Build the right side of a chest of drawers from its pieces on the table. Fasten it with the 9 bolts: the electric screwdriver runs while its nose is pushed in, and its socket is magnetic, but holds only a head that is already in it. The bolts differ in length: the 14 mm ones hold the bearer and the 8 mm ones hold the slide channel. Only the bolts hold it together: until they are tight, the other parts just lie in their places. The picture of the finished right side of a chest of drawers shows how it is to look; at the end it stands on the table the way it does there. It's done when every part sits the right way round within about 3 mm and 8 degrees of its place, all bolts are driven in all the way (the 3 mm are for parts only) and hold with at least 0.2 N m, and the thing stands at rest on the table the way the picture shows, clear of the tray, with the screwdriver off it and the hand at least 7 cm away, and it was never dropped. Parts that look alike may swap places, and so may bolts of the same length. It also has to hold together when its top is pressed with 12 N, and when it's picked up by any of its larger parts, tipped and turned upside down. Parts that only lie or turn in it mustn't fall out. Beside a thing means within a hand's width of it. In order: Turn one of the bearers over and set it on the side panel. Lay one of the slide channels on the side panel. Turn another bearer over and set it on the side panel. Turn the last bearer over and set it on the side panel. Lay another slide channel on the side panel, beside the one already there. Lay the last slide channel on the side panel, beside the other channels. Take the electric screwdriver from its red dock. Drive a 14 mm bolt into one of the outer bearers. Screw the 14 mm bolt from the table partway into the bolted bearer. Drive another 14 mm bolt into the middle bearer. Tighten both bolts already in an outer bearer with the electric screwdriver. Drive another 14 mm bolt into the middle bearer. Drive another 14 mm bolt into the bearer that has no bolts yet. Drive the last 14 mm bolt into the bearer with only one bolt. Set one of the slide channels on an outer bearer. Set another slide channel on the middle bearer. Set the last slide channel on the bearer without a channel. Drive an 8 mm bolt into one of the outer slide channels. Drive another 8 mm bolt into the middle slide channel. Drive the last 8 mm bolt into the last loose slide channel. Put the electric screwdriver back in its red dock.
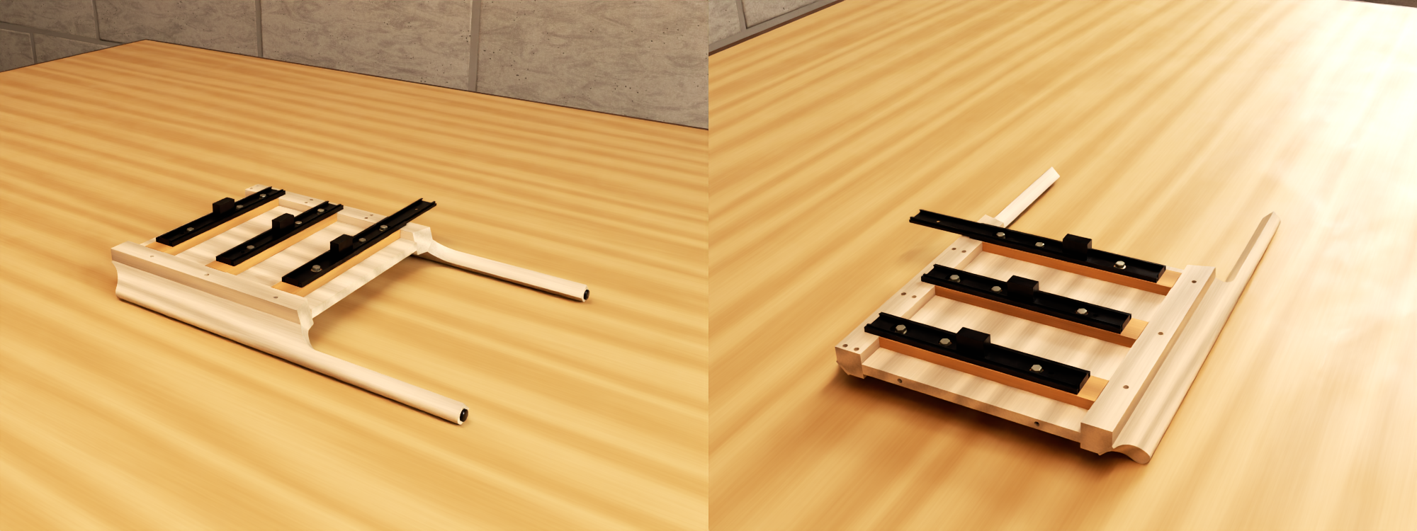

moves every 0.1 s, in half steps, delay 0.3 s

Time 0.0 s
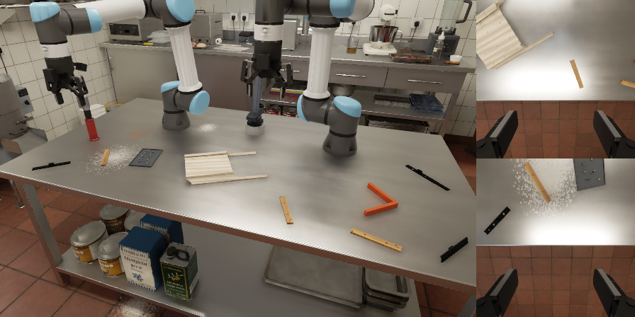C530 R357591493500600501595501468085 L518574465500600500595500468086

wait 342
R499504503500498500460
R500518511500496500460
R500536522500490500460
R501560534500484500488
R500578541500480500500
R500586548500478500500
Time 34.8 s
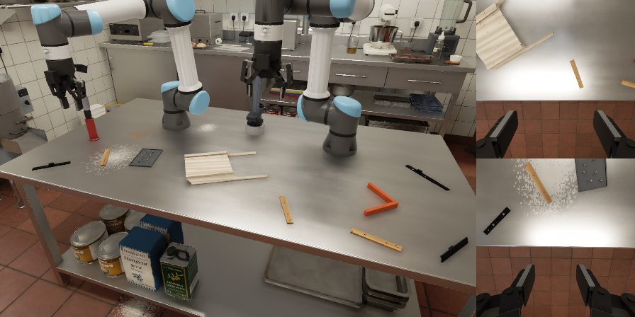C530 R357594495500600501595500470041 L518574465500600500595500468086

R501584549500476500500
R498584548499476503500
R498588548501478502500
R500586548500478500500
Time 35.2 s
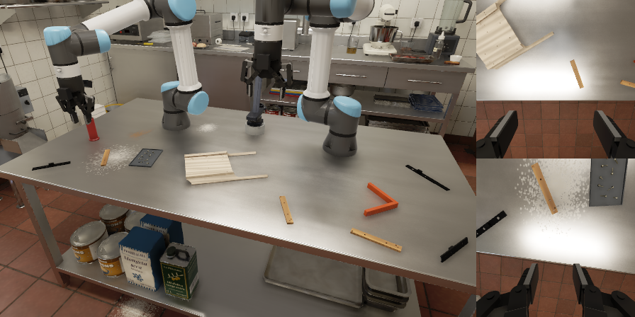C530 R357610504501600501599500486042 L518574465500600500595500468086

R498588548500476500500
R497584551499476503500
R498580553501478502500
R500566552500480500500
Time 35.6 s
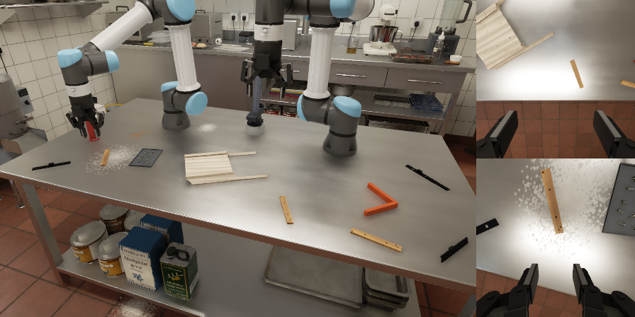C530 R357630514501600501600499503042 L518574465500600500595500468086

R500550548500484500500
R502530536501490502500
R502516525501494502500
hold
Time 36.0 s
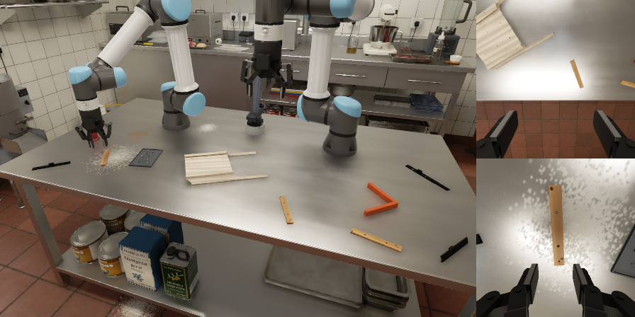C530 R356646526501600501598499519042 L518574465500600500595500468086

hold
R500500500
hold
hold
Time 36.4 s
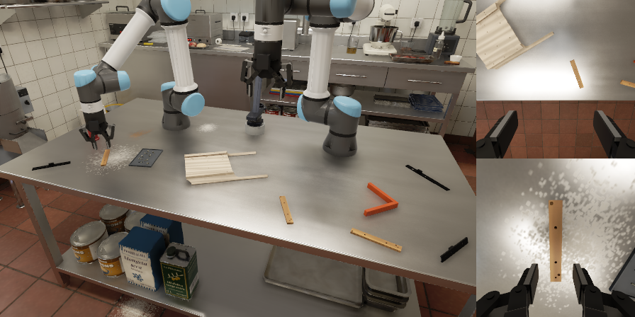C530 R356649530500600501597500523042 L518574465500600500595500468086

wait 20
R502506495500500500494
R502518484
R504528479
R505534476497498499500
R505532481
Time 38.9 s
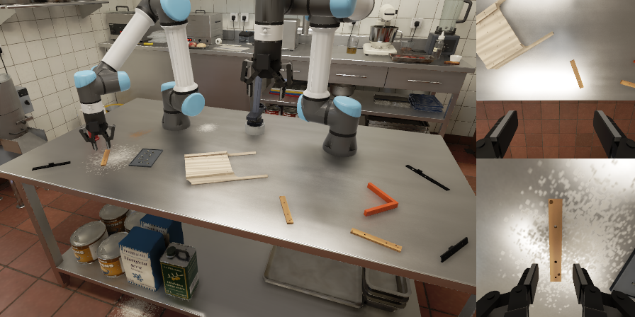C530 R356650529500600501597500523035 L518574465500600500595500468086

R503528490
R501524497
R500524500
R498516501
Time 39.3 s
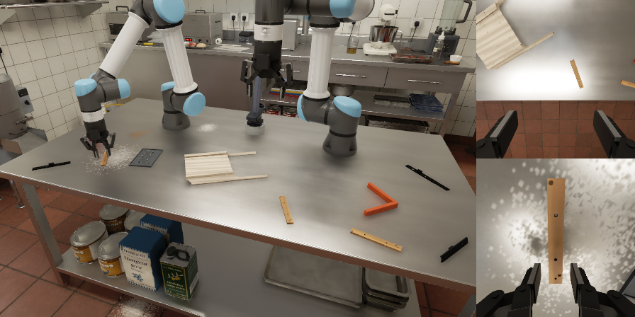C530 R357657525500600500597499524036 L518574465500600500595500468086

R501508502
hold
R500500500
hold
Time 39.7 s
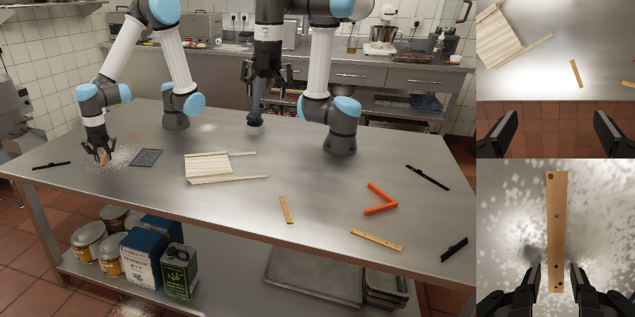C530 R357661525500600500597500524036 L518574465500600500595500468086

hold
hold
hold
hold
R500500500500500500464
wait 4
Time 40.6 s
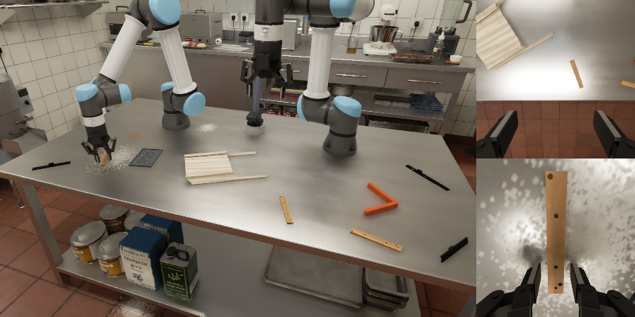C530 R357661525500600500597500524036 L518574465500600500595500468086

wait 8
R500496500 L498502501502500499460
R500482500 L491508499512496502460
R504464498498500501500 L480520498523492504460
R524450490491502499500 L466534497539488506480
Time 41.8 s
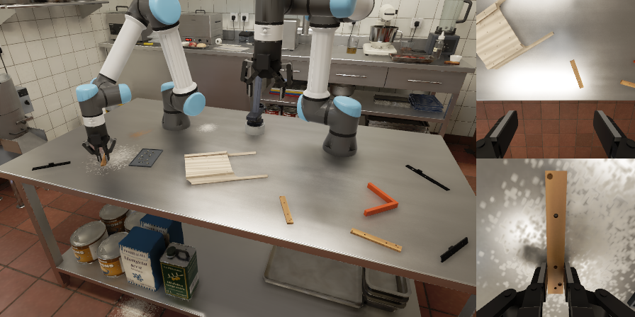C530 R357661525500600500597500524018 L518574465500600501595500468086

R546446479481502497500 L454544497552484505500
R569448472474500493500 L446550496560480504500
R583454471468500491500 L445550497562480505500
R589456470465500493500 L445552497564482502500
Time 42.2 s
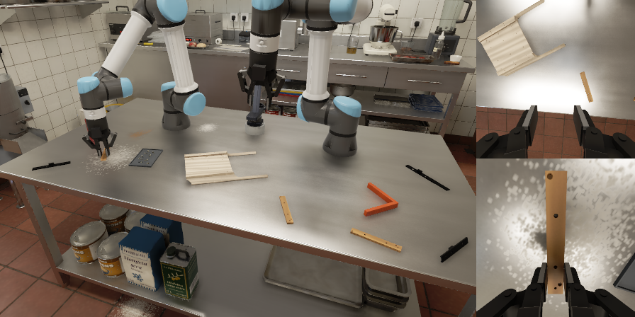C530 R361652523500600495597501523018 L512579464497598521597509475044

R591456469464500491500 L446552494565484500500
R593458469464500491500 L444554495566484499500
R592462467464500491500 L441554494568484496500
R593464464462500492500 L441552494569488494500
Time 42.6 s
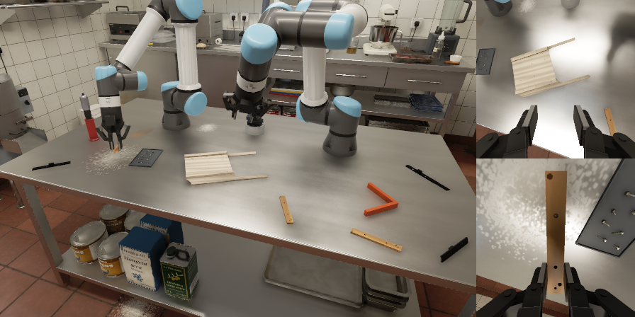C530 R379642517504596472597502522018 L500590463489579561598517495044

R593464464464500491500 L443548493569490494500
R597462463464500491500 L442550496569492494500
R595462463462500492500 L444546501566494493500
R593464464462498492500 L454538519553496493500
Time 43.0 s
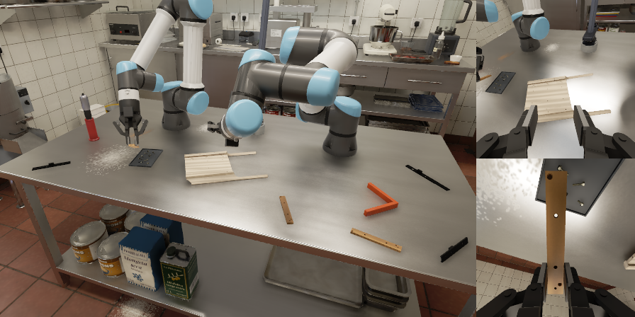C530 R399634510509585448598502521018 L488601462483543589598512513044

R593464464462498492500 L467526535537498496500
R593462464461498490500 L480510536519500499500
R593462464461498490500 L492506527509500501500
R594462466462498492500 L498498516
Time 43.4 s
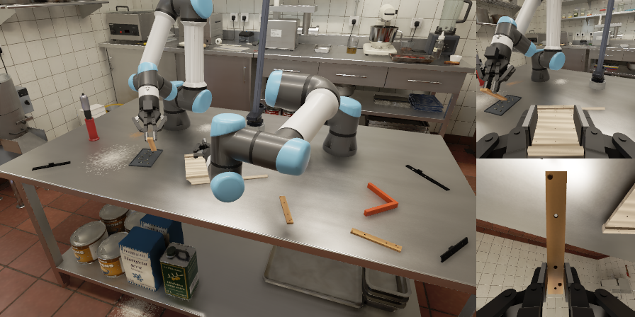C530 R419626503513568428598503520018 L477610464481505598598501519044

R590462466462500492500
R592460465462500492500
R593460464462498492500
R592460465462498492500
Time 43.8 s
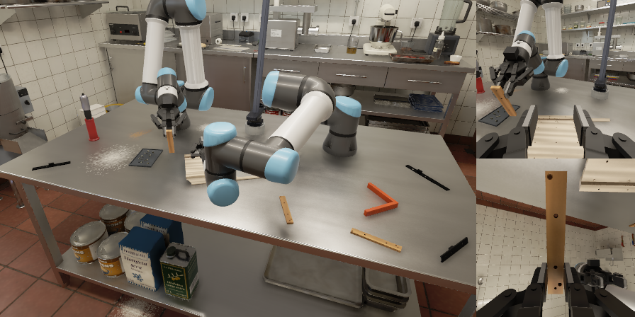C530 R439617496516546413598502519018 L475610469481499598598500519044

R590462466462500492500
R581466471467500492500
R566472477472500494500
R550480484479500496500
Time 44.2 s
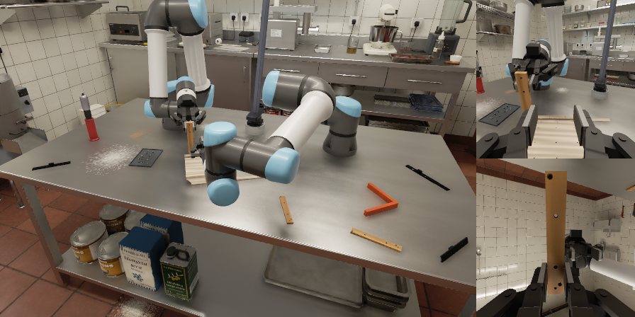C530 R459608488518521404598501519018 L475610469481499598598500519044

R531486492486500497500
R516494496493500499500
R506498498
hold
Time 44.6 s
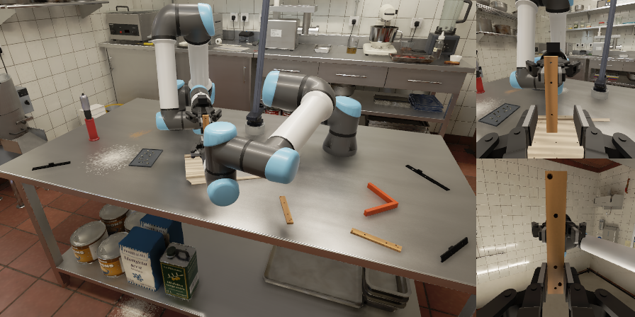C530 R471603484518503402598500518018 L475610469481499598598500519044

hold
hold
hold
hold
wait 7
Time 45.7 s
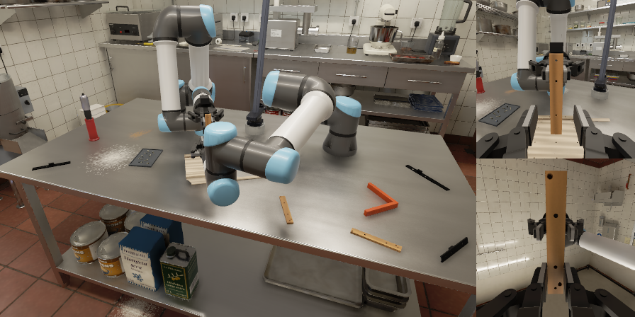C530 R473602484518501402598500518018 L475610469481499598598500519044

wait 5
L499500503500500500490
L498502512
L496504521
L495502526500502500500
L497500525
L496500523
L496500521
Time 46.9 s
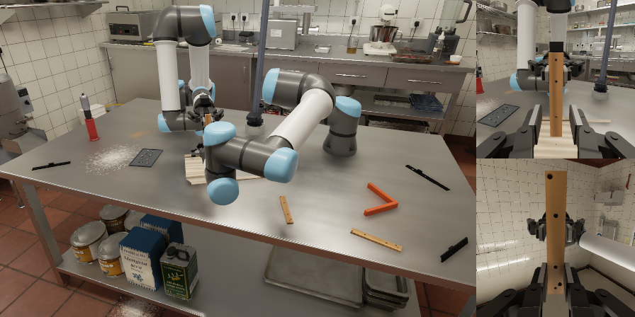C530 R473602484518501402598500518018 L475611471481499598598500519034

L497500519
L498502516
hold
hold
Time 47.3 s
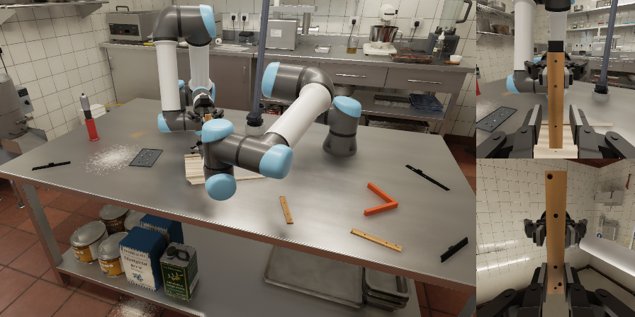C530 R473602484518501402598500518018 L474611476482499598598500518034

hold
L500500500500500500466
hold
hold
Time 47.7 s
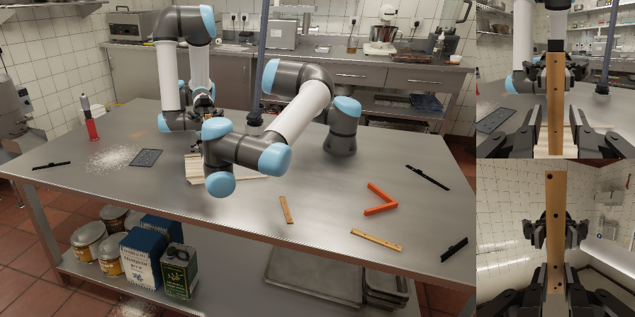C530 R473602484518501402598500518018 L474611478481499598598500519034

hold
hold
hold
hold
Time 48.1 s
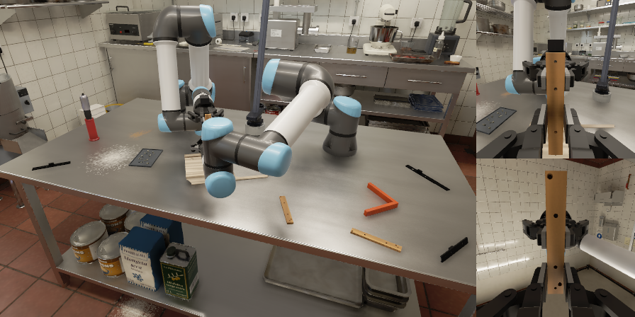C530 R473602484518501402598500518018 L474611478482499598598500518019

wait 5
R500500500500500500519
hold
hold
hold
R500500506 L500500496
R496500523 L503498481
R490500543500500500493 L506502478495500498500
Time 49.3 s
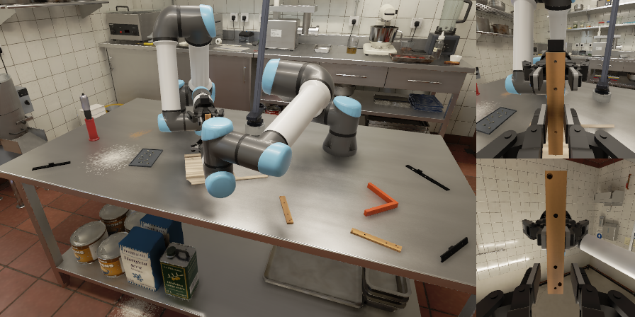C530 R473602484518501402598500518038 L474611478481499598598500519019

R477502561503500497500 L508514493481500497500
R458508562510500494500 L509524516468500496500
R431518543519500488500 L509532533456500492500
R412526523527500482500 L508536542447500491500
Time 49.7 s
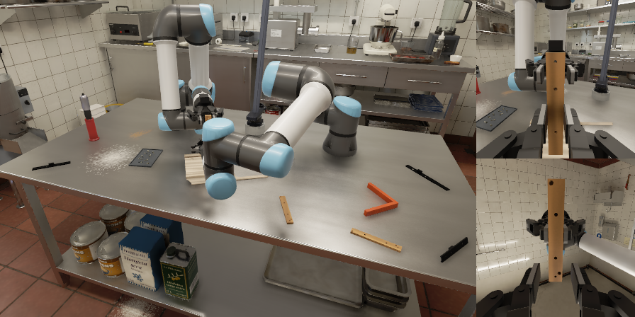C530 R472602489518501402598500518036 L475611475482501598598499518019

R401528512532502483500 L508536546440500490500
R399526511532504483500 L509538548438498491500
R399528511532506483500 L510540552435498490500
R401528512532506483500 L513544553433500489500
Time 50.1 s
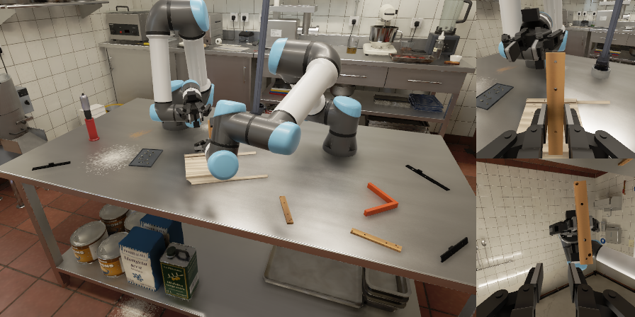C530 R458606499519512402598489517031 L476618482483528594598499518019

R404530513532508483500 L515546552429500490500
R404532513533510485500 L514546555429500490500
R403532511533510485500 L513542557429500490500
R402530510533512485500 L513536557431500489500
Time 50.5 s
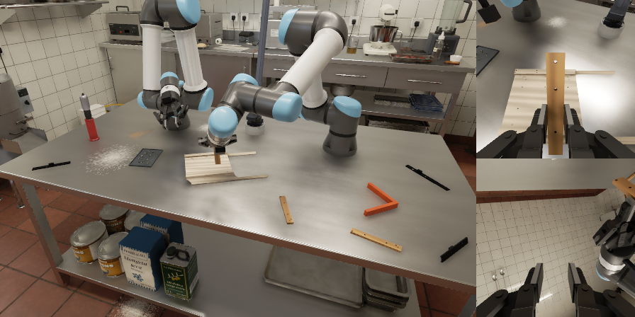C530 R436612501518532407596474510031 L479628493488567573598499518019

R401530512533514486500 L514532555435498490500
R399530513534516488500 L513532547443500493500
R400530515534516488500 L507538534459500495500
R400528515534516488500 L504542520477500496500
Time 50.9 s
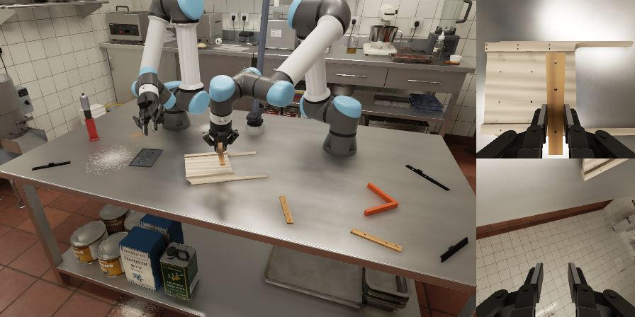C530 R414619503517550415592461496031 L481638505495595532598499518019

R402528514533518491500 L502536510490500497500
R401528512533518491500 L502526504
R401530512533520491500 L500514500
R401528512532520493500
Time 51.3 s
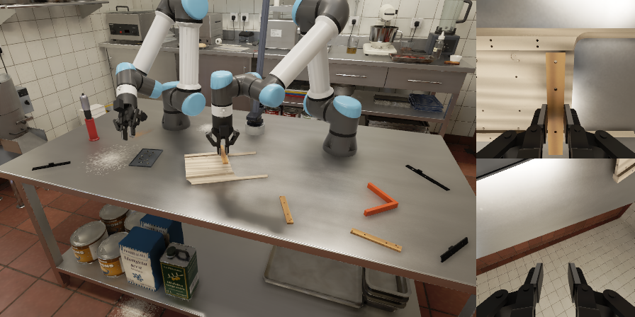C530 R393625506515567427586455477031 L483645512500600501598500519019

R399528513532520493500
R401530512530520494500
R399530513531522496500
R400528515532522498500
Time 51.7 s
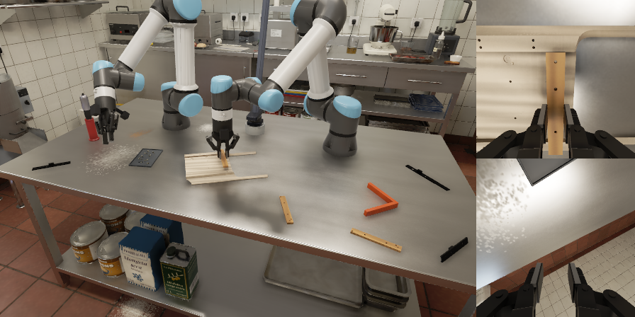C530 R371631508512581443578457455031 L483649513500600500598500519019

R400526515532522498500
R400528515530522499500
R399528513530522501500
R399526513529522501500
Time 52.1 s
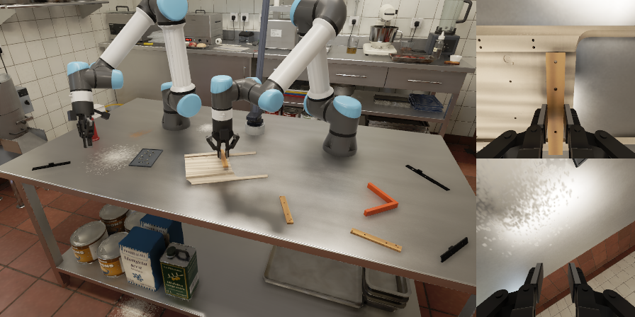C530 R350637511509591461568465435031 L483649513500600500598500519019

R399526513529524503500
R406524512528522504500
R416518511524520505500
R429512507519516505500
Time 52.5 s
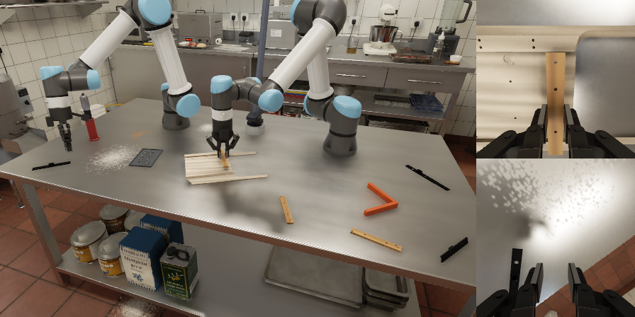C530 R328643514505598480555480419031 L483649513500600500598500519019

R451508503515512505500
R470506501510508503500
R487502499503502503500
hold
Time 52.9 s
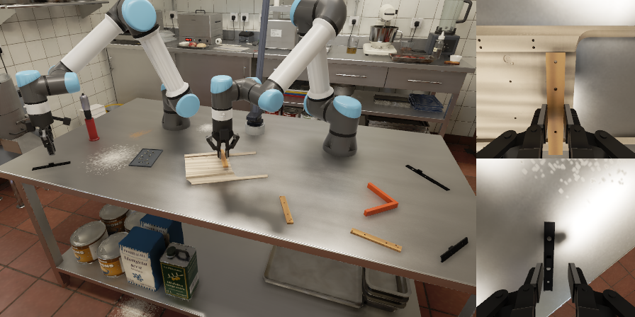C530 R310647516502600497543496410031 L483649513500600500598500519019

hold
hold
hold
hold
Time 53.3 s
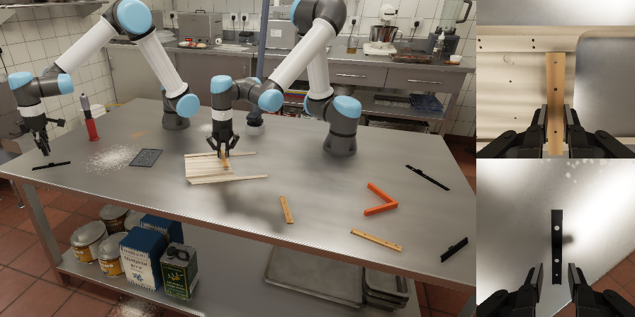C530 R306648517500600501540501408031 L483649513500600500598500519019

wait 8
L500502500
L500508500496500500500
L501512497493500499500
L501512497493500499500
L500510500
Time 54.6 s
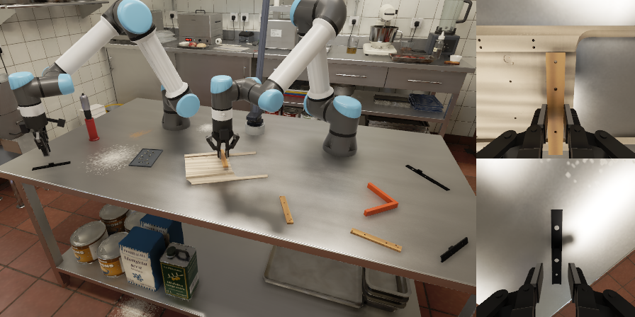C530 R306648517500600501540501408031 L483649513500600500598500519019

L500508500
L500506500
L501504502
L500502504
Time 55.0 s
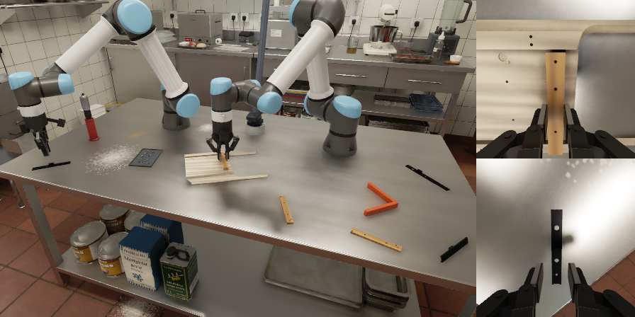C530 R306648517500600501540501408031 L483651512501600496598500519019

L500500504
L500500504
L501502502503500501500
L500504500505500502500
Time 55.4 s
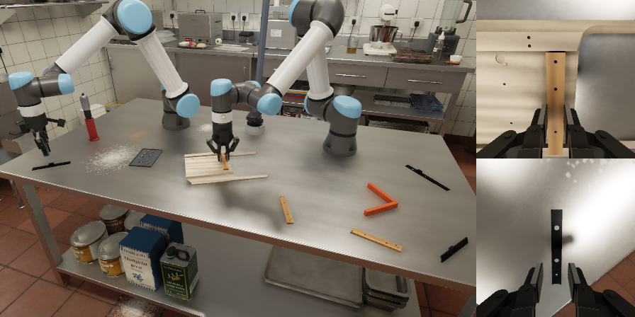C530 R306648517500600501540501408031 L483653513501600496598500519019

L500504500507500501500
L500504500
L500504500
L500504500
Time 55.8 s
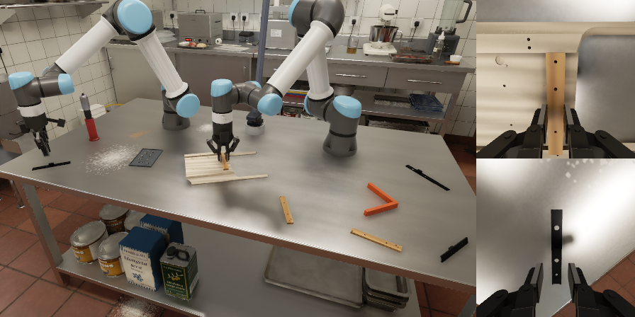C530 R306648517500600501540501408031 L483653513500600498598500519019

L500504500
L500504500
hold
hold
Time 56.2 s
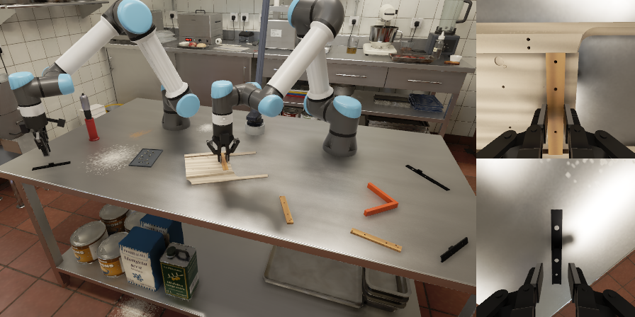C530 R306648517500600501540501408031 L483654513500600500598500519019

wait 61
L500502500500500500515
hold
hold
hold
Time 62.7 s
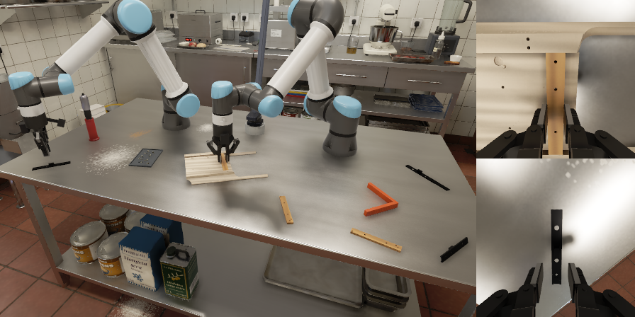C530 R306648517500600501540501408031 L483654513500600500598500519019

R500502500500500500494
R500512500 L499492498
R501524497 L499480498
R501532497 L499466498
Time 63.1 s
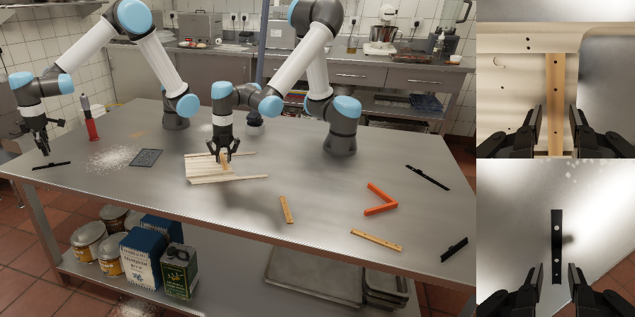C530 R306648517500600501540501408031 L483654513500600500598500519034

R502534499 L500460500
R501530502 L500466500
R501526502 L501476502
R500524500
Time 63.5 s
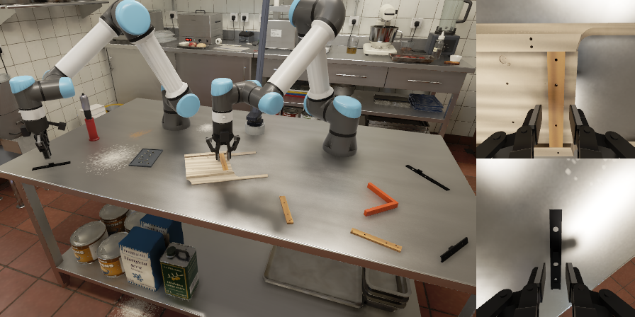C530 R306652516500600501540501408025 L483650513500600500598500519034

R502520499 L500496500
R502510499
hold
hold
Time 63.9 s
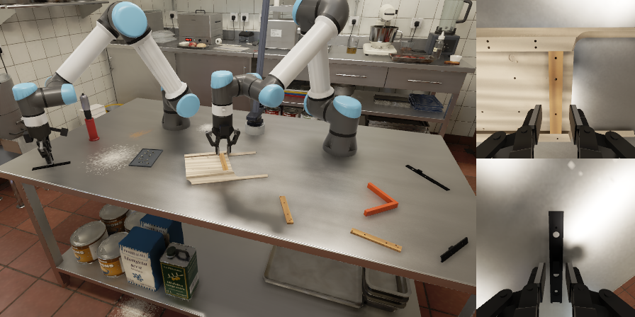C530 R306658516500600501540501408025 L483645513500600500598500519034

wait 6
R500500500500500500475
hold
hold
hold
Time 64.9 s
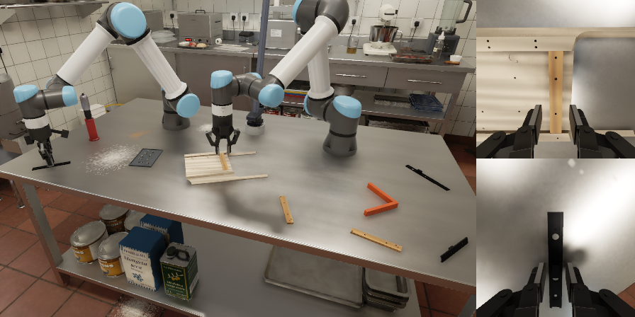C530 R306659516500600501540501408024 L483645513500600500598500519034

hold
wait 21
R500498500 L501500497500500500508
R500482500 L510500487
R502462499 L524500473500502500500
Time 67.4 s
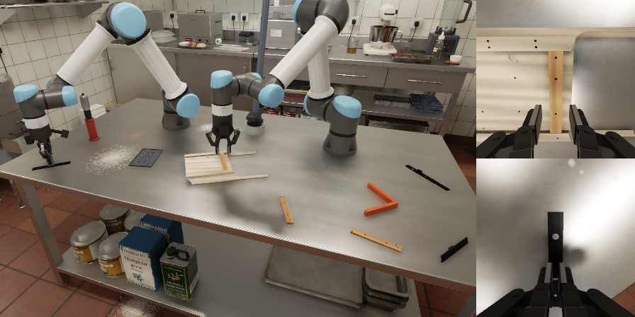C530 R306659516500600501540501408007 L483645513500600500598500519034

R516444498 L541500453500504500500
R537436496500502500500 L555500439500504500500
R560434493 L562500429500504500500
R577444492502502499500 L565500426500504500500
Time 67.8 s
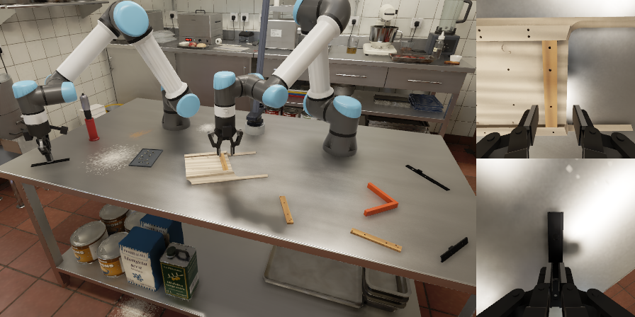C530 R307654516500600501540501408007 L487645509500600500598500518042

R588462494502504499500 L565500426499504498500
R595478494 L566498428499504498500
R599490494499502498500 L566498430499504498500
R600496496499504498500 L568500429499504498500
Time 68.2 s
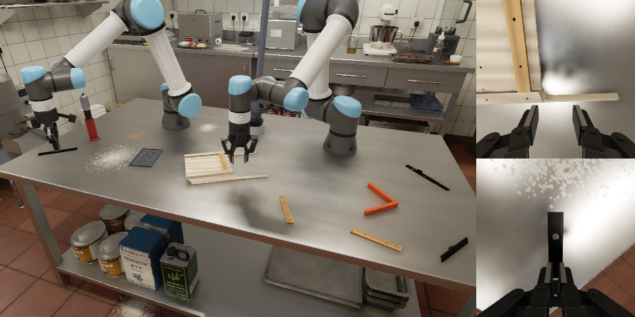C530 R321641515499600501538501408007 L501645494499600500599501515042

R598500497 L568504427499506498500
R600500496501502497500 L566504423
R602498495501502497500 L564506424499504498500
R605496494500504500500 L564510429499504498500
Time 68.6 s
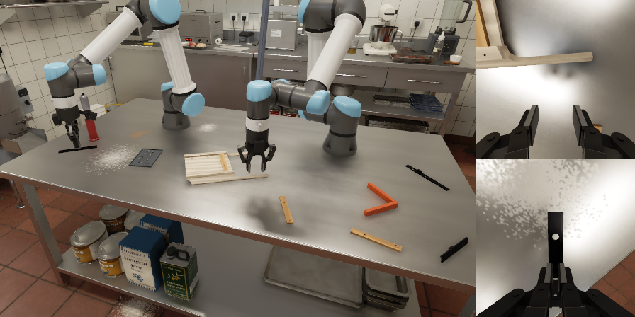C530 R342639515499600500536501407007 L516645479500600501599500511042

R601498493 L557512438499504498500
R598500492499502498500 L545514447
R602500491501504497500 L532512461500502500500
R603498493 L519508477
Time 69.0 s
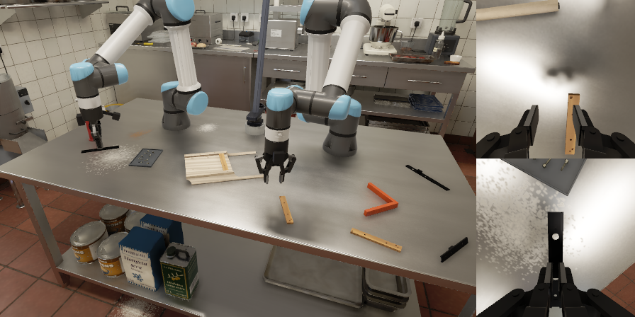C530 R365639514499600501534501406007 L530646463500600501600500508042

R604498490499502498500 L511504489
R601500489499502498500
R600500492499502498500
R601500493499504498500 L498500501
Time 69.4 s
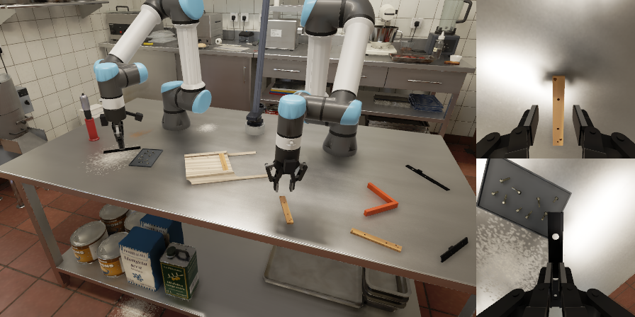C530 R387638513499600501532501405007 L536649456500600501600500507042

R602498495
R604498496499502498500
R606500496499502498500
R602502495499504498500
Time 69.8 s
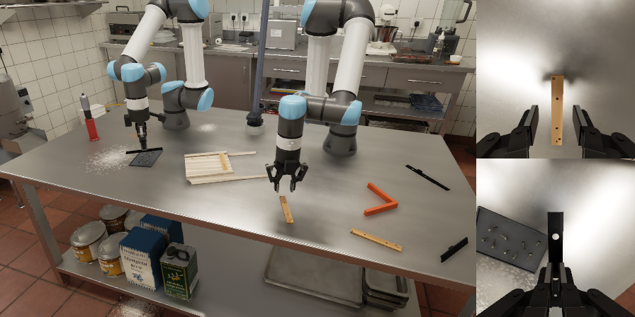C530 R409639511499600501530501405007 L536649456500600501600500507042

R599502494
R601502493501502497500
R601502493501502497500
R601502493499504498500
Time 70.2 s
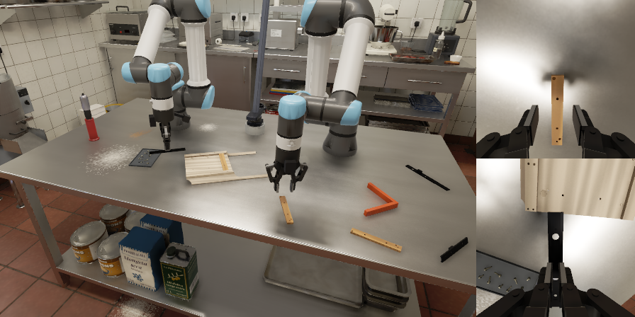C530 R432639511498600500528501404007 L536649456500600501600500507042

R599500494
R600500492499502498500
R600498492499504498500
R598498492
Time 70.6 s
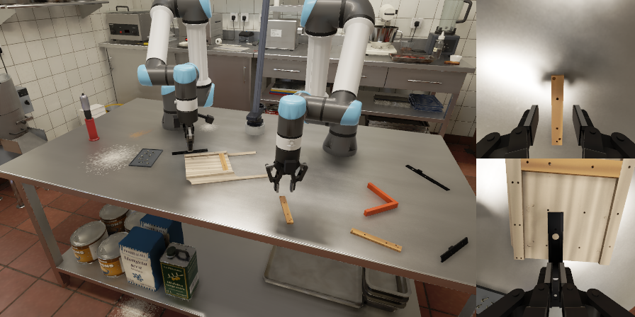C530 R454639510498600501525501403007 L536649456500600501600500507042

R601498493499502498500
R605502494
R603504493499502498500
R604508490499504498500
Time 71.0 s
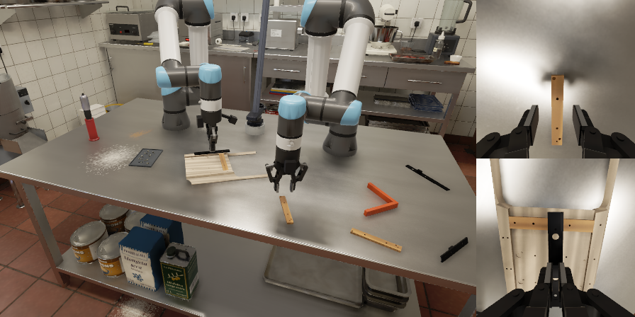C530 R476639509498600500523501403007 L536649456500600501600500507042

R599518490499504498500
R594530492
R578542494499502498500
R562548494
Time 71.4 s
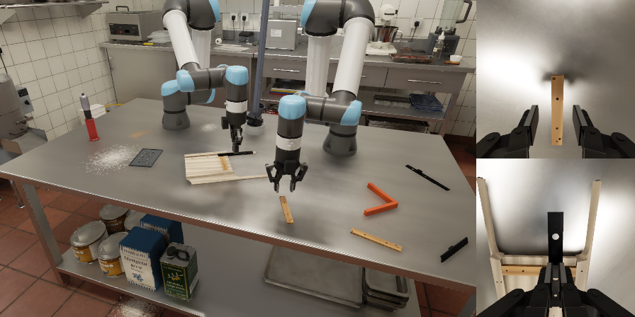C530 R498640508498600500521501402007 L536649456500600501600500507042

R537554496499502498500
R514554498
R504544498
R502530499
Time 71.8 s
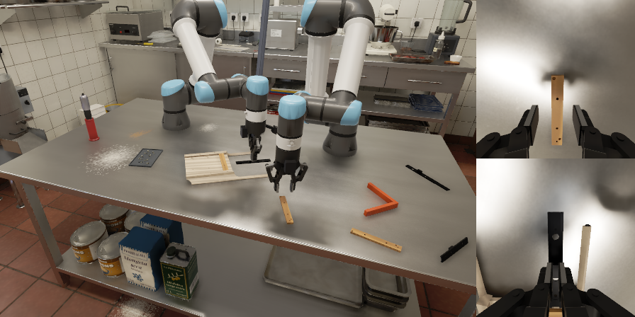C530 R514649507498600501520501402007 L536649456500600501600500507042

R500514500
hold
hold
hold
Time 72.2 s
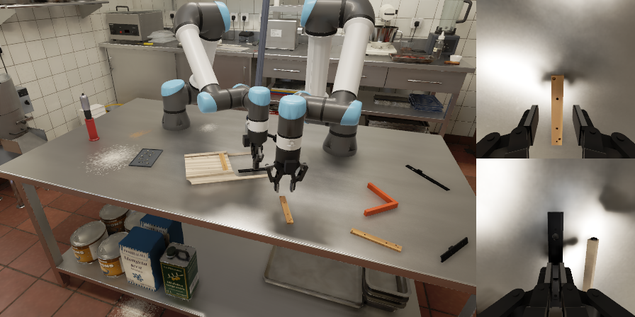C530 R516658507499600500519501402007 L536649456500600501600500507042

hold
R500502500
R498504501
R498506501
R498506501
R500508500
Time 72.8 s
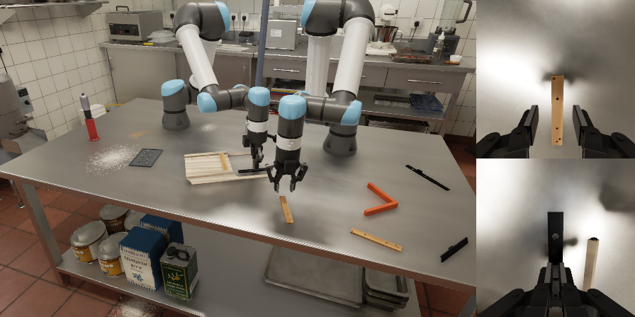C530 R515658507499600500519500402007 L536649456500600501600500507042

R500508500
R500498500
R500498500
hold
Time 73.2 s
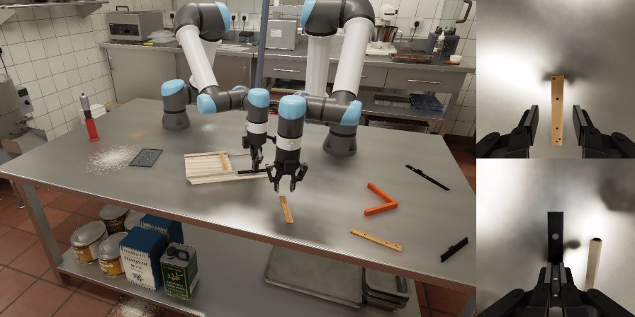C530 R515659507499600500519500402007 L536649456500600501600500507042

hold
hold
hold
hold
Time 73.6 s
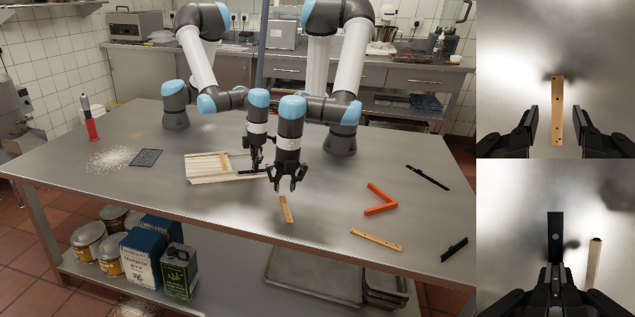C530 R515659507499600500519500402007 L536649456500600501600500507042

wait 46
R500500500500500500515
hold
hold
hold
L500500500500500500494
R500490500 L502510499
R500478500 L503524501
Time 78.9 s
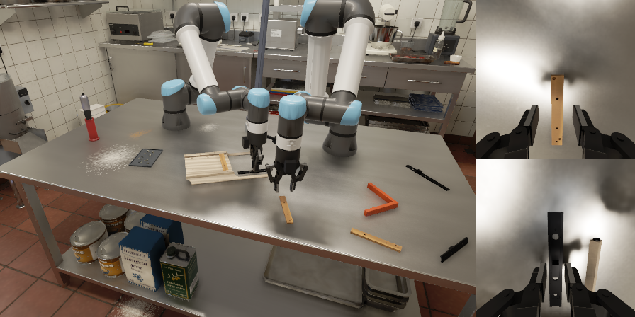C530 R515659507499600500519500402022 L536649456500600501600500507042

R502466499 L503534503
R500460500 L503534501
R500466500 L503530501
R500478500 L500528500
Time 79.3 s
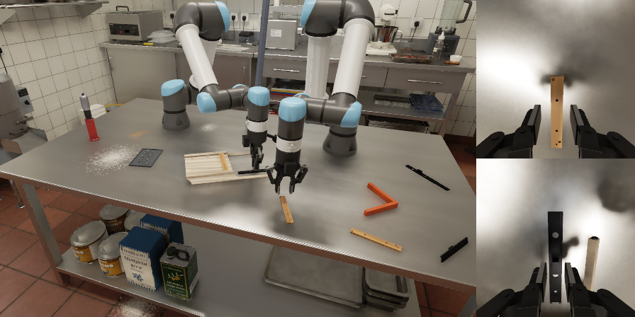C530 R515657507499600500519500402022 L537651456500600501600500507036

R500488500 L500522500
L500518500
L500510500
L500504500
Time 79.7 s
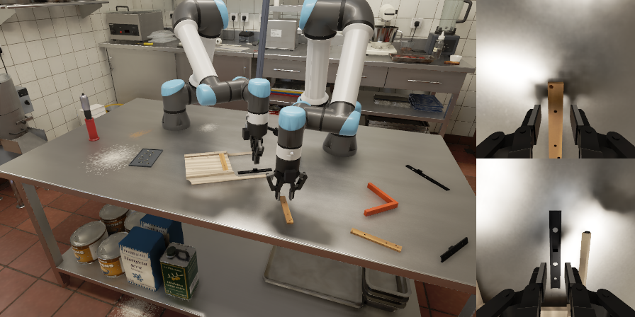C530 R515650507499600500519500402022 L537658456500600501600500507036

hold
hold
hold
hold
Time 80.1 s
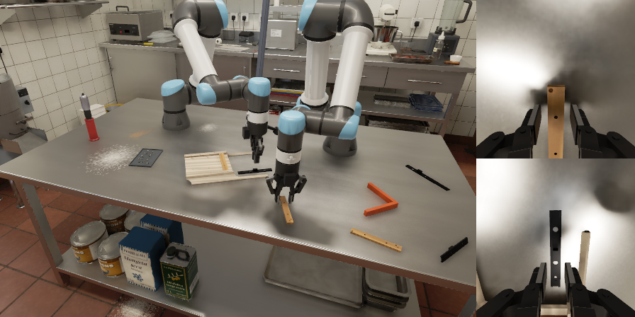C530 R515649507499600500519500402022 L537661456500600501600500507036

hold
hold
hold
L500500500500500500464
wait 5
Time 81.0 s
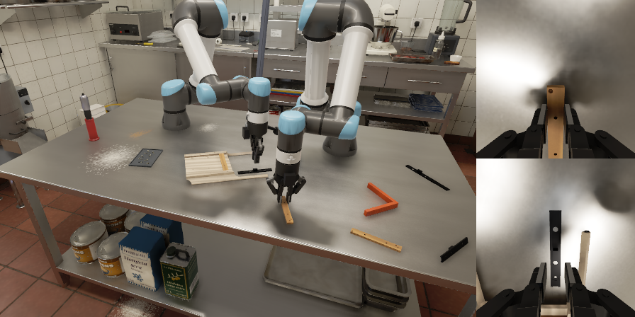C530 R515649507499600500519500402022 L537661456500600501600500507019

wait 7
R494498502497496499522 L500492500
R485492506490486497500 L500474500
R471482509480474498500 L489456505507500501500
R460470512470462499500 L473446518523498504500
R452460515462454502500 L455442531542498507500
R451454518459452506500 L442442543558496509500
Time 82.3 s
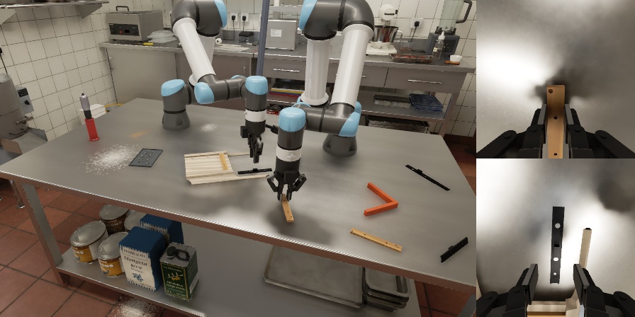C530 R513648508500600495526495404044 L537657456500600501600500507019

R451450518458450508500 L434444551567496511500
R454448514458452513500 L433444549571496510500
R457448511455454516500 L435442546571496510500
R457446511454456521500 L433440547571496510500
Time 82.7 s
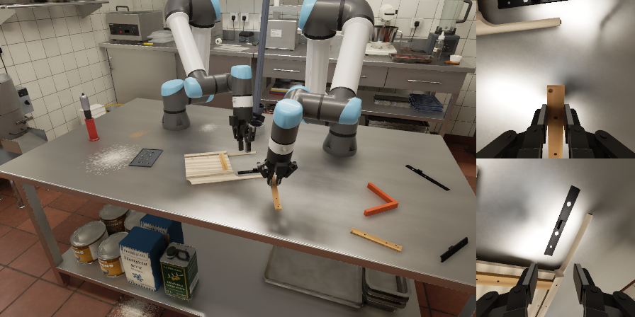C530 R503639511505595468558471423044 L526645463494594533599503510019

R457444511456458524500 L433440547571496510500
R457444511455460527500 L431438548573496509500
R457444511452462530500 L429438548575496508500
R458444513453466532500 L430438546575498508500
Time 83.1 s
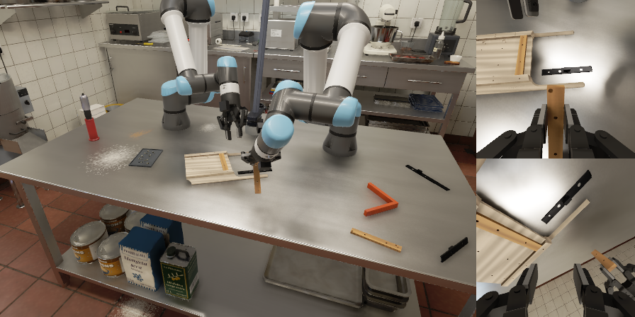C530 R493627514511580441583460461044 L512632474486567573599505514019

R457446511452470535500 L429438544573498509500
R457446511452474537500 L431438543572498507500
R461454501456478535500 L436442539569498506500
R473470481464484528500 L441450535563500507500
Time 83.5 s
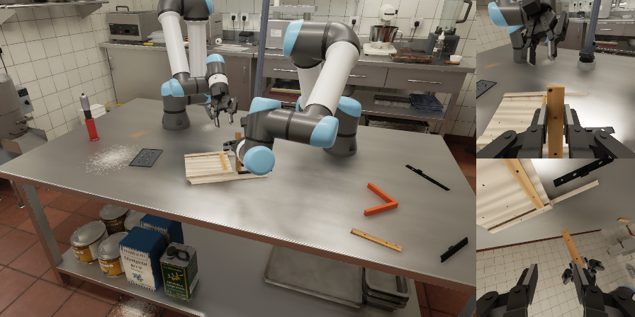C530 R483614517515558420596473499044 L497618484482522596598504518019

R486488467477490518500 L453462528550500506500
R499500466489496509500 L471474518536500503500
R505506474 L484486509522498502500
R504506488 L493496503512498502500
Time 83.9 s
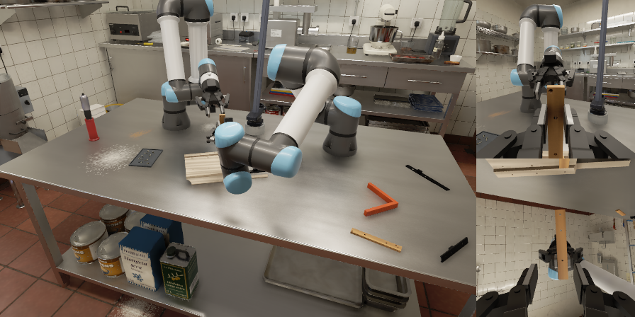C530 R476606515517537409598498518044 L483606492482478596598501519019

R500502496 L498500501504500500500
hold
L500500500
hold
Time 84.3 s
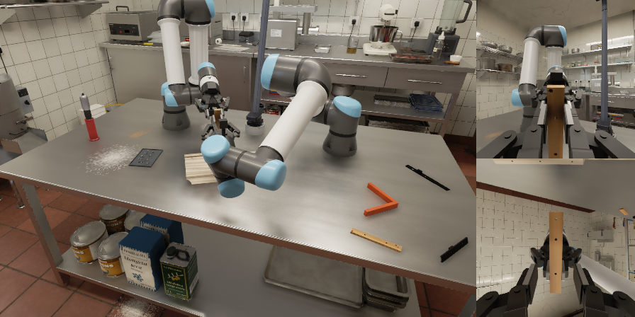C530 R477607511517535408598501519044 L480603494481465592598499520019

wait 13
R502502495499500498490
R503506481
R505510470
R505510470
R505508476
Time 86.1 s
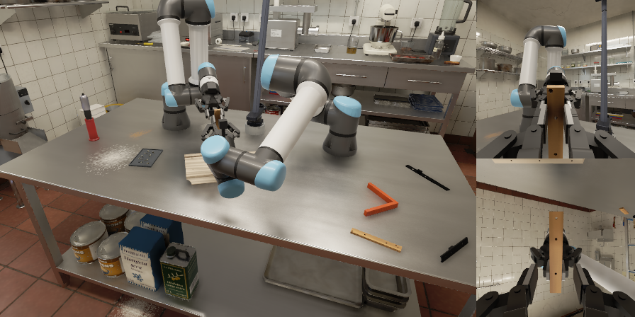C530 R477607511518535408598500519036 L480603494482465592598499519019

R504506479
R503506481
hold
hold
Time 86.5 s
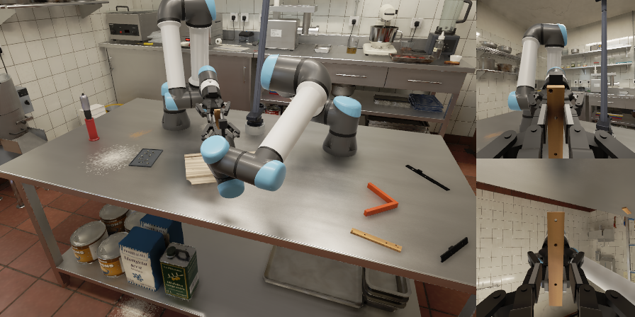C530 R478609505518535408598500519034 L480603494482465592598499519019

hold
R500500500500500500466
hold
hold
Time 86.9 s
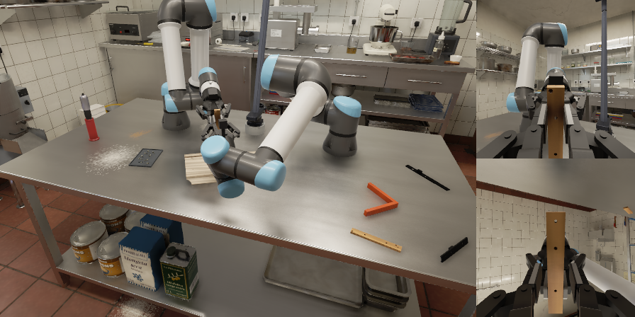C530 R478610502518534408598500519034 L480603494482465592598499519019

hold
hold
hold
hold
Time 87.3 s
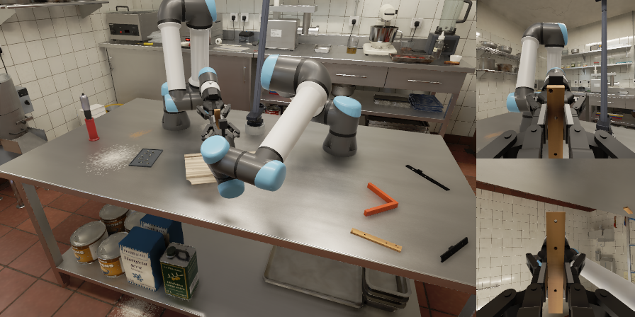C530 R478610502518534408598500519018 L480603494482465592598499519019

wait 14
L500500500500500500519
hold
hold
hold
hold
R499498507 L502504488
R495492519 L506510472500500500504
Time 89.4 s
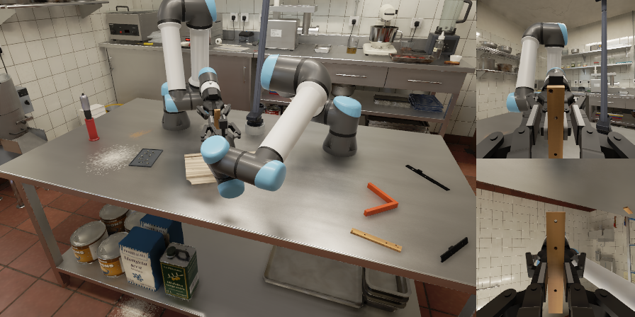C530 R478610502518534408598500519018 L480603494482465592598499519038

R493498525509500501500 L514518449497500499500
R491512521520500502500 L524526432494500496500
R490530513533500506500 L545534430485502489500
R488544507544500508500 L568538438471504482500
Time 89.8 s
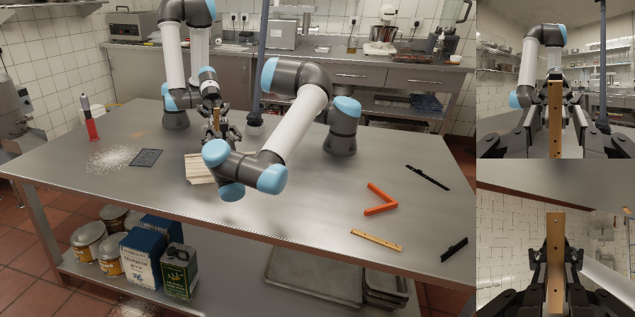C530 R478609505518535408598500519018 L481604489482465592598499519042

R487550505551500509500 L580536446462502476500
R488550507554500510500 L587534447457502474500
R488552507557500512500 L585532450457502474500
R484554509561500512500 L585532450455500475500
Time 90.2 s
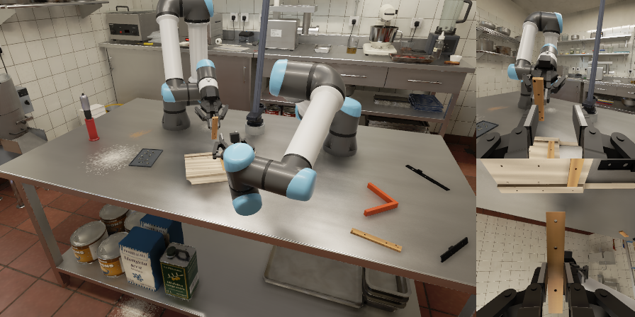C530 R475616507516558420598500519018 L493612475481482596598492518042

R482556509563500511500 L585534450455498473500
R481558508564500513500 L587536449455496473500
R481558508561500512500 L585538448455496475500
R481554508554502510500 L584536446455496475500
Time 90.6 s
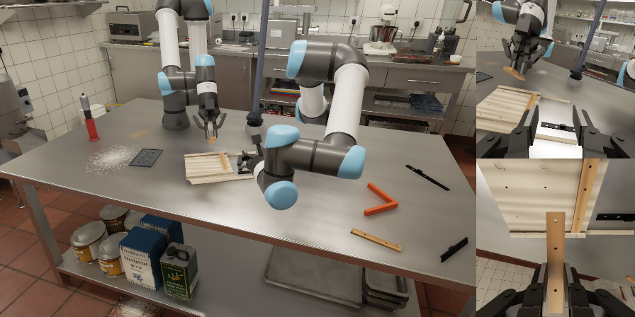C530 R472628508509587451598500519018 L512620464480514597595479523042

R485550506540502508500 L582534447455494475500
R491552506528500506500 L586534446453492474500
R497546503514500503500 L584534446453490476500
R500534500504500500500 L584534446452488478500
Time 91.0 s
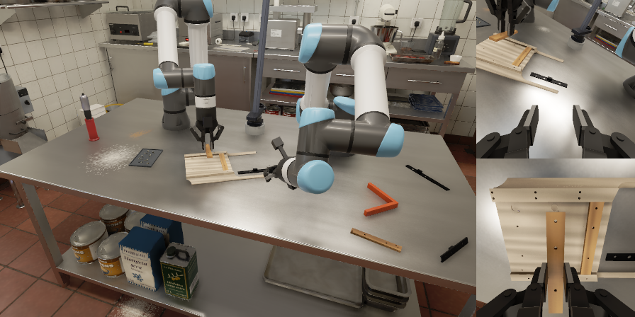C530 R468640510501600491598501519018 L531628453482547587589469535042

R500518500 L583532449455488479500
R500508500 L585528448453486480500
L586528446453486480500
L587528443453486480500
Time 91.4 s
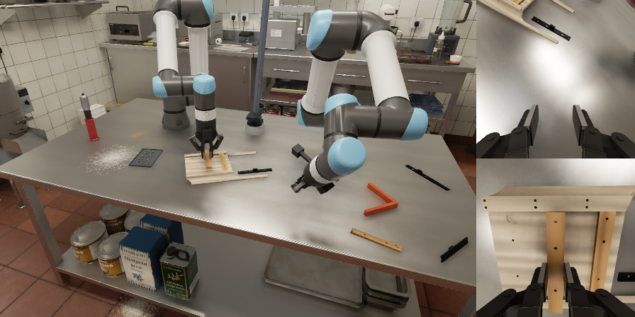C530 R468649510499600501598501519018 L549635442486574566579469552042

L591532441452484483500
L587530443453484485500
L578528449456484488500
L571524456461486490500
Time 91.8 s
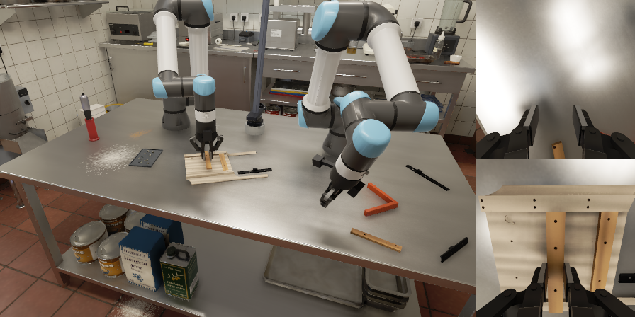C530 R468649510499600500598501519018 L569642430492592537568478570042

L554518467468490491500
L536512477478494494500
L519506488488496496500
hold
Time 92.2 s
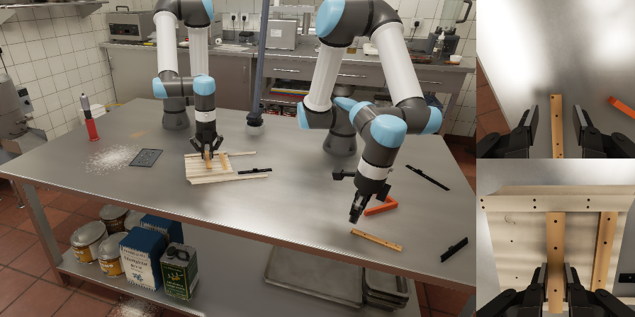C530 R468649510499600500598501519018 L585648420497600509558495582042

L500500500
hold
hold
hold
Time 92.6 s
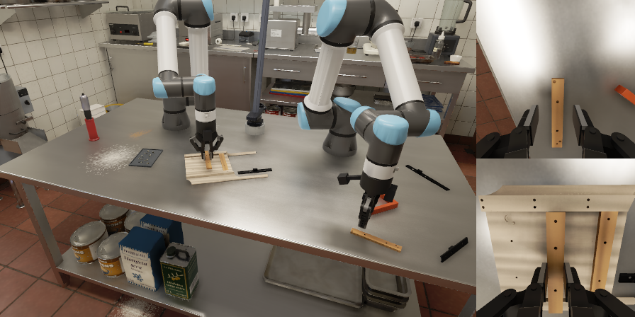C530 R468649510499600500598501519018 L589649417499600501555500583042

L500500500
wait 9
R502506499497500499500
R502510499495500498500
R501512497492500497500
R501510497
R500508500497500499500
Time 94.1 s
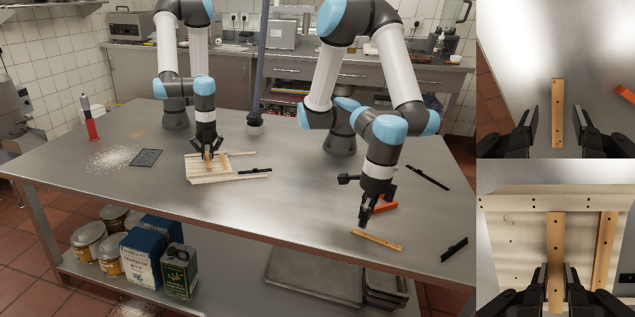C530 R468650510500600499598501519018 L589649417500600501555500583042

R501506502
hold
R499502503
R500500504
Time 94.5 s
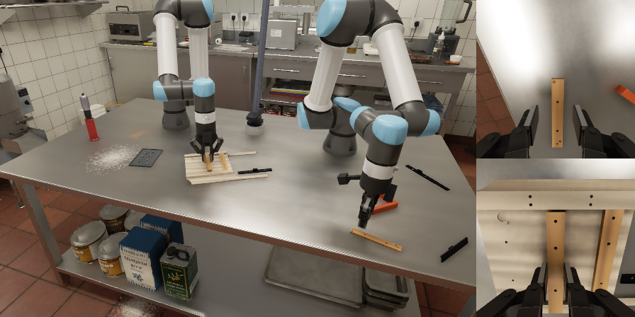C530 R468652510501600496598500519018 L589649417500600501555500583042

R500500504
R499502503503500501500
R499504503507500501500
R500504500507500501500
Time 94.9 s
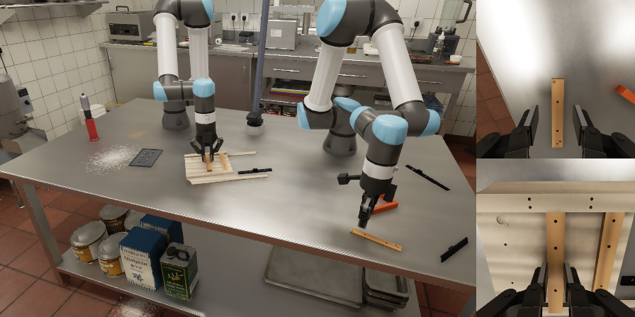C530 R468652511501600495598500519018 L589649417500600501555500583042

R500504500
R500504500
R500506500
R500506500
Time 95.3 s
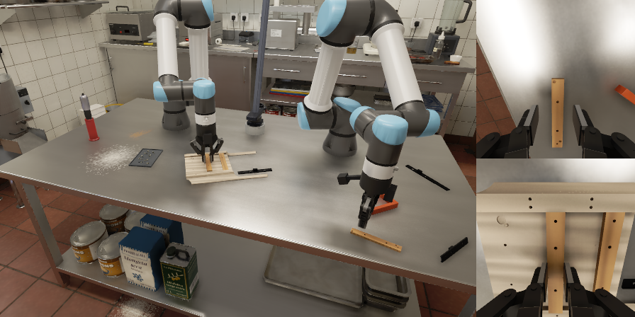C530 R468653511500600499598500519018 L589649417500600501555500583042

R500506500
hold
hold
hold
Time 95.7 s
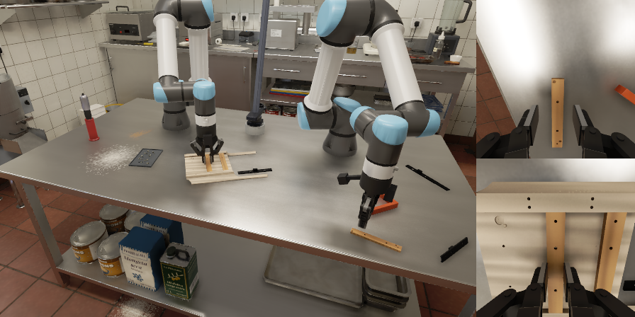C530 R468654511500600500598500519018 L589649417500600501555500583042

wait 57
R500504500500500500515
hold
hold
hold
R500496500 L502504499500500500494
R500484500 L504516500
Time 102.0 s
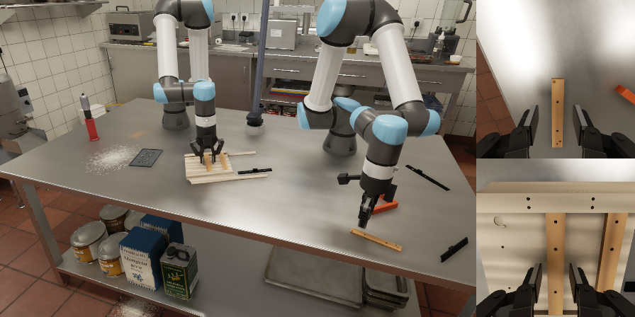C530 R468655511500600500598500519034 L589649417500600501555500583042

R500472500 L506528500
R500464500 L506534498
R500464500 L506532498
R500472500 L504528500
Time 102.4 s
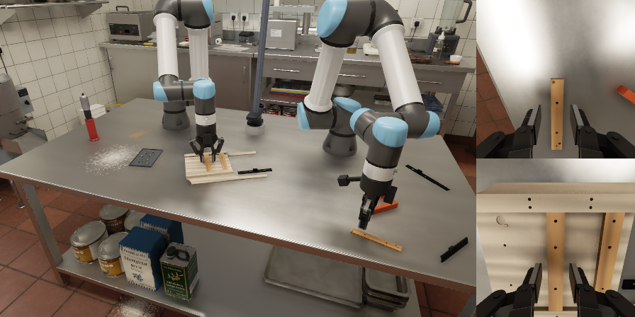C530 R468652511500600499598500519034 L590651417500600501556499583036

R500482500 L501524502
L498520501
L498516501
L500510500
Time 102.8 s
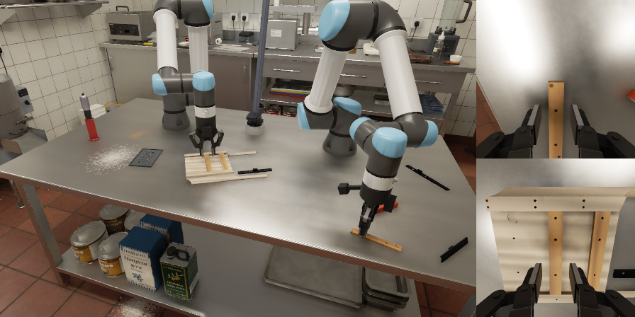C530 R468646511500600499598500519034 L591658417500600501555499583036

hold
hold
hold
hold
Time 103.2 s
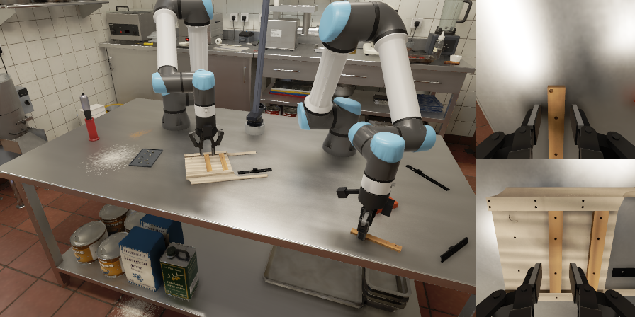C530 R468645511500600499598500519034 L590661417500600501555499583036

hold
hold
hold
L500500500500500500464
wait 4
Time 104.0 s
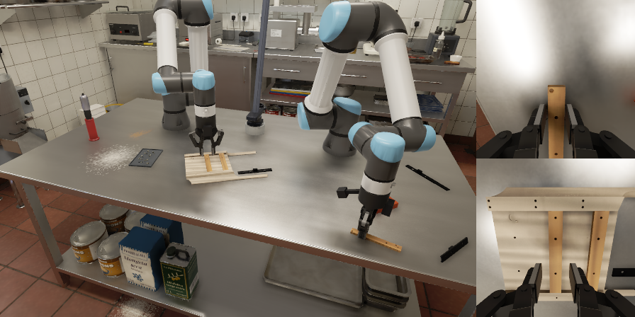C530 R468645511500600500598500519034 L591661417500600501555500583019

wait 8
R500498500500498500510 L500496500
R498488496491496495500 L500482500
R496476491481494490500 L498464501
R493458488467490483500 L481450512509504505500
R492444486456486477500 L460444525517506510500
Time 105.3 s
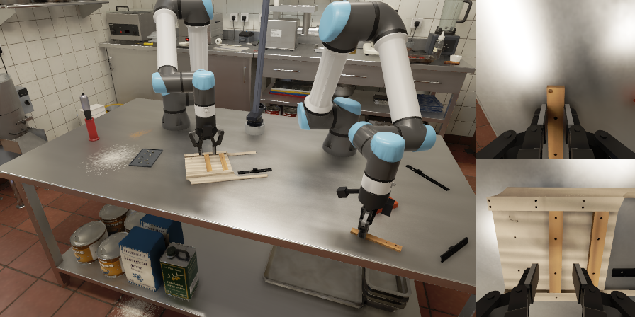C530 R468645511501600499598500520044 L590660417500600501555499583019

R491434484449484475500 L439446536526506515500
R491434484447486476500 L426454545534508521500
R491430482443486478500 L416460549538510524500
R491430482442486478500 L416462547538510524500
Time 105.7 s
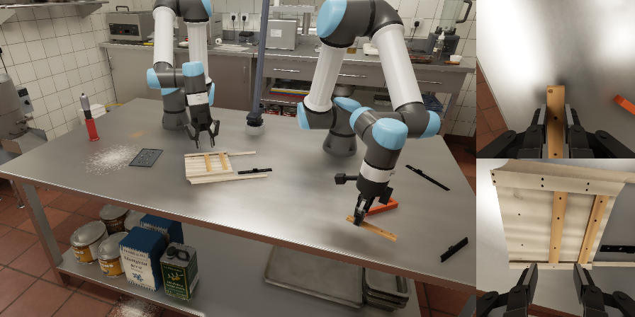C530 R467635508516595474595492529044 L585649421495600508558496582019

R492430481442486478500 L416464547536508524500
R494430481442488480500 L416464549537508526500
R495436483446490483500 L415464550537508528500
R496446480451492485500 L415464550537508528500
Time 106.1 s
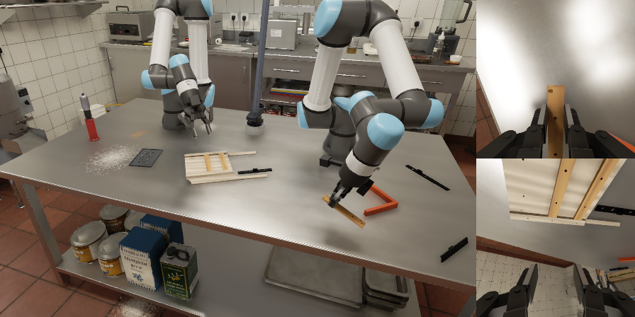C530 R465620504535573441590491543044 L567640430481592533564487575019

R505466470462494487500 L414464548535506529500
R515486462477496490500 L416464547535506527500
R516502465487498495500 L416466549535506527500
R514508475 L416470549535504529500
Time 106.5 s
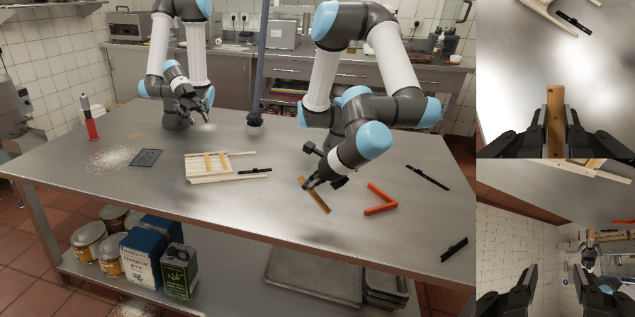C530 R464606500546543422587499550044 L549632441467576556572482567019

R507506486 L414470548534504531500
L416468547534504529500
L416466547534504529500
L413466546534502529500
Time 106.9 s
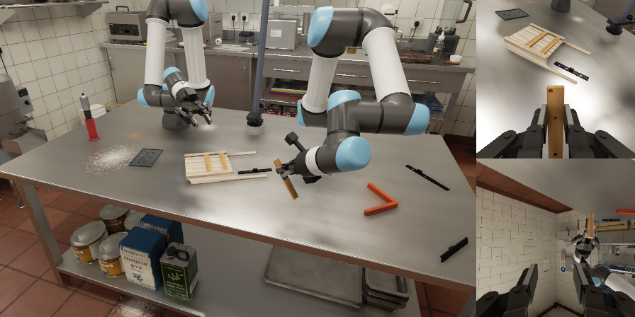C530 R467606494548535420586500551044 L530625451456553573578482560019

L412468544534502529500
L412468544534500531500
L415468545534500531500
L416468543534500529500
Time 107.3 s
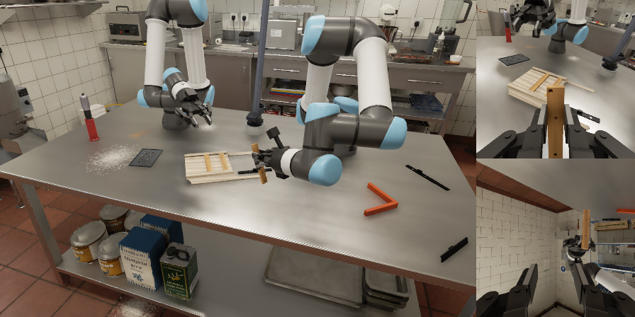C530 R467606494548535419586500551044 L512617461450526583583487554019

L418468542535500529500
L422468541534498529500
L429472538530498527500
L439478531526498522500
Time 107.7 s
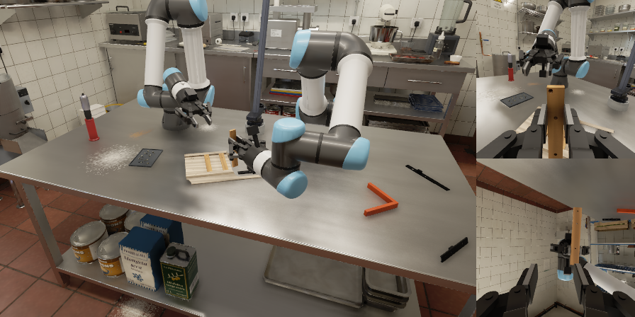C530 R467606494548535419586500551044 L493610470449495586586493551019

L455486523521498515500
L471492514515498511500
L485496506
R500500500 L495500504
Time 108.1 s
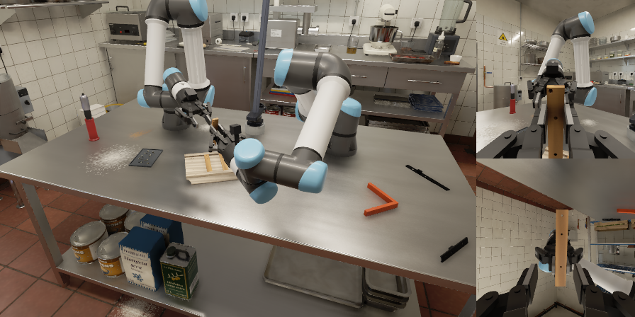C530 R467607494548535419586500551044 L479604477451471582586498551019

hold
L500502500
hold
hold
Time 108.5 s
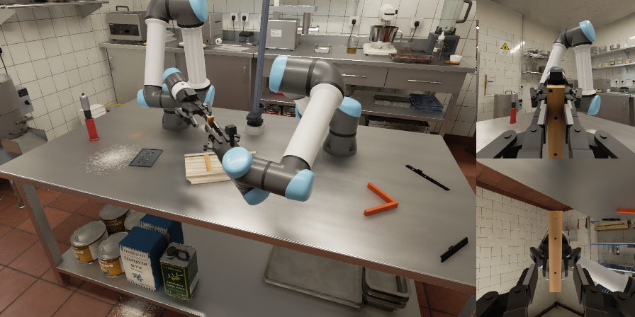C530 R467607494548535419586500551044 L476603478451465580586499552019

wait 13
R504502494500500500490
R510508481500502500500
R515512472
R515510474
R512508478
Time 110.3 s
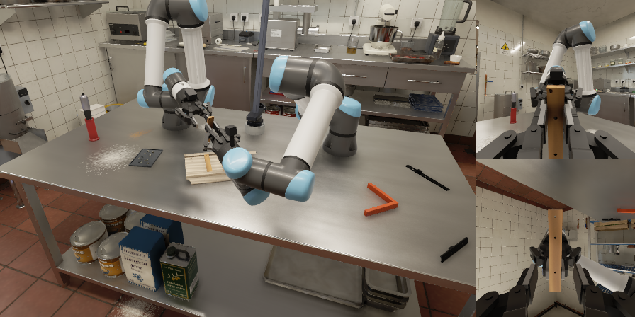C530 R467607493548535419586500551043 L476603478451465580586499552019

R510508481
R507508486
hold
hold
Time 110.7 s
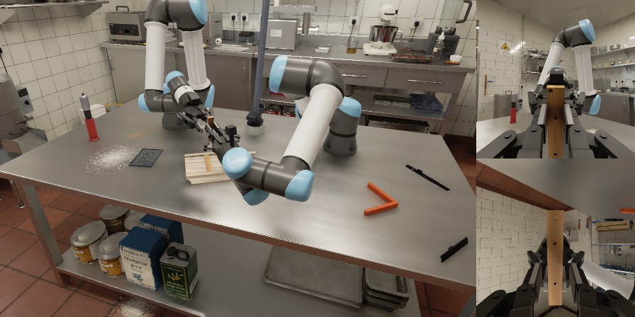C530 R470609488547535419586500551034 L476603478451465580586499552019

hold
R500500500500500500466
hold
hold
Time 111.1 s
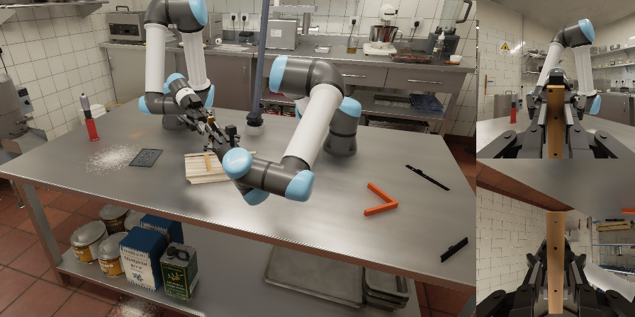C530 R471610486547535419586500551034 L476603478451465580586499552019

hold
hold
hold
hold
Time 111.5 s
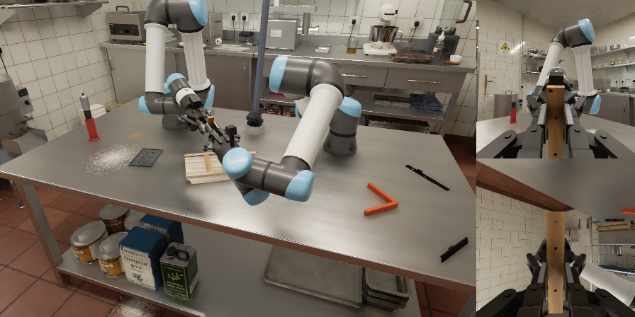C530 R471610486547535419586500551018 L476603478451465580586499552019

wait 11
L500500500500498500519
hold
hold
hold
hold
R497496508 L506504489
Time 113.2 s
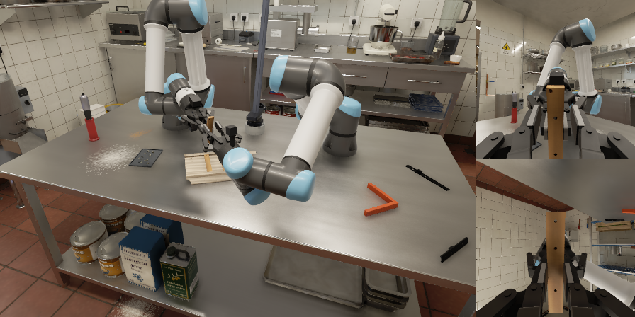C530 R471610486547535419586500551018 L476603478451465580585499552038

R489492520 L515510474500502500488
R484498524508502503500 L530518457498500501500
R479510524519502505500 L544524443494498500500
R477526522532504509500 L563526442479498502500
R477540522544506512500 L578528453464496502500
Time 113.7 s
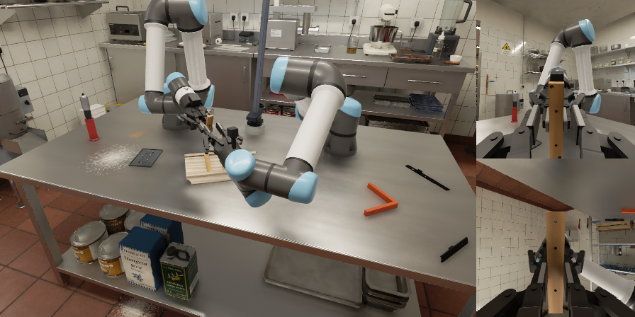C530 R470609488547534419586500550018 L477604476451465580585499552038

R476550525552508516500 L588526462455494501500
R475554529557510518500 L592526465451496501500
R474556532558514522500 L592524465449500501500
R472560533561516523500 L593524464447502502500
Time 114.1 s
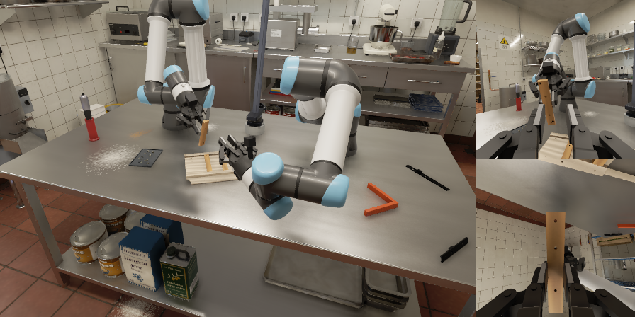C530 R466614493543553427588495548018 L491610464450476583584508553026

R472560533562516524500 L593526464447504502500
R473556535561516527500 L593524462446506500500
R474554532556514527500 L594524462448508500500
R476552527549514525500 L597524463448510500500
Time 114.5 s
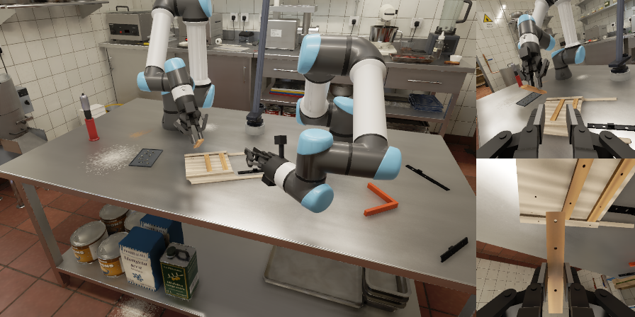C530 R460627499528584453593489536018 L511616457448506585583528549026

R482550520536512520500 L595526463450512499500
R488550513522508512500 L596526459450514499500
R493546505511504506500 L596526459450516499500
R500536500 L594524460449518497500
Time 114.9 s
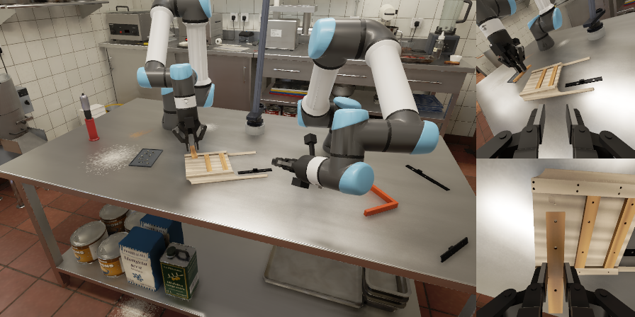C530 R454639506507599489597496523018 L532622449452536580584543531026

R502520499 L594522460450520494500
R500506500500500500500 L593522462452520494500
L595522463454522493500
L596522465453524491500
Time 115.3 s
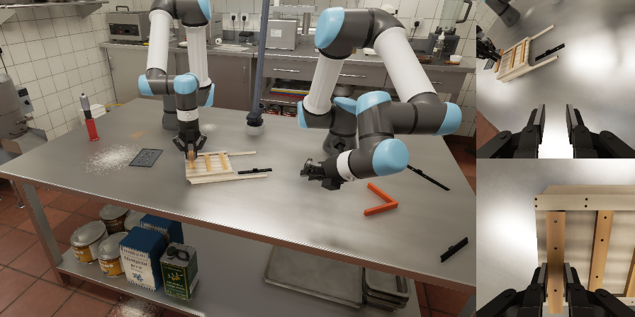C530 R452649508500600500598500519018 L553627441460563566587550505026

L597522463454526488500
L594522462456526488500
L596524459458526487500
L596522459459528484500
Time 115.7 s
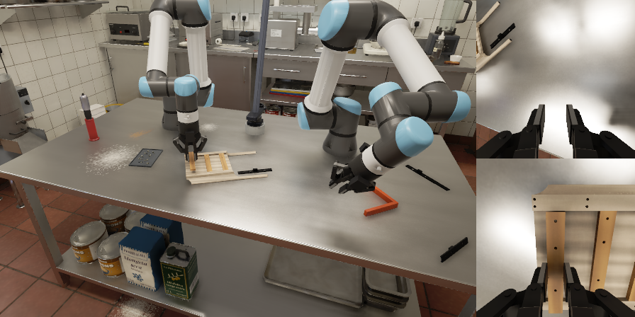C530 R452649508500600500598500519018 L574633433472584546587543476026

L596520461458528482500
L593520462460528482500
L594522462461528479500
L596524461462528476500
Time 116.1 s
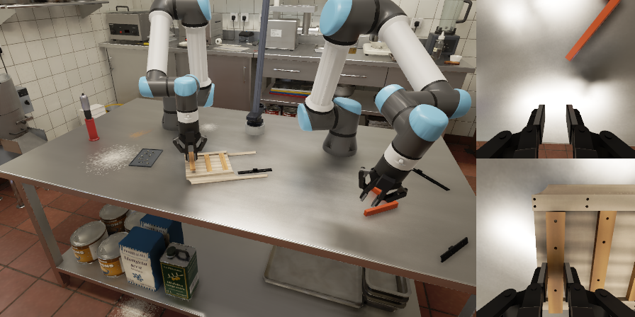C530 R452649508500600500598500519018 L596638424487597523583523449026

L596524461463528474500
L596524461465528473500
L585522465468526474500
L572518471473522476500
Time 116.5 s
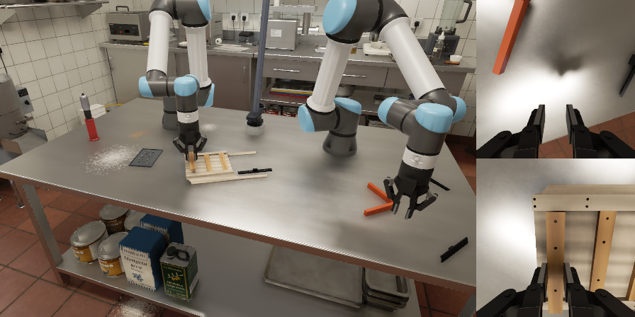C530 R452649508500600500598500519018 L617642416503600496572495430026

L555514476479516480500
L536510483486512486500
L520506492492506490500
hold
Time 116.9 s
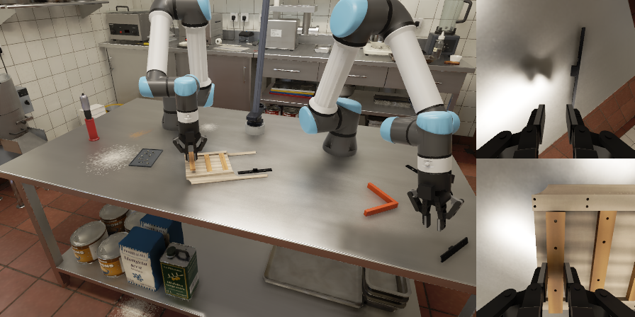C530 R452649508500600500598500519018 L636646409517595472555468423026

hold
L497500499
hold
hold
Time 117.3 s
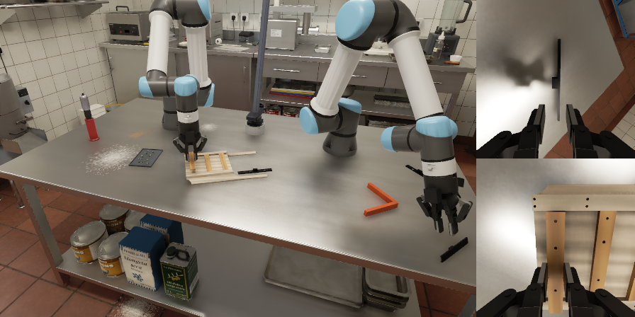C530 R452649508500600500598500519018 L641648407522591465548459423026

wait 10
R502506499497500499500
R501510497496500500500
R501512497496500500500
R500510500495500498500
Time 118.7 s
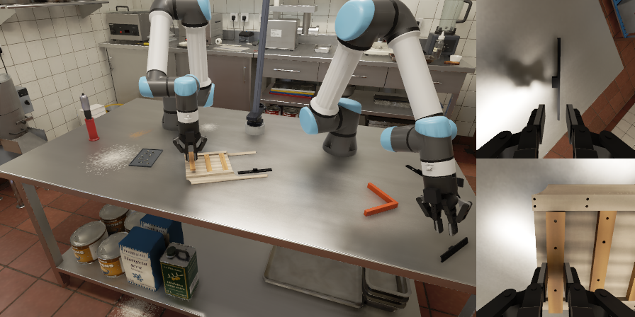C530 R452649508500600500598500519018 L641648407522591465548459423026

R501508502496500500500
R500504500
R500504500
R499504503
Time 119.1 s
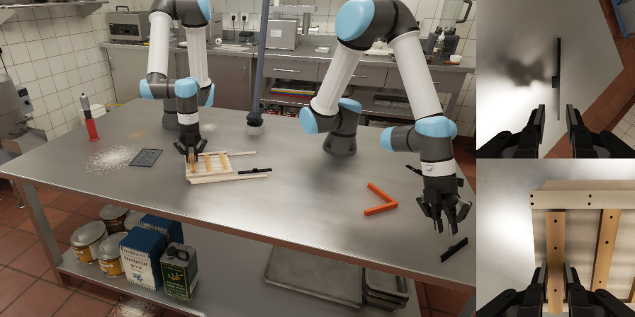C530 R453652507501600497598499519018 L641648407522591465548459423026

R500502504
R500500504
R500500504503500501500
R499502503504502500500
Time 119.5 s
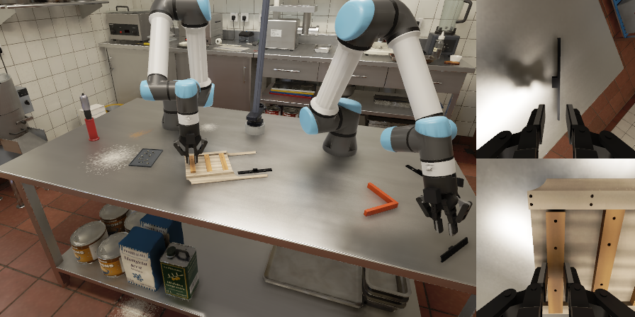C530 R453652507501600496598500519018 L641648407522591465548459423026

R500504500506502500500
R500504500506500500500
R500504500
R500504500
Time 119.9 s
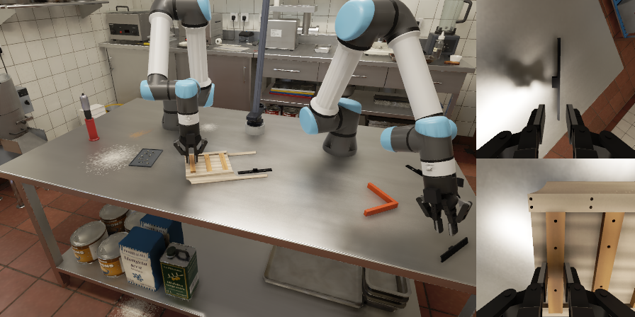C530 R452653508501600497598500518018 L641648407522591465548459423026

R500506500501500502500
R500506500
hold
hold
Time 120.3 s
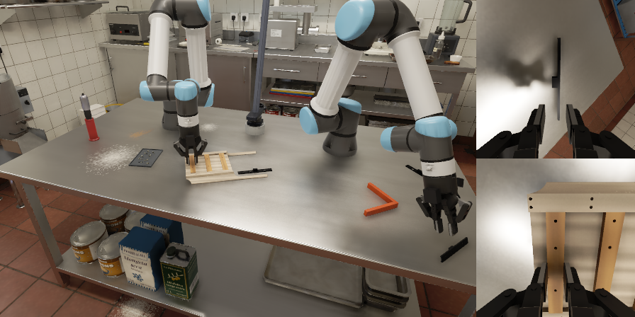C530 R453654508501600500598499518018 L641648407522591465548459423026

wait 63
R501504502500500500515
hold
hold
hold
R499496498 L498502496500500500494
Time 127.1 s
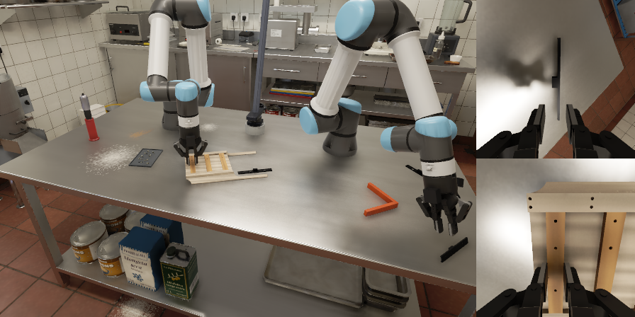C530 R453654508500600500598500518024 L641648407522591465548459423026

R499488498 L492510486
R500476500 L486520476
R500466500 L482528471501500502500
R500462500 L483528470
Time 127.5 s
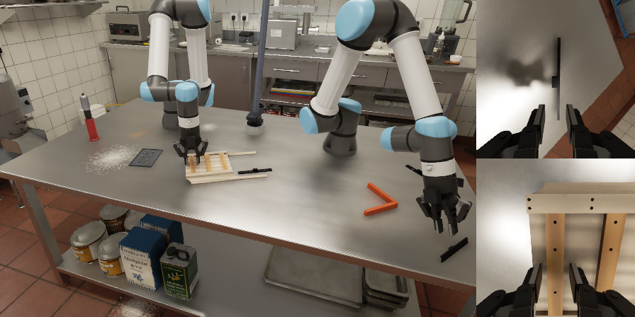C530 R453654508500600500598500518034 L641648406522591465548459423026

R500468500 L489528474500500500500
R499478498 L498524484
L503522490
R500498500 L504518494
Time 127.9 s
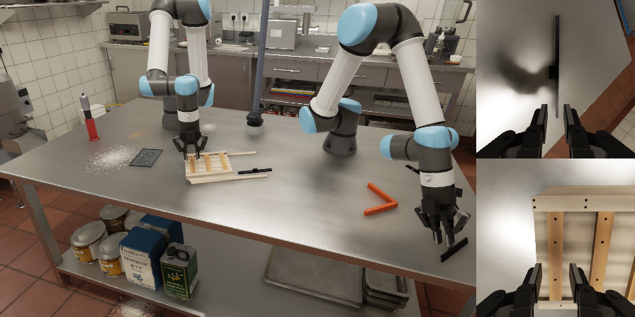C530 R453648508500600500598500518034 L637653400522591466548460422020

L503512497
hold
hold
hold
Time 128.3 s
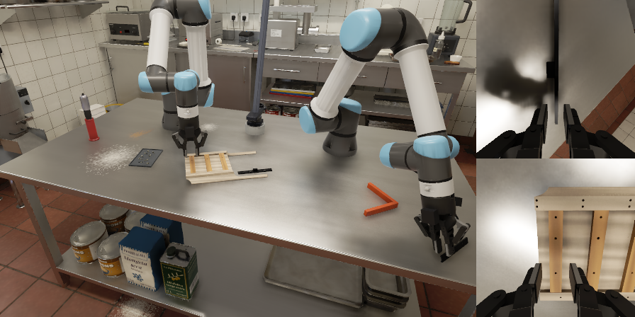C530 R452645508500600500598500518034 L638658398522591466548459422020

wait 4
L500500500500500500480
hold
hold
hold
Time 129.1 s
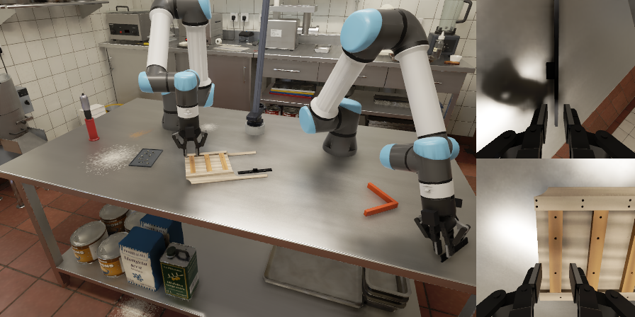C530 R453645508500600500598500518034 L638659397522591466548459422020

hold
hold
hold
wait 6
R502494499498502496503 L500494500
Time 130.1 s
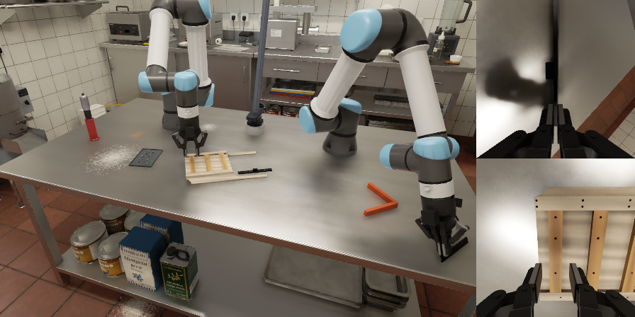C530 R453645508500600500598500518034 L638658397522591466548459422003

R504480498495506489500 L500476500
R508460499493512477496 L491458504501498502500
R512438497492520464500 L467448515502496506500
R516420496490524454500 L446450526506494509500
R517408495490526448500 L429456538507494512500
R517406495492526443500 L419464546509492516500
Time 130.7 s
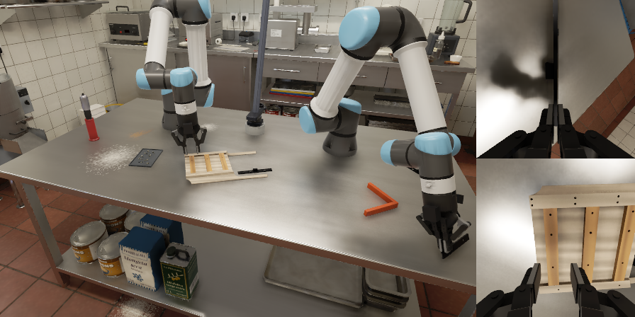C530 R453641508509600497599492514031 L637654398521592466549460423003

R517406493496526441500 L413470551509492518500
R516406491497524441500 L410474554509490518500
R518408491500522442500 L411478551509490516500
R523422488502518445500 L412478549510492515500
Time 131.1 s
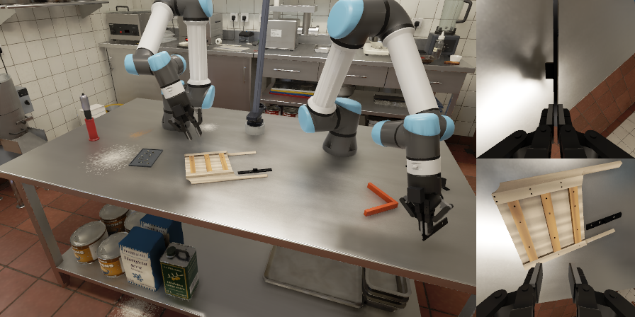C530 R457622507542590486590457497032 L623644405515594470556467424003

R535456486501512461500 L413480553511492517500
R540490486501506476500 L412480555511492517500
R533508491501502487500 L412478553510490515500
R521510494 L413478551510490515500
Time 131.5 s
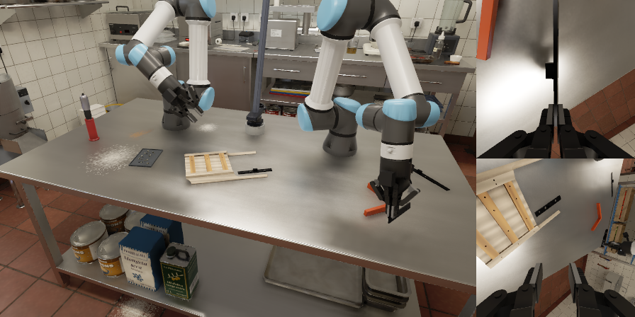C530 R462603505571566476564425484032 L603639416506597477565478427003

R509508496 L411478551511492517500
L411478551511492517500
L411476551510490515500
L409476552512490514500
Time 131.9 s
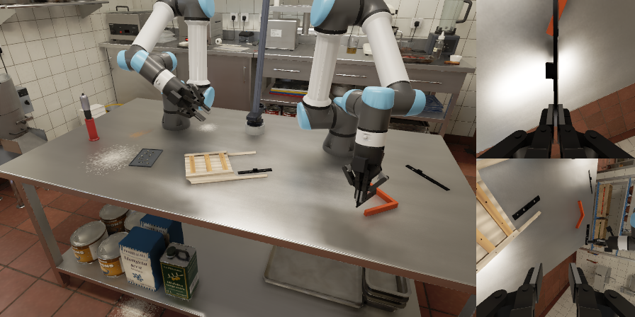C530 R468603503577558474555419481032 L584635427497598483572491431003

L409478552512492514500
L412478553512492514500
L416478554512492514500
L418480553513490516500
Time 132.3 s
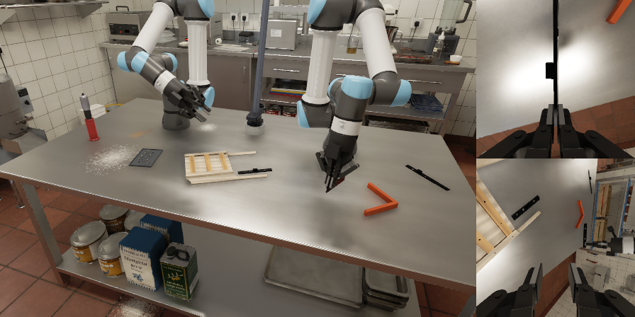C530 R469603503577558474555419481032 L564630438487599490577504436003

L413478553513490516500
L410476550512492514500
L407476549512492514500
L409478548512492514500
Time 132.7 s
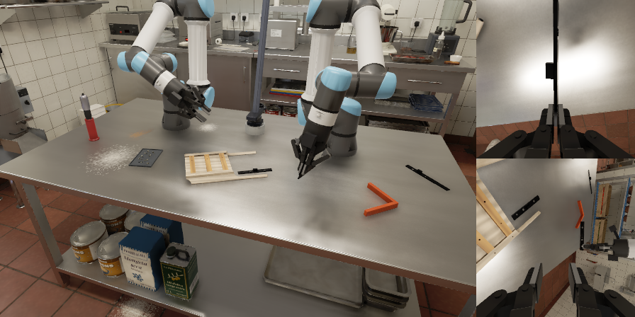C530 R469603503577558474555419481032 L546625450477597497580517442003

L410478550514492514500
L411478551514490514500
L412478549514490514500
L410476550514492514500
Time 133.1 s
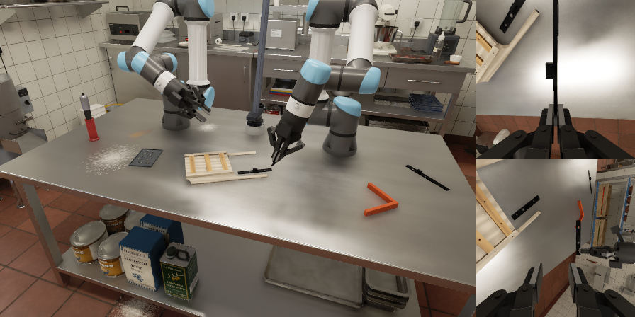C530 R469603503577558474555419481032 L526620460468595503581529450003

L411476551514492514500
L412478553514492514500
L415478550514492514500
L419478546513492512500
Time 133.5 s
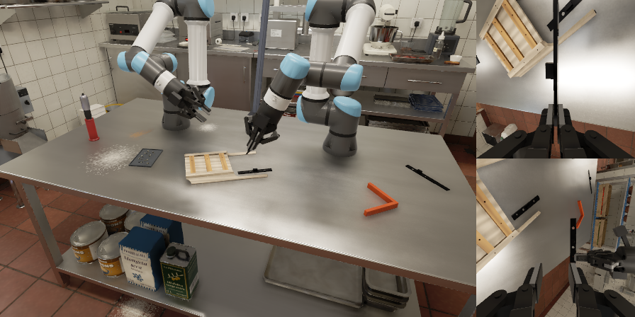C530 R469603503577558474555419481032 L507616471459591510581541459003

L431480537511494511500
L442484528509496511500
L457488522507496508500
L469494515507498506500
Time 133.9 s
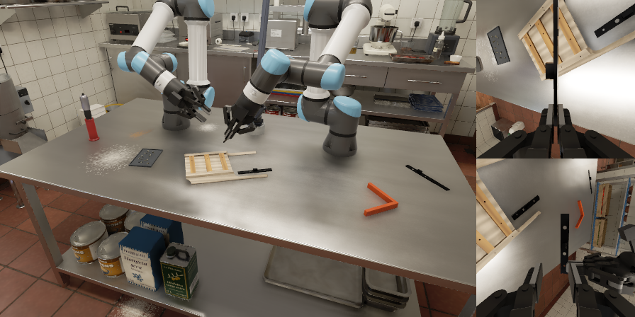C530 R469603503577558474555419481032 L488611482451586516580551469003

L485498506
L496500502501500502500
hold
hold
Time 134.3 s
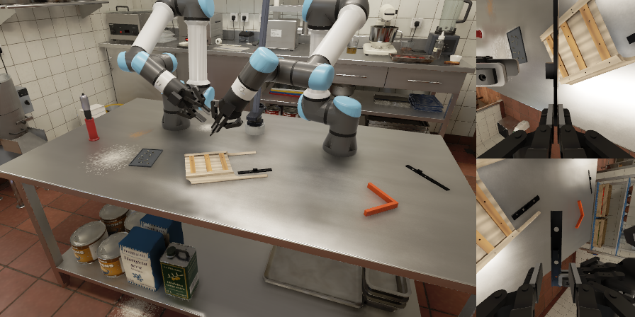C530 R469603503577558474555419481032 L478608486447582519578557474003

hold
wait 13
R502502499499500498490
R509508496498502496500
R517516493497502493500
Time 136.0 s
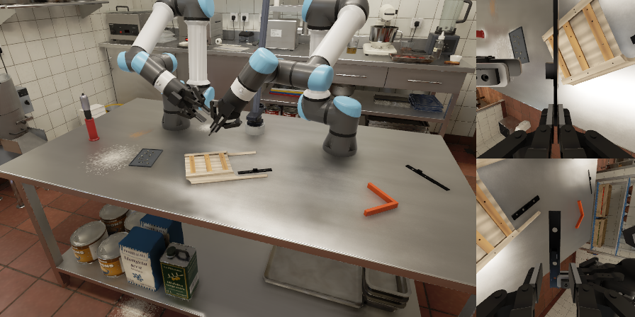C530 R469603503577558474555419481032 L478608487446582519578557474003

R519520492494502491500
R519518492495502493500
R519516492
R517514493499502498500
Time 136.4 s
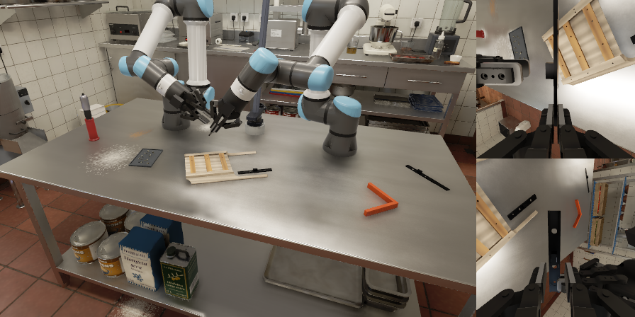C530 R471606502579555473552416482022 L478608487446582519578557474003

R516512496
R514508497499500498500
hold
R500502500
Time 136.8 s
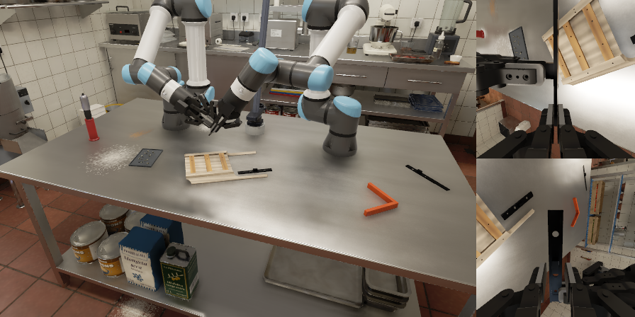C530 R475609501580553471550415483022 L478608487446582519578557474003

hold
hold
R500500500500500500478
hold
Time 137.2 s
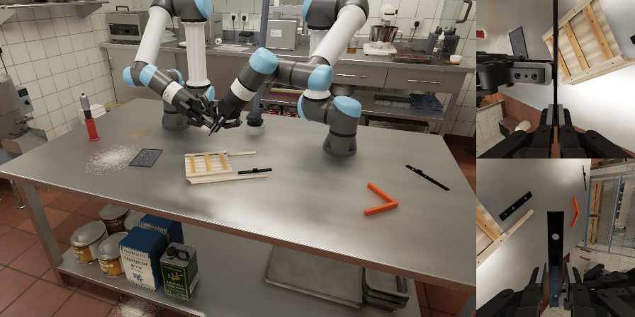C530 R476610500580552471549415483022 L478608487446582519578557474003

hold
hold
hold
hold
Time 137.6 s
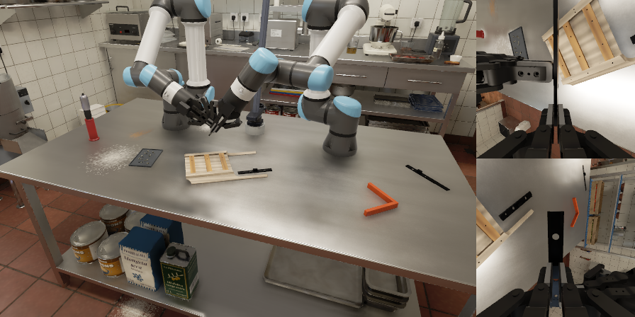C530 R476610500580552471549415483007 L478608487446582519578557474003

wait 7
L500500500500500500516
hold
hold
hold
R496498500 L504494498
R486490503 L513480495
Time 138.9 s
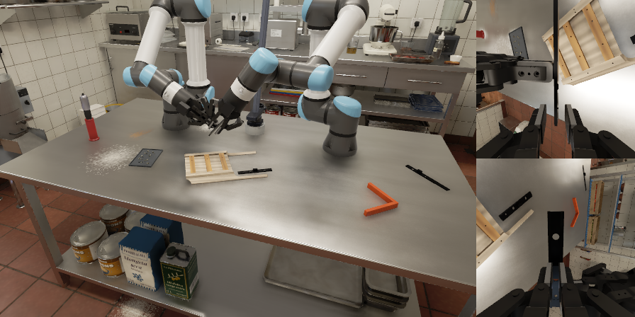C530 R476610500580552471549415483007 L478608487446582519578557474022

R486492508505502502500 L527464493500500500509
R500506515515508509500 L547454489501498497500
R520524518526514515500 L565460491502496495500
R542540519538522524500 L584488498501494493500
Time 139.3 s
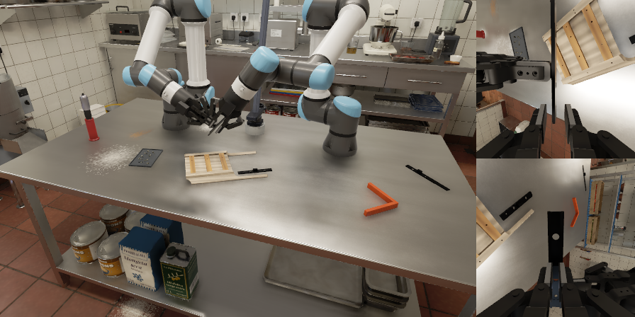C530 R475609500580552471549414483007 L479606486446582519578557474022

R558554522544528528500 L597514506503492490500
R562560524544532529500 L603526510502492488500
R563560526541534531500 L603530510503492486500
R563560528540538534500 L603530508503492486500
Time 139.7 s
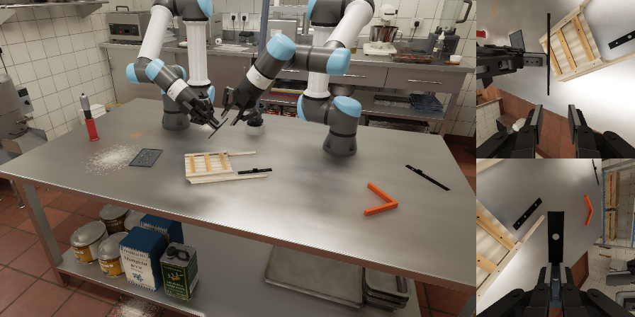C530 R479614504571565474555425463007 L493599485447583518580556477031

R565558527536540535500 L602528506501492487500
R565558527531540535500 L602528506501492487500
R563560528530542535500 L604530507501490487500
R561562527528544536500 L605530509504490488500
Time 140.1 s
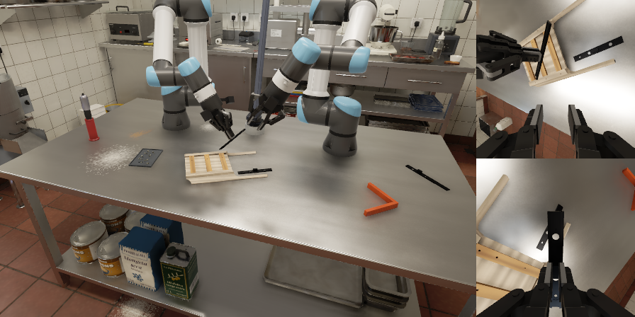C530 R492627510547587483555456429007 L515605487453587516585550483031

R555560523523540534500 L603528510503492486500
R544556519516532528500 L601526510501492487500
R531554513509524522500 L603526510501490487500
R517552506505514511500 L603528510501490487500
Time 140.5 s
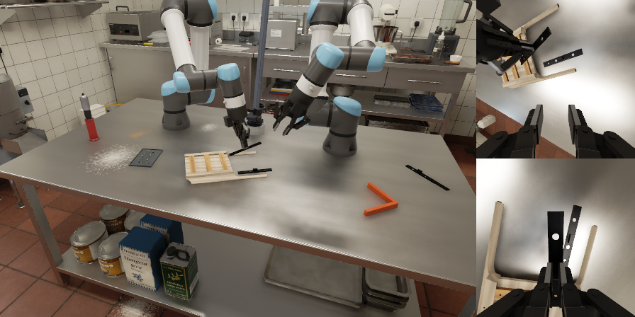C530 R506640516517598494536488408007 L537611490458590514589543490031

R507548501502506504500 L603528510501492487500
R501536502 L604526512501490487500
R498522501 L607526513501490487500
R498508501 L606528511501490487500
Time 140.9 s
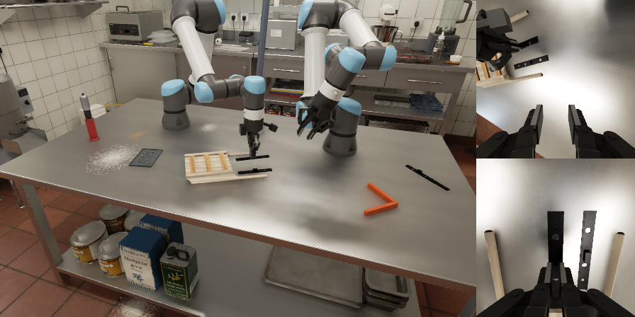C530 R513652519499600500519500402007 L559617492464593512593536497031

R500502500 L601530509501490487500
L603530508501490487500
L604526507501490487500
L607528508499490487500
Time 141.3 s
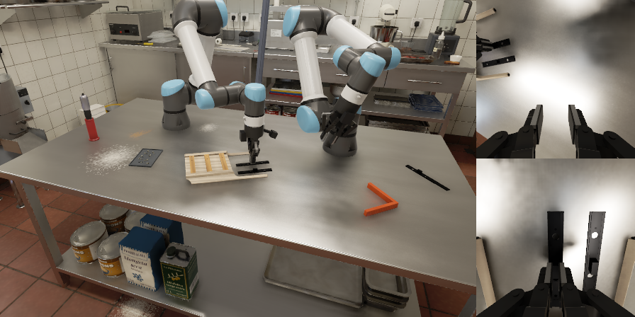C530 R513658519499600500519500402007 L581623495470595510595530504031

L606528506499490487500
L603528508501490487500
L603526508501490487500
L603526510499490487500
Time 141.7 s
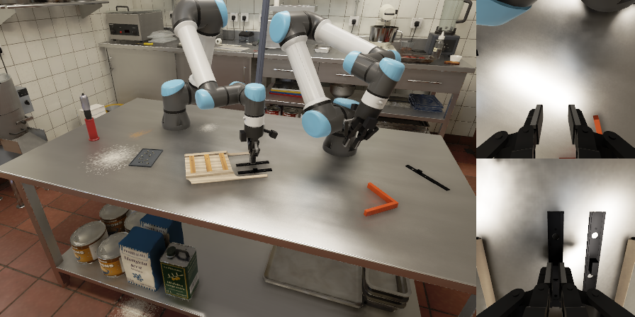C530 R513658519499600500519500402007 L603629497476597507597523511031

L606526511499490487500
L604530512499490487500
L604532512497490488500
L604530512497490488500
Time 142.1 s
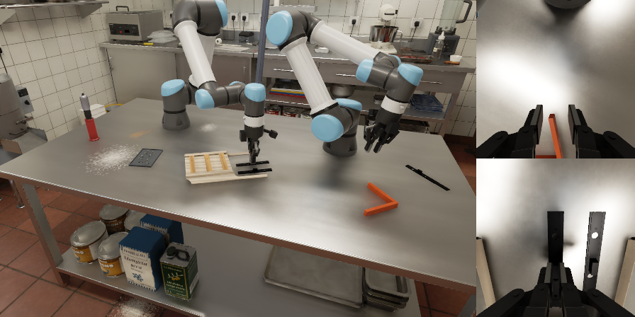C530 R513658519499600500519500402007 L626635499483598506597516519031

L603526510499490487500
L603524510499490487500
L598522508497490488500
L591520506497490488500
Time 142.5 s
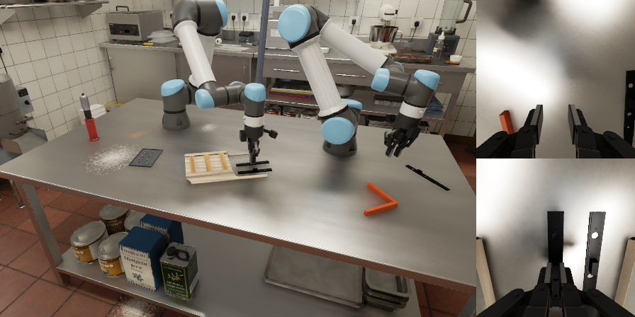C530 R513658519499600500519500402007 L648641502489599503596510526031

L575516504498492490500
L552510500499496492500
L532506500498498494500
L515502500498498496500
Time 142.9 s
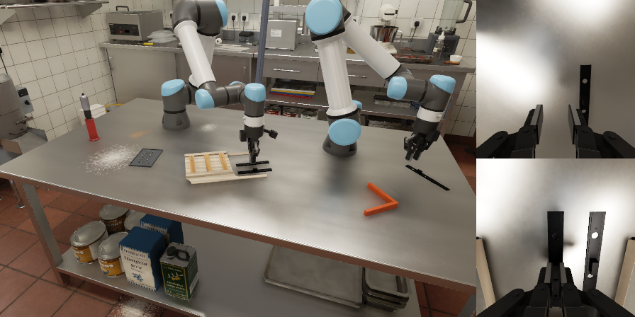C530 R513658519499600500519500402007 L668646504496600501594504533031

hold
hold
hold
hold
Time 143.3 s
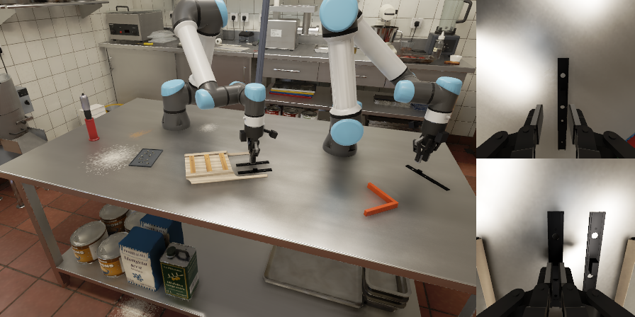C530 R513658519499600500519500402007 L676647505499600500594501535031

R500502500
R497506499
R497508499
R500508500
R501508502
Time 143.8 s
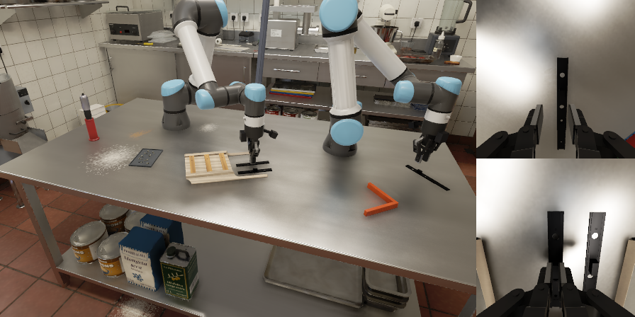C530 R513658519499600500519500402007 L676647505499600500594501535031

R500510500
R500498500
hold
hold
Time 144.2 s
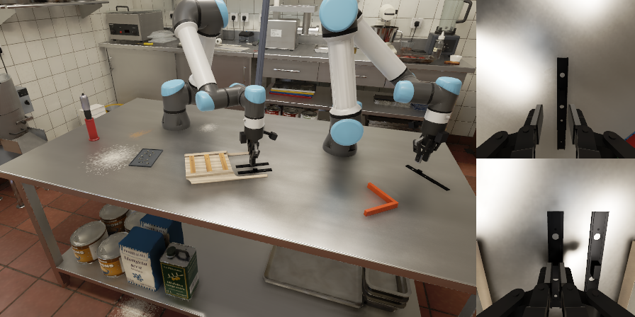C530 R513660519499600500519500402007 L676647505499600500594501535031

hold
hold
hold
hold
R500500500
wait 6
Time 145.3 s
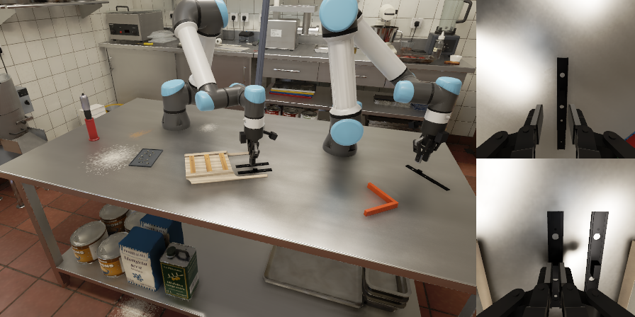C530 R513660519499600500519500402007 L676647505499600500594501535031

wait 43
R500500500500500500515
hold
hold
hold
R500496500 L500502500500500500494
R501486502 L504514500
R501476502 L510526503
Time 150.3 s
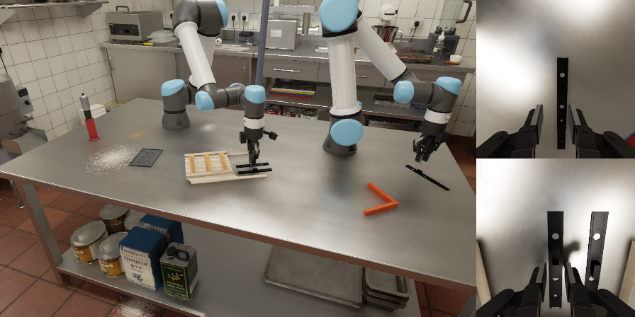C530 R513660519499600500519500402022 L676647505499600500594501535031

R500466500 L510532504497500499500
R500464500 L508534503
R500470500 L504532500
R500482500 L502526499
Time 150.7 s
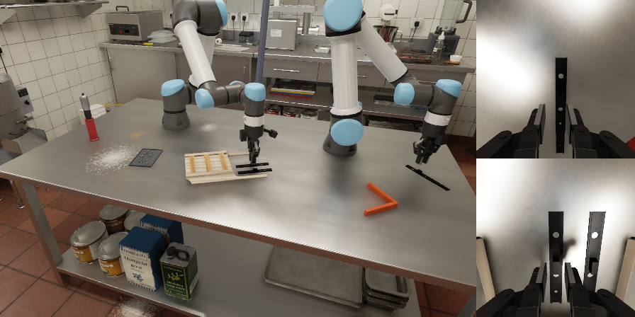C530 R513657519499600500519500402022 L677650505499600500594501535025

R500490500 L500522500
L500518500
hold
L500502500
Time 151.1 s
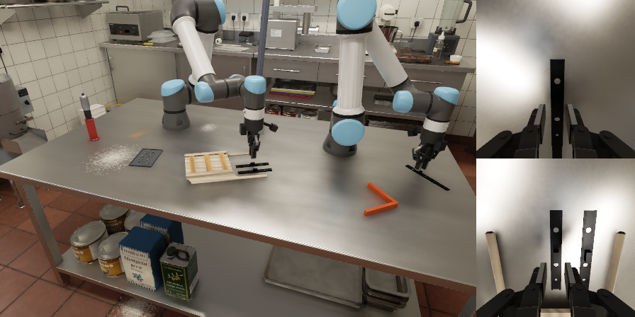C530 R513651519499600500519500402022 L678657505499600499594501535025

hold
hold
hold
hold
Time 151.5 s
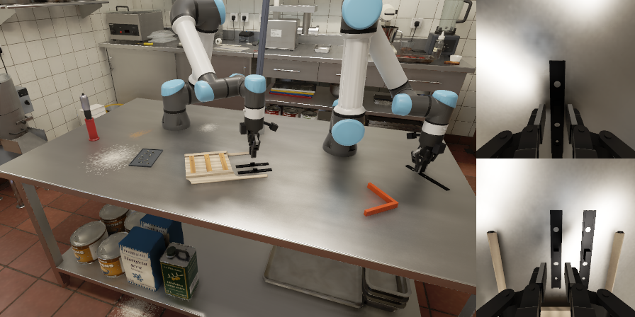C530 R513650519499600500519500402022 L678659505500600499594501535025

hold
hold
hold
L500500500500498500475
hold
L500500500500500500500
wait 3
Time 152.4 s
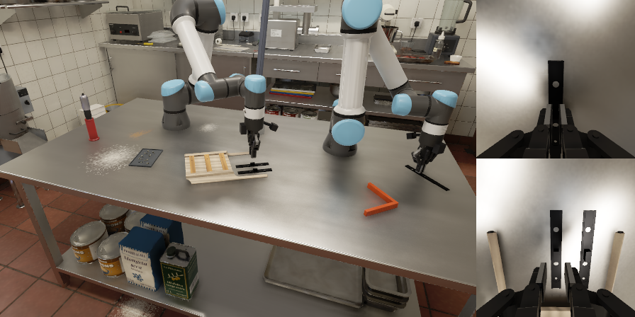C530 R513650519499600500519500402022 L678659505500600499593501536007

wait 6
R496498500 L500494500
R480494504 L499478503
R460486508 L490462502500504500500
R435478511 L463458500500512500500
R415470515 L434468497502520499500
R405468517 L412480495502526499500
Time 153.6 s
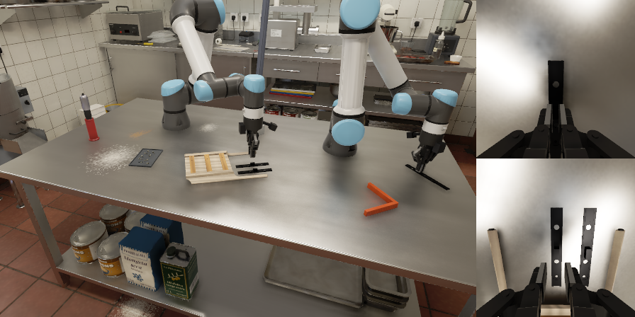C530 R511650520499600500519500402022 L678658505500600499593501536007

R401470517 L397486497500530500500
R401478517 L393488498501530502500
R401482517 L393486498501530502500
R402482518 L397484497501530502500
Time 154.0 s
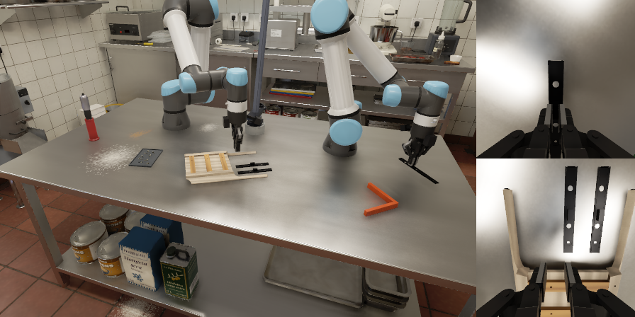C530 R494644522500600500519500402022 L665651505501600499597500523007

R402480518 L399484496501532502500
R401480517 L399486496501532502500
R402480514 L399488496502530504500
R397476512 L397488497502530504500
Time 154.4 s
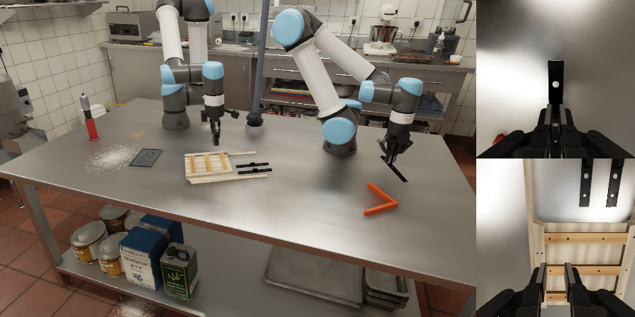C530 R473639526500600500519500402022 L642648504501600499600499500007

R398476514 L398490498501532502500
R402478514 L398490498501532502500
R403480516 L396488499501530502500
R405480515 L395488497501530502500
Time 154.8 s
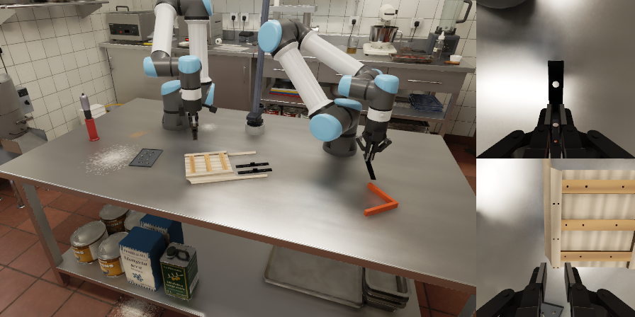C530 R451635529500600500519500402022 L620645503500600500597500477007

R403478516 L393488498499532503500
R399478517 L394490500499532503500
R401478517 L398492503501532502500
R398480516 L396496505501532502500
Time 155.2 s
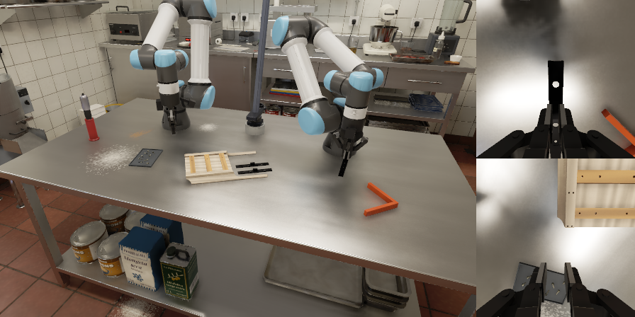C530 R430630532501600500519500402022 L598643502501600501589499455007

R399482513 L397498512499532503500
R398482516 L394500521500534504500
R403480516 L397502529502534504500
R411482515 L399504539501534502500
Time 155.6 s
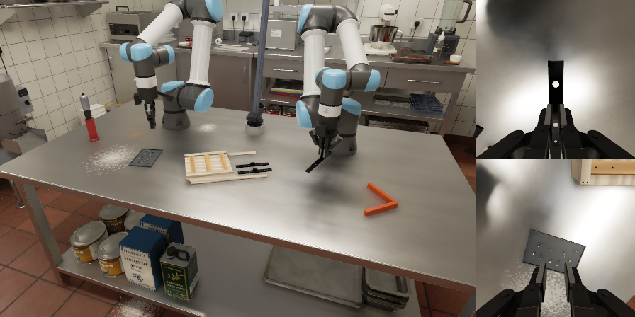C530 R408625535501600500519500402022 L576641502502600501576499435007

R427486510 L405508547501534502500
R448488506 L416514558502532504500
R467492505 L421520567502532504500
R484496502 L425522571502532504500
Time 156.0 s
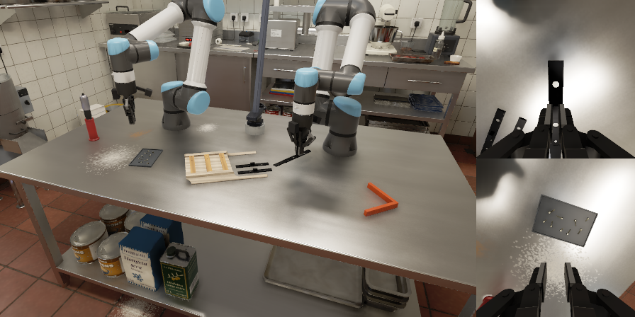C530 R387622538501600500519500402022 L554641508502600500557499418007

L428524573502530504500
R500500500 L436524565502528504500
L448528553501524502500
L464540534501514502500
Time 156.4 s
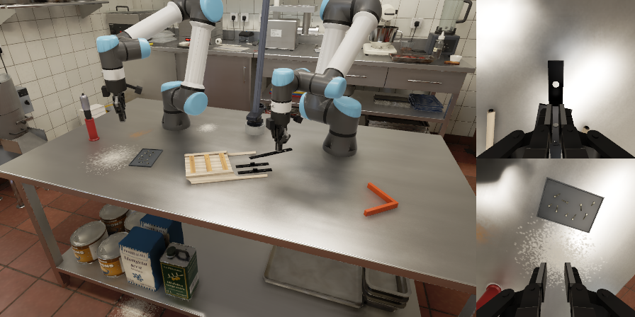C530 R380620539500600501519500402022 L537645522502600500536500407007

L480548515502506504500
L493542503
L498528501501502502500
L500514500
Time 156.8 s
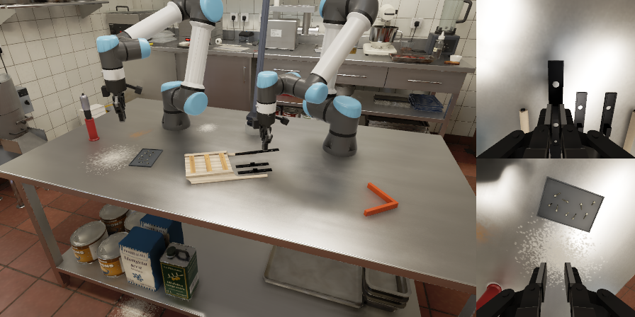C530 R380620539500600501519501402022 L525651533502600500520499402007

hold
hold
hold
hold
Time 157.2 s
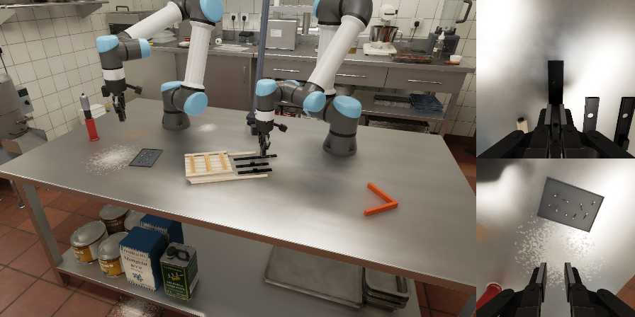C530 R380620539500600501519501402022 L525658534501600501518501402007

L500504500
L502508499
L500508500
L500508500
L501508502
L500498500
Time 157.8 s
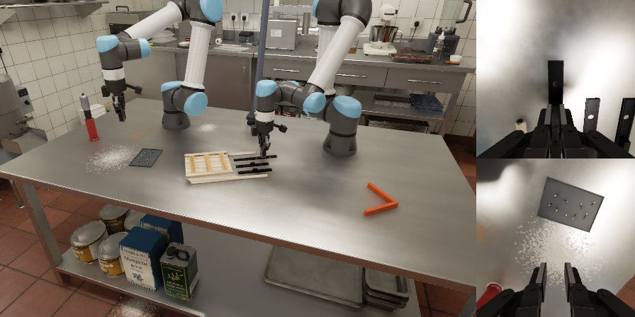C530 R380620539500600501519501402022 L525659534501600501518501402007

hold
L500500500
hold
hold
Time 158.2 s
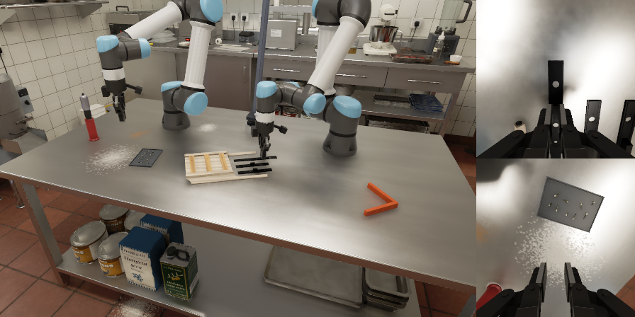C530 R380620539500600501519501402022 L525659534500600501518501402007

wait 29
L500500500500500500515
hold
hold
hold
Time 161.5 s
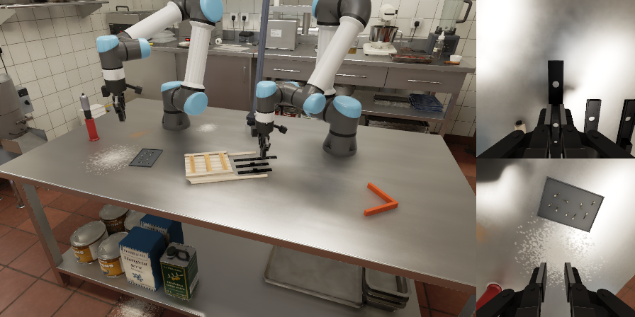C530 R380620539500600501519501402022 L525659534500600501518501402007

R500500500500500500540
R492500512494494502500 L498490501
R481502527485486506500 L498478501
R465504547476478510500 L499466498
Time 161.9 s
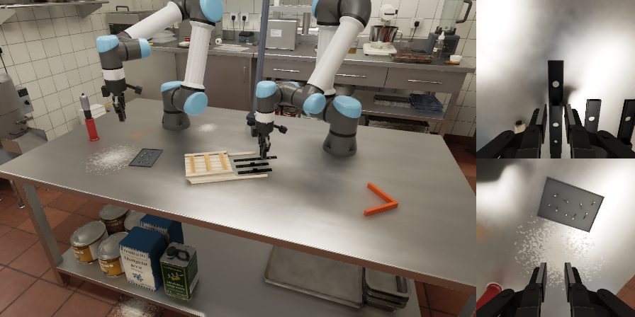C530 R380620539500600501519501402022 L525659534500600501518501402022

R453506560469472515500 L499462498
R449504566466470518500 L500466500
R450504563468472522500 L500478500
R453504560470472523500 L499488498
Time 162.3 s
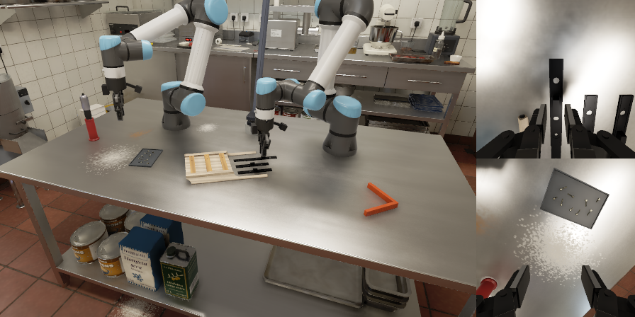C530 R375620544497600491528492404062 L524655534500600501518500402022

R456504557474474521500
R461502553478478520500 L500500500
R462504550478480520500
R464502549480480519500
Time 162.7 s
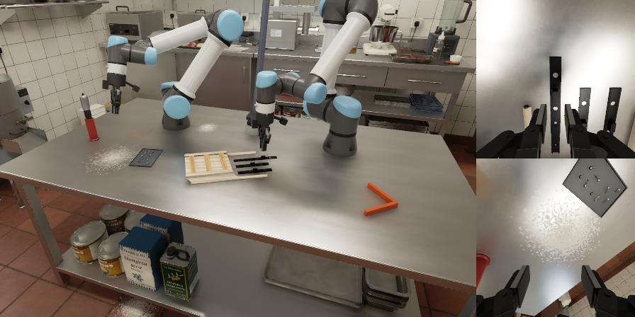C530 R364621558489593465551475418062 L524650533500600501518500402022

R466502549480482521500
R466500549480484521500
R465498551480484521500
R465500551481482523500
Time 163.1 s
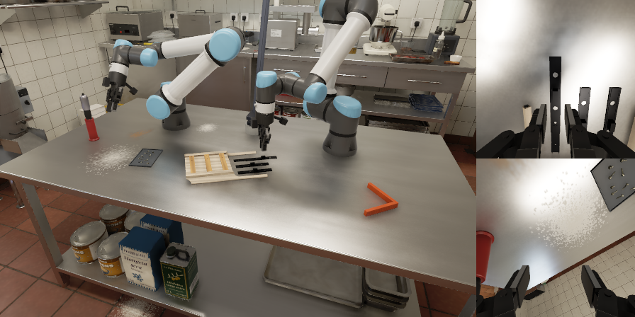C530 R356622569483583447567470432062 L524650533500600501518501402022

R463502552480482525500
R460502555477482529500
R456502561474482532500
R451502565474482537500
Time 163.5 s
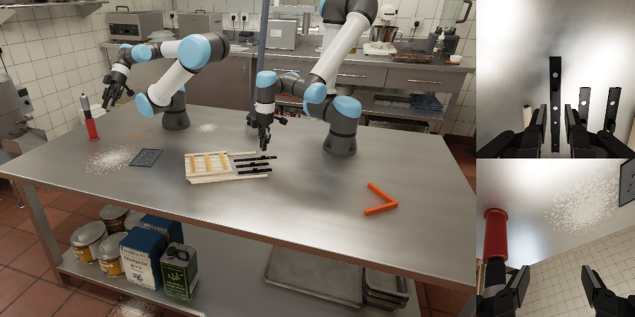C530 R348622579477570432579474445062 L524650533500600501518501402022

R450504568474482541500
R451510544478486535500
R455516507483492526500
R468516485492498516500
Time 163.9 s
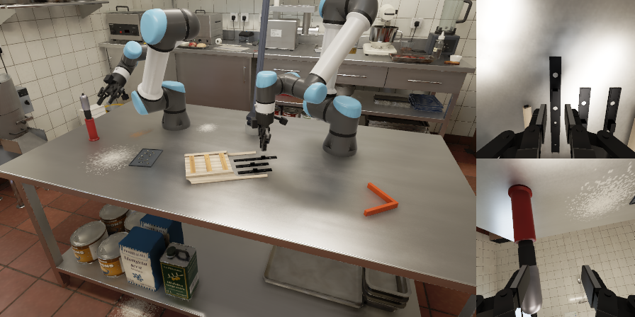C530 R339622592472549417591485461062 L524650533500600501518501402022

R484510476
R494504481
R499502492500500500500
R501500497
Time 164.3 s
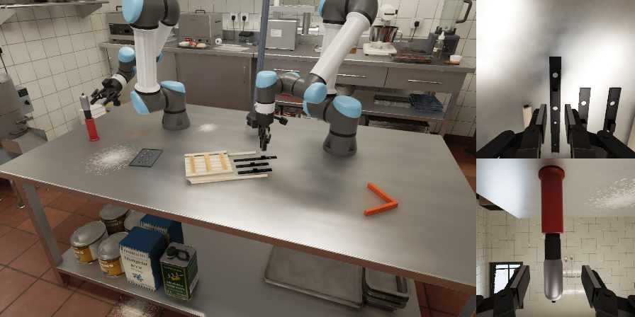C530 R329625596471531410595499469062 L524650533500600501518501402022

L500500500
hold
R500500500
hold
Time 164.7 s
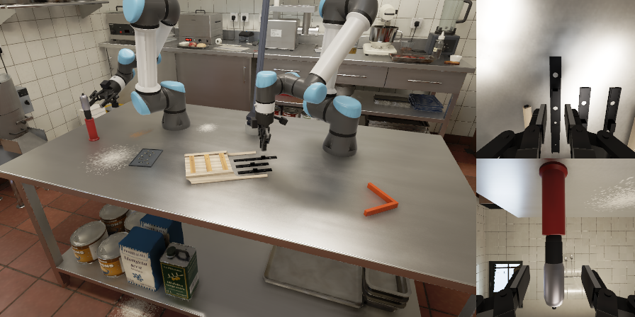C530 R328626593471531410595499469062 L524650533500600501518501402022

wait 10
R498502494500500500487
R491508484
R485512474501500502500
R484512466
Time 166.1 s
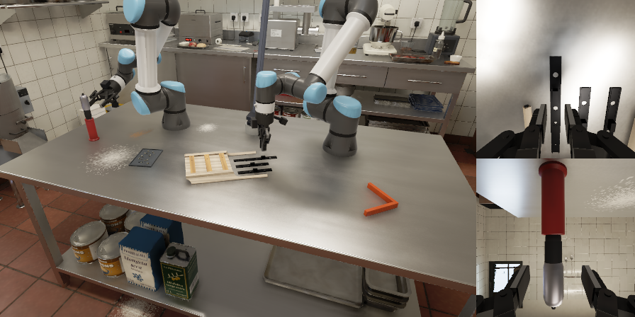C530 R328626593471531410595500469062 L524650533500600501518501402022

R485514463
R485514463
R486512467
R489510474
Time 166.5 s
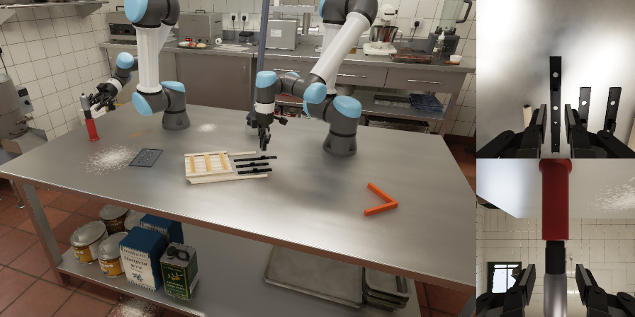C530 R325628587471531410595500469049 L524650534500600501518501402022

R494506485
hold
hold
hold
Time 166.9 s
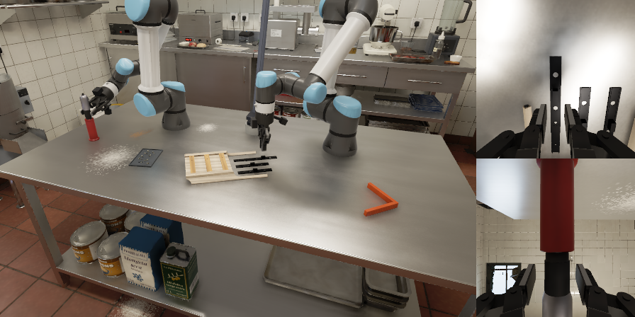C530 R323631580471531410595500470049 L524650534500600501518501402022

hold
R500500500500502500460
R500500500500502500460
R500500500500500500460
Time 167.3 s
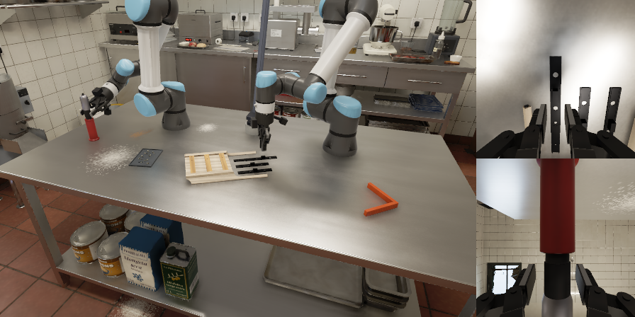C530 R323631580470531410595500469049 L524650533500600501518501402022

R498500501500500500490
R496500502500500500490
R496500502501500502490
hold
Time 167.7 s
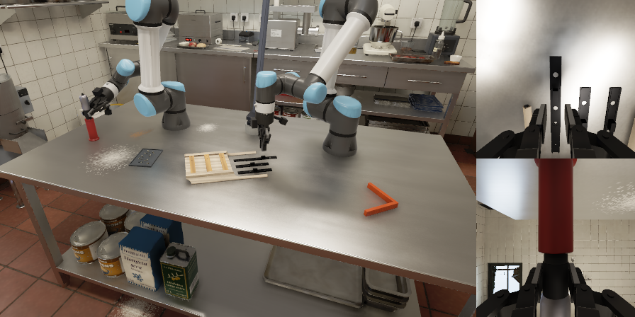C530 R323631580470532410595500468029 L524650534500600501518501402022

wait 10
R496496502
R496478500
R496454500
R498428501
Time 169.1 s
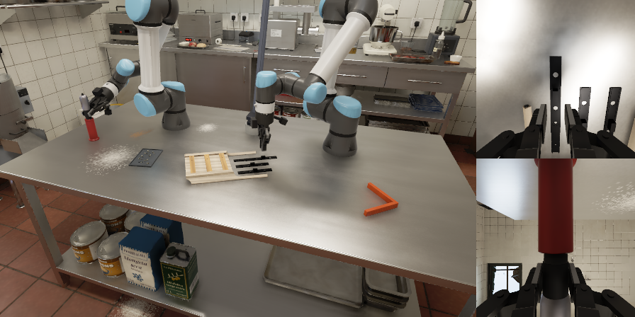C530 R323631580470532410595500469029 L524650534500600501518501402022

R500408500
R499398498
R501396493500496500500
R514404481507492497500
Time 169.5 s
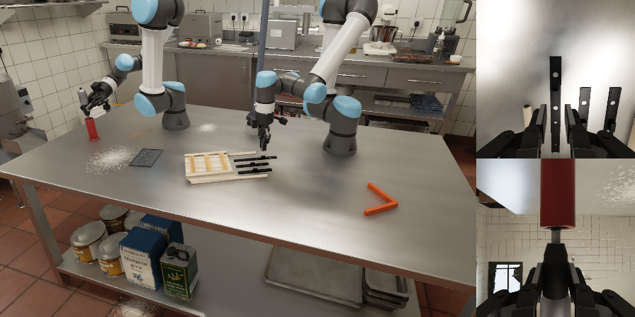C530 R323622580469532410595501468029 L524650534500600501518501402022

R529426465519484492500
R543466441531474487500
R554502426540468482500
R561516421542466481500
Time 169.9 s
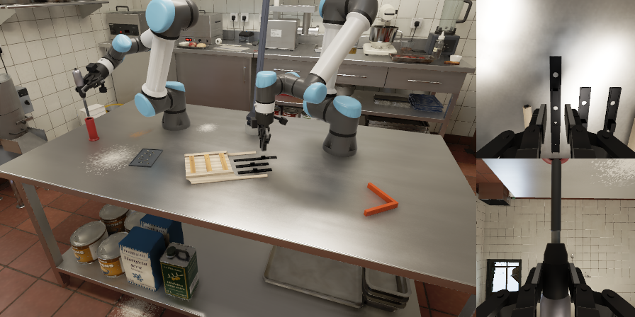C530 R324600578471535411595501470029 L524650533501600501518501402022

R563516422541466483500
R563516420540468486500
R561514417537470491500
R559510416534476499500
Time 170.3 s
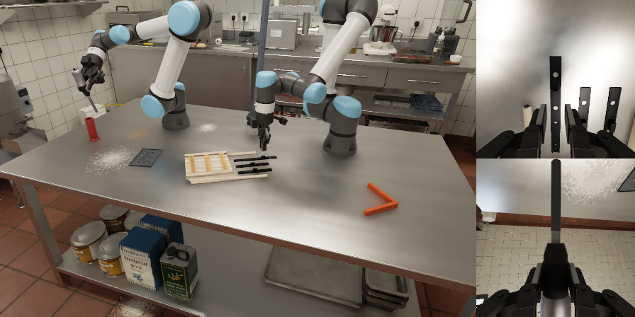C530 R335598564497561421599494491029 L524650534501600501518501402022

R557508416533482506500
R552506416531488513500
R551504414530492520500
R556498415523496525500
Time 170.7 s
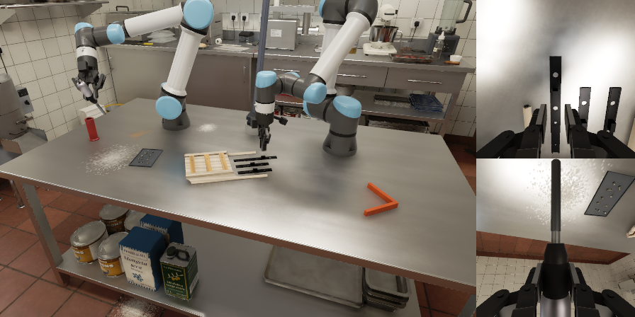C530 R349602546516582445599488511029 L524650533501600501518501402022

R561498417515498526500 L500496500500498500540
R567498421509502527500 L497480499500494500500
R570500424502504525500 L494458496500488500500
R575498430495506524500 L490428491500482500500
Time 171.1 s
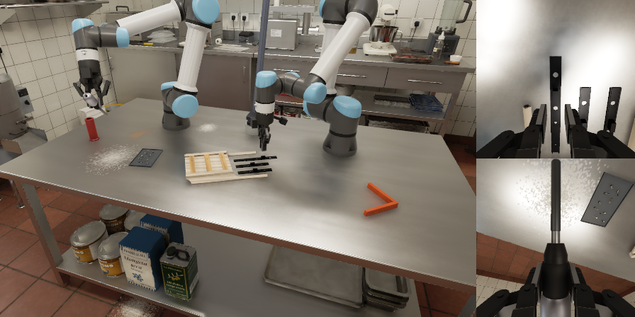C530 R361603528507594466599498516029 L524650534501600501518501402022

R578498436489506522500 L489408489500478500500
R582496436485506521500 L486396486500474500500
R583496438482506520500 L486396486502472499500
R584498442479508517500 L484392487501472497500
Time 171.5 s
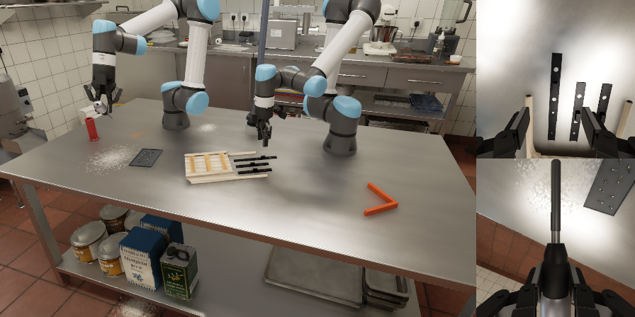C530 R376603512488595470598517513029 L523641533500600500527500404062

R587500449476508514500 L484392487501472497500
R591500459473508513500 L485396489502474499500
R596498465471508509500 L485396489500474500500
R600498474472508505500 L480398489499472498500
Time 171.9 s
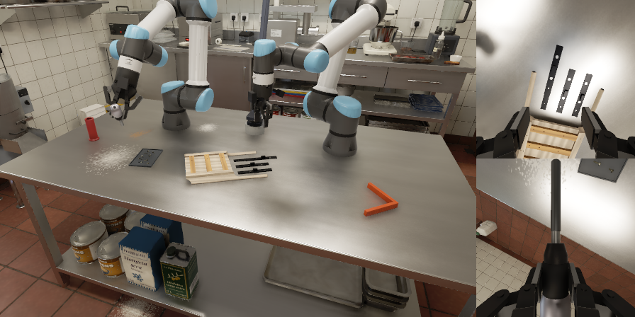C530 R394602498472587460594533505029 L520618530500600500545500411062

R599498483470508501500 L475402486501470497500
R602498495467506498500 L463408478502470499500
R603496503467504494500 L450420467502470499500
R601496510468504491500 L435438453502470499500
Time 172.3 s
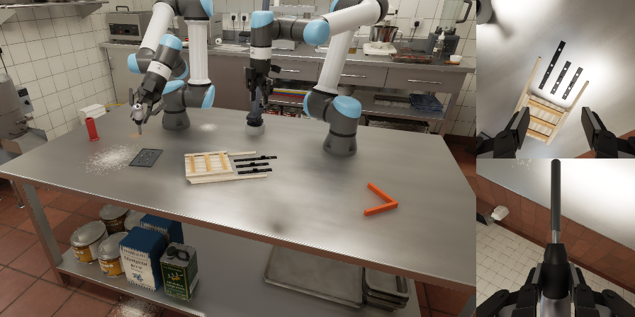C530 R415602491463575445592539491029 L517595528500600500563500422062

R601500515468504489500 L423452443502470499500
R600500518467504488500 L419464440502472499500
R600498518467502488500 L420470442500474500500
R603498519467502488500 L418468441500472500500
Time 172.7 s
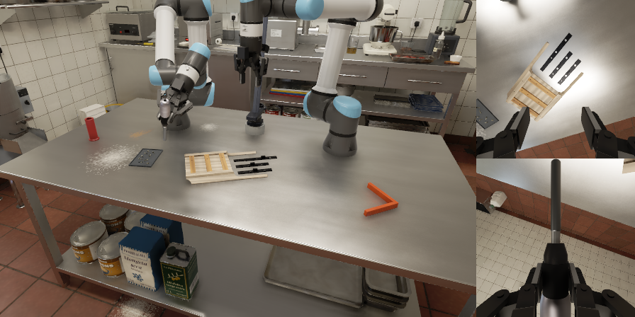C530 R438601491463561430592531478029 L507578520500600500579500438062

R600502518469502487500 L421472444500474500500
R590502515471500488500 L432492450500478500500
R574502511475500491500 L448512463501482502500
R552500507483500494500 L470526480
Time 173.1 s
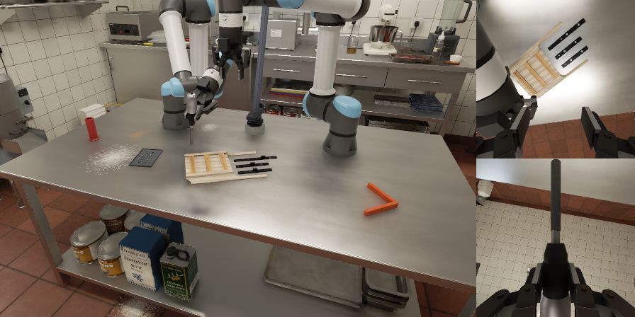C530 R460601496466545418594516469029 L490570508501600500590500456062

R533500502490500497500 L491526493
R515500500 L499516498498500501500
R504500498497500499500
hold
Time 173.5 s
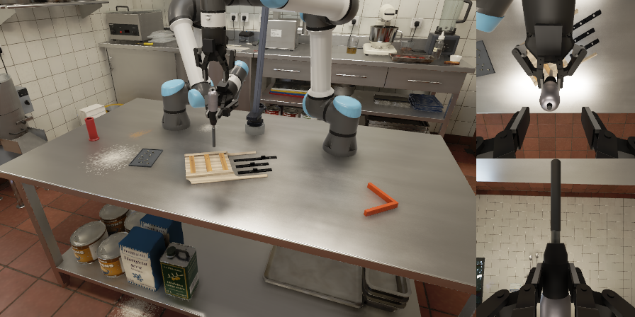C530 R477601500468533411594502467029 L479571500501600501595500468062

hold
hold
hold
hold
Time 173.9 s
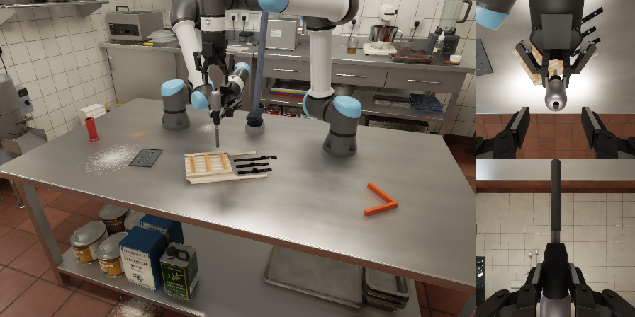C530 R479601499469531410594501467029 L479573499500600500595500468062

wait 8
L500506500500500500492
L500520500
L499534498501500502500
L499544498
L497546499
L498546501
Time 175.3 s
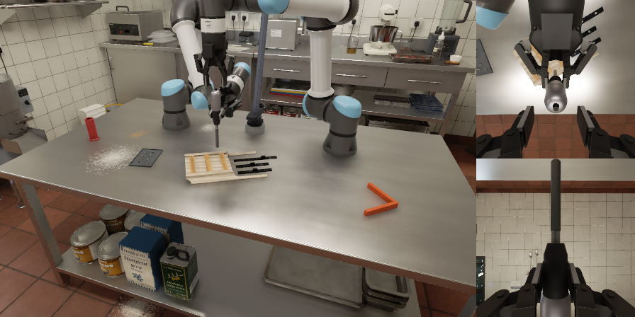C530 R479601499469531410594501467029 L479574499500600500595500468055

L500542500
L500532500
L498520501498500501500
hold
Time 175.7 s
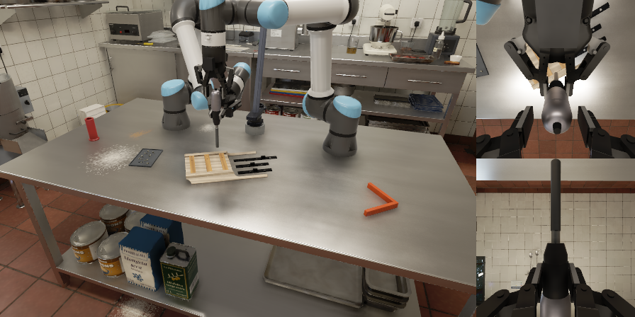C530 R479601499469531410594501467029 L478584499500600501595500468054

hold
hold
L500500500500500500460
L500500500500500500460
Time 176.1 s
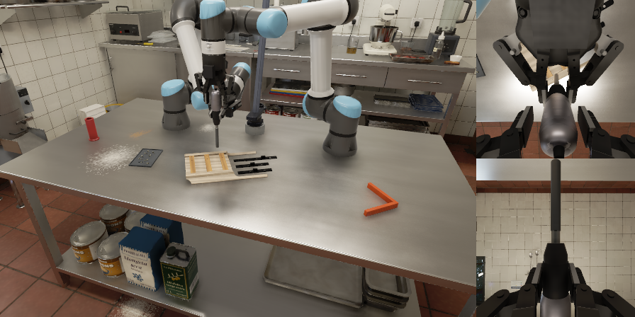C530 R479601499469531410594501467029 L478589499500600500595500468054

L500500500500500500460
L499502503501500502490
L499502503501500502490
L498502501500500500490
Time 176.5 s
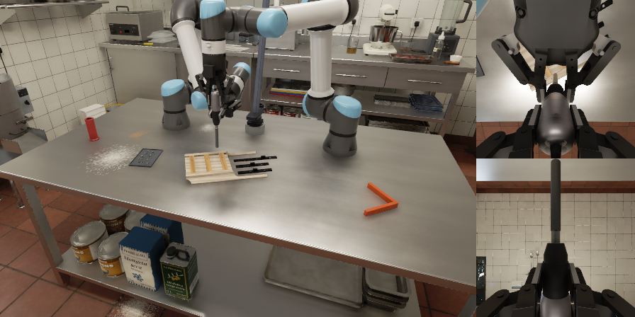C530 R478601499468531410594501467029 L478589499500600500595500468034

hold
hold
hold
hold
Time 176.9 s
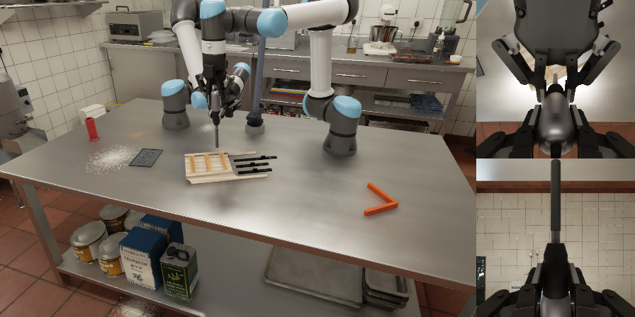C530 R478601499468531410594501467029 L478589499500600500595500468034

hold
hold
hold
hold
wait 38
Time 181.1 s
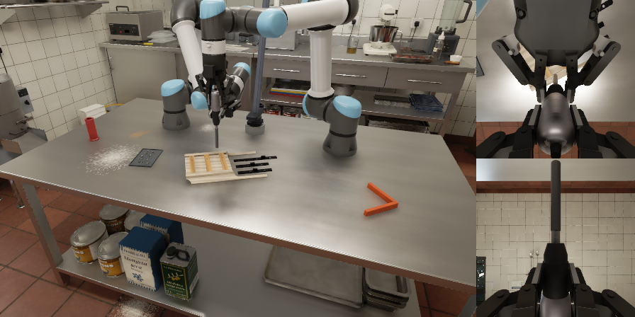C530 R478601499468531410594501467029 L478589499500600500595500468034

hold
L498500501501500502500
hold
hold
L498502501
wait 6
R503498501500498500523
hold
hold
hold
R501500502
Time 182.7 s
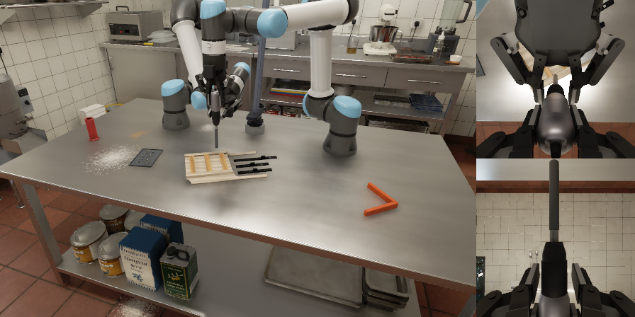C530 R479601499469531410595501467053 L478589499499600500595501468034

R506496515
R512490534
R517482558501502497500
R510482572503504492460
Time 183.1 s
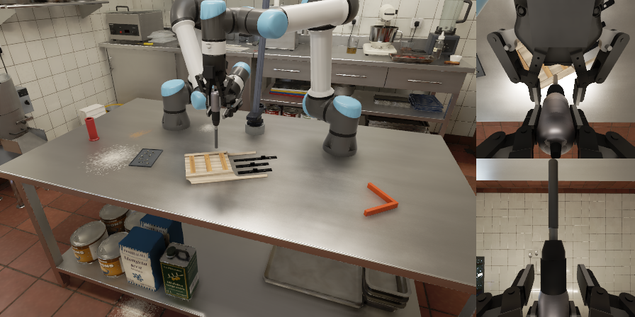C530 R479601500469531410595501468052 L478589499499600500595501468034

R476508562510508477460
R440538538517512463460
R422554521521516457486
R419556514523520456500
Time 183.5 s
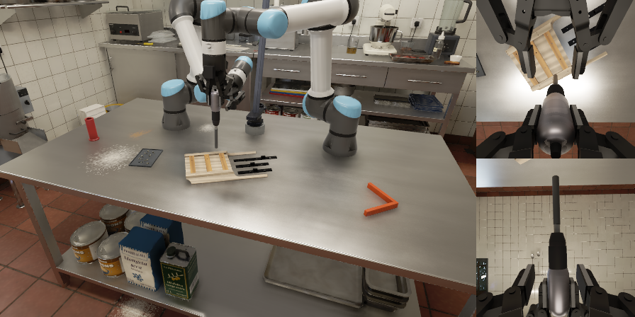C530 R481598513469534411594497466038 L478589499499600500595501468034

R420554511521522457500
R418554510522522459500
R418556510523524460500
R419556509524528462500
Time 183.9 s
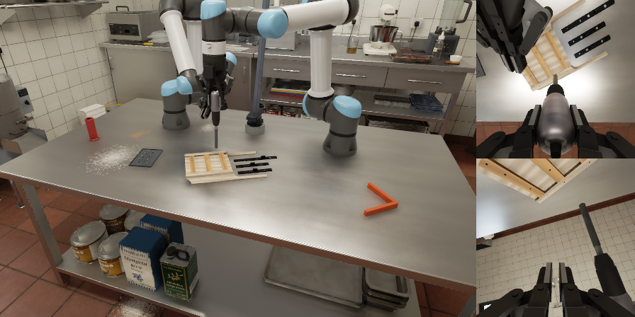C530 R464609516472555421584474452008 L478589499499600500595501468034

R422556510524530464500
R421556508522530465500
R421554506523530467500
R419552507525532471500
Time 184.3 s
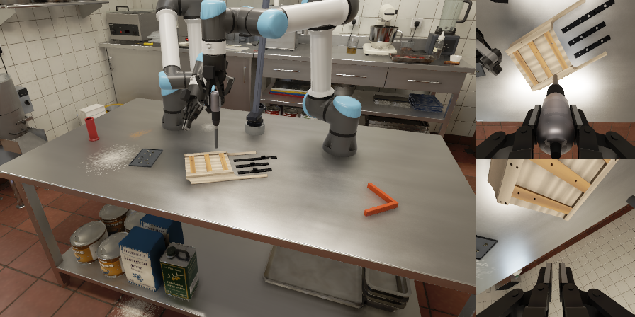C530 R446622518478575437563462432008 L478589499499600500595501468034

R418550512525534472500
R418550512526536474500
R418550510525536477500
R419550509527536481500
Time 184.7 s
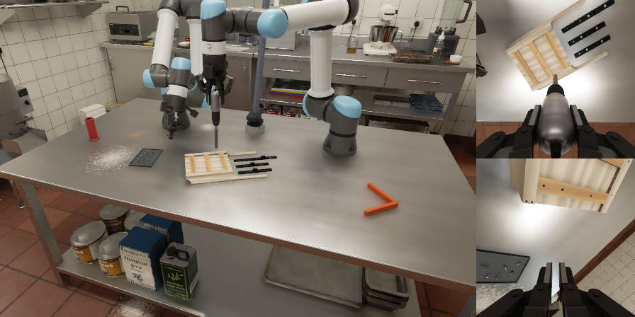C530 R428634520485589457535464414008 L478589499499600500595501468034

R419552509529538482500
R419548507528538484500
R429538505525532488500
R441528504520526492500
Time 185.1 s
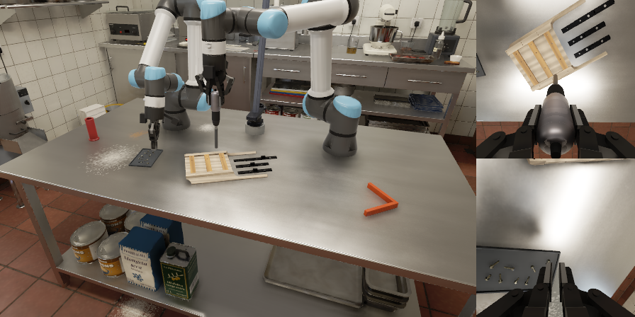C530 R411645522493597479504479402008 L478589499499600500595501468034

R456518503515520494500
R471510503510512498500
hold
R496502500
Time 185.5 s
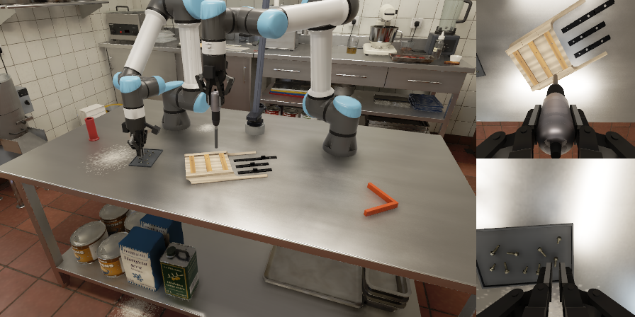C530 R396653523499600497481497402008 L478589499499600500595501468034

R500500500500500500500
R500500500
hold
hold
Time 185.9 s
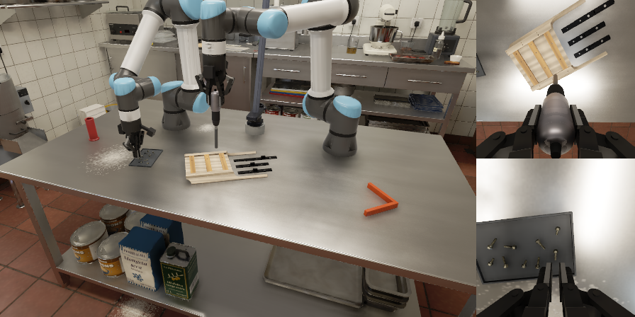C530 R394654523500600501477500403008 L478589499499600500595501468034

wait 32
R500502500
R500512500500502500500
R498522501500504500500
R498524501500504500500
R497518499
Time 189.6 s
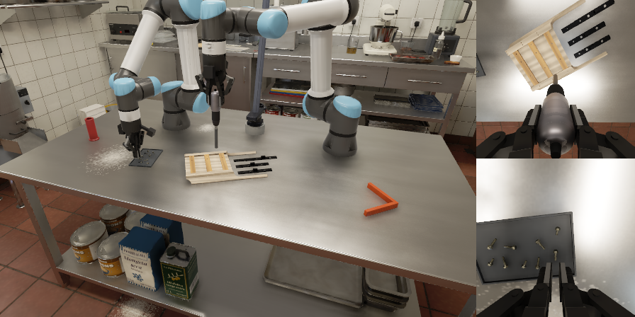C530 R394655523500600500477500403008 L478589499499600500595501468034

R500516500500502500500
R500512500
R500508500
R500506500
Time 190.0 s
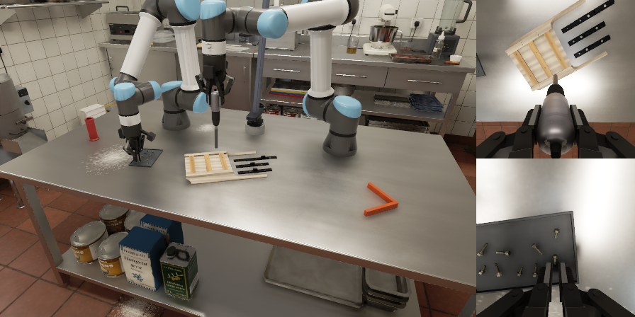C530 R393659523500600501475501403008 L478589499499600500595501468034

hold
hold
R500502500500500500497
hold
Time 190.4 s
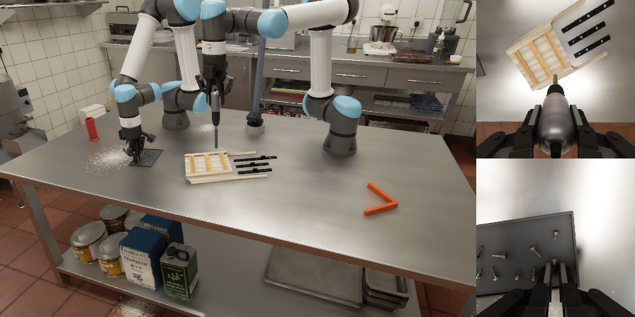C530 R393661523500600500474500403008 L478589499499600500595501468034

hold
hold
hold
hold
hold
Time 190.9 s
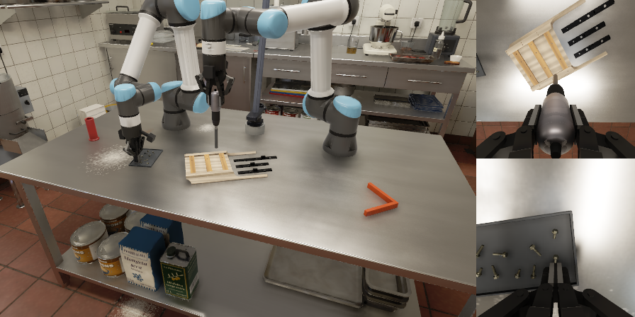C530 R393660523500600500474500403000 L478589499499600500595501468034

hold
hold
hold
hold
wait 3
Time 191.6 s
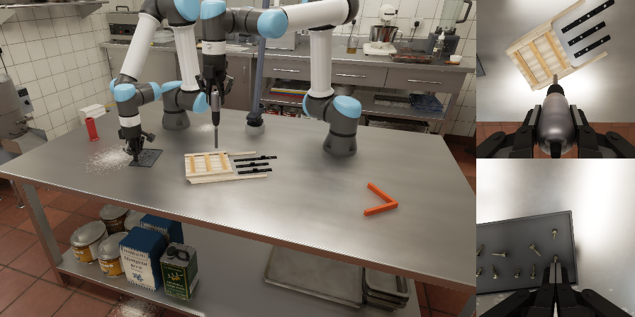C530 R393660523500600500474500403000 L478589499499600500595501468034

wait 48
R502508504503500501505
hold
hold
R500504500
R500498500500496500500
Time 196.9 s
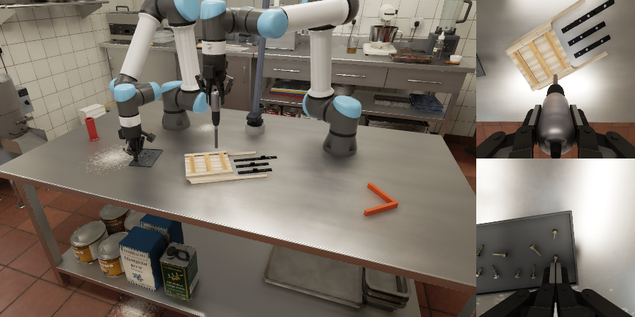C530 R393660523500600501474501403011 L478589499499600500595501468034

R501488502500490500500
R501482502500476500500
R501484502500458500503
R501490502500444500503
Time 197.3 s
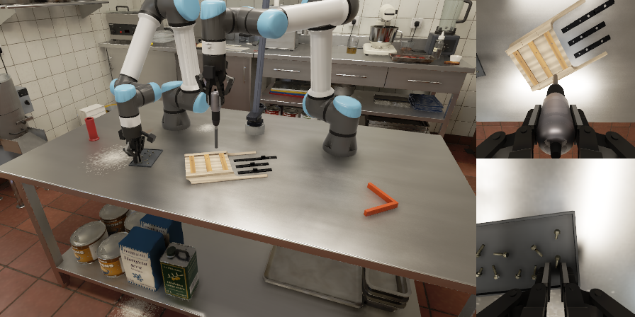C530 R393660523500600501476501403011 L478589499499600500595501468034

R502494504500436500497
R502496504500434500500
R502496504500436500500
R502496504500436500500
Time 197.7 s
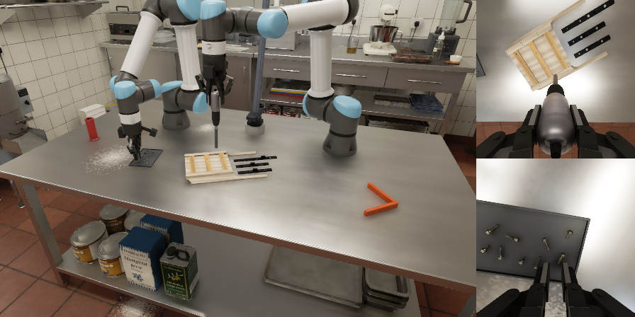C530 R393657524500600501510501401013 L478589499499600500595501468034

R502496504500434500500
R502498506500434500500
R502498506500436500500
R502498504500436500500
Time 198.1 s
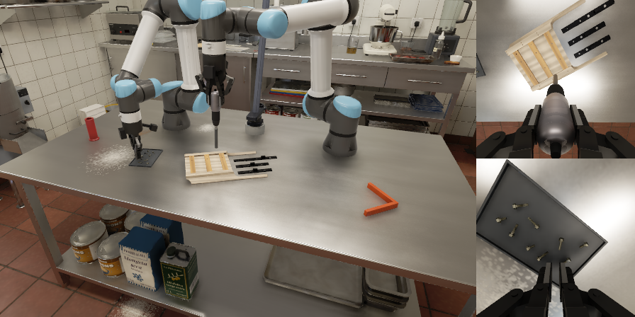C530 R394656525500600501557501418008 L478589499499600500595501468034

R502498504500436500500
R502496504500436500500
R502496504500434500500
R502496504500434500500
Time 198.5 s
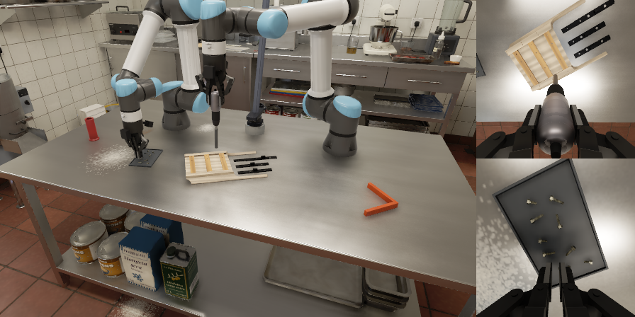C530 R394656526500600501589500454008 L478589499499600500595501468034

R502496504500436500500
R502498504500436500500
R502498504500434500500
R502498504501436502500
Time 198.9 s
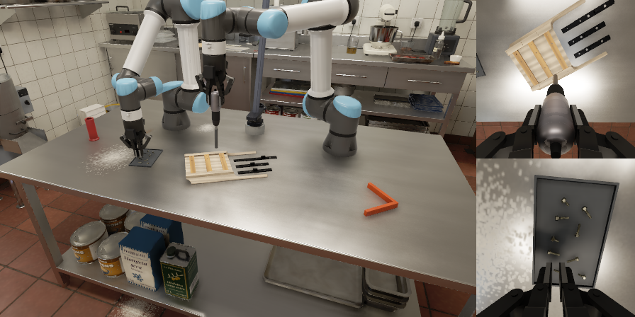C530 R394655526500600500600500502008 L478589499499600500595501468034

R502498506501434502500
R502498506502436499500
R502496504502436499500
R502496504500440500500
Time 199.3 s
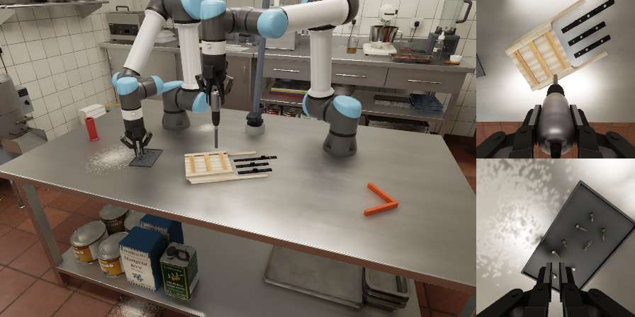C530 R395655527499600501587500550008 L478589499499600500595501468034

R502498504500446500500
R501498502500458500500
R501500502500472500500
R501500502500484500500
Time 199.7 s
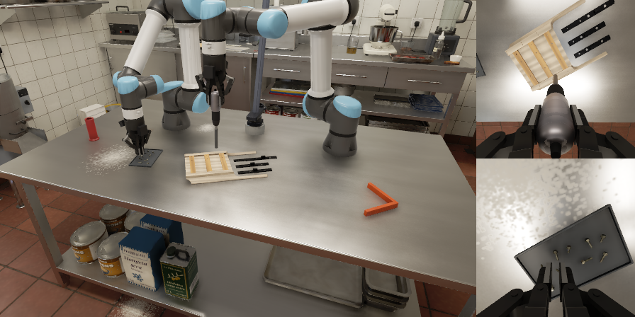C530 R395654528500600501555499584008 L478589499499600500595501468034

hold
hold
hold
hold
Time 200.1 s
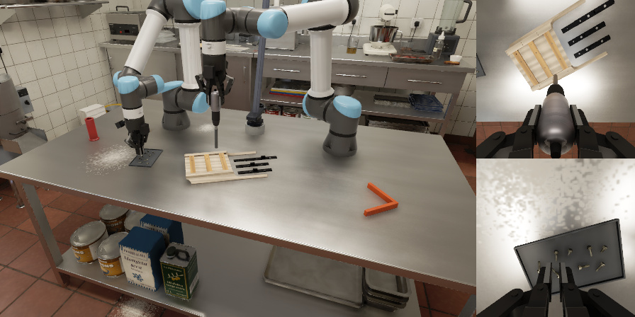C530 R395654529500600501538499592008 L478589499499600500595501468034

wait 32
R500502500
R502512499
R503522501
R503522501
R500518500
R500516500
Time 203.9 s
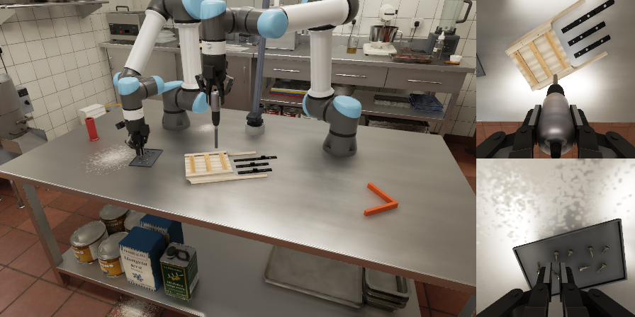C530 R396656529500600501539499592008 L478589499499600500595501468034

R500514500
R500510500
hold
R500502500
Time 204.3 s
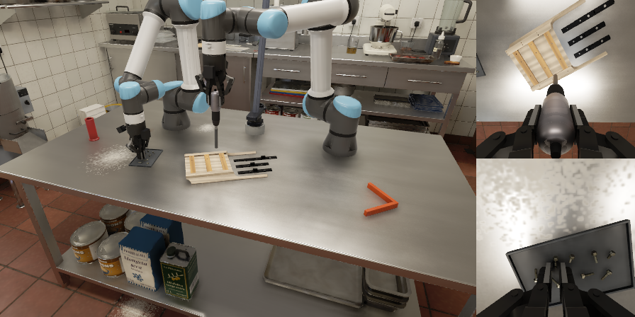C530 R396660529500600501539499592008 L478589499499600500595501468034

R500502500500500500503
R500502500500500500503
R499502498500500500495
hold
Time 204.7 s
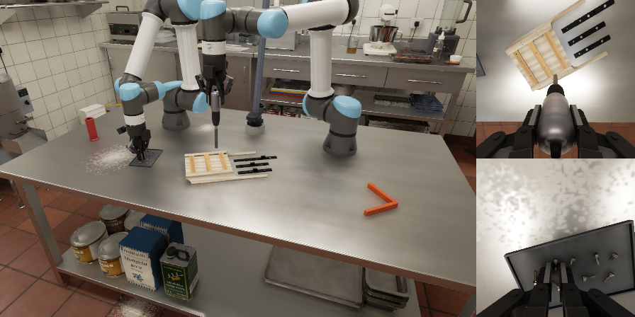C530 R396661529500600501539499592009 L478589499499600500595501468034

hold
hold
hold
hold
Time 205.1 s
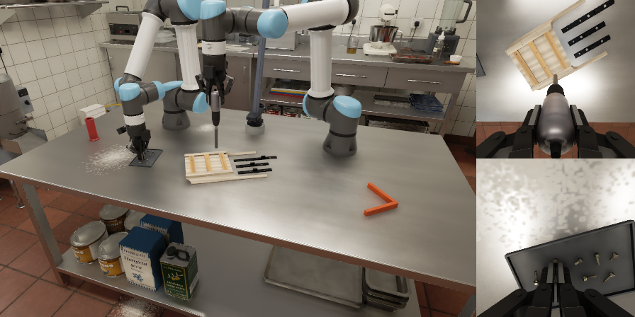C530 R396661529500600501539499592003 L478589499499600500595501468034

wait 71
R500498500
R499484503
R500468500499506498500
R504458494499526492500
R508456488501546487500
R512460487501558482500
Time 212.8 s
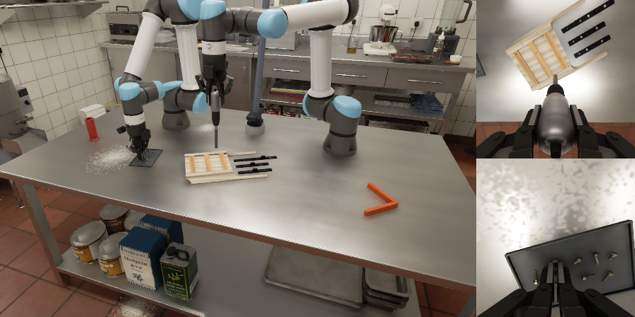C530 R396659529500600501539499592003 L478589499499600500595501468034

R514466486502564480500
R512470487506564478500
R511472485509564479500
R515476483511562478500
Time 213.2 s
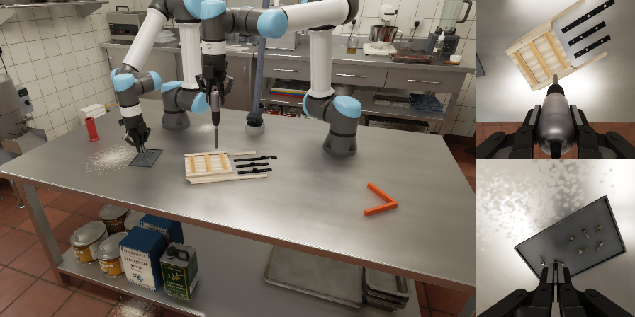C530 R397650527508600500564495577003 L478589499499600500595501468034

R516478481512562478500
R518480480514562477500
R520482479514560477500
R521484476518560475500
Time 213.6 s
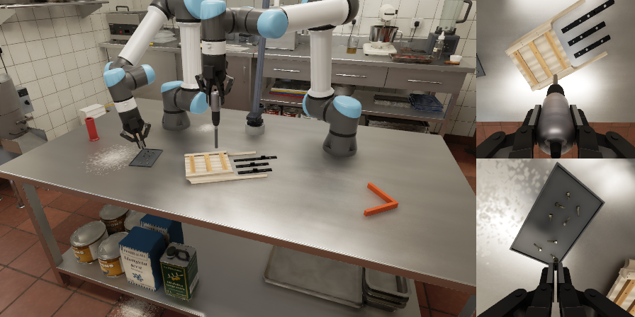C530 R400644524522597498590480538003 L478589499499600500595501468034

R521486476521558476500
R519488477523558476500
R520488475524556475500
R520488475526556474500
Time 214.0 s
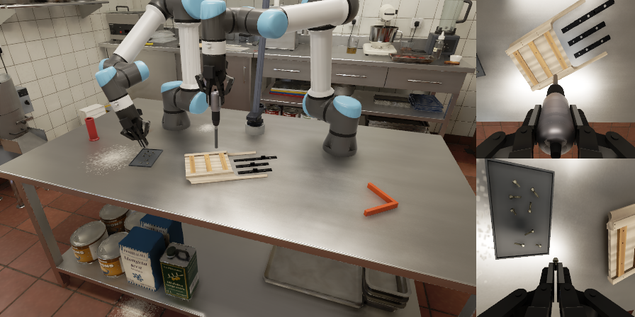C530 R405640519537593496592463490003 L478589499499600500595501468034

R520486475527554476500
R522488474531554475500
R522488474533552474500
R522490474534552473500
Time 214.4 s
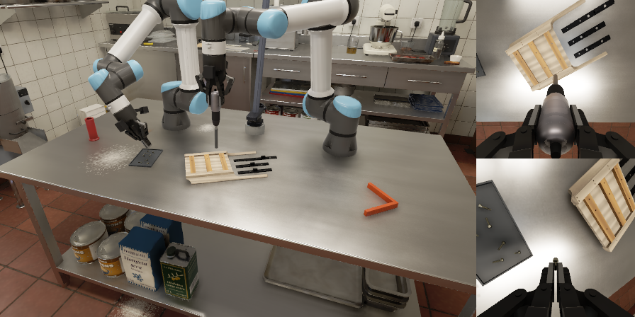C530 R409637514550586494571455446003 L478589499499600500595501468034

R521490472535550475500 L497498499501502502500
R521490472537548474500 L481494497502508510500
R520490475537546474500 L463488494502514521500
R519492477535540475500 L437480489502524538500
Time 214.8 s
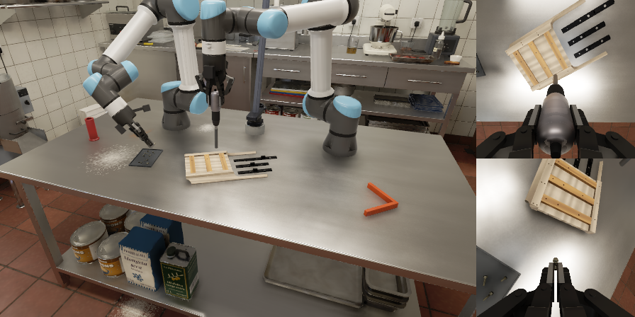C530 R414635508562578492535463414003 L478589499499600500595501468034

R516494481530532479500 L414474485503532550500
R512496487522522485500 L410470485500532552500
R508498493515514490500 L416476485498528548500
R503498497507508495500 L433494490497520536500
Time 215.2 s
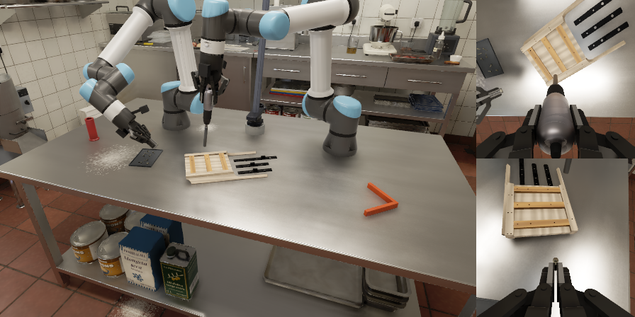C530 R419633502572569490498488401003 L470587498484599502589516458034

L452516498498510522500
L468522502498504512500
L481524501
R500500500 L490514502
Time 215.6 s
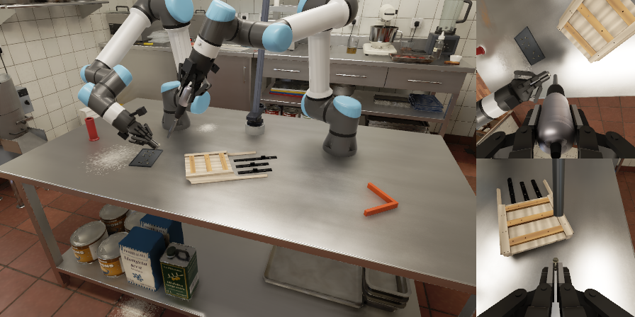C530 R421632501575565489485501401003 L453584495454589508570541441034

hold
hold
hold
hold
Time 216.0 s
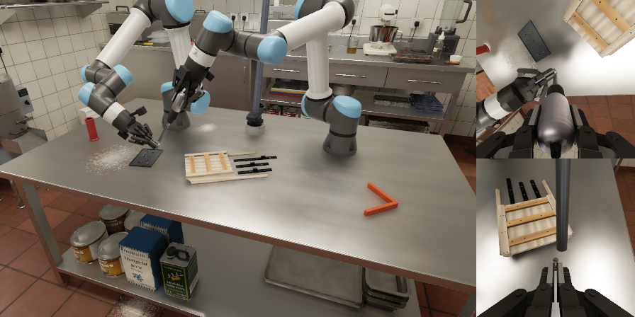C530 R421632500575565489485500401003 L448588495451587508567544440034

hold
hold
L500498500501500502500
hold
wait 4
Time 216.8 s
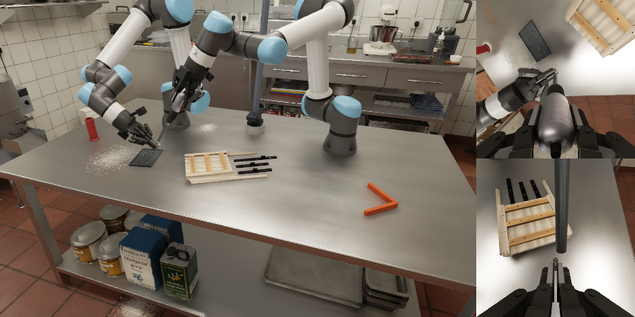C530 R421632500575565489485500401003 L448588495450586508566544440034

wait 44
R499494498
R497484493
R499482492
R500486496
R502492499
hold
hold
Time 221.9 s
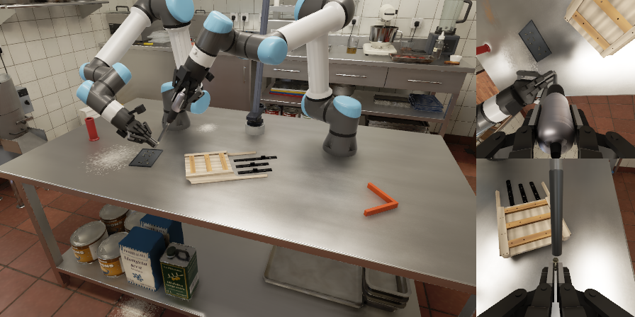C530 R420629499575565489485500401003 L448588495450586508566544440034

hold
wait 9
R503496497
R505492496
R504494498
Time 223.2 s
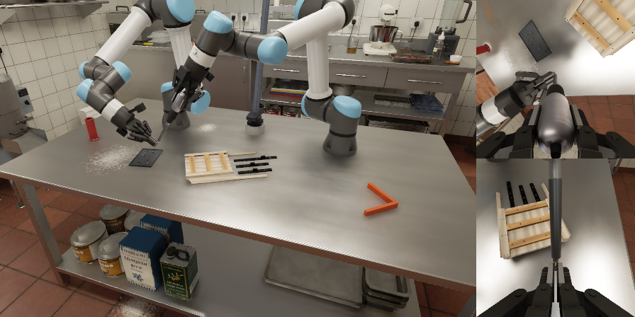C530 R421628499575565489485500401003 L448588495450586508566544440034

hold
R500498500 L500500500503496501500
L498500501504492500500
L498500501511484500500
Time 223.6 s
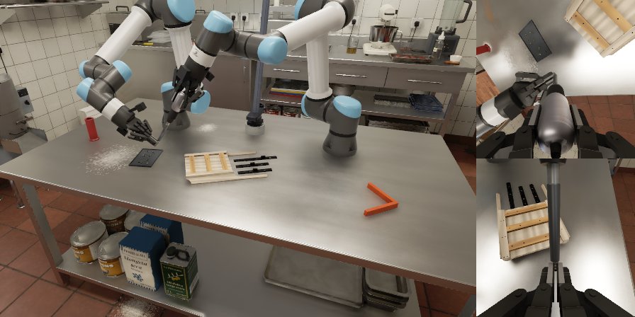C530 R421628499575565489485500401003 L448588495450586508566544440034

L500500500516474498500
L500500500519470499500
L500500500519468499500
L498500501517470500500
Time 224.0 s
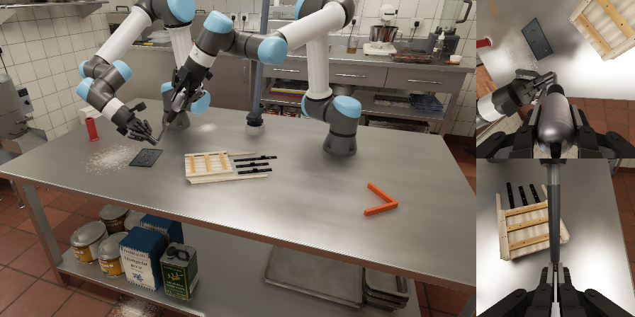C530 R421627499575565489485500401003 L448588495450586508572547449034

L498500501516470498500
L498500501519468499500
L501500502519468499500
L501500502517470500500
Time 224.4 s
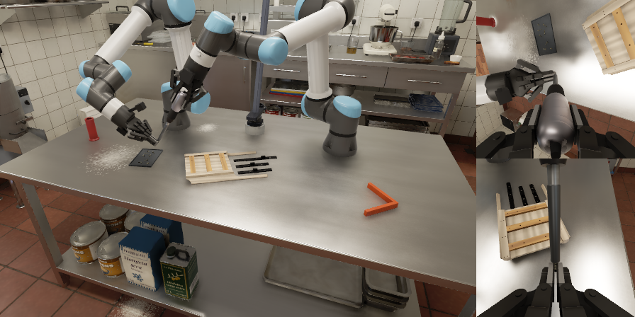C530 R421627499575565489485500401003 L448588495449586508582551474034

L499500503517470500500
L498500501519470499500
L498498501519468499500
L498498501519468499500
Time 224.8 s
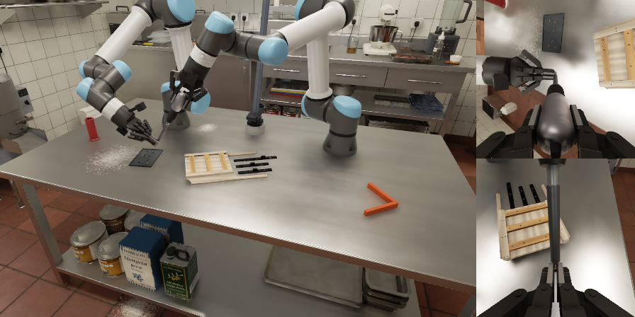C530 R421627499575565489485500401003 L448588495449586507586551501034

L499500503517468500500
L499500503517470500500
L498500501517470500500
L500500500511482500500
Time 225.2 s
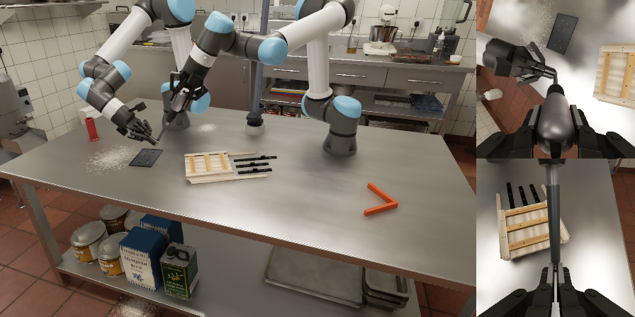C530 R421627499575565489485500401002 L448588495449586507583547529034

L500500500501500502500
L500500500496506502500
L497500499498504501500
hold
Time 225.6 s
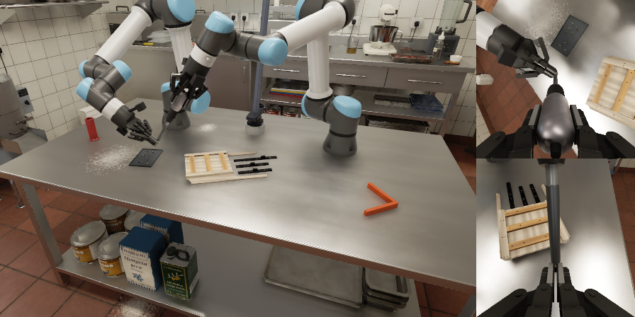C530 R421627499575565489485500401002 L448588496448585506577543546034

L500500500
hold
hold
hold
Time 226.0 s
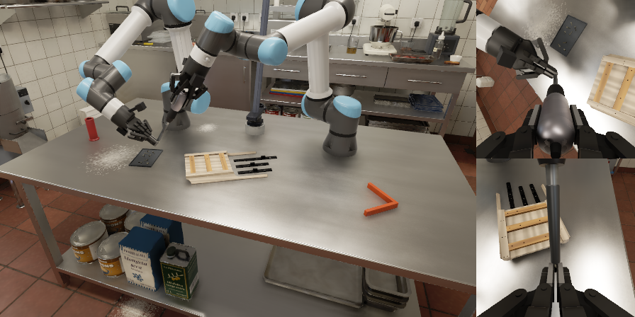C530 R421627499575565489485500401002 L448588496449586506578544544034

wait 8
R500500500500500500506
hold
hold
R493494503 L504490500
R480486504500500500497 L513478499
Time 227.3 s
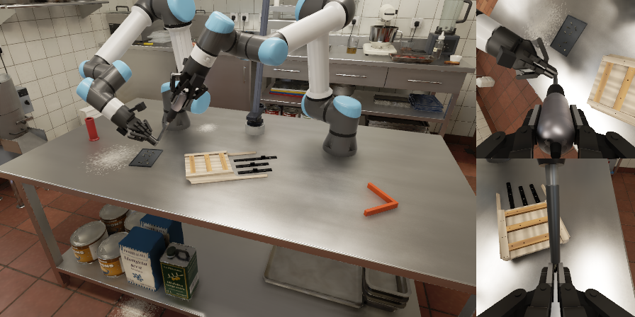C530 R421627499575565489485500401014 L448588496448585506578544544034

R467496514503502512500 L529478508495506493500
R458524530510506530500 L545494525490516485500
R451550544516508545500 L559512543484526476500
R448568552519510553500 L569526552483532468500
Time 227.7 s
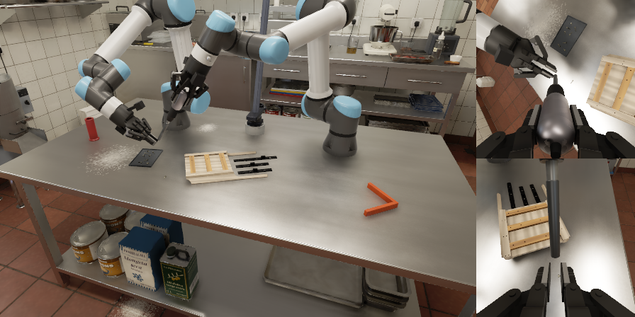C530 R419626499575565489485500401012 L449586496448585506578544544034

R445574555518514560500 L575532556484536466500
R444576558517516564500 L575532558485538463500
R446566554515514559500 L575530556488538464500
R453556549512512551500 L569528554492538464500
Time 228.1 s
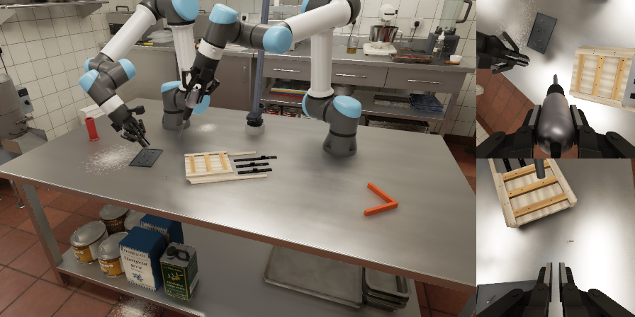C530 R409635507553584493479505402008 L461588504464593505591534525034

R464542538508510542500 L557532546494532470500
R477528524506506530500 L539538532496520480500
R488516513503504518500 L520538518499512487500
L505530507
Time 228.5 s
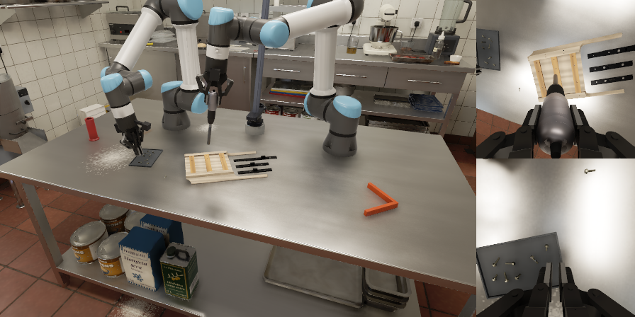C530 R397650519515599499468504405008 L476595516490599503599510495034

R499502503 L498518501
hold
R500500500 L500500500
hold
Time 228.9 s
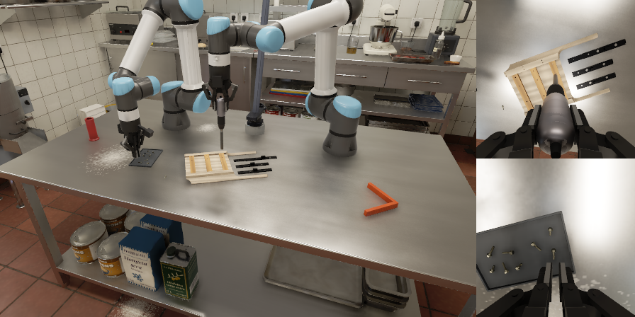C530 R393654522501600501464501407008 L481603521501600502599500485034

hold
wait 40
R501510502 L501506497
R501522502500498500500 L501516497
R501526502 L501518497
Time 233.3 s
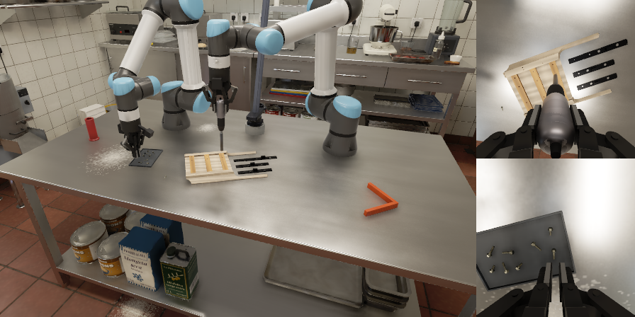C530 R393654522500600501464501407008 L481604521501600502599500485034

R500522500 L500512500
R500518500 L500510500
R500514500 L500510500
R500508500 L500510500
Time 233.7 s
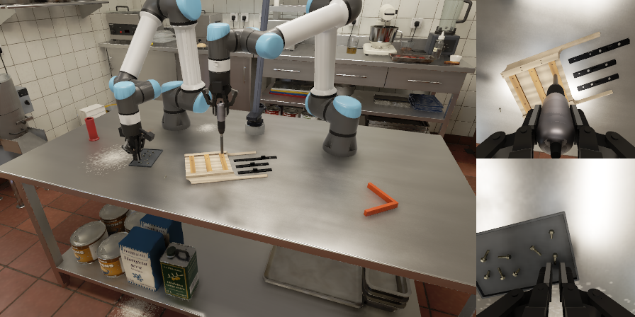C530 R394658523500600501465501406008 L481607520501600502599500485034

R500504500 L498508501
R500502500 L498504501
hold
R500502500500500500503
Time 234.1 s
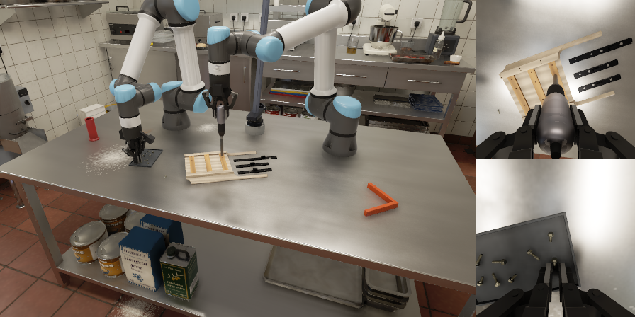C530 R394661522500600501465501406008 L481610520501600502599500485034

R500502500500500500503
R500502500500500500495
hold
hold
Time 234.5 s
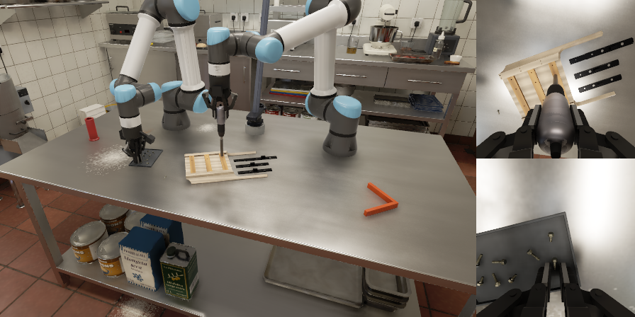C530 R394660522500600501465501406010 L481610520501600502599500485034

hold
hold
hold
hold
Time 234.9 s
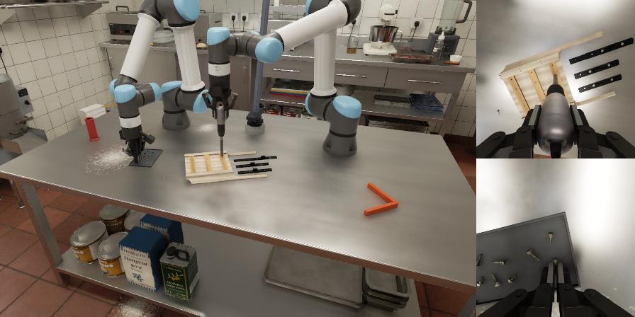C530 R394661522500600501465501406002 L481610520501600502599500485034

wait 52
R500496500 L500500500
R501480502 L500502500
R504458498498498494500 L500506500
R512438487496494480500 L500506500
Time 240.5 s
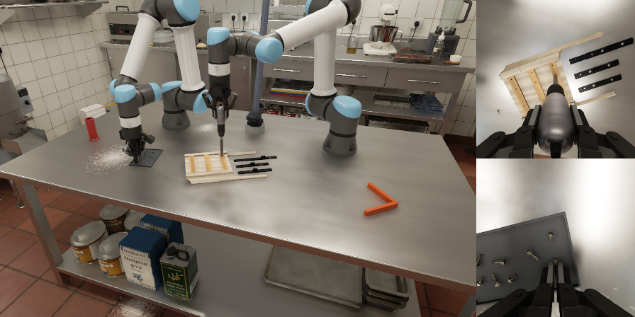C530 R394661522500600501465501406002 L481610520501600502599500485034

R524426475493490462500 L500504500
R542424461490488448500 L500502500
R557430449486486439500
R566444441483486436500
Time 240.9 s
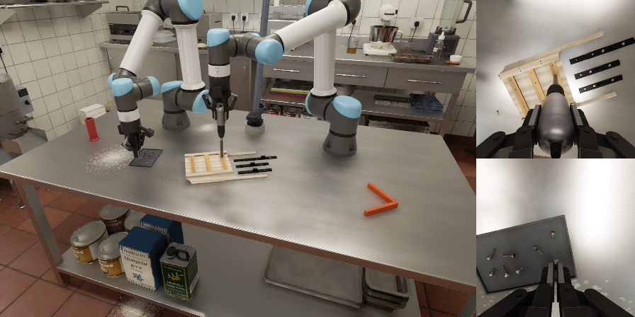C530 R395653522506600499467502406002 L481611520501600502599500485034

R569460437483488438500
R566470441484490444500
R555474450486492454500
R540480464488496466500 L502500499
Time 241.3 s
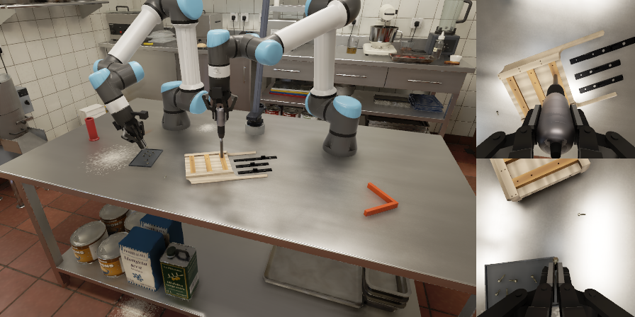C530 R407638512546589493478504403002 L481612520501600502599500485034

R524488479493498477500
R511494491
R503498497
hold
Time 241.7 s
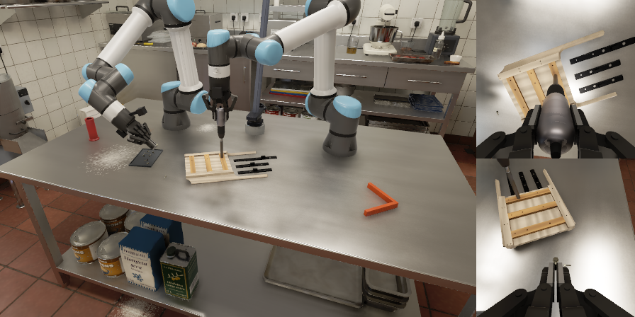C530 R419633502572568490485501401002 L481612520501600502599500485034

hold
hold
hold
hold
hold
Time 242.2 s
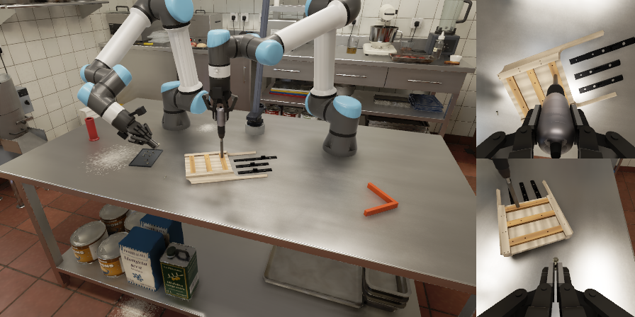C530 R420632500576564489485501401002 L481612520501600502599500485034

L500502500
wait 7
L500504500
hold
hold
hold
L502504499
hold
L500504500
hold
hold
hold
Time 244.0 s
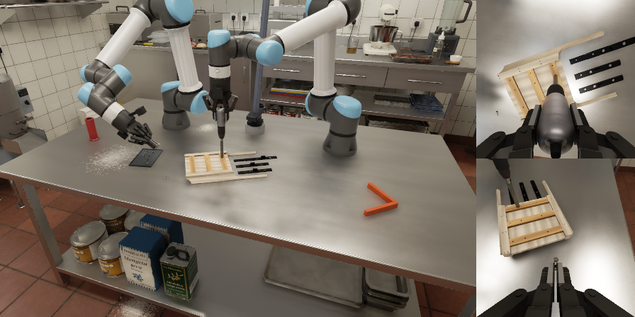C530 R420632501576564489485501401002 L481612520500600502599500485034

hold
hold
L500506500
hold
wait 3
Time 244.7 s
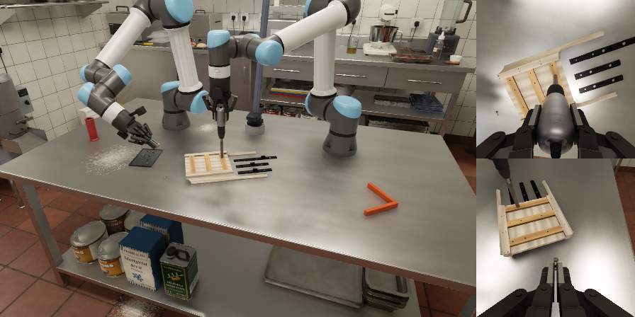C530 R420632501576564489485501401002 L481612520500600502599500485034

hold
hold
hold
hold
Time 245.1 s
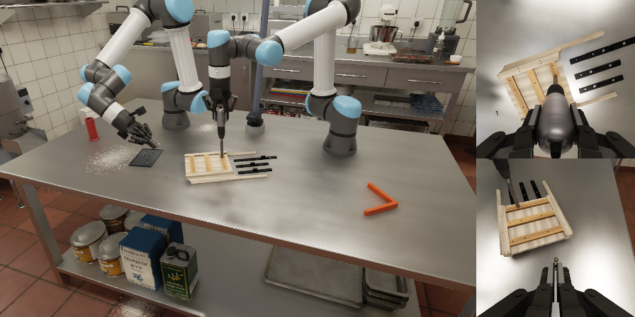C530 R420632500576564489485501401002 L481612520500600502599500485034

hold
hold
hold
hold
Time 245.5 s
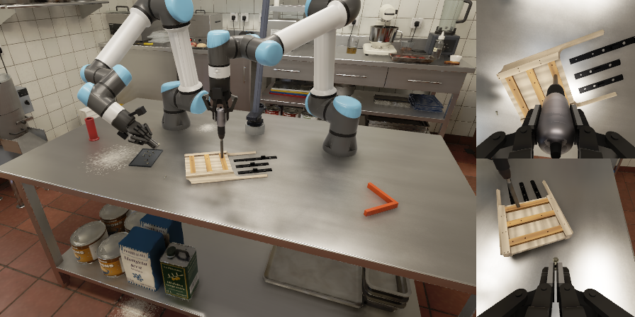C530 R420632500576564489485501401002 L481612520501600502599499485034

hold
hold
hold
hold
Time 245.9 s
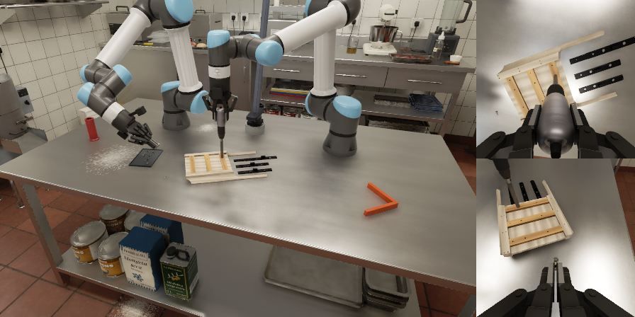C530 R420632500576564489485501401002 L481612520501600502599500485034

L500502500
L500498500
L498496501
hold
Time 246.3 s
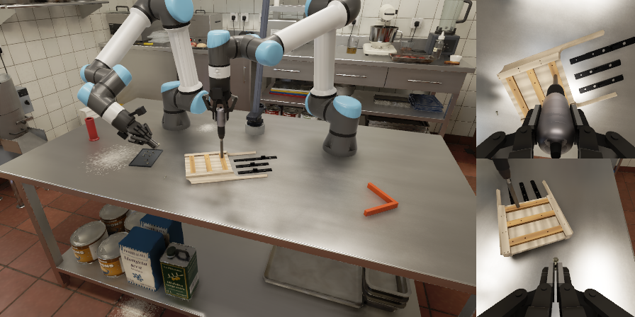C530 R420632501576564489485501401002 L481612520500600502599500485034

hold
L500502500
L500506500
L500508500
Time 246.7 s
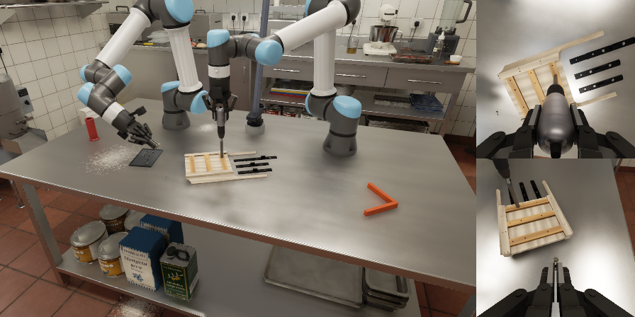C530 R420632500576564489485501401002 L481612520501600502599500485034

L500508500
hold
hold
hold
hold
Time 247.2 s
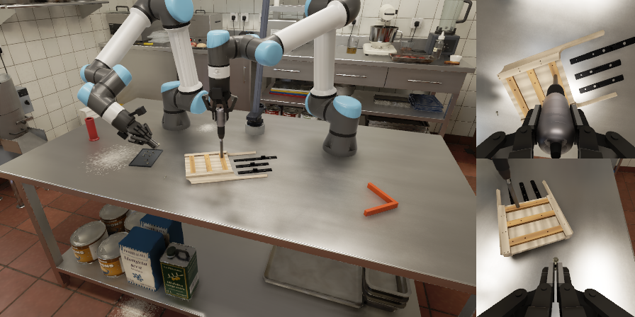C530 R420632500576564489485501401002 L481613520501600502599500485034

hold
hold
hold
hold
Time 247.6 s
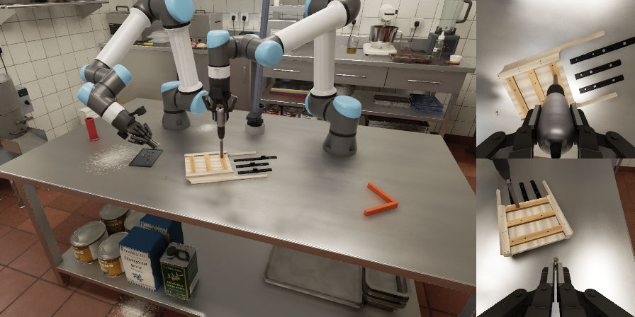C530 R420632500576564489485501401002 L481613520501600502599500485034

hold
L503500501
L503496501
L500496500
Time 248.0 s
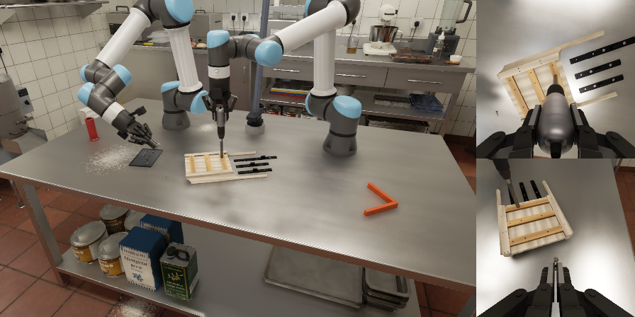C530 R420632500576564489485501401002 L481613520501600502599500485034

hold
L500500500
L500504500
L500506500
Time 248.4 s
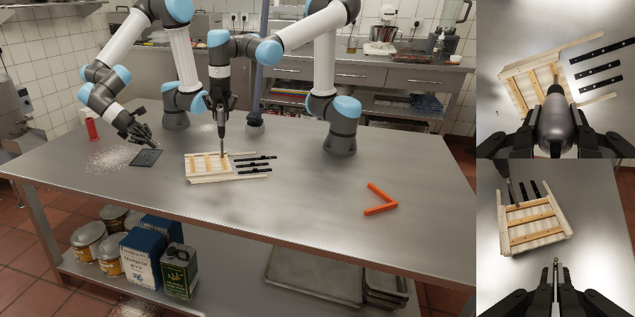C530 R420632500576564489485501401002 L481612520501600502599500485034

L500508500
hold
hold
hold
hold
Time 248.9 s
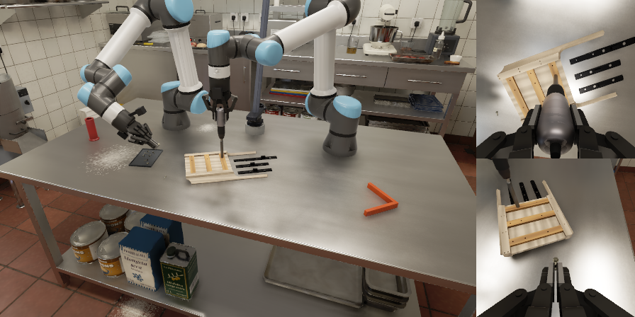C530 R420632500576564489485501401002 L481612520501600502599500485034

hold
hold
hold
hold
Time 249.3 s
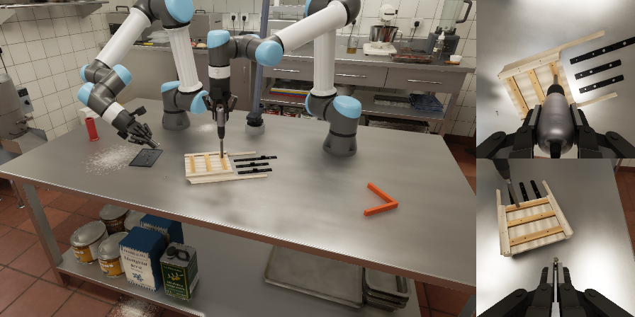C530 R420632500576564489485501401002 L481613520500600502599500485034

hold
L500502500
L500498500
L501496502
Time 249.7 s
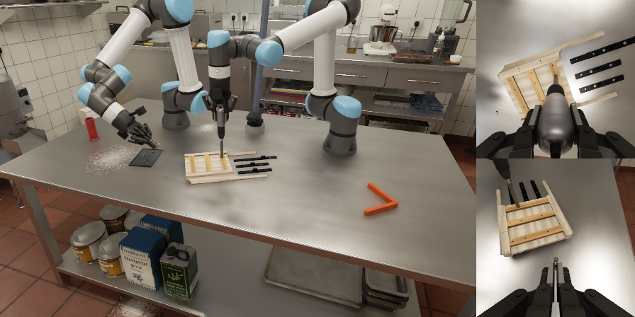C530 R420632500576564489485501401002 L481612520500600502599500485034

hold
hold
L499502498
L499506498
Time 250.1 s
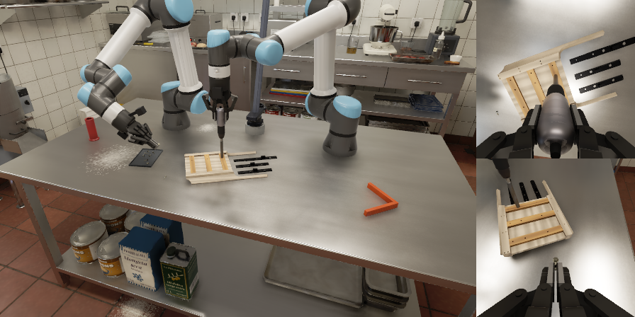C530 R420632500576564489485501401002 L481612520501600502599500485034

L500508500
L500508500
hold
hold
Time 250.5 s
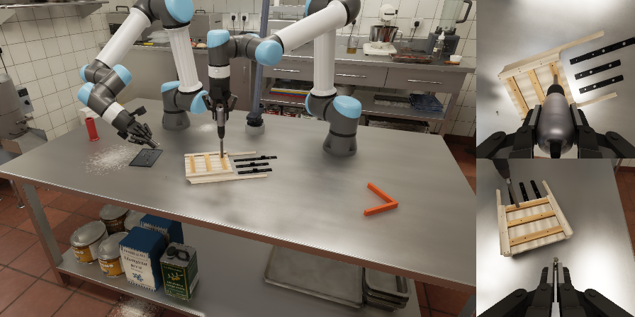C530 R420632501576564489485501401002 L481612520501600502599500485034

L501506502
hold
hold
hold
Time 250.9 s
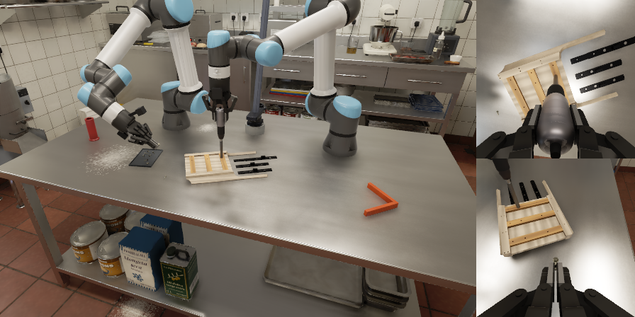C530 R420632500576564489485501401002 L481613520500600502599500485034

hold
hold
hold
L501500502
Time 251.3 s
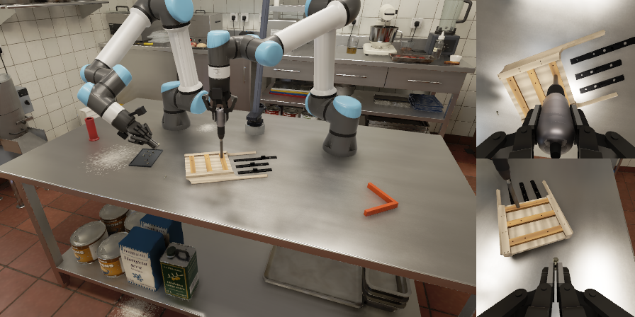C530 R420632501576564489485501401002 L481613520500600502599500485034

L500496500
L500498500
L500498500
L500502500
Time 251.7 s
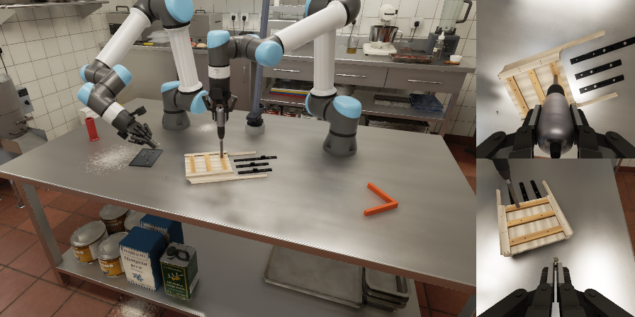C530 R420632500576564489485501401002 L481612520500600502599500485034

L500504500
L500506500
L502508499
hold
hold
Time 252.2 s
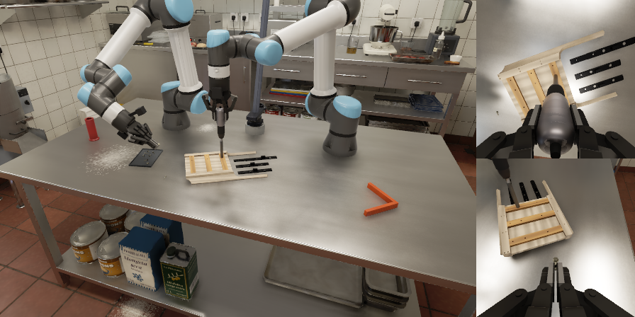C530 R420632500576564489485501401002 L481612520501600502599500485034

hold
hold
hold
hold
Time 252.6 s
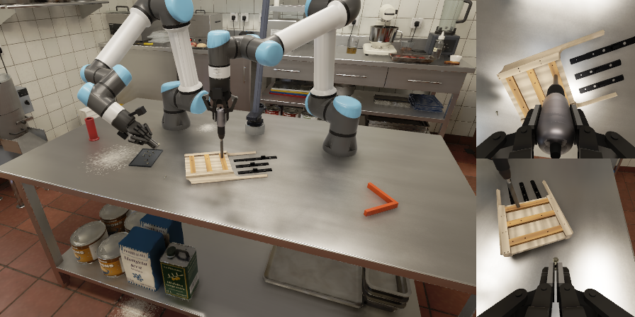C530 R420632500576564489485501401002 L481613520500600502599500485034

hold
hold
hold
hold
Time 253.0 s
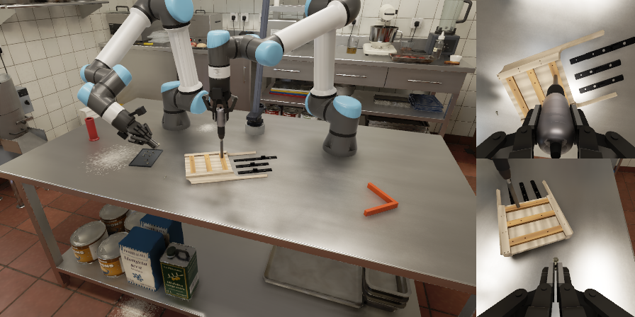C530 R420632500576564489485501401002 L481613520501600502599500485034

hold
hold
hold
hold
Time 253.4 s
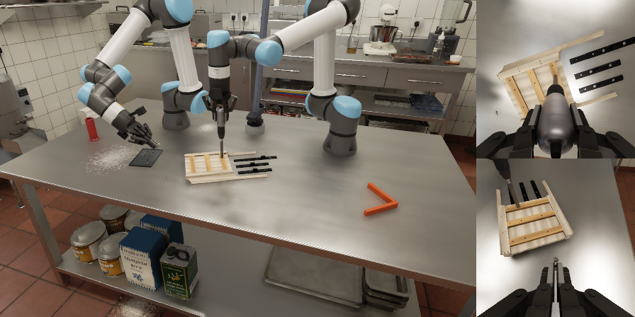C530 R420632500576564489485501401002 L481613520501600502599500485034

hold
hold
hold
hold
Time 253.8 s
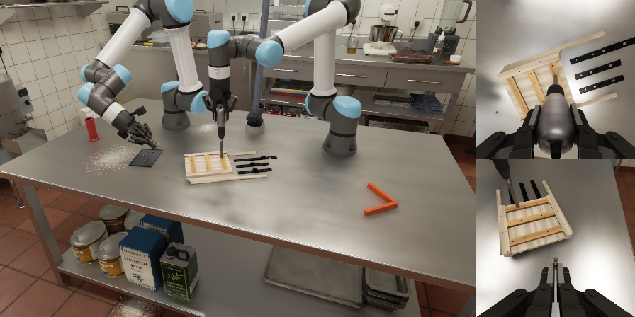C530 R420632500576564489485501401002 L481613520501600502599500485034

hold
hold
hold
hold
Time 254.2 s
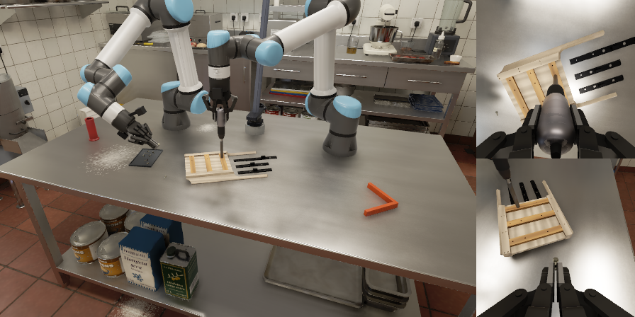C530 R420632500576564489485501401002 L481613520501600502599500485034

hold
hold
hold
hold
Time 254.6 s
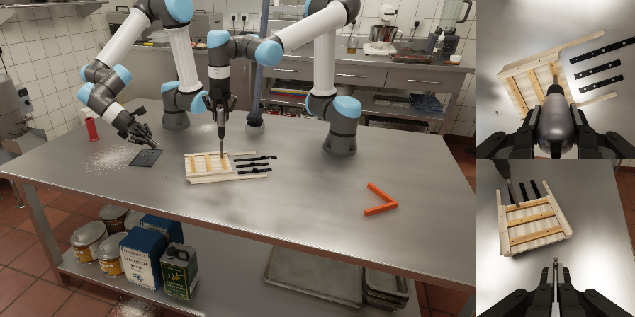C530 R420632500576564489485501401002 L481613520501600502599500485034

hold
hold
hold
hold
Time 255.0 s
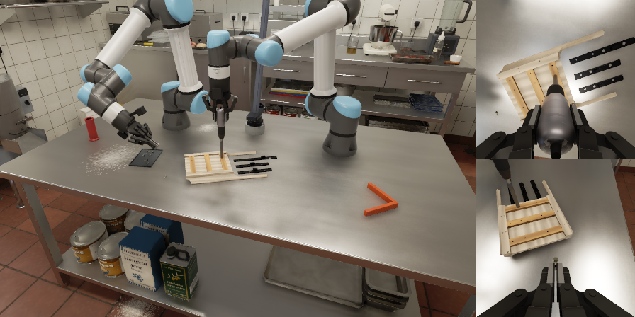C530 R420632500576564489485501401002 L481613520501600502599500485034

hold
hold
hold
hold
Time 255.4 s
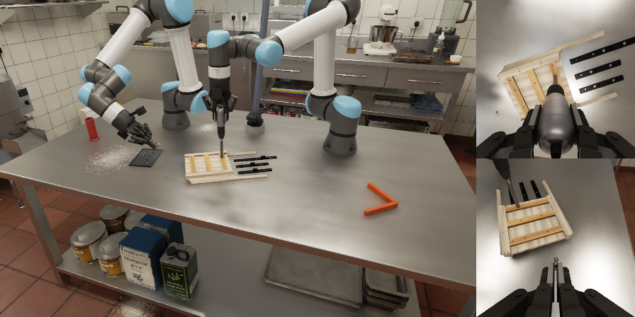C530 R420632500576564489485501401002 L481613520501600502599500485034

hold
hold
hold
hold
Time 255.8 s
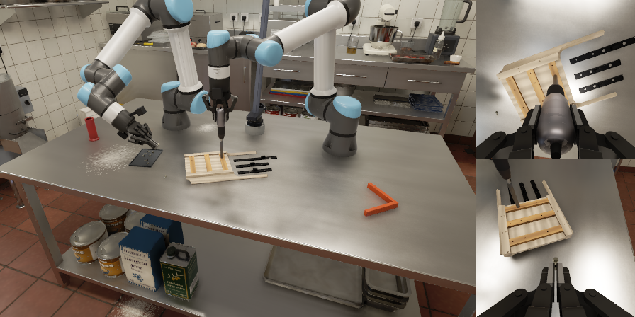C530 R420632500576564489485501401002 L481613520501600502599500485034

hold
hold
hold
hold
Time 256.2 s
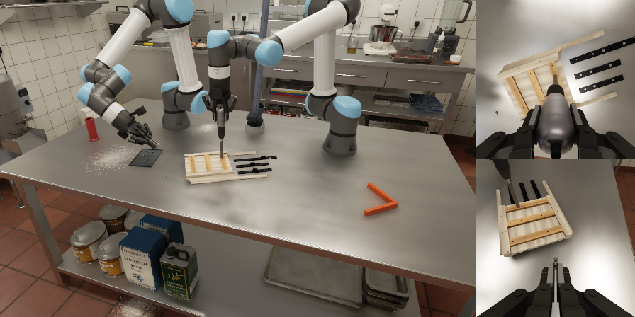C530 R420632500576564489485501401002 L481613520501600502599500485034

hold
hold
hold
hold
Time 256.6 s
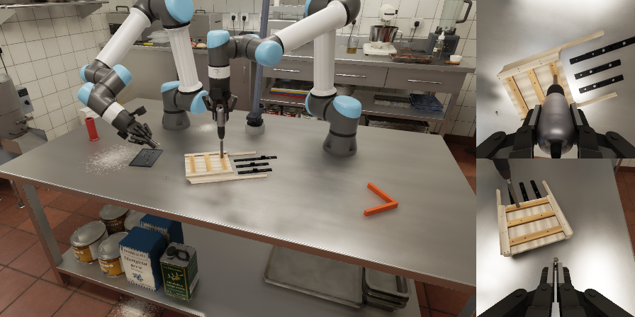C530 R420632501576564489485501401002 L481613520501600502599500485034

hold
hold
hold
hold
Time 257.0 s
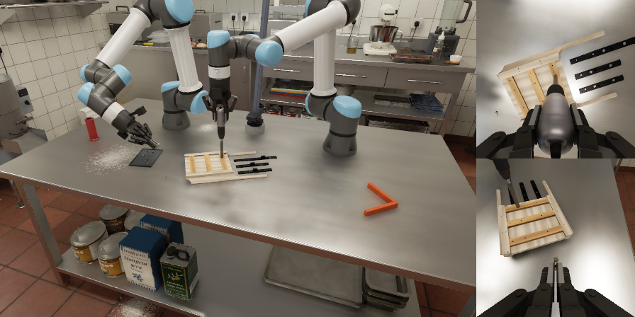C530 R420632500576564489485501401002 L481613520501600502599500485034

hold
hold
hold
hold
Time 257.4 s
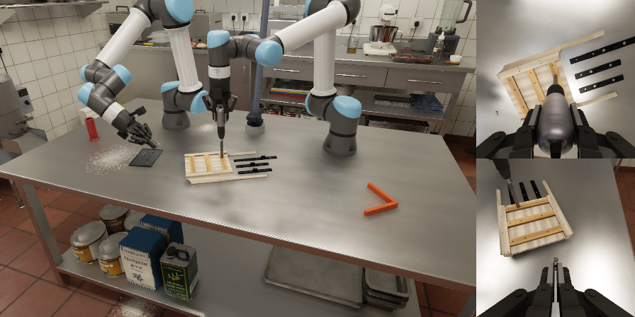C530 R420632500576564489485501401002 L481613520500600502599500485034

hold
hold
hold
hold
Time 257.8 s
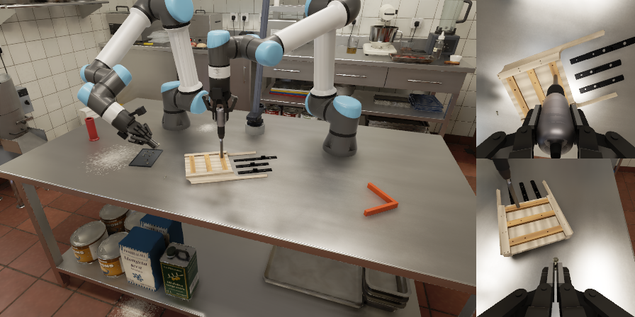C530 R420632500576564489485501401002 L481613520500600502599500485034

hold
hold
hold
hold
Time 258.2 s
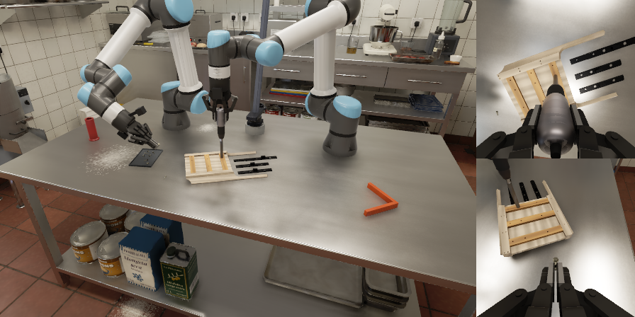C530 R420632501576564489485501401002 L481613520500600502599500485034

hold
hold
hold
hold
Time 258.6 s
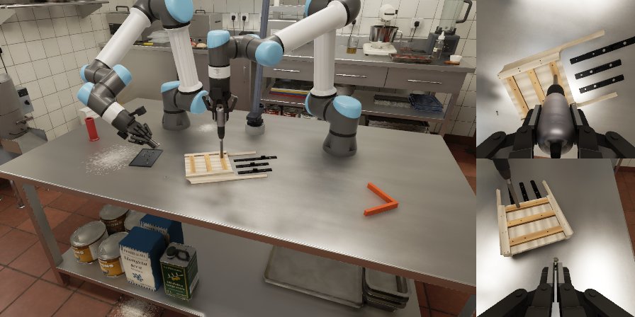C530 R420632500576564489485501401002 L481613520500600502599500485034

hold
hold
hold
hold
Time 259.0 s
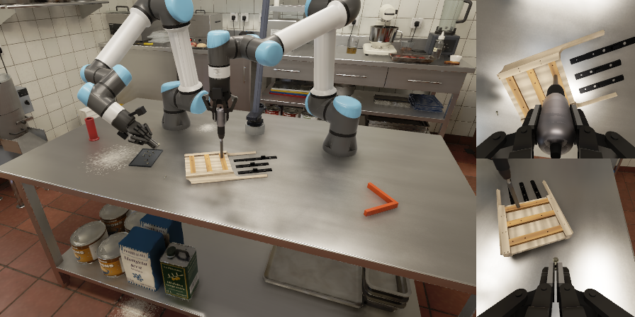C530 R420632500576564489485501401002 L481613520500600502599500485034

hold
hold
hold
hold
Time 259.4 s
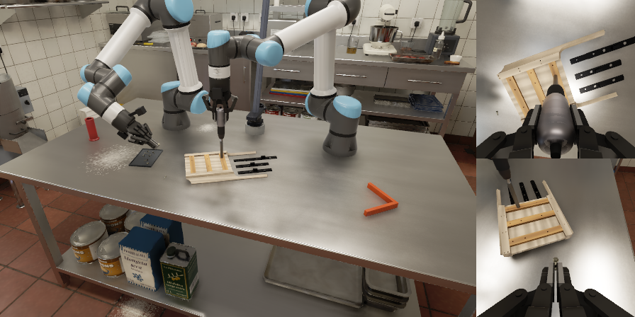C530 R420632500576564489485501401002 L481613520500600502599500485034

hold
hold
hold
hold
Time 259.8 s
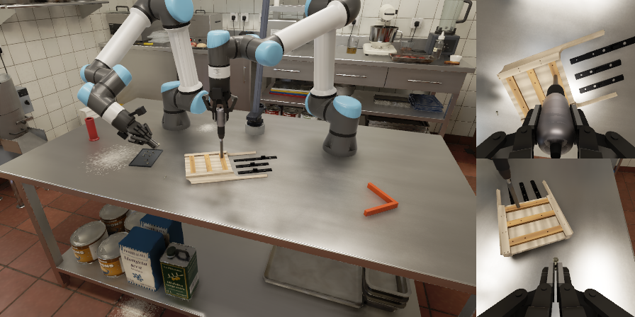C530 R420632500576564489485501401002 L481613520500600502599500485034

hold
hold
hold
hold
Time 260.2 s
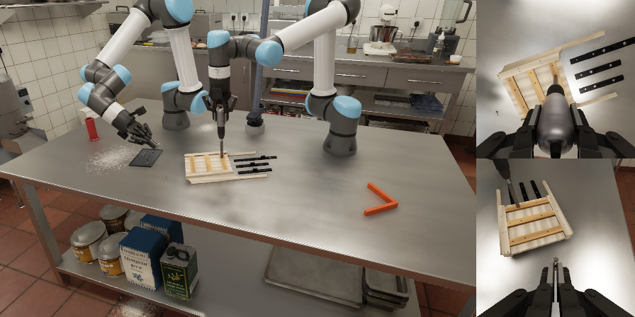C530 R420632500576564489485501401002 L481613520501600502599500485034

hold
hold
hold
hold
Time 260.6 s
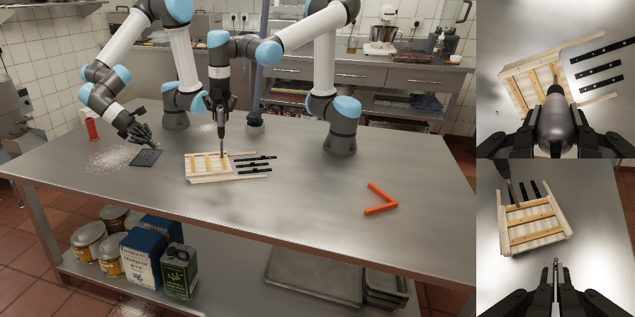C530 R420632501576564489485501401002 L481613520500600502599500485034

hold
hold
hold
hold
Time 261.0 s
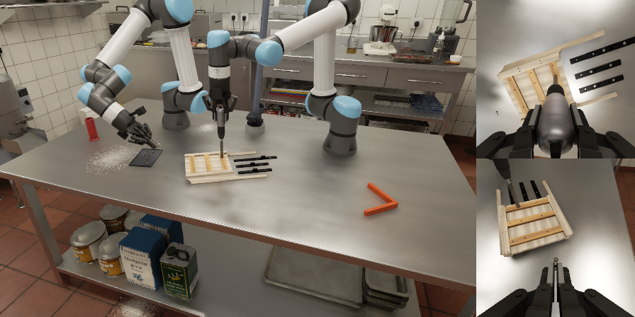C530 R420632500576564489485501401002 L481613520500600502599500485034

hold
hold
hold
hold
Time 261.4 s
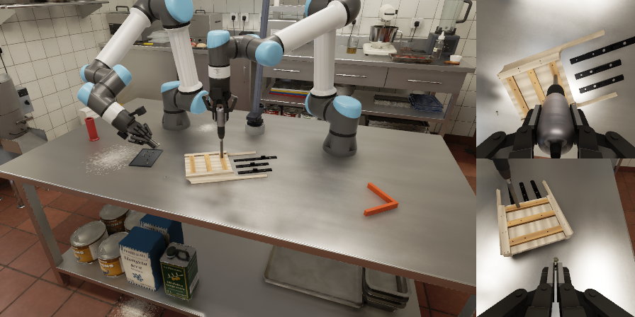C530 R420632500576564489485501401002 L481613520500600502599500485034

hold
hold
hold
hold
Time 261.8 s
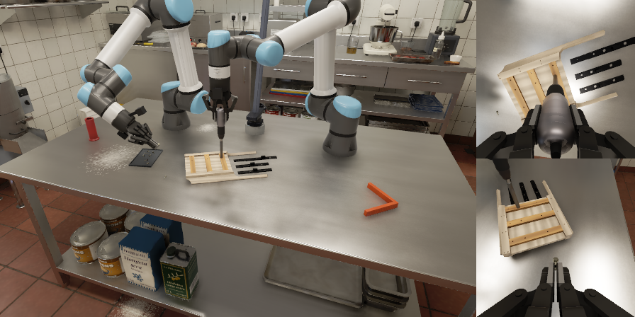C530 R420632500576564489485501401002 L481613520500600502599500485034

hold
hold
hold
hold
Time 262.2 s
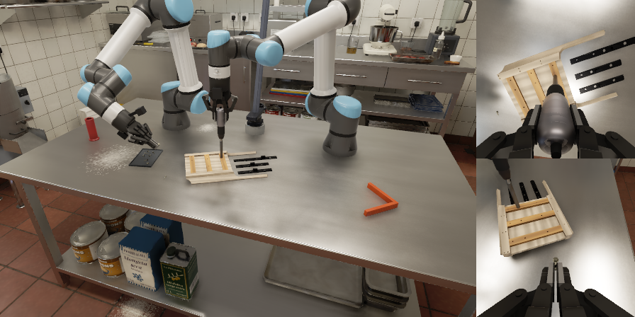C530 R420632500576564489485501401002 L481613520500600502599500485034

hold
hold
hold
hold
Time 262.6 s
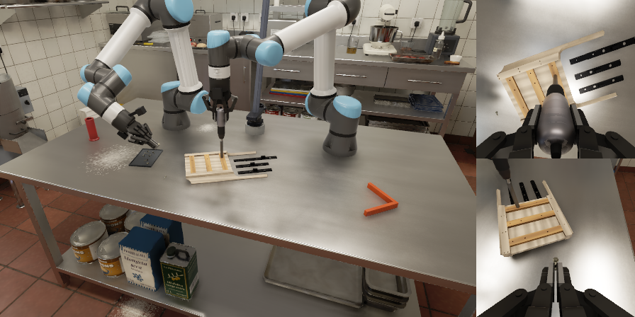C530 R420632500576564489485501401002 L481613520501600502599500485034

hold
hold
hold
hold
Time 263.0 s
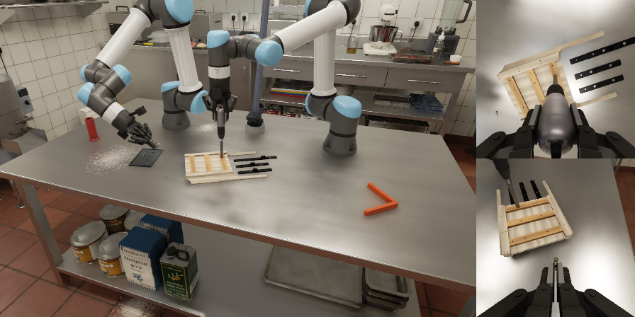C530 R420632500576564489485501401002 L481613520501600502599500485034

hold
hold
hold
hold
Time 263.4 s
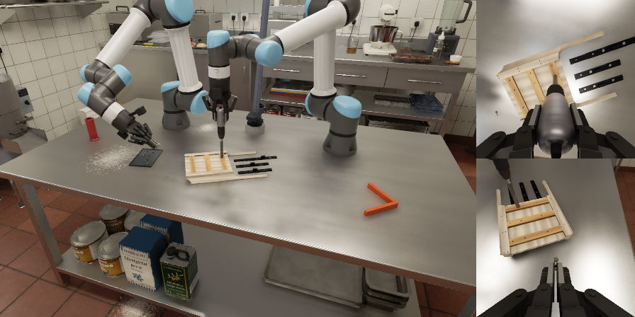C530 R420632500576564489485501401002 L481613520501600502599499485034

hold
hold
hold
hold
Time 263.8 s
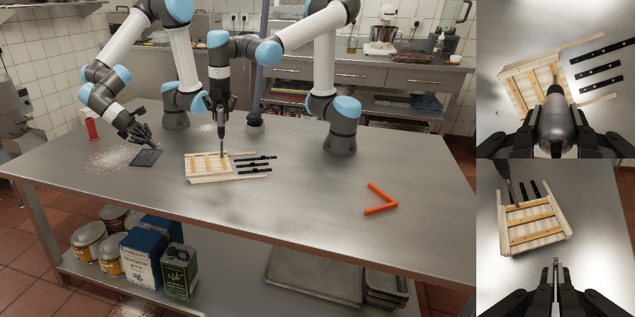C530 R420632500576564489485501401002 L481613520501600502599500485034

hold
hold
hold
hold
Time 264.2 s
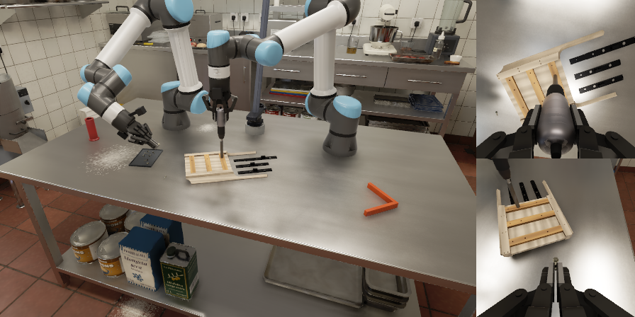C530 R420632500576564489485501401002 L481613520501600502599499485034

hold
hold
hold
hold
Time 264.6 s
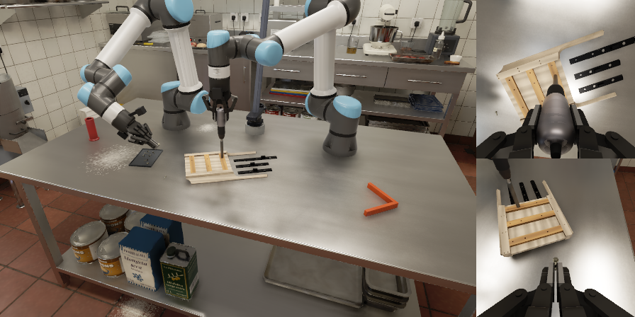C530 R420632500576564489485501401002 L481613520501600502599499485034

hold
hold
hold
hold
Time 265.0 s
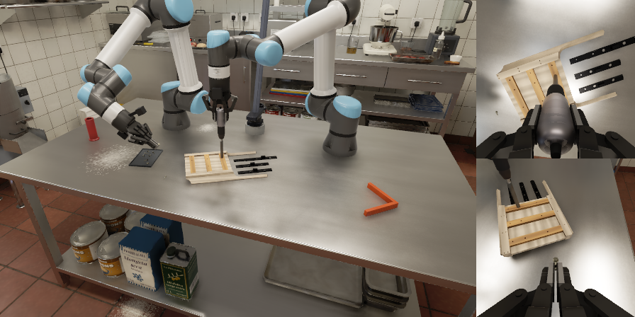C530 R420632500576564489485501401002 L481613520501600502599500485034

hold
hold
hold
hold
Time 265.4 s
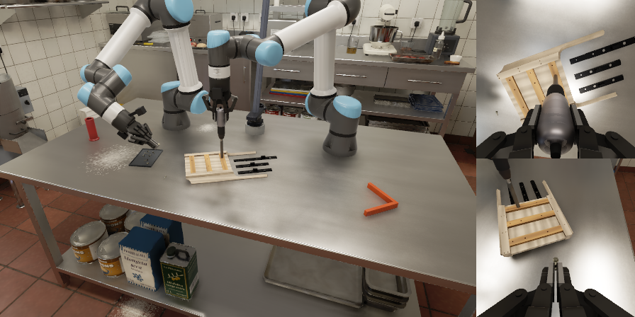C530 R420632500576564489485501401002 L481613520501600502599500485034

hold
hold
hold
hold
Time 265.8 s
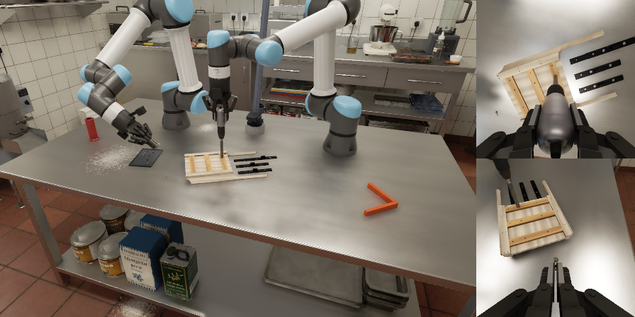C530 R420632500576564489485501401002 L481613520501600502599500485034

hold
hold
hold
hold
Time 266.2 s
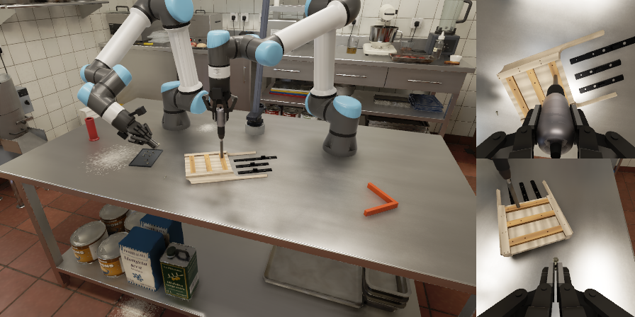C530 R420632500576564489485501401002 L481613520500600502599500485034

hold
hold
hold
hold
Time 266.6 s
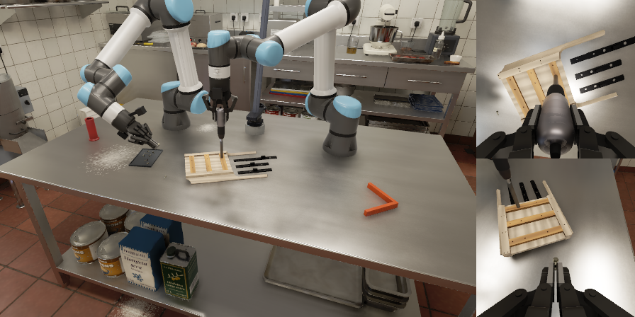C530 R420632501576564489485501401002 L481613520500600502599500485034

hold
hold
hold
hold
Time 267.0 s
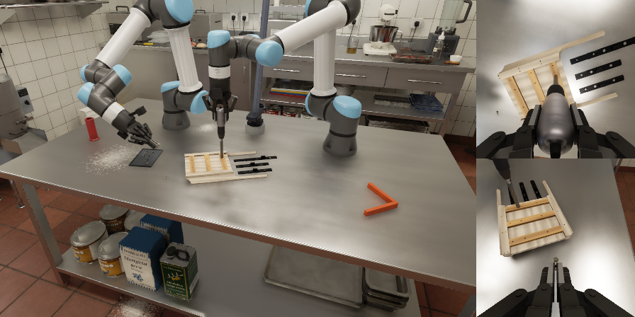C530 R420632500576564489485501401002 L481613520500600502599500485034

hold
hold
hold
hold
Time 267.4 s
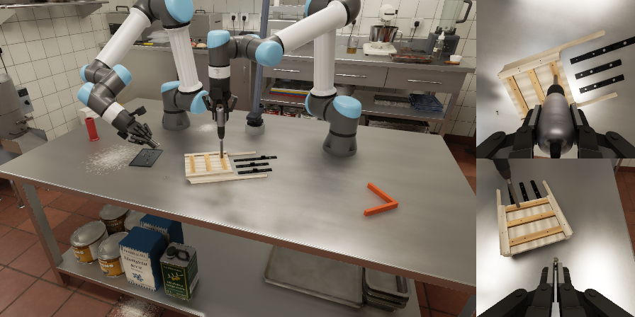C530 R420632500576564489485501401002 L481613520500600502599500485034

hold
hold
hold
hold
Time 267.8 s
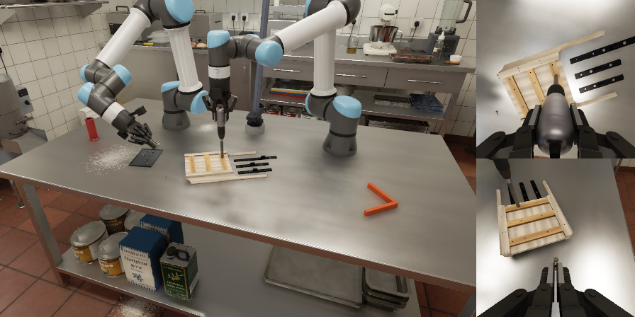C530 R420632500576564489485501401002 L481613520500600502599500485034

hold
hold
hold
hold
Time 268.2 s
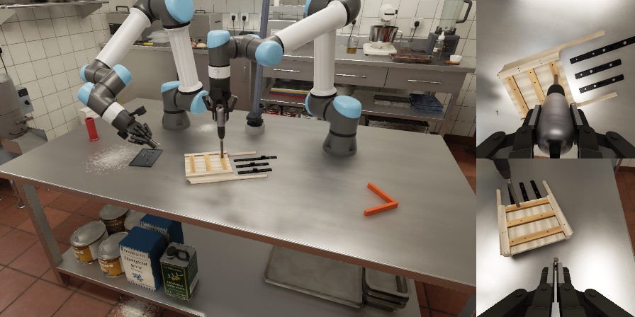C530 R420632500576564489485501401002 L481613520500600502599500485034

hold
hold
hold
hold
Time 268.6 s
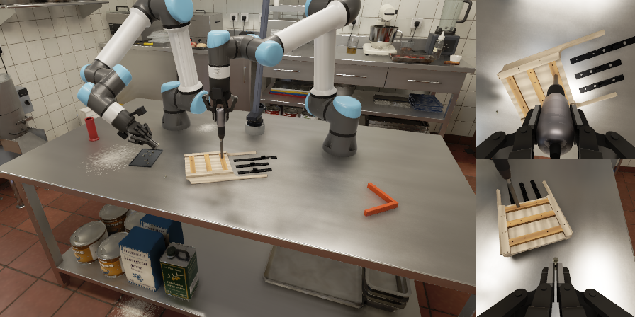C530 R420632500576564489485501401002 L481613520500600502599500485034

hold
hold
hold
hold
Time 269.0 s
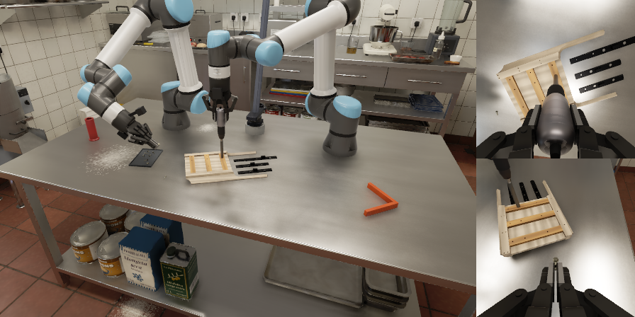C530 R420632500576564489485501401002 L481613520501600502599500485034

hold
hold
hold
hold
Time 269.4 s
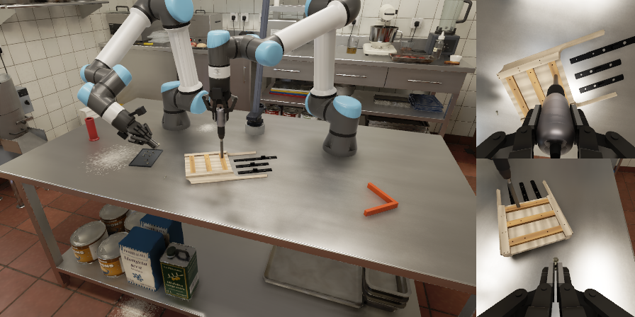C530 R420632500576564489485501401002 L481613520500600502599500485034

hold
hold
hold
hold
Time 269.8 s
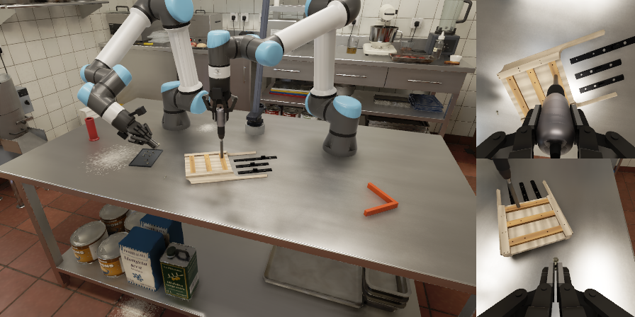C530 R420632500576564489485501401002 L481613520500600502599500485034

hold
hold
hold
hold
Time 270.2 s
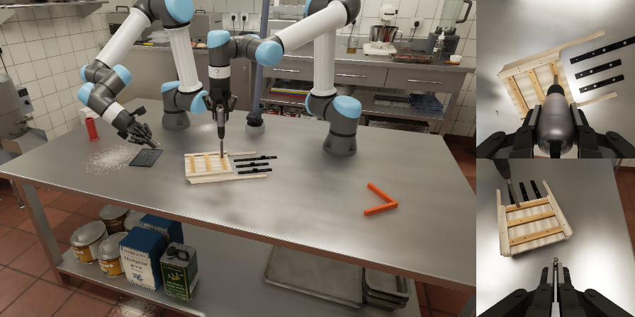C530 R420632500576564489485501401002 L481613520500600502599500485034

hold
hold
hold
hold
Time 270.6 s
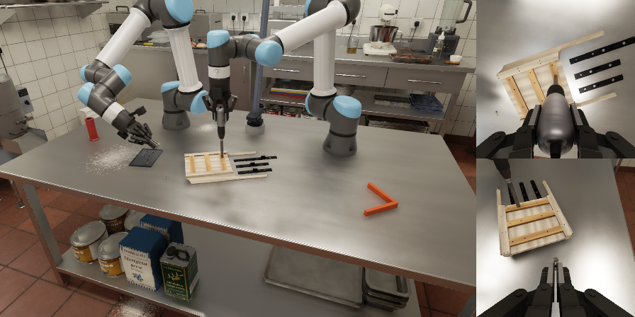C530 R420632500576564489485501401002 L481613520501600502599499485034

hold
L498506501
hold
hold
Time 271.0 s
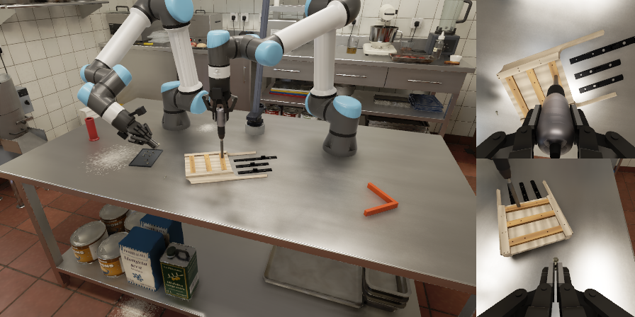C530 R420632500576564489485501401002 L481613520501600502599500485034

hold
hold
hold
hold
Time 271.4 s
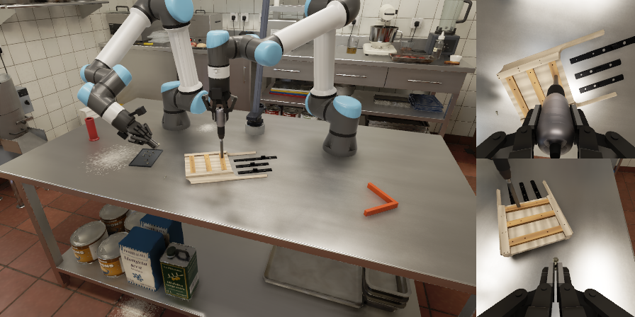C530 R420632500576564489485501401002 L481613520501600502599499485034

L503502501
L503488501
L501472502
L493454494502504506500
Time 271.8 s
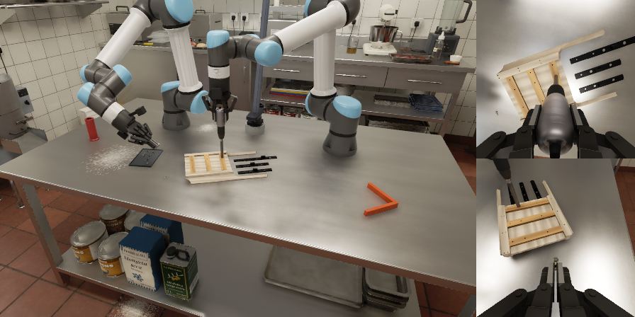C530 R420632501576564489485501401002 L481613520500600502599500485034

L481442484502510510500
L461442468501518519500
L444446454501526528500
L439450445501532534500
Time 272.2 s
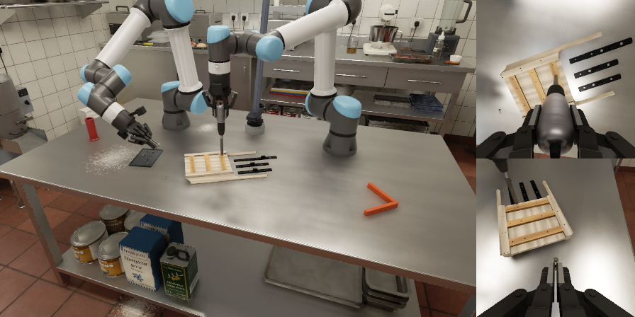C530 R420632500576564489485501401002 L481607520499600502599501484034

L436450444499532535500
L434450443497532536500
L434452443495530536500
L439458447493528535500
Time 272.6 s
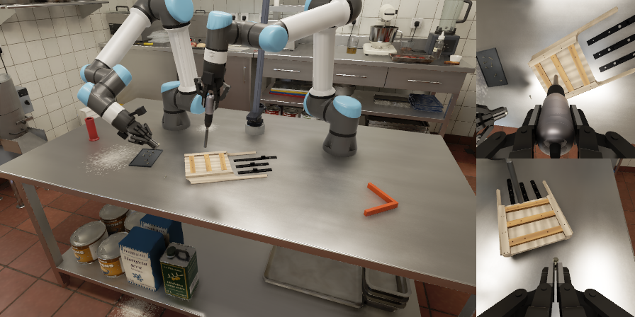C530 R420632500576565489485501401002 L470596511482598505592519466034

L448468457492522529500
L456490471496516521500
L462512485497510514500
L474522493
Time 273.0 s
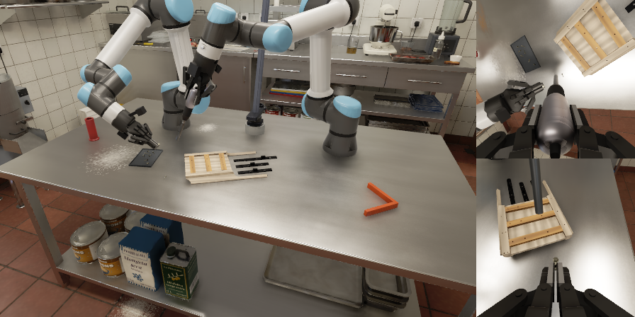C530 R420632501576565489485501401002 L457586499459591509575539446034

L483518500
L493510503
hold
hold
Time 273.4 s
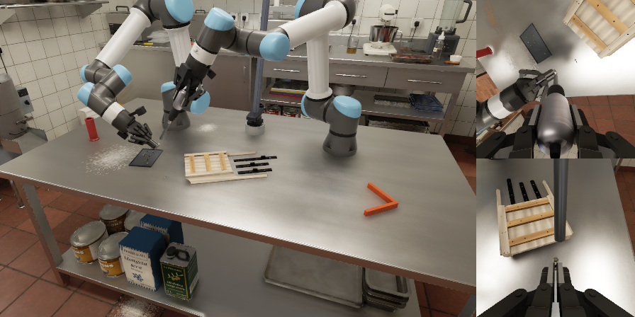C530 R420632500576565489485501401002 L449587494451586510566544439034

hold
hold
hold
hold
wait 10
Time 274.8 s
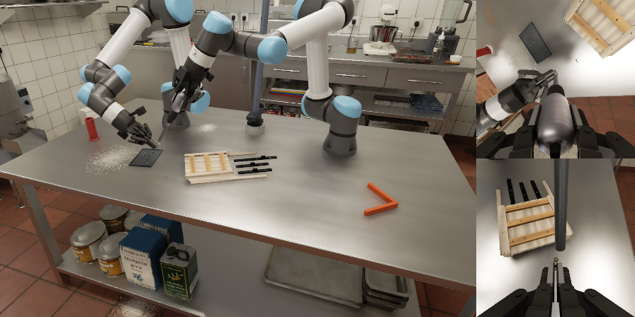C530 R420632501576564489485501401002 L448588495450586510566544439034

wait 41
R499498498
R502490495
R503484492
R503486492
R503490497
hold
hold
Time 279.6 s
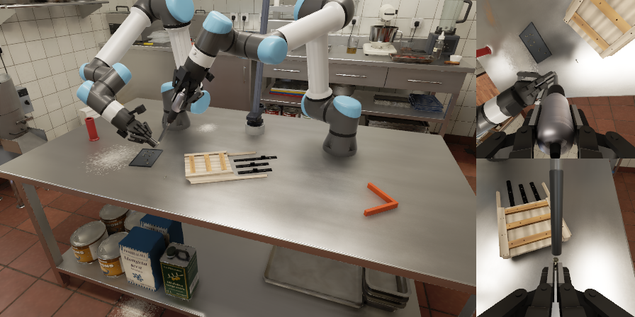C530 R421630499576565489485501401002 L448588495450586510566544439034

R500500500
hold
hold
hold
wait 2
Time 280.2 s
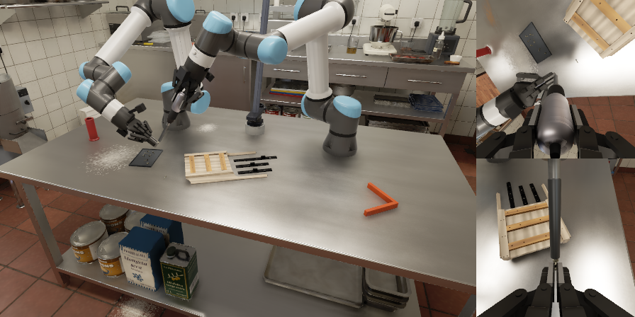C530 R421629499576564489485501401002 L448588495450586510566544439034

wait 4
R504496500
R507492501
hold
L499500498501498502500
R499498498 L497502499503494501500
L497502499506488500500
L498502501513478499500
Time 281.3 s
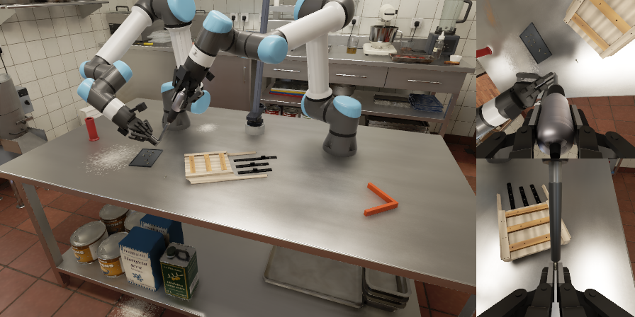C530 R422628499575565489485501401002 L448588495451586510566545439034

L500502500516472498500
L498500501516470498500
L498500501518468497500
L498502501519468499500
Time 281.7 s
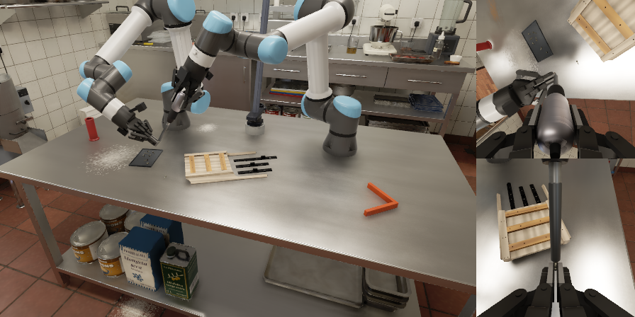C530 R421628499575565489485501401002 L448588495450586510571547448034

L500502500517468500500
L501500502517468500500
L498500501518468497500
L498500501518470497500
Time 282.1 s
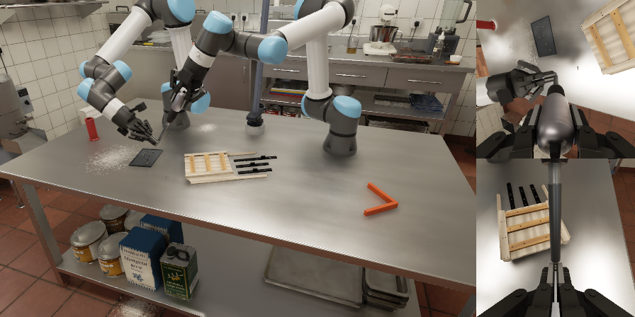C530 R422628499575565489485501401002 L448588495450586510582551473034

L500500500516470498500
L501500502516468498500
L498500501516468498500
L498500501516468498500
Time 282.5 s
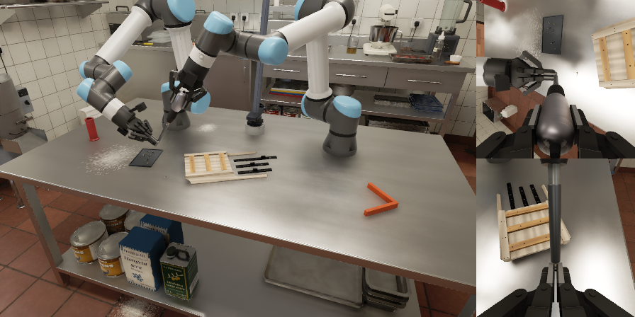C530 R422628499575565489485501401002 L448588495449586509586551500034

L500500500517468500500
L500500500517468500500
R501500502 L500498500514474498500
hold
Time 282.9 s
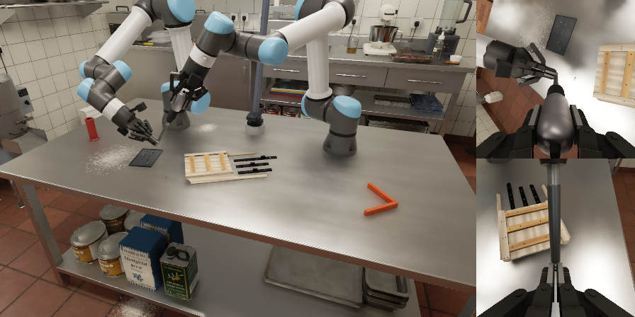C530 R422628499575565489485501401002 L448588495449586508584547527034

L500498500498502501500
L500498500496506502500
L500498500496502502500
hold
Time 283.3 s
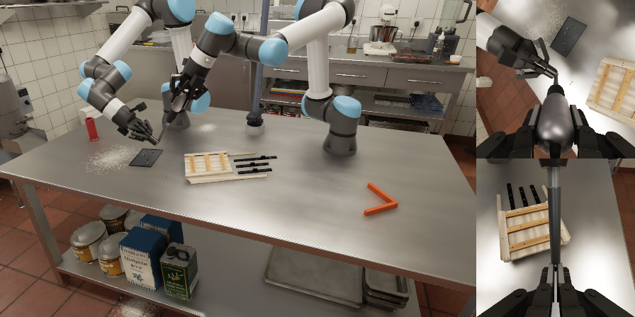C530 R422627499576565489485501401002 L448588495449585508578543546034

hold
hold
hold
hold
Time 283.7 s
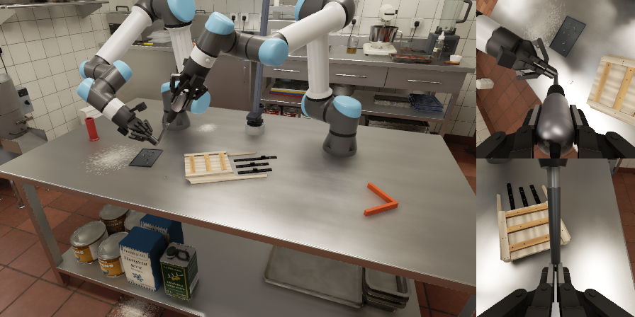C530 R422628499576565489485501401002 L448588495449585508579544543034

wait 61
R500502500500500500506
hold
hold
hold
R498498501 L500498500
R487490501498498501500 L506486500
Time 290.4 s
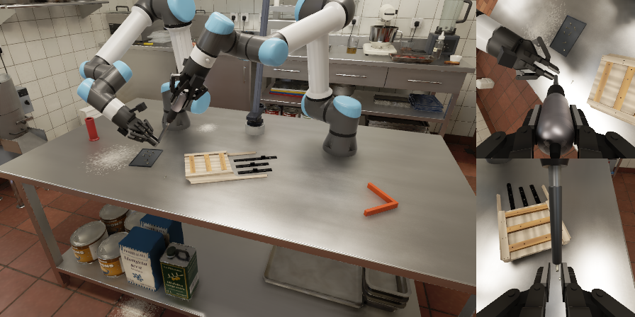C530 R422628499576564489485501401011 L448588495448585507579544543034

R477484501495496504497 L517476500499502498500
R484496498485484517500 L531482513494510491500
R498518494475470528500 L546502529489518483500
R507534491469462536506 L559516545483526474500
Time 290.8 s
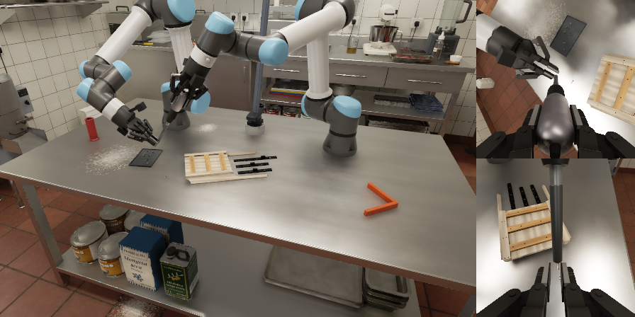C530 R421627499576565489485500401012 L448588495448585507579544543034

R511538489468458539500 L569524554483534468500
R513540490469452541500 L575528558484536466500
R514540492473452539500 L576534555486536465500
R514540492476450538500 L573534552488538466500
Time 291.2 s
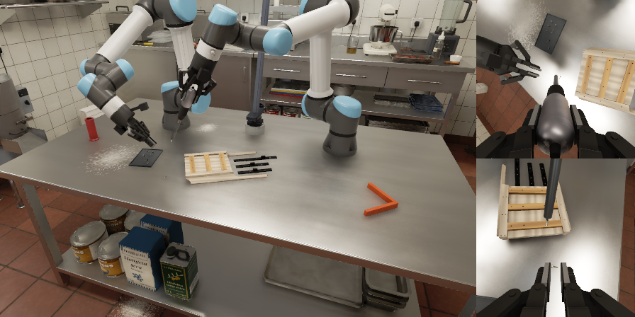C530 R419630498566575491506483402012 L457587501459591506588537529034

R513540490479448539500 L568532550493536466500
R511538491481446538500 L551534540496526474500
R511536491485444536500 L532536526497518482500
R511540491489442537500 L517536515
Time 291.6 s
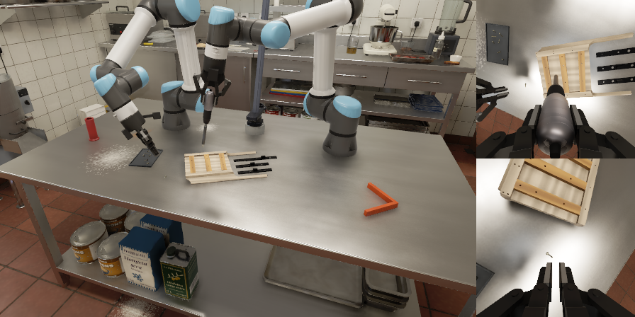C530 R422639496545589495547471417008 L473594513485599504599515500034

R511538491493444535500 L505528507
R510534492496450532500 L501514502
R510530492498456527500 L500504500500502500500
R509524494499466520500
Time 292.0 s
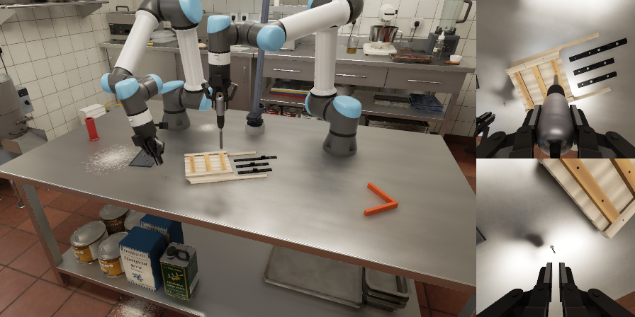C530 R424647494522598498584480449008 L481602520499600502599501485034

R505514496502478514500
R501506497501490508500
R502502499
hold
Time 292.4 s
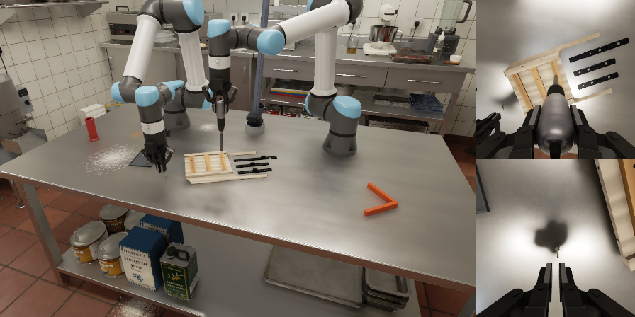C530 R426653493503600500598497480008 L481604520499600502599501485034

hold
hold
hold
hold
hold
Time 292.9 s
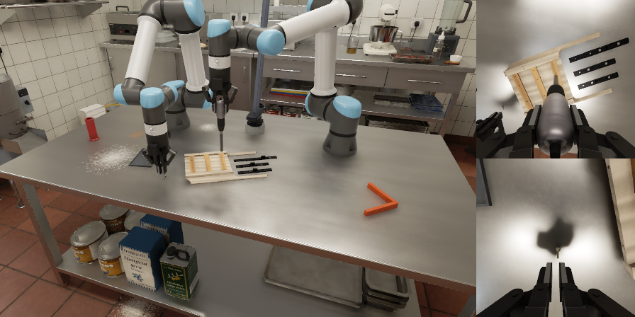C530 R426654492499600501599501484008 L481604520499600502599501485034

hold
hold
hold
hold
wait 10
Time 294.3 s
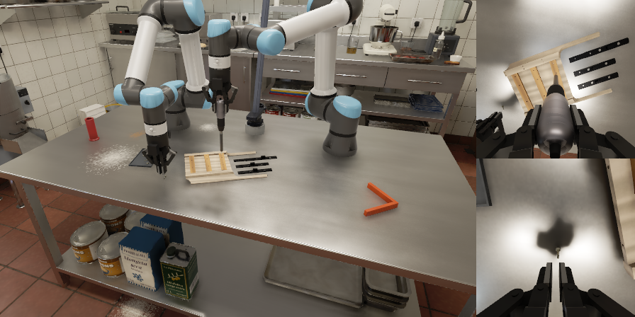C530 R426654492499600501599501484008 L481604520499600502599501485034

hold
hold
hold
hold
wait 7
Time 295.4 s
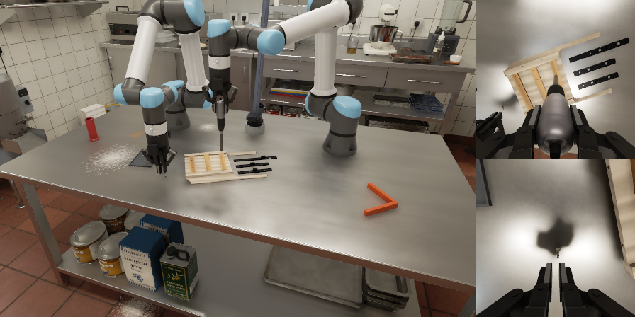C530 R426654492499600501599501484008 L481604520499600502599501485034

hold
hold
hold
hold
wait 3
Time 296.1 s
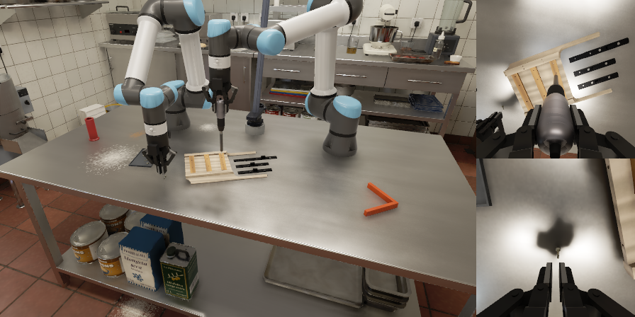C530 R426654492499600501599501484008 L481604520499600502599501485034

hold
hold
hold
hold
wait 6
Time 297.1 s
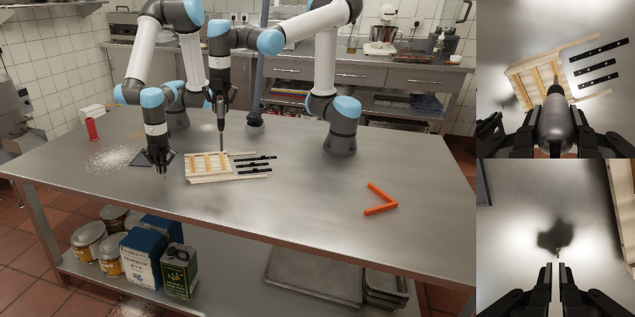C530 R426654492499600501599501484008 L481604520499600502599501485034

hold
hold
hold
hold
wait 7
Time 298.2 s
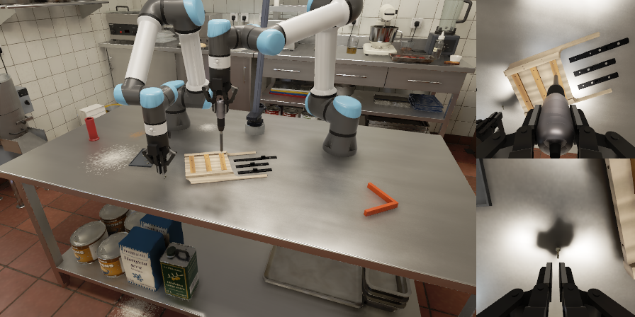C530 R426654492499600501599501484008 L481604520499600502599501485034

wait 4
R500502500
R503512501500498500500 L501508502
R504524500 L502518504
R504528500 L500520504
R502522499 L498512501
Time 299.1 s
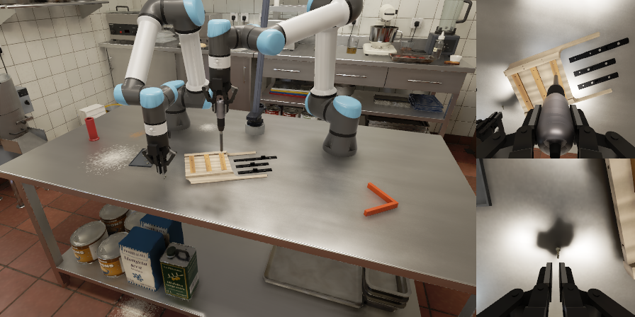C530 R426654492499600501599501484008 L481604520499600502599501485034

R500514500 L500510500
R500512500 L500510500
R500508500 L500510500
R500506500 L500512500
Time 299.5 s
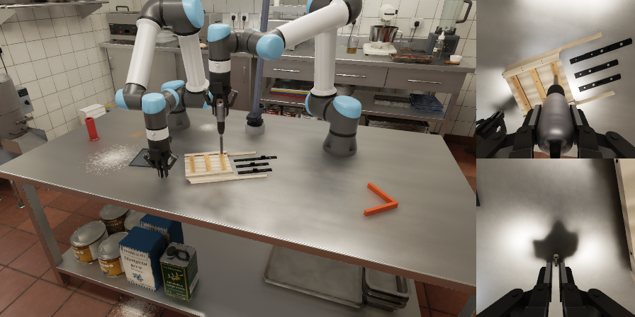C530 R427660492499600501599501485008 L481608520499600502599501485034

L500510500
hold
hold
hold
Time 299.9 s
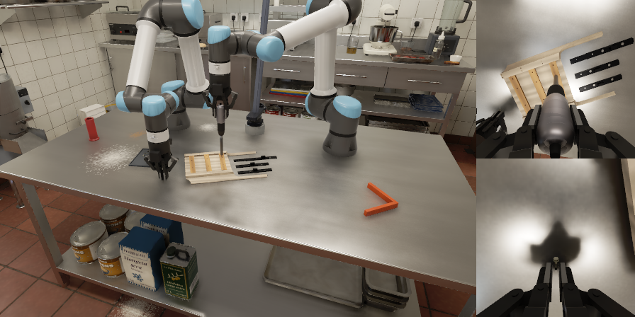C530 R427661492500600501599501485008 L481609520500600503599501485034

R500502500500500500503
R500502500500500500503
R500502500500500500495
hold
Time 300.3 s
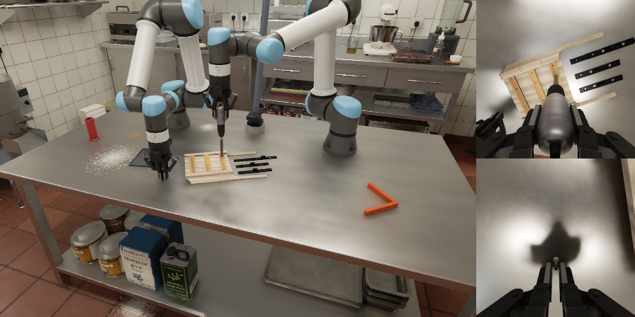C530 R427661492500600501599501485008 L481610520500600503599501485034

hold
hold
hold
hold
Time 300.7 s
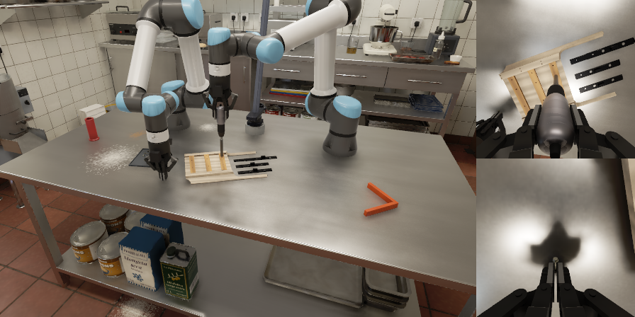C530 R427661492500600501599501485004 L481610520500600502599501485034

R500500500
hold
hold
hold
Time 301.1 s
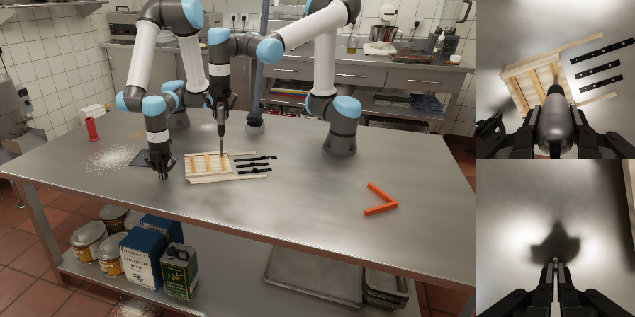C530 R427661492500600501599501485004 L481610520500600502599501485034

hold
hold
hold
L502498499
L503498501
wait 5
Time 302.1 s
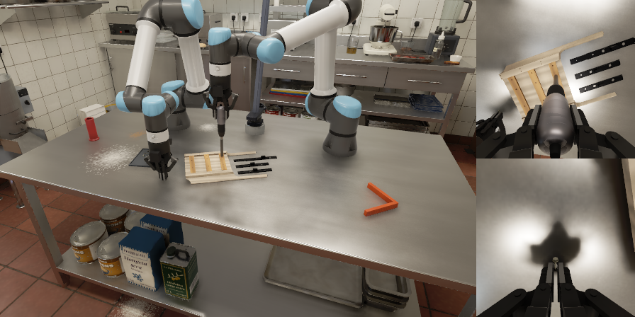C530 R427661492500600501599501485004 L481610520499600502599501485034

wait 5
R500492500500500500495 L502500499
R500474500499502498500 L502504499
R498460501499514492500 L502508499
R494458507499534481500 L501510502
R491462510500548474500 L501508502
R491464510504556468500 L500508500
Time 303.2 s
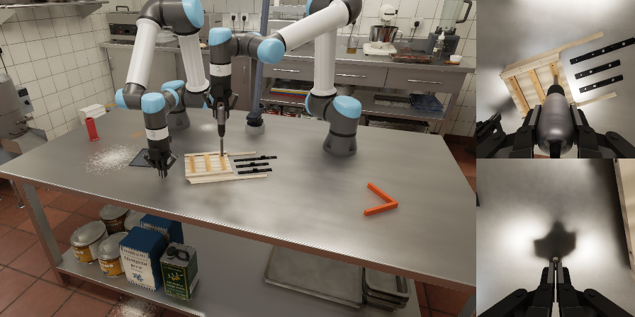C530 R427658492501600500598499483001 L482611520499600502599501485034

R491468510507558465500
R491472510509556464500
R491470510513556462500
R491470510517556463500 L500508500
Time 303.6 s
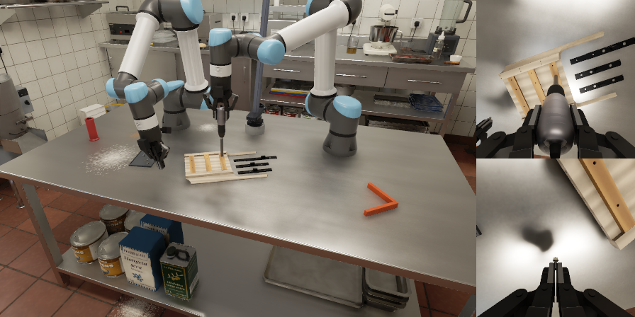C530 R425649494520598498584482448001 L482611520499600502599501485034

R492470512519554462500
R492472512523550460500
R491470510527548461500 L500508500
R491468510529548460500
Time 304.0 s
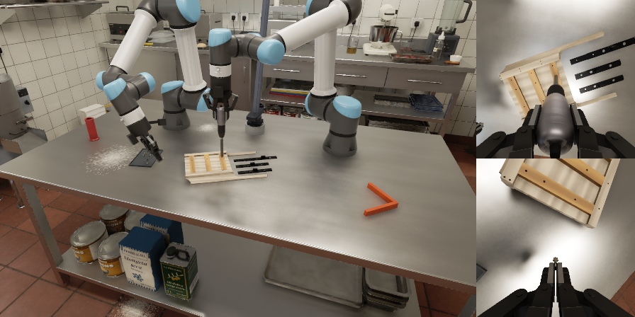C530 R423643497544590494547471417001 L482611520499600503599501485034

R492470512530544462500 L500510500
R491474510529536466500
R492480507524526473500
R496486506518518480500 L499508503
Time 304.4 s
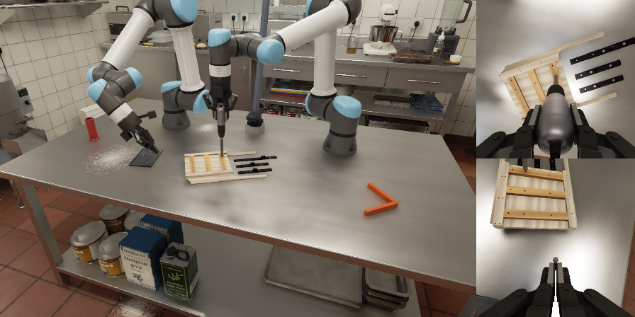C530 R422636499564576490506482402001 L481611520499600503599501485034

R499492503510510487500
R500496500504504494500
R500500500502500499500 L500510500
hold
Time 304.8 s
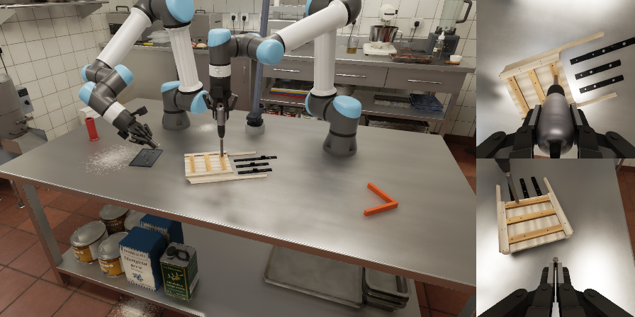C530 R420632501575565489486499401001 L481611520500600502599501485034

hold
hold
L502510499
hold
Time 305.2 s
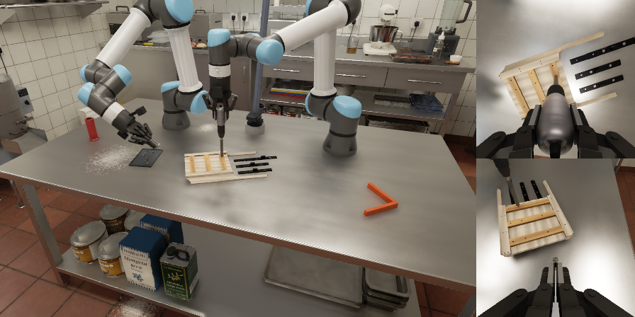C530 R420632501576565489485501401001 L481611520500600502599501485034

hold
L501510502
hold
hold
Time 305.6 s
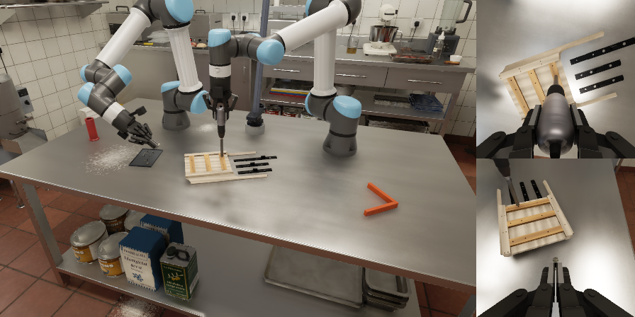C530 R420632501576565489485501401001 L481611520499600503599501485034

hold
L500512500
hold
hold
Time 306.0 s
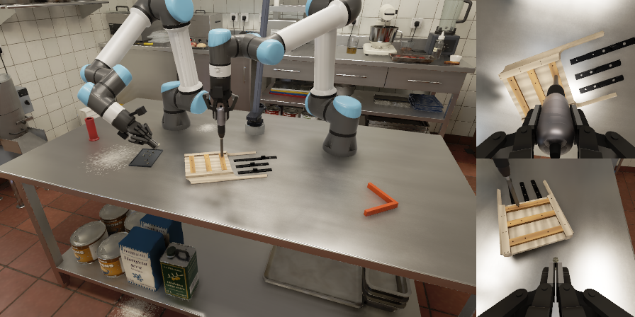C530 R420632501576565489485501401001 L481611520499600502599501485034

hold
hold
hold
L501514502
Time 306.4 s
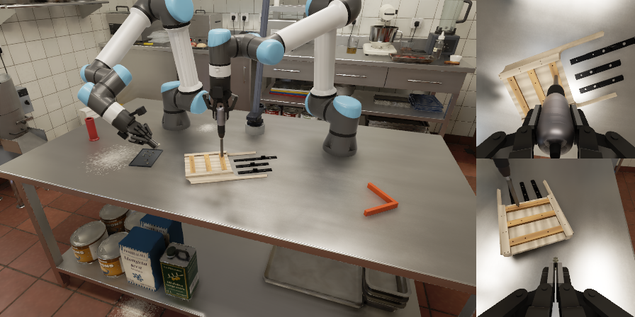C530 R420632501576565489485501401001 L481611520500600503599501485034

hold
hold
hold
hold
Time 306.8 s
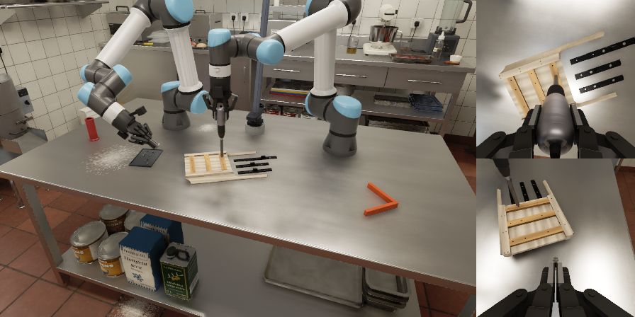C530 R420632501576565489485501401001 L481611520500600502599501485034

hold
hold
L502514499
hold
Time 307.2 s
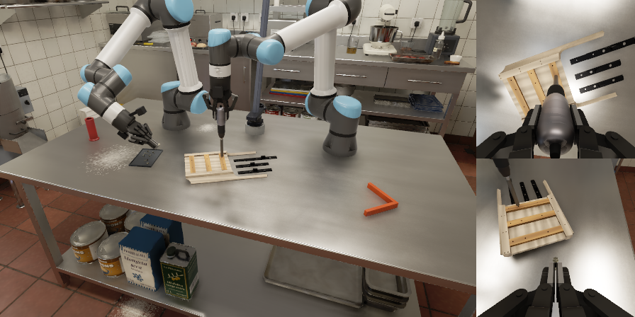C530 R420632501576565489485501401001 L481611520500600502599501485034

hold
hold
hold
hold
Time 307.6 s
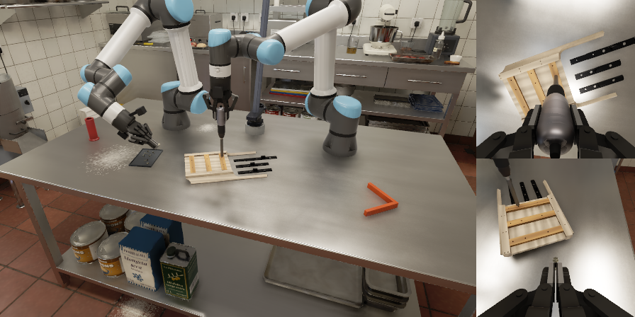C530 R420632501576565489485501401001 L481611520499600503599501485034

hold
hold
hold
hold
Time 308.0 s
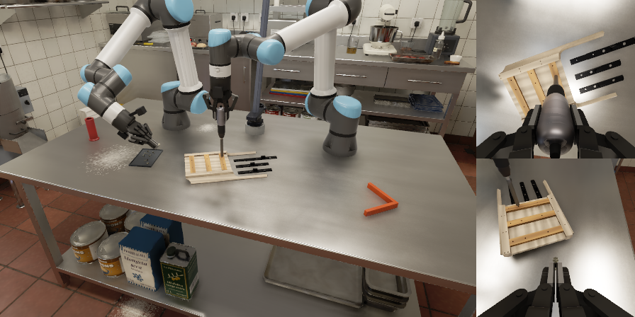C530 R420632501576565489485501401001 L481611520499600503599501485034

hold
hold
hold
hold
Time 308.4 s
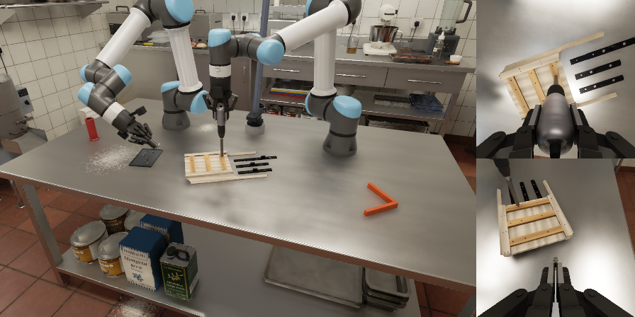C530 R420632501576565489485501401001 L481611520499600503599501485034

L500512500
L500504500
L500498500
L501492502
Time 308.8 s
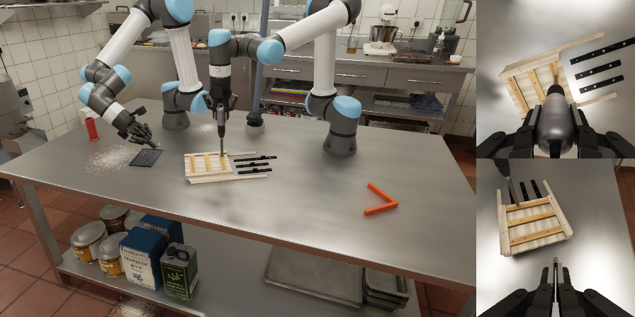C530 R420632501576565489485501401001 L481611520499600503599501485034

L500496500
L500500500
L500502500
L500502500
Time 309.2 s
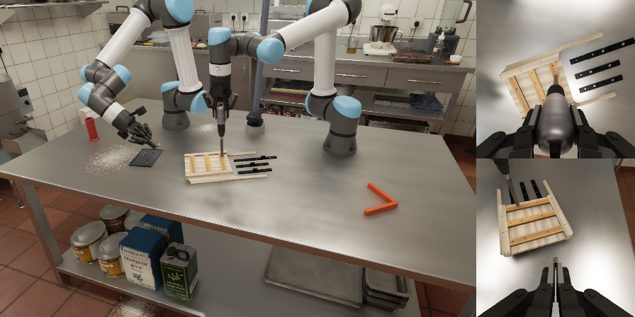C530 R420632501576565489485501401001 L481610520499600502599501485034

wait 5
L500504500
L500508500
L500510500
hold
L501508502
hold
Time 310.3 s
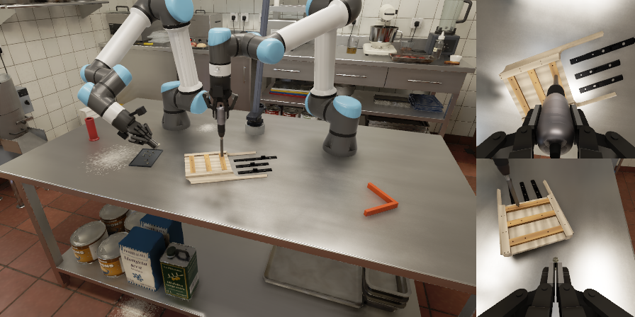C530 R420632501576565489485501401001 L481611520499600503599501485034

hold
L500508500
hold
hold
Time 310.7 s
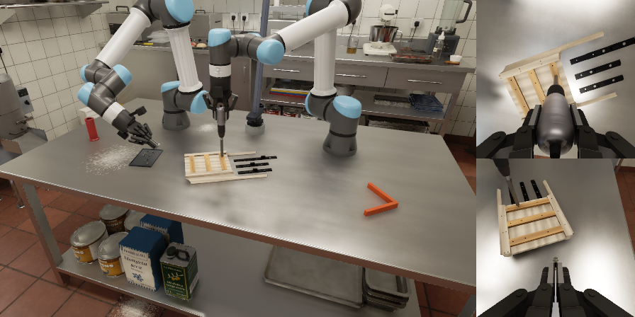C530 R420632501576565489485501401001 L481611520499600502599501485034

hold
L498508501
L500508500
hold
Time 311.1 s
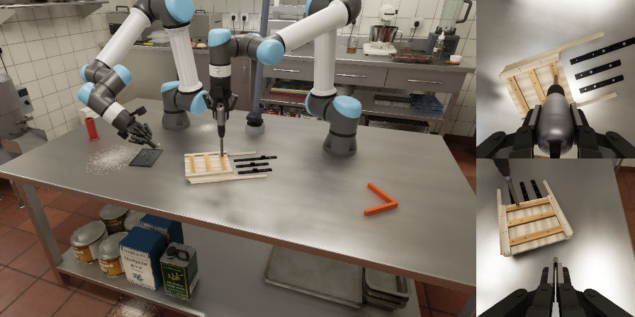C530 R420632501576565489485501401001 L481611520499600502599501485034

hold
hold
hold
L500508500
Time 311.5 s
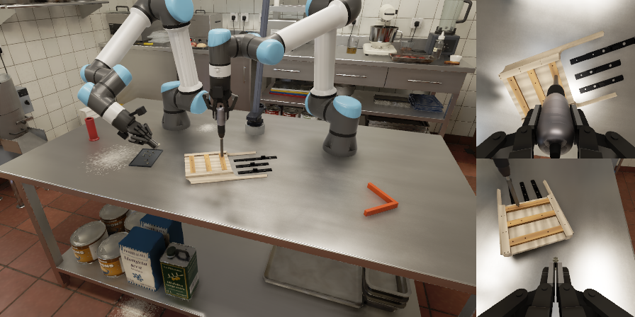C530 R420632501576565489485501401001 L481611520500600502599501485034

hold
hold
hold
hold
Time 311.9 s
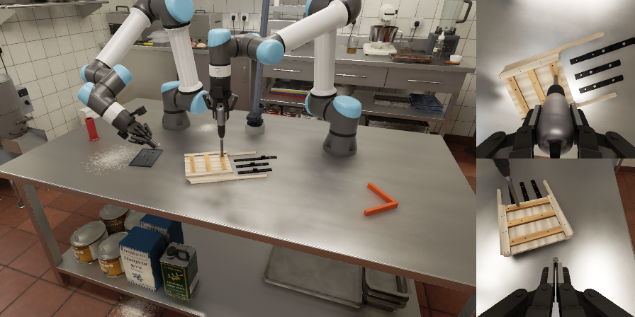C530 R420632501576565489485501401001 L481612520500600503599501485034

L500508500
hold
hold
hold
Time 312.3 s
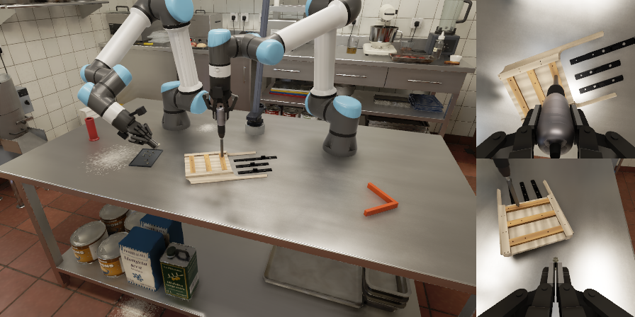C530 R420632501576565489485501401001 L481612520500600503599501485034

hold
hold
L503508501
hold
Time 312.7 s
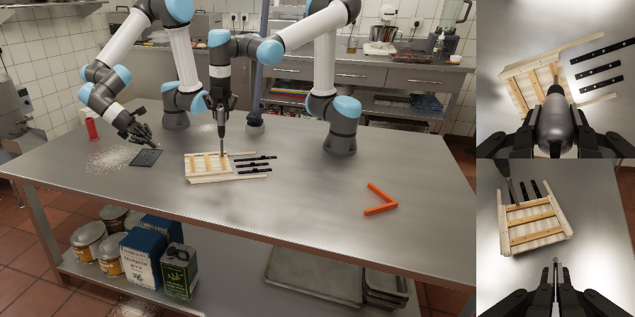C530 R420632501576565489485501401001 L481612520500600503599501485034

L500508500
hold
hold
hold
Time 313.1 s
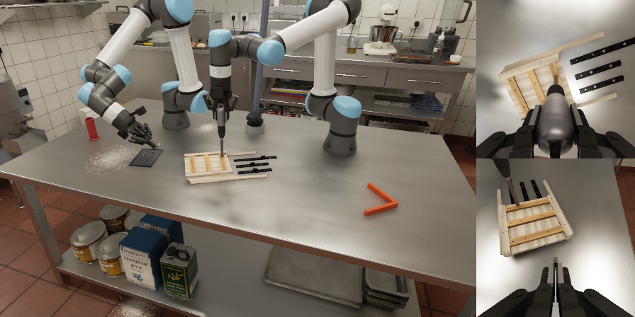C530 R420632501576565489485501401001 L482612520499600502599501485034

hold
L500508500
hold
L500508500
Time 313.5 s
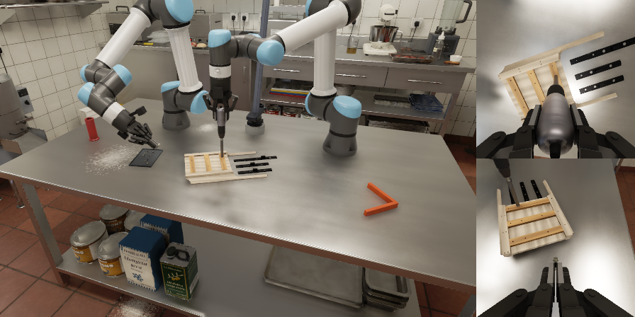C530 R420632501576565489485501401001 L481612520499600503599501485034

L500508500
hold
hold
hold
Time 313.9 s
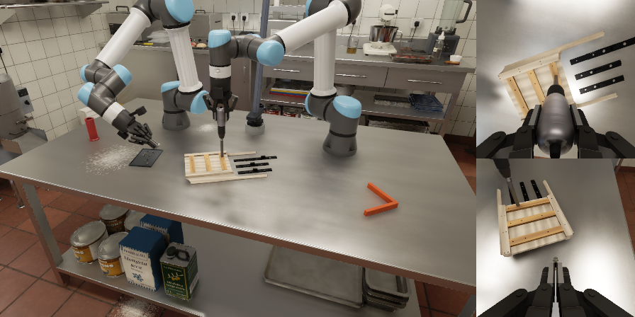C530 R420632501576565489485501401001 L481612520500600503599501485034

hold
hold
hold
hold
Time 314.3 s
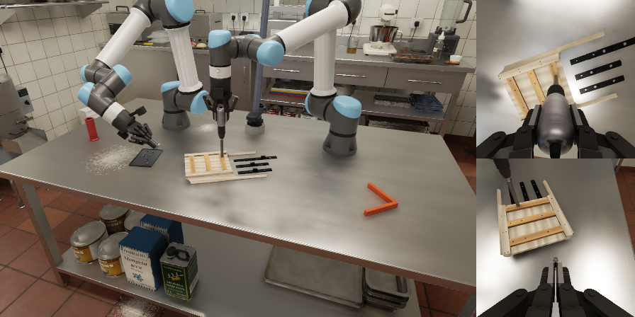C530 R420632501576565489485501401001 L482612520499600503599501485034

L500508500
hold
hold
hold
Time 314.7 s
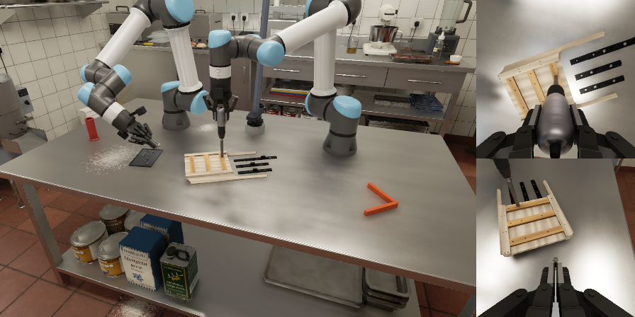C530 R420632501576565489485501401001 L482612520499600503599501485034

hold
hold
hold
hold
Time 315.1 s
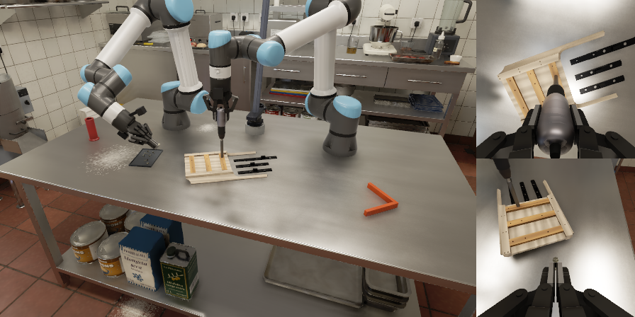C530 R420632501576565489485501401001 L482613520499600503599501485034

hold
hold
hold
hold
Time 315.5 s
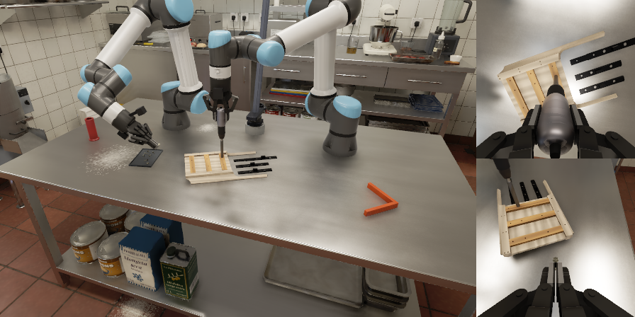C530 R420632501576565489485501401001 L482613520499600503599501485034

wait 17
L500504500
L500500500
L506498500502500504500
L518498497502500510500
L531500496503500518500
L543504493505500524500
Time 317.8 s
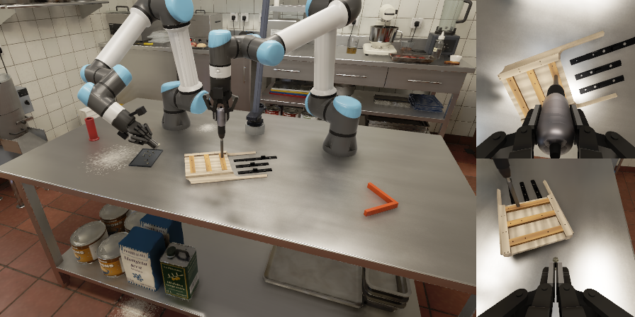C530 R420632501576565489485501401001 L482612520499600503599501485034

L549506493505500528500
L553510493507500532500
L553514493507500532500
L549514493507500527500
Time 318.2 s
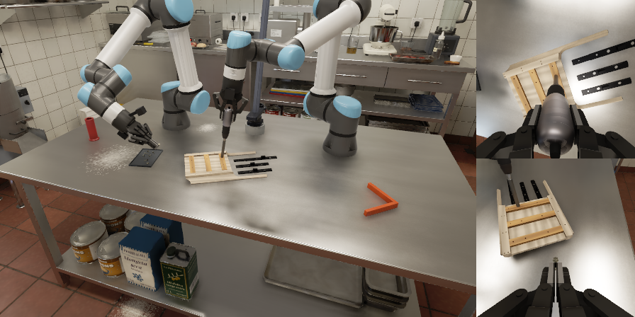C530 R420632501576565489485501401001 L489612519482598505597519485034

L538512493505500522500
L524506495503500514500
L511492495501500508500
L504474498
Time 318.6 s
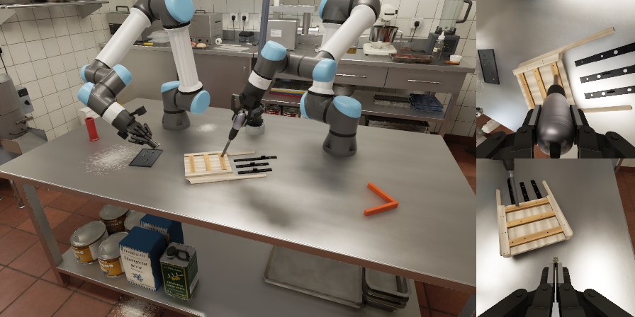C530 R420632501576565489485501401001 L500615518458590509589543486034

L488458496
L464448486503498501500
L443446476
L429450469503496503500
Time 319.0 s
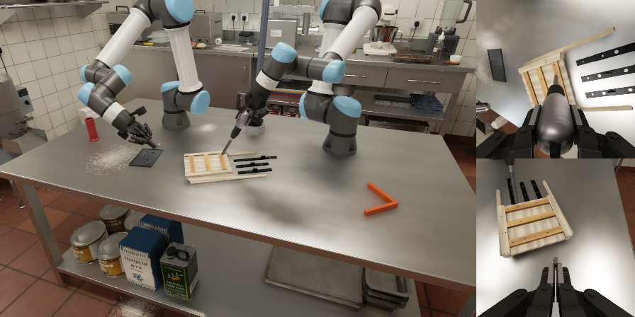C530 R420632501576565489485501401001 L502612518453588509587548487034

L423456464503496503500
L420458462503494503500
L418458462503494503500
L417458460502496506500
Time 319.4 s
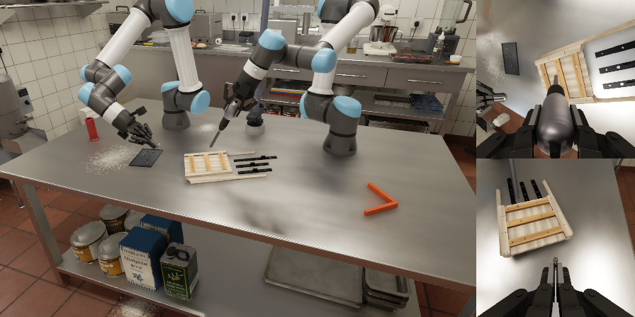C530 R420632501575565489485501401001 L489602512453588510587548490034

L418458462502496506500
L420456463502494506500
L425458464502494504500
L434466471502496504500
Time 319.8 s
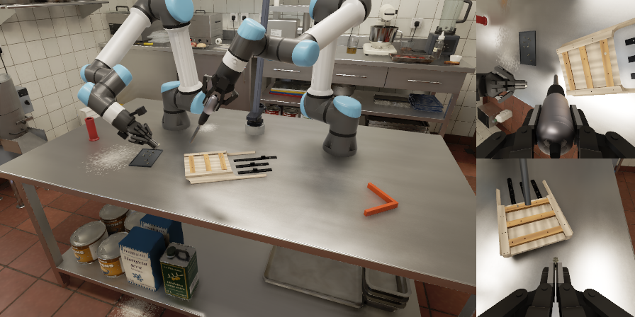C530 R420632501575565489485501401001 L471593503451587510587549493034

L443480478
L454500488502498504500
L469518498
L478524500
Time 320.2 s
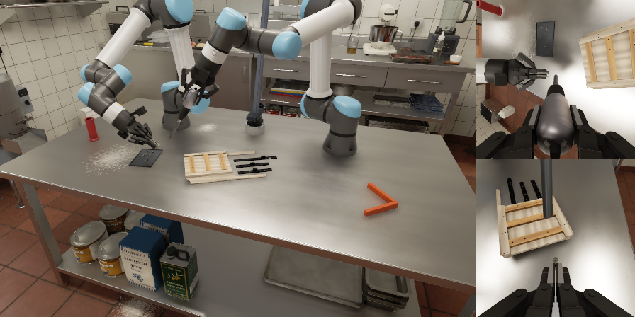C530 R420632501575565489485501401001 L456585496450586510586551497034

L487518501
hold
L500498500
hold
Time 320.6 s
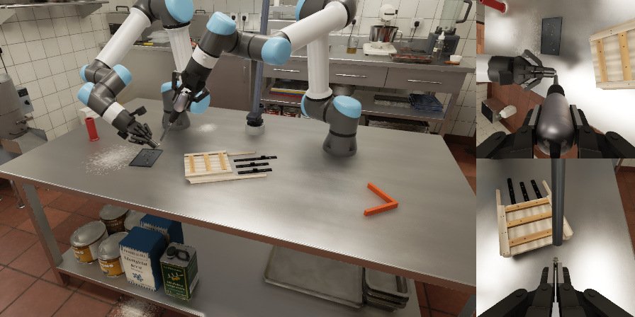C530 R420632501576565489485501401001 L449589495449586510586551498034

hold
hold
hold
L500498500
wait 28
R502496499 L500498500496504502500
R505492496 L500498500491516504500
R507488495 L499498498488524503500
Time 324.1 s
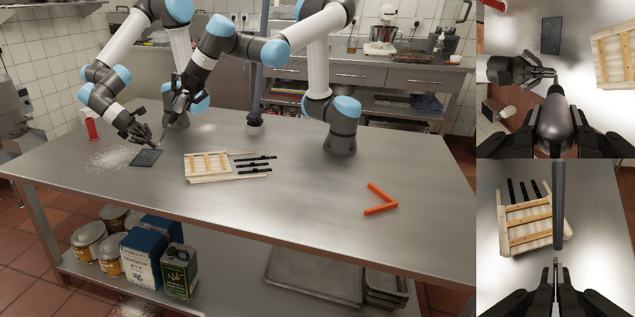C530 R420632501576565489485501401001 L449590495449585510586551498034

R507488495 L499498498486526502500
R504492498 L499498498488520503500
R502496499 L500498500494510502500
hold
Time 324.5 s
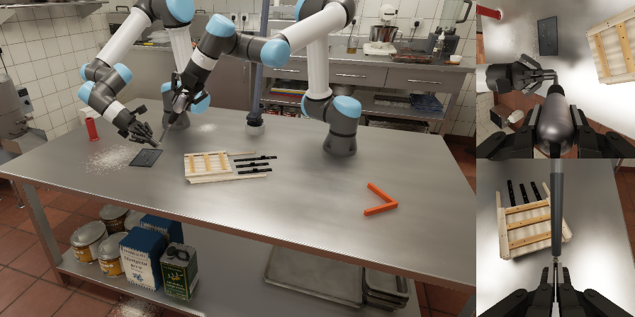C530 R421630500575565489485501401001 L449590495449586511584552483034

R500500500
hold
hold
hold
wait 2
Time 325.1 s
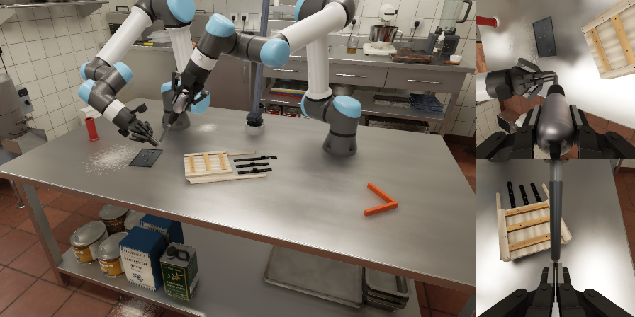C530 R422629500576565489485501401001 L449590495449586511582552476034

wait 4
R503496501
R504494500
hold
R500500500
hold
hold
hold
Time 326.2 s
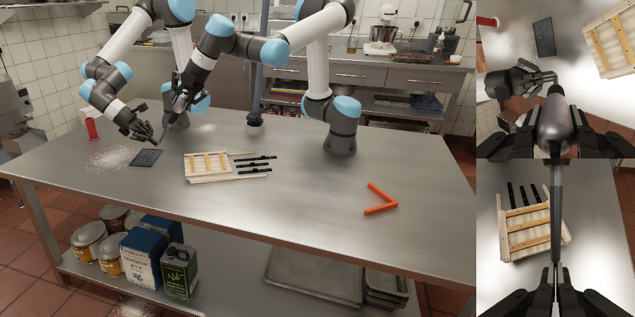C530 R422628500576565489485501401001 L449590495449586511582552476034

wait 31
R500500500500500500514
R500502500500500500506
hold
R494494502 L506490498
R483486505500500500497 L516476498
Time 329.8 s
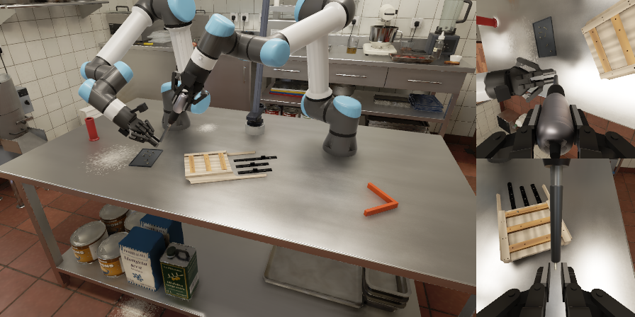C530 R422629500576565489485501401021 L449590495449586511582552476034

R473492513497496510500 L538480502498498490500
R469510525495490524500 L559500513497496477500
R468530537492484538500 L576520521496494465500
R464548545491480547500 L589532527495490457500
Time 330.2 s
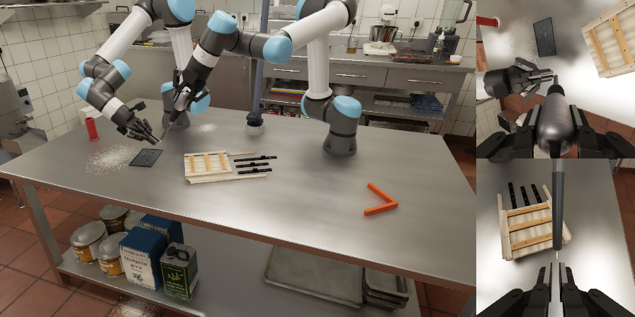C530 R420627501575565489486500401008 L451587494450586511582551476034

R462558550491476553500 L595538531496490454500
R461562553494472554500 L591536532495490455500
R461560553497472555500 L579536528495492461500
R461558553498472555500 L558540522496494469500
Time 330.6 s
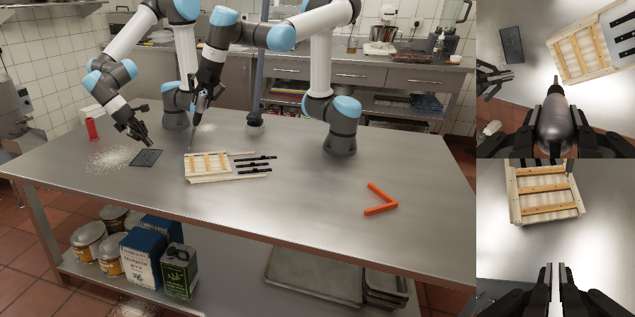C530 R412635509555583493500491400008 L468592499474596506594527480034

R464552549501472549500 L535540512499496481500
R469542541502476542500 L515534505
R478530531503482533500 L503520501499500498500
R487522521503488524500 L500508500
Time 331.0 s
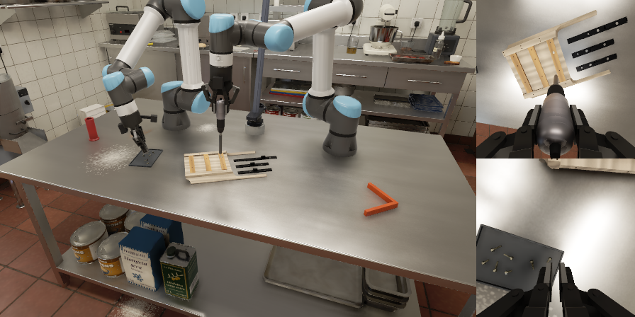C530 R403648520522598498524493403008 L483600505498600503599502484034

R491512510502494514500 L500500500
R497504503
hold
R500500500
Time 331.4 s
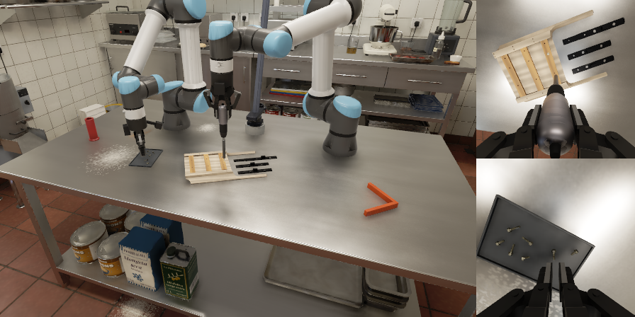C530 R399654526501600501536500407008 L484604505500600502599500485034

hold
hold
hold
hold
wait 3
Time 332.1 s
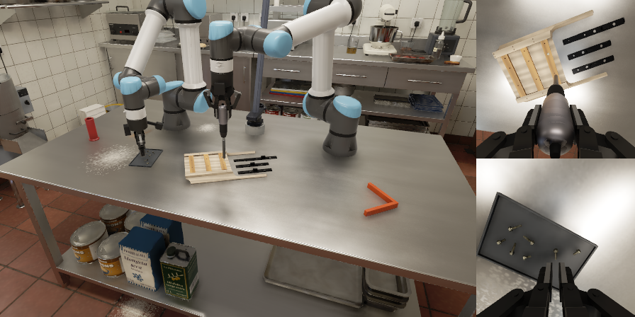C530 R399654526500600501537501407008 L484604505500600502599500485034

hold
hold
hold
hold
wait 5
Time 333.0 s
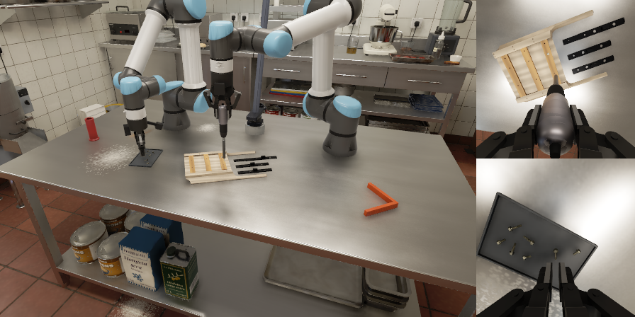C530 R399654526500600501537501407008 L484604505500600502599500485034

hold
hold
hold
hold
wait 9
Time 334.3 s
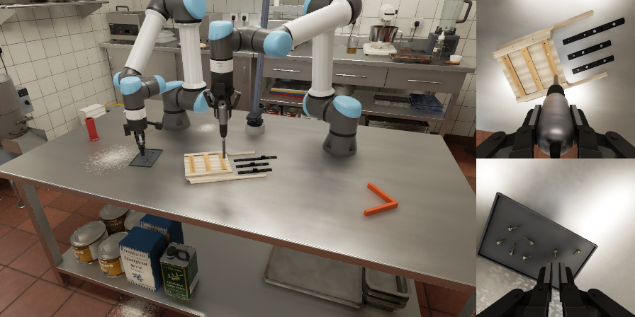C530 R399654526500600501537501407008 L484604505500600502599500485034

hold
hold
hold
hold
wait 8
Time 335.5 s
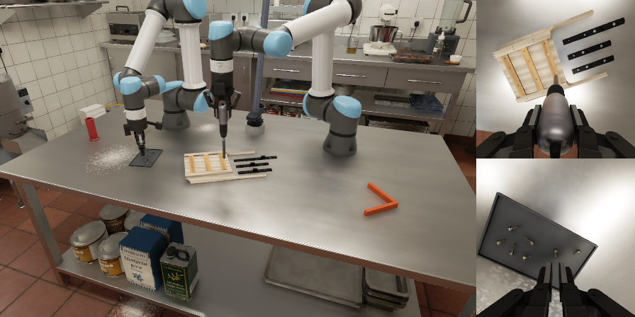C530 R399654526500600501537501407008 L484604505500600502599500485034

hold
hold
hold
hold
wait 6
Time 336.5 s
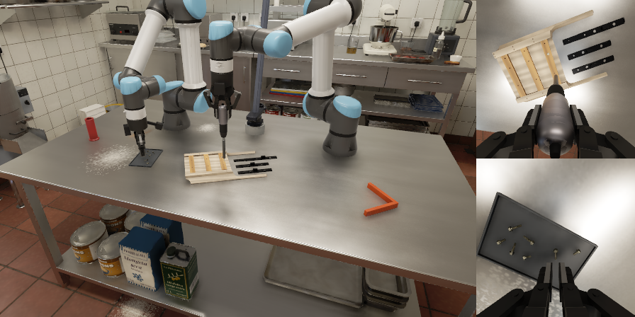C530 R399654526500600501537501407008 L484604505500600502599500485034

hold
hold
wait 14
R500506500500498500500 L499504503
R500518500 L498514505
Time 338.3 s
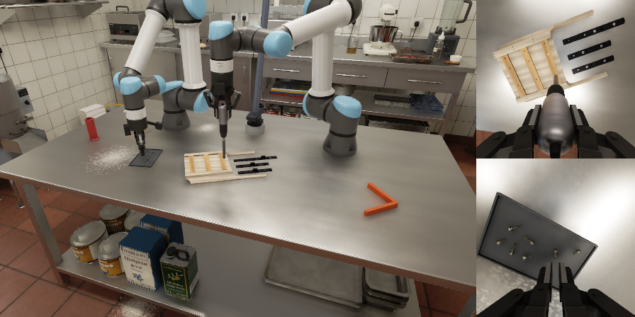C530 R399654526500600501537501407008 L484604505500600502599500485034

R500526500 L498518505
R501524502 L499516503
R501518502 L498512501
R501516502500498500500 L498510501
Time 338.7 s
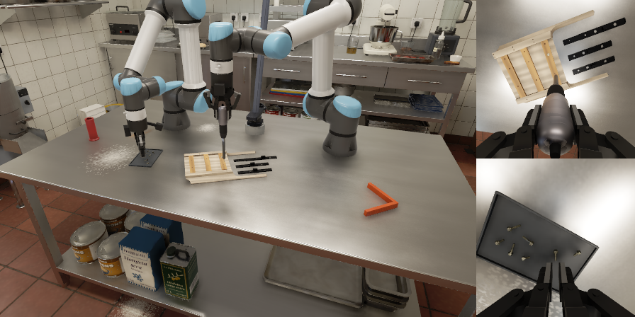C530 R398656526500600501537501407008 L484606506500600502599500485034

R500512500 L500510500
R500508500 L500516500
L499514498
hold
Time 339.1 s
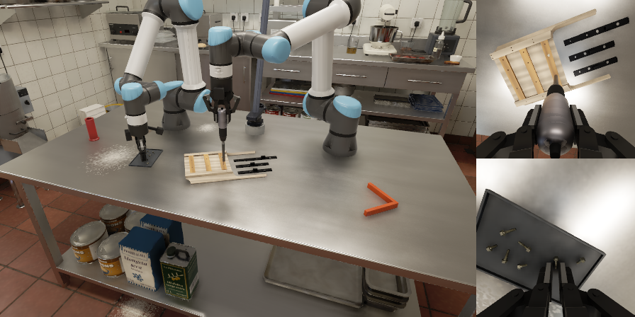C530 R399660526500600501538501407008 L483608506500600502599500485034

R499506498500500500497 L502504499
hold
R500506500
hold
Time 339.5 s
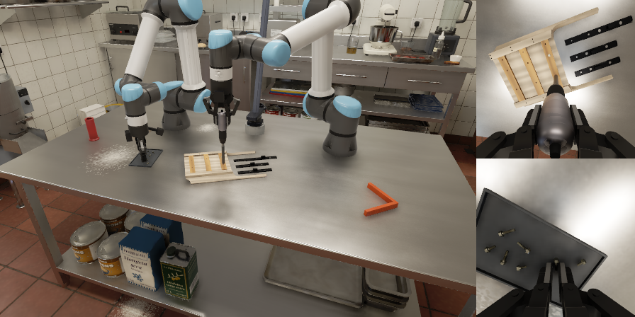C530 R399661526500600501538501408008 L483611506500600503599501485034

hold
hold
hold
hold
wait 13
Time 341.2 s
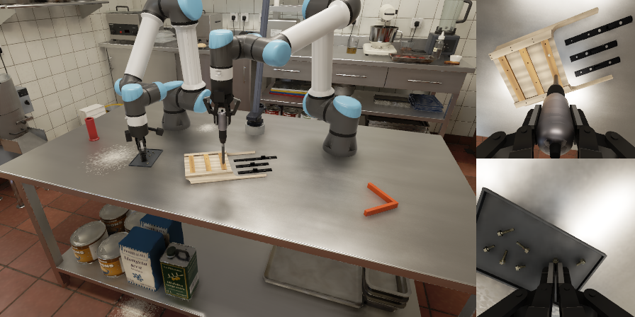C530 R399661526500600501538501408002 L483610506500600503599501485034

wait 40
R501492502 L500504500
R502476499 L500506500
R508462488498508490500 L500508500
R520454475497516476500 L502510499
R532450461498522462500
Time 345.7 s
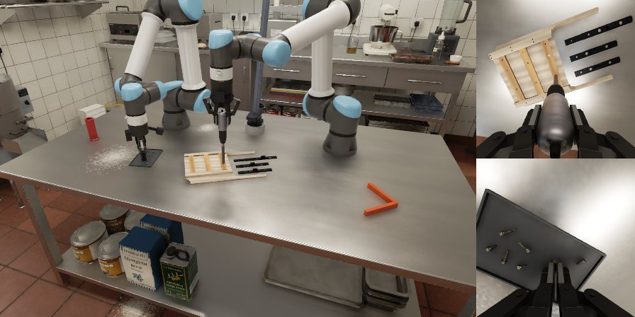C530 R399659526500600501538501408002 L483611506500600503599501485034

R541450451498528453500 L500508500
R543450448500530446500
R543452448503530445500 L501508502
R541452447505530444500
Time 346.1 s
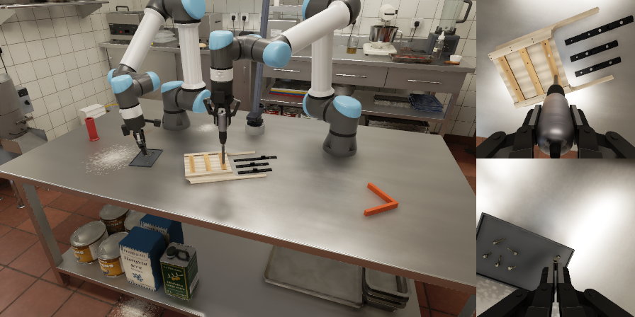C530 R404649520519598498525493404002 L483611506499600503599501485034

R540454449506526446500
R534460456508522451500
R527466461509518458500
R520476470506512467500
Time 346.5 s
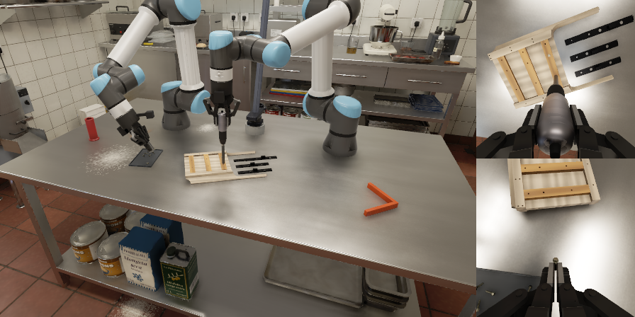C530 R413639509554584493500492400002 L483611506500600502599501485034

R515484479504508477500 L503508501
R509492490503506486500
R503498497
R500500500499500498500 L500508500
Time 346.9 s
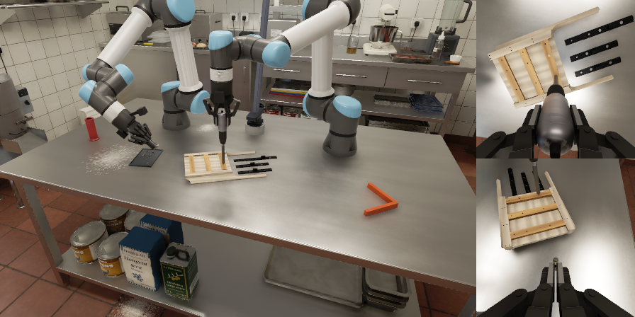C530 R419633502573568490487499401002 L483611506500600502599501485034

hold
hold
L501510502
hold
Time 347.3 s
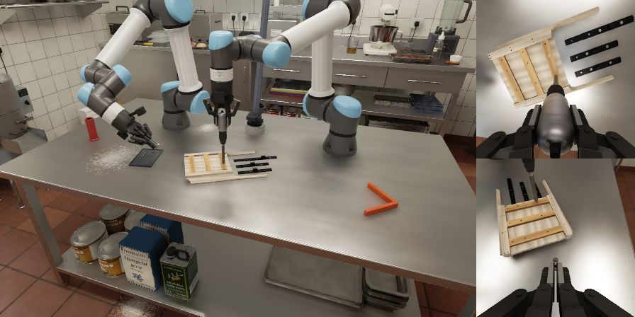C530 R420632501576565489485501401002 L483611506500600503599501485034

hold
hold
L503510501
hold
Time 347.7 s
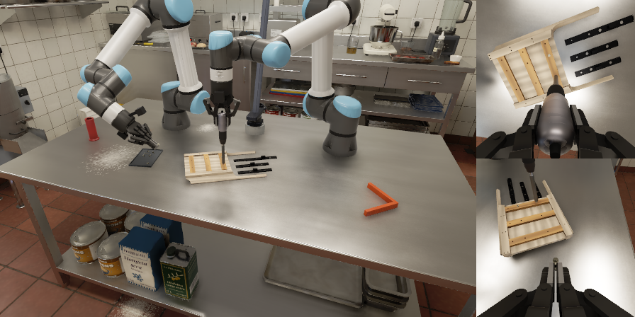C530 R420632501576564489485501401002 L483611506500600502599501485034

hold
L502510499
hold
hold
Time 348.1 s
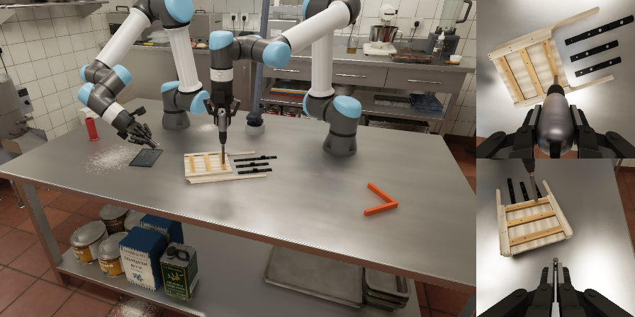C530 R420632501576564489485501401002 L483611506499600502599501485034

hold
hold
L501512502
hold
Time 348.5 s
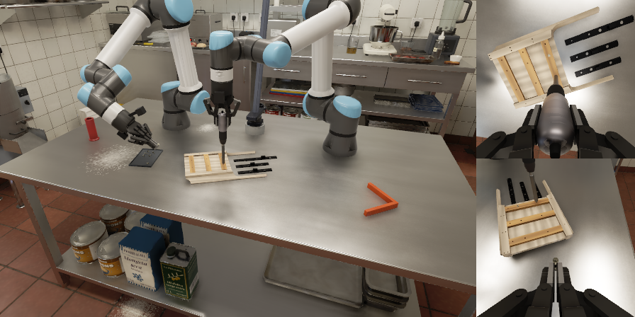C530 R420632501576564489485501401002 L484611506499600503599501485034

hold
hold
L502512499
L502514499
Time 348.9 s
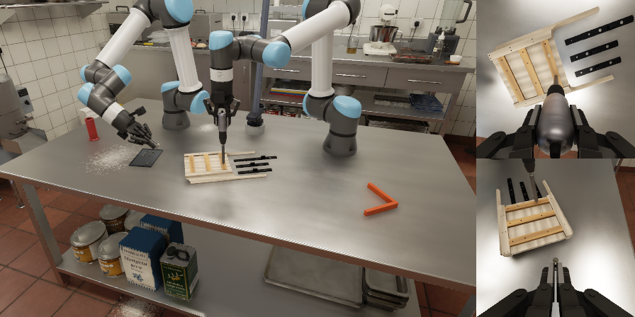C530 R420632501576564489485501401002 L483611506500600502599501485034

hold
L503514501
hold
hold
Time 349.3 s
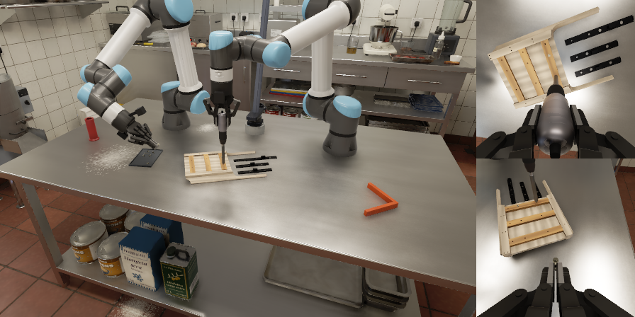C530 R420632501576564489485501401002 L483611506500600503599501485034

hold
hold
hold
L501516502
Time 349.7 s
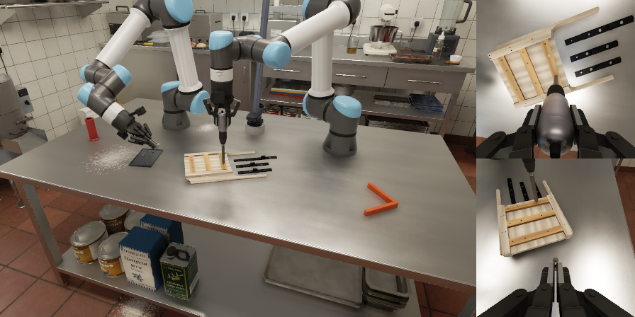C530 R420632501576564489485501401002 L483611506499600503599501485034

hold
hold
hold
hold
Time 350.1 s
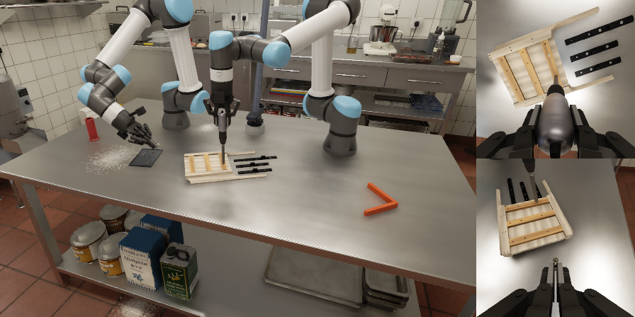C530 R420632501576564489485501401002 L483611506500600502599501485034

hold
hold
hold
hold
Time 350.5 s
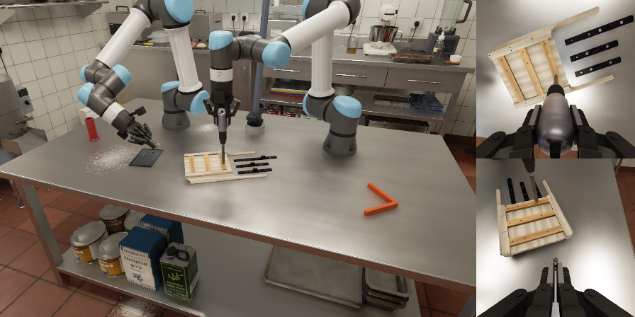C530 R420632501576564489485501401002 L483611506500600502599501485034

hold
hold
hold
hold
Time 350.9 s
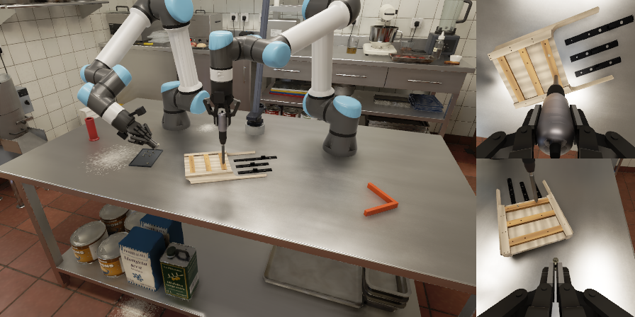C530 R420632501576564489485501401002 L483611506500600502599501485034

hold
L501510502
L501504502
L501496502
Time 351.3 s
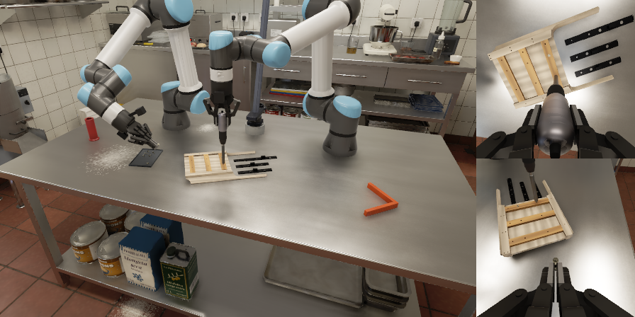C530 R420632501576564489485501401002 L483611506500600502599501485034

L503492501
L502498499
L500502500
L500502500
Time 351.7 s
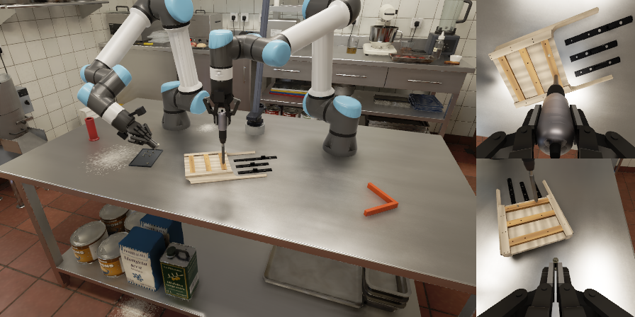C530 R420632501576564489485501401002 L483610506500600502599501485034

hold
hold
hold
hold
hold
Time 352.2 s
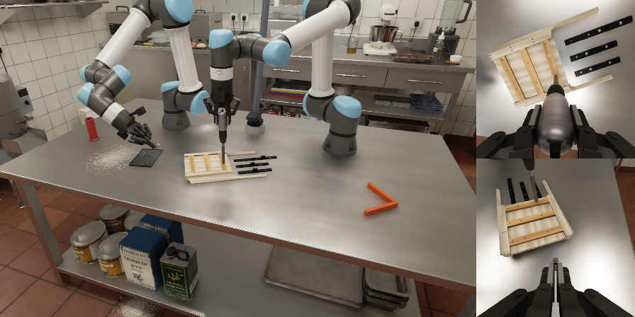C530 R420632501576564489485501401002 L484610506499600502599501485034

L500504500
L500506500
L501508502
L501510502
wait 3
L500508500
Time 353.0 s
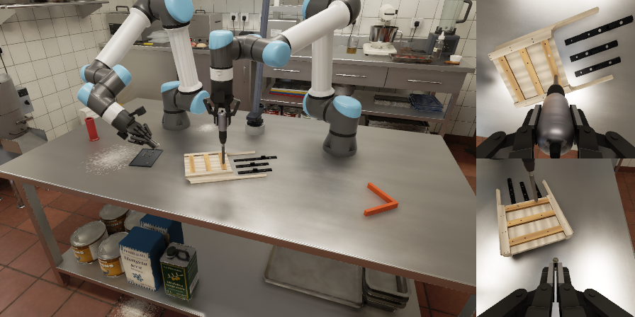C530 R420632501576564489485501401002 L483611506500600502599501485034

hold
hold
hold
hold
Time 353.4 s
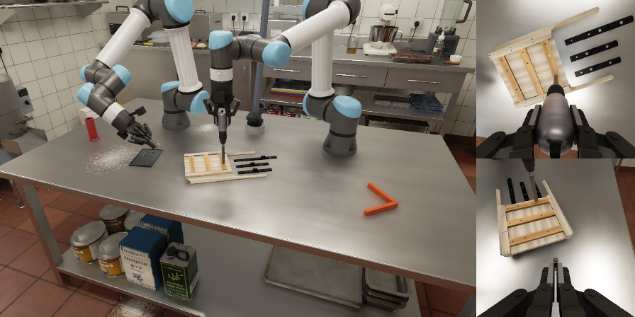C530 R420632501576564489485501401002 L483611506500600502599501485034

hold
hold
L501508502
hold
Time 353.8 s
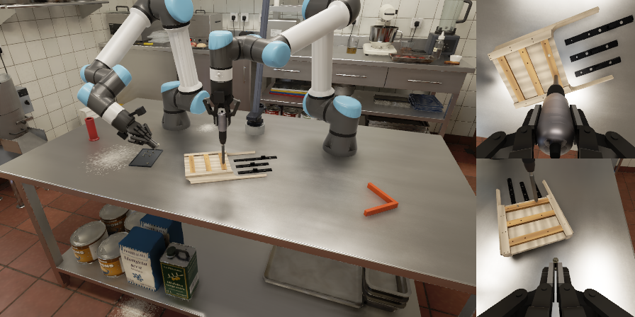C530 R420632501576564489485501401002 L483611506500600502599501485034

L502508499
L502508499
hold
hold
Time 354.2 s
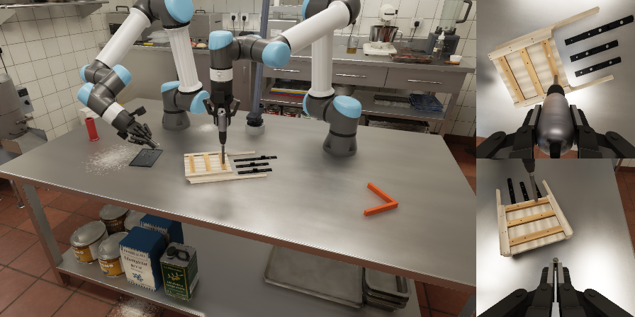C530 R420632501576564489485501401002 L483611506500600502599501485034

hold
hold
L502510499
hold
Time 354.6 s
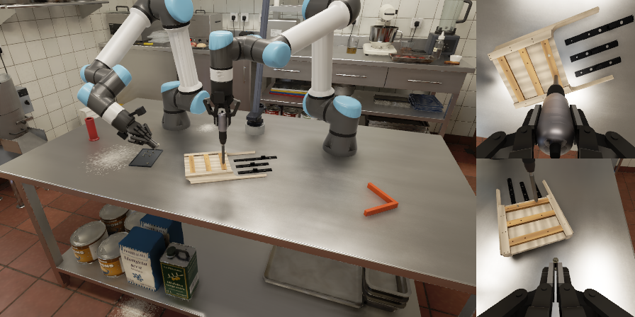C530 R420632501576564489485501401002 L483611506500600502599501485034

L501510502
hold
hold
L502510499
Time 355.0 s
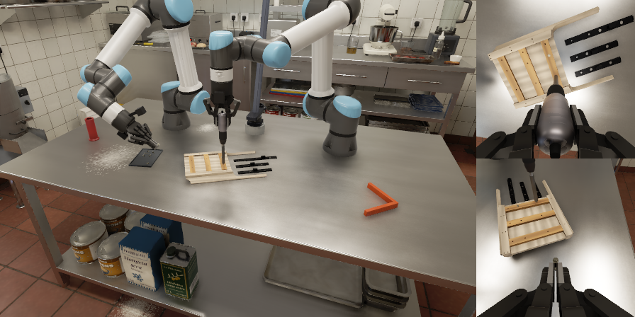C530 R420632501576564489485501401002 L483611506499600503599501485034

L502512499
hold
hold
hold
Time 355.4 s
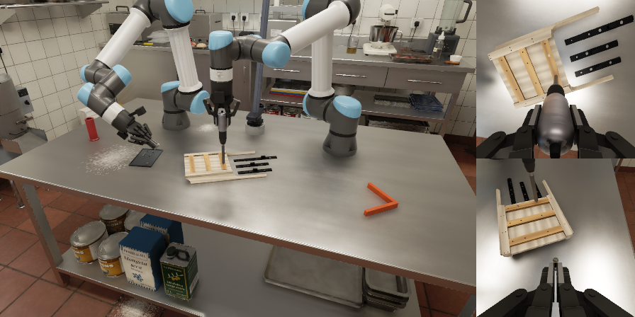C530 R420632501576564489485501401002 L483611506500600502599501485034

hold
L501512502
hold
hold
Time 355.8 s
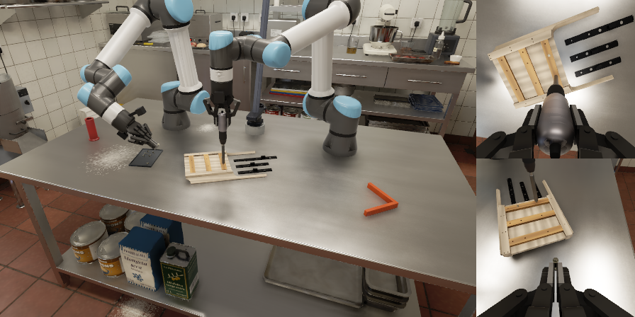C530 R420632501576564489485501401002 L483611506500600503599501485034

L503514501
hold
hold
hold
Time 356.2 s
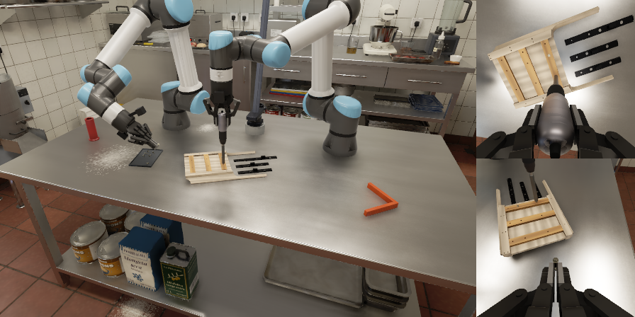C530 R420632501576564489485501401002 L483611506500600502599501485034

L500514500
hold
hold
hold
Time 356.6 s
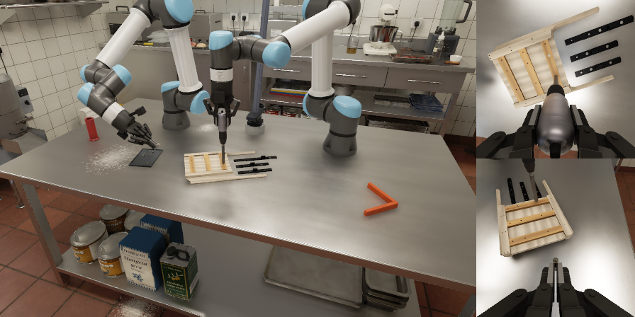C530 R420632501576564489485501401002 L483611506500600502599501485034

hold
hold
L501516502
hold
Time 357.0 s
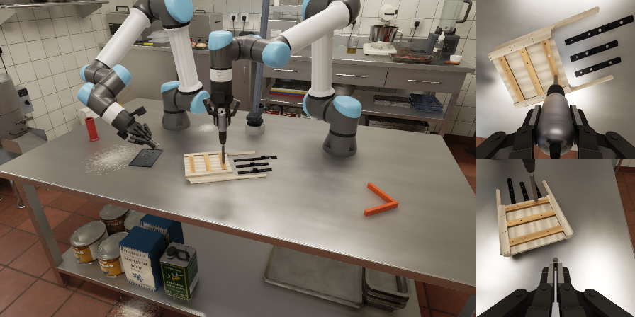C530 R420632501576564489485501401002 L483611506500600502599501485034

hold
hold
hold
hold
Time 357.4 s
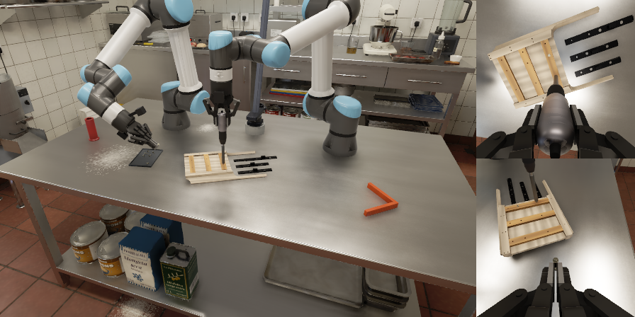C530 R420632501576564489485501401002 L483611506500600502599500485034

hold
hold
hold
hold
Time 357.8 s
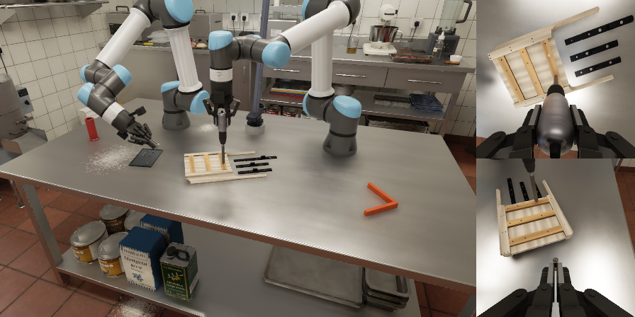C530 R420632501576564489485501401002 L483611506500600502599500485034

hold
L501514502
L501508502
L502502499
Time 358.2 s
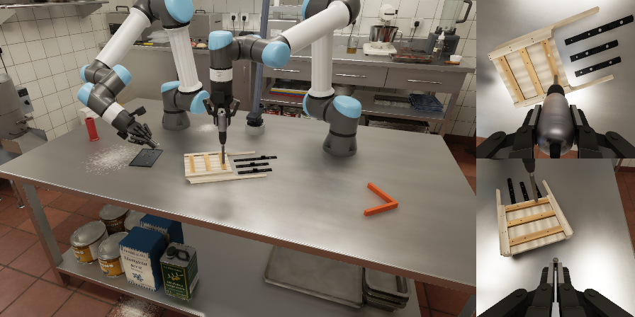C530 R420632501576564489485501401002 L483611506500600502599500485034

L503494501
L503494501
L500500500
L500502500
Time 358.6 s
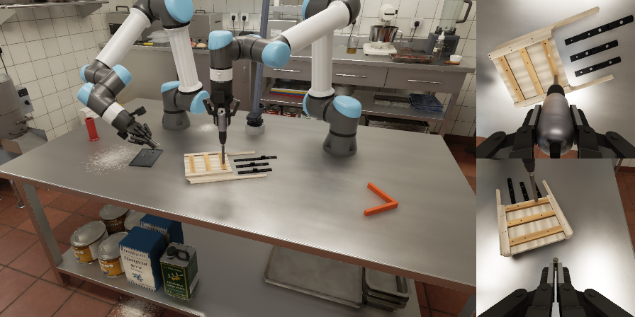C530 R420632501576564489485501401002 L483611506500600502599501485034

hold
hold
L501504502
hold
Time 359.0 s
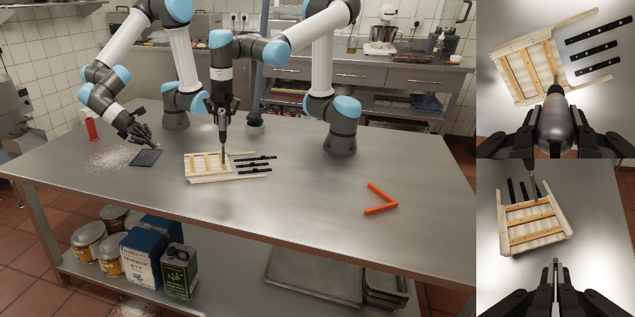C530 R420632501576564489485501401002 L483610506500600502599501485034

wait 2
L500506500
L500508500
L500510500
L502510499
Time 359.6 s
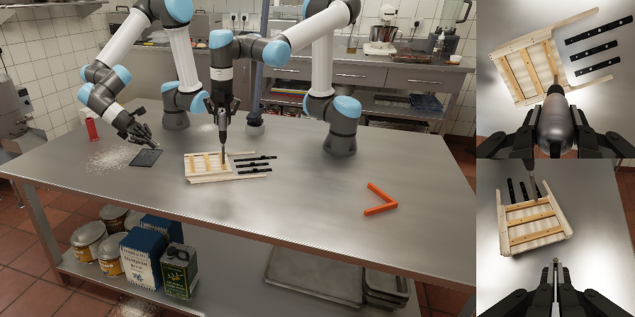C530 R420632501576564489485501401002 L483611506500600502599501485034

hold
L500506500
hold
hold
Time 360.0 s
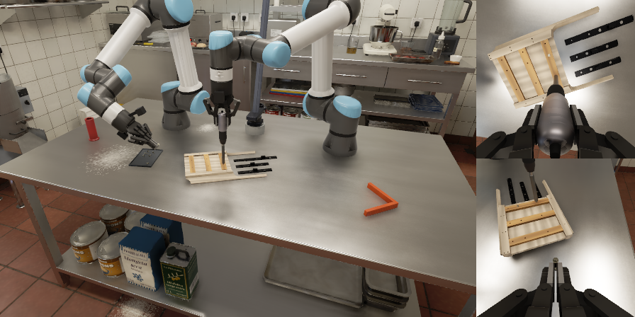C530 R420632501576564489485501401002 L483611506500600502599501485034

hold
L501508502
hold
L503508501
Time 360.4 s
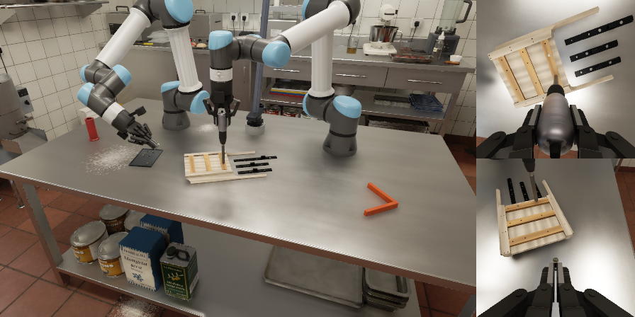C530 R420632501576564489485501401002 L483611506500600502599501485034

hold
hold
hold
hold
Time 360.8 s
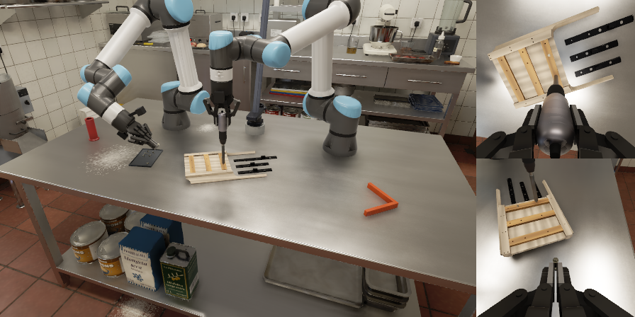C530 R420632501576564489485501401002 L483611506500600502599501485034

hold
L500508500
hold
hold
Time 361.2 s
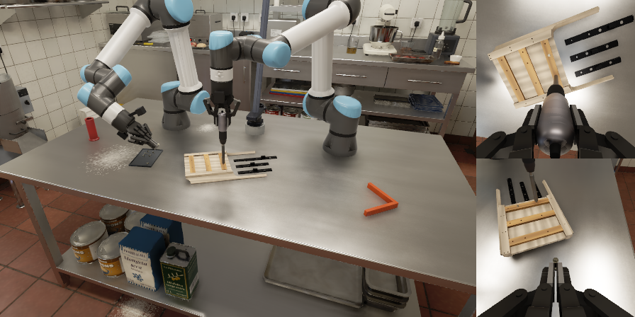C530 R420632501576564489485501401002 L483611506500600502599501485034

hold
hold
hold
hold
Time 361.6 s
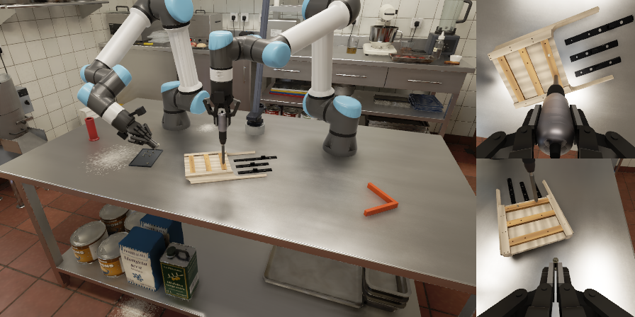C530 R420632501576564489485501401002 L483611506500600502599501485034

hold
L500510500
hold
hold
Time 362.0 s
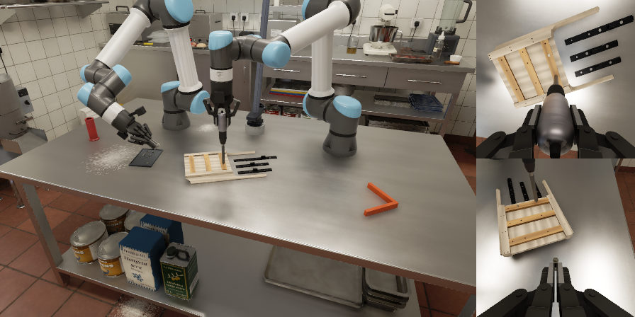C530 R420632501576564489485501401002 L483611506500600502599501485034

L503510501
hold
hold
hold
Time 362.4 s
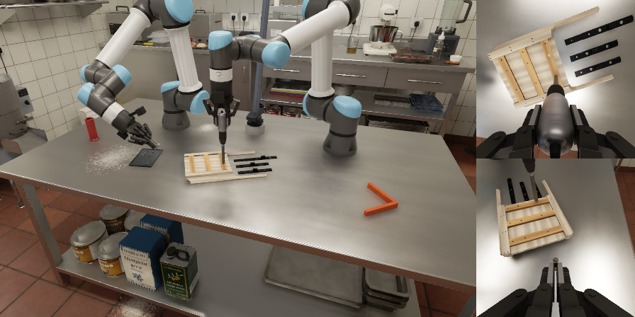C530 R420632501576564489485501401002 L483611506500600502599500485034

hold
L500512500
hold
hold
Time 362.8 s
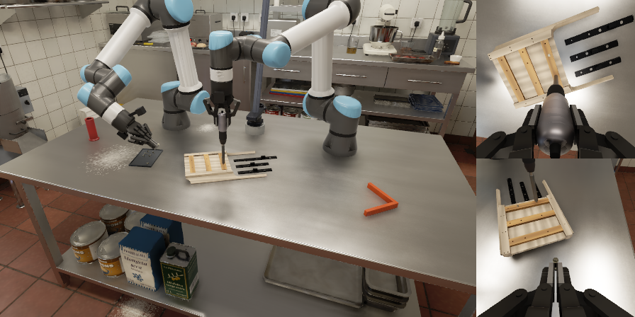C530 R420632501576564489485501401002 L483611506500600502599501485034

hold
hold
hold
hold
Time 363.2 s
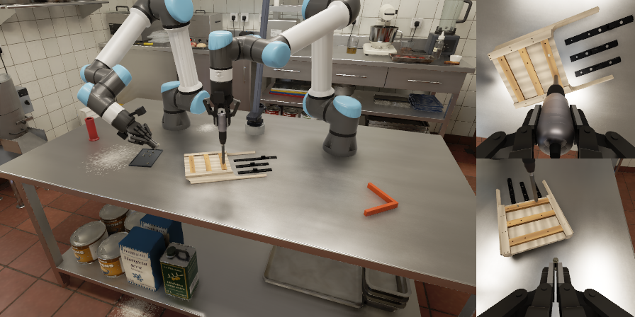C530 R420632501576564489485501401002 L483611506500600502599500485034

L501514502
hold
hold
L503514501
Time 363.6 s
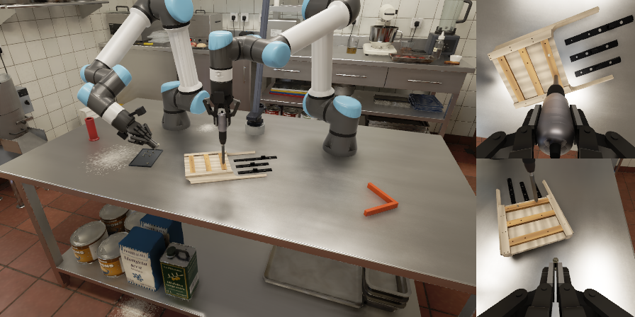C530 R420632501576564489485501401002 L483611506500600502599501485034

hold
hold
hold
L501516502
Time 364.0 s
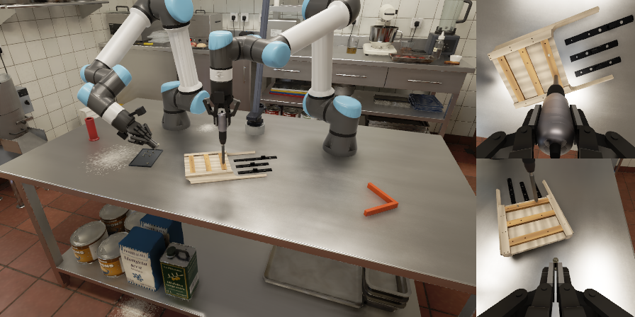C530 R420632501576564489485501401002 L483611506500600502599501485034

hold
hold
hold
hold
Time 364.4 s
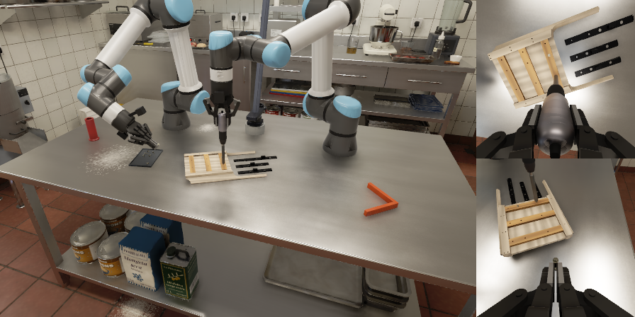C530 R420632501576564489485501401002 L483611506500600502599501485034

hold
hold
hold
hold
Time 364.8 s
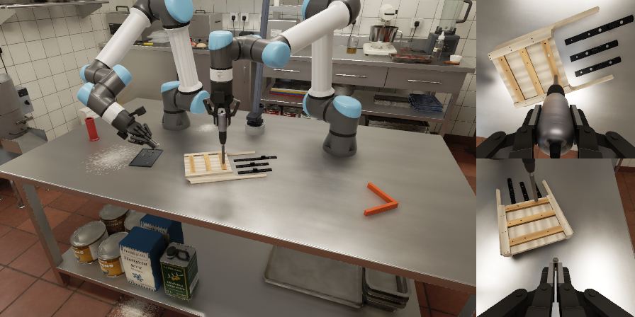C530 R420632501576564489485501401002 L483611506500600502599501485034

hold
L501512502
L500506500
L502500499
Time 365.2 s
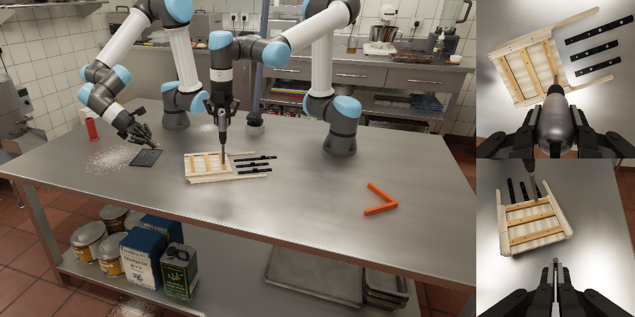C530 R420632501576564489485501401002 L483611506500600502599501485034

L502492499
L502492499
L500498500
L500500500
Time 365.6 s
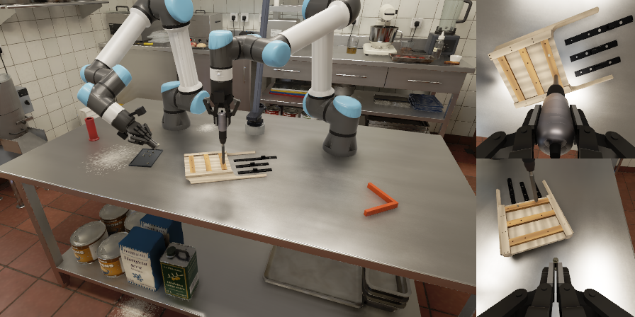C530 R420632501576564489485501401002 L483611506500600502599501485034

L500502500
hold
L501502502
hold
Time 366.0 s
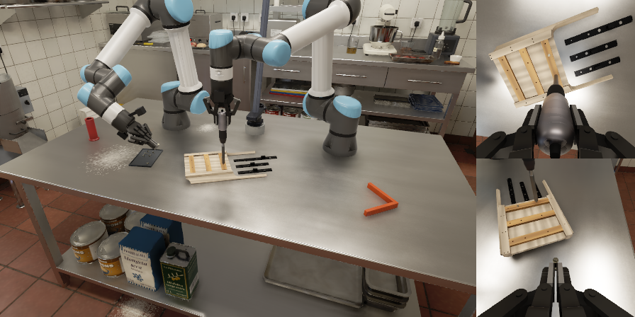C530 R420632501576564489485501401002 L483610506500600502599501485034

hold
hold
L500506500
L500508500
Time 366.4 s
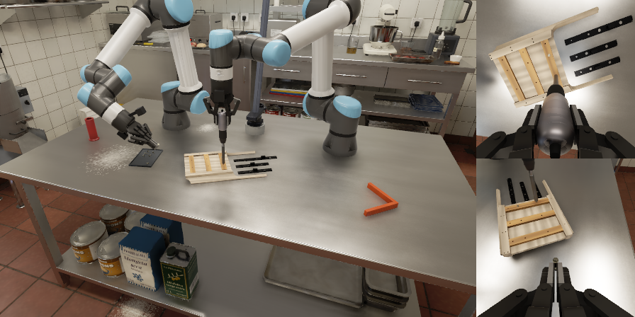C530 R420632501576564489485501401002 L483610506500600502599501485034

L500510500
hold
L503508501
hold
hold
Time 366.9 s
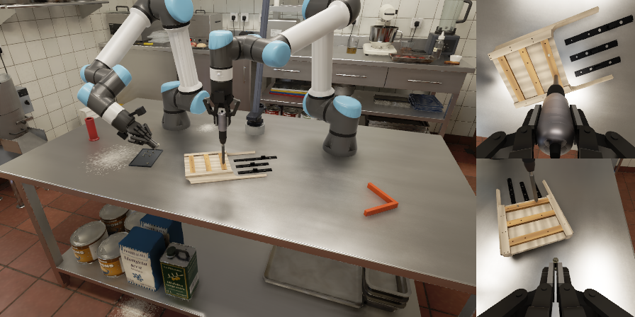C530 R420632501576564489485501401002 L483611506500600502599501485034

hold
L500508500
hold
hold
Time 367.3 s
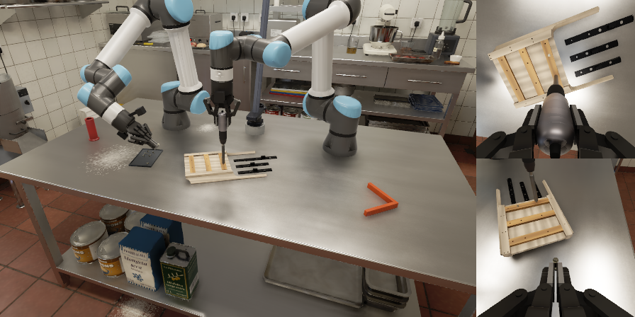C530 R420632501576564489485501401002 L484611506499600502599501485034

hold
hold
hold
hold
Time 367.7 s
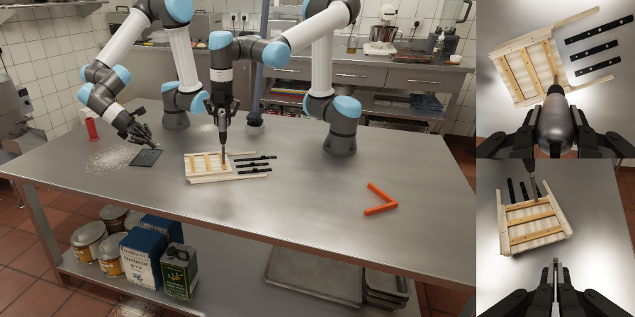C530 R420632501576564489485501401002 L483612506500600502599501485034

hold
hold
hold
hold
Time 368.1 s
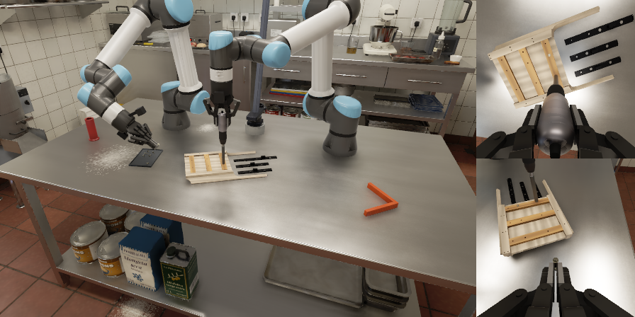C530 R420632501576564489485501401002 L483612506500600502599501485034

L501508502
hold
L500508500
hold
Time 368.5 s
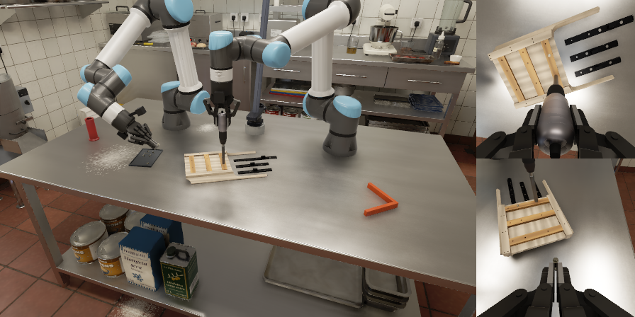C530 R420632501576564489485501401002 L484612506500600502599500485034

hold
hold
hold
hold
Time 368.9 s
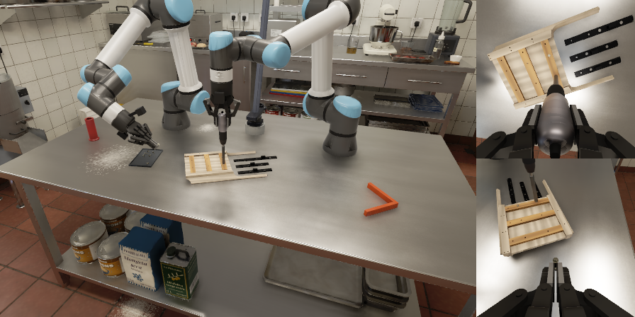C530 R420632501576564489485501401002 L484612506500600503599500485034

L500508500
hold
hold
hold
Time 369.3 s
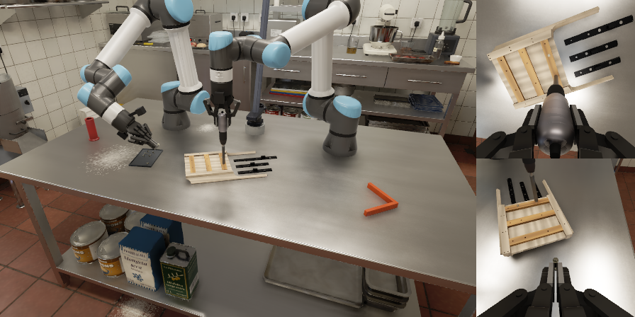C530 R420632501576564489485501401002 L484612506500600502599500485034

L500508500
hold
hold
hold
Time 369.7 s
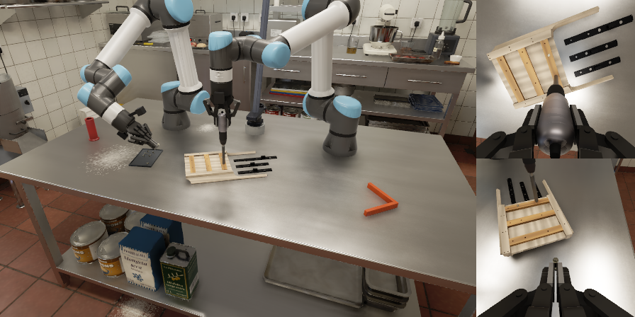C530 R420632501576564489485501401002 L483612506500600502599500485034

hold
L501514502
hold
hold
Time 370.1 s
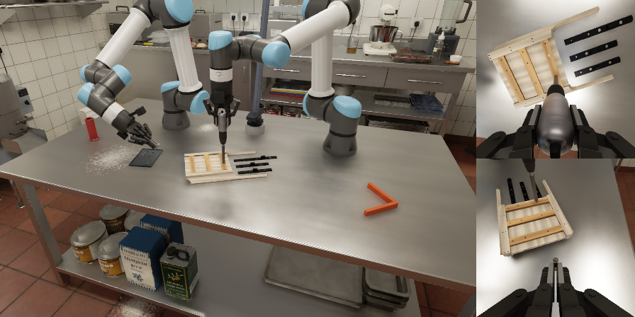C530 R420632501576564489485501401002 L483611506500600502599500485034

hold
hold
hold
hold
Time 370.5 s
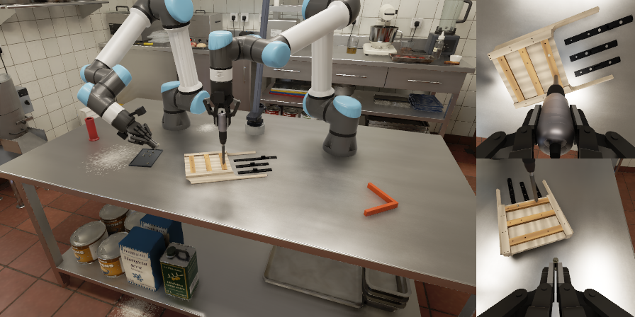C530 R420632501576564489485501401002 L483611506500600502599500485034

hold
hold
hold
hold
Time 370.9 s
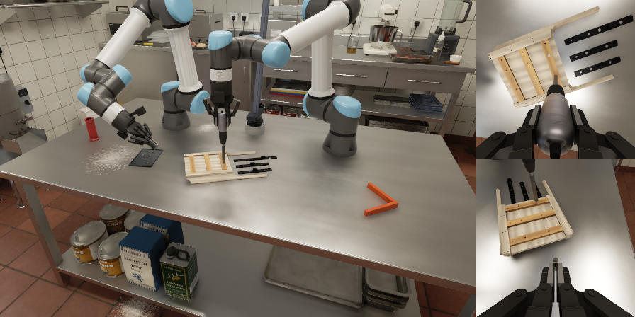C530 R420632501576564489485501401002 L483611506500600502599500485034

L501516502
hold
hold
hold
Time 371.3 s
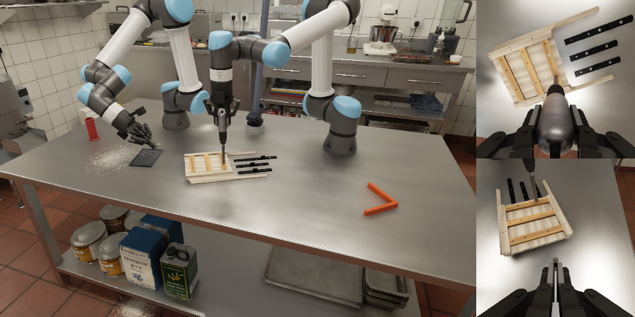C530 R420632501576564489485501401002 L483611506500600502599500485034

hold
hold
hold
hold
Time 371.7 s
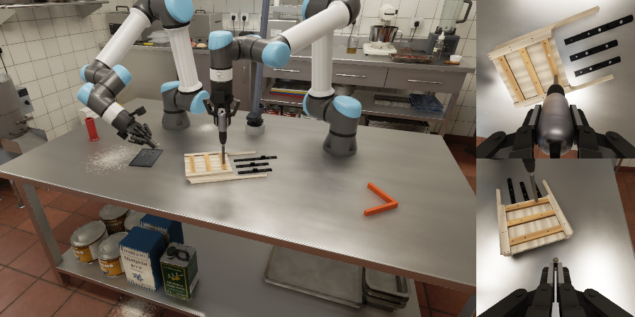C530 R420632501576564489485501401002 L483611506500600502599500485034

hold
hold
L503512501
L503504501
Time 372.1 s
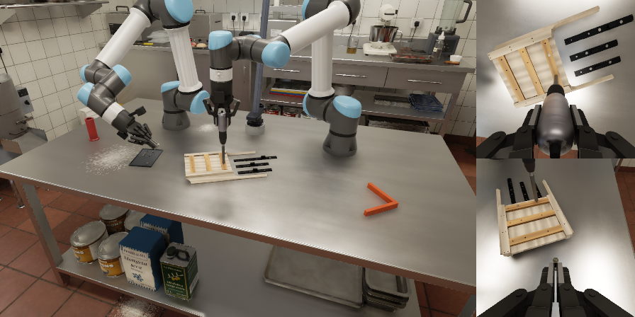C530 R420632501576564489485501401002 L483611506500600502599500485034

L503498501
L500492500
L500496500
hold
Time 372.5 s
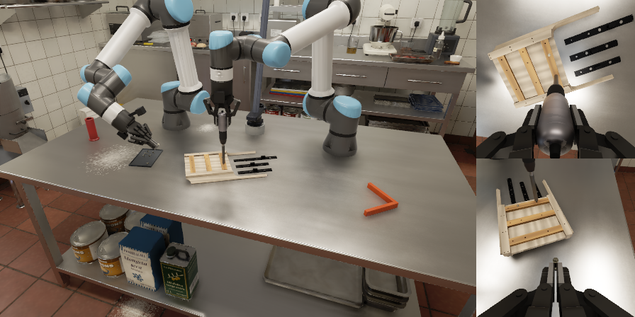C530 R420632501576564489485501401002 L484611506500600502599501485034

L500500500
hold
L501500502
L501502502
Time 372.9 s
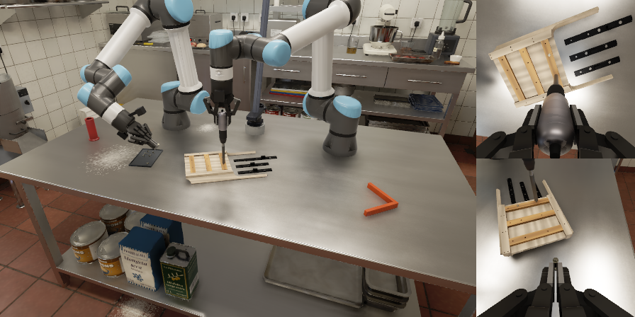C530 R420632501576564489485501401002 L484610506500600502599501485034

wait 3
L500506500
L500508500
L501510502
L501510502
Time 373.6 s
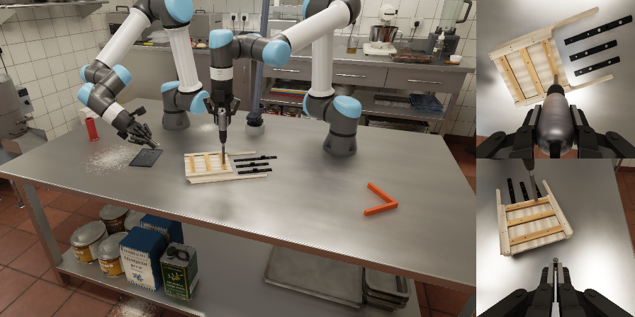C530 R420632501576564489485501401002 L484610506500600502599501485034

hold
hold
hold
L498506501
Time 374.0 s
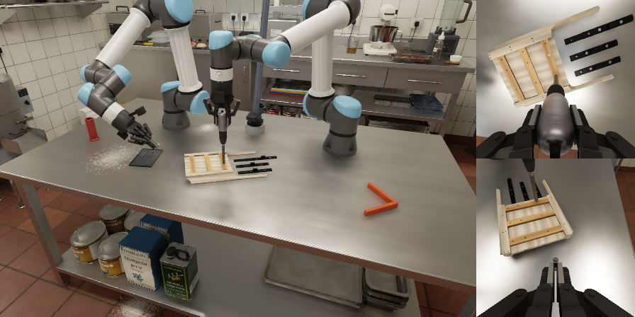C530 R420632501576564489485501401002 L484611506500600501599500485034

L498504501
hold
hold
hold
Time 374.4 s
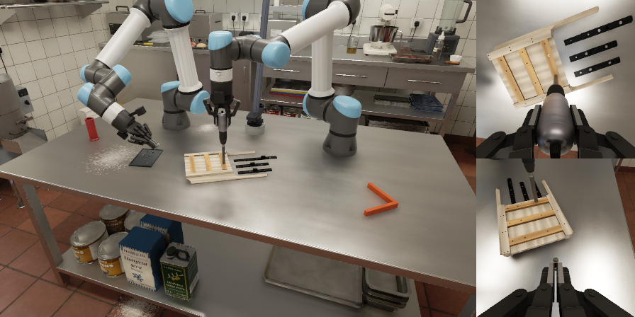C530 R420632501576564489485501401002 L483612506501600502599500485034

L502506499
hold
hold
hold
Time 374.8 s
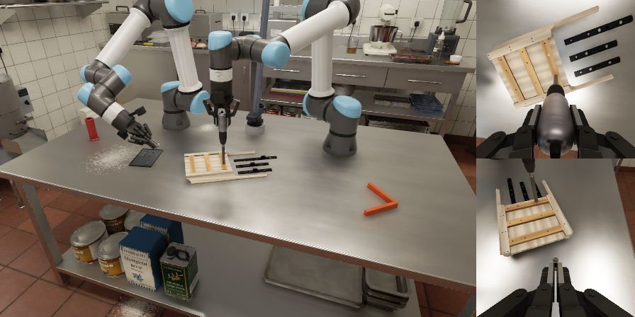C530 R420632501576564489485501401002 L483612506500600502599500485034

hold
hold
L500506500
hold
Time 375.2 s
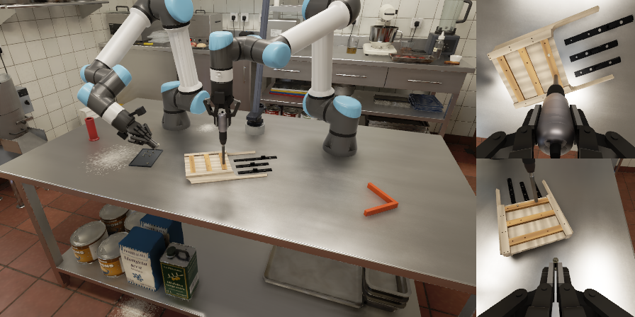C530 R420632501576564489485501401002 L484612506500600502599501485034

hold
hold
hold
hold
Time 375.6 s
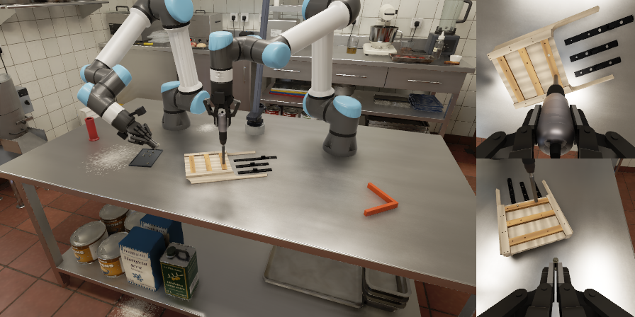C530 R420632501576564489485501401002 L484612506500600502599500485034

hold
L500506500
hold
hold
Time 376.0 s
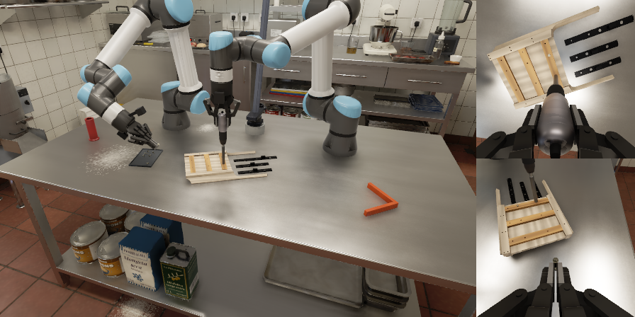C530 R420632501576564489485501401002 L484612506500600502599500485034

hold
hold
L498508501
L500508500
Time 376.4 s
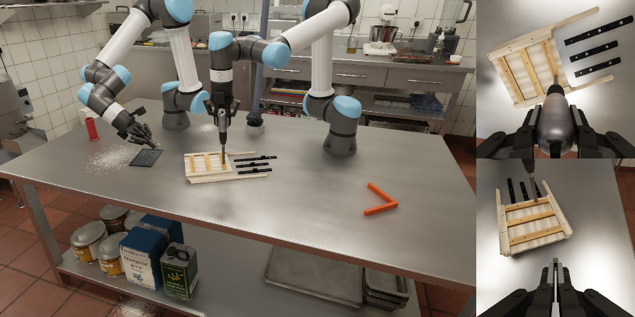C530 R420632501576564489485501401002 L484612506500600502599500485034

hold
L500508500
hold
hold
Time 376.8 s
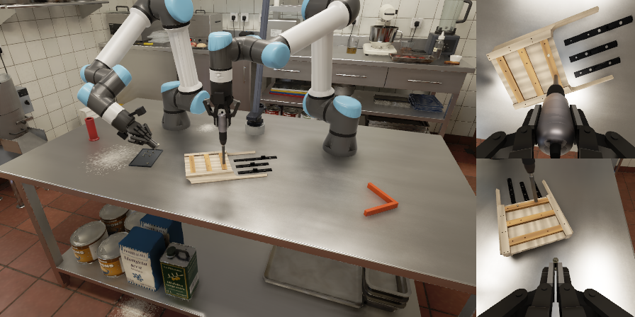C530 R420632501576564489485501401002 L483612506501600502599500485034

L500508500
hold
hold
hold
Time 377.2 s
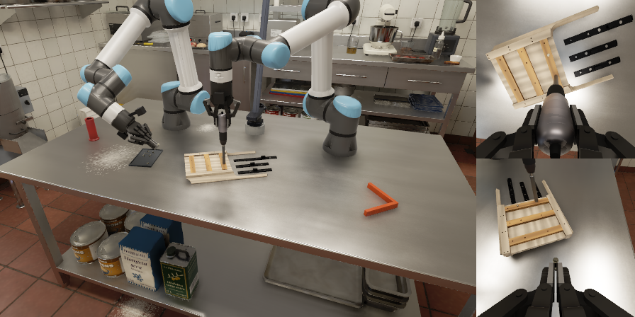C530 R420632501576564489485501401002 L483612506500600502599500485034

hold
hold
hold
L499510498
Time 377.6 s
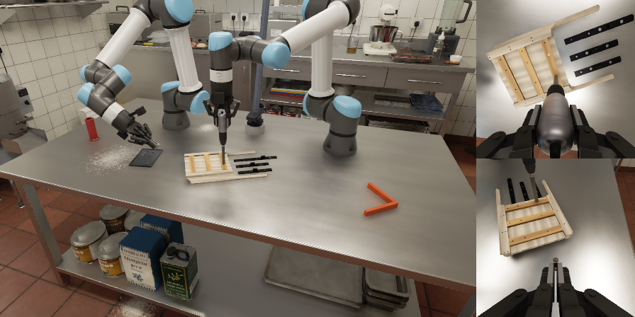C530 R420632501576564489485501401002 L483612506500600502599501485034

hold
hold
hold
hold
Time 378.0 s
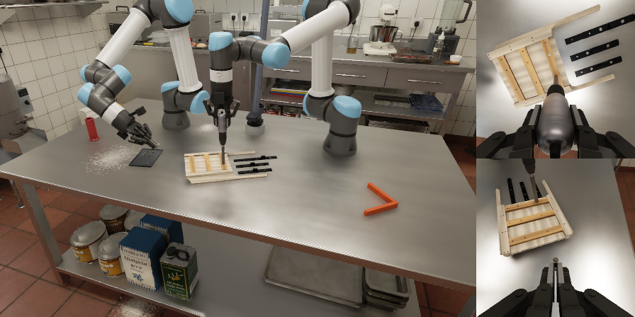C530 R420632501576564489485501401002 L483612506499600502599501485034

hold
hold
hold
L501510502
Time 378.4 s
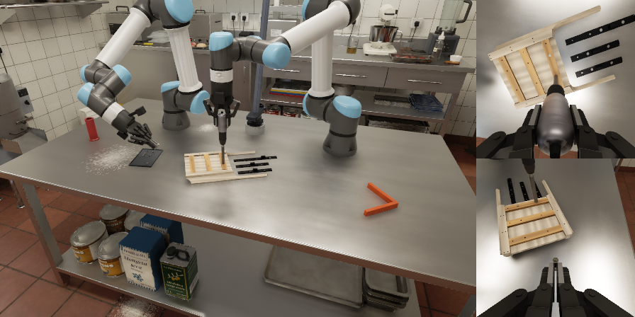C530 R420632501576564489485501401002 L483612506499600503599501485034

hold
hold
hold
hold
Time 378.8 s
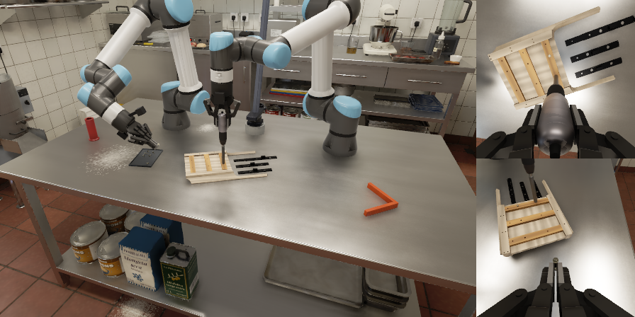C530 R420632501576564489485501401002 L484612506500600503599501485034

hold
hold
hold
hold
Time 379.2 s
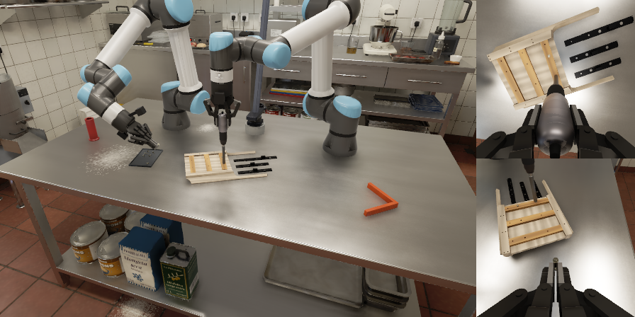C530 R420632501576564489485501401002 L484612506500600503599500485034

hold
hold
hold
hold
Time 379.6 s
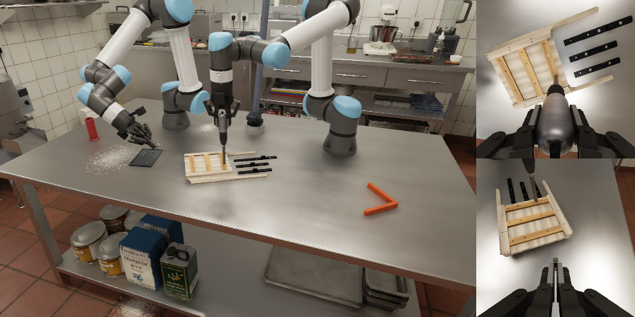C530 R420632501576564489485501401002 L484612506501600502599500485034

hold
hold
hold
hold
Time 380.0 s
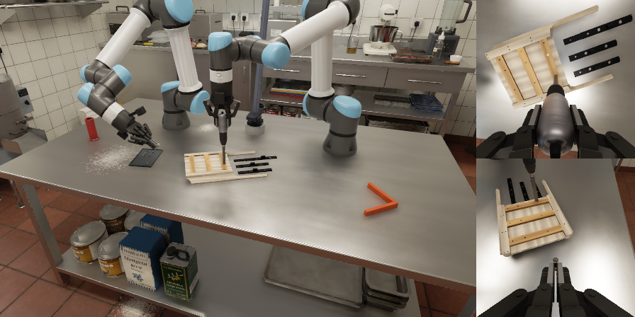C530 R420632501576564489485501401002 L483612506500600501599500485034

L498510501
hold
hold
hold
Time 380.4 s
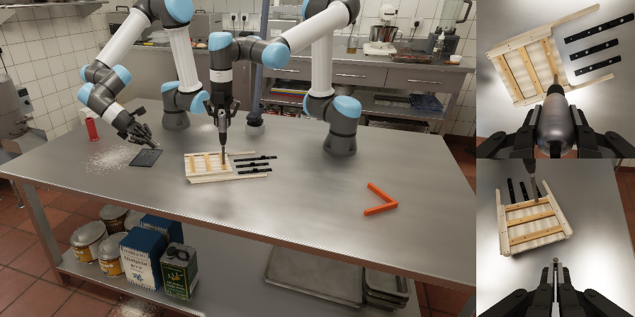C530 R420632501576564489485501401002 L483612506500600501599501485034

hold
hold
hold
hold
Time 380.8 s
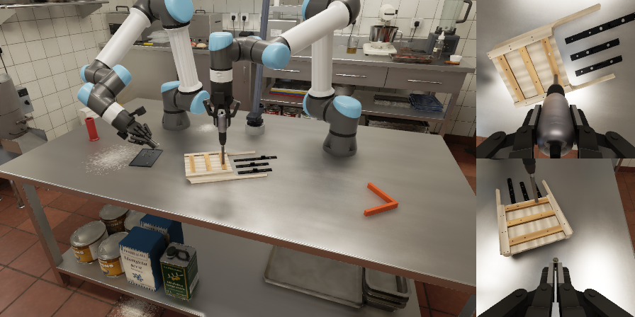C530 R420632501576564489485501401002 L483612506499600502599501485034

hold
hold
hold
hold
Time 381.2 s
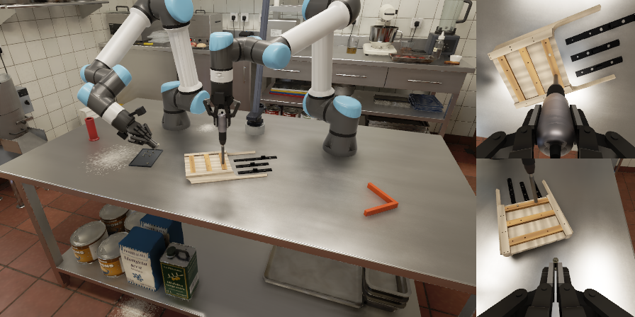C530 R420632501576564489485501401002 L483612506499600503599501485034

hold
hold
hold
hold
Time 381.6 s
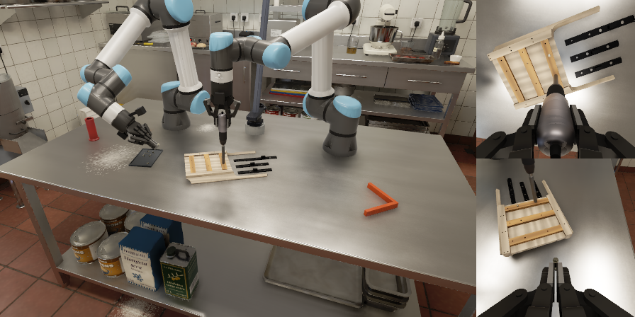C530 R420632501576564489485501401002 L484612506500600503599500485034

hold
hold
hold
hold
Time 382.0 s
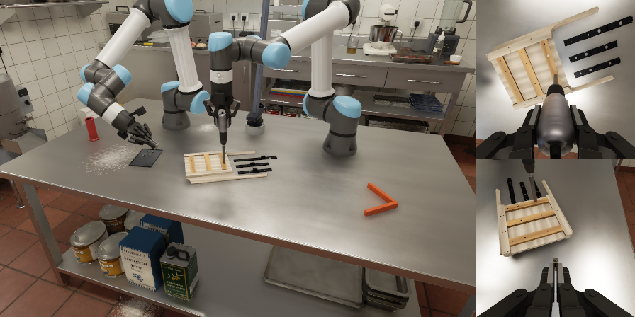C530 R420632501576564489485501401002 L484612506501600502599499485034

hold
hold
hold
hold
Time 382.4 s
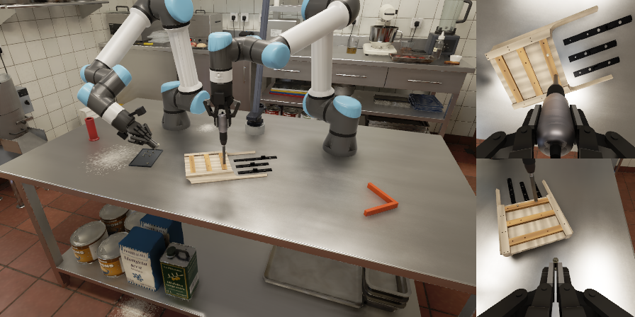C530 R420632501576564489485501401002 L484612506501600501599499485034

hold
hold
hold
hold
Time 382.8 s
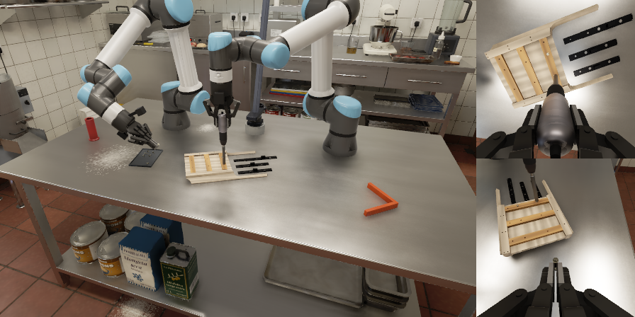C530 R420632501576564489485501401002 L483612506500600501599500485034

hold
hold
hold
hold
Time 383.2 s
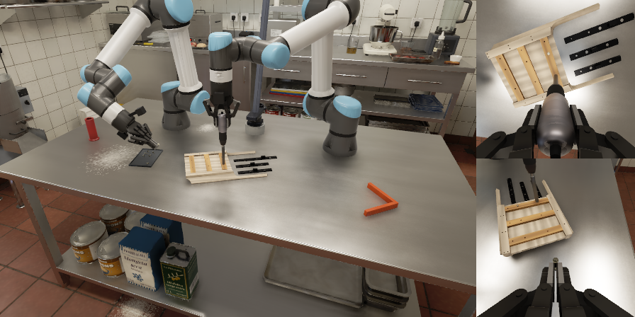C530 R420632501576564489485501401002 L483612506500600501599501485034

hold
hold
hold
hold
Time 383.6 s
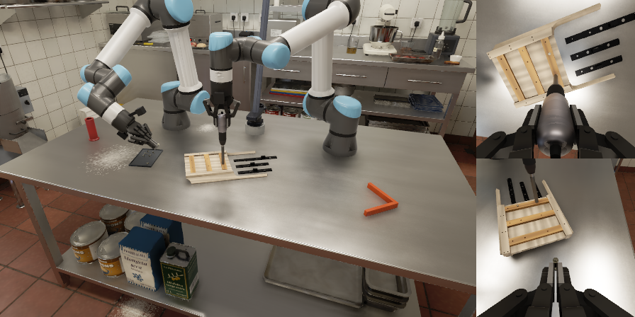C530 R420632501576564489485501401002 L483612506499600502599501485034

hold
hold
hold
hold
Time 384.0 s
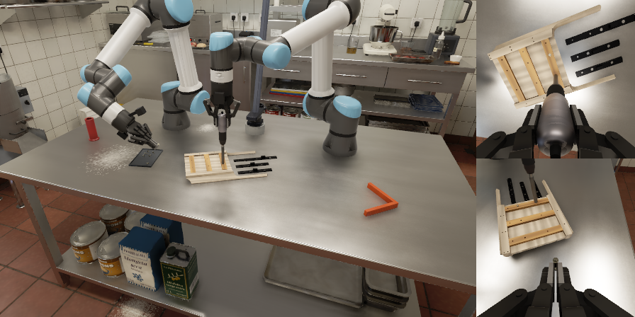C530 R420632501576564489485501401002 L484612506500600503599501485034

hold
hold
hold
hold
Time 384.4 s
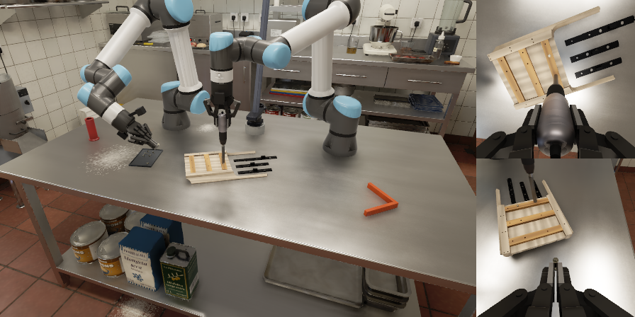C530 R420632501576564489485501401002 L484612506500600503599500485034

hold
hold
hold
hold
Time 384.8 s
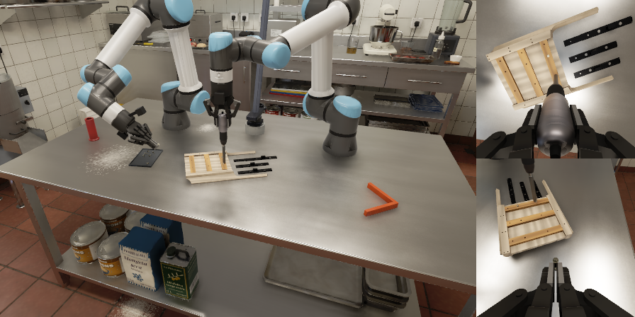C530 R420632501576564489485501401002 L484612506501600502599499485034

hold
hold
hold
hold
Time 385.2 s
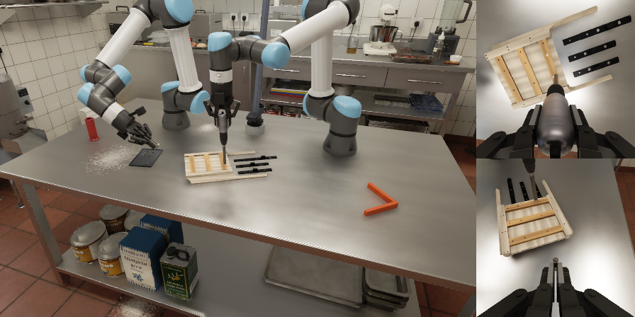C530 R420632501576564489485501401002 L484612506501600501599499485033

hold
hold
hold
hold
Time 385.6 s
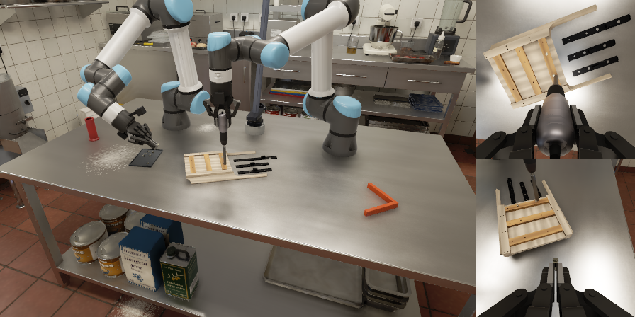C530 R420632501576564489485501401002 L483612506501600501599499485034

hold
hold
hold
hold
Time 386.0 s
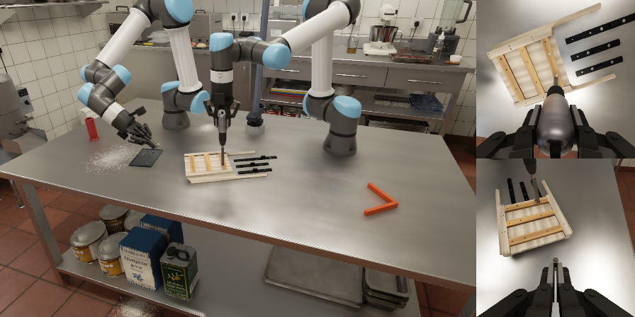C530 R420632501576564489485501401002 L483613506499600501599501485034

hold
hold
hold
hold
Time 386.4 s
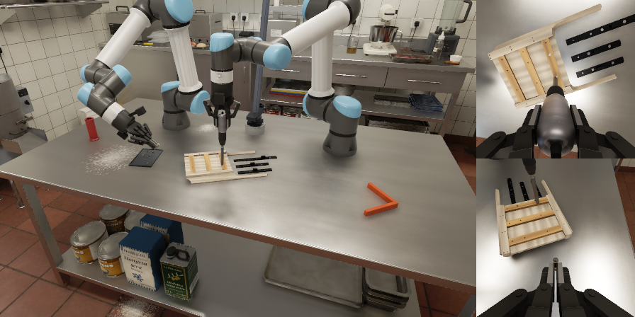C530 R420632501576564489485501401002 L483613506498600503599502485034

hold
hold
hold
hold
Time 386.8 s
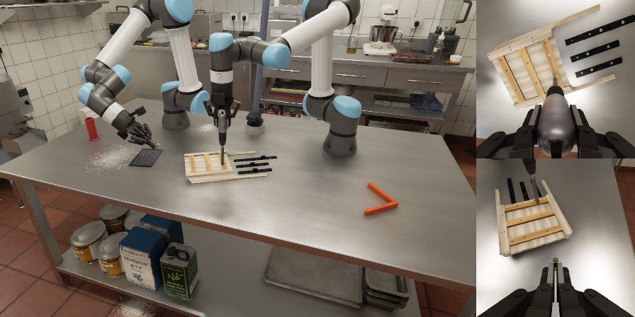C530 R420632501576564489485501401002 L483613506499600502599501485034

hold
hold
hold
hold
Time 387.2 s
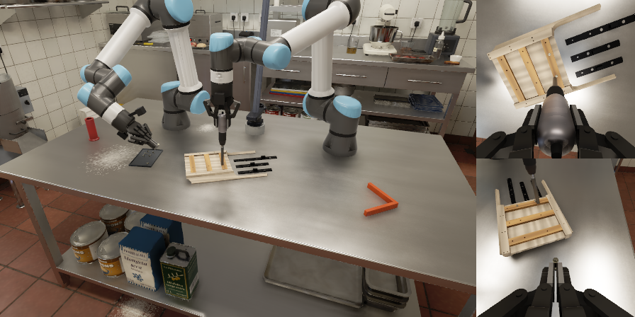C530 R420632501576564489485501401002 L483613506499600503599501485034

hold
hold
hold
hold
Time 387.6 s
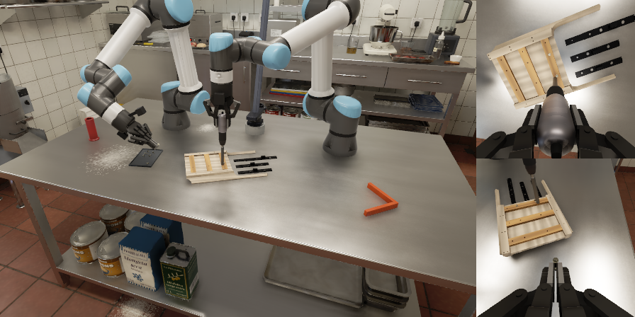C530 R420632501576564489485501401002 L483613506500600503599501485034

hold
hold
hold
L500502500
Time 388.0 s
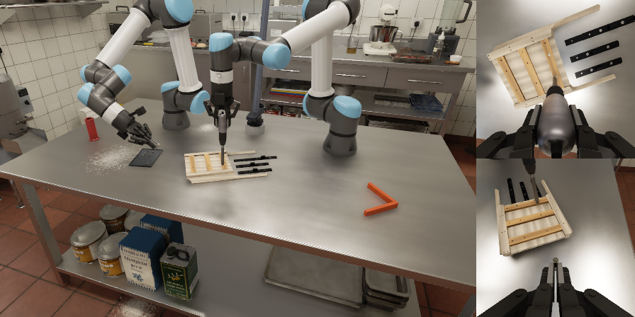C530 R420632501576564489485501401002 L483613506500600503599500485034

L499498498
L502496499
L501494497
L500492500
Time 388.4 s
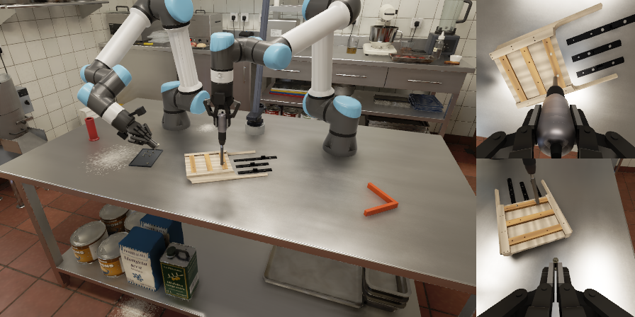C530 R420632501576564489485501401002 L483612506498600503599502485034

L498490501
L500490500
L500492500
L500494500
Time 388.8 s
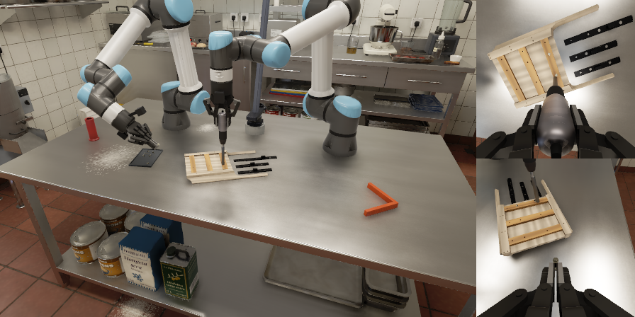C530 R420632501576564489485501401002 L483611506500600502599500485034

hold
hold
hold
hold
hold
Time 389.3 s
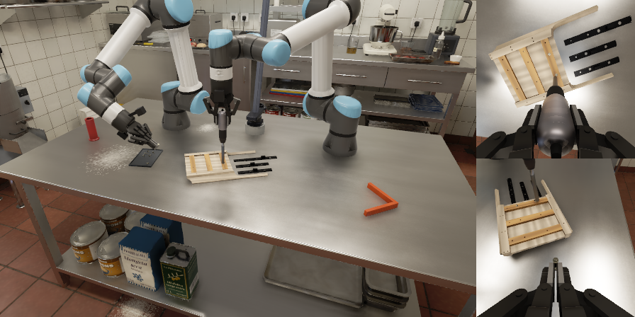C530 R420632501576564489485501401002 L484610506500600502599500485034

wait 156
L500496500
L500480500
L496462502501502502500
L483448496501508508500
L465444488502516516500
L440444481502528527500
L423446475500536537500
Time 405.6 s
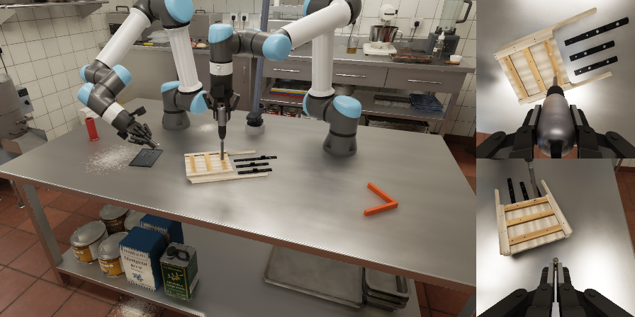C530 R420632501576564489485501401002 L483605506499600503599502483034

L417448471498538542500
L416446469497538545500
L423454471495534541500
L431464474493528535500
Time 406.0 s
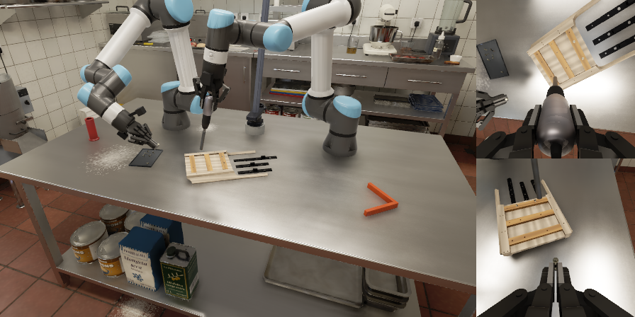C530 R420632501576565489485501401002 L469593502478597505590522462034

L444486484493520526500
L455510490496512517500
L471524497
L483524500
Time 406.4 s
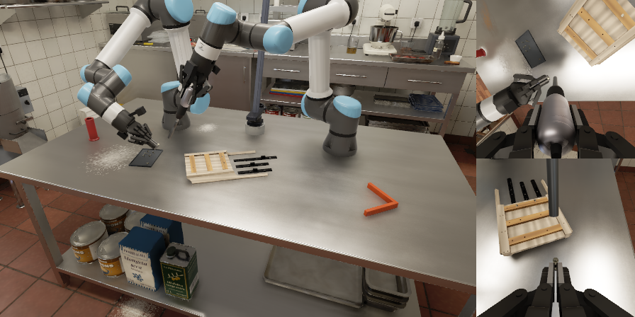C530 R420632501576565489485501401002 L453584496455589509570542442034

L492512501
hold
hold
hold
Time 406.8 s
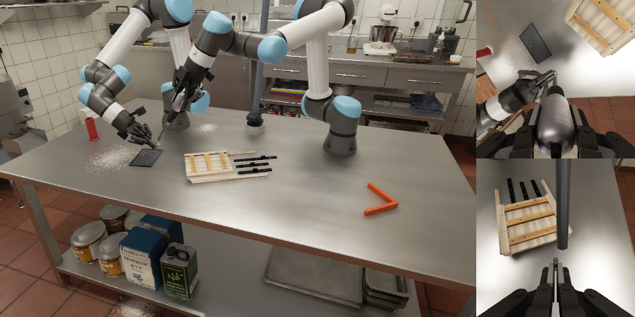C530 R420632501576565489485501401002 L448589495451586510565544439034

hold
hold
hold
hold
hold
L500498500501500502500
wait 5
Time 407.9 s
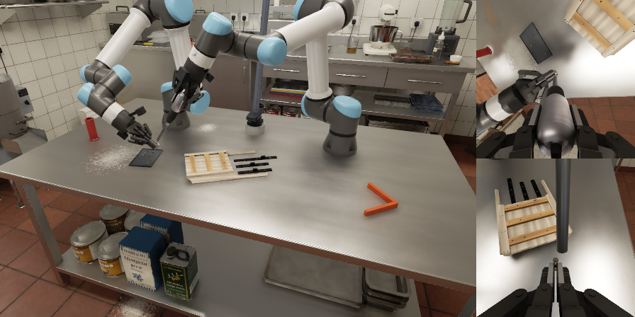C530 R420632501576564489485501401002 L447589495450586510565545439034

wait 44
R499498498
R498490494
R497482488
R499482492
R501488497
R502492499
hold
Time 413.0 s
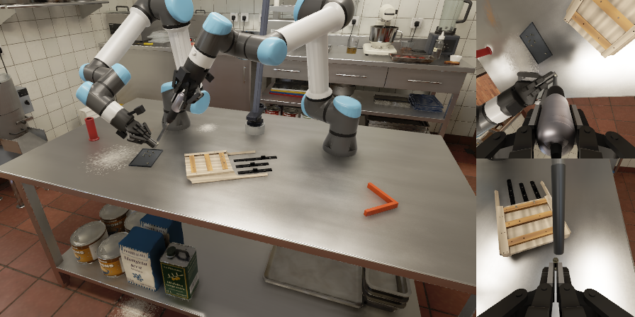C530 R419630499576565489485500401002 L447589495450586510565545439034

hold
hold
hold
hold
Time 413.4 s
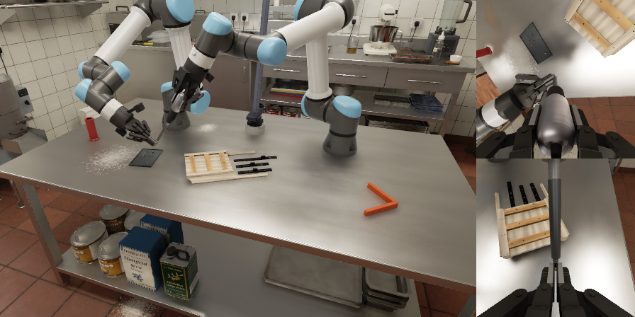C530 R420628499576564489485501401002 L447589495450586510565545439034

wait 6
R502498499
R506496500
R506494500
hold
L500500500501496502500
L500502500504492500500
L500500500511484500500
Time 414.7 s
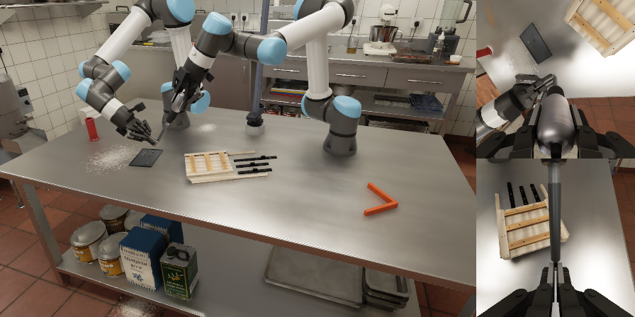C530 R421628499576565489485501401002 L447589495450586510565545439034

L498500501515474500500
L498500501517470500500
L498500501519470499500
L498502501519468499500
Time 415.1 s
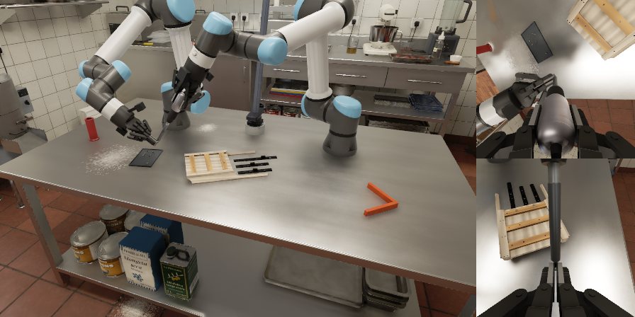C530 R421628499576565489485501401002 L448589495450586510569547445034

L499502503519468499500
L498500501519468499500
R502498499 L498500501519468499500
L500500500517470500500
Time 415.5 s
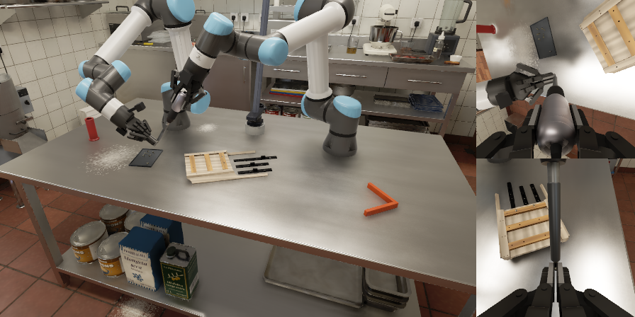C530 R420628499575565489485501401002 L448589495449586511580551469034

L500502500517468500500
L498502501519468499500
L498502501519468499500
L499500503519468499500
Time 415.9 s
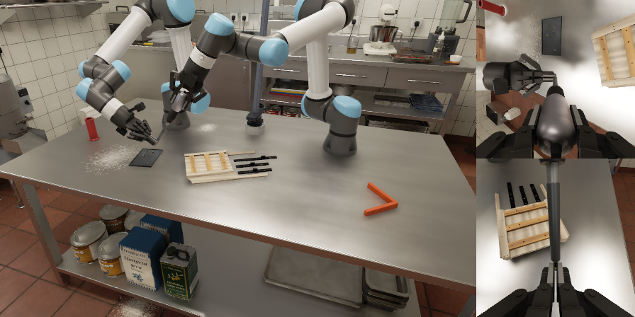C530 R421628499575565489485501401002 L448589495448585510585552496034

L499500503519468499500
L496500502517470500500
L498498501519470499500
L498498501511480500500
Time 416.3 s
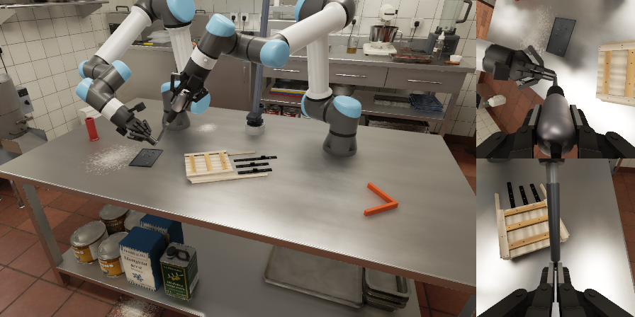C530 R421628499575565489485501401002 L448589496447584510584549524034

L498500501501498502500
hold
hold
L500498500499502503500
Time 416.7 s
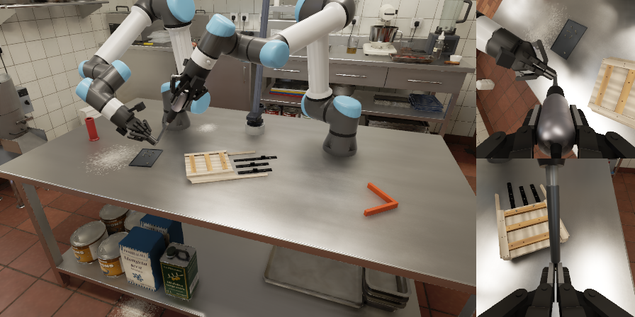C530 R421627499576565489485501401002 L447589496447584509578544545034

hold
hold
hold
hold
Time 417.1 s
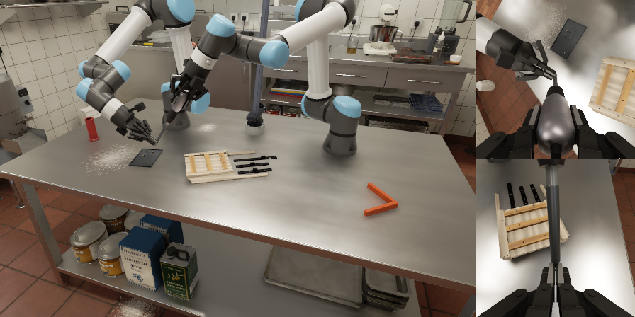C530 R421627499576565489485501401002 L447589496447584509578545543034

hold
hold
hold
hold
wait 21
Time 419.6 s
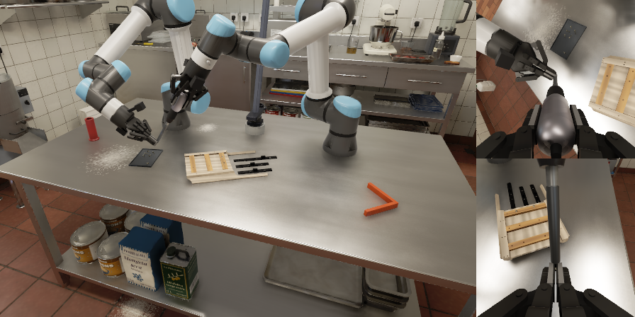C530 R421627499576564489485501401002 L447589496447584509578545543034

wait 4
R502502499500500500506
hold
R500500500
hold
R498498501
R490492502 L508486499
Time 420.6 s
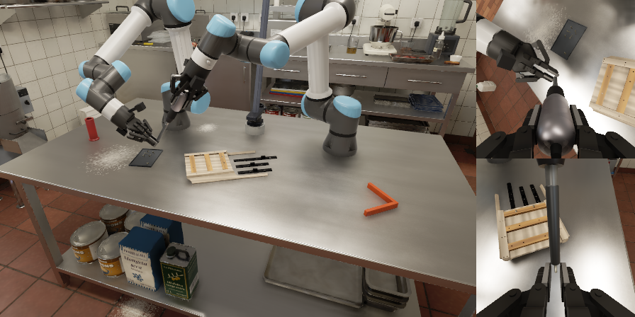C530 R421628499576564489485501401012 L447589496446584509578545543034

R483484505497496503537 L521474498497500499500
R504488505486486514500 L541474494496504495500
R540502503474474526500 L561488490494508490500
R566512503469464534500 L582496488490514487500
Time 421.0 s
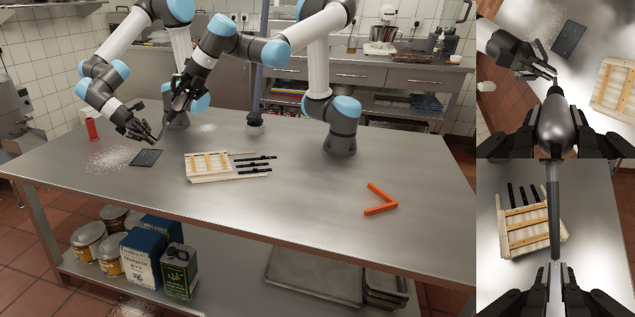C530 R419626499575565489485500401012 L449587496446584509578546543034

R574516502468460539500 L595500489489516483500
R576518501468458539500 L601504489488518481500
R577520503470454538500 L603506488488518481500
R579520502473452539500 L605508487490518480500
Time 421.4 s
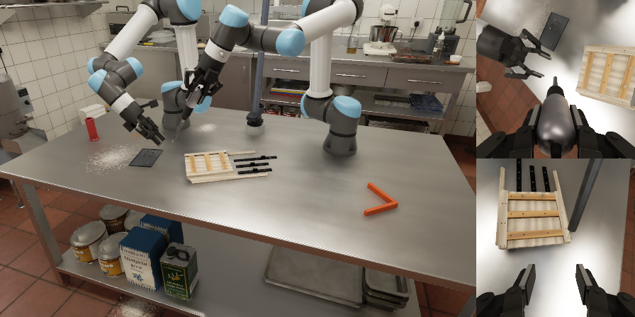C530 R428627500564576491509480402049 L463585494453588508584542534034

R578520501477452540500 L604508486490518480500
R579520502479450539500 L604506486489520479500
R579520502483448537500 L604502484491520478500
R579520502486446536500 L605502483492518480500
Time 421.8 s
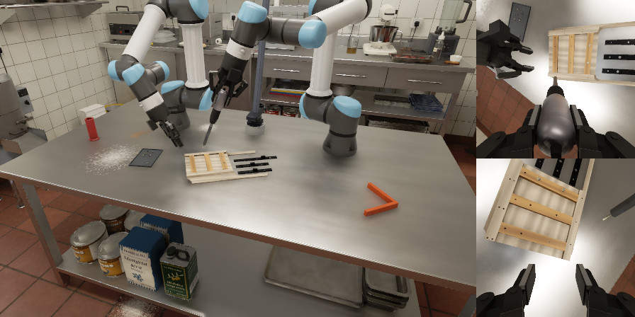C530 R445632501543590492549469418049 L486587492467594506593532519034

R578522501489446537500 L604506486494518479500
R576522501493446535500 L601508487494520479500
R575524500497444536500 L597508489494520479500
R571530499499444535500 L589504490494518481500
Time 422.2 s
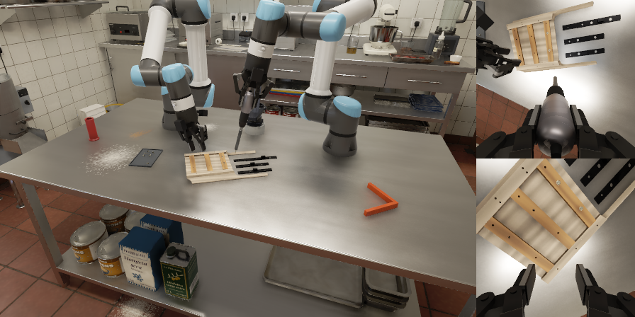C530 R462636501520598493583479449049 L508588489480598503598519504034

R570536502504446535500 L580502489495516483500
R562536503506452530500 L559502491498510486500
R549532504506458526500 L536500494499506492500
R535526501506470519500 L518500497500504496500
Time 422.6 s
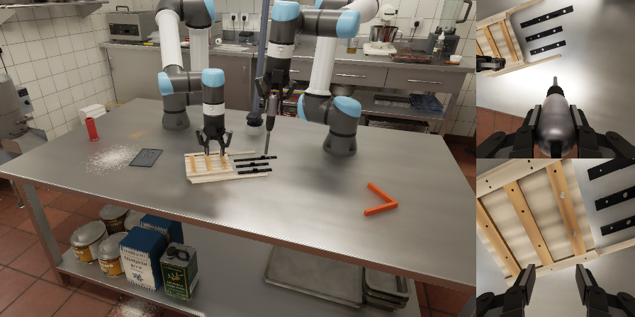C530 R478642501496600495599504489049 L528589487495600501599505489034

R522516500503480512500 L506498498499502498500
R511508500502490506500
hold
hold
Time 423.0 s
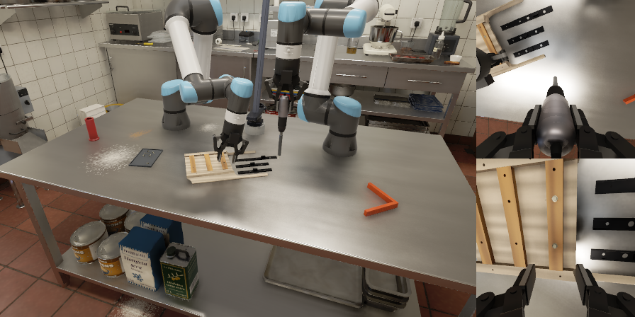C530 R487648502479598496596521517049 L535590486500600501599500485034

R500500500
hold
hold
hold
hold
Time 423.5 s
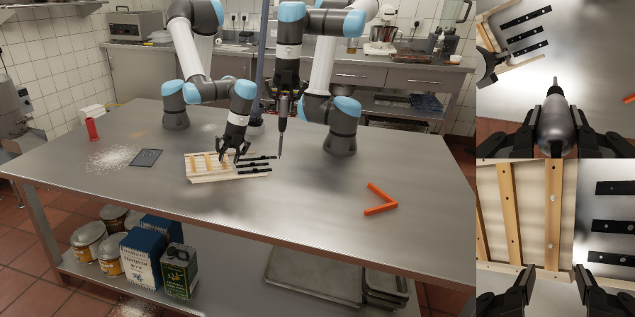C530 R488649502478597496595523520049 L535590486500600500599500485034

hold
hold
hold
hold
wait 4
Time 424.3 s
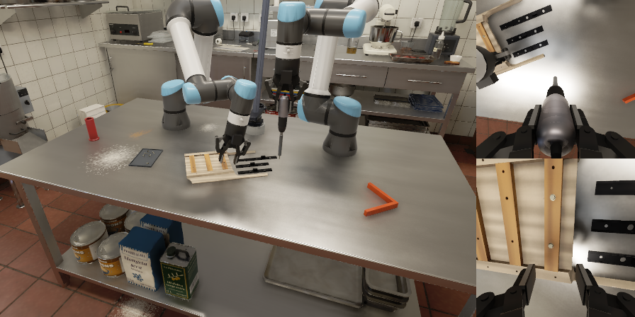C530 R488649502478597496595522520049 L535590486500600500599500485034

hold
hold
hold
hold
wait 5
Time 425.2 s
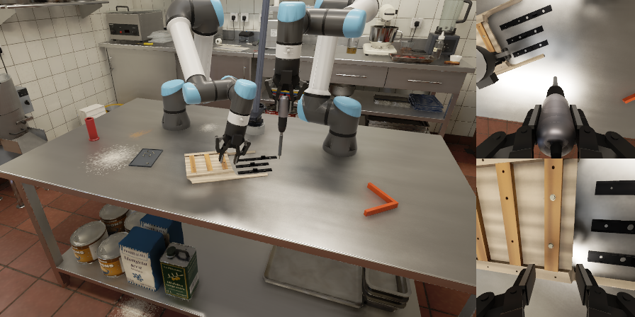C530 R488649502478597496595522520049 L535590486500600500599500485034

hold
hold
hold
hold
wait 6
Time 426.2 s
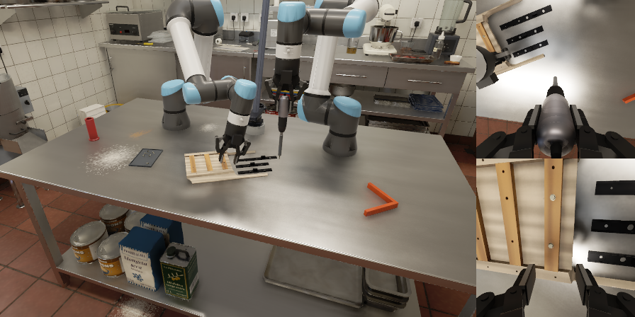C530 R488649502478597496595522520049 L535590486500600500599500485034

hold
hold
hold
hold
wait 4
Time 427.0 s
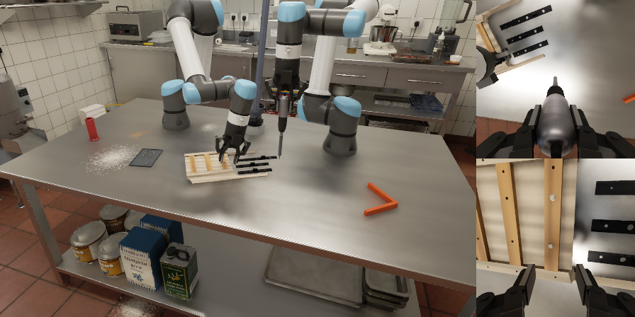C530 R488649502478597496595522520049 L535590486500600500599500485034

hold
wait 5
R500504500
R500514500499500498500
R500522500
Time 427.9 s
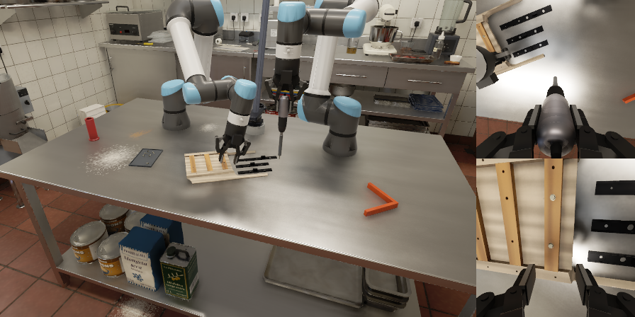C530 R488649502478597496595522520049 L535590486500600500599500485034

R500522500499500498500
R500520500
R499518498
R500514500
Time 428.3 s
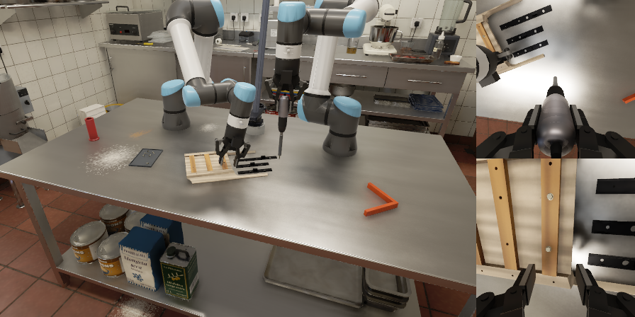C530 R488652502479598496596522520049 L535590486500600500599500485034

hold
hold
R500500500500500500493
hold
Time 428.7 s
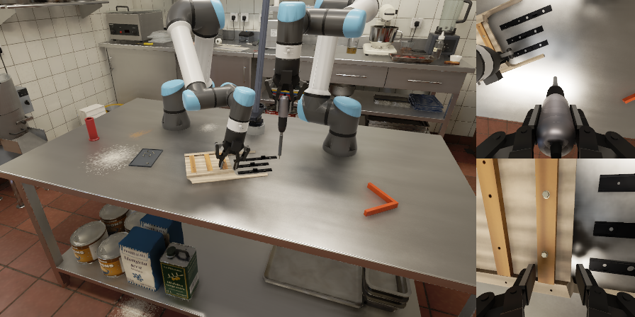C530 R488656502479598496596521520049 L535590486500600500599500485034

hold
hold
R502500499500500500495
hold
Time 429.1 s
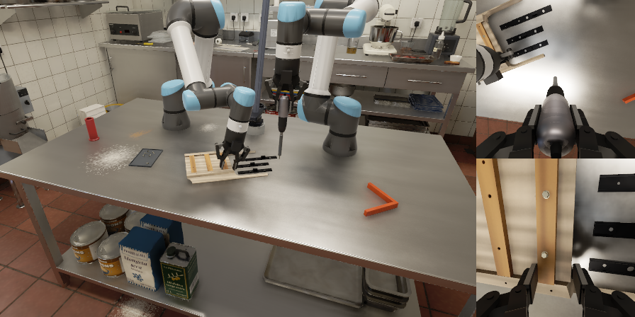C530 R488656502479598496596521520042 L535590486500600500599500485034

hold
R500500500
hold
hold
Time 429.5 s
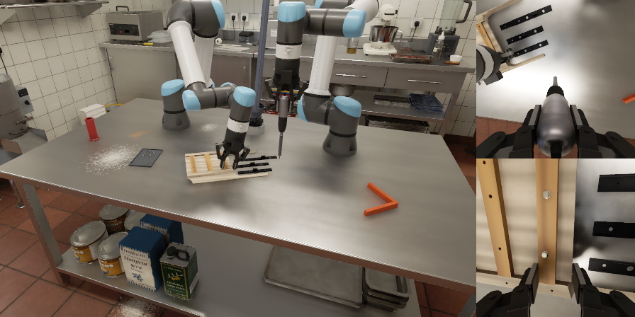C530 R488656502479598496596521520039 L535590486500600500599500485034

hold
hold
hold
hold
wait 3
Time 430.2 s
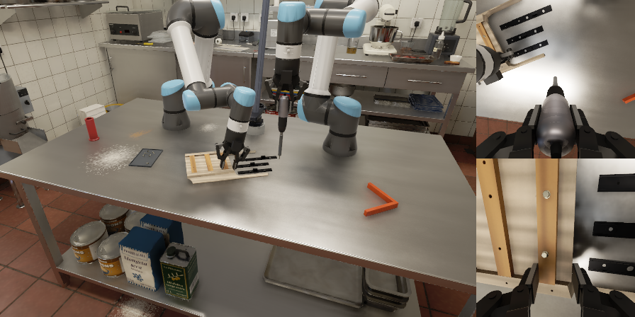C530 R488656502479598496596521520039 L535590486500600500599500485034

hold
hold
hold
hold
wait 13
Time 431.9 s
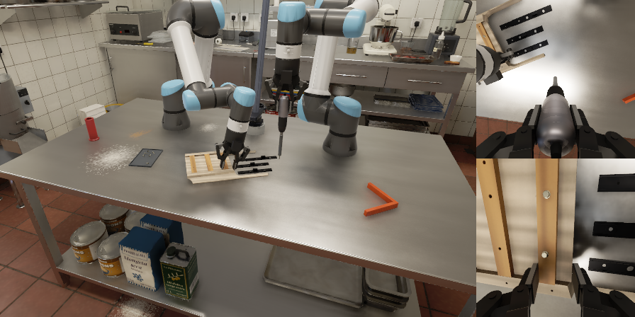C530 R488656502479598496596521520039 L535590486500600500599500485034

hold
hold
hold
hold
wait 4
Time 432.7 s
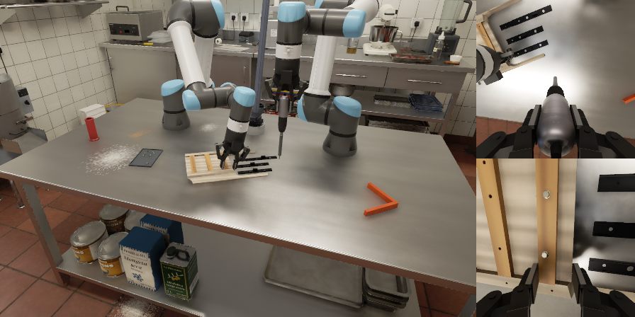C530 R488656502479598496596521520039 L535590486500600500599500485034

hold
hold
hold
hold
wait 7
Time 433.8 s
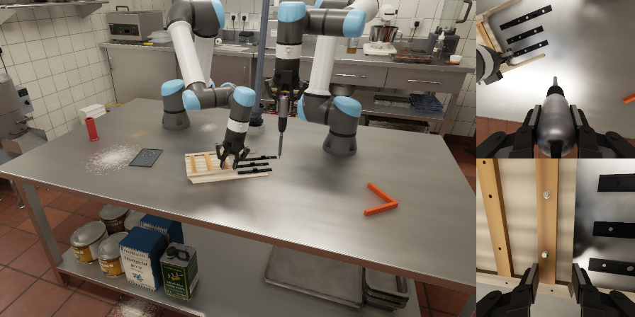C530 R488656502479598496596521520039 L535590486500600500599500485034

hold
hold
hold
hold
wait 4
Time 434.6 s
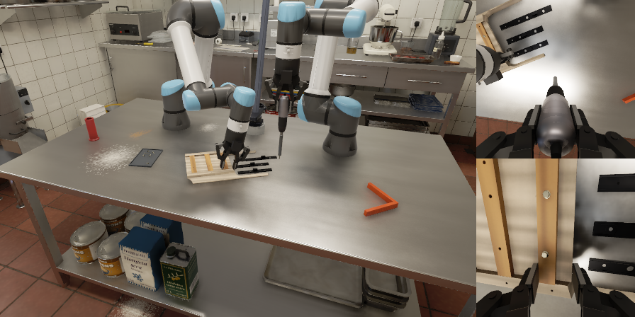C530 R488656502479598496596521520039 L535590486500600500599500485034

R500500500500500500494
hold
hold
R500500500500500500505
hold
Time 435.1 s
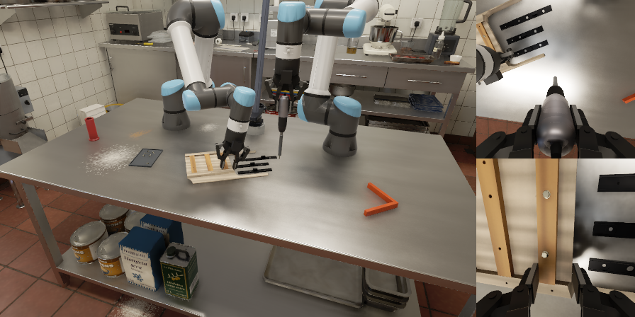C530 R488656502479598496596521520039 L535590486500600500599500485034

hold
hold
hold
hold
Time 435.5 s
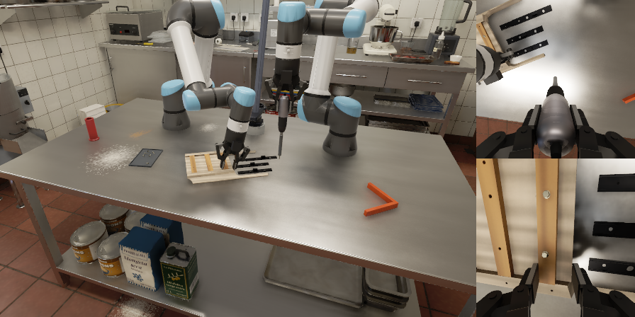C530 R488656502479598496596521520039 L535590486500600500599500485034

hold
hold
hold
hold
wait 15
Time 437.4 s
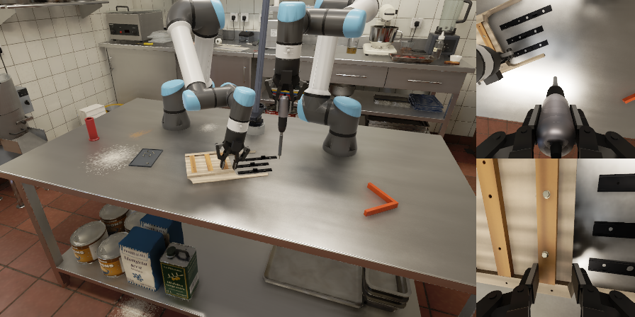C530 R488656502479598496596521520039 L535590486500600500599500485034

hold
hold
hold
hold
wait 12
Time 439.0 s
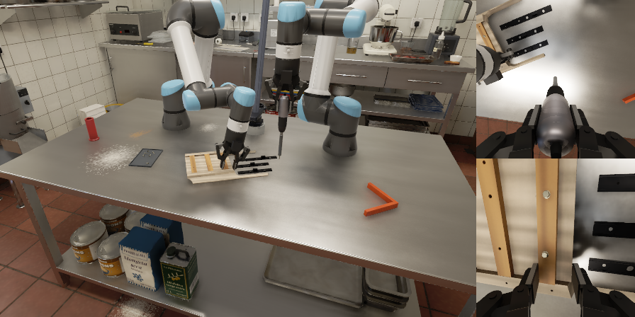C530 R488656502479598496596521520039 L535590486500600500599500485034

hold
hold
hold
hold
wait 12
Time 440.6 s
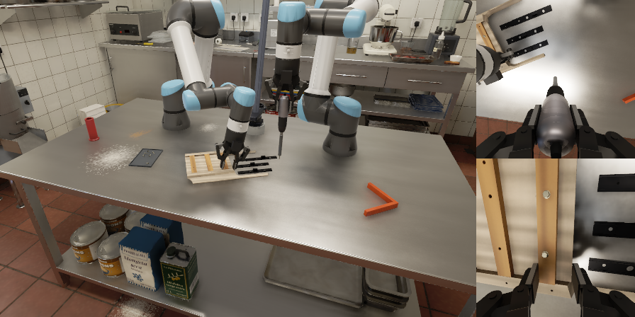C530 R488656502479598496596521520039 L535590486500600500599500485034

hold
hold
hold
hold
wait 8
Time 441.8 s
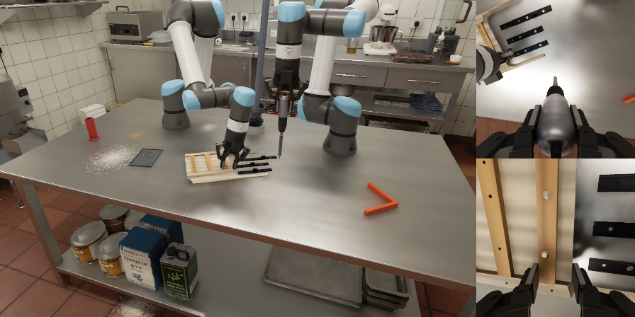C530 R488656502479598496596521520039 L535590486500600500599500485034

hold
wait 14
R500500500500500500490
hold
hold
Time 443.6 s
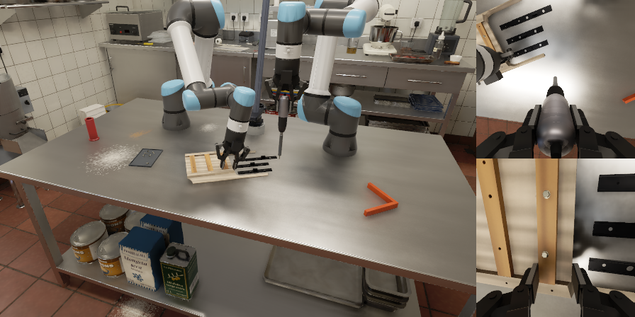C530 R489656502479598496596521520039 L535590486500600500599500485034

R498502501500500500497
hold
hold
hold
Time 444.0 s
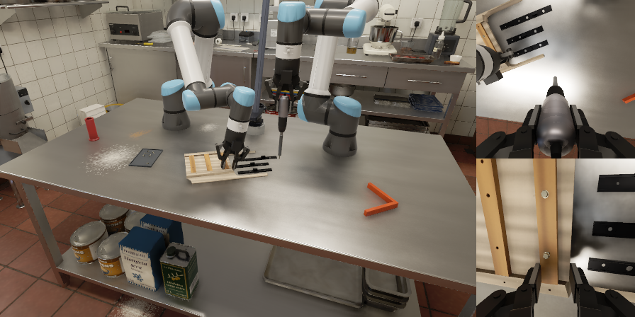C530 R489656502480598496596521520033 L535590486500600500599500485034

hold
hold
hold
hold
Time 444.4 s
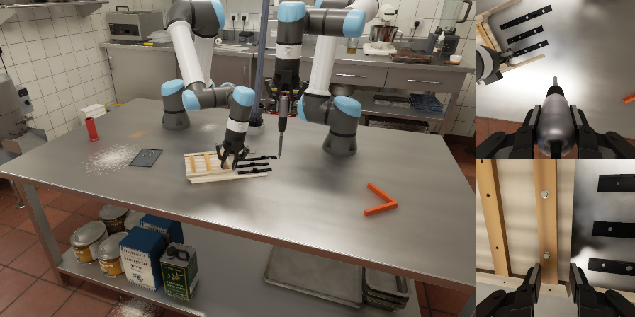C530 R489656502480598496596521520034 L535590486500600500599500485034

hold
hold
hold
hold
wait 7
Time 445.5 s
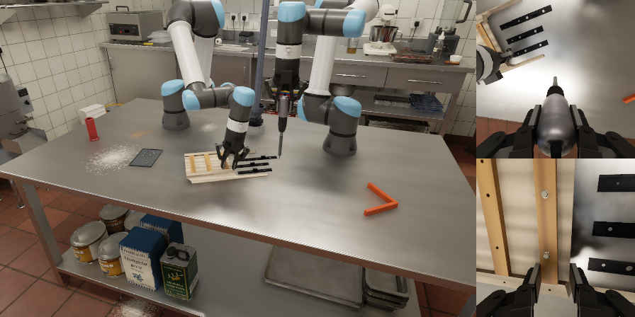C530 R489656502480598496596521520034 L535590486500600500599500485034

hold
hold
hold
hold
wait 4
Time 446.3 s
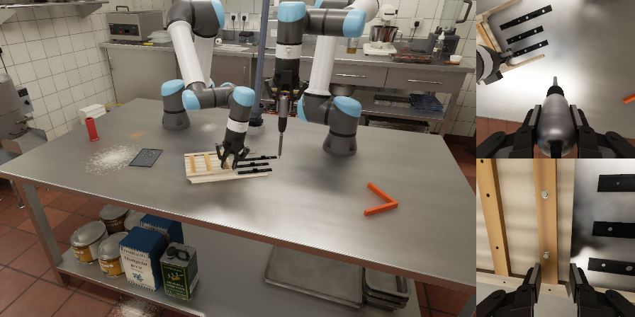C530 R489656502480598496596521520034 L535590486500600500599500485034

hold
hold
hold
hold
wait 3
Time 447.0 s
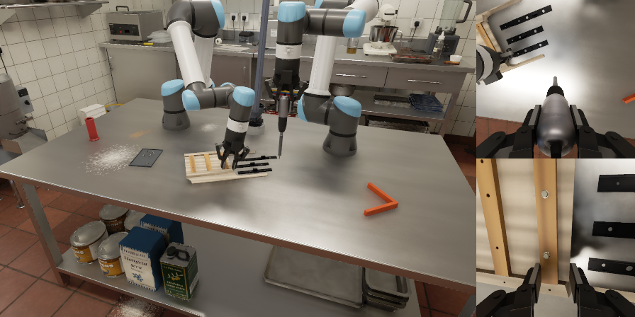C530 R489656502480598496596521520034 L535590486500600500599500485034

hold
hold
hold
hold
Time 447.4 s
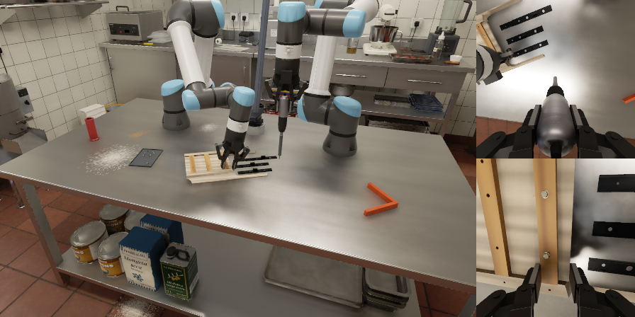C530 R489656502480598496596521520034 L535590486500600500599500485034

hold
R500500500500500500512
hold
hold
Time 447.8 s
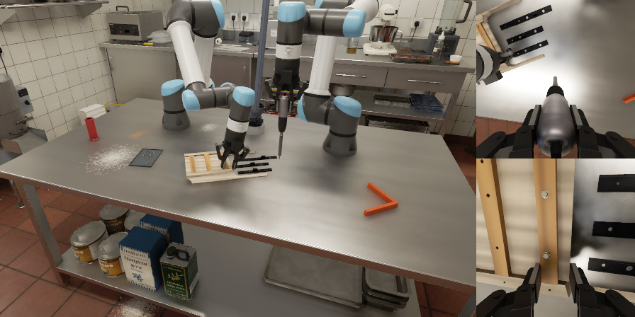C530 R489656502480598496596521520034 L535590486500600500599500485034

hold
hold
hold
R500496500
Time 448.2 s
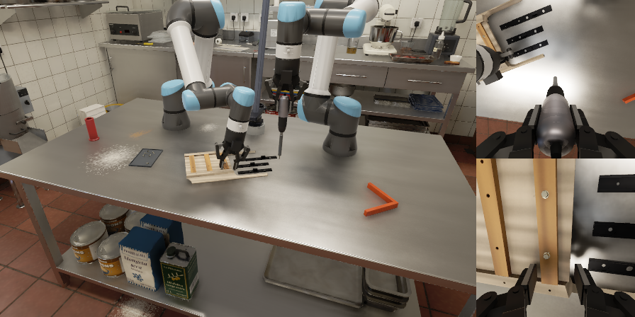C530 R488656502480598496596521520046 L535590486500600500599500485034

R500486500
R500478500
R500478500
R500486500
R499492498
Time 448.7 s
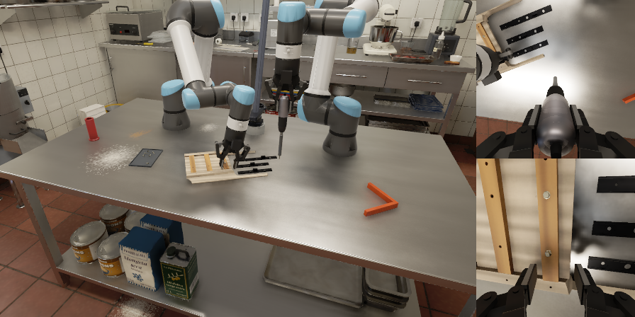C530 R489654502480598495596521520046 L535590486500600500599500485034

hold
hold
hold
hold
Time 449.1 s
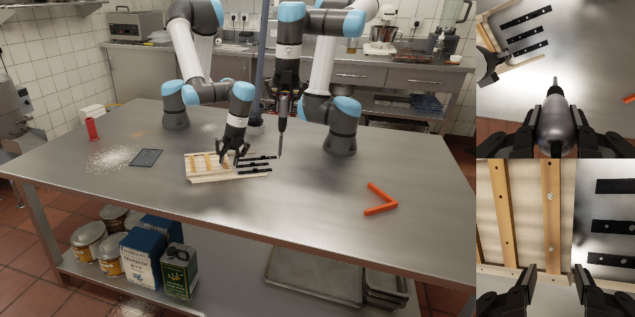C530 R488651502480598496596521520046 L535590486500600500599500485034

hold
hold
hold
hold
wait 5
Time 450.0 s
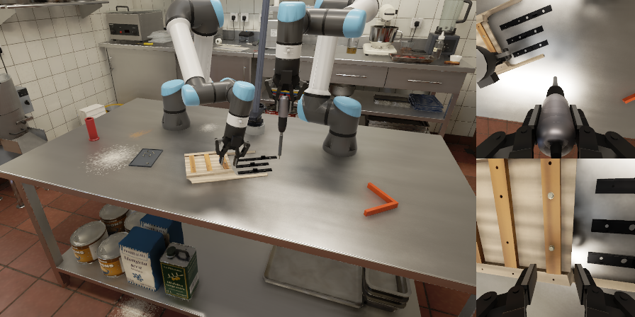C530 R488651502480598496596521520046 L535590486500600500599500485034

hold
hold
hold
hold
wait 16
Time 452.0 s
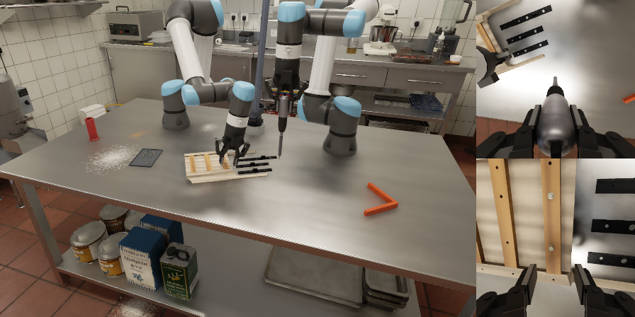C530 R488651502480598496596521520046 L535590486500600500599500485034

hold
hold
hold
hold
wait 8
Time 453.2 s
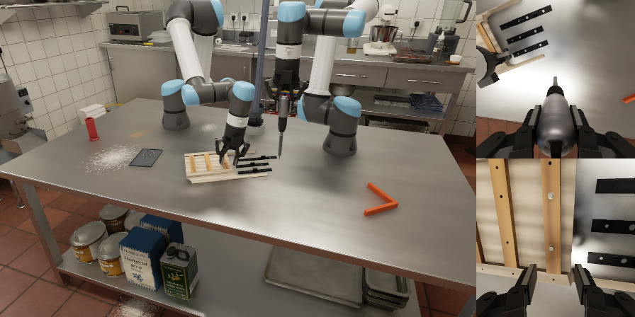C530 R488651502480598496596521520046 L535590486500600500599500485034

hold
hold
hold
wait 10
R500500500500500500494
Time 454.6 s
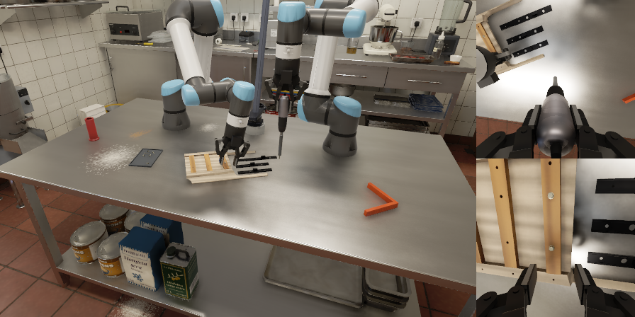C530 R488651502480598496596521520046 L535590486500600500599500485034

R498500501501500493500
R494502500503500481500
R487504499506500472500
R482504499507500465500
R486502497507500465500
R490502497505500474500
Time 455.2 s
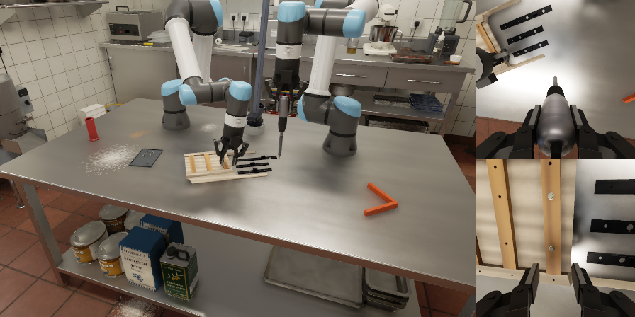C530 R488651502486599497597514520040 L535590486500600500599500485034

R494502500503500486500
hold
R500500500
hold
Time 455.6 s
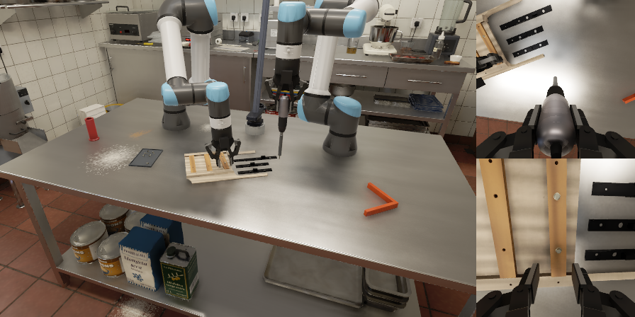C530 R485652501509600502598491520040 L535590486500600500599500485034

hold
hold
hold
hold
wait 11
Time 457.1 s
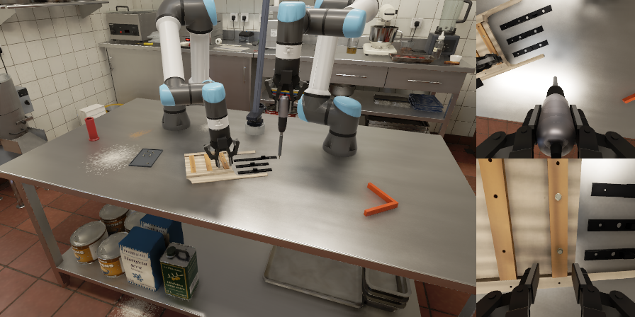C530 R485652501511599503597489520040 L535590486500600500599500485034

hold
hold
hold
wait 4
R499504498500502500500
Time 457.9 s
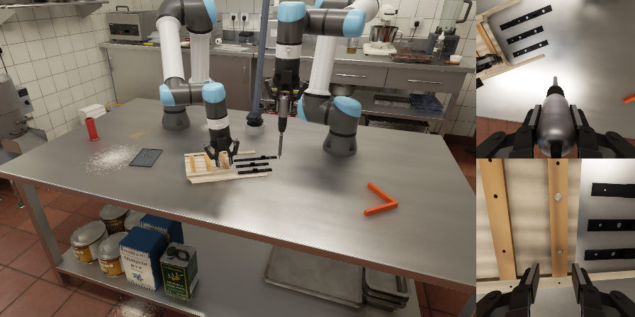C530 R485652501511599503597489520040 L535590486500600500599500485034

R499506498
R498506501
R500506500
R500506500
R500506500
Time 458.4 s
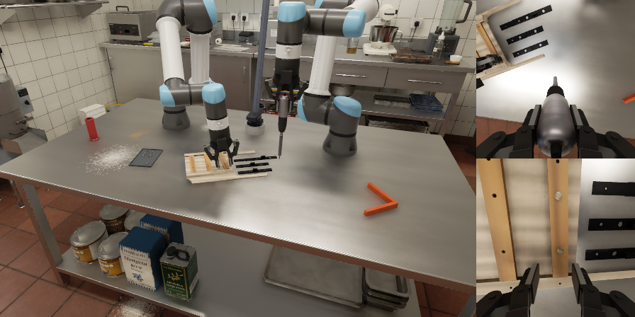C530 R485653501511599502597489519040 L535590486500600500599500485034

hold
R497500499
hold
R496500500
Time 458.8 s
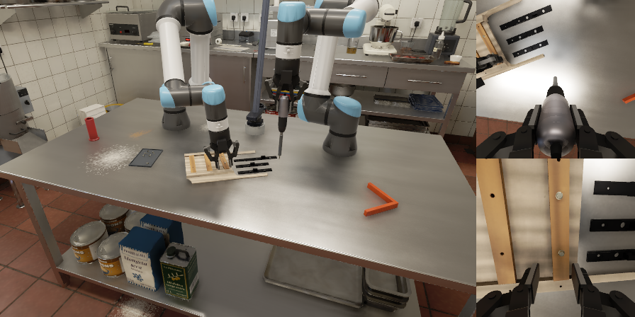C530 R485654501511599502597489519040 L535590486500600500599500485034

hold
hold
R500502500
R500506500
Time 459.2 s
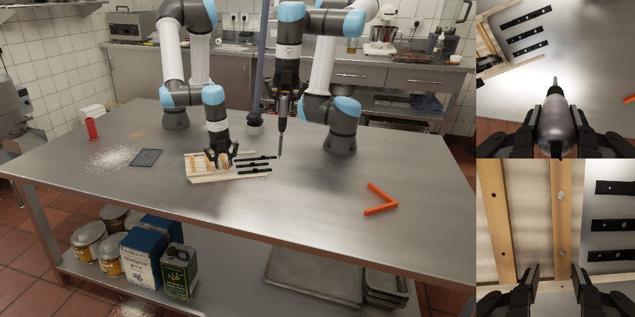C530 R484654501511599502597489519040 L535590486500600500599500485034

R500508500
R500510500
R500510500
R500512500
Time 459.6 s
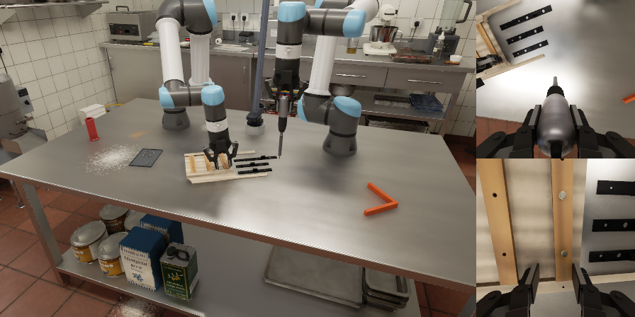C530 R484654501511599502597489520040 L535590486500600500599500485034

hold
R500514500
hold
hold
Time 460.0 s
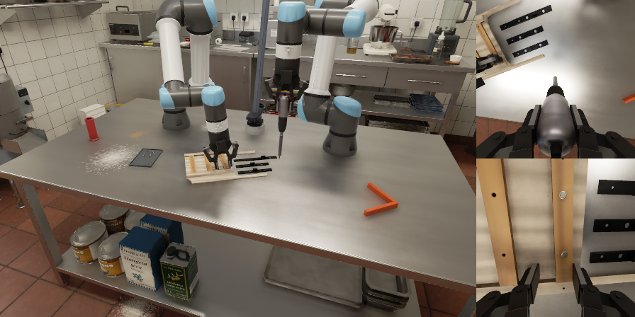C530 R484655501510599502598489519040 L535590486500600500599500485034

hold
hold
hold
hold
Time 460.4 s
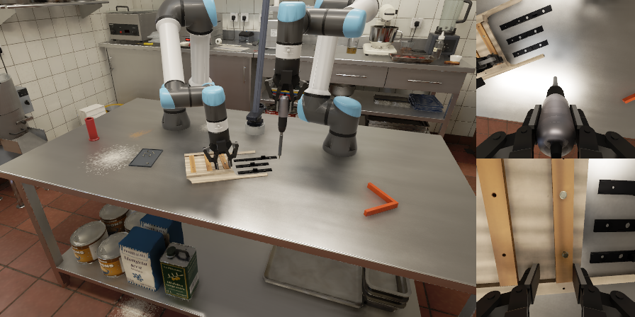C530 R484655501510599502598490519040 L535590486500600500599500485034

hold
hold
hold
hold
hold
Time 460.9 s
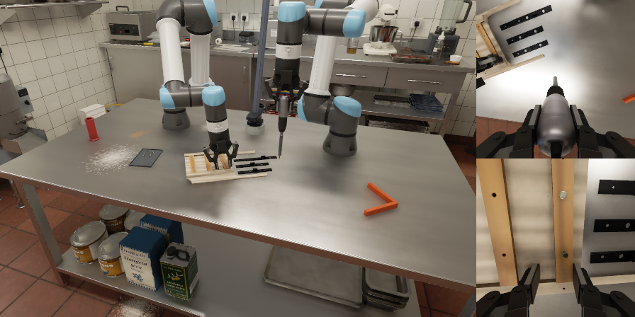C530 R484655501510599502598490519040 L535590486500600500599500485034

hold
hold
hold
hold
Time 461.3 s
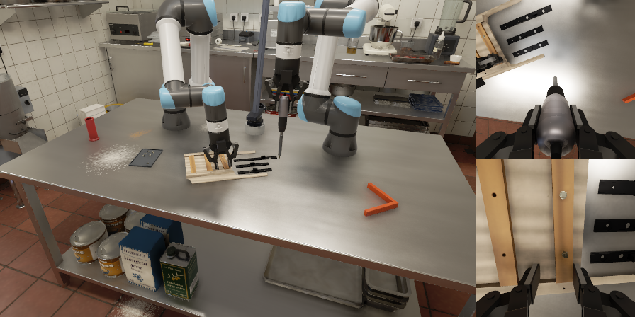C530 R484655501510599502598490519040 L535590486500600500599500485034

hold
hold
hold
hold
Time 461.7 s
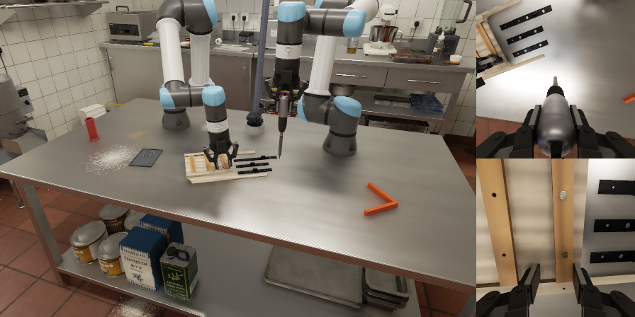C530 R484655501510599502598490519040 L535590486500600500599500485034

hold
hold
hold
hold
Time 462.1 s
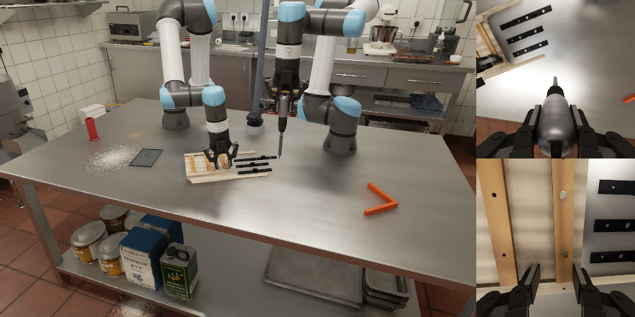C530 R484655501510599502598490519040 L535590486500600500599500485034

hold
hold
hold
hold
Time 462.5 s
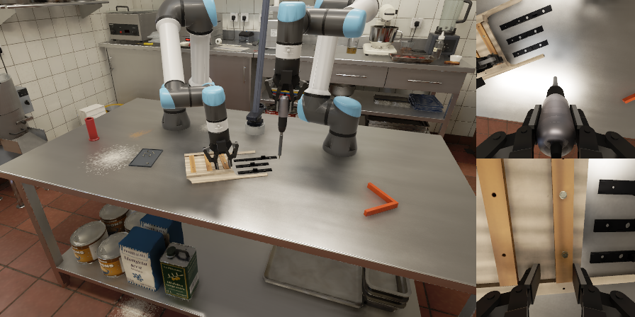C530 R484655501510599502598490519040 L535590486500600500599500485034

hold
hold
hold
hold
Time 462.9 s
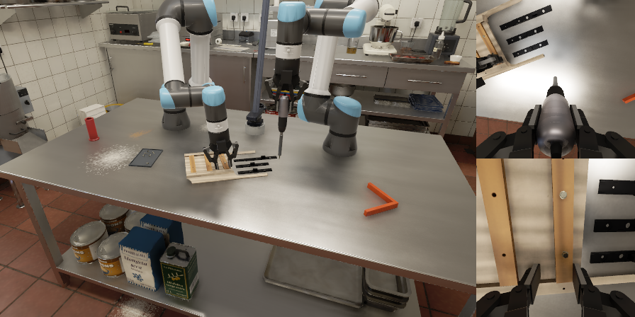C530 R484655501510599502598490519040 L535590486500600500599500485034

hold
hold
hold
hold
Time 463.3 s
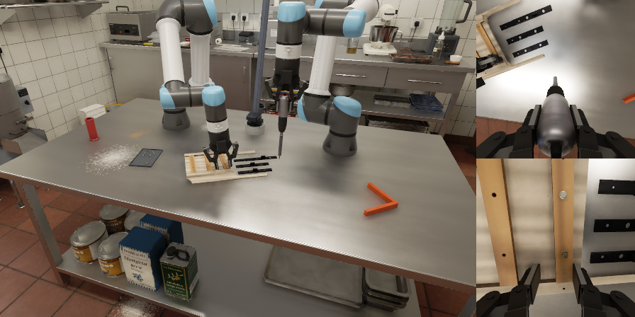C530 R484655501510599502598490519040 L535590486500600500599500485034

hold
hold
R503516501
R503518501
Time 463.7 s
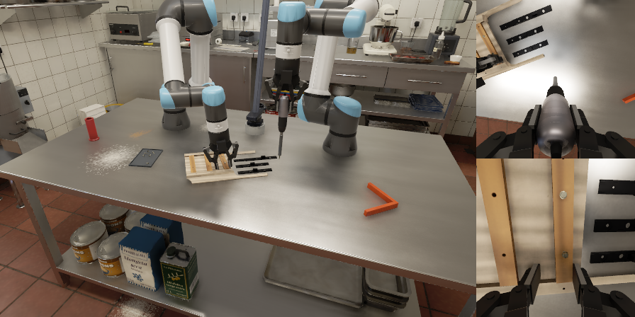C530 R484655501510599502598490519040 L535590486500600500599500485034

R501520502
hold
hold
R501520502500500496495
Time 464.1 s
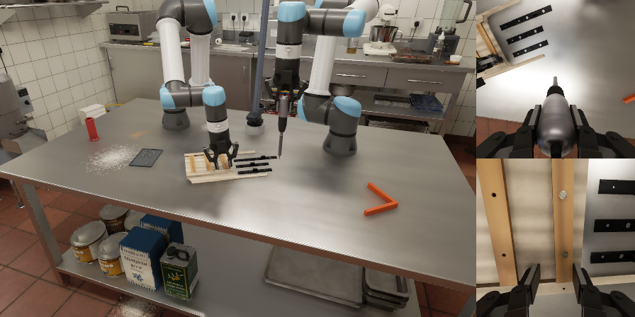C530 R484655501509600502598490519041 L535590486500600500599500485034

hold
R501522502
hold
hold
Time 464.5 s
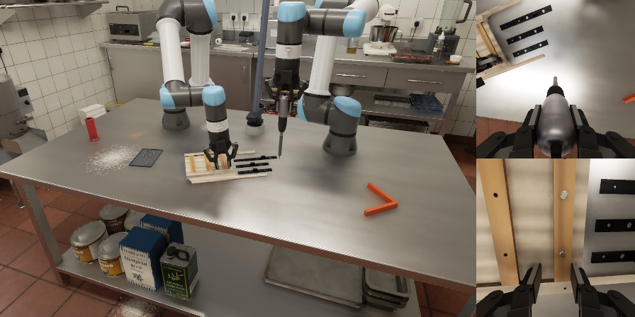C530 R484655501509600501598491519037 L535590486500600500599500485034

hold
R500520500
R500522500503500497500
hold
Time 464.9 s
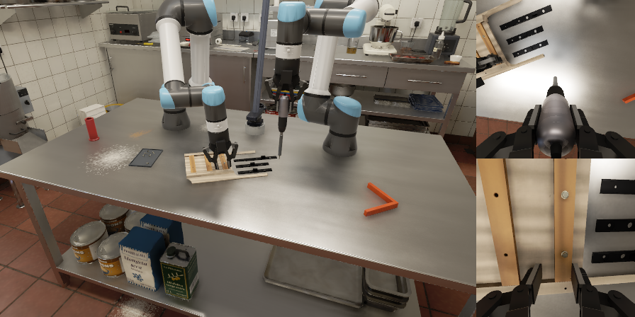C530 R483655501509600501598490519037 L535590486500600500599500485034

hold
hold
R498522501501500497500
hold
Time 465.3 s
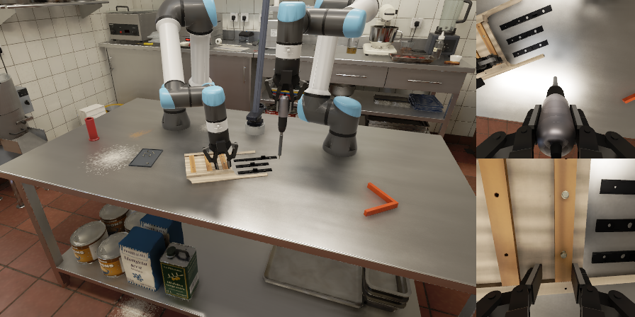C530 R483655501509600502598490519038 L535590486500600500599500485034

hold
R498522501500500500500
R497522499
hold
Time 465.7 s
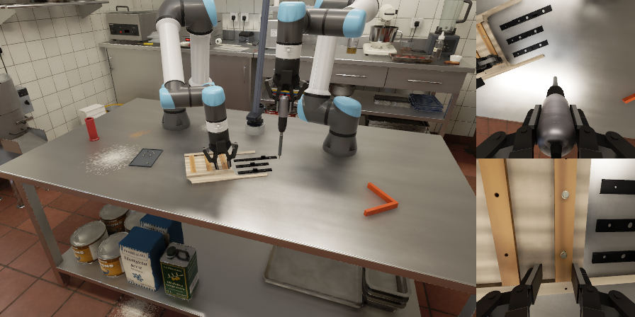C530 R483655501509600502598491519038 L535590486500600500599500485034

hold
R497520499501500497507
hold
R496522500
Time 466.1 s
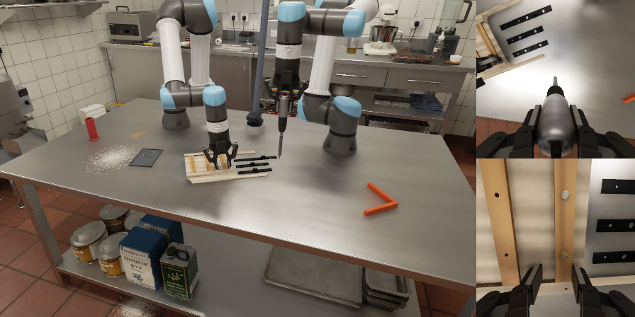C530 R483655501508600502598492519038 L535590486500600500599500485034

R496522500500500500500
hold
hold
hold
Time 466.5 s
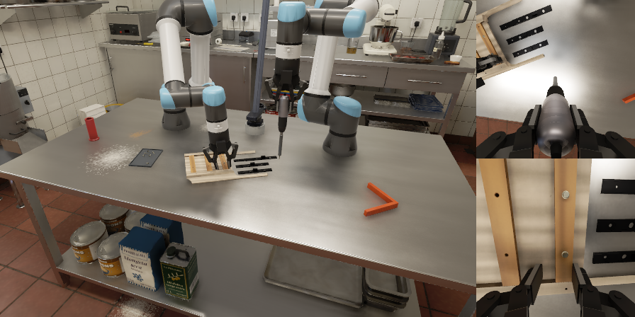C530 R483655501508600502598491519039 L535590486500600500599500485034

hold
hold
hold
hold
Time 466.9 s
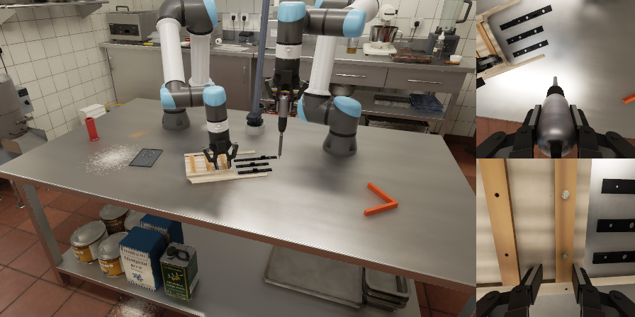C530 R483655501508600501598492519039 L535590486500600500599500485034

hold
hold
hold
hold
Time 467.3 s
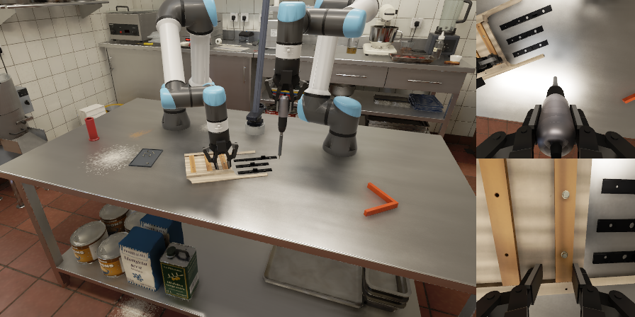C530 R483655501508600501598492519039 L535590486500600500599500485034

hold
hold
hold
hold
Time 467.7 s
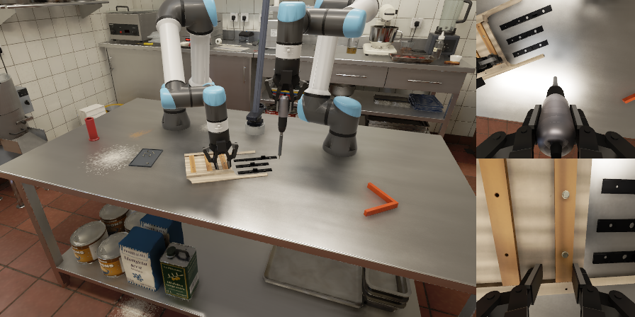C530 R483655501508600501598492519039 L535590486500600500599500485034

hold
hold
hold
hold
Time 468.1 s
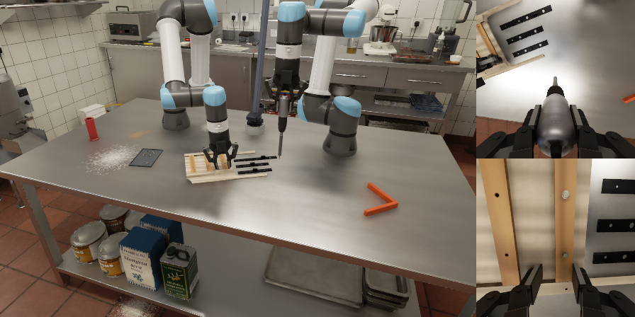C530 R483655501508600501598492519039 L535590486500600500599500485034

hold
hold
hold
hold
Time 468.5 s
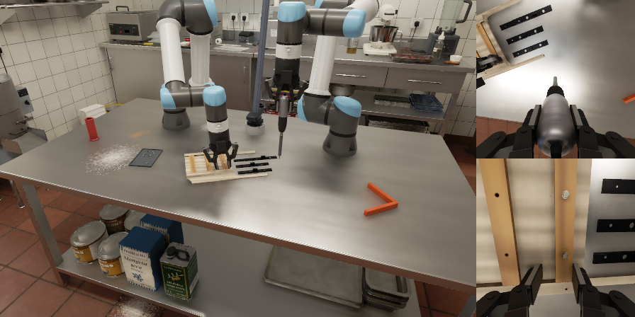C530 R483655501508600501598492519039 L535590486500600500599500485034

hold
hold
hold
hold
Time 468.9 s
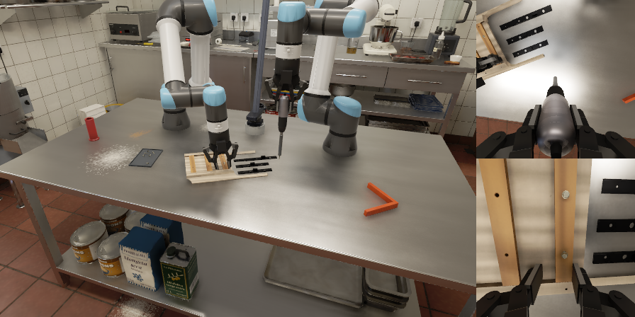C530 R483655501508600501598492519039 L535590486500600500599500485034

hold
hold
hold
hold
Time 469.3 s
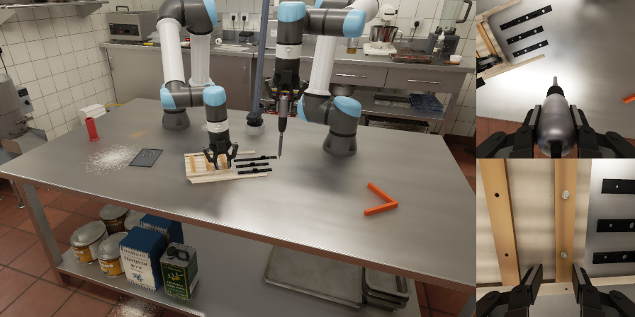C530 R483655501508600501598492519039 L535590486500600500599500485034

hold
hold
hold
hold
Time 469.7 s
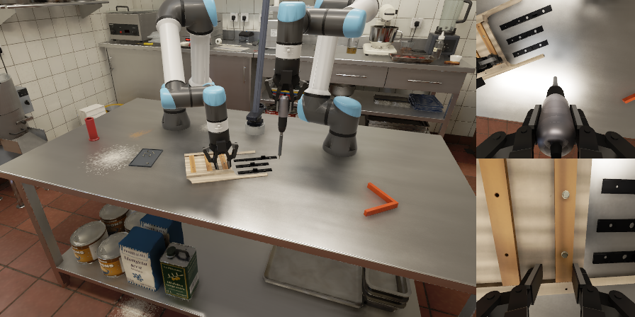C530 R483655501508600501598492519039 L535590486500600500599500485034

hold
hold
hold
hold
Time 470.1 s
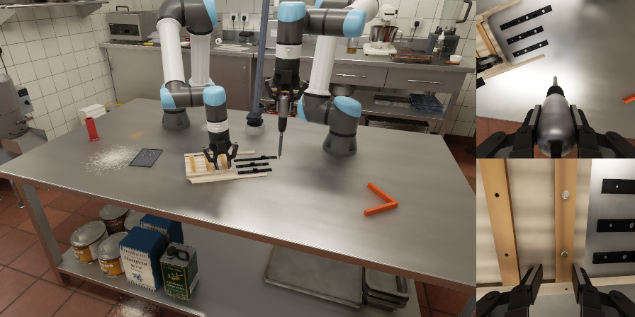C530 R483655501508600501598492519039 L535590486500600500599500485034

hold
hold
hold
R498518501
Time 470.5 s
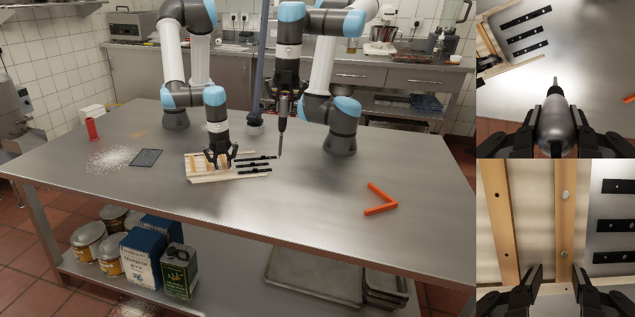C530 R483655501508600501598492519039 L535590486500600500599500485034

R501516502501498497515
R501514502501498497503
R501510502
R508502503
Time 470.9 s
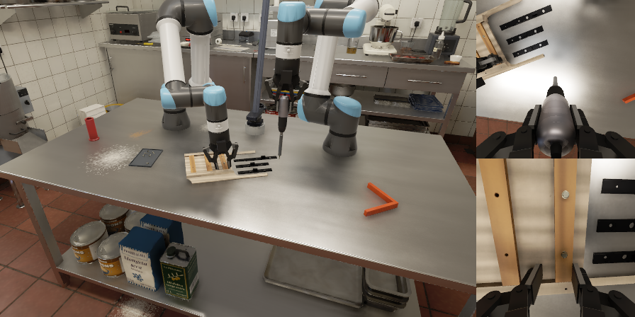C530 R483655501508600501598492519038 L535590486500600500599500485034

R505498502
R505494502
R503488501
R502482499501500502500
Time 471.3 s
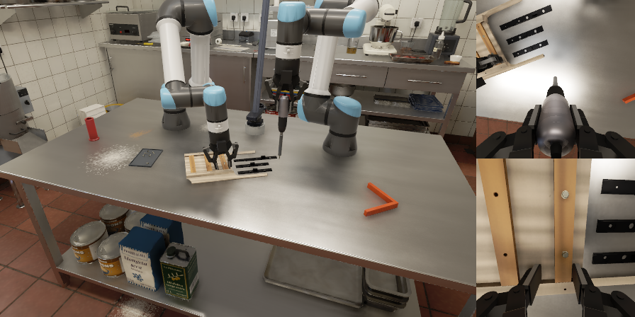C530 R484655501508600502598492520042 L535590486500600500599500485034

R502478499500500504500
R503478501500500504500
R500478500500500504500
R500486500499500503500
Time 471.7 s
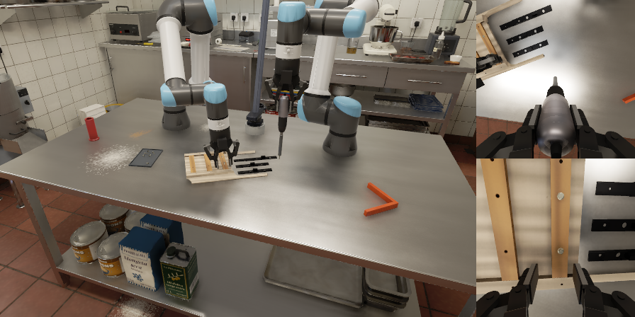C530 R484652501508600502598492520042 L535590486500600500599500485034

hold
R500500500
hold
hold
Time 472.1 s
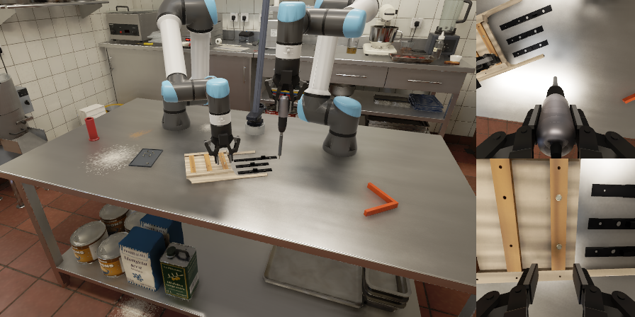C530 R484648501505600501598495520042 L535590486500600500599500485034

hold
hold
hold
hold
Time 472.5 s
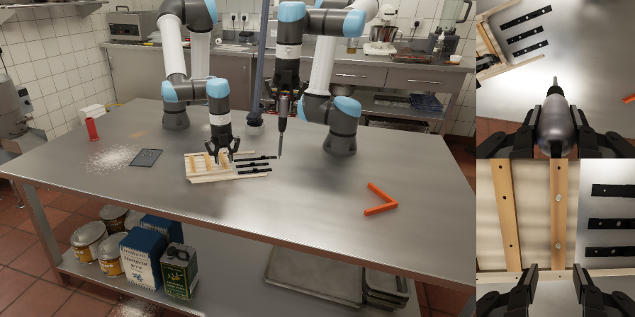C530 R484648501505600501598495520042 L535590486500600500599500485034

hold
hold
hold
hold
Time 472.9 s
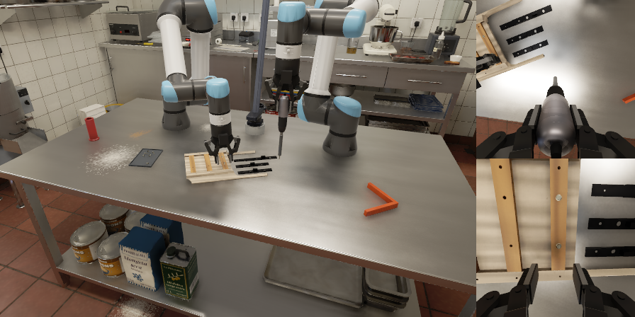C530 R484648501505600501598495520042 L535590486500600500599500485034

hold
hold
hold
hold
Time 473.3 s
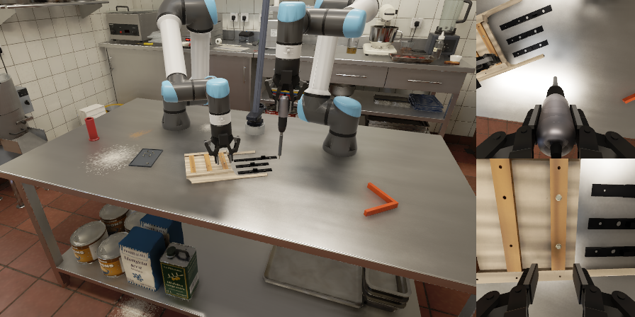C530 R484648501505600501598495520042 L535590486500600500599500485034

hold
hold
hold
hold
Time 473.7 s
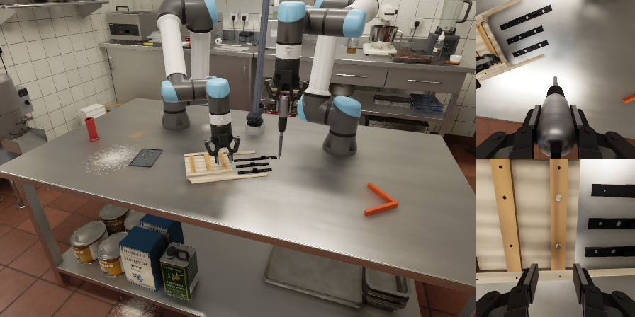C530 R484648501505600501598495520042 L535590486500600500599500485034

hold
hold
hold
hold
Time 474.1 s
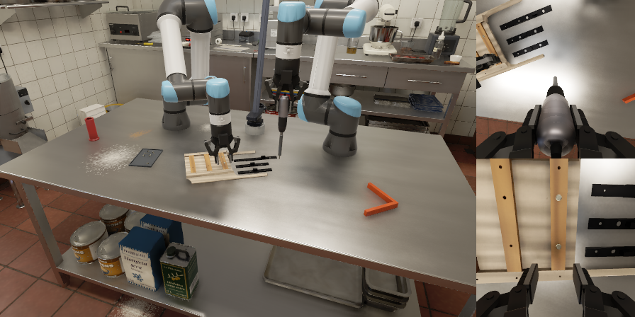C530 R484648501505600501598495520042 L535590486500600500599500485034

hold
hold
hold
hold
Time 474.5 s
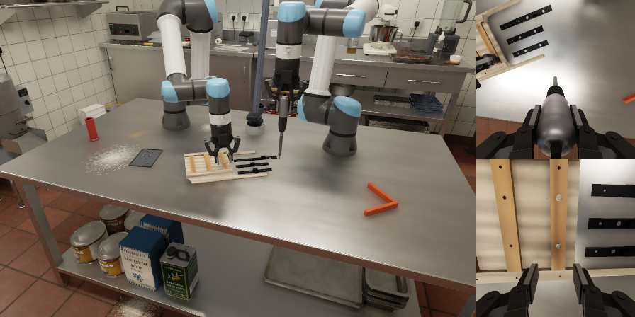C530 R484648501505600501598495520042 L535590486500600500599500485034

hold
hold
hold
hold
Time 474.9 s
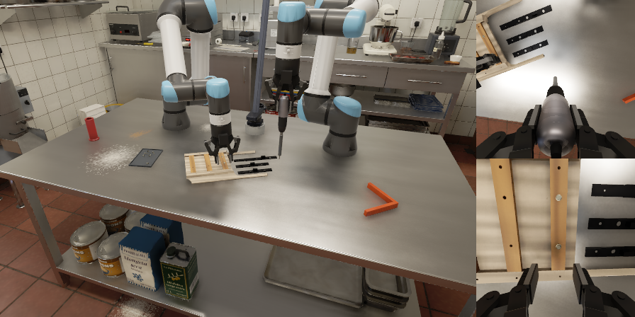C530 R484648501505600501598495520042 L535590486500600500599500485034

hold
hold
hold
hold
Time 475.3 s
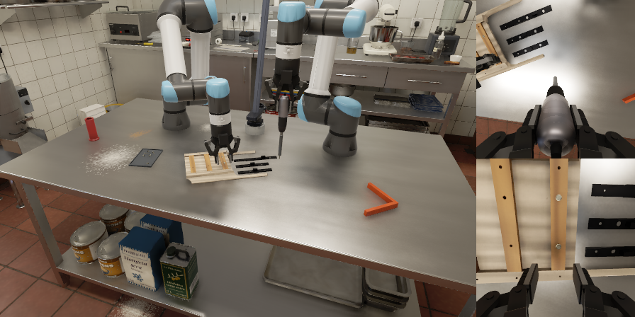C530 R484648501505600501598495520042 L535590486500600500599500485034

hold
hold
hold
hold
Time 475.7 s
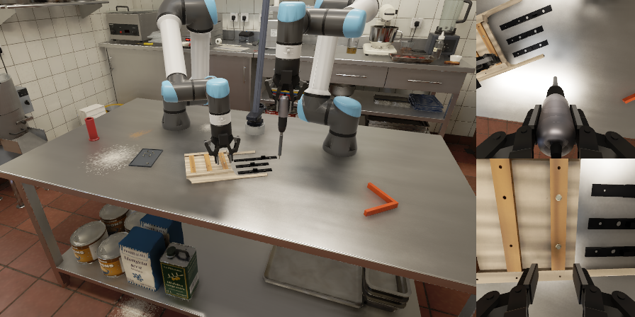C530 R484648501505600501598495520042 L535590486500600500599500485034

hold
hold
hold
hold
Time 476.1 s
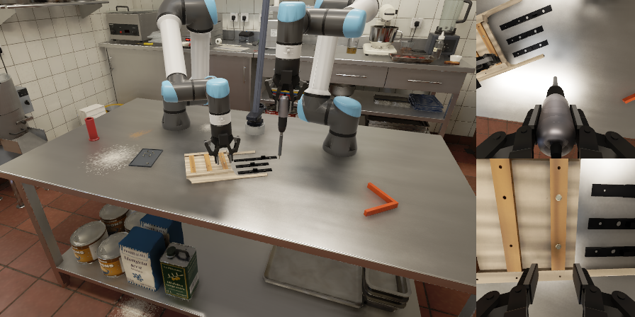C530 R484648501505600501598495520042 L535590486500600500599500485034

hold
hold
hold
hold
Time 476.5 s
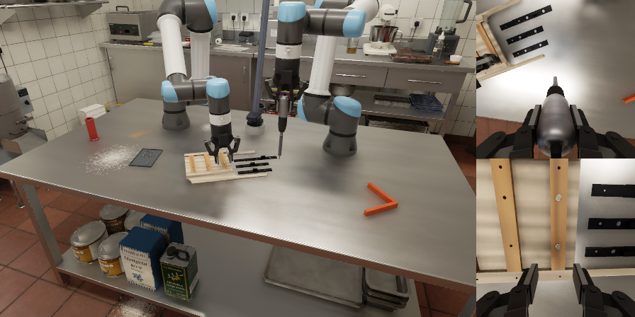C530 R484648501505600501598495520042 L535590486500600500599500485034

hold
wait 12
R496500502500500500466 L496498502
R484500509500498500500 L482502509
R466500518500494500500 L462504518
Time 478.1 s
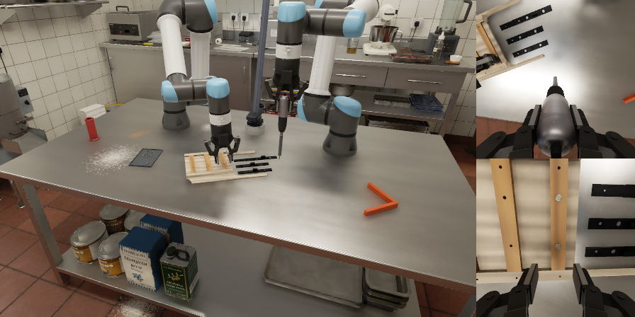C530 R484648501505600501598495520042 L535590486500600500599500485034

R443500530499490503500 L439506529502500499500
R425500539499488503500 L421508539
R418500542499486503500 L412510544502500499500
R416498543499486503500 L410512543
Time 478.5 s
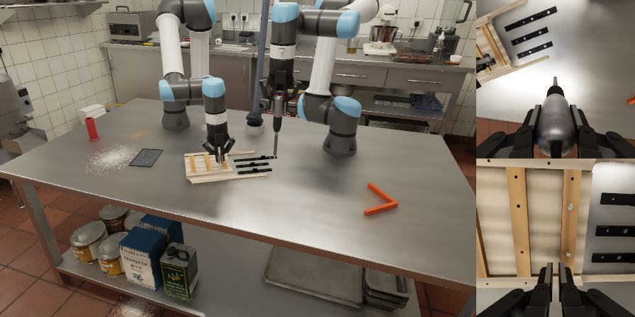C530 R479649504505600501597495523007 L529590489500600500599500485034

R413496546501486502500 L406512545503500501500
R411496547501486502500 L406512545
R410498545500484504500 L409510546503500501500
R412498544500484504500 L411510547503500501500
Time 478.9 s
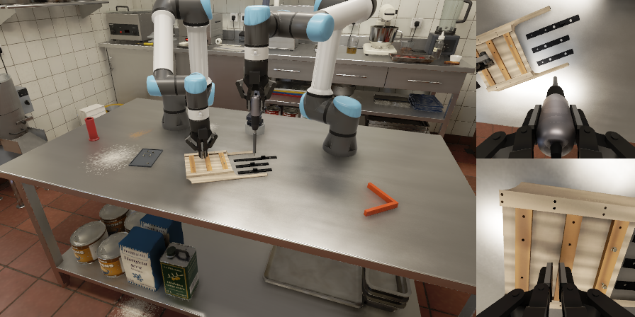C530 R461648513504600500594496533007 L510593497502600501599498485034

R413500546502486504500 L409510548503500501500
R411500547502486504500 L403512548503500501500
R411500547502486504500 L405512547503500501500
R413500546502486504500 L414514544503500501500
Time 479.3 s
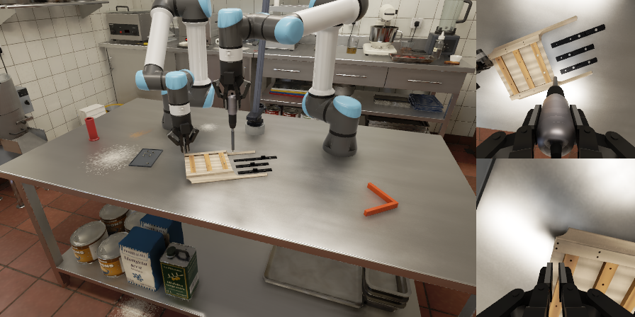C530 R442648523503600500590497543007 L490596507502600503599498485034

R414508548500484504500 L432522534
R419518546500486504500 L455528523
R432526539502488504500 L479530511
R446526531502490504500 L493524505
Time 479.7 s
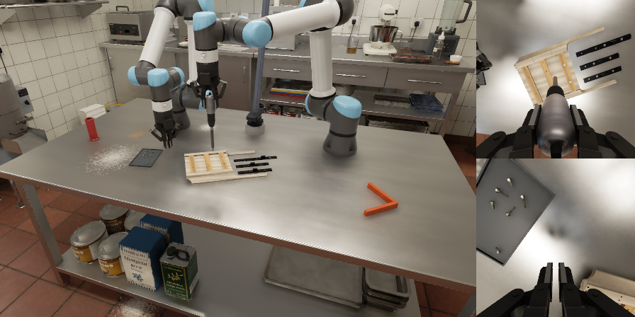C530 R422648533502600500585498553007 L470599517502600504599498485034

R462520522502492504500 L502514499
R476512514
R487506505501498502500
hold
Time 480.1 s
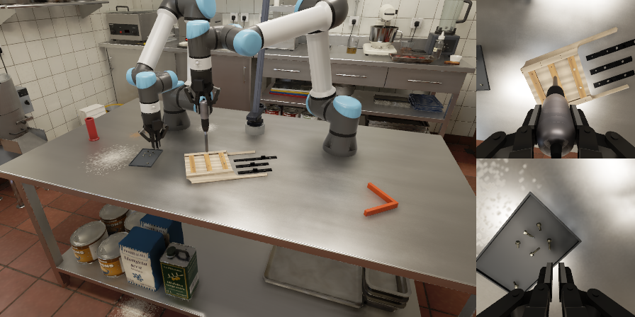C530 R409653540501600500580499560007 L466605519502600504599499485034

L500498500
hold
hold
hold
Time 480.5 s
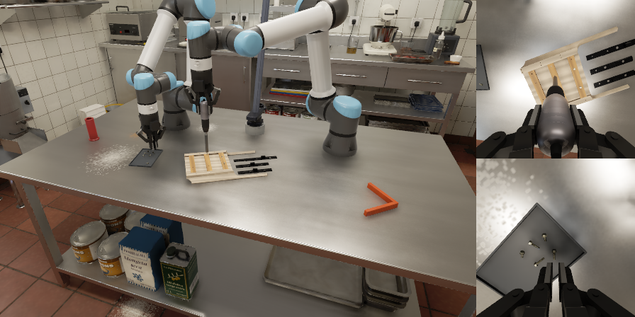C530 R406654541500600501579500561007 L466605519502600504599499485034

hold
hold
hold
hold
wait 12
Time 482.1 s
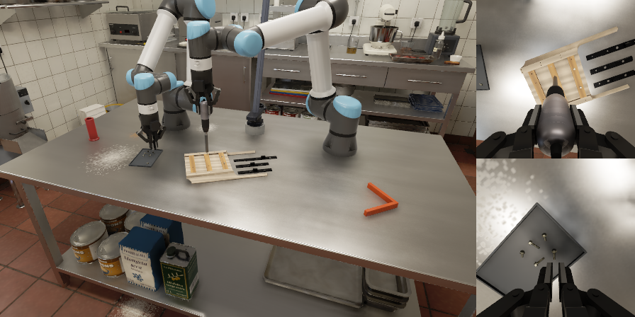C530 R406654541500600501579500561007 L466605519502600504599499485034

hold
hold
hold
hold
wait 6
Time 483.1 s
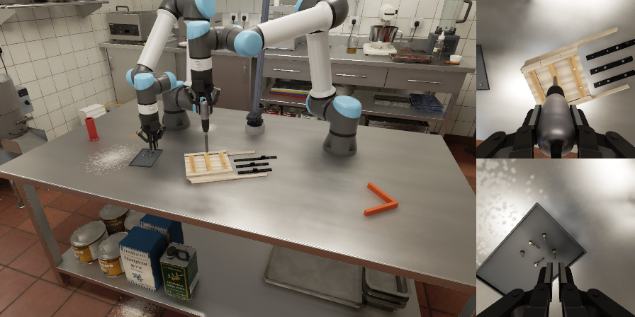C530 R406654541500600501579500561007 L466605519502600504599499485034

hold
hold
hold
hold
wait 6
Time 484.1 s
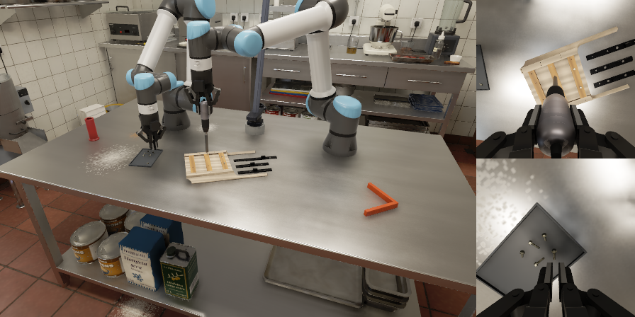C530 R406654541500600501579500561007 L466605519502600504599499485034

hold
hold
hold
hold
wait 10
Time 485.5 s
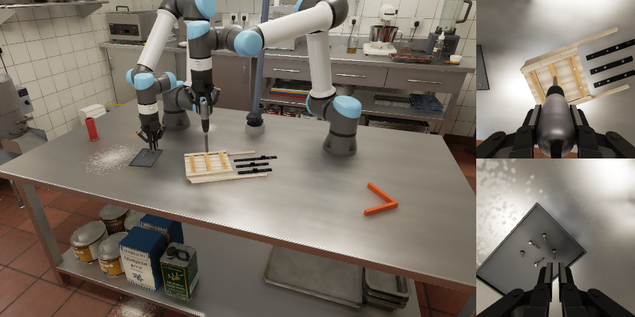C530 R406654541500600501579500561007 L466605519502600504599499485034

hold
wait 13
L500500500
R498510501500498500500 L500506500
R498522501 L499514498
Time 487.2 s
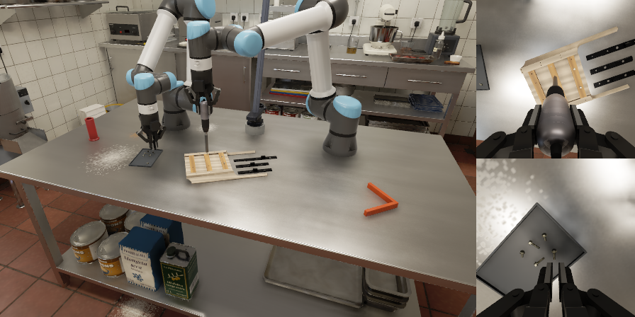C530 R406654541500600501579500561007 L466605519502600504599499485034

R500524500500498500500 L497516499
R500520500 L498512501
R499516498 L501508502
R499512498 L502508499
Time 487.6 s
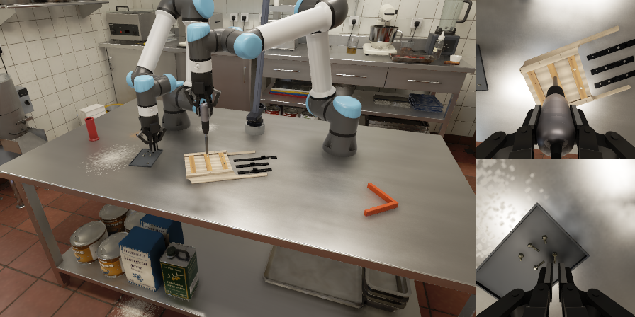C530 R406657542500600501578500562007 L466607519502600504599499485034

R500508500 L502508499
R500506500 L500512500
L500510500
L500504500
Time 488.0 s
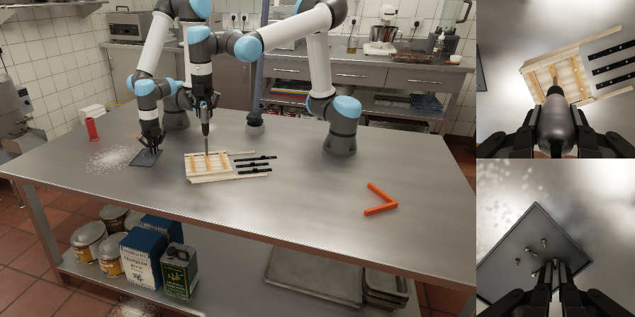C530 R406660541500600501578500562007 L466609519502600504599499485034

hold
R500502500500500500497
hold
hold
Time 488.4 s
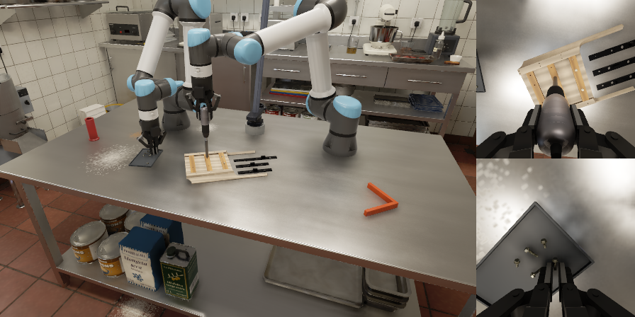C530 R406661541500600501578500563007 L466611519502600504599499485034

hold
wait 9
R500498500 L500500500
R500482500 L500502500
R501464497499508498500 L500506500
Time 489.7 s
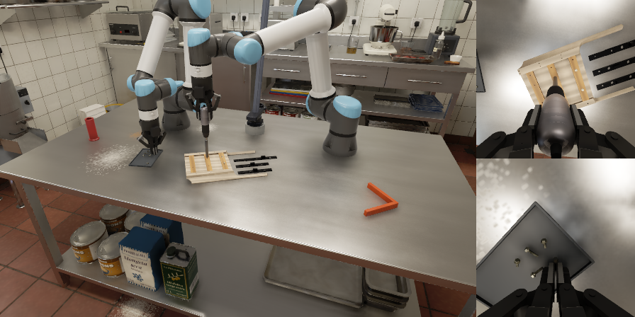C530 R406661541500600501578500563002 L466611519502600504599499485034

R504454490500528489500 L500508500
R508452484501546482500 L500510500
R511456478502556478500
R509460475503562475500 L500506500
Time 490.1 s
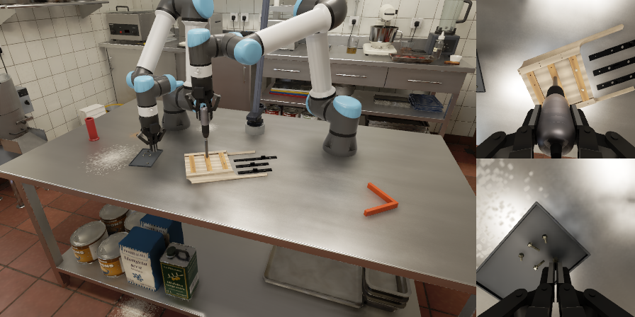C530 R406655541501600500581499558002 L466611519502600504599499485034

R510466472507564474500
R511470468509564475500
R512476465513562473500 L500508500
R511478463515560472500
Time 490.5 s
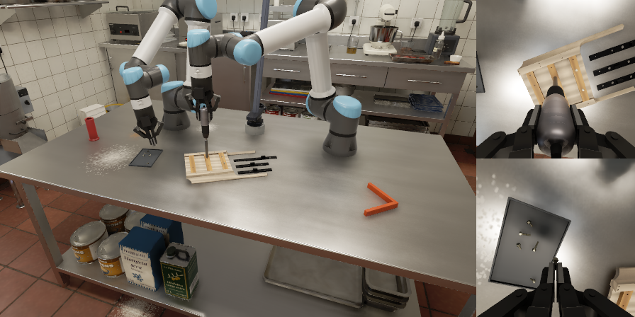C530 R408646536517599498597484519002 L466611519502600504599499485034

R510482461517560472500
R511482459519560473500
R512484456521558472500 L500508500
R512486456523556471500
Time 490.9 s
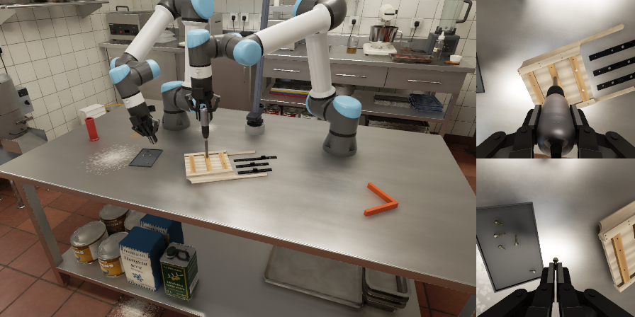C530 R411641528533594496590467471002 L466612519502600504599499485034

R513488458527554470500
R512488456529554471500
R514488455531554470500
R515488457533552469500
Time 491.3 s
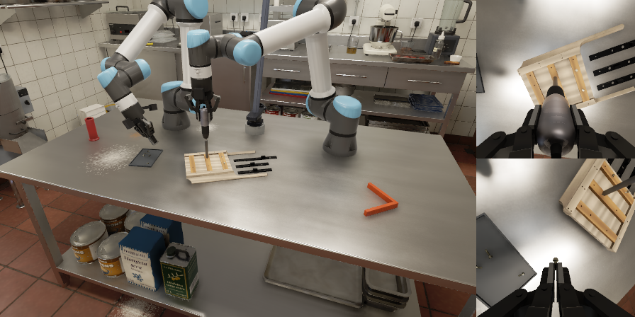C530 R414637519549587494561460431002 L466612519502600504599499485034

R515486457535550469500
R513486458535546470500
R513488462534540473500
R511492469530532477500
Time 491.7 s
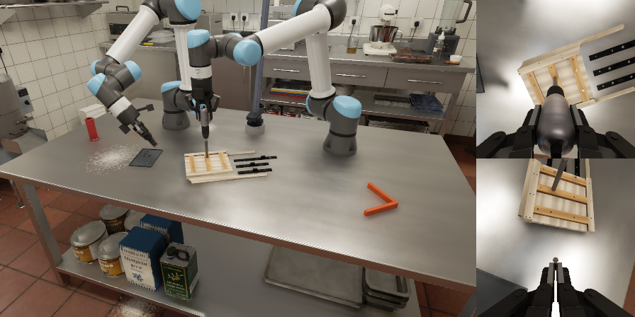C530 R418635510564577491520473406002 L466612519502600504599499485034

R506494478521522483500
R503496486513514488500 L500508500
R502500495
R501500497499502498500
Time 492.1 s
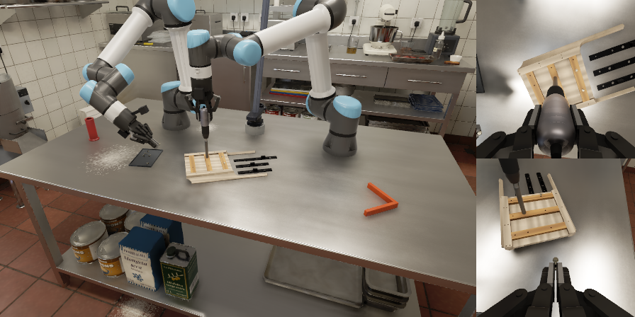C530 R420632502574567490490497401002 L466612519502600504599499485034

hold
hold
L500508500
hold
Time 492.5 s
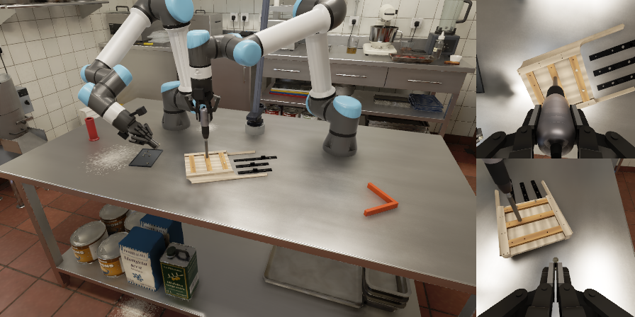C530 R421632501576564489485501401002 L466612519502600504599499485034

hold
L501508502
hold
L500508500
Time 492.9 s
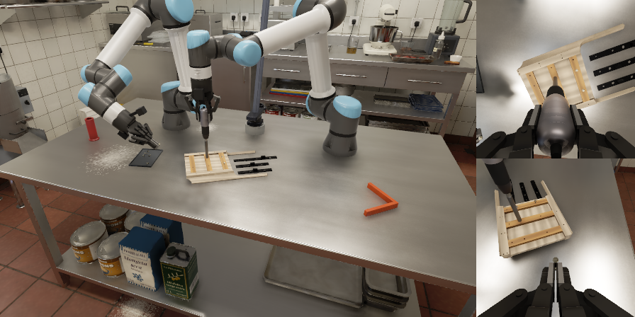C530 R421632501576564489485501401002 L466612519502600504599499485034

hold
hold
hold
hold
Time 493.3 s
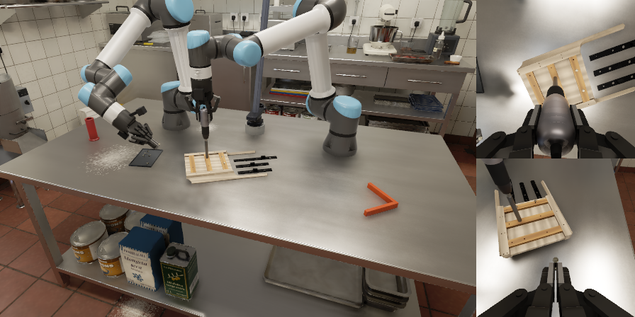C530 R421632501576564489485501401002 L466612519502600504599499485034

hold
hold
hold
hold
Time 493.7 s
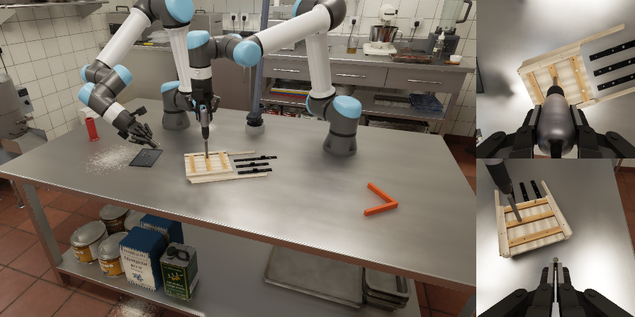C530 R421632501576564489485501401002 L466613519502600504599499485034

L500508500
hold
L500508500
hold
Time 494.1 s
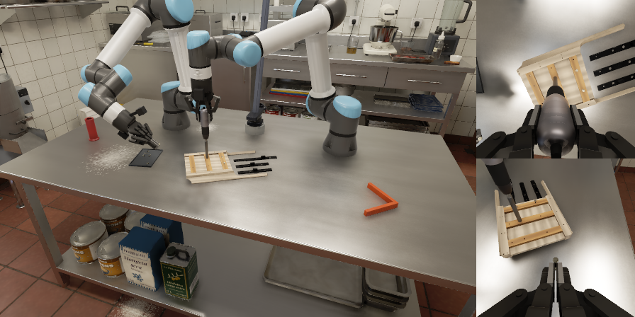C530 R421632501576564489485501401002 L466613519502600504599499485034

hold
hold
hold
hold
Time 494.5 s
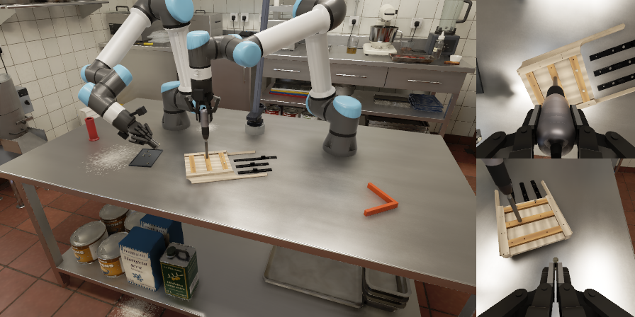C530 R421632501576564489485501401002 L466613519502600504599498485034

hold
hold
hold
hold
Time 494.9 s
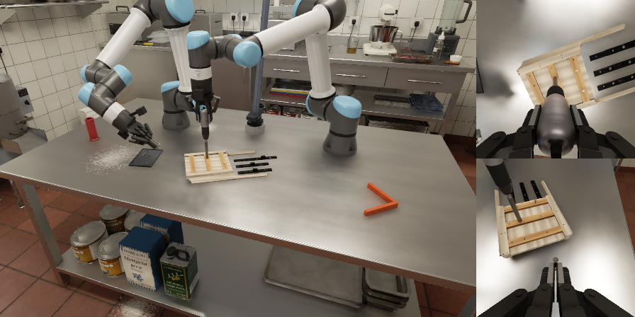C530 R421632501576564489485501401002 L466613519502600504599498485034

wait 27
L500506500
L500500500
L504498500502500504500
L516500498502500510500
L531500496503500518500
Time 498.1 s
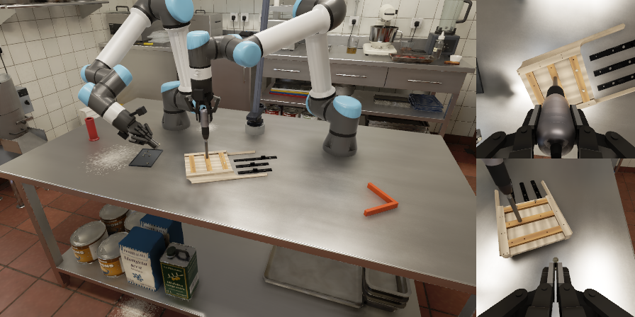C530 R421632501576564489485501401002 L466613519502600504599498485034

L543502493503500524500
L548506491505500528500
L553508491507500532500
L553512491506500530500
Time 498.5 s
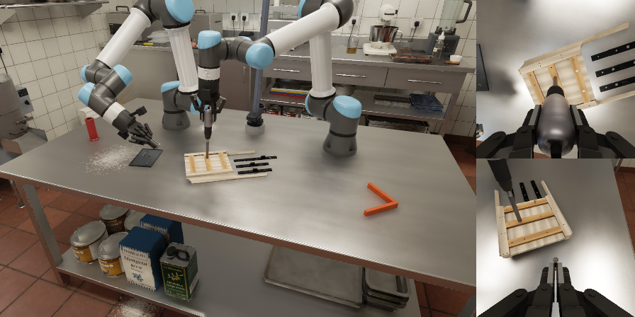C530 R421632501576564489485501401002 L470612518491599506598510485034

L548514491504500526500
L542512492505500522500
L526506494504500516500
L512494497501500508500
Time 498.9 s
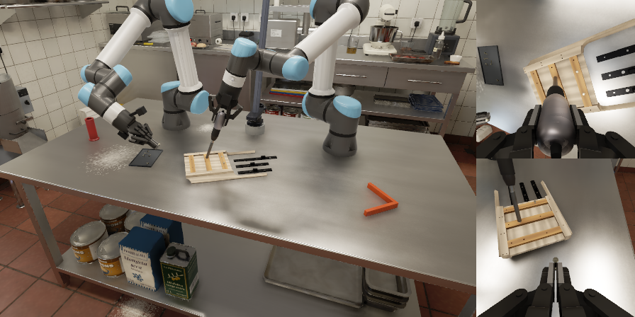C530 R421632501576564489485501401002 L481615516466593510592535486034

L506478500
L499464503500496494500
L490456508503488475500
L483456516500482459500
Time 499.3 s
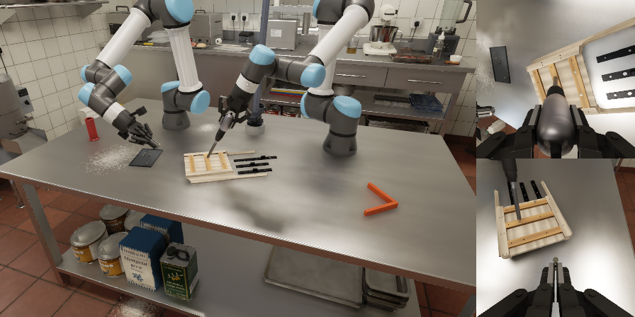C530 R421632501576564489485501401002 L487615516456589512588545487034

L480462519499478449500
L480476519497476451500
L483492516497480460500
L487504512497486471500
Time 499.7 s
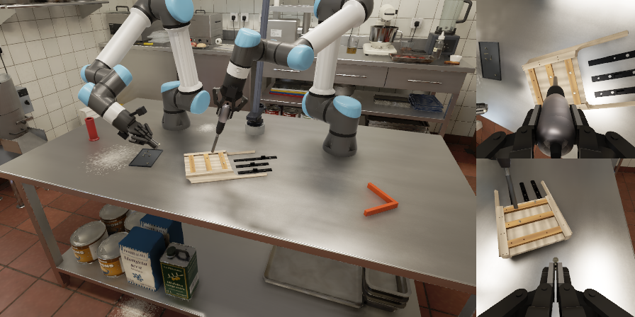C530 R421632501576564489485501401002 L484606518475597509597525496034

L493514505498494486500
L498516501
L500510500
hold
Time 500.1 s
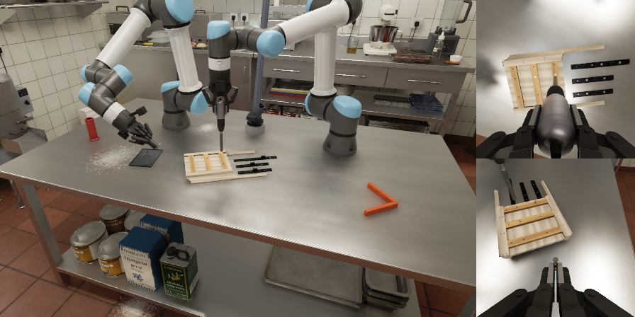C530 R421632501576564489485501401002 L481606521501600505600499509034

hold
hold
hold
hold
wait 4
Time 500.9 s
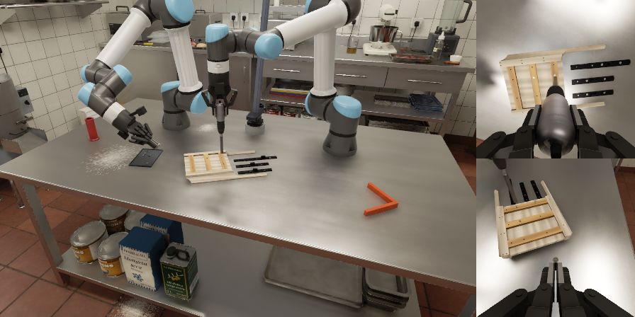C530 R421632501576564489485501401002 L481608521501600505600498509034

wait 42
L499506503
L500514504
L500516504
L499512503
L499506503
L500502500
L500500500
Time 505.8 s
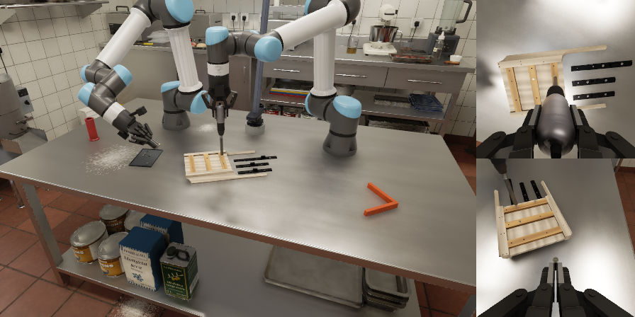C530 R421632501576564489485501401002 L481610521501600505600498509034

L500502500
hold
L499500498
L500500500
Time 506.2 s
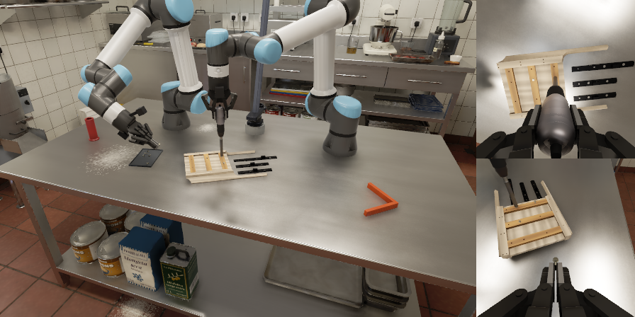C530 R421632501576564489485501401002 L481611521501600505600498509034

hold
hold
L500498500
hold
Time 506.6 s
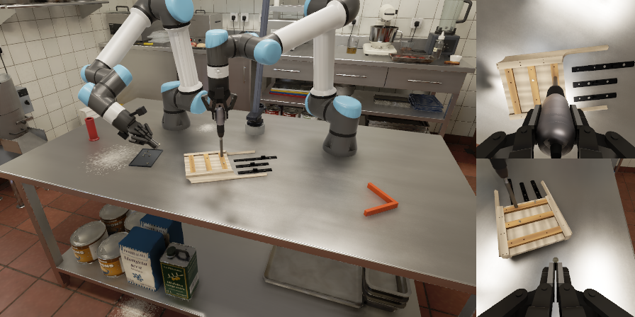C530 R421632501576564489485501401002 L481612521501600506600498509034

L500500500
hold
L499500498
hold
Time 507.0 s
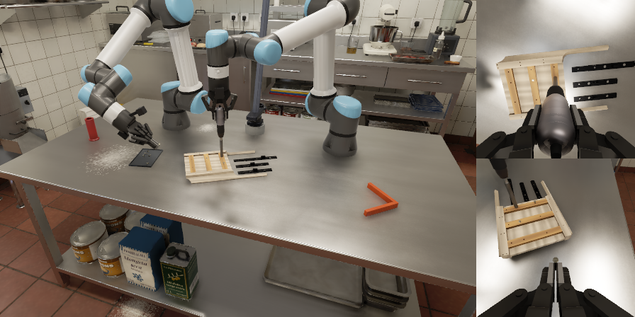C530 R421632501576564489485501401002 L481612522501600505600498509034

hold
hold
hold
hold
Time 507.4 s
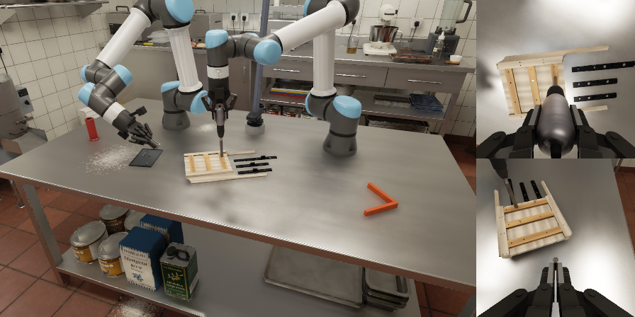C530 R421632501576564489485501401002 L480612521501600506600498509034

hold
hold
hold
hold
hold
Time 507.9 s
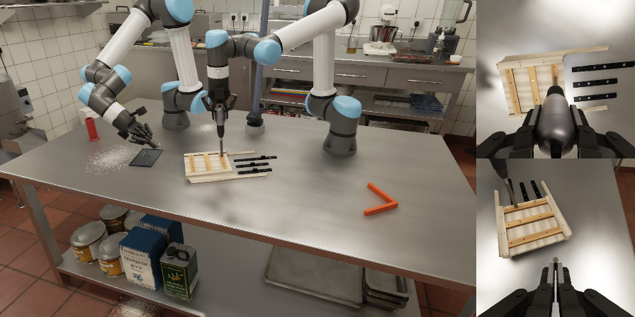C530 R421632501576564489485501401002 L480612521501600506600498509034

hold
hold
hold
hold
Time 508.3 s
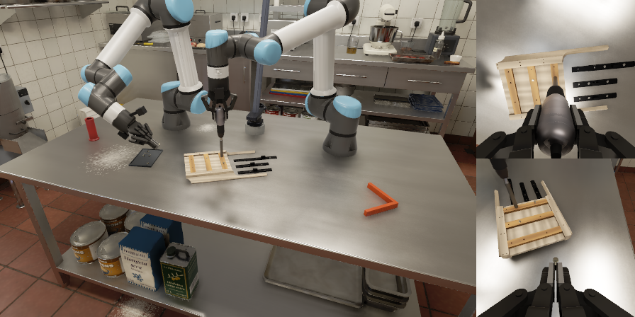C530 R421632501576564489485501401002 L480612521501600506600498509034

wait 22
L500502500
L500504500
hold
L500506500
L500508500
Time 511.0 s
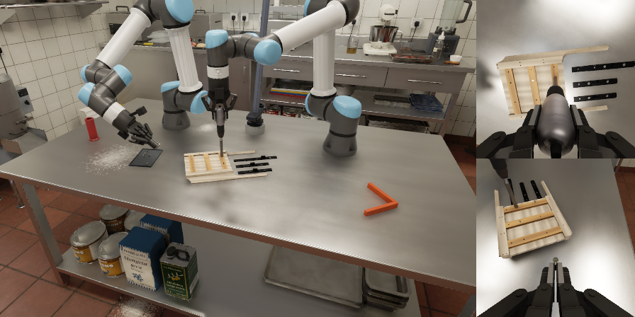C530 R421632501576564489485501401002 L481612521501600506600498509034

L500508500
L500508500
hold
hold
hold
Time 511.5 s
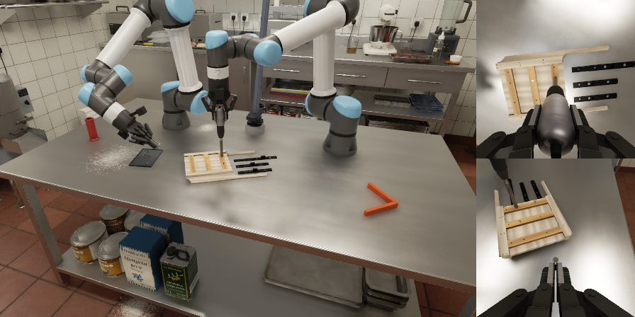C530 R421632501576564489485501401002 L480613521501600506600498509034

hold
L500508500
hold
hold
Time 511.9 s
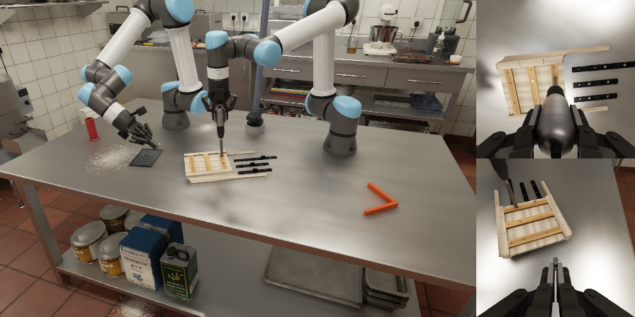C530 R421632501576564489485501401002 L480613521501600506600498509034

hold
hold
hold
hold
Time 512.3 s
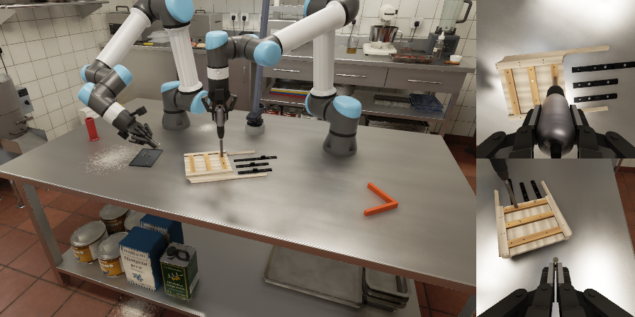C530 R421632501576564489485501401002 L481613521502600506600498509034

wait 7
L500506500
L500500500
L502496499499500503500
L514498498501500508500
L526500496502500516500
L538502493503500524500
L546504490505500528500
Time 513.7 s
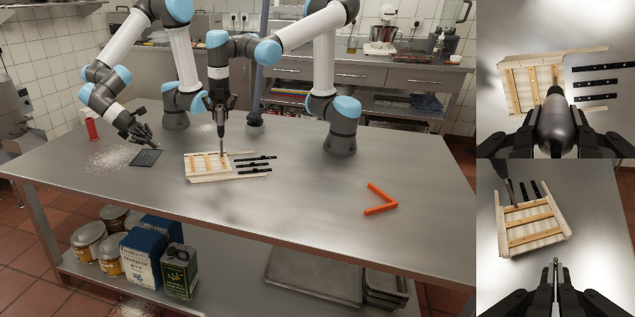C530 R421632501576564489485501401002 L481612521500600506600499509034

L552508490505500533500
L553512491505500533500
L551512492505500528500
L545510495504500526500
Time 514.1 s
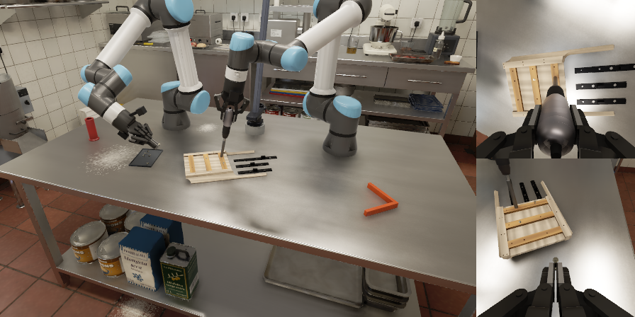C530 R421632501576564489485501401002 L490613520479597509598520509034

L531506496503500518500
L516498498502500510500
L506482498
L494466496498502496500
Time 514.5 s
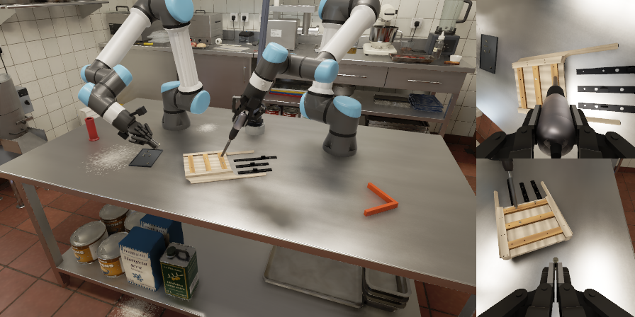C530 R421632501576564489485501401002 L500616519457590512590542510034

L474456483492508481500
L454456467488516466500
L440462458486522456500
R500500500 L437474457486524454500
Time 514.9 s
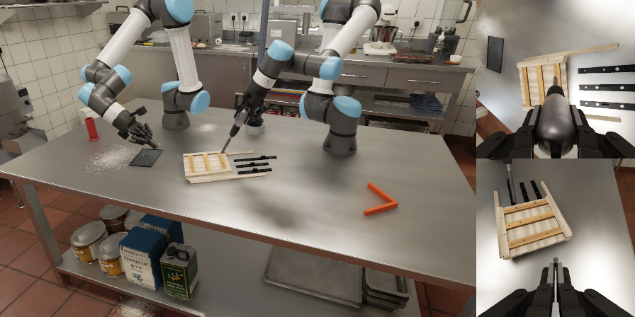C530 R421632501576564489485501401002 L500611518457590512590542509034

L443484461488522460500
L455494469492516469500
L474508483495508483500
L492516497
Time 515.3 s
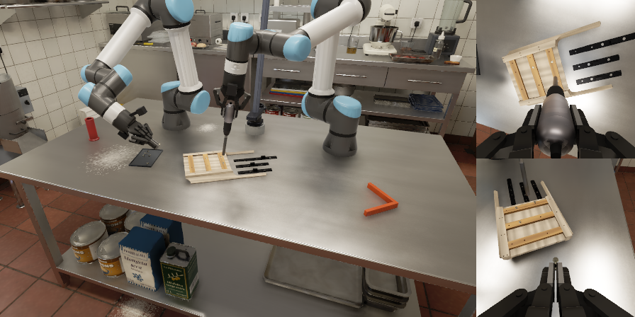C530 R421632501576565489485501401002 L488604509490599507599510491034

L500510500
L500502500
hold
hold
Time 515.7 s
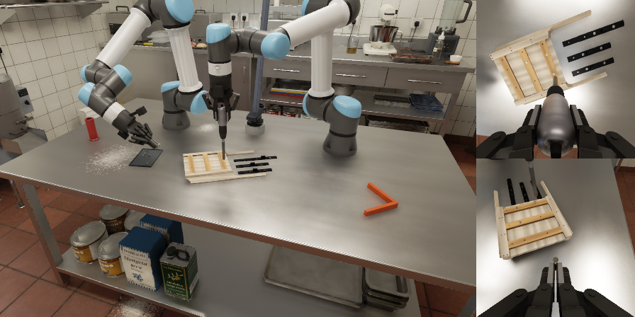C530 R420632501576564489485501401002 L483606505502600505599499485034

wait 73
L500498500500502500500
L500504504500504500500
L497510510500506500500
L497510510500506500500
L499508507500504500500
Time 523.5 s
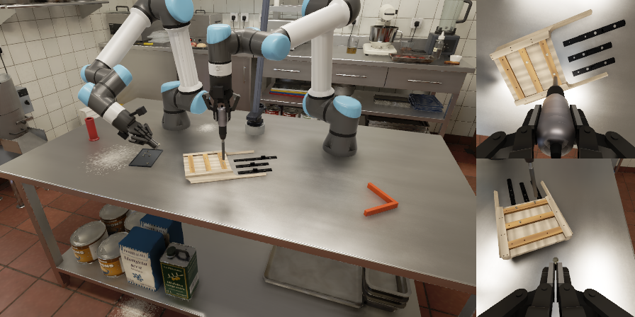C530 R421632501576564489485501401002 L483606505501600504599499485034

L499504503
hold
hold
hold
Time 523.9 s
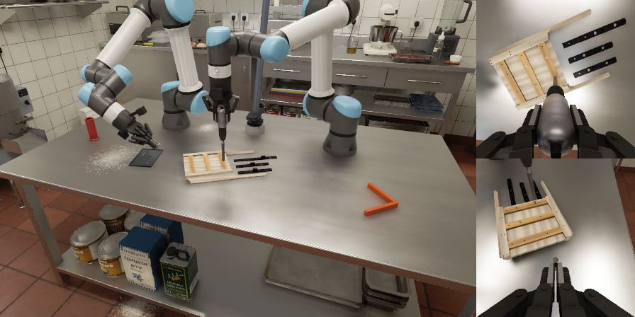C530 R421632501576564489485501401002 L483609507502600504598499481034

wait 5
L500500500
L500502500
L500504500
hold
L498502501
hold
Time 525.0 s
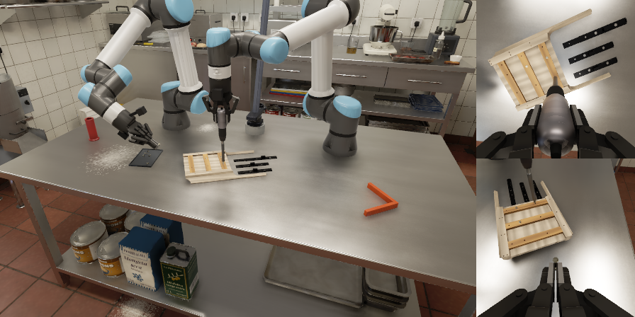C530 R421632501576564489485501401002 L483609507502600504598499481034

L500500500
L502500499
L502502499
L500502500
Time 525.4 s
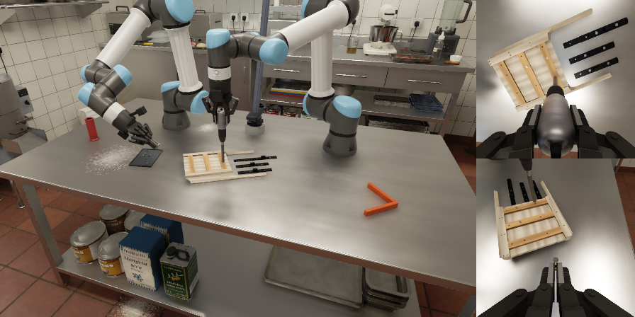C530 R421632501576564489485501401002 L483610507502600505598499481034

L500502500
hold
hold
hold
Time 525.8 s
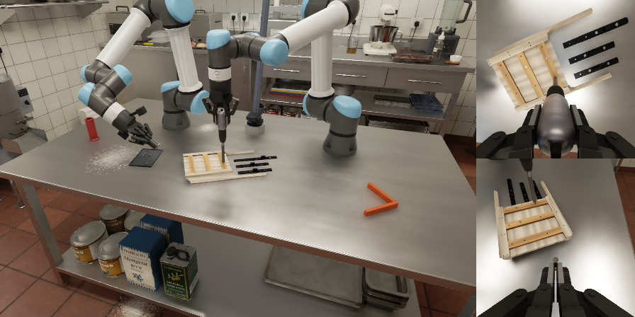C530 R421632501576564489485501401002 L483611507502600505598499481034

hold
L500500500
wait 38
L500502500
L500504500
L500508500
L500510500
hold
L500508500
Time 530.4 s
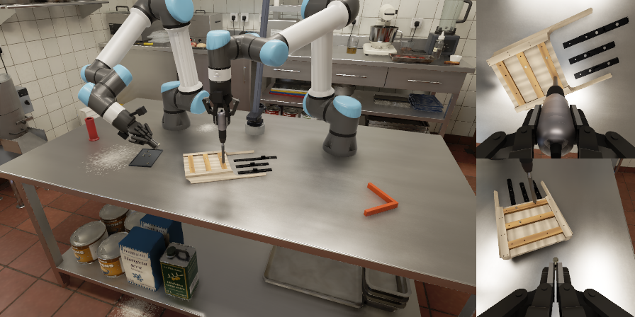C530 R421632501576564489485501401002 L483611507502600505598499481034

hold
hold
hold
hold
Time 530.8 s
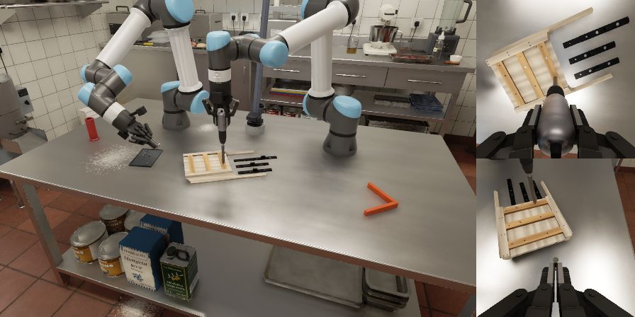C530 R421632501576564489485501401002 L483612507502600505598499481034

hold
L500508500
hold
hold
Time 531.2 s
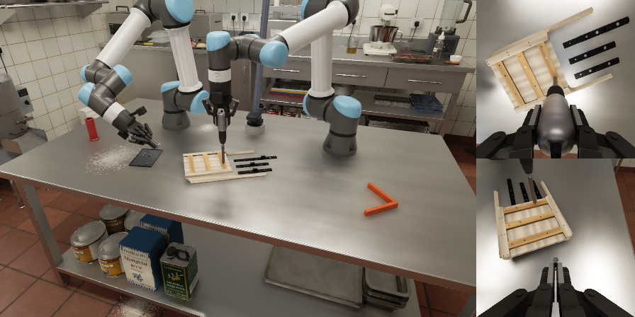C530 R421632501576564489485501401002 L483612507502600505598499481034

hold
hold
hold
hold
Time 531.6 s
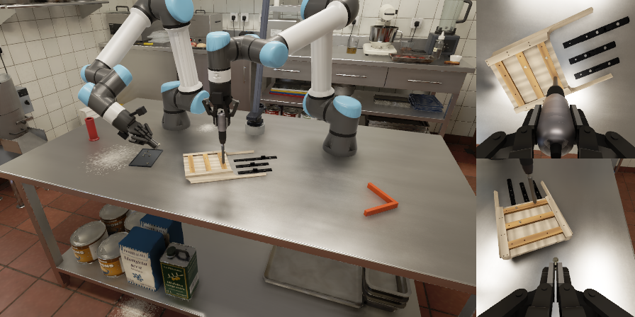C530 R421632501576564489485501401002 L483612507502600505598499481034

hold
hold
hold
L500506500
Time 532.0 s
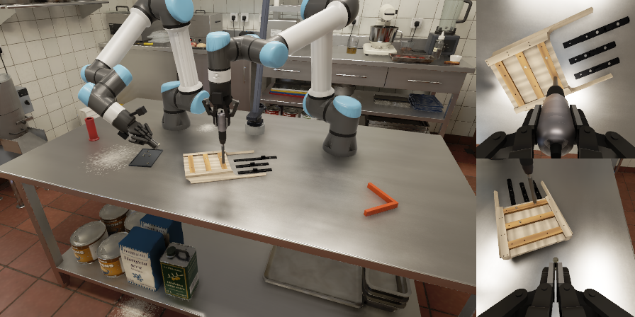C530 R421632501576564489485501401002 L483612507502600505598499481034

hold
L500508500
hold
hold
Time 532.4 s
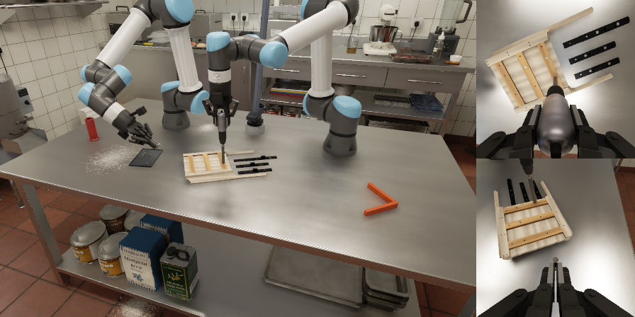C530 R421632501576564489485501401002 L483612507502600505598499481034

hold
hold
hold
hold
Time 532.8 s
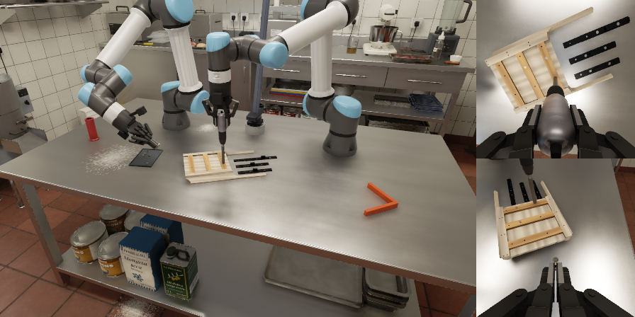C530 R421632501576564489485501401002 L483612507502600505598499481034

hold
hold
hold
L502506499
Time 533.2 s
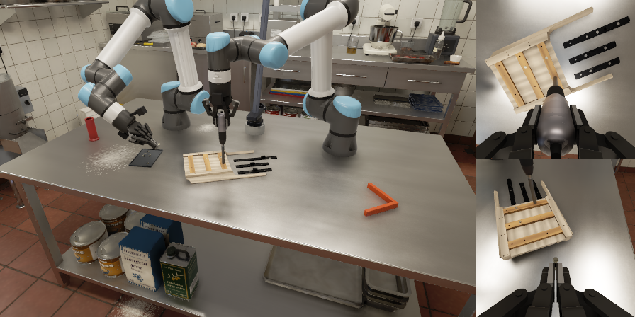C530 R421632501576564489485501401002 L483612507502600505598499481034

hold
L501506502
L501508502
hold
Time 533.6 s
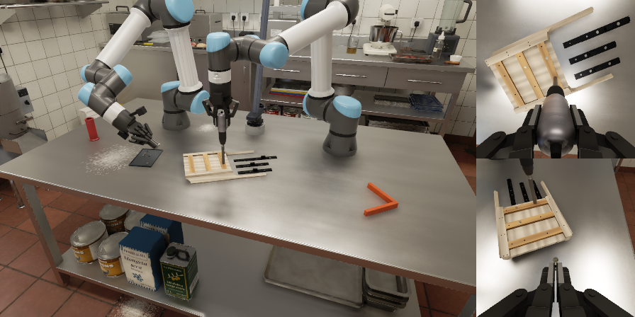C530 R421632501576564489485501401002 L483613507502600505598499481034

hold
hold
hold
hold
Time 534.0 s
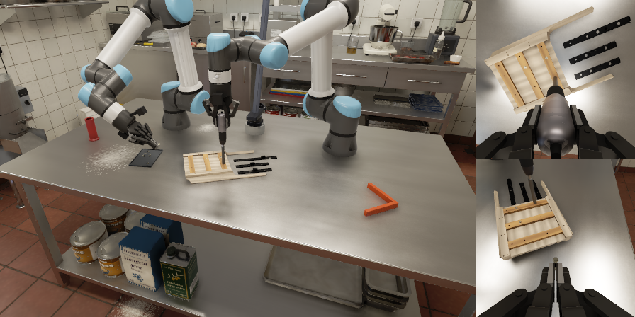C530 R421632501576564489485501401002 L483613507502600505598499481034

hold
hold
L500506500
hold
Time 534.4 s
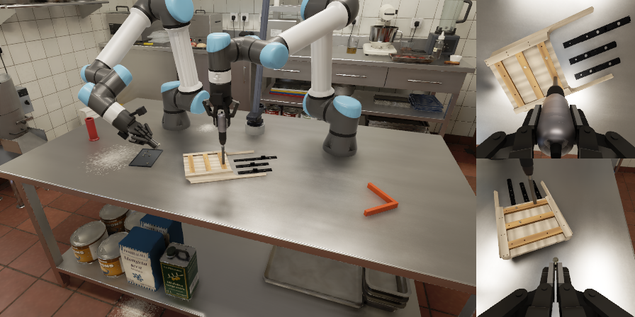C530 R421632501576564489485501401002 L483613507502600505598499481034

hold
hold
hold
hold
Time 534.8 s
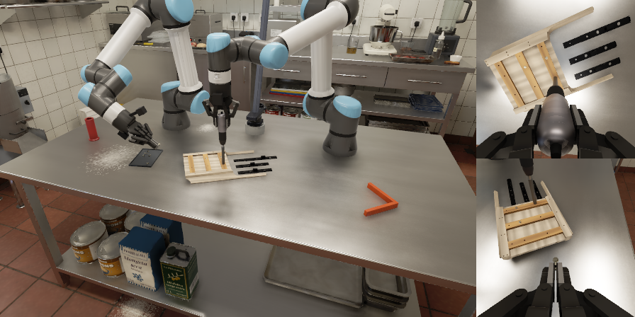C530 R421632501576564489485501401002 L483613507502600505598499481034

hold
hold
hold
hold
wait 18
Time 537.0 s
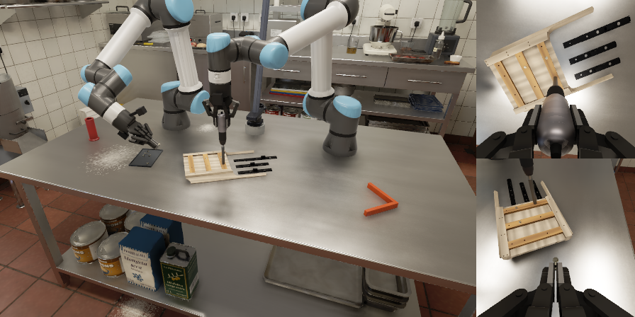C530 R421632501576564489485501401002 L483613507502600505598499481034

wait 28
L500502500
L504498498501500502500
L516498498501500508500
L529500497502500516500
L542502496503500524500
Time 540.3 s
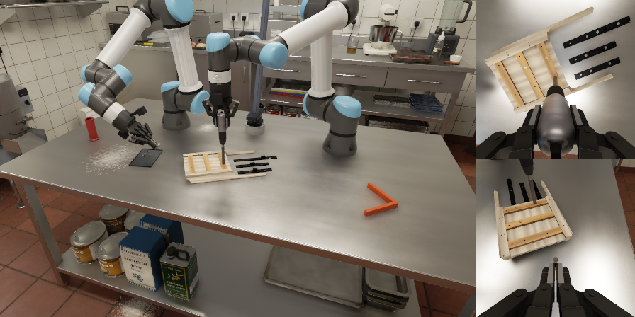C530 R421632501576564489485501401002 L483613507502600505598499481034

L549502493505500528500
L553506491506500530500
L553508491506500530500
L553512491505500528500
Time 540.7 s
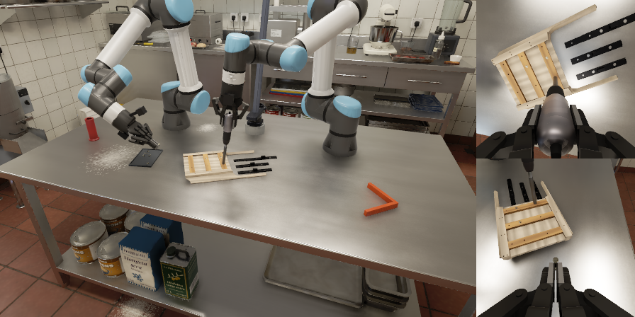C530 R421632501576564489485501401002 L490613506485599507597516481034

L544512491506500526500
L527508493505500517500
L514500497502500510500
L504482500500500504500
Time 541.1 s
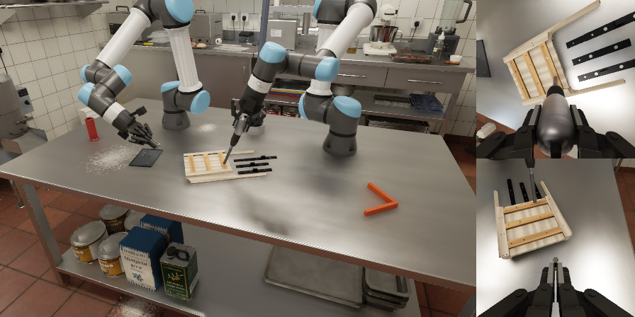C530 R421632501576564489485501401002 L501615505463592511590539482034

L496464500501498502500
L472452494504494500500
L445448488507490501500
L429450486509484501500
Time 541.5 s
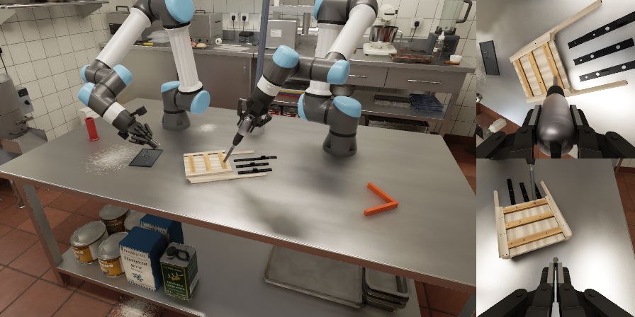C530 R421632501576564489485501401002 L504614504456589511587546483034

L422452484510482503500
L418456484510482503500
L416458485512480502500
L413456488512480504500
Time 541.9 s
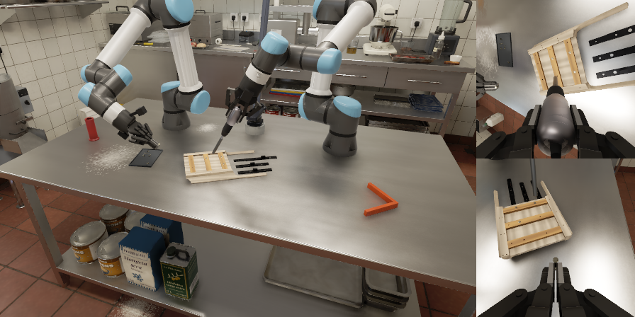C530 R421632501576564489485501401002 L492603501455589512589546494034

L415456487510480504500
L419454486510482503500
L420454485510482503500
L428462488510484503500
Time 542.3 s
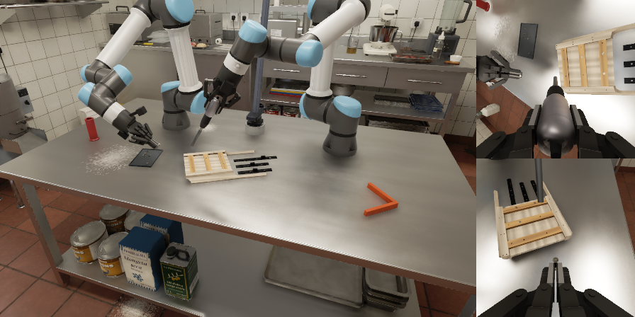C530 R421632501576565489485501401002 L473594498453587513588546510034

L438478491508486503500
L450500494506492504500
L464516497503496503500
L478524500
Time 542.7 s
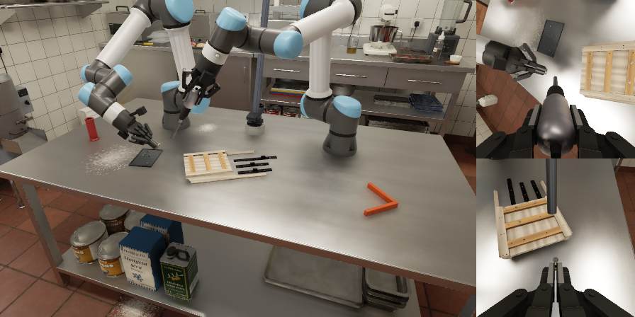C530 R421632501576565489485501401002 L457585495451586513586545525034

L486520503
hold
hold
hold
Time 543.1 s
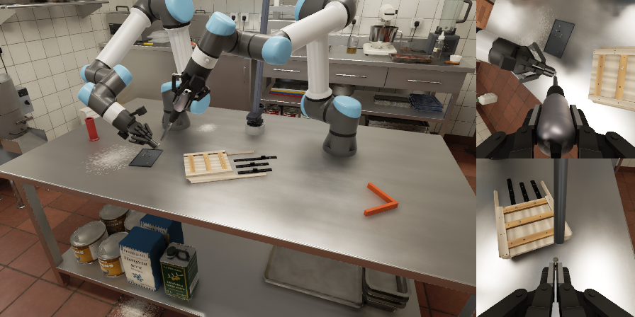C530 R421632501576564489485501401002 L449589494450585513585545528034

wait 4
L500500500499500503500
hold
hold
hold
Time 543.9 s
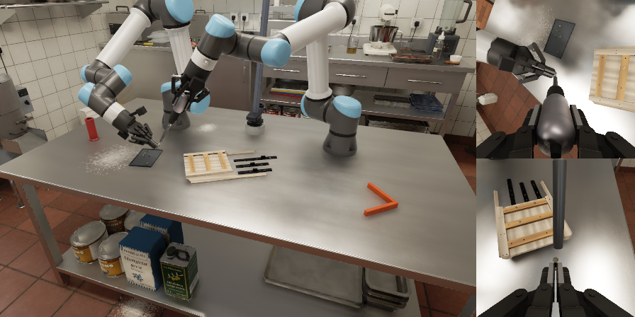C530 R421632501576564489485501401002 L449590495450585513584546528034

hold
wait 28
R505494496
R508490493
R509490494
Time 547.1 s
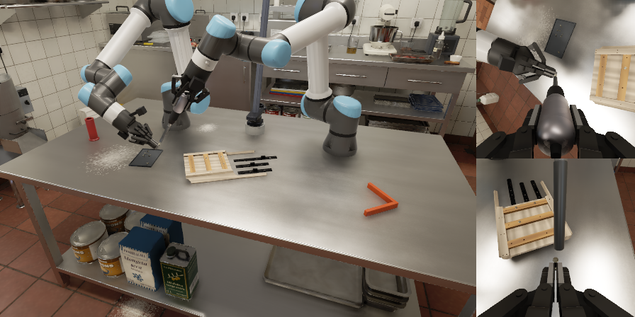C530 R421632501576564489485501401002 L449590495449585513584547528034

R504490498
hold
R500498500
hold
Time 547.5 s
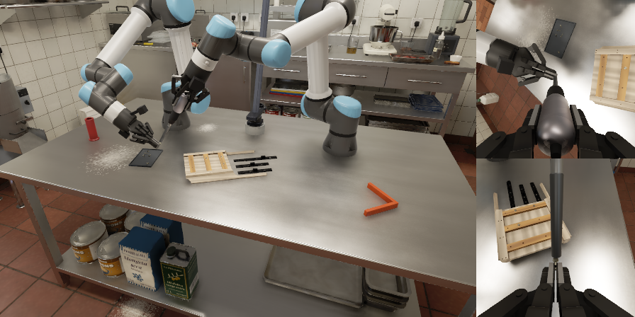C530 R422630500576564489485501401002 L449590495449585513584547528034

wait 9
R501498497
R503492497
R503492497
hold
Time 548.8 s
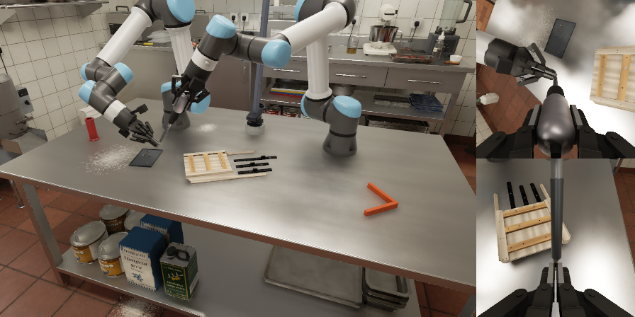C530 R422630500576564489485501401002 L449590495449585513584547528034

L500498500502500499500
hold
hold
hold
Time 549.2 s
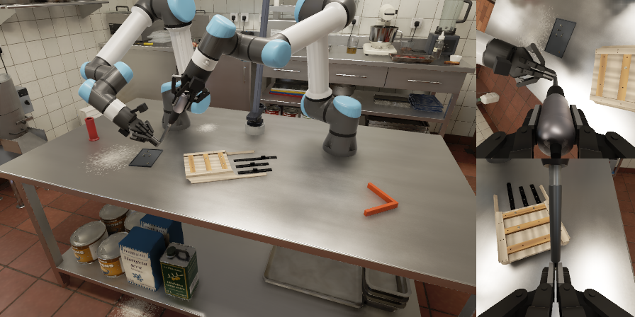C530 R423628499576564489485501401002 L449590495449585512584547528034

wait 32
R500502500500500500506
hold
hold
hold
R494494502 L504492500
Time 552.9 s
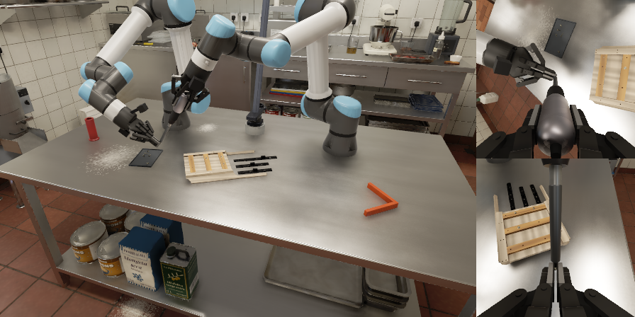C530 R423629499576564489485501401013 L449590495449585513584546528034

R483484505 L513480499
R476486514510508504497 L523480504495506493500
R474502526524520512500 L535496512488514481500
R478518537535530516500 L542518519483524468500
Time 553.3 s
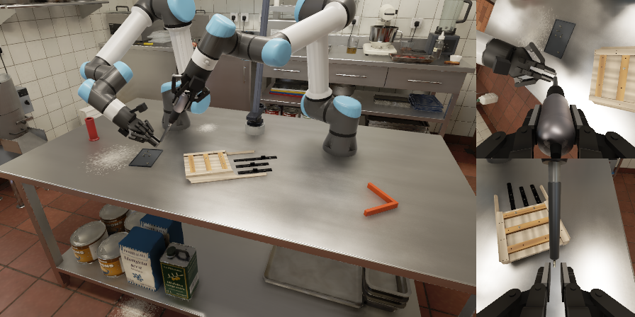C530 R422628500576564489485501401012 L450589495449585513584546528034

R481528544539536521500 L548530523482532460500
R483530548540542525500 L550538527482534456500
R482532546540546525500 L545538527484534457500
R482534546538548525500 L538542524489530461500
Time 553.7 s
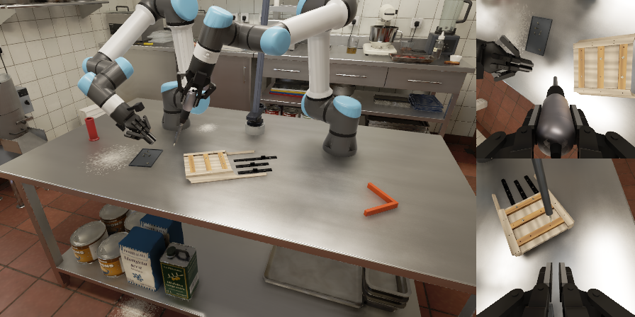C530 R416629506568573490468517407008 L457590498466593510594533513034

R484534545535550527500 L526544515493522473500
R484532545532550526500 L516540507498512484500
R482534546529552525500 L508530503
R483536548527554528500 L501520502
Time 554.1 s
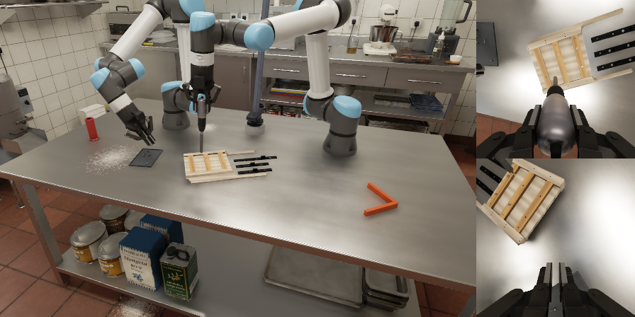C530 R412636516550586493435532431008 L467599503496600505599504488034

R485534547523554530500
R485534549520554528500
R485534547517556530500
R486532545514552529500
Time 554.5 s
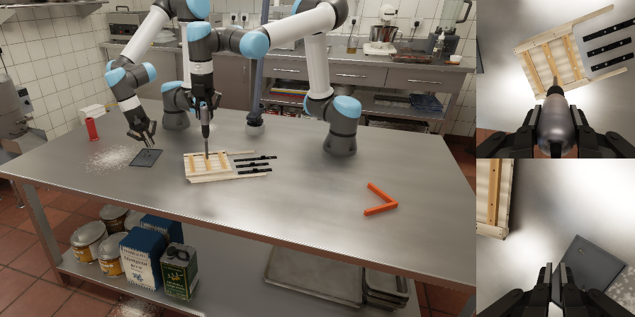C530 R408644526530595496409527469008 L468605504501600505599500485034

R487526538510546524500 L500498500499500498500
R488520529506536519500
R491516521503524514500
R496510510501514508500
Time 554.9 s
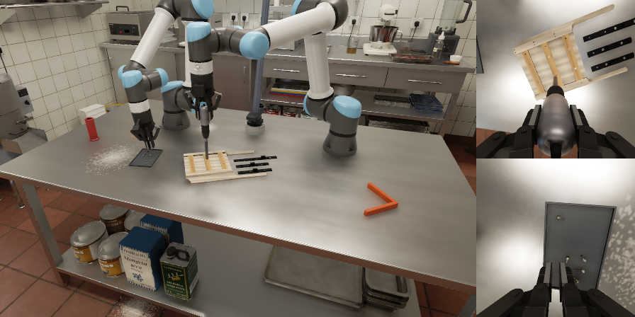C530 R405651536509600499401509509008 L468605504501600505599500485034

R499504503502506504500
hold
hold
hold
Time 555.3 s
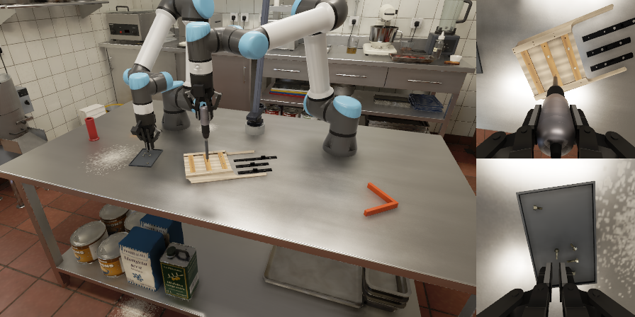C530 R403654539500600500403500525008 L468605504502600505599499485034

hold
hold
hold
hold
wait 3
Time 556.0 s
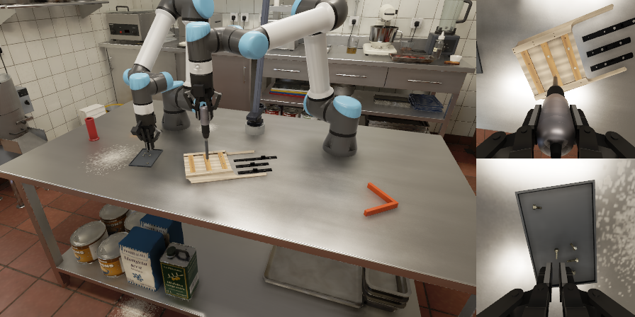C530 R403654539500600501403500525008 L468605504502600505599499485034

hold
hold
hold
hold
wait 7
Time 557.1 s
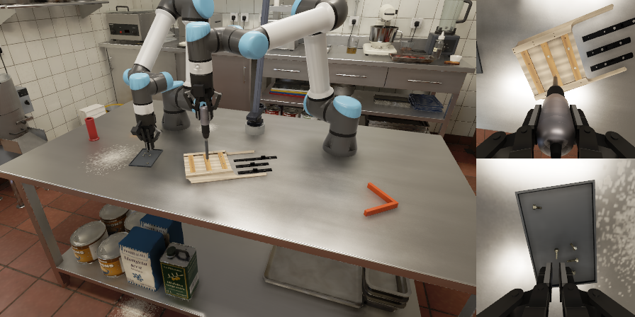C530 R403654539500600501403500525008 L468605504502600505599499485034

hold
hold
hold
hold
hold
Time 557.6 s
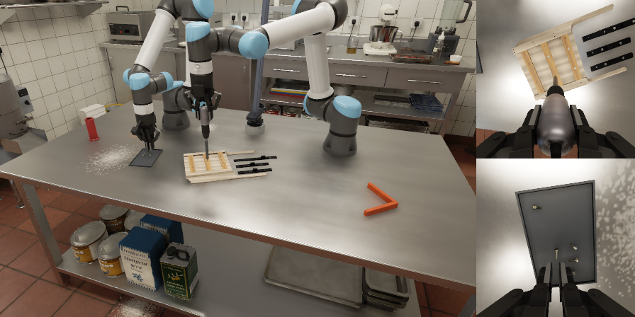C530 R403654539500600501403500525008 L468605504502600505599499485034

hold
hold
hold
hold
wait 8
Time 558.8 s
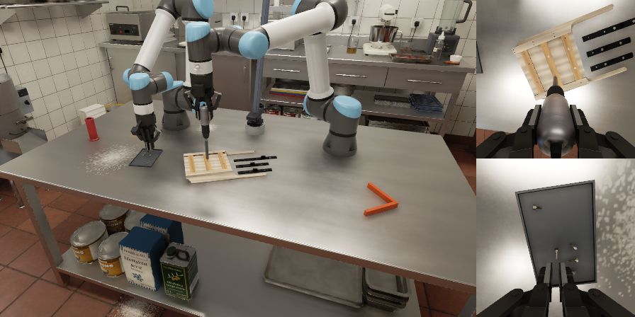C530 R403654539500600501403500525008 L468605504502600505599499485034

hold
hold
hold
hold
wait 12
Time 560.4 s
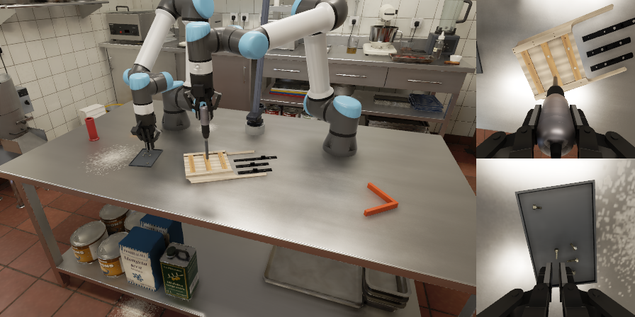C530 R403654539500600501403500525008 L468605504502600505599499485034

hold
hold
hold
hold
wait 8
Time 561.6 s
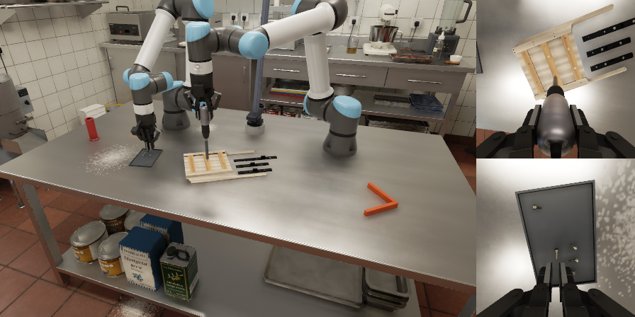C530 R403654539500600501403500525008 L468605504502600505599499485034

hold
hold
hold
hold
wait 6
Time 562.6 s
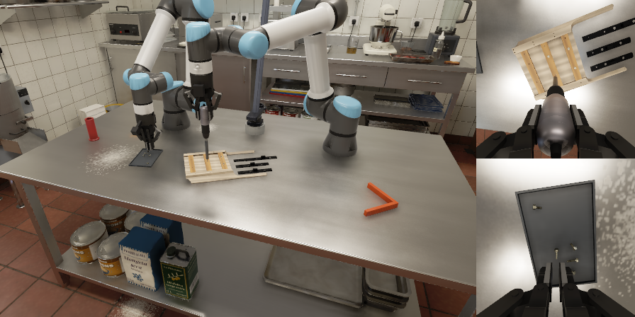C530 R403654539500600501403500525008 L468605504502600505599499485034

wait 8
R500502500 L500500500
R500512500 L503508501
R500524500 L503516503
R500526500 L503518501
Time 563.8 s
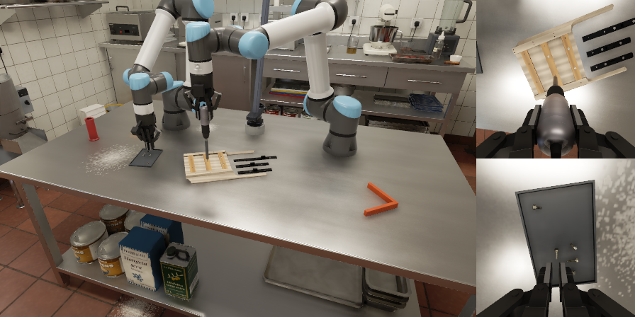C530 R403654539500600501403500525008 L468605504502600505599499485034

R500522500 L500512500
R500516500 L500510500
R498512501 L500510500
R498508501 L500510500
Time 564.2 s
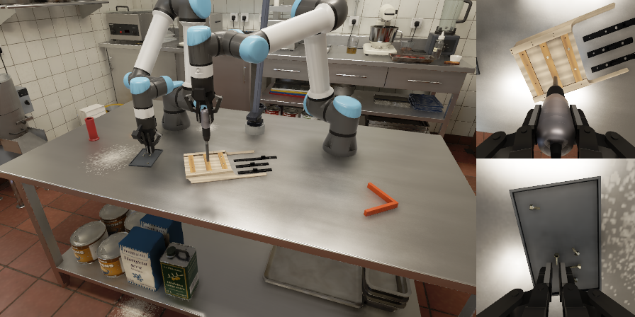C530 R403658539500600501403500525008 L468608504502600505599499485034

R500506500 L500508500
hold
hold
hold
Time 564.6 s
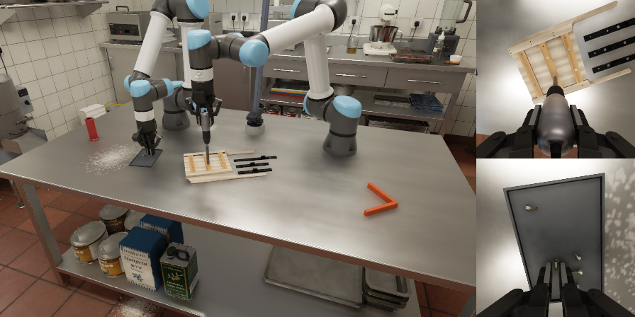C530 R403660539500600501403500525008 L468611504502600505599499485034

hold
hold
R499502498500500500503
R500502500500500500497
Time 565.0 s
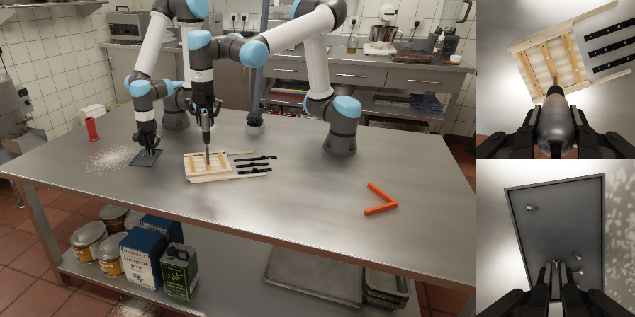C530 R403661539500600501403500525008 L468611504502600505599499485034

R500502500500500500495
hold
hold
R500502500
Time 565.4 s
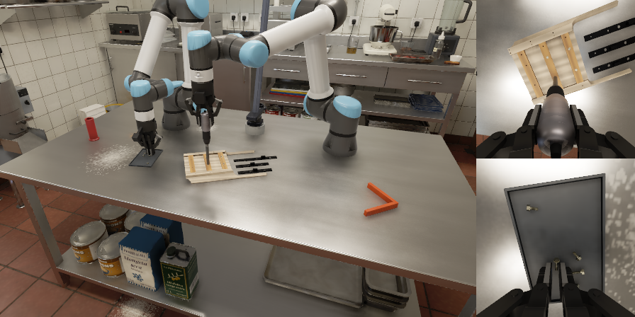C530 R403661539500600501403500525002 L468611504502600505599499485034

hold
hold
hold
hold
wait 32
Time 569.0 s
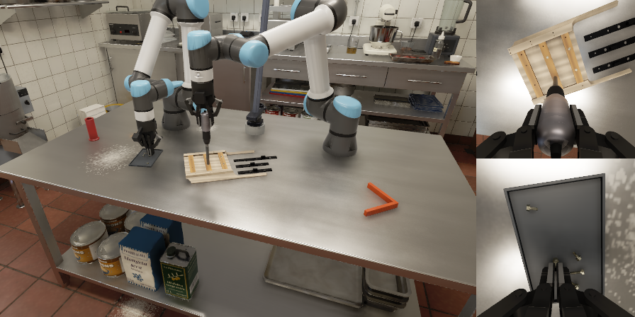C530 R403661539500600501403500525002 L468611504502600505599499485034

hold
hold
hold
hold
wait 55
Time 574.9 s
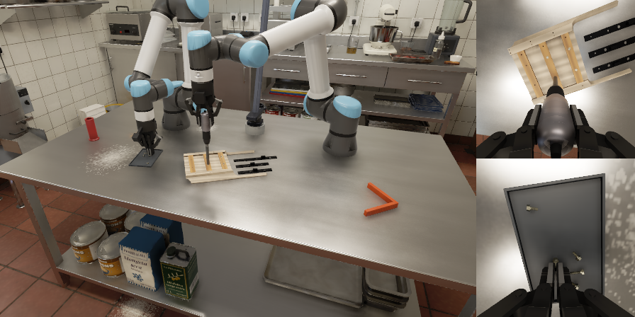C530 R403661539500600501403500525002 L468611504502600505599499485034

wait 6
R500498500 L500500500
R500482500 L500502500
R502464495498494496500 L500506500
R506452489497478488500 L500510500
R510446481494462481500 L500510500
R512448476492450475500 L500508500
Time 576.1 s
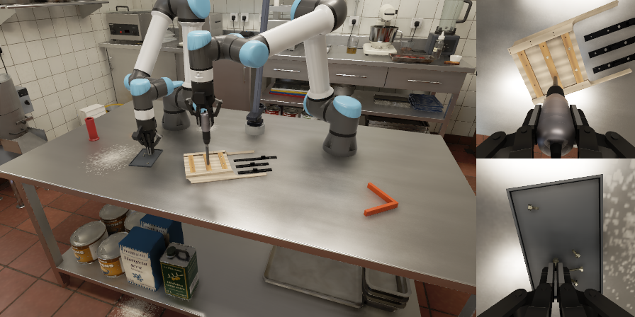C530 R403658539500600501403500525003 L468611504502600505599499485034

R513452469489444472500 L501508502
R516460461484444472500
R517466456480444472500
R518470454478444472500 L500508500
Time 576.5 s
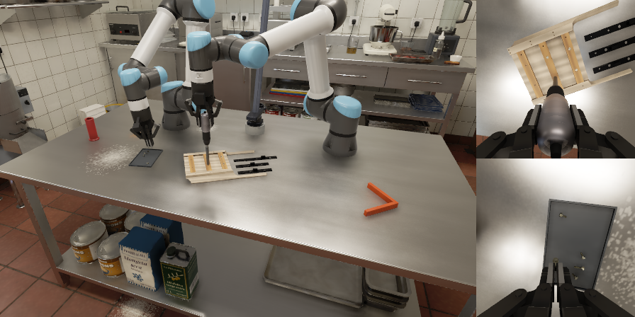C530 R405647535515599498401515495003 L468612504502600505599499485034

R520474453476446473500
R521480450472448473500 L500508500
R522482448467448472500
R523482445465450473500
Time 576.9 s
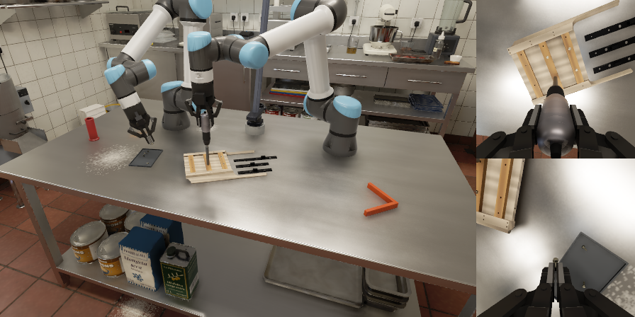C530 R409640526536593495417530453003 L468612504502600505599499485034

R522482443463452474500
R522484443460454475500
R520486449460458475500
R518490454461464479500 L500508500
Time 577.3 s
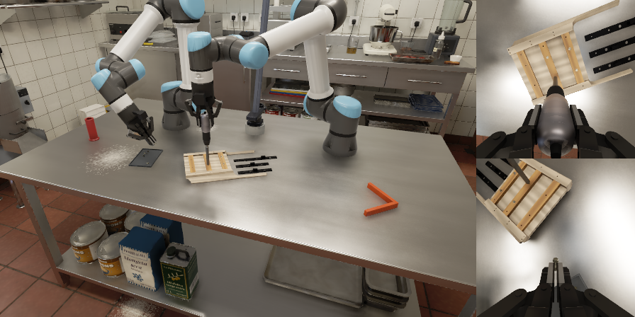C530 R414636514556582492448528419003 L468612504502600505599499485034

R515492462467474483500
R510494472478482488500 L500508500
R506496483485488491500
R501498493
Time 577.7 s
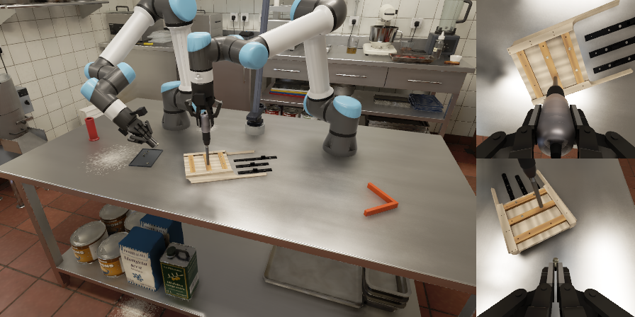C530 R419633504571570490478509403003 L468612504502600505599499485034

L500508500
hold
hold
hold
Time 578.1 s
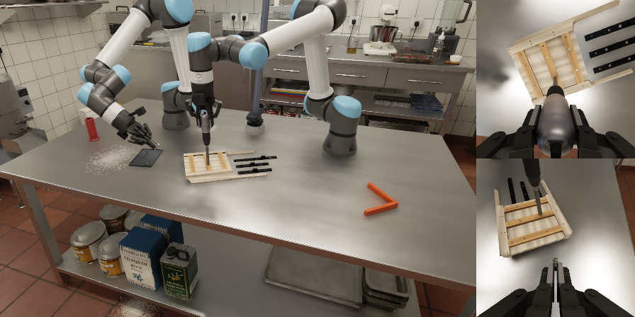C530 R420632501575565490485501401003 L468612504502600505599499485034

hold
hold
hold
hold
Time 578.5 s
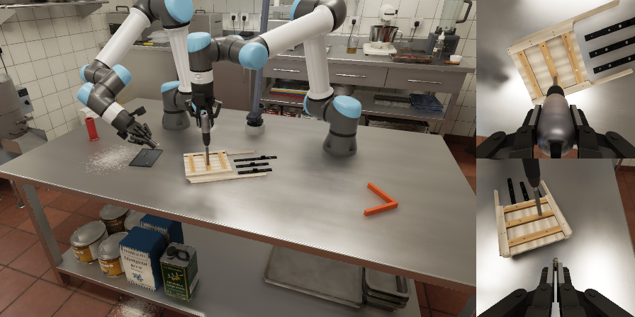C530 R420632501576565489485501401003 L468612504502600505599499485034

L500508500
hold
hold
hold
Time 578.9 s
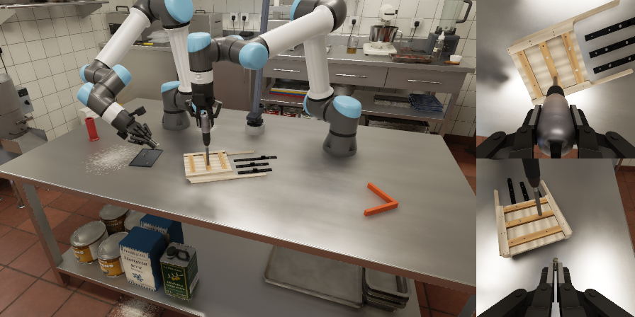C530 R420632501576565489485501401003 L468612504502600505599499485034

L500508500
hold
hold
L501508502
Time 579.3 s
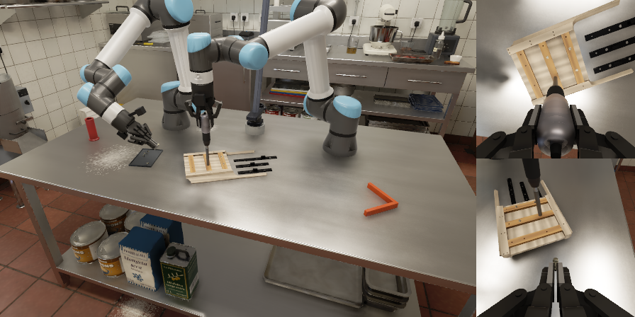C530 R420632501576565489485501401003 L468612504502600505599499485034

hold
hold
hold
L502508499
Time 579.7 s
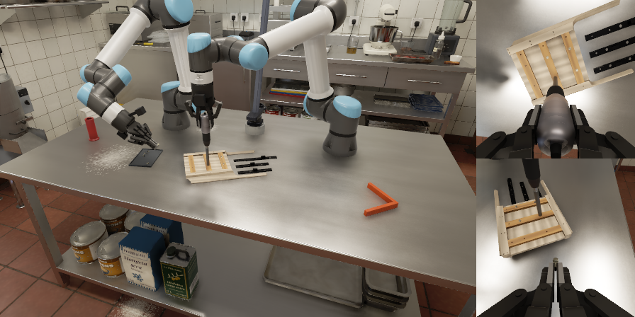C530 R420632501576565489485501401003 L468613504502600505599499485034

hold
hold
hold
hold
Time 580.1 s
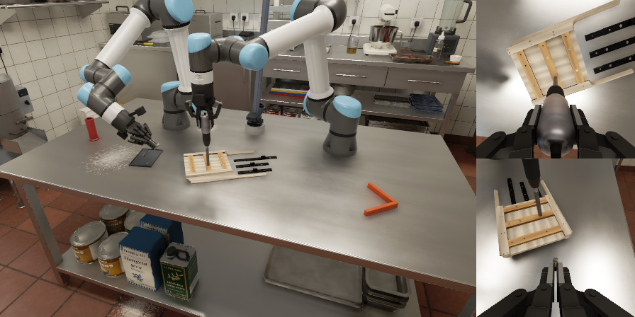C530 R420632501576565489485501401003 L468613504502600505599499485034

hold
L501508502
hold
hold
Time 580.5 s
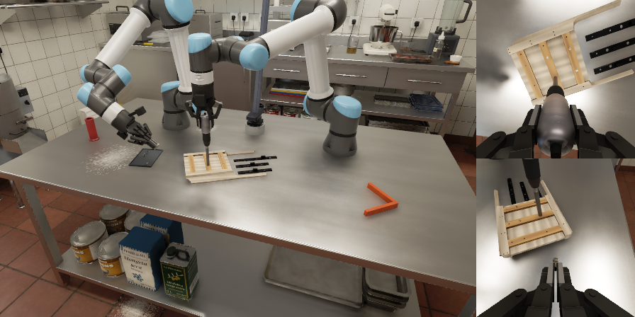C530 R420632501576565489485501401003 L468613504502600505599499485034

L500508500
hold
hold
hold
hold
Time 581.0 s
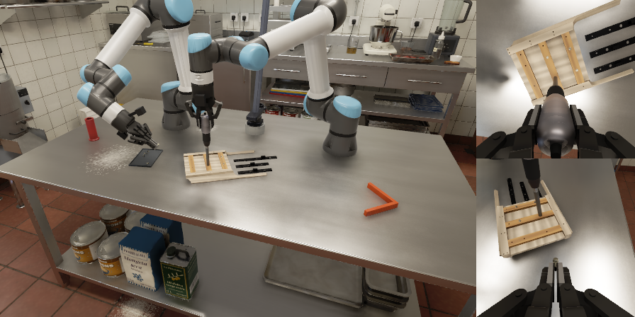C530 R420632501576565489485501401003 L468613504502600505599499485034

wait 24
L500502500
L503498501501500502500
L514498498501500508500
L526500496504500516500
L538502493505500522500
L547504494504500526500
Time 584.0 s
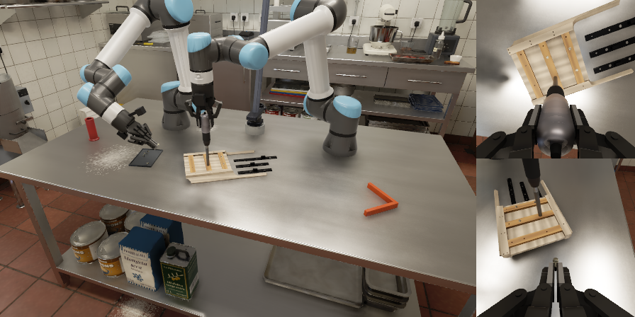C530 R420632501576565489485501401003 L468612504501600505599499485034

L553506491506500530500
L555508491507500527500
L553510491506500526500
L546512492506500526500
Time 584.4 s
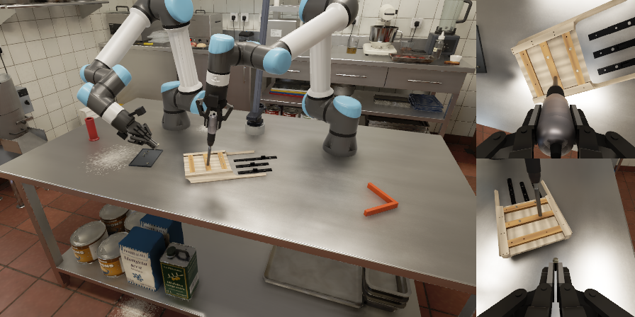C530 R420632501576565489485501401003 L476613503483598507597518485034

L528510495505500517500
L514502497503500512500
L506484498
L499466498499502503500
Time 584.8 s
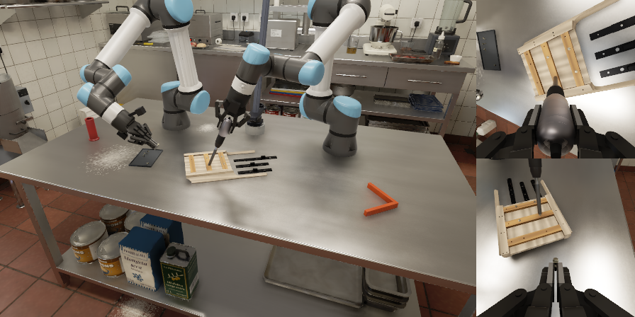C530 R420632501576565489485501401003 L487615501461591511591540487034

L477450496496506502500
L457444494495510504500
L438442491495514504500
L428442488493516505500
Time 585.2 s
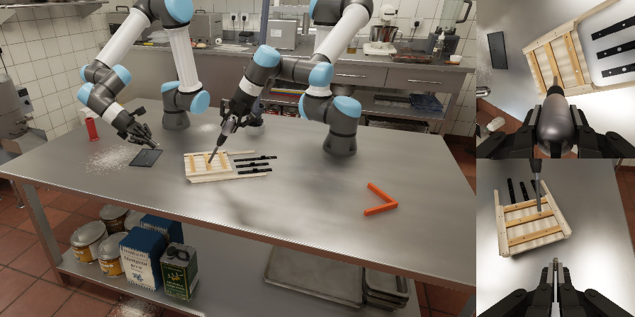C530 R420632501576565489485501401003 L489613501456589512588545486034

L426444489491518506500
L426446489490518508500
L427446486490516508500
L429448486492516507500
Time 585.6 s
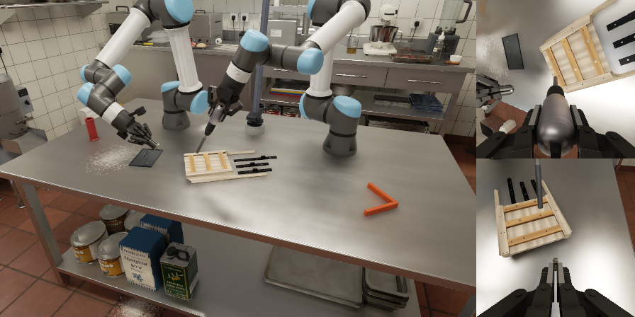C530 R420632501575565489485501401003 L477601499456589513586546476034

L434456486492514507500
L440470490494512507500
L453492495495508504500
L464512497497504503500
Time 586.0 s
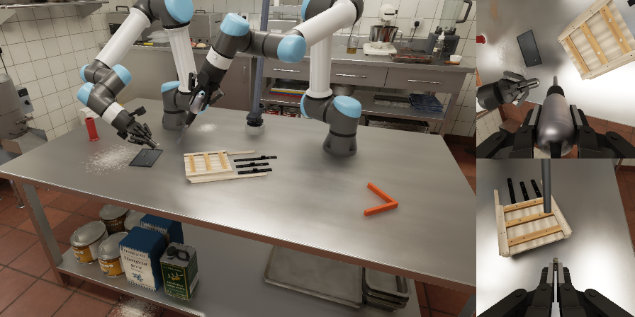C530 R420632501575565489485501401003 L461589496454588512580547462034

L477520501499502503500
L486518502
hold
hold
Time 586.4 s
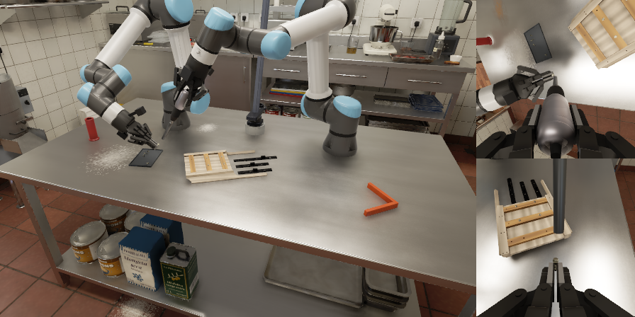C530 R420632501575565489485501401003 L450587494453587512576548455034

L500496500
L500500500501500502500
hold
hold
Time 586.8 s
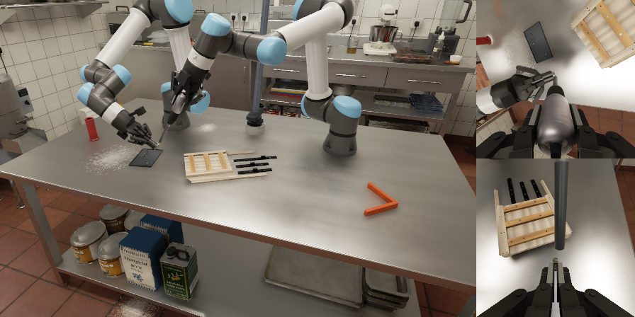C530 R420632501576565489485501401003 L448590494452587513575548455034

hold
L500498500
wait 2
L500498500499500503500
hold
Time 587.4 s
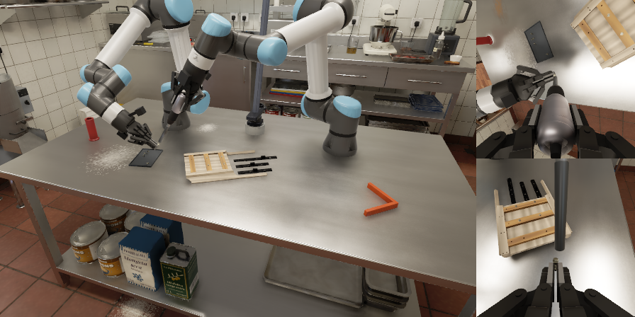C530 R420632501576565489485501401003 L448590494452587513575549455034

hold
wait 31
R502496495
R504490490
R507488491
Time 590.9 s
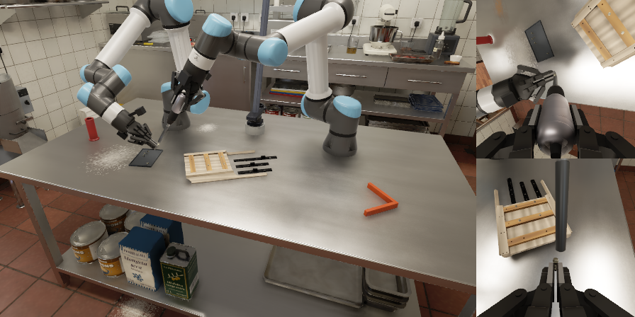C530 R420632501576565489485501401003 L448590494451586512574549455034

R505488496
R502492499
hold
hold
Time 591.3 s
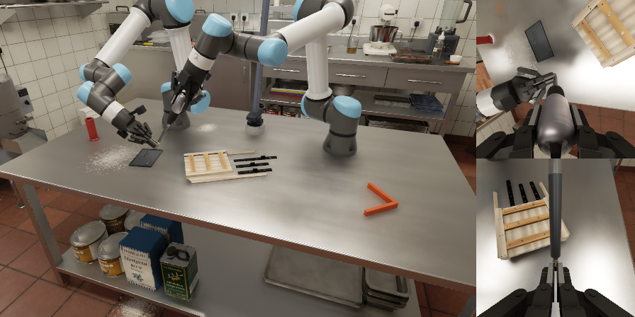C530 R421630499575565489485501401003 L448590494451586512574549455034

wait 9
R502498499
R503494501
R503494501
hold
hold
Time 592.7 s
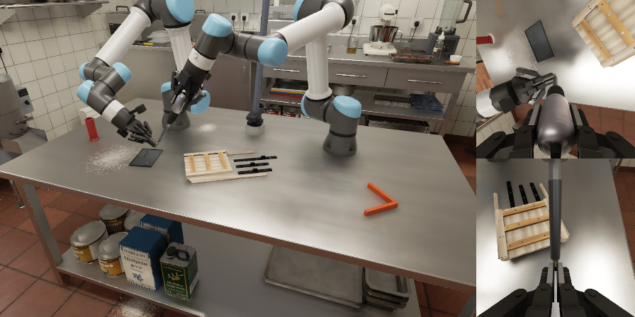C530 R421629499576565489485501401003 L448590494451586512574549455034

hold
hold
hold
hold
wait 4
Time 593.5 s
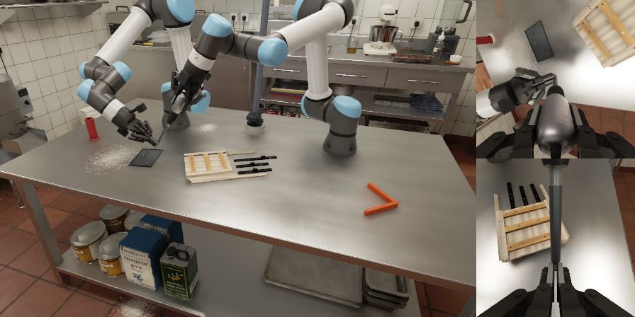C530 R421629499576565489485501401003 L448590494451586512574549455034

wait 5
R502502499500500500506
hold
hold
hold
R493494503 L504492500
R481484506496498502500 L512480497
R474484511488488507497 L515482509501496491500
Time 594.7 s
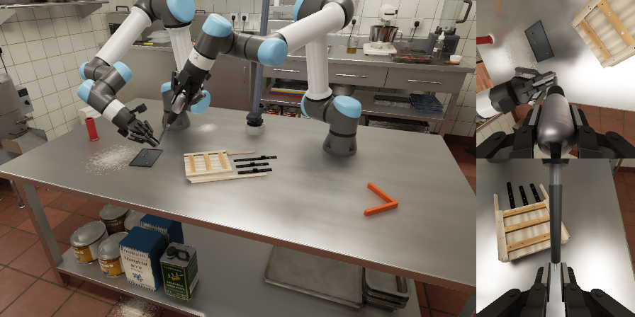C530 R422629499576565489485501401012 L448590494451586512574549455034

R477498518474474515500 L512498530503488475500
R483510526463462521500 L505518550502480462500
R486516529459456526500 L502532562501474454500
R487520531459452526500 L499540567500470452500
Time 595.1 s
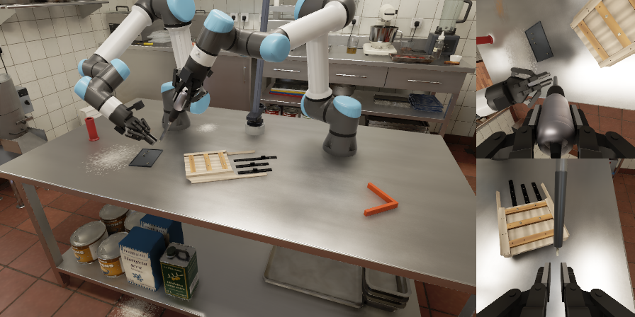C530 R418627501575566489489497401011 L450587495453587512576547456034

R489520531460450525500 L499540565498470453500
R489520531463448526500 L498540553498476462500
R489520531463446526500 L498544538498484473500
R488520529465446525500 L499538520498492486500
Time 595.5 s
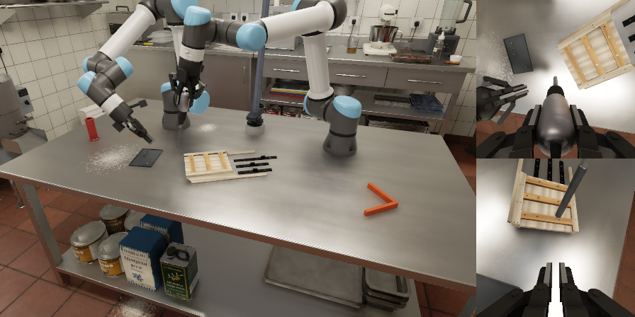C530 R415630506566574491523468408008 L450593507480598507594521472034

R488520529465446525500 L501530508
R488520529467444524500 L501516502
R486520529470442523500
R488518529473442524500 L500500500
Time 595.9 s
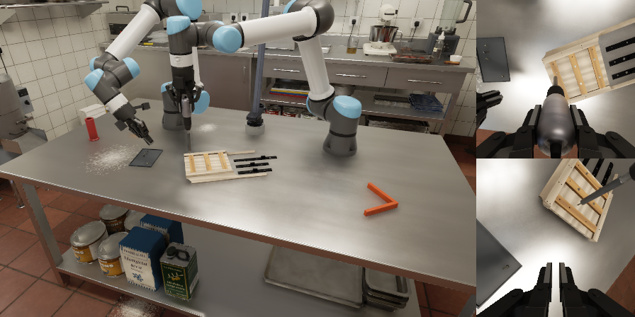C530 R412634513556583493561453437008 L450602515501600504599500485034

R489518531473440524500
R489518531477440522500
R489520531479438524500
R488518529479438524500
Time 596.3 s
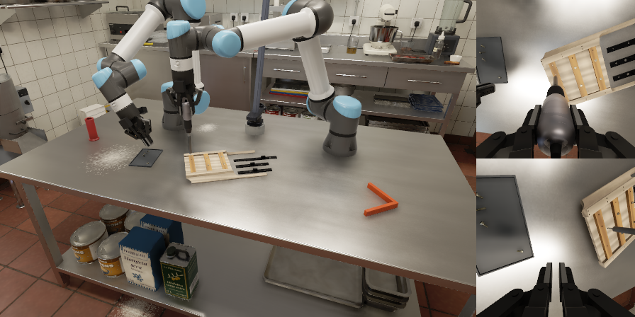C530 R409638519545589494587455481008 L450605516501600504599500485034

R488520529483438522500
R486520529485436521500
R486520529487436521500
R488520529489436520500
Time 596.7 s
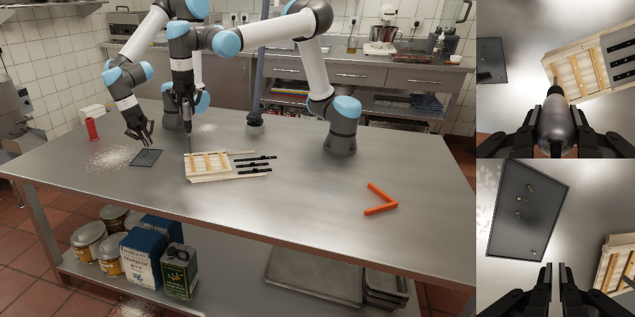C530 R406643526532595496591470530008 L450605516501600504599500485034

R489520531491436521500
R488520529493436520500
R488522529495434519500
R490522528497438519500
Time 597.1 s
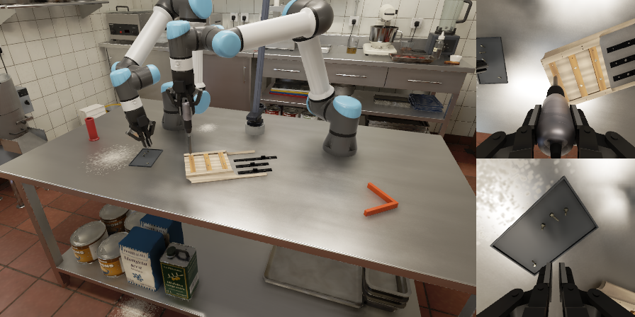C530 R403647532520598498568488573008 L450605516501600504599500485034

R490518523498446516500
R492512518501456513500
R496508512501470508500
R499504507500484504500
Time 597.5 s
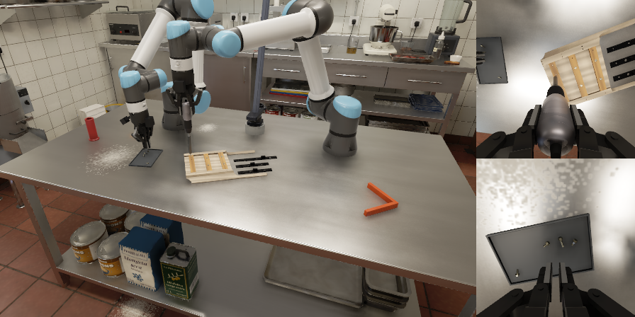C530 R400652538507600500527498596008 L450605516501600504599500485034

R499502503
R500502500501498502500
hold
R500500500
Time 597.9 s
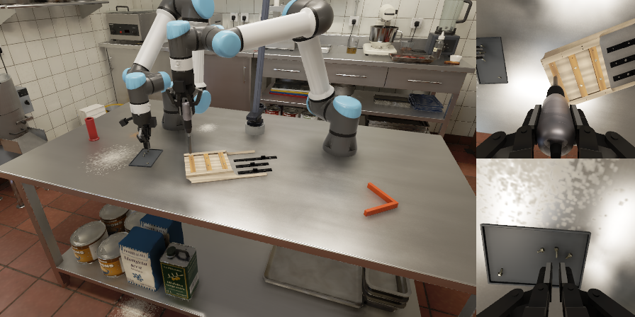C530 R399654541500600501503499600008 L450605516501600504599500485034

hold
hold
hold
hold
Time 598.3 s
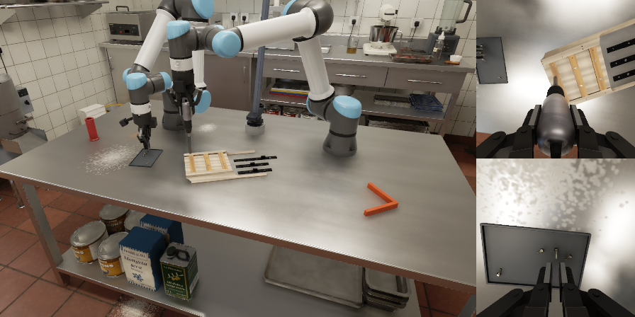C530 R399654541499600501502499600008 L450605516501600504599500485034

hold
hold
hold
hold
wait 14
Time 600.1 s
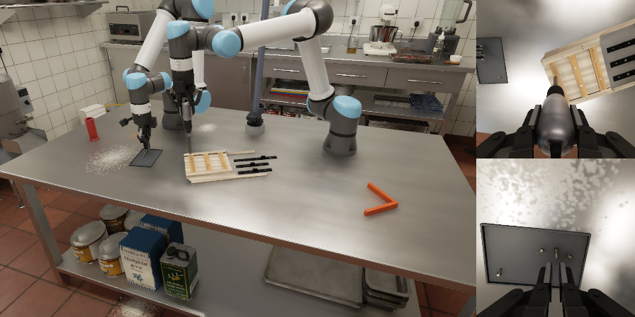C530 R399654541500600501502499600008 L450605516501600504599500485034

hold
hold
hold
hold
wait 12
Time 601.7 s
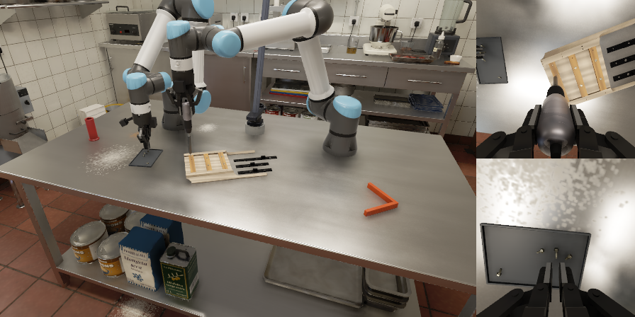C530 R399654541500600501502499600008 L450605516501600504599500485034

hold
hold
hold
hold
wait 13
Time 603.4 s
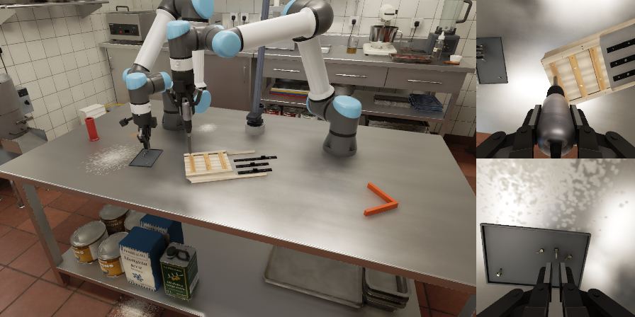C530 R399654541500600501502499600008 L450605516501600504599500485034

hold
hold
hold
hold
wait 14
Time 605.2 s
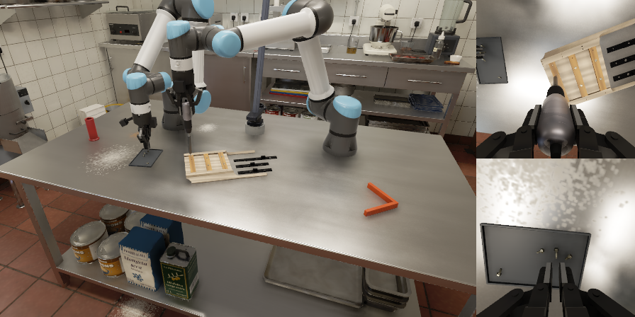C530 R399654541500600501502499600008 L450605516501600504599500485034

hold
hold
hold
hold
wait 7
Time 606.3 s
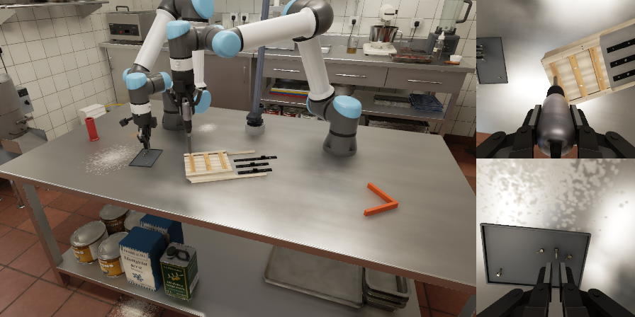C530 R399654541500600501502499600008 L450605516501600504599500485034

hold
hold
hold
hold
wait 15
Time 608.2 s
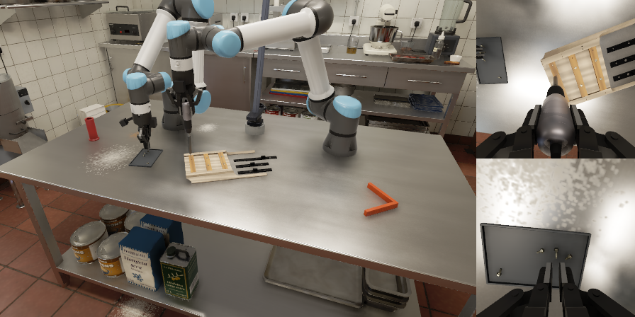C530 R399654541500600501502499600008 L450605516501600504599500485034

hold
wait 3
R500504500 L501500502
R498514501 L503510503
R498524501 L505516502
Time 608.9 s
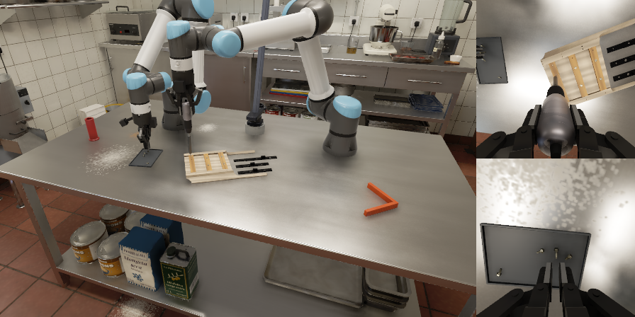C530 R399654541500600501502499600008 L450605516501600504599500485034

R498524501 L503516501
R498520501 L500512500
R498516501 L500510500
R500512500 L500508500
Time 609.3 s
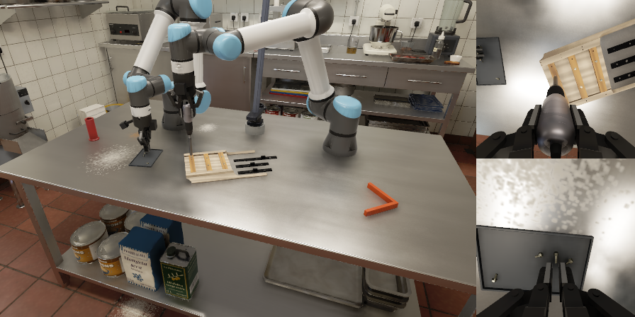C530 R399657541500600501502499600008 L451607516501600504599500485034

R500508500 L500508500
R501506502 L499508498
hold
hold
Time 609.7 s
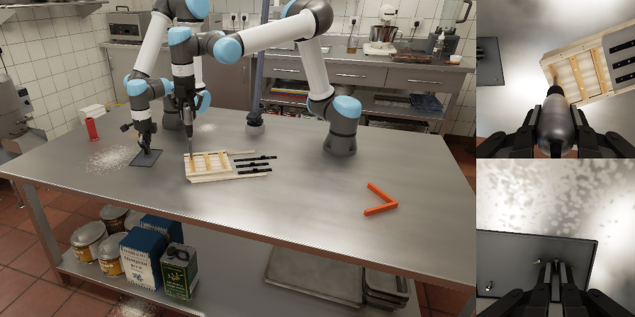C530 R399660541500600501502499600008 L450610516501600504599500485034

R501504502500500500503
R501504502500500500497
R500504500500500500495
hold
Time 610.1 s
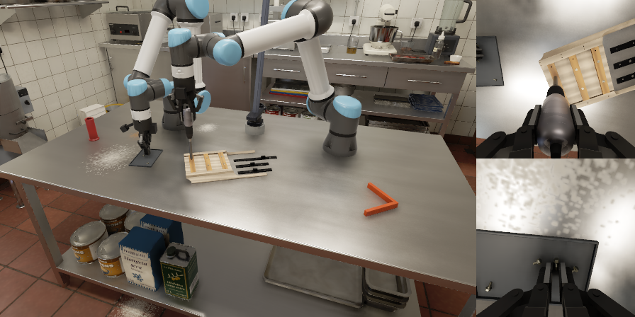C530 R398661541499600501502499600008 L450611516501600504599500485034

hold
hold
hold
hold
hold
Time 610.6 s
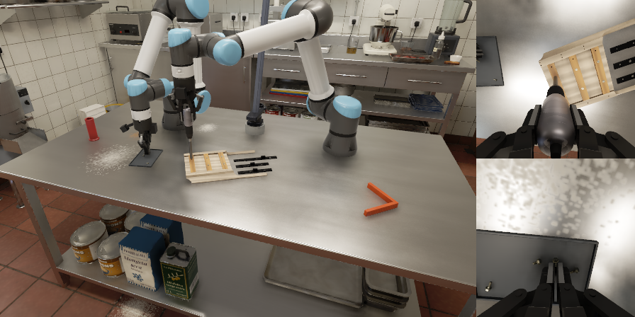C530 R399661541500600500502500600002 L450611516501600504599500485034

hold
hold
hold
hold
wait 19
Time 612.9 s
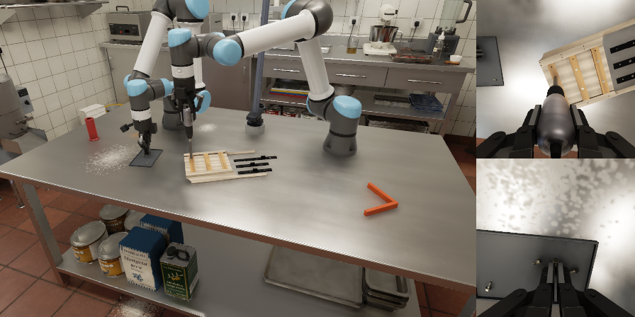C530 R399661541500600501502499600002 L450611516501600504599500485034

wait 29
R501498502
R501482502502502499500 L500502500
R501466497501510497500 L499506503
R505456491499530492500 L500508500
R507458486499550487500 L500510500
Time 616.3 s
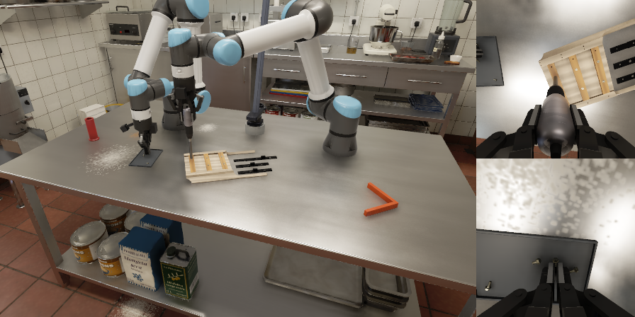C530 R399660542500600501502499600002 L450611516501600504599500485034

R510460481501562482500
R511466480503566481500
R511470480505566481500
R511472478507566480500 L501508502
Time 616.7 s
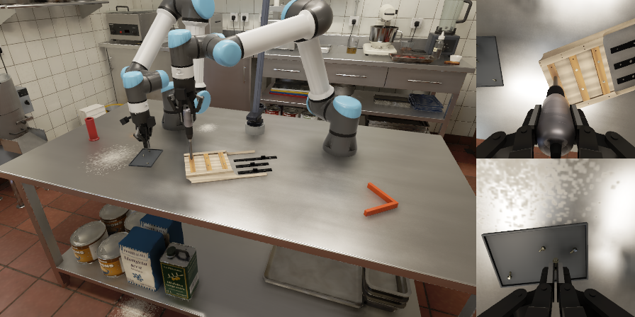C530 R400652540505600500523499597002 L450611516501600504599500485034

R510476477511564478500
R512480476512564478500
R513482473513564479500
R514484471515564479500 L502508499
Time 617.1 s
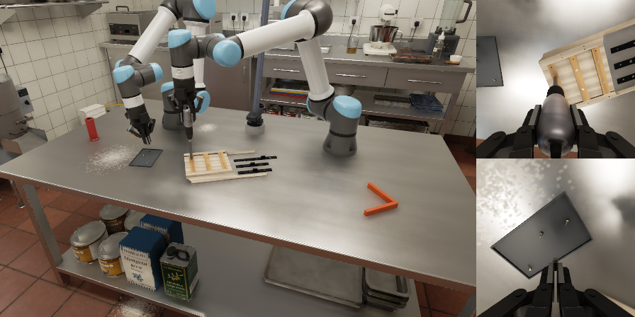C530 R403645535519598498571488570002 L450612516501600504599500485034

R515486468519562477500
R515486468519562477500
R515486468521562478500
R515486468523560478500
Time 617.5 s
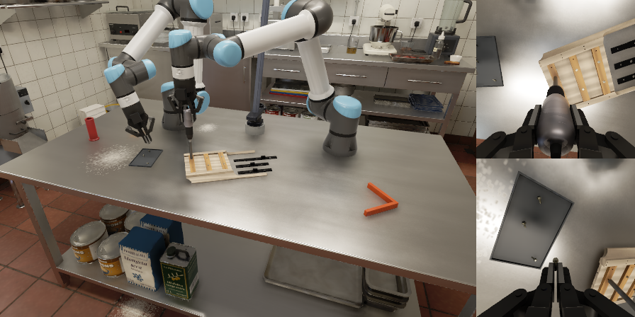C530 R406641529532595496591470527002 L451612516501600504599500485034

R515490468527558476500 L500508500
R515490468529560475500
R515492468529558475500
R515492468531556476500
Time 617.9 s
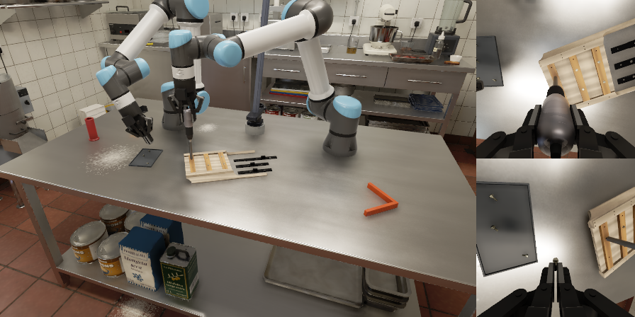C530 R409638522544589494587455478002 L451612516501600504599500485034

R515492468533554476500
R516490465533554476500
R516492465535554475500 L500508500
R517490467539552473500
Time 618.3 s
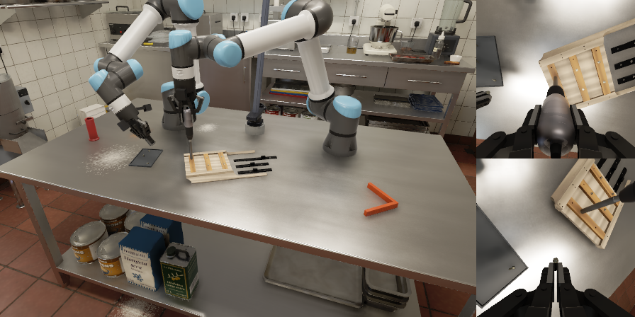C530 R413636515556583493560454434002 L451612516501600504599500485034

R518490469541550473500
R516490470540546475500
R514492471538540476500
R511492474531532481500
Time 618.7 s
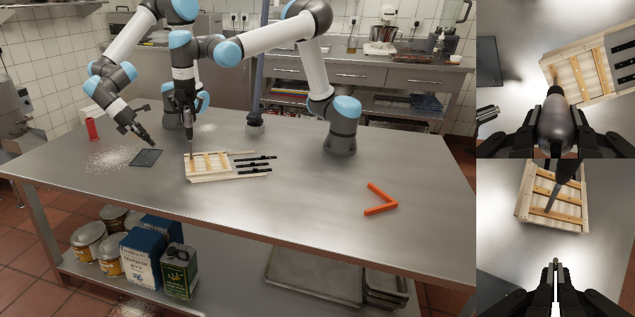C530 R416634508567574491520470407002 L450612516501600504599500485034

R508496482523524486500 L500508500
R505498487516516491500
hold
R499498498499502498500
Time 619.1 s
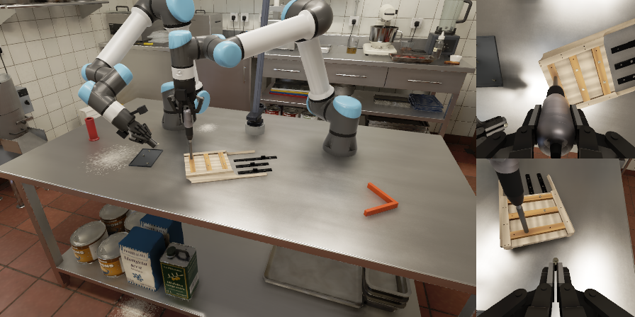C530 R419632502574566490490496401002 L450612516501600504599500485034

R500500500 L500508500
hold
hold
hold
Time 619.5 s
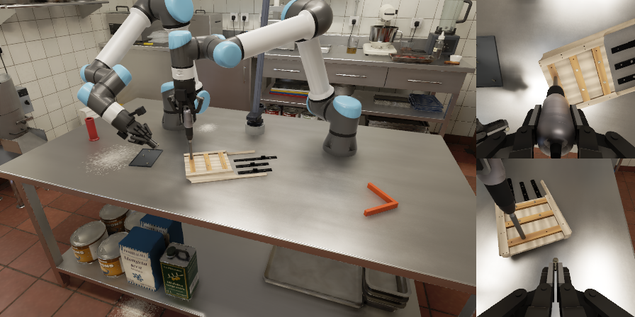C530 R420632501576565489485501401002 L450612516501600504599500485034

hold
hold
L500508500
hold
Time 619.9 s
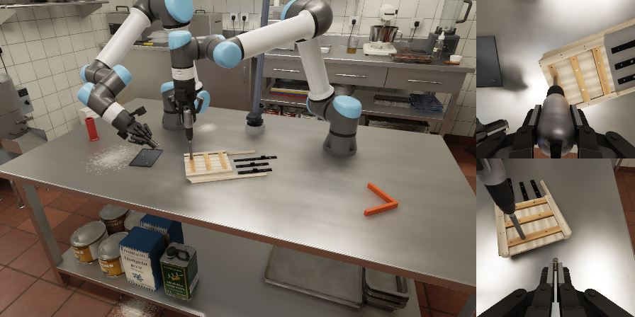C530 R420632501576564489485500401002 L450613516501600504599500485034

hold
hold
hold
hold
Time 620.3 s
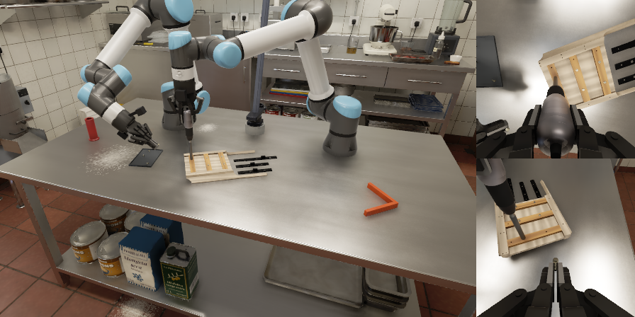C530 R420632501576564489485500401002 L450613516501600504599500485034

hold
hold
L500508500
hold
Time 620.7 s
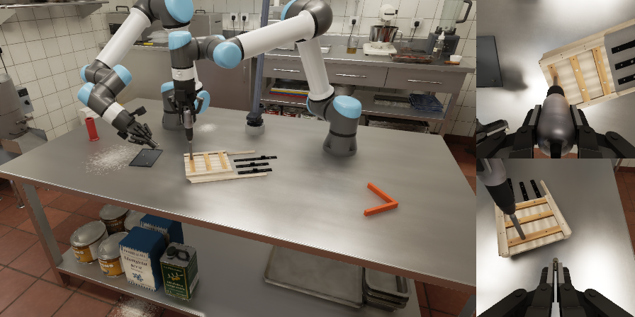C530 R420632501576564489485500401002 L450613516501600504599500485034

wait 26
L500506500
L500500500
L504498500501500502500
L516498498501500508500
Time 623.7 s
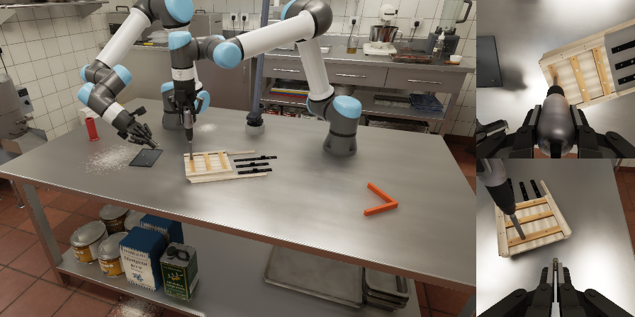C530 R420632501576564489485500401002 L450613516501600504599500485034

L528500495502500516500
L537502491505500522500
L546504490505500528500
L553508491506500530500
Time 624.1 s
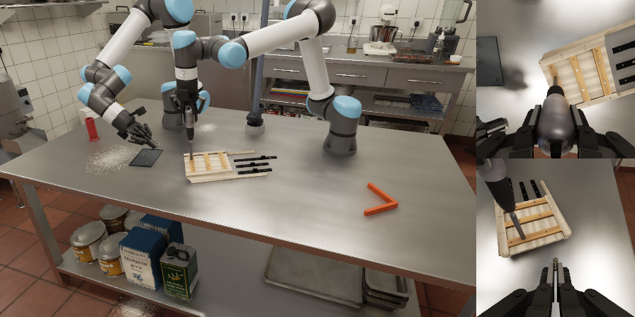C530 R420632501576564489485500401002 L453612516496600505599505485034

L555512493506500530500
L551514492506500526500
L545514493505500522500
L528508495504500516500
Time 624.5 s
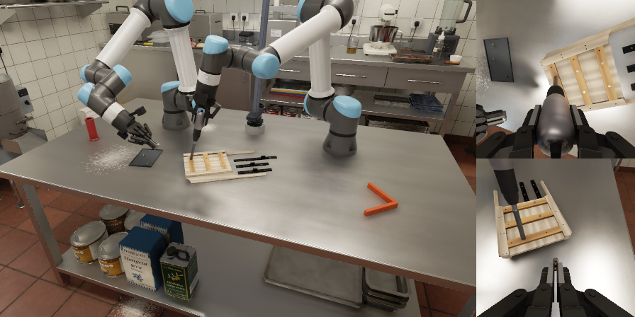C530 R420632501576564489485500401002 L463614514472596509595529485034

L514498498501500508500
L506482498500500504500
L498464496499502503500
L483446485497510503500
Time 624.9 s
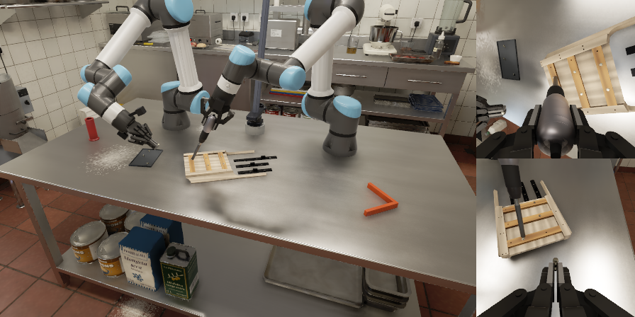C530 R420632501576564489485500401002 L471616513457589511589544487034

L469434472491520506500
L458430461487528505500
L452432457483530507500
L450434456482530509500
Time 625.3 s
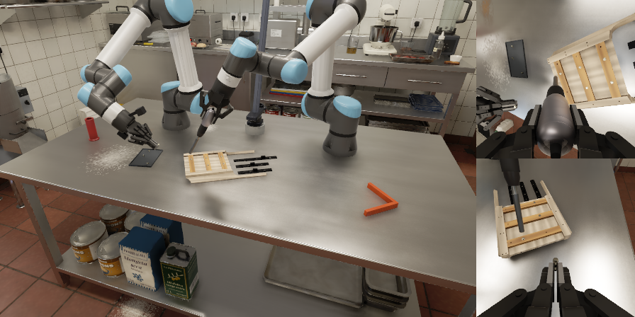C530 R420632501576564489485500401002 L469608511455588512586547481034

L450436458482530509500
L454444461486528508500
L458454465488524507500
L463482478491516506500
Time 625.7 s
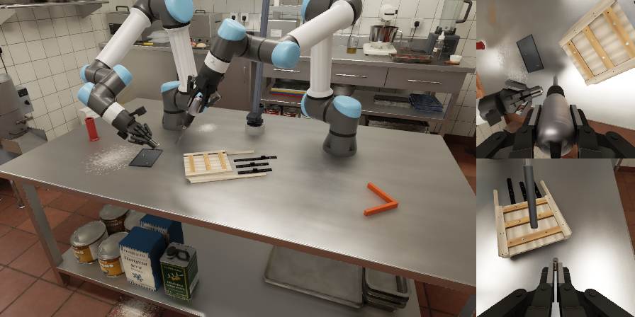C530 R420632501576565489485500401002 L459593501453588511577547456034

L467508492493508505500
L476520499
L487516501
L496510502500500500500
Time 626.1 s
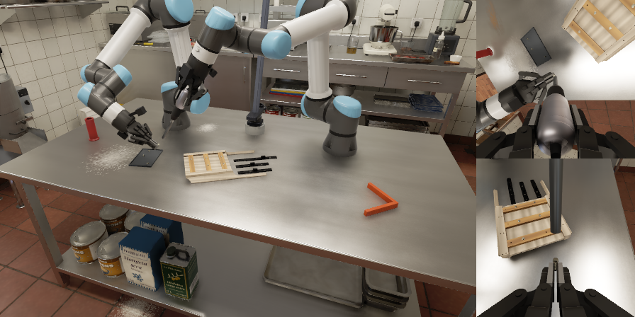C530 R420632501576565489485500401002 L450587495452587512567545441034

hold
hold
hold
L500498500
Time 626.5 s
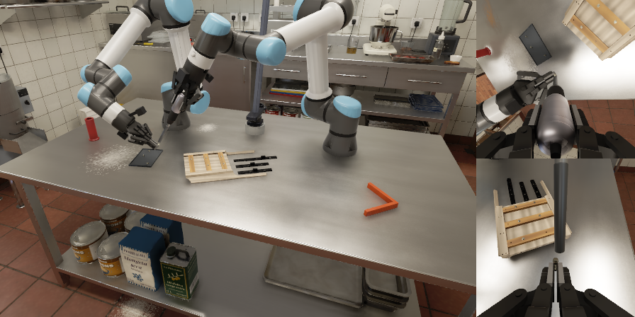C530 R420632501576564489485500401002 L447590495452587511567545440034

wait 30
R500498500
R501494497 L500498500498504501500
R503490492 L500498500494508502500
R504490494 L500498500496508502500
R503490497
R502494499
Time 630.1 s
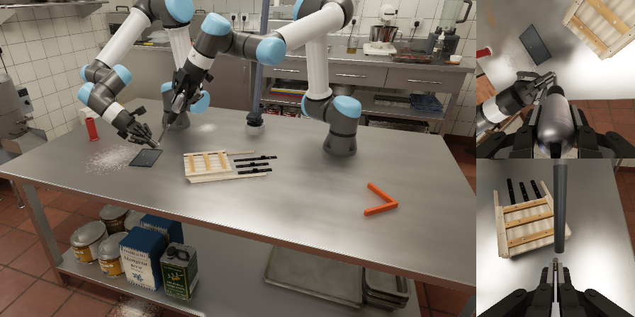C530 R420632501576564489485500401002 L447590495452587511566544439034

hold
hold
hold
hold
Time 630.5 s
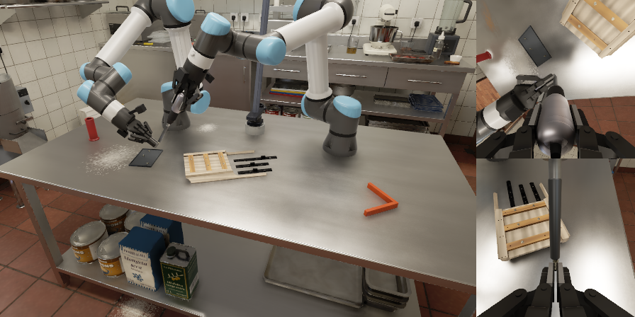C530 R421630500576565489485500401002 L447590495452587511564544436034

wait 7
R502496499
R504490498
hold
hold
R500500500
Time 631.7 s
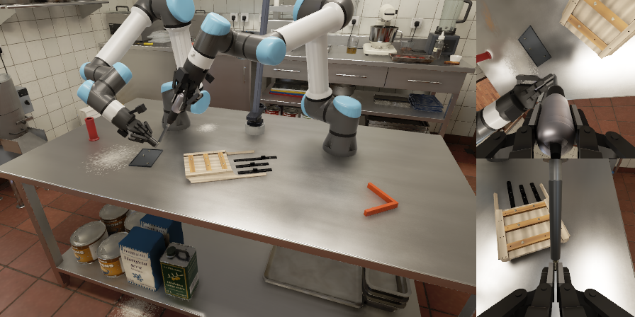C530 R421629500576564489485500401002 L447590495452587511564544436034

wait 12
R500500500500500500506
hold
hold
hold
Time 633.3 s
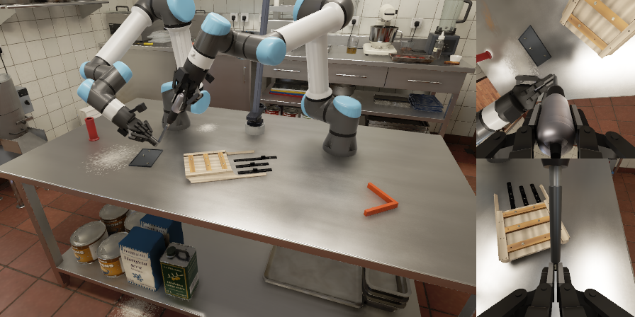C530 R421628500576564489485500401002 L447590495452587511564544436034

R494496502 L504492500
R480486504 L513480499500498500500
R464480517501500508500 L518480501503490490500
R454484536505500522500 L516498508507478475500
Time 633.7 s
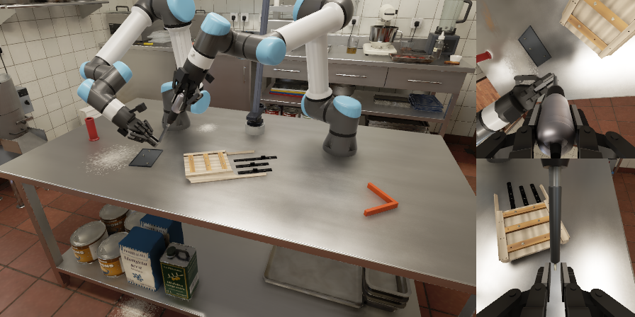C530 R421628500576565489485500401012 L447590495452587511564544436034

R444486553507500534500 L512518514509468464500
R433488568508500542500 L509530518509462458500
R429490574509500548500 L508536519506458457500
R426492578510500550500 L506538519502458456500
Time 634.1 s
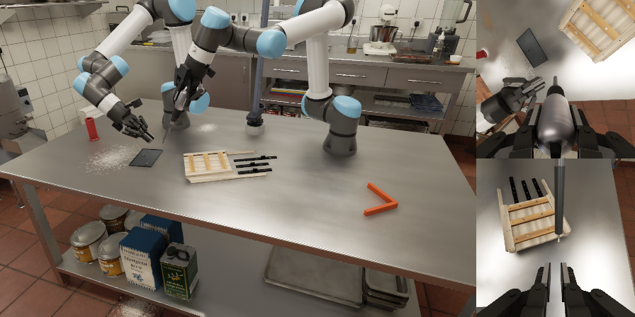C530 R414625504571570489485500401012 L450587496458590510572540443034

R426494578510498552500 L505540517499462461500
R426492578510498552500 L505542513499470470500
R430490572509500548500 L504538509497482482500
R437492562508500542500 L502530504
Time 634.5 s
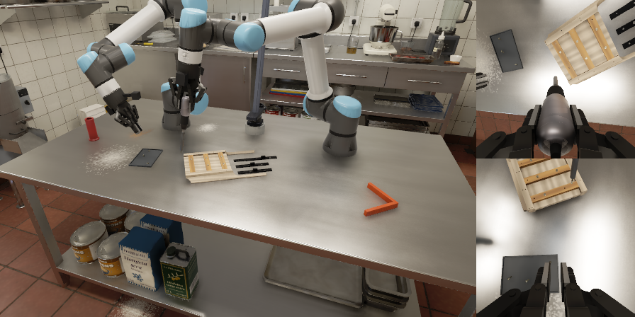C530 R399623519544589493484500401012 L452595500487599506594514470034

R449492551508500536500 L500518500
R467494535506500526500
R482496520504500516500 L500498500
R493498509
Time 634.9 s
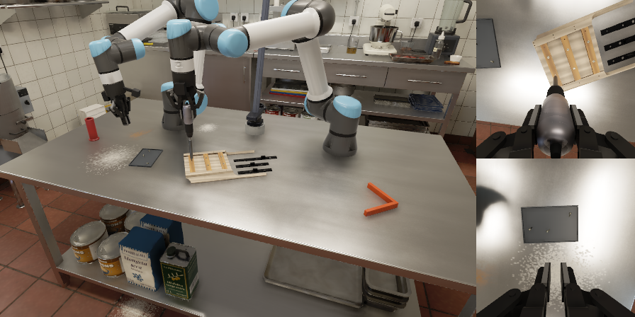C530 R384621534512599498485500401012 L453603502501600504599499484034

hold
hold
hold
hold
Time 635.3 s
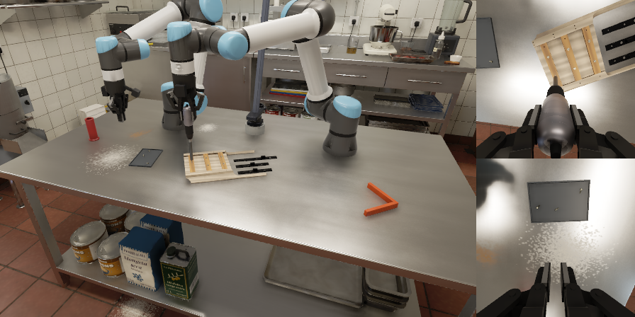C530 R379620539501600500484501401012 L453604502501600504599500484034

hold
hold
hold
hold
hold
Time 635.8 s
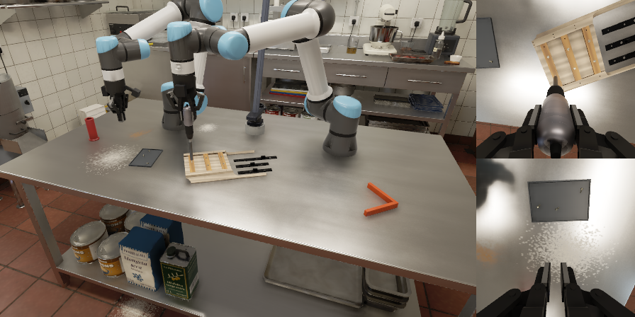C530 R379620539500600501485501401012 L453604502501600504599500484034

hold
hold
hold
hold
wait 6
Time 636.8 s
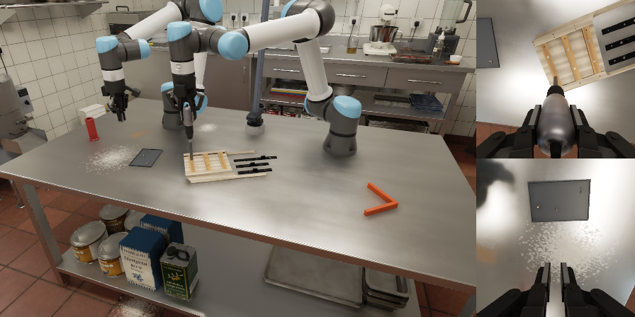C530 R379620539500600501485501401012 L453604502501600504599500484034

hold
hold
hold
hold
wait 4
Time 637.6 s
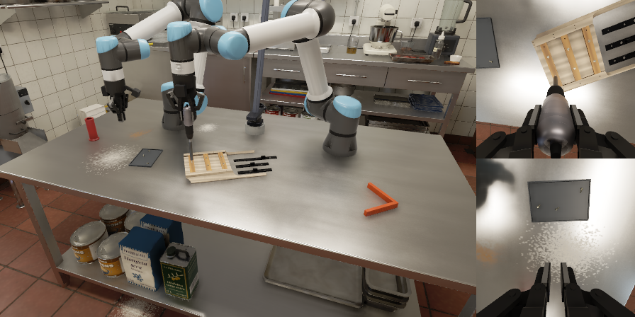C530 R379620539500600501485501401012 L453604502501600504599500484034

hold
hold
hold
hold
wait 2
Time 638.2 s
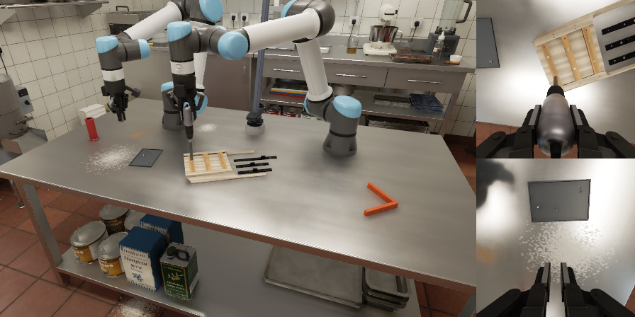C530 R379620539500600501485501401012 L453604502501600504599500484034

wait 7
L500504500
L498514501
L498520501
L500516500
L501510497
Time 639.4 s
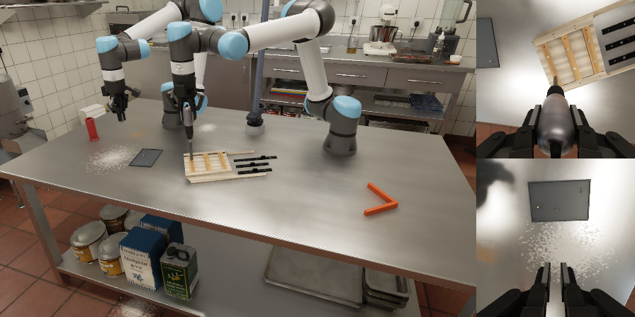C530 R379620539500600501485501401012 L453605502501600504599500484034

L501508497
L500510500
L500510500
L500506500
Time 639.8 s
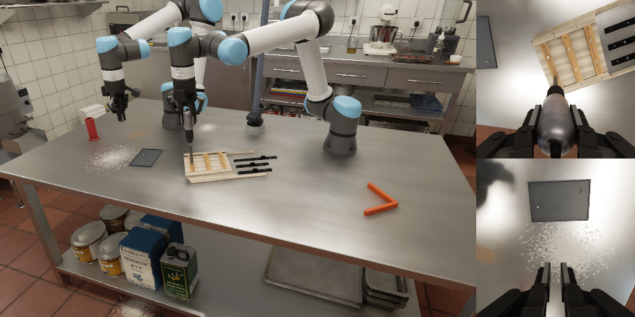C530 R379620539500600501485501401012 L453608502501600504599500484034

hold
hold
hold
hold
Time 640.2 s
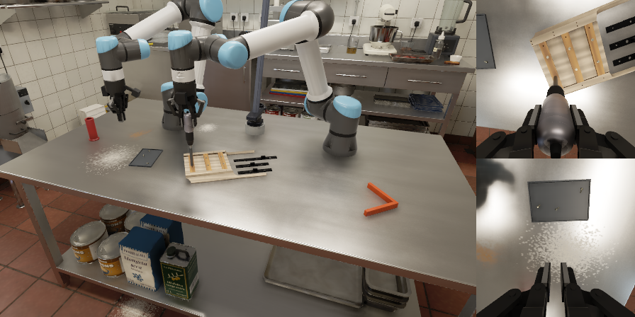C530 R379620539500600501485501401012 L453611502501600504599500484034

L500500500
L500502500
L500504500
L500506500
L500510500
hold
L499508498
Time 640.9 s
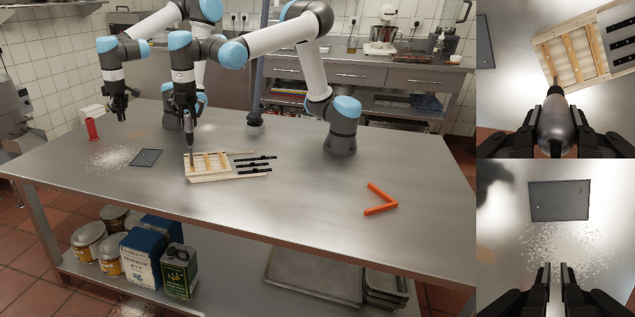C530 R379620539500600501485501401012 L453611502501600504599500484034

hold
L500508500
hold
hold
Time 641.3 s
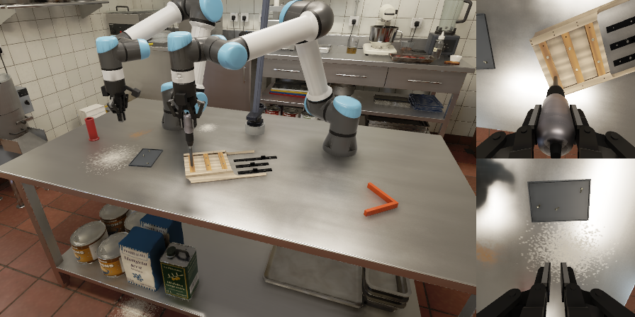C530 R379620539500600501485501401012 L453611501501600504599499484034

L500508500
hold
hold
hold
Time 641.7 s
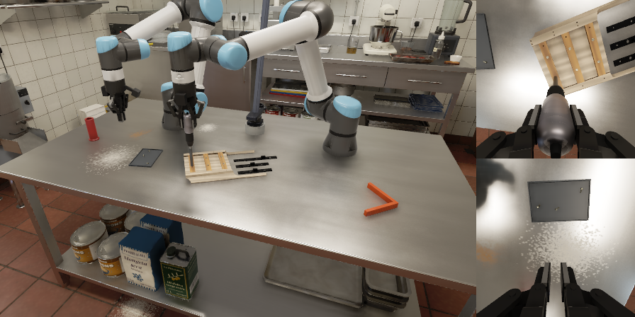C530 R379620539500600501485501401012 L453612501501600504599499484034

hold
hold
hold
hold
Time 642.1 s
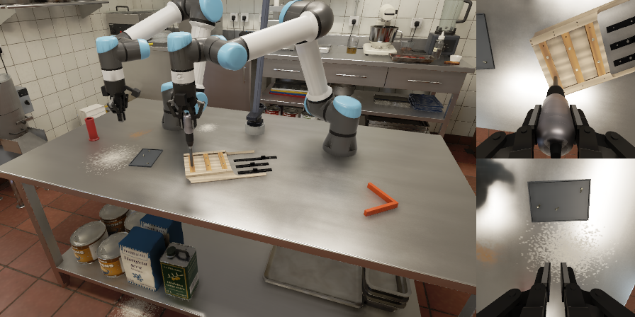C530 R379620539500600501485501401012 L453612501501600504599499484034

L500508500
hold
hold
L500508500
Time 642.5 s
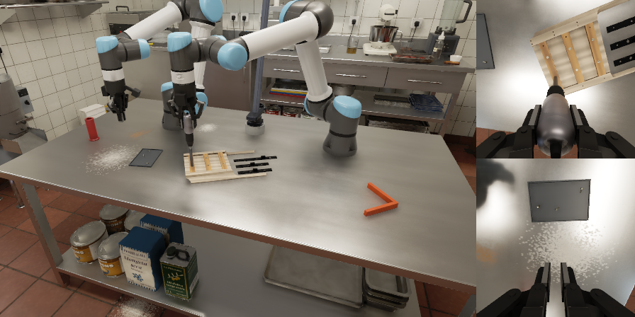C530 R379620539500600501485501401012 L453612501501600504599499484034

hold
hold
hold
hold
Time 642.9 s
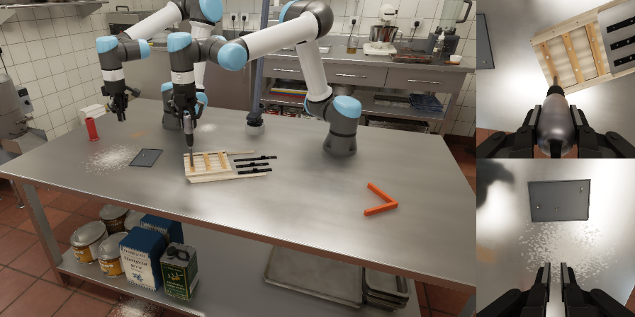C530 R379620539500600501485501401012 L453612501501600504599499484034

hold
L500508500
hold
hold
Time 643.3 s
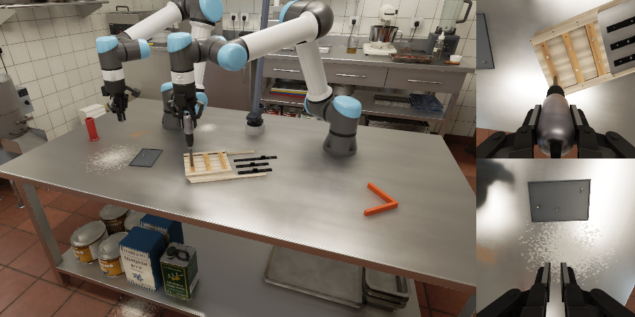C530 R379620539500600501485501401012 L453612501501600504599499484034

hold
hold
hold
hold
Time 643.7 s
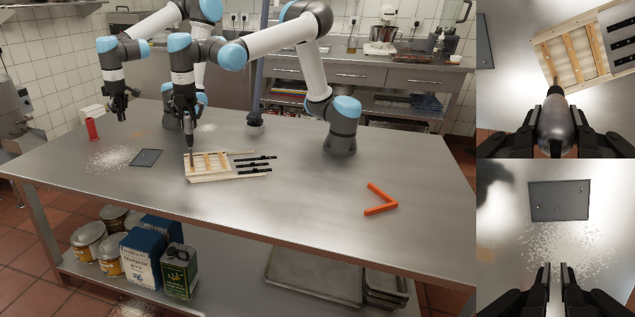C530 R379620539500600501485501401012 L453612501501600504599499484034

hold
L501508502
hold
L500506500
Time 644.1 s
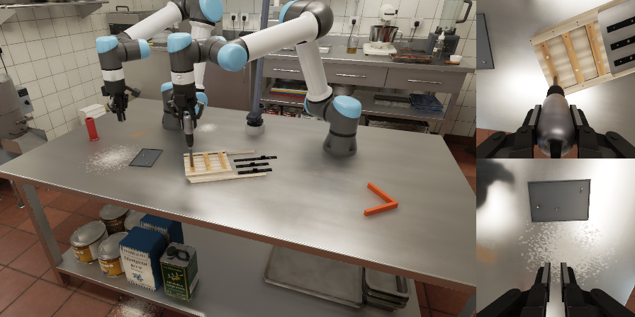C530 R379620539500600501485501401012 L453612501501600504599499484034

hold
L500508500
hold
hold
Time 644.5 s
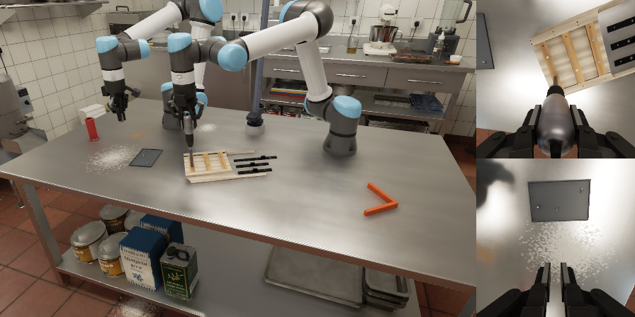C530 R379620539500600501485501401012 L453612501501600504599499484034

hold
hold
hold
hold
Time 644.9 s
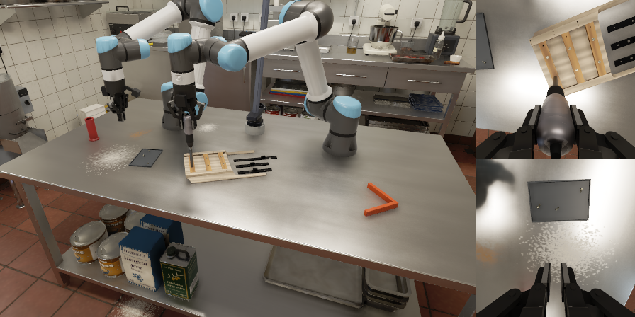C530 R379620539500600501485501401012 L453613501501600504599499484034

L500508500
hold
hold
hold
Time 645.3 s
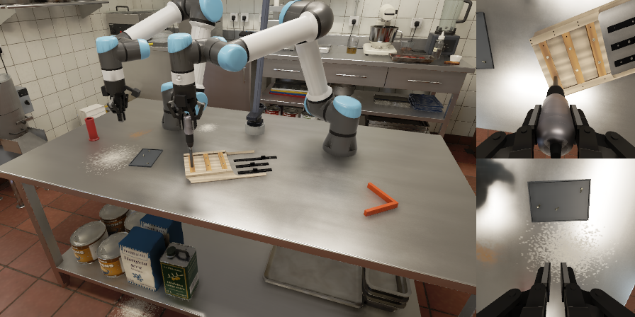C530 R379620539500600501485501401012 L453613501501600504599499485034

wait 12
R504500498500496500519
R520504496500486500500 L501500502
R538508493500472500500 L503496501501500502500
R561514490500454500500 L514498498501500508500
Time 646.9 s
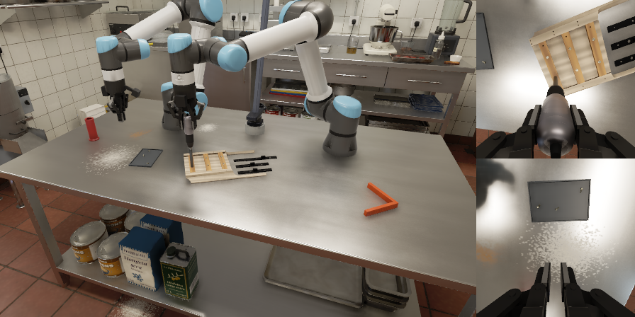C530 R379620539500600501485501401012 L453613501501600504599499484034

R581518486500442500500 L528498495502500516500
R590518487500436500500 L542502492505500524500
R591516489500432500500 L550504490505500528500
R589516485500430500500 L556508490506500530500
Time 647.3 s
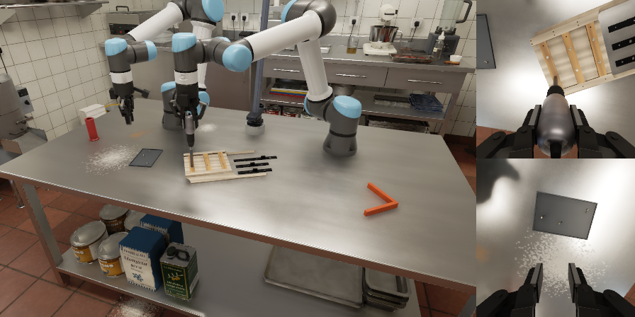C530 R389623538500600501512501401031 L455612501496600505599505485034

R588518483499432498500 L555510491505500528500
R589520485499434498500 L550514490506500526500
R591518485499432498500 L545514493506502526500
R591520485499432498500 L528508495505502517500
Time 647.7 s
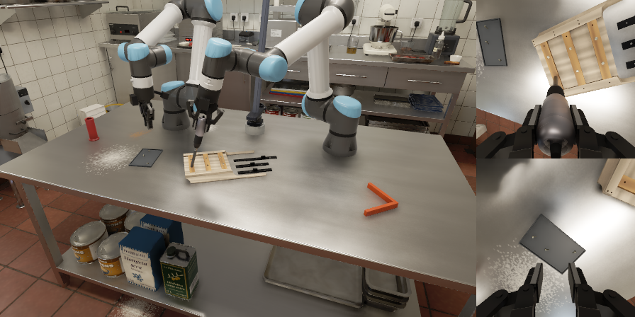C530 R409626535499600501559502419031 L466614500472596508594529485034

R592520482499432498500 L514498498502500510500
R590520483499432498500 L504478498
R592520482499432498500 L509462496500500500500
R593518484499432498500 L537452491499500492500
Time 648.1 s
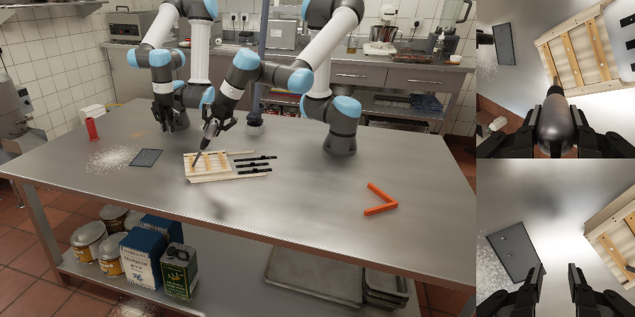C530 R428631532498600501591502459031 L474616498456589511588545486034

R592518486499432498500 L568454485496500484500
R593518484498432496500 L586458482496500480500
R590518483499432498500 L591466480495498478500
R590516483499432498500 L594468477495498476500
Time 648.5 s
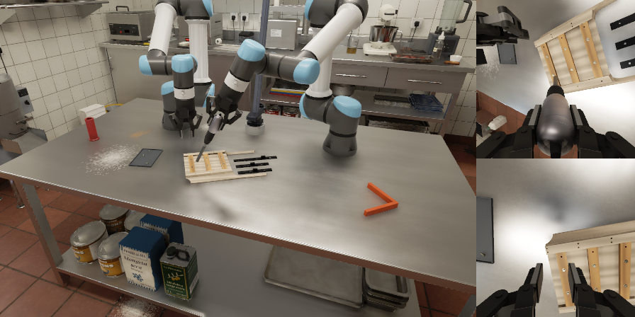C530 R449635529498600501600502510031 L480608497458590510589543486034

R589516485501432497500 L594468477495500476500
R589516485501432497500 L594468477495500476500
R590518483499432498500 L592468477495500476500
R593520484498432496500 L594466477495500476500
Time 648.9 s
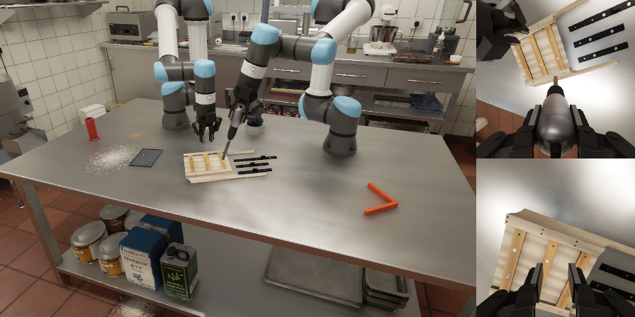C530 R469639526498600501582501558031 L499601493473596507595528485034

R593520484498432496500 L590466478495500476500
R594518486499432498500 L581470482495500478500
R590518487499434498500 L570478487497498482500
R579518487499442498500 L551486488497498488500
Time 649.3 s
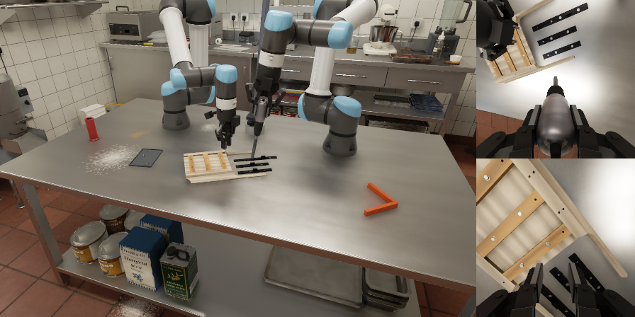C530 R488643523498600501542500591031 L519594489488599503598512484034

R568516487499450498500 L533490491499500492500
R547512489499464498500 L516494496
R529506492499478498500 L506496498498500496500
R513502495499490498500
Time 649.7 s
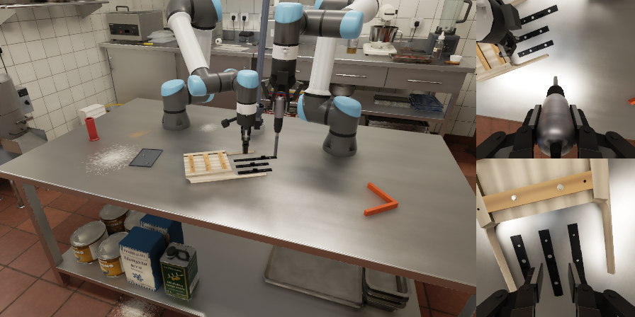C530 R507647521498600500496500600031 L533590486499600501599501485034

L500500500500500500500
R499500498
L500498500
hold
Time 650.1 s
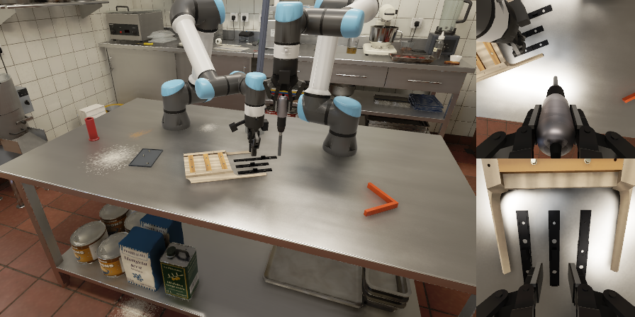C530 R513648520499600500481500598031 L534590486501600500599499485034

hold
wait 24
R500500500500500500494
R500508500
R502520499
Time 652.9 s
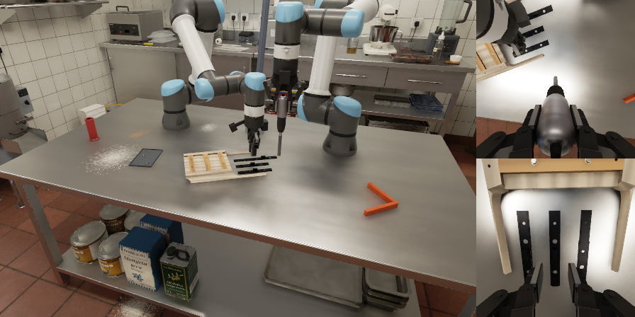C530 R513648519499600500482500598031 L534590486501600501599499485034

R500530500501500497500
R499534498
R499530498
R500528500
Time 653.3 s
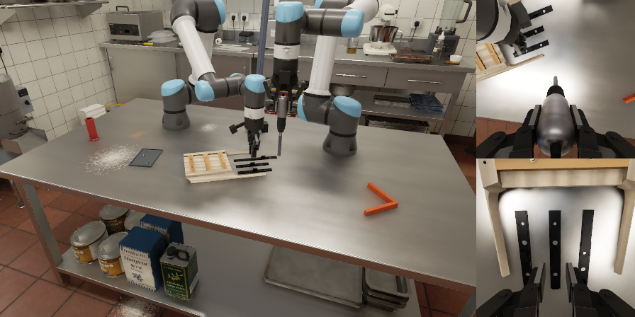C530 R513651519499600500482500598025 L534590486501600501599499485034

R500524500
R502520499
R500514500
hold
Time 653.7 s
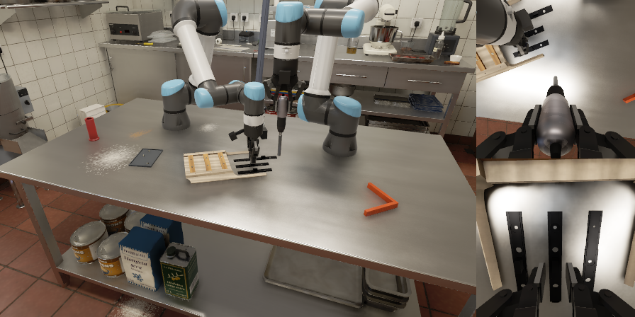C530 R513657519500600500482500598025 L534590486501600501599499485034

R500500500
hold
hold
hold
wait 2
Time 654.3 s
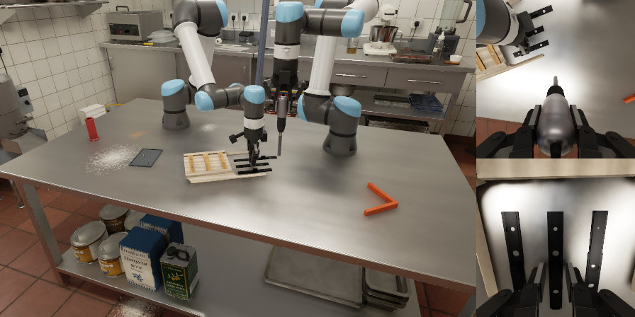C530 R513660519500600500482500598025 L534590486501600501599499485034

hold
R500500500500498500475
hold
R500500500500500500500
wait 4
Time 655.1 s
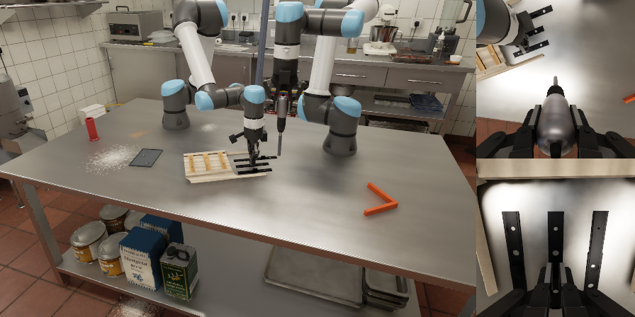C530 R513660519500600500481500598007 L534590486501600501599499485034

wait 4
R500490500
R500472500
R492454497500508500500
R477444496500522500500
R460438497500538500500
R442440496503552501500
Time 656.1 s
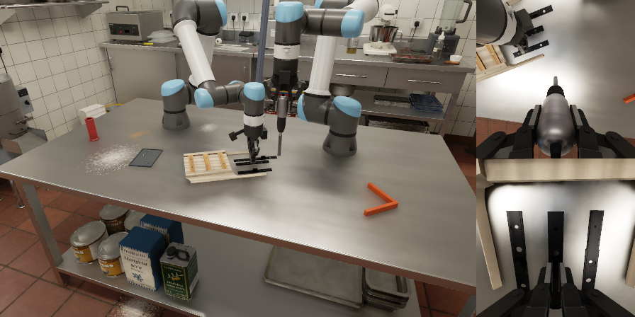C530 R513656519500600500482500598007 L534590486501600501599499485034

R428450493503560501500
R418466490503562501500
R412480491501564502500
R410492491502564504500
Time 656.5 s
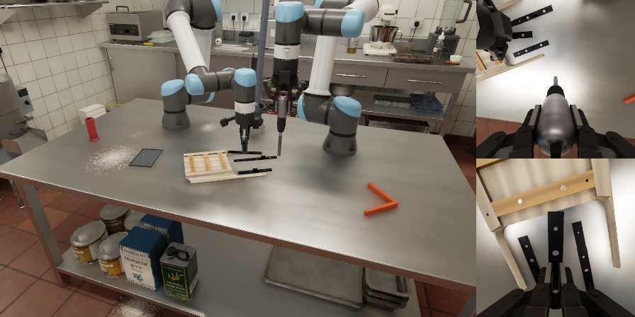C530 R503643518501600500514500599007 L534590486501600501599499485034

R407498488501564502500
R405504489501562502500
R406504491501562502500
R406502491501562502500
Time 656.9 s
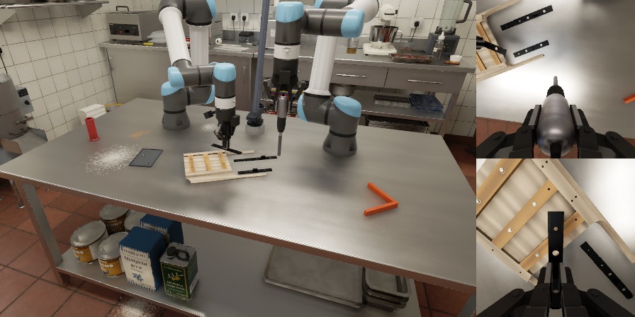C530 R484639516500600500558500582007 L534590486501600501599499485034

R412502491501560502500
R419504492501554502500
R438512495499542503500
R460528497499526503500
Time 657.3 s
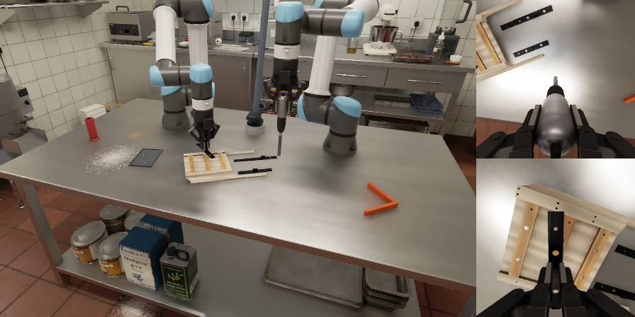C530 R463640513500600500589500546007 L534590486501600501599499485034

R480534498499512503500
R494530500501504502500
R500518500
hold
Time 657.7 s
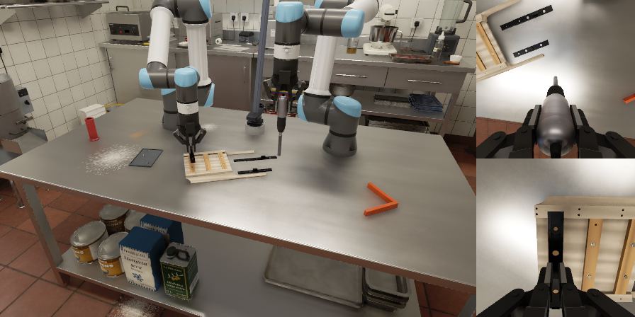C530 R451644512499600500598501521007 L534590486501600501599499485034

hold
hold
hold
hold
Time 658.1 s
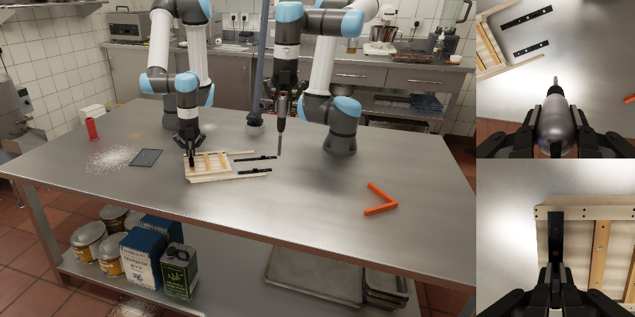C530 R451647512499600500598501520007 L534590486501600501599499485034

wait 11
R500502500
R500510500499500498500
R499516498
R499514498
R500510500
R501508502
R501508502
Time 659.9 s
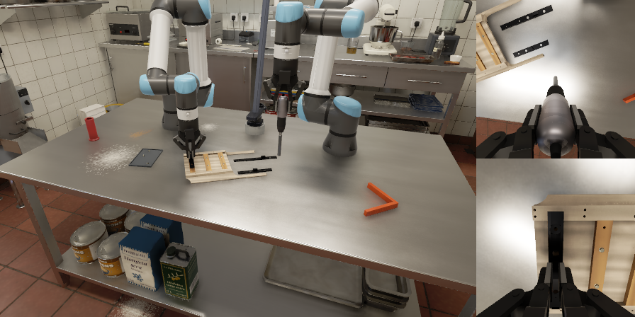C530 R451649512500600500598500520007 L534590486501600501599499485034

R500506500
R501506497
hold
R500504500
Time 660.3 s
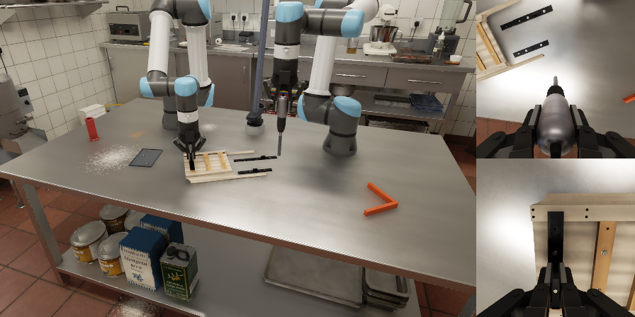C530 R451651512500600500598500520007 L534590486501600501599499485034

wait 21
R500504500501500497500
hold
hold
R500504500500498500500
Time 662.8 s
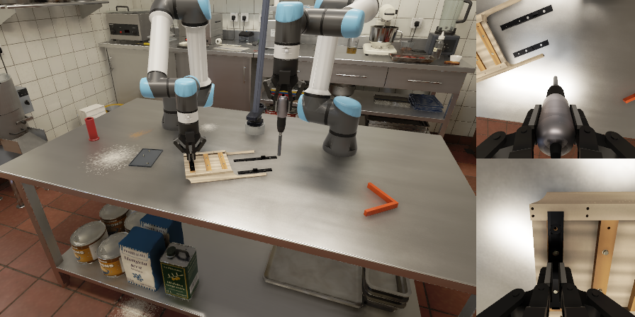C530 R451651511500600500598500520007 L534590486501600501599499485034

R498504501
hold
R499504503
hold
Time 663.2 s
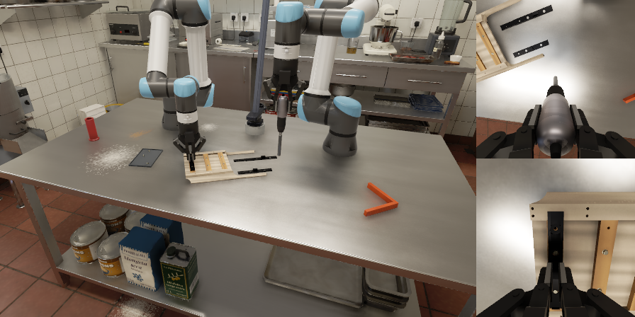C530 R451651511501600500598499521007 L534590486501600501599499485034

hold
hold
R501504502
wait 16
R500502500501502502500
hold
hold
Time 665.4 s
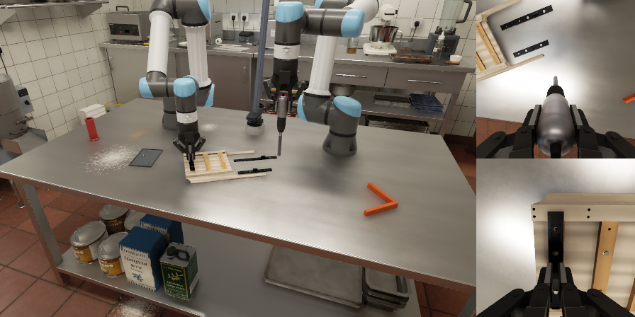C530 R451651512501600500598499521007 L534590486501600501599499485034

hold
R502504499
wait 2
R501504502
R499504503
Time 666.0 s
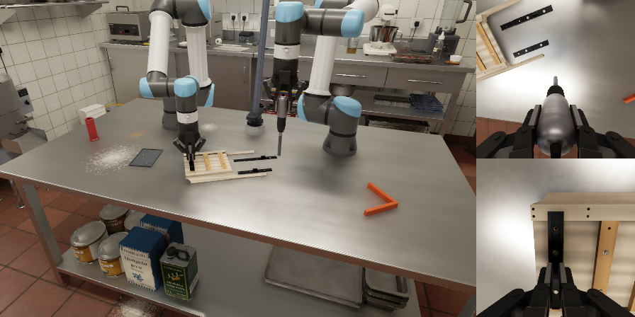C530 R451651512500600500598500520007 L534590486501600501599499485034

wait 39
R498504501500500500515
hold
R500502500
hold
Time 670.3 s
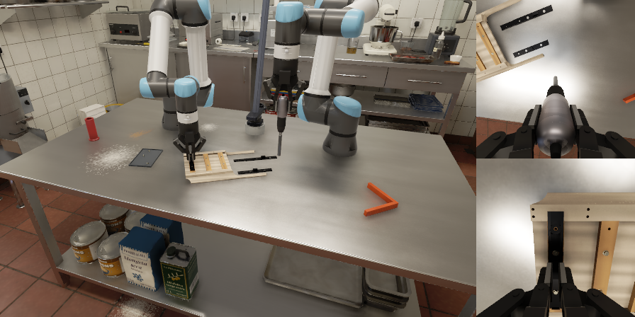C530 R451651512500600500598500520007 L534590486501600501599499485034

R500492500 L500492500
R500478500 L500478500
R510464498500494500509 L500458500
R531458496500480500500 L500436500
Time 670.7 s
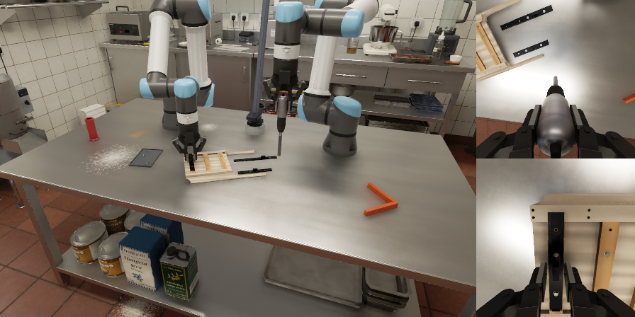C530 R451652512500600500598500520022 L534590486501600501599499485034

R553460493500462500500 L500416500
R573482494500448500500 L500410500500500500500
R586498493500440500500 L499414498
R590504493500438500500 L499428498
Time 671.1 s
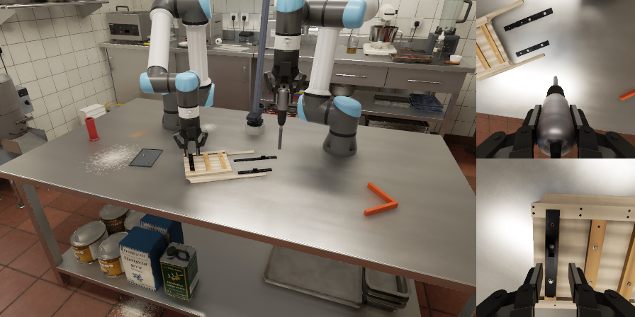C530 R454645511500600500596500527030 L534581486501600500599500485034

R588504494500438500500 L499446498
R588504492499438498500 L501460497
R591504491499436498500 L502474499
R591504489499438498500
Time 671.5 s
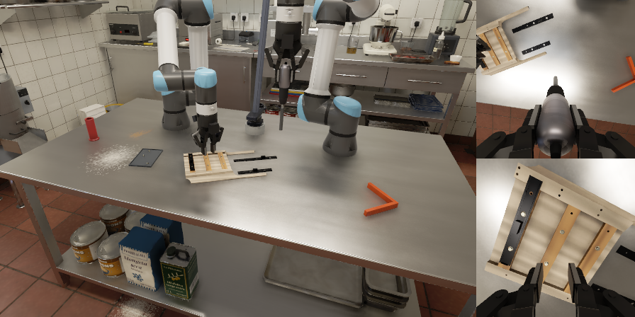C530 R472643510499600500576501565031 L534563486500600500599500485034

R593506490499438498500 L500496500
R589508492500438500500
R584512494500440500500
R571514495499450498500
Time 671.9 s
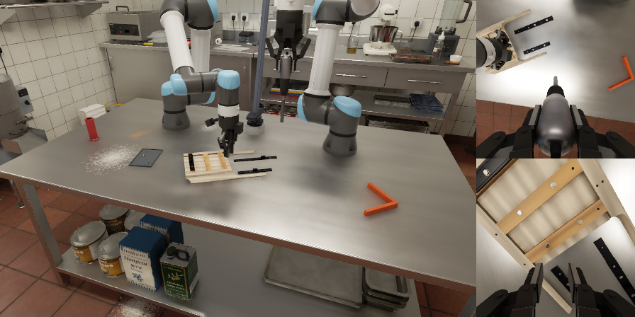C530 R491644509499600500538500593031 L534557486501600500599499485034

R557514496499460498500
R537510496499472498500
R523506497499484498500
R510502498499494498500
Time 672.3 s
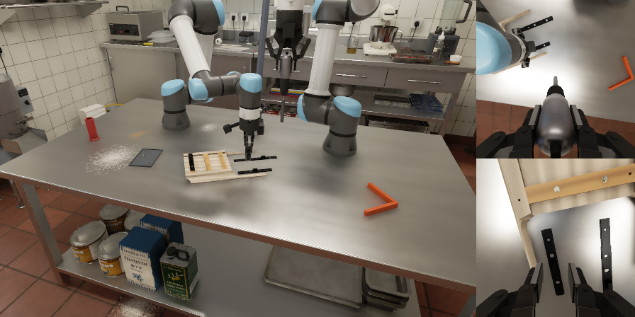C530 R509646508498600500495500600031 L534557486501600500599499485034

hold
hold
R500500500
hold
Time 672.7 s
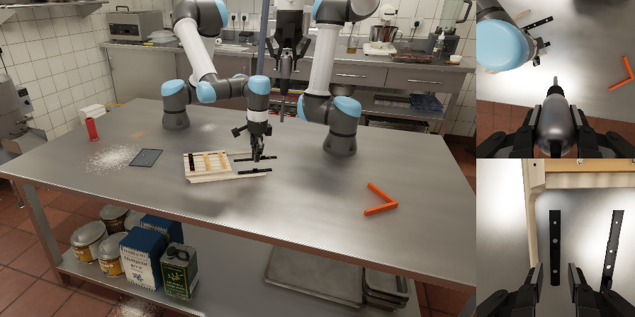C530 R515648507499600500481500598031 L534557486501600500599500485034

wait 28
R500502500500500500494
R500510500
R497522499502500499500
R500530500
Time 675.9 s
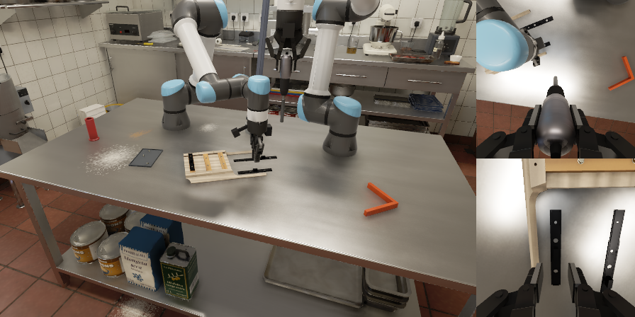C530 R515648507499600500481500598031 L534557486501600500599500485034

R501534502
R501532502
R499528503
R499524503
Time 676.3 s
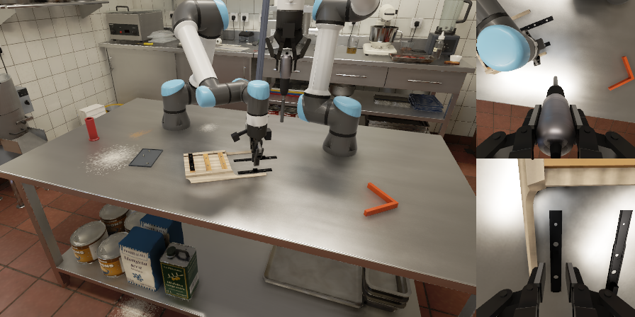C530 R515653507499600501481499598025 L534557486501600500599500485034

R502520499
R502512499
R500504500
hold
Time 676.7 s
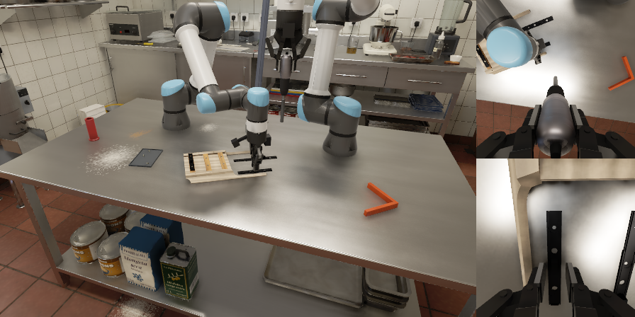C530 R515659507499600501481499598025 L534557486501600500599500485034

hold
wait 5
R500500500499498498475
hold
R500500500500500500500
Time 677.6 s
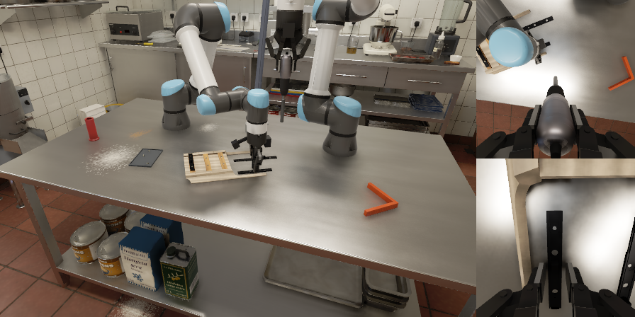C530 R515660507500600500481499598025 L534557486501600500599500485034

hold
hold
hold
hold
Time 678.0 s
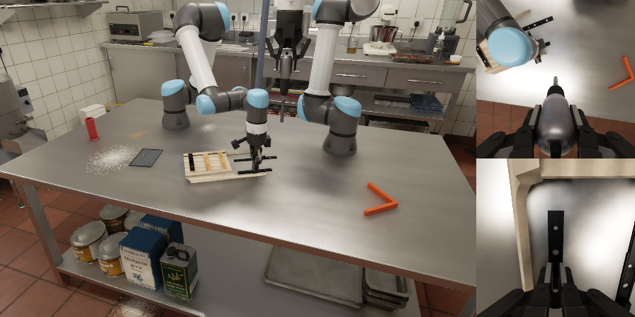C530 R515660507500600500481500598007 L534557486501600500599500485034

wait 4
R500486500
R500466500500502500500
R489444500500516500500
R473432502500534500500
R457432505500550500500
R447444509503562501500
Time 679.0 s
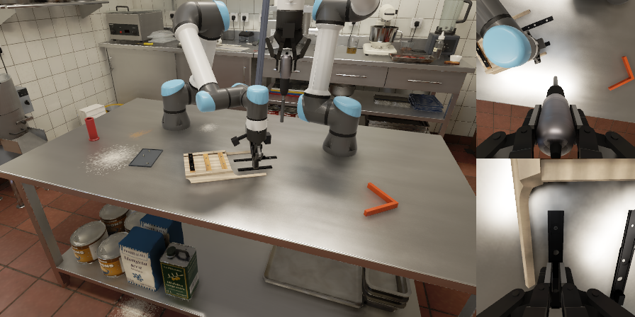C530 R515655507500600500482500598007 L534557486501600500599500485034

R437460510503568501500
R431474511501570502500
R424486514500570500500
R417492514500570500500
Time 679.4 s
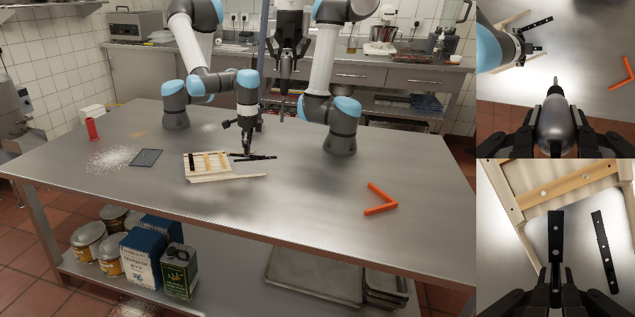C530 R505642509501600500523500597007 L534557486500600500599500485034

R417498514503568501500
R415500513503568501500
R419502514501564502500
R424504514500564500500
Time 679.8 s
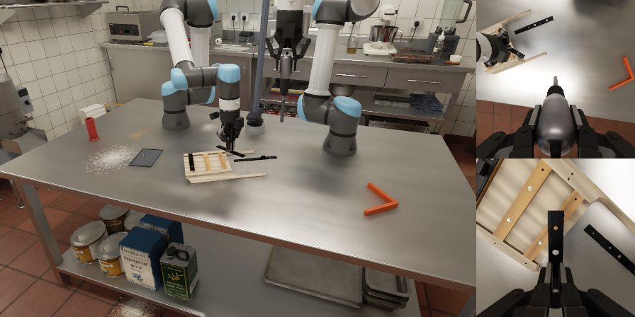C530 R488639511501600499569500572007 L534557486500600500599500485034

R438516512500550500500
R456530509501534502500
R476536505501518502500
R493532503
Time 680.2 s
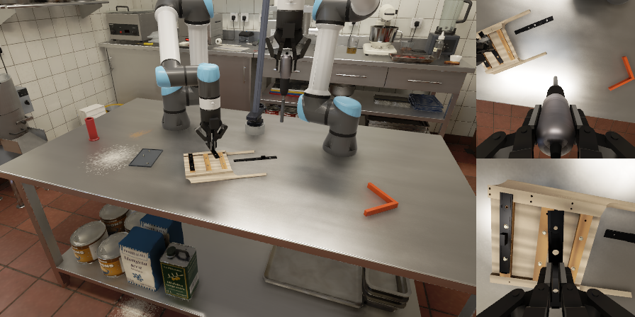C530 R471640514501600499595499532007 L534557486500600500599500485034

R500520500
R502508499
R500502500500502500500
hold
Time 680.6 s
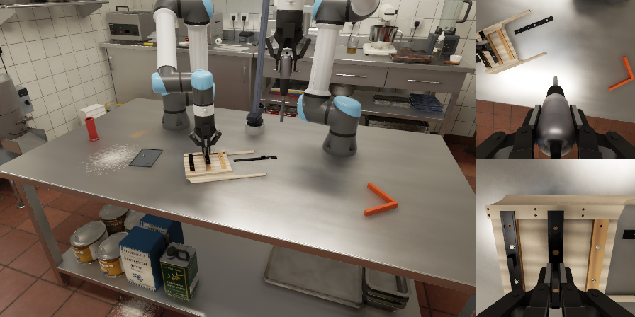C530 R466647515500600500598500521007 L534557486501600500599499485034

R500500500500500500500
hold
hold
hold
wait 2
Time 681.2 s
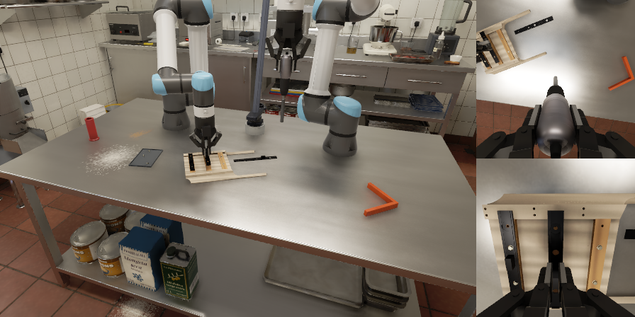C530 R466647515500600499598500520007 L534557486501600500599500485034

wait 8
R499506498
R499514498
R499514498
R500512500
R500508500
R500506500
R500504500
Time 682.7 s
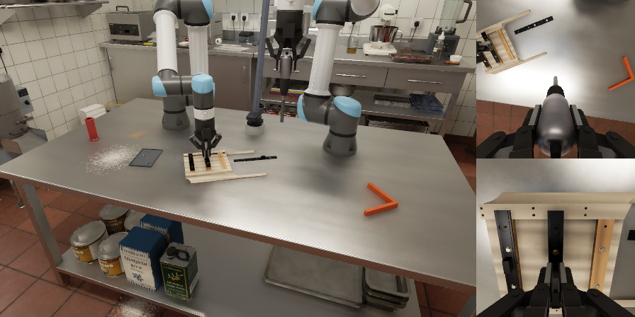C530 R466649515500600500598500520007 L534557486501600500599500485034

R501506502
hold
R500502500
hold
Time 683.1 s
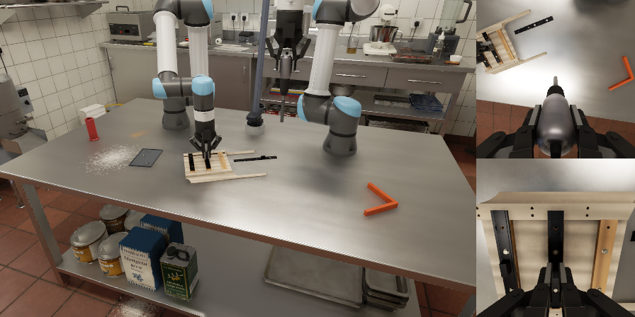C530 R466651515500600500598500520007 L534557486501600500599500485034

R498502501
hold
hold
R500502500
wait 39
R500504500500500500515
hold
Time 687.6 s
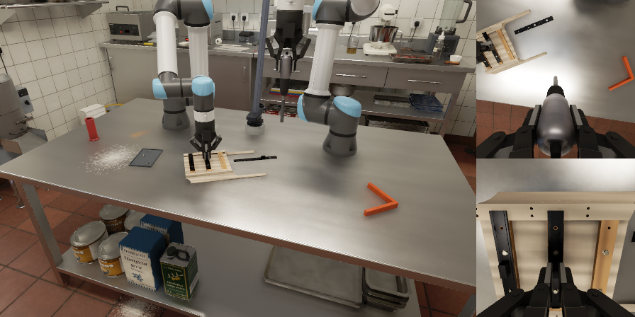C530 R466651515500600499598500520007 L534557486501600500599500485034

hold
hold
R500494500
R498480501
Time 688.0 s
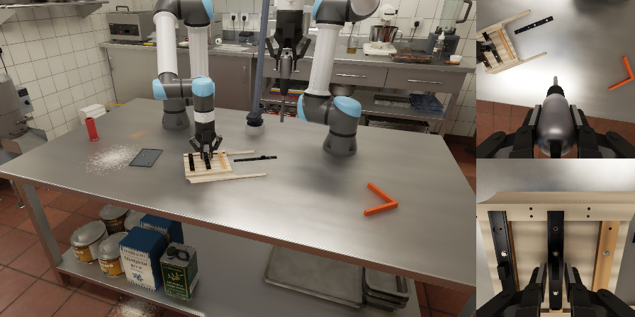C530 R466652515500600499598500520022 L534557486501600500599500485034

R505466502500496500509
R523456508500480500500
R542460513500462500500
R554482517501448502500
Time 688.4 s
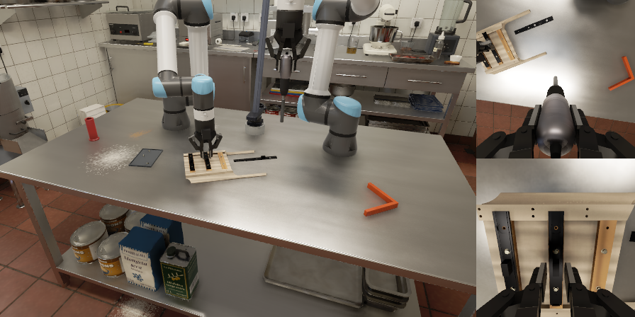C530 R466649515500600499598500520022 L534557486501600500599500485034

R562500520501440502500
R566506523500438500500
R568504524500438500500
R567504522500438500500
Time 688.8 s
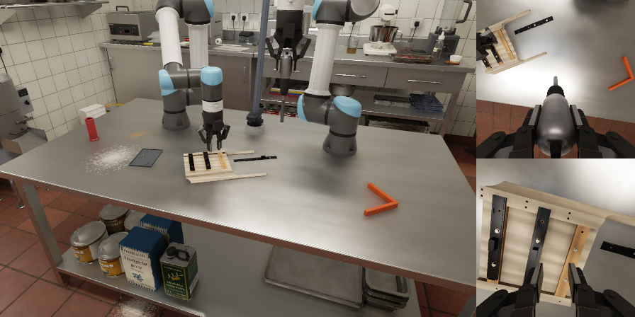C530 R476643518500600500587501549031 L534557486501600500599499485034

R567504520500438500500
R565504521500438500500
R566504523500438500500
R566508525502438499500
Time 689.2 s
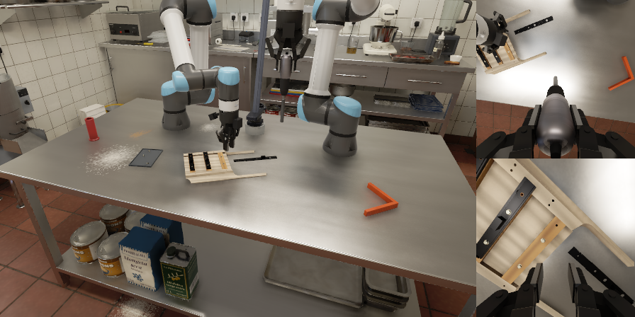C530 R490644523499600500555501584031 L534557486501600500599499485034

R563508522501442497500
R555512519501450497500
R544512512499460498500
R530510509500472500500
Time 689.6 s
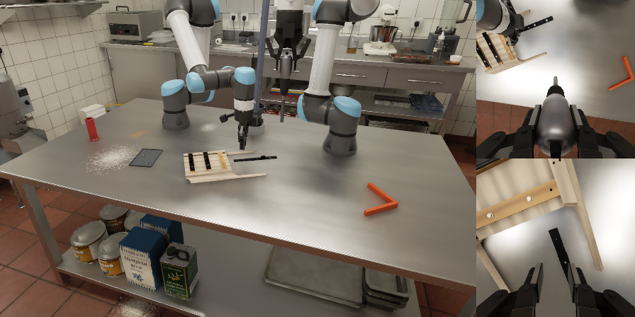C530 R505645528499600500511500599031 L534557486501600500599499485034

R518504508500482500500
R508500503
hold
hold
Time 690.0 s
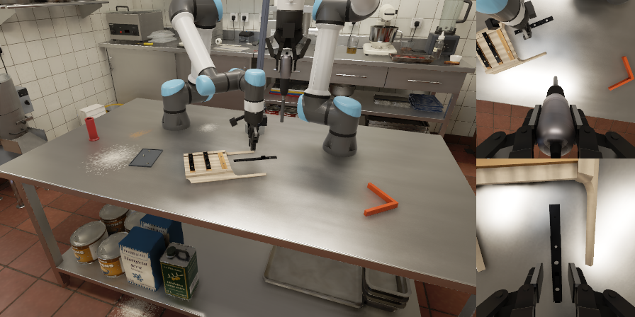C530 R513648531499600500483500599031 L534557486501600500599499485034

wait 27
R500500500500500500494
R511506500
R527516502
R539524506
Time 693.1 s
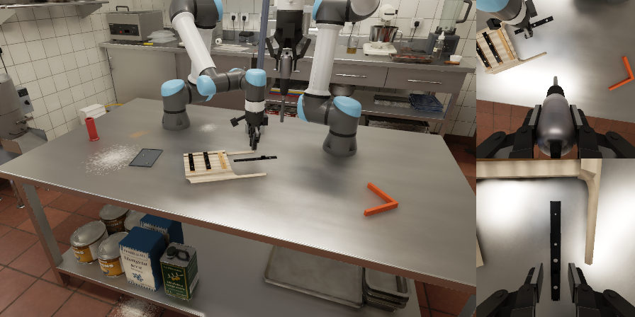C530 R514648532499600500482500598031 L534557486501600500599500485034

R544528508
R537530506
R523530504
R510528503
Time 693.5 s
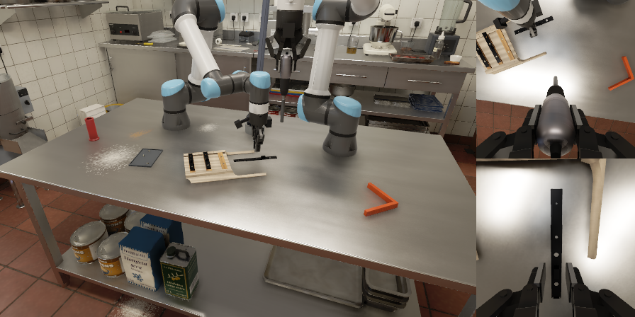C530 R519651532499600500482500598025 L534557486501600500599499485034

R503526503
R501516502
R500508500
hold
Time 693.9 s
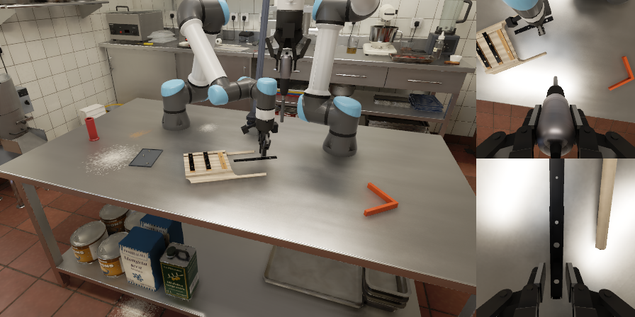C530 R524657533499600500482500598025 L534557486501600500599499485034

R500500500
hold
hold
hold
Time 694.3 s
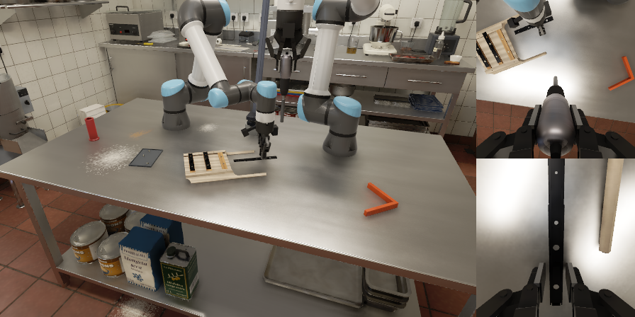C530 R524659533499600500482500598025 L534557486501600500599500485034

hold
hold
R500500500500500500475
hold
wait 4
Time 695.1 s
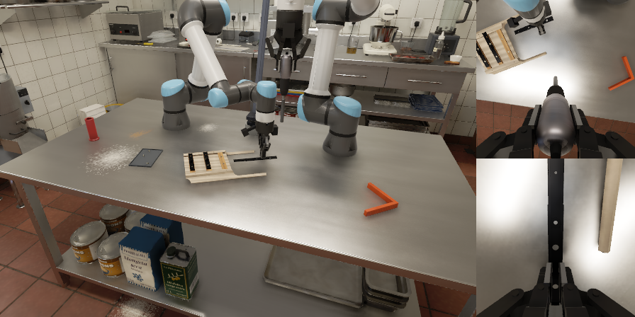C530 R524659534499600500482500598007 L534557486501600500599500485034

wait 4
R500498500
R498484501
R498466501500502500500
R490446496500516500500
R480436489500536500500
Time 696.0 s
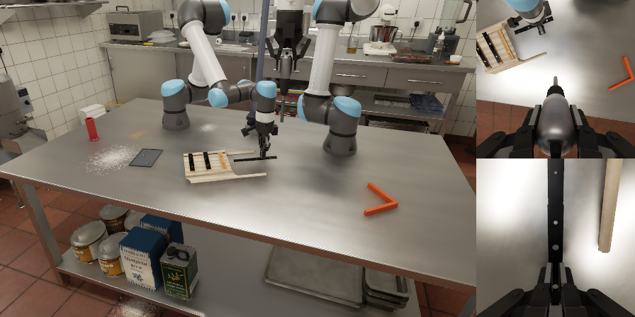C530 R524659534499600500482500598007 L534557486501600500599500485034

R466436486502552499500
R454446482502564499500
R444462480500568500500
R436474476501568502500
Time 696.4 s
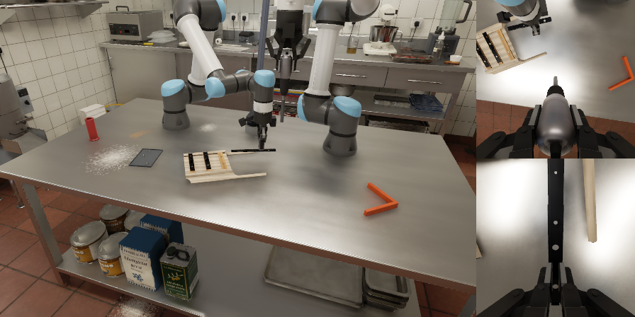C530 R521647532500600500500500600007 L534557486501600500599500485034

R431486474501568502500
R429492473500568500500
R427500474500568500500
R425500470500568500500
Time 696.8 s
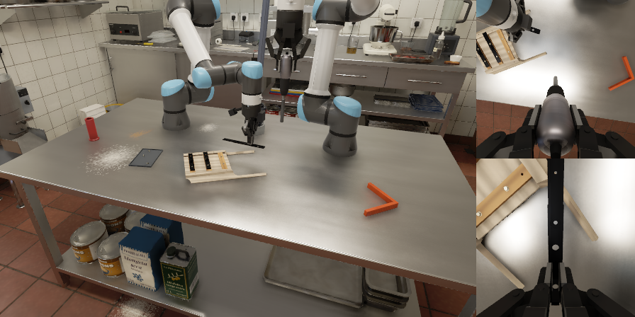C530 R509639527500600500549500587007 L534557486500600500599500485034

R428504471503564501500
R433504473501560502500
R446516479501548502500
R463530483500534500500
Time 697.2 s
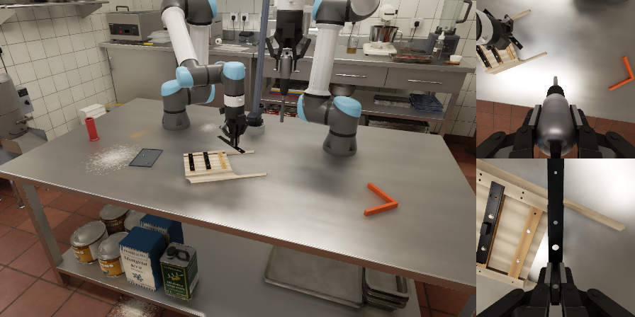C530 R493639521501600500586500551007 L534557486500600500599500485034

R478536489500518500500
R492530497
R498520501498500501500
hold
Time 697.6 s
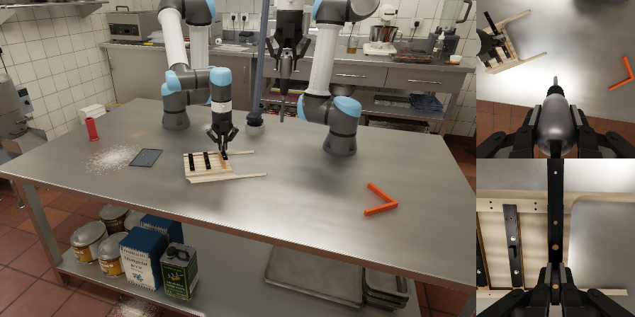C530 R482644516501600500598499521007 L534557486501600500599500485034

hold
hold
hold
hold
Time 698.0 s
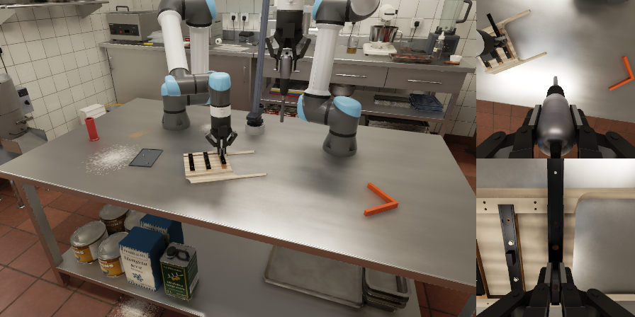C530 R482647516500600500598500520007 L534557486501600500599500485034

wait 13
R502502499
R503508501503500501500
R501512502503500503500
R500510500
R502508499
R500508500
R500508500
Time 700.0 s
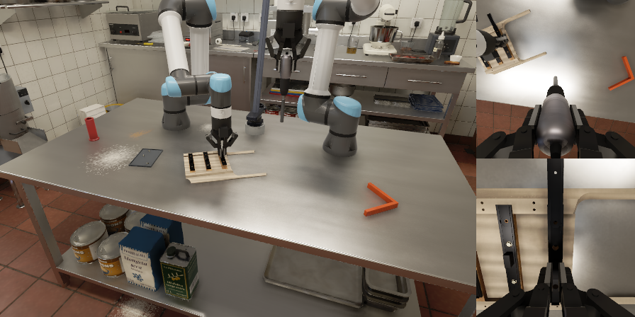C530 R482649516499600501598501520007 L534557486501600500599499485034

R500506500
R501504502
R501504502
hold
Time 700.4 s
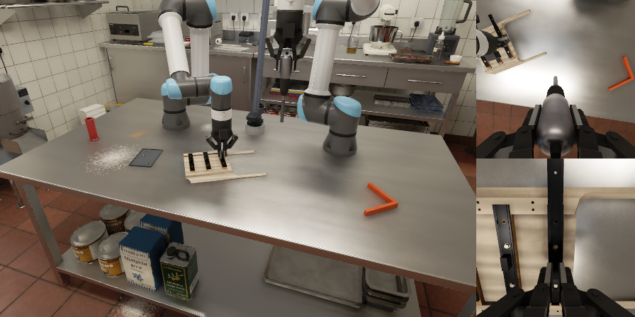C530 R482651516499600501598501520007 L534557486501600500599500485034

hold
R498502501
R497502499
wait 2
R500502500
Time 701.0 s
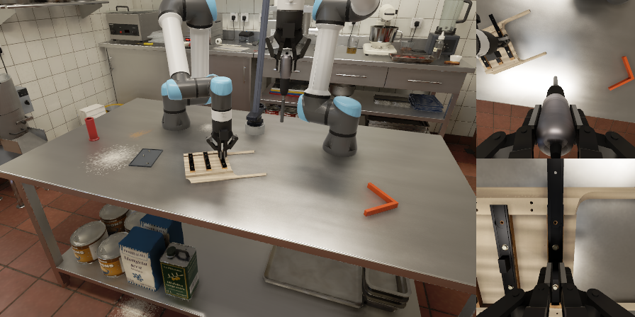C530 R482651516499600501598501520007 L534557486501600500599500485034

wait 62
R500502500500500500515
hold
hold
hold
hold
hold
R500502500
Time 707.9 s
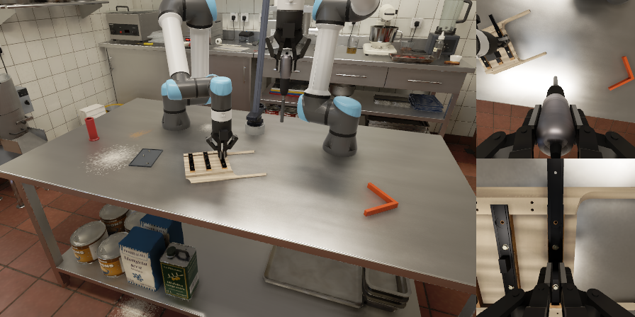C530 R482651516499600501598501520007 L534557486501600500599500485034

hold
R500490500
R500474500
R486462502500510500487
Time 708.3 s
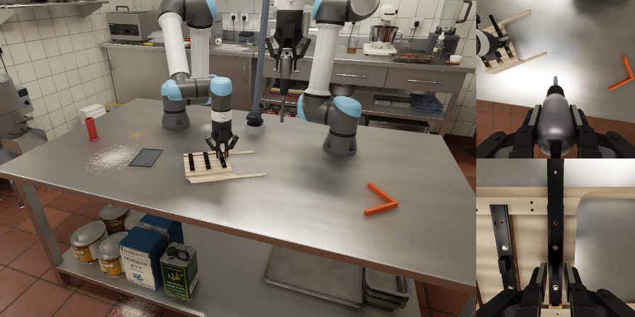C530 R482651516499600501598501520022 L534557486501600500599500485034

R461458505500530500500
R438468508500546500500
R423486508500558500500
R417502508503564501500
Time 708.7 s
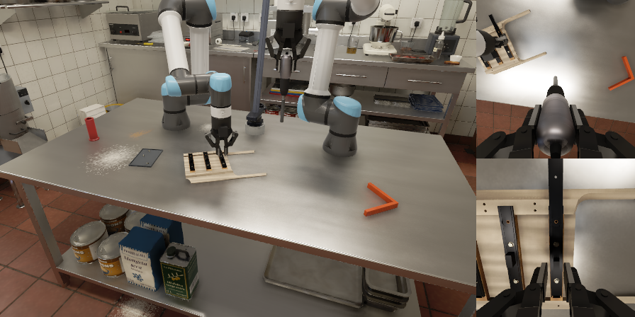C530 R481647516499600501598501517008 L534557486501600500599500485034

R415506504501566502500
R413508503501566502500
R413510505501566502500
R416508506501564502500
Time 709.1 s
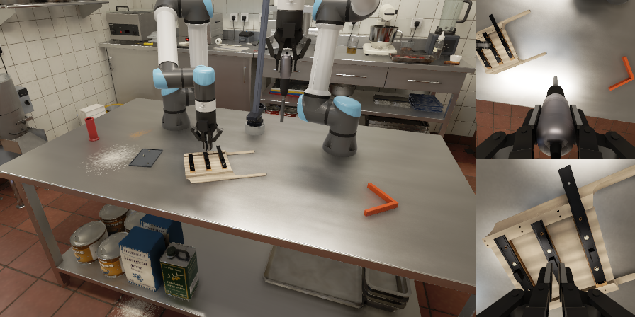C530 R465643518500600501597500477008 L534557486500600500599500485034

R415508504499566503500
R413508503499566503500
R411508504501566502500
R411508504501564502500
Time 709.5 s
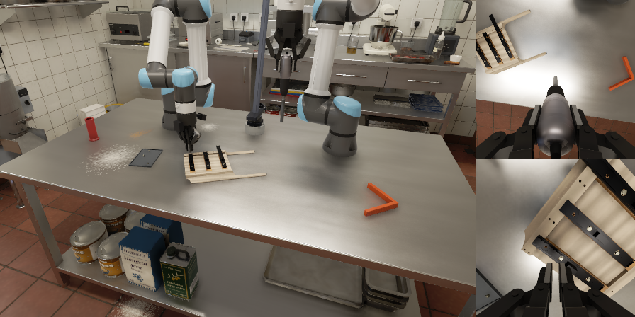C530 R447645518500600501574501433008 L534557486500600500599500485034

R415512504501564502500
R413516505501566502500
R416520506499564503500
R421522508499560503500
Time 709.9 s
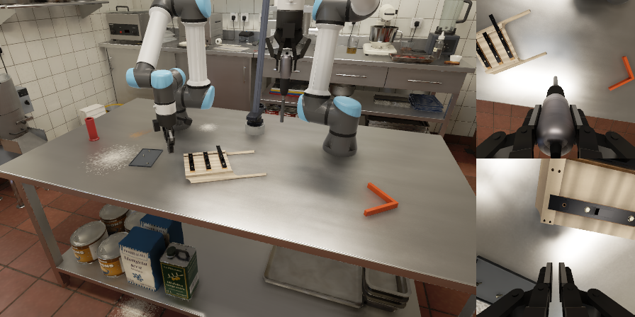C530 R428646519500600501533501406008 L534557486500600500599500485034

R432522508501552502500
R448518506501540502500
R467514503501526502500
R483508500499514503500
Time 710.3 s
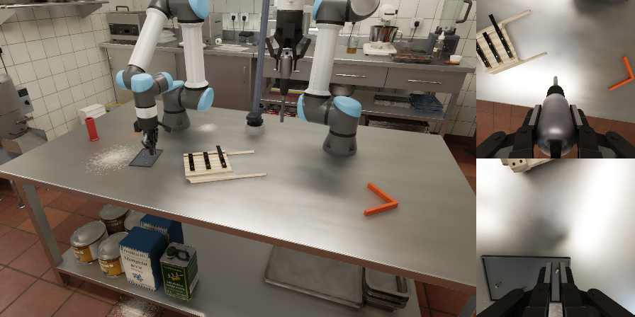C530 R409650520500600501485501401007 L534557486500600500599500485034

R494504500498506501500
hold
hold
hold
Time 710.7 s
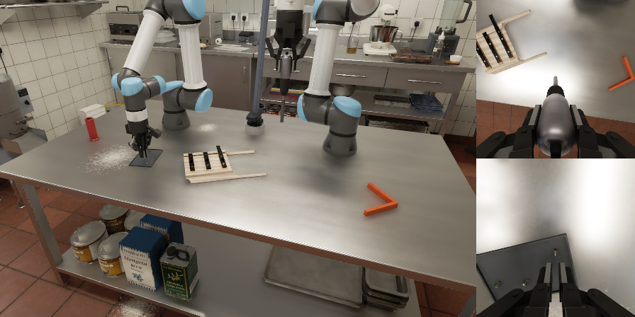C530 R401653521500600501463501407008 L534557486501600500599500485034

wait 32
R500504500
R500514500
R503524501
R501524502500502500500
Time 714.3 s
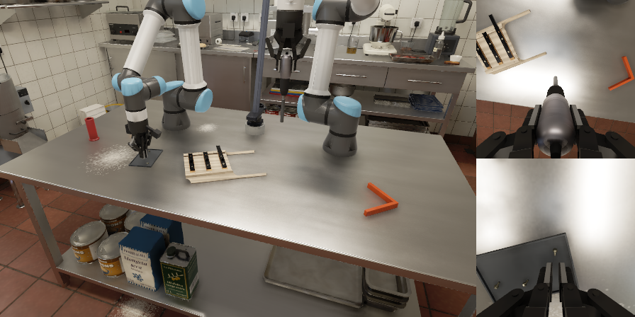C530 R401654521500600500463500407008 L534557486501600500599500485034

R498520501
R498516501
R500514500
R502510499
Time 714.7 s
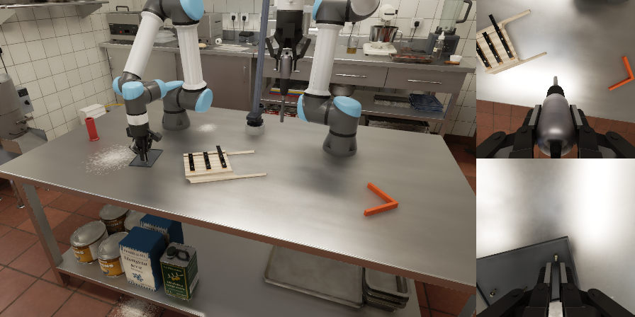C530 R401658521500600501463501407007 L534557486501600500599500485034

R500506500
R500504500
R500504500501500502497
hold
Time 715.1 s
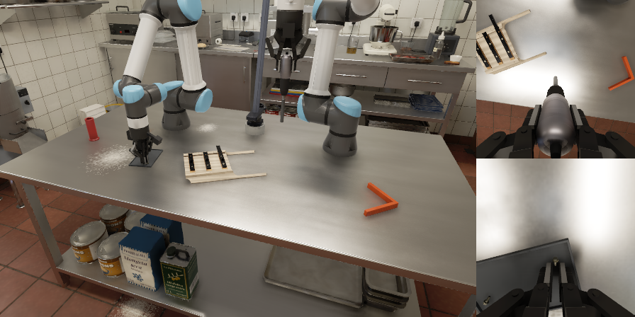C530 R401660521500600501462500407007 L534557486501600500599500485034

hold
hold
hold
hold
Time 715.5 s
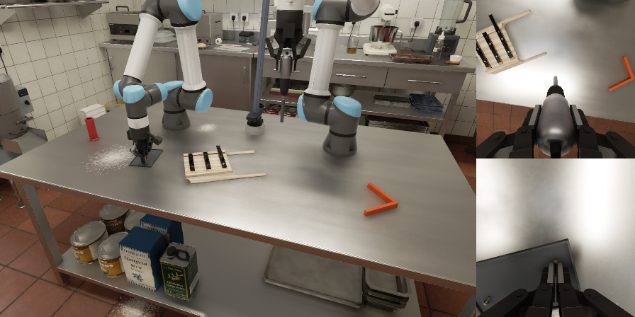C530 R401661521499600501462500407002 L534557486501600500599500485034

hold
hold
hold
hold
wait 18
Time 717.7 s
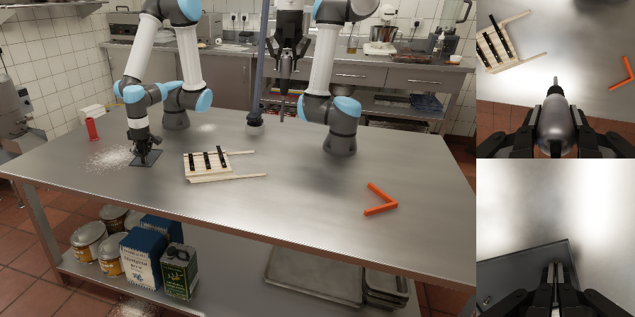C530 R401661521499600501462500407002 L534557486501600500599500485034

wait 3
R500496500 L492500501501498502500
R498478501 L476504503502498504500
R504460494498498490500 L455510505502496506500
R518450480495492472500 L430518509502492510500
R531446466492488458500 L412522512503490514500
R541442453489486446500 L403524511504490516500
R548442448486484439500 L401524512504490516500
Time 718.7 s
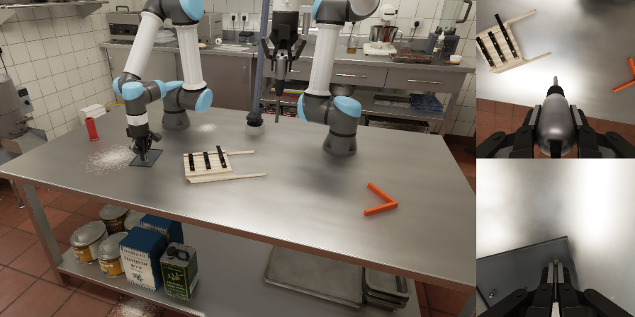C530 R401656521502600500463501407002 L529559486498600501599502487034

R548442448483484436500 L402524514506488515500
R543444452482486440500 L404522513506488515500
R536450455483490447500 L404522513507490517500
R529462465484492457500 L402522514507490517500
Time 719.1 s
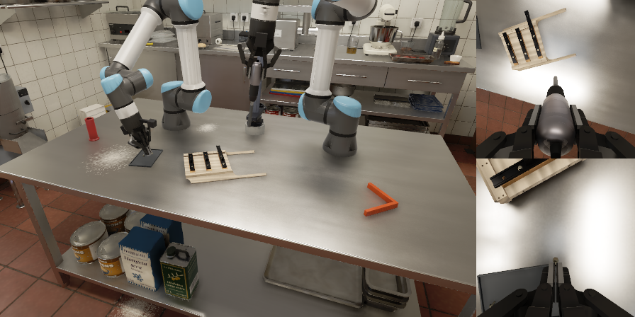C530 R410644512538592495474506404002 L509564488489599503599511495034

R520474475489494468500 L400524515507490517500
R511484485494498481500 L402524514506490515500
R504494494496500491500 L402522514506490515500
R502498499 L400522515506490515500
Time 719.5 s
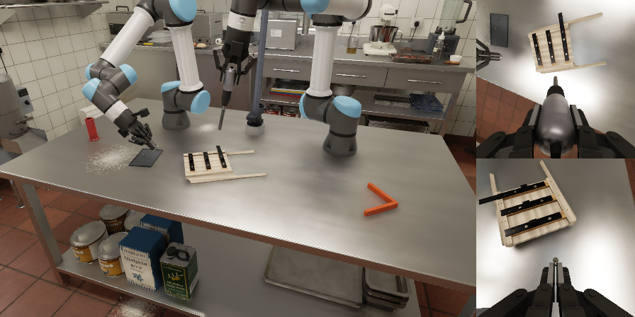C530 R419634503569571490484502401002 L488570491478597506598521504034

L402522510507490517500
L408522507507490517500
L418522510507492512500
L435524509506494509500
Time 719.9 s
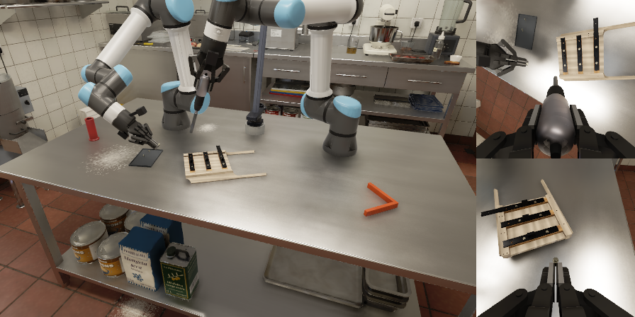C530 R420632501575565489485501401002 L466575493469595509595530512034

L453528506503496507500
L469530504
L481528501
L489518500
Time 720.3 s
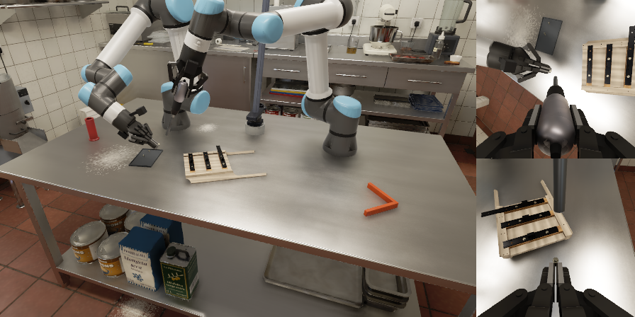C530 R420632501575565489485501401002 L449581495461591511591536519034

L496506500
hold
hold
hold
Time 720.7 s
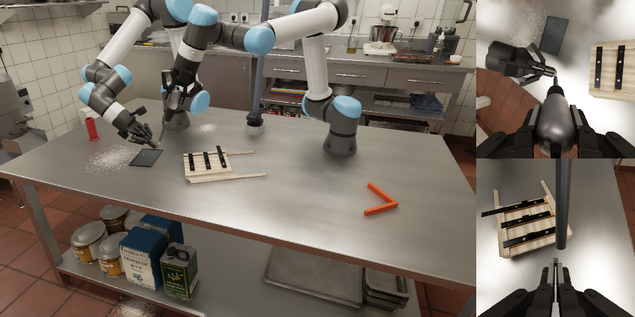C530 R420632501575565489485501401002 L444587495459591511590538520034

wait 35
R501498497
R503492490
R504488488
R503488492
R502490499
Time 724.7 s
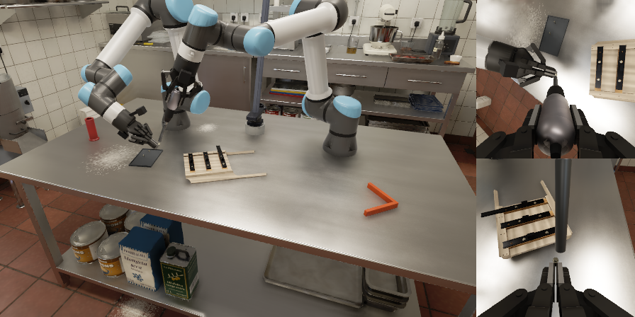C530 R420632501575565489485501401002 L444587495459591511590538520034

hold
hold
hold
hold
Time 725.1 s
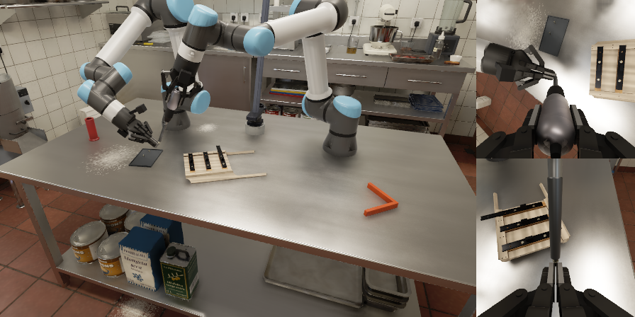C530 R421629500575565489485501401002 L444587495459591511590538520034

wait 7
R502498499
R504494498
R506492498
hold
L500498500501500502500
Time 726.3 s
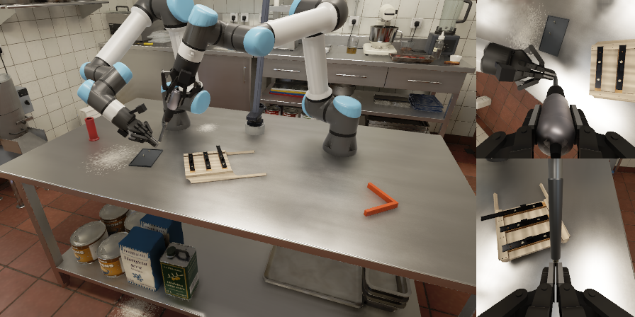C530 R421629499575565489485501401002 L444587495459591511590538520034

hold
hold
hold
hold
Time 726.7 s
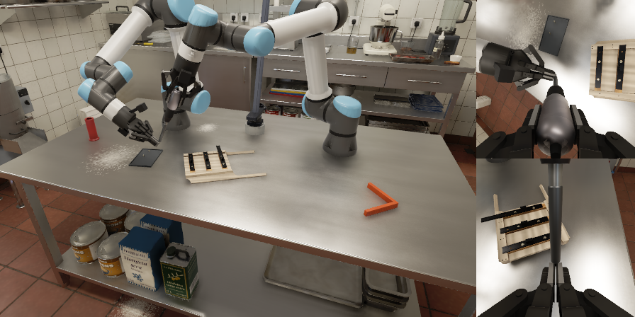C530 R422628499575565489485500401002 L444587495459591511590538520034

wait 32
R500500500500500500506
hold
hold
hold
R494496502 L504492500
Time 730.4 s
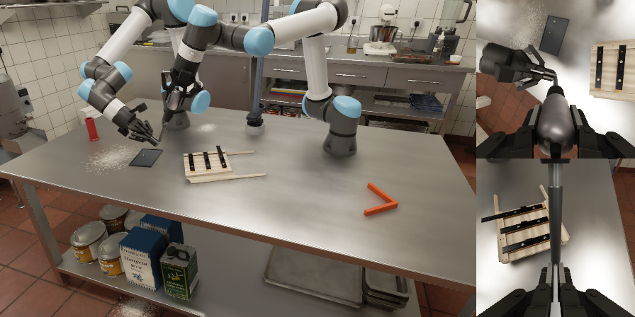C530 R422628499575565489485501401013 L443587495459590511590539520034

R483486505498498501500 L511478500
R476488514490490508497 L514480514497504493500
R476500525479478517500 L512502540491514482500
R479514534469468524500 L511528565488522475500
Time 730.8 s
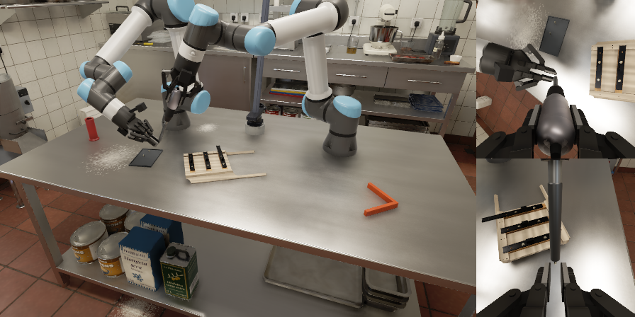C530 R421628500575565489485500401012 L444586495459590511590539520034

R484522539464460528500 L510542578487526469500
R487524542465454530500 L510544582488528466500
R485524543467452531500 L508546583490528465500
R485526543468450533500 L506546569492524471500
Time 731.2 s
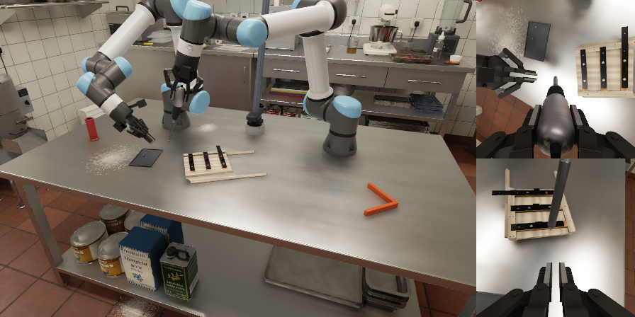C530 R416629506569572489505481402008 L447588505473596509596526507034

R486526540470448532500 L504546548496516480500
R486526540471448529500 L504540526498510490500
R484526541473446530500 L503532512
R484526541477446529500 L501518502
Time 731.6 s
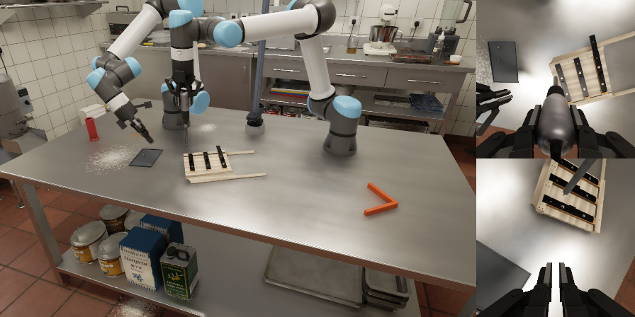C530 R412634515555583492545463419008 L448598521498600505599503488034

R484526541482444529500 L500508500
R485526543482442529500 L500500500
R485526543483440528500
R485528543487440527500 L500498500499500498500
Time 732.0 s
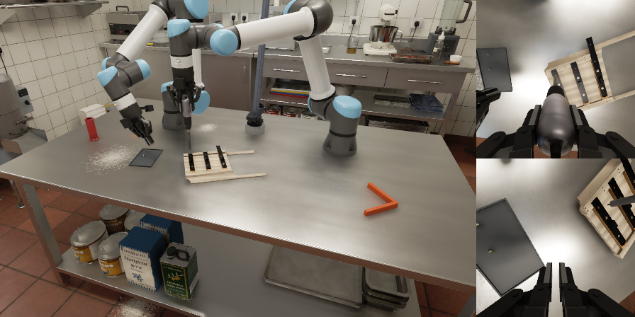C530 R409640524540591494579462452008 L449604524500600504599500484034

R485528543490440528500
R485528543492440527500
R486526540495440526500
R487526538499442524500
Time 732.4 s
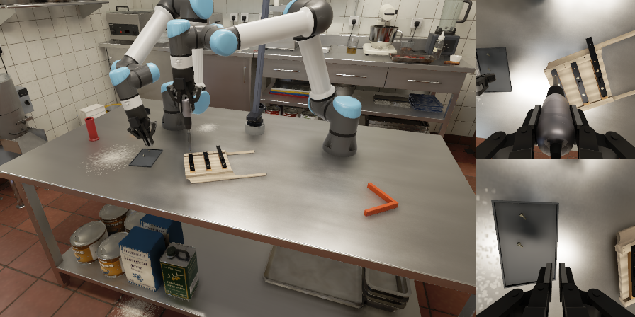C530 R405646533523597497597476498008 L449605524501600504599499485034

R488524533500448522500
R491518525500460515500
R494512517500474511500
R496506510500486506500
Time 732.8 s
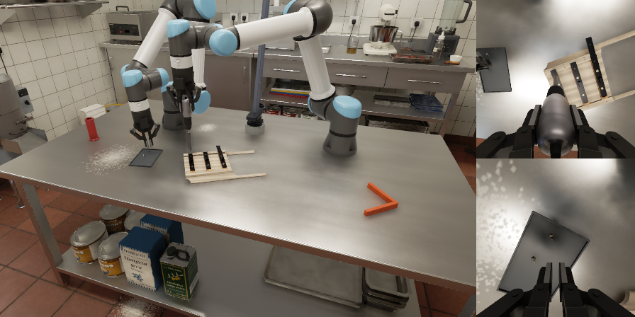C530 R402652541507600500591494541008 L449605524501600504599499485034

R500504504502494504500
hold
R500500500
hold
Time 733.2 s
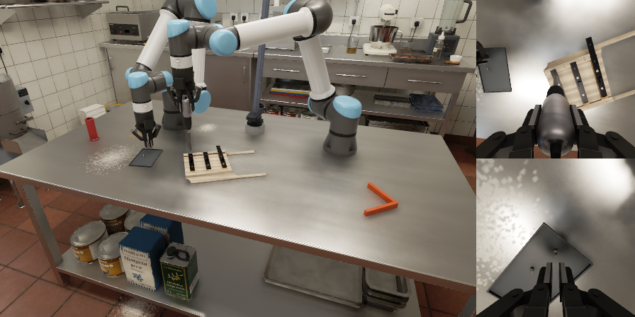C530 R400654545500600500583500556008 L449605524501600504599499485034

hold
hold
hold
hold
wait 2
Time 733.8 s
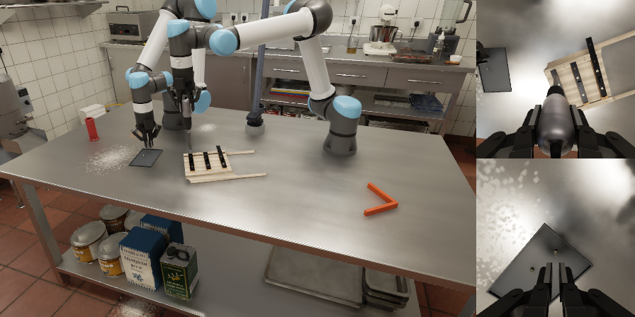C530 R400654545499600501583500556008 L449605524501600504599499485034

hold
hold
hold
hold
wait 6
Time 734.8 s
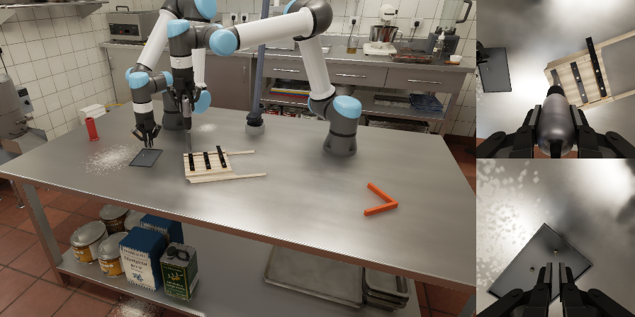C530 R400654545499600501583500556008 L449605524501600504599499485034

hold
hold
hold
hold
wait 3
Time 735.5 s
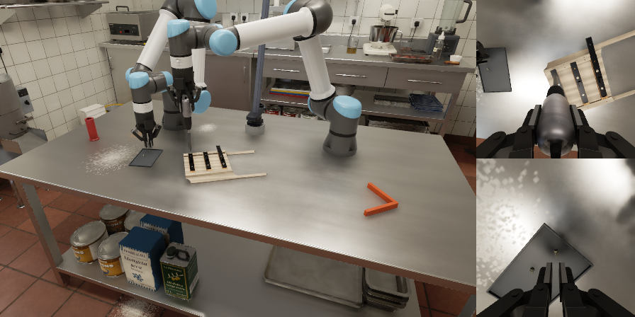C530 R400654545499600501583500556008 L449605524501600504599499485034

hold
hold
hold
hold
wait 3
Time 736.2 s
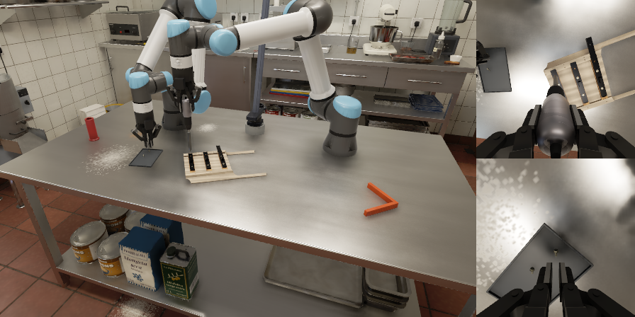C530 R400654545499600501583500556008 L449605524501600504599499485034

hold
hold
hold
hold
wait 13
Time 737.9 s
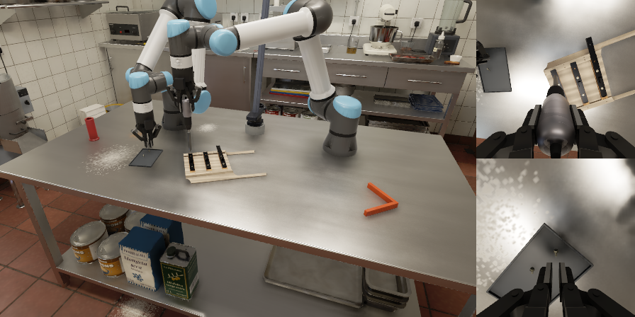C530 R400654545499600501583500556008 L449605524501600504599499485034

hold
hold
hold
hold
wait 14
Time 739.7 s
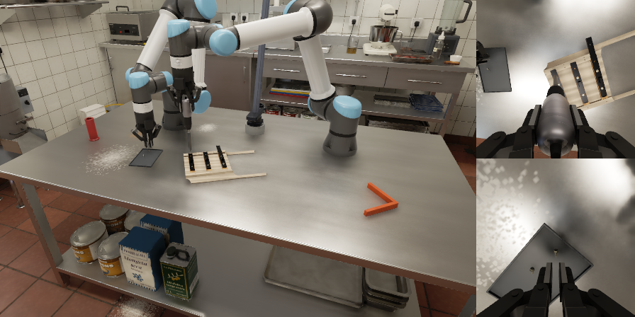C530 R400654545499600501583500556008 L449605524501600504599499485034

hold
hold
hold
hold
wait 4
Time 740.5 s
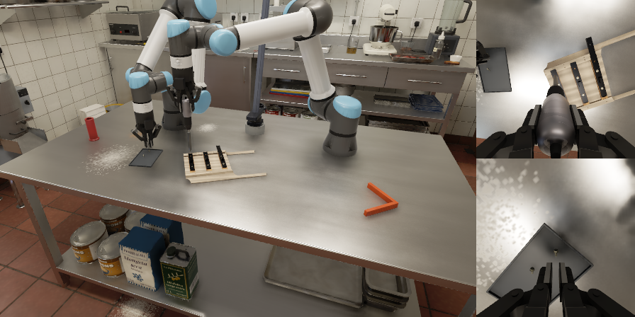C530 R400654545499600501583500556008 L449605524501600504599499485034

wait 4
R500502500 L500500500
R500514500 L500512500
R501524502500498500500 L497524499
R501524502 L497524499
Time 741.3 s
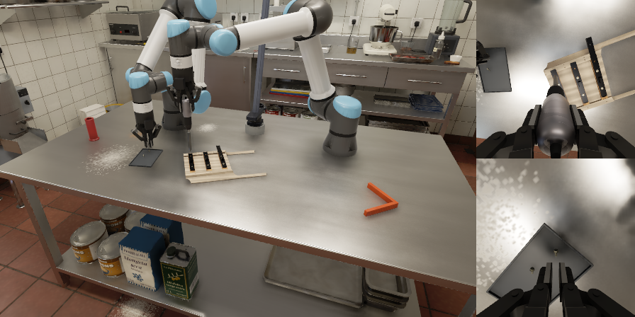C530 R400654545499600501583500556008 L449605524501600504599499485034

R500518500 L500516500
R500514500 L500510500
R500512500 L500510500
R500508500 L499506498
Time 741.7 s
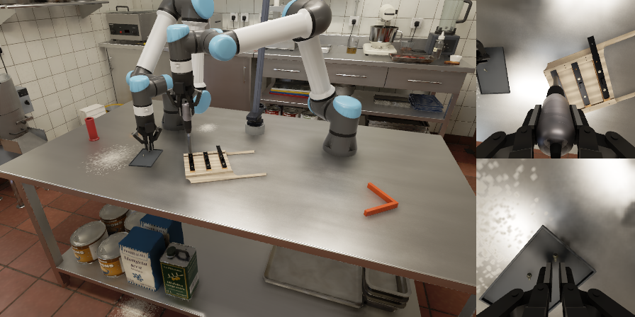C530 R400658545500600501582500557008 L448609524502600504599499485034

L501502497
R500502500 L500502500
R500502500500500500503 L501500502
R500502500500500500497
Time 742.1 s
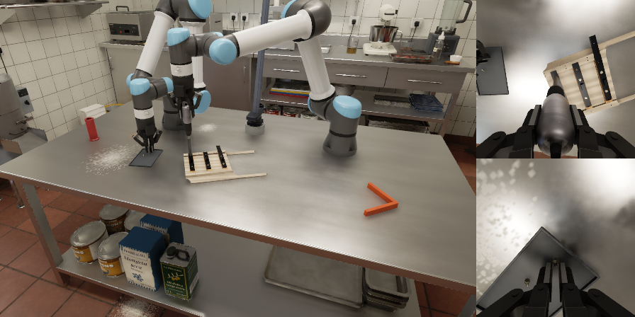C530 R400661545500600501582500557008 L448611523501600504599499485034

L498500501
R500496500500500500495 L498500501
R500502500
hold
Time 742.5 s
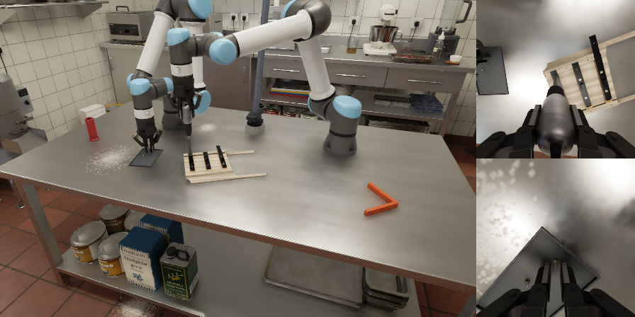C530 R400661545499600501582500557011 L448611523501600504599499485034

R500502500
L500500500
hold
hold
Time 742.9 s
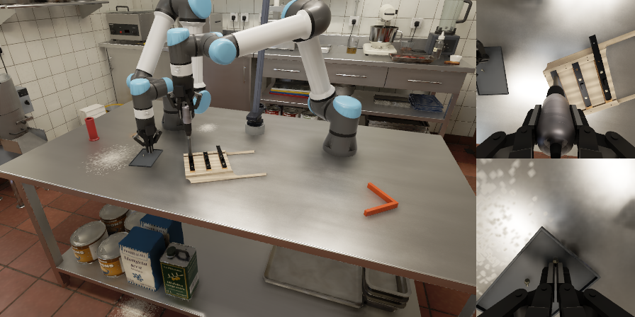C530 R400660545500600501582500557002 L448611523502600504599499485034

hold
hold
hold
hold
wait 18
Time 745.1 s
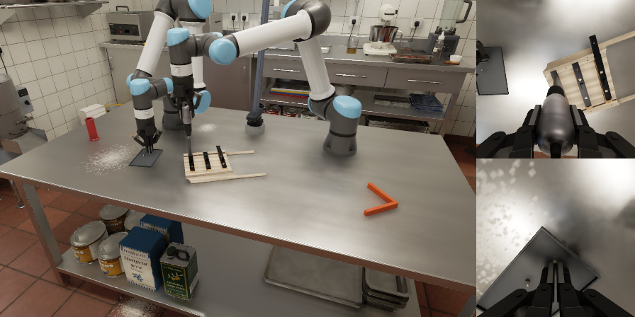C530 R400661545499600501582500557002 L448611523501600504599499485034

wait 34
R500500500
R500486500 L500502500
R502468499499504498500 L500504500
R503454490499522492500 L500506500
R508452482500540485500 L501508502
R512452476502554478500 L500508500
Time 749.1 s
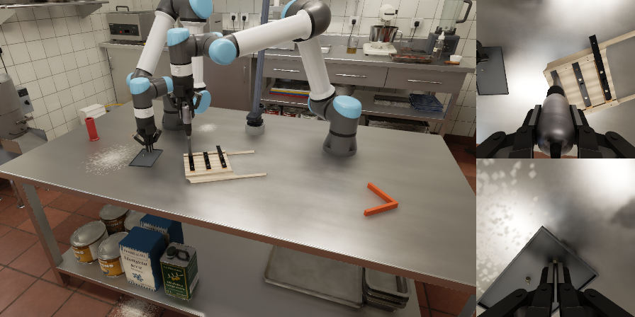C530 R400658545500600501582500557002 L448611523501600504599499485034

R515456472503560475500 L500508500
R515464468505562474500
R516470465508562473500
R515474464511560474500 L500508500
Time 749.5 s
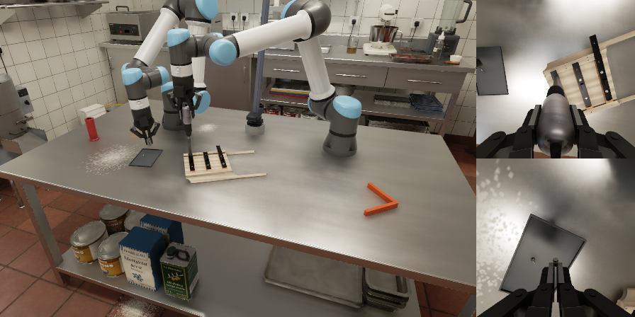C530 R403648541511599499595489528002 L448612523501600504599499485034

R514478460513560473500
R515482457517560472500
R517482456518558471500
R518484454520558470500 L502508499
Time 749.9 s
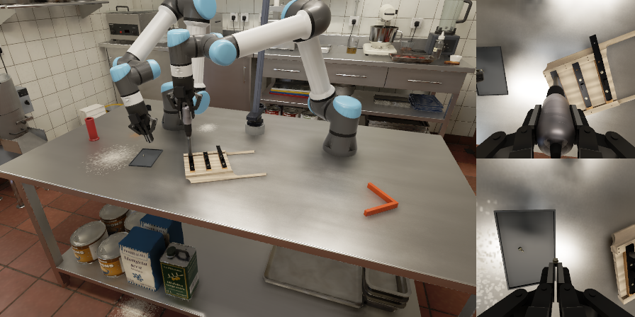C530 R406642533528596496594472482002 L448612523501600504599499485034

R516484455523556471500
R517486452525554471500
R517488452527554470500
R520490453529552471500
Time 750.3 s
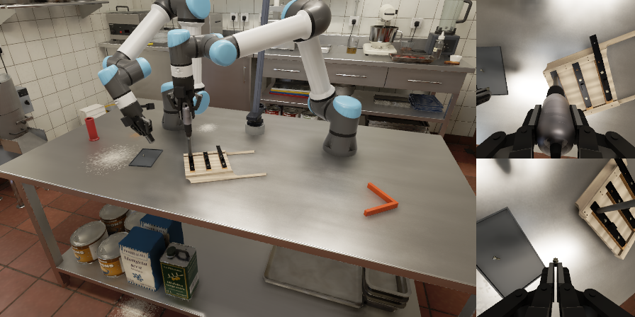C530 R410638524545589494569462439002 L448612523501600504599500485034

R520490453531550470500
R520490453533548469500
R520490453535548469500 L500508500
R518490458534540471500
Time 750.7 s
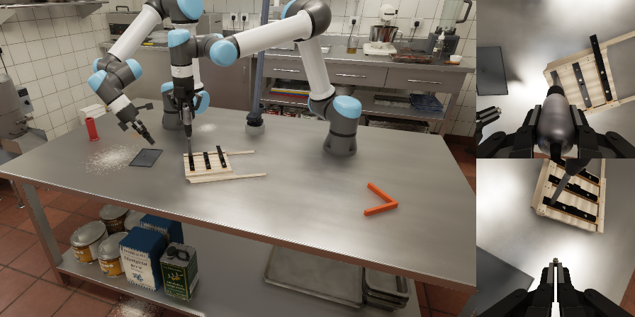C530 R414635513559580492532468411002 L448612523501600504599500485034

R514490464529532475500
R510494472522524480500
R506496483514516488500
R503500492507508495500
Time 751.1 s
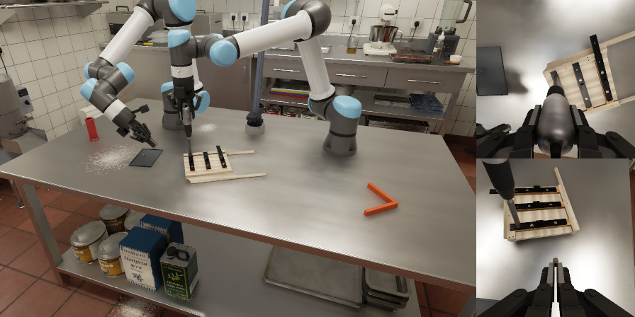C530 R418633504572569490496491401002 L448612523501600504599499485034

R501498497501502497500
R500500500
L500508500
hold
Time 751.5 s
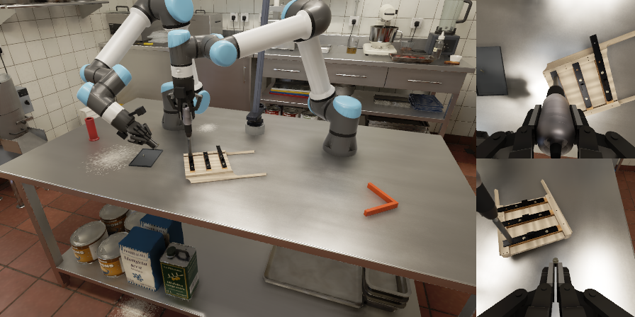C530 R420632501575565489485501401002 L448613523501600504599500485034

hold
hold
hold
hold
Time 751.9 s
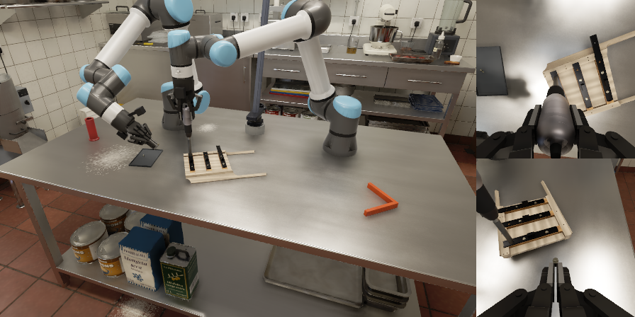C530 R420632501576564489485501401002 L448613523501600504599499485034

hold
hold
hold
hold
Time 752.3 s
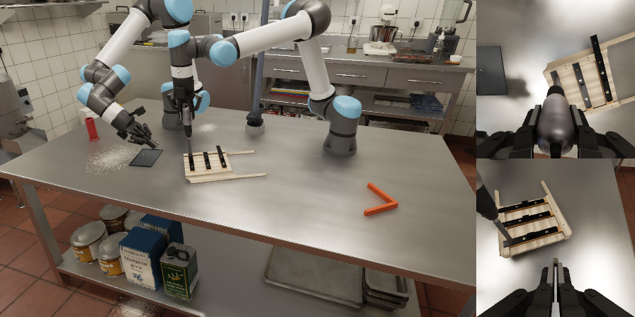C530 R420632501576564489485501401002 L448613523501600504599499485034

hold
hold
hold
hold
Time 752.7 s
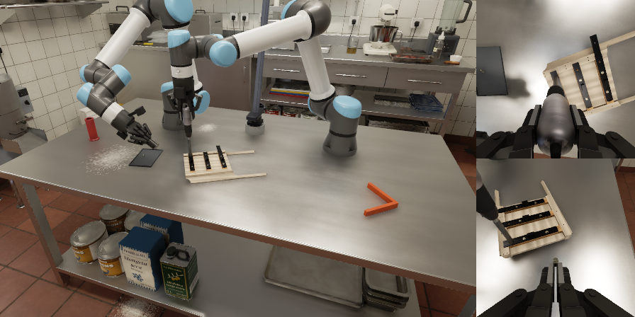C530 R420632501576564489485501401002 L448613523501600504599499485034

hold
hold
hold
hold
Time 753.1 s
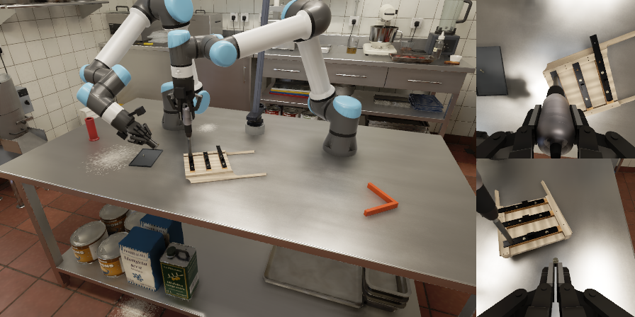C530 R420632501576564489485501401002 L448613523501600504599499485034

hold
hold
hold
hold
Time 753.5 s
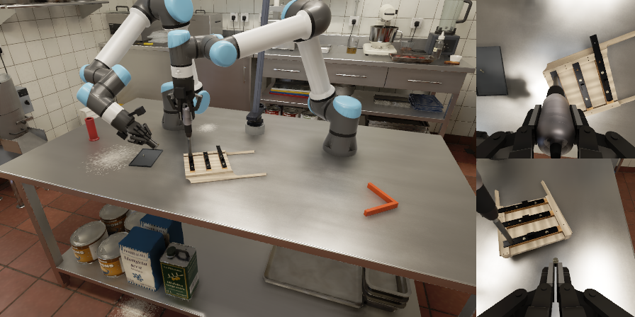C530 R420632501576564489485501401002 L448613523501600504599499485034

hold
hold
hold
hold
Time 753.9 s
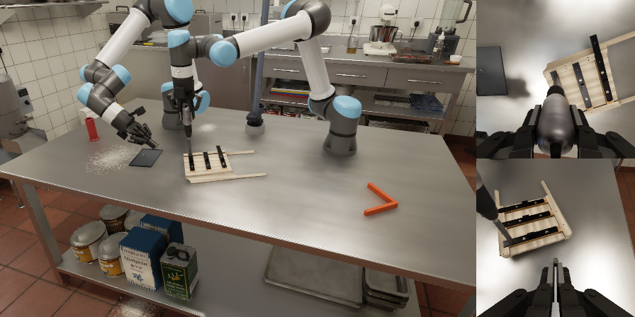C530 R420632501576564489485501401002 L448613523501600504599499485034

hold
hold
hold
hold
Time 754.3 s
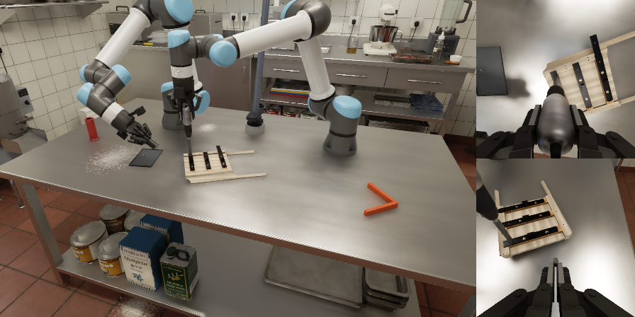C530 R420632501576564489485501401002 L448613523501600504599499485034

hold
L500504500
L500500500
L502498495503500501500
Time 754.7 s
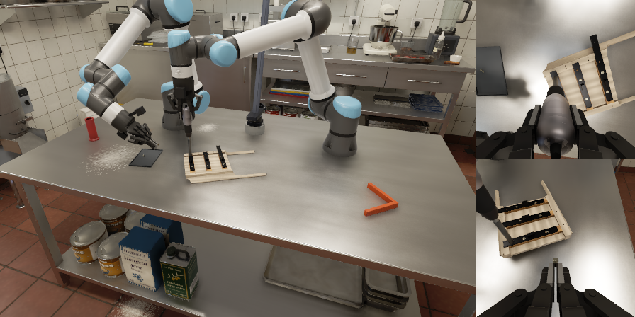C530 R420632501576564489485501401002 L448613523501600504599499485034

L504498483510500503500
L507500469519500503500
L509502458526500505500
L510506451528500506500
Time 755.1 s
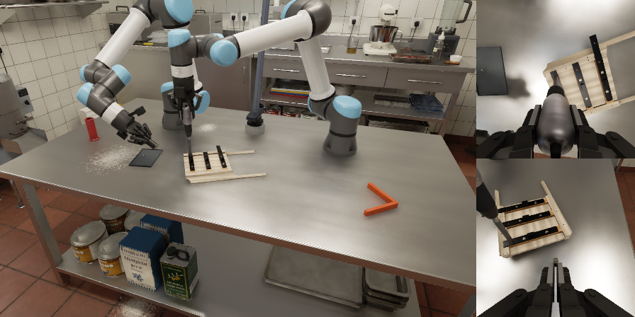C530 R420632501576564489485501401002 L449612523500600506599500484034

L509508447532500504500
L508510445532500504500
L507512449530500505500
L507510458526500505500
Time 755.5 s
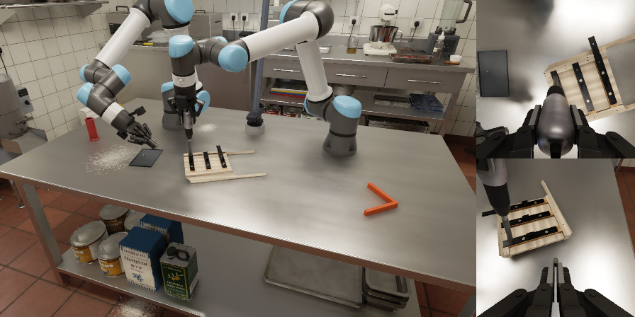C530 R420632501576564489485501401002 L451613513496596527599508486034

L506504472518500501500
L503494486509500501500
L500478496
L498458496497498503500
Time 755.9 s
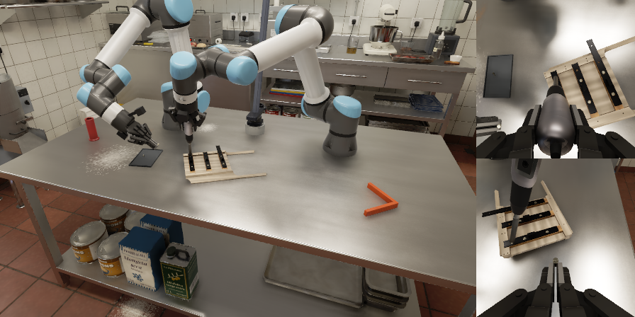C530 R420632501576564489485501401002 L452616504492588547598515488034

L494434491488490507500
L490418485481482512500
L484410481475476519500
L480410478470472523500
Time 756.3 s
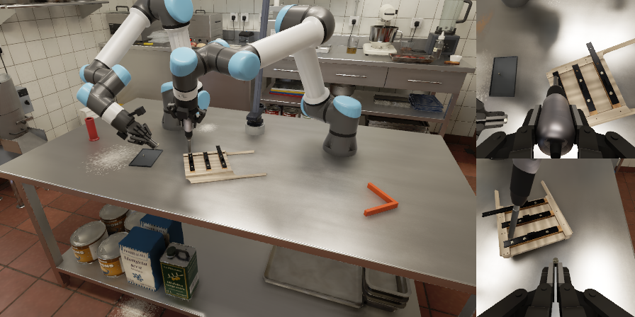C530 R420632501576564489486501401002 L452610502490588547598517490034

L481410480470472523500
L482426482476476521500
L479464487483482518500
L477500492490488513500
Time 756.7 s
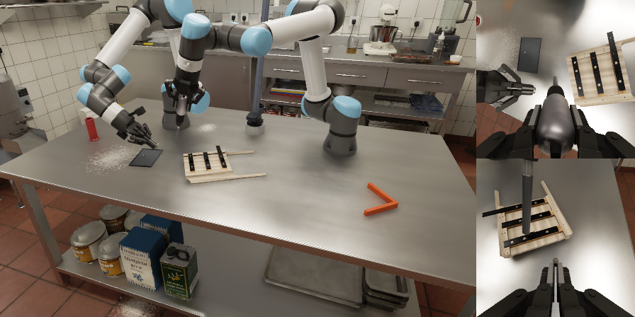C530 R420632501576564489485501401002 L449591498471592526596529503034

L482518499
L489518500
L494512502
L498502501
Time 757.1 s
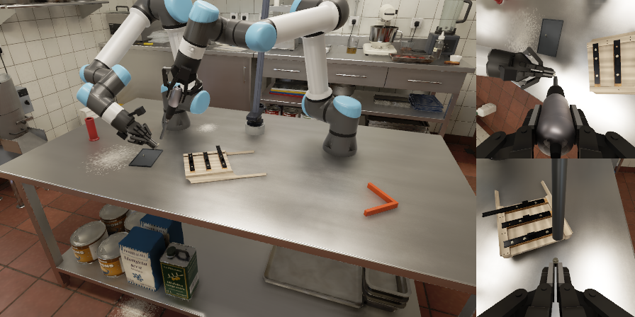C530 R420632501576564489485501401002 L444585495459591511591540511034

L500498500
hold
hold
hold
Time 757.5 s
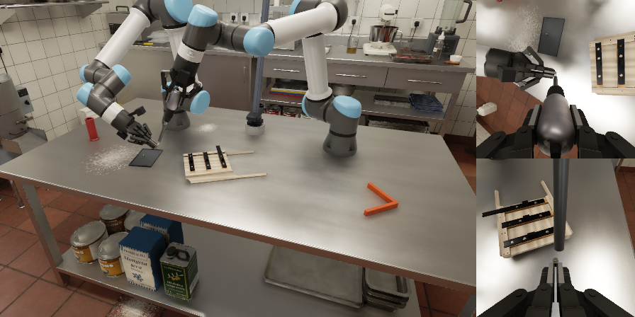C530 R420632501576564489485501401002 L443587495459591511591540511034

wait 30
L500498500496506502500
L500498500493518503500
R501498497 L500498500488528503500
R506492493 L500498500486532503500
R508488493 L500498500486532503500
R505488496 L499498498486530502500
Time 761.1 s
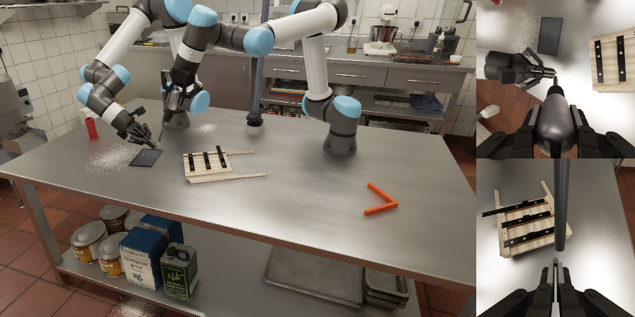C530 R420632501576564489485501401002 L443587495459591511591541504034

R502492499 L499498498487526501500
hold
R500498500
hold
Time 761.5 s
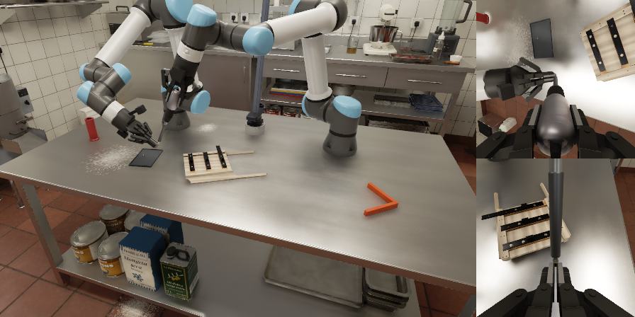C530 R421630500576564489485501401002 L443587495460591511588541478034

hold
hold
hold
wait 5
R502498499
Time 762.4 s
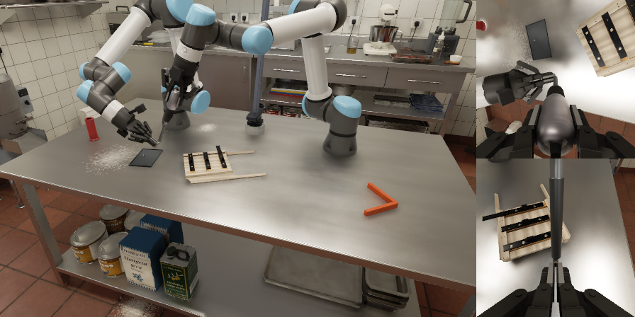C530 R421629500576564489485501401002 L443587495461591511587541472034

R506494498
R506492498
hold
R500498500
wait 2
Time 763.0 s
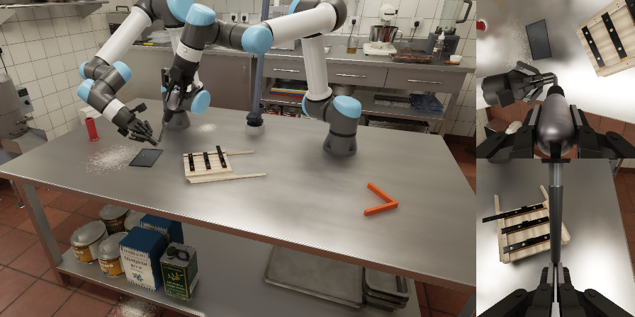C530 R422628499576564489485501401002 L443587495461591511587541472034

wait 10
R500500500500500500506
hold
hold
hold
R496498500 L503494501
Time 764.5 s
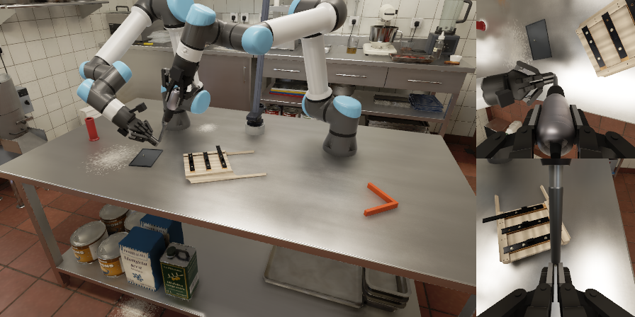C530 R422628499576564489485501401014 L443587495461591511587541472034

R484488502 L509482501
R476486510493494505497 L517478506499500498500
R475496519482480514500 L528490525500498489500
R478510526470470523500 L534510547499494481500
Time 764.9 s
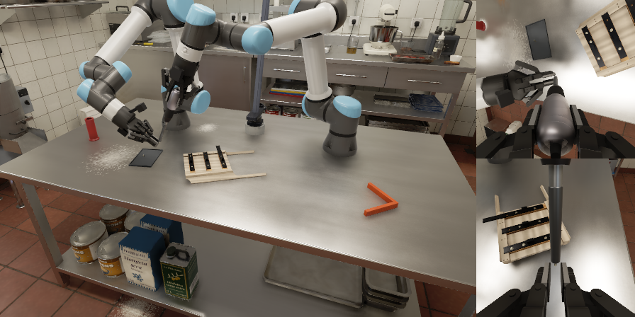C530 R421628499576564489485501401012 L443587495461591511587541472034

R480518530466462529500 L539526564498490475500
R481524532465456531500 L545538573497490471500
R481528532467454531500 L547540574497490471500
R481528532469454530500 L544536571497490471500
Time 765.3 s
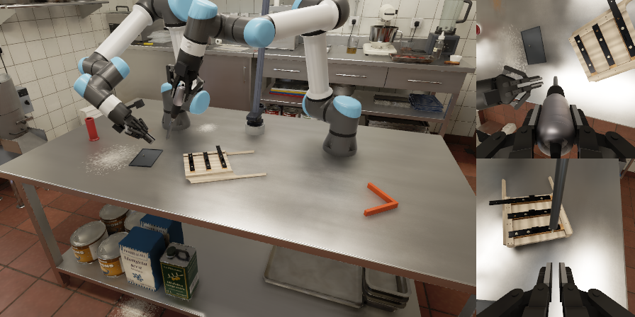C530 R416627503571570490499487401008 L449585501467594510590534473034

R481528532469452530500 L541534568497490471500
R481528532471450529500 L535534559497492476500
R483530533475448529500 L526538541498494484500
R483528533477446529500 L514538523501498491500
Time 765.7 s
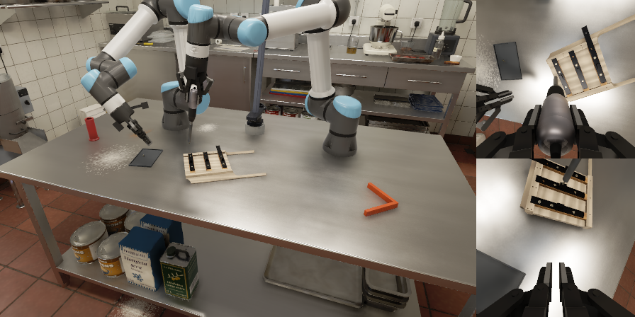C530 R412633510558581492536466413008 L458593516487599506597514480034

R483526533480446530500 L506532510500498496500
R481526532482444529500 L502520504
R482528531483444528500 L500508500500500500500
R483528533485444528500
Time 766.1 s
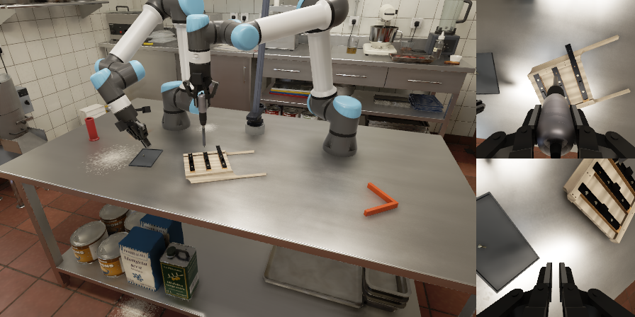C530 R407639517543590495572462442008 L464602526500600504599500485034

R483526533489442526500
R484526530493442526500
R484526530493442526500
R484524530497446525500
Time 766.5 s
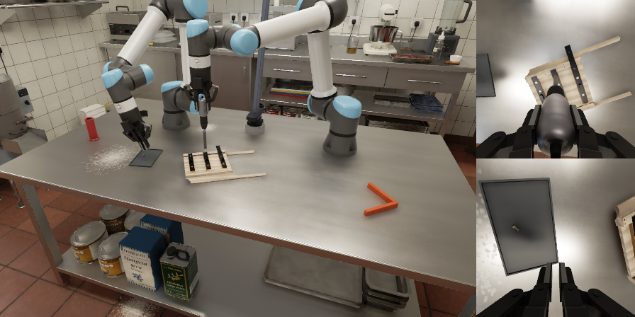C530 R403645524526596497595474484008 L464605526501600504599500485034

R487522527500452522500
R489516520500460517500
R493512514500472511500
R495506509500484506500
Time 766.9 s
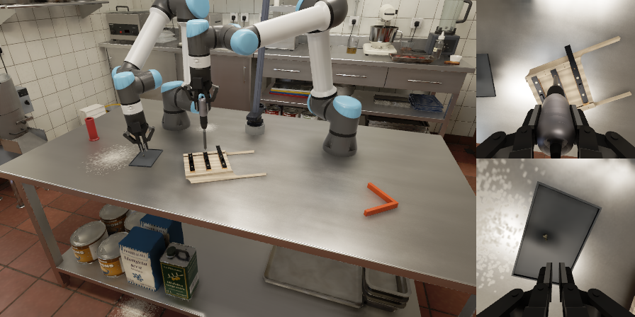C530 R399651530509600499596491527008 L464605526501600504599500485034

R499502503502494504500
hold
hold
hold
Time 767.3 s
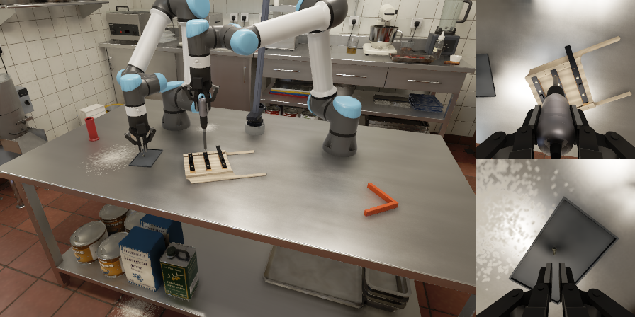C530 R397653533501600500588499548008 L464605526501600504599500485034

R500500500
hold
hold
hold
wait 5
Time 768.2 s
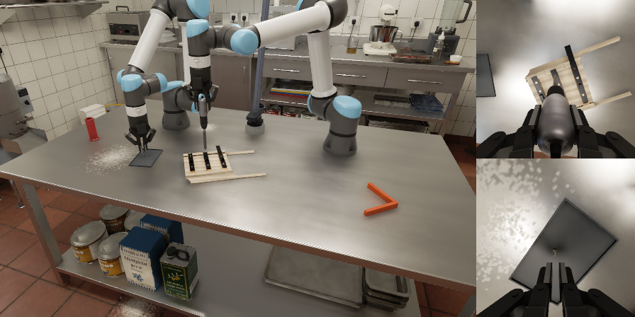C530 R397653533500600501588500548008 L464605526501600504599500485034

hold
hold
hold
hold
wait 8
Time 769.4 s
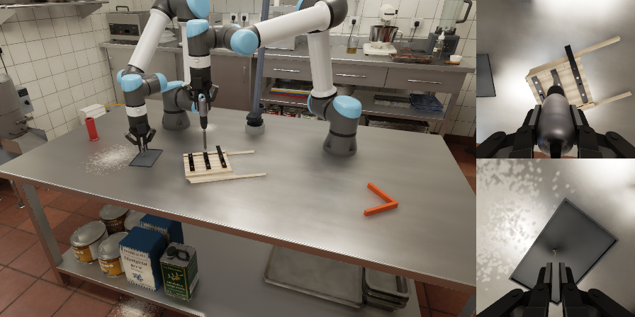C530 R397653533500600501588500548008 L464605526501600504599500485034

hold
hold
hold
hold
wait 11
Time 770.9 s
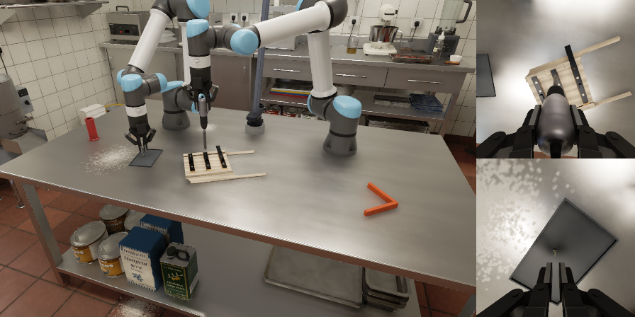C530 R397653533500600501588500548008 L464605526501600504599500485034

hold
hold
hold
hold
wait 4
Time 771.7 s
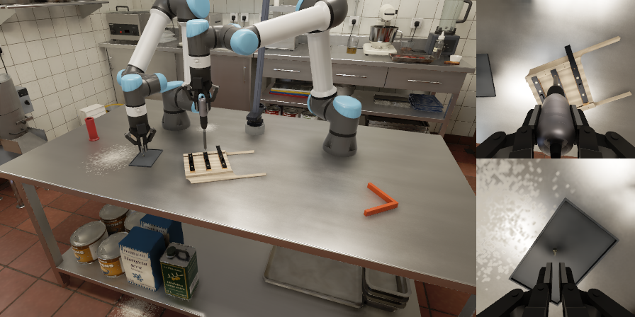C530 R397653533500600501588500548008 L464605526501600504599500485034

hold
hold
hold
hold
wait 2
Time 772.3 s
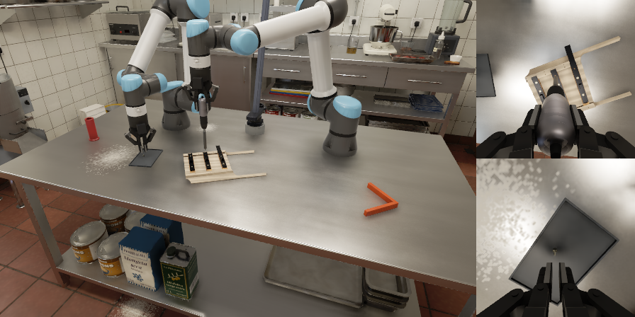C530 R397653533500600501588500548008 L464605526501600504599500485034

hold
hold
hold
hold
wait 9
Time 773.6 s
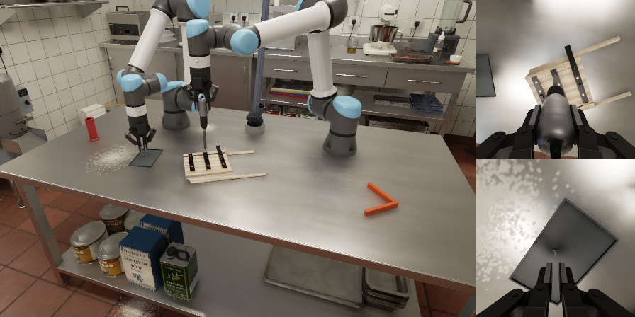C530 R397653533500600501588500548008 L464605526501600504599500485034

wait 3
R500506500 L500502500
R498518501 L498514501
R498526501 L498524501
R498524501 L500522500
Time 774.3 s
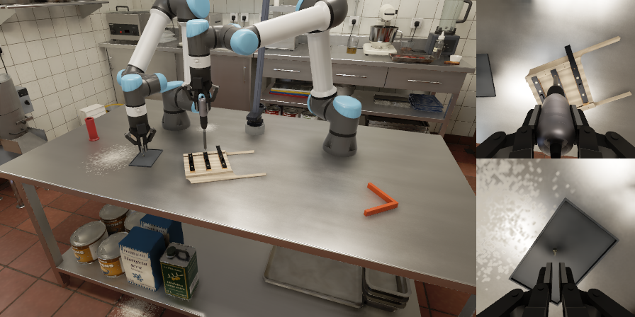C530 R397653533500600501588500548008 L464605526501600504599500485034

R500518500 L500514500
R500514500 L500512500
R500512500 L500510500
R500508500
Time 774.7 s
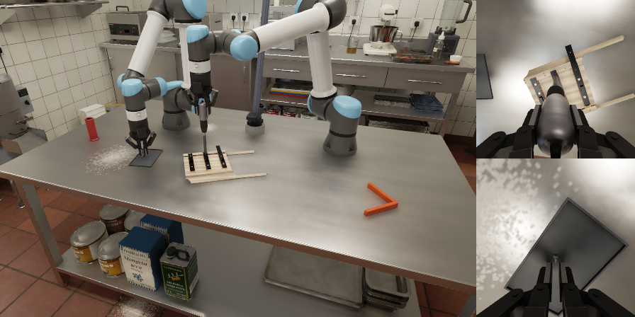C530 R397658534500600501588499548008 L464609526501600504599500485034

R499504498 L502500499
hold
R502502499500500500503
R502502499500500500503 L500500500
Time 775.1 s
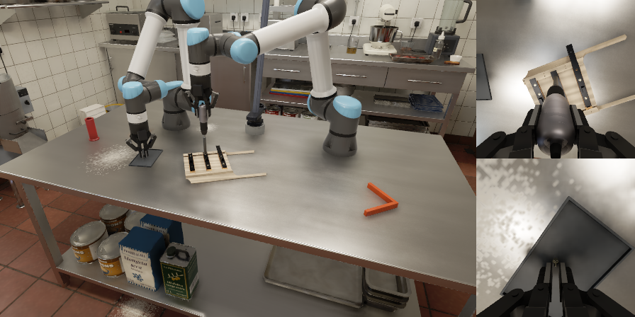C530 R397660533500600501588500548008 L464611526501600504599500485034

R500502500500500500503 L498500501
R500502500500500500496
hold
R500502500500500500496
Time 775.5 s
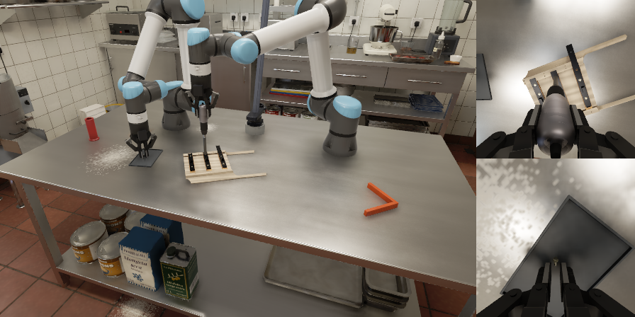C530 R397660533500600501588500548011 L464611526500600504599500485034

hold
hold
hold
hold
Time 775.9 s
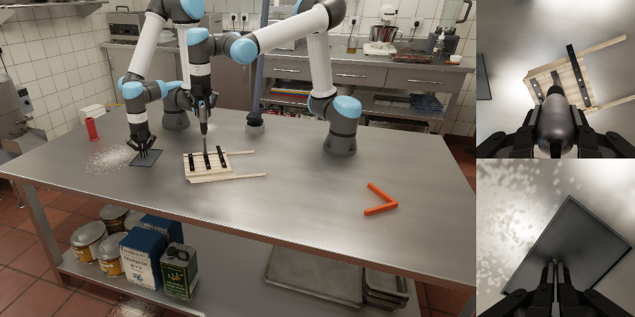C530 R397661533500600501588500548002 L464611526501600504599500485034

hold
hold
hold
hold
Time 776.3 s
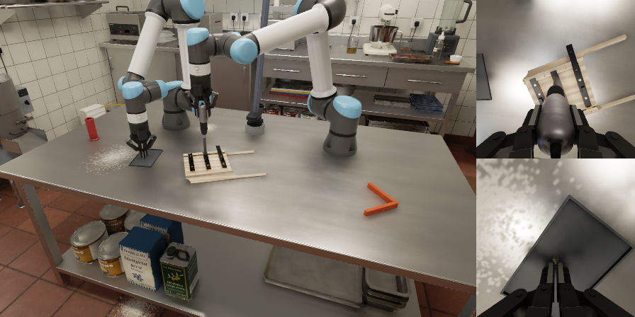C530 R397661533500600501588500548002 L464611526501600504599500485034

hold
hold
hold
hold
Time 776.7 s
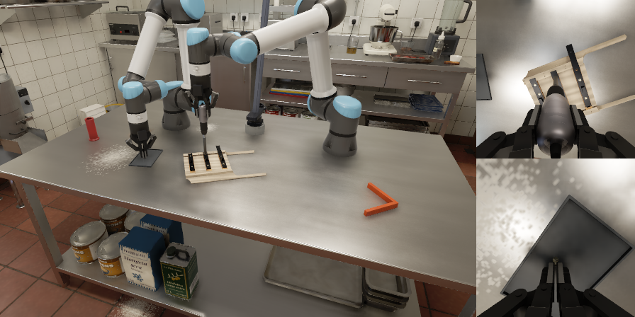C530 R397661533500600501588500548002 L464611526501600504599500485034

hold
hold
hold
hold
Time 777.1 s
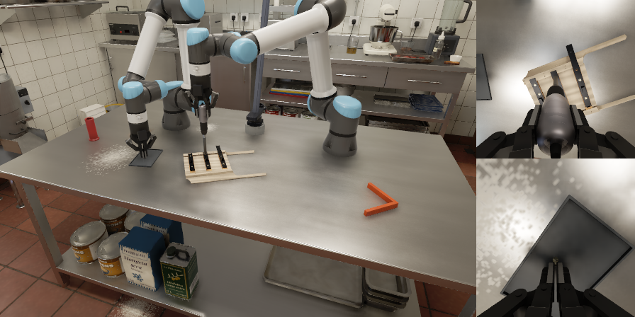C530 R397661533500600501588500548002 L464611526501600504599500485034

hold
hold
hold
hold
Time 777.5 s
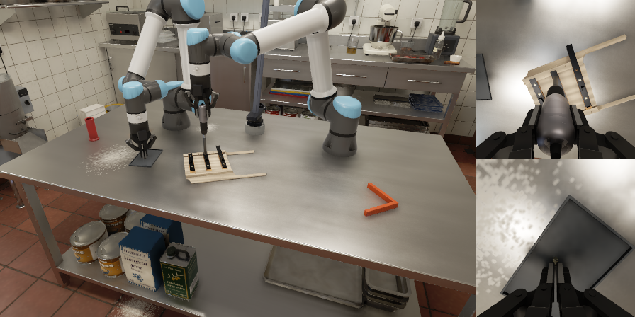C530 R397661533500600501588500548002 L464611526501600504599500485034

hold
hold
hold
hold
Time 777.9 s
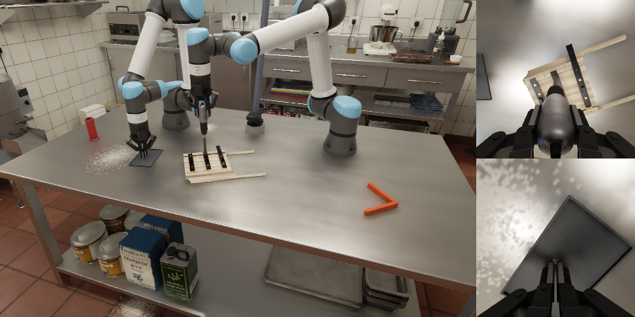C530 R397661533500600501588500548002 L464611526501600504599500485034

hold
hold
hold
hold
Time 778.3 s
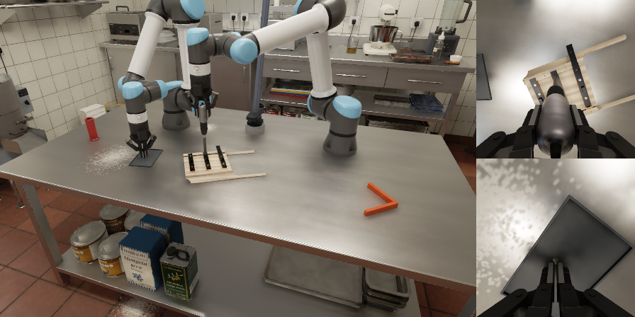C530 R397661533500600501588500548002 L464611526501600504599500485034

hold
hold
hold
hold
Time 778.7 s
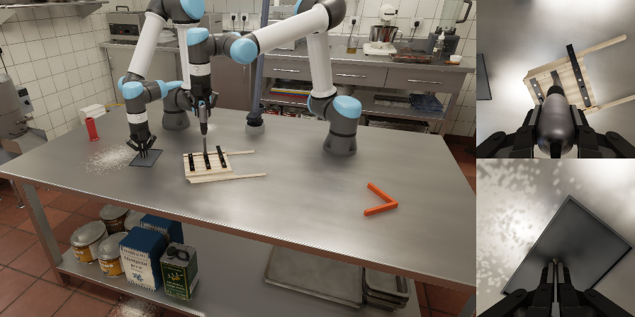C530 R397661533500600501588500548002 L464611526501600504599500485034

hold
hold
hold
hold
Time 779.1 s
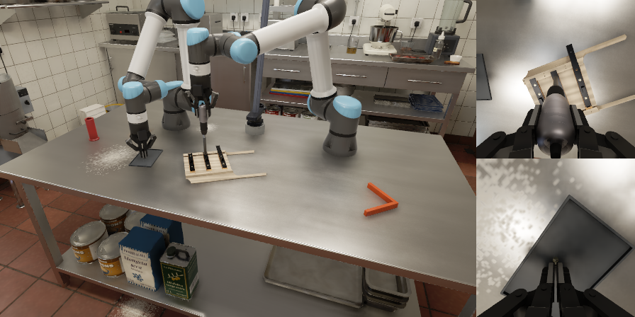C530 R397661533500600501588500548002 L464611526501600504599500485034

hold
hold
hold
hold
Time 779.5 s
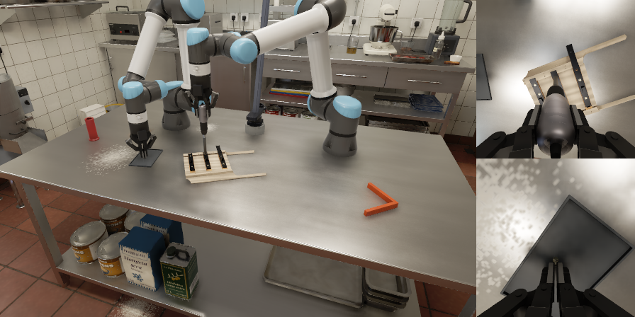C530 R397661533500600501588500548002 L464611526501600504599500485034

hold
hold
hold
hold
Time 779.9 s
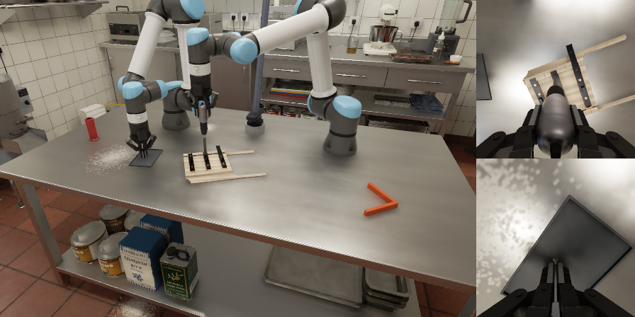C530 R397661533500600501588500548002 L464611526501600504599500485034

hold
hold
hold
hold
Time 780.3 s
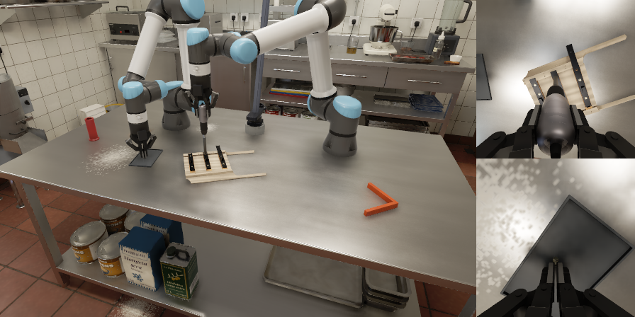C530 R397661533500600501588500548002 L464611526501600504599500485034

hold
hold
hold
hold
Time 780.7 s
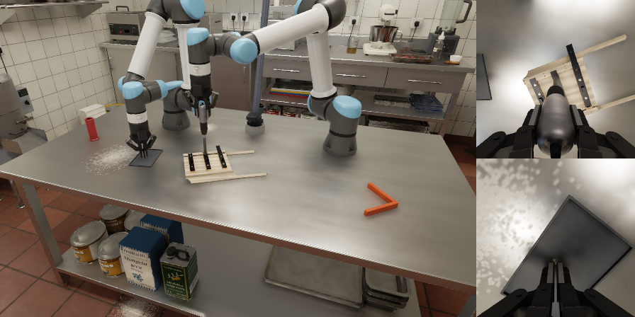C530 R397661533500600501588500548002 L464611526501600504599500485034

hold
hold
hold
hold
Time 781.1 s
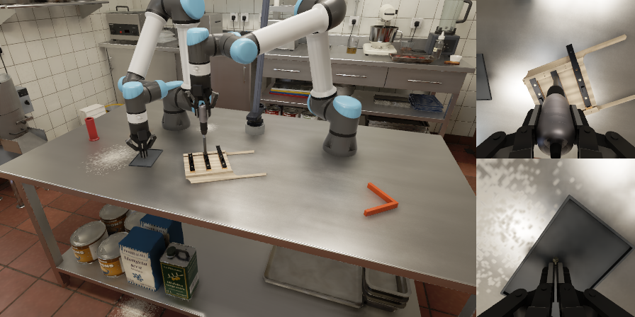C530 R397661533500600501588500548002 L464611526501600504599500485034

hold
hold
hold
hold
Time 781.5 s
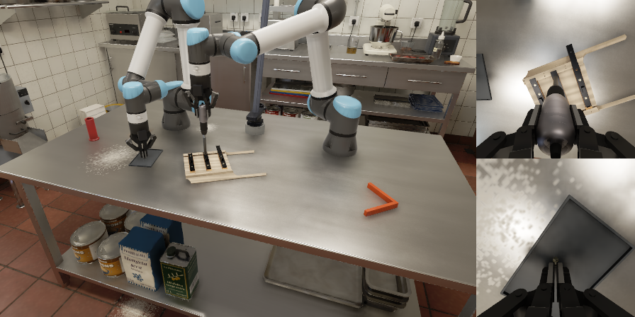C530 R397661533500600501588500548002 L464611526501600504599500485034

R500498500
R500484500 L502502499
R499466498499504498500 L502504499
R504456494499522492500 L500508500
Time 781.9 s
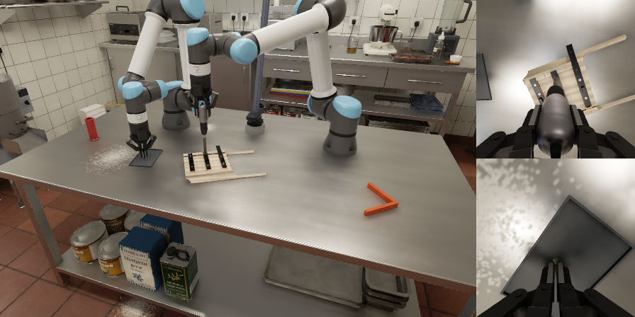C530 R397660533500600501588500548002 L464611526501600504599500485034

R510454487500540483500 L500508500
R514456481502552478500 L500508500
R516460481504558477500
R515466479505560474500
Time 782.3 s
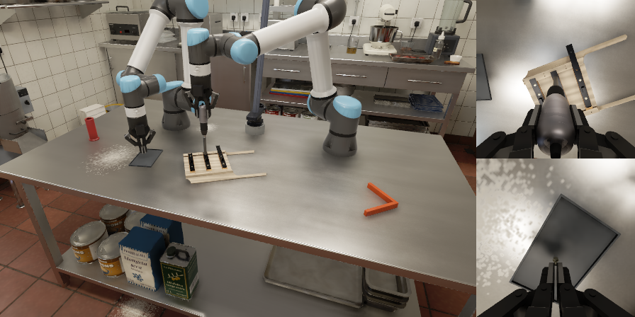C530 R398653532504600500592496538002 L464612526501600504599500485034

R514470475508560473500 L500508500
R515476474511558474500
R519476473513556473500
R522478469515556472500
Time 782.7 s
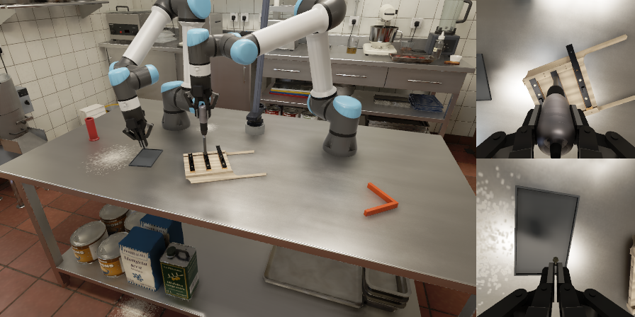C530 R401645528520598498598480495002 L464612526501600504599500485034

R521480468517556472500
R521484466520556470500
R521486466523554471500
R521490466525552471500
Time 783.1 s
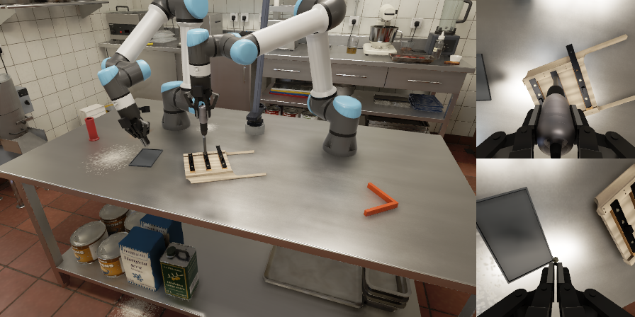C530 R406640522537593495581465453002 L464612526501600504599500485034

R522488465527550470500
R522488463528550469500
R524488462531548470500 L498508501
R525486462533546469500
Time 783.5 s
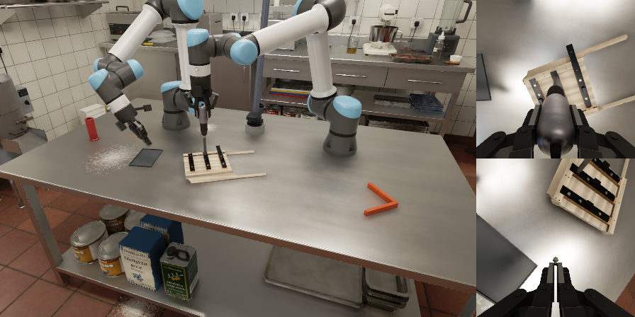C530 R410637514553585493548464420002 L464612526501600504599500485034

R524486462533544469500
R521488468530538473500
R517490474526530479500
R511492480519522484500
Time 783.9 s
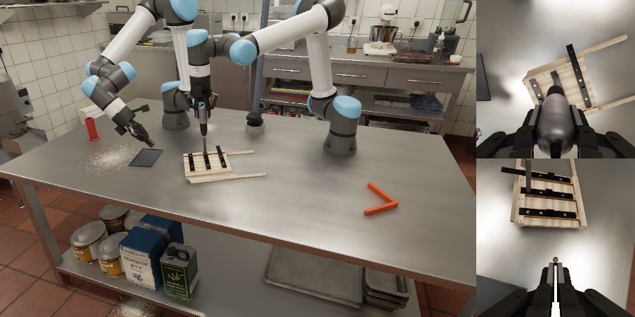C530 R416634506567574491509480402002 L463612526501600504599499485034

R506496489513514488500
R505498496506506493500
R501500497
L500508500
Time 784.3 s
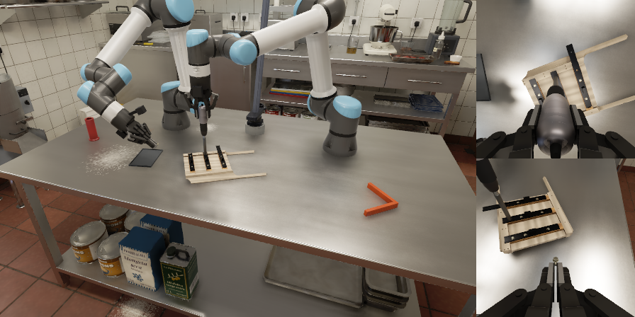C530 R419632501575566489487499401002 L463612526501600504599499485034

hold
hold
hold
hold
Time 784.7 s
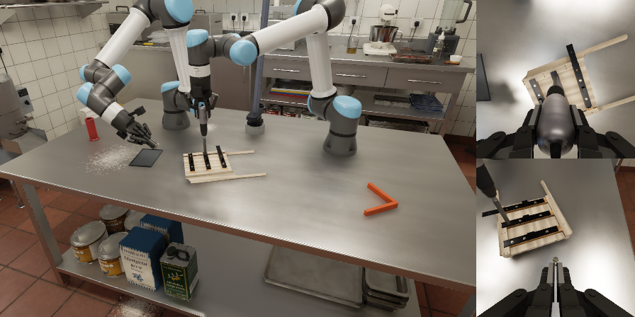C530 R419632501576564489485501401002 L463613526501600504599500485034

hold
hold
hold
hold
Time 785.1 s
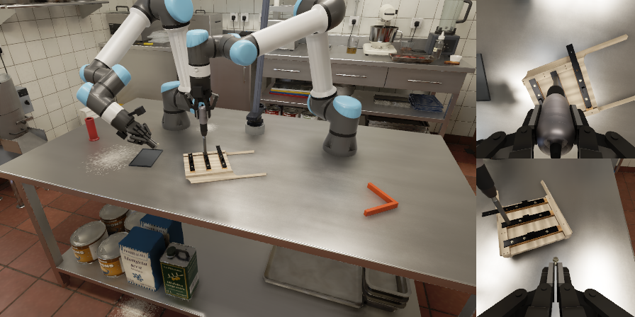C530 R419632501576564489485501401002 L463613526501600504599500486034

hold
hold
hold
hold
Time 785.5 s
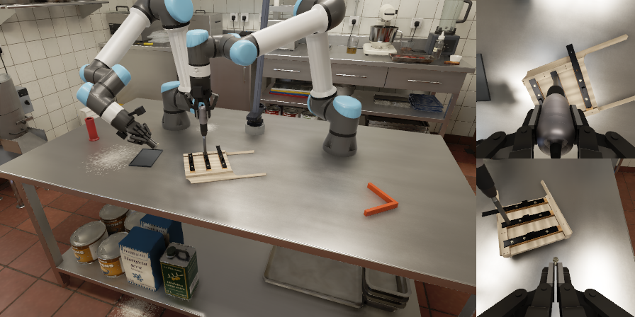C530 R419632501576565489485501401002 L463613526501600504599500485034

hold
hold
hold
hold
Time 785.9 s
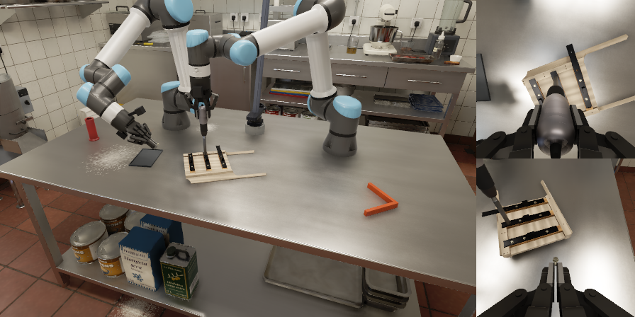C530 R419632501576565489485501401002 L463613526501600504599500485034

hold
hold
hold
hold
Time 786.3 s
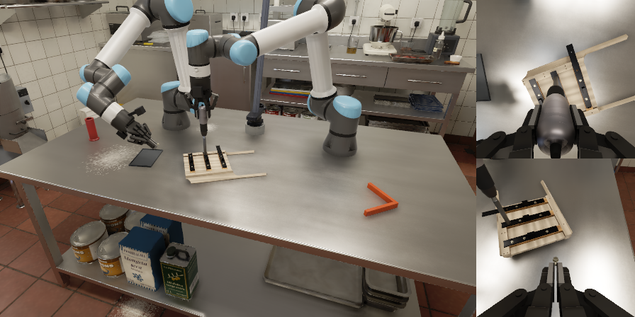C530 R419632501576565489485501401002 L463613526501600504599500485034

hold
hold
hold
hold
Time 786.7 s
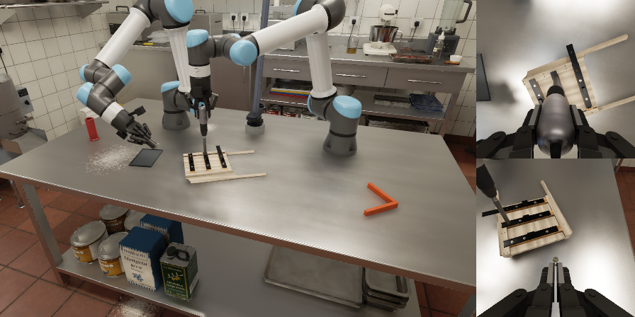C530 R419632501576565489485501401002 L463613526501600504599500485034

hold
hold
hold
hold
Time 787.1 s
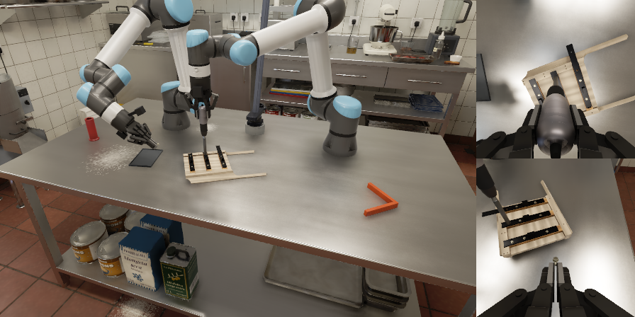C530 R419632501576565489485501401002 L463613526501600504599500485034

hold
hold
hold
hold
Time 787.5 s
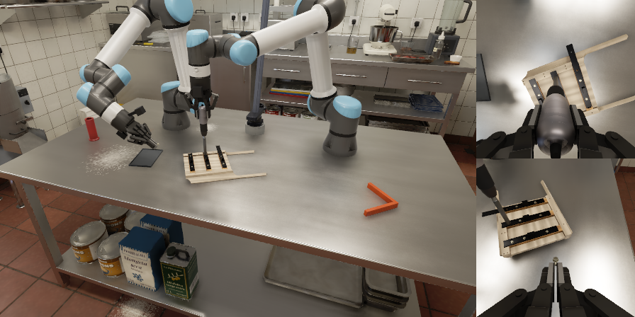C530 R419632501576565489485501401002 L463613526501600504599500485034

hold
L503502501
L503496497503500501500
L503496486509500501500
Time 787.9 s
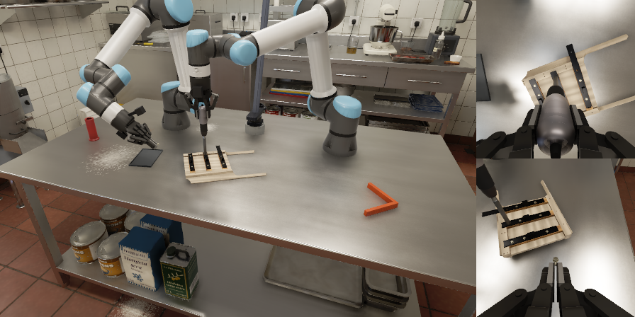C530 R419632501576565489485501401002 L463613526501600504599500485034

L506498472518500501500
L507500458524500505500
L509502449528500506500
L507504443530500505500
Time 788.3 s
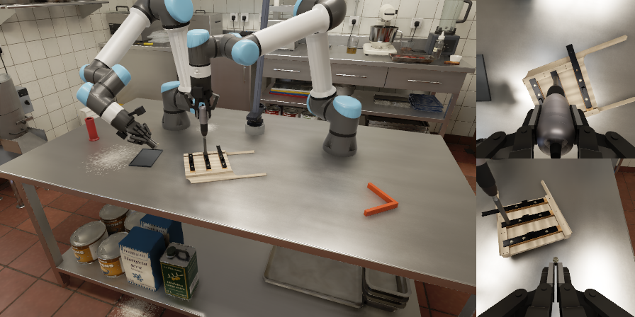C530 R419632501576565489485501401002 L464612524500600509599501485034

L507508443531498507500
L509512449531500507500
L509514458526500505500
L505508474516500502500
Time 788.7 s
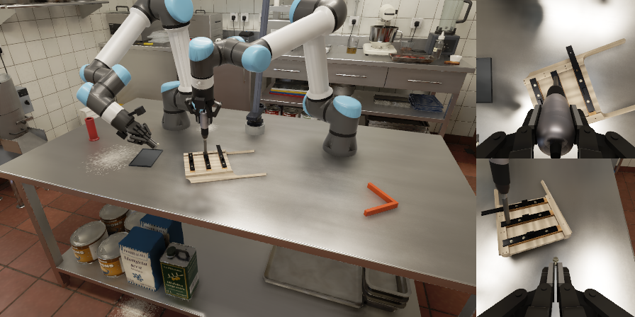C530 R419632501576565489485501401002 L466613514495594533599510487034

L501498487509500501500
L500480494
L496462495499500503500
L484442492491498510500
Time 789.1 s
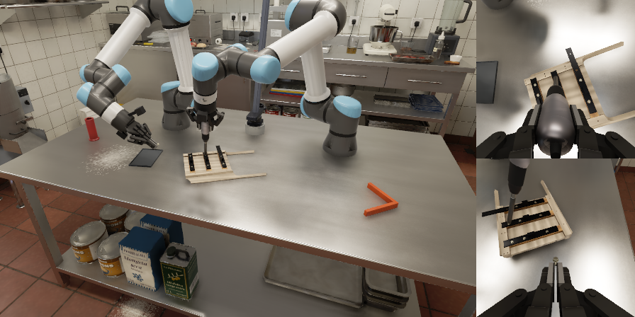C530 R419632501576565489485501401002 L468616506492587548598516489034

L468432485484498515500
L457428479476498521500
L449428475471498525500
L445426475471498525500
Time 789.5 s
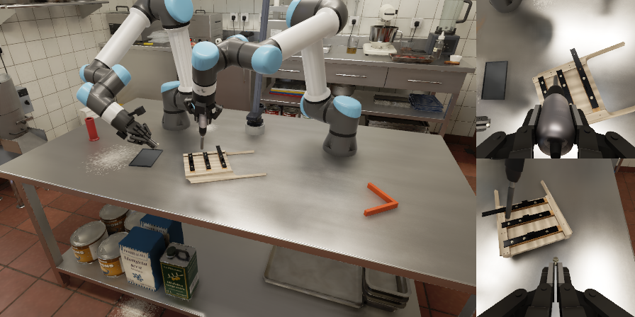C530 R419632501576564489485501401002 L465606504487588545597520489034

L443428476471496525500
L448434478472496522500
L456450483478498520500
L463480489484498515500
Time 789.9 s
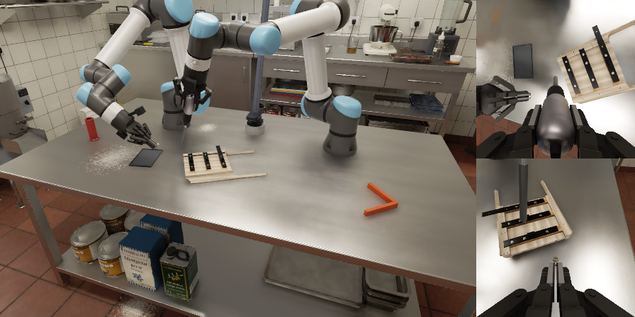C530 R419632501576564489485501401002 L454591499472592526593532485034

L469508493490498508500
L478522500
L488518503
L496510502
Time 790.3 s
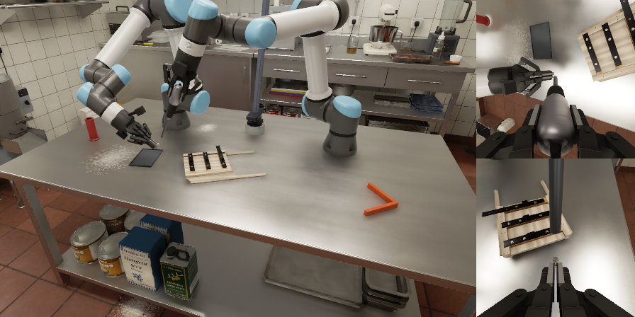C530 R419632501576565489485501401002 L445583495461591511589540481034

hold
hold
hold
hold
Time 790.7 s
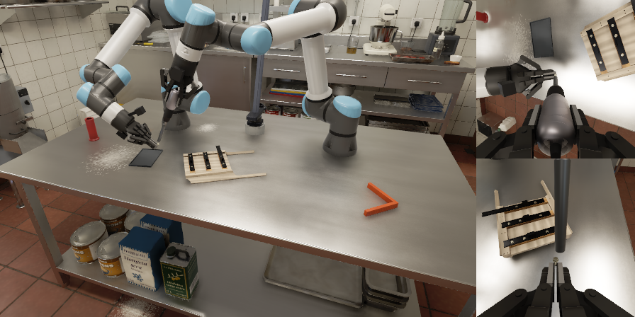C530 R419632501576565489485501401002 L443587495460591510589541481034

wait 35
L500498500496510502500
L499498498490522502500
R501494497 L499498498488528503500
R503488492 L498498501488530503500
R505488491 L500498500486530503500
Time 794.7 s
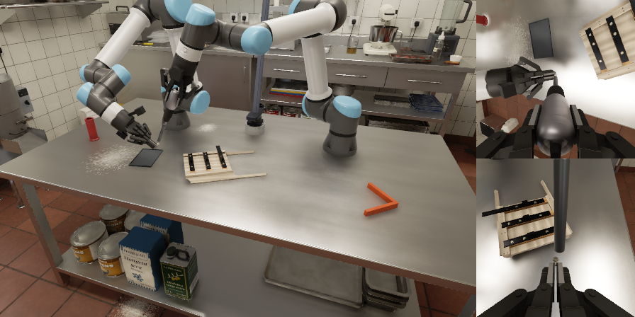C530 R419632501576565489485501401002 L443587495460591511588541475034

R505490496 L500498500486530503500
L500498500490520502500
L500498500496508500500
R500500500
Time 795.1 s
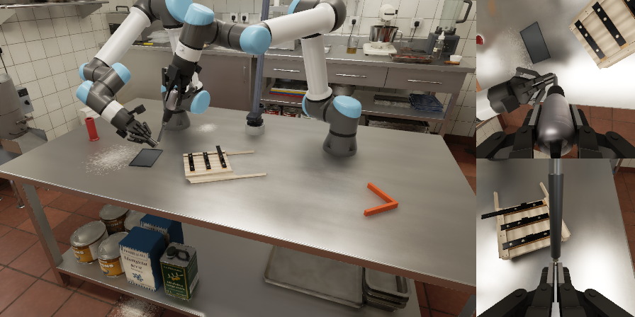C530 R420630499576565489485501401002 L442587495461592510579539452034

hold
hold
hold
hold
hold
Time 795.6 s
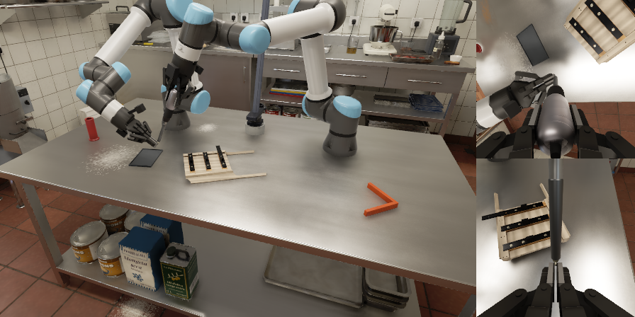C530 R420629499576565489485501401002 L442587495462592510576537446034

hold
hold
hold
hold
R500498500
R502494499
R502492499
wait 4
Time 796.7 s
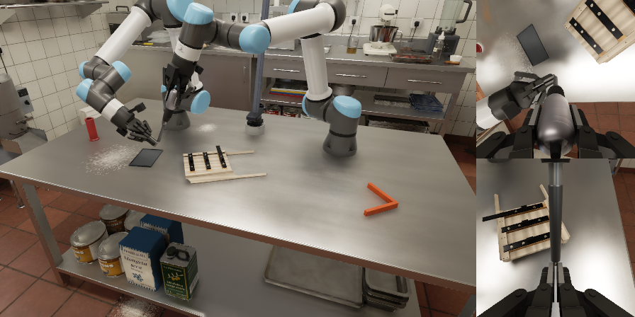C530 R421628499576565489485501401002 L442587495462592510575537446034

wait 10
R500500500500500500506
hold
hold
hold
R492494501 L504490500
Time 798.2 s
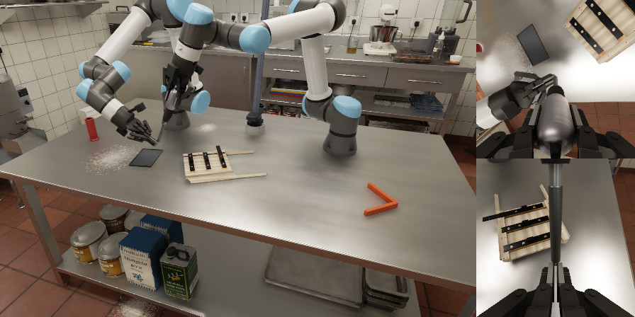C530 R421628499576564489485501401013 L442587495462592510576537446034

R480486504 L509476501
R466480516501500508540 L521474509501496497500
R452482535505500522540 L537492526503492490500
R439486553507500534540 L548510543502486484500
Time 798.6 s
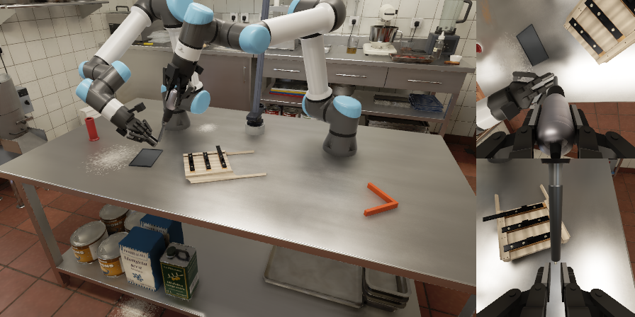C530 R420628499576564489485501401012 L443586495462592510576537446034

R433488568508500542534 L557520555502480480500
R428488577509500548500 L564526562504478477500
R429492581510498550500 L565528560503478475500
R430494583510498550500 L565530560503478475500
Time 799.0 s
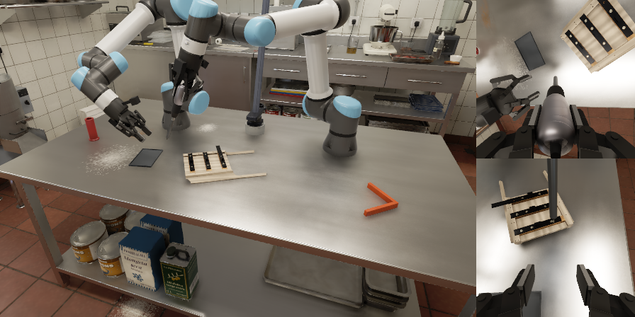C530 R410624506566575491485501401055 L450584501467594509581533451034

R427492581510500552500 L564530562501478476500
R433492575510500550500 L562528561499478477500
R440492565509500544500 L559526560499478477500
R452494552508500536500 L548528549499482481500
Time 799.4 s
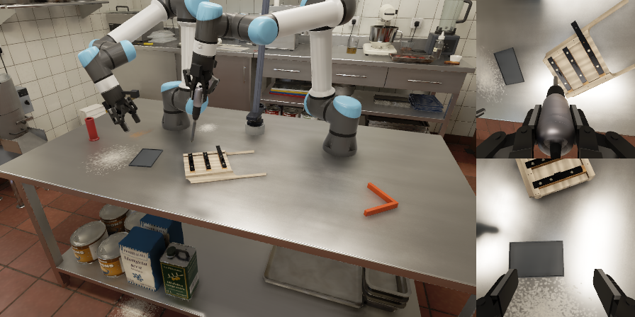C530 R394622523536593495485500401085 L464591514483598507593518467034

R468496537506500526500 L533534532499488487500
R483498522504498516500 L519536516501494491500
R493500509 L509530507
L502520504500500500500
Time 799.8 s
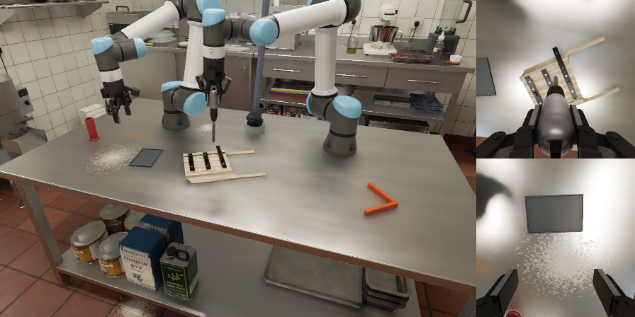C530 R381620537507600499485500401085 L476597527498600504598503482034

hold
hold
hold
hold
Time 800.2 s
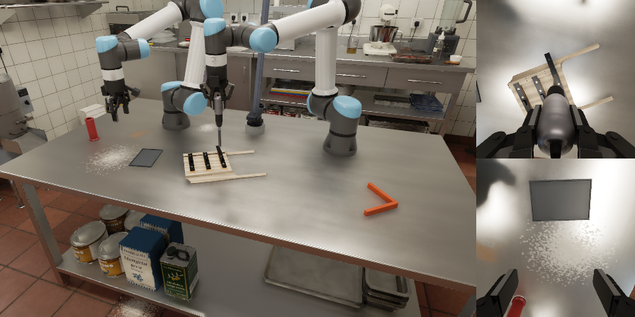C530 R378620540500600501485501401085 L478604529501600504599500485034

hold
hold
hold
hold
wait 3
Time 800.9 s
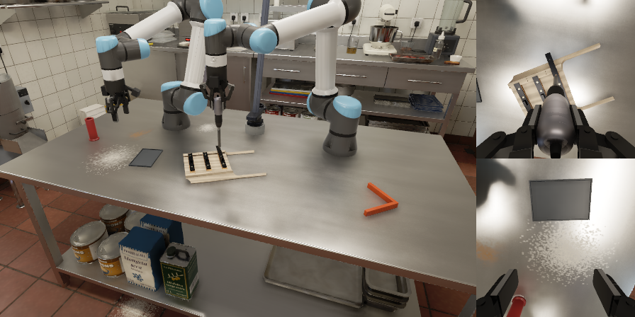C530 R378620540500600501485501401085 L478604529501600504599500485034

hold
hold
hold
hold
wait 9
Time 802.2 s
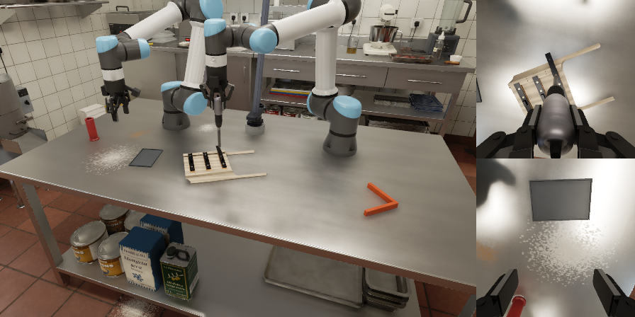C530 R378620540500600501485501401085 L478604529501600504599500485034

hold
hold
hold
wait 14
L500502500
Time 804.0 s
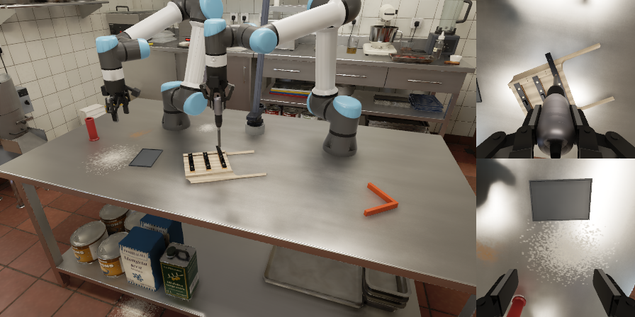C530 R378620540500600501485501401085 L478604529501600504599500485034

L502514499
L502524499
L500524500
L501516502
L501512502
L500510500
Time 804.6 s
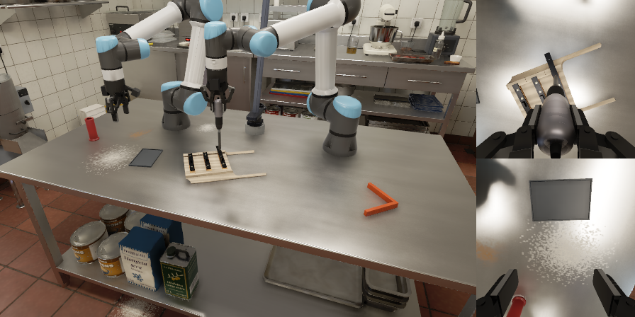C530 R378620540500600501485501401085 L479607529501600504599500485034

L499506498
hold
L500500500
L503500501
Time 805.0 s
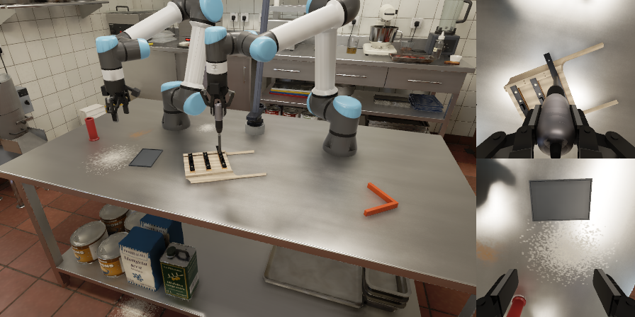C530 R378620540500600501485501401085 L479611529501600504599500485034

L501500502
hold
hold
hold
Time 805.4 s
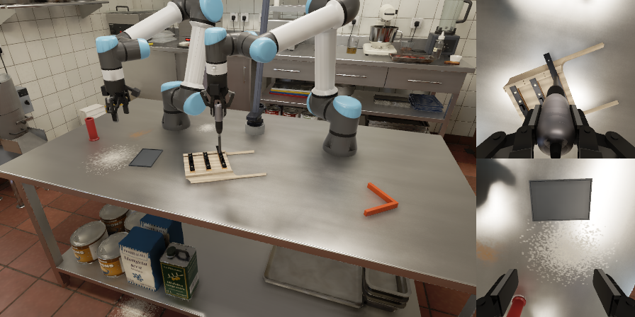C530 R378620540500600501485501401085 L479611529501600504599500485034

hold
hold
hold
hold
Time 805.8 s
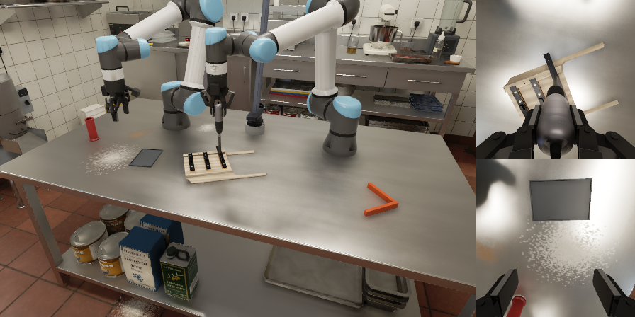C530 R378620540500600501485501401085 L479611529501600504599500485034

hold
hold
hold
hold
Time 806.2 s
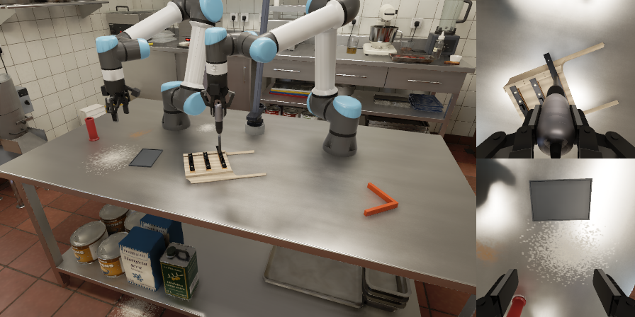C530 R378620540500600501485501401085 L479611529501600504599500485034

hold
L500502500
L500504500
L500506500
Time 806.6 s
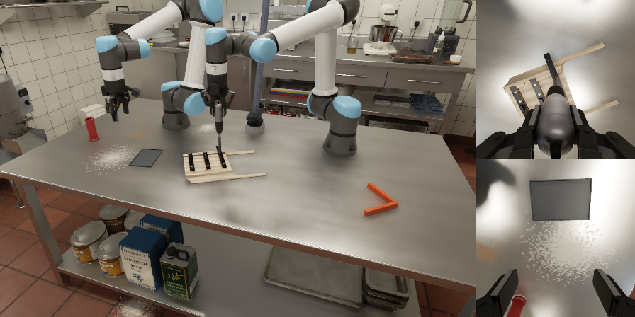C530 R378620540500600501485501401085 L479611529501600504599500485034

L500508500
L500508500
L500508500
hold
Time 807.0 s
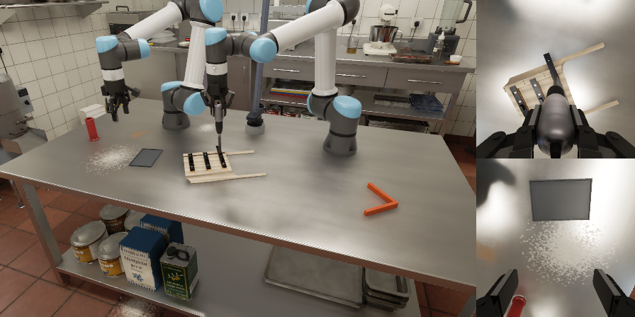C530 R378620540500600501485501401085 L479611529501600504599500485034

hold
hold
hold
hold
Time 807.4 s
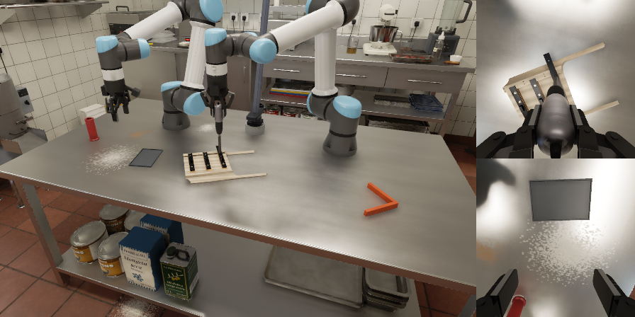C530 R378620540500600501485501401085 L479612529501600504599500485034

L502506499
hold
L500506500
hold
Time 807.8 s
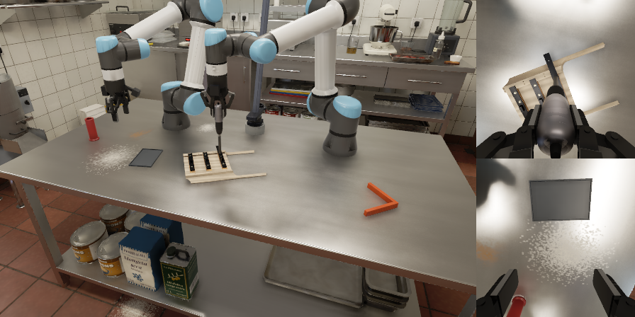C530 R378620540500600501485501401085 L479612529501600504599500485034

hold
L501506502
hold
L500508500
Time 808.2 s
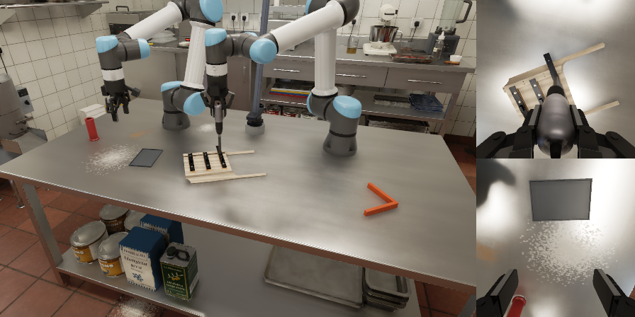C530 R378620540500600501485501401085 L479612529501600504599500485034

hold
hold
hold
hold
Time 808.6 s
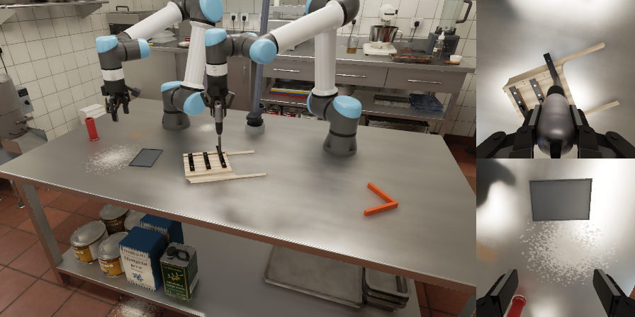C530 R378620540500600501485501401085 L479612529501600504599500485034

hold
hold
hold
L500508500
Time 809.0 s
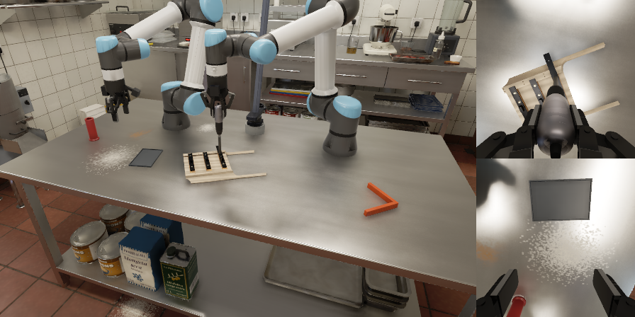C530 R378620540500600501485501401085 L479612529501600504599500485034

hold
hold
hold
hold
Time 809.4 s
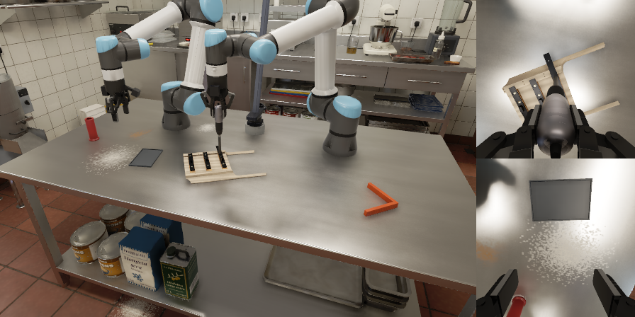C530 R378620540500600501485501401085 L479613529501600504599500485034

L501506502
hold
hold
hold
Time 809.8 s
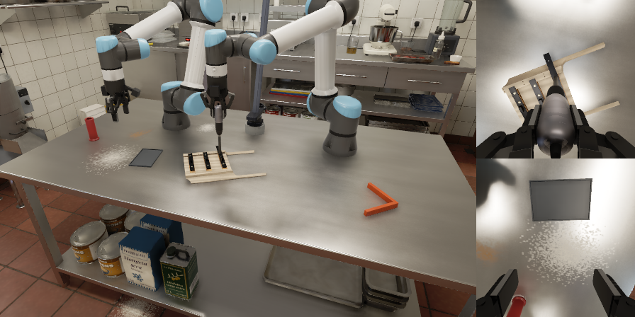C530 R378620540500600501485501401085 L479613529501600504599500485034

hold
hold
hold
hold
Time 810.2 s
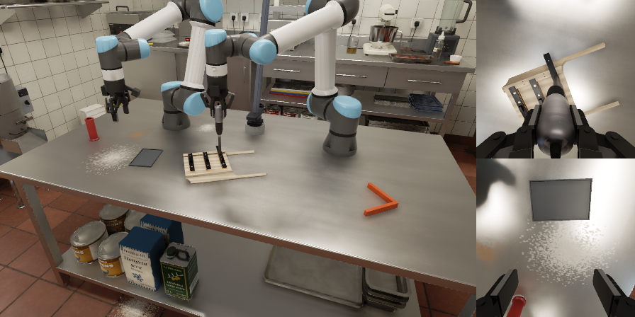C530 R378620540500600501485501401085 L479613529501600504599500485034

hold
hold
hold
hold
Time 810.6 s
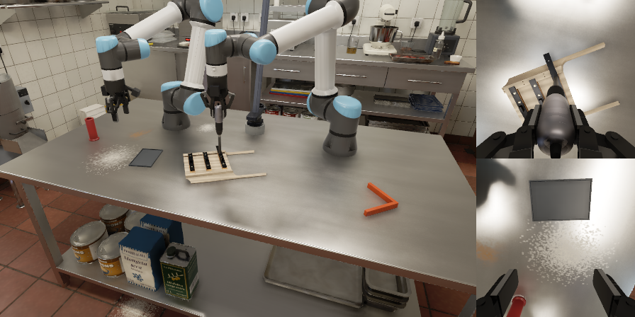C530 R378620540500600501485501401085 L479613529501600504599500485034

hold
hold
hold
hold
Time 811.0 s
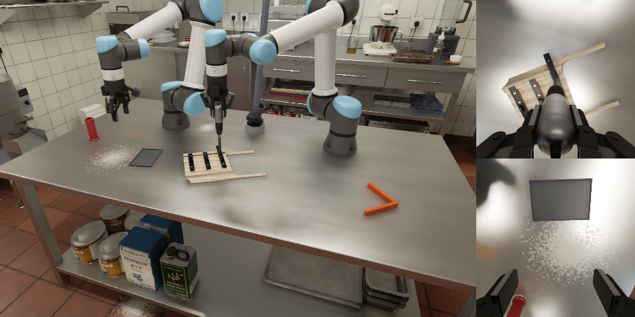C530 R378620540500600501485501401085 L479613529501600504599500485034

hold
hold
hold
hold
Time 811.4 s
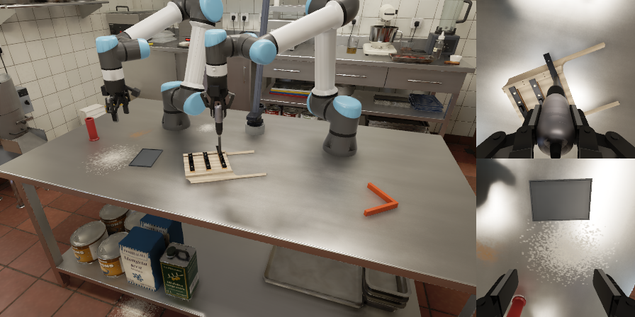C530 R378620540500600501485501401085 L479613529501600504599500485034

hold
hold
hold
hold
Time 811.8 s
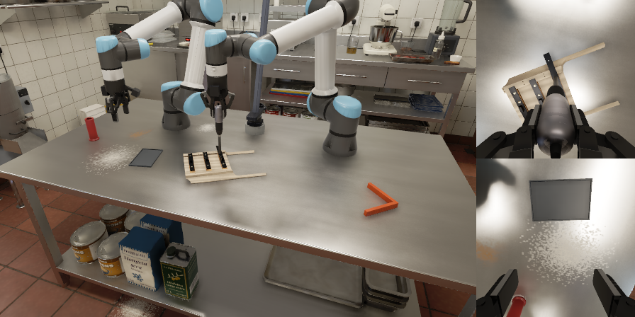C530 R378620540500600501485501401085 L479613529501600504599500485034

hold
hold
hold
hold
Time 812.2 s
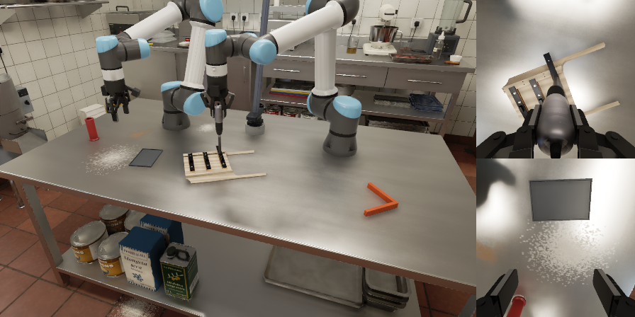C530 R378620540500600501485501401085 L479613529501600504599500485034

hold
hold
hold
hold
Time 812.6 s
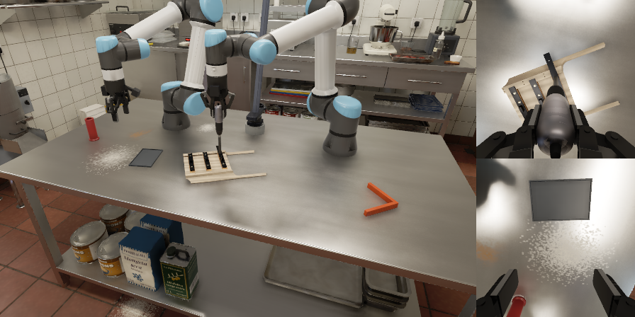C530 R378620540500600501485501401085 L479613529501600504599500485034

hold
hold
hold
hold
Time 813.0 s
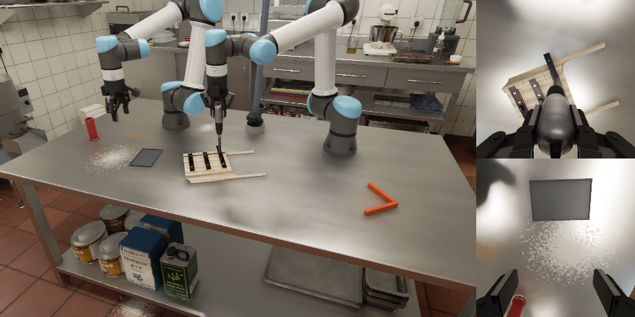C530 R378620540500600501485501401085 L479613529501600504599500485034

hold
hold
hold
hold
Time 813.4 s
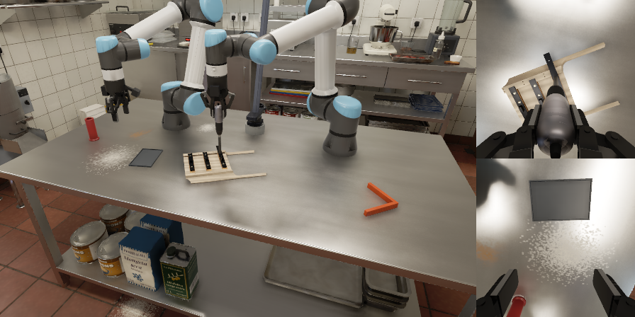C530 R378620540500600501485501401085 L479613529501600504599500485034

hold
R504498500498500501467
R518496497494494502500
R537494491489486505500
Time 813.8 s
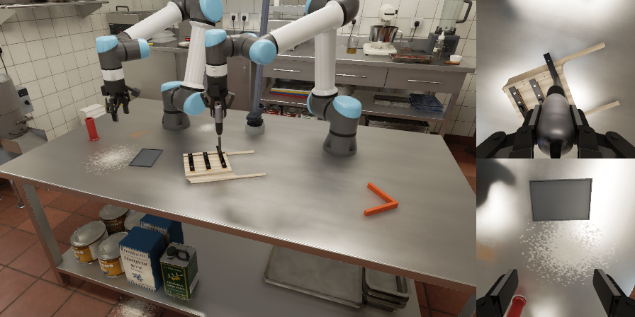C530 R378620540500600501485501401085 L479613529501600504599500485034

R562486488480476510500 L500500500
R582478484473468513500 L501496497
R594476481472466516500 L502496488508500503500
R600476481473464518500 L505498474515500505500
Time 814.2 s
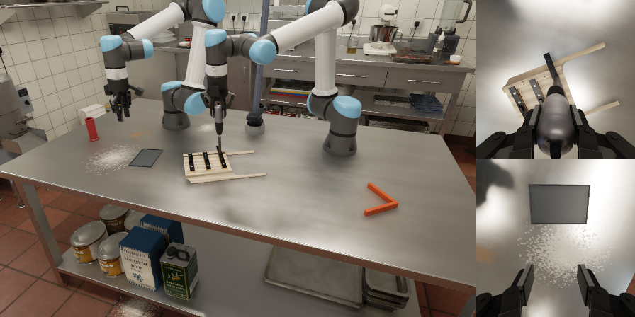C530 R383620539498600497490497401052 L479613529501600504599500485034

R601474478472464520500 L506500463524500505500
R601474478470464523500 L508502451528500506500
R599478479473466524500 L510506446530500505500
R599478479474468526500 L512510443531500507500
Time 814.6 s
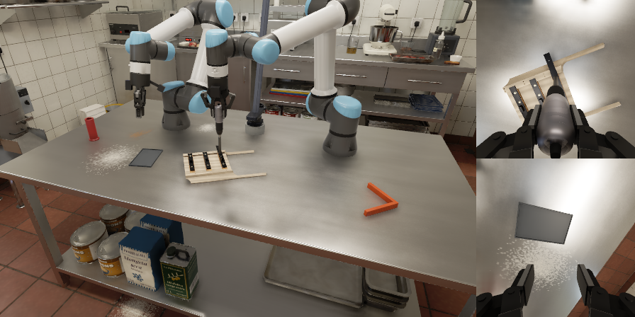C530 R402615535490597476517478404052 L479612527499599510599502485034

R599476477475468528500 L511516448531498507500
R599474477475468529500 L507514454526498507500
R599478477476470531500 L505508470519500505500
R599480479475472534500 L502500484512500504500
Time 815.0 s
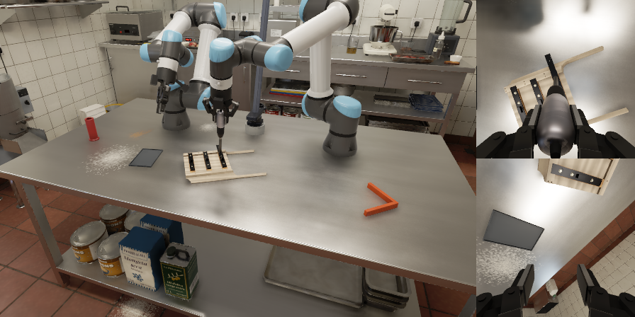C530 R424609531482587453546465418052 L482614516495593535598511486034

R601478478476474538500 L500486494
R601478478477476540500 L500472496500500500500
R601478478477478540500 L496450491488504498500
R604478479477478540500 L492432481475508497500
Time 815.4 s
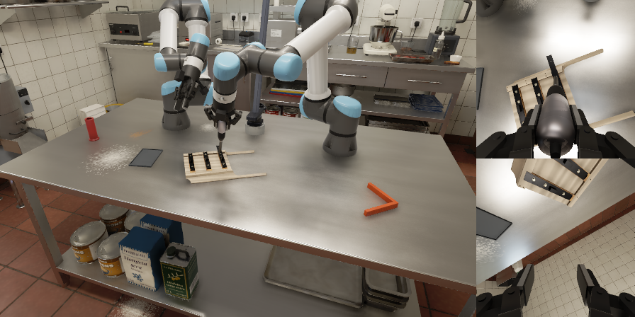C530 R445604527476571434570466438052 L483616509491587549598517489034

R603478482478480541500 L489424474462514496500
R593480479480484541500 L486428471455516495500
R575490467483488537500 L486436471455516495500
R548500459487492527500 L488450477464514495500
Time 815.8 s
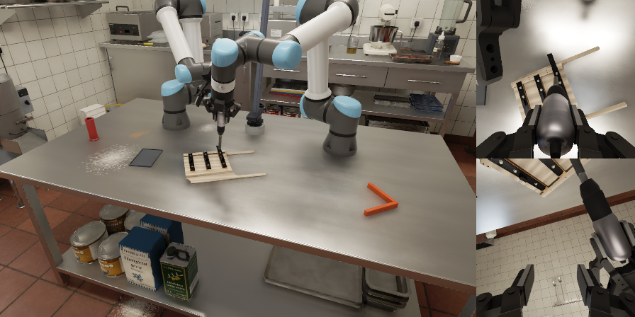C530 R468598523471551419588480456052 L482606507493591541598515485034

R522506459492494516500 L491462482474510495500
R501508465 L494474490484506498500
R494506479 L498486496491502499500
L500494500
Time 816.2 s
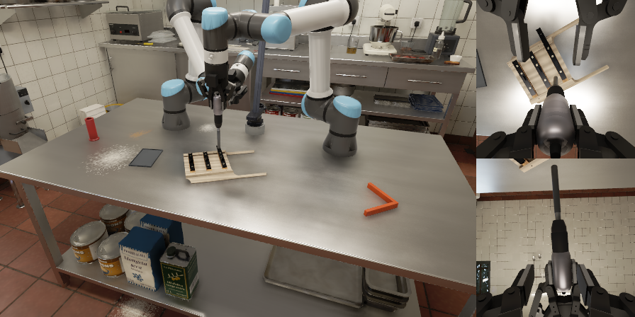C530 R484595518469533411594499466052 L480593501500599512595504470034

hold
R500502500
hold
hold
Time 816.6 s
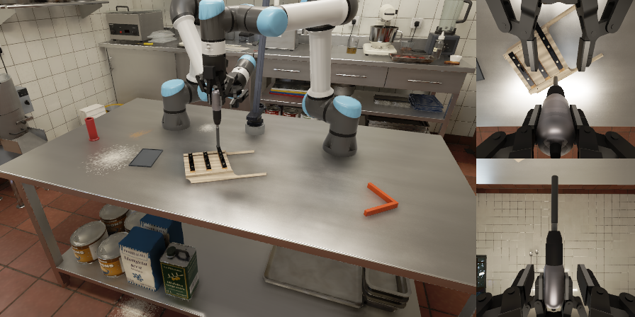C530 R484596513469531410595501468052 L479589499502600504595500468034

hold
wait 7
R498500494500500500497
R492504486
R488508475501500497500
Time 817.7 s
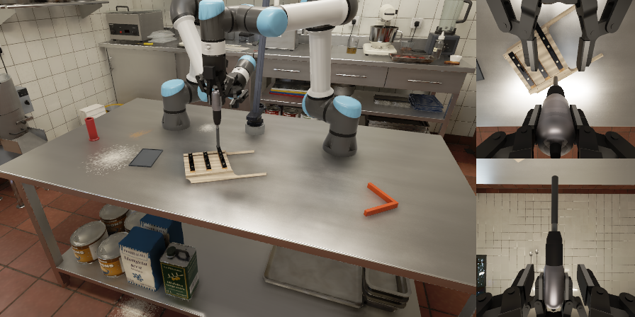C530 R484597513469531410595501468052 L479589499502600504595500468034

R486510467
R487512462
R485512463
R486510467
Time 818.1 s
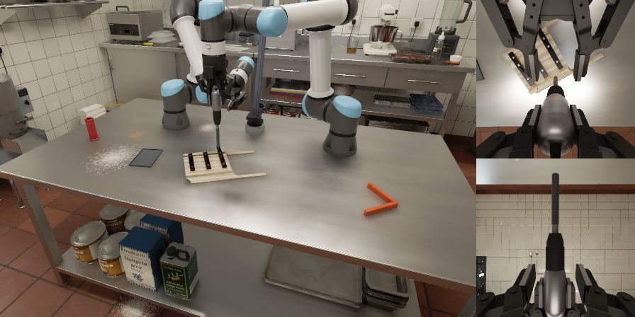C530 R483598509469532410595500467049 L479589499502600504595500468034

R489508474
R493506483
R497504493
hold
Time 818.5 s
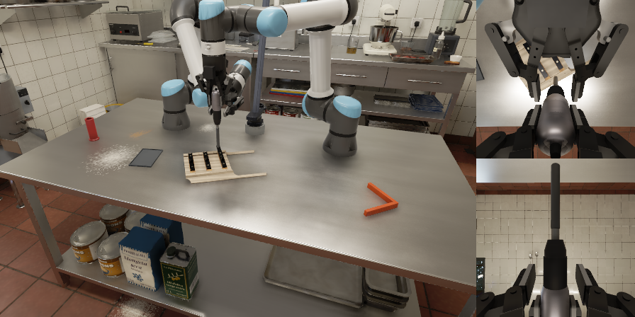C530 R480600501469532410595500467049 L479589499502600504595500468034

R500500500
R500500500500500500460
R500500500500500500460
R500500500500500500460
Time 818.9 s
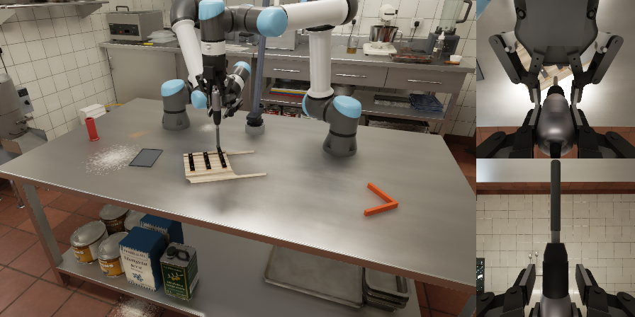C530 R479601500469532410595500468049 L479589499502600504595500468034

R500500500500500500490 L500500500
R500500500500500500490
R500498500500500500490
R500498500
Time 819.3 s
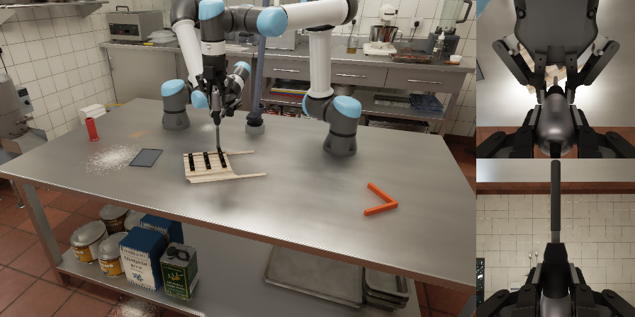C530 R479601500469532410595500467029 L479589499502600504595500468034

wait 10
L500500500500500500526
hold
hold
hold
hold
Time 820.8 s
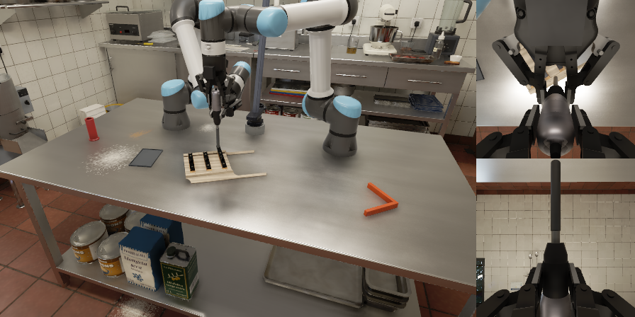C530 R479601500469532410595500467029 L479589499502600504595500468054

L501486502
L503468501
L506442500
L514424497
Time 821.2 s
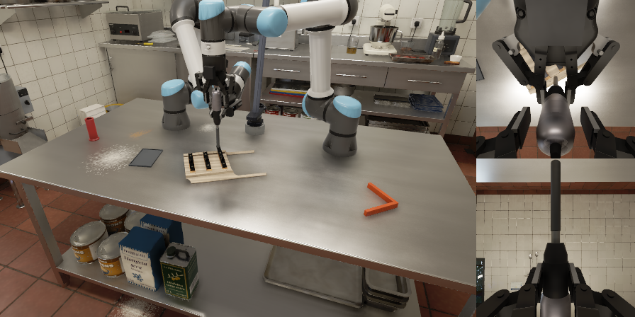C530 R479601500469532410595500467029 L479589499502600504595500468060

L540442488500496500500
L573484479497492499500
R486498497503500503500 L593518475497492499500
R467496494509500505500 L597526478498492501500
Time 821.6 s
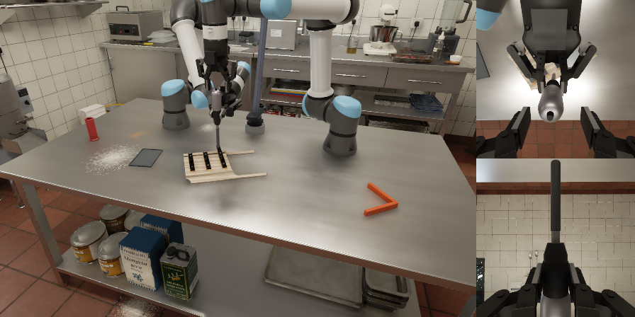C530 R479601500469532410595500467029 L482576499501600504595500468060

R443492488517500506500 L594528477498490501500
R422490484525500509500 L595530474497490499500
R410488485531500511500 L595532474497492499500
R404486487531498513500 L599532477497492499500
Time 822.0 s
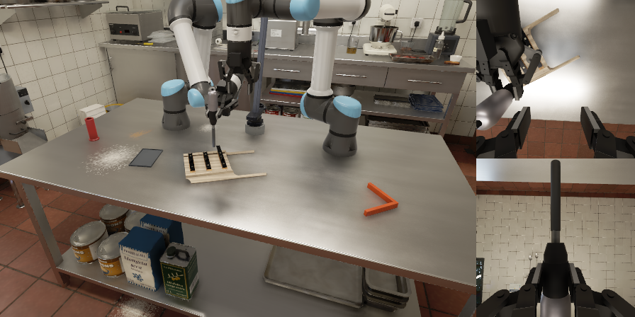C530 R474601498468535412595504468029 L501579494500600503597500475060

R404486487531498513500 L589528479497492499500
R401488484533498512500 L578524479497492499500
R401486484532496511500 L558518483497494499500
R399484485532496509500 L539512489
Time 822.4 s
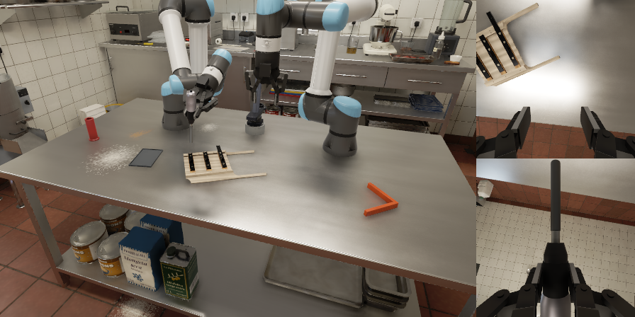C530 R455598494465550421594520471029 L523586489500600502598500481060

R399486491532496509500 L521506494
R398488498531494507500
R398490509531492502500
R401492517530492499500
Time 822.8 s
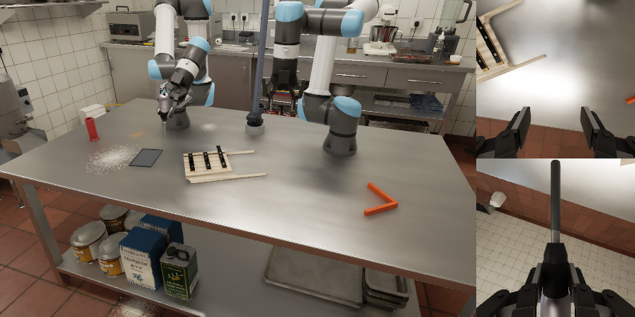C530 R433596491463565434592533480029 L534590486500600501599501484060

R402494525526492496500 L500500500
R403496531526492494500
R408496540526492489500
R413494546523492486500
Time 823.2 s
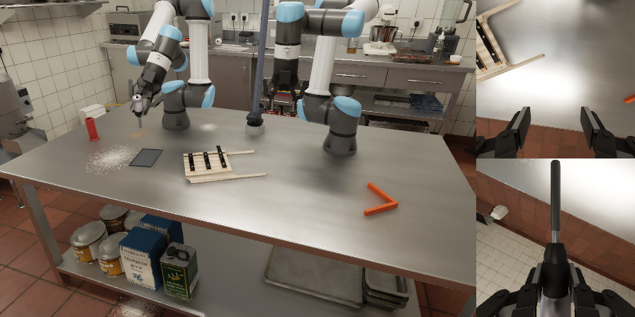C530 R411595492465578448593537494029 L534590486500600501599500484060

R418492553519494484500
R420494558518494482500
R420496563516494481500
R421500567511494478500
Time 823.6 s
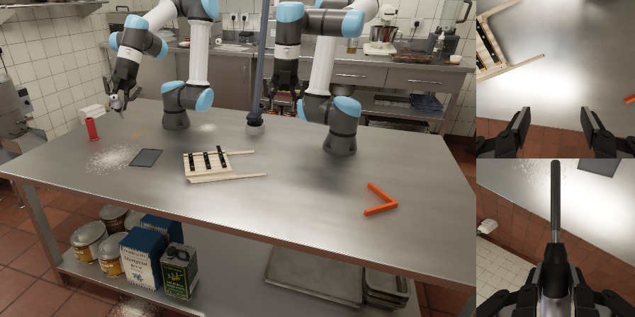C530 R391594501476589461596529507029 L534590486500600501599500484060

R427500569504494479500
R433500568500496478500
R435498574495498476500
R439498579488500475500
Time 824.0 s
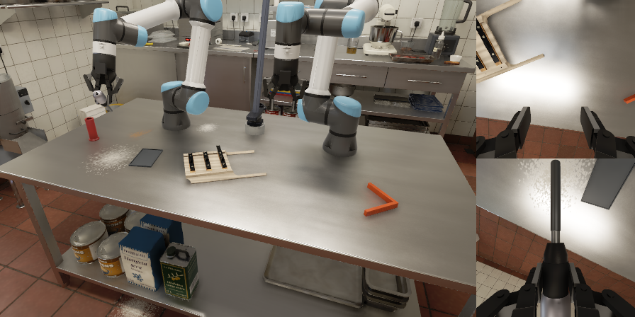C530 R374594515492595469598513514029 L534590486500600501599500484060

R443498584479502476500
R446498585471506477500
R446498585469510482500
R444500585468516489500
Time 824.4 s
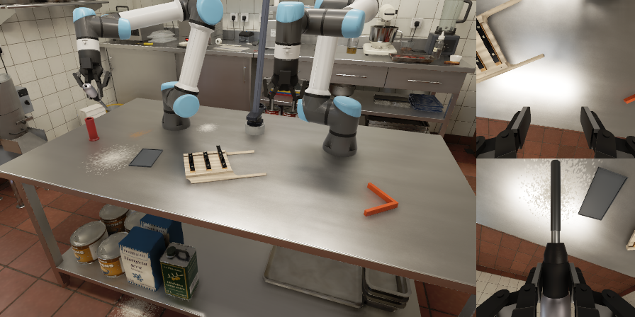C530 R360594531510592462599496515029 L534590486500600501599500484060

R443500582467520498500
R439502579467524505500
R438502581466530512500
R438500581464534517500
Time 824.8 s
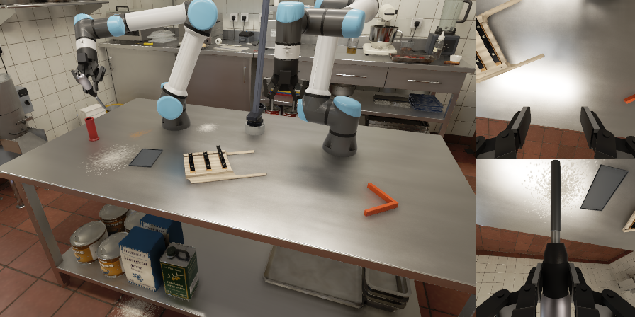C530 R348594550514578439599488508029 L534590486500600501599500484060

R438498581458534519500
R439498579456534518500
R445508568461528516500
R458522550470520512500
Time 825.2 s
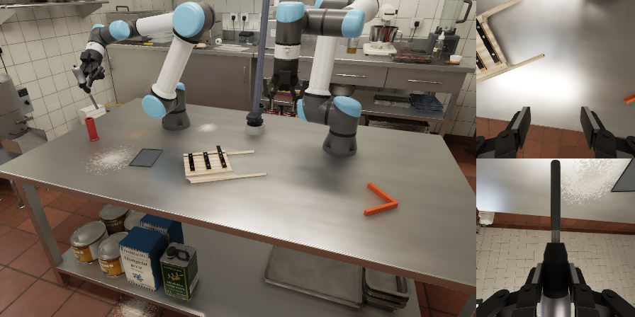C530 R334594567491558419599497487029 L534590486500600501599500484060

R475540528481512506500
R489554511
R498560501
R501562497
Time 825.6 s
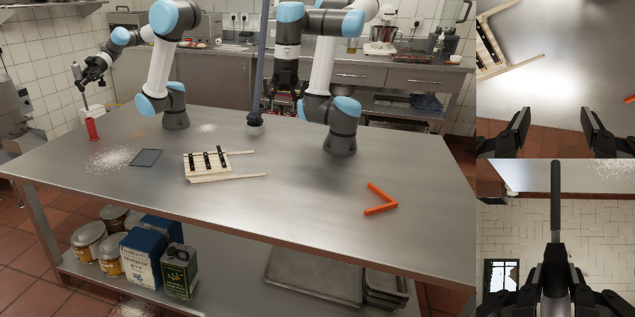C530 R323597579471533410595501469029 L534590486500600501599500484060

R502564499
R503562501
R503560503
R502558504
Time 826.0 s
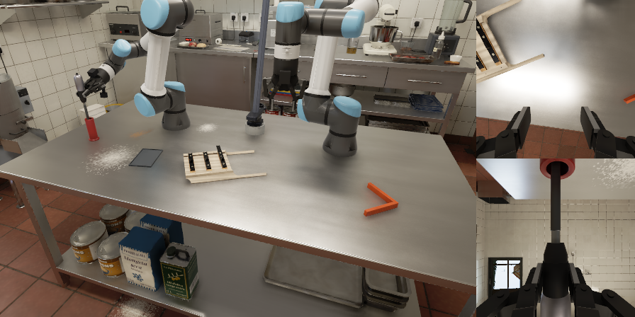C530 R323610580470531410595500468029 L534590486500600501599500484060

R501550502
R502542499
R502530499
R502522499
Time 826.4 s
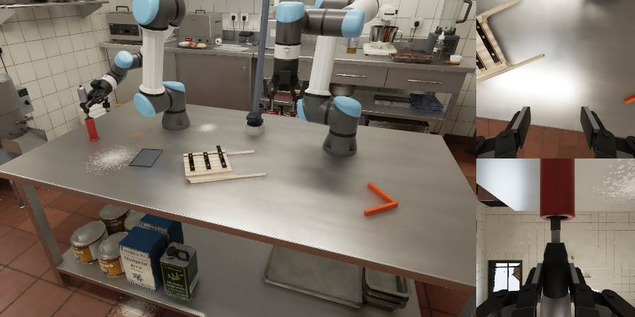C530 R323623580470531410595500469029 L534590486500600501599500484060

R500516500
R499512498
R499508498
hold
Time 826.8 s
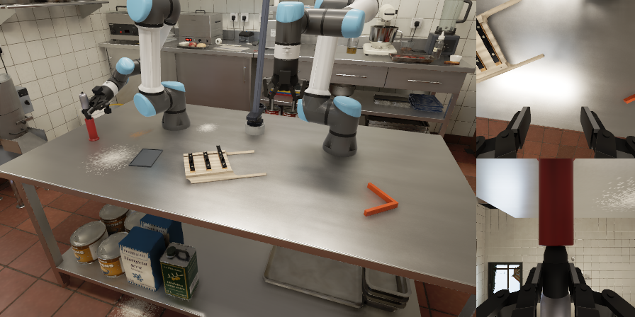C530 R323630580470531410595500468029 L534590486500600501599500484060

hold
R497502499
hold
R497502499501500502533
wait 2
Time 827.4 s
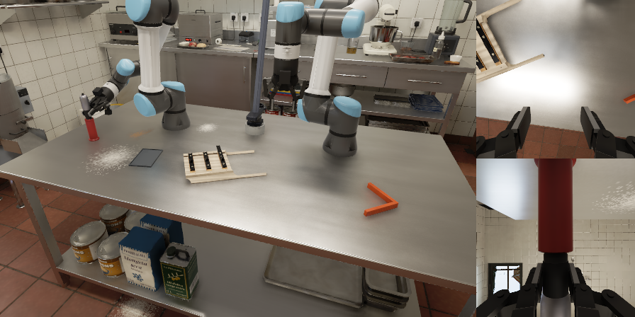C530 R323631580470531410595500468029 L534590486500600501599500484060

hold
R501500502
R505496511
R511492526
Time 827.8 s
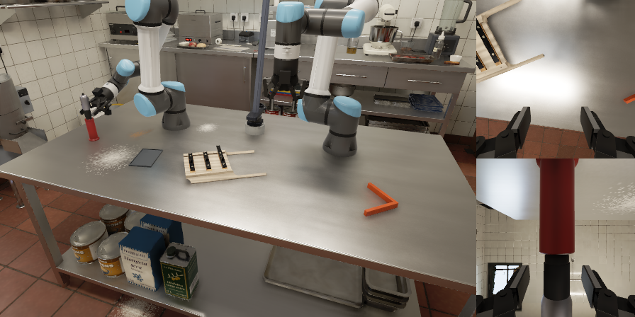C530 R323631580470532410595501468062 L534590486500600501599500484060

R516484543
R520480554
R518480555
R516486545
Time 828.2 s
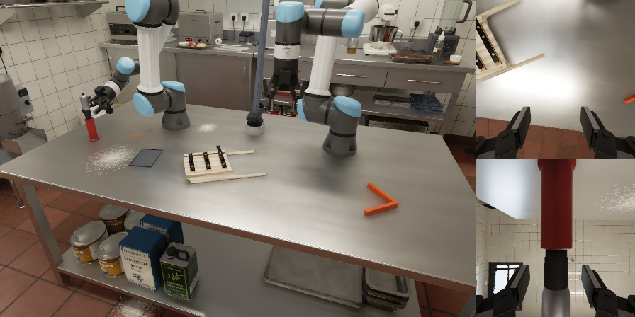C530 R324630584469531410595501468062 L534590486500600501599500484060

R512490534
R506492521
R502496510
hold
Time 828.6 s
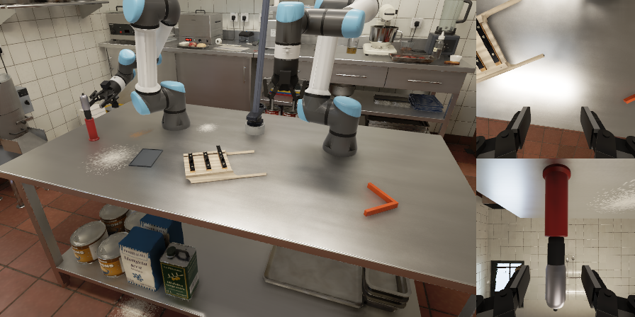C530 R328626595469531410595501468062 L534590486500600501599500484060

hold
hold
hold
hold
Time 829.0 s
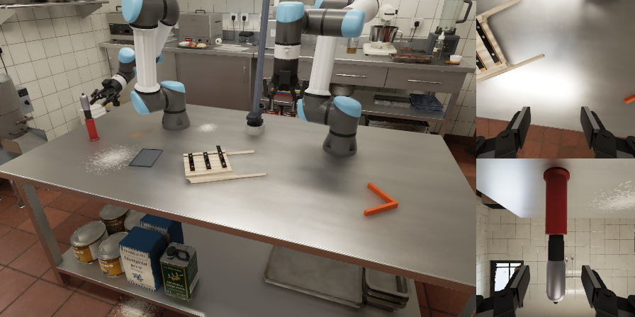C530 R329625597470531410595501468062 L534590486500600501599500484060

hold
hold
hold
hold
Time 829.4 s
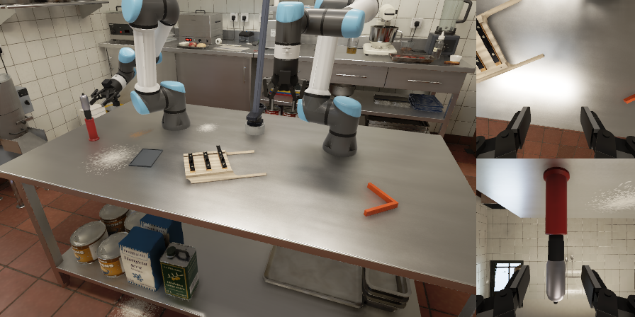C530 R329625597470531410595501468062 L534590486500600501599500484060

hold
hold
hold
hold
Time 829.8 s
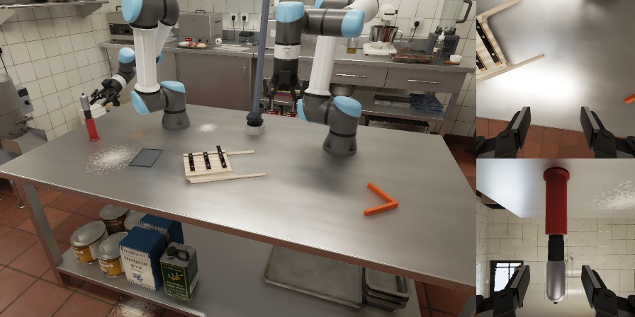C530 R329625597470531410595501468062 L534590486500600501599500484060

done
